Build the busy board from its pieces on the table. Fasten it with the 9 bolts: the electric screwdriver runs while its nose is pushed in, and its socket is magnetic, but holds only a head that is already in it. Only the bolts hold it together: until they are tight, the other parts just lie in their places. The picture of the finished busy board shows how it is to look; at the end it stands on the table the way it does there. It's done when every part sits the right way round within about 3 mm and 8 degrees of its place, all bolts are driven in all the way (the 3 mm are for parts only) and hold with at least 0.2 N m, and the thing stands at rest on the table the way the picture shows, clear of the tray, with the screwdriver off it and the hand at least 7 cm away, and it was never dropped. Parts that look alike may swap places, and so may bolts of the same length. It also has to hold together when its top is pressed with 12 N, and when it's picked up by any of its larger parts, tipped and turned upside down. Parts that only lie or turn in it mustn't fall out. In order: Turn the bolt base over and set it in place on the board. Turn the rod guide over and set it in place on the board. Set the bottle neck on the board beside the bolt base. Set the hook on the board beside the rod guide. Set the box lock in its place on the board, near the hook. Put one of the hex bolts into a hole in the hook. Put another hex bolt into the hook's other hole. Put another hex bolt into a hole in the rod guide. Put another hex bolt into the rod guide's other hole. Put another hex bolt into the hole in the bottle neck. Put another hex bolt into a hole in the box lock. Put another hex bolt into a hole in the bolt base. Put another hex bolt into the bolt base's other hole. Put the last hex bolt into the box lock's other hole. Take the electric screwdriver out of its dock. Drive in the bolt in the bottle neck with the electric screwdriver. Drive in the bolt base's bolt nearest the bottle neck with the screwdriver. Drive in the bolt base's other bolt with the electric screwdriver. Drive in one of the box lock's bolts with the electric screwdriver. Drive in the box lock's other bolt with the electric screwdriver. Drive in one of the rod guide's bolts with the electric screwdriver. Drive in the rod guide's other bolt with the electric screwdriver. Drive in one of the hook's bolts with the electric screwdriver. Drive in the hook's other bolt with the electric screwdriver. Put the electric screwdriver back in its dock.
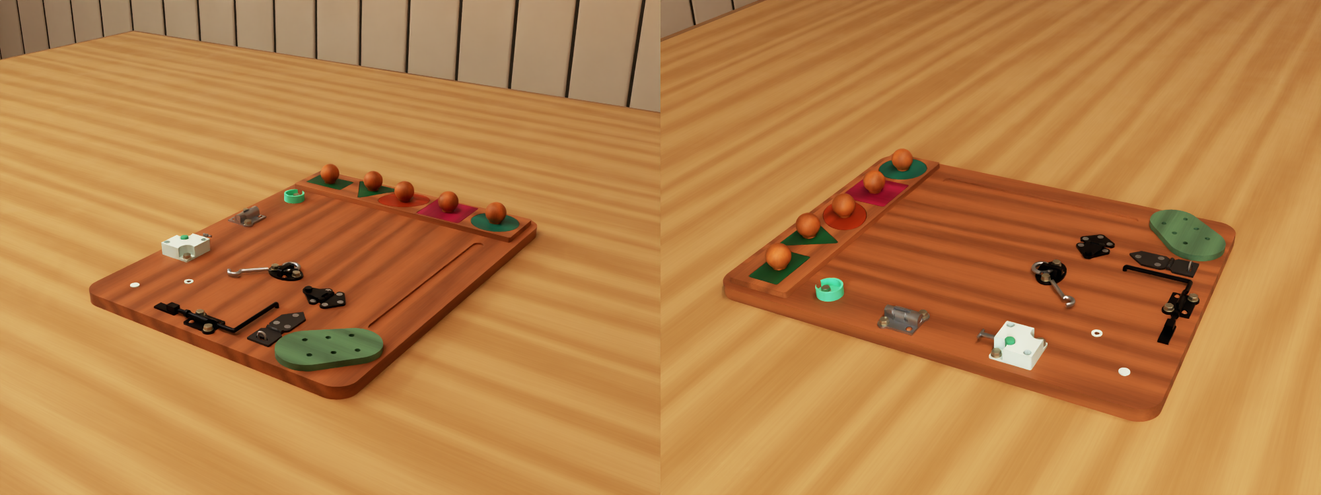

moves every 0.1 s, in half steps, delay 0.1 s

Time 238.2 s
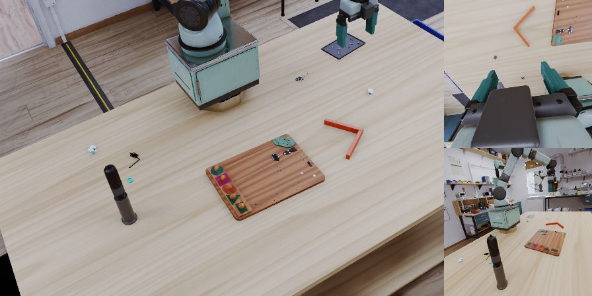C546 R573723562500600500413500451094e502635590

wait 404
R501494502
R501490502500498500500
R507496510497492499500
R512510519495486497500
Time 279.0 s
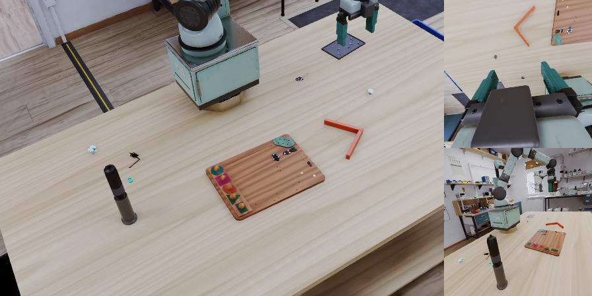C546 R573722562500600500413500450094e502634591

R519536532494478496500
R523564539491470492500
R527582544491466492500
R529586543491466492460
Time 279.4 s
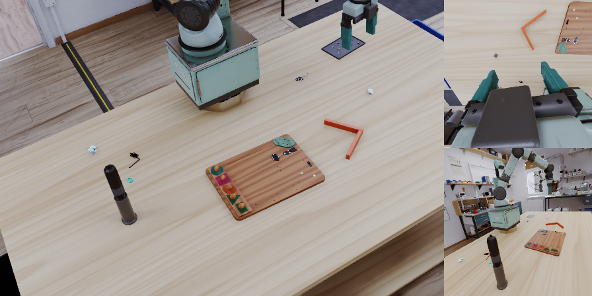C546 R577731569504600495424500435094e504635592

R530590541491468492460
R529588539493470490460
R529588543494468489500
R527586544494468489460
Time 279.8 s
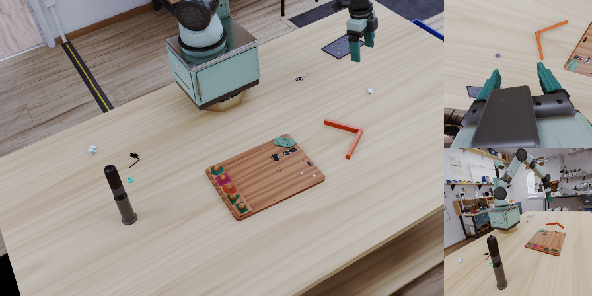C546 R583748577511599491439500421079e512641594

R527588544494470489469
R526588542495472491500
R529590543495470491500
R531592543496470489500
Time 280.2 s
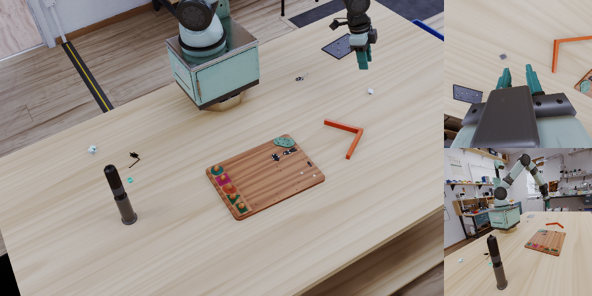C546 R589769587520597491461500408033e522649596

R530590541496472489500
R529592539497474490500
R526584534499476492500
R517576526499480492500
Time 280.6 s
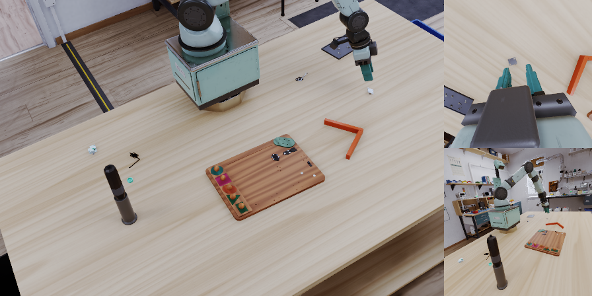C546 R595788595529596494480500402033e533661601

R512562517498486494500
R507546508
R503532503
R501522502
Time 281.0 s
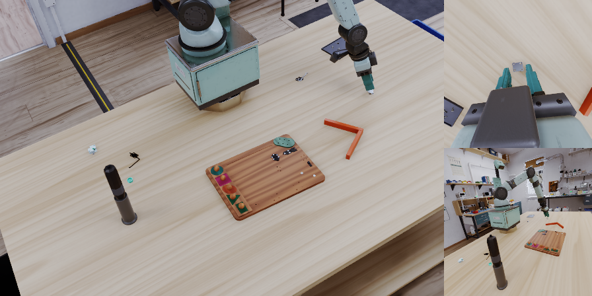C546 R598800599532595496488499401033e539672603

hold
R499502498
hold
hold
R500500500
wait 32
R500504500
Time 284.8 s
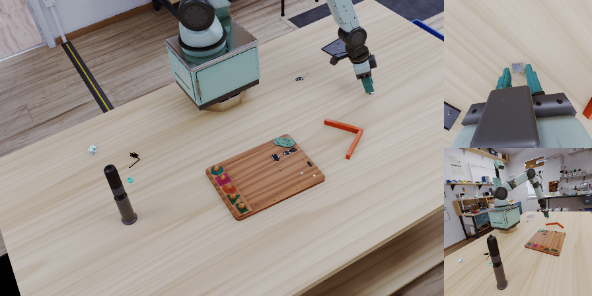C546 R598802599532595496488499401033e540674604

R498510501
R498512501
R500512500
R500512500
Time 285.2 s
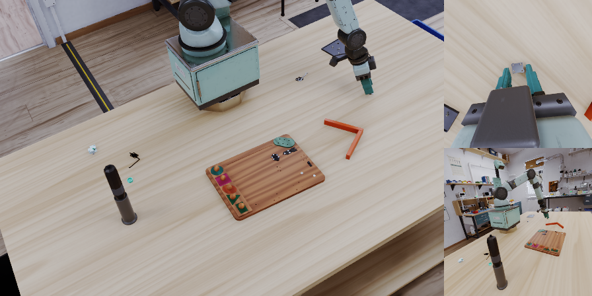C546 R597804599532595496488499401033e541675604

R500510500
R501504502
hold
hold
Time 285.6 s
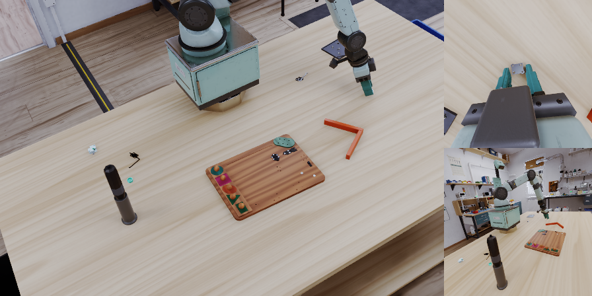C546 R597805599532595496488499401033e542677605

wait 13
R500500500502500499496
hold
R499500498500500500496
R500500500500500500496
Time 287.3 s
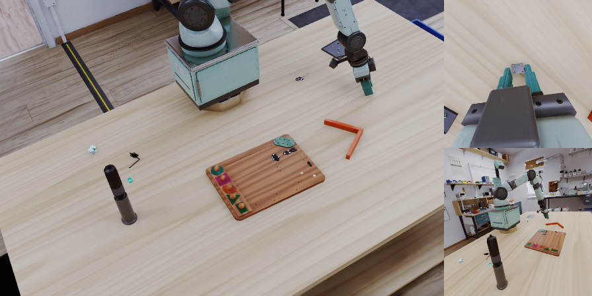C546 R597805599532595496488500401029e542677604

R500500500500500500496
R500500500500500500496
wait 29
R499494498499498503500
R497486499499498504500
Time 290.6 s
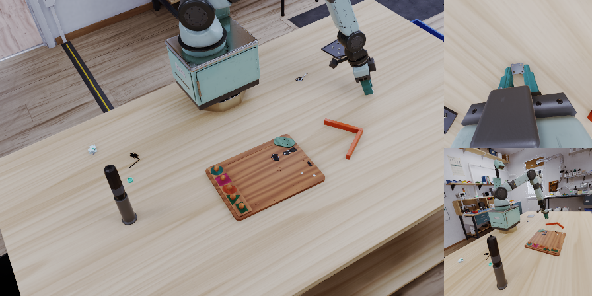C546 R597805599532595496488500401025e542677604

R489480497500494515500
R477480495502488527500
R468484491502482539500
R458488488501478548500
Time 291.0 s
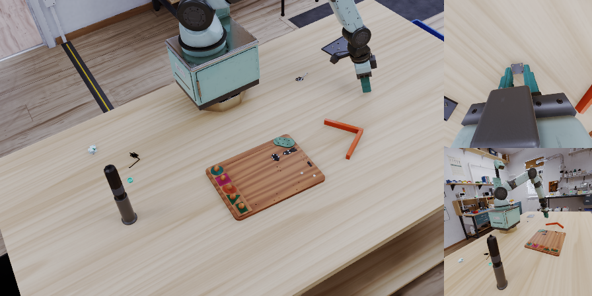C546 R594801598519598498494499400025e540674598

R454492487500478552500
R452496488498478553500e513538489
R452498488494476552500
R452498488492476553500
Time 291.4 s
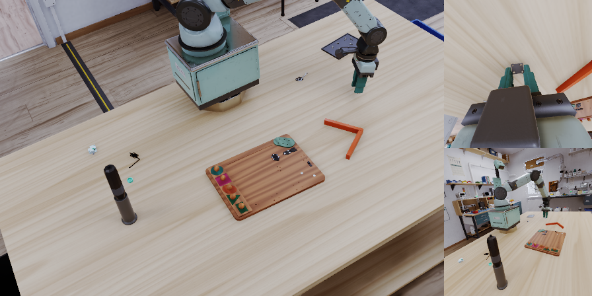C546 R586800595487599498509499400025e541680589

R455498483490476554500
R456496481487476552500
R456498481485476551500
R458498482482478550500
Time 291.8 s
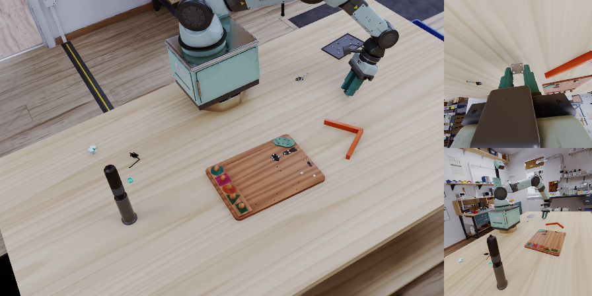C546 R575799592449585485528500404025e545692594

R458500480479476551500
R462502479478478549500
R465508484480480542500
R475512487485484532500
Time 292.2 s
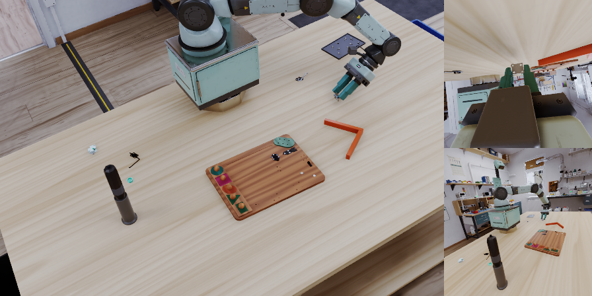C546 R567799588427559465543500410025e549708602

R485514492490490520500
R494514494495494510500
R497510497
hold
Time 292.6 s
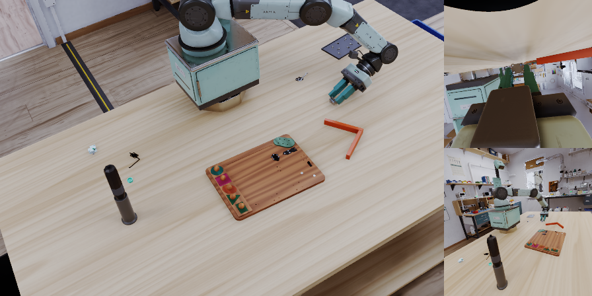C546 R564802586423547456550500413025e549719607

R500500500
hold
hold
hold
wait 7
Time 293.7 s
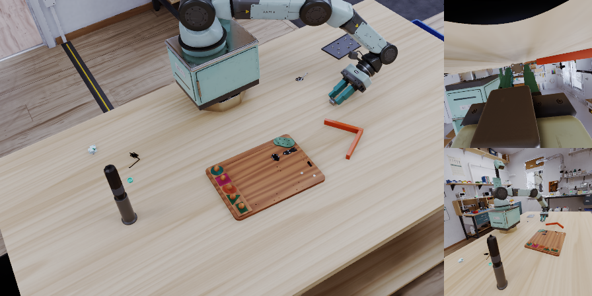C546 R564802586423547456550500413025e549720607

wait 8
R500502500
R500506500
R503508503
R508506506
R510504505503500491500
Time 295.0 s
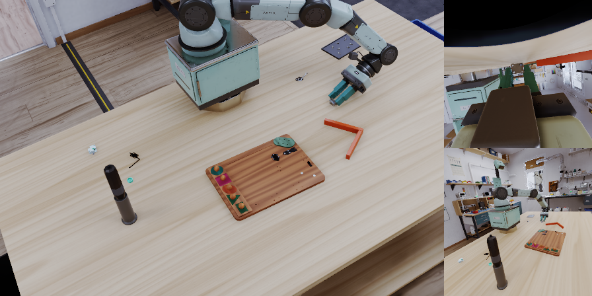C546 R564803586423547456550500413025e549721607

R508504504512500477500
R505502503517502469500
R506502504519502469500
R508502504519500469500
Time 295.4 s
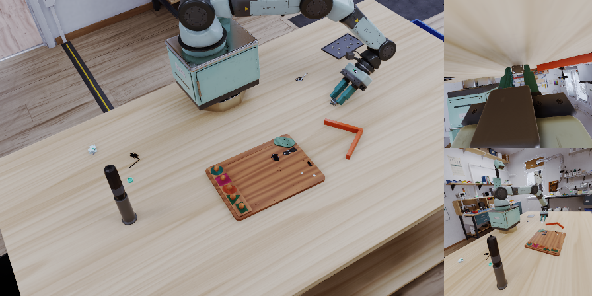C546 R566804587432562461549500413026e549712605

R508504504519500467500
R508504504519500467500
R507502502519500469500
R505502503519500469500
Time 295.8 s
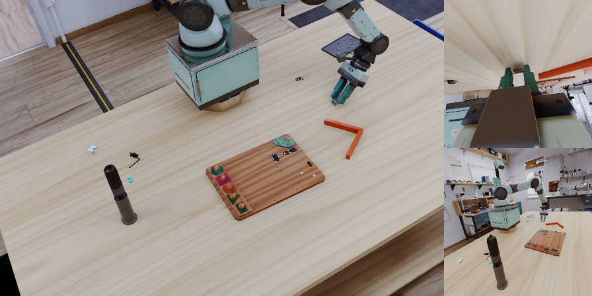C546 R567805588449581470550500413026e547696599

R505504503519500467500
R505506503519500467500
R504506501519500469500
R503504501519500467500
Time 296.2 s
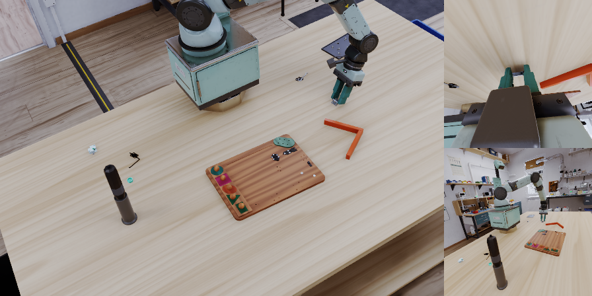C546 R569806589469593482550500413026e543684592

R503504503519500467500
R503506503519500469500
R503506501519500469500
R501504502514502477500
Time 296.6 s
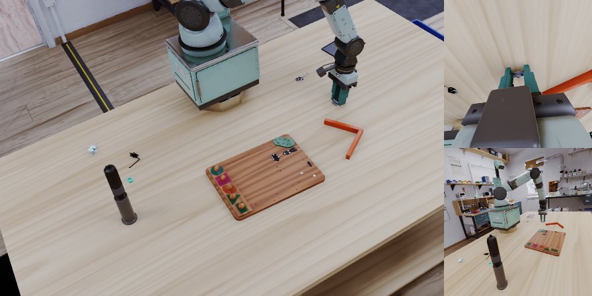C546 R569806589490599494550500413026e538676585

hold
R500500500501500497500
hold
hold
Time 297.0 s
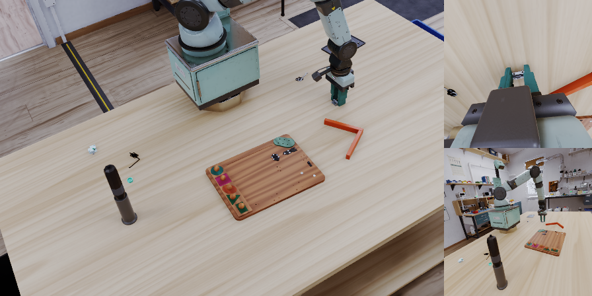C546 R569807589500600500549500413026e536674582

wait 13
R500500500500500500515
R500500500500500500508
hold
hold
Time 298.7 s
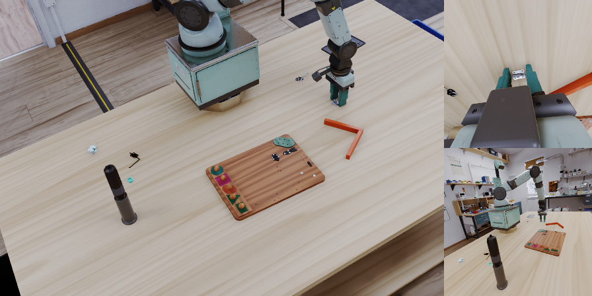C546 R569807589500600500549500413033e536674582

hold
hold
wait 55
R492500496
R488500495
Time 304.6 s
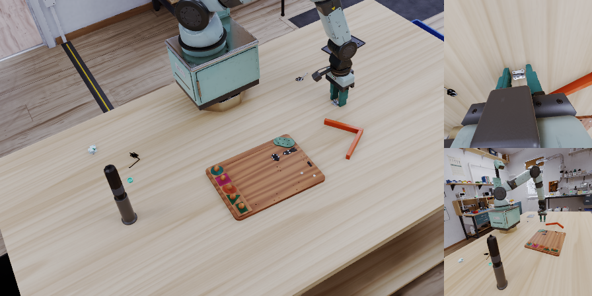C546 R569807589500600500549500413033e536674582

R490498495
R494498496
R497500497
hold
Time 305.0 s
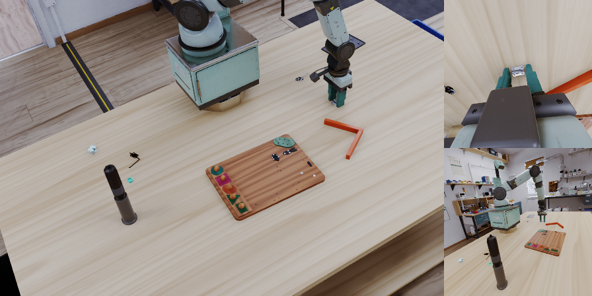C546 R567807588500600500549500413033e535673582

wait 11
R500500500500500500493
hold
hold
R500500500500500500493
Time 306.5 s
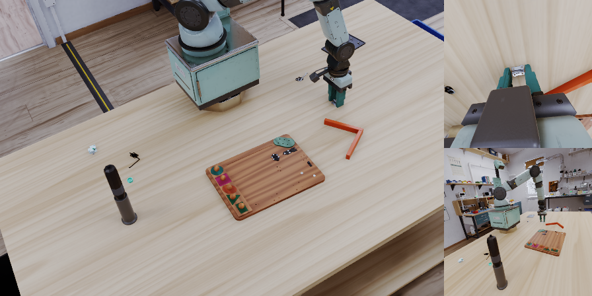C546 R567807588500600500549500413026e535673582

R500500500500500500493
hold
hold
R500500500500500500493
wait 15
R499494498
R496486495500498500500
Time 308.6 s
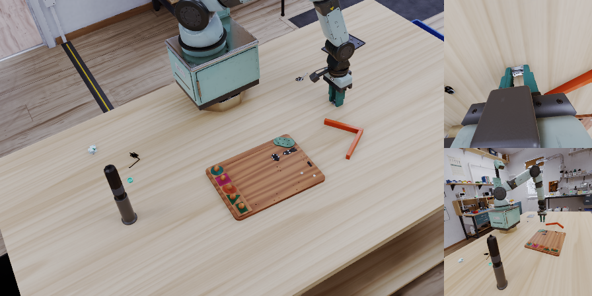C546 R567807588500600500549500413024e535673582

R488476481500490500500
R478472463500482500500
R466468441500476500500
R454468422501468502500
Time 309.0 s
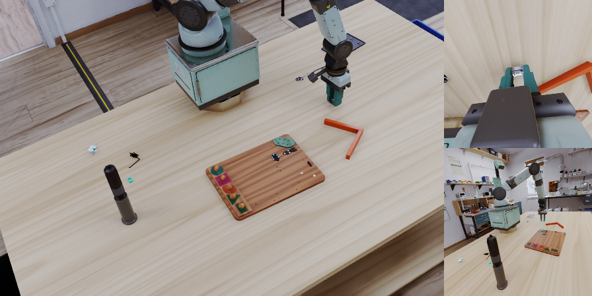C546 R565803584500600500555500416024e532669578

R449472413500464500500
R448478412500464500500
R451482413500462500500
R451484413501462502500
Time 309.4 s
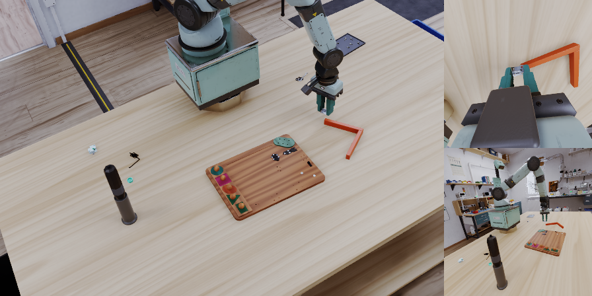C546 R553796565500600500576500435024e520664564

R449488413500464500500
R447490414500464500500
R448494418500464500500
R447496414500464500500
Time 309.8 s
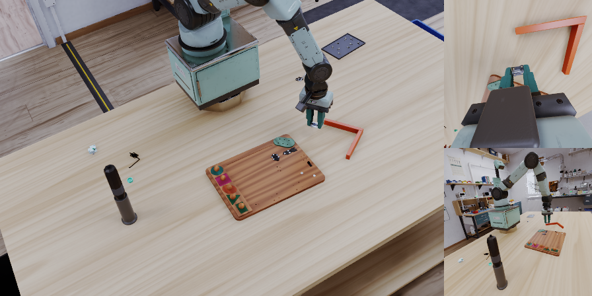C546 R542794547500600500590500457024e506663549

R448500416500462500500
R448500416500462500500
R448502418500464500500
R448502416500464500500
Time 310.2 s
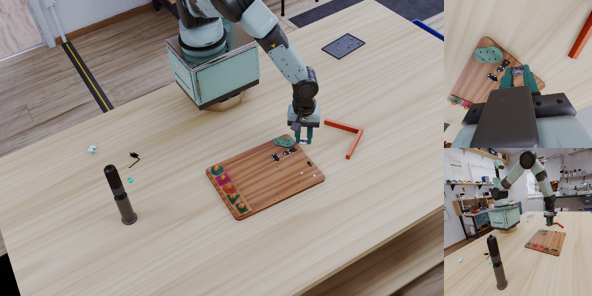C546 R533793531500600500598500480024e490666537

R449504413498462501500
R450506411498462501500
R450510411500462500500
R450512411500464500500
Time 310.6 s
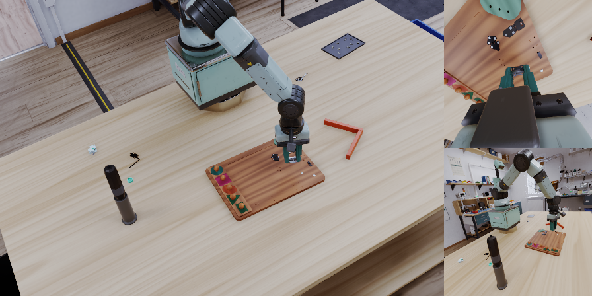C546 R521794511500600500599500511024e474671529

R451516413500464500500
R451522413498464501500
R460526429498470501500
R470530447498478501500
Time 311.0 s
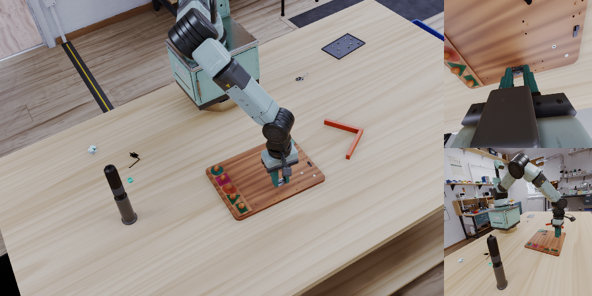C546 R511798495500600500594500533024e462681523

R481528466500486500500
R491520486
R499510498
hold
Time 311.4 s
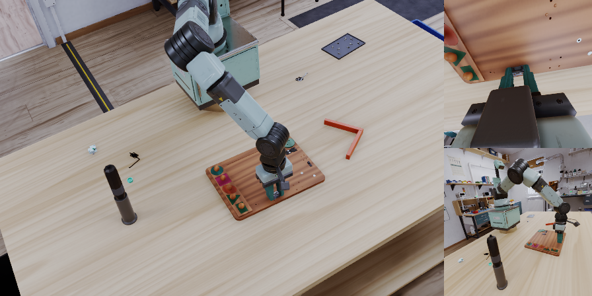C546 R507803487499600500590501543024e458688520

R500500500
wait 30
R502502499
R501504497
hold
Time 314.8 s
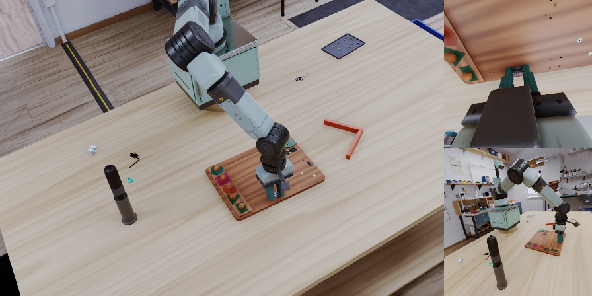C546 R507804487499600500590501543024e459689520

R500504500
hold
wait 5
Re507496502
R500502500
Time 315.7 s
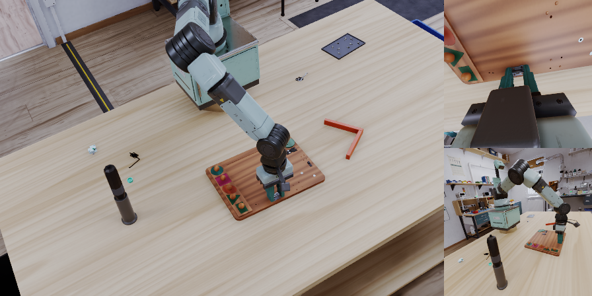C546 R507804487499600500590501543024e459689520

R500502500
hold
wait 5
R500500500500498500514
R500500500500498500508
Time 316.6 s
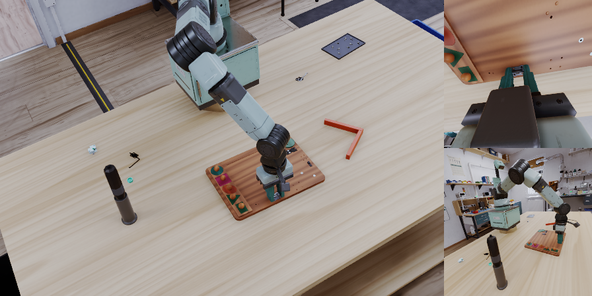C546 R507804487499600500590501543024e460689520

hold
hold
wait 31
R500498500500502500500
R498490501
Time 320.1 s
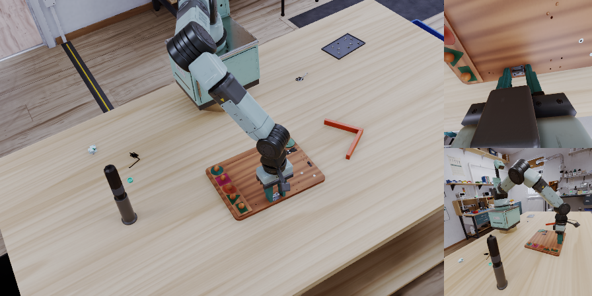C546 R507805487499600500590501544032e460689520

R490478501502506499500
R470468505504516501500
R447466511509530503495
R423470516514542504500
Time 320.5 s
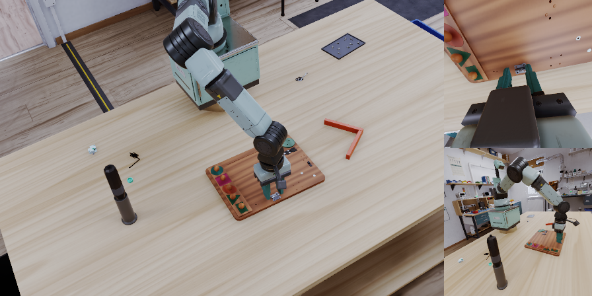C546 R504800487499600501592500539032e457685521

R406474520516552503500
R402478523518554503500
R404482522519556500500
R407486526518556498500
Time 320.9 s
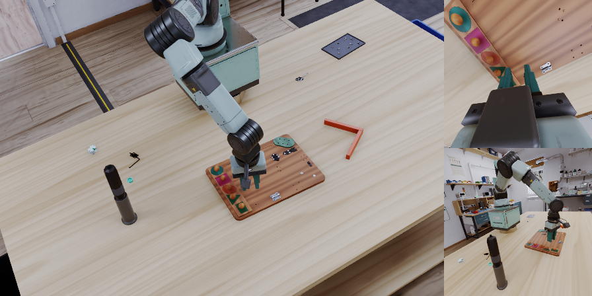C546 R486795491499599512600500505027e445679524

R409488529520556498500
R415488529520556496500
R417492529517556494500
R416496531517554493500
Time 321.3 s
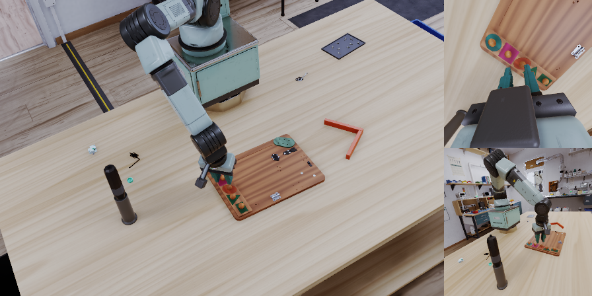C546 R467792497509597524594500465027e429677529

R418500533515554489500
R419500536513556487500
R420498538513556487500
R419496541512556486500
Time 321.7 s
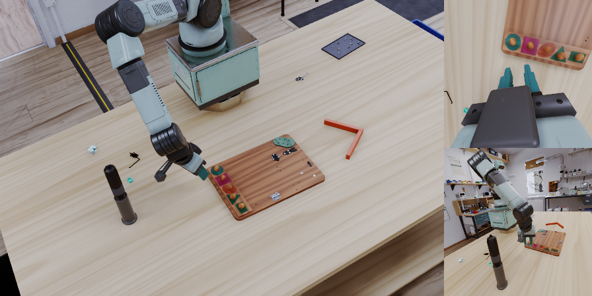C546 R450791504527592527572500430027e411677538

R419498541510556484500
R424498543508554485500
R424498545507554483500
R425500547505554482500
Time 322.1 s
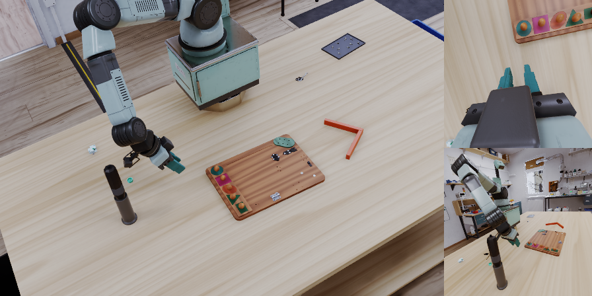C546 R435791511544588520543499410027e394677553

R425502547505556482500
R429504546503554482500
R425506547500556481500
R425508549496556482500
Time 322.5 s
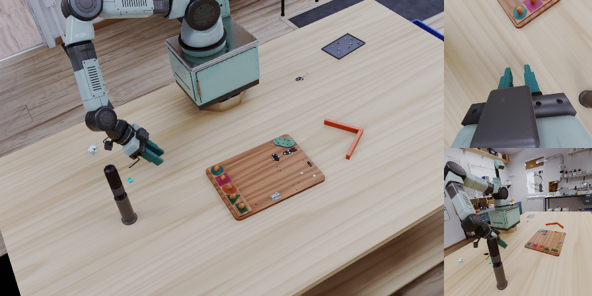C546 R420791521560580502504500400027e379680573

R424512552494556483500
R423516556494556483500
R429520554493552485500
R436524550494546487500
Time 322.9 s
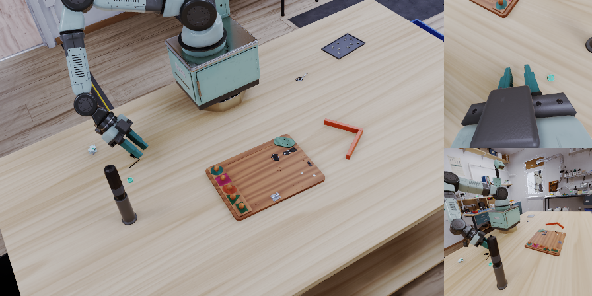C546 R402793533565571471459500409027e369687600

R449528537494536489500
R471532522496522495500
R489532510497510499500
R499526503
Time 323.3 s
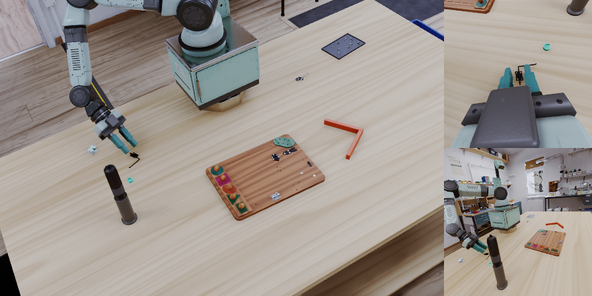C546 R392799541559564452437500423027e367696618

R498516501500500500500
hold
R500502500
hold
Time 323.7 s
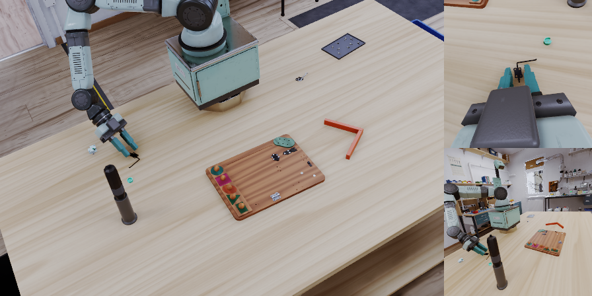C546 R391803542559564451436500423027e367700619

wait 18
R500502500
R502506499
R504508499
R502508499
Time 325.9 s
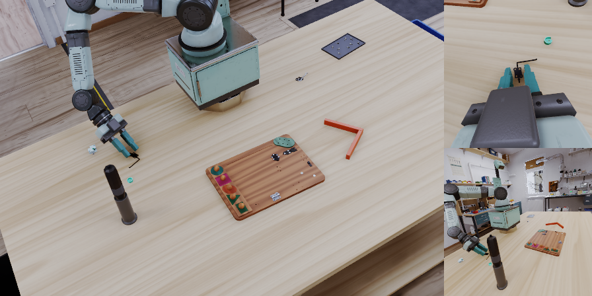C546 R392804541559564451436500423027e366700618

R500506500
R500504500
hold
R500502500
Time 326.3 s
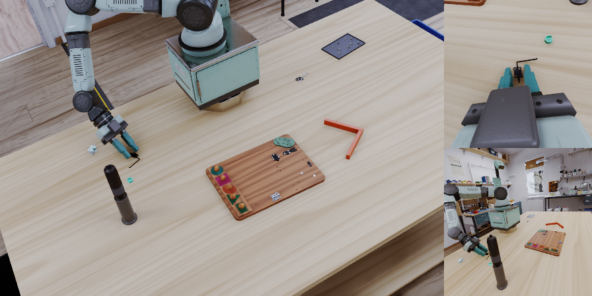C546 R392805541559564451436500423027e366701618

hold
hold
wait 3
Re501508510
hold
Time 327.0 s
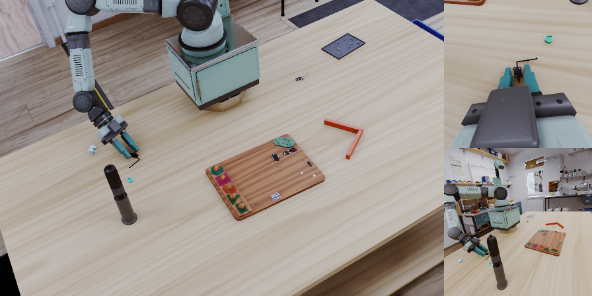C546 R392805541559564451436500423027e366702618

hold
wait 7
R500500500500500500496
hold
hold
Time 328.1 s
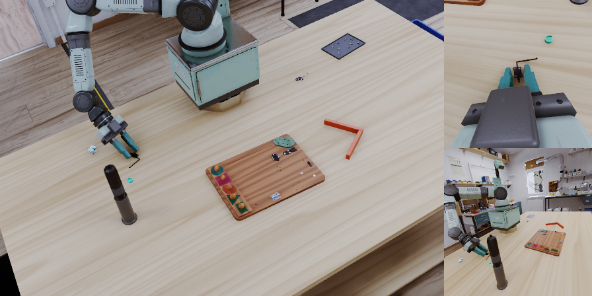C546 R392805541559564451436500423027e366702619

R501500502500500500496
hold
R500500500500500500496
hold
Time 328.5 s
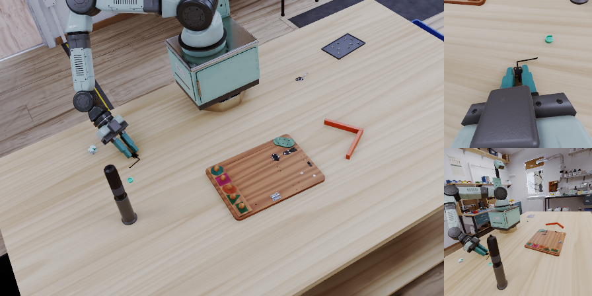C546 R392805542559564451436500423019e366702620

hold
hold
R500500500500500500496
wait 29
R502498499
R503490497
R510478493503502503500
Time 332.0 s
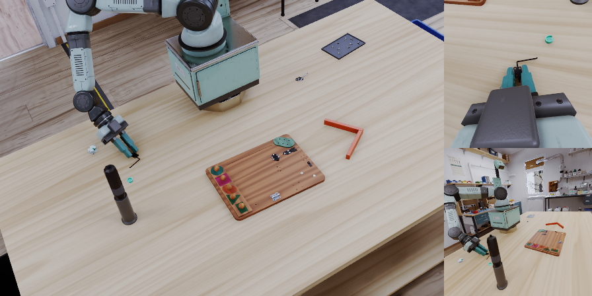C546 R392805542559564451436500423018e366702619

R525464486507504508500
R543456476513506513500
R560452466516506518500
R571454460519508521500
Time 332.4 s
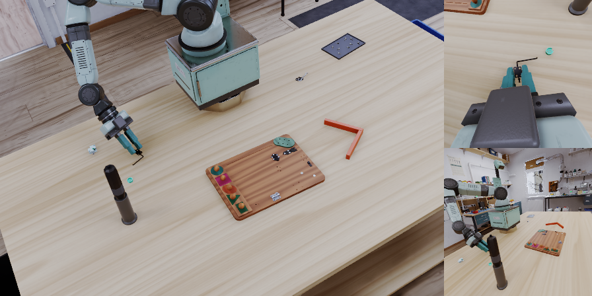C546 R398797537552571453433500426018e368692616

R576456457522508522500
R583460457524510524500
R588464459524510524500
R584468467524510524500
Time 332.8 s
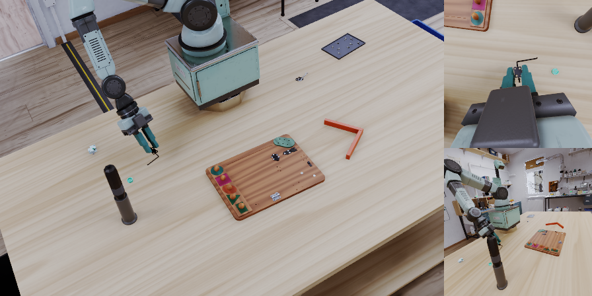C546 R413789529539584462429501429018e377670593

R581472472524508524500
R573478479524508522500
R568484482521508519500
R561490487519508515500
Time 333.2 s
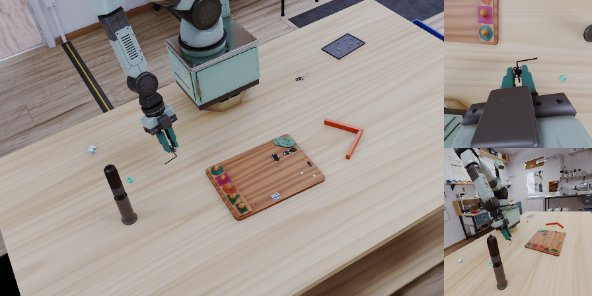C546 R431783523520595477424500435018e404652565

R559492487519506515500
R558494490519506515500
R561496493519506515500
R563498494519506515500e650498471
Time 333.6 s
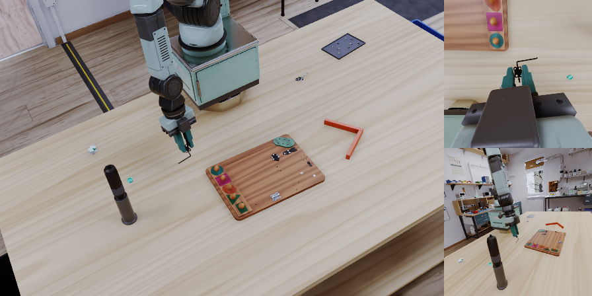C546 R442781521510599488421501439018e435645551

R570498496522508516500e647508480
R578500500525508519500e646516489
R587500503528510521500
R587502508530510520500
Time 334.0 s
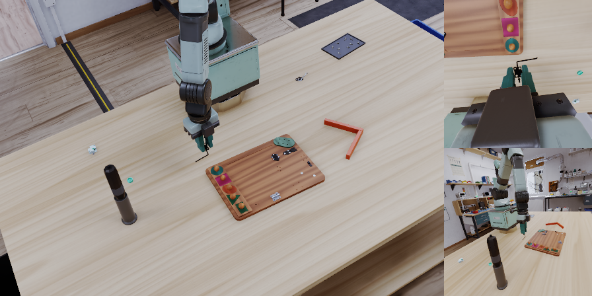C546 R458781520496600507417500444018e466646546

R588502512531510519500
R587500516531510519500
R589500522531510517500
R590500526530510516500
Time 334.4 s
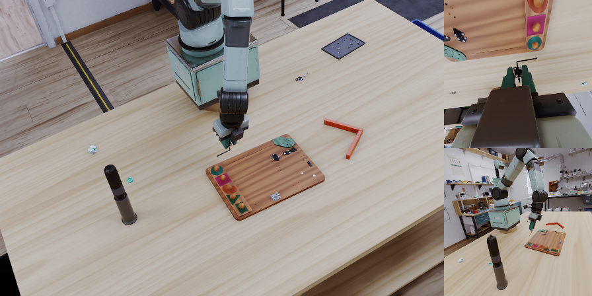C546 R474781522485595526413500450018e491654547

R590502532532510515500
R592504538534512514500
R593508542534512514500
R592512544534510514500
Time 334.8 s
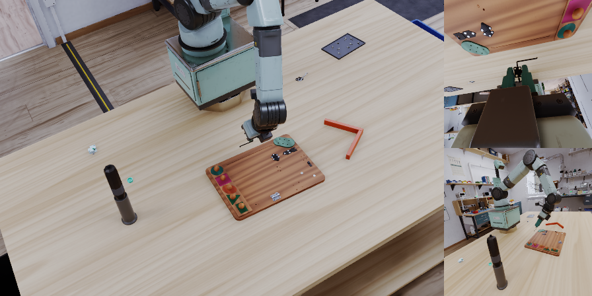C546 R496781530477583551409500458018e504664547

R589518547531510513500
R589524549533512512500
R588528552533512512500
R587534556533510510500
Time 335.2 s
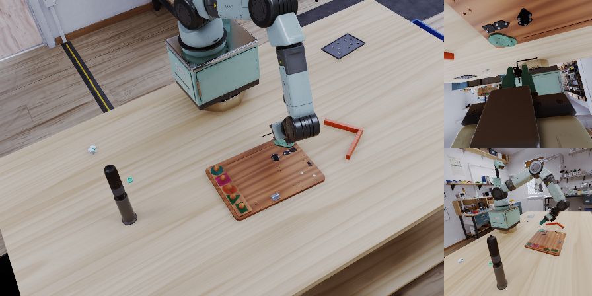C546 R515785540473565571406500465018e513679545

R586540559530510509500
R578542555530510507500
R568544549528510508500
R555544539521508506500
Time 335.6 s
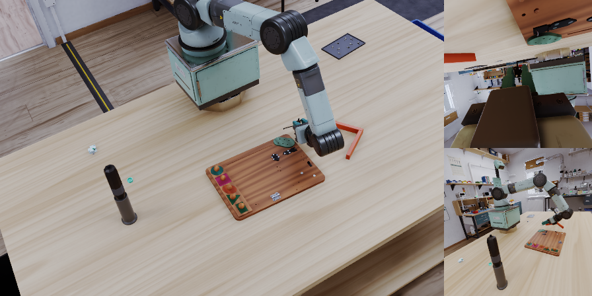C546 R531792550474548584404500471018e520699543

R538536528511506503500
R521524514506502500500
R508512504e506518504
hold
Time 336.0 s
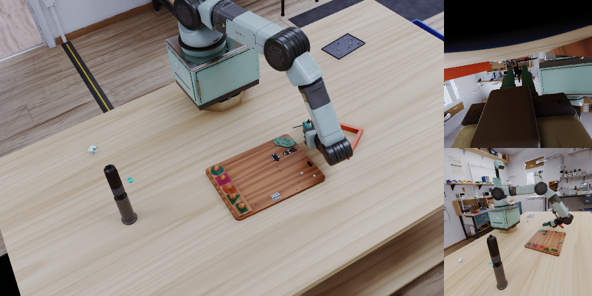C546 R539800556476538590403500474018e522714544

R500502500500502500500
hold
hold
hold
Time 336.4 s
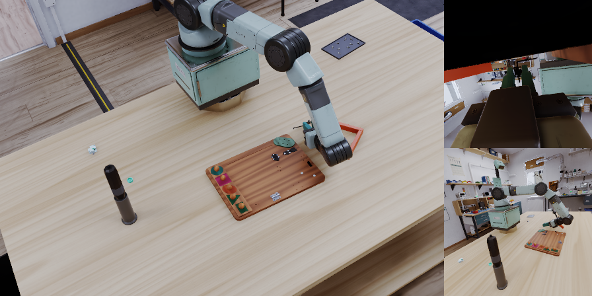C546 R539800556477538590403500475018e522715544

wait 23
R498504501501500496500
R499508498502500493500
R501510496
R503508491497500497500
R505504488484500495500
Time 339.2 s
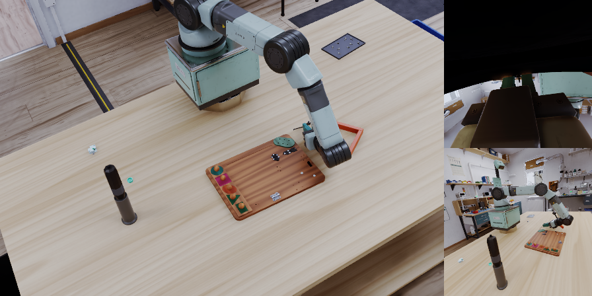C546 R539802556478537590403503475018e521716544

R504504486470500493500
R502504487463500491500
R503504489463502491500
R503502489465502490500
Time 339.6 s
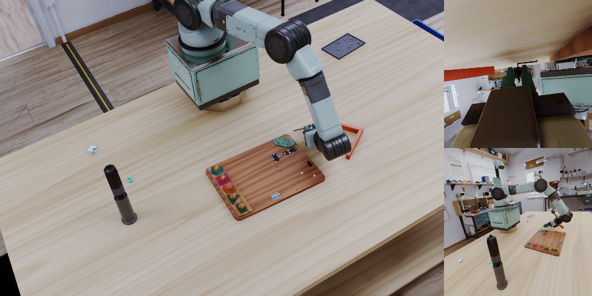C546 R540803553480554582403503474018e523706545

R503504491465502490500
R503504491463500491500
R501504491464500493500
R501504491466502492500e512446536
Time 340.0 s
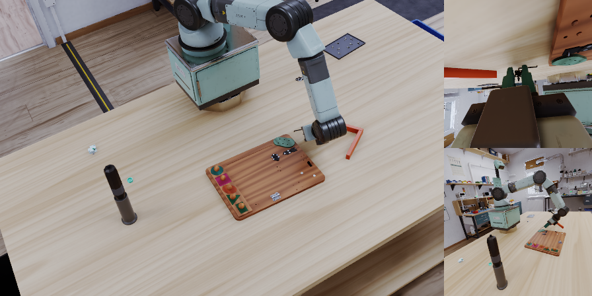C546 R540804551486574566403504475018e524692550

R501504491465502490500
R502504493465500490500
R503504495466500492500
R503506495466502492500
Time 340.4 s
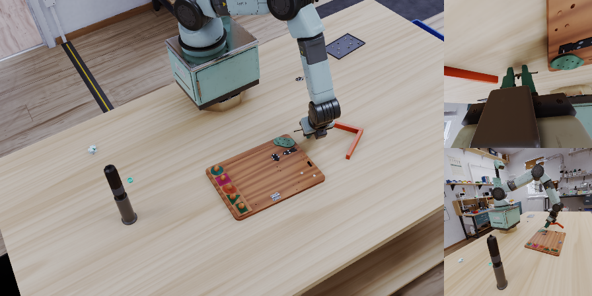C546 R541804549492589545403504475018e526681557

R501508496465502490500
R501508496463502491500
R501506496463500491500
R503504497465500490500
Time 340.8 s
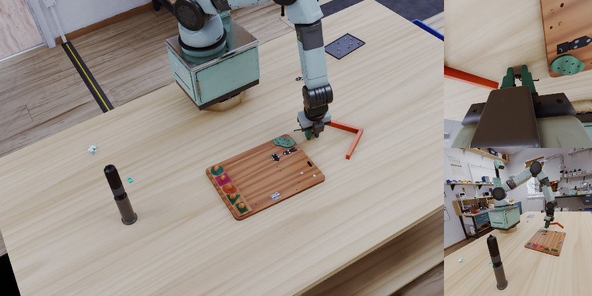C546 R541806548498598521403504475018e527673563

R501504497470502493496
R499502498482502495500
hold
R500500500500500500497
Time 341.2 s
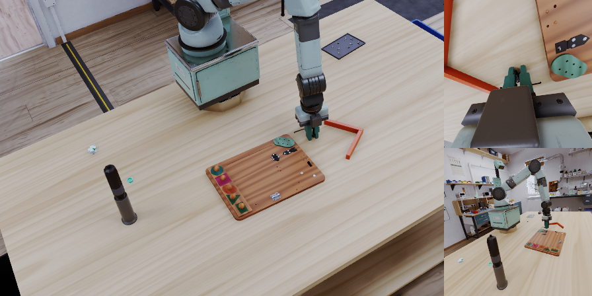C546 R541807548503600501403504475010e526670566

hold
R500500500500500500497
hold
hold
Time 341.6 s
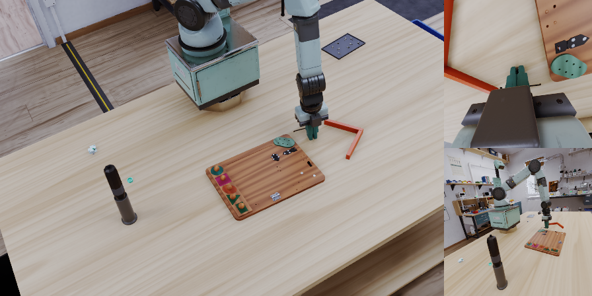C546 R541807548503600501403504475005e526670566

R500500500500500500506
hold
hold
hold
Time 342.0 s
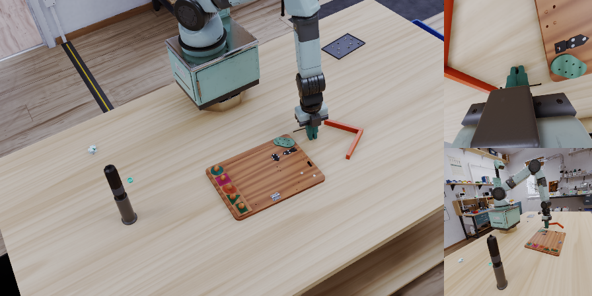C546 R541807548504600501403504475004e526670566

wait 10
R500500500500500500522
hold
hold
hold
hold
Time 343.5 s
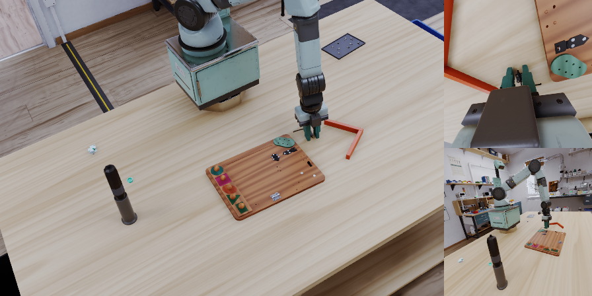C546 R541807548504600501403504475026e526670566

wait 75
R499500509501498502500
R495502523499498504500
R494502527497498505500
R494500521499498504500
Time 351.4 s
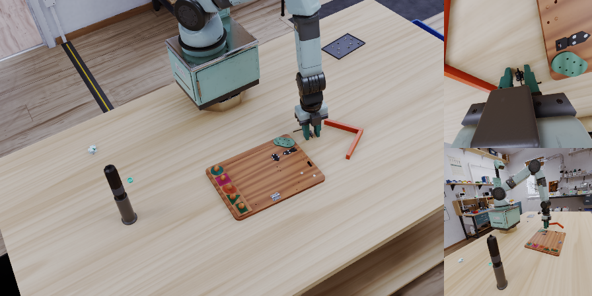C546 R541807550502600501403502474027e527670568

R497500511
hold
hold
hold
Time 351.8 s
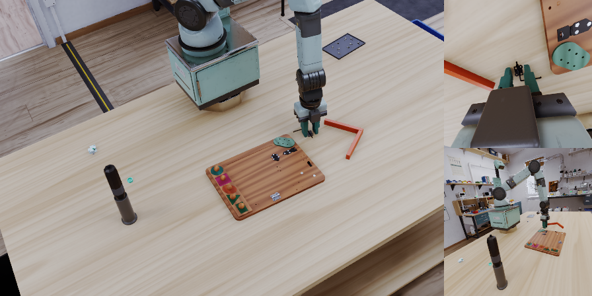C546 R540807553500600500404500473027e528669571

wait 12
R500500500498500501497
hold
R498500501500500500497
hold
R500500500500500500497
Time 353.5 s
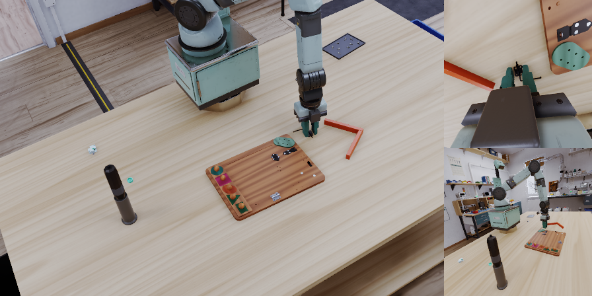C546 R540807553500600500404500473021e529670571

hold
R500500500500500500497
hold
R500500500500500500497
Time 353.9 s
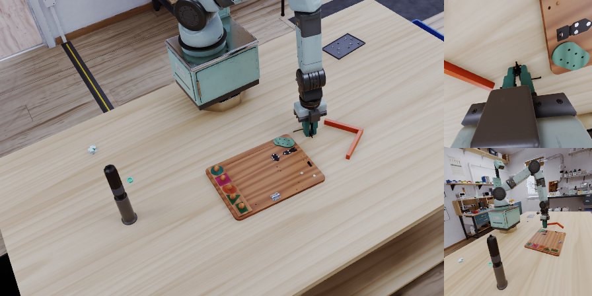C546 R540807553500600500404500473015e529669571

hold
R500500500500500500497
hold
R500500500500500500497
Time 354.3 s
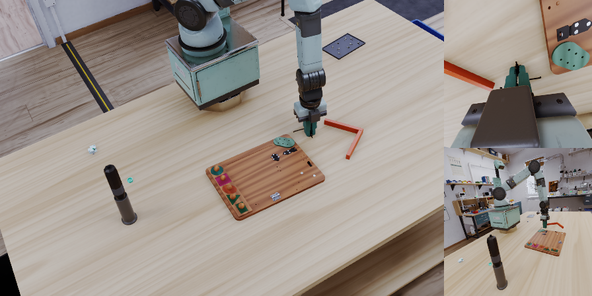C546 R540807553500600500404500473008e529669571

hold
hold
hold
hold
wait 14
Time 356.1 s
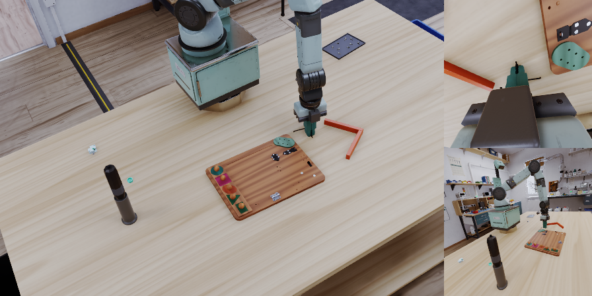C546 R540807553500600500404500473004e529670571

hold
R499496498
R499488496500498500500
R495476485500496500500
R491466465500492500500
R484466442500490500500
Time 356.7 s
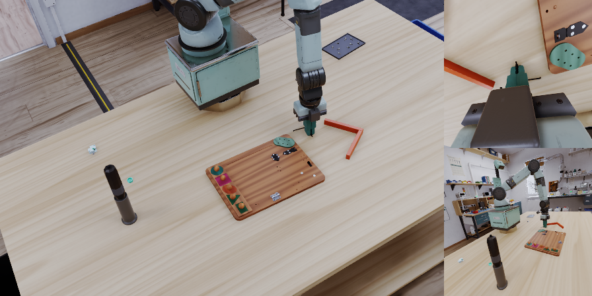C546 R540805552500600500404500472004e528668571

R477474423500486500500
R474484414502484499500
R474496414502482499500
R479510427499484498500
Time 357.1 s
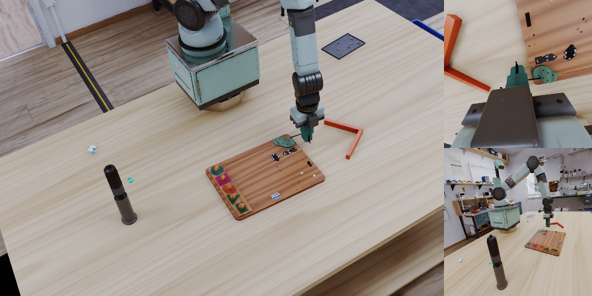C546 R535799537500600500407500463004e522665565

R487520445499490498500
R493520466500494500500
R498518486
R501512497
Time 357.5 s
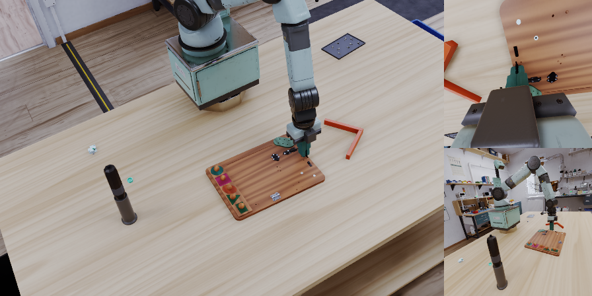C546 R532802525501600501411501455004e518669556

R500506500
hold
hold
hold
hold
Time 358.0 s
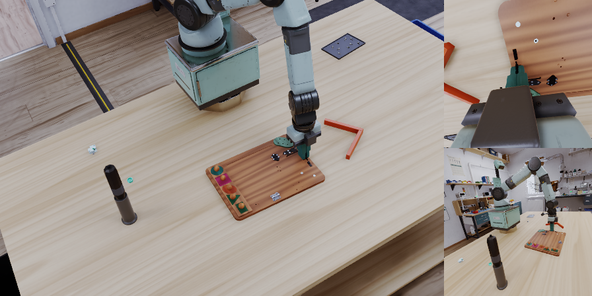C546 R532803525501600501411501455004e519670555

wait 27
R500502500
R499504498
R501506497
R501506497
hold
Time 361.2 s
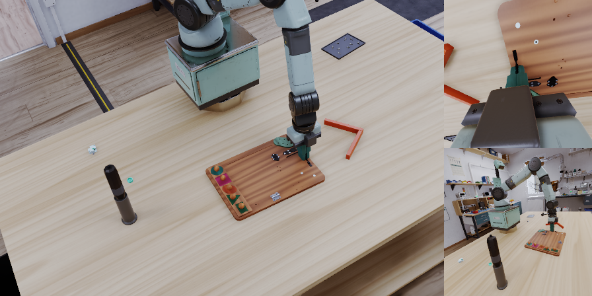C546 R532804524501600501411501455004e519671555

R500502500
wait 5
Re490498489
hold
hold
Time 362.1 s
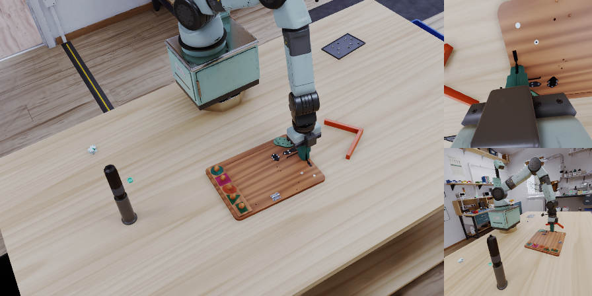C546 R532805524501600501411501455004e518671554

hold
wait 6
R500500500499500498508
hold
R500500500500500500500
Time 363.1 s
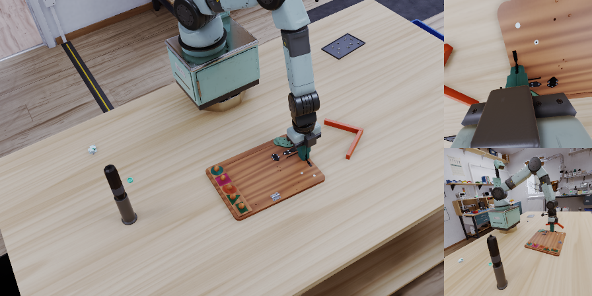C546 R532805524501600500411501455006e517671553

hold
hold
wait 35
R500496500
R497488499
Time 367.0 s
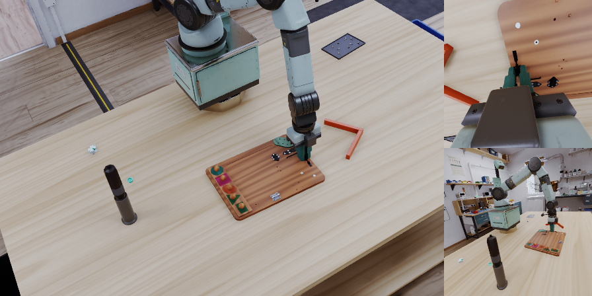C546 R532805524501600500411501455012e517671553

R483476493500504500500
R463464484500506500500
R440462475500510500516
R419470469500516500500
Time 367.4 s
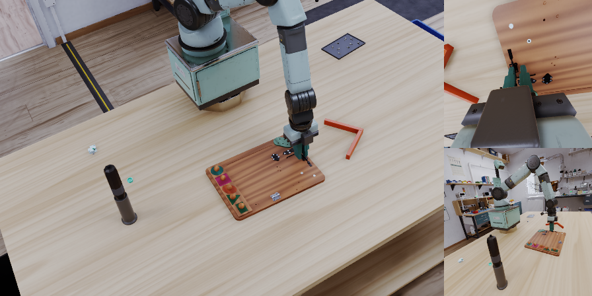C546 R528800523501600500410501457012e514667553

R405480467500518500500
R397482466500518500500
R395484468501518502500
R393486469501520502500
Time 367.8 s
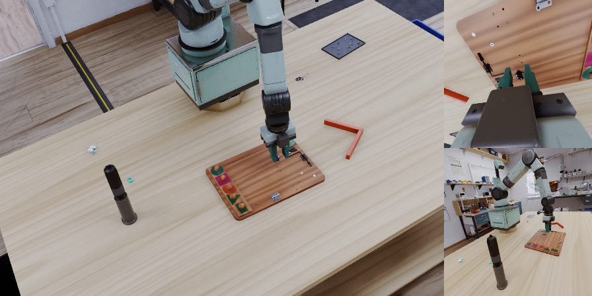C546 R510795516501600500405501468028e501661547

R395490473500520500500
R393490474500520500500
R393492480500520500500
R388496484501520502500
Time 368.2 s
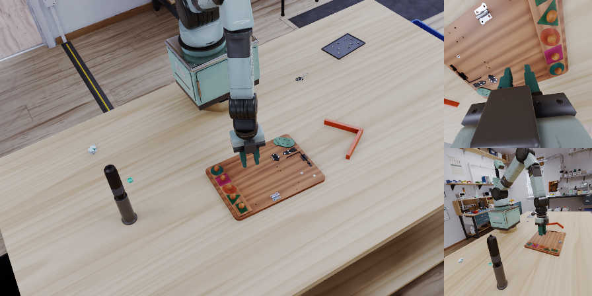C546 R487792510501600500402501482028e486658541

R384498487501520502500
R388500490500520500500
R389502494500520500500e429502487
R392502497500520500500
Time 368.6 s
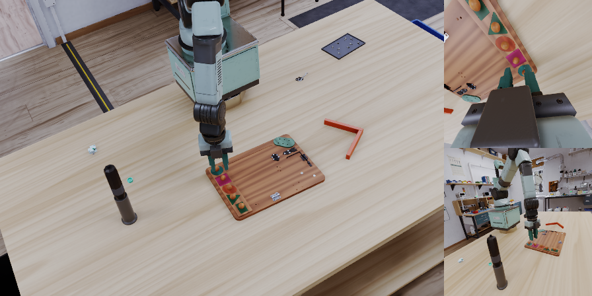C546 R463792507501600500400501497028e469657537

R393502501501520502500
R391502501501520502500
R392504503500520500500
R389506506498520501500
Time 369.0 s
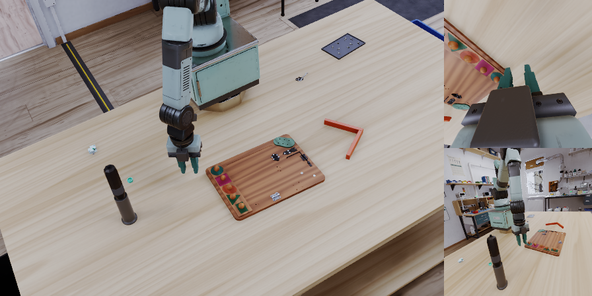C546 R443792507501600500400501509028e455658535

R390508512500518500500
R389510515501520502500
R392514516501520502500
R394518517500518500500
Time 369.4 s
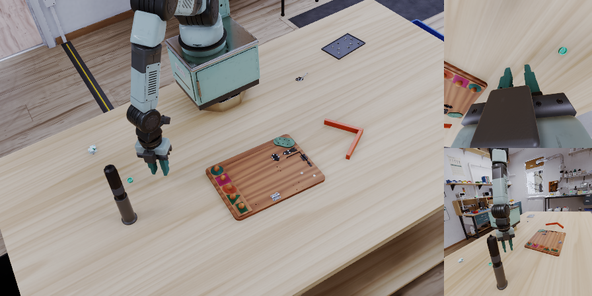C546 R420793509501600500403501523028e438661536

R401522517500518500500
R416524519500516500500
R437528514498512501500
R465532507
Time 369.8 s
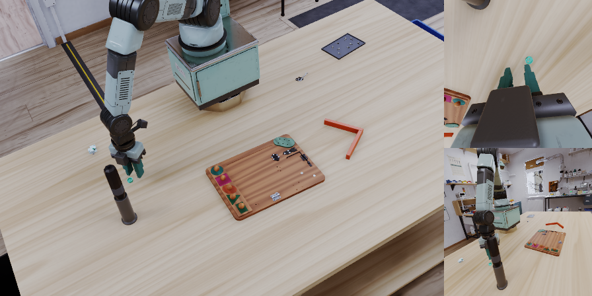C546 R397798513501600500407500538028e424667537

R484532503501502502500
R494522502
R500514500
hold
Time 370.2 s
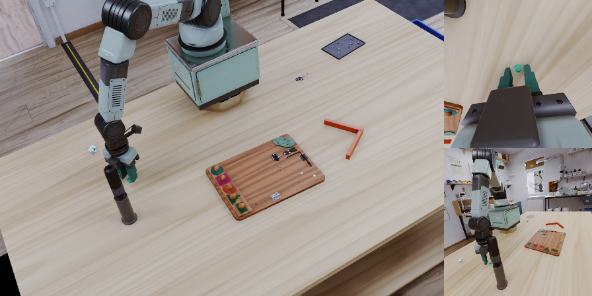C546 R392804515500600500408500540028e420672536

hold
R500500500
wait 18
R500504500
R500508500
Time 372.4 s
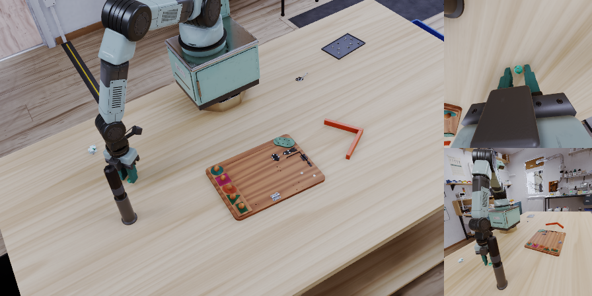C546 R392805515500600500408500540028e419672536

R498510501
R500508500
R500506500
hold
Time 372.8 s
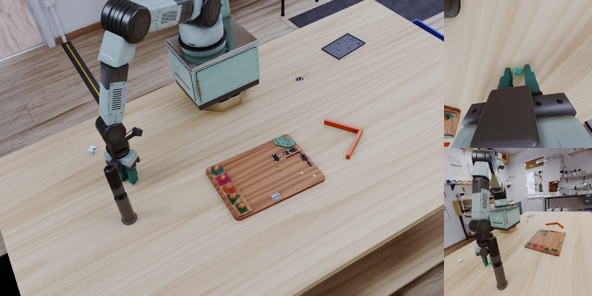C546 R392807515500600500408500540028e419674535

R500502500
hold
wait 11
R500500500500500500495
hold
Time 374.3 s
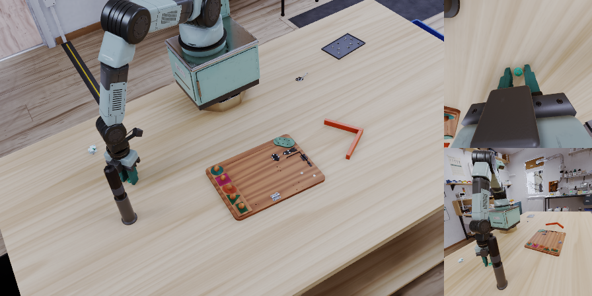C546 R392807515500600500408500540028e418674535

R500500500500500500495
hold
R500500500500500500495
hold
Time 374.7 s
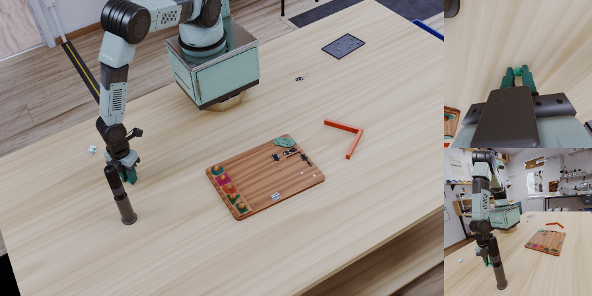C546 R392807515500600500408500540018e418674535

hold
hold
R500500500500500500495
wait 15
R500496500
R504488499
R513478496500502500500
R530462490500506500500
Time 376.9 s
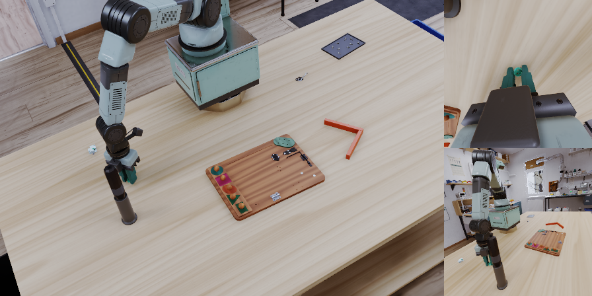C546 R392806515500600500408500540018e419673535

R548452485500510500500
R570446477500514500500
R586448474500516500500
R591456471500518500500
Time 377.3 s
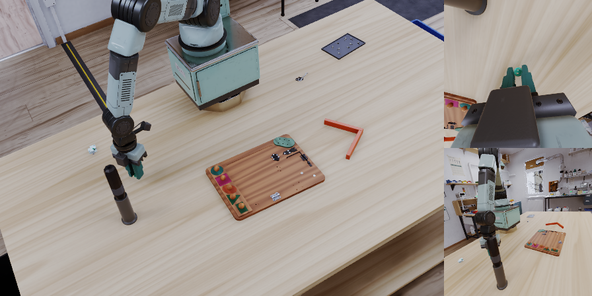C546 R399798512500600500411500545018e429665535

R595464469502518499500
R597472469502520499500
R595480469500520500500
R594486466500520500500
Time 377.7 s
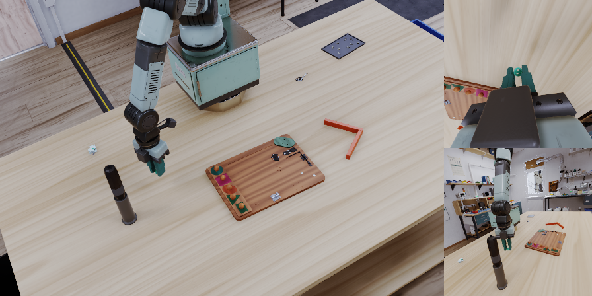C546 R421789505500600500418499558018e449659535

R598490464499518498500
R598496464500518500500
R603498467500520500500
R601498468500520500500
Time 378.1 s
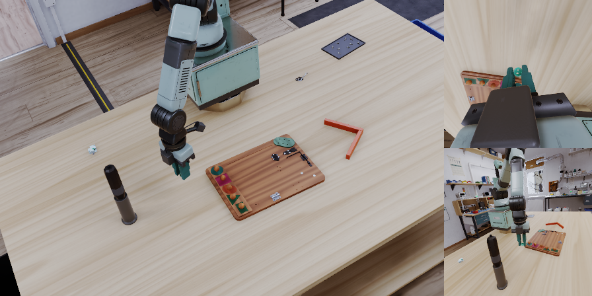C546 R442787498500600500427500569018e466659535

R601502468499520498500
R602510465500520500500
R601518468500518500500
R599528468500518500500
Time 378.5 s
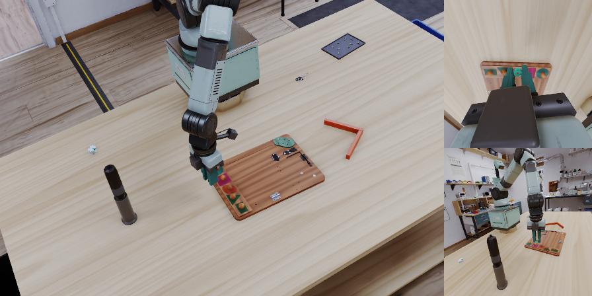C546 R463787491500600501438499579018e482663536

R597536467499518498500
R589542471500518500500
R578544475498516501500
R559546481498512501500
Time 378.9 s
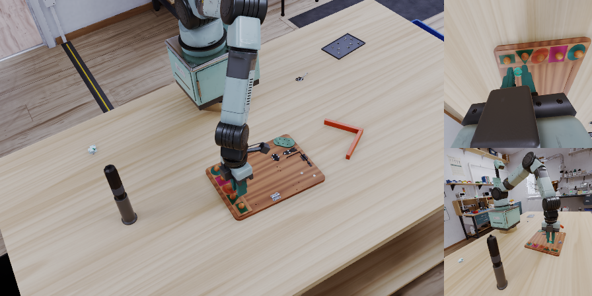C546 R481793485500600501448499585018e496674535

R537542486499508498500
R518530492
R505516496
R500508500
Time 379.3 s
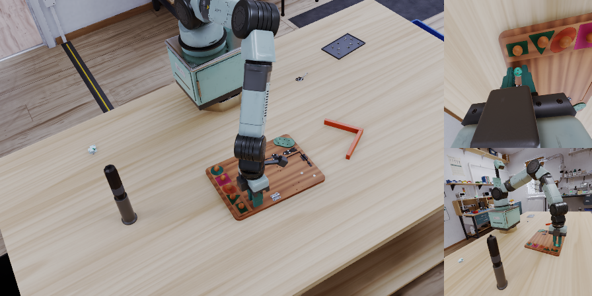C546 R492803481500600501455499589018e501683534

hold
hold
hold
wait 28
R503504501
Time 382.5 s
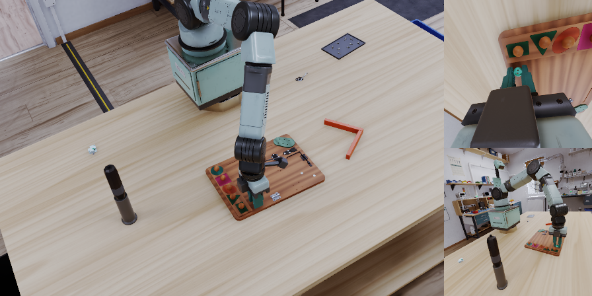C546 R492804481500600501455500589018e501684534

R504506501
R503506501
R500504500
hold
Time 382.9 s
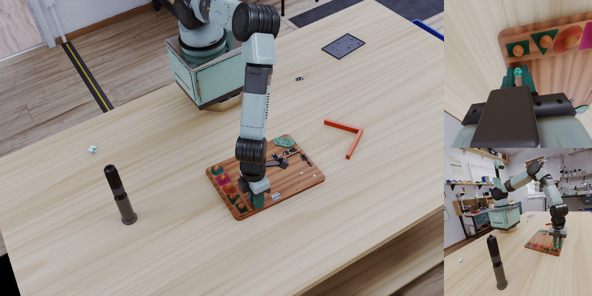C546 R493804481500600501455500589018e501684534

R500502500
hold
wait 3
Re495498497
hold
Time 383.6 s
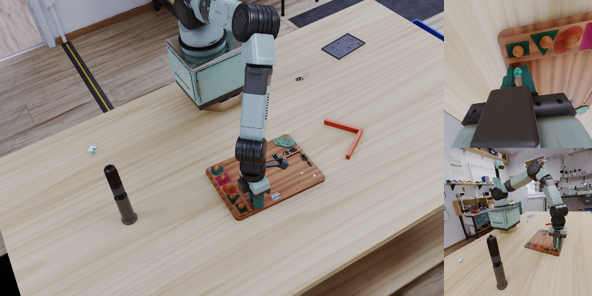C546 R492805481500600500455500589018e501685534

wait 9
R500500500500500500515
R500500500500500500509
hold
hold
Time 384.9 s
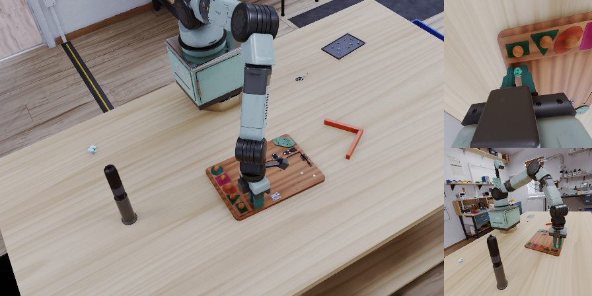C546 R493805481500600501455500589021e501684533

hold
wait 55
R503492501
R506482504
R514472518500502500500
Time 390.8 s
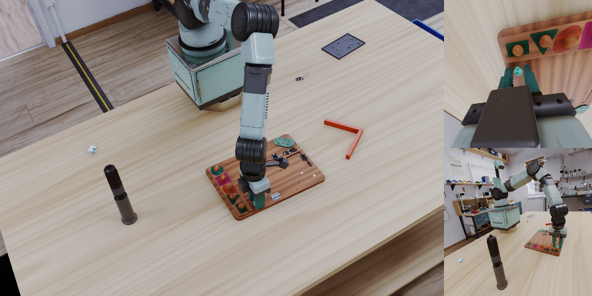C546 R493804481500600500455500589027e501684534

R525466538500504500505
R540468559500506500500
R552474578500506500500
R557480591501508502500
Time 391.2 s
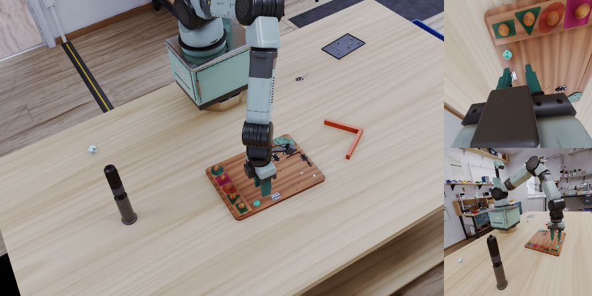C546 R499797491500600500458500591032e504676539

R555484598501508502500
R553486601500508500500
R551486599500508500500
R551488599500508500500
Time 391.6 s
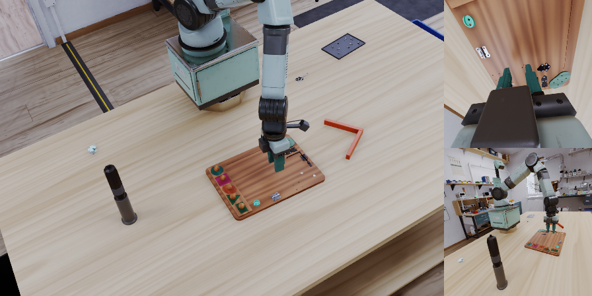C546 R511794511500600500463500593032e512666552

R551492599502508499500
R546496599502508499500
R543498600500508500500
R540498605500508500500
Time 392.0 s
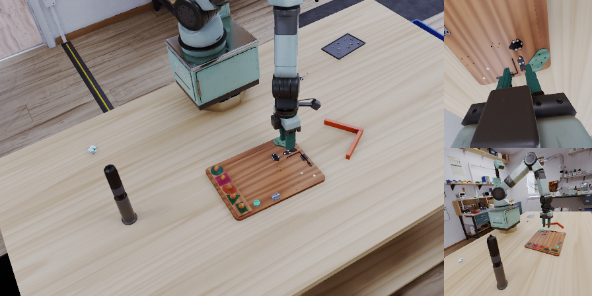C546 R521792532500600500469500595032e517660564

R536498606500508500500
R534498605500508500500
R534498605502508499500
R529500602502508499500
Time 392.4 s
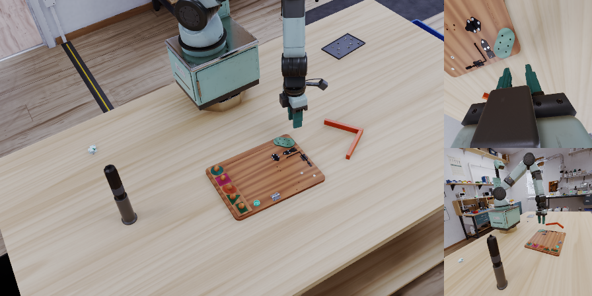C546 R529792554500600500474501597032e521656576

R525500603500508500500
R522502608500508500500
R523504610500508500500
R520506607500508500500
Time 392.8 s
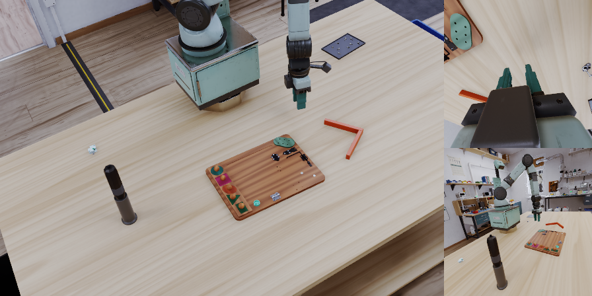C546 R533792573500600500479500598032e524654588

R517506606500508500500
R513510605500508500500
R510516610502508499500
R507516607502508499500e517520507
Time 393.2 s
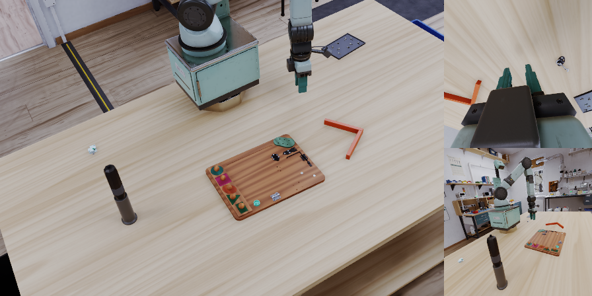C546 R537794599500600499486501599032e527654599

R507516607500508500500e519522526
R503520596500506500500
R504524578502506499500
R502530552502504499500
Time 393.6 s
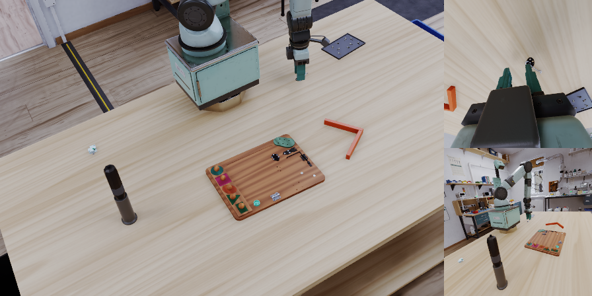C546 R538798620500600499491501600032e531659603

R500532527
R501526508
R503518501
R502510499
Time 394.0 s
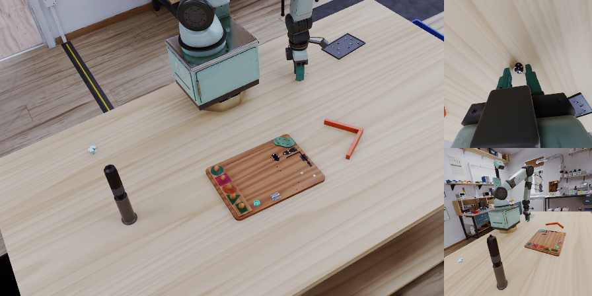C546 R538804625500600500493500600032e536666604

hold
hold
hold
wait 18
R499504498
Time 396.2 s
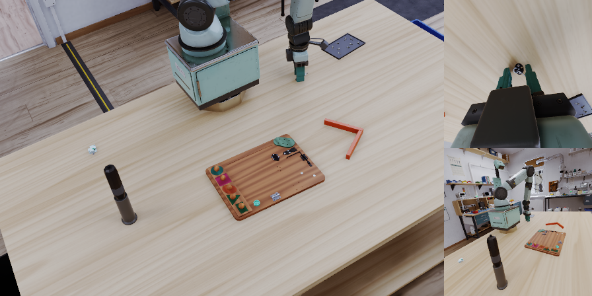C546 R539805625500600500493500600032e537668603

R499508498
R500508500
R500506500
R500506500
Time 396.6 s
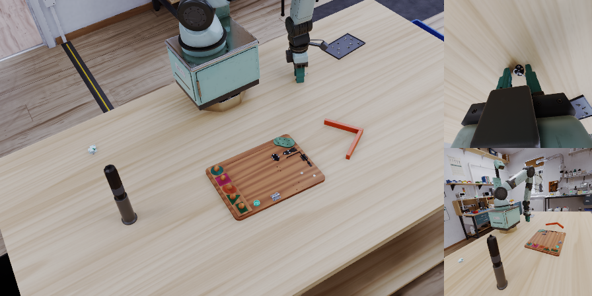C546 R539806625500600500493500600032e538669602

hold
hold
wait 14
R500500500500500500495
hold
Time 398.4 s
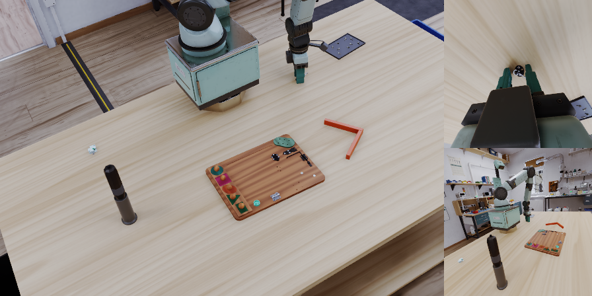C546 R538807625500600500493500600032e538670602

hold
R500500500500500500495
hold
R500500500500500500495
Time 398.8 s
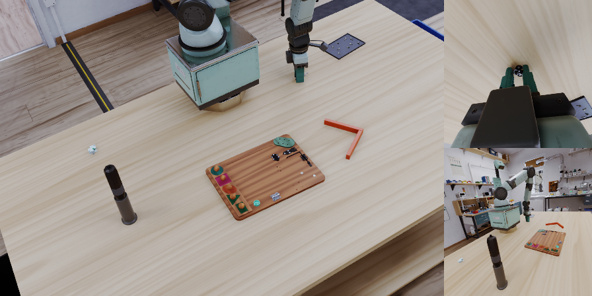C546 R538807625500600500493500600022e538670602

hold
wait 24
R501496496500502500500
R500486494
R501474477500506500500
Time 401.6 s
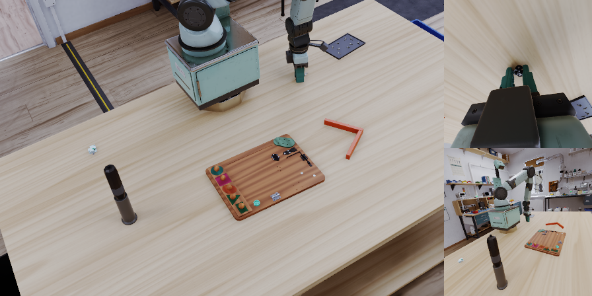C546 R539807625500600500493500600022e538670602

R504466453500514500500e474460483
R506466427500522500500e469458470
R508470407500526500500e469462464
R508476394500530500500e469472443
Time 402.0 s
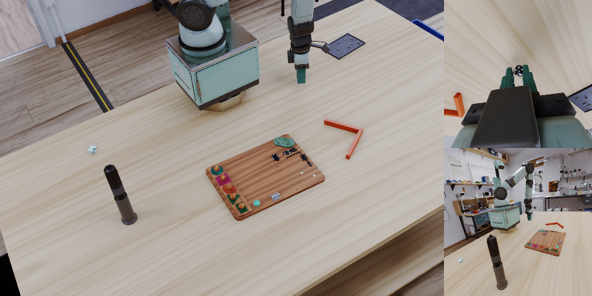C546 R539800615501600500503500600021e533662598

R502480390498530501500e467480422
R494484391498530501500
R491488387500532500500
R490492390500532500500
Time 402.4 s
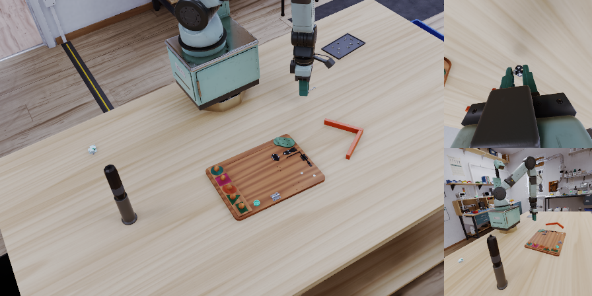C546 R540796593500600499524501597022e526657583

R485494389500534500500
R481494388498534501500
R476496392498532501500
R471498396500532500500
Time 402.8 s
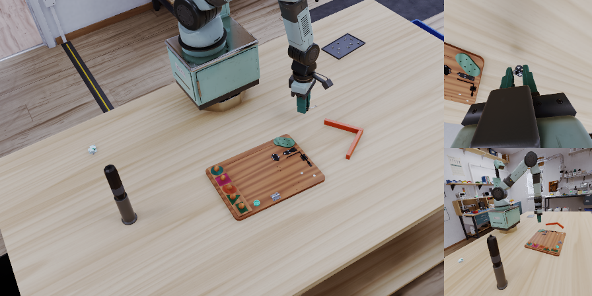C546 R536794569500600499547501588022e514657563

R468500395500532500500
R464502394500532500500
R459504398500532500500
R454506403500532500500
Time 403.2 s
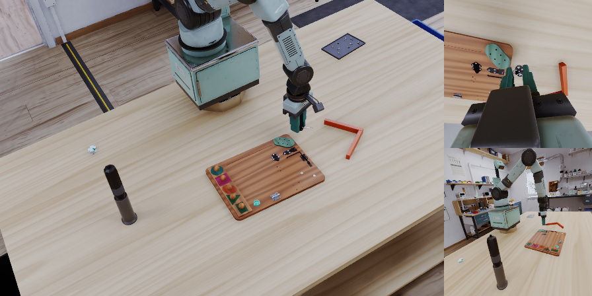C546 R530794547500600499566501575022e500660547

R449510401498532501500
R449516405498530501500
R445522408498530501500
R450528422500526500500
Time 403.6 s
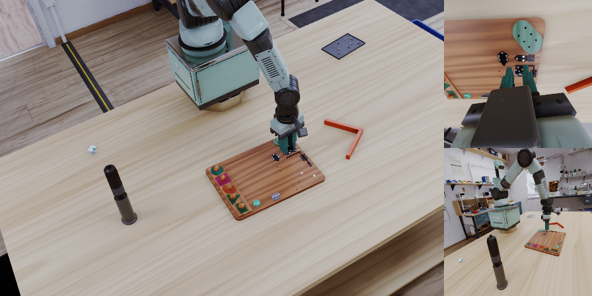C546 R518797524499600499583501555022e486664537

R461530445500518500500
R475526468498510501500
R491518486498504501500
R499512496
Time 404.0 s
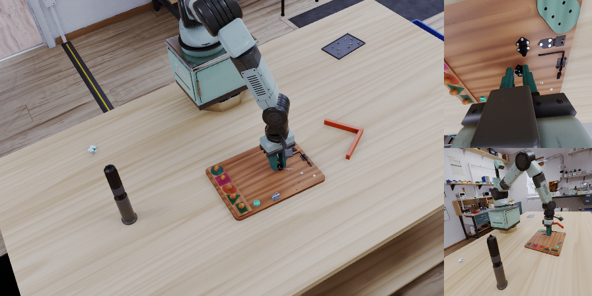C546 R511803514499600499589501545022e478670530

hold
hold
hold
hold
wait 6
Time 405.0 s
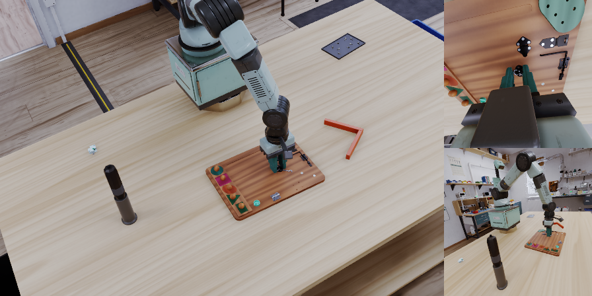C546 R511804514499600499589502545022e479672530

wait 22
R499502503
R499504503
hold
R500504500
hold
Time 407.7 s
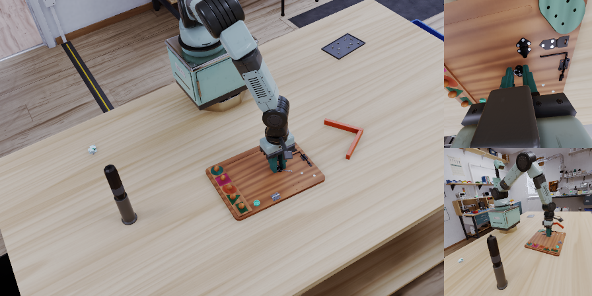C546 R511804514499600499589502545022e480672530

hold
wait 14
R500502500500500500514
R500502500500500500508
hold
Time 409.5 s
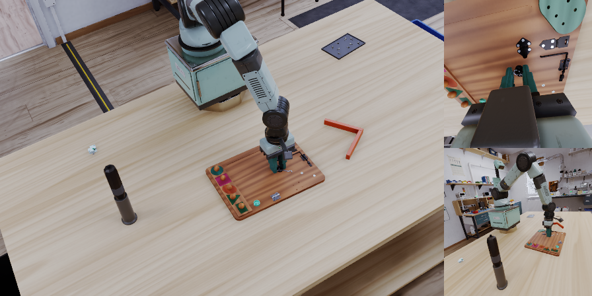C546 R511805514499600499589502545021e480672530

hold
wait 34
R500498500
R498492501
R496482499
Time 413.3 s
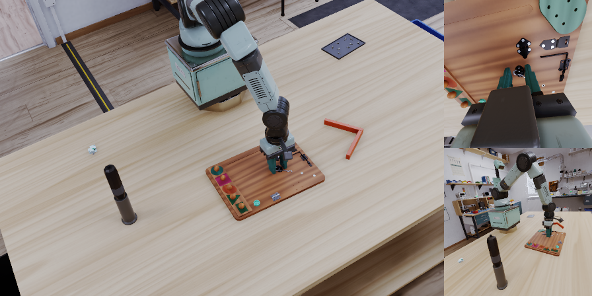C546 R511805514499600499589502545029e480672530

R479474492
R457468484500500500510
R429472476502502499500
R411478470
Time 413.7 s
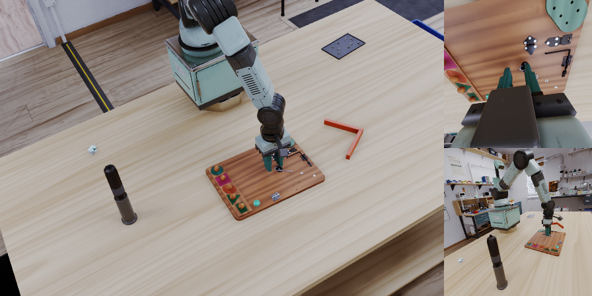C546 R506800513499600499589502545029e474668531

R400484469
R401488473
R398486478500502500500
R393484482
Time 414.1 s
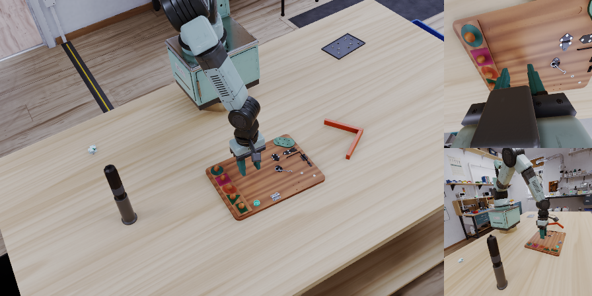C546 R489796507499600499590501544039e456665530

R393486486500502500500
R394490490
R393492494
R392494497500502500500
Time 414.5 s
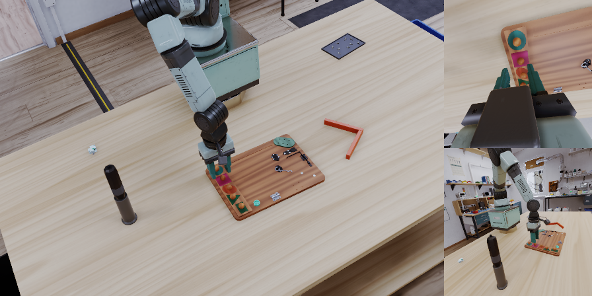C546 R466793504500600499590501543039e438663534

R391494501
R391494506
R394496511500502500500
R396498517
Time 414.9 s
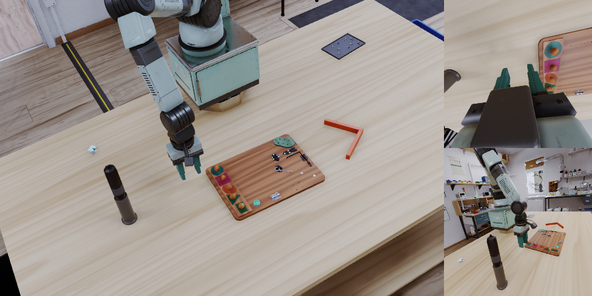C546 R441792504500600499591501542039e421663541

R397498525
R397498531501502502500
R398498535
R397500539500502500500
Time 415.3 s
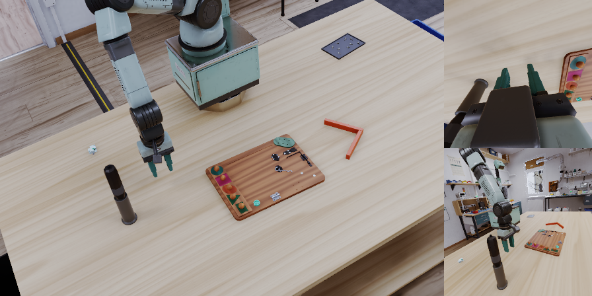C546 R419791509500600500591500541039e407663550

R400502543
R403504546
R407504551500502500500
R408504555
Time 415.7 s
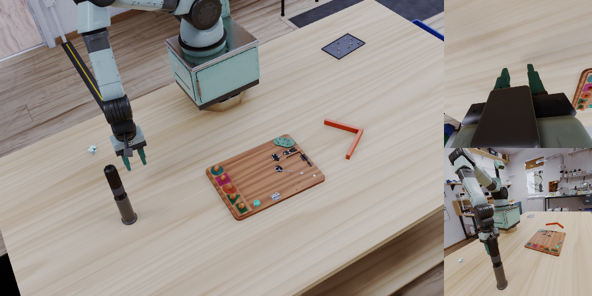C546 R398791518500600499592500540039e394664562

R409506557
R410510558
R416512559500502500500
R414512565
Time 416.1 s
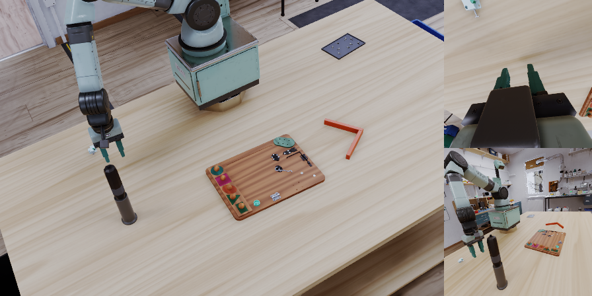C546 R381792528500600499592500540039e385667576

R418514566
R419518568501502502500
R435522561
R448524554
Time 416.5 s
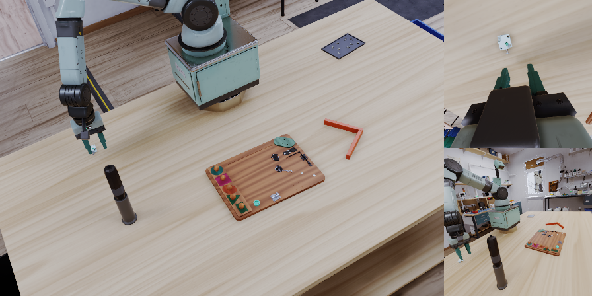C546 R361796544500600499592500538039e377671589

R468526538
R483528520
R494526508
R499518503
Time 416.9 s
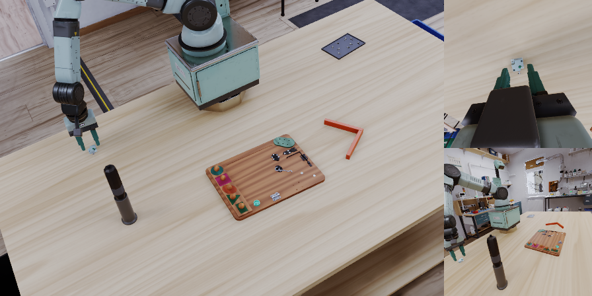C546 R354802552500600500593500538039e374676595

hold
R500504500
hold
hold
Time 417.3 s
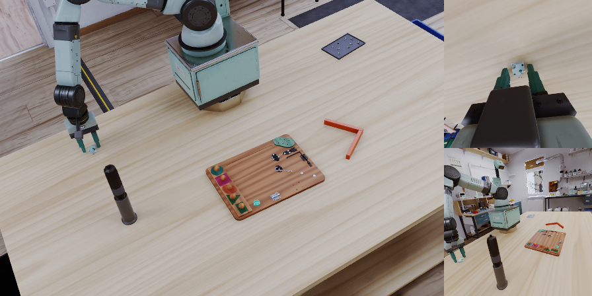C546 R354804552500600500593501538039e373678594

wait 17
R501506502
R501510502
R500512500
R500510500
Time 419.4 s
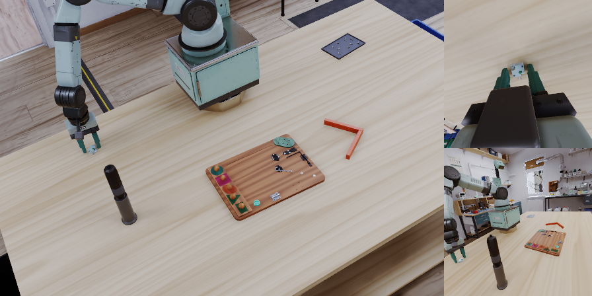C546 R354805553500600500593501538039e373679594

R500508500
R500506500
hold
hold
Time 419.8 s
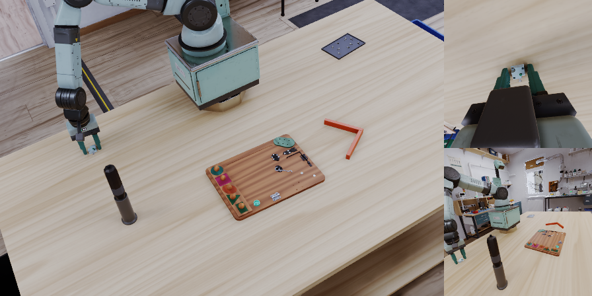C546 R354807553500600500593501538039e373680594

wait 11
R500500500500500500493
hold
R500500500500500500493
hold
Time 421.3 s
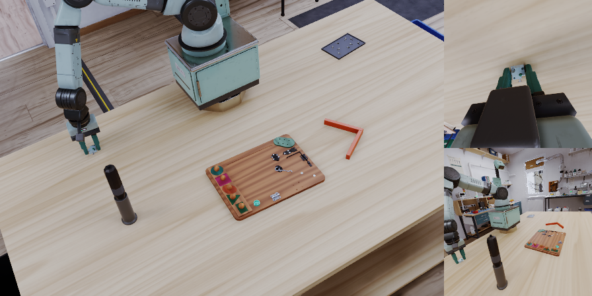C546 R354807553499600500593501538032e373680593

R500500500500500500493
hold
R500500500500500500493
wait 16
R502496499
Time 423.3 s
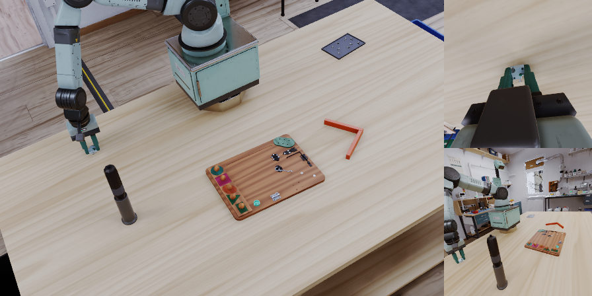C546 R354807553499600500593501538027e373680593

R505488496500502500500
R518478490500506500500
R538472480502510499500
R557472467502514499500
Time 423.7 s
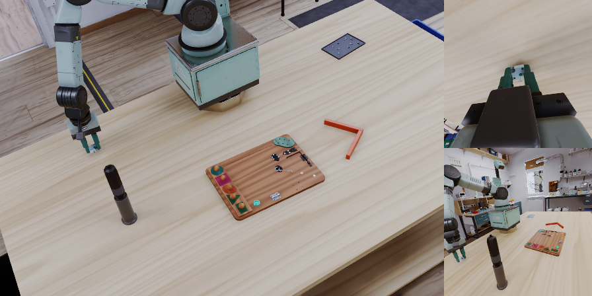C546 R356804551499600500594501535027e374678593

R574476455499520498500
R586480447499524498500
R592484445500526500500
R595484444500526500500
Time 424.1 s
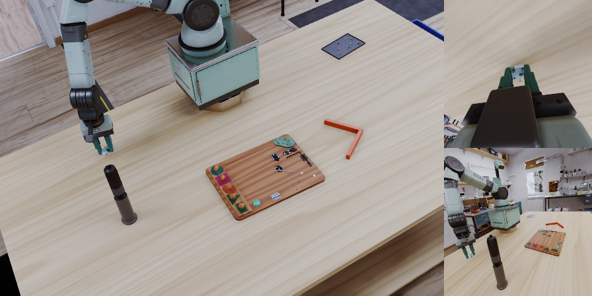C546 R372799542500600500598500521027e380670582

R595484449500524500500
R597486450502526499500
R596490452502526499500
R597494454500526500500
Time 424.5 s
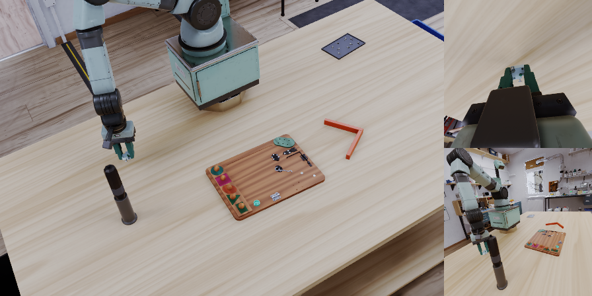C546 R389796532500600500600500505027e393663566

R595494455500524500500
R595496457500524500500
R600496459500526500500
R601498461499526498500
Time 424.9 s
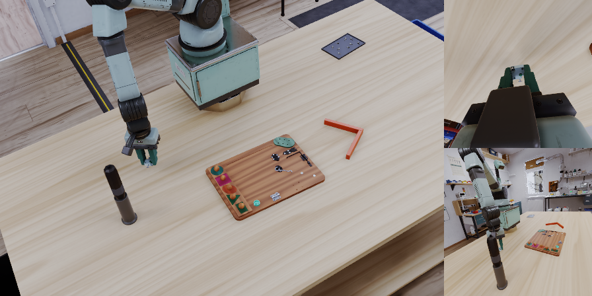C546 R410795522500600501599500486027e408660552

R601498461499526498500
R598498460500526500500
R599496462500526500500
R602496465500526500500
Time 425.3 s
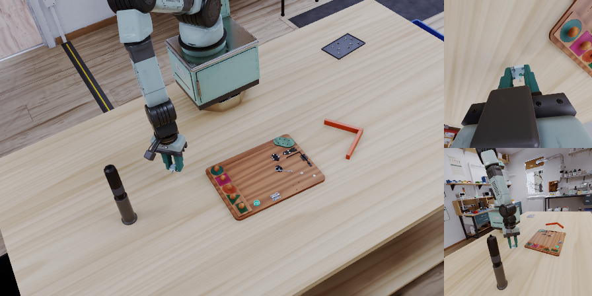C546 R434795513500600500594500465027e425659541

R604494471500524500500
R607494472500524500500e569504480
R604496471500526500500
R606498470499526498500e557512482
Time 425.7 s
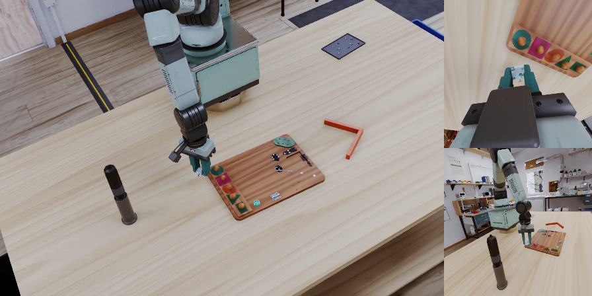C546 R455793506500600501586500449027e441659536

R605502475499526498500e555516482
R605504479500526500500
R607504480500526500500e562520484
R606504483500524500500
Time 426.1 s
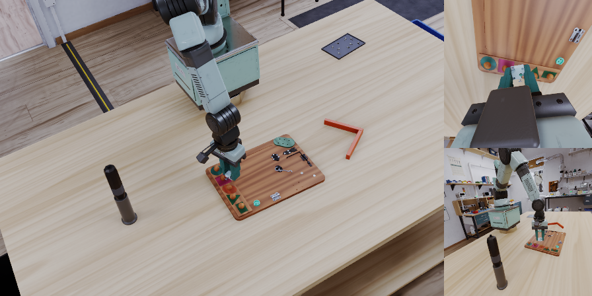C546 R478794501500600501574500433027e454662532

R610504483500526500500e555526487
R609506486500526500500
R608510489499526498500e558532490
R608516490499524498500e558538490
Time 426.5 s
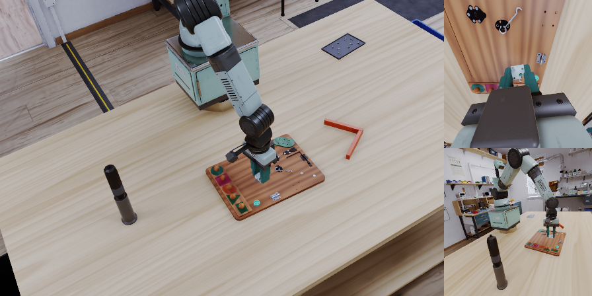C546 R500795498500600501560501420027e467668530

R602518490500524500500
R591522494500520500500
R570526496498516501500e540540493
R543526497497510499500
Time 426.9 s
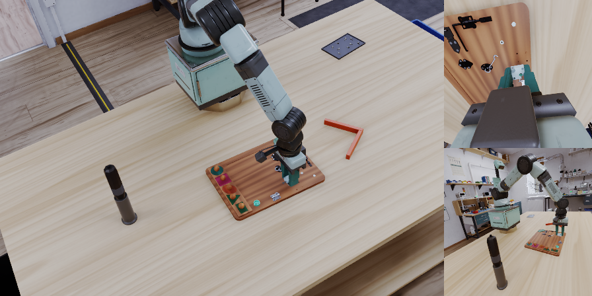C546 R519798496500600501548501412027e480676528

R518522496
R506514498
hold
hold
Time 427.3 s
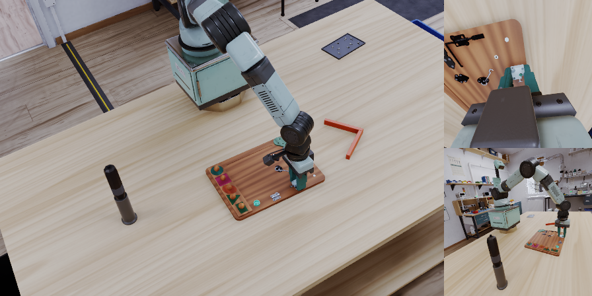C546 R525803496501600500544500410027e483681527

hold
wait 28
R500504500
R500508500
R500508500
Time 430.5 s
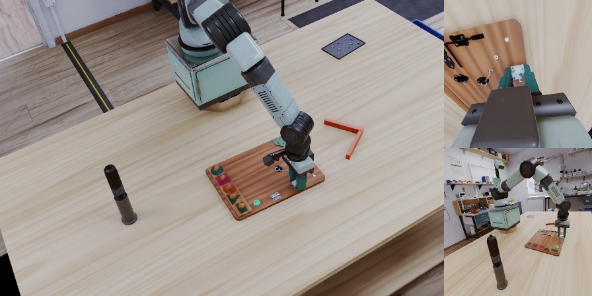C546 R525803496501600500544500410027e483681527

hold
R500504500
hold
hold
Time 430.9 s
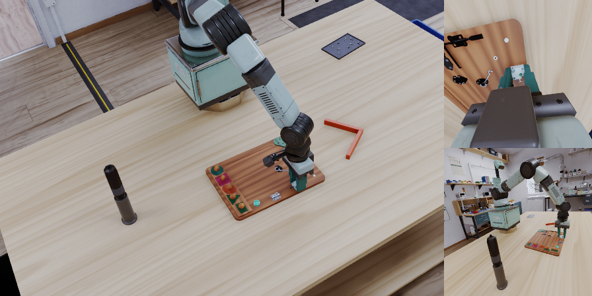C546 R524805496501600500544500410027e483682526

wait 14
R500502500502502499515
R500502500502502499510
R500502500500500500500
hold
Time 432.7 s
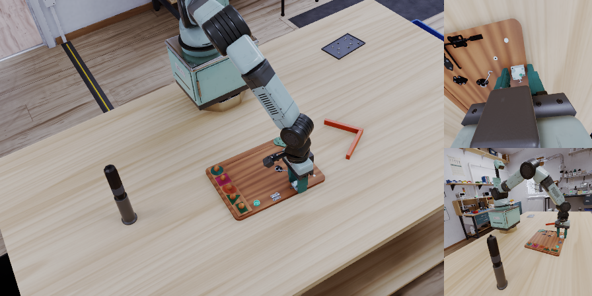C546 R524805496501600501544500410037e483683526

hold
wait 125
R501492502
R499482504500498500500
R505472522500492500500
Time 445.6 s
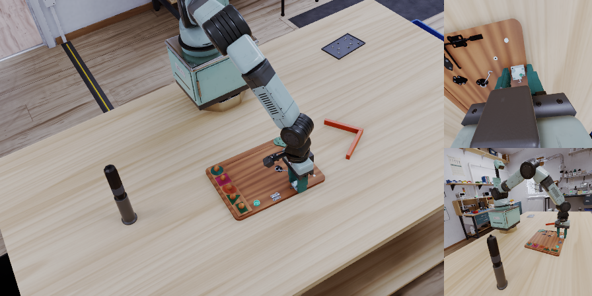C546 R524805496501600500544500410037e483682526

R514466544500486500483
R525470570500476500500
R531474591500468500500
R534480605502466499500
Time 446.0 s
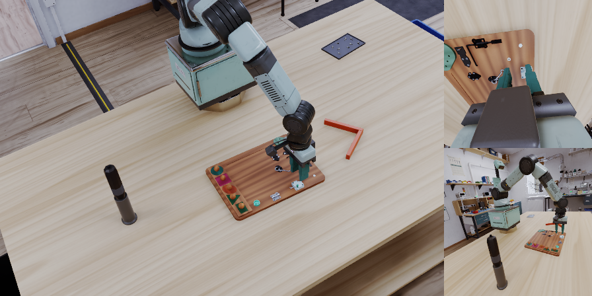C546 R527798504501600500553500415024e484675530

R536482606502466499500
R539486609502464499500
R542490611502464499500
R537492610500464500500
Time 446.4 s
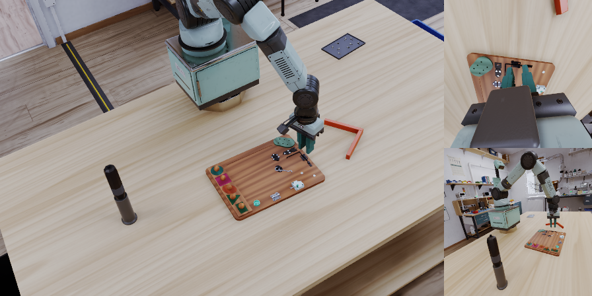C546 R535794527501600501573500431020e493666538

R535492609500464500500
R533494609502464499500
R535494610502464499500
R537494608503464501500
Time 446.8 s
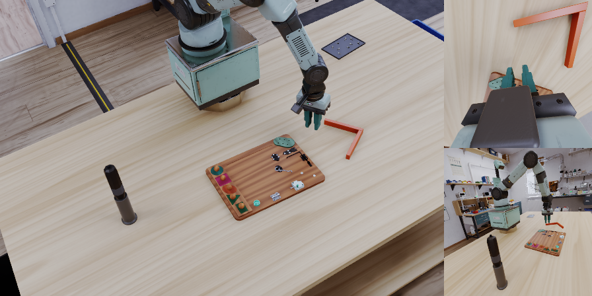C546 R543793550501600501588500453020e504662549

R537494608502464499500
R534498605502466499500
R536502606500464500500e548506550
R536504604500464500500
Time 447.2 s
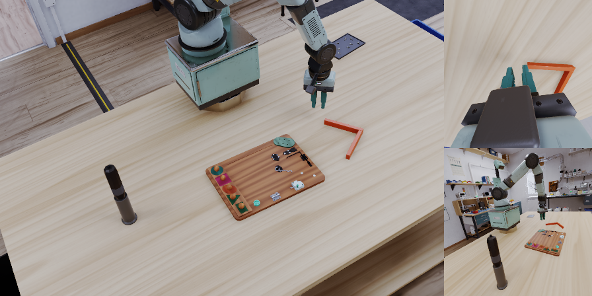C546 R549792570501600502597500474020e515660560

R536502606502464499500
R536502606502464499500
R534502607500464500500
R532502605500464500500
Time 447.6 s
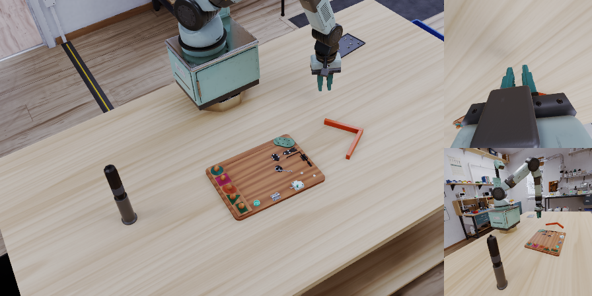C546 R558793594500600503600500504020e524663570

R534502607502464499500
R536504606503464501500
R538504605503464501500
R538506605500464500500
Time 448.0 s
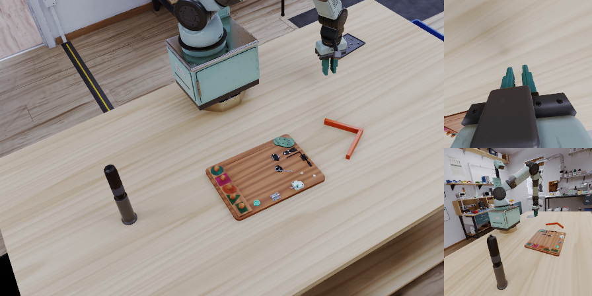C546 R564793614499600503597500526020e532668581

R537508608500464500500
R536508606502464499500
R536508604502466499500
R535510609502464499500
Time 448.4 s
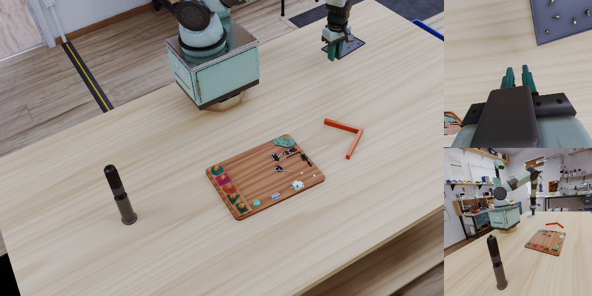C546 R572794636497600503586501550020e540677592

R530514606500466500500
R532518605500466500500
R532520595502468499500
R527524571502476499500
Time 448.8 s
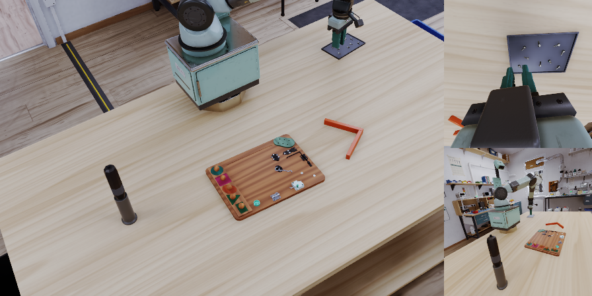C546 R579797659496600503571501571020e546689607

R518526551502484499500
R511524528499490498500
R506520511499496498500
R502512499
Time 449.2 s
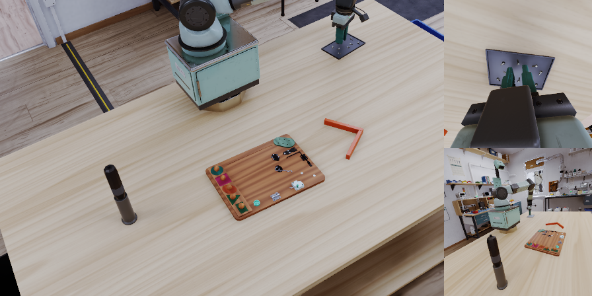C546 R584802673495600503558500581020e548698616

hold
hold
hold
hold
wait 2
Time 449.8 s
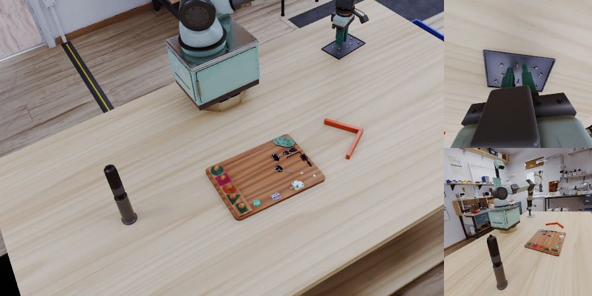C546 R584804673496600503558500582020e548699617

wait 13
R500502500500500500492
R500508500
R500512500
R498512501
R498508501
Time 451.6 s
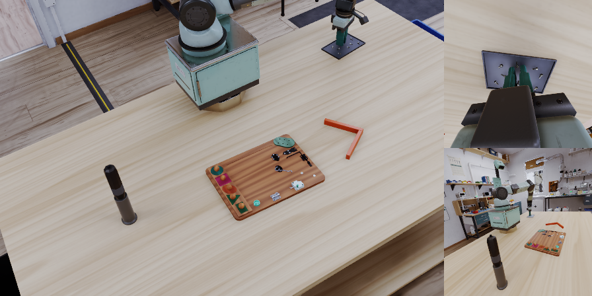C546 R584806673496600503558500582012e548700617

R500506500
hold
R500502500
R500502500
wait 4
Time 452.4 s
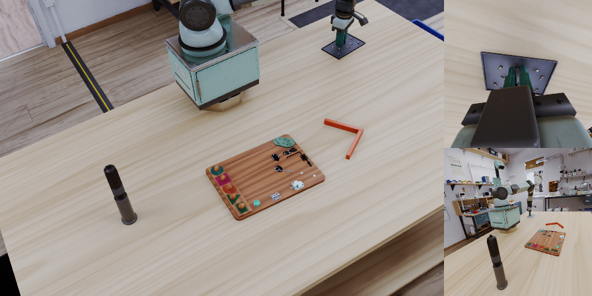C546 R584807673496600503558500582011e548701617

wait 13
R500502500500500500497
hold
hold
hold
R499500498500500500497
hold
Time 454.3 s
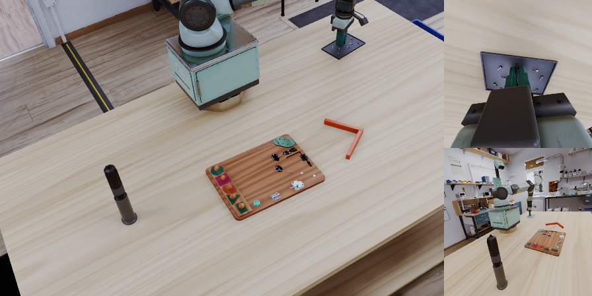C546 R584807673496600503557500582007e548701617

hold
hold
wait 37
R500498500
R501490496
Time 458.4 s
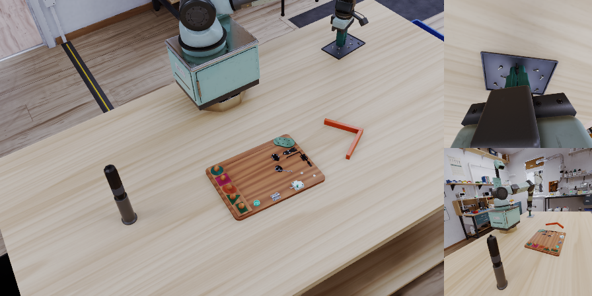C546 R584807673496600503557500582006e548701617

R501482485499500498500
R504474461496502495500
R509472436493502492500
R509474411490504489500
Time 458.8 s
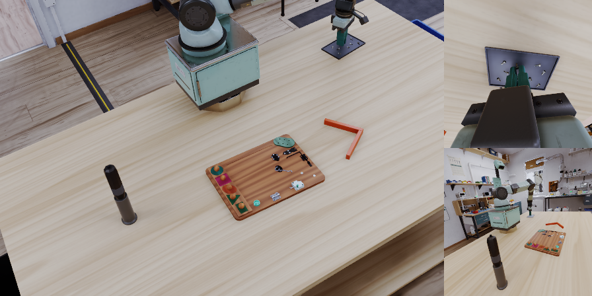C546 R584803669498600502558500582006e547697614

R507478397489504485500
R506480389488504483500
R504480387486504483500
R499482387486504483500
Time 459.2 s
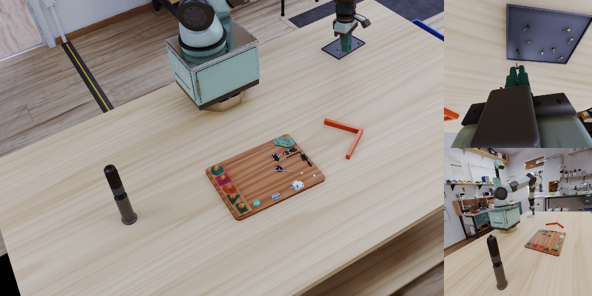C546 R586798649508599494560500580006e544685605

R495484386486504483500
R491490387486504483500
R487492387484506484500e479460480
R484492392484506484500
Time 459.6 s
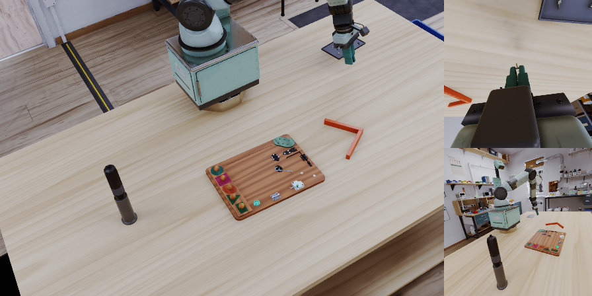C546 R585795628519597485562500578006e539673599

R482492392484504484500
R477492390484504484500
R472492387484504482500
R470494392484504482500
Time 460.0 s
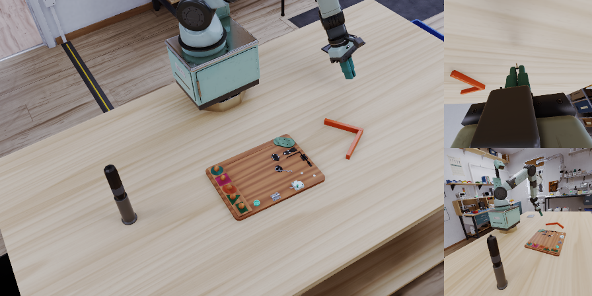C546 R581794602530591473565501576006e535667595

R464496396484506482500
R460496395484506482500
R455496399484504484500e478518411
R452498402484504484500e467530385
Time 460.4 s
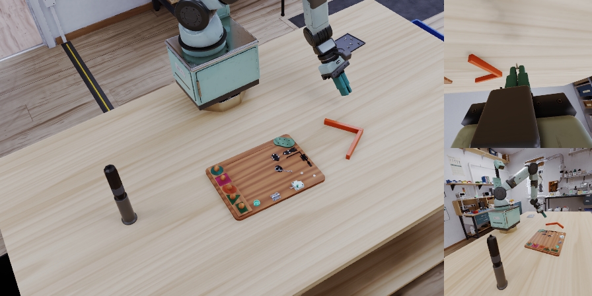C546 R574793580540583461568501573006e532666583

R447498399484504484500e454540370
R445494406484504484500e443544374
R436492405482504483500e427550372
R433496408482504483500e417558378
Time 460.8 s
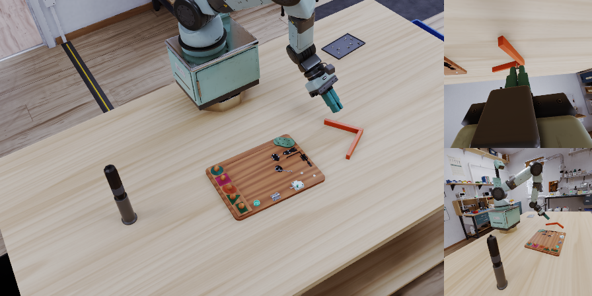C546 R562792559548573451570501571006e523674558

R431500409484504484500e401564383
R428500414484506484500e404556405
R425500417482504485500e403554422
R427504423483504487500e410548436
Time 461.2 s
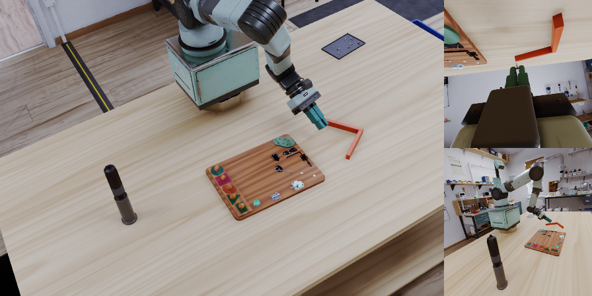C546 R548791540554561442573501568006e503685535

R422508422483504487500e407548446
R422508428483504487500e401548452
R417512430483504487500
R419514438485504486500
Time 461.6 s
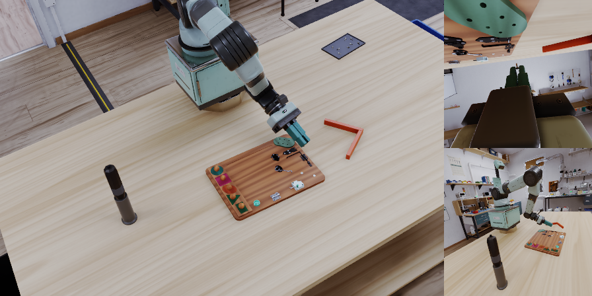C546 R534792526557549434575502567006e483695523

R421518443487504487500e402546477
R440522456491502490500
R462524472492502494500
R481520487
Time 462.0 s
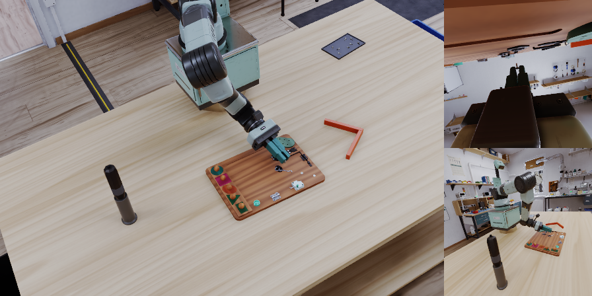C546 R516796513559536428577501564006e465704518

R494514496
R500508500
hold
R500500500
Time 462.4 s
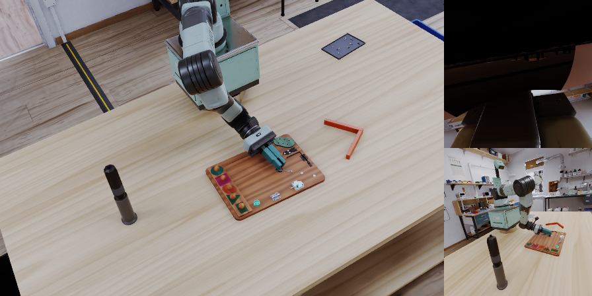C546 R514799511559534427577502564006e463708518

hold
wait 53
R499502498
R499504496
R499504498
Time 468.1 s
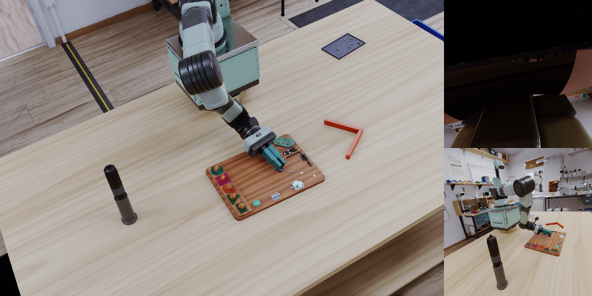C546 R514799511559534427577502564006e463708518

R500504500
R500504500
hold
R500502500
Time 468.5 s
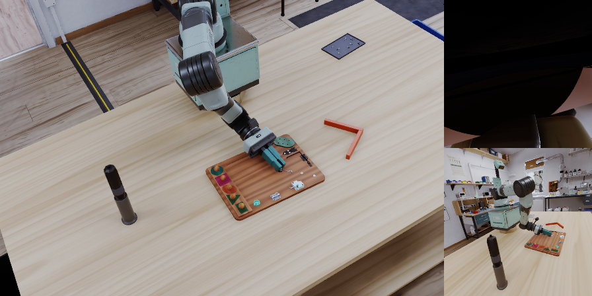C546 R514800511559534427577502564006e463708517

R500502500
R500502500
R500502500
hold
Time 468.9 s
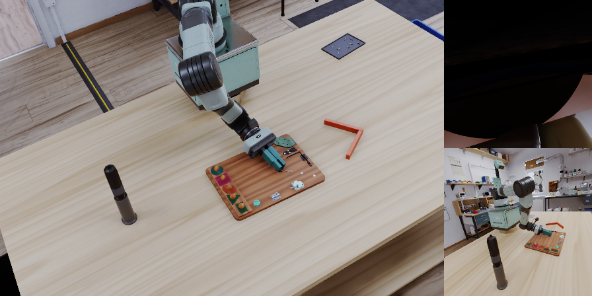C546 R514800511559534427577502564006e463709517

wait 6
Re373544503
hold
hold
R503500501
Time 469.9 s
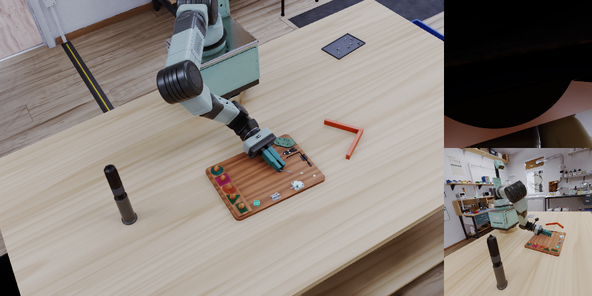C546 R514801511559534427578502563006e447715518

hold
R500500500
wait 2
R498498501
hold
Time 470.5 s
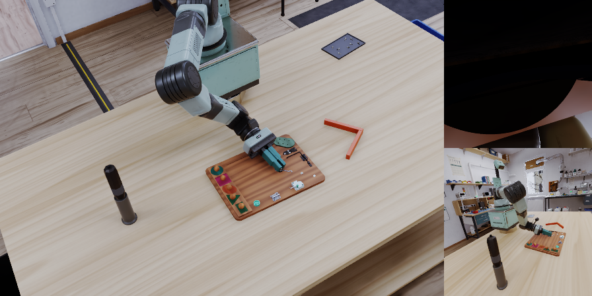C546 R514801511559534427577502564006e447714518

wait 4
R500502500
hold
hold
R500502500
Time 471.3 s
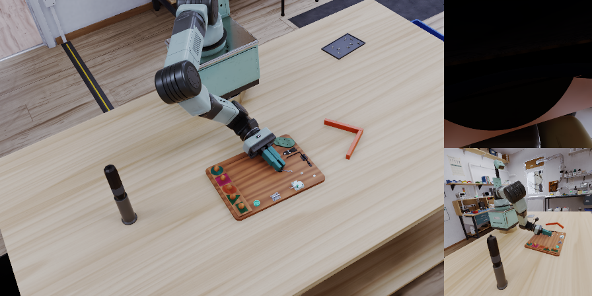C546 R514800511559534427577502564006e447714518

hold
hold
hold
hold
Re415540517
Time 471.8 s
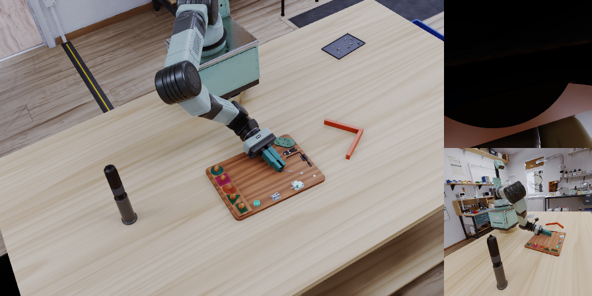C546 R514801511559534427577502564006e447715518

hold
hold
hold
hold
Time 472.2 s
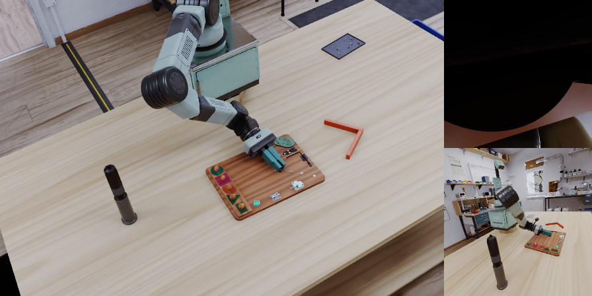C546 R514801511559534427577502564006e436720520

R500500500
hold
hold
R500500500500500500506
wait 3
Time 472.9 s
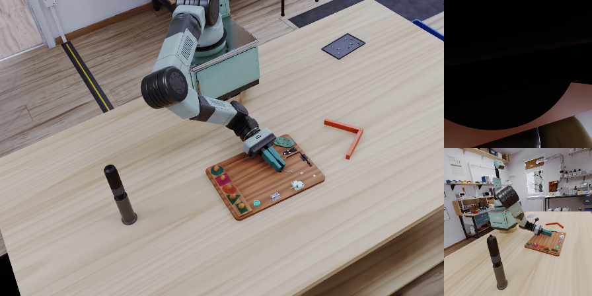C546 R514801511559534427577502564007e436720520

hold
hold
hold
hold
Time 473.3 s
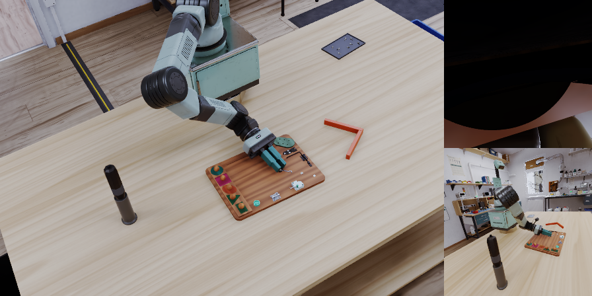C546 R514801511559534427577502564012e436720520

hold
hold
hold
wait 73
R501496502
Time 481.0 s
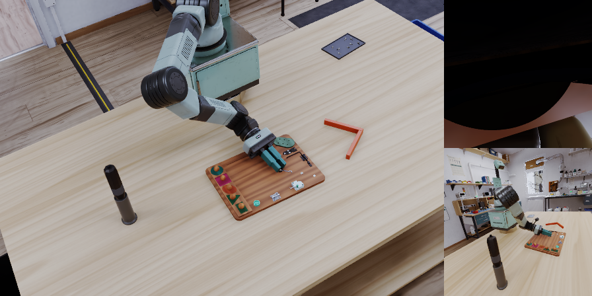C546 R514801511559534427577502564012e436720520

R505490503
R513482508503496501500
R532476521506492504500
R552474538509490508508
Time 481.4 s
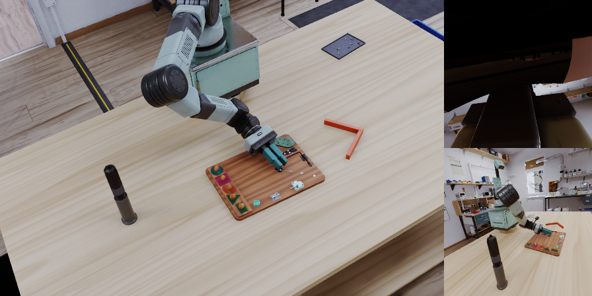C546 R515798512560535428576502565012e437718520

R573478552512486511500e566466489
R585484561515482514500
R588486566516480516500
R586486571514482517500
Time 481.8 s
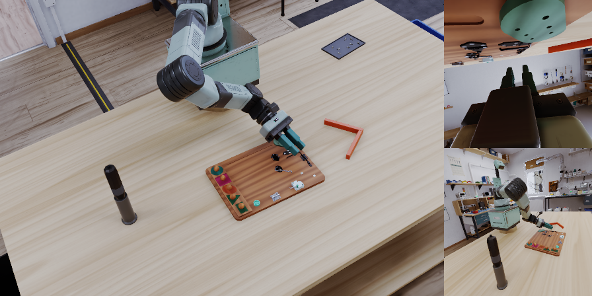C546 R531794523564547439568501573020e449711518

R586488577514480517500e596466505
R583492581514480517500
R577494582514480517500
R571496582512480519500
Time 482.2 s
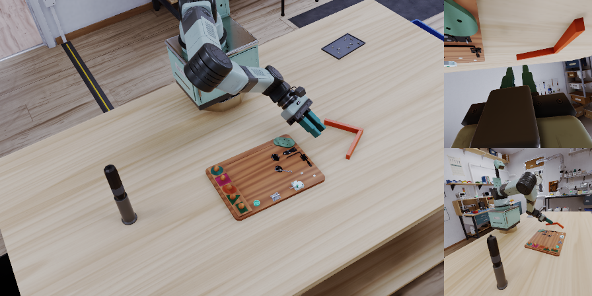C546 R549792539565560453557501582020e468705518

R567496584512478519500e591458529
R565496586511478520500
R564498589511478522500
R561500592511478522500
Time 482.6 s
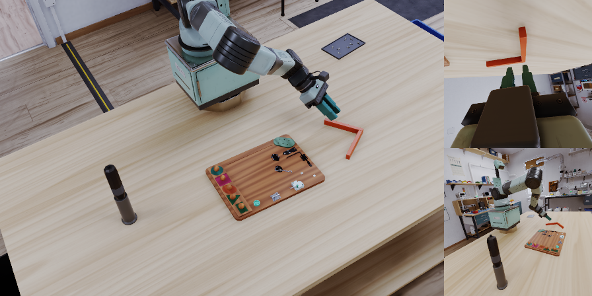C546 R561791555563570467545502589020e488697524

R555500594509478522500
R552502597509478522500
R545502595507480523500
R541500600507478523500
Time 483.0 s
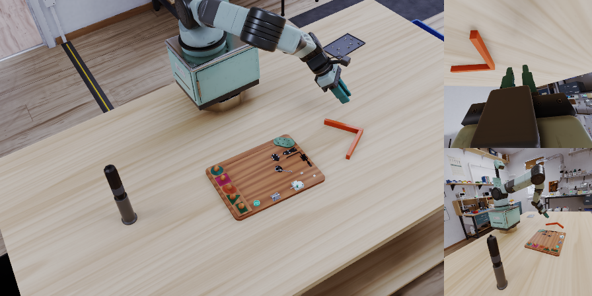C546 R574792577553583483529501596020e506690535

R536500606505478523500
R530502606505478522500e567486571
R525504605505478522500
R524504608503478522500
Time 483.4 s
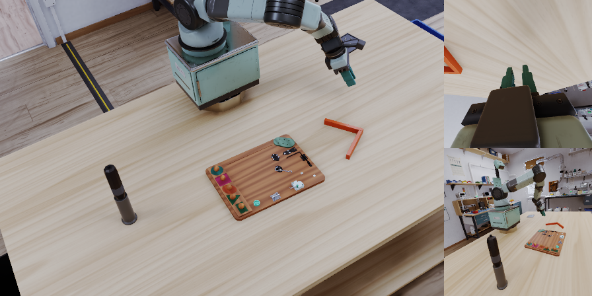C546 R582792599541591494513501599020e521685550

R522504608501480523500e558508576
R515506605501480523500
R510508604501480523500
R507506607499480523500
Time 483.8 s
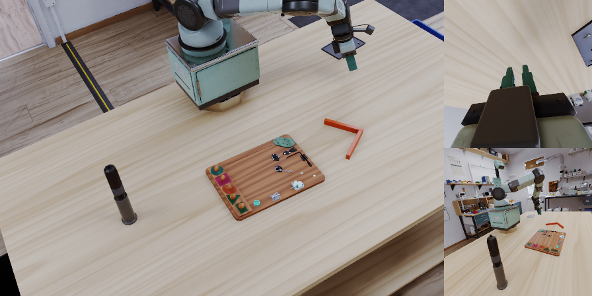C546 R585793618527596499500501600020e533686565

R503508606498480521500
R496512606498480521500e538544574
R494516607498482520500
R494518605496482520500
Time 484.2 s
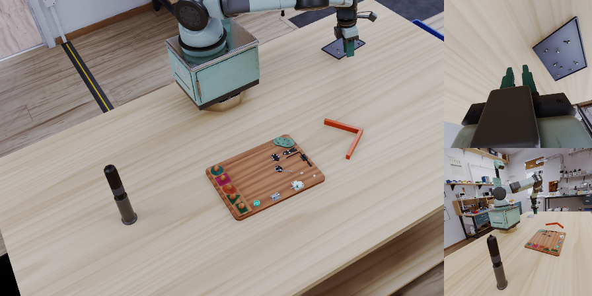C546 R586795644509600501483500599020e542694581

R492520599495482518500
R493522582496486514500
R493528563499490511500
R497528537500494506500
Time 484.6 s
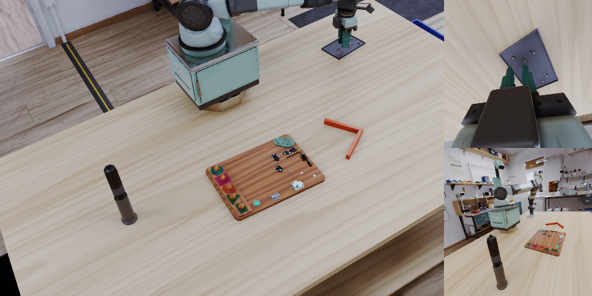C546 R584799663497600499472501596020e548703600

R499522515
R499514504
hold
R500502500
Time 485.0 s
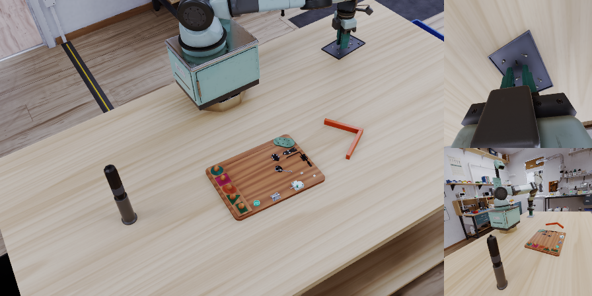C546 R584804666495600499470500595020e549708605

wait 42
R500500500500500500492
R500504500500498500500
R497510499498494501500
R497514499
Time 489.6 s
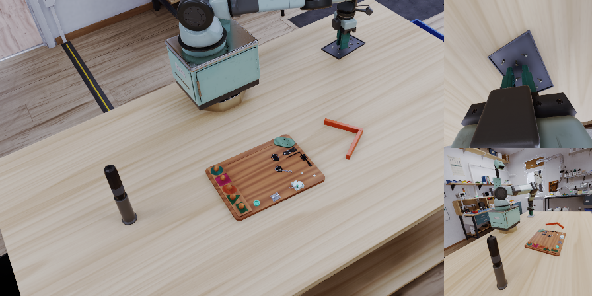C546 R584804666495600499470500595013e549708605

R500514500
R500510500
hold
R500502500
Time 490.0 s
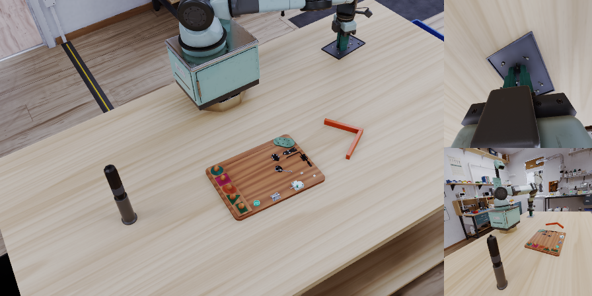C546 R584807666495600498468501595012e549710606

R500502500
R500504500
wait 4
Re500490506
hold
hold
hold
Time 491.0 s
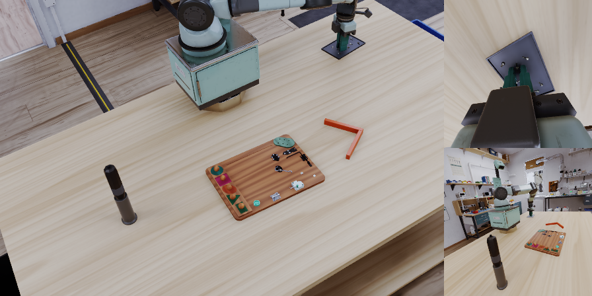C546 R584807666495600498468500595012e549709607

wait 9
R500502500500500500497
hold
R500500500
R500500500500500500497
hold
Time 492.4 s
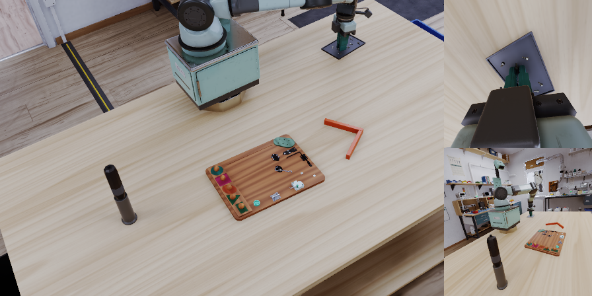C546 R584807666495600498468500595006e549709607

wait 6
Re500492506
hold
hold
hold
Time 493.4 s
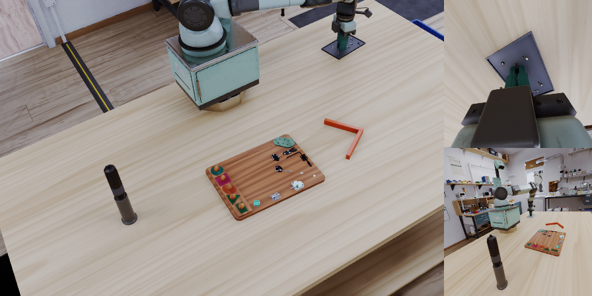C546 R584807666495600498468500595006e549707607

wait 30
R501498497
R500490494499500498500
R502480479501504496500
R507472456501510491500
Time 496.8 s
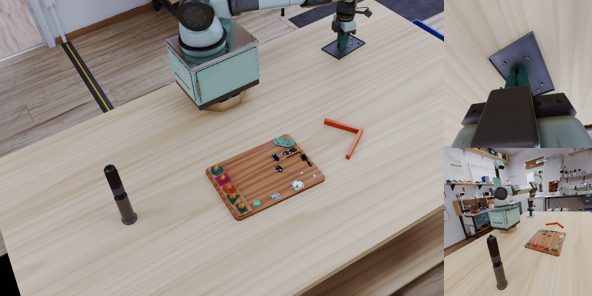C546 R584805665496600498468501595006e549707607

R512470431505518488500
R511472410505522484500
R508476394504526480500
R508480393503526478500
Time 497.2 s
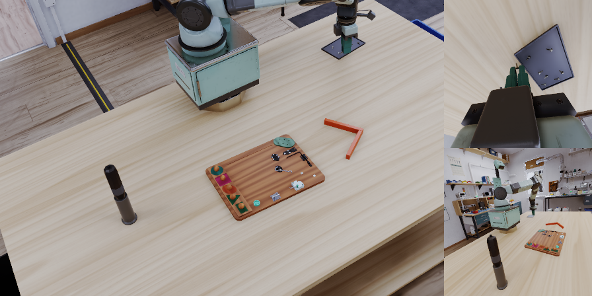C546 R586800652504600500479500598006e546697594

R506484389502526479500
R497488387502528479500e463452432
R491488385500528479500
R489490386499528477500e459462438
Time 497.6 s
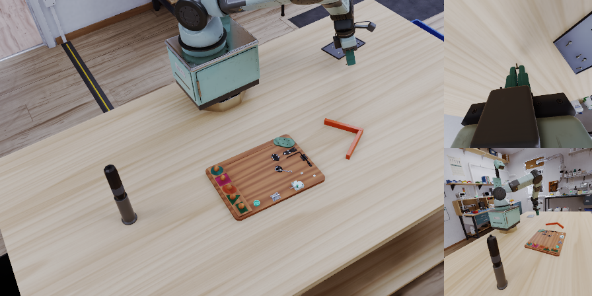C546 R586796626522597499501500600006e539685579

R486490391497528478500
R480492387496530476500
R477490388495530477500e453496427
R471492390494530475500
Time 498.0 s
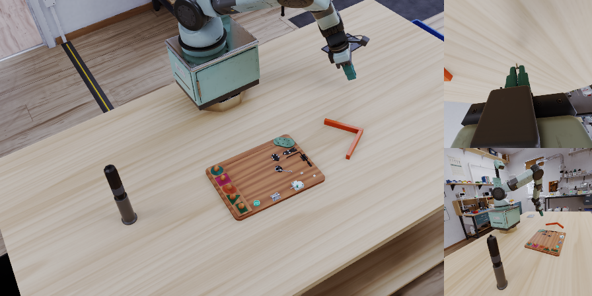C546 R582794602537592491522501598006e531679566

R466494393492530475500
R460494395491530478500
R456494396489530478500
R451494398489530478500
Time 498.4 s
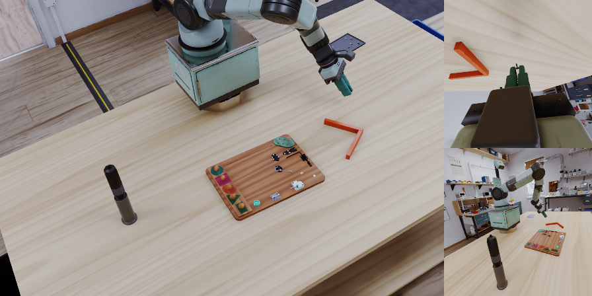C546 R576793583548585479540501592006e520681550

R446494404487530479500
R440496406485530480500
R435498408485530480500
R428500406484530482500
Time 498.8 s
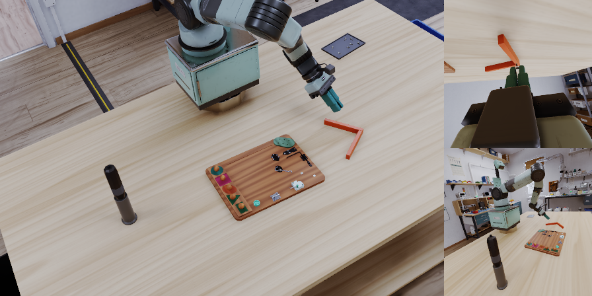C546 R563792560554573458561501579006e510685539

R423500409482530483500
R419500412482530483500
R416502416482530485500
R416504422481528487500
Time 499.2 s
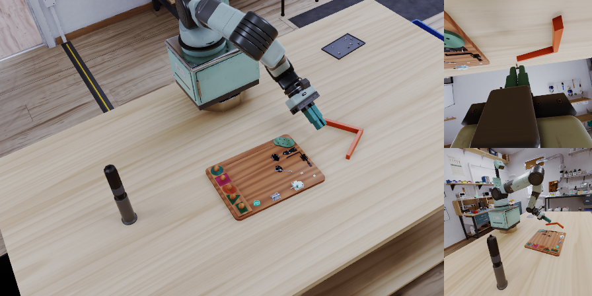C546 R548791543552561441575500566006e499692530

R410508424479528488500e460544473
R408508431479528488500e446554469
R408510435480526490500e426562465
R403510439480526490500e412564467
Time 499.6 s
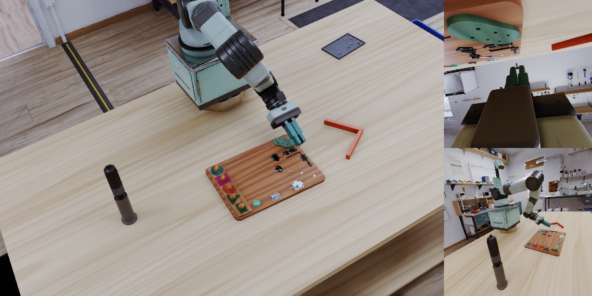C546 R530792528544548424587501550006e489701524

R414512448482522491500e407564473
R435518462487516494500e417560483
R460524475492510496500e438552490
R483522487496506499500e463538497
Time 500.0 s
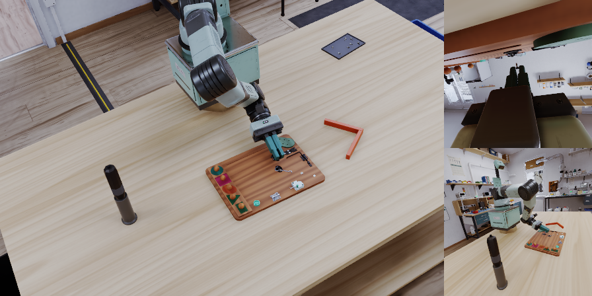C546 R513795517533536413593500536006e471714518

R496514495
hold
R500502500
hold
hold
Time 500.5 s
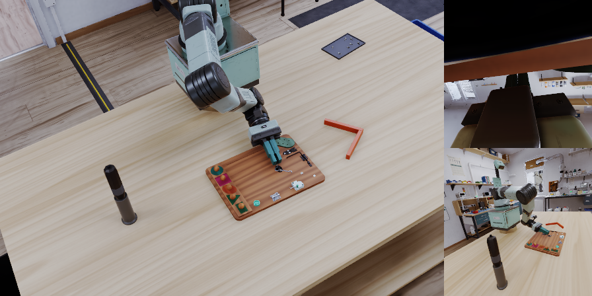C546 R511799515531534411594501533006e466719518

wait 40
R500502500
R502504499
R502506499
R501506502
R500504500
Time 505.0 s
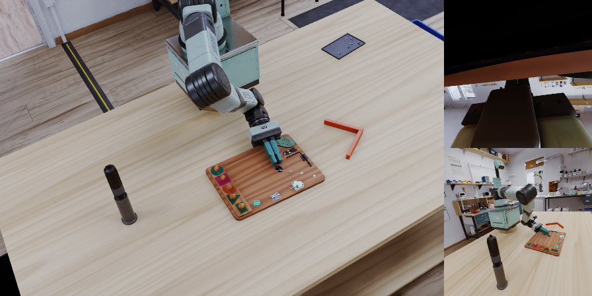C546 R511799515531534411594500533006e466720518

R500502500
hold
R500502500
hold
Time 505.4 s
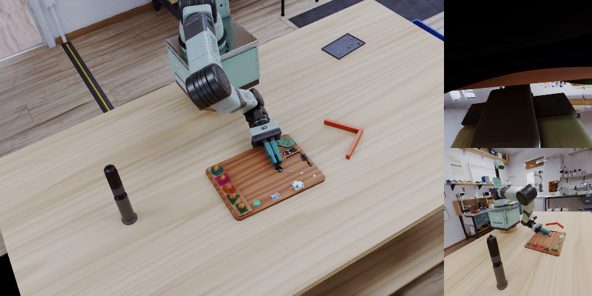C546 R511800515531534411594500533006e467720518

hold
hold
R500502500
hold
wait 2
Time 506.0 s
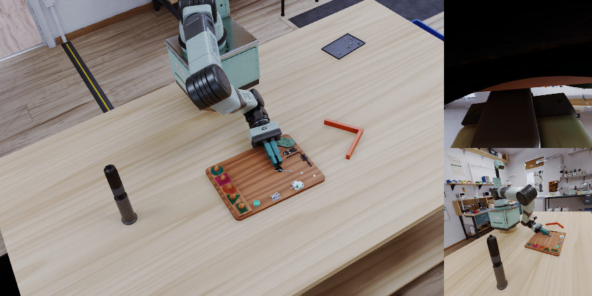C546 R511800515531534411594500533006e467721518

hold
Re404548501
hold
hold
hold
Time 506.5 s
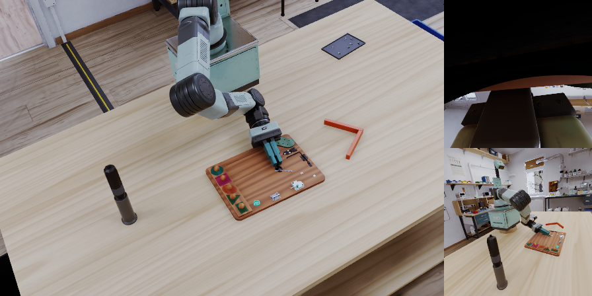C546 R511800515531534411594500533006e455727518

hold
hold
hold
hold
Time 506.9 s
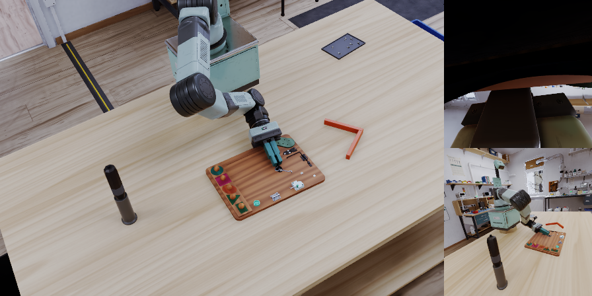C546 R511800515531534411594500533006e455727518

R500500500500500500506
hold
hold
hold
hold
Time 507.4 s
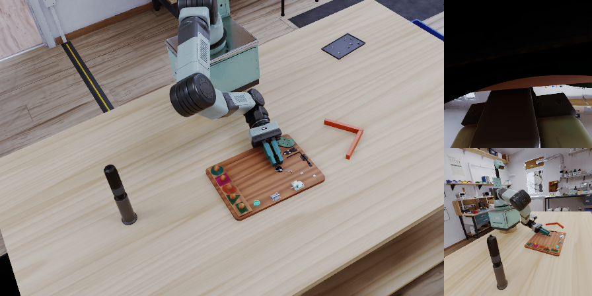C546 R511800515531534411594500533012e455727518

hold
hold
hold
hold
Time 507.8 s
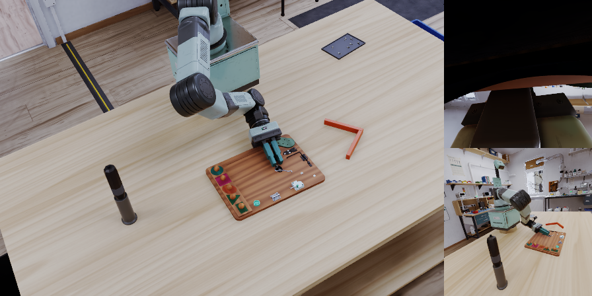C546 R511800515531534411594500533012e455727518

hold
hold
hold
hold
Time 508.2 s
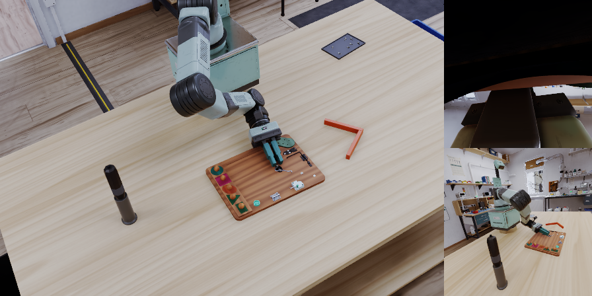C546 R511800515531534411594500533012e455727518

hold
hold
hold
hold
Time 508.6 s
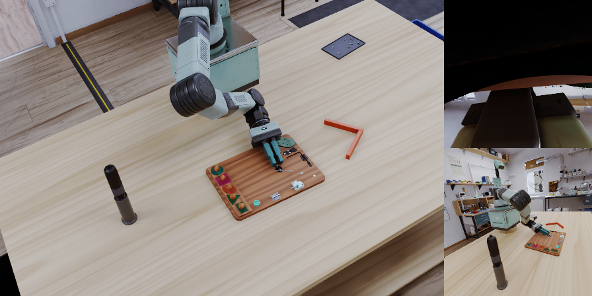C546 R511800515531534411594500533012e455727518

hold
hold
hold
hold
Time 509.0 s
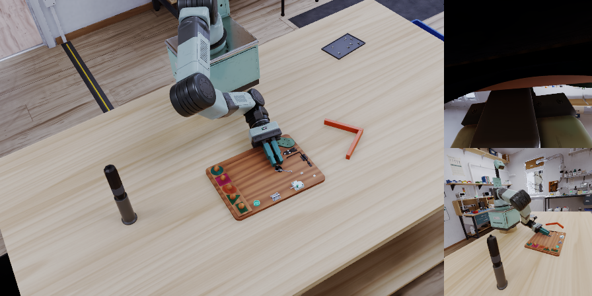C546 R511800515531534411594500533012e455727518

hold
R500494500
R500486500
R500482500
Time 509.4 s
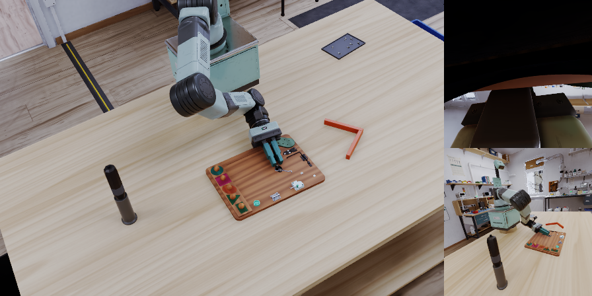C546 R511800515531534411594500533012e455727518

R500482500500500500516
R502486499
R500490500
hold
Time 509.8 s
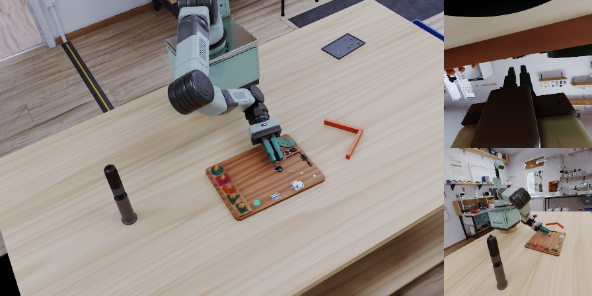C546 R511797515531534411594500533013e454724518

hold
hold
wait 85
R503498501
R513496506502494499500
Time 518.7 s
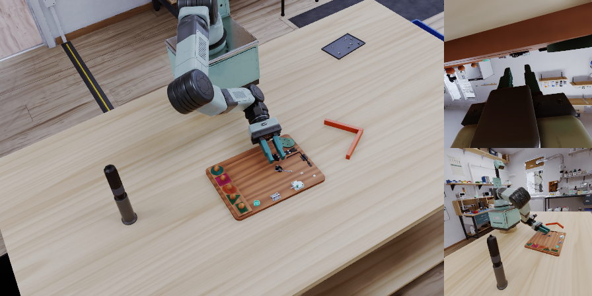C546 R511796515531534411594500533028e454723518

R526492515504486501492
R547488529508472504500
R567486544511458507500e532440496
R580486554514448510500
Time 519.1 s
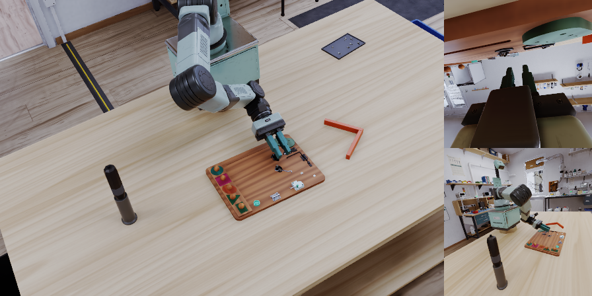C546 R518794519543538418588500547020e456720518

R587486560514444512500
R587486567514442512500e542420507
R583488570513442513500
R580490571511440515500
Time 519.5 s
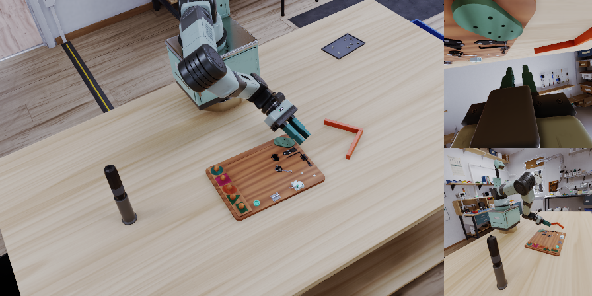C546 R536791532567550445563501578020e465704518

R573494569509442516500
R569496570507442517500e548430525
R565498572506442519500
R563498572504442520500
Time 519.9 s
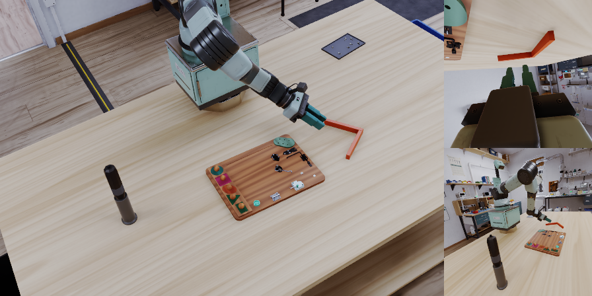C546 R551790547577561479526501597020e474690522

R561498573504442518500
R555500575501442516500
R552500576497442518500
R550502578495442518500
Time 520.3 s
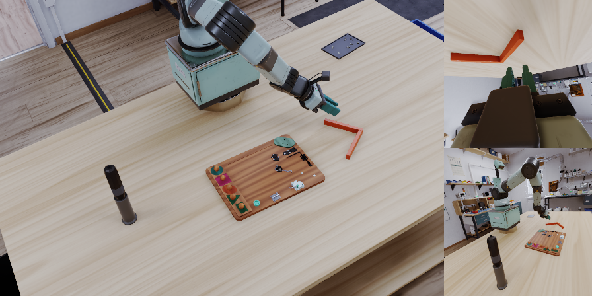C546 R564790563570570511483501599020e485681527

R545502574495444518500
R542502577493442517500
R537502576490442516500
R535502577490442514500
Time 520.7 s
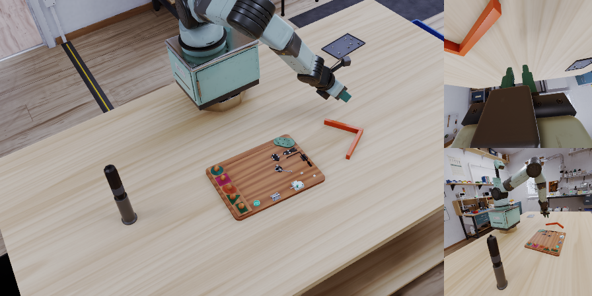C546 R572790577554578531449501586020e499678535

R533502576488444514500
R529502579487442513500e568510548
R525502578485442511500
R523504577484444509500
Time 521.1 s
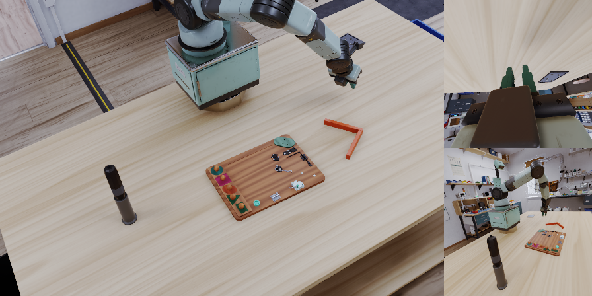C546 R580791595527587542415500553020e513679545

R524502581483444506500e564516561
R522502581482444504500
R519504578482444504500
R517502581484444501500
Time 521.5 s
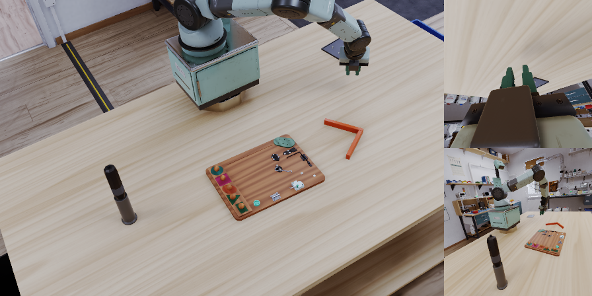C546 R584792612506593537401501514020e527682558

R517504579483444499500
R517506579482444497500
R516508581482442495500
R512508582483442493500
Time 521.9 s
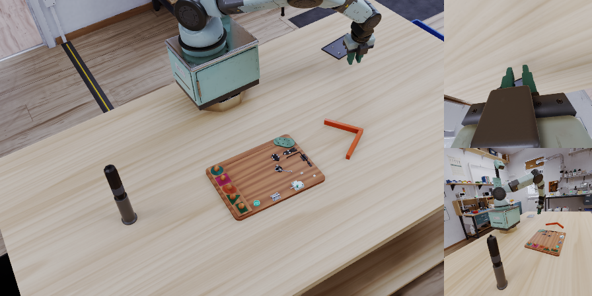C546 R588792626494596527402500478020e538685575

R510510585485442492500e530520587
R508510584484444490500
R507510588486444488500
R506512591487444485500e515518586
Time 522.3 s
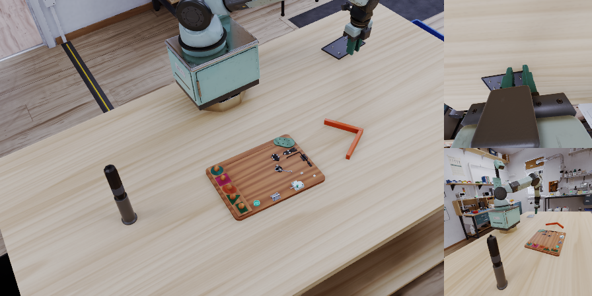C546 R590794646492599510424500436020e544689593

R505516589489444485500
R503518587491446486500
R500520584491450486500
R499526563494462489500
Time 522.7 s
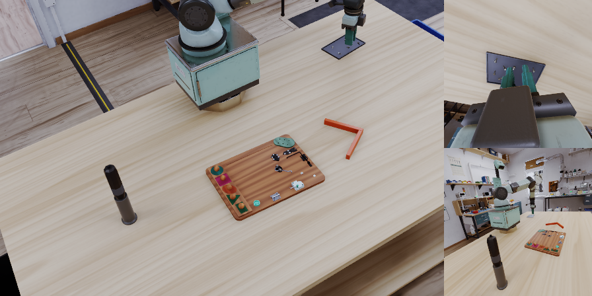C546 R591798665500600500455500411020e547693611

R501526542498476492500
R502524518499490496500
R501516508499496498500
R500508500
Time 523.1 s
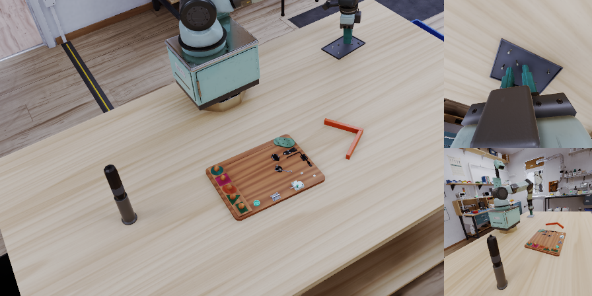C546 R591803672505600498469500405020e547697621

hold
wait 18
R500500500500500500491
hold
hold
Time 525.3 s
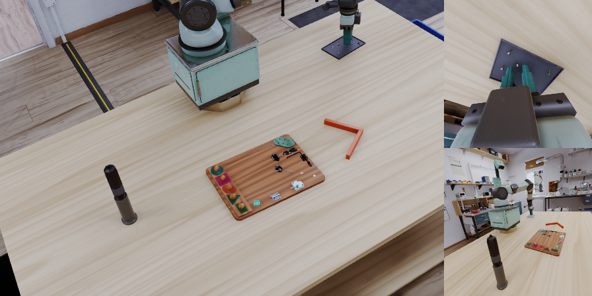C546 R591804672505600498470500405020e547698621

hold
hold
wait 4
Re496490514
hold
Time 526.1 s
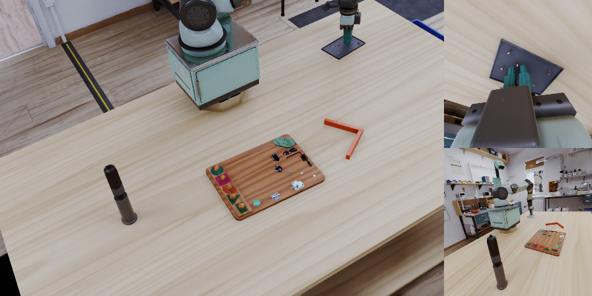C546 R591804672505600498470500405011e547698621

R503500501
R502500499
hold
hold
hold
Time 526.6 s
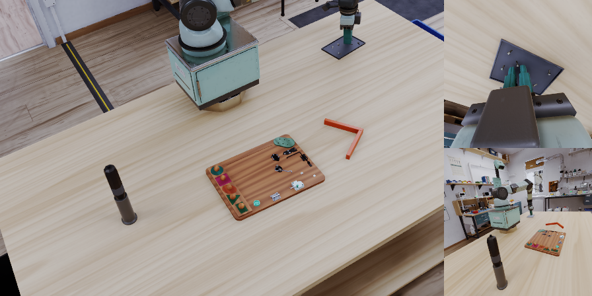C546 R591804672505600498470500405011e547697623

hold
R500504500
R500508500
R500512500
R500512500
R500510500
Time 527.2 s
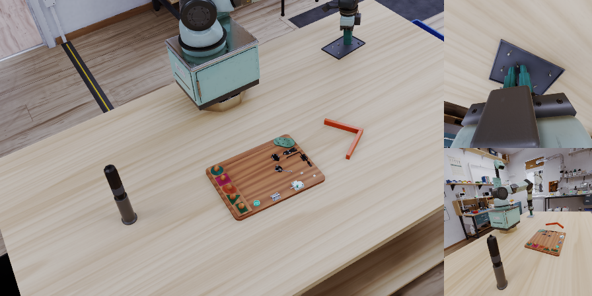C546 R591805672505600498470500405011e547698623

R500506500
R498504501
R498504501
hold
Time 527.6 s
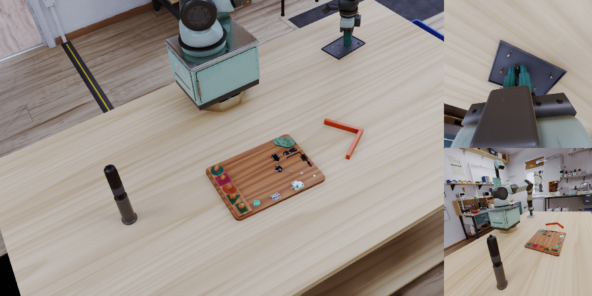C546 R591806672505600498470500405011e547699623

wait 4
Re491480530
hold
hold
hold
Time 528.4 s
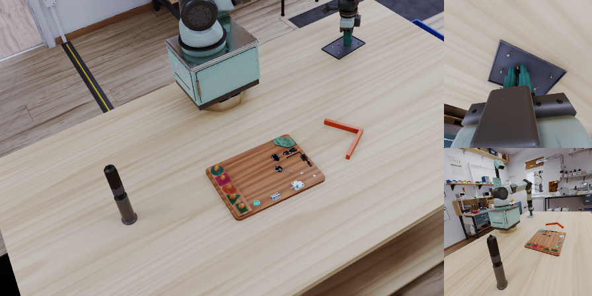C546 R591807673505600499470500405011e546696627

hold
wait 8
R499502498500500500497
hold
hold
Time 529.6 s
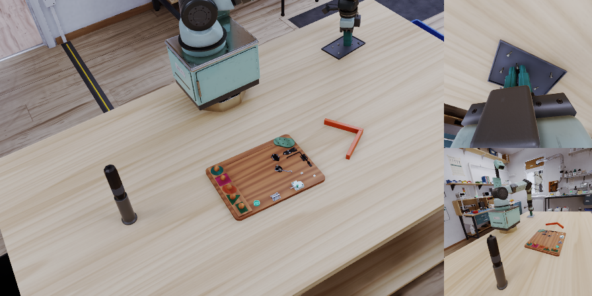C546 R591807672505600499470500405007e546696627

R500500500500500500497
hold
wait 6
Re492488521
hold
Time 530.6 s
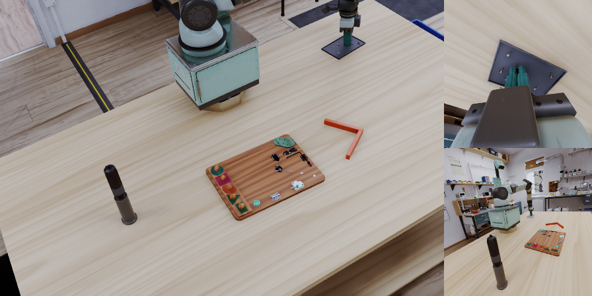C546 R591807672505600499470500405006e546696627

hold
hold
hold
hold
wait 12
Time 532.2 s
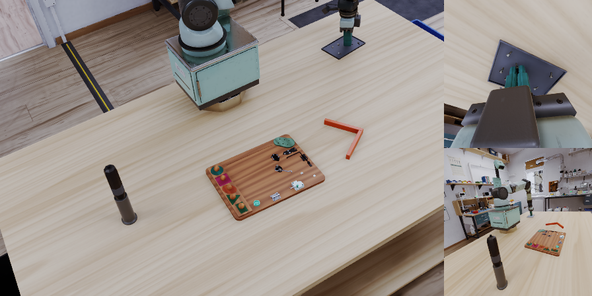C546 R591807672505600499470500405006e545694630

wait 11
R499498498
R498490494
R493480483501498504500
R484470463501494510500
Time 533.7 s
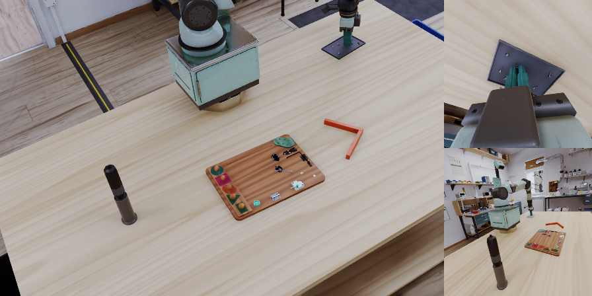C546 R591805672505600499470500405006e545693629

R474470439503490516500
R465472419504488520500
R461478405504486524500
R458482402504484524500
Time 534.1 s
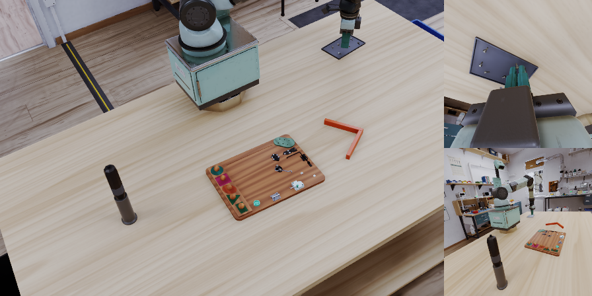C546 R586800660495600501475499403006e545687617

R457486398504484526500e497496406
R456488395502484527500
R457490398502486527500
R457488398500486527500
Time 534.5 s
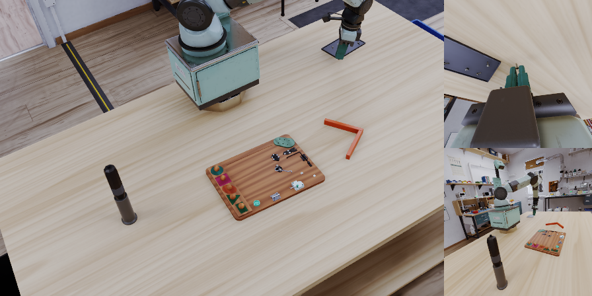C546 R576796637475597501488498401006e544685599

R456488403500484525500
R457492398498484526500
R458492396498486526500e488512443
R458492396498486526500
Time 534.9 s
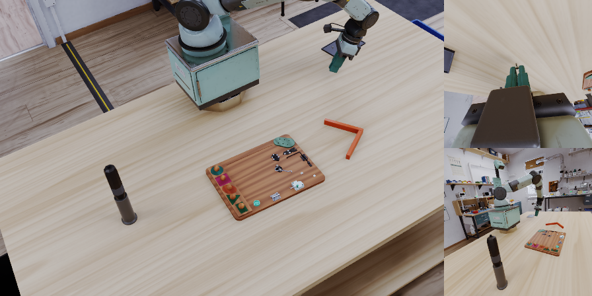C546 R567794615458591498500497400006e541685585

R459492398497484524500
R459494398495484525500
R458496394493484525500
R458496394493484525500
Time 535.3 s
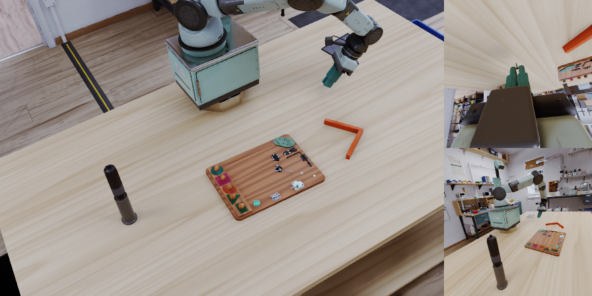C546 R558793594443582491511496401006e539687575

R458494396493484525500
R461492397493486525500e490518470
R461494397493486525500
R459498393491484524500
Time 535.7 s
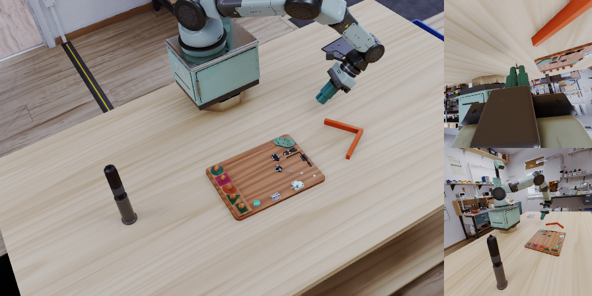C546 R549791572431570481523495403006e537690569

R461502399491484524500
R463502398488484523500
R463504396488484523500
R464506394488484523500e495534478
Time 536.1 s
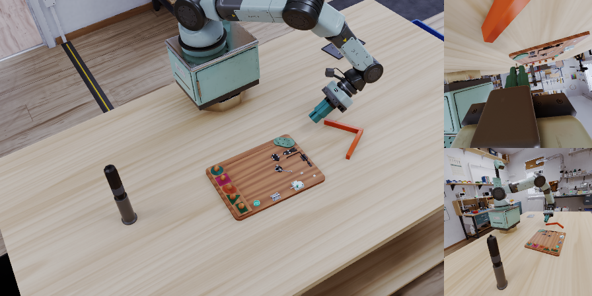C546 R542791553424557470533494406006e535694564

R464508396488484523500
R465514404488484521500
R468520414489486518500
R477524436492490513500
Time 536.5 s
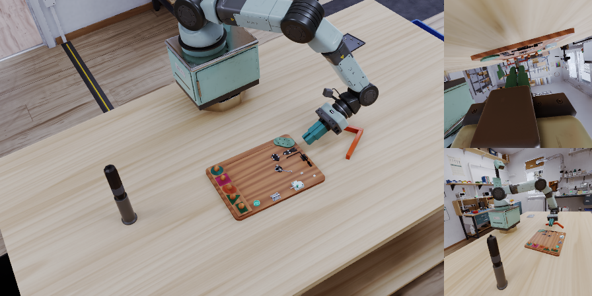C546 R533794529419540456545493411006e534702560

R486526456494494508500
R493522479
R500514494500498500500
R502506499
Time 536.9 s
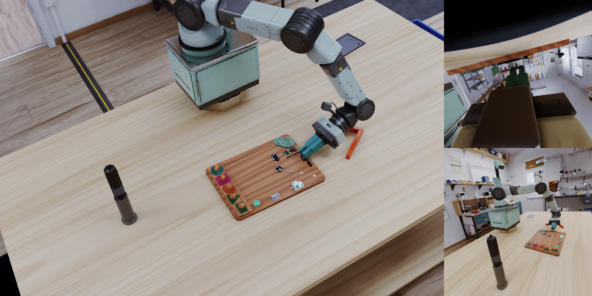C546 R530798521419534452549493413006e534710559

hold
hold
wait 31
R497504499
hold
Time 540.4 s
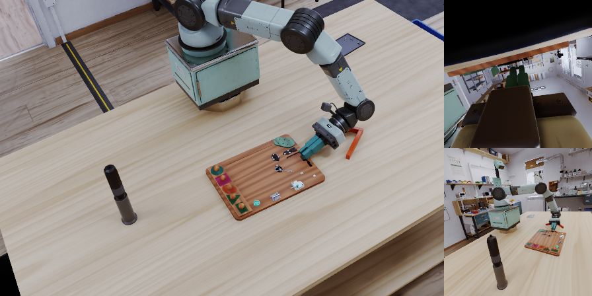C546 R531799521420534452549493413006e534710559

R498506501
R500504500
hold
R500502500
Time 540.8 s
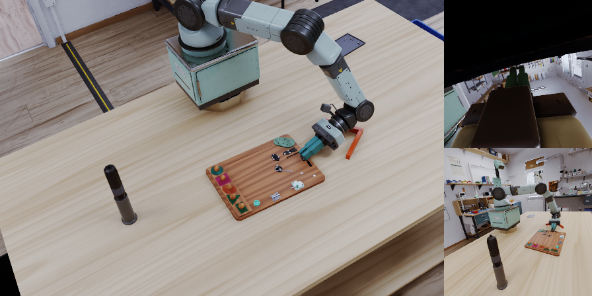C546 R530800521420534452549493413006e534711559

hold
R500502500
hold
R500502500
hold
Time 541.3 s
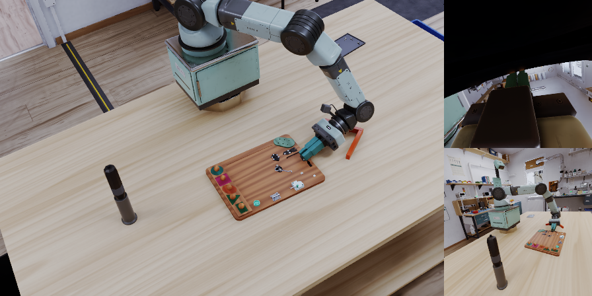C546 R530800521420534452549493413006e534712559

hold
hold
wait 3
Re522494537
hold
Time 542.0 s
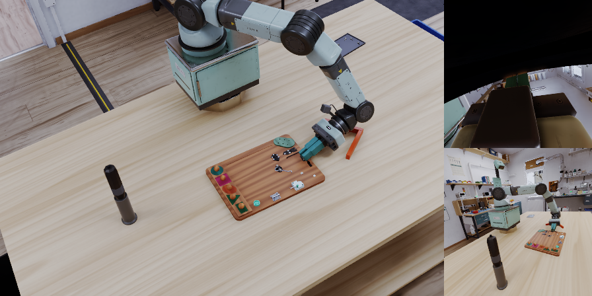C546 R530801521419534452549493413006e534712559

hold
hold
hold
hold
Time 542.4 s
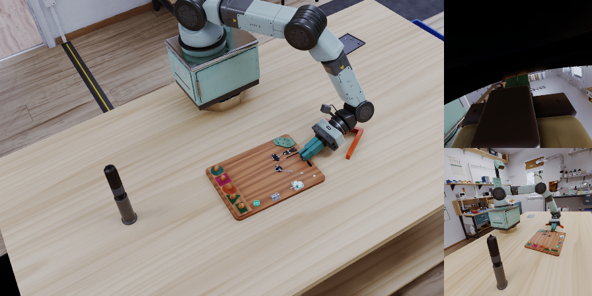C546 R530801521419534452549493413006e537711564

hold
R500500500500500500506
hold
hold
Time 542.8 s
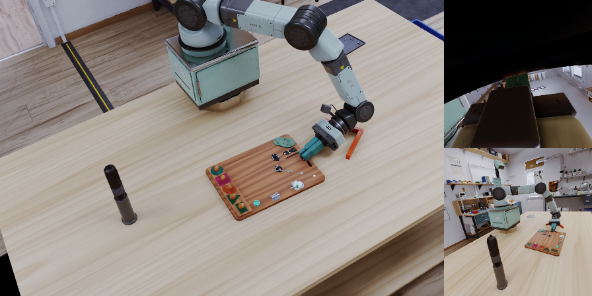C546 R530800521419534452549493413006e537711564

hold
hold
hold
hold
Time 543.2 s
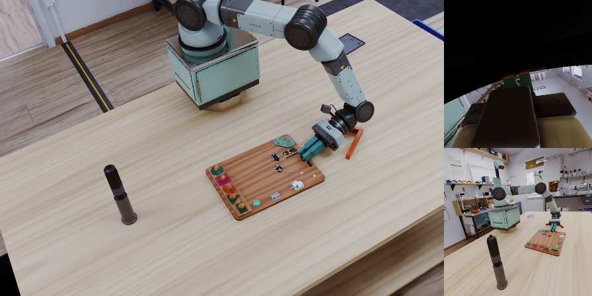C546 R530801521419534452549493413012e537711564

hold
hold
hold
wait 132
R501494502
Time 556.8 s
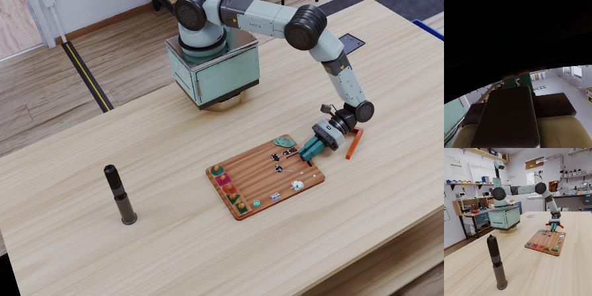C546 R530801521419534452549493413012e537711564

R502486508499498498500
R510476524503492495500
R519470546507486489508
R528474569512482486500
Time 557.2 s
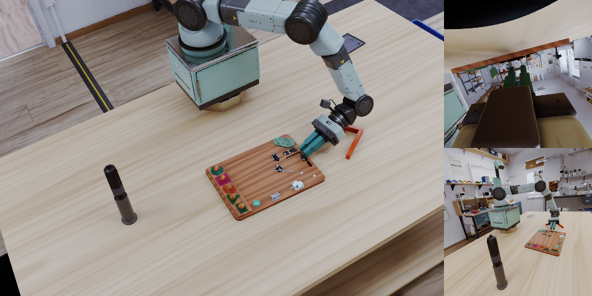C546 R532797524422537449552493415012e537707565

R533482584513478483500
R539486597517474482500
R540490598517474482500
R540492598518474484500
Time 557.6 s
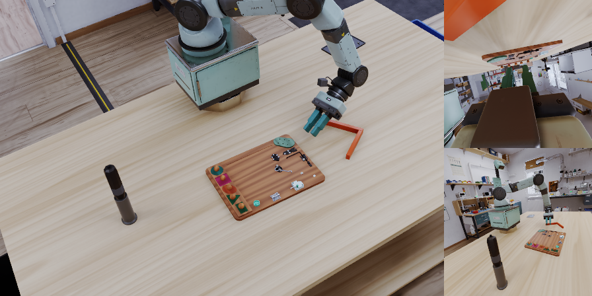C546 R539793542437552442565494425020e539692573

R537494595520474483500e498454534
R535496596520474485500
R535496596520474485500
R538496597521474487500
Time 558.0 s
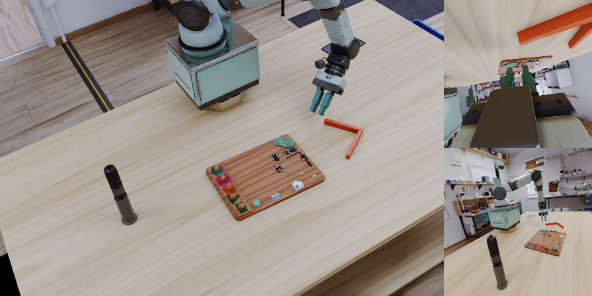C546 R547792563456566439578495438020e539681582

R540496598523472486500
R538500599524474488500
R538502605524474490500
R535506602523474493500e502494525
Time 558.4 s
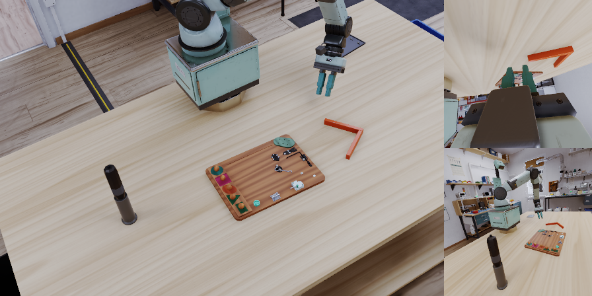C546 R555791584474579444589496454020e539675590

R537508604525472492500
R537508602525474492500
R541504607525474492500
R539504607525474494500
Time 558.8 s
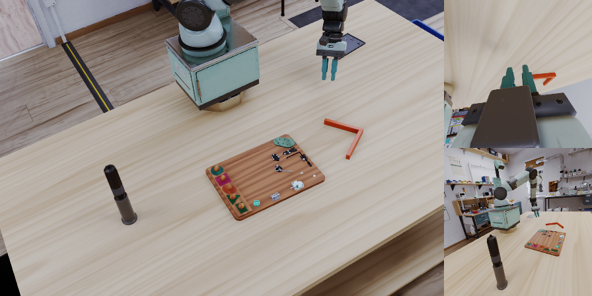C546 R563793606489589455596497472020e539674595

R535502602524472496500
R534504605525472498500e508516512
R536504604525474498500
R536508604527474500500
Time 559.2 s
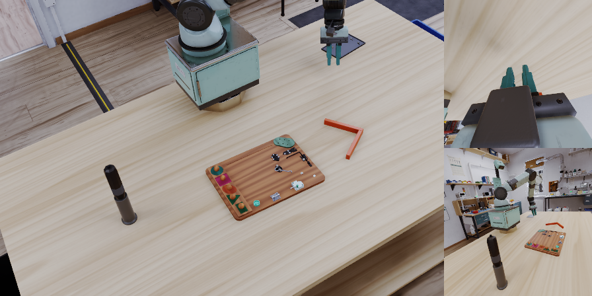C546 R570793625498595468599498488020e541676600

R532510601525474500500
R532514601526472502500
R531514603526472502500
R529520598525474505500
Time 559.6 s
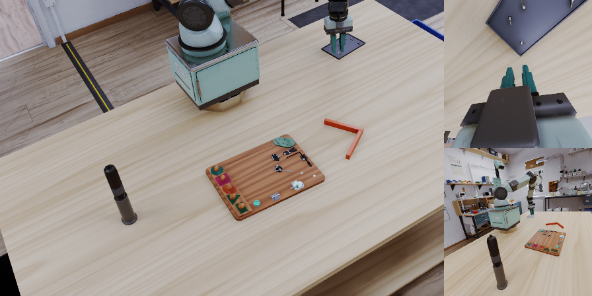C546 R578796650501599489599500510020e544683603

R526524593523476505500
R519530574518482505500
R513530546513488502500e510550511
R507526521506494500500
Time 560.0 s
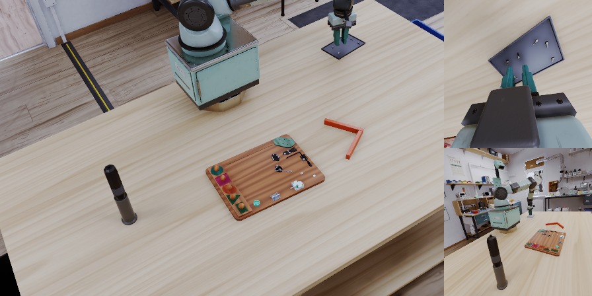C546 R583801667498600503597501525020e547695608

R501518510
R501508504
R500504500
hold
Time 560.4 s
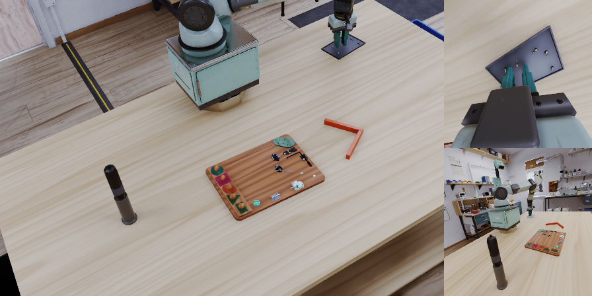C546 R583804669499600505596500527020e548700609

hold
R500500500
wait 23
R500502500500500500492
R500506500
R498510501
R498510501
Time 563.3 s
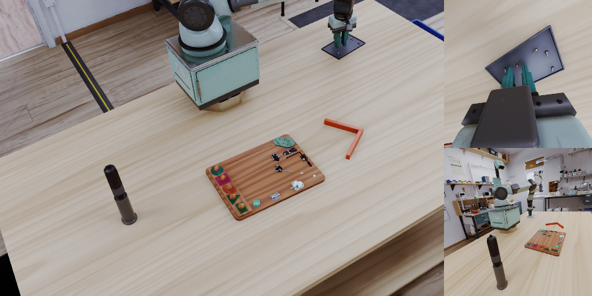C546 R583805669499600505596500527012e548700609

R500508500
hold
R500502500
R500502500
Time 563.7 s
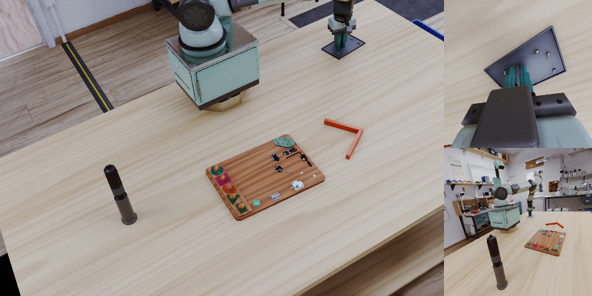C546 R583806669499600505596500527012e548701610

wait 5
Re497478522
hold
hold
hold
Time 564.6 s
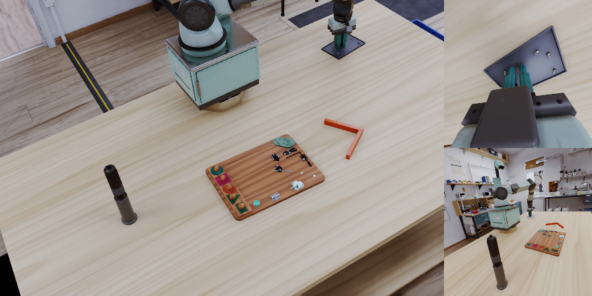C546 R583807669499600505596500527012e548698613

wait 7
R500500500500500500497
hold
hold
R500500500500500500497
hold
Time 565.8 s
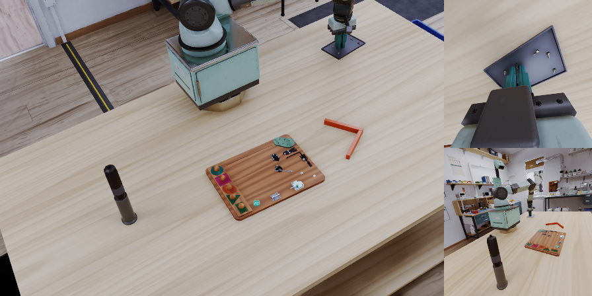C546 R583807669499600505596500527008e548698613

hold
R500502500
hold
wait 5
Re496482520
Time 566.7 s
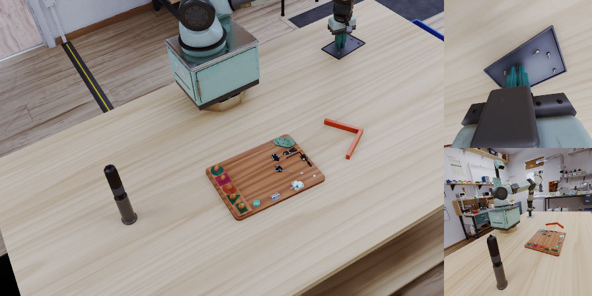C546 R583807669499600505596500527006e548698613

hold
hold
hold
hold
hold
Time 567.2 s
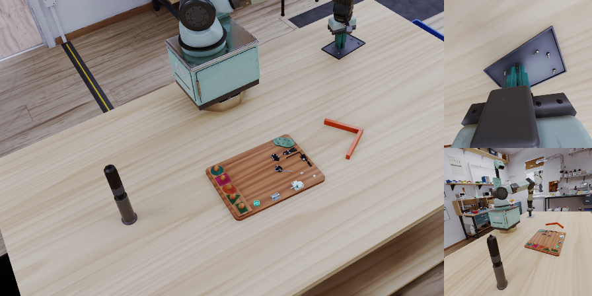C546 R583807669499600505596500527006e547696615

hold
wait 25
R499500498
R498494494
R496484487497504499500
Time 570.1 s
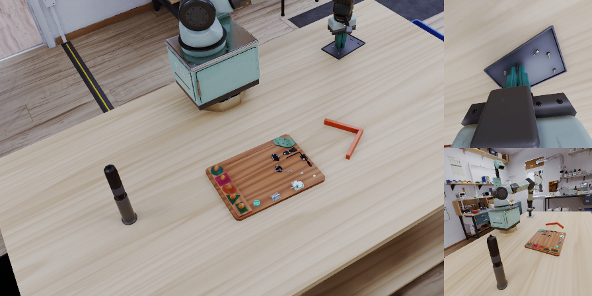C546 R583807669499600505596500527006e547696615

R491472465491510499500
R484466442485514499500
R477466415479520498500
R469470398474524498500
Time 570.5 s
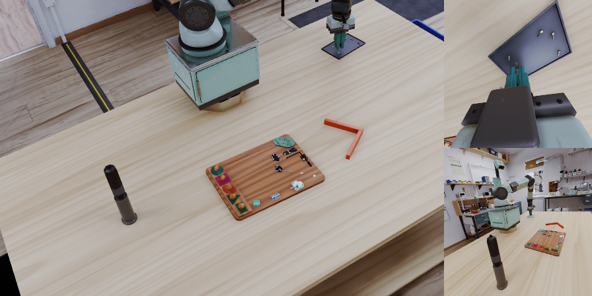C546 R580801660500600497598501519006e546688613

R467474391472526498500
R465476390471526501500
R465480390472526503500
R464486394472526505500
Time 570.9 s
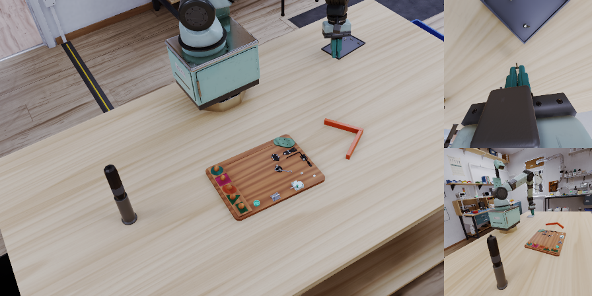C546 R573795638498598478600502501006e541676611

R466492393472528505500
R468494393472528505500
R468494393473526507500
R466494393474526510500
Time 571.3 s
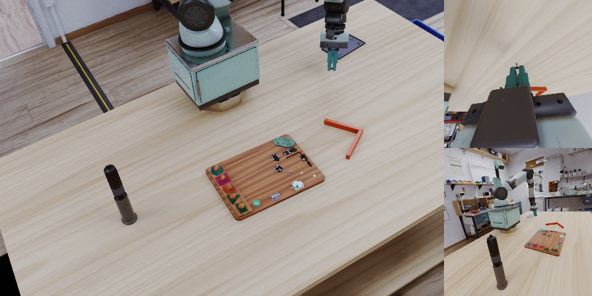C546 R566794615489591461598503480006e539672609

R463494392474526510500
R461494391474526510500
R461494397475526512500e506516467
R458496394475528514500
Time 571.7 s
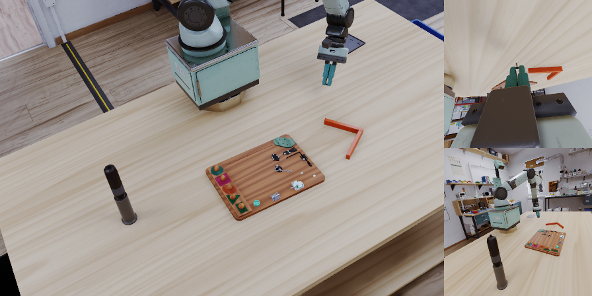C546 R558792593474581448592505462006e540672604

R458496396476526516500
R458494396476526516500
R459496400478526517500
R459500398478526517500
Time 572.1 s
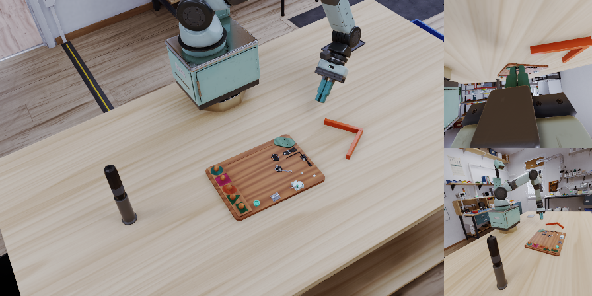C546 R549791571455568442582507443006e541677596

R461502399479526519500
R462502403481526519500
R462504401481526521500
R460508402484526522500
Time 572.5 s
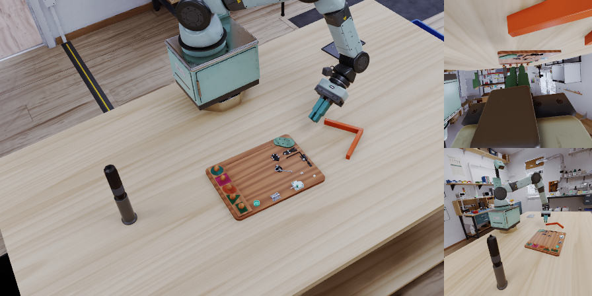C546 R542792552437554444570508429006e542687587

R460510402484526522500
R465514410486522521500
R471520429488518516500
R478524450493512511500
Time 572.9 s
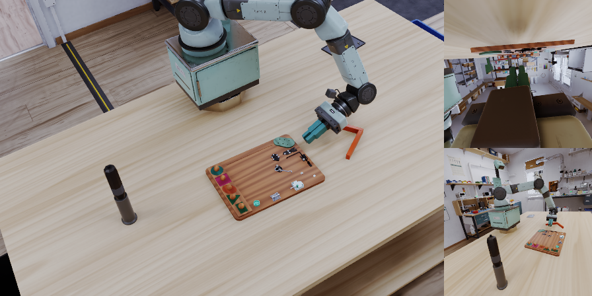C546 R533794530419535453553509416006e542702576

R489522472496506506500
R497518490
hold
R500504500
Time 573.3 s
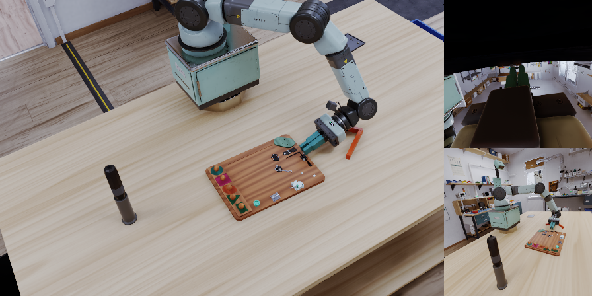C546 R531798525416531456549509413006e541711572

hold
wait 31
R503502501
R503504501
R501506502
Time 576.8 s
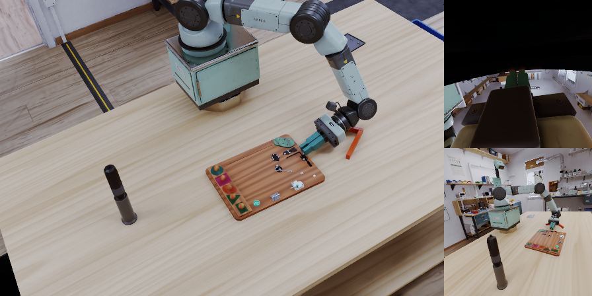C546 R531799525416531455549509413006e541712572

R501506502
hold
R500502500
hold
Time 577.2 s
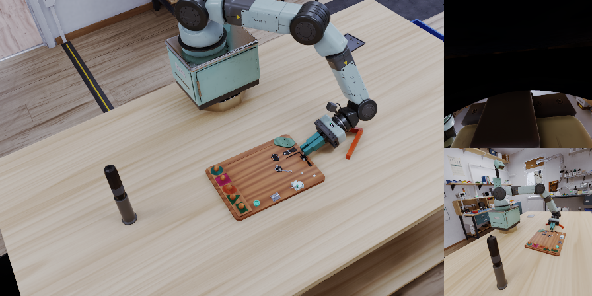C546 R531800526416531455549509413006e541713572

hold
R500502500
hold
hold
hold
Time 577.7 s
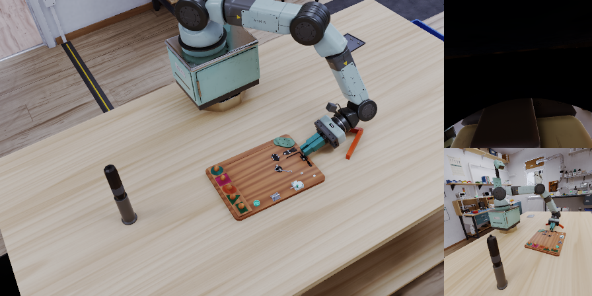C546 R531800526416531455549509413006e541713572

R500502500
hold
hold
hold
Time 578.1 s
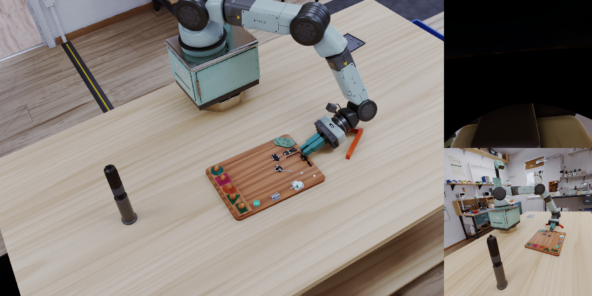C546 R531800526416531455549509413006e541714572

Re506502511
hold
hold
hold
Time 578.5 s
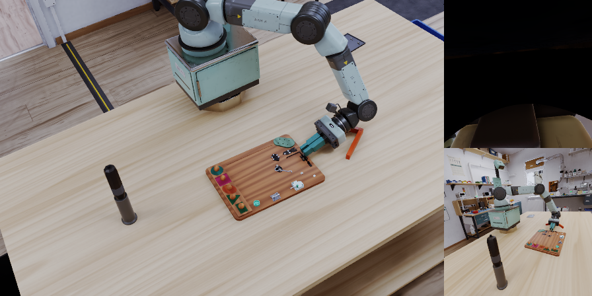C546 R531800526416531455549509413006e542714574

hold
hold
hold
hold
R500500500500500500506
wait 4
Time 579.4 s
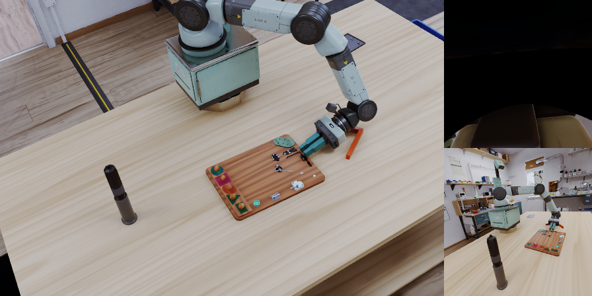C546 R531800526416531455549509413012e542714574

hold
hold
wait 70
R501494502
R502486506502502499500
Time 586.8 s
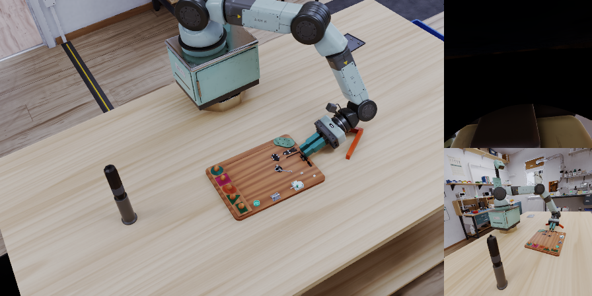C546 R531800526416531455549509413012e542714574

R507478523503510495500
R513472546505520490508
R518472574505532484500
R521476598506540479500
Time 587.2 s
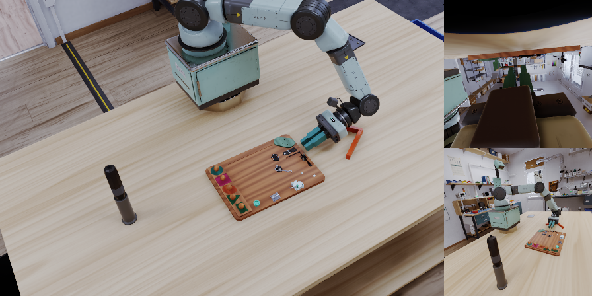C546 R533796531414535462543509410012e542708574

R525482610505544475500
R531486616504548473500
R534492611502548474500
R534494611502550472500
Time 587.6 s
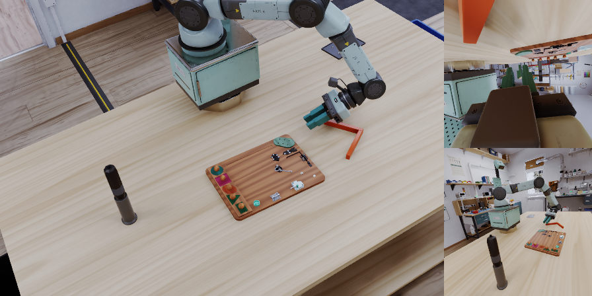C546 R538792553414550490516507401020e541698574

R534496613500550473500
R534500613496550474500
R534504611492548475500
R534504613491550473500
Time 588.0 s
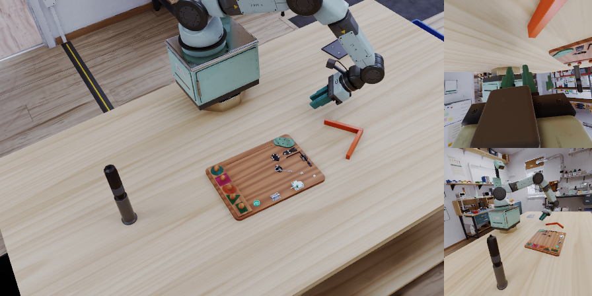C546 R545791576427566517482506402020e539688575

R535504609490548474500
R538506612488550475500
R537506608484550478500
R535504609483550478500
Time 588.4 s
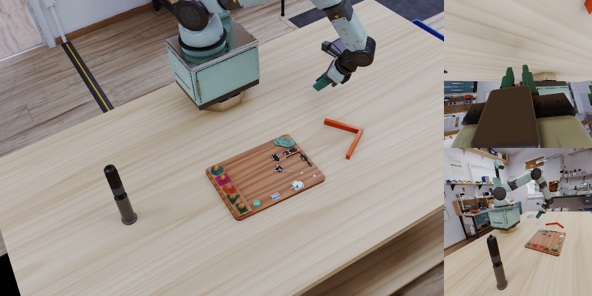C546 R552792599449579533451504413020e537678580

R535502602481548481500
R535504602479548481500
R537506602478548484500
R537506602478548484500
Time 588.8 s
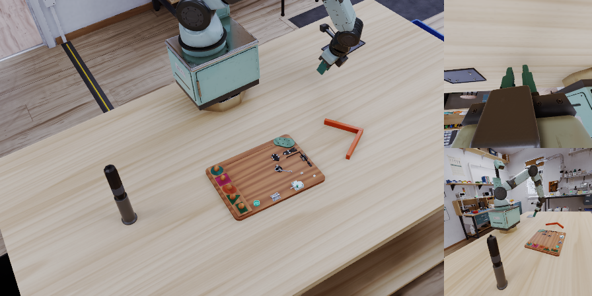C546 R560793621473590534424502435020e536669592

R535508596477546486500
R533508597475546489500
R533512597474548491500
R533516597473548494500
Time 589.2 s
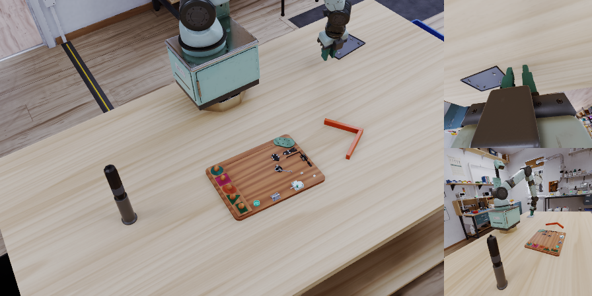C546 R567795642492597524407501464020e536666616

R530520593474546498500
R528520586477542499500
R522524569480534498500
R515526546485524499500
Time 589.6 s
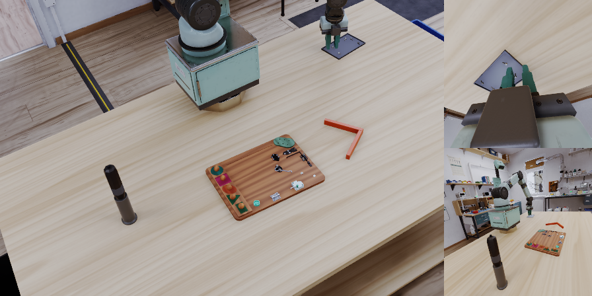C546 R573798659499600509400500493020e530672648

R508526525492514501500
R501520510
R500512500
hold
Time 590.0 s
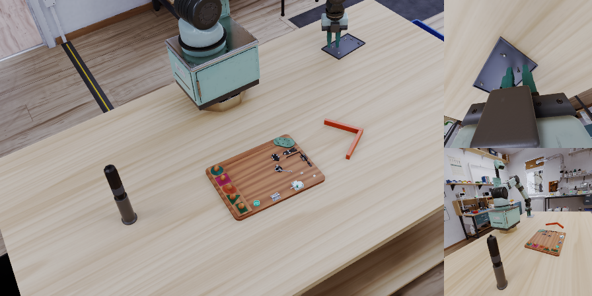C546 R576804668500600500400500509020e527680659

hold
hold
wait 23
R500502500500500500492
R500508500
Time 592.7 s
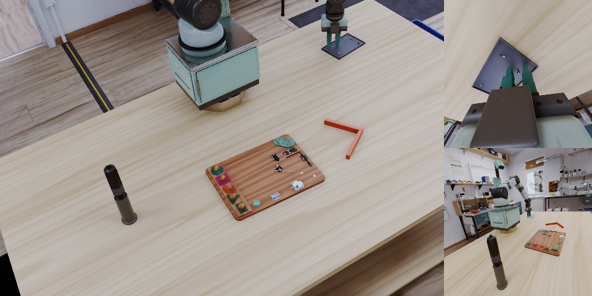C546 R576804667500600500400500509020e527680659

R501510502
R501510502
R501508502
R500506500
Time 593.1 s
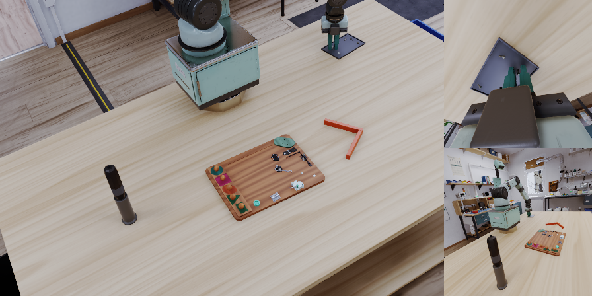C546 R576806668500600500400500509012e528682659

hold
R500502500
hold
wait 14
R500502500500500500497
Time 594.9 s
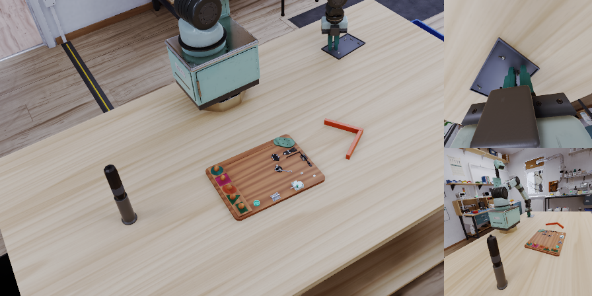C546 R576807668500600500400500509012e528683659

hold
R498500501500500500497
hold
R500500500500500500497
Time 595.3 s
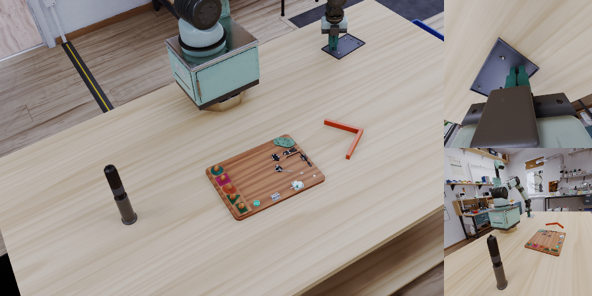C546 R576807668500600500400500509007e528683659

hold
hold
hold
R500502500
hold
hold
hold
hold
R500500500
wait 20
R499494498500502500500
R499488492500504500500
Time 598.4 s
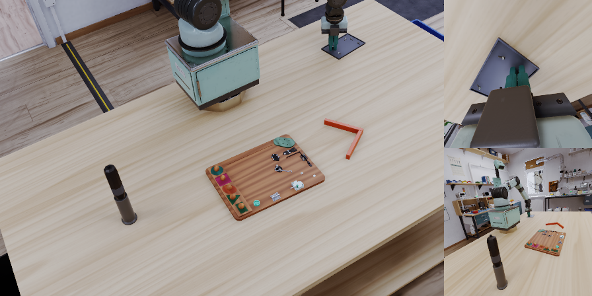C546 R576807668500600500400500509006e528682659

R501478470500510500500
R503472444500518500500
R503470417500528500500
R500474401500534500500
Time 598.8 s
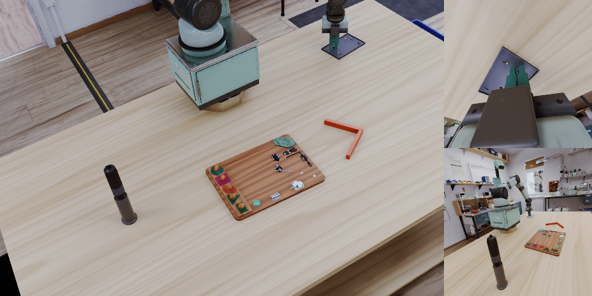C546 R576803662500600500401500516006e528678656

R497478394500538500500
R495484392500540500500
R491486394500540500500
R488488390500542500500
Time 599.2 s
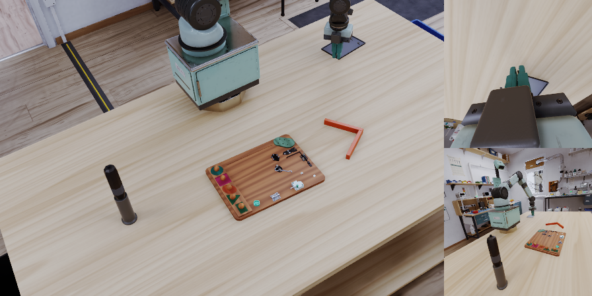C546 R575798643500600500407500538006e531671645

R480490393500542500500
R475492390498544501500
R471492392499544503500
R471494398500542500500
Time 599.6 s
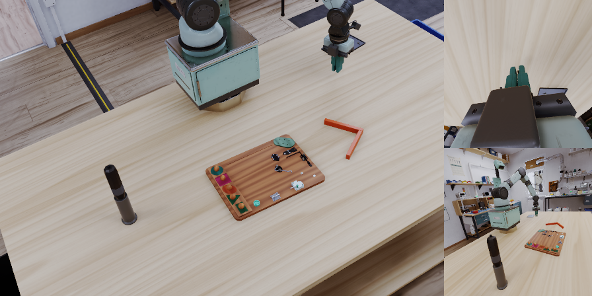C546 R571796617500600500426500568006e533666632

R465494398500544500500
R457496400500544500500
R456496401500544500500
R454496401498544501500
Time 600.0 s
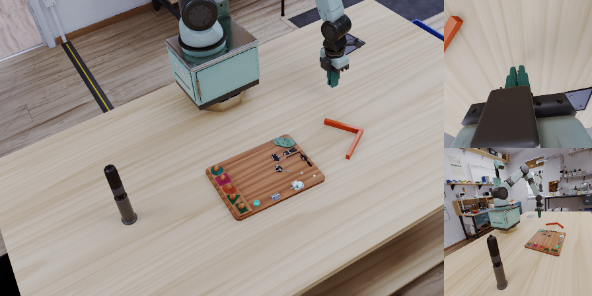C546 R564795596500600500451500587006e534663618

R449498405499544503500
R443500407500546500500
R437500409500546500500
R433500408500544500500
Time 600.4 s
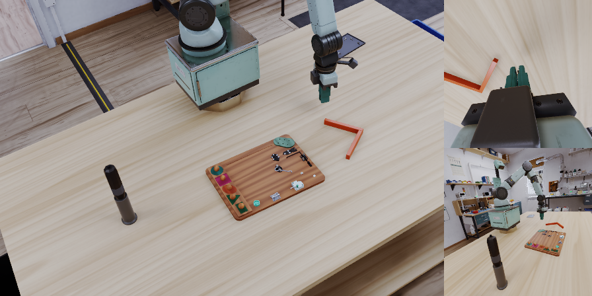C546 R555794578500600500478500597006e533661603

R430502413500544500500
R425504417500544500500
R421506423500542500500
R417506426500542500500
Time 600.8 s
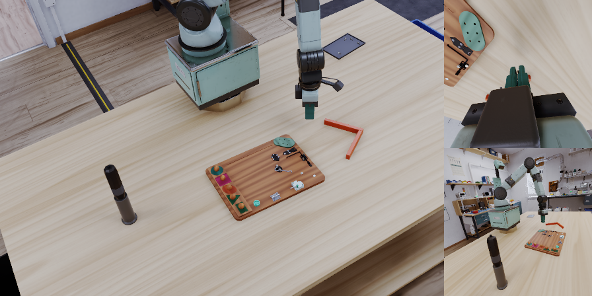C546 R540794560500600500511500599006e528660585

R416506428498542501500
R412506429499542503500
R414510435500540500500
R411514438500540500500
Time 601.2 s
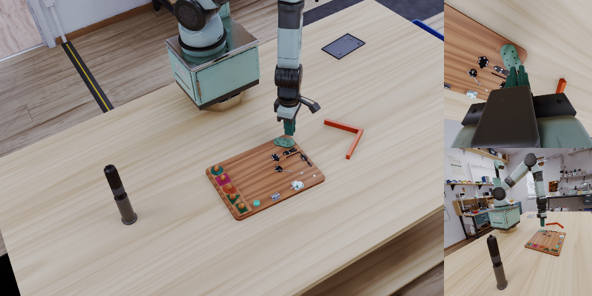C546 R521796542500600500544500590006e520660568

R408516441500540500500
R407518446500538500500e431512421
R419520457500532500500
R439524467500524500500
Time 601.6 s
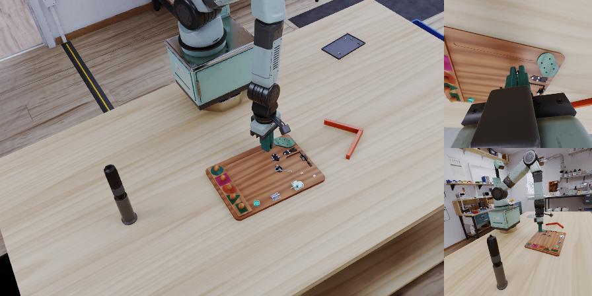C546 R501799530500600500568500573006e507662551

R462522479500514500500
R484516488500506500500
R496508495
hold
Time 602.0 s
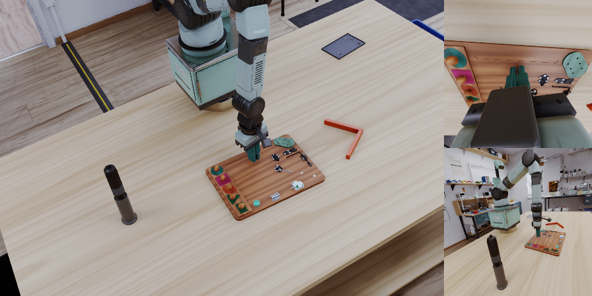C546 R492803525500600500576500565006e499665542

R500500500
hold
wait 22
R500502500
R500506500
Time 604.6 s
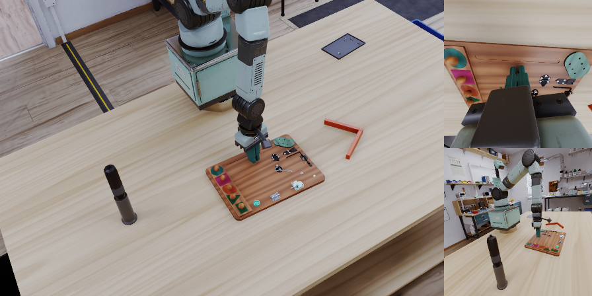C546 R492804525500600500576500565006e498666542

R500508500
hold
R500502500
R500502500
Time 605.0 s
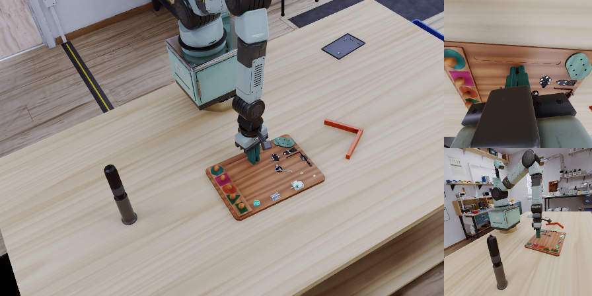C546 R492805525500600500576500565006e498666541

hold
hold
hold
hold
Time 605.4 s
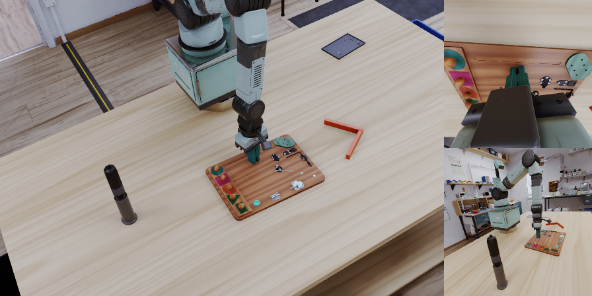C546 R492805525500600500576500565006e497667540

hold
hold
hold
hold
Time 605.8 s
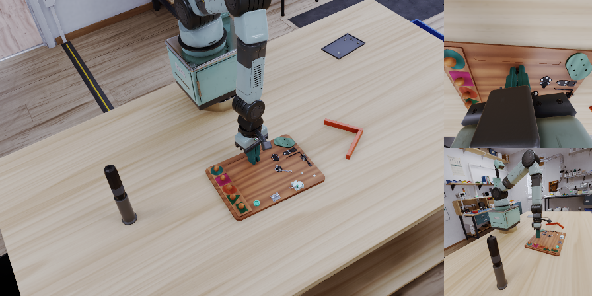C546 R492805525500600500576500565006e497667540

hold
hold
hold
hold
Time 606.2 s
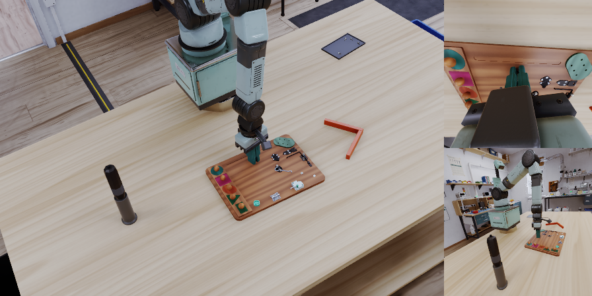C546 R492805525500600500576500565006e497667540

hold
R500500500500500500514
hold
hold
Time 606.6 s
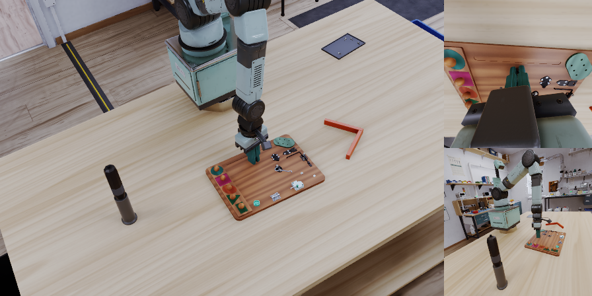C546 R492805525500600500576500565006e497667540

hold
hold
hold
hold
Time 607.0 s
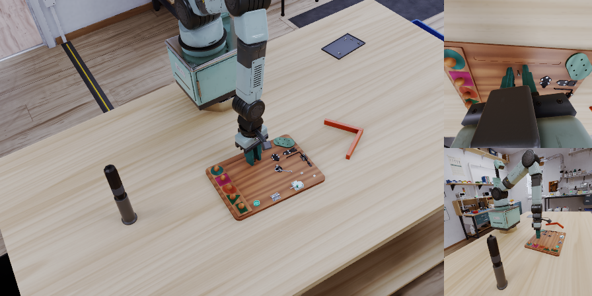C546 R492805525500600500576500565020e497667540

hold
hold
hold
hold
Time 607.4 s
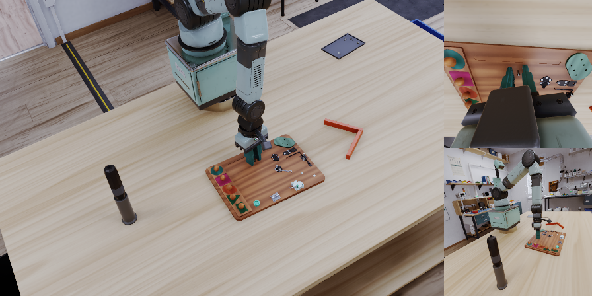C546 R492805525500600500576500565020e497667540

hold
hold
hold
hold
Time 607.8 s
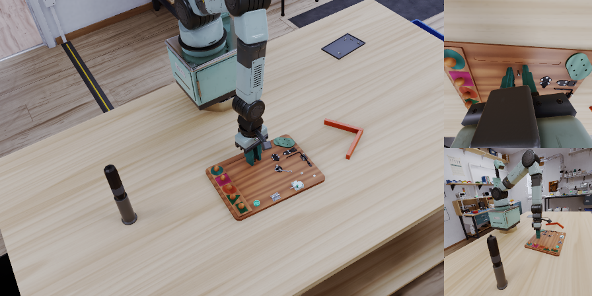C546 R492805525500600500576500565020e497667540

hold
hold
hold
hold
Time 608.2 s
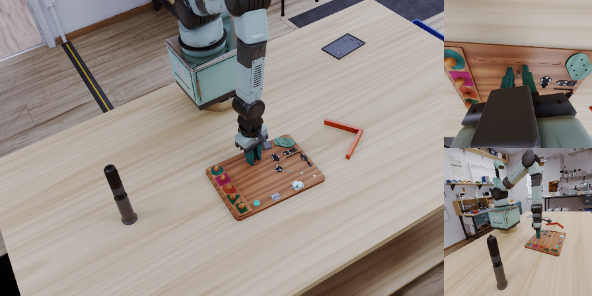C546 R492805525500600500576500565020e497667540

hold
hold
hold
hold
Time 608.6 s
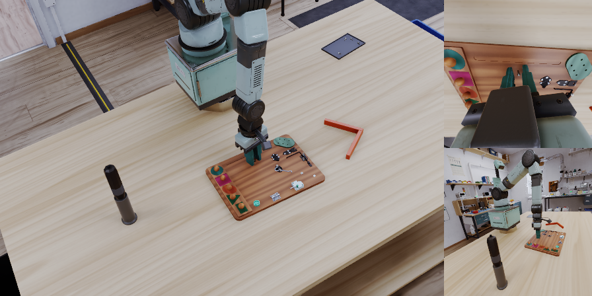C546 R492805525500600500576500565020e497667540

hold
hold
hold
hold
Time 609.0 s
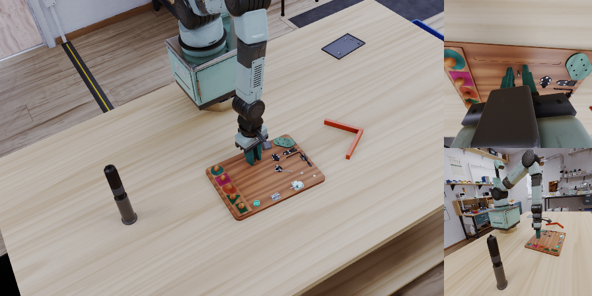C546 R492805525500600500576500565020e497667540

hold
hold
hold
hold
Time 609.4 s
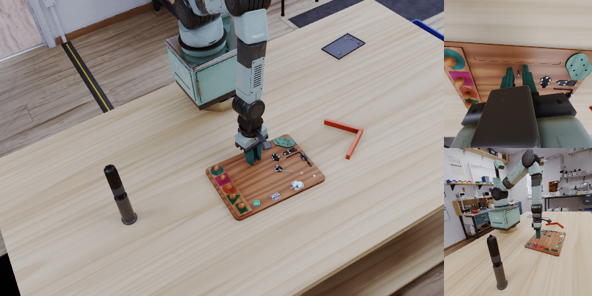C546 R492805525500600500576500565020e497667540

hold
hold
hold
hold
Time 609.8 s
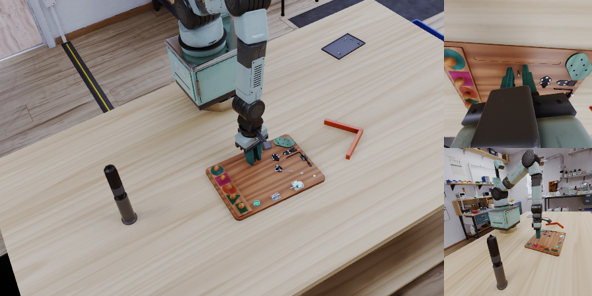C546 R492805525500600500576500565020e497667540

hold
hold
hold
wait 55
R502496499
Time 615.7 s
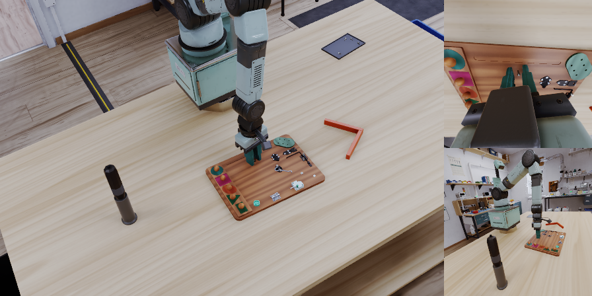C546 R492805525500600500576500565020e497667540

R505492496501500502500
R509490489503500503500
R512488486506500504500
R512490486506498504500
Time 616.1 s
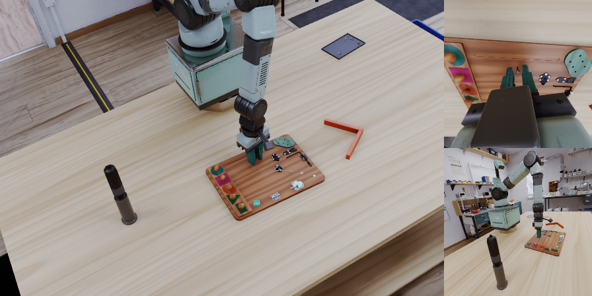C546 R493804524499600501576500565020e503667544

R509494489504498505500
hold
hold
hold
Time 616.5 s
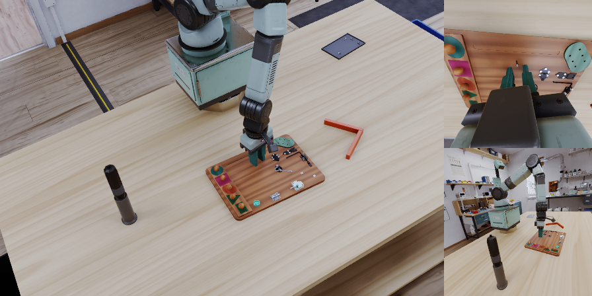C546 R495802522496600504576500565020e511669549

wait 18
R502502499500500500492
R502508499
R501512502
R498510501
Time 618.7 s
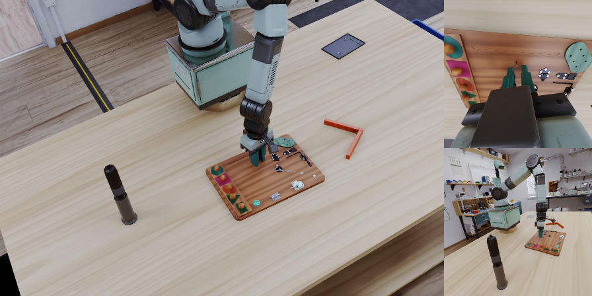C546 R495804522496600504576500565012e512670549

R500506500
R502504499
R500504500
hold
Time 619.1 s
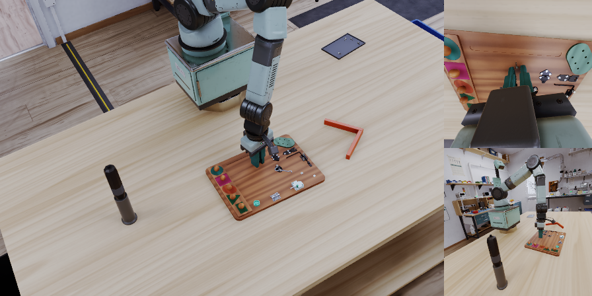C546 R495805522496600504576500565012e511671548

hold
hold
hold
hold
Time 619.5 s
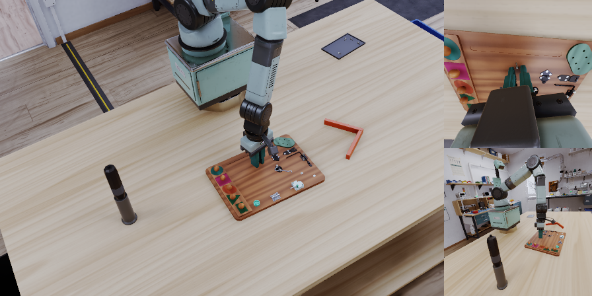C546 R495805522496600504576500565012e511671547

hold
hold
hold
hold
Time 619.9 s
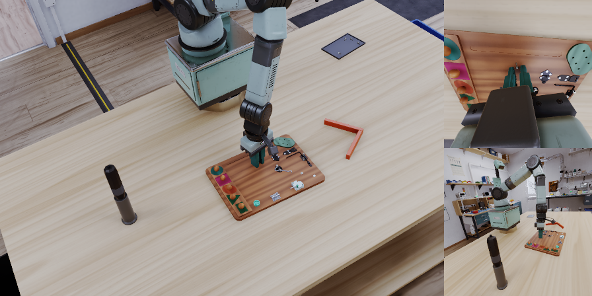C546 R495805522496600504576500565012e511671547

hold
hold
hold
hold
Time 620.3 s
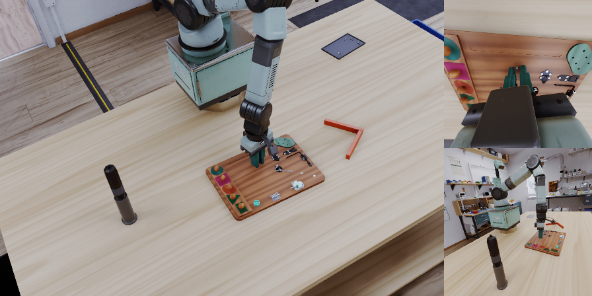C546 R495805522496600504576500565012e511671547

hold
hold
hold
hold
hold
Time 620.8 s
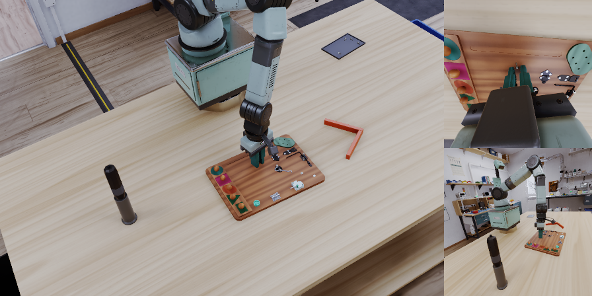C546 R495805522496600504576500565012e511671547

hold
R500502500500500500497
hold
hold
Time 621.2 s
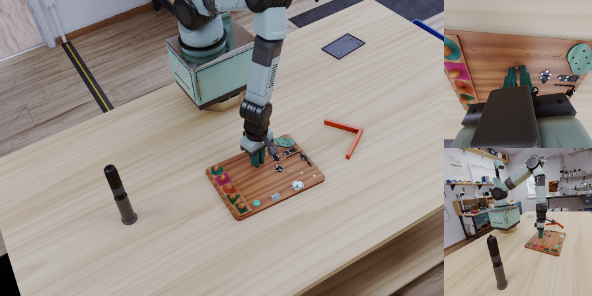C546 R495805522496600504576500565012e511671547

R500500500
R500500500500500500497
hold
hold
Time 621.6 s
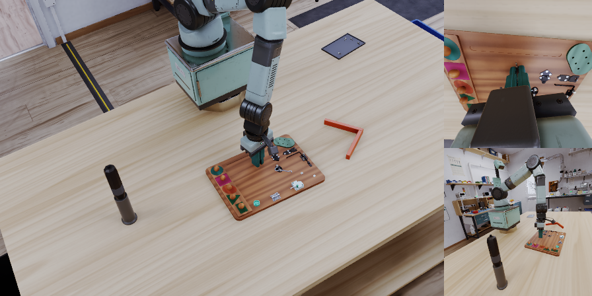C546 R495805522496600504576500565006e511671547

hold
hold
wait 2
R500502500
hold
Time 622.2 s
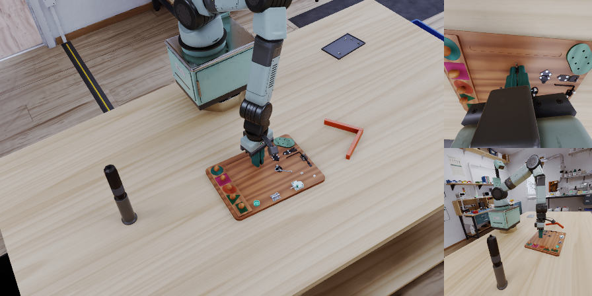C546 R495805522496600504576500565006e511671547

hold
hold
hold
hold
hold
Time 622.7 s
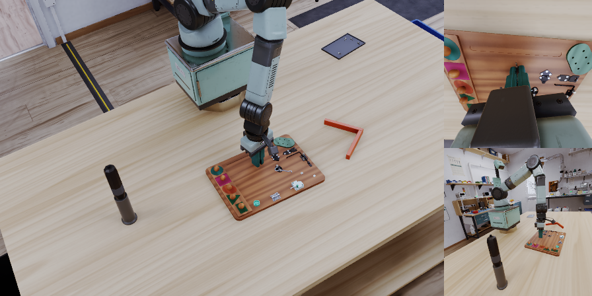C546 R495805522496600504576500565006e511671547

hold
Re489498493
hold
hold
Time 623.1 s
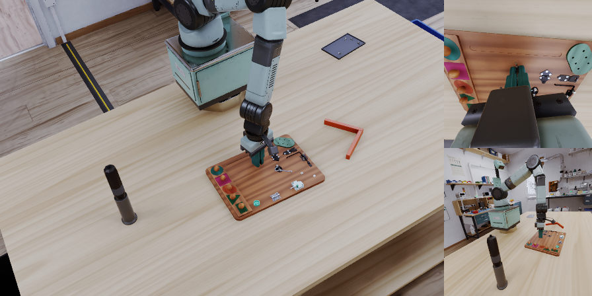C546 R495805522496600504576500565006e510671547

hold
hold
hold
hold
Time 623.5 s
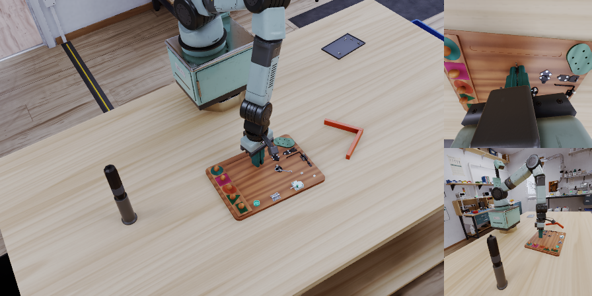C546 R495805522496600504576500565006e510671547

hold
hold
hold
hold
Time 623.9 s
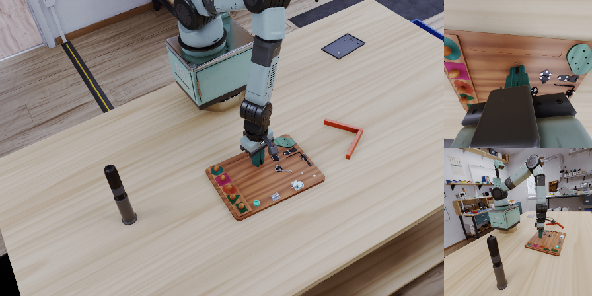C546 R495805522496600504576500565006e510671547

hold
hold
hold
hold
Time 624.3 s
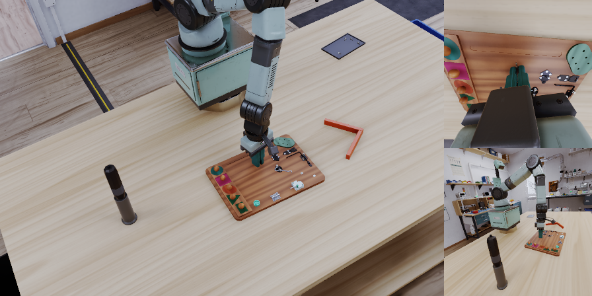C546 R495805522496600504576500565006e510671547

hold
hold
hold
hold
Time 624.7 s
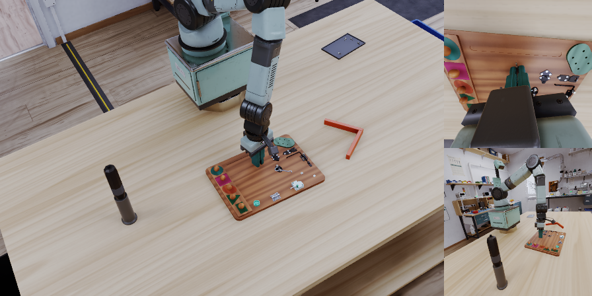C546 R495805522496600504576500565006e510671547

hold
hold
hold
hold
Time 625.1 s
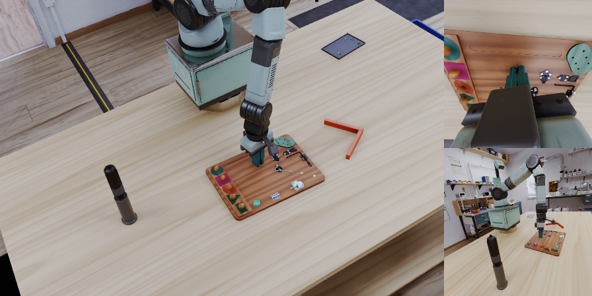C546 R495805522496600504576500565006e510671547

hold
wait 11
R500500500
R501494497499502498500
R503486495497506497500
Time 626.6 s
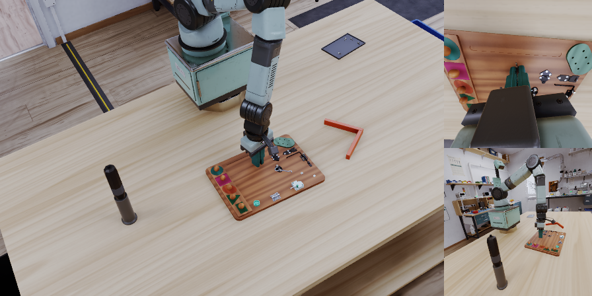C546 R495805522496600504576500565006e510671547

R503478484489514493500
R505474475484520488500
R502480474482522489500
R499490484487520494500e450480482
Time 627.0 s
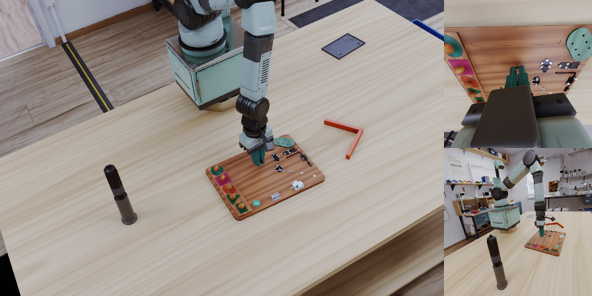C546 R496800518502600495582501557006e503665545

R500494485489518493500e526502517
R505494482487516492500e569512537
R503490472480520490500e572518542
R500488462474530490500
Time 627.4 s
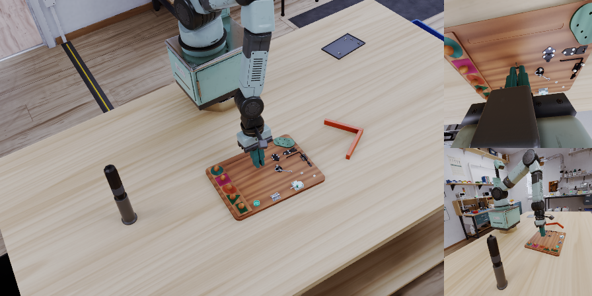C546 R496799514506599485589501545006e503664546

R500488454467540488500
R501488449461542489500
R497490451460542492500e594562562
R495490451461544496500e600582577
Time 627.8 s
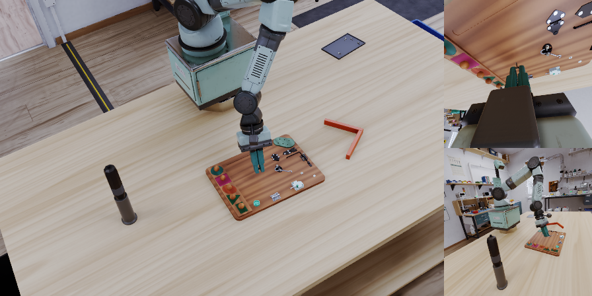C546 R496797506507593464597501523006e518670555

R495492451460544498500e603604593
R495494453460542500500e594620602
R492494454461544504500e582642612
R492494454460544507500
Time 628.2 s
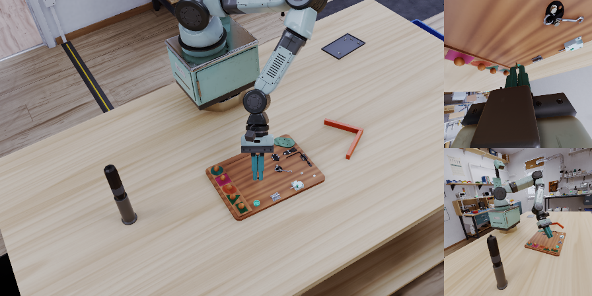C546 R495795496494579439600502492006e538690572

R492496454459544511500
R488498457463544514500
R487502460463544516500
R486504464466542517500
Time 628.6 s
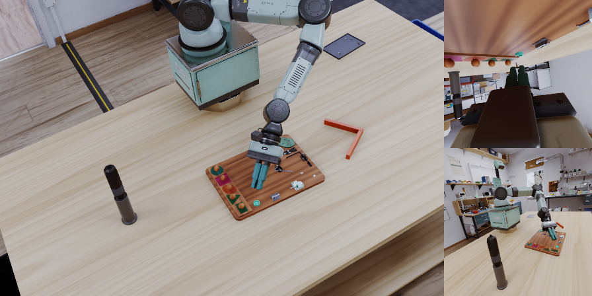C546 R493794485464556426591502458006e547717590

R491510471468538519500e489560485
R493514479477528514500
R498518486484518509500e490526474
R498516494
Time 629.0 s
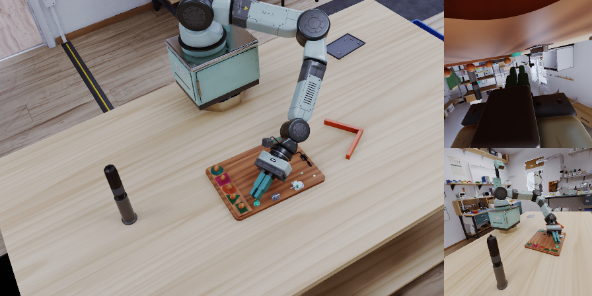C546 R491796480441536428578501437006e545729588

R499514498
hold
hold
hold
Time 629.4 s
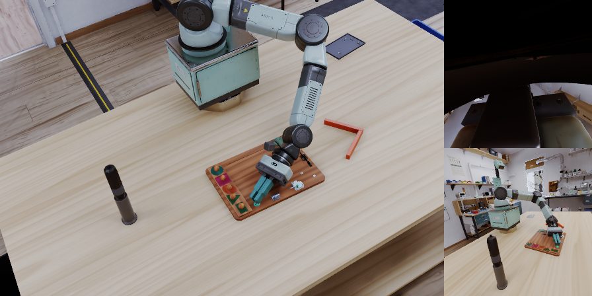C546 R491799479439534428576500435006e544732586

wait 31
R500502500
R500506500
R500508500
R500506500
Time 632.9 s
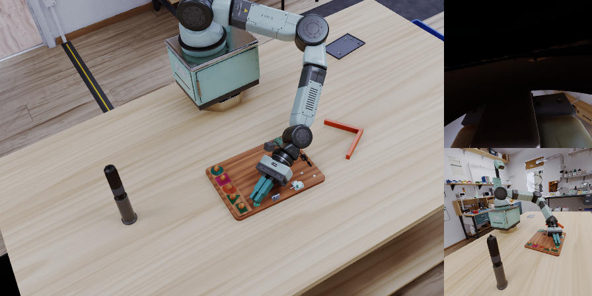C546 R491799479439534428576500435006e544732586

R500504500
hold
R500502500
hold
R500502500
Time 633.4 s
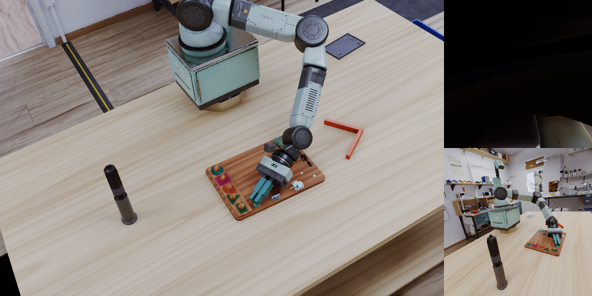C546 R491800479439534428576500435006e544733586

hold
R500502500
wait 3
Re500474479
hold
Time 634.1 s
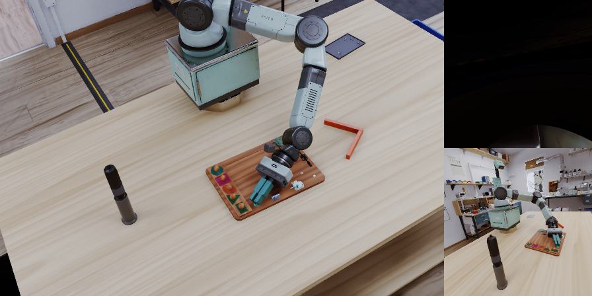C546 R491800479439534428576500435006e544733586

hold
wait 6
R501500502
R501498502
hold
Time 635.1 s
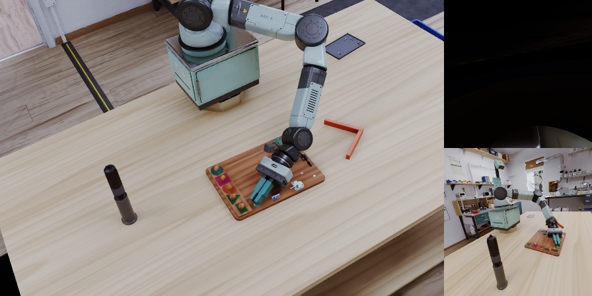C546 R491800480439534428576500435006e544730583

R499500498500500500506
hold
R500500500
hold
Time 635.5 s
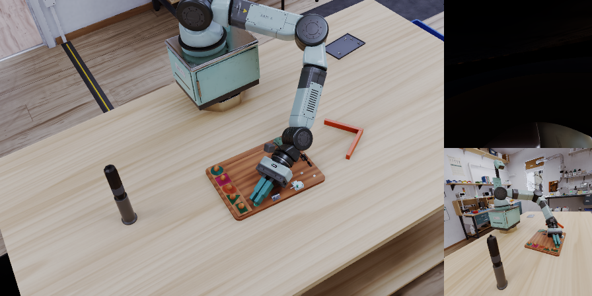C546 R491800479439534428576500435012e544730583

R500498500
hold
hold
hold
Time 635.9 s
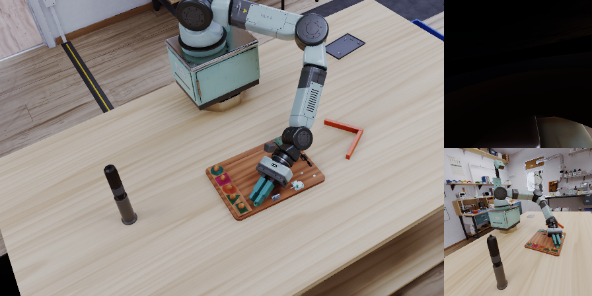C546 R491800480439534428576500435012e544729583

hold
Re498484486
hold
hold
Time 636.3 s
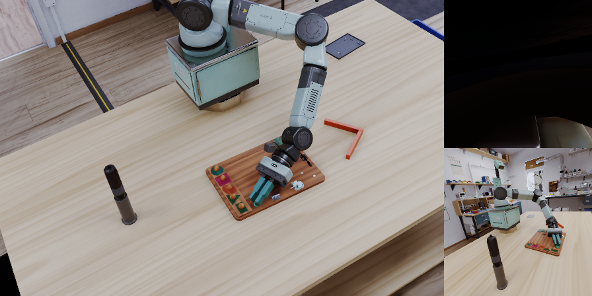C546 R491800479439534428576500435012e544728582

hold
hold
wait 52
R503496501
R506488504500498500500
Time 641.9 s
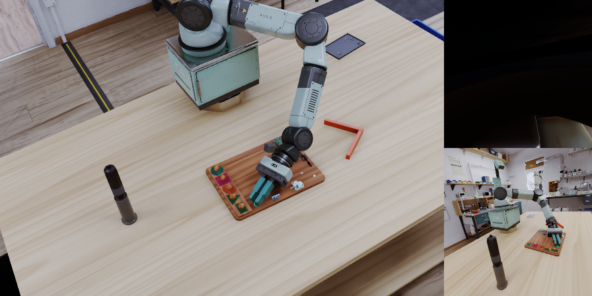C546 R491800479439534428576500435012e543727582

R516480518504490499500
R532474534507480496500
R532478534505480496500
R516490518e508510544
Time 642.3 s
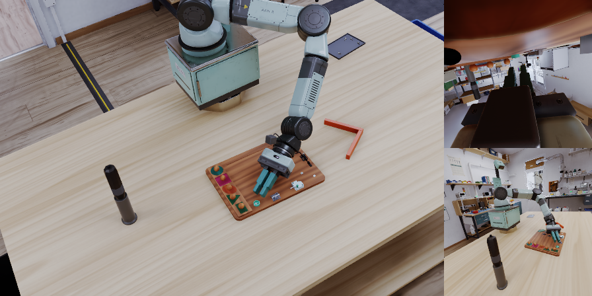C546 R496796484447538424582501443012e546725589

hold
R513498515504490499508e503514535
R542492545509472495500
R566488573515458493500
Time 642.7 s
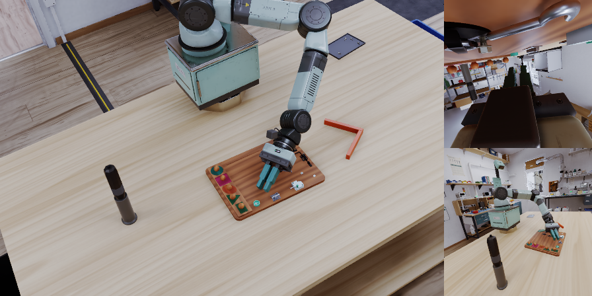C546 R498795488453540421586501449012e547727597

R572488582517454493500
R573488584515454495500e477532631
R575490589516452497500
R570492589518454498500
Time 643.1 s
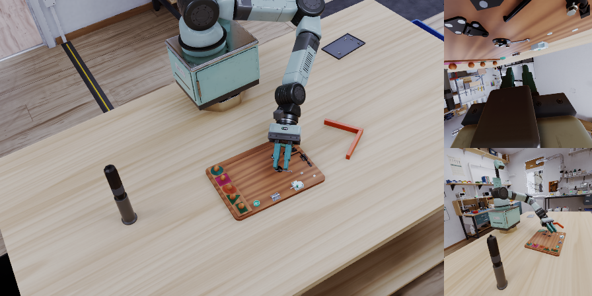C546 R512792503479549416597501476020e545734626

R571494591518452498500e460522597
R569496591519452500500
R566498594518452503500
R565500597518452505500
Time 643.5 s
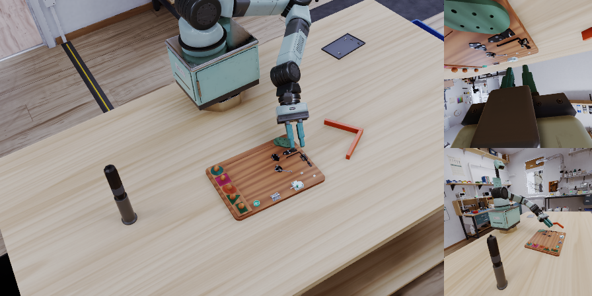C546 R529791525512562422599501516020e537738647

R563502599516452505500
R562504602517452507500
R563502606518450509500e468480552
R561502606516450510500
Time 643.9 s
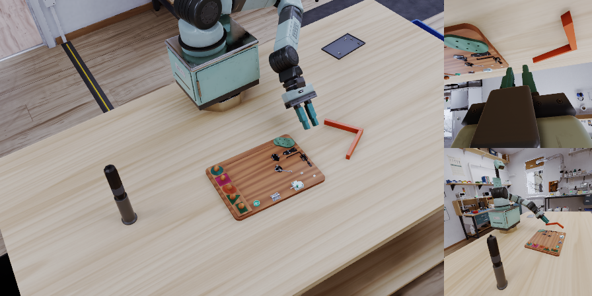C546 R540791543531570435590501545020e530735661

R557504606514450510500
R553506605514452512500e494428527
R553502605515452514500e509390514
R550500604513452515500e509374503
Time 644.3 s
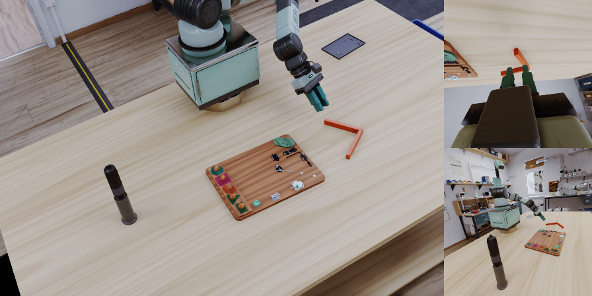C546 R554792568546580461565501576020e524727670

R548502602509452516500e505380496
R547502607507450517500e498390494
R543502608507450517500e493400490
R541502607506450517500e489408487
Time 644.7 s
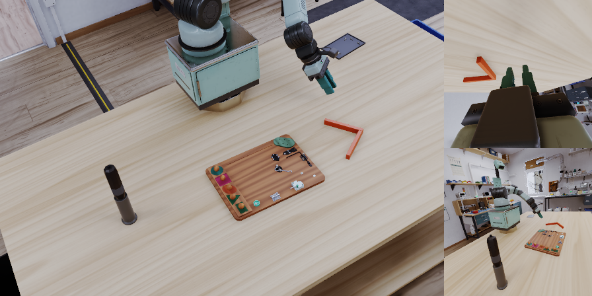C546 R564792590546587482534501594020e525703670

R539502607504450518500e489418485
R535502609504452518500e491424480
R534504607502452518500
R534506607500452519500
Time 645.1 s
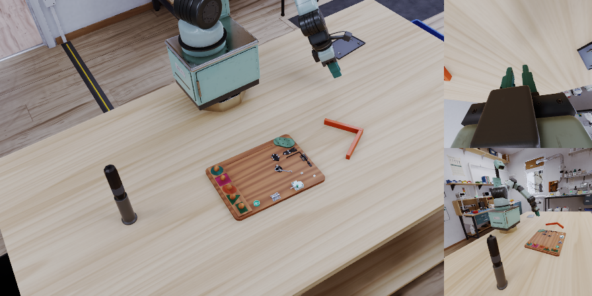C546 R572792613538593500499501600020e522685668

R532508605497452518500e496468487
R532508605497452518500
R529508602495452516500e497496499
R528512607493452517500e497510509
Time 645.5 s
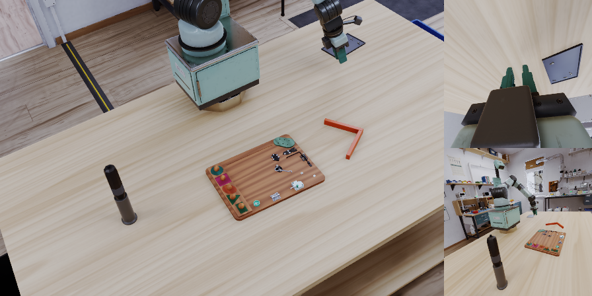C546 R578794632526596508468501595020e521678666

R530512606490452516500e502518508
R530512606490452514500e505526509
R527514605490452514500e507532508
R524516600489454512500e509540510
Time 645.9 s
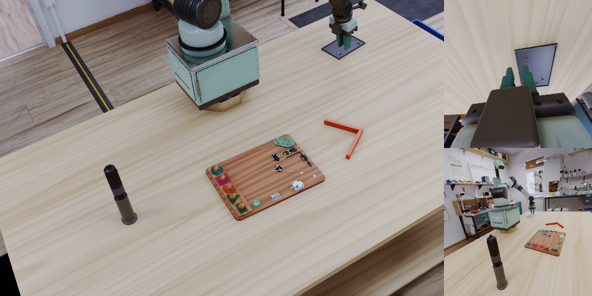C546 R585797657510599508434501575020e521682668

R522516594489456510500e511544507
R516518583490462507500
R512524557494474506500
R506524532497484503500
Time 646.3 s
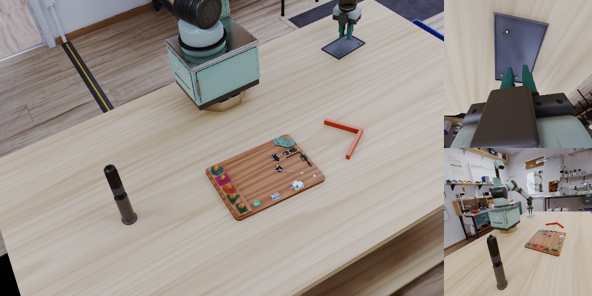C546 R589800676501600501415500552020e523692670

R502520512
R499514504
hold
hold
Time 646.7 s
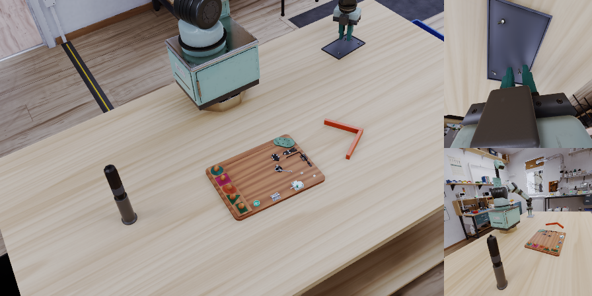C546 R589804679500600500412500548020e524698671

hold
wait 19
R500500500500500500492
R497500499
hold
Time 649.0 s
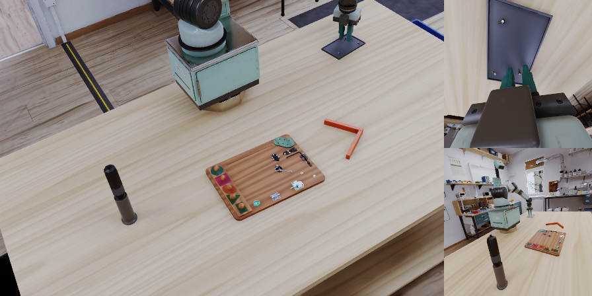C546 R589804678500600500412500548014e524698671

R498500501
hold
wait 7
Re503496495
hold
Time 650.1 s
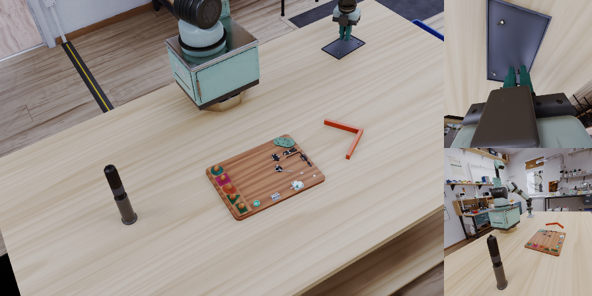C546 R589804678500600500412500548012e523697671

hold
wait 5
R500502500
R497508499
R497512499
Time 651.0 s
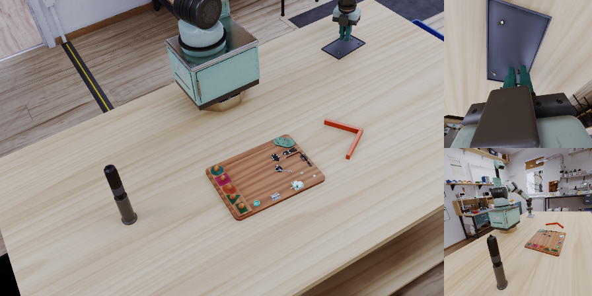C546 R589804678500600500412500548012e524697670

R500510500
R501508502
R500506500
hold
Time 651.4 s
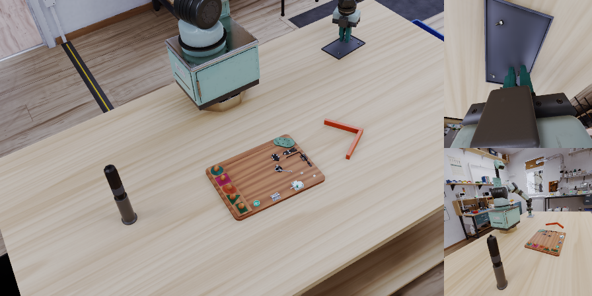C546 R589806678500600500412500548012e524698670

R500502500
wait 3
R500502500
hold
Re512490484
hold
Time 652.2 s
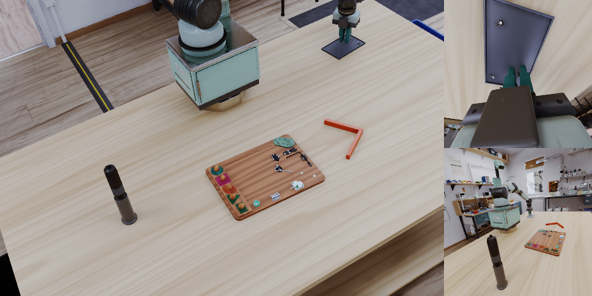C546 R589807678500600500412500548012e524699670

hold
hold
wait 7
R500502500500500500497
hold
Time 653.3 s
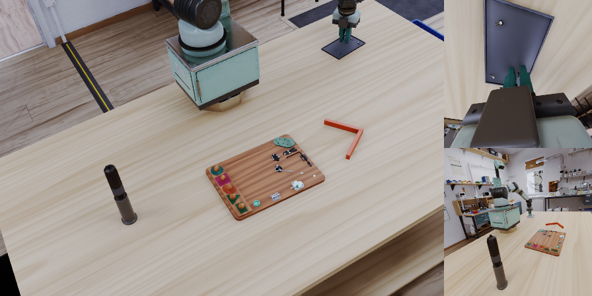C546 R589807678500600500412500548012e526697668

R500500500
R498500501500500500497
hold
R500500500
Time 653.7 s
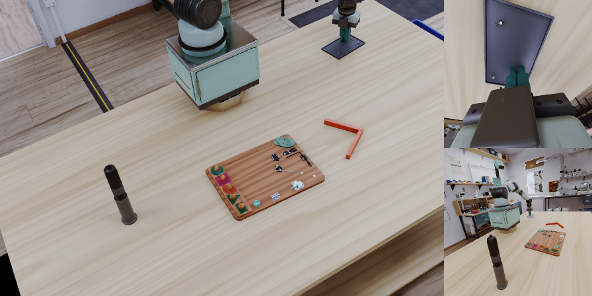C546 R589807678500600500412500548006e526697668

hold
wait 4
Re507492489
hold
hold
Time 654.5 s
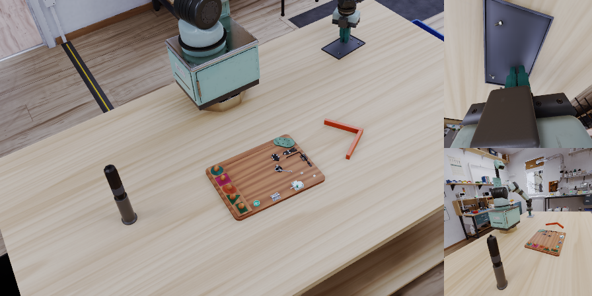C546 R589807678500600500412500548006e526697668

hold
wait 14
R499496498
R500488494500502500500
R500480479500506500500
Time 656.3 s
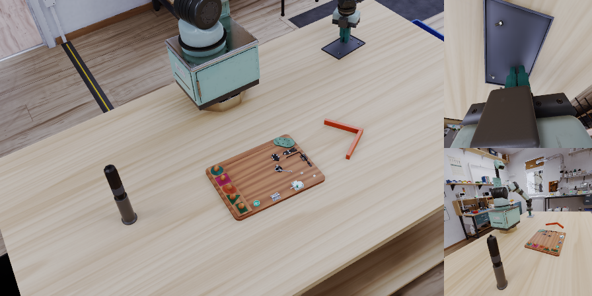C546 R589807678500600500412500548006e527696667

R498472454500512500500
R494470428500518500500
R493474408500522500500
R492480396500526500500
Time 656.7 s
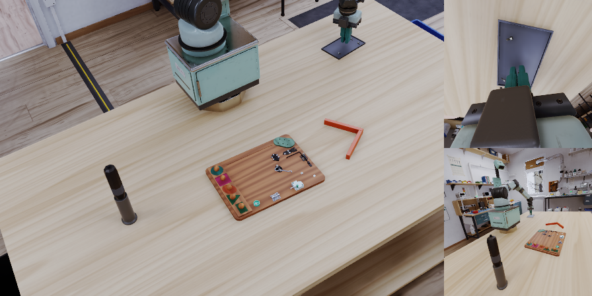C546 R588801669500600500417500555006e527689664

R488482390500528500500
R485484387498530501500
R481488388499530503500
R477492390500532500500
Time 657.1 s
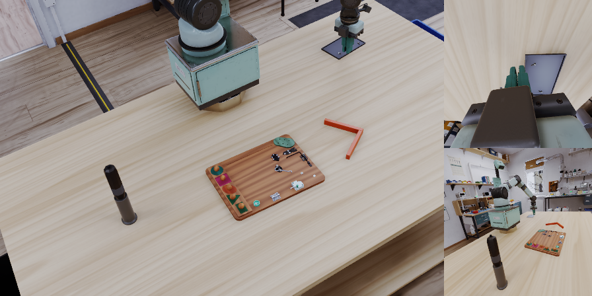C546 R586797647501600500429500571006e530679654

R473494389500532500500
R470494394500530500500
R468494395500530500500
R464494396498532501500
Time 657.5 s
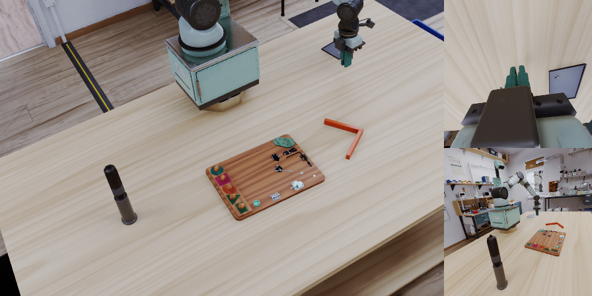C546 R580796624500600500447500585006e533673643

R461496397499532503500e509484449
R455496399500532500500
R449498401500532500500
R444500403500532500500
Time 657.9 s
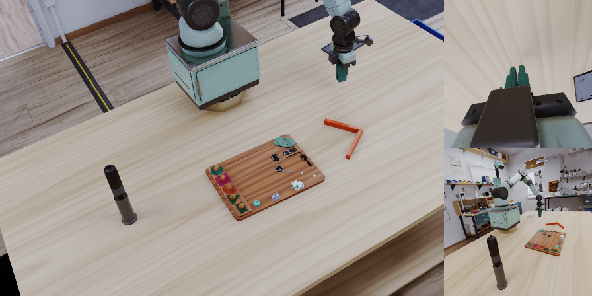C546 R572795602500600500468500595006e535669630

R440500406500532500500
R438500404500534500500
R434500406499534503500
R431500411498532501500e496492428
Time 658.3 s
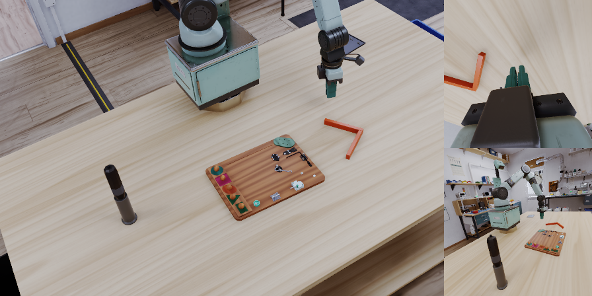C546 R559795582501600500492500600006e535665614

R426502414500530500500
R422502416500532500500
R424502421500532500500
R421502423500530500500
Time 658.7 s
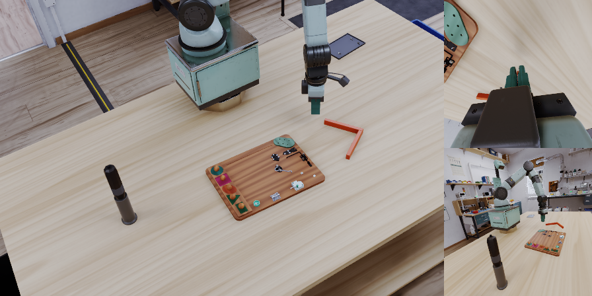C546 R544795564500600500515500599006e533663597

R418502428500530500500e476498424
R414502427498532501500
R410506430499532503500
R409508433501530502500
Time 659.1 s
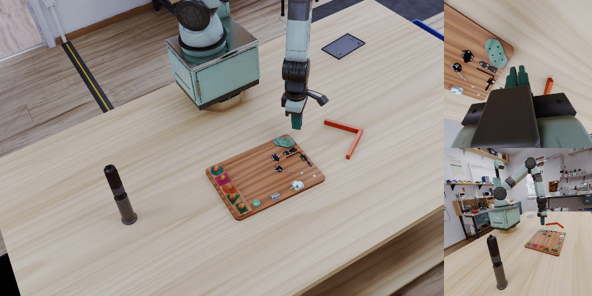C546 R527796548500600500538500593006e528662580

R405508434500530500500
R409510439500528500500
R408514443500528500500
R414520448500526500500e463524432
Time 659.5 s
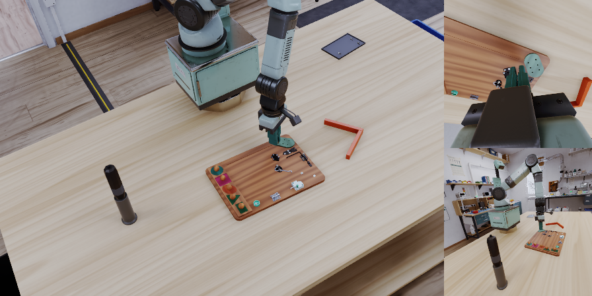C546 R508797534500600500556500583006e520663563

R431524461500520500500
R454524475500514500500
R473520488
R491512497498502501500
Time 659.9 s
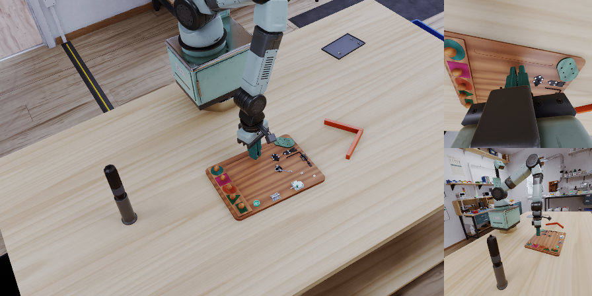C546 R493802526500600500569500573006e513668551

R497506499
hold
hold
hold
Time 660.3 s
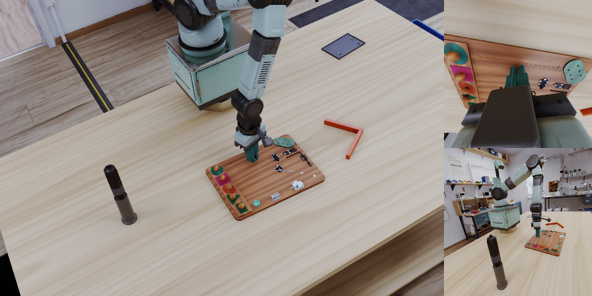C546 R491804525500600499569500572006e512670549

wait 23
R500504500
R500508500
R500508500
hold
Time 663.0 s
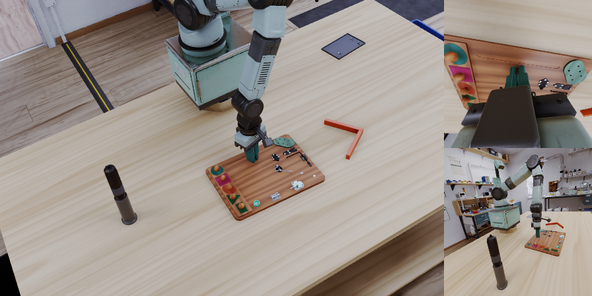C546 R491804525500600499569500572006e513671549

R500502500
hold
hold
hold
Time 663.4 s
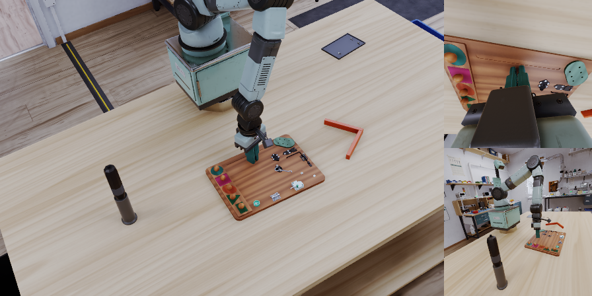C546 R491805525500600499569500572006e513671549

hold
hold
hold
Re479492488
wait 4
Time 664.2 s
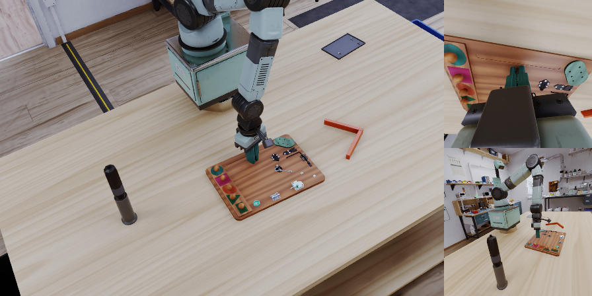C546 R491805525500600499569500572006e510670547

hold
hold
R500500500502500499514
hold
R500500500500500500500
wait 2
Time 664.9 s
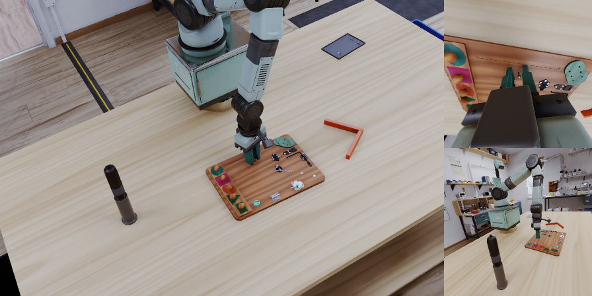C546 R491805525500600500569500572020e510670547

hold
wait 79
R502498499
R503494497
R506492494503500501500
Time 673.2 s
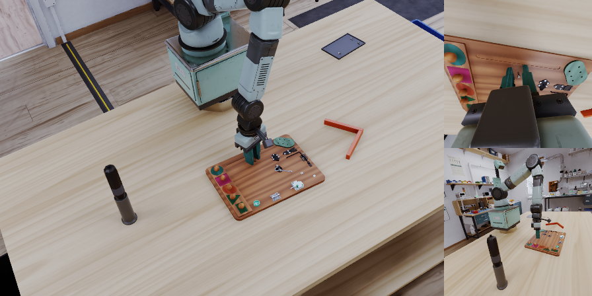C546 R492805525500600500569500572020e510670547

R513490487503500503500
R516490484504500505500
R516492484504500505500
R511496490504500505500
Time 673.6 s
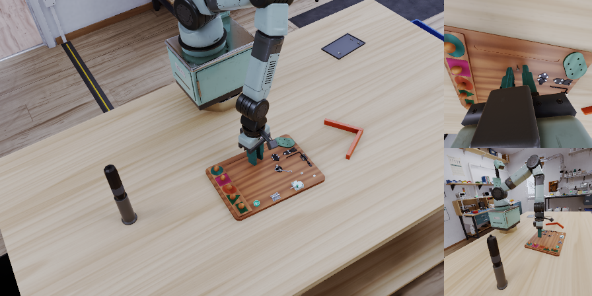C546 R494803523498600502569500572020e513670550

R506498494
hold
hold
hold
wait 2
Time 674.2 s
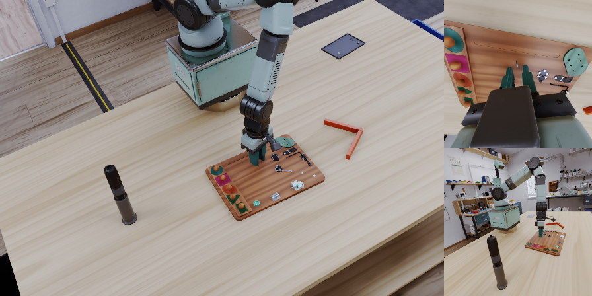C546 R495802522496600503569500572020e517672553

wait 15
R500502500500500500492
R500508500
R500512500
R500512500
R500508500
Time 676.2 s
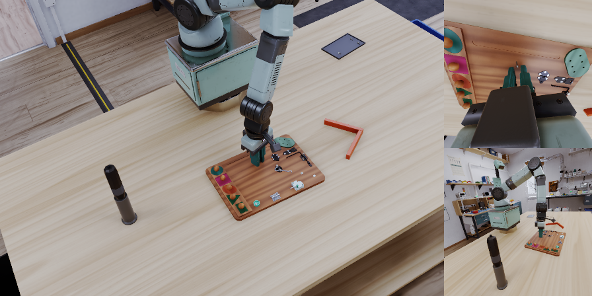C546 R495804522496600503569500572012e517673552

hold
R500502500
hold
R500502500
hold
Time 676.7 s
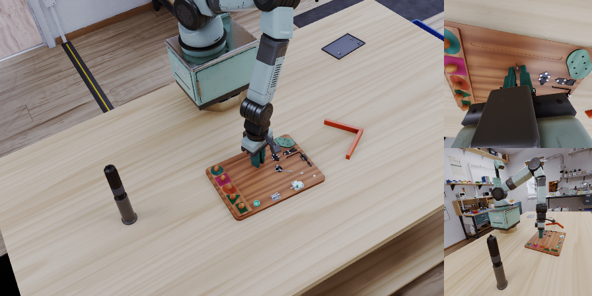C546 R495805522496600503569500572012e517674551

hold
hold
hold
Re484492488
hold
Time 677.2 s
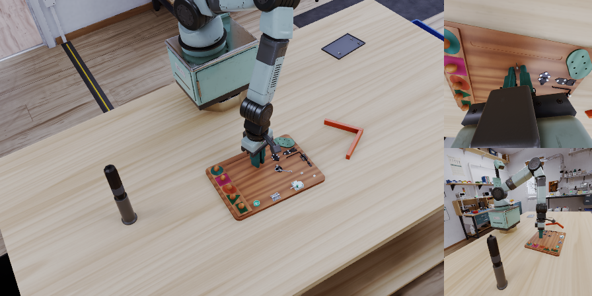C546 R495805522496600503569500572012e517674551

hold
hold
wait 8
R500502500500500500497
hold
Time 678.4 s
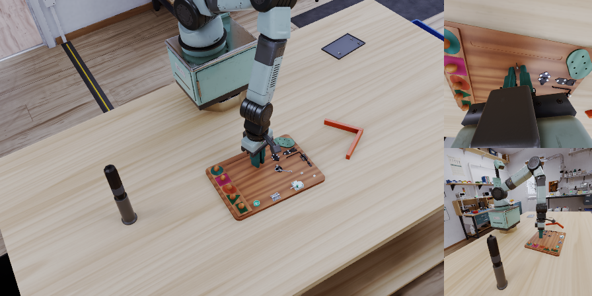C546 R495805522496600503569500572012e514673550

R500500500500500500497
hold
hold
hold
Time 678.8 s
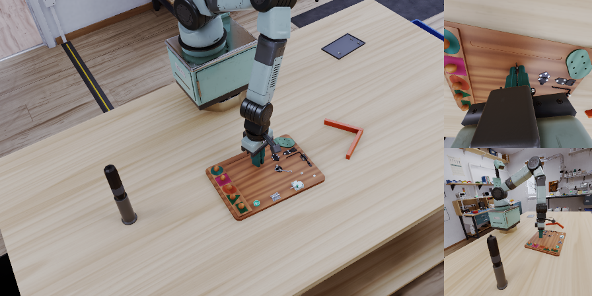C546 R495805522496600503569500572006e514672550

R500500500500500500497
hold
hold
hold
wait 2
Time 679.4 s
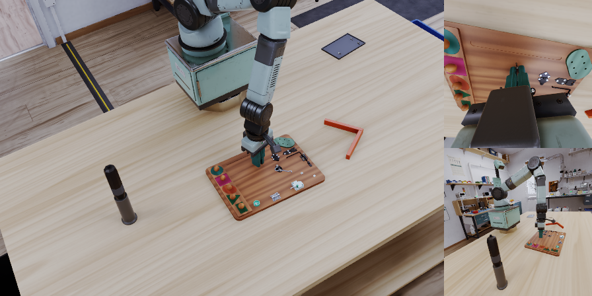C546 R495805522496600503569500572006e514672550

hold
hold
hold
hold
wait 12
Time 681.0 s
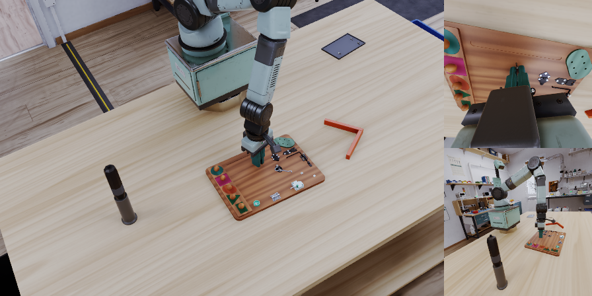C546 R495805522496600503569500572006e514672550

hold
hold
hold
hold
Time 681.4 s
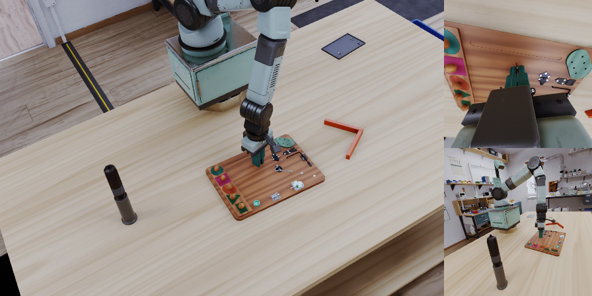C546 R495805522496600503569500572006e514672550

hold
hold
hold
hold
hold
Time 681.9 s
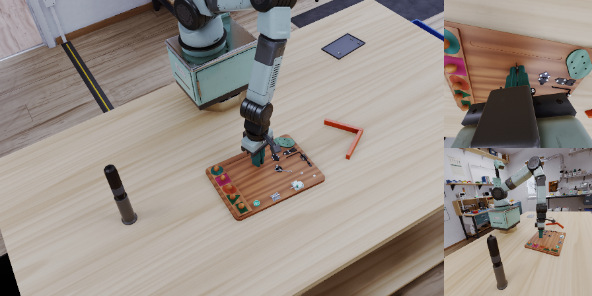C546 R495805522496600503569500572006e514672550

hold
hold
hold
hold
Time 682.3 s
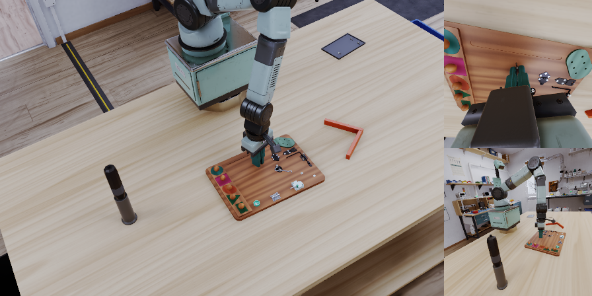C546 R495805522496600503569500572006e514672550

hold
hold
hold
R501494497
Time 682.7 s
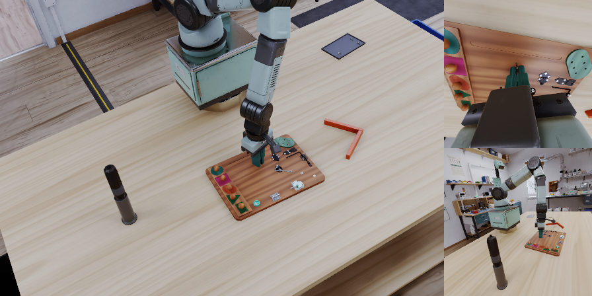C546 R495805522496600503569500572006e514672550

R502484493497498497500
R504474480493490490500
R504468465486484482500e418450466
R504470455482480476500
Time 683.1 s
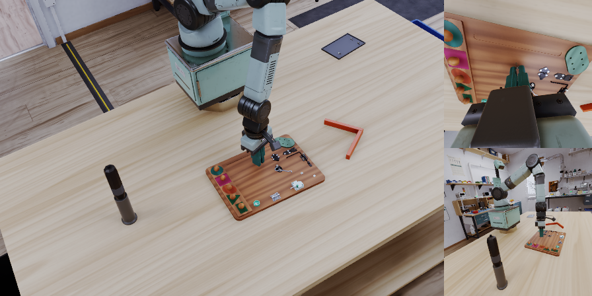C546 R496802520499600501567500574006e511669549

R504474455479476475500e396464458
R508478453479474473500
R514480453479470469500
R520482450478466463500
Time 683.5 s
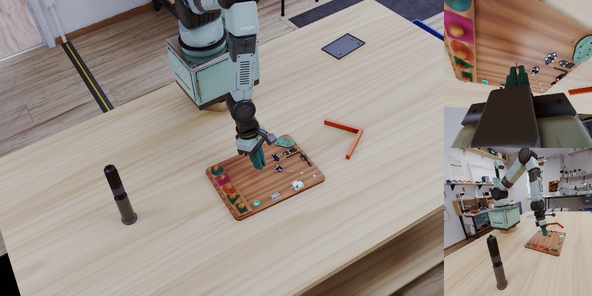C546 R497797511518598489554500584006e492661541

R526486456476466459500
R530488461478466459500
R536490469482466457500
R541492476486466456500
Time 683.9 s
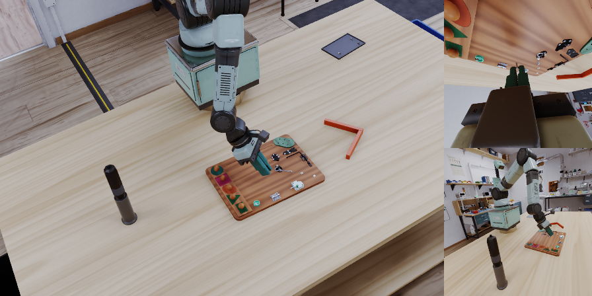C546 R503793500551584482530503595006e485665535

R546494485488466456500
R550498492490468455500
R556502499494466454500
R558506504498466454500
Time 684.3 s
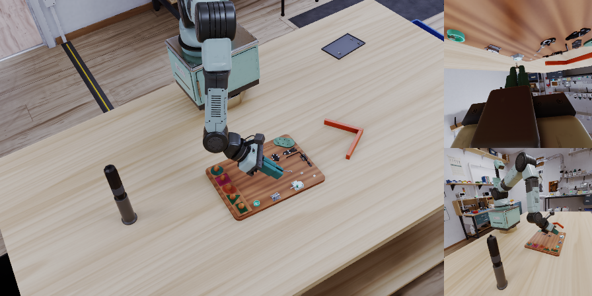C546 R513792497578562491508505600006e476676527

R558510511499468456500
R552516513500472460500
R538520509501480470500
R525522507500486481500
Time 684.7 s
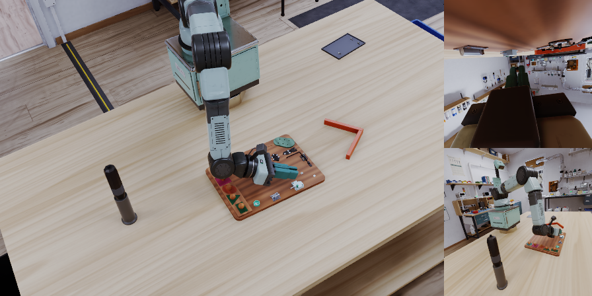C546 R524795499593536510487506599006e472694520

R512518505
R504512501
R502506499
hold
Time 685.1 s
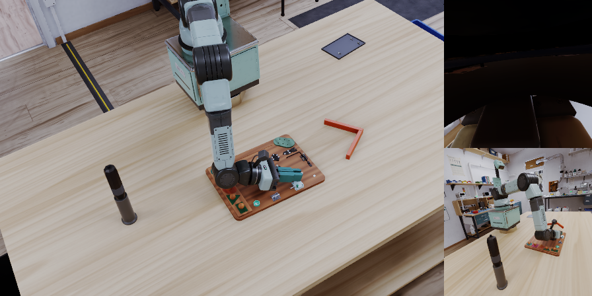C546 R527798500594531514483507598006e471703519

hold
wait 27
R499502498
R499504498
R497506499
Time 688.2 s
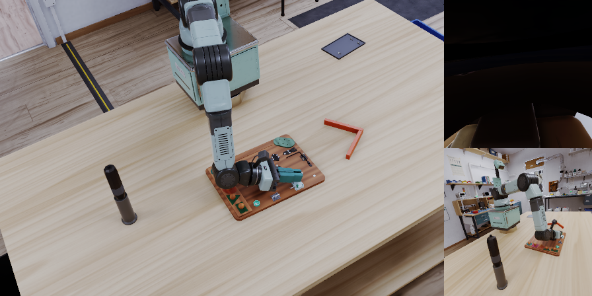C546 R527799500594531513483507598006e471703519

R498506501
R500506500
hold
hold
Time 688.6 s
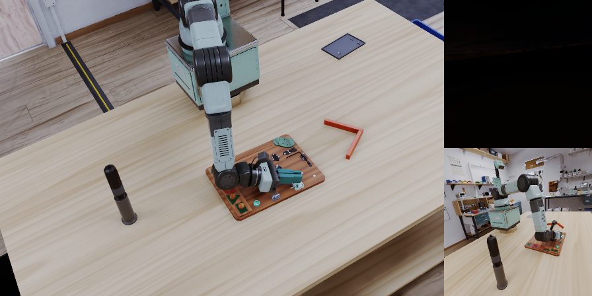C546 R527800500594531513483507598006e471704519

hold
hold
hold
hold
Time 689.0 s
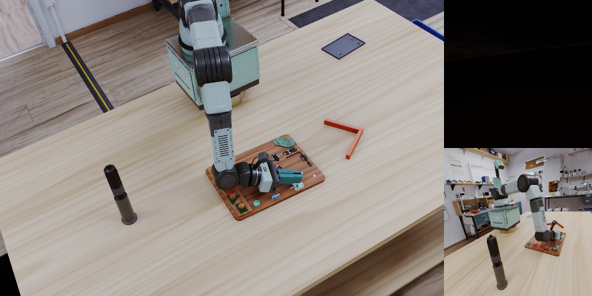C546 R527800500594531513483507598006e471704519

Re472502497
hold
hold
hold
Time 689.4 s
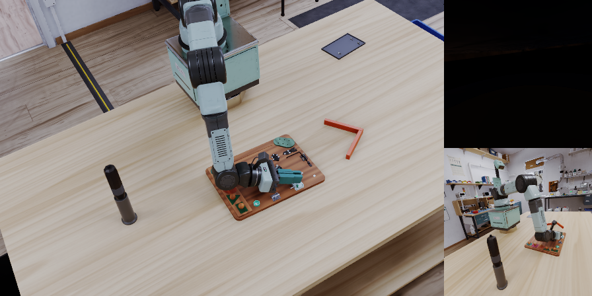C546 R527800500594531513484507598006e467704518

hold
hold
hold
hold
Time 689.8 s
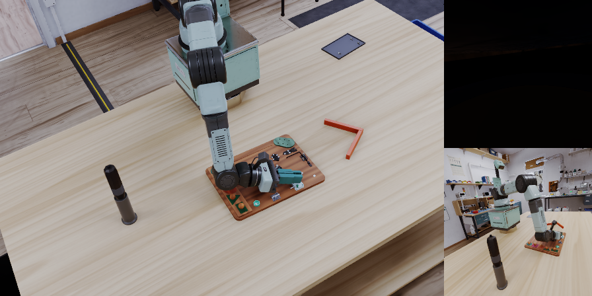C546 R527800500594531513483507598006e467704518

hold
R500502500
hold
hold
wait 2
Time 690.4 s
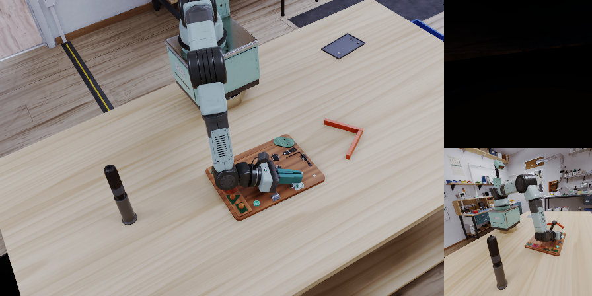C546 R527800500594531513483507598006e467704518

hold
hold
hold
hold
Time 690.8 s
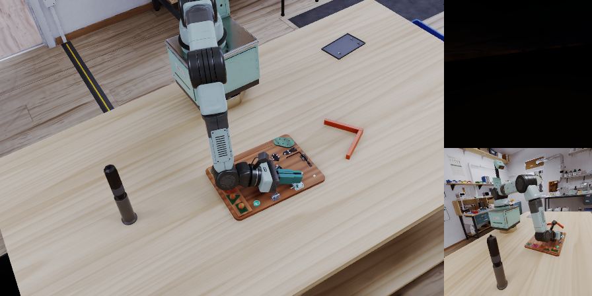C546 R527800500594531513483507598006e467704518

hold
hold
hold
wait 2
R500500500
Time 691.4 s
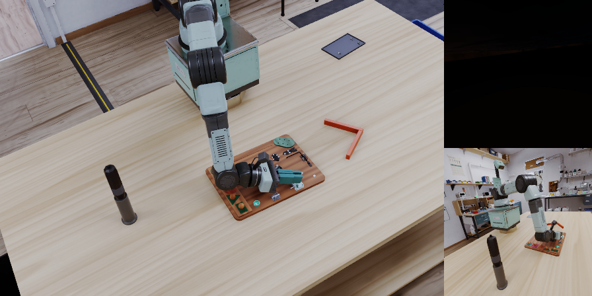C546 R527800500594531513483507598006e467704518

R500498500
hold
R500500500500500500506
hold
hold
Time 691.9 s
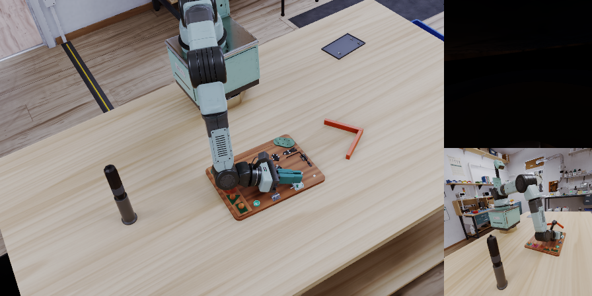C546 R527800500594531513483507598006e467704518

hold
hold
hold
hold
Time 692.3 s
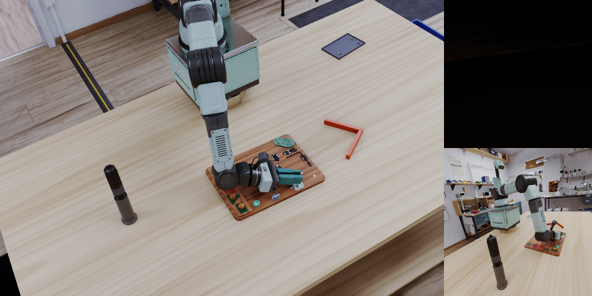C546 R527800500594531513483507598012e467704518

hold
hold
Re459504496
hold
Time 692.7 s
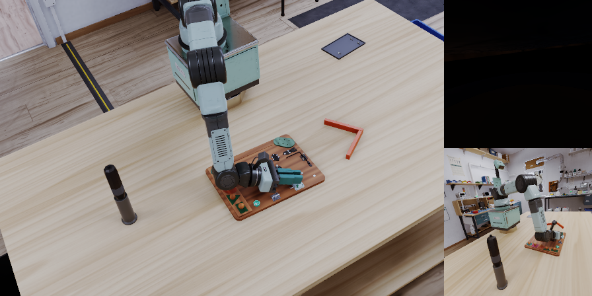C546 R527800500594531513483507598012e467704518

hold
hold
hold
hold
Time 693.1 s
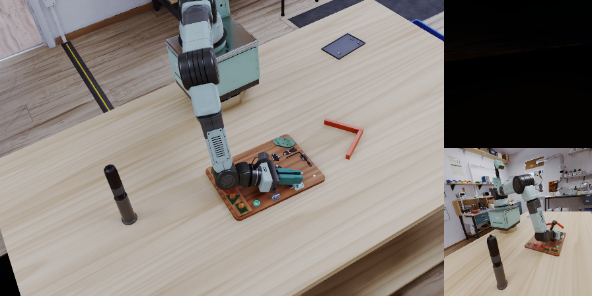C546 R527800500594531513484507598012e462705518

hold
hold
hold
hold
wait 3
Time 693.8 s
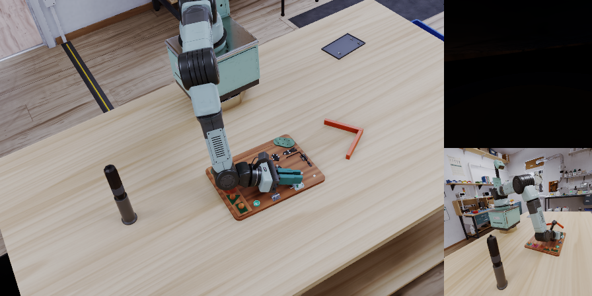C546 R527800500594531513483507598012e462705518

hold
hold
hold
hold
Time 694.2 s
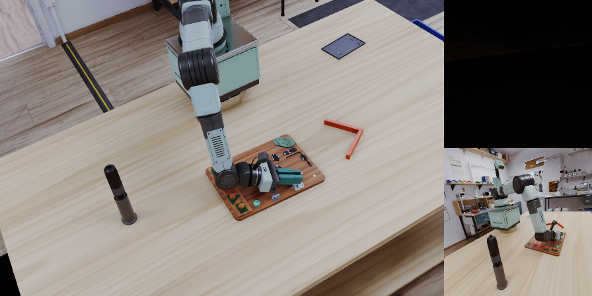C546 R527800500594531513483507598012e462705518

hold
hold
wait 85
R500496500
R497490499
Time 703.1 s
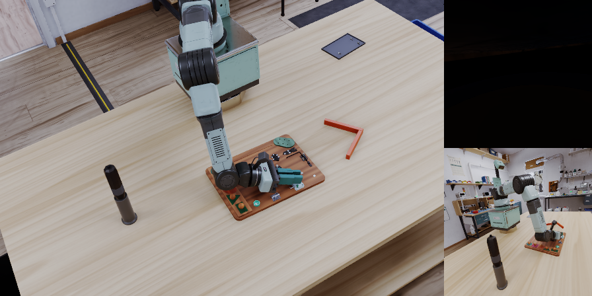C546 R527800500594531513483507598012e462705518

R494484496500498506500
R485478492497496518500
R475476487495492529516
R463482483492488540500
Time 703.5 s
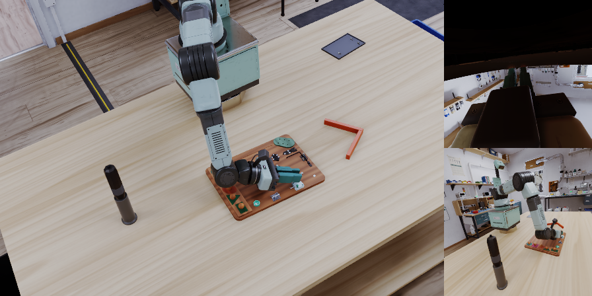C546 R525797499592537515482507598012e463699518

R457490478491486549500
R452496475490486554500
R452500474487486552500
R449502472486486553500
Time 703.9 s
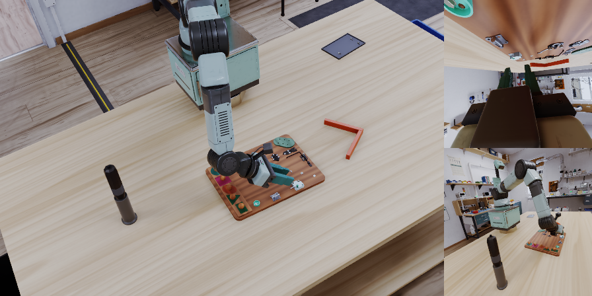C546 R516794495573565519471505595028e473684523

R447504471484486554500
R447506471481488552500
R447506471480486550500
R445508472479486551500
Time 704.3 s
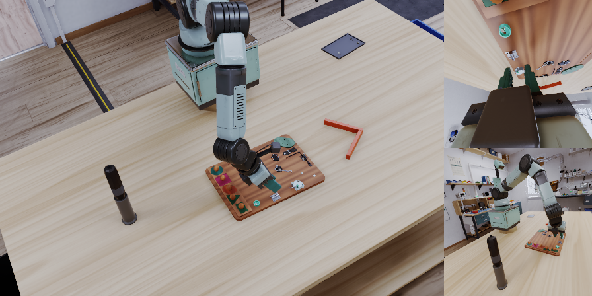C546 R507794489547587517461503592028e485677529

R448510470478488549500e576508532
R456516474482488542500
R469522481485490532500
R480528490492496520500
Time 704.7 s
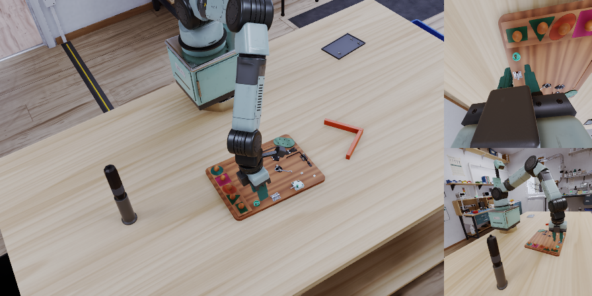C546 R495796482509599504451501587028e499678535

R492530496497498509500
R497524499
R500516500
hold
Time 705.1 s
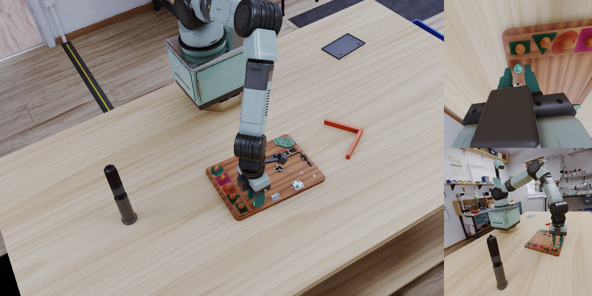C546 R492801481500600500449500586028e503683535

R500502500
hold
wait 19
R500504500
R501508502
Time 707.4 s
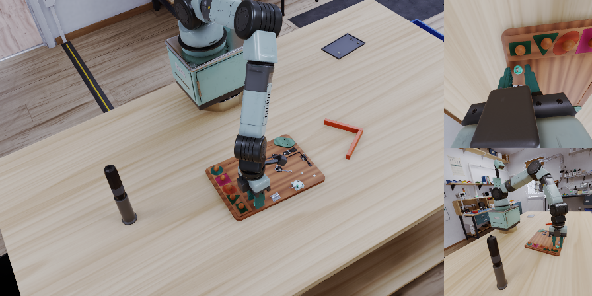C546 R492803481500600500449500586028e503684535

R501510502
R500508500
R500506500
R500506500
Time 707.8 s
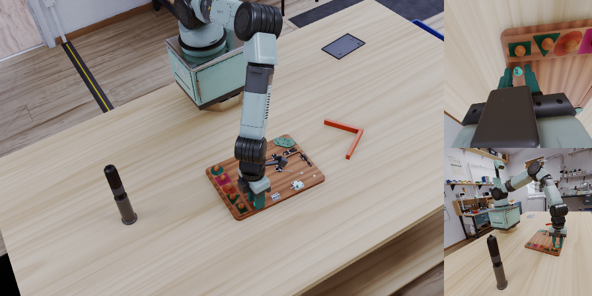C546 R492804481500600500449500586028e503685534

hold
hold
hold
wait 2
Re491494497
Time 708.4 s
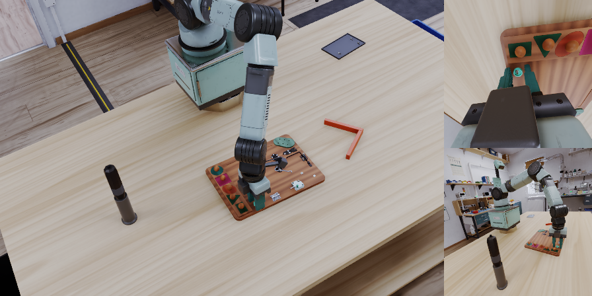C546 R492805481500600500449500586028e503685534

hold
hold
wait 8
R500500500498500501495
hold
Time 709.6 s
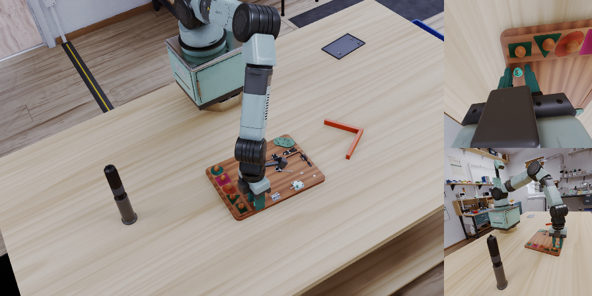C546 R492805481500600500449500586028e502685534

R502500499500500500500
R500500500502500499495
hold
R500502500500500500495
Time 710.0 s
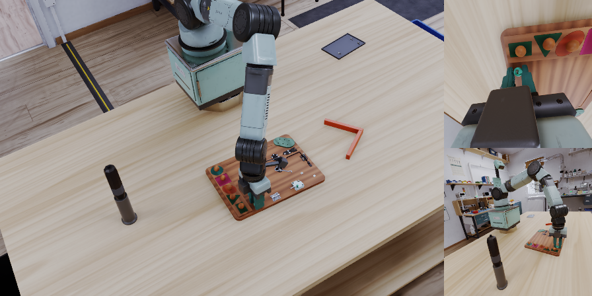C546 R492805481500600500449500586018e502685534

hold
hold
hold
hold
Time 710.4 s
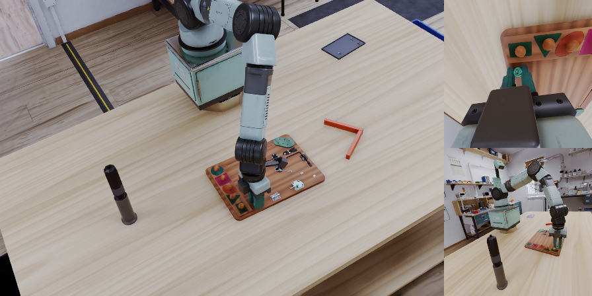C546 R492805481500600500449500586018e502685534

hold
hold
hold
hold
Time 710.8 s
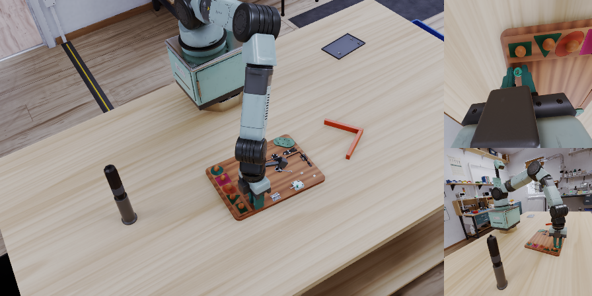C546 R492805481500600500449500586018e502685534

hold
hold
hold
hold
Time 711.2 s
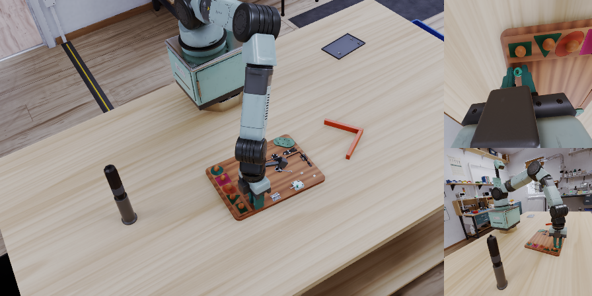C546 R492805481500600500449500586018e502685534

hold
hold
hold
hold
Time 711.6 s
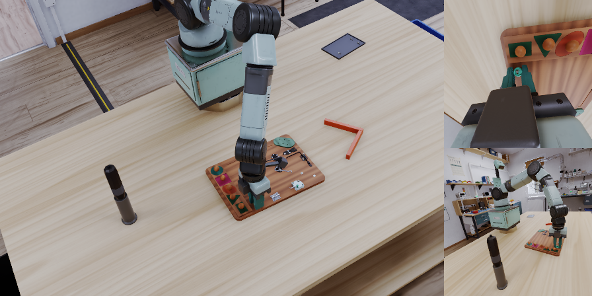C546 R492805481500600500449500586018e502685534

hold
hold
hold
R500500500500502500500
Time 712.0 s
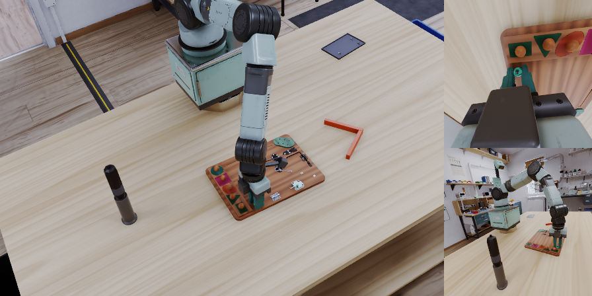C546 R492805481500600500449500586018e502685534

R501498502501510502500
R501498502501516502500
R500498500501512502500
hold
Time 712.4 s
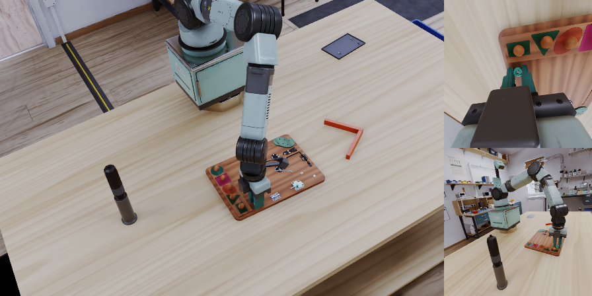C546 R493805481499600500454499589018e503685534

hold
hold
hold
hold
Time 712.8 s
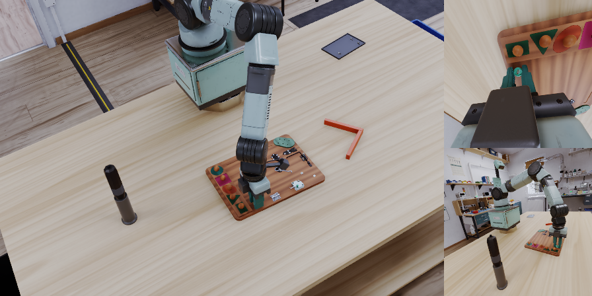C546 R492805481499600501456499590018e503685535

hold
hold
hold
hold
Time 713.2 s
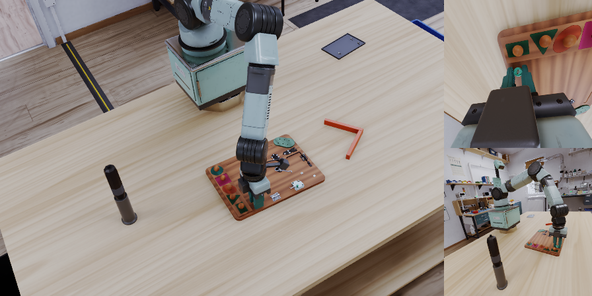C546 R492805481499600501456499590018e503685534

hold
hold
hold
hold
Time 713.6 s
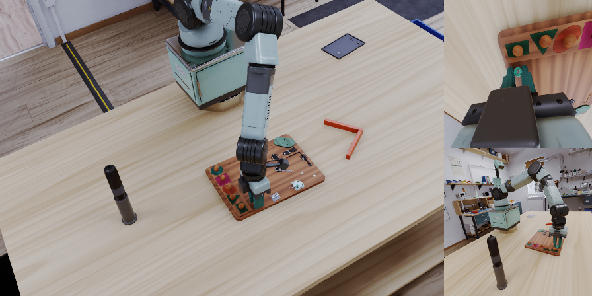C546 R492805481499600501456499590018e503685535

hold
hold
hold
hold
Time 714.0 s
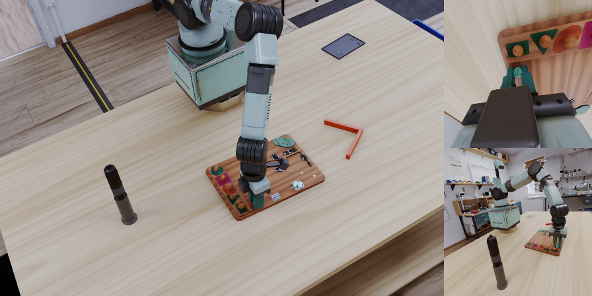C546 R492805481499600501456499590018e503685535

hold
hold
hold
hold
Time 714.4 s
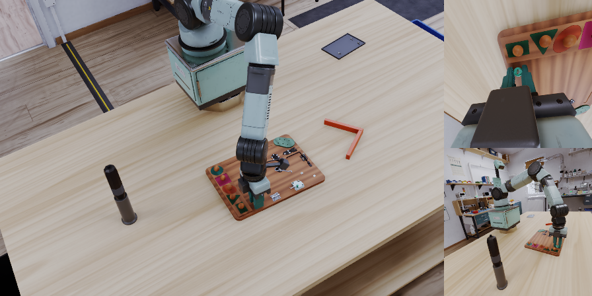C546 R492805481499600501456499590018e503685535

hold
hold
hold
hold
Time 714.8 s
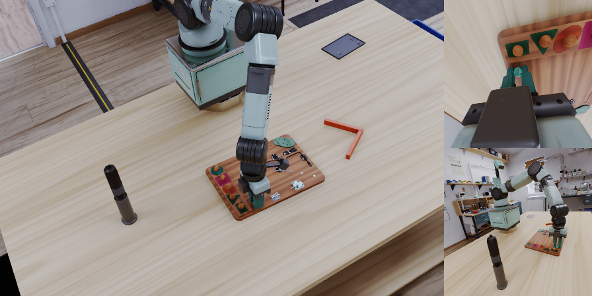C546 R492805481499600501456499590018e503685535

hold
hold
hold
hold
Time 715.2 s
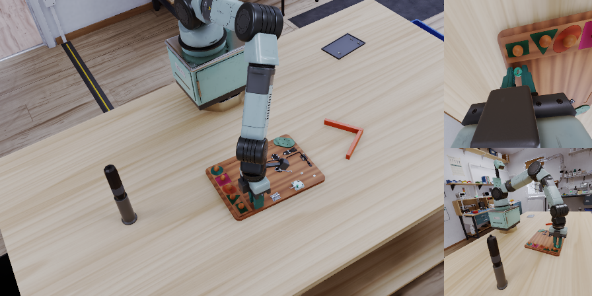C546 R492805481499600501456499590018e503685535

hold
hold
R500502500
hold
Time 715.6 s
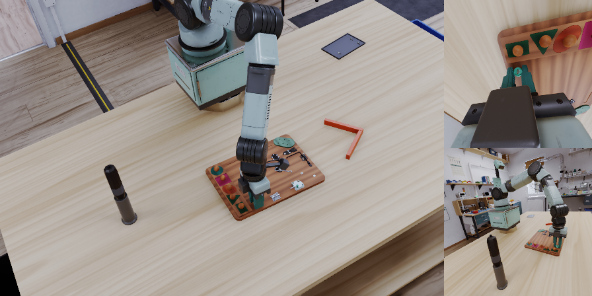C546 R492805481499600501456499590018e503685535

R500502500
R500502500
hold
hold
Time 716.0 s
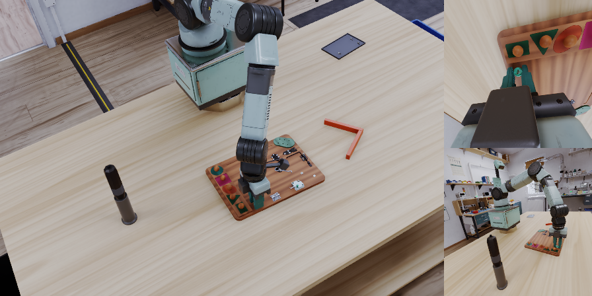C546 R492805481499600501456499590018e503686534

hold
hold
Re488494495
hold
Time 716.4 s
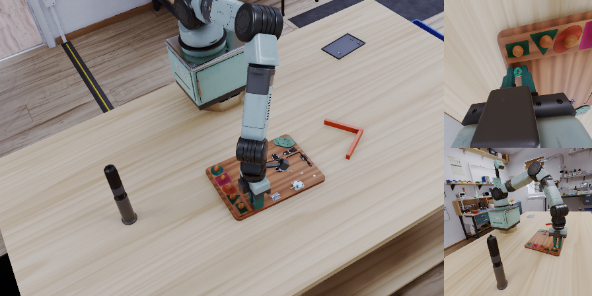C546 R492805481499600501456499590018e503686534

hold
hold
hold
hold
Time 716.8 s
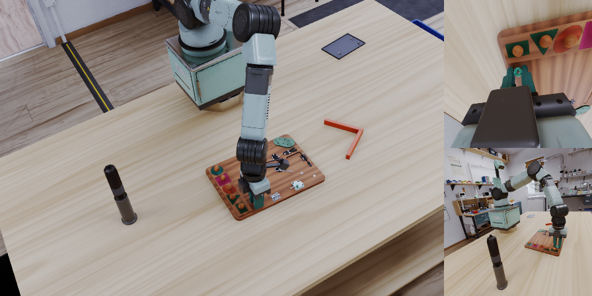C546 R492805481499600501456499590018e502685534

hold
hold
hold
hold
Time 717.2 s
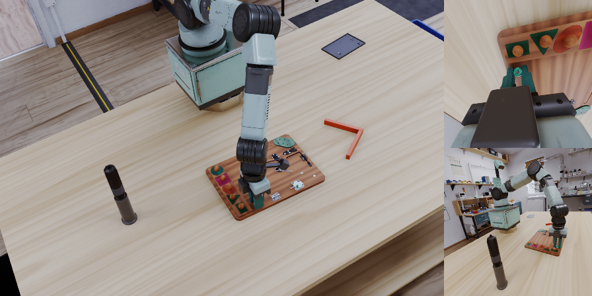C546 R492805481499600501456499590018e502685534

hold
hold
R500502500500500500514
R500502500500500500509
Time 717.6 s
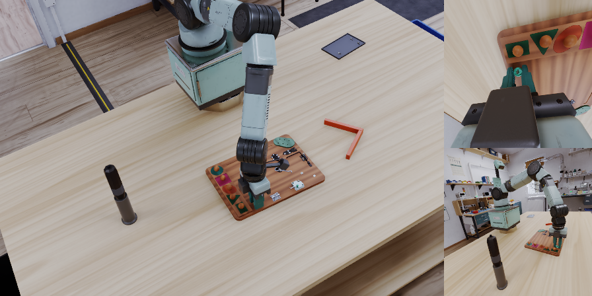C546 R492805481499600501456499590018e502685534

hold
R500500500
hold
hold
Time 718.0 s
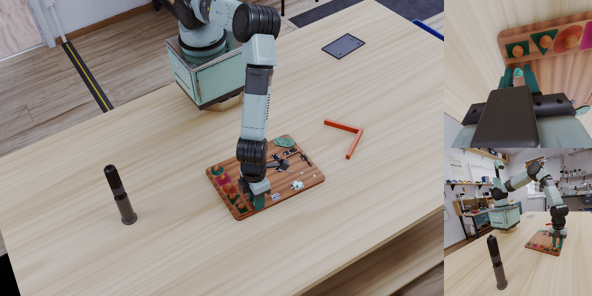C546 R492805481499600501456499590027e502685534

hold
hold
hold
hold
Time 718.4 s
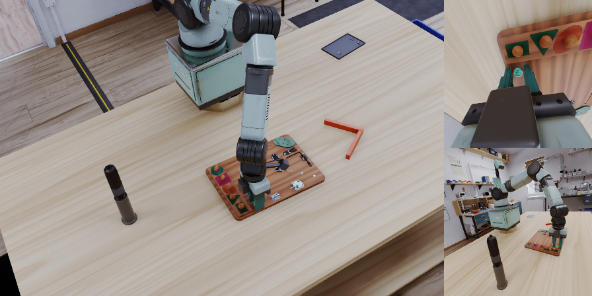C546 R492805481499600501456499590027e502685534

hold
hold
hold
hold
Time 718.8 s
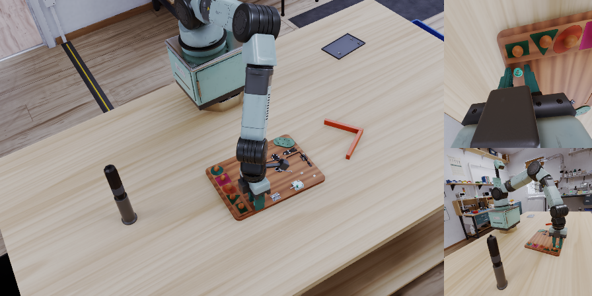C546 R492805481499600501456499590027e502685534

hold
hold
hold
hold
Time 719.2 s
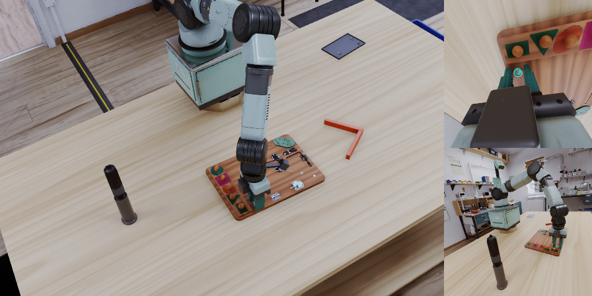C546 R492805481499600501456499590027e502685534

hold
hold
hold
hold
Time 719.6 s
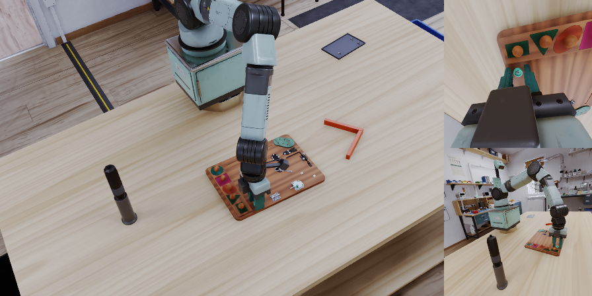C546 R492805481499600501456499590027e502685534

hold
hold
hold
hold
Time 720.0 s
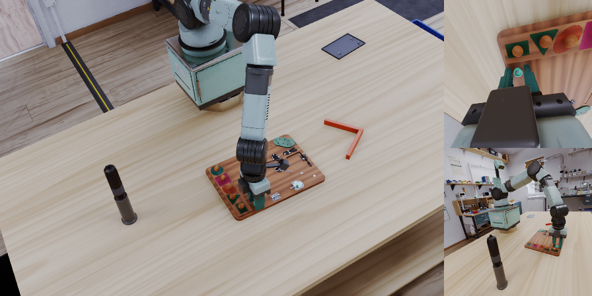C546 R492805481499600501456499590027e502685534

hold
hold
hold
hold
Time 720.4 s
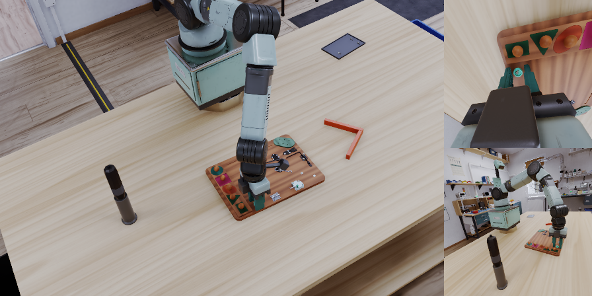C546 R492805481499600501456499590027e502685534

hold
hold
hold
hold
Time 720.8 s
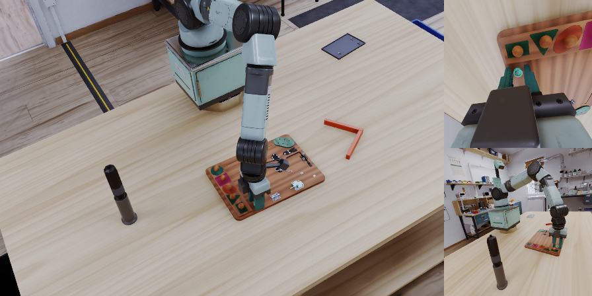C546 R492805481499600501456499590027e502685534

hold
hold
hold
hold
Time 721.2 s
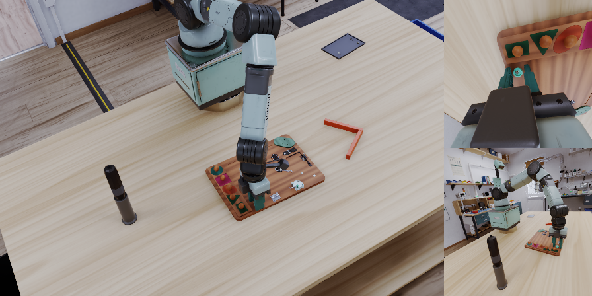C546 R492805481499600501456499590027e502685534

hold
hold
hold
hold
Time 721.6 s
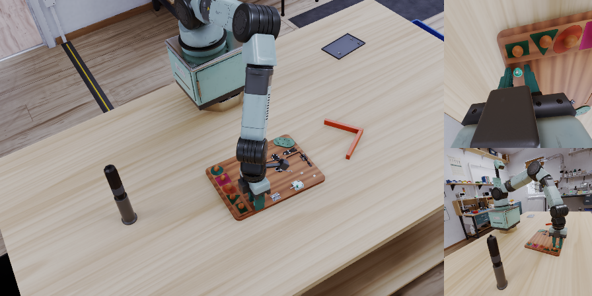C546 R492805481499600501456499590027e502685534

hold
hold
hold
hold
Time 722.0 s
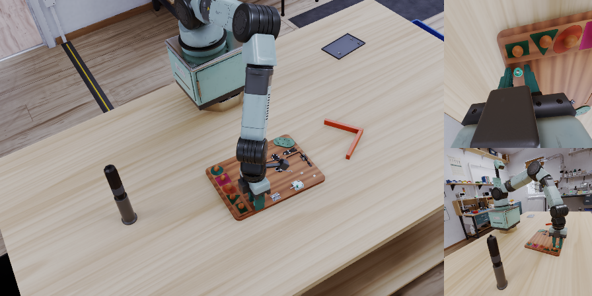C546 R492805481499600501456499590027e502685534

hold
hold
hold
hold
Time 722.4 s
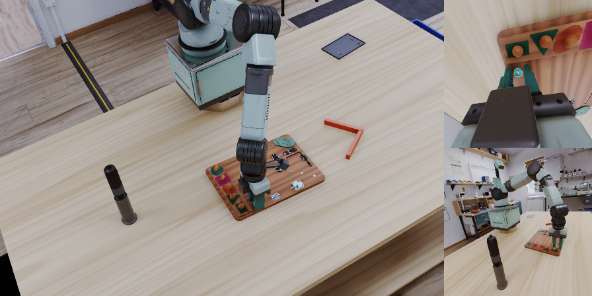C546 R492805481499600501456499590027e502685534

hold
hold
hold
hold
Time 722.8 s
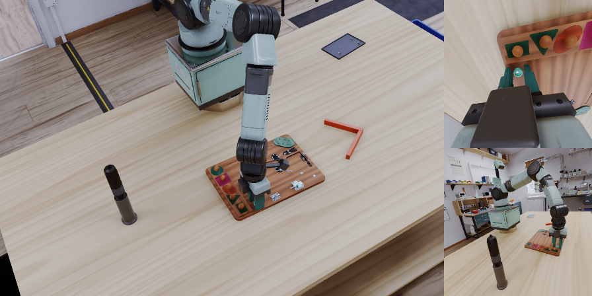C546 R492805481499600501456499590027e502685534

hold
hold
hold
hold
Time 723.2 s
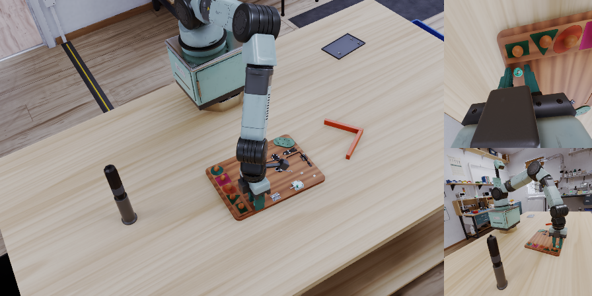C546 R492805481499600501456499590027e502685534

hold
hold
hold
hold
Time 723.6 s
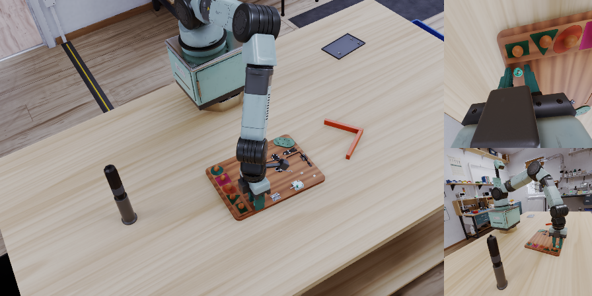C546 R492805481499600501456499590027e502685534

hold
hold
hold
hold
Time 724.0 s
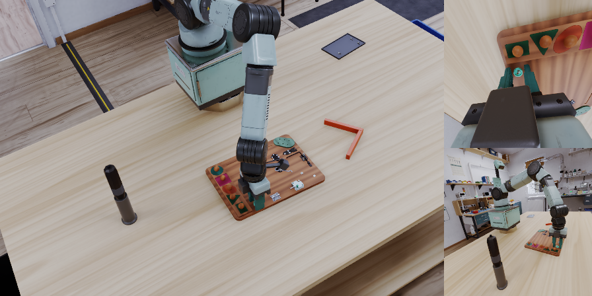C546 R492805481499600501456499590027e502685534

hold
hold
hold
hold
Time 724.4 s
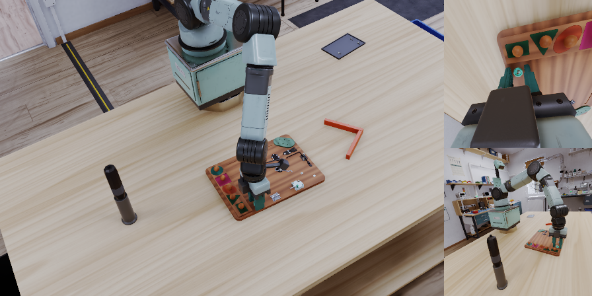C546 R492805481499600501456499590027e502685534

hold
hold
hold
hold
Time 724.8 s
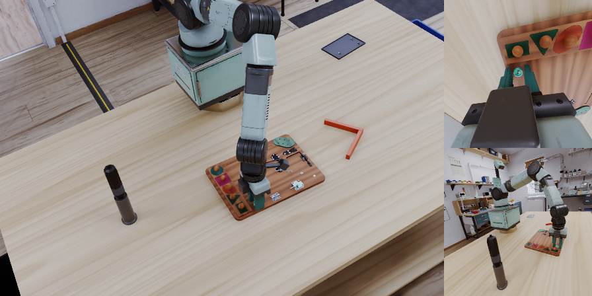C546 R492805481499600501456499590027e502685534

hold
hold
hold
hold
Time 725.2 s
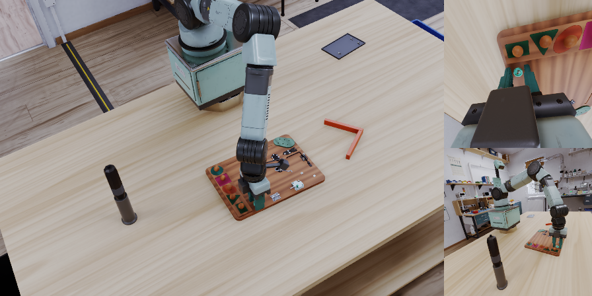C546 R492805481499600501456499590027e502685534

hold
hold
hold
hold
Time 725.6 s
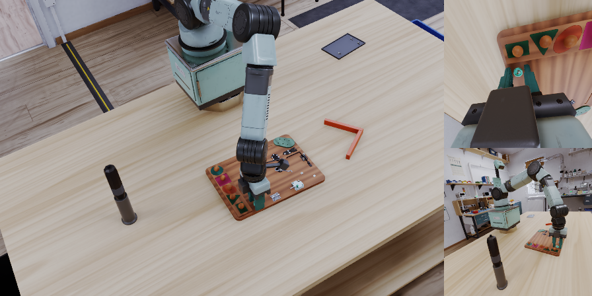C546 R492805481499600501456499590027e502685534

hold
hold
hold
hold
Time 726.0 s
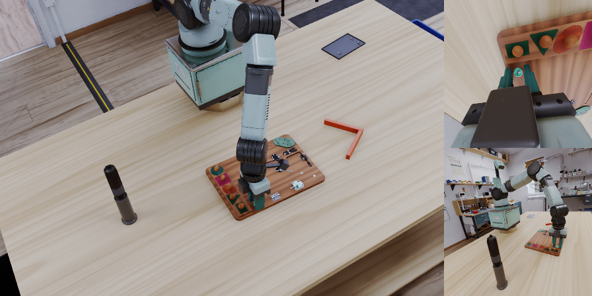C546 R492805481499600501456499590027e502685534

hold
hold
hold
hold
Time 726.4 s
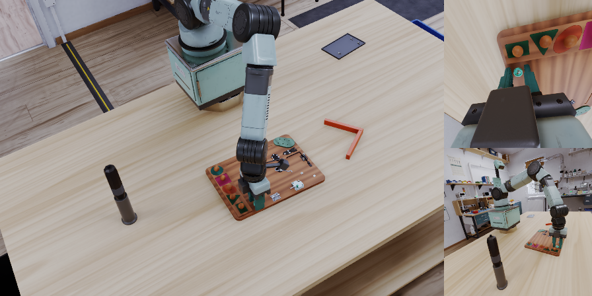C546 R492805481499600501456499590027e502685534

hold
hold
hold
hold
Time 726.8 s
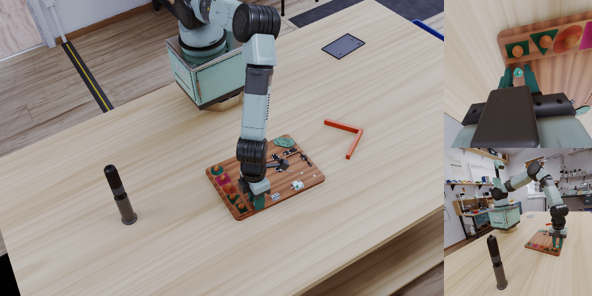C546 R492805481499600501456499590027e502685534

hold
hold
hold
hold
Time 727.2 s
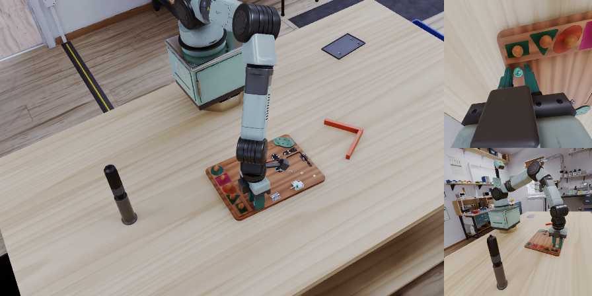C546 R492805481499600501456499590027e502685534

hold
hold
hold
hold
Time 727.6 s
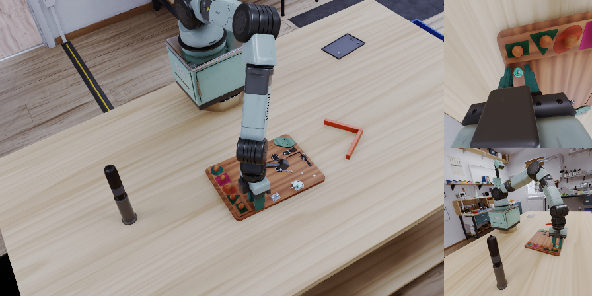C546 R492805481499600501456499590027e502685534

hold
hold
hold
hold
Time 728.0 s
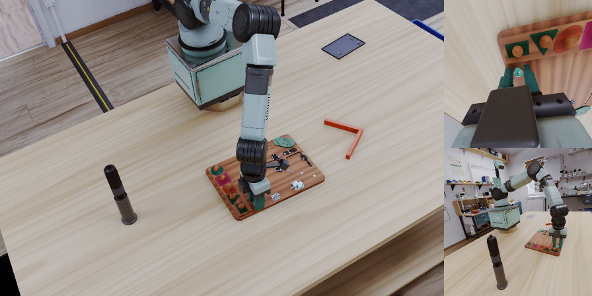C546 R492805481499600501456499590027e502685534

hold
hold
hold
hold
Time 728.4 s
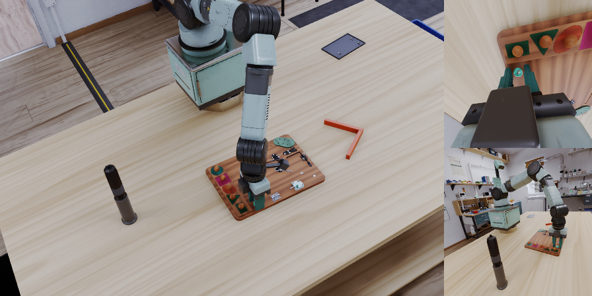C546 R492805481499600501456499590027e502685534

hold
hold
hold
hold
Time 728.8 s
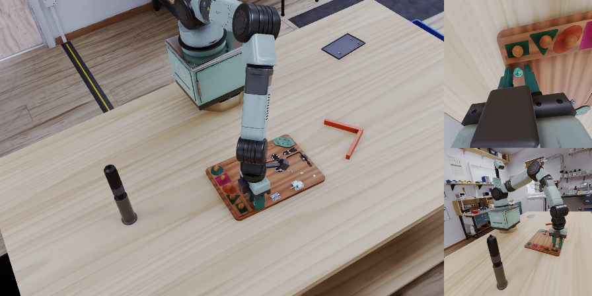C546 R492805481499600501456499590027e502685534

hold
hold
hold
hold
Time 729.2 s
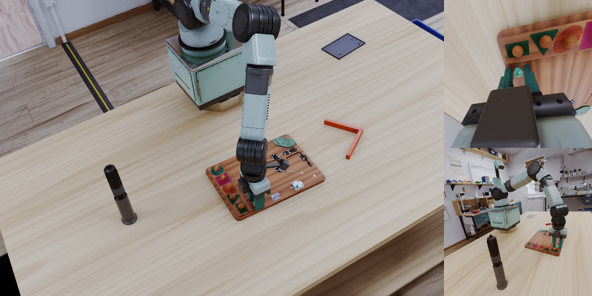C546 R492805481499600501456499590027e502685534

hold
hold
hold
hold
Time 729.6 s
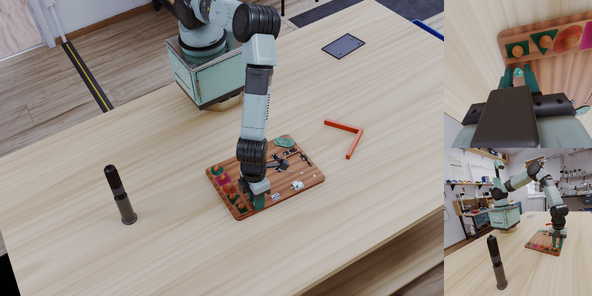C546 R492805481499600501456499590027e502685534

hold
hold
hold
hold
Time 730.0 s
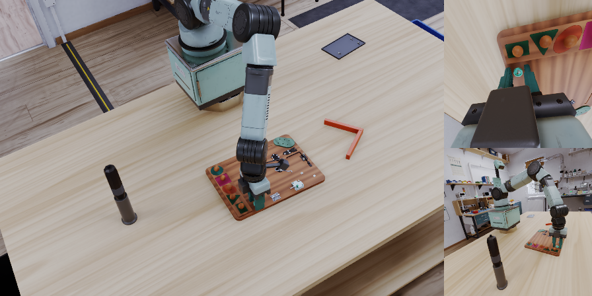C546 R492805481499600501456499590027e502685534

hold
hold
hold
hold
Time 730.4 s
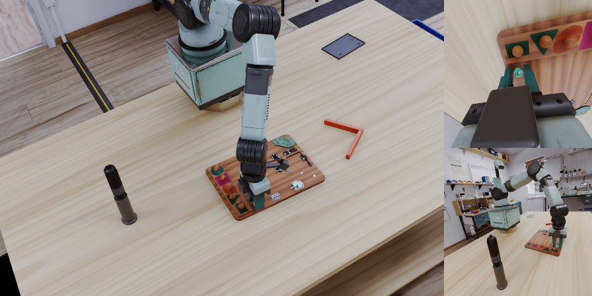C546 R492805481499600501456499590027e502685534

hold
hold
hold
hold
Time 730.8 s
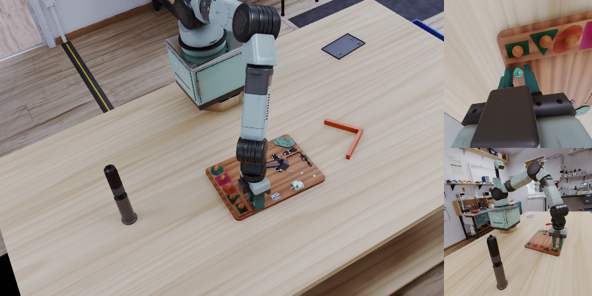C546 R492805481499600501456499590027e502685534

hold
hold
hold
hold
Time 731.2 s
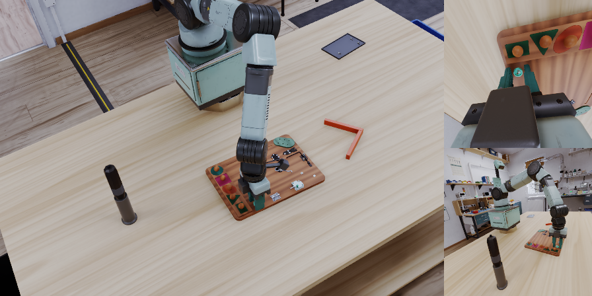C546 R492805481499600501456499590027e502685534

hold
hold
hold
hold
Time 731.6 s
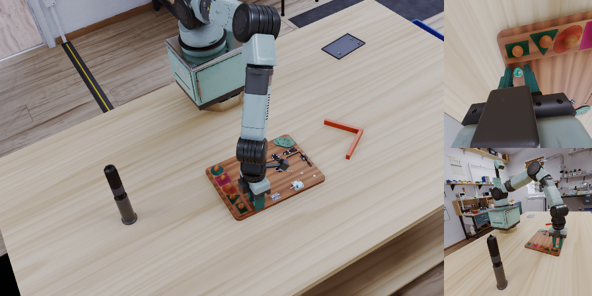C546 R492805481499600501456499590027e502685534

hold
hold
hold
hold
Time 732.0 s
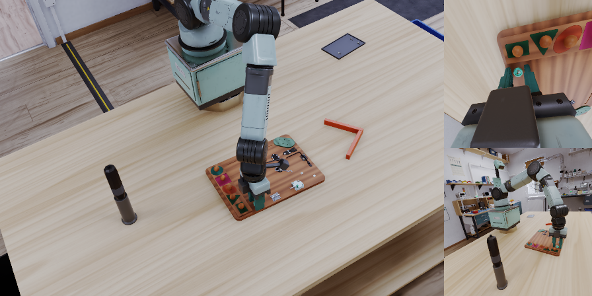C546 R492805481499600501456499590027e502685534

hold
hold
hold
hold
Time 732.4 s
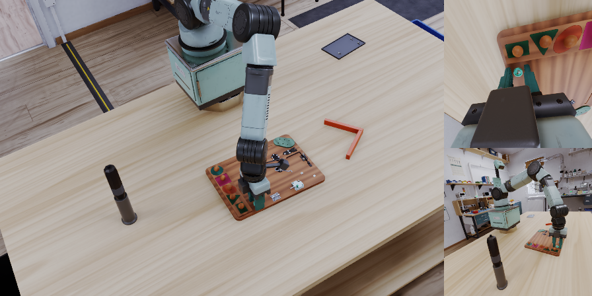C546 R492805481499600501456499590027e502685534

hold
hold
hold
hold
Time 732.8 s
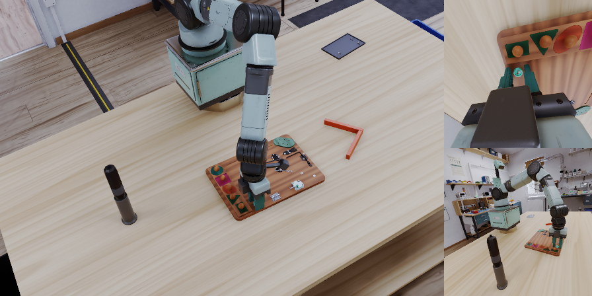C546 R492805481499600501456499590027e502685534

hold
hold
hold
hold
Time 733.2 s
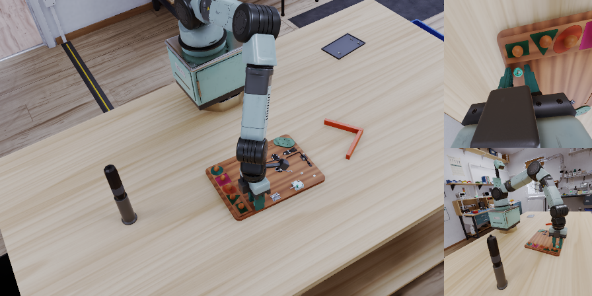C546 R492805481499600501456499590027e502685534

hold
hold
hold
hold
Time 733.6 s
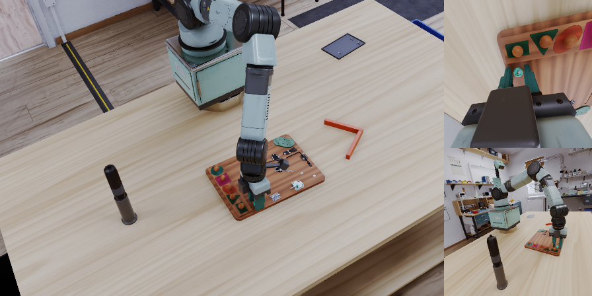C546 R492805481499600501456499590027e502685534

hold
hold
hold
hold
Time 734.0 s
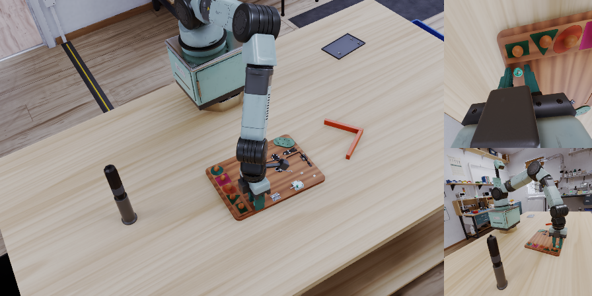C546 R492805481499600501456499590027e502685534

hold
hold
hold
hold
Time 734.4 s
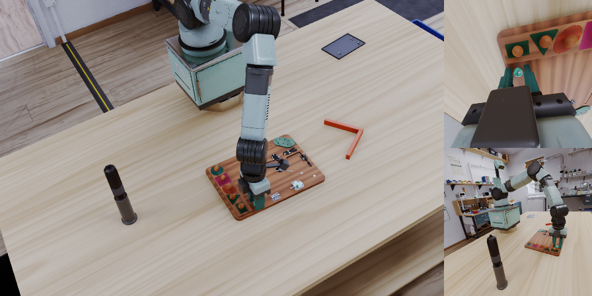C546 R492805481499600501456499590027e502685534

hold
hold
hold
hold
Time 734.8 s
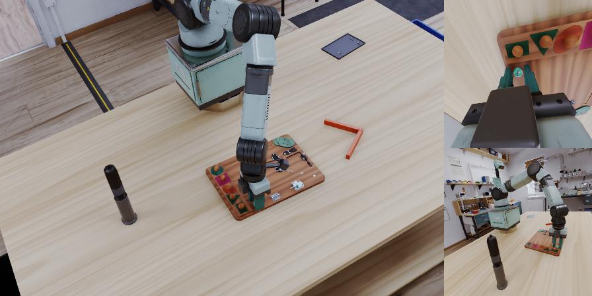C546 R492805481499600501456499590027e502685534

hold
hold
hold
hold
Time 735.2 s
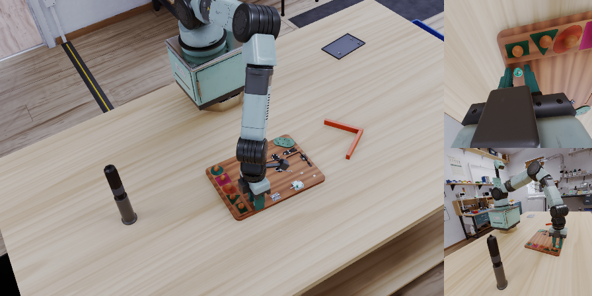C546 R492805481499600501456499590027e502685534

hold
hold
hold
hold
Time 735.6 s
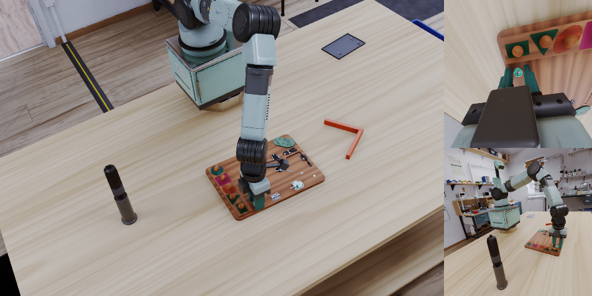C546 R492805481499600501456499590027e502685534

hold
hold
hold
hold
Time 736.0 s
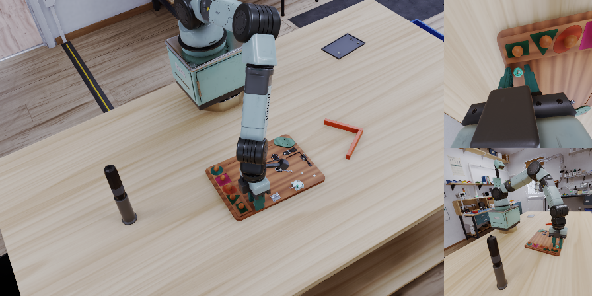C546 R492805481499600501456499590027e502685534

hold
hold
hold
hold
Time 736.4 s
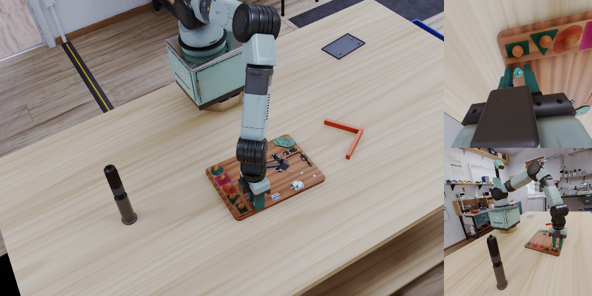C546 R492805481499600501456499590027e502685534

hold
hold
hold
hold
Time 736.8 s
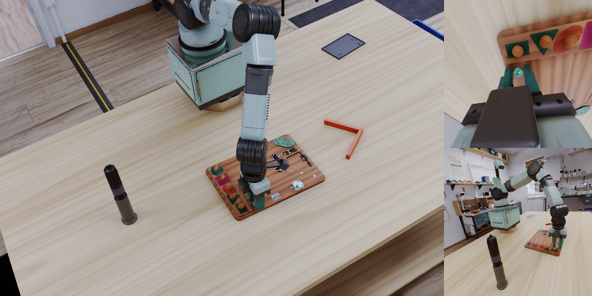C546 R492805481499600501456499590027e502685534

hold
hold
hold
hold
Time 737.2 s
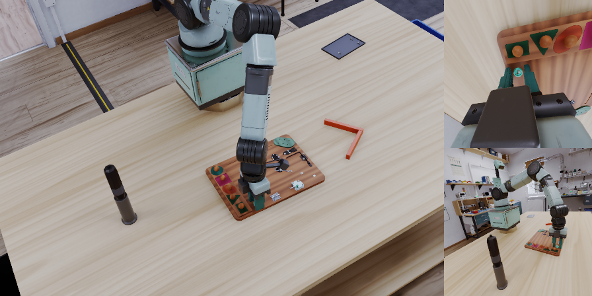C546 R492805481499600501456499590027e502685534

hold
hold
hold
hold
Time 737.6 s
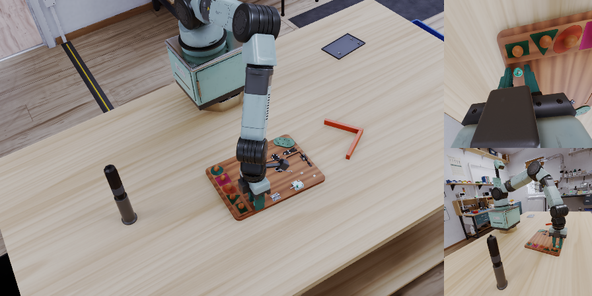C546 R492805481499600501456499590027e502685534

hold
hold
hold
hold
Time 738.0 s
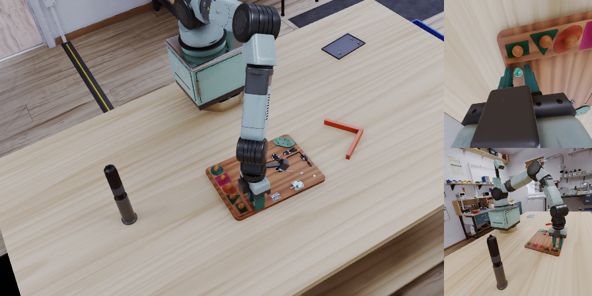C546 R492805481499600501456499590027e502685534

hold
hold
hold
hold
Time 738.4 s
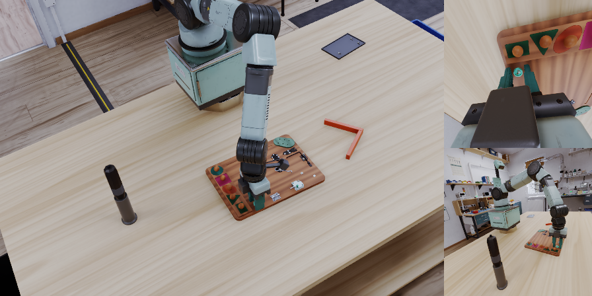C546 R492805481499600501456499590027e502685534

R500498500
R501490502
R504482505
R517474520500494500500
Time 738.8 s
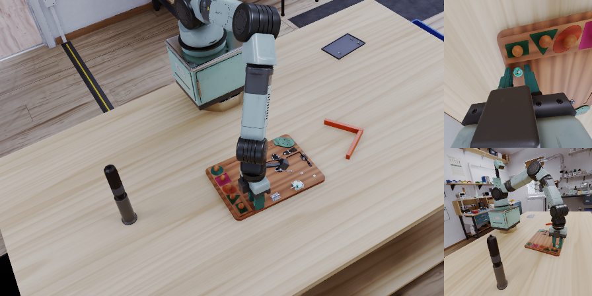C546 R492804481499600501456499590027e502684534

R531470538500490500493
R548472558500484500500
R557480574500480500500
R565482586500476500500
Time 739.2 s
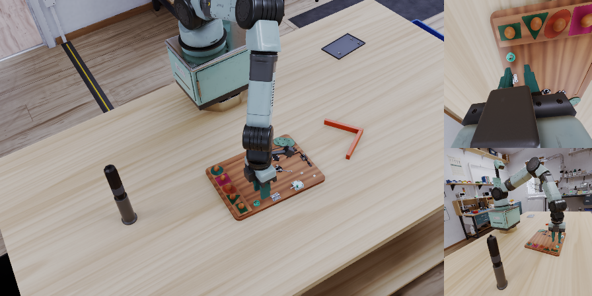C546 R498799489499600500450499587022e505677539

R564484587500476500500
R564484587501476502500
R564486587501476502500
R564490587500476500500
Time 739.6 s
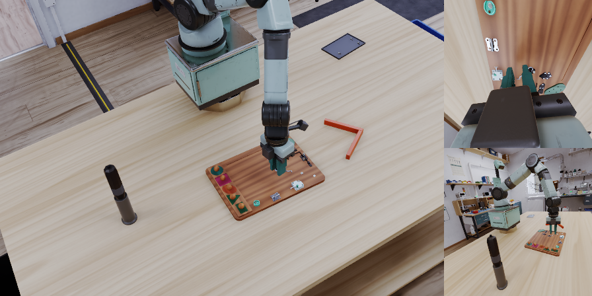C546 R512795507499600500436499577020e512668551

R559492586500476500500
R560494590500476500500
R559494592500476500500
R557496593500476500500
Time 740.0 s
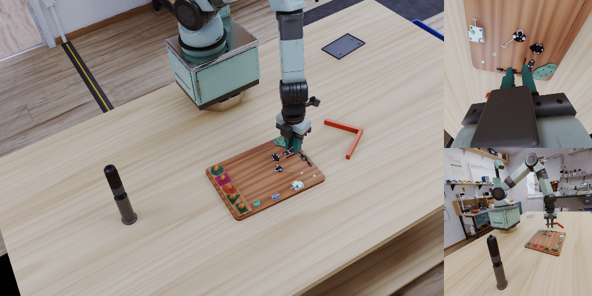C546 R525793525499600499423500564020e518662563

R555496592500476500500
R556498595500476500500
R556500595498476501500
R553500594498476501500
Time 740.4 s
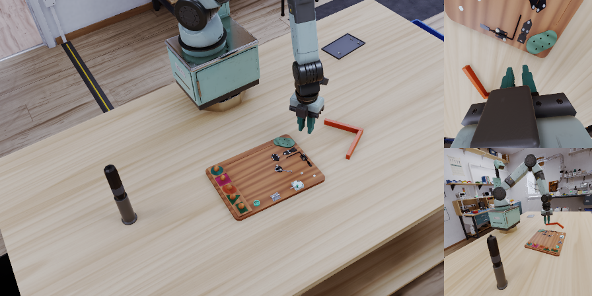C546 R537793545499600498413500549020e524659576

R553500599500474500500
R552500597500476500500
R551500595500476500500
R553500601500474500500
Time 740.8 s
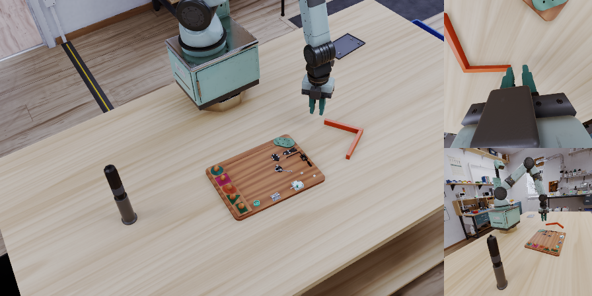C546 R548793565499600497406500533020e529659591

R550502597500476500500
R549500600500476500500
R544500597500476500500
R544498597500476500500
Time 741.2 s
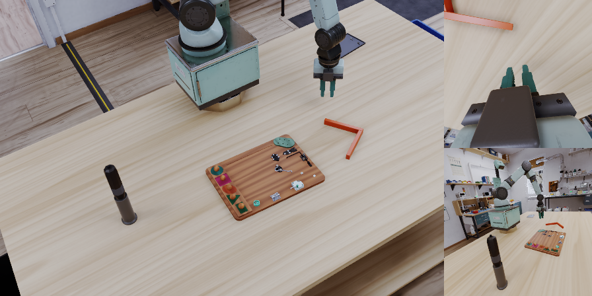C546 R558793583499600497402500517020e532660609

R547498600500476500500
R548498602500476500500
R543502602500476500500
R541504600500476500500
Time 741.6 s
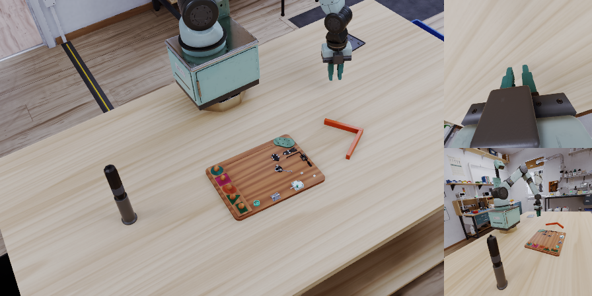C546 R569792607500600496400500498020e532663626

R544504605499474498500e492526574
R542506604499476498500
R537506604500476500500
R535508602500476500500
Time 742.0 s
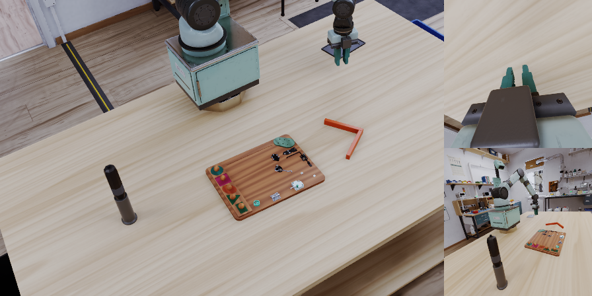C546 R578793628501600496402500480020e531668641

R533508603500476500500
R531510603499476498500
R533510609499476498500
R533512609500476500500
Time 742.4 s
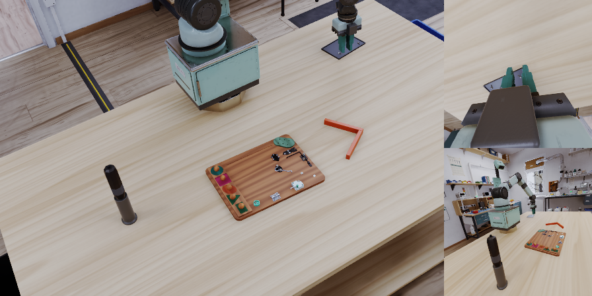C546 R585795650501600495407500463020e529676652

R529514604500476500500
R527520603502476499500
R524522593501480497500
R517526566499486498500
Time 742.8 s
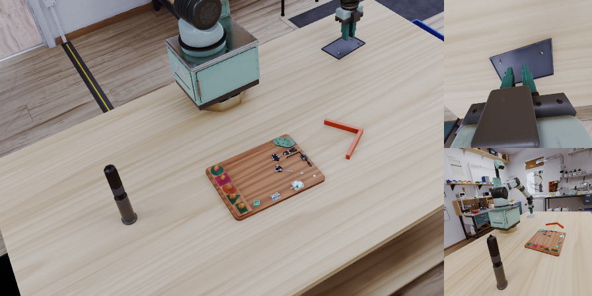C546 R591798672502600496415500447020e529687661

R510526545500490500500
R506524519
R504516505502498499500
R502510499
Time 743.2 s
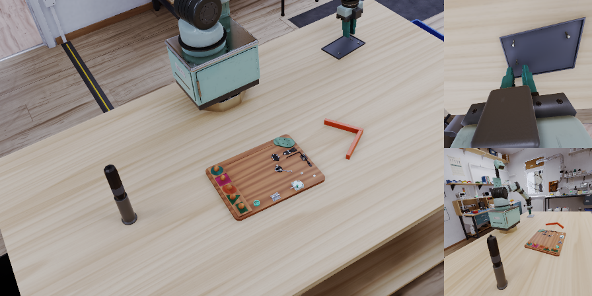C546 R594803683503600495419499441020e529697664

hold
hold
hold
hold
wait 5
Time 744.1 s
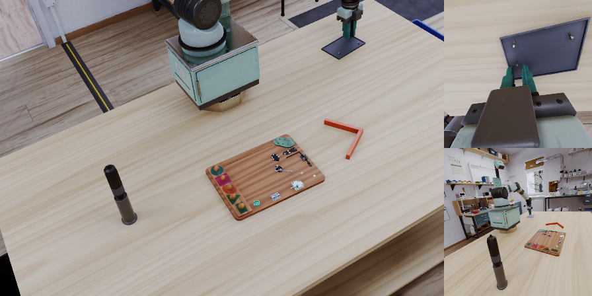C546 R594804683503600496419500441020e530698664

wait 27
R499502498500500500491
hold
R499500496
hold
hold
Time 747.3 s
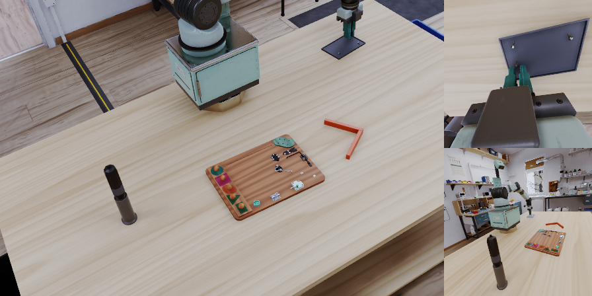C546 R594804682503600496419500441011e530698663

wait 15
R500504500
R501508502
R501510502
R500508500
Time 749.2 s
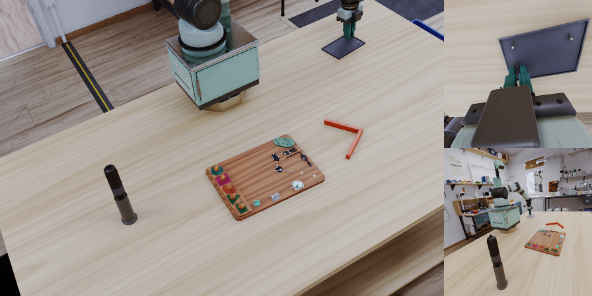C546 R594805682503600496419500441011e530698663

R500506500
R500504500
R500504500
hold
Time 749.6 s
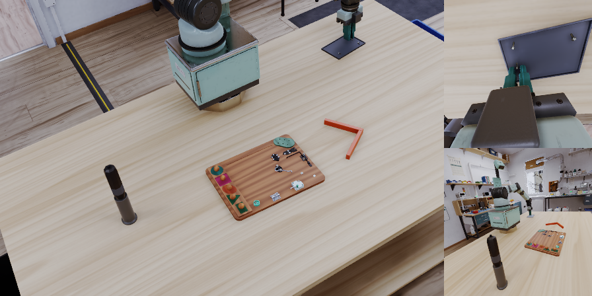C546 R594807682503600496419500441011e530699663

hold
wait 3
Re504498494
hold
hold
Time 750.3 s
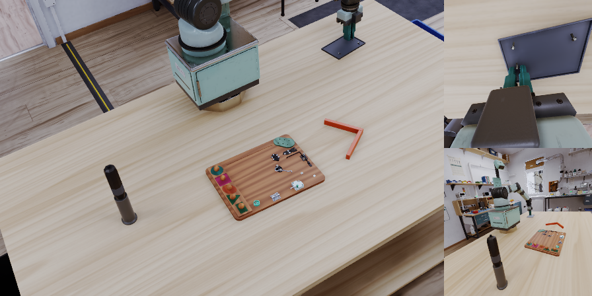C546 R594807682503600496419500441011e530699663

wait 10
R500502500500500500497
hold
hold
R500500500499500498497
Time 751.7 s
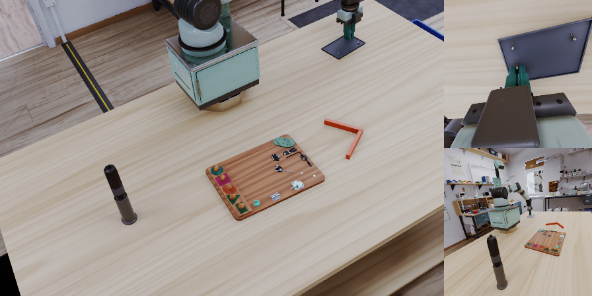C546 R594807682503600496419500441007e531699663

hold
hold
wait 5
Re506500492
hold
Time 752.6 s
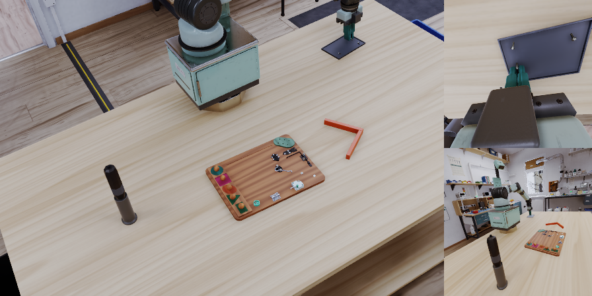C546 R594807682504600496419501441006e530699663

hold
hold
hold
hold
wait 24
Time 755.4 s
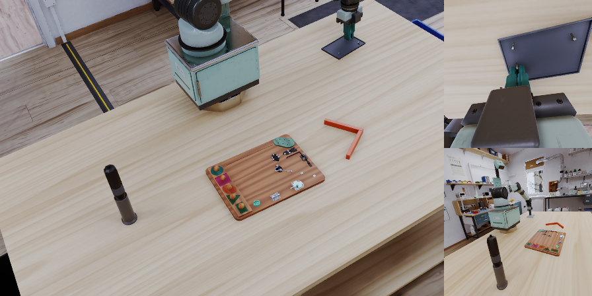C546 R594807682504600496419500441006e531698662

Re512496484
Re520494470
Re521496466
Re519498467
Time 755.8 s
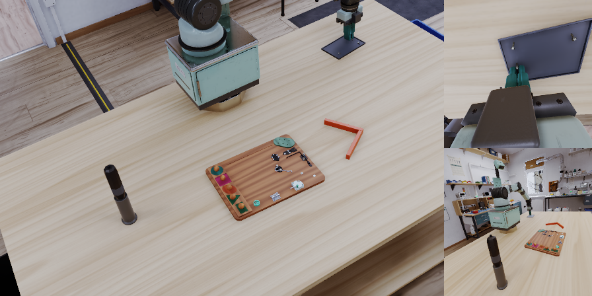C546 R594807682504600496419501441006e533698659

Re521500466
Re519502467
R501494496
R501486491498498501500
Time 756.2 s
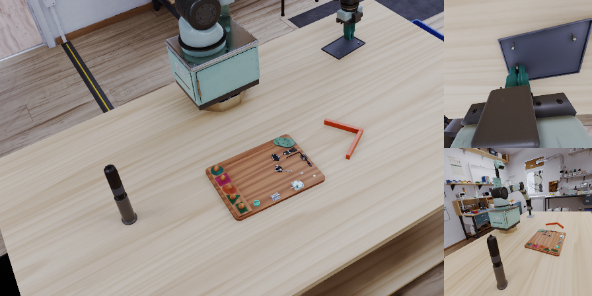C546 R594807682504600496419501441006e537697652

R505478471496492501500
R512476446494486500500
R516474419491480499500
R515476403487476500500
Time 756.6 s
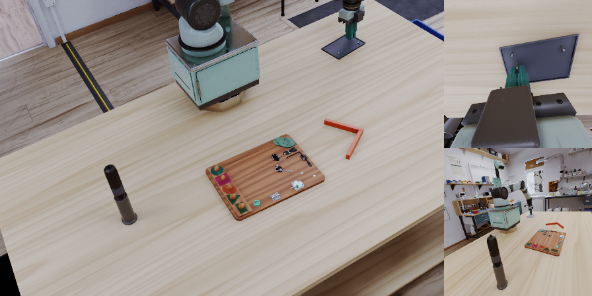C546 R595803676504600494423499437006e538693648

R516480388485472500500e511464448
R514484386486472502500
R510486381484472503500
R506486381484472503500
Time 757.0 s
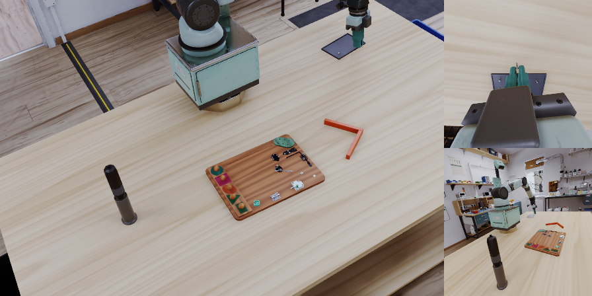C546 R598799657506599486434494425006e540685638

R502488382485472505500
R496490382483472506500
R491492385483472507500
R489490386484472509500
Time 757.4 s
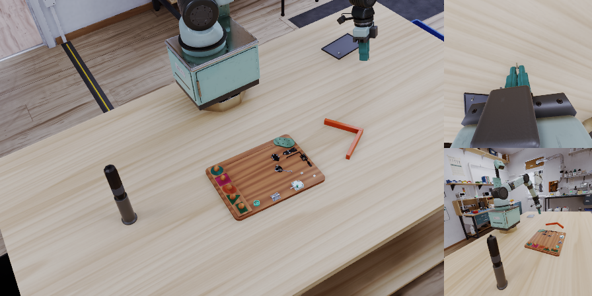C546 R599796629507597476454481413006e541680629

R484490383484474509500
R479492381482474510500
R475492384483474512500
R470494386483472514500
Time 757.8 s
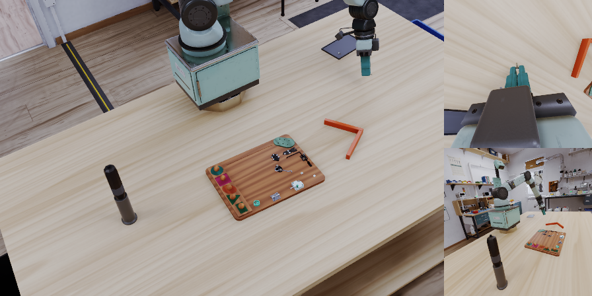C546 R595794604506594466473468409006e540675620

R468496386483472514500
R466498389483474514500
R462496388482474516500
R457496392483474518500
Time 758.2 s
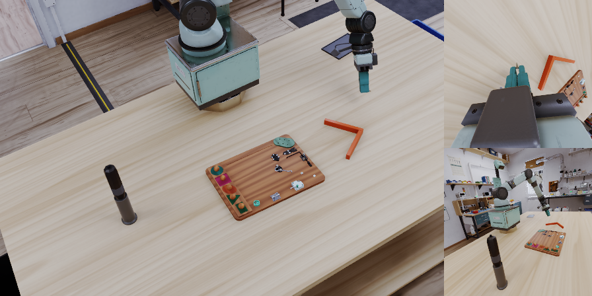C546 R589793581505590456495456410006e540673613

R453496393481474521500
R451496394482474523500e500500468
R447496393483474524500
R444496392485474524500
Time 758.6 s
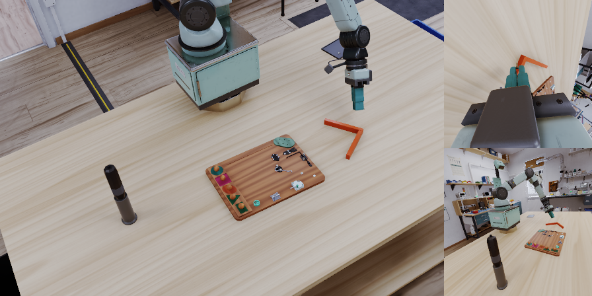C546 R580792561502585447516447417006e540673607

R442496399485476524500
R435496397483476526500
R433496404484476528500
R430496405484476530500
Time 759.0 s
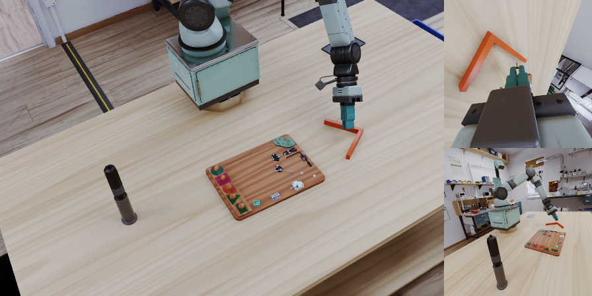C546 R568792539498578438540444428006e541675603

R430496411485476532500
R426498414484476535500e516542499
R426500419484476537500
R419500419485478538500
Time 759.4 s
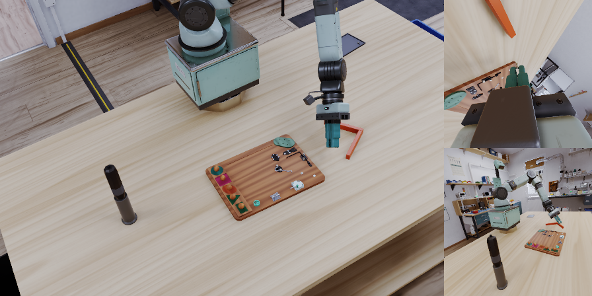C546 R552791517493569428567450446006e543682602

R419500423488478540500
R410502422486478542500
R412506428487480544500
R408508431487480546500
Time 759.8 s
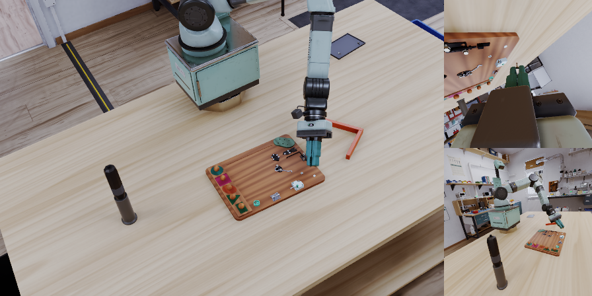C546 R534791500487558420587469463006e545691596

R407510433489480550500e501566458
R411514440491482549500
R424520453493486542500e500576475
R441524466495490531500
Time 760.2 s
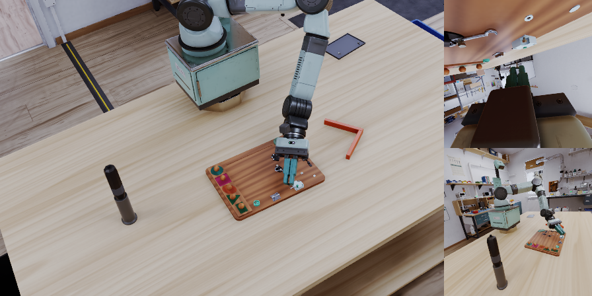C546 R517793488481547414597496476006e546705587

R465522482497494518500
R485518492498498507500
R497512499e501520504
hold
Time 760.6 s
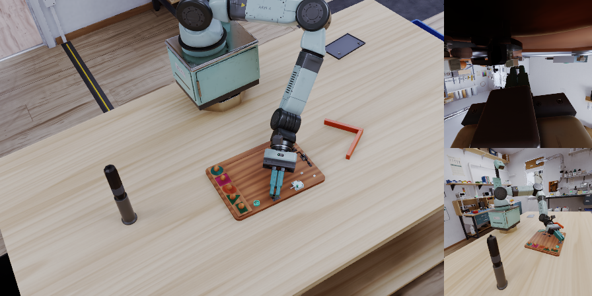C546 R506798482478540411597515482006e545715583

hold
hold
hold
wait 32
R500504500
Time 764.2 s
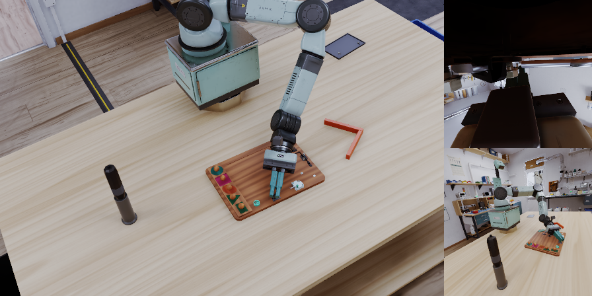C546 R506799482478540411597514482006e545716584

R500506500
R498506501
R498506501
R500506500
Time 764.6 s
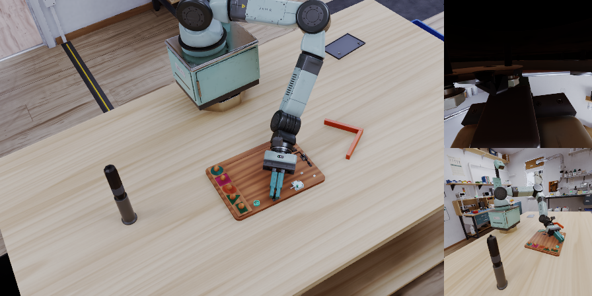C546 R506800482478540411597514482006e545717584

hold
R500502500
R500502500
hold
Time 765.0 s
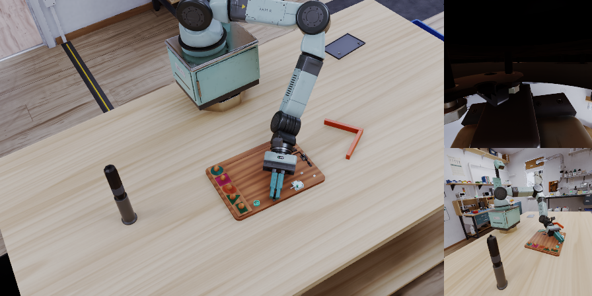C546 R506800482478540411597514482006e545718584

R500502500
hold
hold
hold
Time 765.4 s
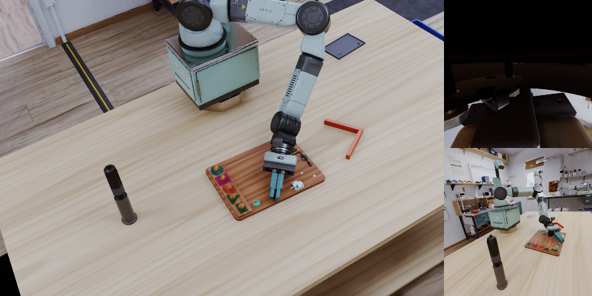C546 R506801482478540411597514482006e545718583

hold
Re478442431
hold
hold
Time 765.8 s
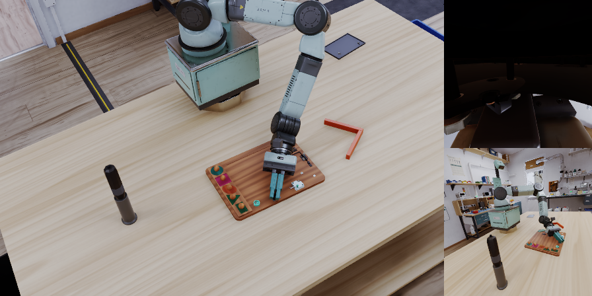C546 R506801482477540411597514481006e544714579

hold
hold
hold
hold
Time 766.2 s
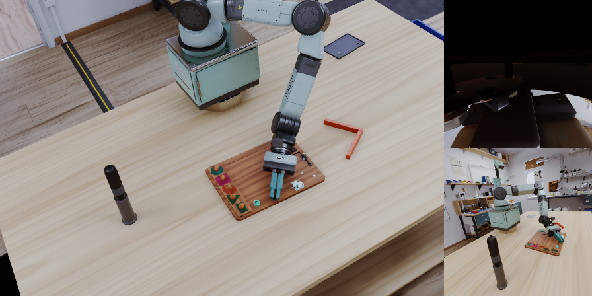C546 R506801482478540411597514482006e542711575

hold
hold
hold
hold
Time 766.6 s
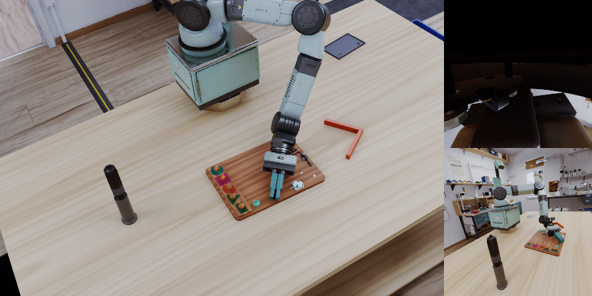C546 R506801482478540411597514482006e542711575

R500500500500500500506
hold
hold
hold
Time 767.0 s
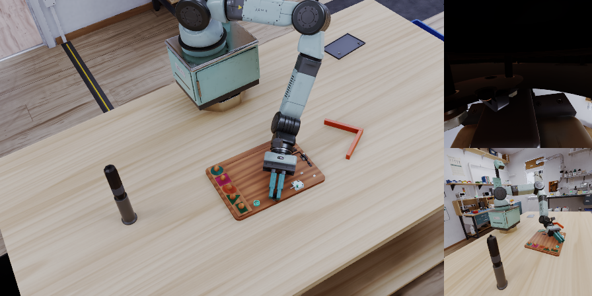C546 R506801482478540411597514482012e542711575

R500498500
hold
hold
hold
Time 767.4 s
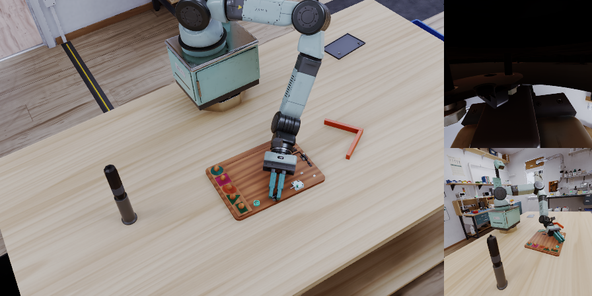C546 R506800482478540411597514482012e542711575

hold
hold
Re480470458
hold
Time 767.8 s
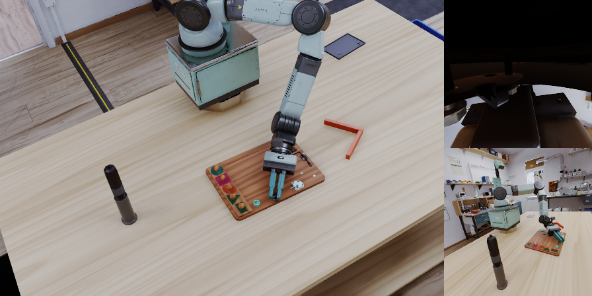C546 R506801482478540411597514482012e542711575

hold
hold
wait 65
R501494502
R504486507
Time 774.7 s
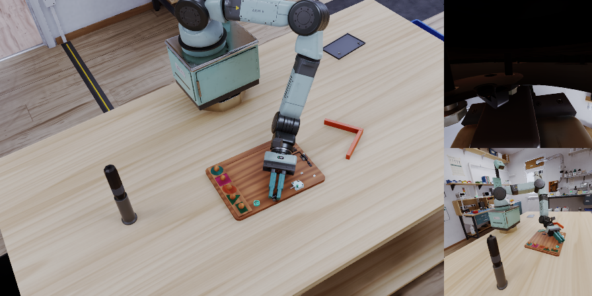C546 R506800482478540411597514482012e540707570

R515478520502506499500
R527472540506514498508
R541474562507522496500
R551480580509528495500
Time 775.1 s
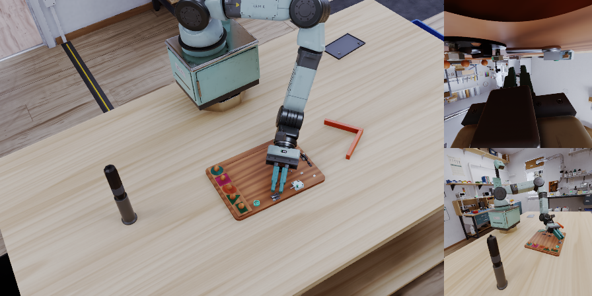C546 R508797485475541412597514479012e541701574

R557486593511530494500
R556486597511530494500
R557488599511532494500
R558492601510534493500
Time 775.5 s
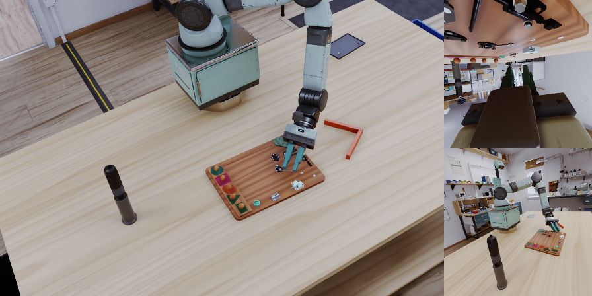C546 R520792504459549423591512460020e542690584

R558494601510534493500
R553496601510534491500
R551498601510534491500
R548500602510534491500
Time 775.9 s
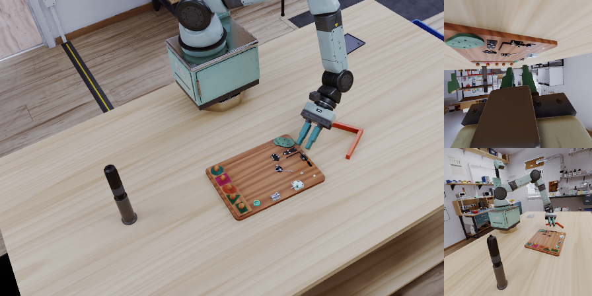C546 R532791525446557438580510440020e541683585

R548500604508534491500
R550500604507532489500
R549500606506532487500
R545500607505534488500
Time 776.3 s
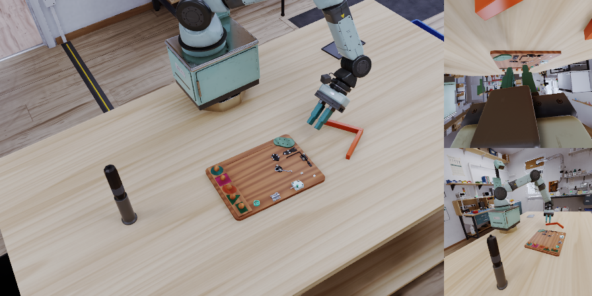C546 R542791547438564455564509424020e541682588

R542500611505534490500
R541500613505534488500
R539500609505532488500
R541502609503532489500
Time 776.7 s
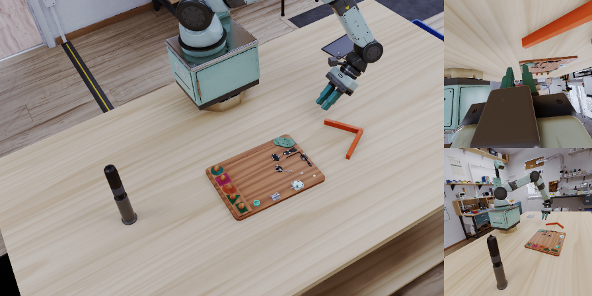C546 R551791567435570470548507413020e542683593

R542504611503534489500
R541504609502534487500
R541502613502534487500
R538502612500532487500
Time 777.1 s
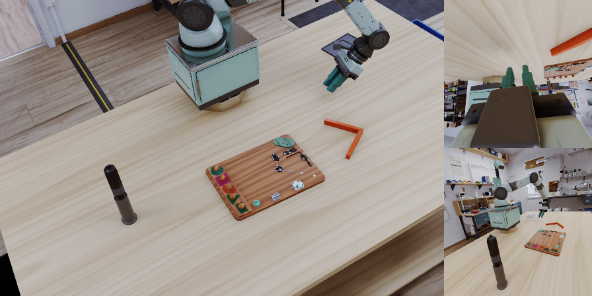C546 R560791593437577489523505403020e544684599

R536504612500532487500
R534506613498532486500
R532508614498532486500
R530510614498532488500
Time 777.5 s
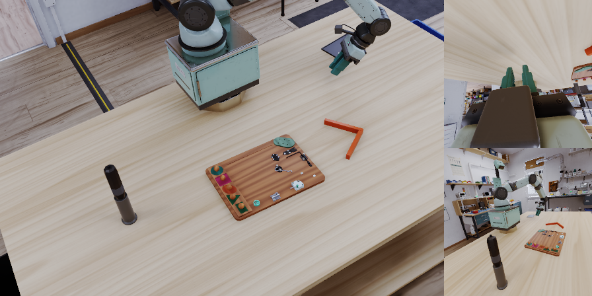C546 R568792616443582502501503400020e545685606

R528514607498532488500
R525518612496532489500
R524520608496530489500
R522524600496528489500
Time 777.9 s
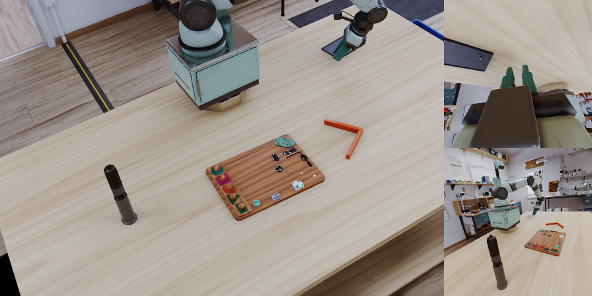C546 R574795640452587512478501402020e545687617

R517528581495524491500
R511532560496516493500
R506526532499510496500
R500520513
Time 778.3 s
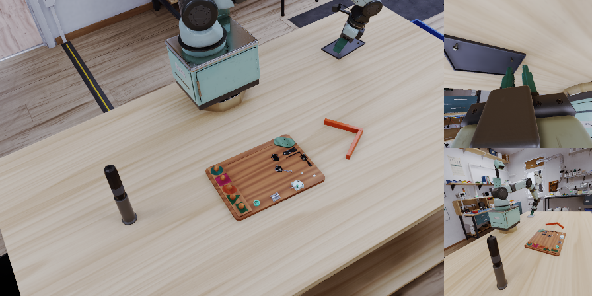C546 R578799656459590516463500407020e545692626

R500510500
hold
hold
hold
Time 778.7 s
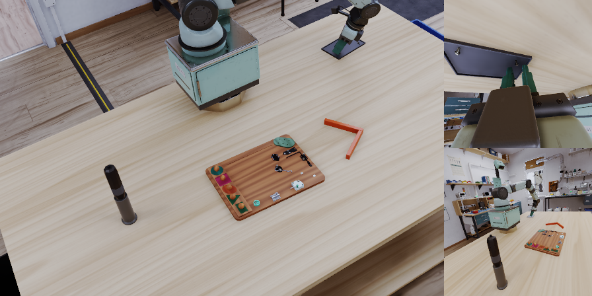C546 R578803659461591517460500408020e545694627

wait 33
R502502499500500500492
R502508499
R500512500
R499510503
R501508502
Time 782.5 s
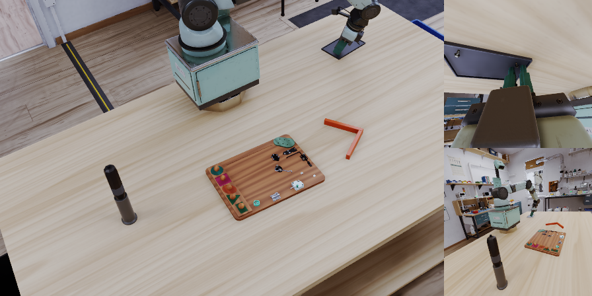C546 R578804659461591517460500408012e546695627

R500506500
hold
R500502500
hold
R500504500
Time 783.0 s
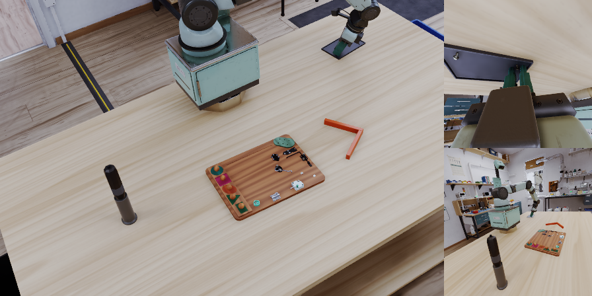C546 R578805659461590517460500408012e546696627

hold
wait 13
R500504500499500498497
R500502500
R500500500500500500500
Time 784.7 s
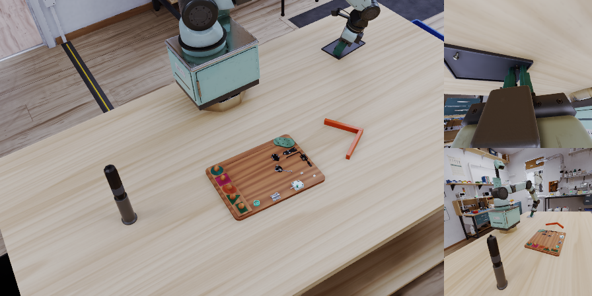C546 R578805659461591517460500408012e546696627

R500500500500500500497
hold
hold
hold
hold
hold
hold
hold
R500502500
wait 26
R499498498
R498490494500498500500
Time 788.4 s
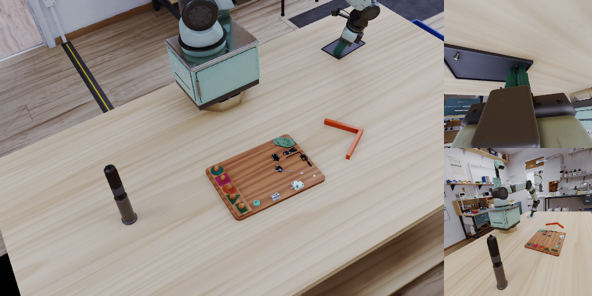C546 R578805659462591517460500408006e546696627

R494480483500496500500
R490472461500492500500
R486472437500486500500
R481476416500482500500
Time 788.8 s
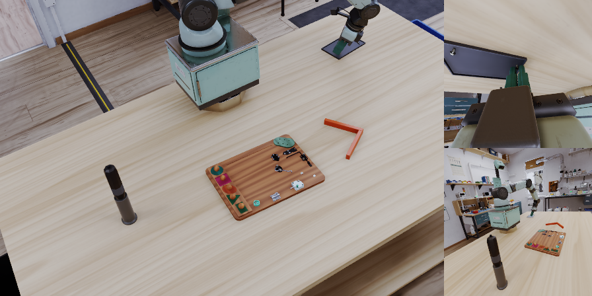C546 R577802655461591516463500407006e545692625

R476480400501478502500
R472482393501476502500
R468484395500476500500
R466486395498476501500
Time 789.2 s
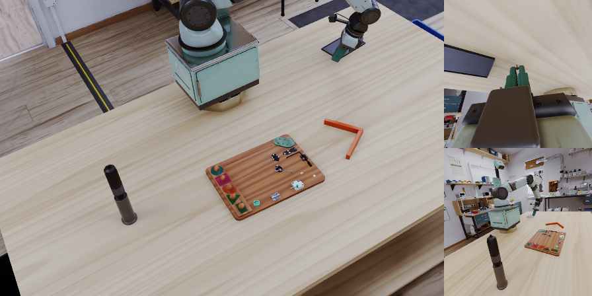C546 R573798638459591511475501403006e544683615

R466486400498476501500
R466488400500476500500
R463490398500476500500
R461492399498478501500
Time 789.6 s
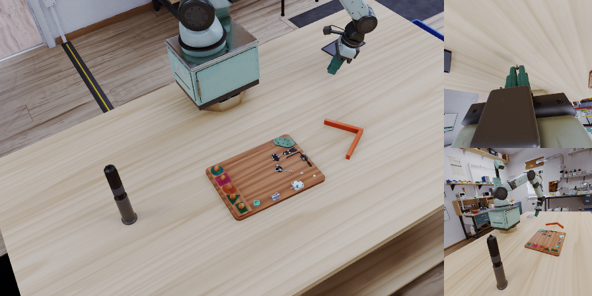C546 R566795617458591503492500400006e541676605

R459492398498476501500
R457494400500476500500
R453498400500476500500
R451500400498478501500
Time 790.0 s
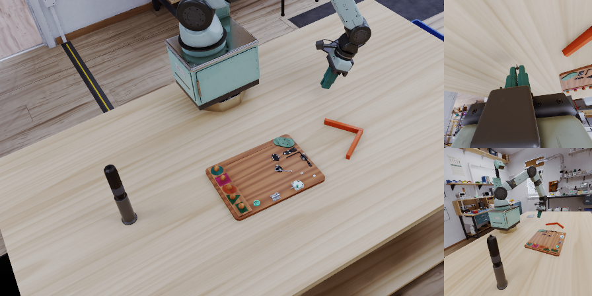C546 R557793595458591496510500400006e537670595

R449500401498476501500
R450498405500476500500
R449498401500476500500
R447498401500476500500
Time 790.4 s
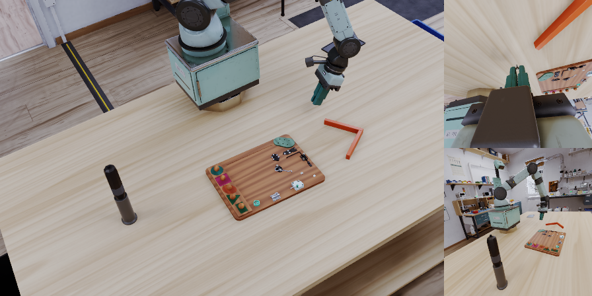C546 R546793572460591488529500404006e533667586

R446498404498476501500
R442502405498476501500
R443506409500476500500
R441506408500476500500
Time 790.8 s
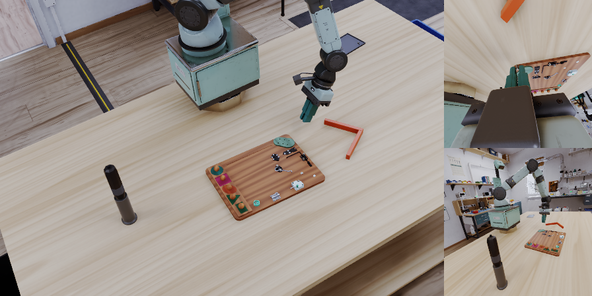C546 R534793552462591481545500411006e529664578

R441504408498476501500
R438504411498478501500
R437508415500478500500
R435512414500476500500
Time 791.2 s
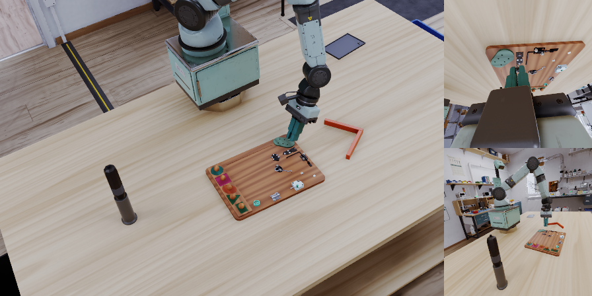C546 R522794533466591475560500420006e524664569

R433516415500476500500
R433516421500478500500
R435518428498480501500
R449520445497482499500
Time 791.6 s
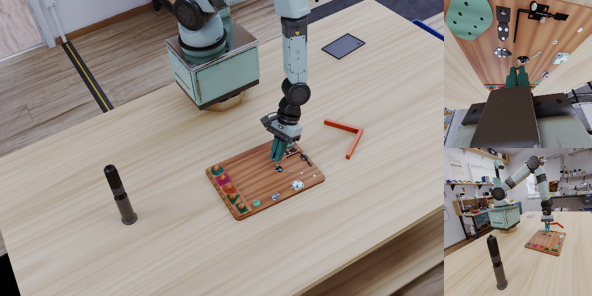C546 R507797515470591470572501431006e520667560

R464522461499488498500
R483518480500494500500
R493512492
R499506498
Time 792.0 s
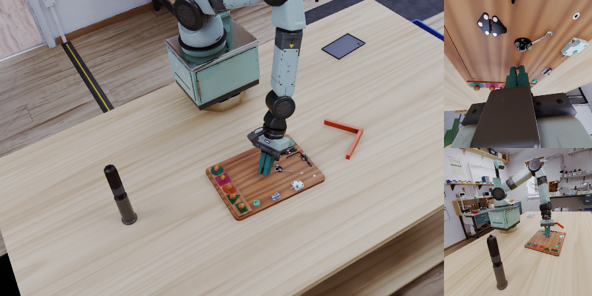C546 R499801506474591468578500438006e522673557

hold
hold
hold
hold
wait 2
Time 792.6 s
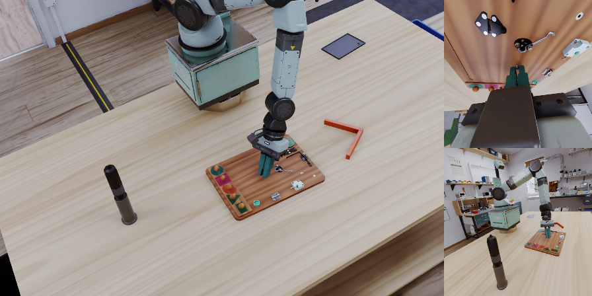C546 R499802506474591467578500438006e523674558

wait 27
R500502500
R500506500
R500506500
R500506500
hold
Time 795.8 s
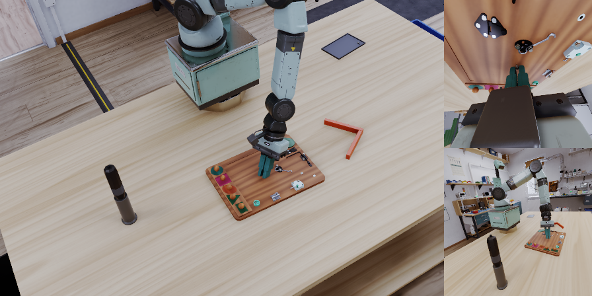C546 R499803506473591467578500438006e523675558

hold
R500502500
hold
hold
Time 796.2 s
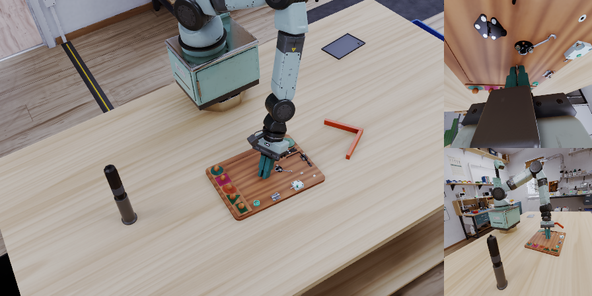C546 R499804506473591467578500438006e524676558

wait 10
R500500500500500500514
hold
hold
hold
hold
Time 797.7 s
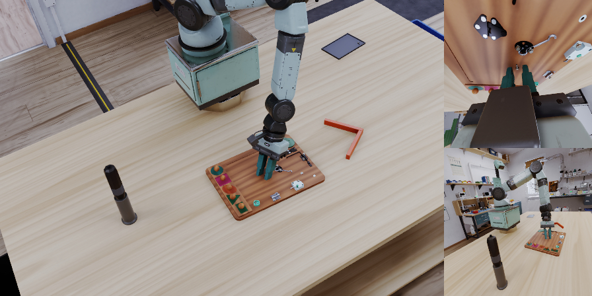C546 R499804506474591467578500438020e524676558

hold
hold
hold
hold
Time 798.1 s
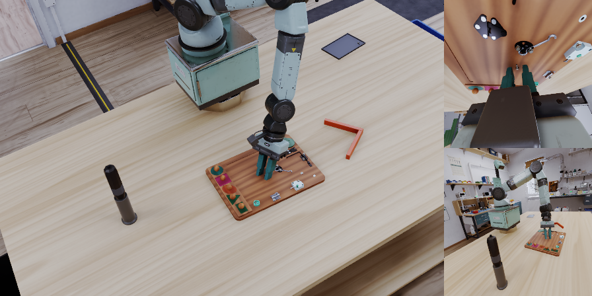C546 R499804506474591467578500438020e524676558

hold
hold
hold
hold
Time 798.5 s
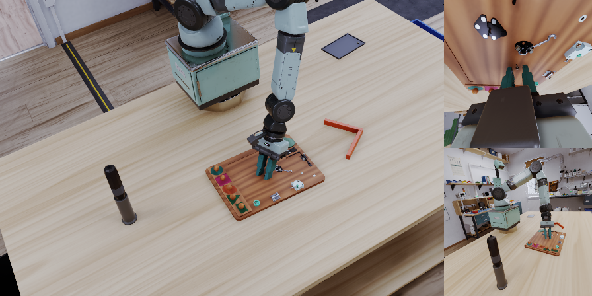C546 R499804506474591467578500438020e524676558

hold
hold
hold
hold
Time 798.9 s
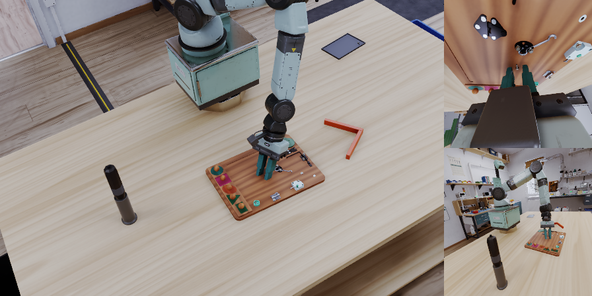C546 R499804506474591467578500438020e524676558

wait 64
R501494502503500497500
R499488503508500493500
R498484501518502486500
R497484499527502479500e344446401
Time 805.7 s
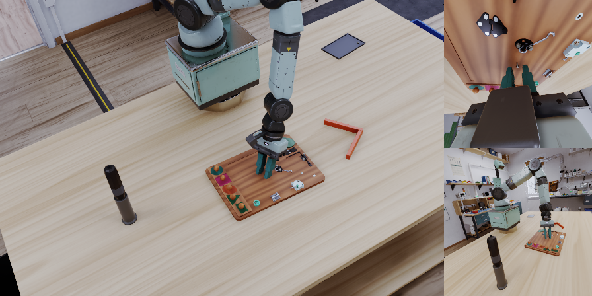C546 R499802507477593471578500438020e520673555

R496482495530504476500
R499488498533504473500e321486415
R499492498531502473500
R500504500526502477500
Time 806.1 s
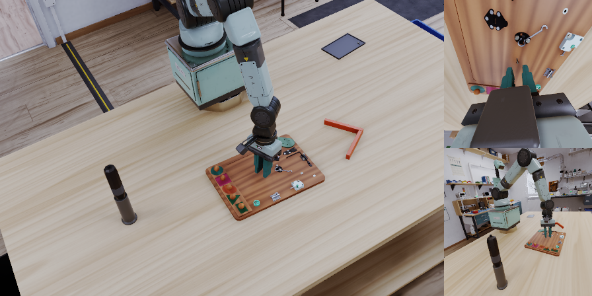C546 R499799506493599493577500436020e486665536

R500514500520502483500
R500518500
R499514498503500497500
R500508500
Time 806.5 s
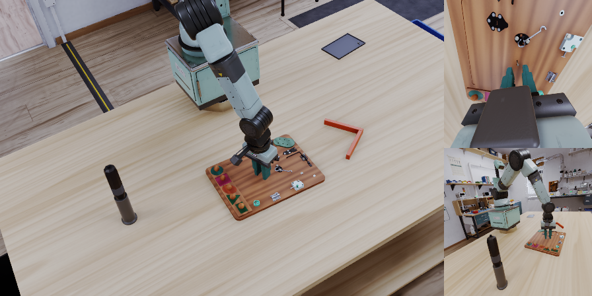C546 R499802506503600504576500435020e467671528

R500504500
hold
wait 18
R500500500500500500492
R500504500
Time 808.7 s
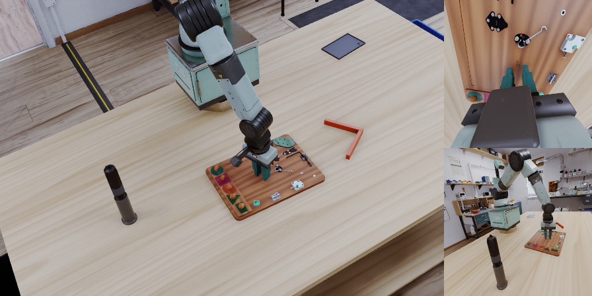C546 R499802506503600504576500435020e467672527

R501508497
R501512497
R500510500
R500508500
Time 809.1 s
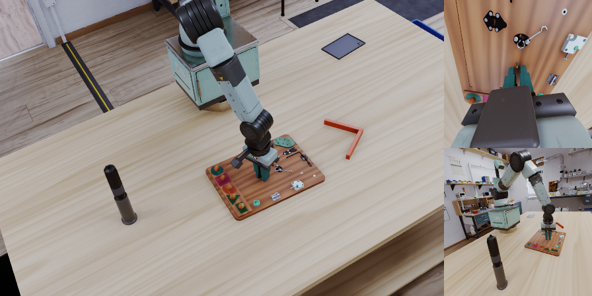C546 R499804506503600504576500435012e467673527

hold
hold
R500502500
hold
hold
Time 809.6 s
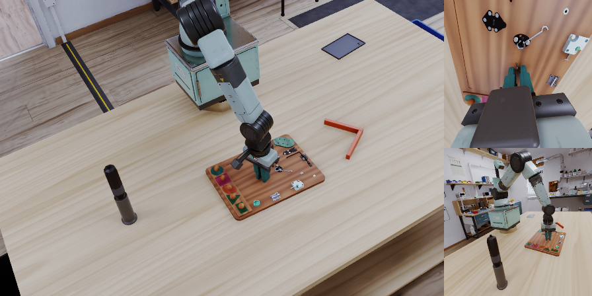C546 R499805506503600504576500435012e468674527

hold
hold
hold
hold
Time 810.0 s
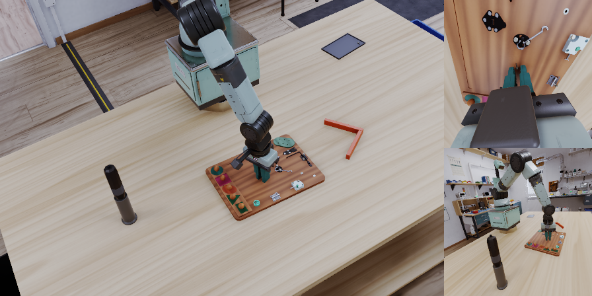C546 R499805506503600504576500435012e468674527

hold
hold
hold
hold
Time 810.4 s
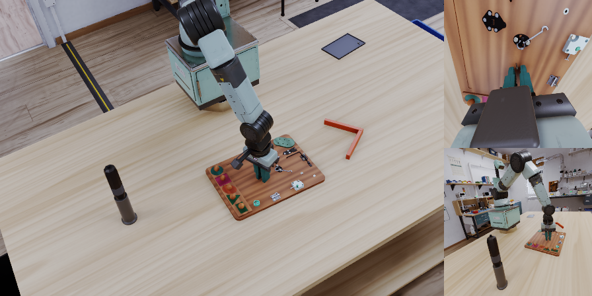C546 R499805506503600504576500435012e468674527

hold
hold
hold
hold
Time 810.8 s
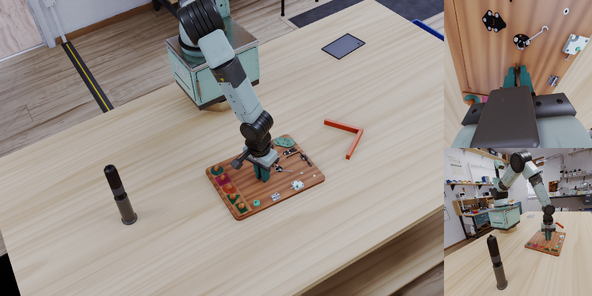C546 R499805506503600504576500435012e468674527

hold
hold
R500500500500500500497
hold
hold
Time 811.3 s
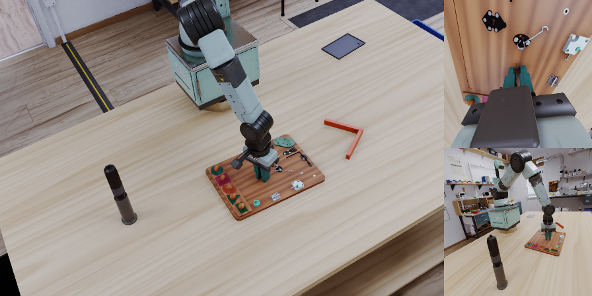C546 R499805506503600504576500435009e468674527

R500500500500500500497
hold
hold
hold
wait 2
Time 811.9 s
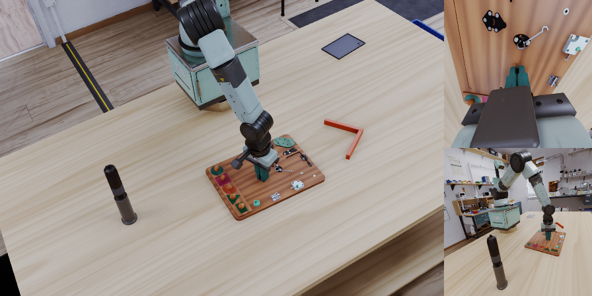C546 R499805506503600504576500435006e468674527

R500502500
hold
hold
hold
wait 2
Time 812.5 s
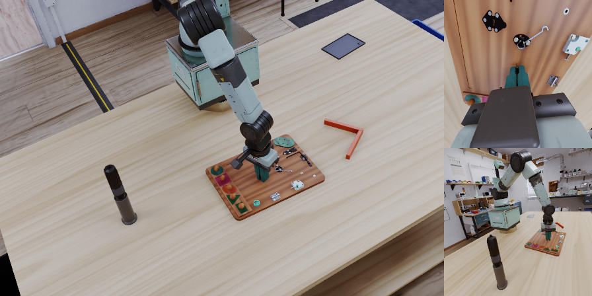C546 R499805506503600504576500435006e468674527

hold
hold
hold
hold
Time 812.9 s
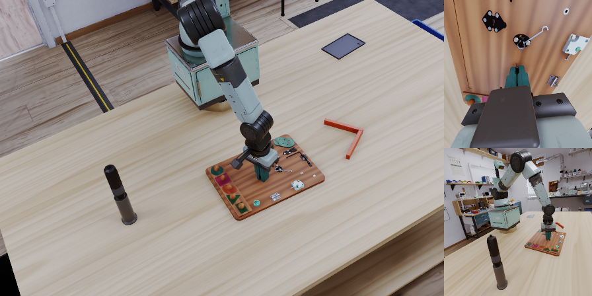C546 R499805506503600504576500435006e468674527

hold
hold
hold
hold
hold
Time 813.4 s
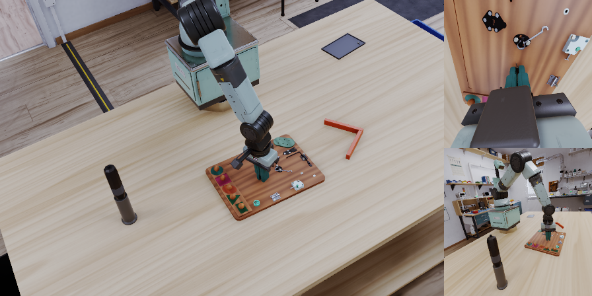C546 R499805506503600504576500435006e468674527

hold
hold
hold
hold
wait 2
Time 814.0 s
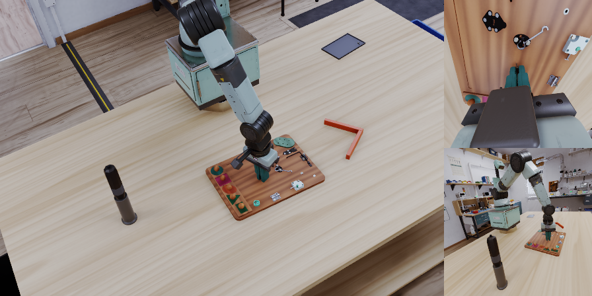C546 R499805506503600504576500435006e468674527

hold
hold
hold
hold
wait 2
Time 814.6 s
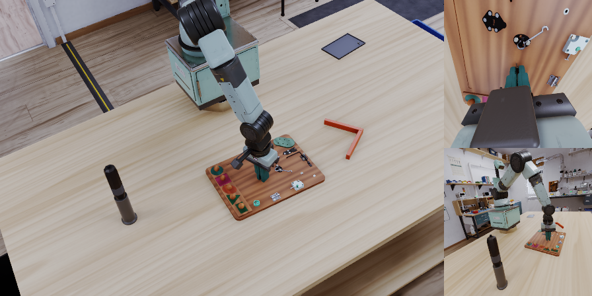C546 R499805506503600504576500435006e468674527

hold
hold
R500500500
R499494498500498500500
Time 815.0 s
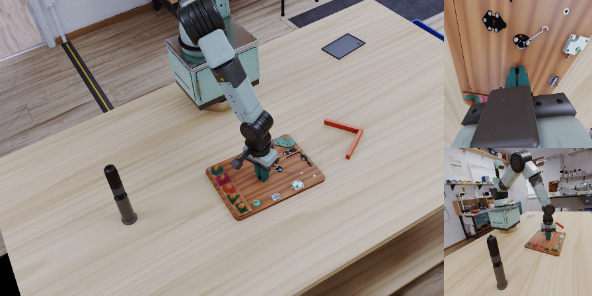C546 R499805506503600504576500435006e468674527

R501488496496496501500
R499482492487488506500
R501480489481478512500
R503482484472468517500
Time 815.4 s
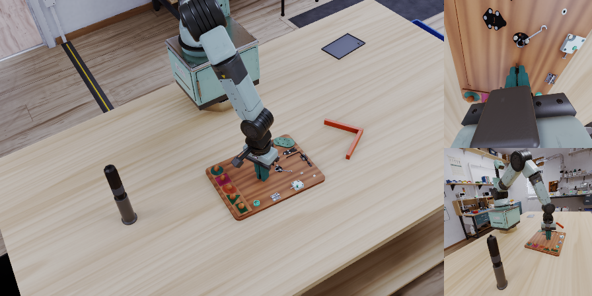C546 R499803505501600500579499438006e471671528

R502488480466464519500
R505492482468466517500
R506494486473472513500
R506496486476476510500
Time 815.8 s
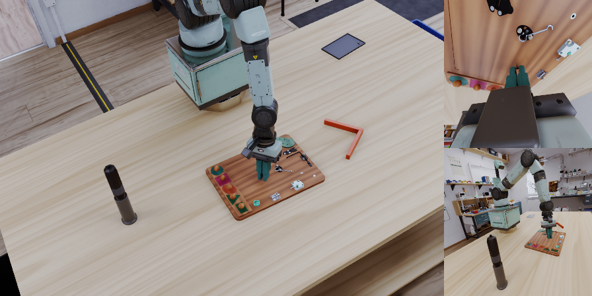C546 R499800501491597478591499459006e499667541

R505494484471474509500e654574614
R508492479465468509500
R510490474458462507500
R512490473455460504500
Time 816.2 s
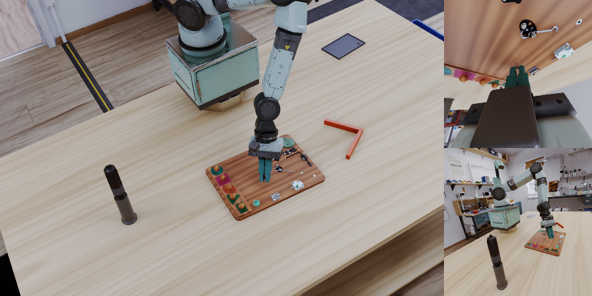C546 R500799498492590457598498478006e530680564

R515490474454458502500
R515492476454458500500
R515494481455460496500
R513494481455460491500
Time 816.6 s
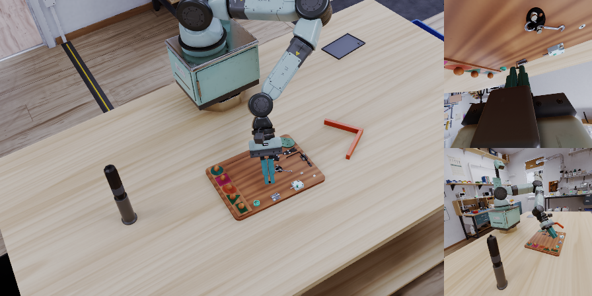C546 R504797493508572431600498509006e546711585

R513494481456460489500
R512498486460460486500e470608486
R510506491467466488500e471566463
R504514492474476490500e476536451
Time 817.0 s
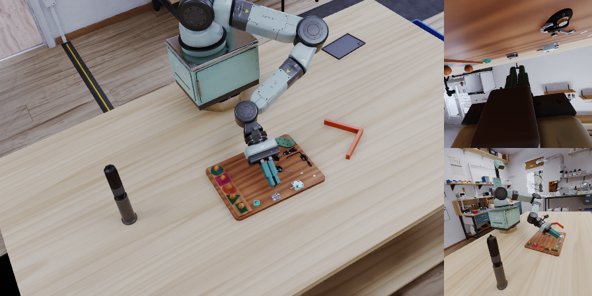C546 R508795489535547419592498538006e543738589

R501518496483486493500e483516459
R497518497e490502470
R497514499
hold
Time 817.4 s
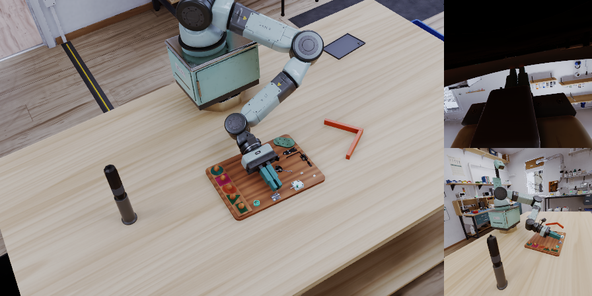C546 R509798488547534418587499549006e539743581

hold
hold
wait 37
R500502500
R499504498
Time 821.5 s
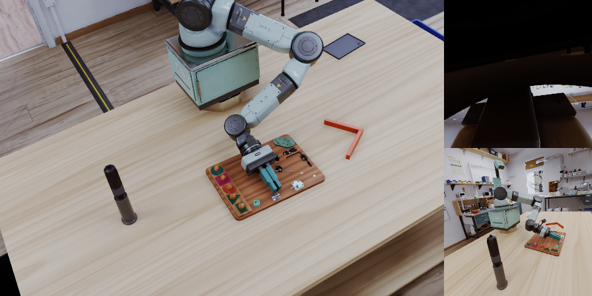C546 R509799488546534418587499549006e539743581

R499506498
R500506500
R500506500
hold
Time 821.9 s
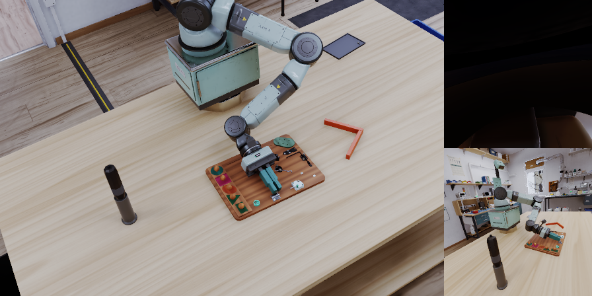C546 R509800488546534418587499549006e539743581

R500502500
R500502500
hold
R500502500
hold
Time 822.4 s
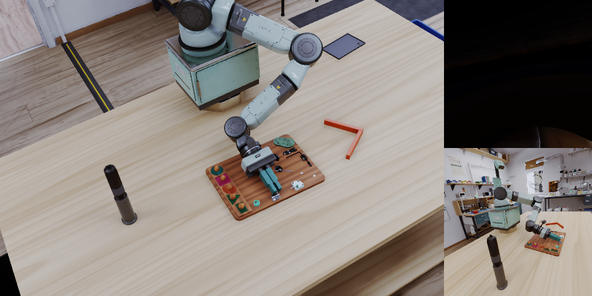C546 R509801488546534418587499549006e539744581

R500502500
hold
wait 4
Re496524520
hold
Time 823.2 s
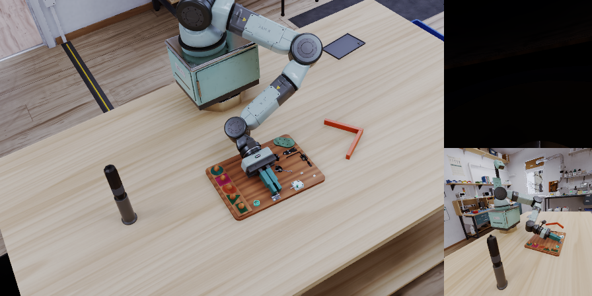C546 R509801488546534418587499549006e539744581

hold
R500500500
hold
hold
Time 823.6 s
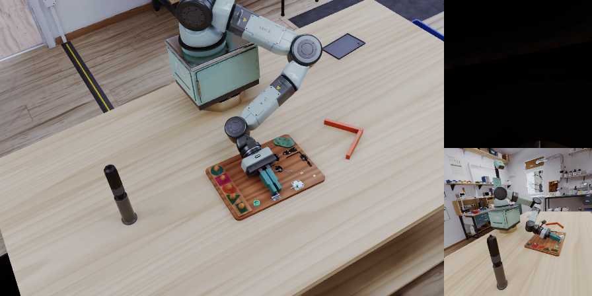C546 R509801488546534418587499549006e538747583

hold
hold
hold
hold
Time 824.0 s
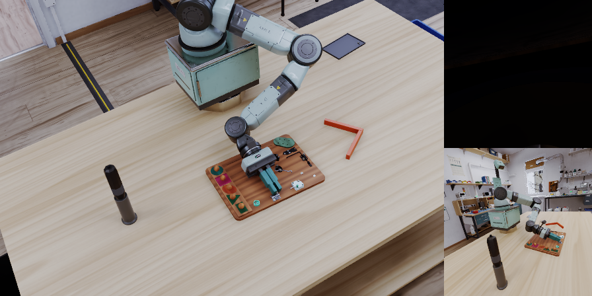C546 R509801488546534418587499549006e538747583

hold
R500500500500500500506
R500498500
hold
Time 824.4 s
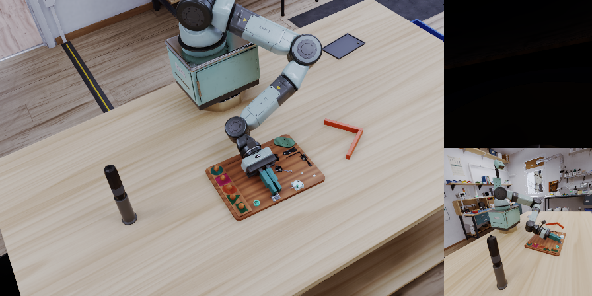C546 R509801488546534418587499549012e538747583

hold
hold
hold
hold
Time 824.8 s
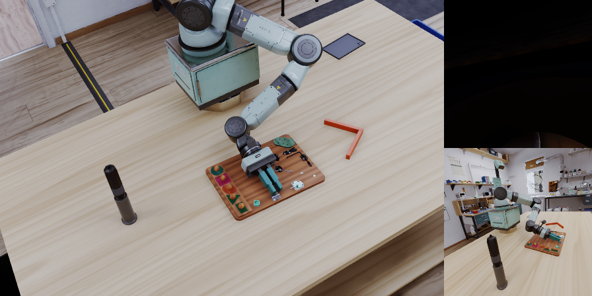C546 R509801488546534418587499549012e538747583

hold
hold
Re496518514
hold
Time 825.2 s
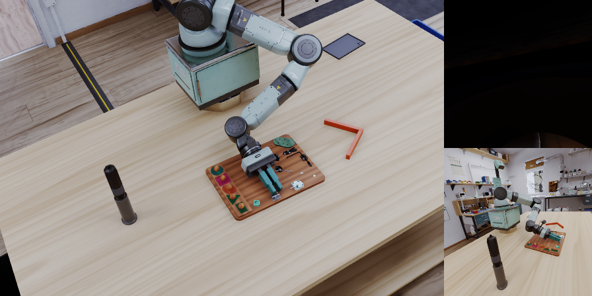C546 R509801488546534418587499549012e538747583

hold
hold
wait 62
R500496500
R501490504500502500500e507480496
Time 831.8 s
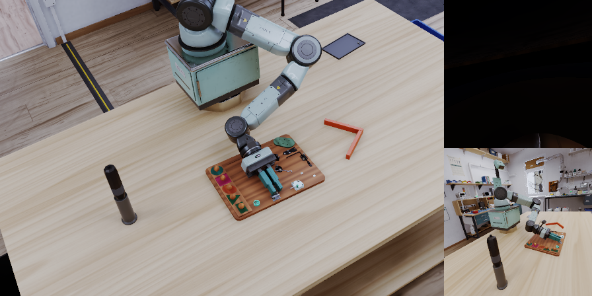C546 R509801488547534418587499549012e538749585

R508482512503506501500e518452498
R521472527505516503500e535418523
R528472535508520504500
R519484526505514503500e521472560
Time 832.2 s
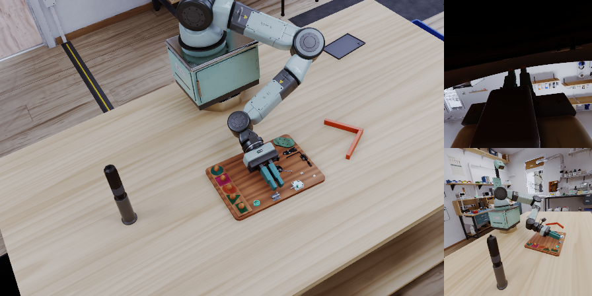C546 R511797491542536417590499545012e542740586

R506496511e502532558
Re491558549
Re486560547
R513496515504510501508e499518563
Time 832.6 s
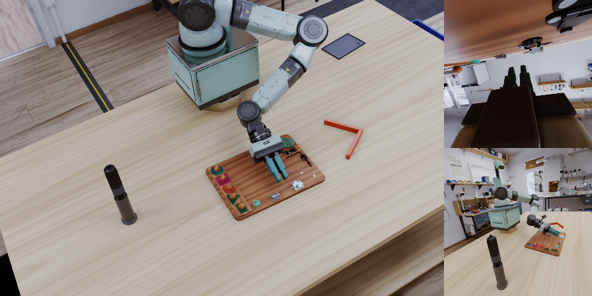C546 R513795494536538415592499539012e544741598

R536492545511528503500
R554488571514542504500
R559490584518546505500
R558490589520546504500
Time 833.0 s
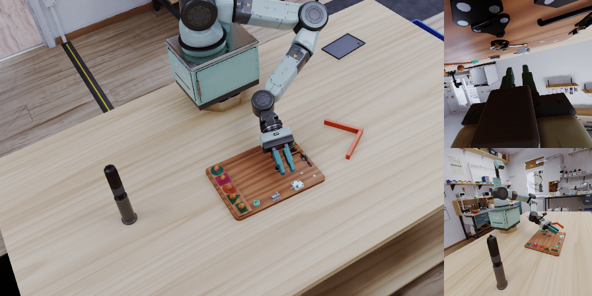C546 R519794502522544413597498523020e546733615

R558492589520548502500
R556494589519548500500
R558494597520548498500
R557496599522548497500
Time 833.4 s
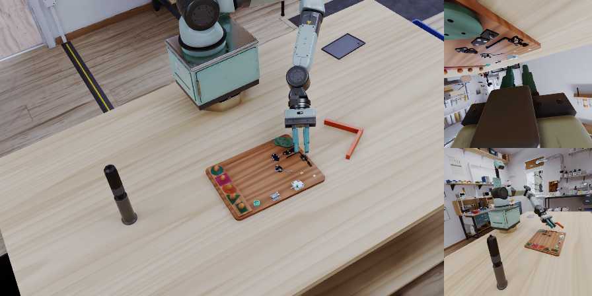C546 R531792520492555417599498489020e546711634

R559496599520548496500
R556498597519548494500
R553500599518548492500
R556500602518548490500
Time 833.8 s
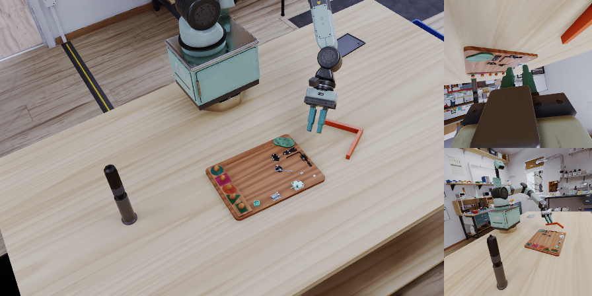C546 R542791540469566432590499457020e542703642

R554502602517548488500
R554504602517548486500e502490493
R553504605515550487500
R554504609514550485500
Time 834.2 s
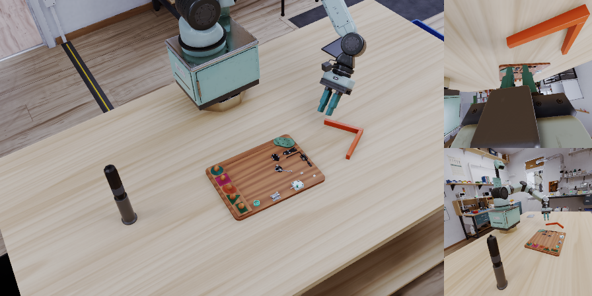C546 R553791561455576454570498429020e542699643

R552504609513550483500
R551504606512548484500e498494501
R552502609509548482500
R551504607507548481500
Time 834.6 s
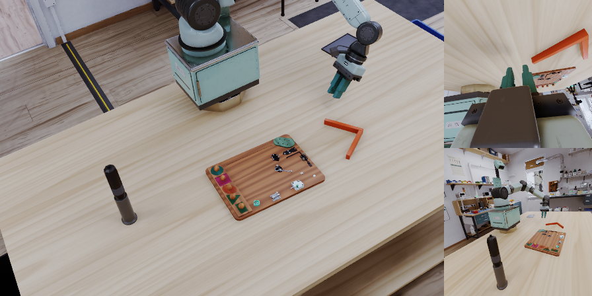C546 R563792581451584474545499411020e541697642

R551504607507548481500
R551504606506548479500e491496518
R552504603504548480500
R550506604502548480500
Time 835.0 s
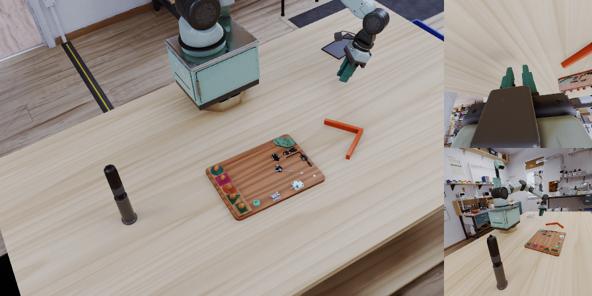C546 R574792605459591495508499400020e540696645

R549506606500548479500
R546506609498546480500e478502543
R545510607496546480500
R541512602494546483500
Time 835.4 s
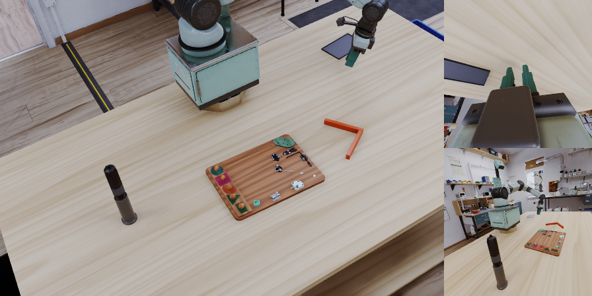C546 R585794628473596507474499404020e536696652

R541512607493548483500
R537512604491546484500e468524552
R536514600489546485500
R536516598489544485500
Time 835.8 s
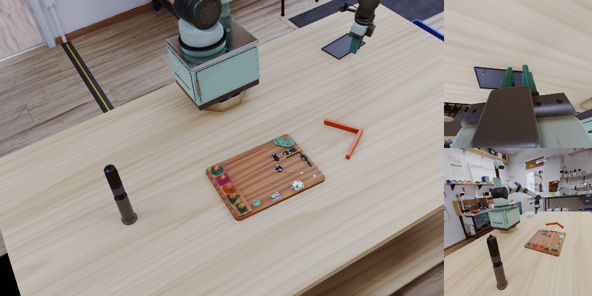C546 R593796650487599508443499418020e531699662

R531520595489542485500
R523522579490536489500
R514526556493526492500
R509524527496514495500
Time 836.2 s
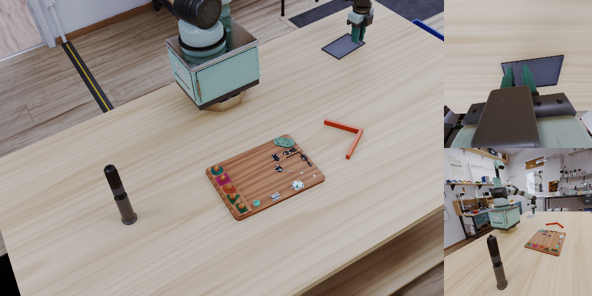C546 R599800669498600502421499438020e526708670

R503520510499506498500
R500512500
hold
R500500500
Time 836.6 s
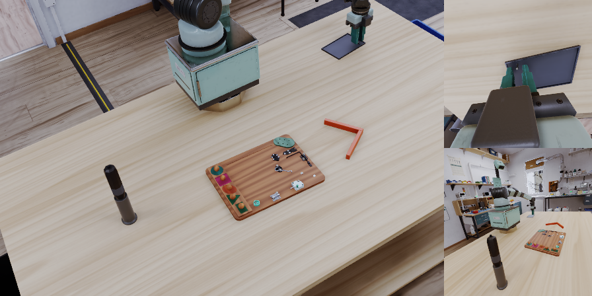C546 R600804673500600500417500444020e526712670

hold
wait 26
R500500500500500500491
R503500501
hold
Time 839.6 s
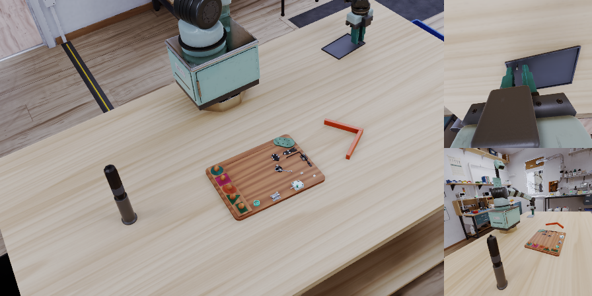C546 R600804673500600500418500443017e526712670

hold
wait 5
Re508484491
hold
hold
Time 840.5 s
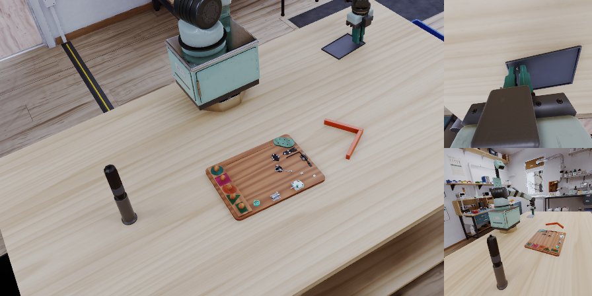C546 R601804673500600500418500443011e527711669

hold
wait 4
R499506498
R499510498
R498512501
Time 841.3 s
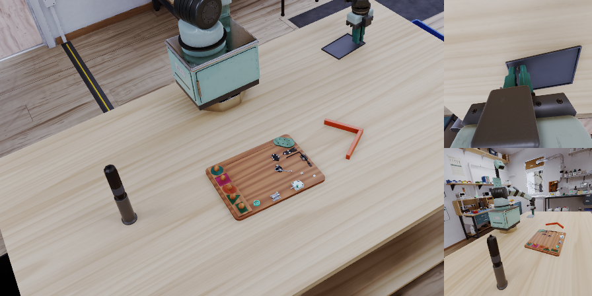C546 R601805673500600500418500443011e527711669

R498510501
R500508500
hold
R500502500
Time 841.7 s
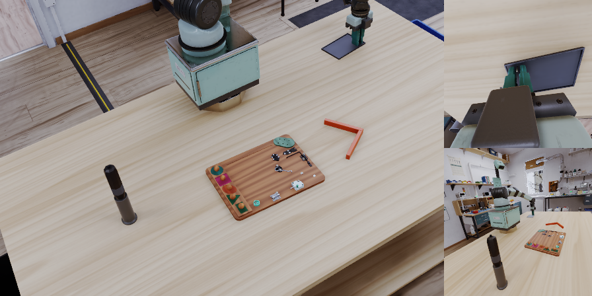C546 R600807673500600500418500443011e527712668

hold
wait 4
Re518472477
hold
hold
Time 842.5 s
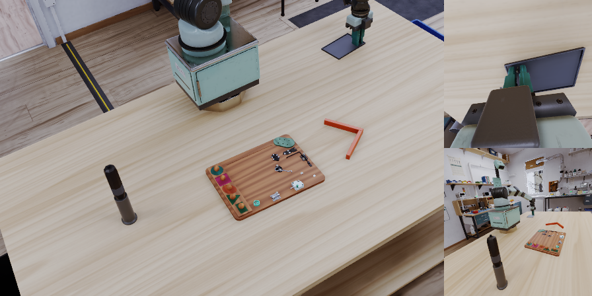C546 R600807673500600500418500443011e528710667

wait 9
R500502500500500500497
hold
R500500500
R501500502500500500497
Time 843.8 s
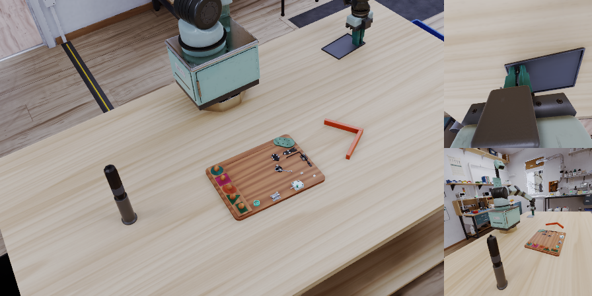C546 R600807673500600500418500443007e530708665

R501498502
hold
R500500500
hold
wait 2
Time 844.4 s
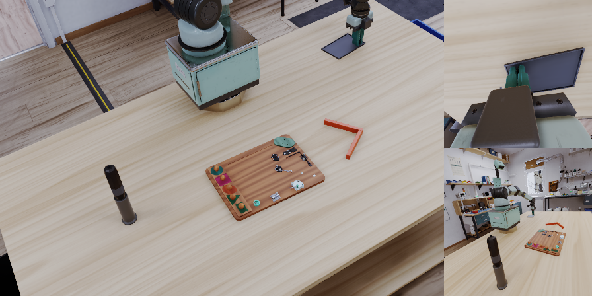C546 R600807673500600500418500443006e529708665

hold
Re511482482
hold
hold
hold
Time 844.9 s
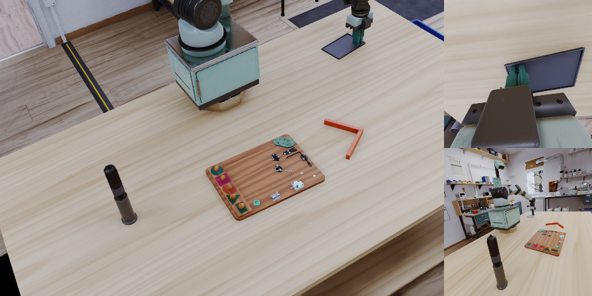C546 R600807673500600500417500444006e531706663

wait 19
R499496498
R498488494500498500500
R491478480500494500500
R482468457500490500500
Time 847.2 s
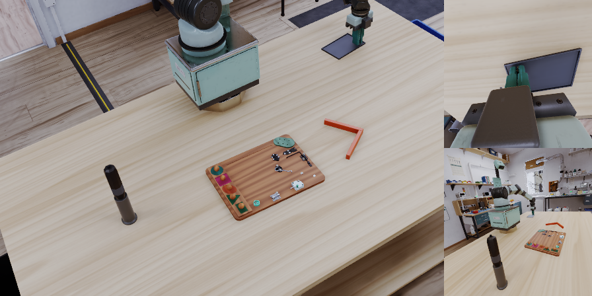C546 R600805672500600500418500443006e531705663

R470464432500484500500
R462466414500478500500
R456472403500476500500
R456476401501474502500
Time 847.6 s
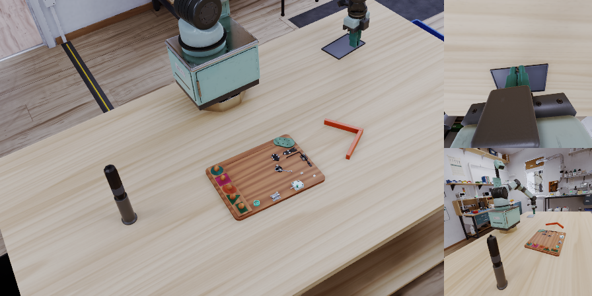C546 R594798657501600500426501433006e530690661

R454478401499474503500e501438458
R453482406498474501500
R449486405498474501500
R450488405500474500500
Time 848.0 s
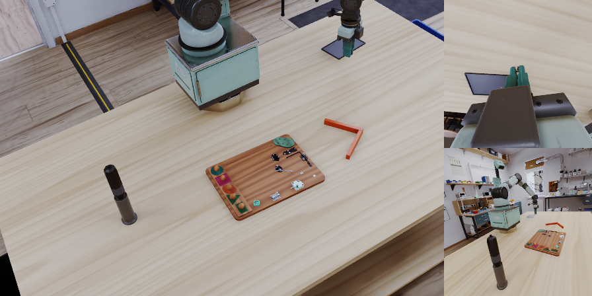C546 R584794637501600500440500420006e530676651

R447490399500472500500
R448494403501474502500
R445496402499474503500e506466427
R445498406498474501500
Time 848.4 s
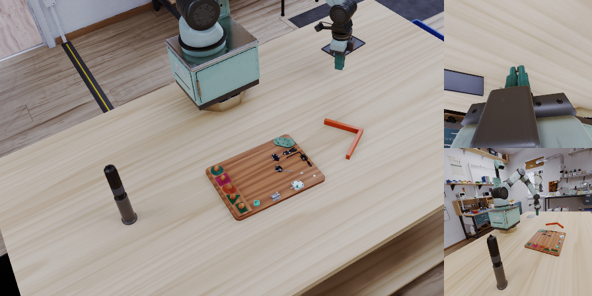C546 R573792616500600501457500410006e532666635

R442498410500472500500
R442496411500472500500
R441496414500474500500
R440500412498474501500
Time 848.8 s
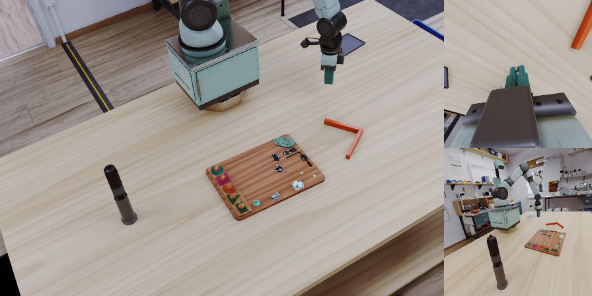C546 R560792597500600500476500403006e532659617

R437500409499474503500
R435500414501474502500
R433500416500474500500
R430500413500474500500
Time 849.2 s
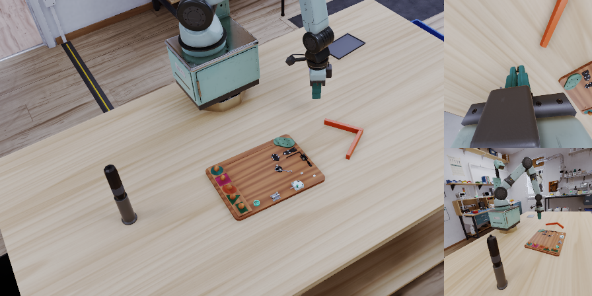C546 R547792579500600500495500400006e528656596

R428502412500472500500
R428504414500474500500
R425508417498474501500
R422510420498474501500
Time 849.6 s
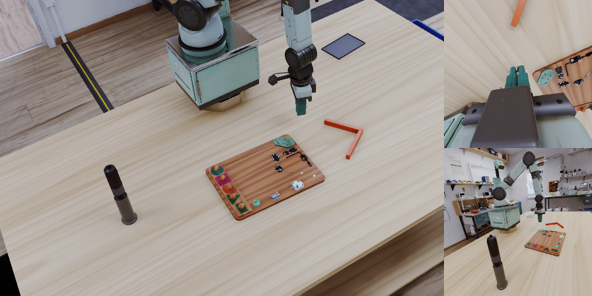C546 R532792560500600500514500401006e519654575

R421512425500474500500
R419512423501474502500
R421512423500474500500
R420512421500474500500
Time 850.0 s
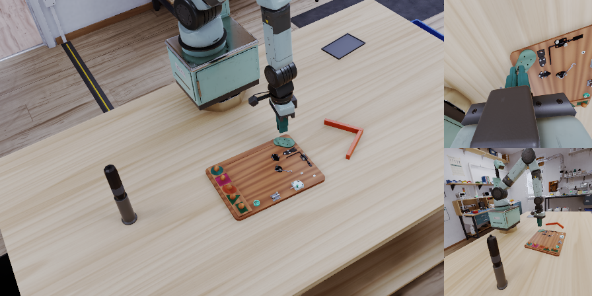C546 R517794547500600500531500405006e508655558

R421516425500474500500
R422522428498474501500
R433526442498478501500
R445528454500484500500
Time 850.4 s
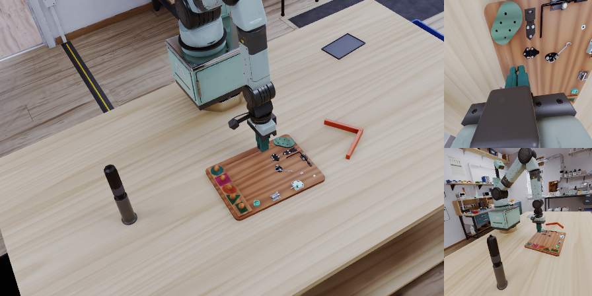C546 R499799529500600500550500414006e493659544

R462526468500488500500
R482520483
R494514494
hold
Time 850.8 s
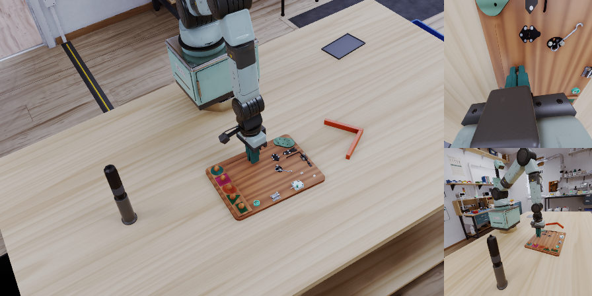C546 R492804524500600500557500418006e486664536

hold
hold
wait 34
R500504500
R500506500
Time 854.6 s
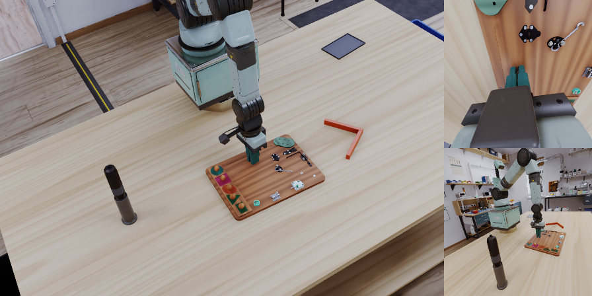C546 R492804523500600500556500417006e486665536

R500506500
hold
R500502500
hold
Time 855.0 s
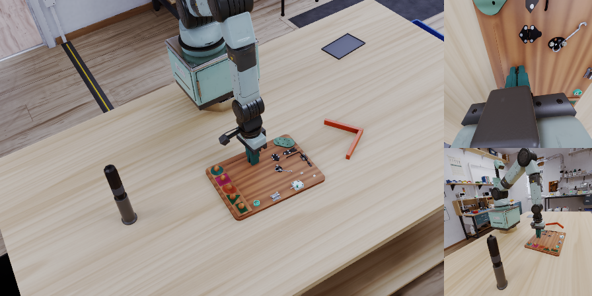C546 R492805524500600500556500417006e486666536

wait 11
R500500500500500500514
hold
hold
hold
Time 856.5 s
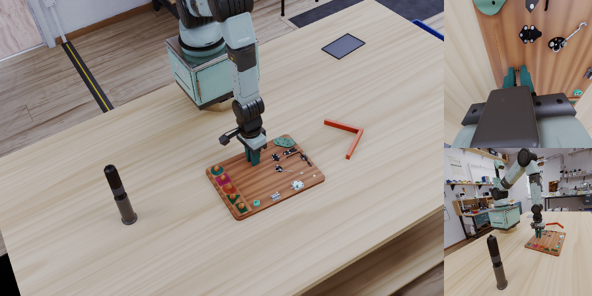C546 R492805524500600500556500417014e486666536

hold
hold
hold
hold
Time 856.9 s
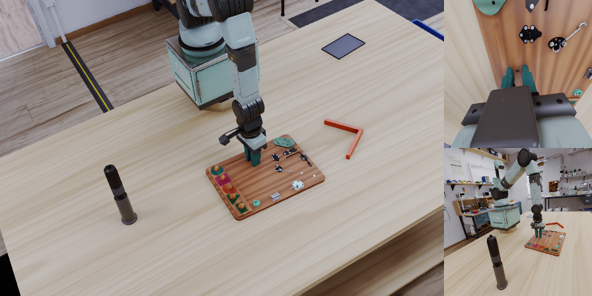C546 R492805524500600500556500417020e486666536

hold
hold
hold
hold
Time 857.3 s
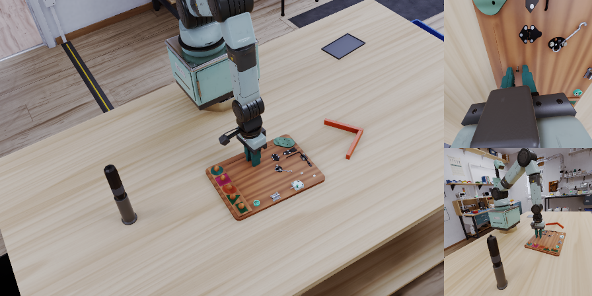C546 R492805524500600500556500417020e486666536

hold
hold
hold
hold
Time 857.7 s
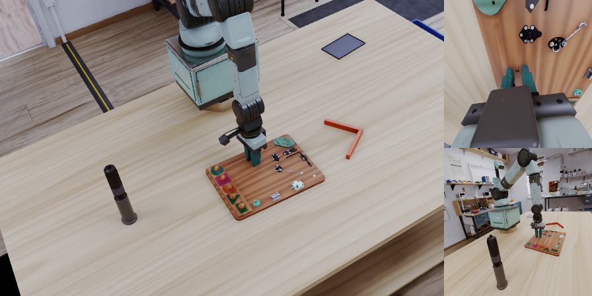C546 R492805524500600500556500417020e486666536

hold
hold
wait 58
R500498500
R500494500500504500500
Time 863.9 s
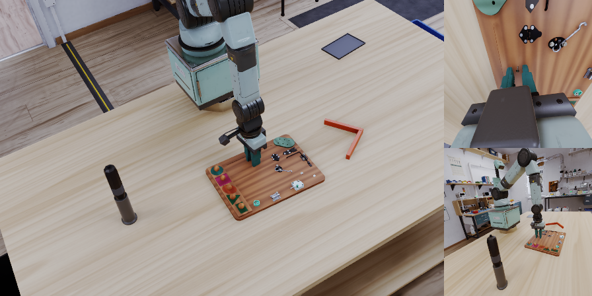C546 R492805524500600500556500417020e486666536

R497490499501510497500
R495490497503516497500
R491492499503522495500
R494496500503524495500
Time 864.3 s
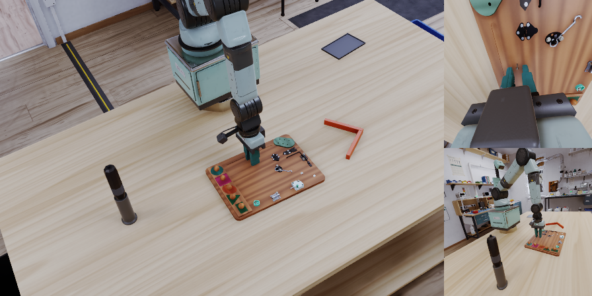C546 R491803523502600501549500413020e484664536

R494498500503520495500
R496498499503512497500
hold
R500498500500502500500
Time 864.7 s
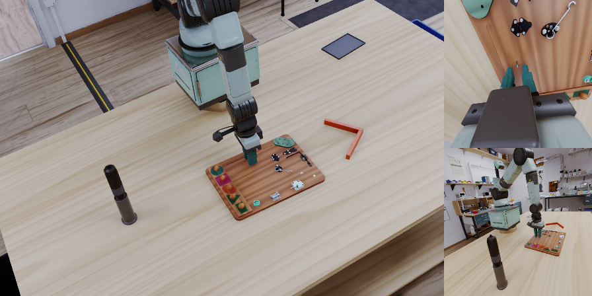C546 R490803523505600502538500408020e478664534

R500500500
hold
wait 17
R500500500500500500492
R500502500
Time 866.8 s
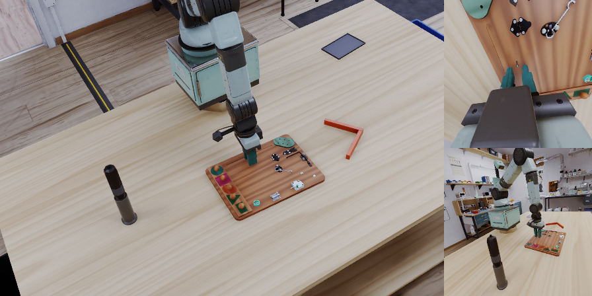C546 R490803523505600502538500407020e478664534

R500508500
R500510500
R500510500
R500508500
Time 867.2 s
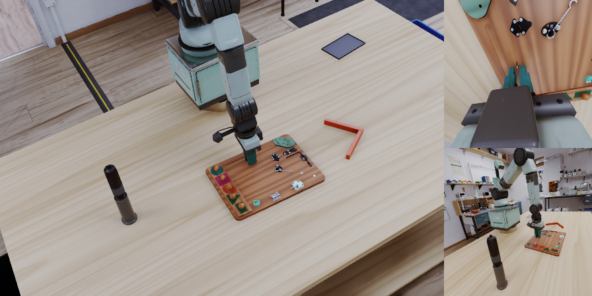C546 R490804523505600502538500407012e479665534

hold
R500502500
hold
hold
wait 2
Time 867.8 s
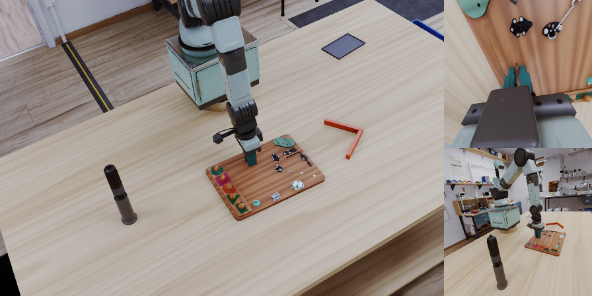C546 R490805523505600502538500407012e479666533

hold
hold
hold
hold
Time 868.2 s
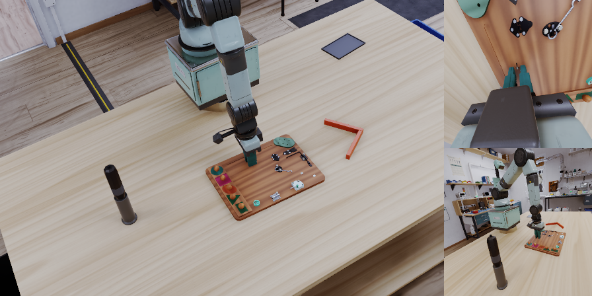C546 R490805523505600502538500407012e479666533

hold
hold
hold
hold
hold
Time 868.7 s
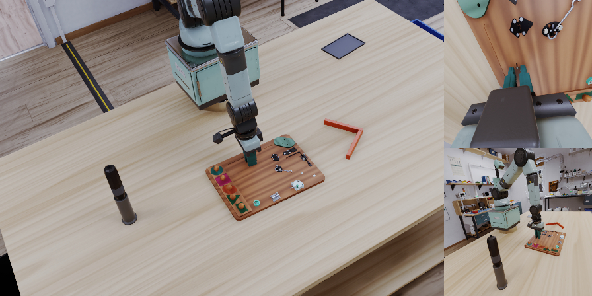C546 R490805523505600502538500407012e479666533

hold
hold
hold
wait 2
R500502500500500500497
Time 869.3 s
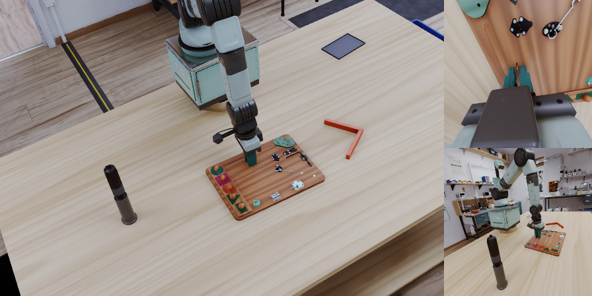C546 R490805523505600502538500407012e479666533

hold
hold
R500500500500500500497
hold
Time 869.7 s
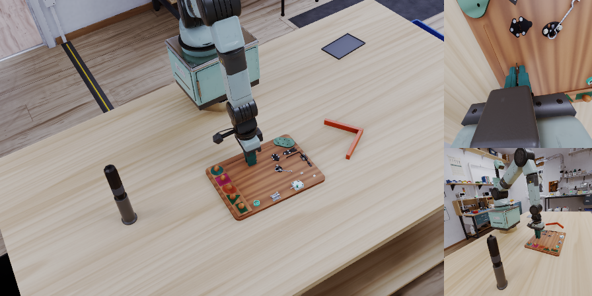C546 R490805523505600502538500407008e479666533

hold
hold
hold
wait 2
R500502500
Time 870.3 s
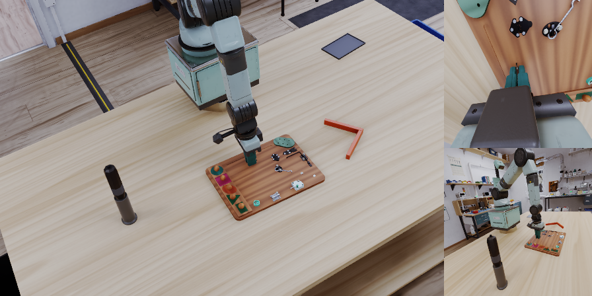C546 R490805523505600502538500407006e479666533

hold
hold
hold
hold
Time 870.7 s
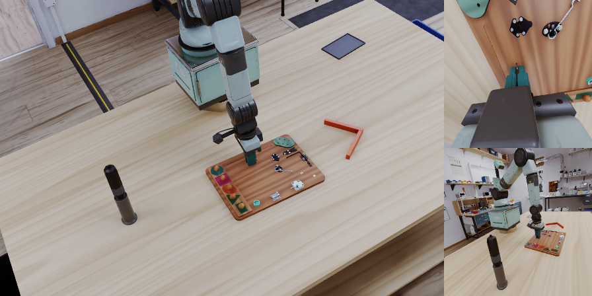C546 R490805523505600502538500407006e479666533

hold
hold
hold
hold
hold
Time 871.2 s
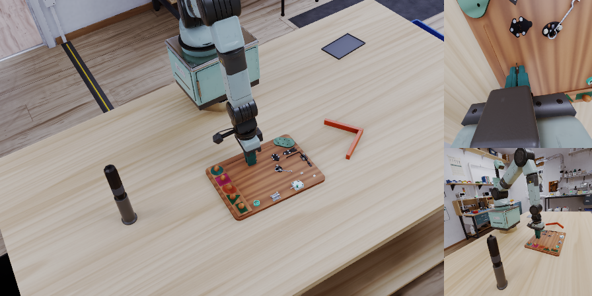C546 R490805523505600502538500407006e479666533

hold
hold
hold
hold
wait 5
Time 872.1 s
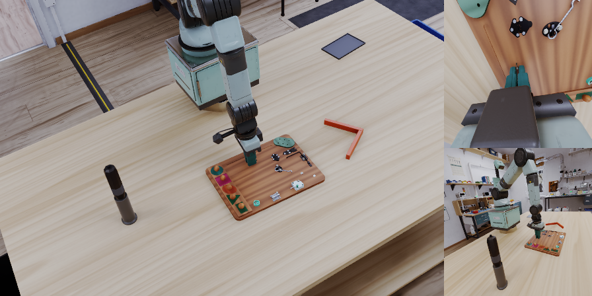C546 R490805523505600502538500407006e479666533

hold
hold
hold
hold
hold
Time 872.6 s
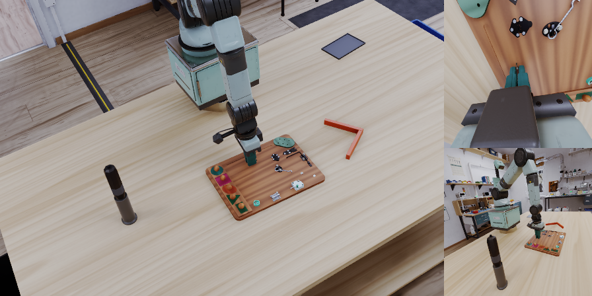C546 R490805523505600502538500407006e479666533

hold
hold
hold
hold
hold
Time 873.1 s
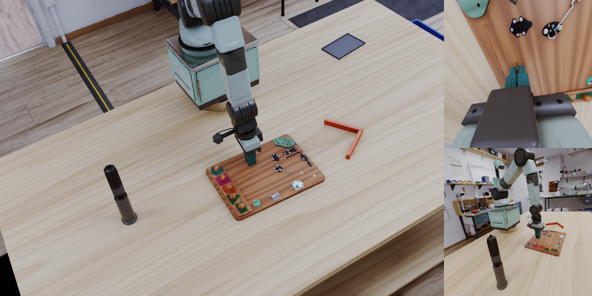C546 R490805523505600502538500407006e479666533

hold
R500498500
R501490497499498503500
R506482494496494508500
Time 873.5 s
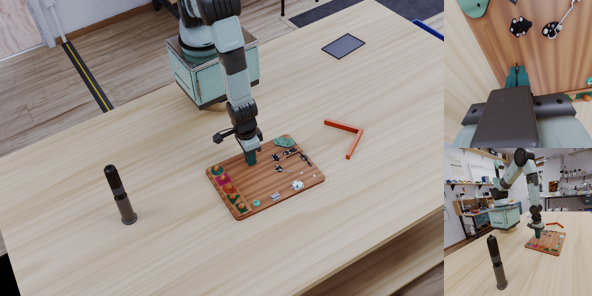C546 R490805523505600502538500407006e479666533

R515474487493488517500
R522470478486480528500
R531472467480474536500
R535478459475470540500
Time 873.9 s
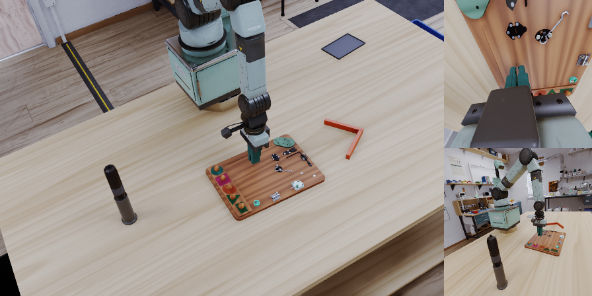C546 R493799520490599494548500412006e493662541

R540482456471468541500
R540486456469468540500
R544486454467468540500
R544486454464468537500
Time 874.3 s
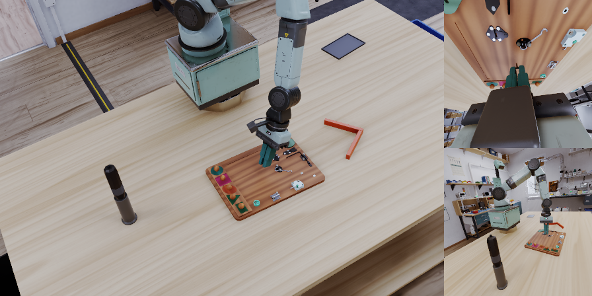C546 R501796510467590470566499425006e525670564

R546488454461468536500
R548492453460468532500
R548496453457468531500
R546500454456468527500
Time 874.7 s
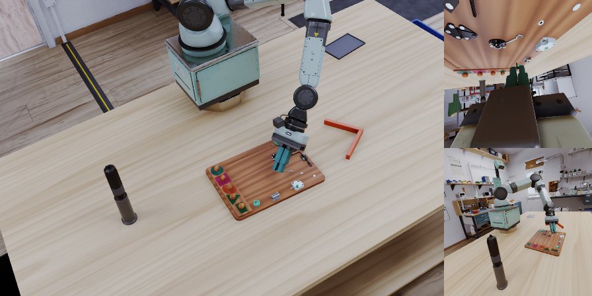C546 R511794501458568440582500442006e544692589

R547502456457468524500
R544508461461472521500
R535516472469478514500
R520522483480486509500
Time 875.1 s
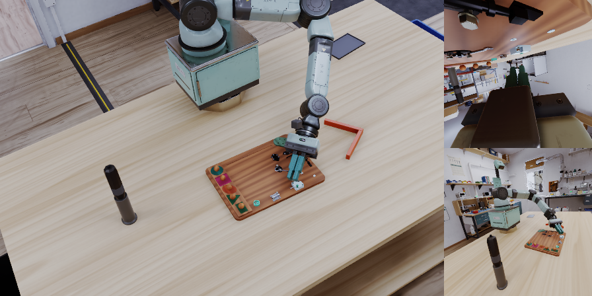C546 R521794492464541416592500461006e548726610

R510522493
R501516497
R497508499500498500500
R497502499
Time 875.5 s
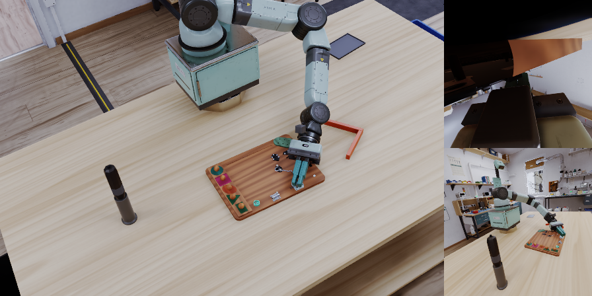C546 R523798491467534412594500465006e545739614

hold
hold
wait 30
R501504502
R501506502
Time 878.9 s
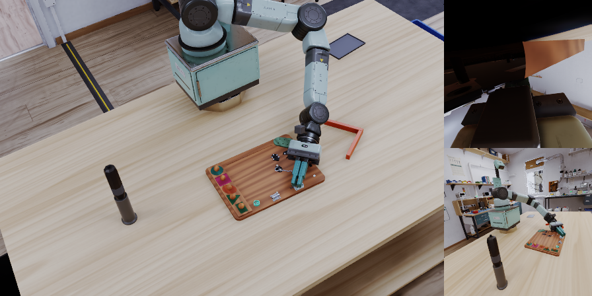C546 R522798491467534412594500465006e545739614

R500508500
R500508500
hold
hold
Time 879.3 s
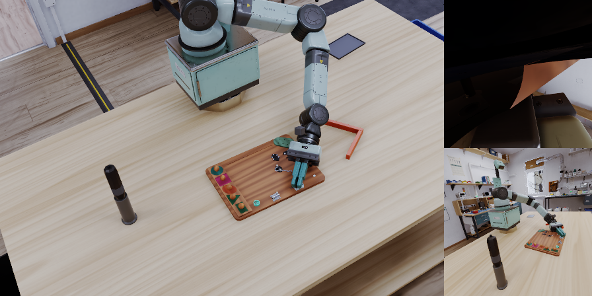C546 R523800491467534412594500465006e544740614

R502502499
hold
hold
R500502500500500500500
Re503492495
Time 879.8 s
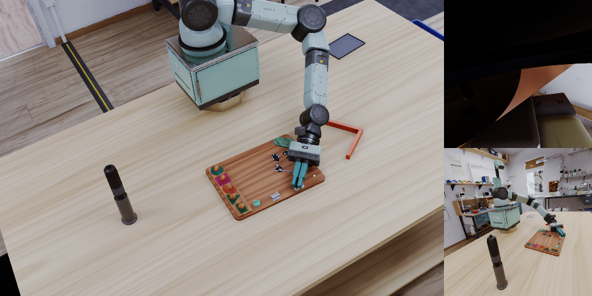C546 R523800491467534412594500465006e544741614

hold
hold
hold
hold
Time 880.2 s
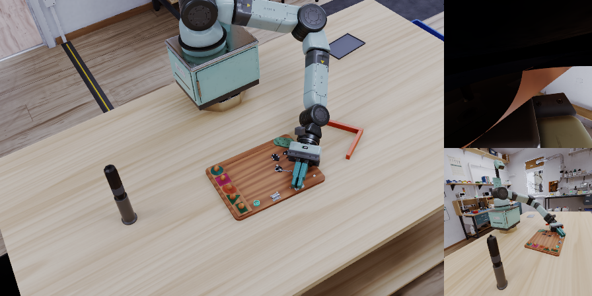C546 R523800491467534412594500465006e545740613

hold
hold
hold
hold
R501500502
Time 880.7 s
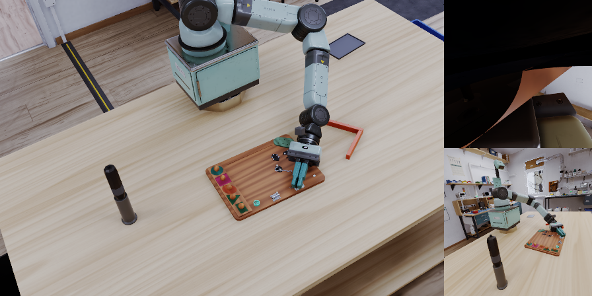C546 R523800491467534412594500465006e545740613

hold
hold
R500500500500500500506
R500498500
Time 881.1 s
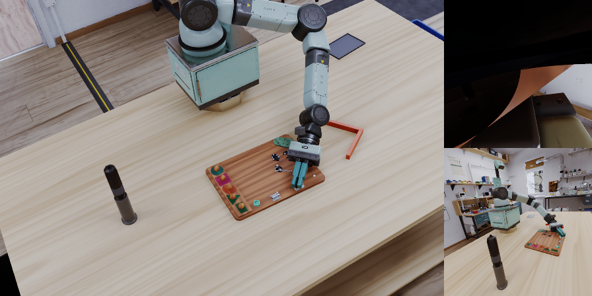C546 R523800491467534412594500465006e545740614

hold
hold
hold
hold
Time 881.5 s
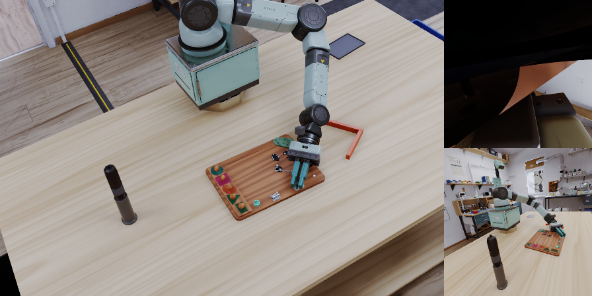C546 R523800491467534412594500465012e545740614

hold
hold
hold
Re503490495
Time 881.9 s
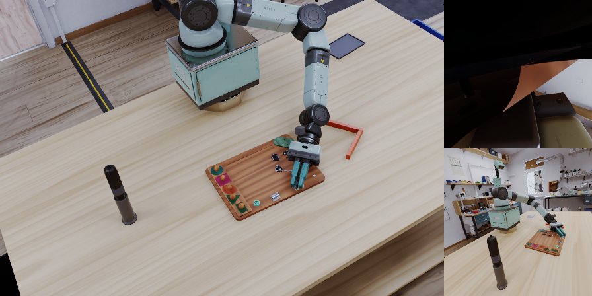C546 R523800491467534412594500465012e545740614

hold
hold
hold
hold
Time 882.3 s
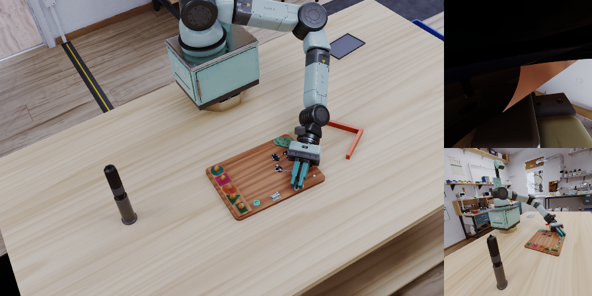C546 R523800491467534412594500465012e545738613

hold
hold
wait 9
R500498500
R500490500
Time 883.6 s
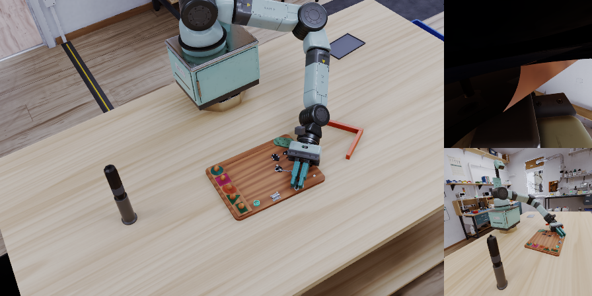C546 R523800491467534412594500465012e545738613

R500484500
R498482501
R498482501500500500516
R500488500
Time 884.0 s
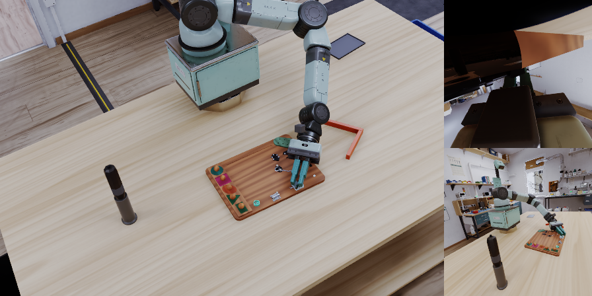C546 R522797491467534412594500465012e546736613

hold
R500498500
hold
hold
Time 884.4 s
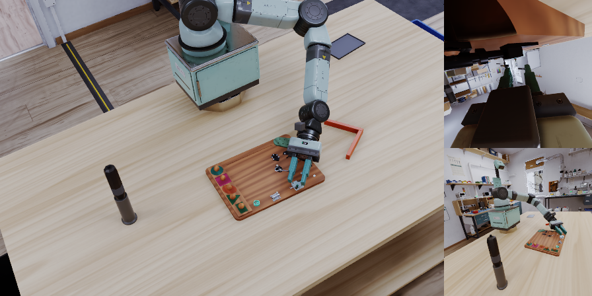C546 R523795491467534412594500465028e546735614

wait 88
R493494498502504499500
R482484497504508499524
R459466496509518495500
R435448494515530493500
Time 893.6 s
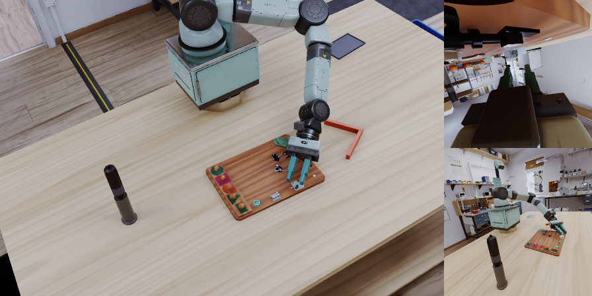C546 R521794491465535413593500463028e547732612

R419438490518538490500
R408436490519544488500
R403438491520548485500
R401440494520548483500
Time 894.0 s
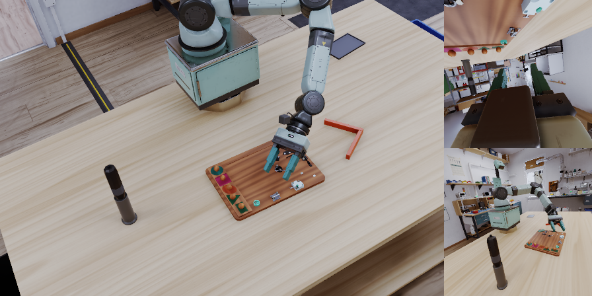C546 R505782489448548429580500441052e547705595

R398444497517548480500
R396448498516550478500e418390402
R396452496515552476500
R404460495514550477500
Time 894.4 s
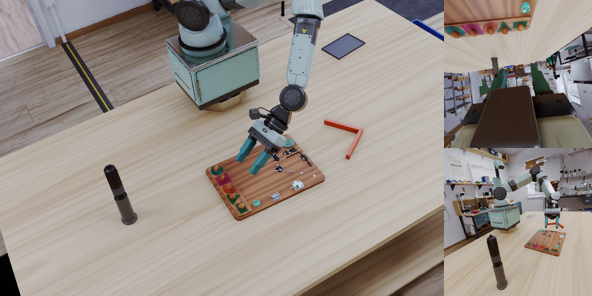C546 R483770488435564458554499416052e533677572

R403460493511550475500
R402458496509550474500
R397456493503554472500
R401458492502554472500
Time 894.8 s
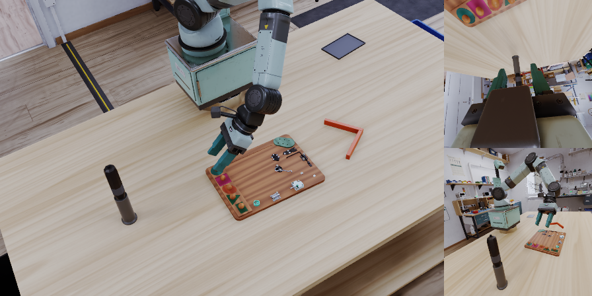C546 R466762487437576483526500403052e512662555

R405458491502552472500
R401456488499552471500
R403458487495552472500
R401460486491554473500e405490472
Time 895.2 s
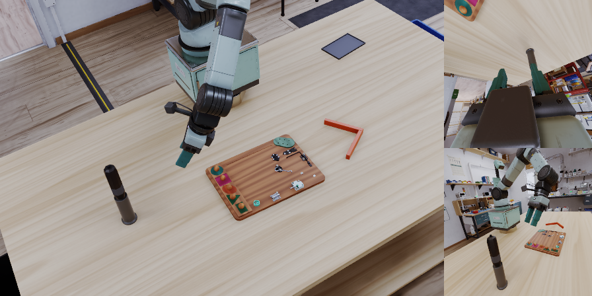C546 R445753486452588506487500401052e489654545

R404466483487554473500
R406470482486552475500
R402472481484554476500
R403478481482554476500
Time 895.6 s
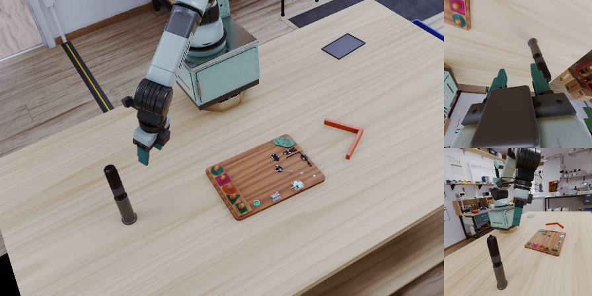C546 R422745482478596514446499416052e468653540

R405488480481552479500
R414498479480546483500
R429518483484536488500e447524486
R455540489489524493500
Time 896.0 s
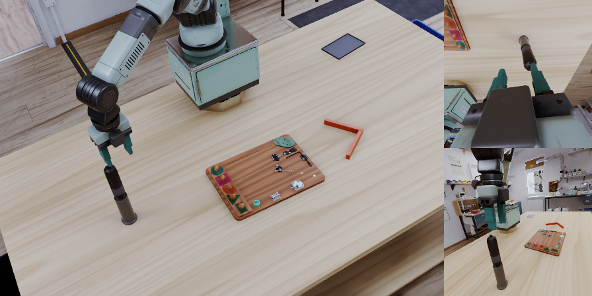C546 R402742478497600505419500442052e450656537

R477562495495514497500
R491572497
R499572498498500501500
R498566501
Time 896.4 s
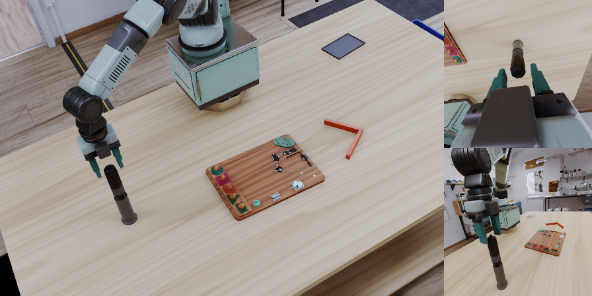C546 R396751476500600501412500452052e445662533

R500544500
R501528502
R501514502
hold
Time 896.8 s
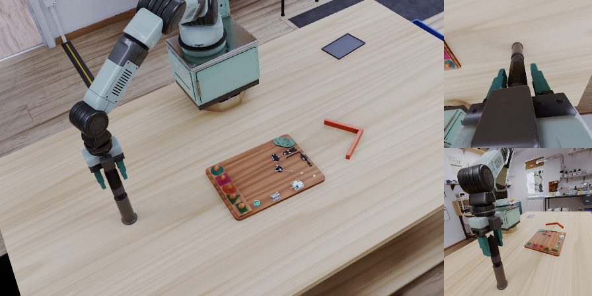C546 R396762476500600500412500452052e443666531

hold
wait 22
R500500500500500500460
R500500500500500500460
R500500500500500500460
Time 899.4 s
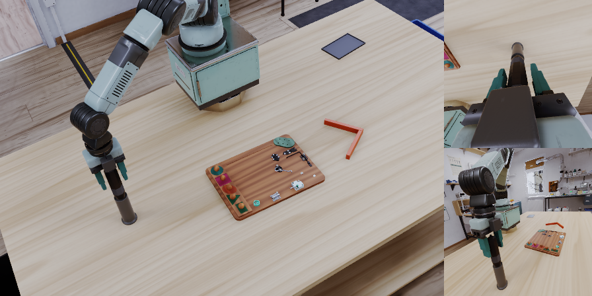C546 R396764477500600500412500452052e443667531

R500500500500500500460
hold
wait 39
R500496500
R500488500
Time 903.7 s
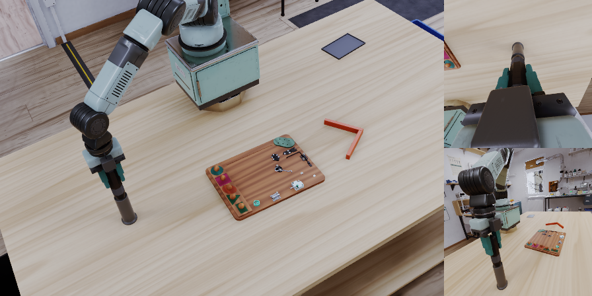C546 R396764477500600500412500452034e443667531

R499468503
R501446504
R501430502
R499424498
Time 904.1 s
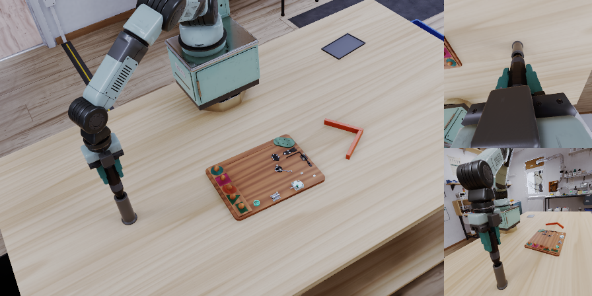C546 R396758477500600500412500452034e444663533

R497418499e507474517
R502418499
R513424500
R527438500
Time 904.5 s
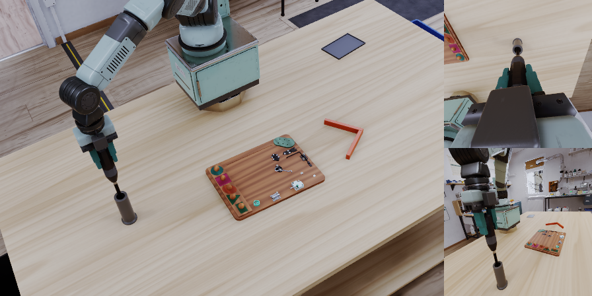C546 R396742477500600500412500452034e446657537

R552456500
R576474501
R593488502
R596498505
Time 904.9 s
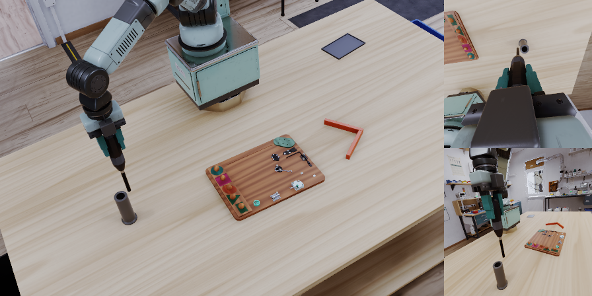C546 R406732477500600500412500452034e452651541

R602506503
R602512503e557490515
R606520502
R603522500
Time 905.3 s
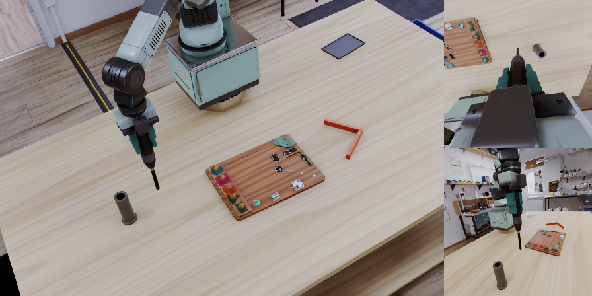C546 R425733478500600500412500452034e464647545

R608522501
R608522503
R604524504502500499500
R604530504
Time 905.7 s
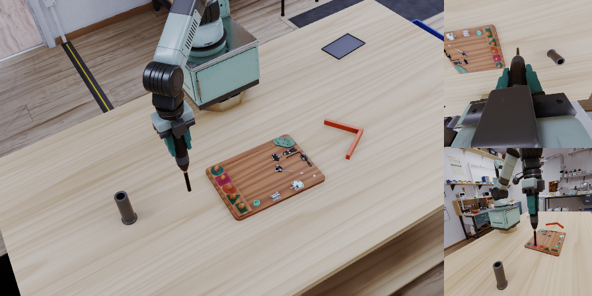C546 R446738478500600500412500452034e475646548

R597534502
R599536500e551518502
R595538501
R594540504499500498500
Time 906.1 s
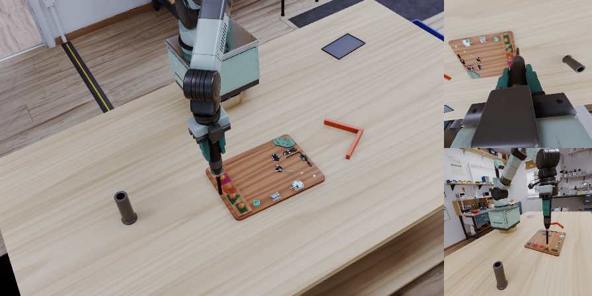C546 R468745478500600501412500452034e485649549

R588542505
R575542503
R552534500
R531524498
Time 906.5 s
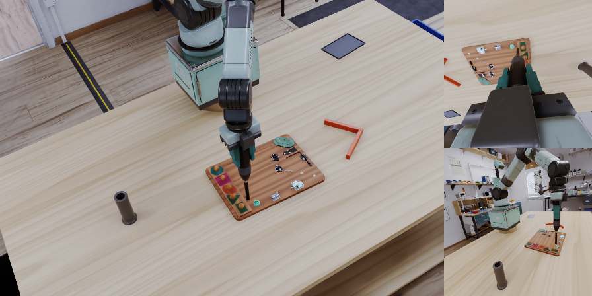C546 R487754479500600500412500452034e493654548

R512512498
hold
hold
hold
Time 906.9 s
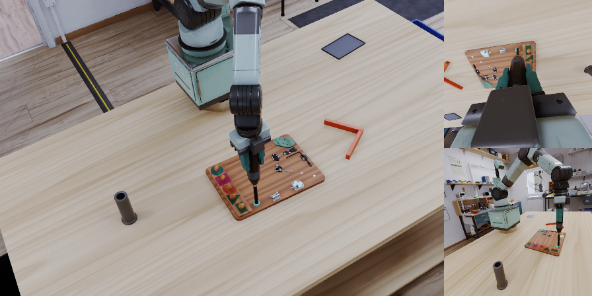C546 R493759479501600500412501452034e496657547

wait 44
R497500503
R496502506
R497504505
R499502503
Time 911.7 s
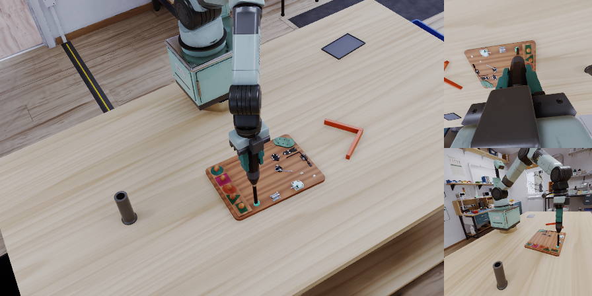C546 R492759479501600500412501452034e495656547

R498502501
R498502501
R500504500
hold
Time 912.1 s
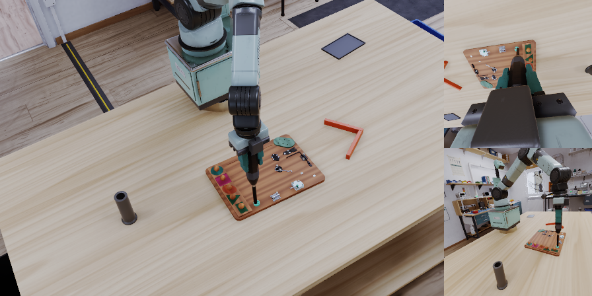C546 R492760480501600500412501452034e495656547

R500502500
hold
R499500498
hold
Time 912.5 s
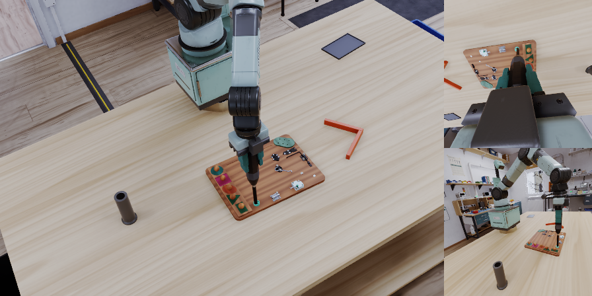C546 R492761480501600501412501452034e495657547

R501500496
hold
R499500496
hold
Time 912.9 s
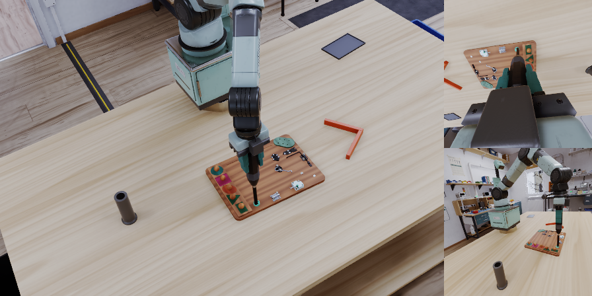C546 R492761479501600501412501452034e495657547

hold
hold
hold
hold
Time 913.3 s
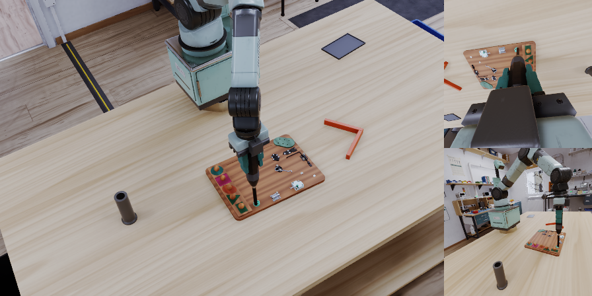C546 R492761479501600500412501452034e495657547

Re457484491
hold
hold
hold
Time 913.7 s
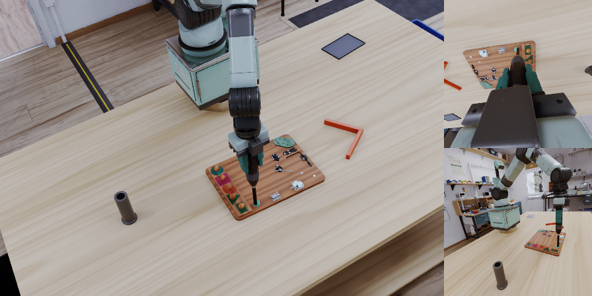C546 R492761479501600500412501452034e490655545

hold
hold
hold
R500498500
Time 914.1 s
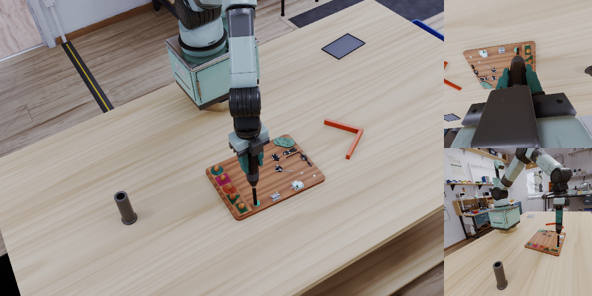C546 R492761479500600500412500452034e490655545

R500492500
R503488501
R503488501
R503490501
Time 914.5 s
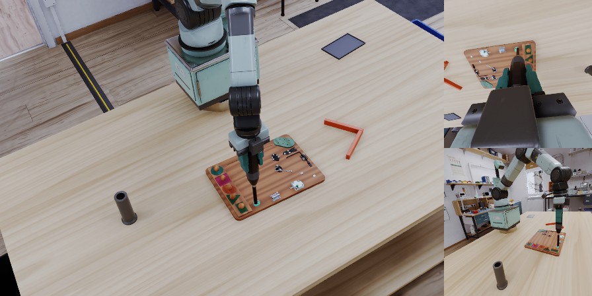C546 R492760479501600500412501452034e490655546

R501492502
R503494503
hold
hold
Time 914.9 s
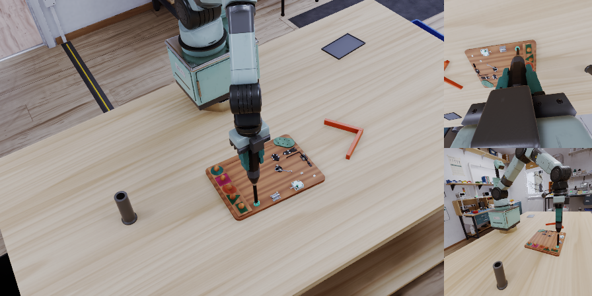C546 R492759480501600500412501452034e490654547

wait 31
R498498501
R496500501
R497502503
R497504503
R498504501
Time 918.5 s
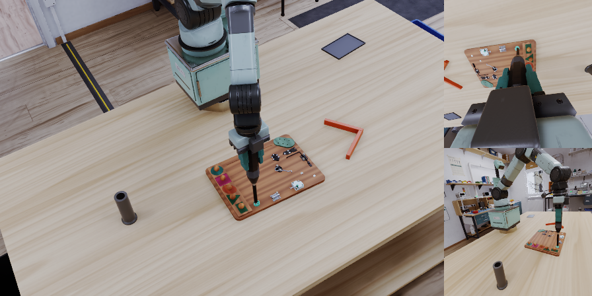C546 R492759480501600500412501452034e490654547

R498504501
R500502500
R500502500
R500502500
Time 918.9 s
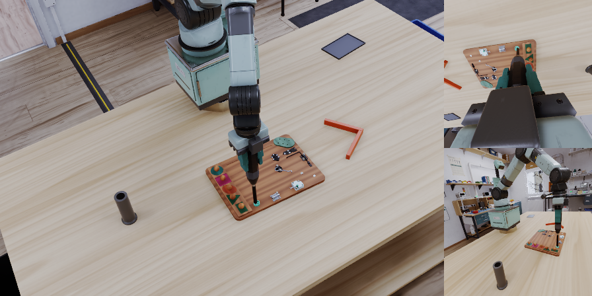C546 R492760480501600500412501452034e490654546

hold
R500500500
hold
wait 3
Re477494495
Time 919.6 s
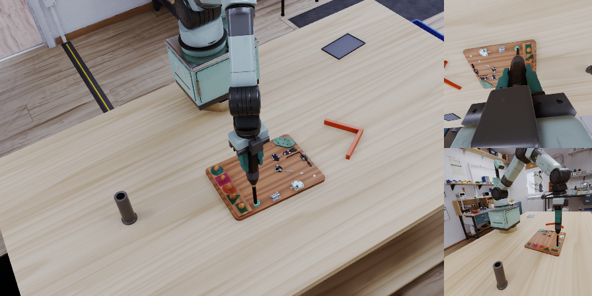C546 R492761480501600500412501452034e490654546

hold
hold
hold
hold
hold
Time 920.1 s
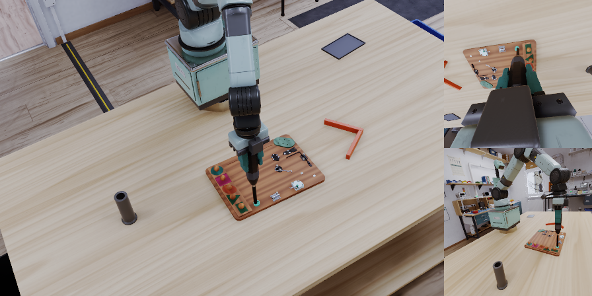C546 R492761480501600500412501452034e487654545

hold
R498502501
hold
R503500503499500503500
hold
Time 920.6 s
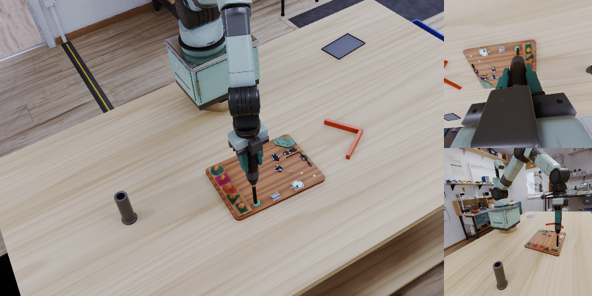C546 R492761480501600500412501452034e487653545

hold
R498504501
R500506500
R501508502
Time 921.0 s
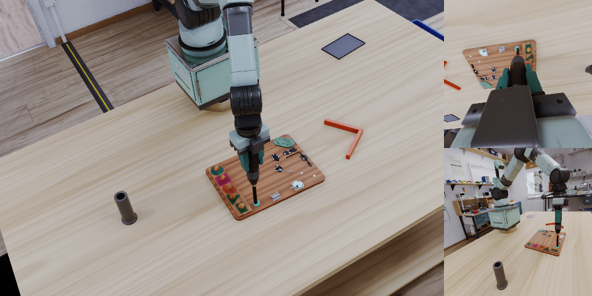C546 R492761480500600500412500452034e487653546

hold
R501506502
R498506501
hold
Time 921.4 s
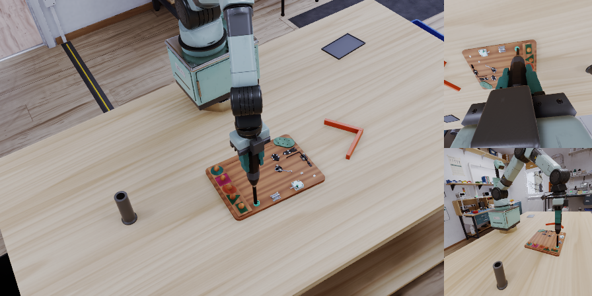C546 R492762481500600499412499452034e488654546

R500506500
R500506500
hold
hold
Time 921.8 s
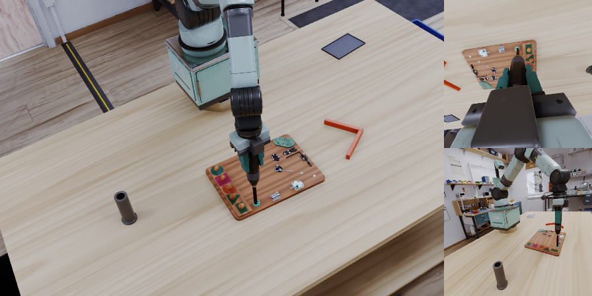C546 R492762480500600500412500452034e488654545

hold
hold
Re476498491
hold
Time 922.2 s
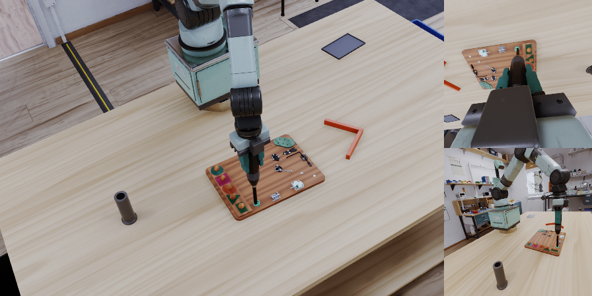C546 R492762480500600500412500452034e488654545

R498504501
hold
hold
hold
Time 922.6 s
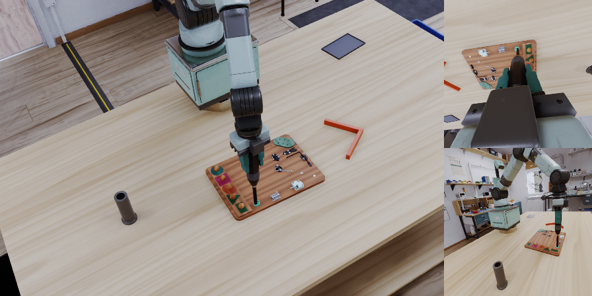C546 R492762480500600500412500452034e485653545

hold
hold
R500506500
R500508500
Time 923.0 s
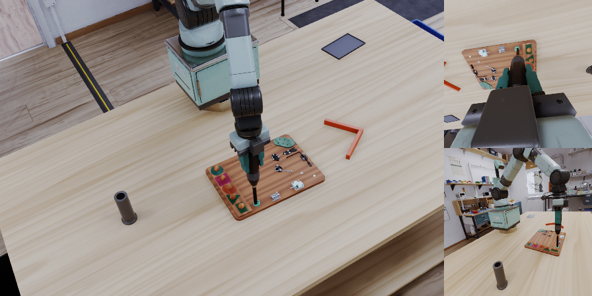C546 R492762480500600500412500452034e485653545

hold
R499508503
hold
hold
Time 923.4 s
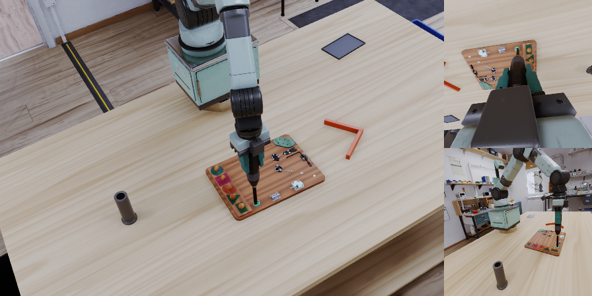C546 R492763481500600500412500452034e485654544

R500508500
hold
hold
hold
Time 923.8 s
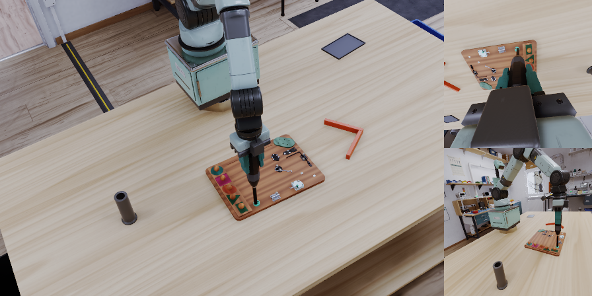C546 R492763480500600500412500452034e485654544

R501508502
hold
hold
R498508501
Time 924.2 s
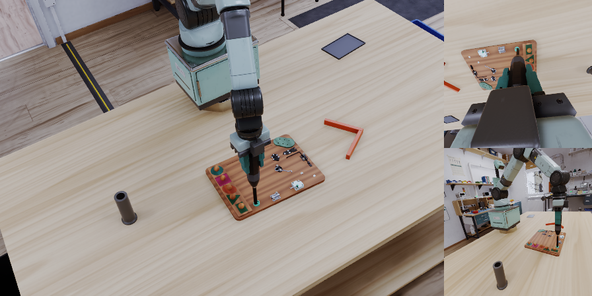C546 R492763481500600500412499452034e485654544

hold
hold
hold
R501508502
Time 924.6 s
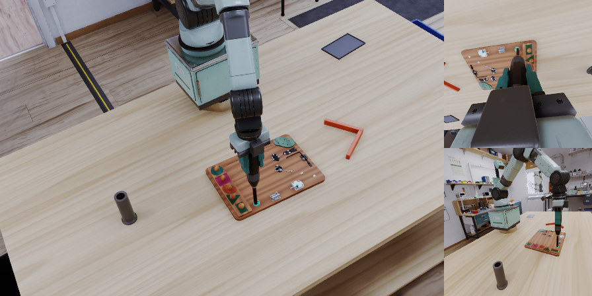C546 R492763480500600500412500452034e484654544

hold
hold
hold
hold
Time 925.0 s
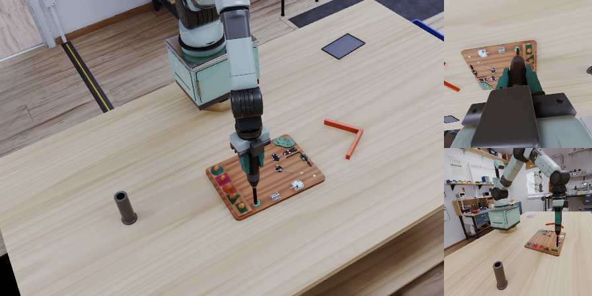C546 R492763481500600500412500452034e485654544

hold
hold
hold
hold
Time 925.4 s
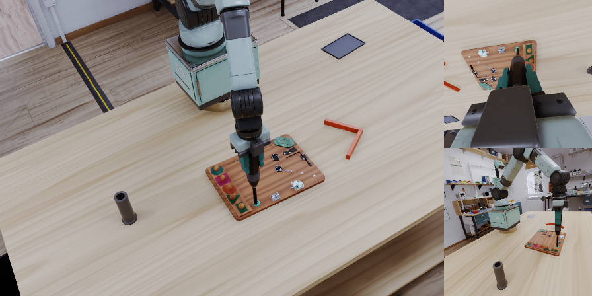C546 R492763481500600500412500452034e485654544

Re473502488
hold
R498510501
hold
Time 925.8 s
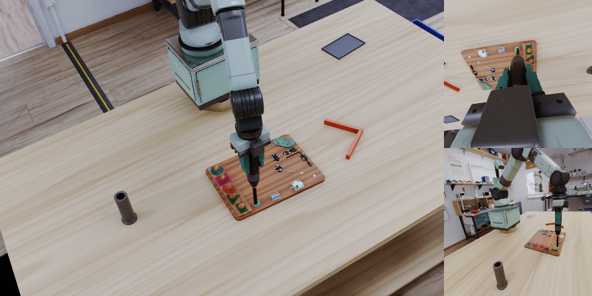C546 R492763480500600500412499452034e481653543

hold
hold
hold
hold
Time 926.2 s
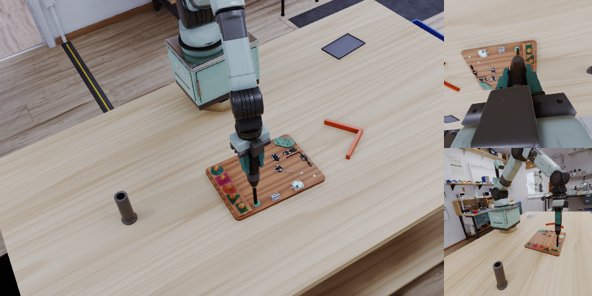C546 R492763480500600500412500452034e481653543

R510508505498500507500
R524508509495500516500
R531508511494500521500
R531508511494500521500
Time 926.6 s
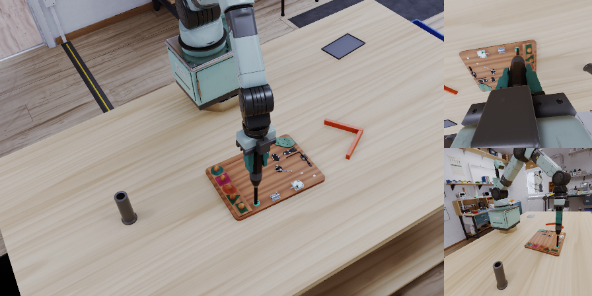C546 R495763481492600497413491452034e486654545

R531508511494500521500
R533510512493500523500
R530510509494500521500
R532510509495500523500
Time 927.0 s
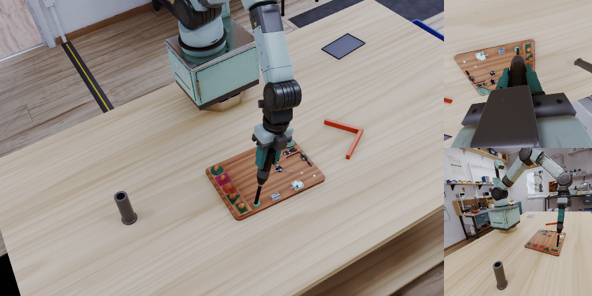C546 R501764483478597493415477453034e499656550

R528508510494500521500
R531510513493498523500
R521502508495500516500
R509492503
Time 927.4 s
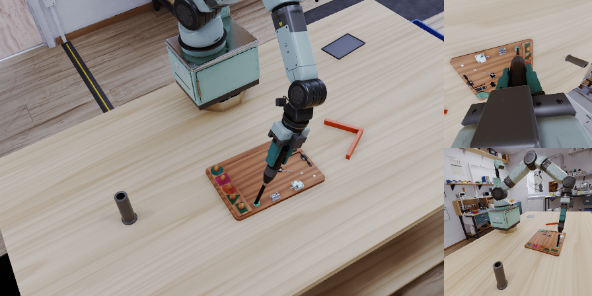C546 R509766486460591487421459454034e511662554

R500484500
R502488499
R502492499
hold
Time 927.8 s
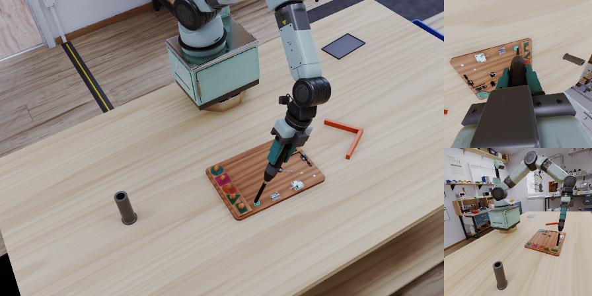C546 R509764486460591488421459455034e512662556

R500496500
hold
hold
Re492496496
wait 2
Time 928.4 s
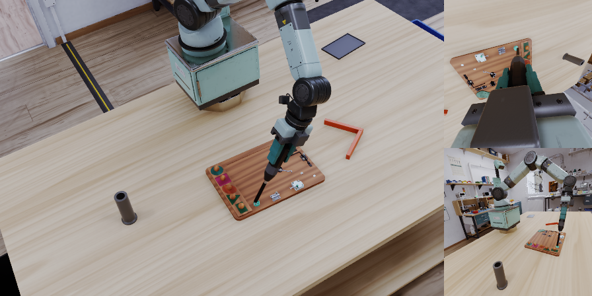C546 R509764486460591488421459454034e512662555

hold
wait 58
R499494498501500497500
R493488498501500491500
R485482492506500479500
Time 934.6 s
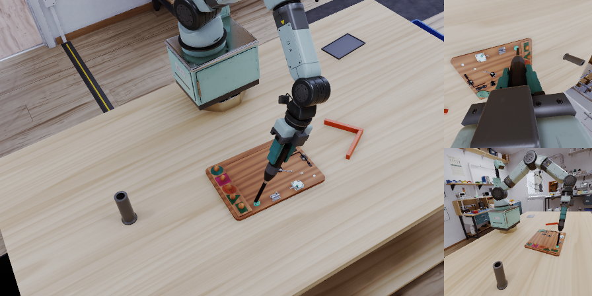C546 R509763485461591488421460454034e511662555

R481480485510500467500
R471478482513500456500
R470484486514498451500
R472486486512498452500
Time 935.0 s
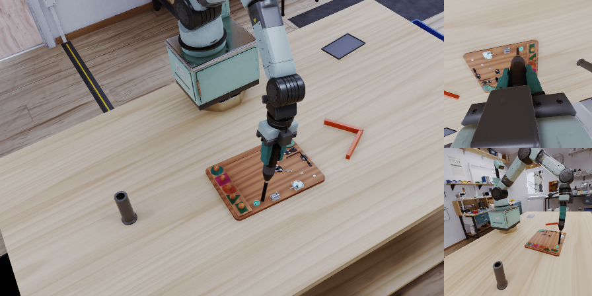C546 R504760483486599495413485452034e497655550

R479490486510500459500
R484496490507500470500
R492502496503500484500
R497502499502500493500
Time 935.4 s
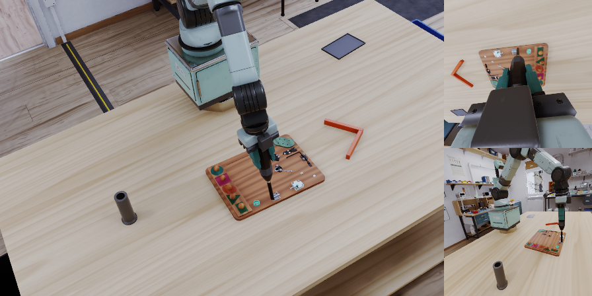C546 R500759481512599502413511451034e478652544

hold
hold
R500498500
hold
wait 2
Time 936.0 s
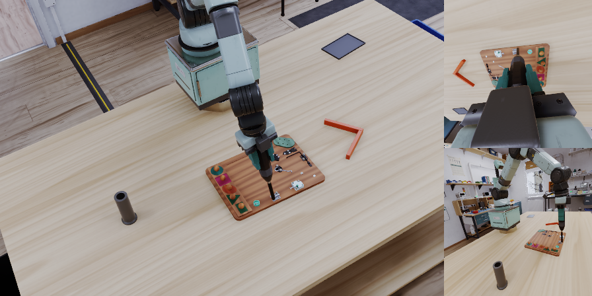C546 R500759481513599502413512452034e476652543

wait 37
R501498502
R499500504
R500502506
R500502506
R499504504
R501504502
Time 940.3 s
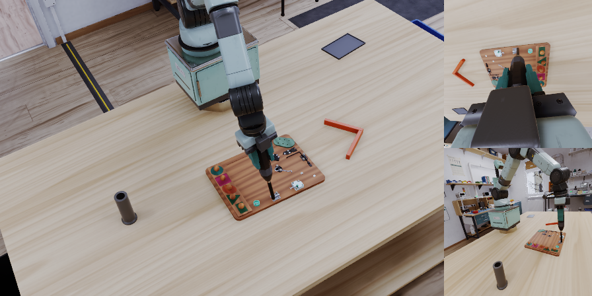C546 R500760482513599502413512452034e476652543

R501504502
R500502500
R500502500
hold
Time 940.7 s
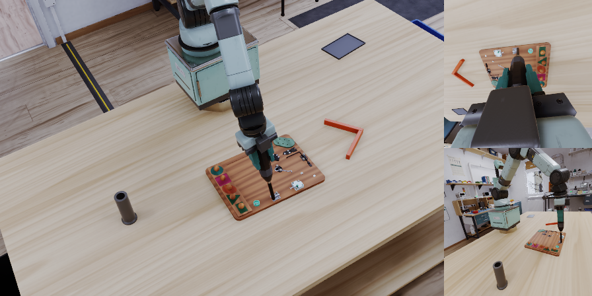C546 R500761482513599502413512452034e477652543

R500500500
hold
hold
hold
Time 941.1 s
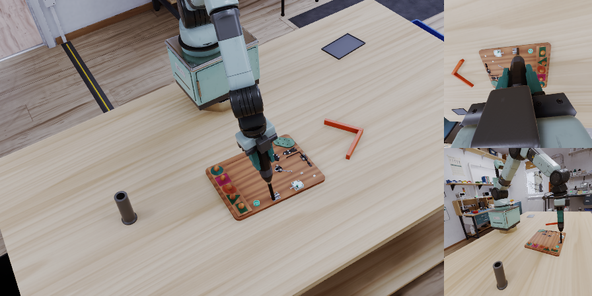C546 R500762482513599502413512452034e477652543

hold
hold
hold
hold
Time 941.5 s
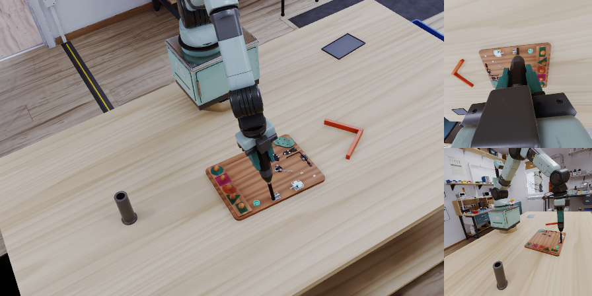C546 R500762482513599502413513452034e477652543

hold
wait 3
R498498501
R509502503498500507500
R520506504498500513500
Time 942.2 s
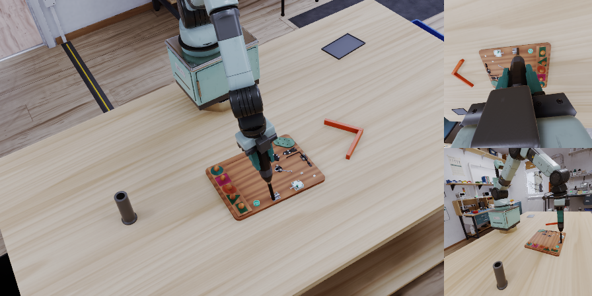C546 R500762482513599502413513452034e477652543

R527510504497500518500
R527510504497500518500
R516508505497500511500
R508508504497500505500
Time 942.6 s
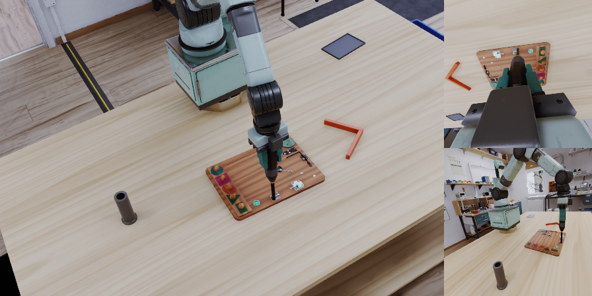C546 R505762483501600500413501451034e485654545

R499510503
hold
R498510501
hold
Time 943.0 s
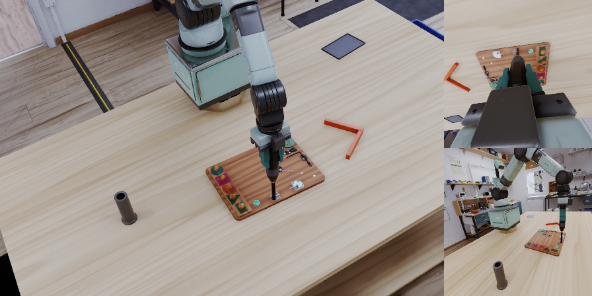C546 R506762483500600499413500451034e487654545

hold
R498510501
hold
R499510503
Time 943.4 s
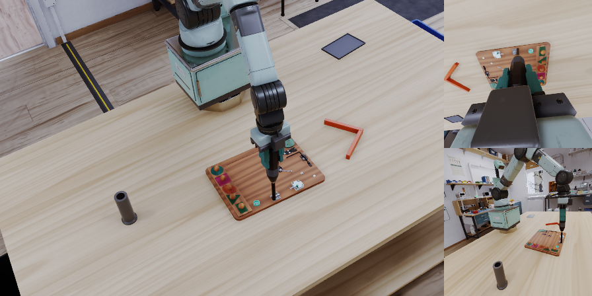C546 R506763483500600500413500451034e487654545

hold
R500510500
hold
R498510501
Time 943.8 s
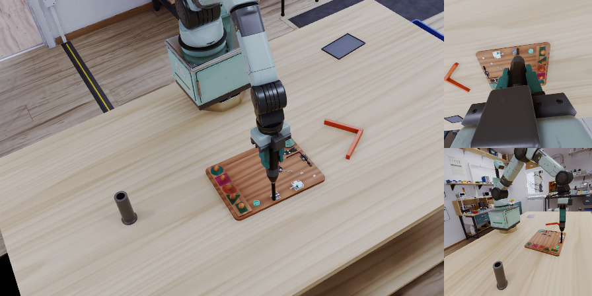C546 R506763483500600499413500451034e487654545

hold
hold
hold
R498510501
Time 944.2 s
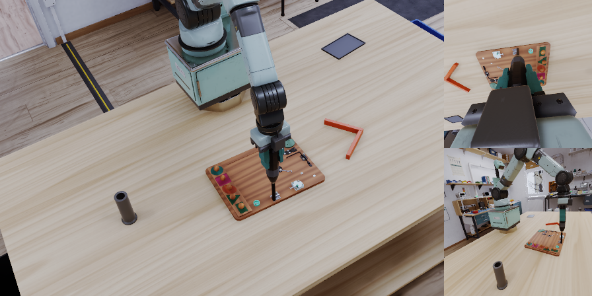C546 R506763483500600500413500451034e487654545

hold
hold
R501510502
hold
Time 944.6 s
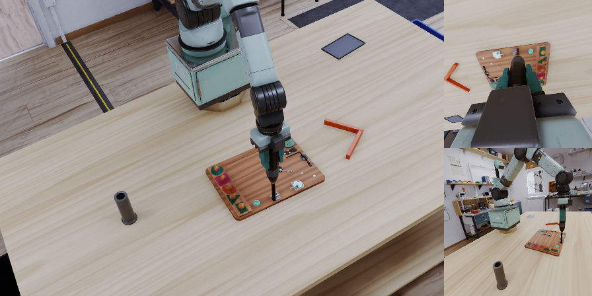C546 R506763483500600500413500451034e487654545

hold
R498510501
hold
R498510501
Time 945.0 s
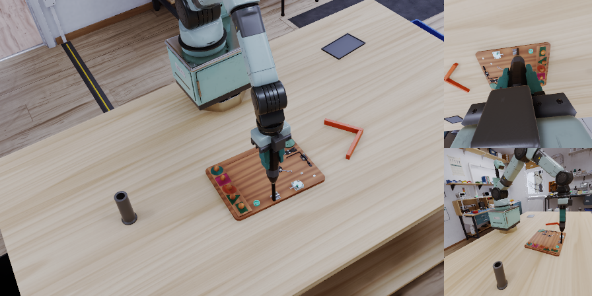C546 R506763483500600500413500451034e487654545

hold
hold
hold
hold
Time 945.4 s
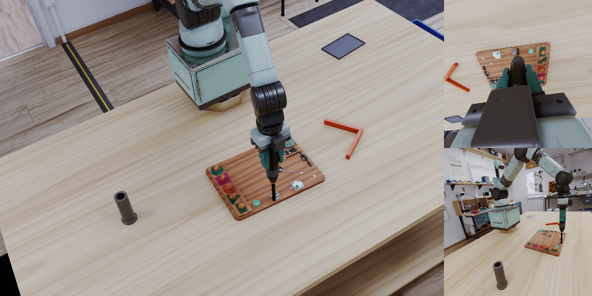C546 R506763483500600500413500451034e487654545

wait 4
Re481506487
Re481506487
Re481506487
Re481506487
Re481506487
Re483506487
Re486506488
Re486506488
R504510499501500504500
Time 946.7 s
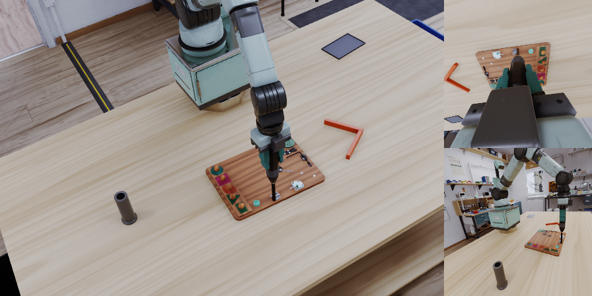C546 R506763483500600500413500451034e486654545

R516510499502500512500
R528510497502500520500
R534510500501500523500
R534510500501500523500
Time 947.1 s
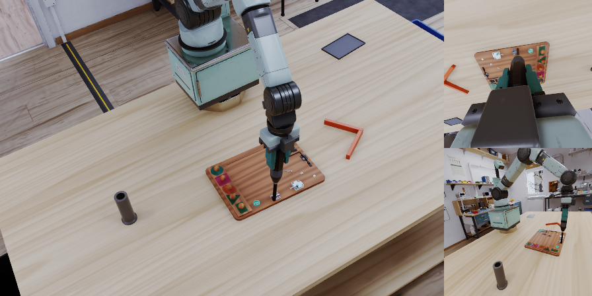C546 R510763482490599501413492451034e492657545

R532512496503500522500
R532512496503500522500
R532512496503500522500
R533512498501500523500
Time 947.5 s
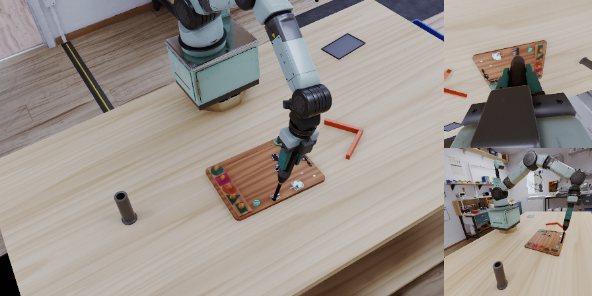C546 R516764482475597503415479451034e504666545

R530514497503500522500
R525508498502500518500
R512498498501500510500
R504490499
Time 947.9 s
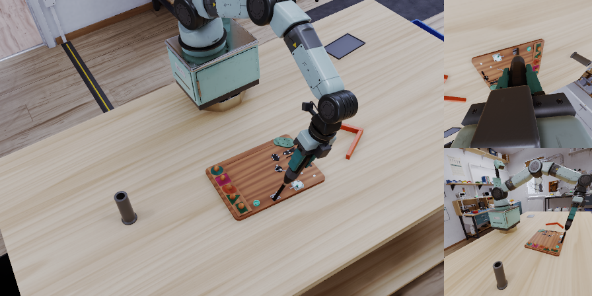C546 R523766481459591504420466450034e512678544

R499488498
R500490500
hold
hold
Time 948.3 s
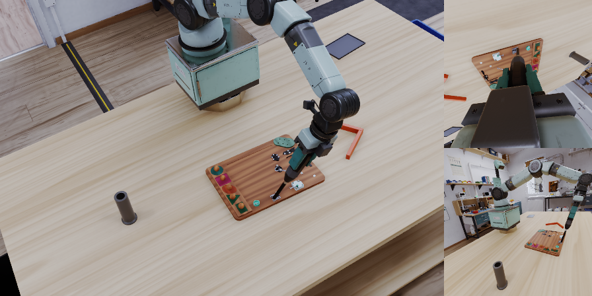C546 R523764481459591504420466450034e512678544

hold
hold
Re489500491
Re489498491
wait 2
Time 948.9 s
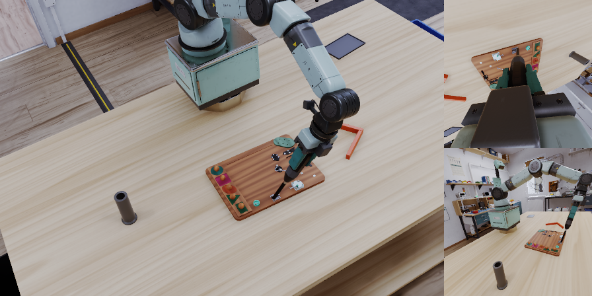C546 R523764481458591504420466450034e511678544

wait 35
R500496500
R497490503499500498500
R489484506499500492500
R480480509499500484500
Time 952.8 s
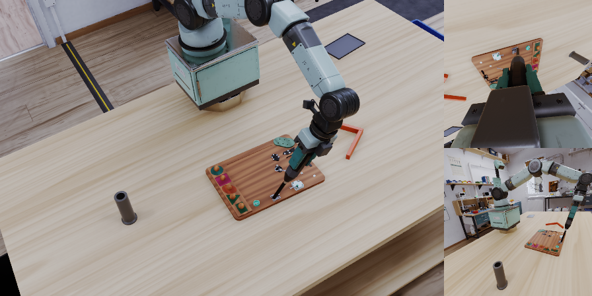C546 R523764481459591504420466450034e511677544

R472480511499500477500
R469480514498500473500
R461480517497500470500
R463484516497500470500
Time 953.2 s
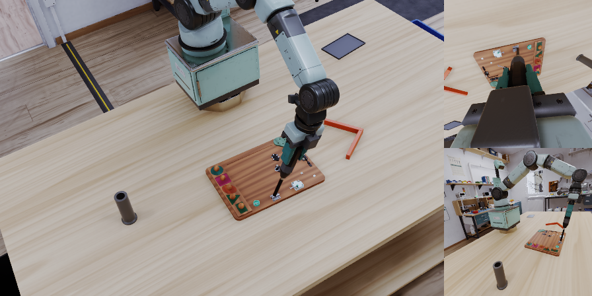C546 R518760483474596503416479451034e502664546

R467488515497500472500
R473494513498500475500
R478498509498500482500
R487502506499500490500
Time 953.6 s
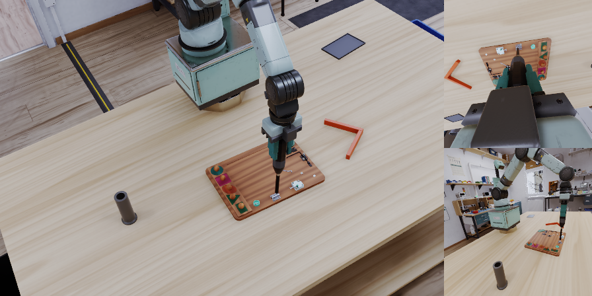C546 R511758486493600501413494451034e489652548

R496502501501500496500
hold
R496498501499500498500
hold
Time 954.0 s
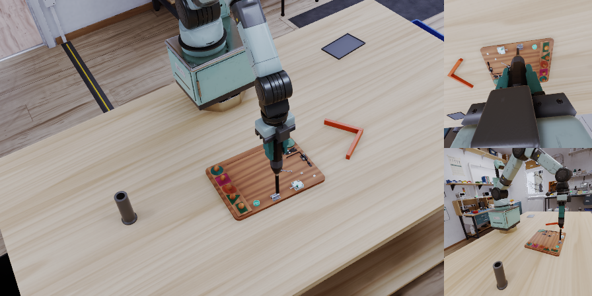C546 R509759487500600500413500451034e486651548

hold
hold
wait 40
R501498502
R498500507
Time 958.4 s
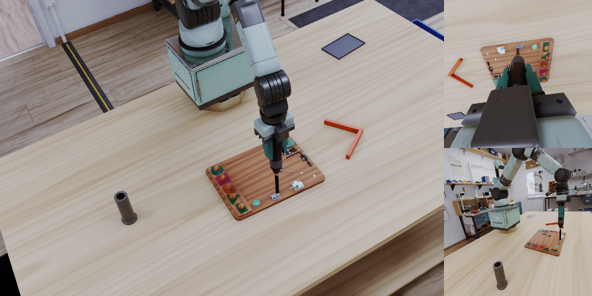C546 R509759488500600500413500451034e485650548

R496502508
R496504508
R499504504
R501504502
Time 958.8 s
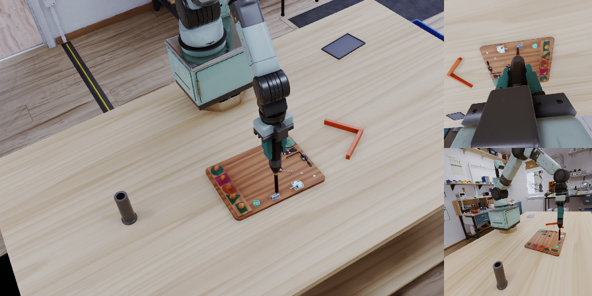C546 R508760489500600500413500451034e485650548

R500504500
hold
R500502500
hold
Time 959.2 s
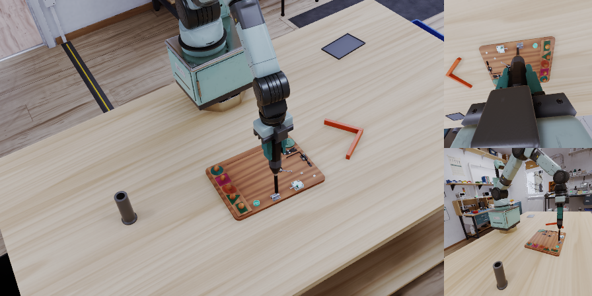C546 R508761489500600500413500451034e485650548

hold
hold
hold
hold
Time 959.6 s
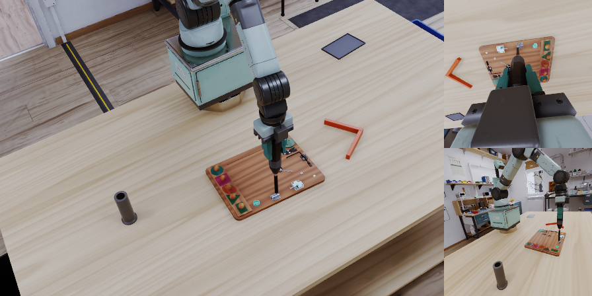C546 R508761489500600500413500451034e485650548

hold
hold
hold
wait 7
R499502498
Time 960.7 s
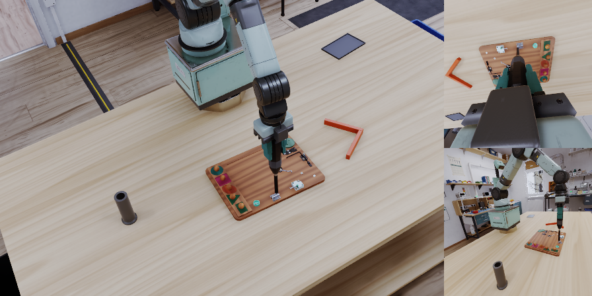C546 R508761489500600500413500451034e485650548

hold
hold
R502504499
R502506499
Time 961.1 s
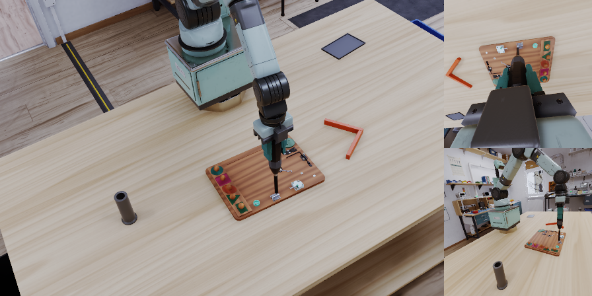C546 R508761489500600500413500451034e485650548

R500506500
R500506500
R500508500
hold
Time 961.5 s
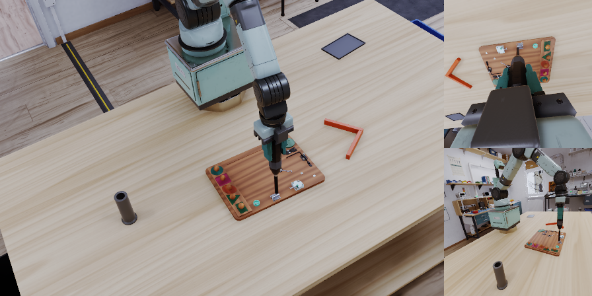C546 R508761489500600500413500451034e485651548

hold
R500506500
R500508500
hold
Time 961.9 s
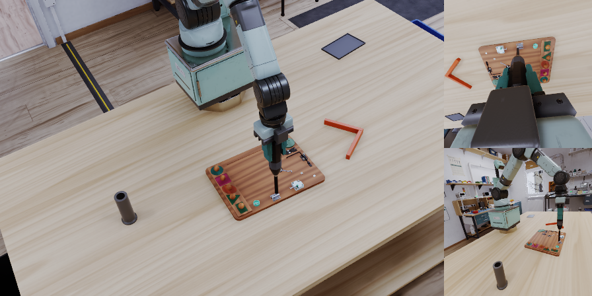C546 R508762489500600500413500451034e486651547

hold
R500508500
hold
hold
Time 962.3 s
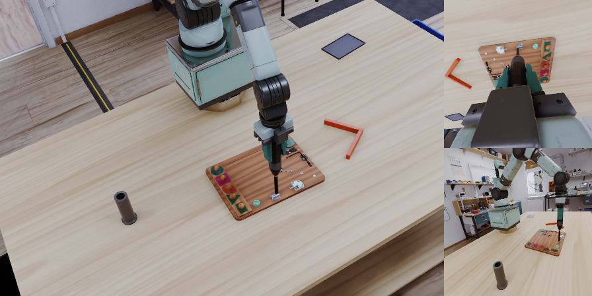C546 R508762489500600500413500451034e486651547

R501508502
hold
R500508500
hold
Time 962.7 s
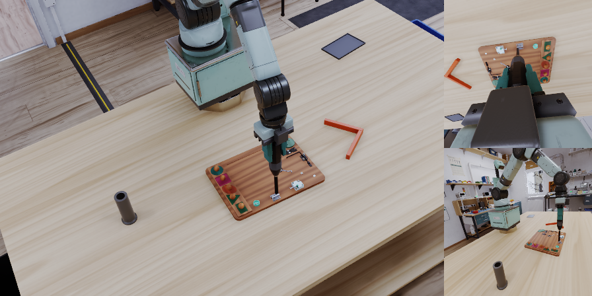C546 R508763489500600500413500451034e486651547

R500508500
hold
hold
R500508500
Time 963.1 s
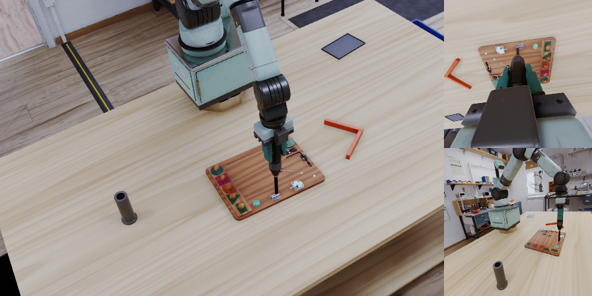C546 R508763489500600500413500451034e486651547

hold
R500508500
R501508502
hold
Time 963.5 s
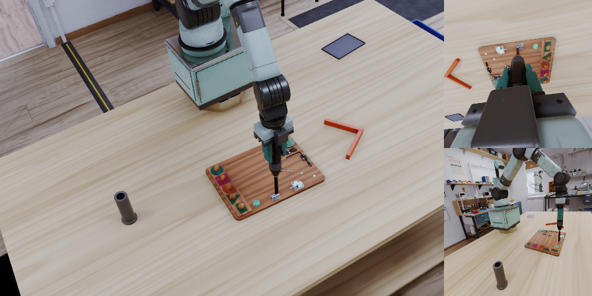C546 R508763489500600500413500451034e486651547

R500508500
R500508500
hold
hold
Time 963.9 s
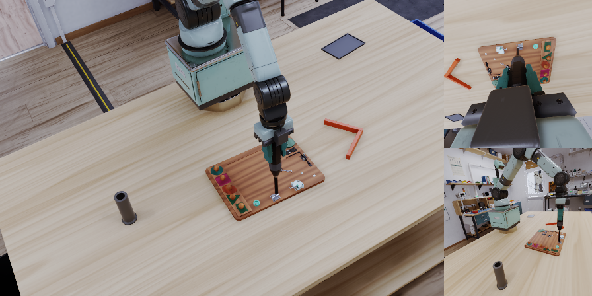C546 R508763489500600500413500451034e486652547

R500508500
hold
R500510500
hold
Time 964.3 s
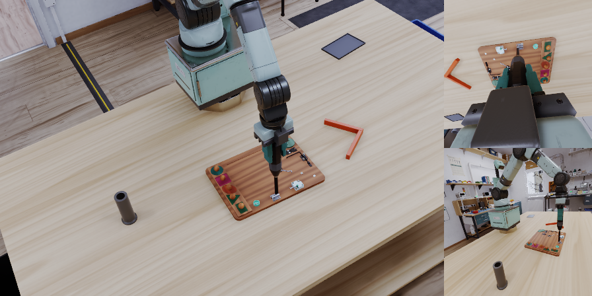C546 R508763489500600500413500451034e486652547

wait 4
Re489504493
hold
hold
hold
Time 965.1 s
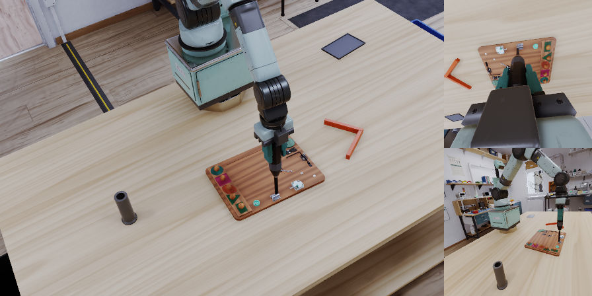C546 R508763489500600500413500451034e485652546

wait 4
R500508506496500499500
R502508518487500500500
R498506528480500498500
R497508537476500497500
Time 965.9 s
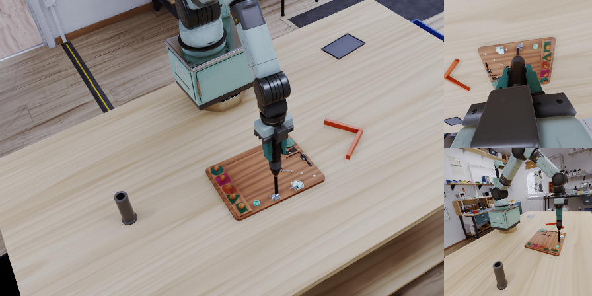C546 R508763491500600494413497451033e485650548

R496508539476500497500
R499508536479500500500
R498506534481500500500
R495508535480500498500
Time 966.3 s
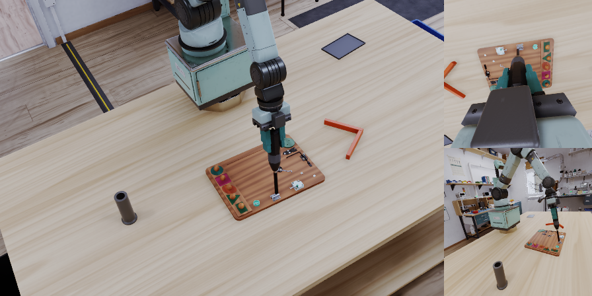C546 R508764498501597476413490452034e488643558

R495510537479500498500
R496510535481500500500
R500506532484500501500
R498496520492500501500
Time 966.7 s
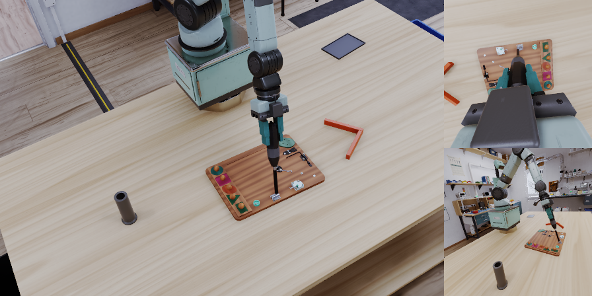C546 R507765505503591459413482454034e497641568

R498488507
R499486498
R502490499
hold
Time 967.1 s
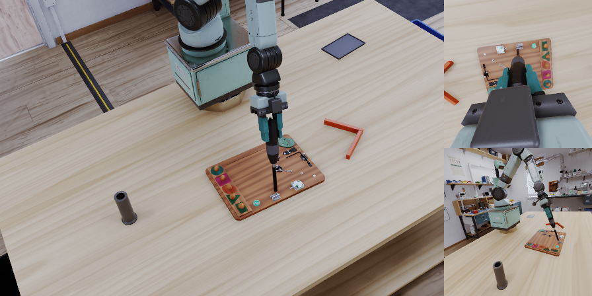C546 R507764507502591458413481455034e499640572

hold
hold
hold
hold
hold
hold
hold
hold
hold
R499498498
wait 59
R503494497502500499500
R508486491506500498500
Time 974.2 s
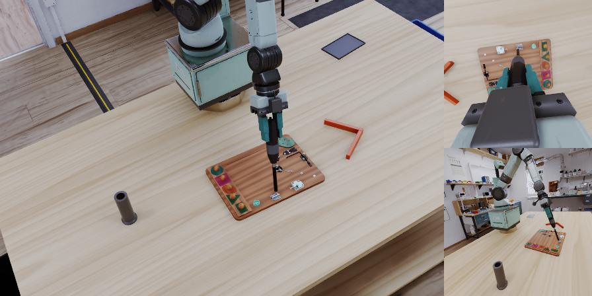C546 R507763507502591458413482455034e499640572

R517480480514500498500
R528476470522498497500
R538476461528496497500
R540480456532496496500
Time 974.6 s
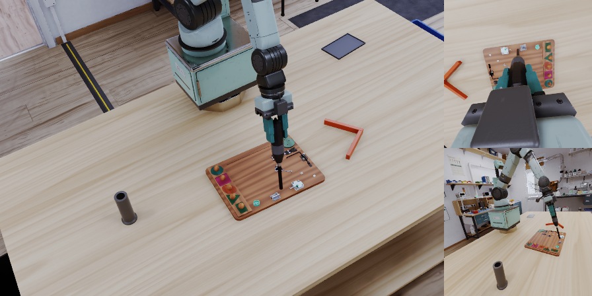C546 R511760503504595468413487453034e492639567

R541490457532498496500
R533496460530498495500
R522502470522498495500
R512506479512498498500
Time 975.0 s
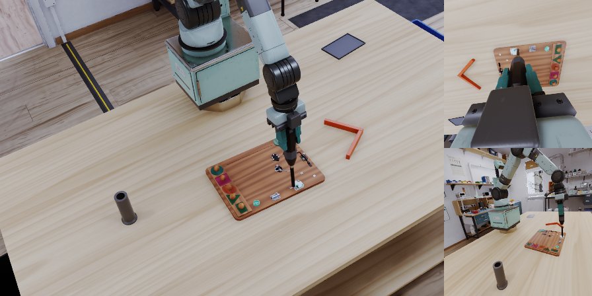C546 R519758494507599491414501450034e486646553

R510504493
hold
hold
hold
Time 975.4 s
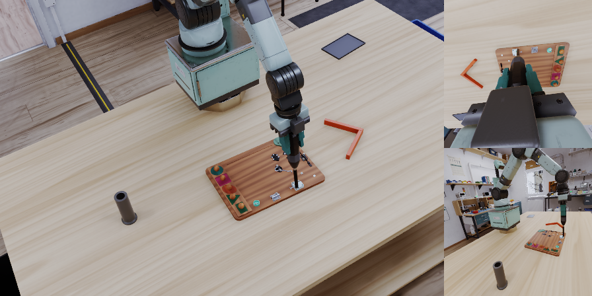C546 R521759492507600496414505449034e486649550

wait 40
R503498497501500502500
R510498493502500506500
R513496489502500508500
R515496489501500508500
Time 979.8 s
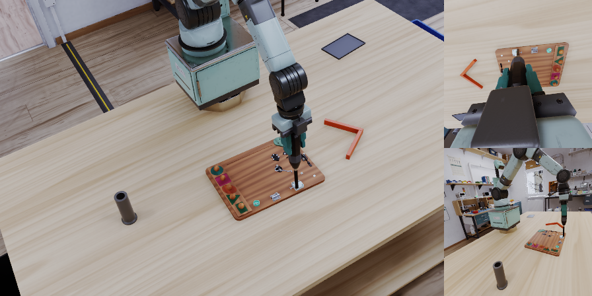C546 R522759491505600498414503449034e488650549

R512496492500500506500
hold
hold
R500498500
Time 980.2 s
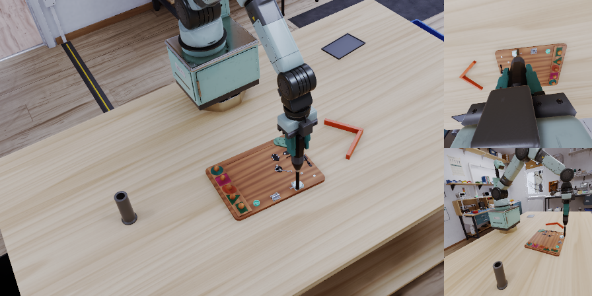C546 R524759489501600498414500449034e491652549

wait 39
R501498502
R499500504
R498502507
R498502507
R499504504
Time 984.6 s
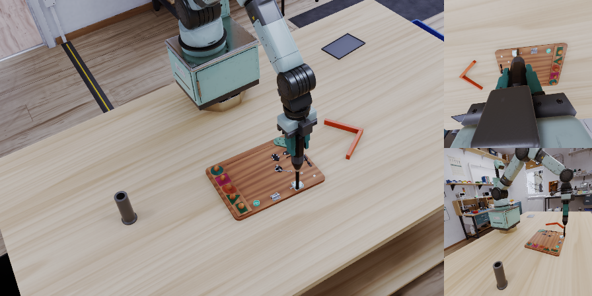C546 R524759490501600498414500449034e491652549

R499504503
hold
R500502500
R500502500
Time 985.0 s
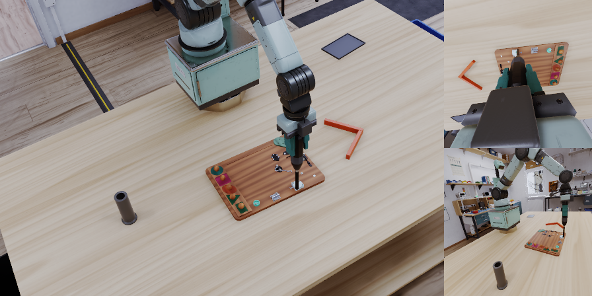C546 R524760491501600498414500449034e491652549

R500502500
hold
R499500498
hold
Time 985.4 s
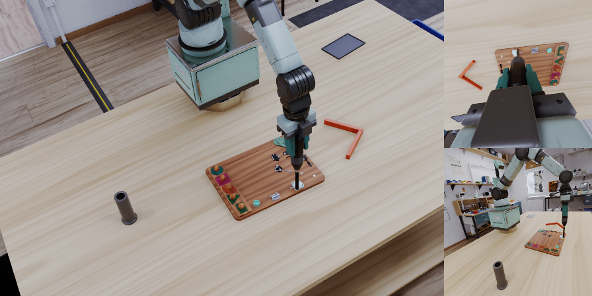C546 R524761491501600498414500449034e491652549

R499500498
R501500497
hold
hold
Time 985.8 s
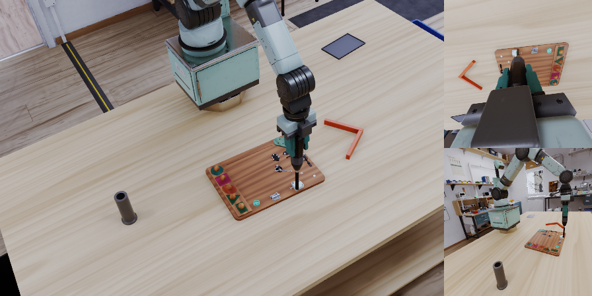C546 R524761491501600498414500449034e491653548

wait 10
R500496500
R498492501
R500488500
R500488500
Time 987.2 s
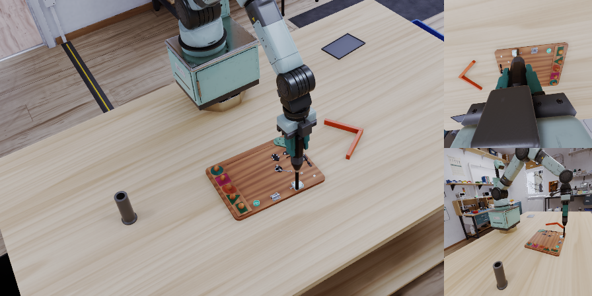C546 R524760491501600498414500449034e491652549

hold
R499494498
hold
hold
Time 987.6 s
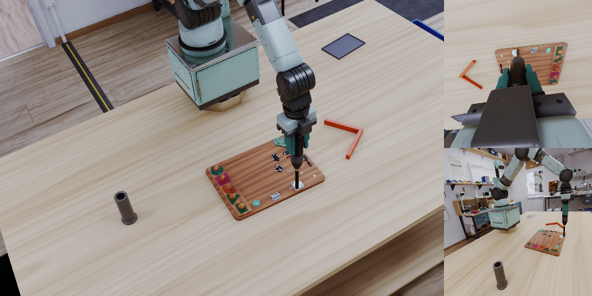C546 R524759490501600498414500449034e491652549

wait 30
R501498502
R499500504
R498502507
R498502507
R499502504
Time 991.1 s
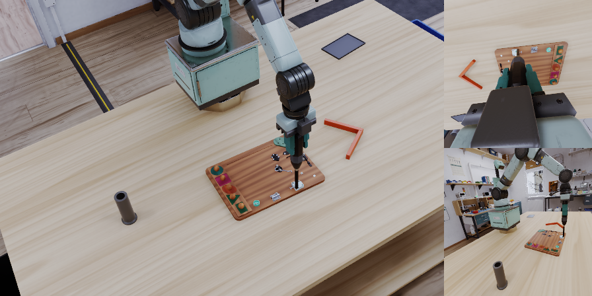C546 R523759491501600498414500449034e491651549

R501502502
R501504502
R500504500
R500502500
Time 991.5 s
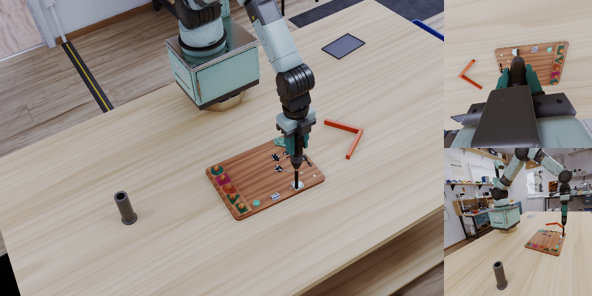C546 R523761492501600498414500449034e491652549

R500500500
R500500500
hold
hold
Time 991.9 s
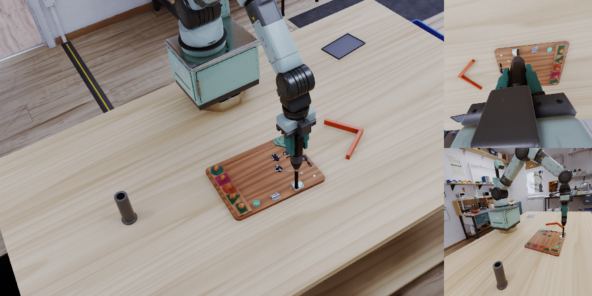C546 R523761492501600498414500449034e491652549

hold
hold
hold
hold
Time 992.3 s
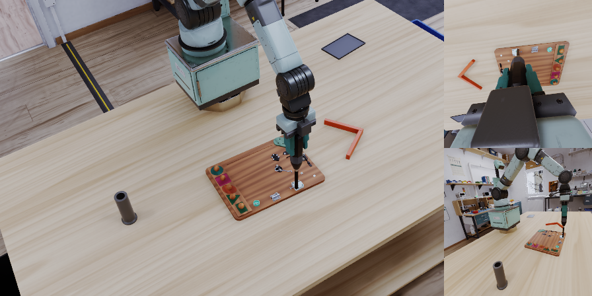C546 R523761492501600498414500449034e491652549

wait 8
R502500499
hold
R501504497
R499506498
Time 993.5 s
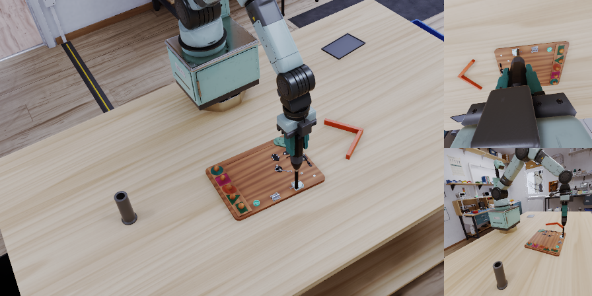C546 R523761492501600498414500449034e491652549

R500506500
R500506500
hold
R500506500
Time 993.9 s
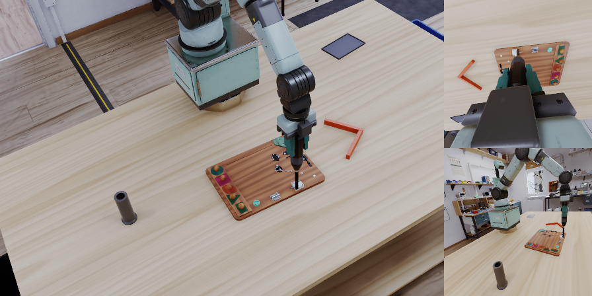C546 R524762492501600498414500449034e491652549

R500506500
R500506500
R500506500
R500508500
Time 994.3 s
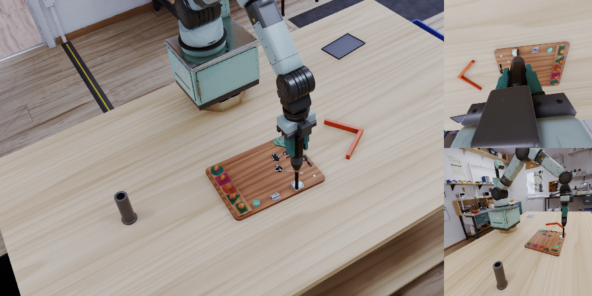C546 R524762492501600498414500449034e491653549

hold
R500508500
hold
hold
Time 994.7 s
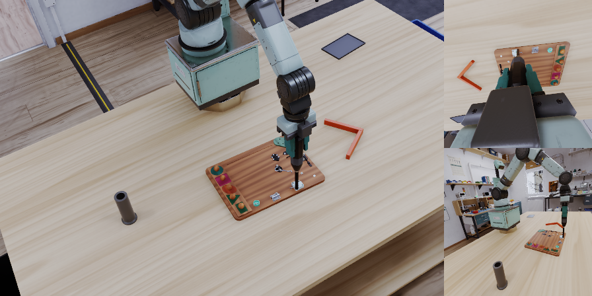C546 R524762492501600498414500449034e492653548

R500508500
hold
R500508500
hold
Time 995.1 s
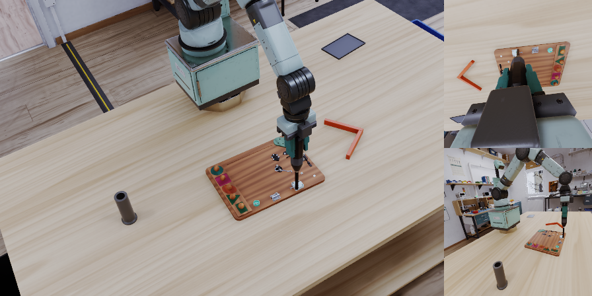C546 R524762492501600498414500449034e492653548

R500508500
hold
R500508500
hold
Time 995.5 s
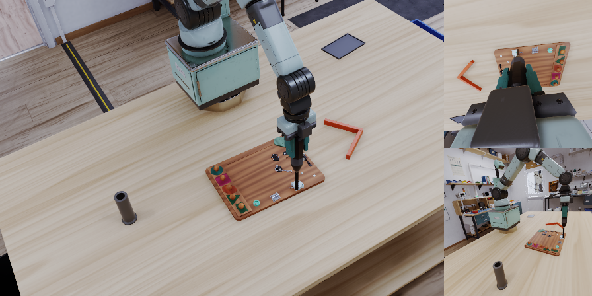C546 R524763492501600498414500449034e492653548

R500508500
hold
R500510500
hold
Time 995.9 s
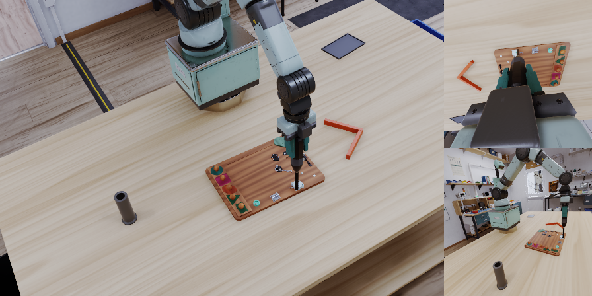C546 R524763492501600498414500449034e492653548

hold
hold
hold
hold
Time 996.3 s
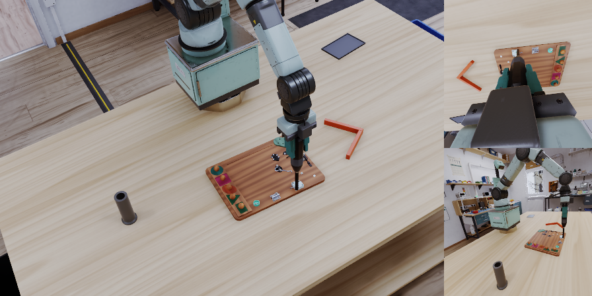C546 R524763491501600498414500449034e492653548

hold
R500510500
hold
hold
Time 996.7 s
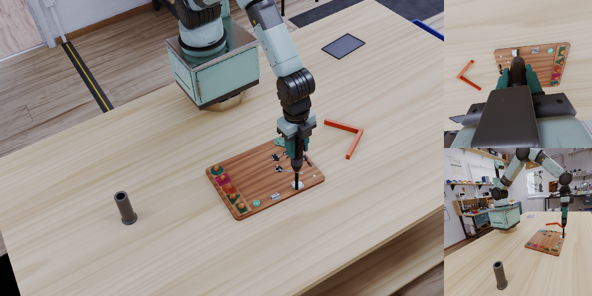C546 R524763491501600498414500448034e492653548

hold
hold
hold
hold
hold
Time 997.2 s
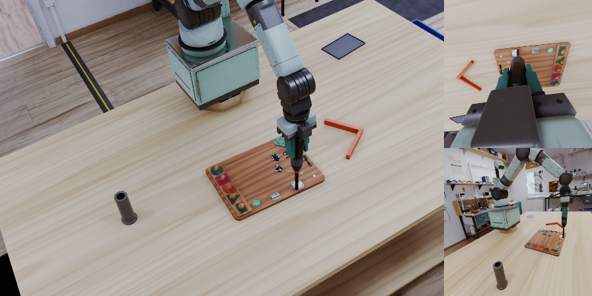C546 R524763491501600498414500449034e492653548

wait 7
R497508497501500497500
R489508487508500493500
R484508476515500489500
R478508471518500486500
R479508475517500486500
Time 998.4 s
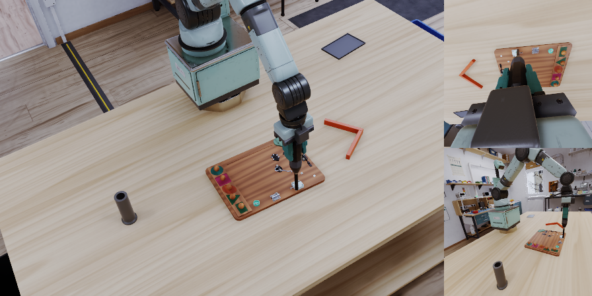C546 R522763489505600505414507449034e488656544

R479510473517500486500
R483510474517500488500
R480512471519502488500
R483510472519502488500
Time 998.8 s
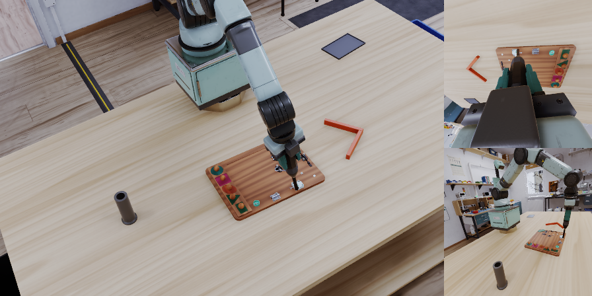C546 R517764483515597519416523451034e480663535

R481512473518500486500
R482510476517500486500
R489496487
R497488497
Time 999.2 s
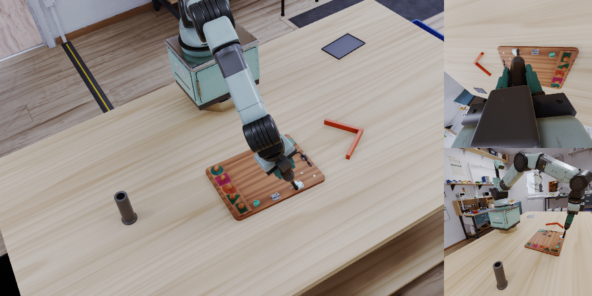C546 R513766477525592532419537456034e474675527

R500486500500500500500
R499492498
R499494498
R500496500
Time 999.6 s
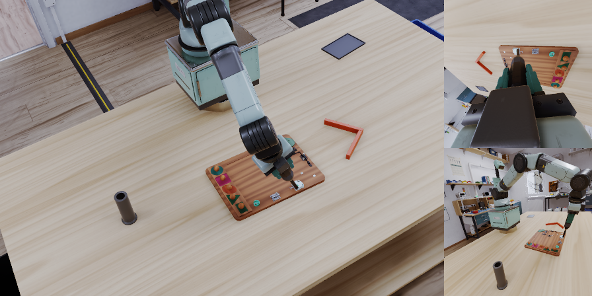C546 R513764477525591533419538456034e473675527

R500496500
hold
hold
hold
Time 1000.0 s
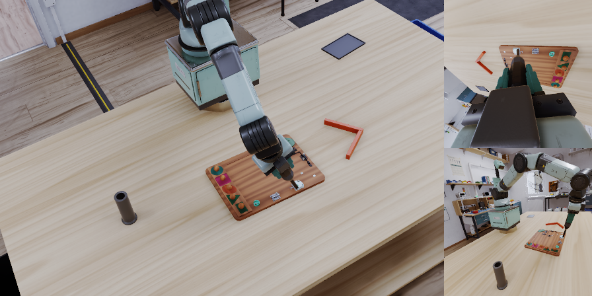C546 R513764477525591533419538456034e473675527

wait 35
R500496500
R504492505498500501500
R506484513494500502500
R513476527487500506500
R517472541480502511500
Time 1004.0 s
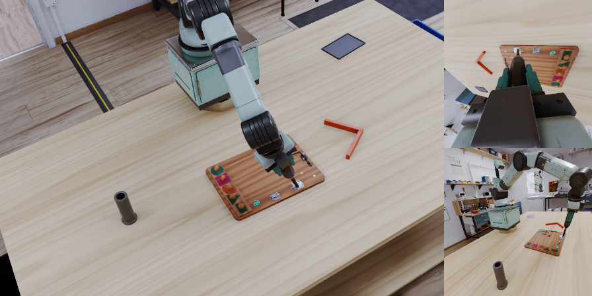C546 R514762479524592529418536455034e474672528

R520474550476502512500
R525480553475502514500
R528484554475502514500
R525490553475502514500
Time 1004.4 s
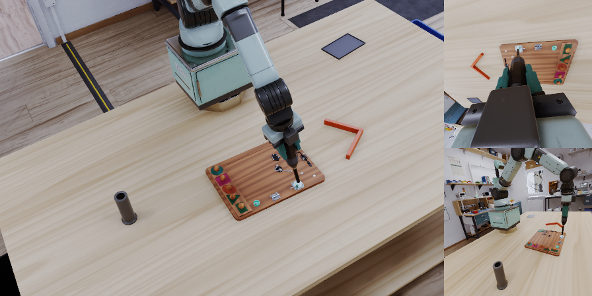C546 R519758489515598512415519451034e479655540

R522498548476500512500
R522504541480500511500
R511506528487500506500
R506506513495500504500
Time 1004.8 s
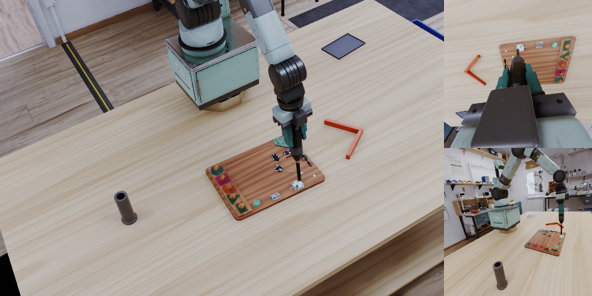C546 R524758498507600496414504450034e487646553

hold
hold
hold
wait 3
R501498502498500501500
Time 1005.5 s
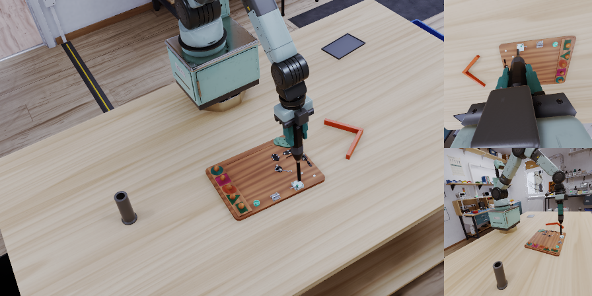C546 R524759499506600495413503450034e488646554

hold
hold
hold
hold
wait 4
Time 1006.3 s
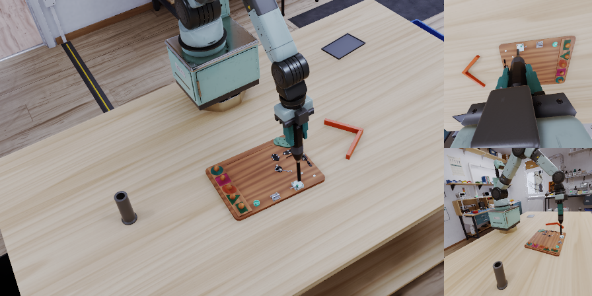C546 R524759499506600494413502450034e489646554

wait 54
R499500503
R497502505
R496502508
R497502505
R499502503
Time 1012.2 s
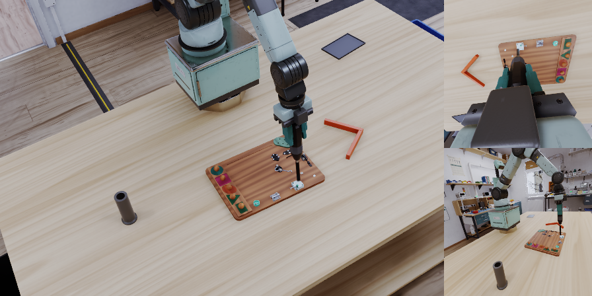C546 R524760500506600494413502450034e489646555

R500504500
hold
R500502500
hold
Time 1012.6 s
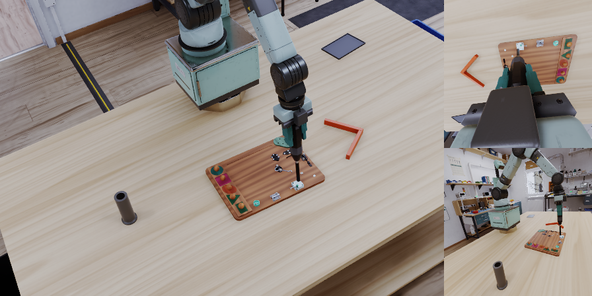C546 R523761500506600494413502450034e489646554

R500500500
hold
hold
hold
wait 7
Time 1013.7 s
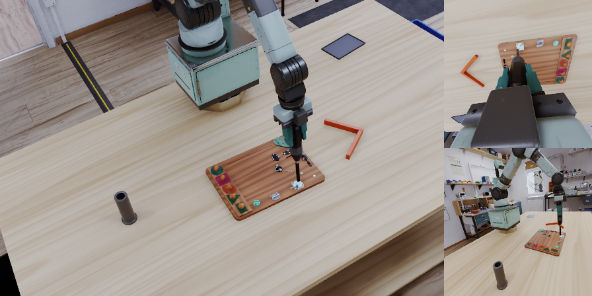C546 R523761500506600494413502450034e489646554

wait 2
R500502500
R500504500
hold
R500504500
R500504500
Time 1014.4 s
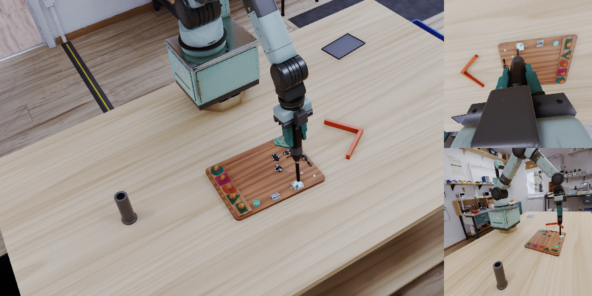C546 R523761500506600494413502450034e489646554

R500506500
hold
hold
hold
hold
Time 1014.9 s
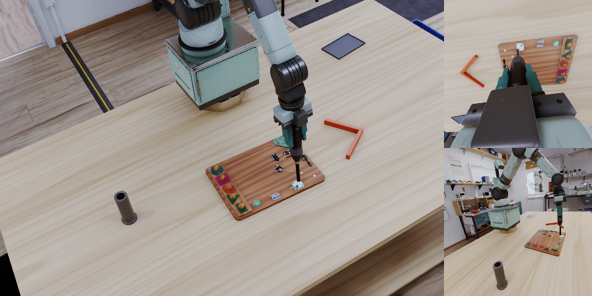C546 R523761500506600494413502450034e489646554

hold
hold
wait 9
R505506496503500503500
R507506496504500505500
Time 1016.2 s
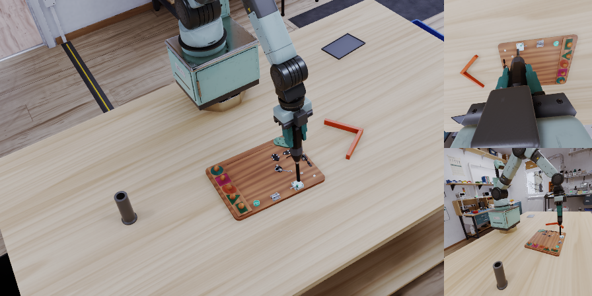C546 R523761500506600494413502450034e489646554

R511506494504500507500
R506508492506502504500
R503508495503502503500
R502508499501500502500
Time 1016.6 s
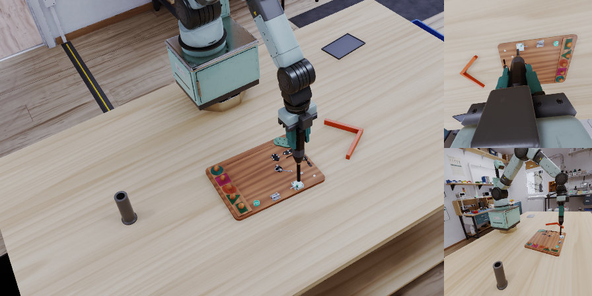C546 R525762498502600498413501451034e492649552

hold
R500508500
R498508501
hold
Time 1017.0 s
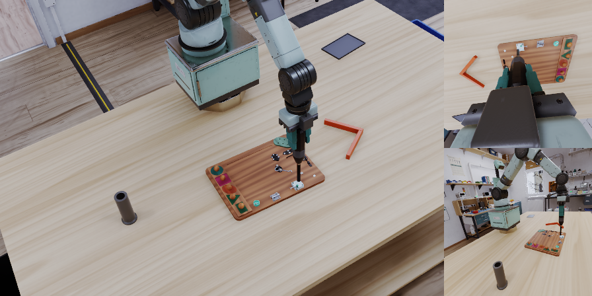C546 R525762498502600498413500450034e492650552

R501508502
hold
R500508500
hold
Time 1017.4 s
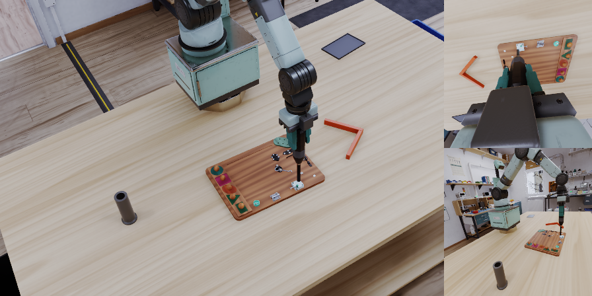C546 R526762499501600498413500450034e492650552

hold
R501508502
hold
hold
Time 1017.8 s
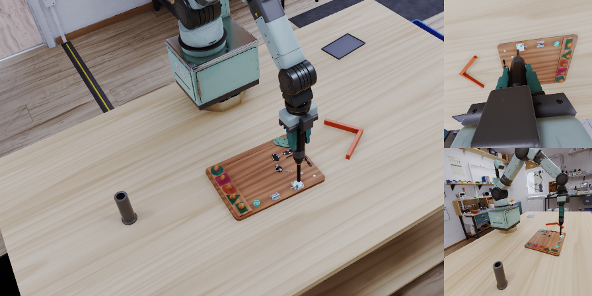C546 R526763499501600498413500450034e492650552

R498508501
hold
hold
R500508500
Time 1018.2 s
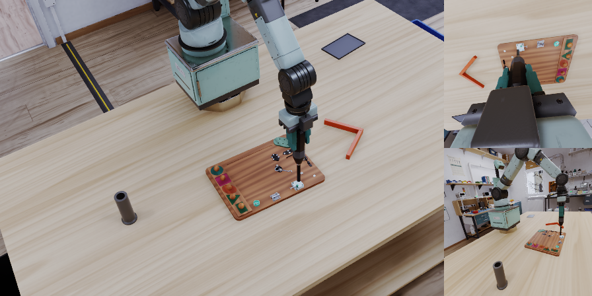C546 R525763499502600498413500450034e492650552

hold
hold
hold
R501508502
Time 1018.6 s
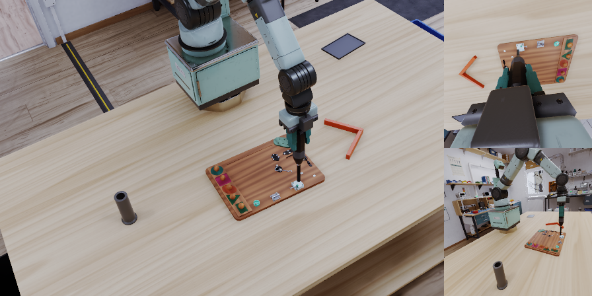C546 R526763498502600498413500450034e492650552

hold
R500508500
hold
R498508501
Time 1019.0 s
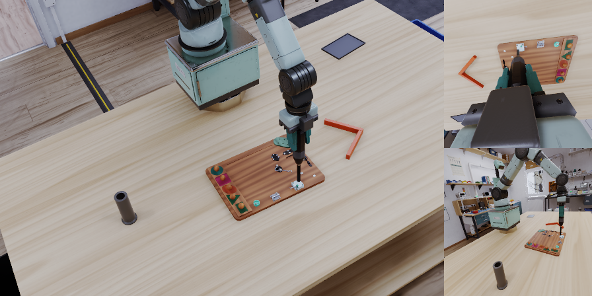C546 R526763498501600498414500450034e492650552

hold
hold
hold
hold
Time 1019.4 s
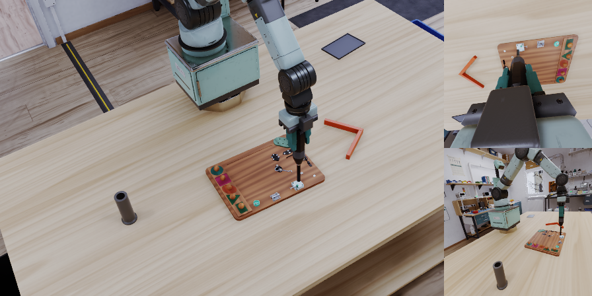C546 R525763499502600498413500450034e492650552

hold
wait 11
R500508506496500501500
R504508520487500504500
R512508530480500509500
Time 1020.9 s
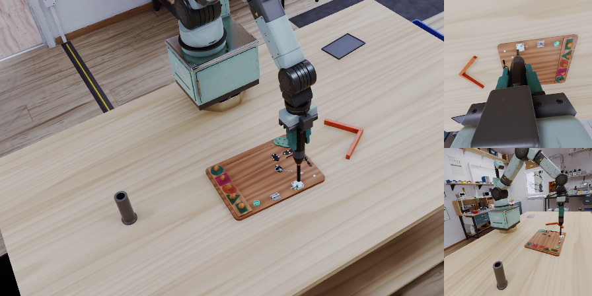C546 R526763499502600497413500450034e493650552

R512508536478500509500
R509508535480500509500
R509508535480500509500
R509508535480500509500
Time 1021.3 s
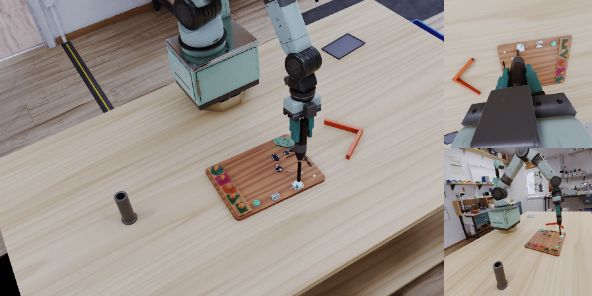C546 R528764506496598479414485451034e501646563

R510508530482502508500
R510510530482502508500
R509512535480500509500
R507504529483500507500
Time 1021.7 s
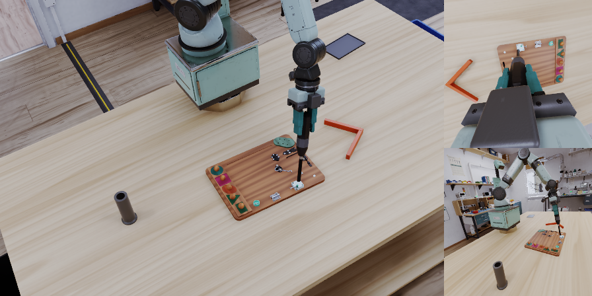C546 R530764512491593465415475455034e512646577

R504494513
R501486502
R499486498
R502490499
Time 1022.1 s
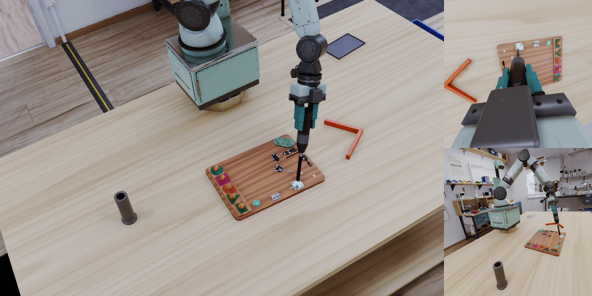C546 R531764515488590459415469457034e517647586

hold
hold
R501498502498500501500
hold
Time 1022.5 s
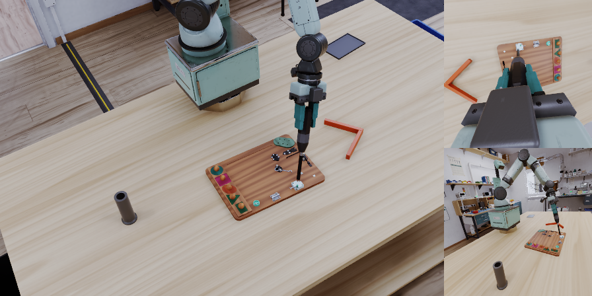C546 R531763515488590459415469457034e517647586

hold
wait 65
R501496502
R501492504502500499500
R498486507507500496500
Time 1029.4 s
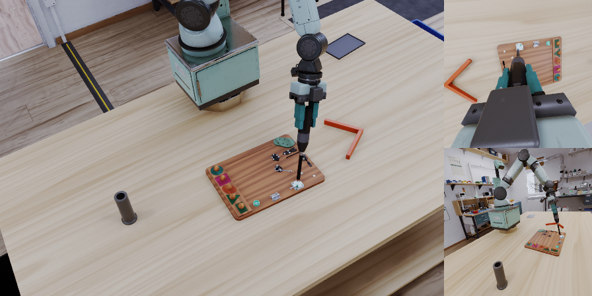C546 R532763516488590459416469457034e517647587

R498482513515500493500
R501480523520498491500
R504480526526498490500
R504484526528500489500
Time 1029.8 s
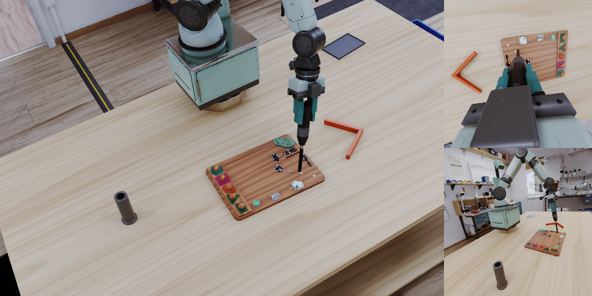C546 R532760519493595470414478453034e509642582

R506488525524500490500
R506494519520498491500
R504500511513498496500
R500502506506500498500
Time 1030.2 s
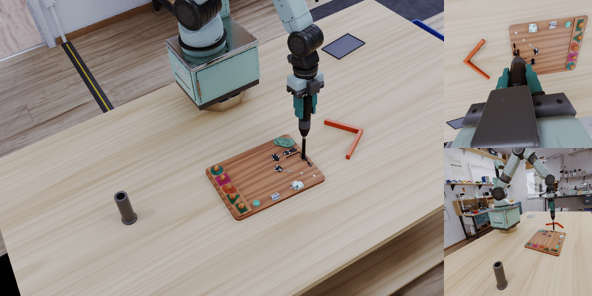C546 R533758524499599486414492450034e499639574

R503502501502500499500
hold
R500498500
hold
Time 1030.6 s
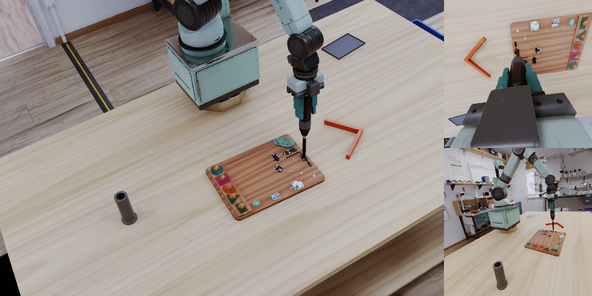C546 R533759524500599488414494450034e499639573

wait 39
R501500502
R499502504
R499504504
R501504504
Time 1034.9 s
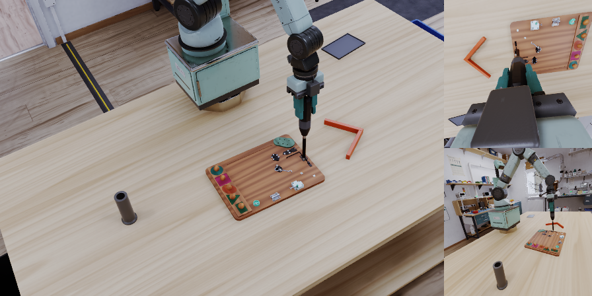C546 R533759525500599488414494450034e499639573

R501504502
R500504500
R498504501
hold
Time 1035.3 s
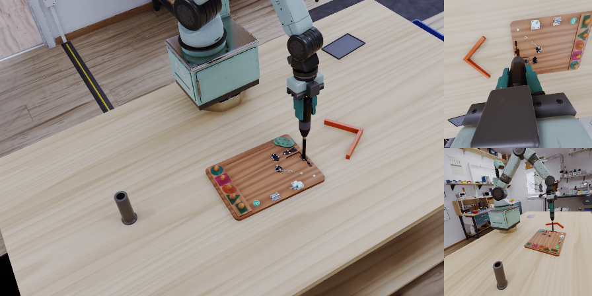C546 R533761525500599488414493450034e500640573

R500500500
hold
hold
hold
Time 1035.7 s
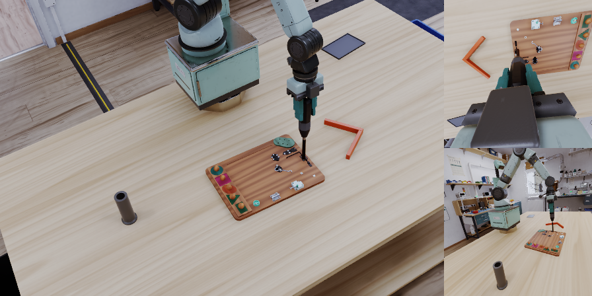C546 R533761525500599488414493450034e500640572

hold
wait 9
R500500500
R500502500
R500506500
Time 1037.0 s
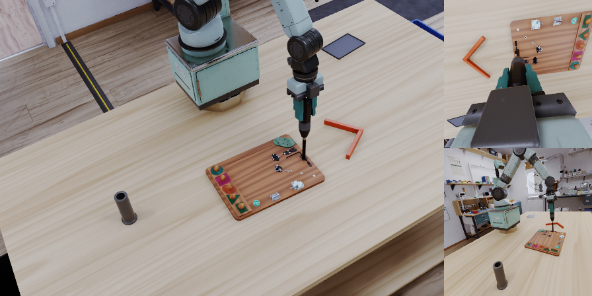C546 R533761525500599488414493450034e500640572

R500508500
hold
hold
hold
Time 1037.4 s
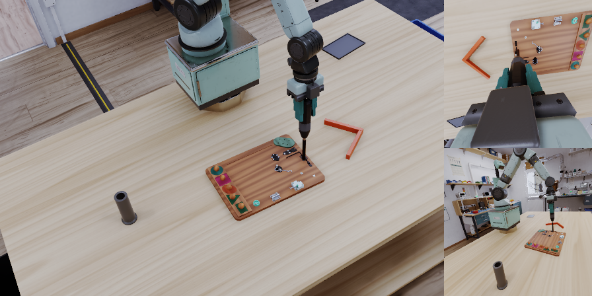C546 R533762525499599488414493450034e500640572

hold
R500506500
hold
hold
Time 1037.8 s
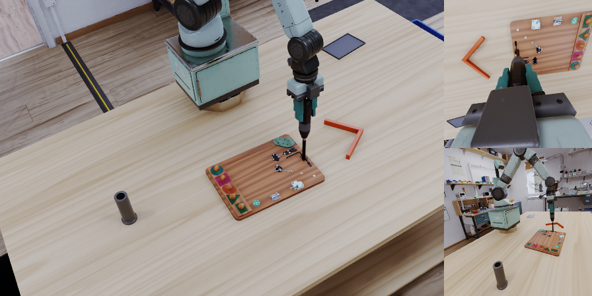C546 R533762525499599488414493450034e500641572

hold
hold
hold
hold
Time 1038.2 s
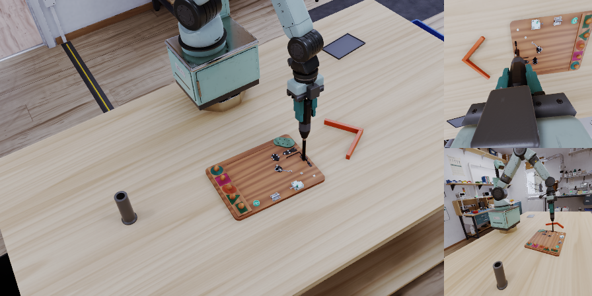C546 R533762525499599488414493450034e500641572

hold
hold
hold
hold
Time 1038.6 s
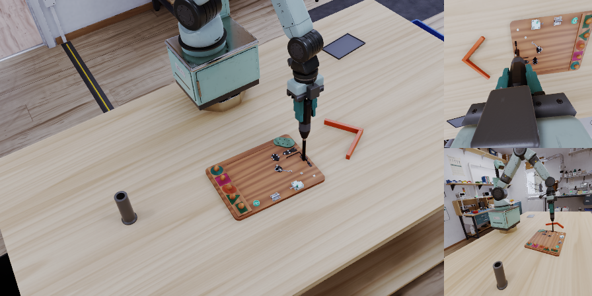C546 R533762525499599488414493450034e500641572

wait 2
R498506492506500498500
R494506483511500496500
R494508481513500496500
R494508483511500496500
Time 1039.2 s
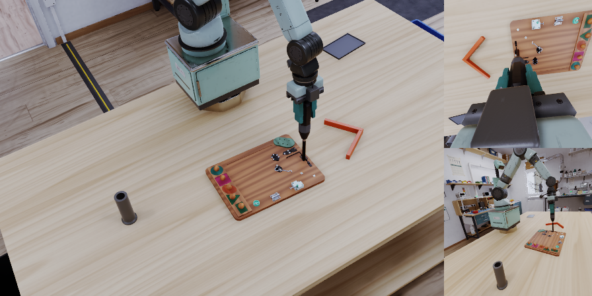C546 R532762523501600492414496450034e499641569

R497508490
R499508498
hold
R500508500
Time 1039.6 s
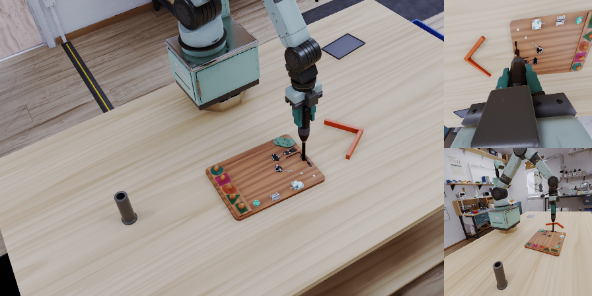C546 R532763521502600497414500450034e497643564

hold
R500508500
hold
R501510502
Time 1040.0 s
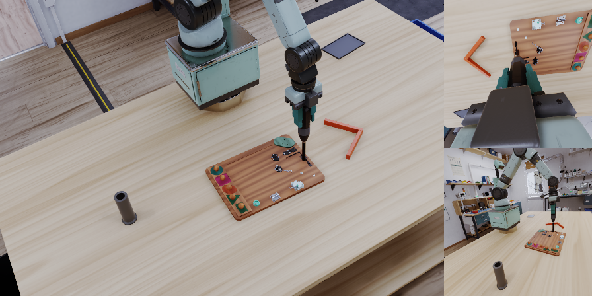C546 R532763521502600497414500450034e497643564

hold
hold
hold
hold
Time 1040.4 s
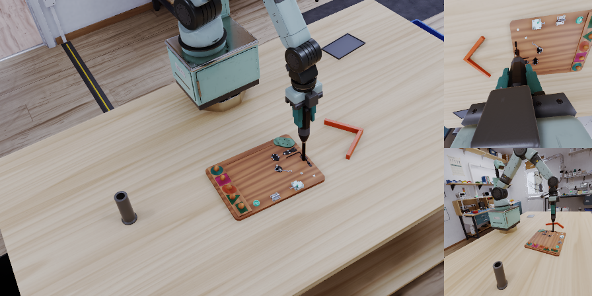C546 R532763521502600497414500450034e497643564

R498508501
hold
hold
R500510500
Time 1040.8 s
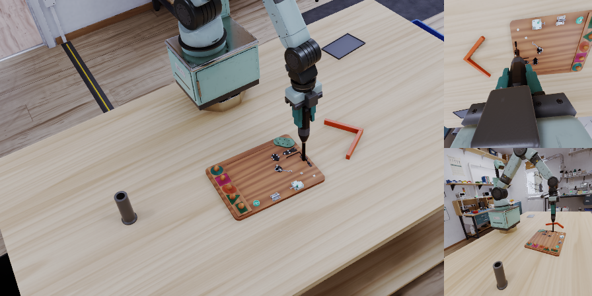C546 R532763521502600497414500450034e497643564

hold
hold
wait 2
R501508502
hold
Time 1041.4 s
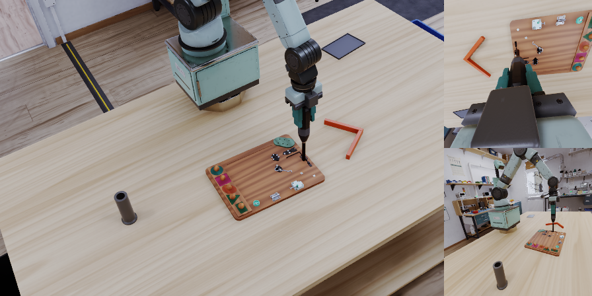C546 R532763521502600497414500450034e497643564

hold
hold
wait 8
R492508494504500494500
R482508485511500488500
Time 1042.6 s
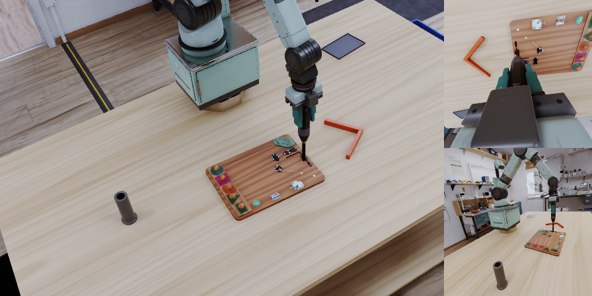C546 R532763521502600497414500450034e497643564

R475508481513502483500
R470508480513502481500
R472510479513500481500
R470510480513500481500
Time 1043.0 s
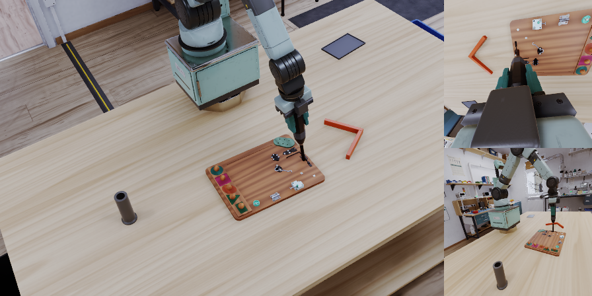C546 R526763517515599507415517451034e487644556

R471510482513500481500
R475510481513500483500
R475510481513500483500
R477510480513500483500
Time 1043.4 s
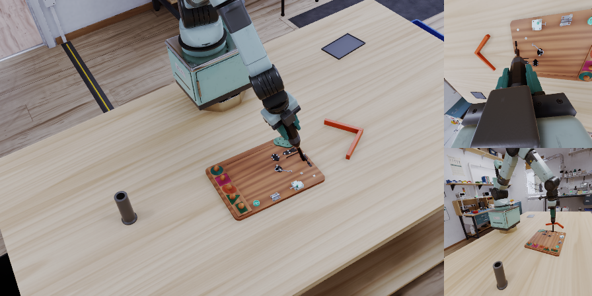C546 R521765512528594518418533453034e474647547

R481502485510500486500
R492494494
R498488501
R502486499
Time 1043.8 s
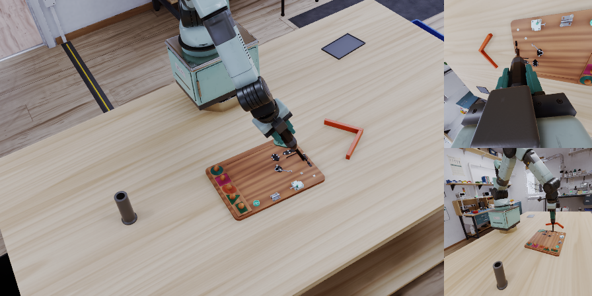C546 R518765510535591523421542455034e466651542

R499490498
hold
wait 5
R501496502
hold
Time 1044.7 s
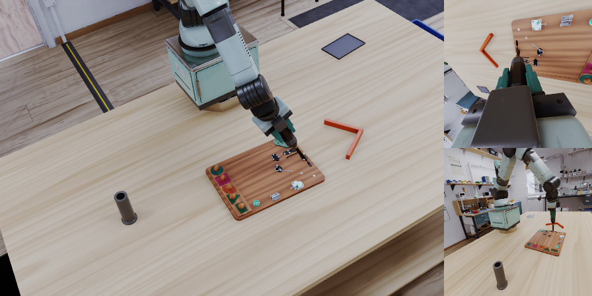C546 R517764510535591523421542455034e466650542

hold
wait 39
R501492504498500501500
R509484510496500506500
R519476519491500511500
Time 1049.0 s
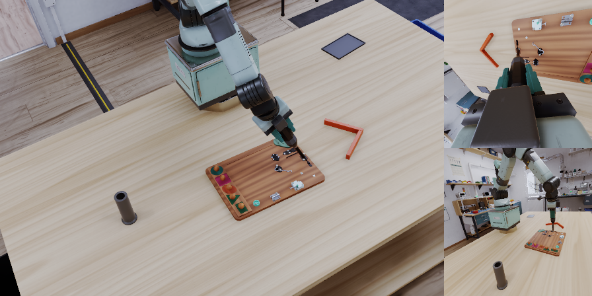C546 R518763510535591522421542455034e466649543

R528474529487500517500
R536474533484500522500
R541478537483500524500
R539486536483500524500
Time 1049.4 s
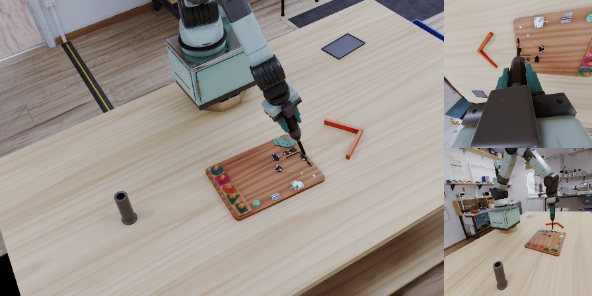C546 R522759515526595515417530452034e476642553

R536494535482500523500
R533500531483500520500
R526504521488500516500
R517506513493500511500
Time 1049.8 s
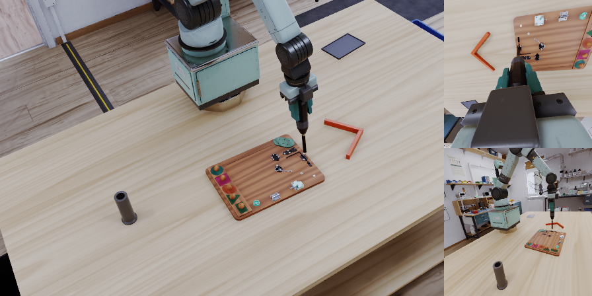C546 R531757523507600501414507450034e490639564

R507506510496500506500
hold
hold
hold
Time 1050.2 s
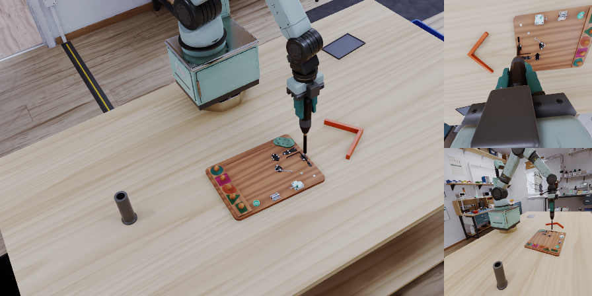C546 R533759525502600497414500450034e495640568

hold
R499498498
hold
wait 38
R499500504
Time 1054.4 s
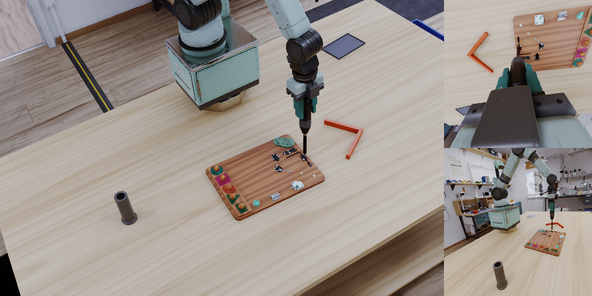C546 R533759525502600497414500450034e494640567

R498502507
R498502507
R497502505
R499504504
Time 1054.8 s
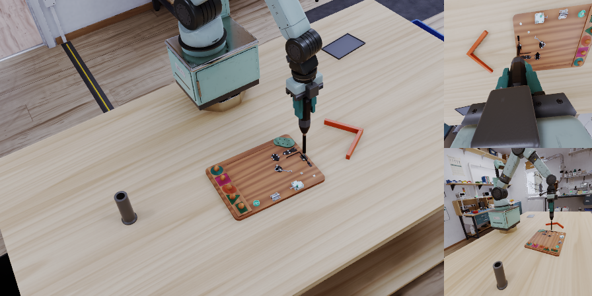C546 R533759526502600497414500450034e495640568

R501504502
R500502500
R500502500
R500502500
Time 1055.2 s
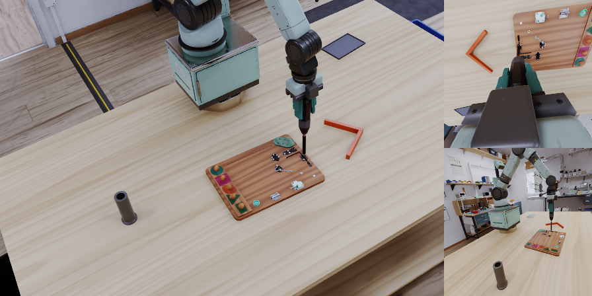C546 R533760526502600497414500450034e495640567

hold
R500500500
hold
hold
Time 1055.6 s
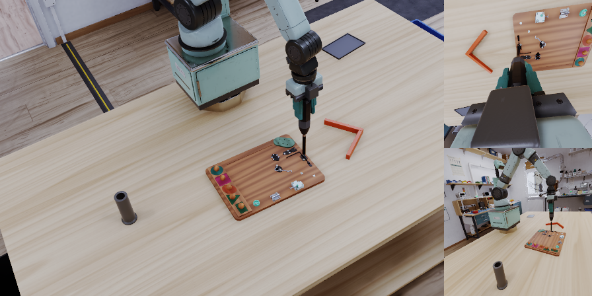C546 R533761526502600497414500450034e495640567

hold
hold
hold
hold
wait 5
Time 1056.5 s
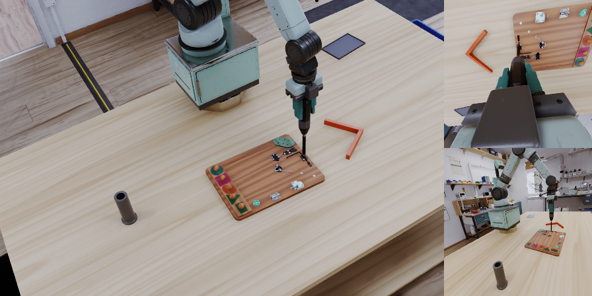C546 R533761526502600497414500450034e495640567

hold
hold
R499500498
hold
hold
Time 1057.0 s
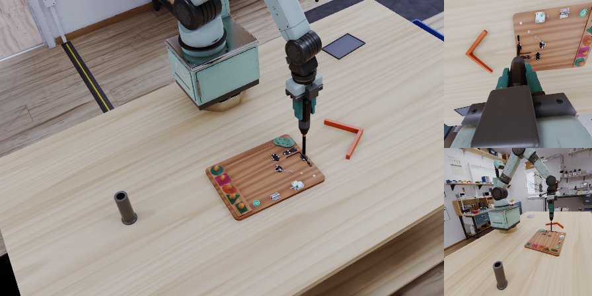C546 R533761526502600497414500450034e495640567

R500504500
R500506500
R500506500
R500506500
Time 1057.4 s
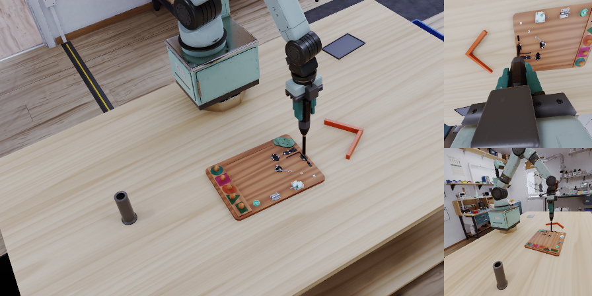C546 R533761526502600497414500450034e495640567

hold
R500506500
R500506500
R500508500
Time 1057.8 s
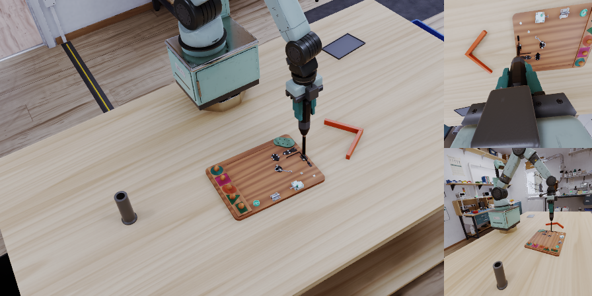C546 R533761526502600497414500450034e495641567

R500506500500500500500
R500506500
hold
R500508500
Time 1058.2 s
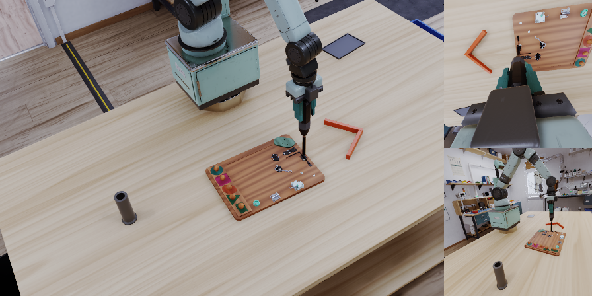C546 R533762526502600497414500450034e496641566

hold
hold
R500506500
R500508500
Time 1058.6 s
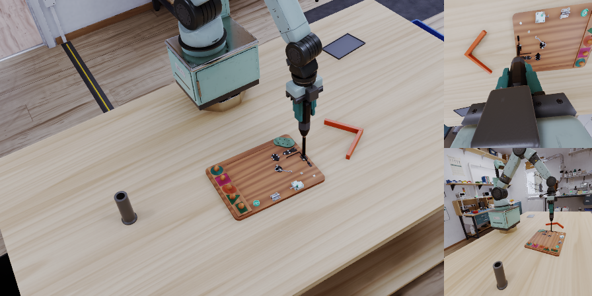C546 R533762526502600497414500450034e496641566

hold
hold
R500508500
hold
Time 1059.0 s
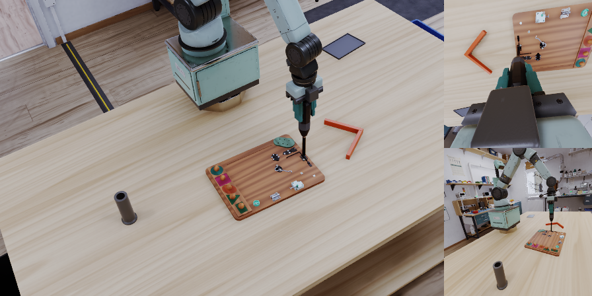C546 R533762526502600498414500450034e496641566

hold
hold
R500508500
hold
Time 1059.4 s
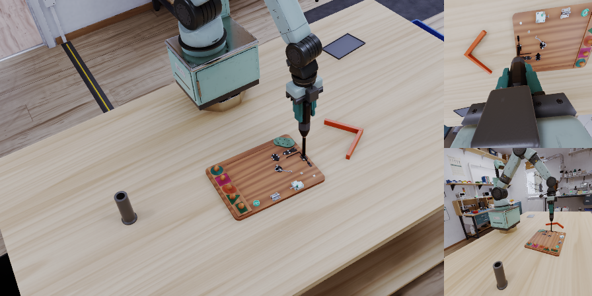C546 R533763526502600498414500450034e496641566

hold
R500508500
hold
hold
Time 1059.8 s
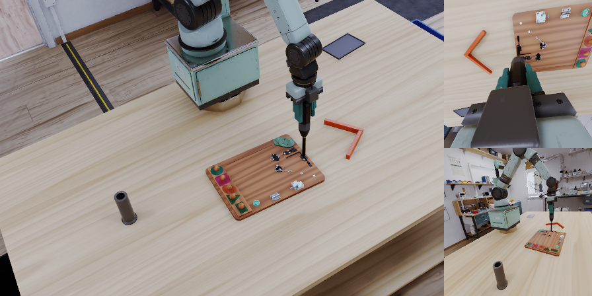C546 R533763526502600498414500450034e496642566

hold
R501508502
hold
R500508500
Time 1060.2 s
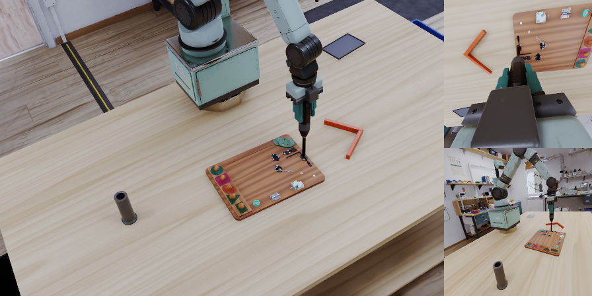C546 R533763526501600497414500449034e496642566

hold
hold
hold
hold
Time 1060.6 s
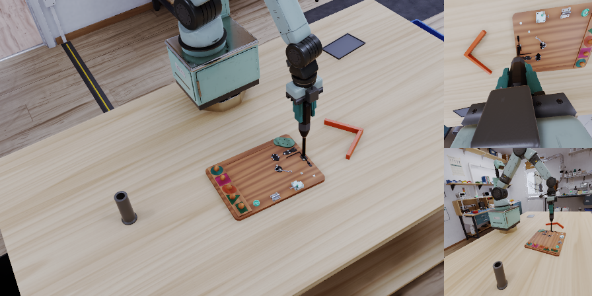C546 R533763526501600498414500450034e496642566

hold
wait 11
R511508503498500507500
R526506509495500516500
R533508512492500521500
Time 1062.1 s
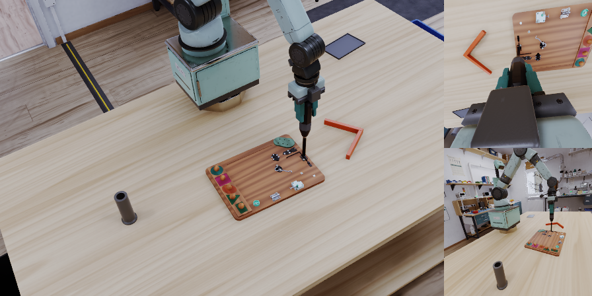C546 R534763526497600497414496450034e498642566

R537508511493500523500
R532508509494500521500
R532510509494500521500
R532512509494500521500
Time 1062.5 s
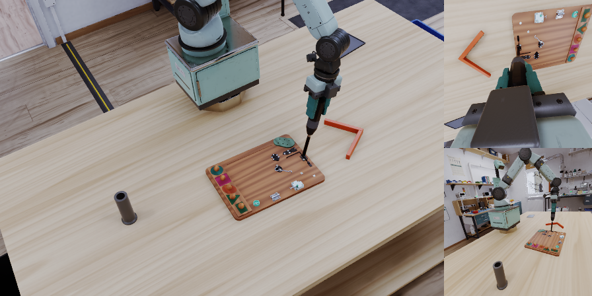C546 R541763529480598492416479450034e510647573

R534510508495500523500
R532510509494500521500
R528510508493500519500
R520500504496500514500
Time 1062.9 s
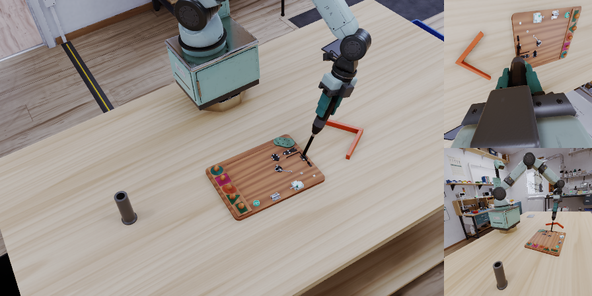C546 R548765530464593488421463452034e521655576

R508490499
R501486497
R500488500
R500492500
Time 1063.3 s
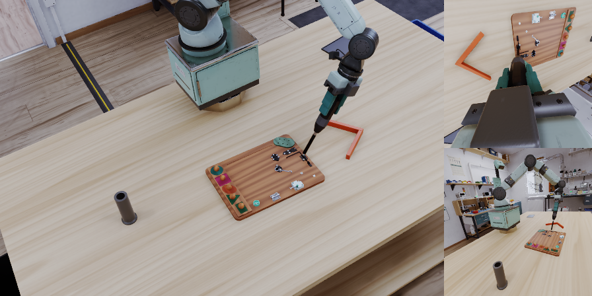C546 R550764531461591487422460452034e524658577

hold
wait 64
R497492497
R487484492501500497500
R469474481503500491500
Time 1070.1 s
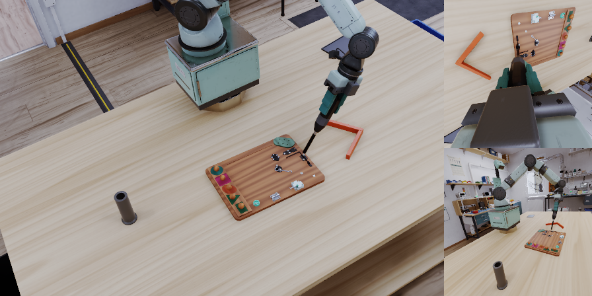C546 R550763530461591487422460452034e524658577

R448466470505500484500
R435464460507500481500
R424468453508500479500
R418480449509502476500
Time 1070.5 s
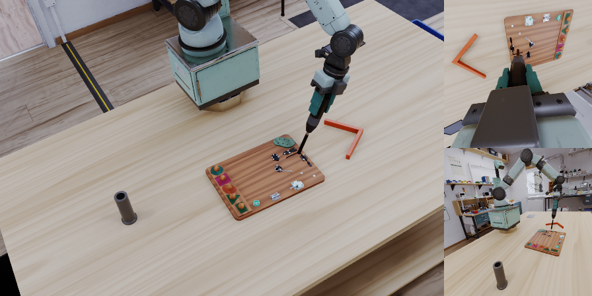C546 R540757524471595490419470451034e513649574

R413488444509502474500
R425500450508502479500
R433510456507500481500
R453514473504500486500
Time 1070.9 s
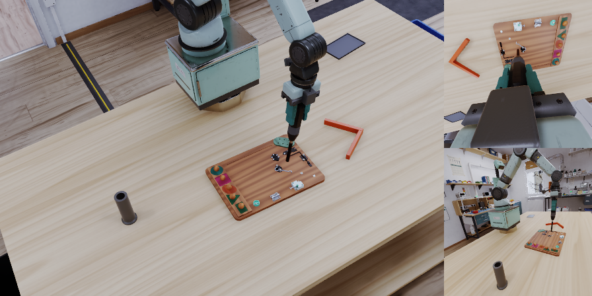C546 R523755514488599496414487450034e496642566

R470512484501502491500
R490508495
R496502495502500499500
hold
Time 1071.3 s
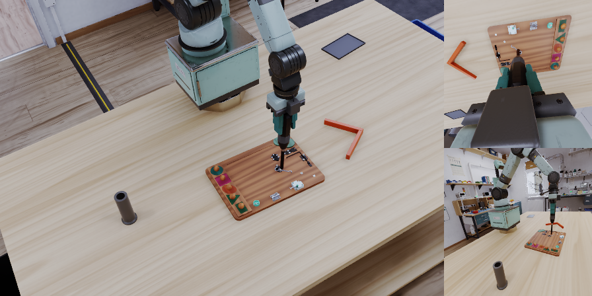C546 R517758510495600498413495450034e490642561

hold
hold
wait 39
R501498502
R500502506
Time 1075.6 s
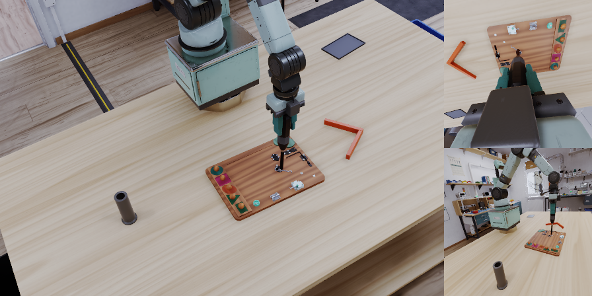C546 R516758509495600499413495450034e490642560

R498504507
R496504506
R497504503
R499504503
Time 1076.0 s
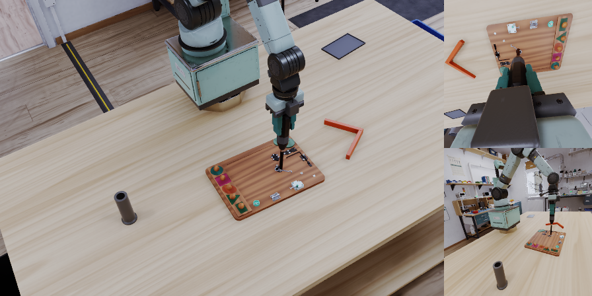C546 R516759511495600499413495450034e490642561

R501504502
R500504500
R500502500
R500502500
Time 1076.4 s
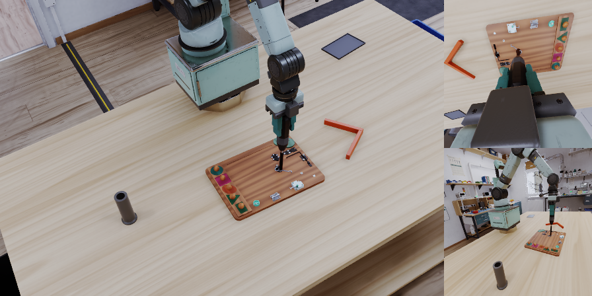C546 R516761511495600499413495450034e491643560

hold
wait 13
R500504500
hold
R500504500
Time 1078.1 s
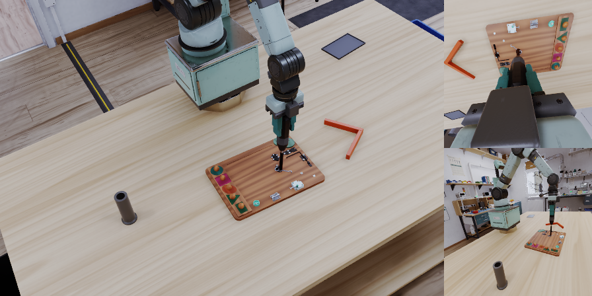C546 R516761511495600498413495450034e491643560

R500504500
hold
R500504500
R498506501
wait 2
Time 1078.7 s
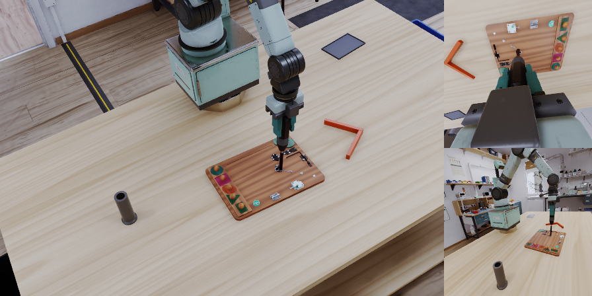C546 R516761511495600498413495450034e491643560

R500502500
hold
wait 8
R499504503499500498500
R491504505498500494500
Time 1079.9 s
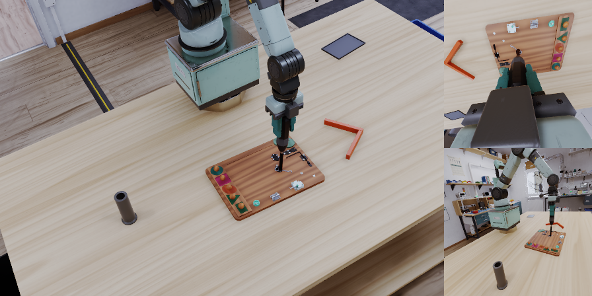C546 R516761511495600498413495450034e491643560

R484504503499500490500
R484506503499500490500
R492506501500500494500
R498506501
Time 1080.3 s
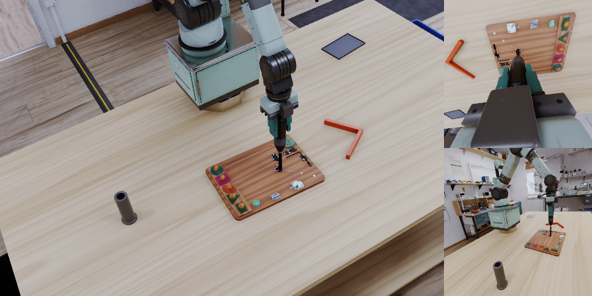C546 R513762511501600497413499450034e487641560

hold
R499506503499500498500
R498506501
R498506501
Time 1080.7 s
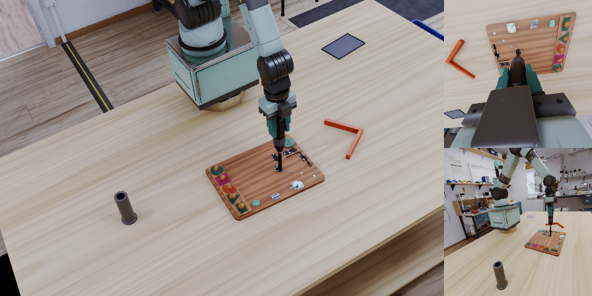C546 R513762511502600497413500450034e486641559

R500508500
hold
hold
hold
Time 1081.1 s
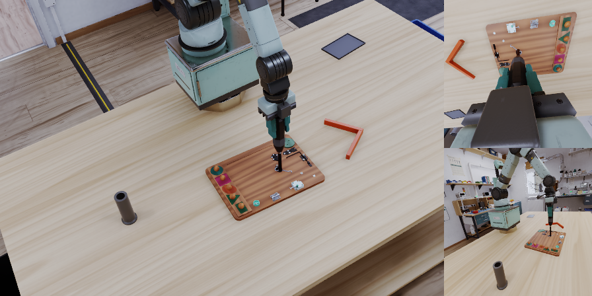C546 R512762511502600497413500450034e486641559

hold
R501508502
hold
hold
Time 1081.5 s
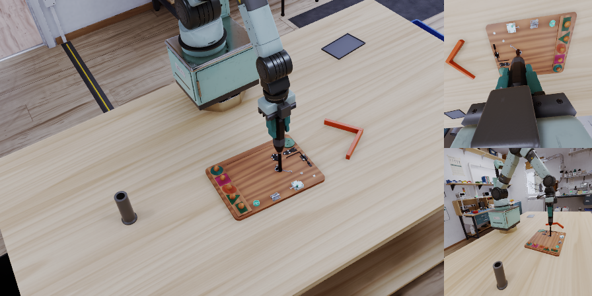C546 R512763511502600497413500450034e486641559

R500506500
R500508500
hold
hold
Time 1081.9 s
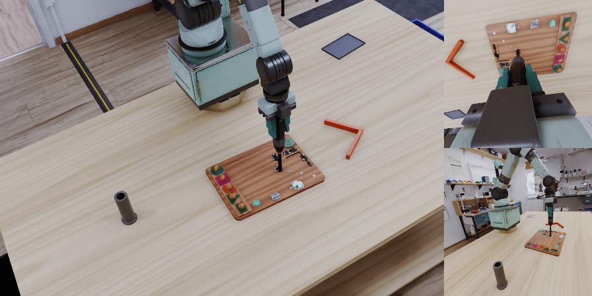C546 R512763511502600497413500450034e486641559

hold
hold
R500508500
hold
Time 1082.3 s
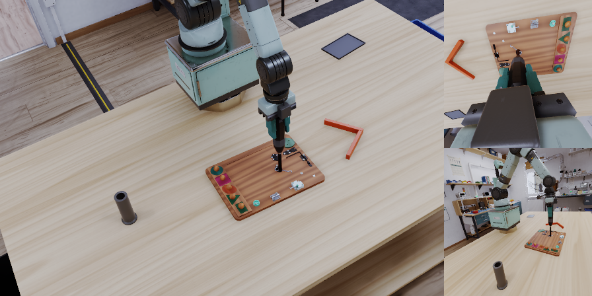C546 R512763511502600497413500450034e486641559

hold
hold
hold
hold
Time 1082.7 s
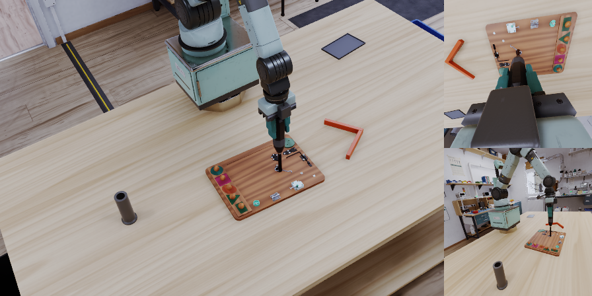C546 R512763511502600497413500450034e486641559

hold
hold
hold
hold
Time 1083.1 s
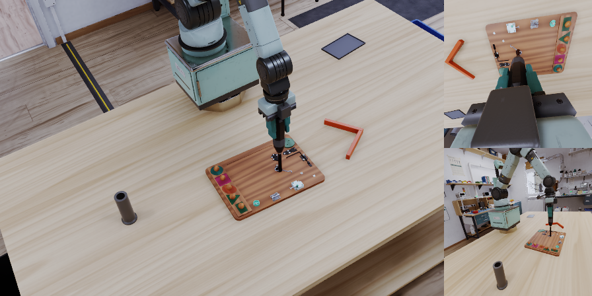C546 R512763511502600497413500450034e486641559

hold
R500508500
hold
hold
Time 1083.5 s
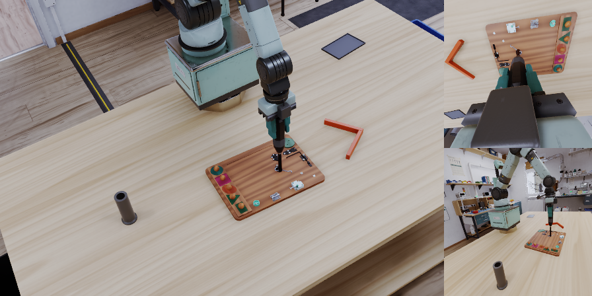C546 R512763511502600497413500450034e486641559

hold
hold
hold
hold
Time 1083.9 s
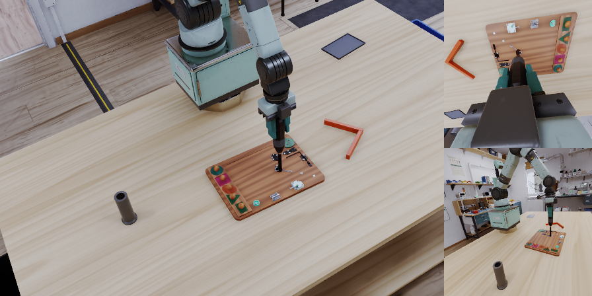C546 R512763511502600497413500450034e486641559

hold
hold
hold
hold
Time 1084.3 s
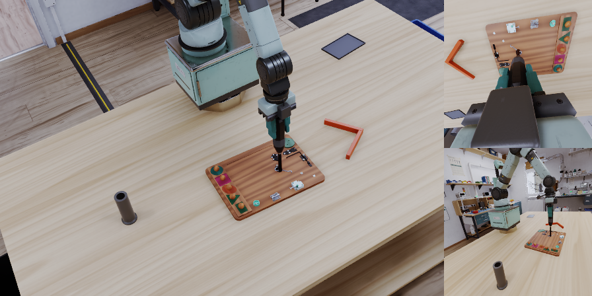C546 R512763511502600497413500450034e486641559

hold
R510508497502500506500
R522508491507500515500
R532508488509500520500
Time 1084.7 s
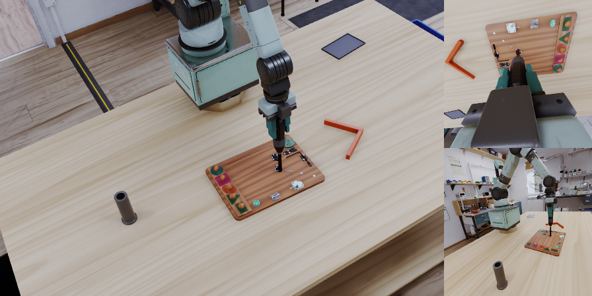C546 R513763511502600497413500450034e487642559

R532508488509500520500
R532508488509500520500
R531510486509500520500
R531510486509500520500
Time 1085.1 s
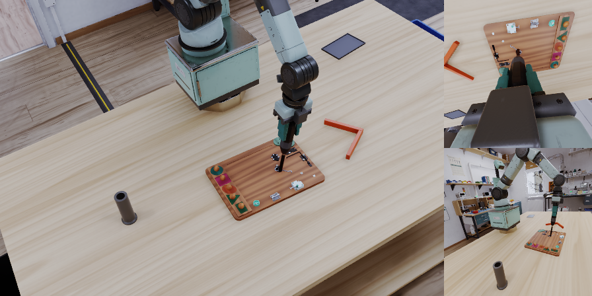C546 R520763508485599505414489450034e498649556

R531510486509500520500
R531510486509500520500
R531512486509498520500
R520502489506500513500
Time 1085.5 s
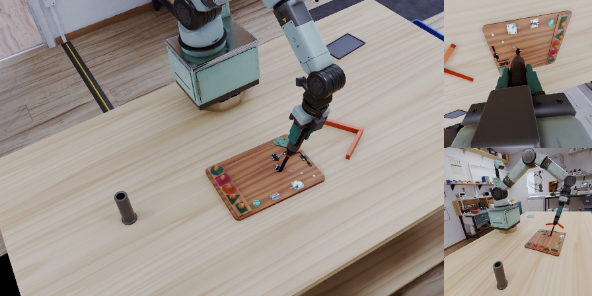C546 R526765505469594512417479449034e508661553

R511492494502500506500
R504486499
R502488499
R500490500
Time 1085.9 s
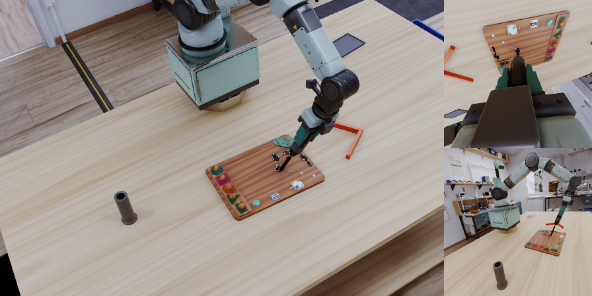C546 R529764504464592515418476448034e511666551

hold
hold
hold
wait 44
R494492502499500498500
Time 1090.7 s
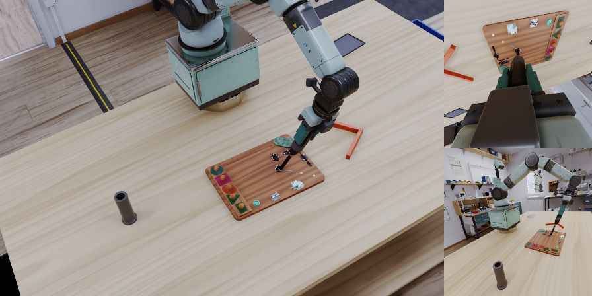C546 R529763504464592514418476448034e511665552

R492488502499500496500
R483478512494500489500
R473474519492500482500
R461472523490500476500
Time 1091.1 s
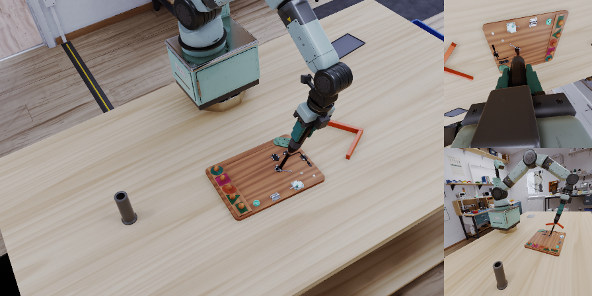C546 R526761506469594512417479449034e508660553

R455478525490500474500
R455484525490500474500
R455490525490500474500
R459496524488500476500
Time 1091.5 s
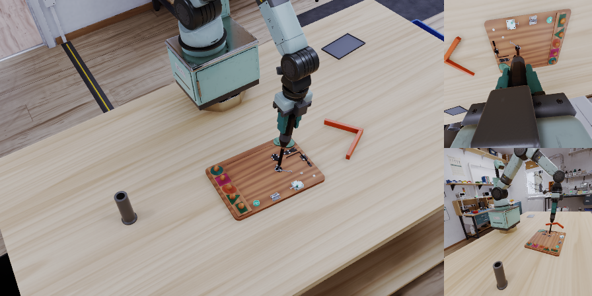C546 R518757511488599504414491450034e495645560

R467502521489500480500
R477506514494500487500
R489506506
R496502501499500498500
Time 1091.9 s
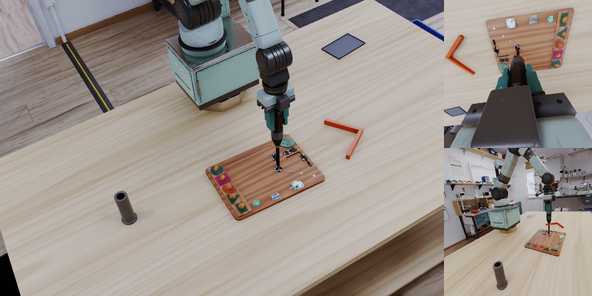C546 R512758514500600497413499450034e486638563

hold
hold
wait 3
R502498499
hold
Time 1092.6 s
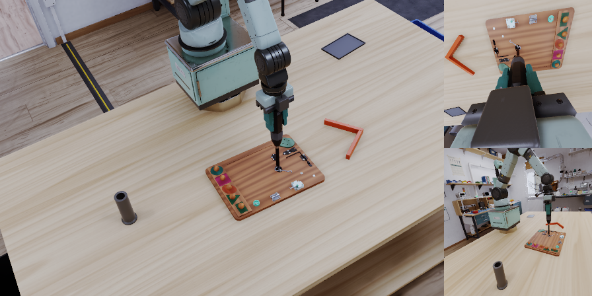C546 R511759514501600497413499450034e485638563

R500498500
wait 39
R499498503
R496500508
R497502509
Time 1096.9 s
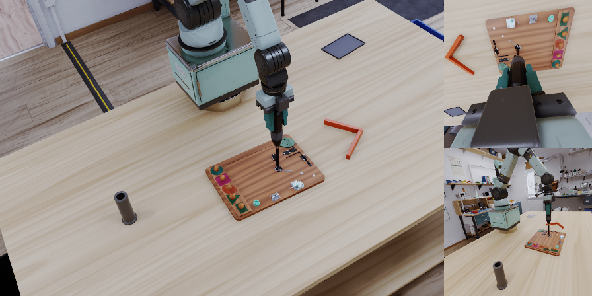C546 R511759515501600497413499450034e485638563

R499504509
R499504504
R499504503
R498502501
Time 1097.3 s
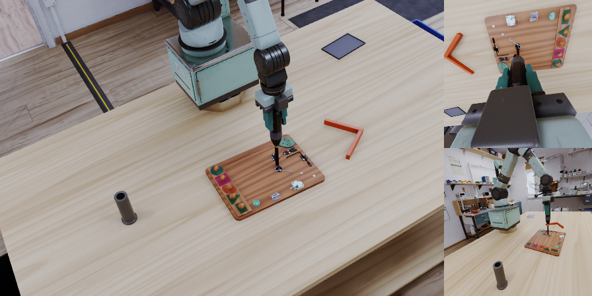C546 R511760516501600497413499450034e485638563

R500502500
hold
R500500500
hold
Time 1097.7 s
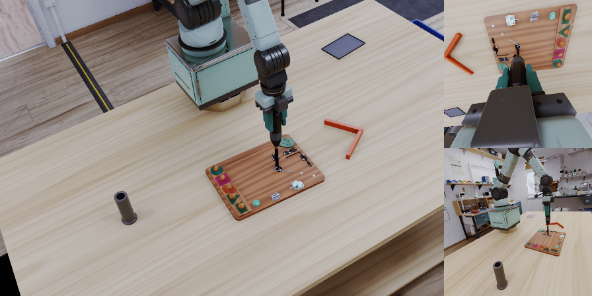C546 R511761516501600497413499450034e486638563

hold
hold
hold
hold
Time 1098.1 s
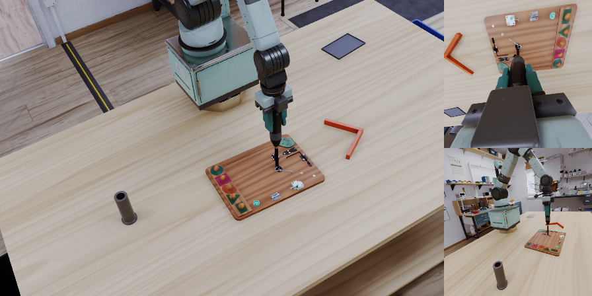C546 R511761516501600497413499450034e485638563

hold
hold
hold
hold
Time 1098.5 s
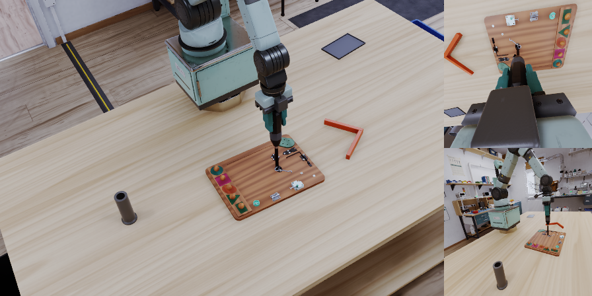C546 R510761516501600497413499450034e485638563

hold
hold
hold
hold
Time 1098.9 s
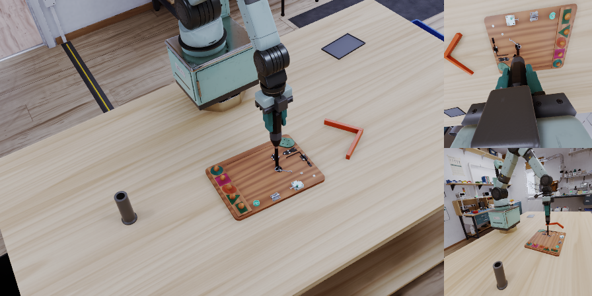C546 R510761516501600497413499450034e485638563

R496500499501500497500
hold
R499498496502500499500
R501500497
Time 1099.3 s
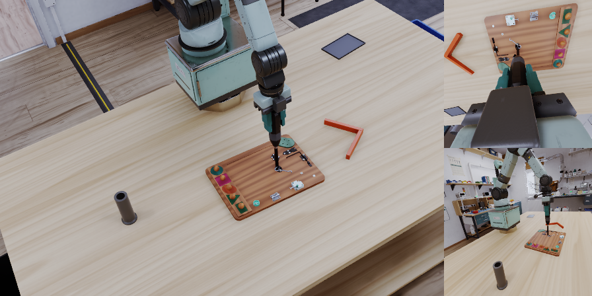C546 R510761516502600497413501450034e484638562

R499504498
R500506500
R500508500
hold
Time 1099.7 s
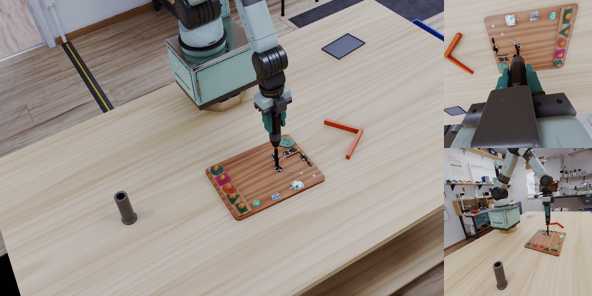C546 R510761516502600498413501450034e484639562

hold
R501506502
hold
R500506500
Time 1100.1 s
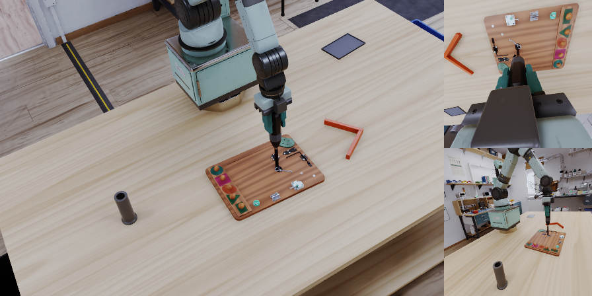C546 R510762516502600498413501450034e485639562

R498506501
R500508500
hold
hold
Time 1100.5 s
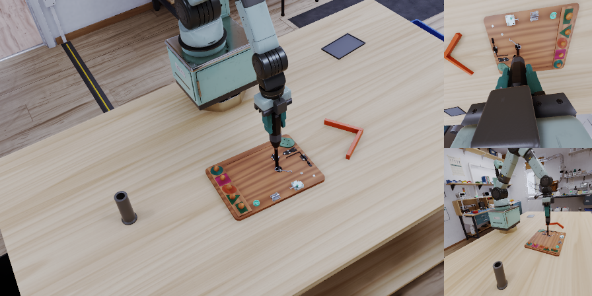C546 R510762516502600498413501450034e485639561

R498506501
R498508501
hold
R501508502
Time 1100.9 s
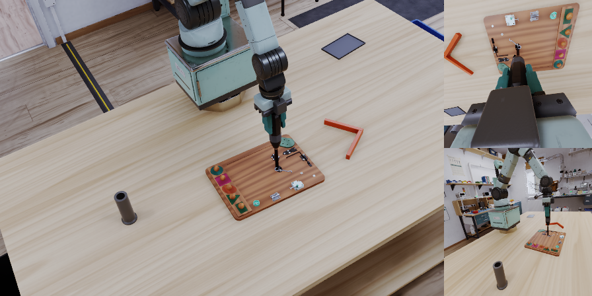C546 R510762516502600498413501450034e485639561

hold
hold
hold
R500508500
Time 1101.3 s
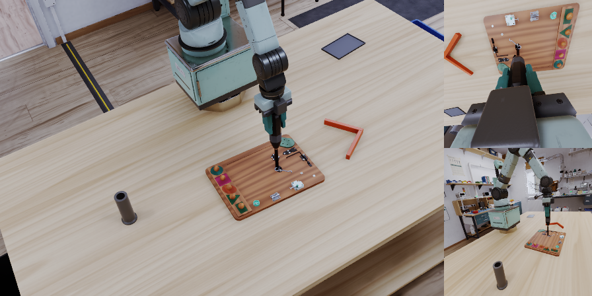C546 R510763516502600498413501450034e485639561

hold
hold
R498508501
hold
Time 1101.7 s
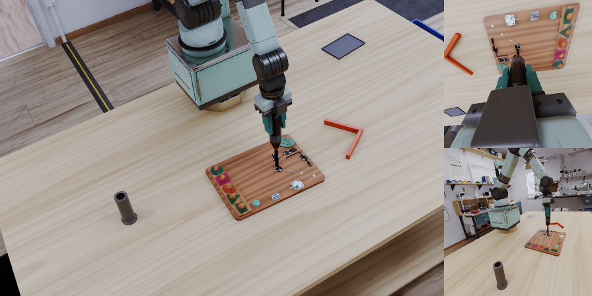C546 R510763516502600498413501450034e485640561

hold
R501508502
hold
hold
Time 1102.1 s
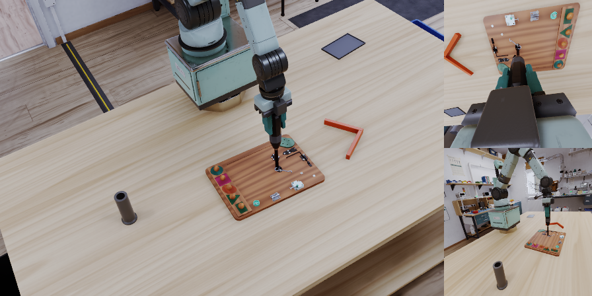C546 R510763516502600498413501450034e485640561

hold
hold
hold
R500508500
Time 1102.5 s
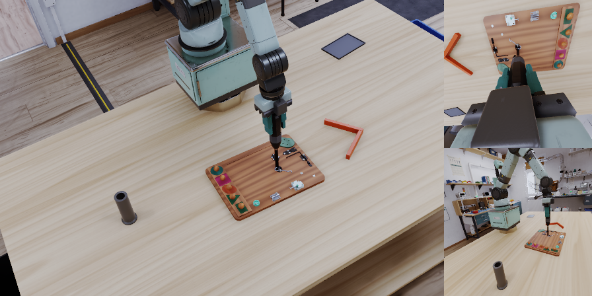C546 R510763516502600498413501450034e485640561

hold
hold
hold
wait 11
R496508501499500498500
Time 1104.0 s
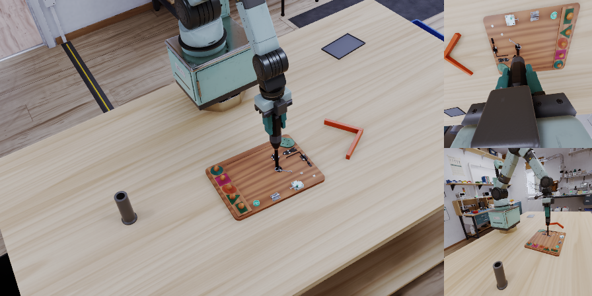C546 R510763516502600498413501450034e485640561

R483508506496500489500
R471508507496500480500
R463508510495502477500
R466508511495502478500
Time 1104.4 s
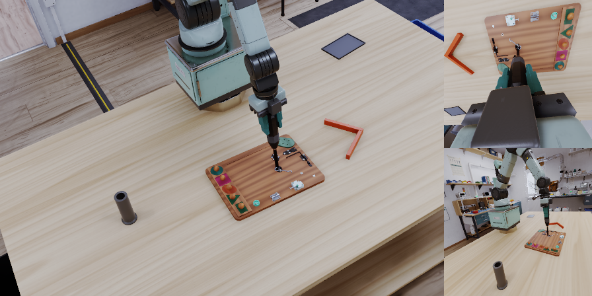C546 R508763516508600497414505450034e479638560

R466508511495500478500
R466508511495498478500
R467508508498500480500
R467510508498500480500
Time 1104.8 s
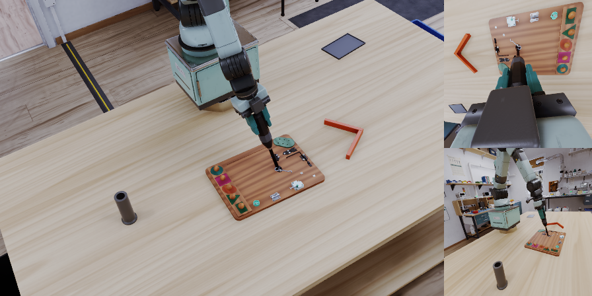C546 R500764518527596491416519449034e460637557

R465512509497500478500
R468506512496500480500
R483496507
R499488503
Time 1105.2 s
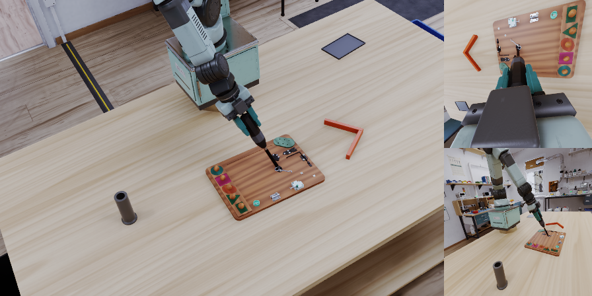C546 R493765520542590488420531449034e436642554

R502486499
R497490499499500498500
hold
hold
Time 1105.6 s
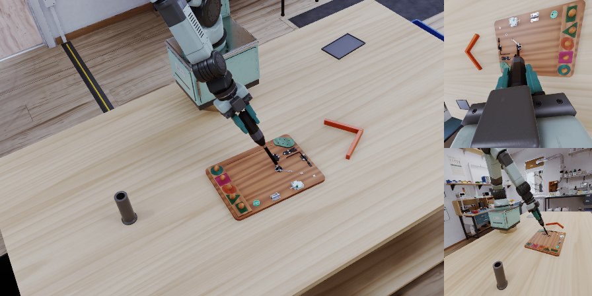C546 R493763520542590488420531449034e435641556

hold
hold
Re491504499
hold
hold
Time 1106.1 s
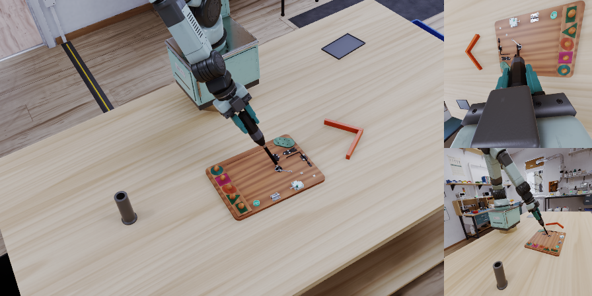C546 R492763520543590488420531448034e434642555

hold
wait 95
R497492499
R492484496500500500500
R475470489501500502500
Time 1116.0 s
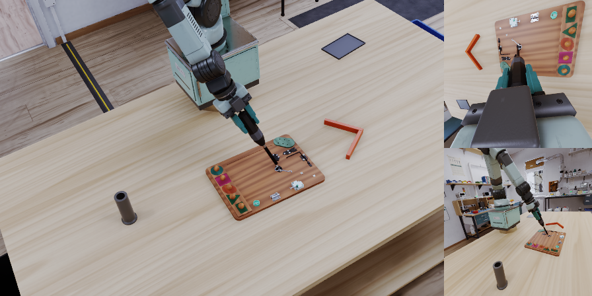C546 R492763520543590488420531449034e434642556

R457456478502500506500
R436450470501500508500
R425450463501500510500
R411450459501500510500
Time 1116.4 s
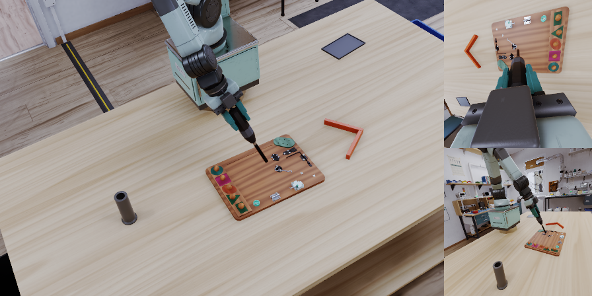C546 R484755516539591489419529449034e434636563

R408452456502500512500
R405458453502500512500
R404462451502500512500
R401462452502500512500
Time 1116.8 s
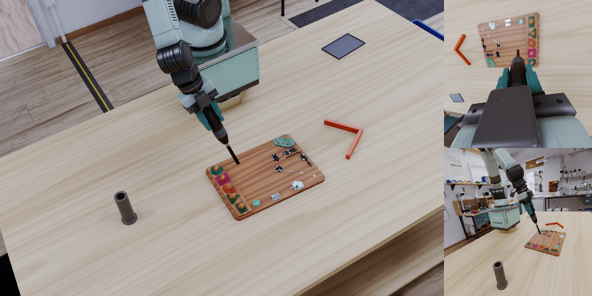C546 R465746508532594491417523449034e433633570

R402466456502500512500
R399468455502502512500
R404470451504502511500
R406470448504500513500
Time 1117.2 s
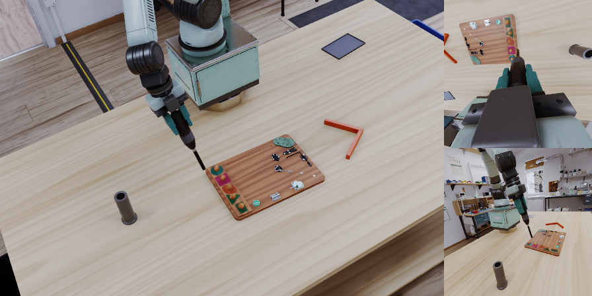C546 R447739499524597492416517449034e430634569

R405472453502500514500
R404476457502500512500
R401480458502500512500
R402484458502500514500
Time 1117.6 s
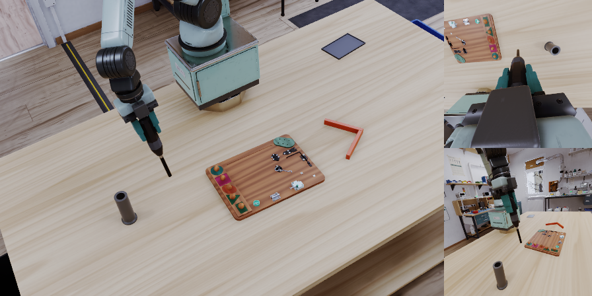C546 R424733488514599495414510450034e426639564

R402488456502500514500e468540466
R409498460502500512500
R423508468501500510500
R448514477
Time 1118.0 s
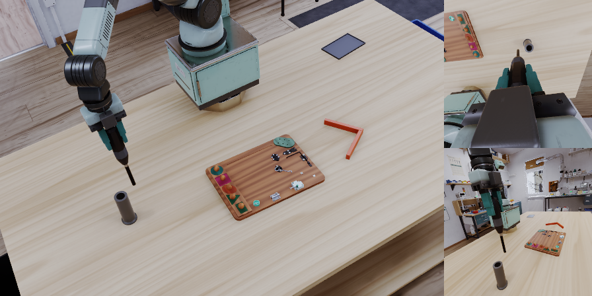C546 R406731481506600497413504450034e419647557

R474514483501500504500
R491508492
hold
R498500501
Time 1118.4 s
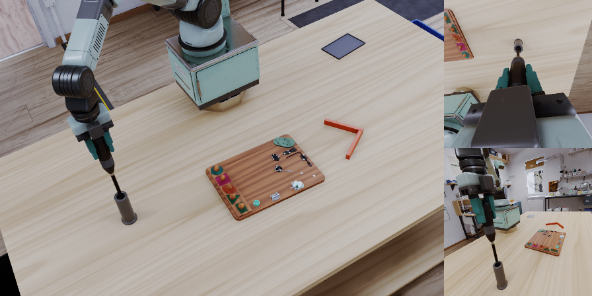C546 R396734476502600499413501450034e417652552

hold
R500498500
hold
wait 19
R500508500
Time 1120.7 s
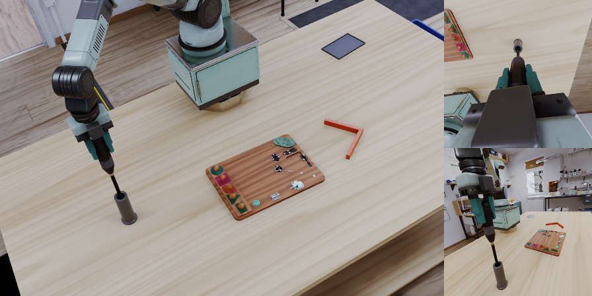C546 R396734476502600498413501450034e417652552

R500524500
R500542500
R499552498
R500558500
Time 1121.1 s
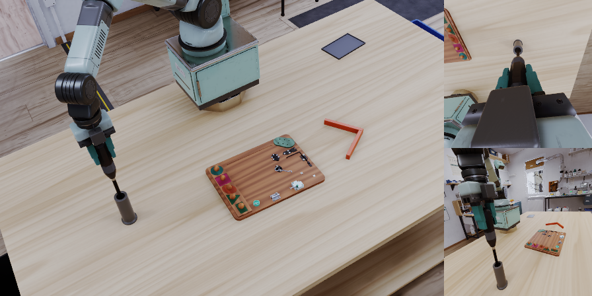C546 R396739476502600498413501450034e416654551

R500558500
R499558503
R501560504
R501552502
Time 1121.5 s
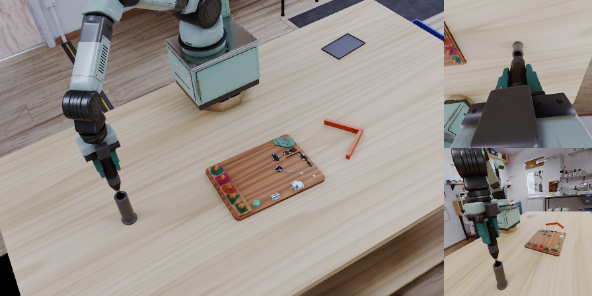C546 R396754476502600498413501450034e415658548

R501542497
R499524498
hold
R500500500
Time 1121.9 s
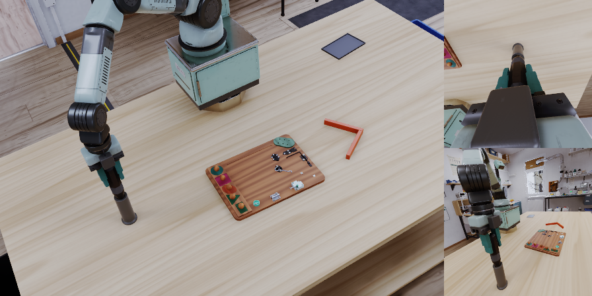C546 R396761476502600498413501450034e413662546

hold
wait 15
R501500502
R501504502
R501506502
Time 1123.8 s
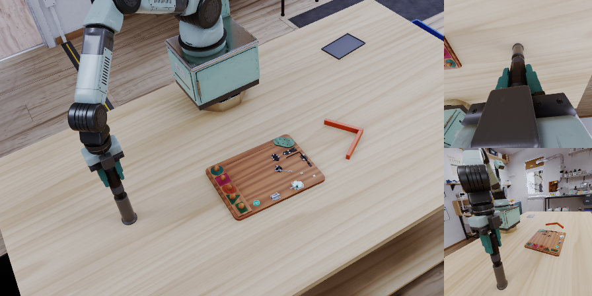C546 R396762476502600498413501450034e413662546

R500504500
R500504500
R500504500
R500504500
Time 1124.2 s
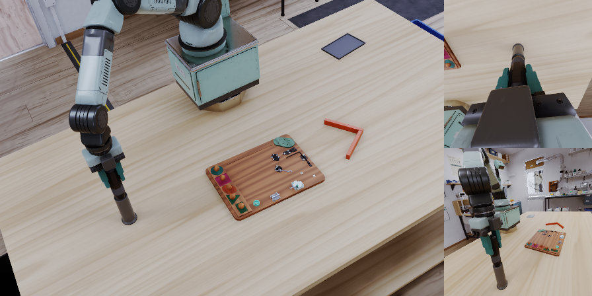C546 R396763476502600498413500450034e413663545

hold
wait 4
Re510496497
hold
hold
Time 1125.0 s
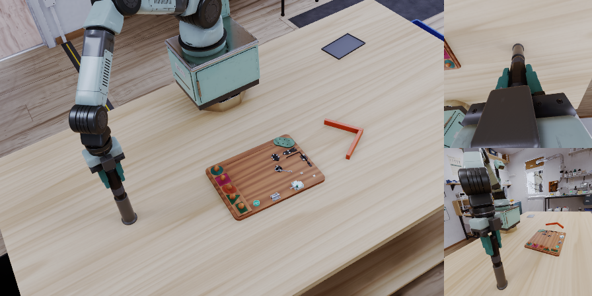C546 R396763476502600498413501450034e414663545

hold
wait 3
R501506502500500500518
hold
hold
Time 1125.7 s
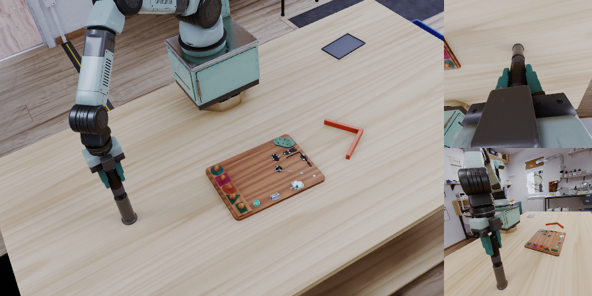C546 R396763476502600498413500450034e414663545

hold
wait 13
R500494500
R500478500
R500460500
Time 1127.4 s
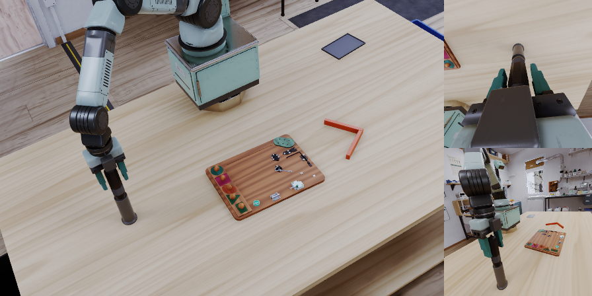C546 R396764477502600498413501450052e414663545

R500446500
R498440501
R498434501
R499438503
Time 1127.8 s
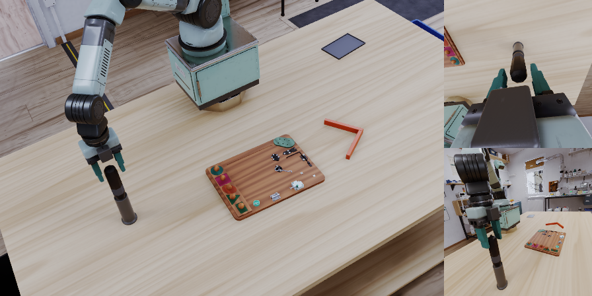C546 R396754477502600498413500450052e416658548

R501448502
R500462500
R500480500
hold
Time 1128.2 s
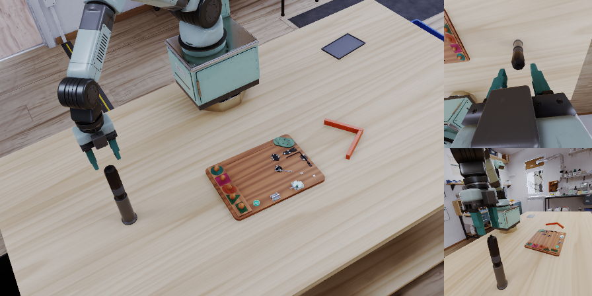C546 R396742477502600498413500450052e418654551

R500500500
hold
R500500500
hold
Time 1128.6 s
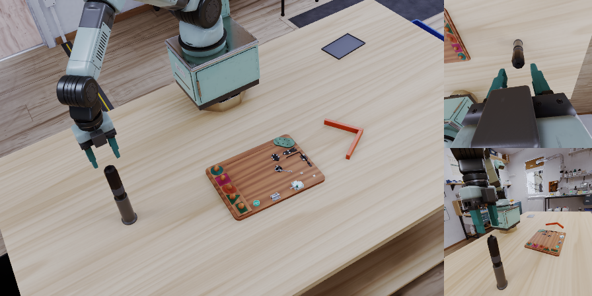C546 R396742477502600498413501450052e418654551

hold
hold
hold
hold
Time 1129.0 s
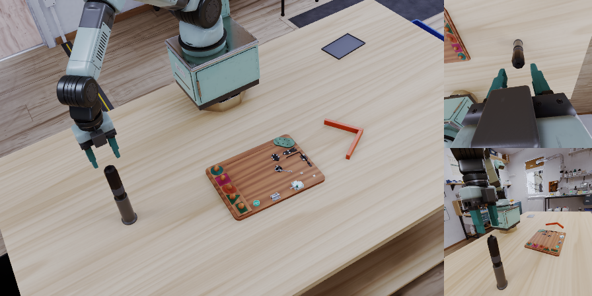C546 R396742477502600498413501450052e418654551

done
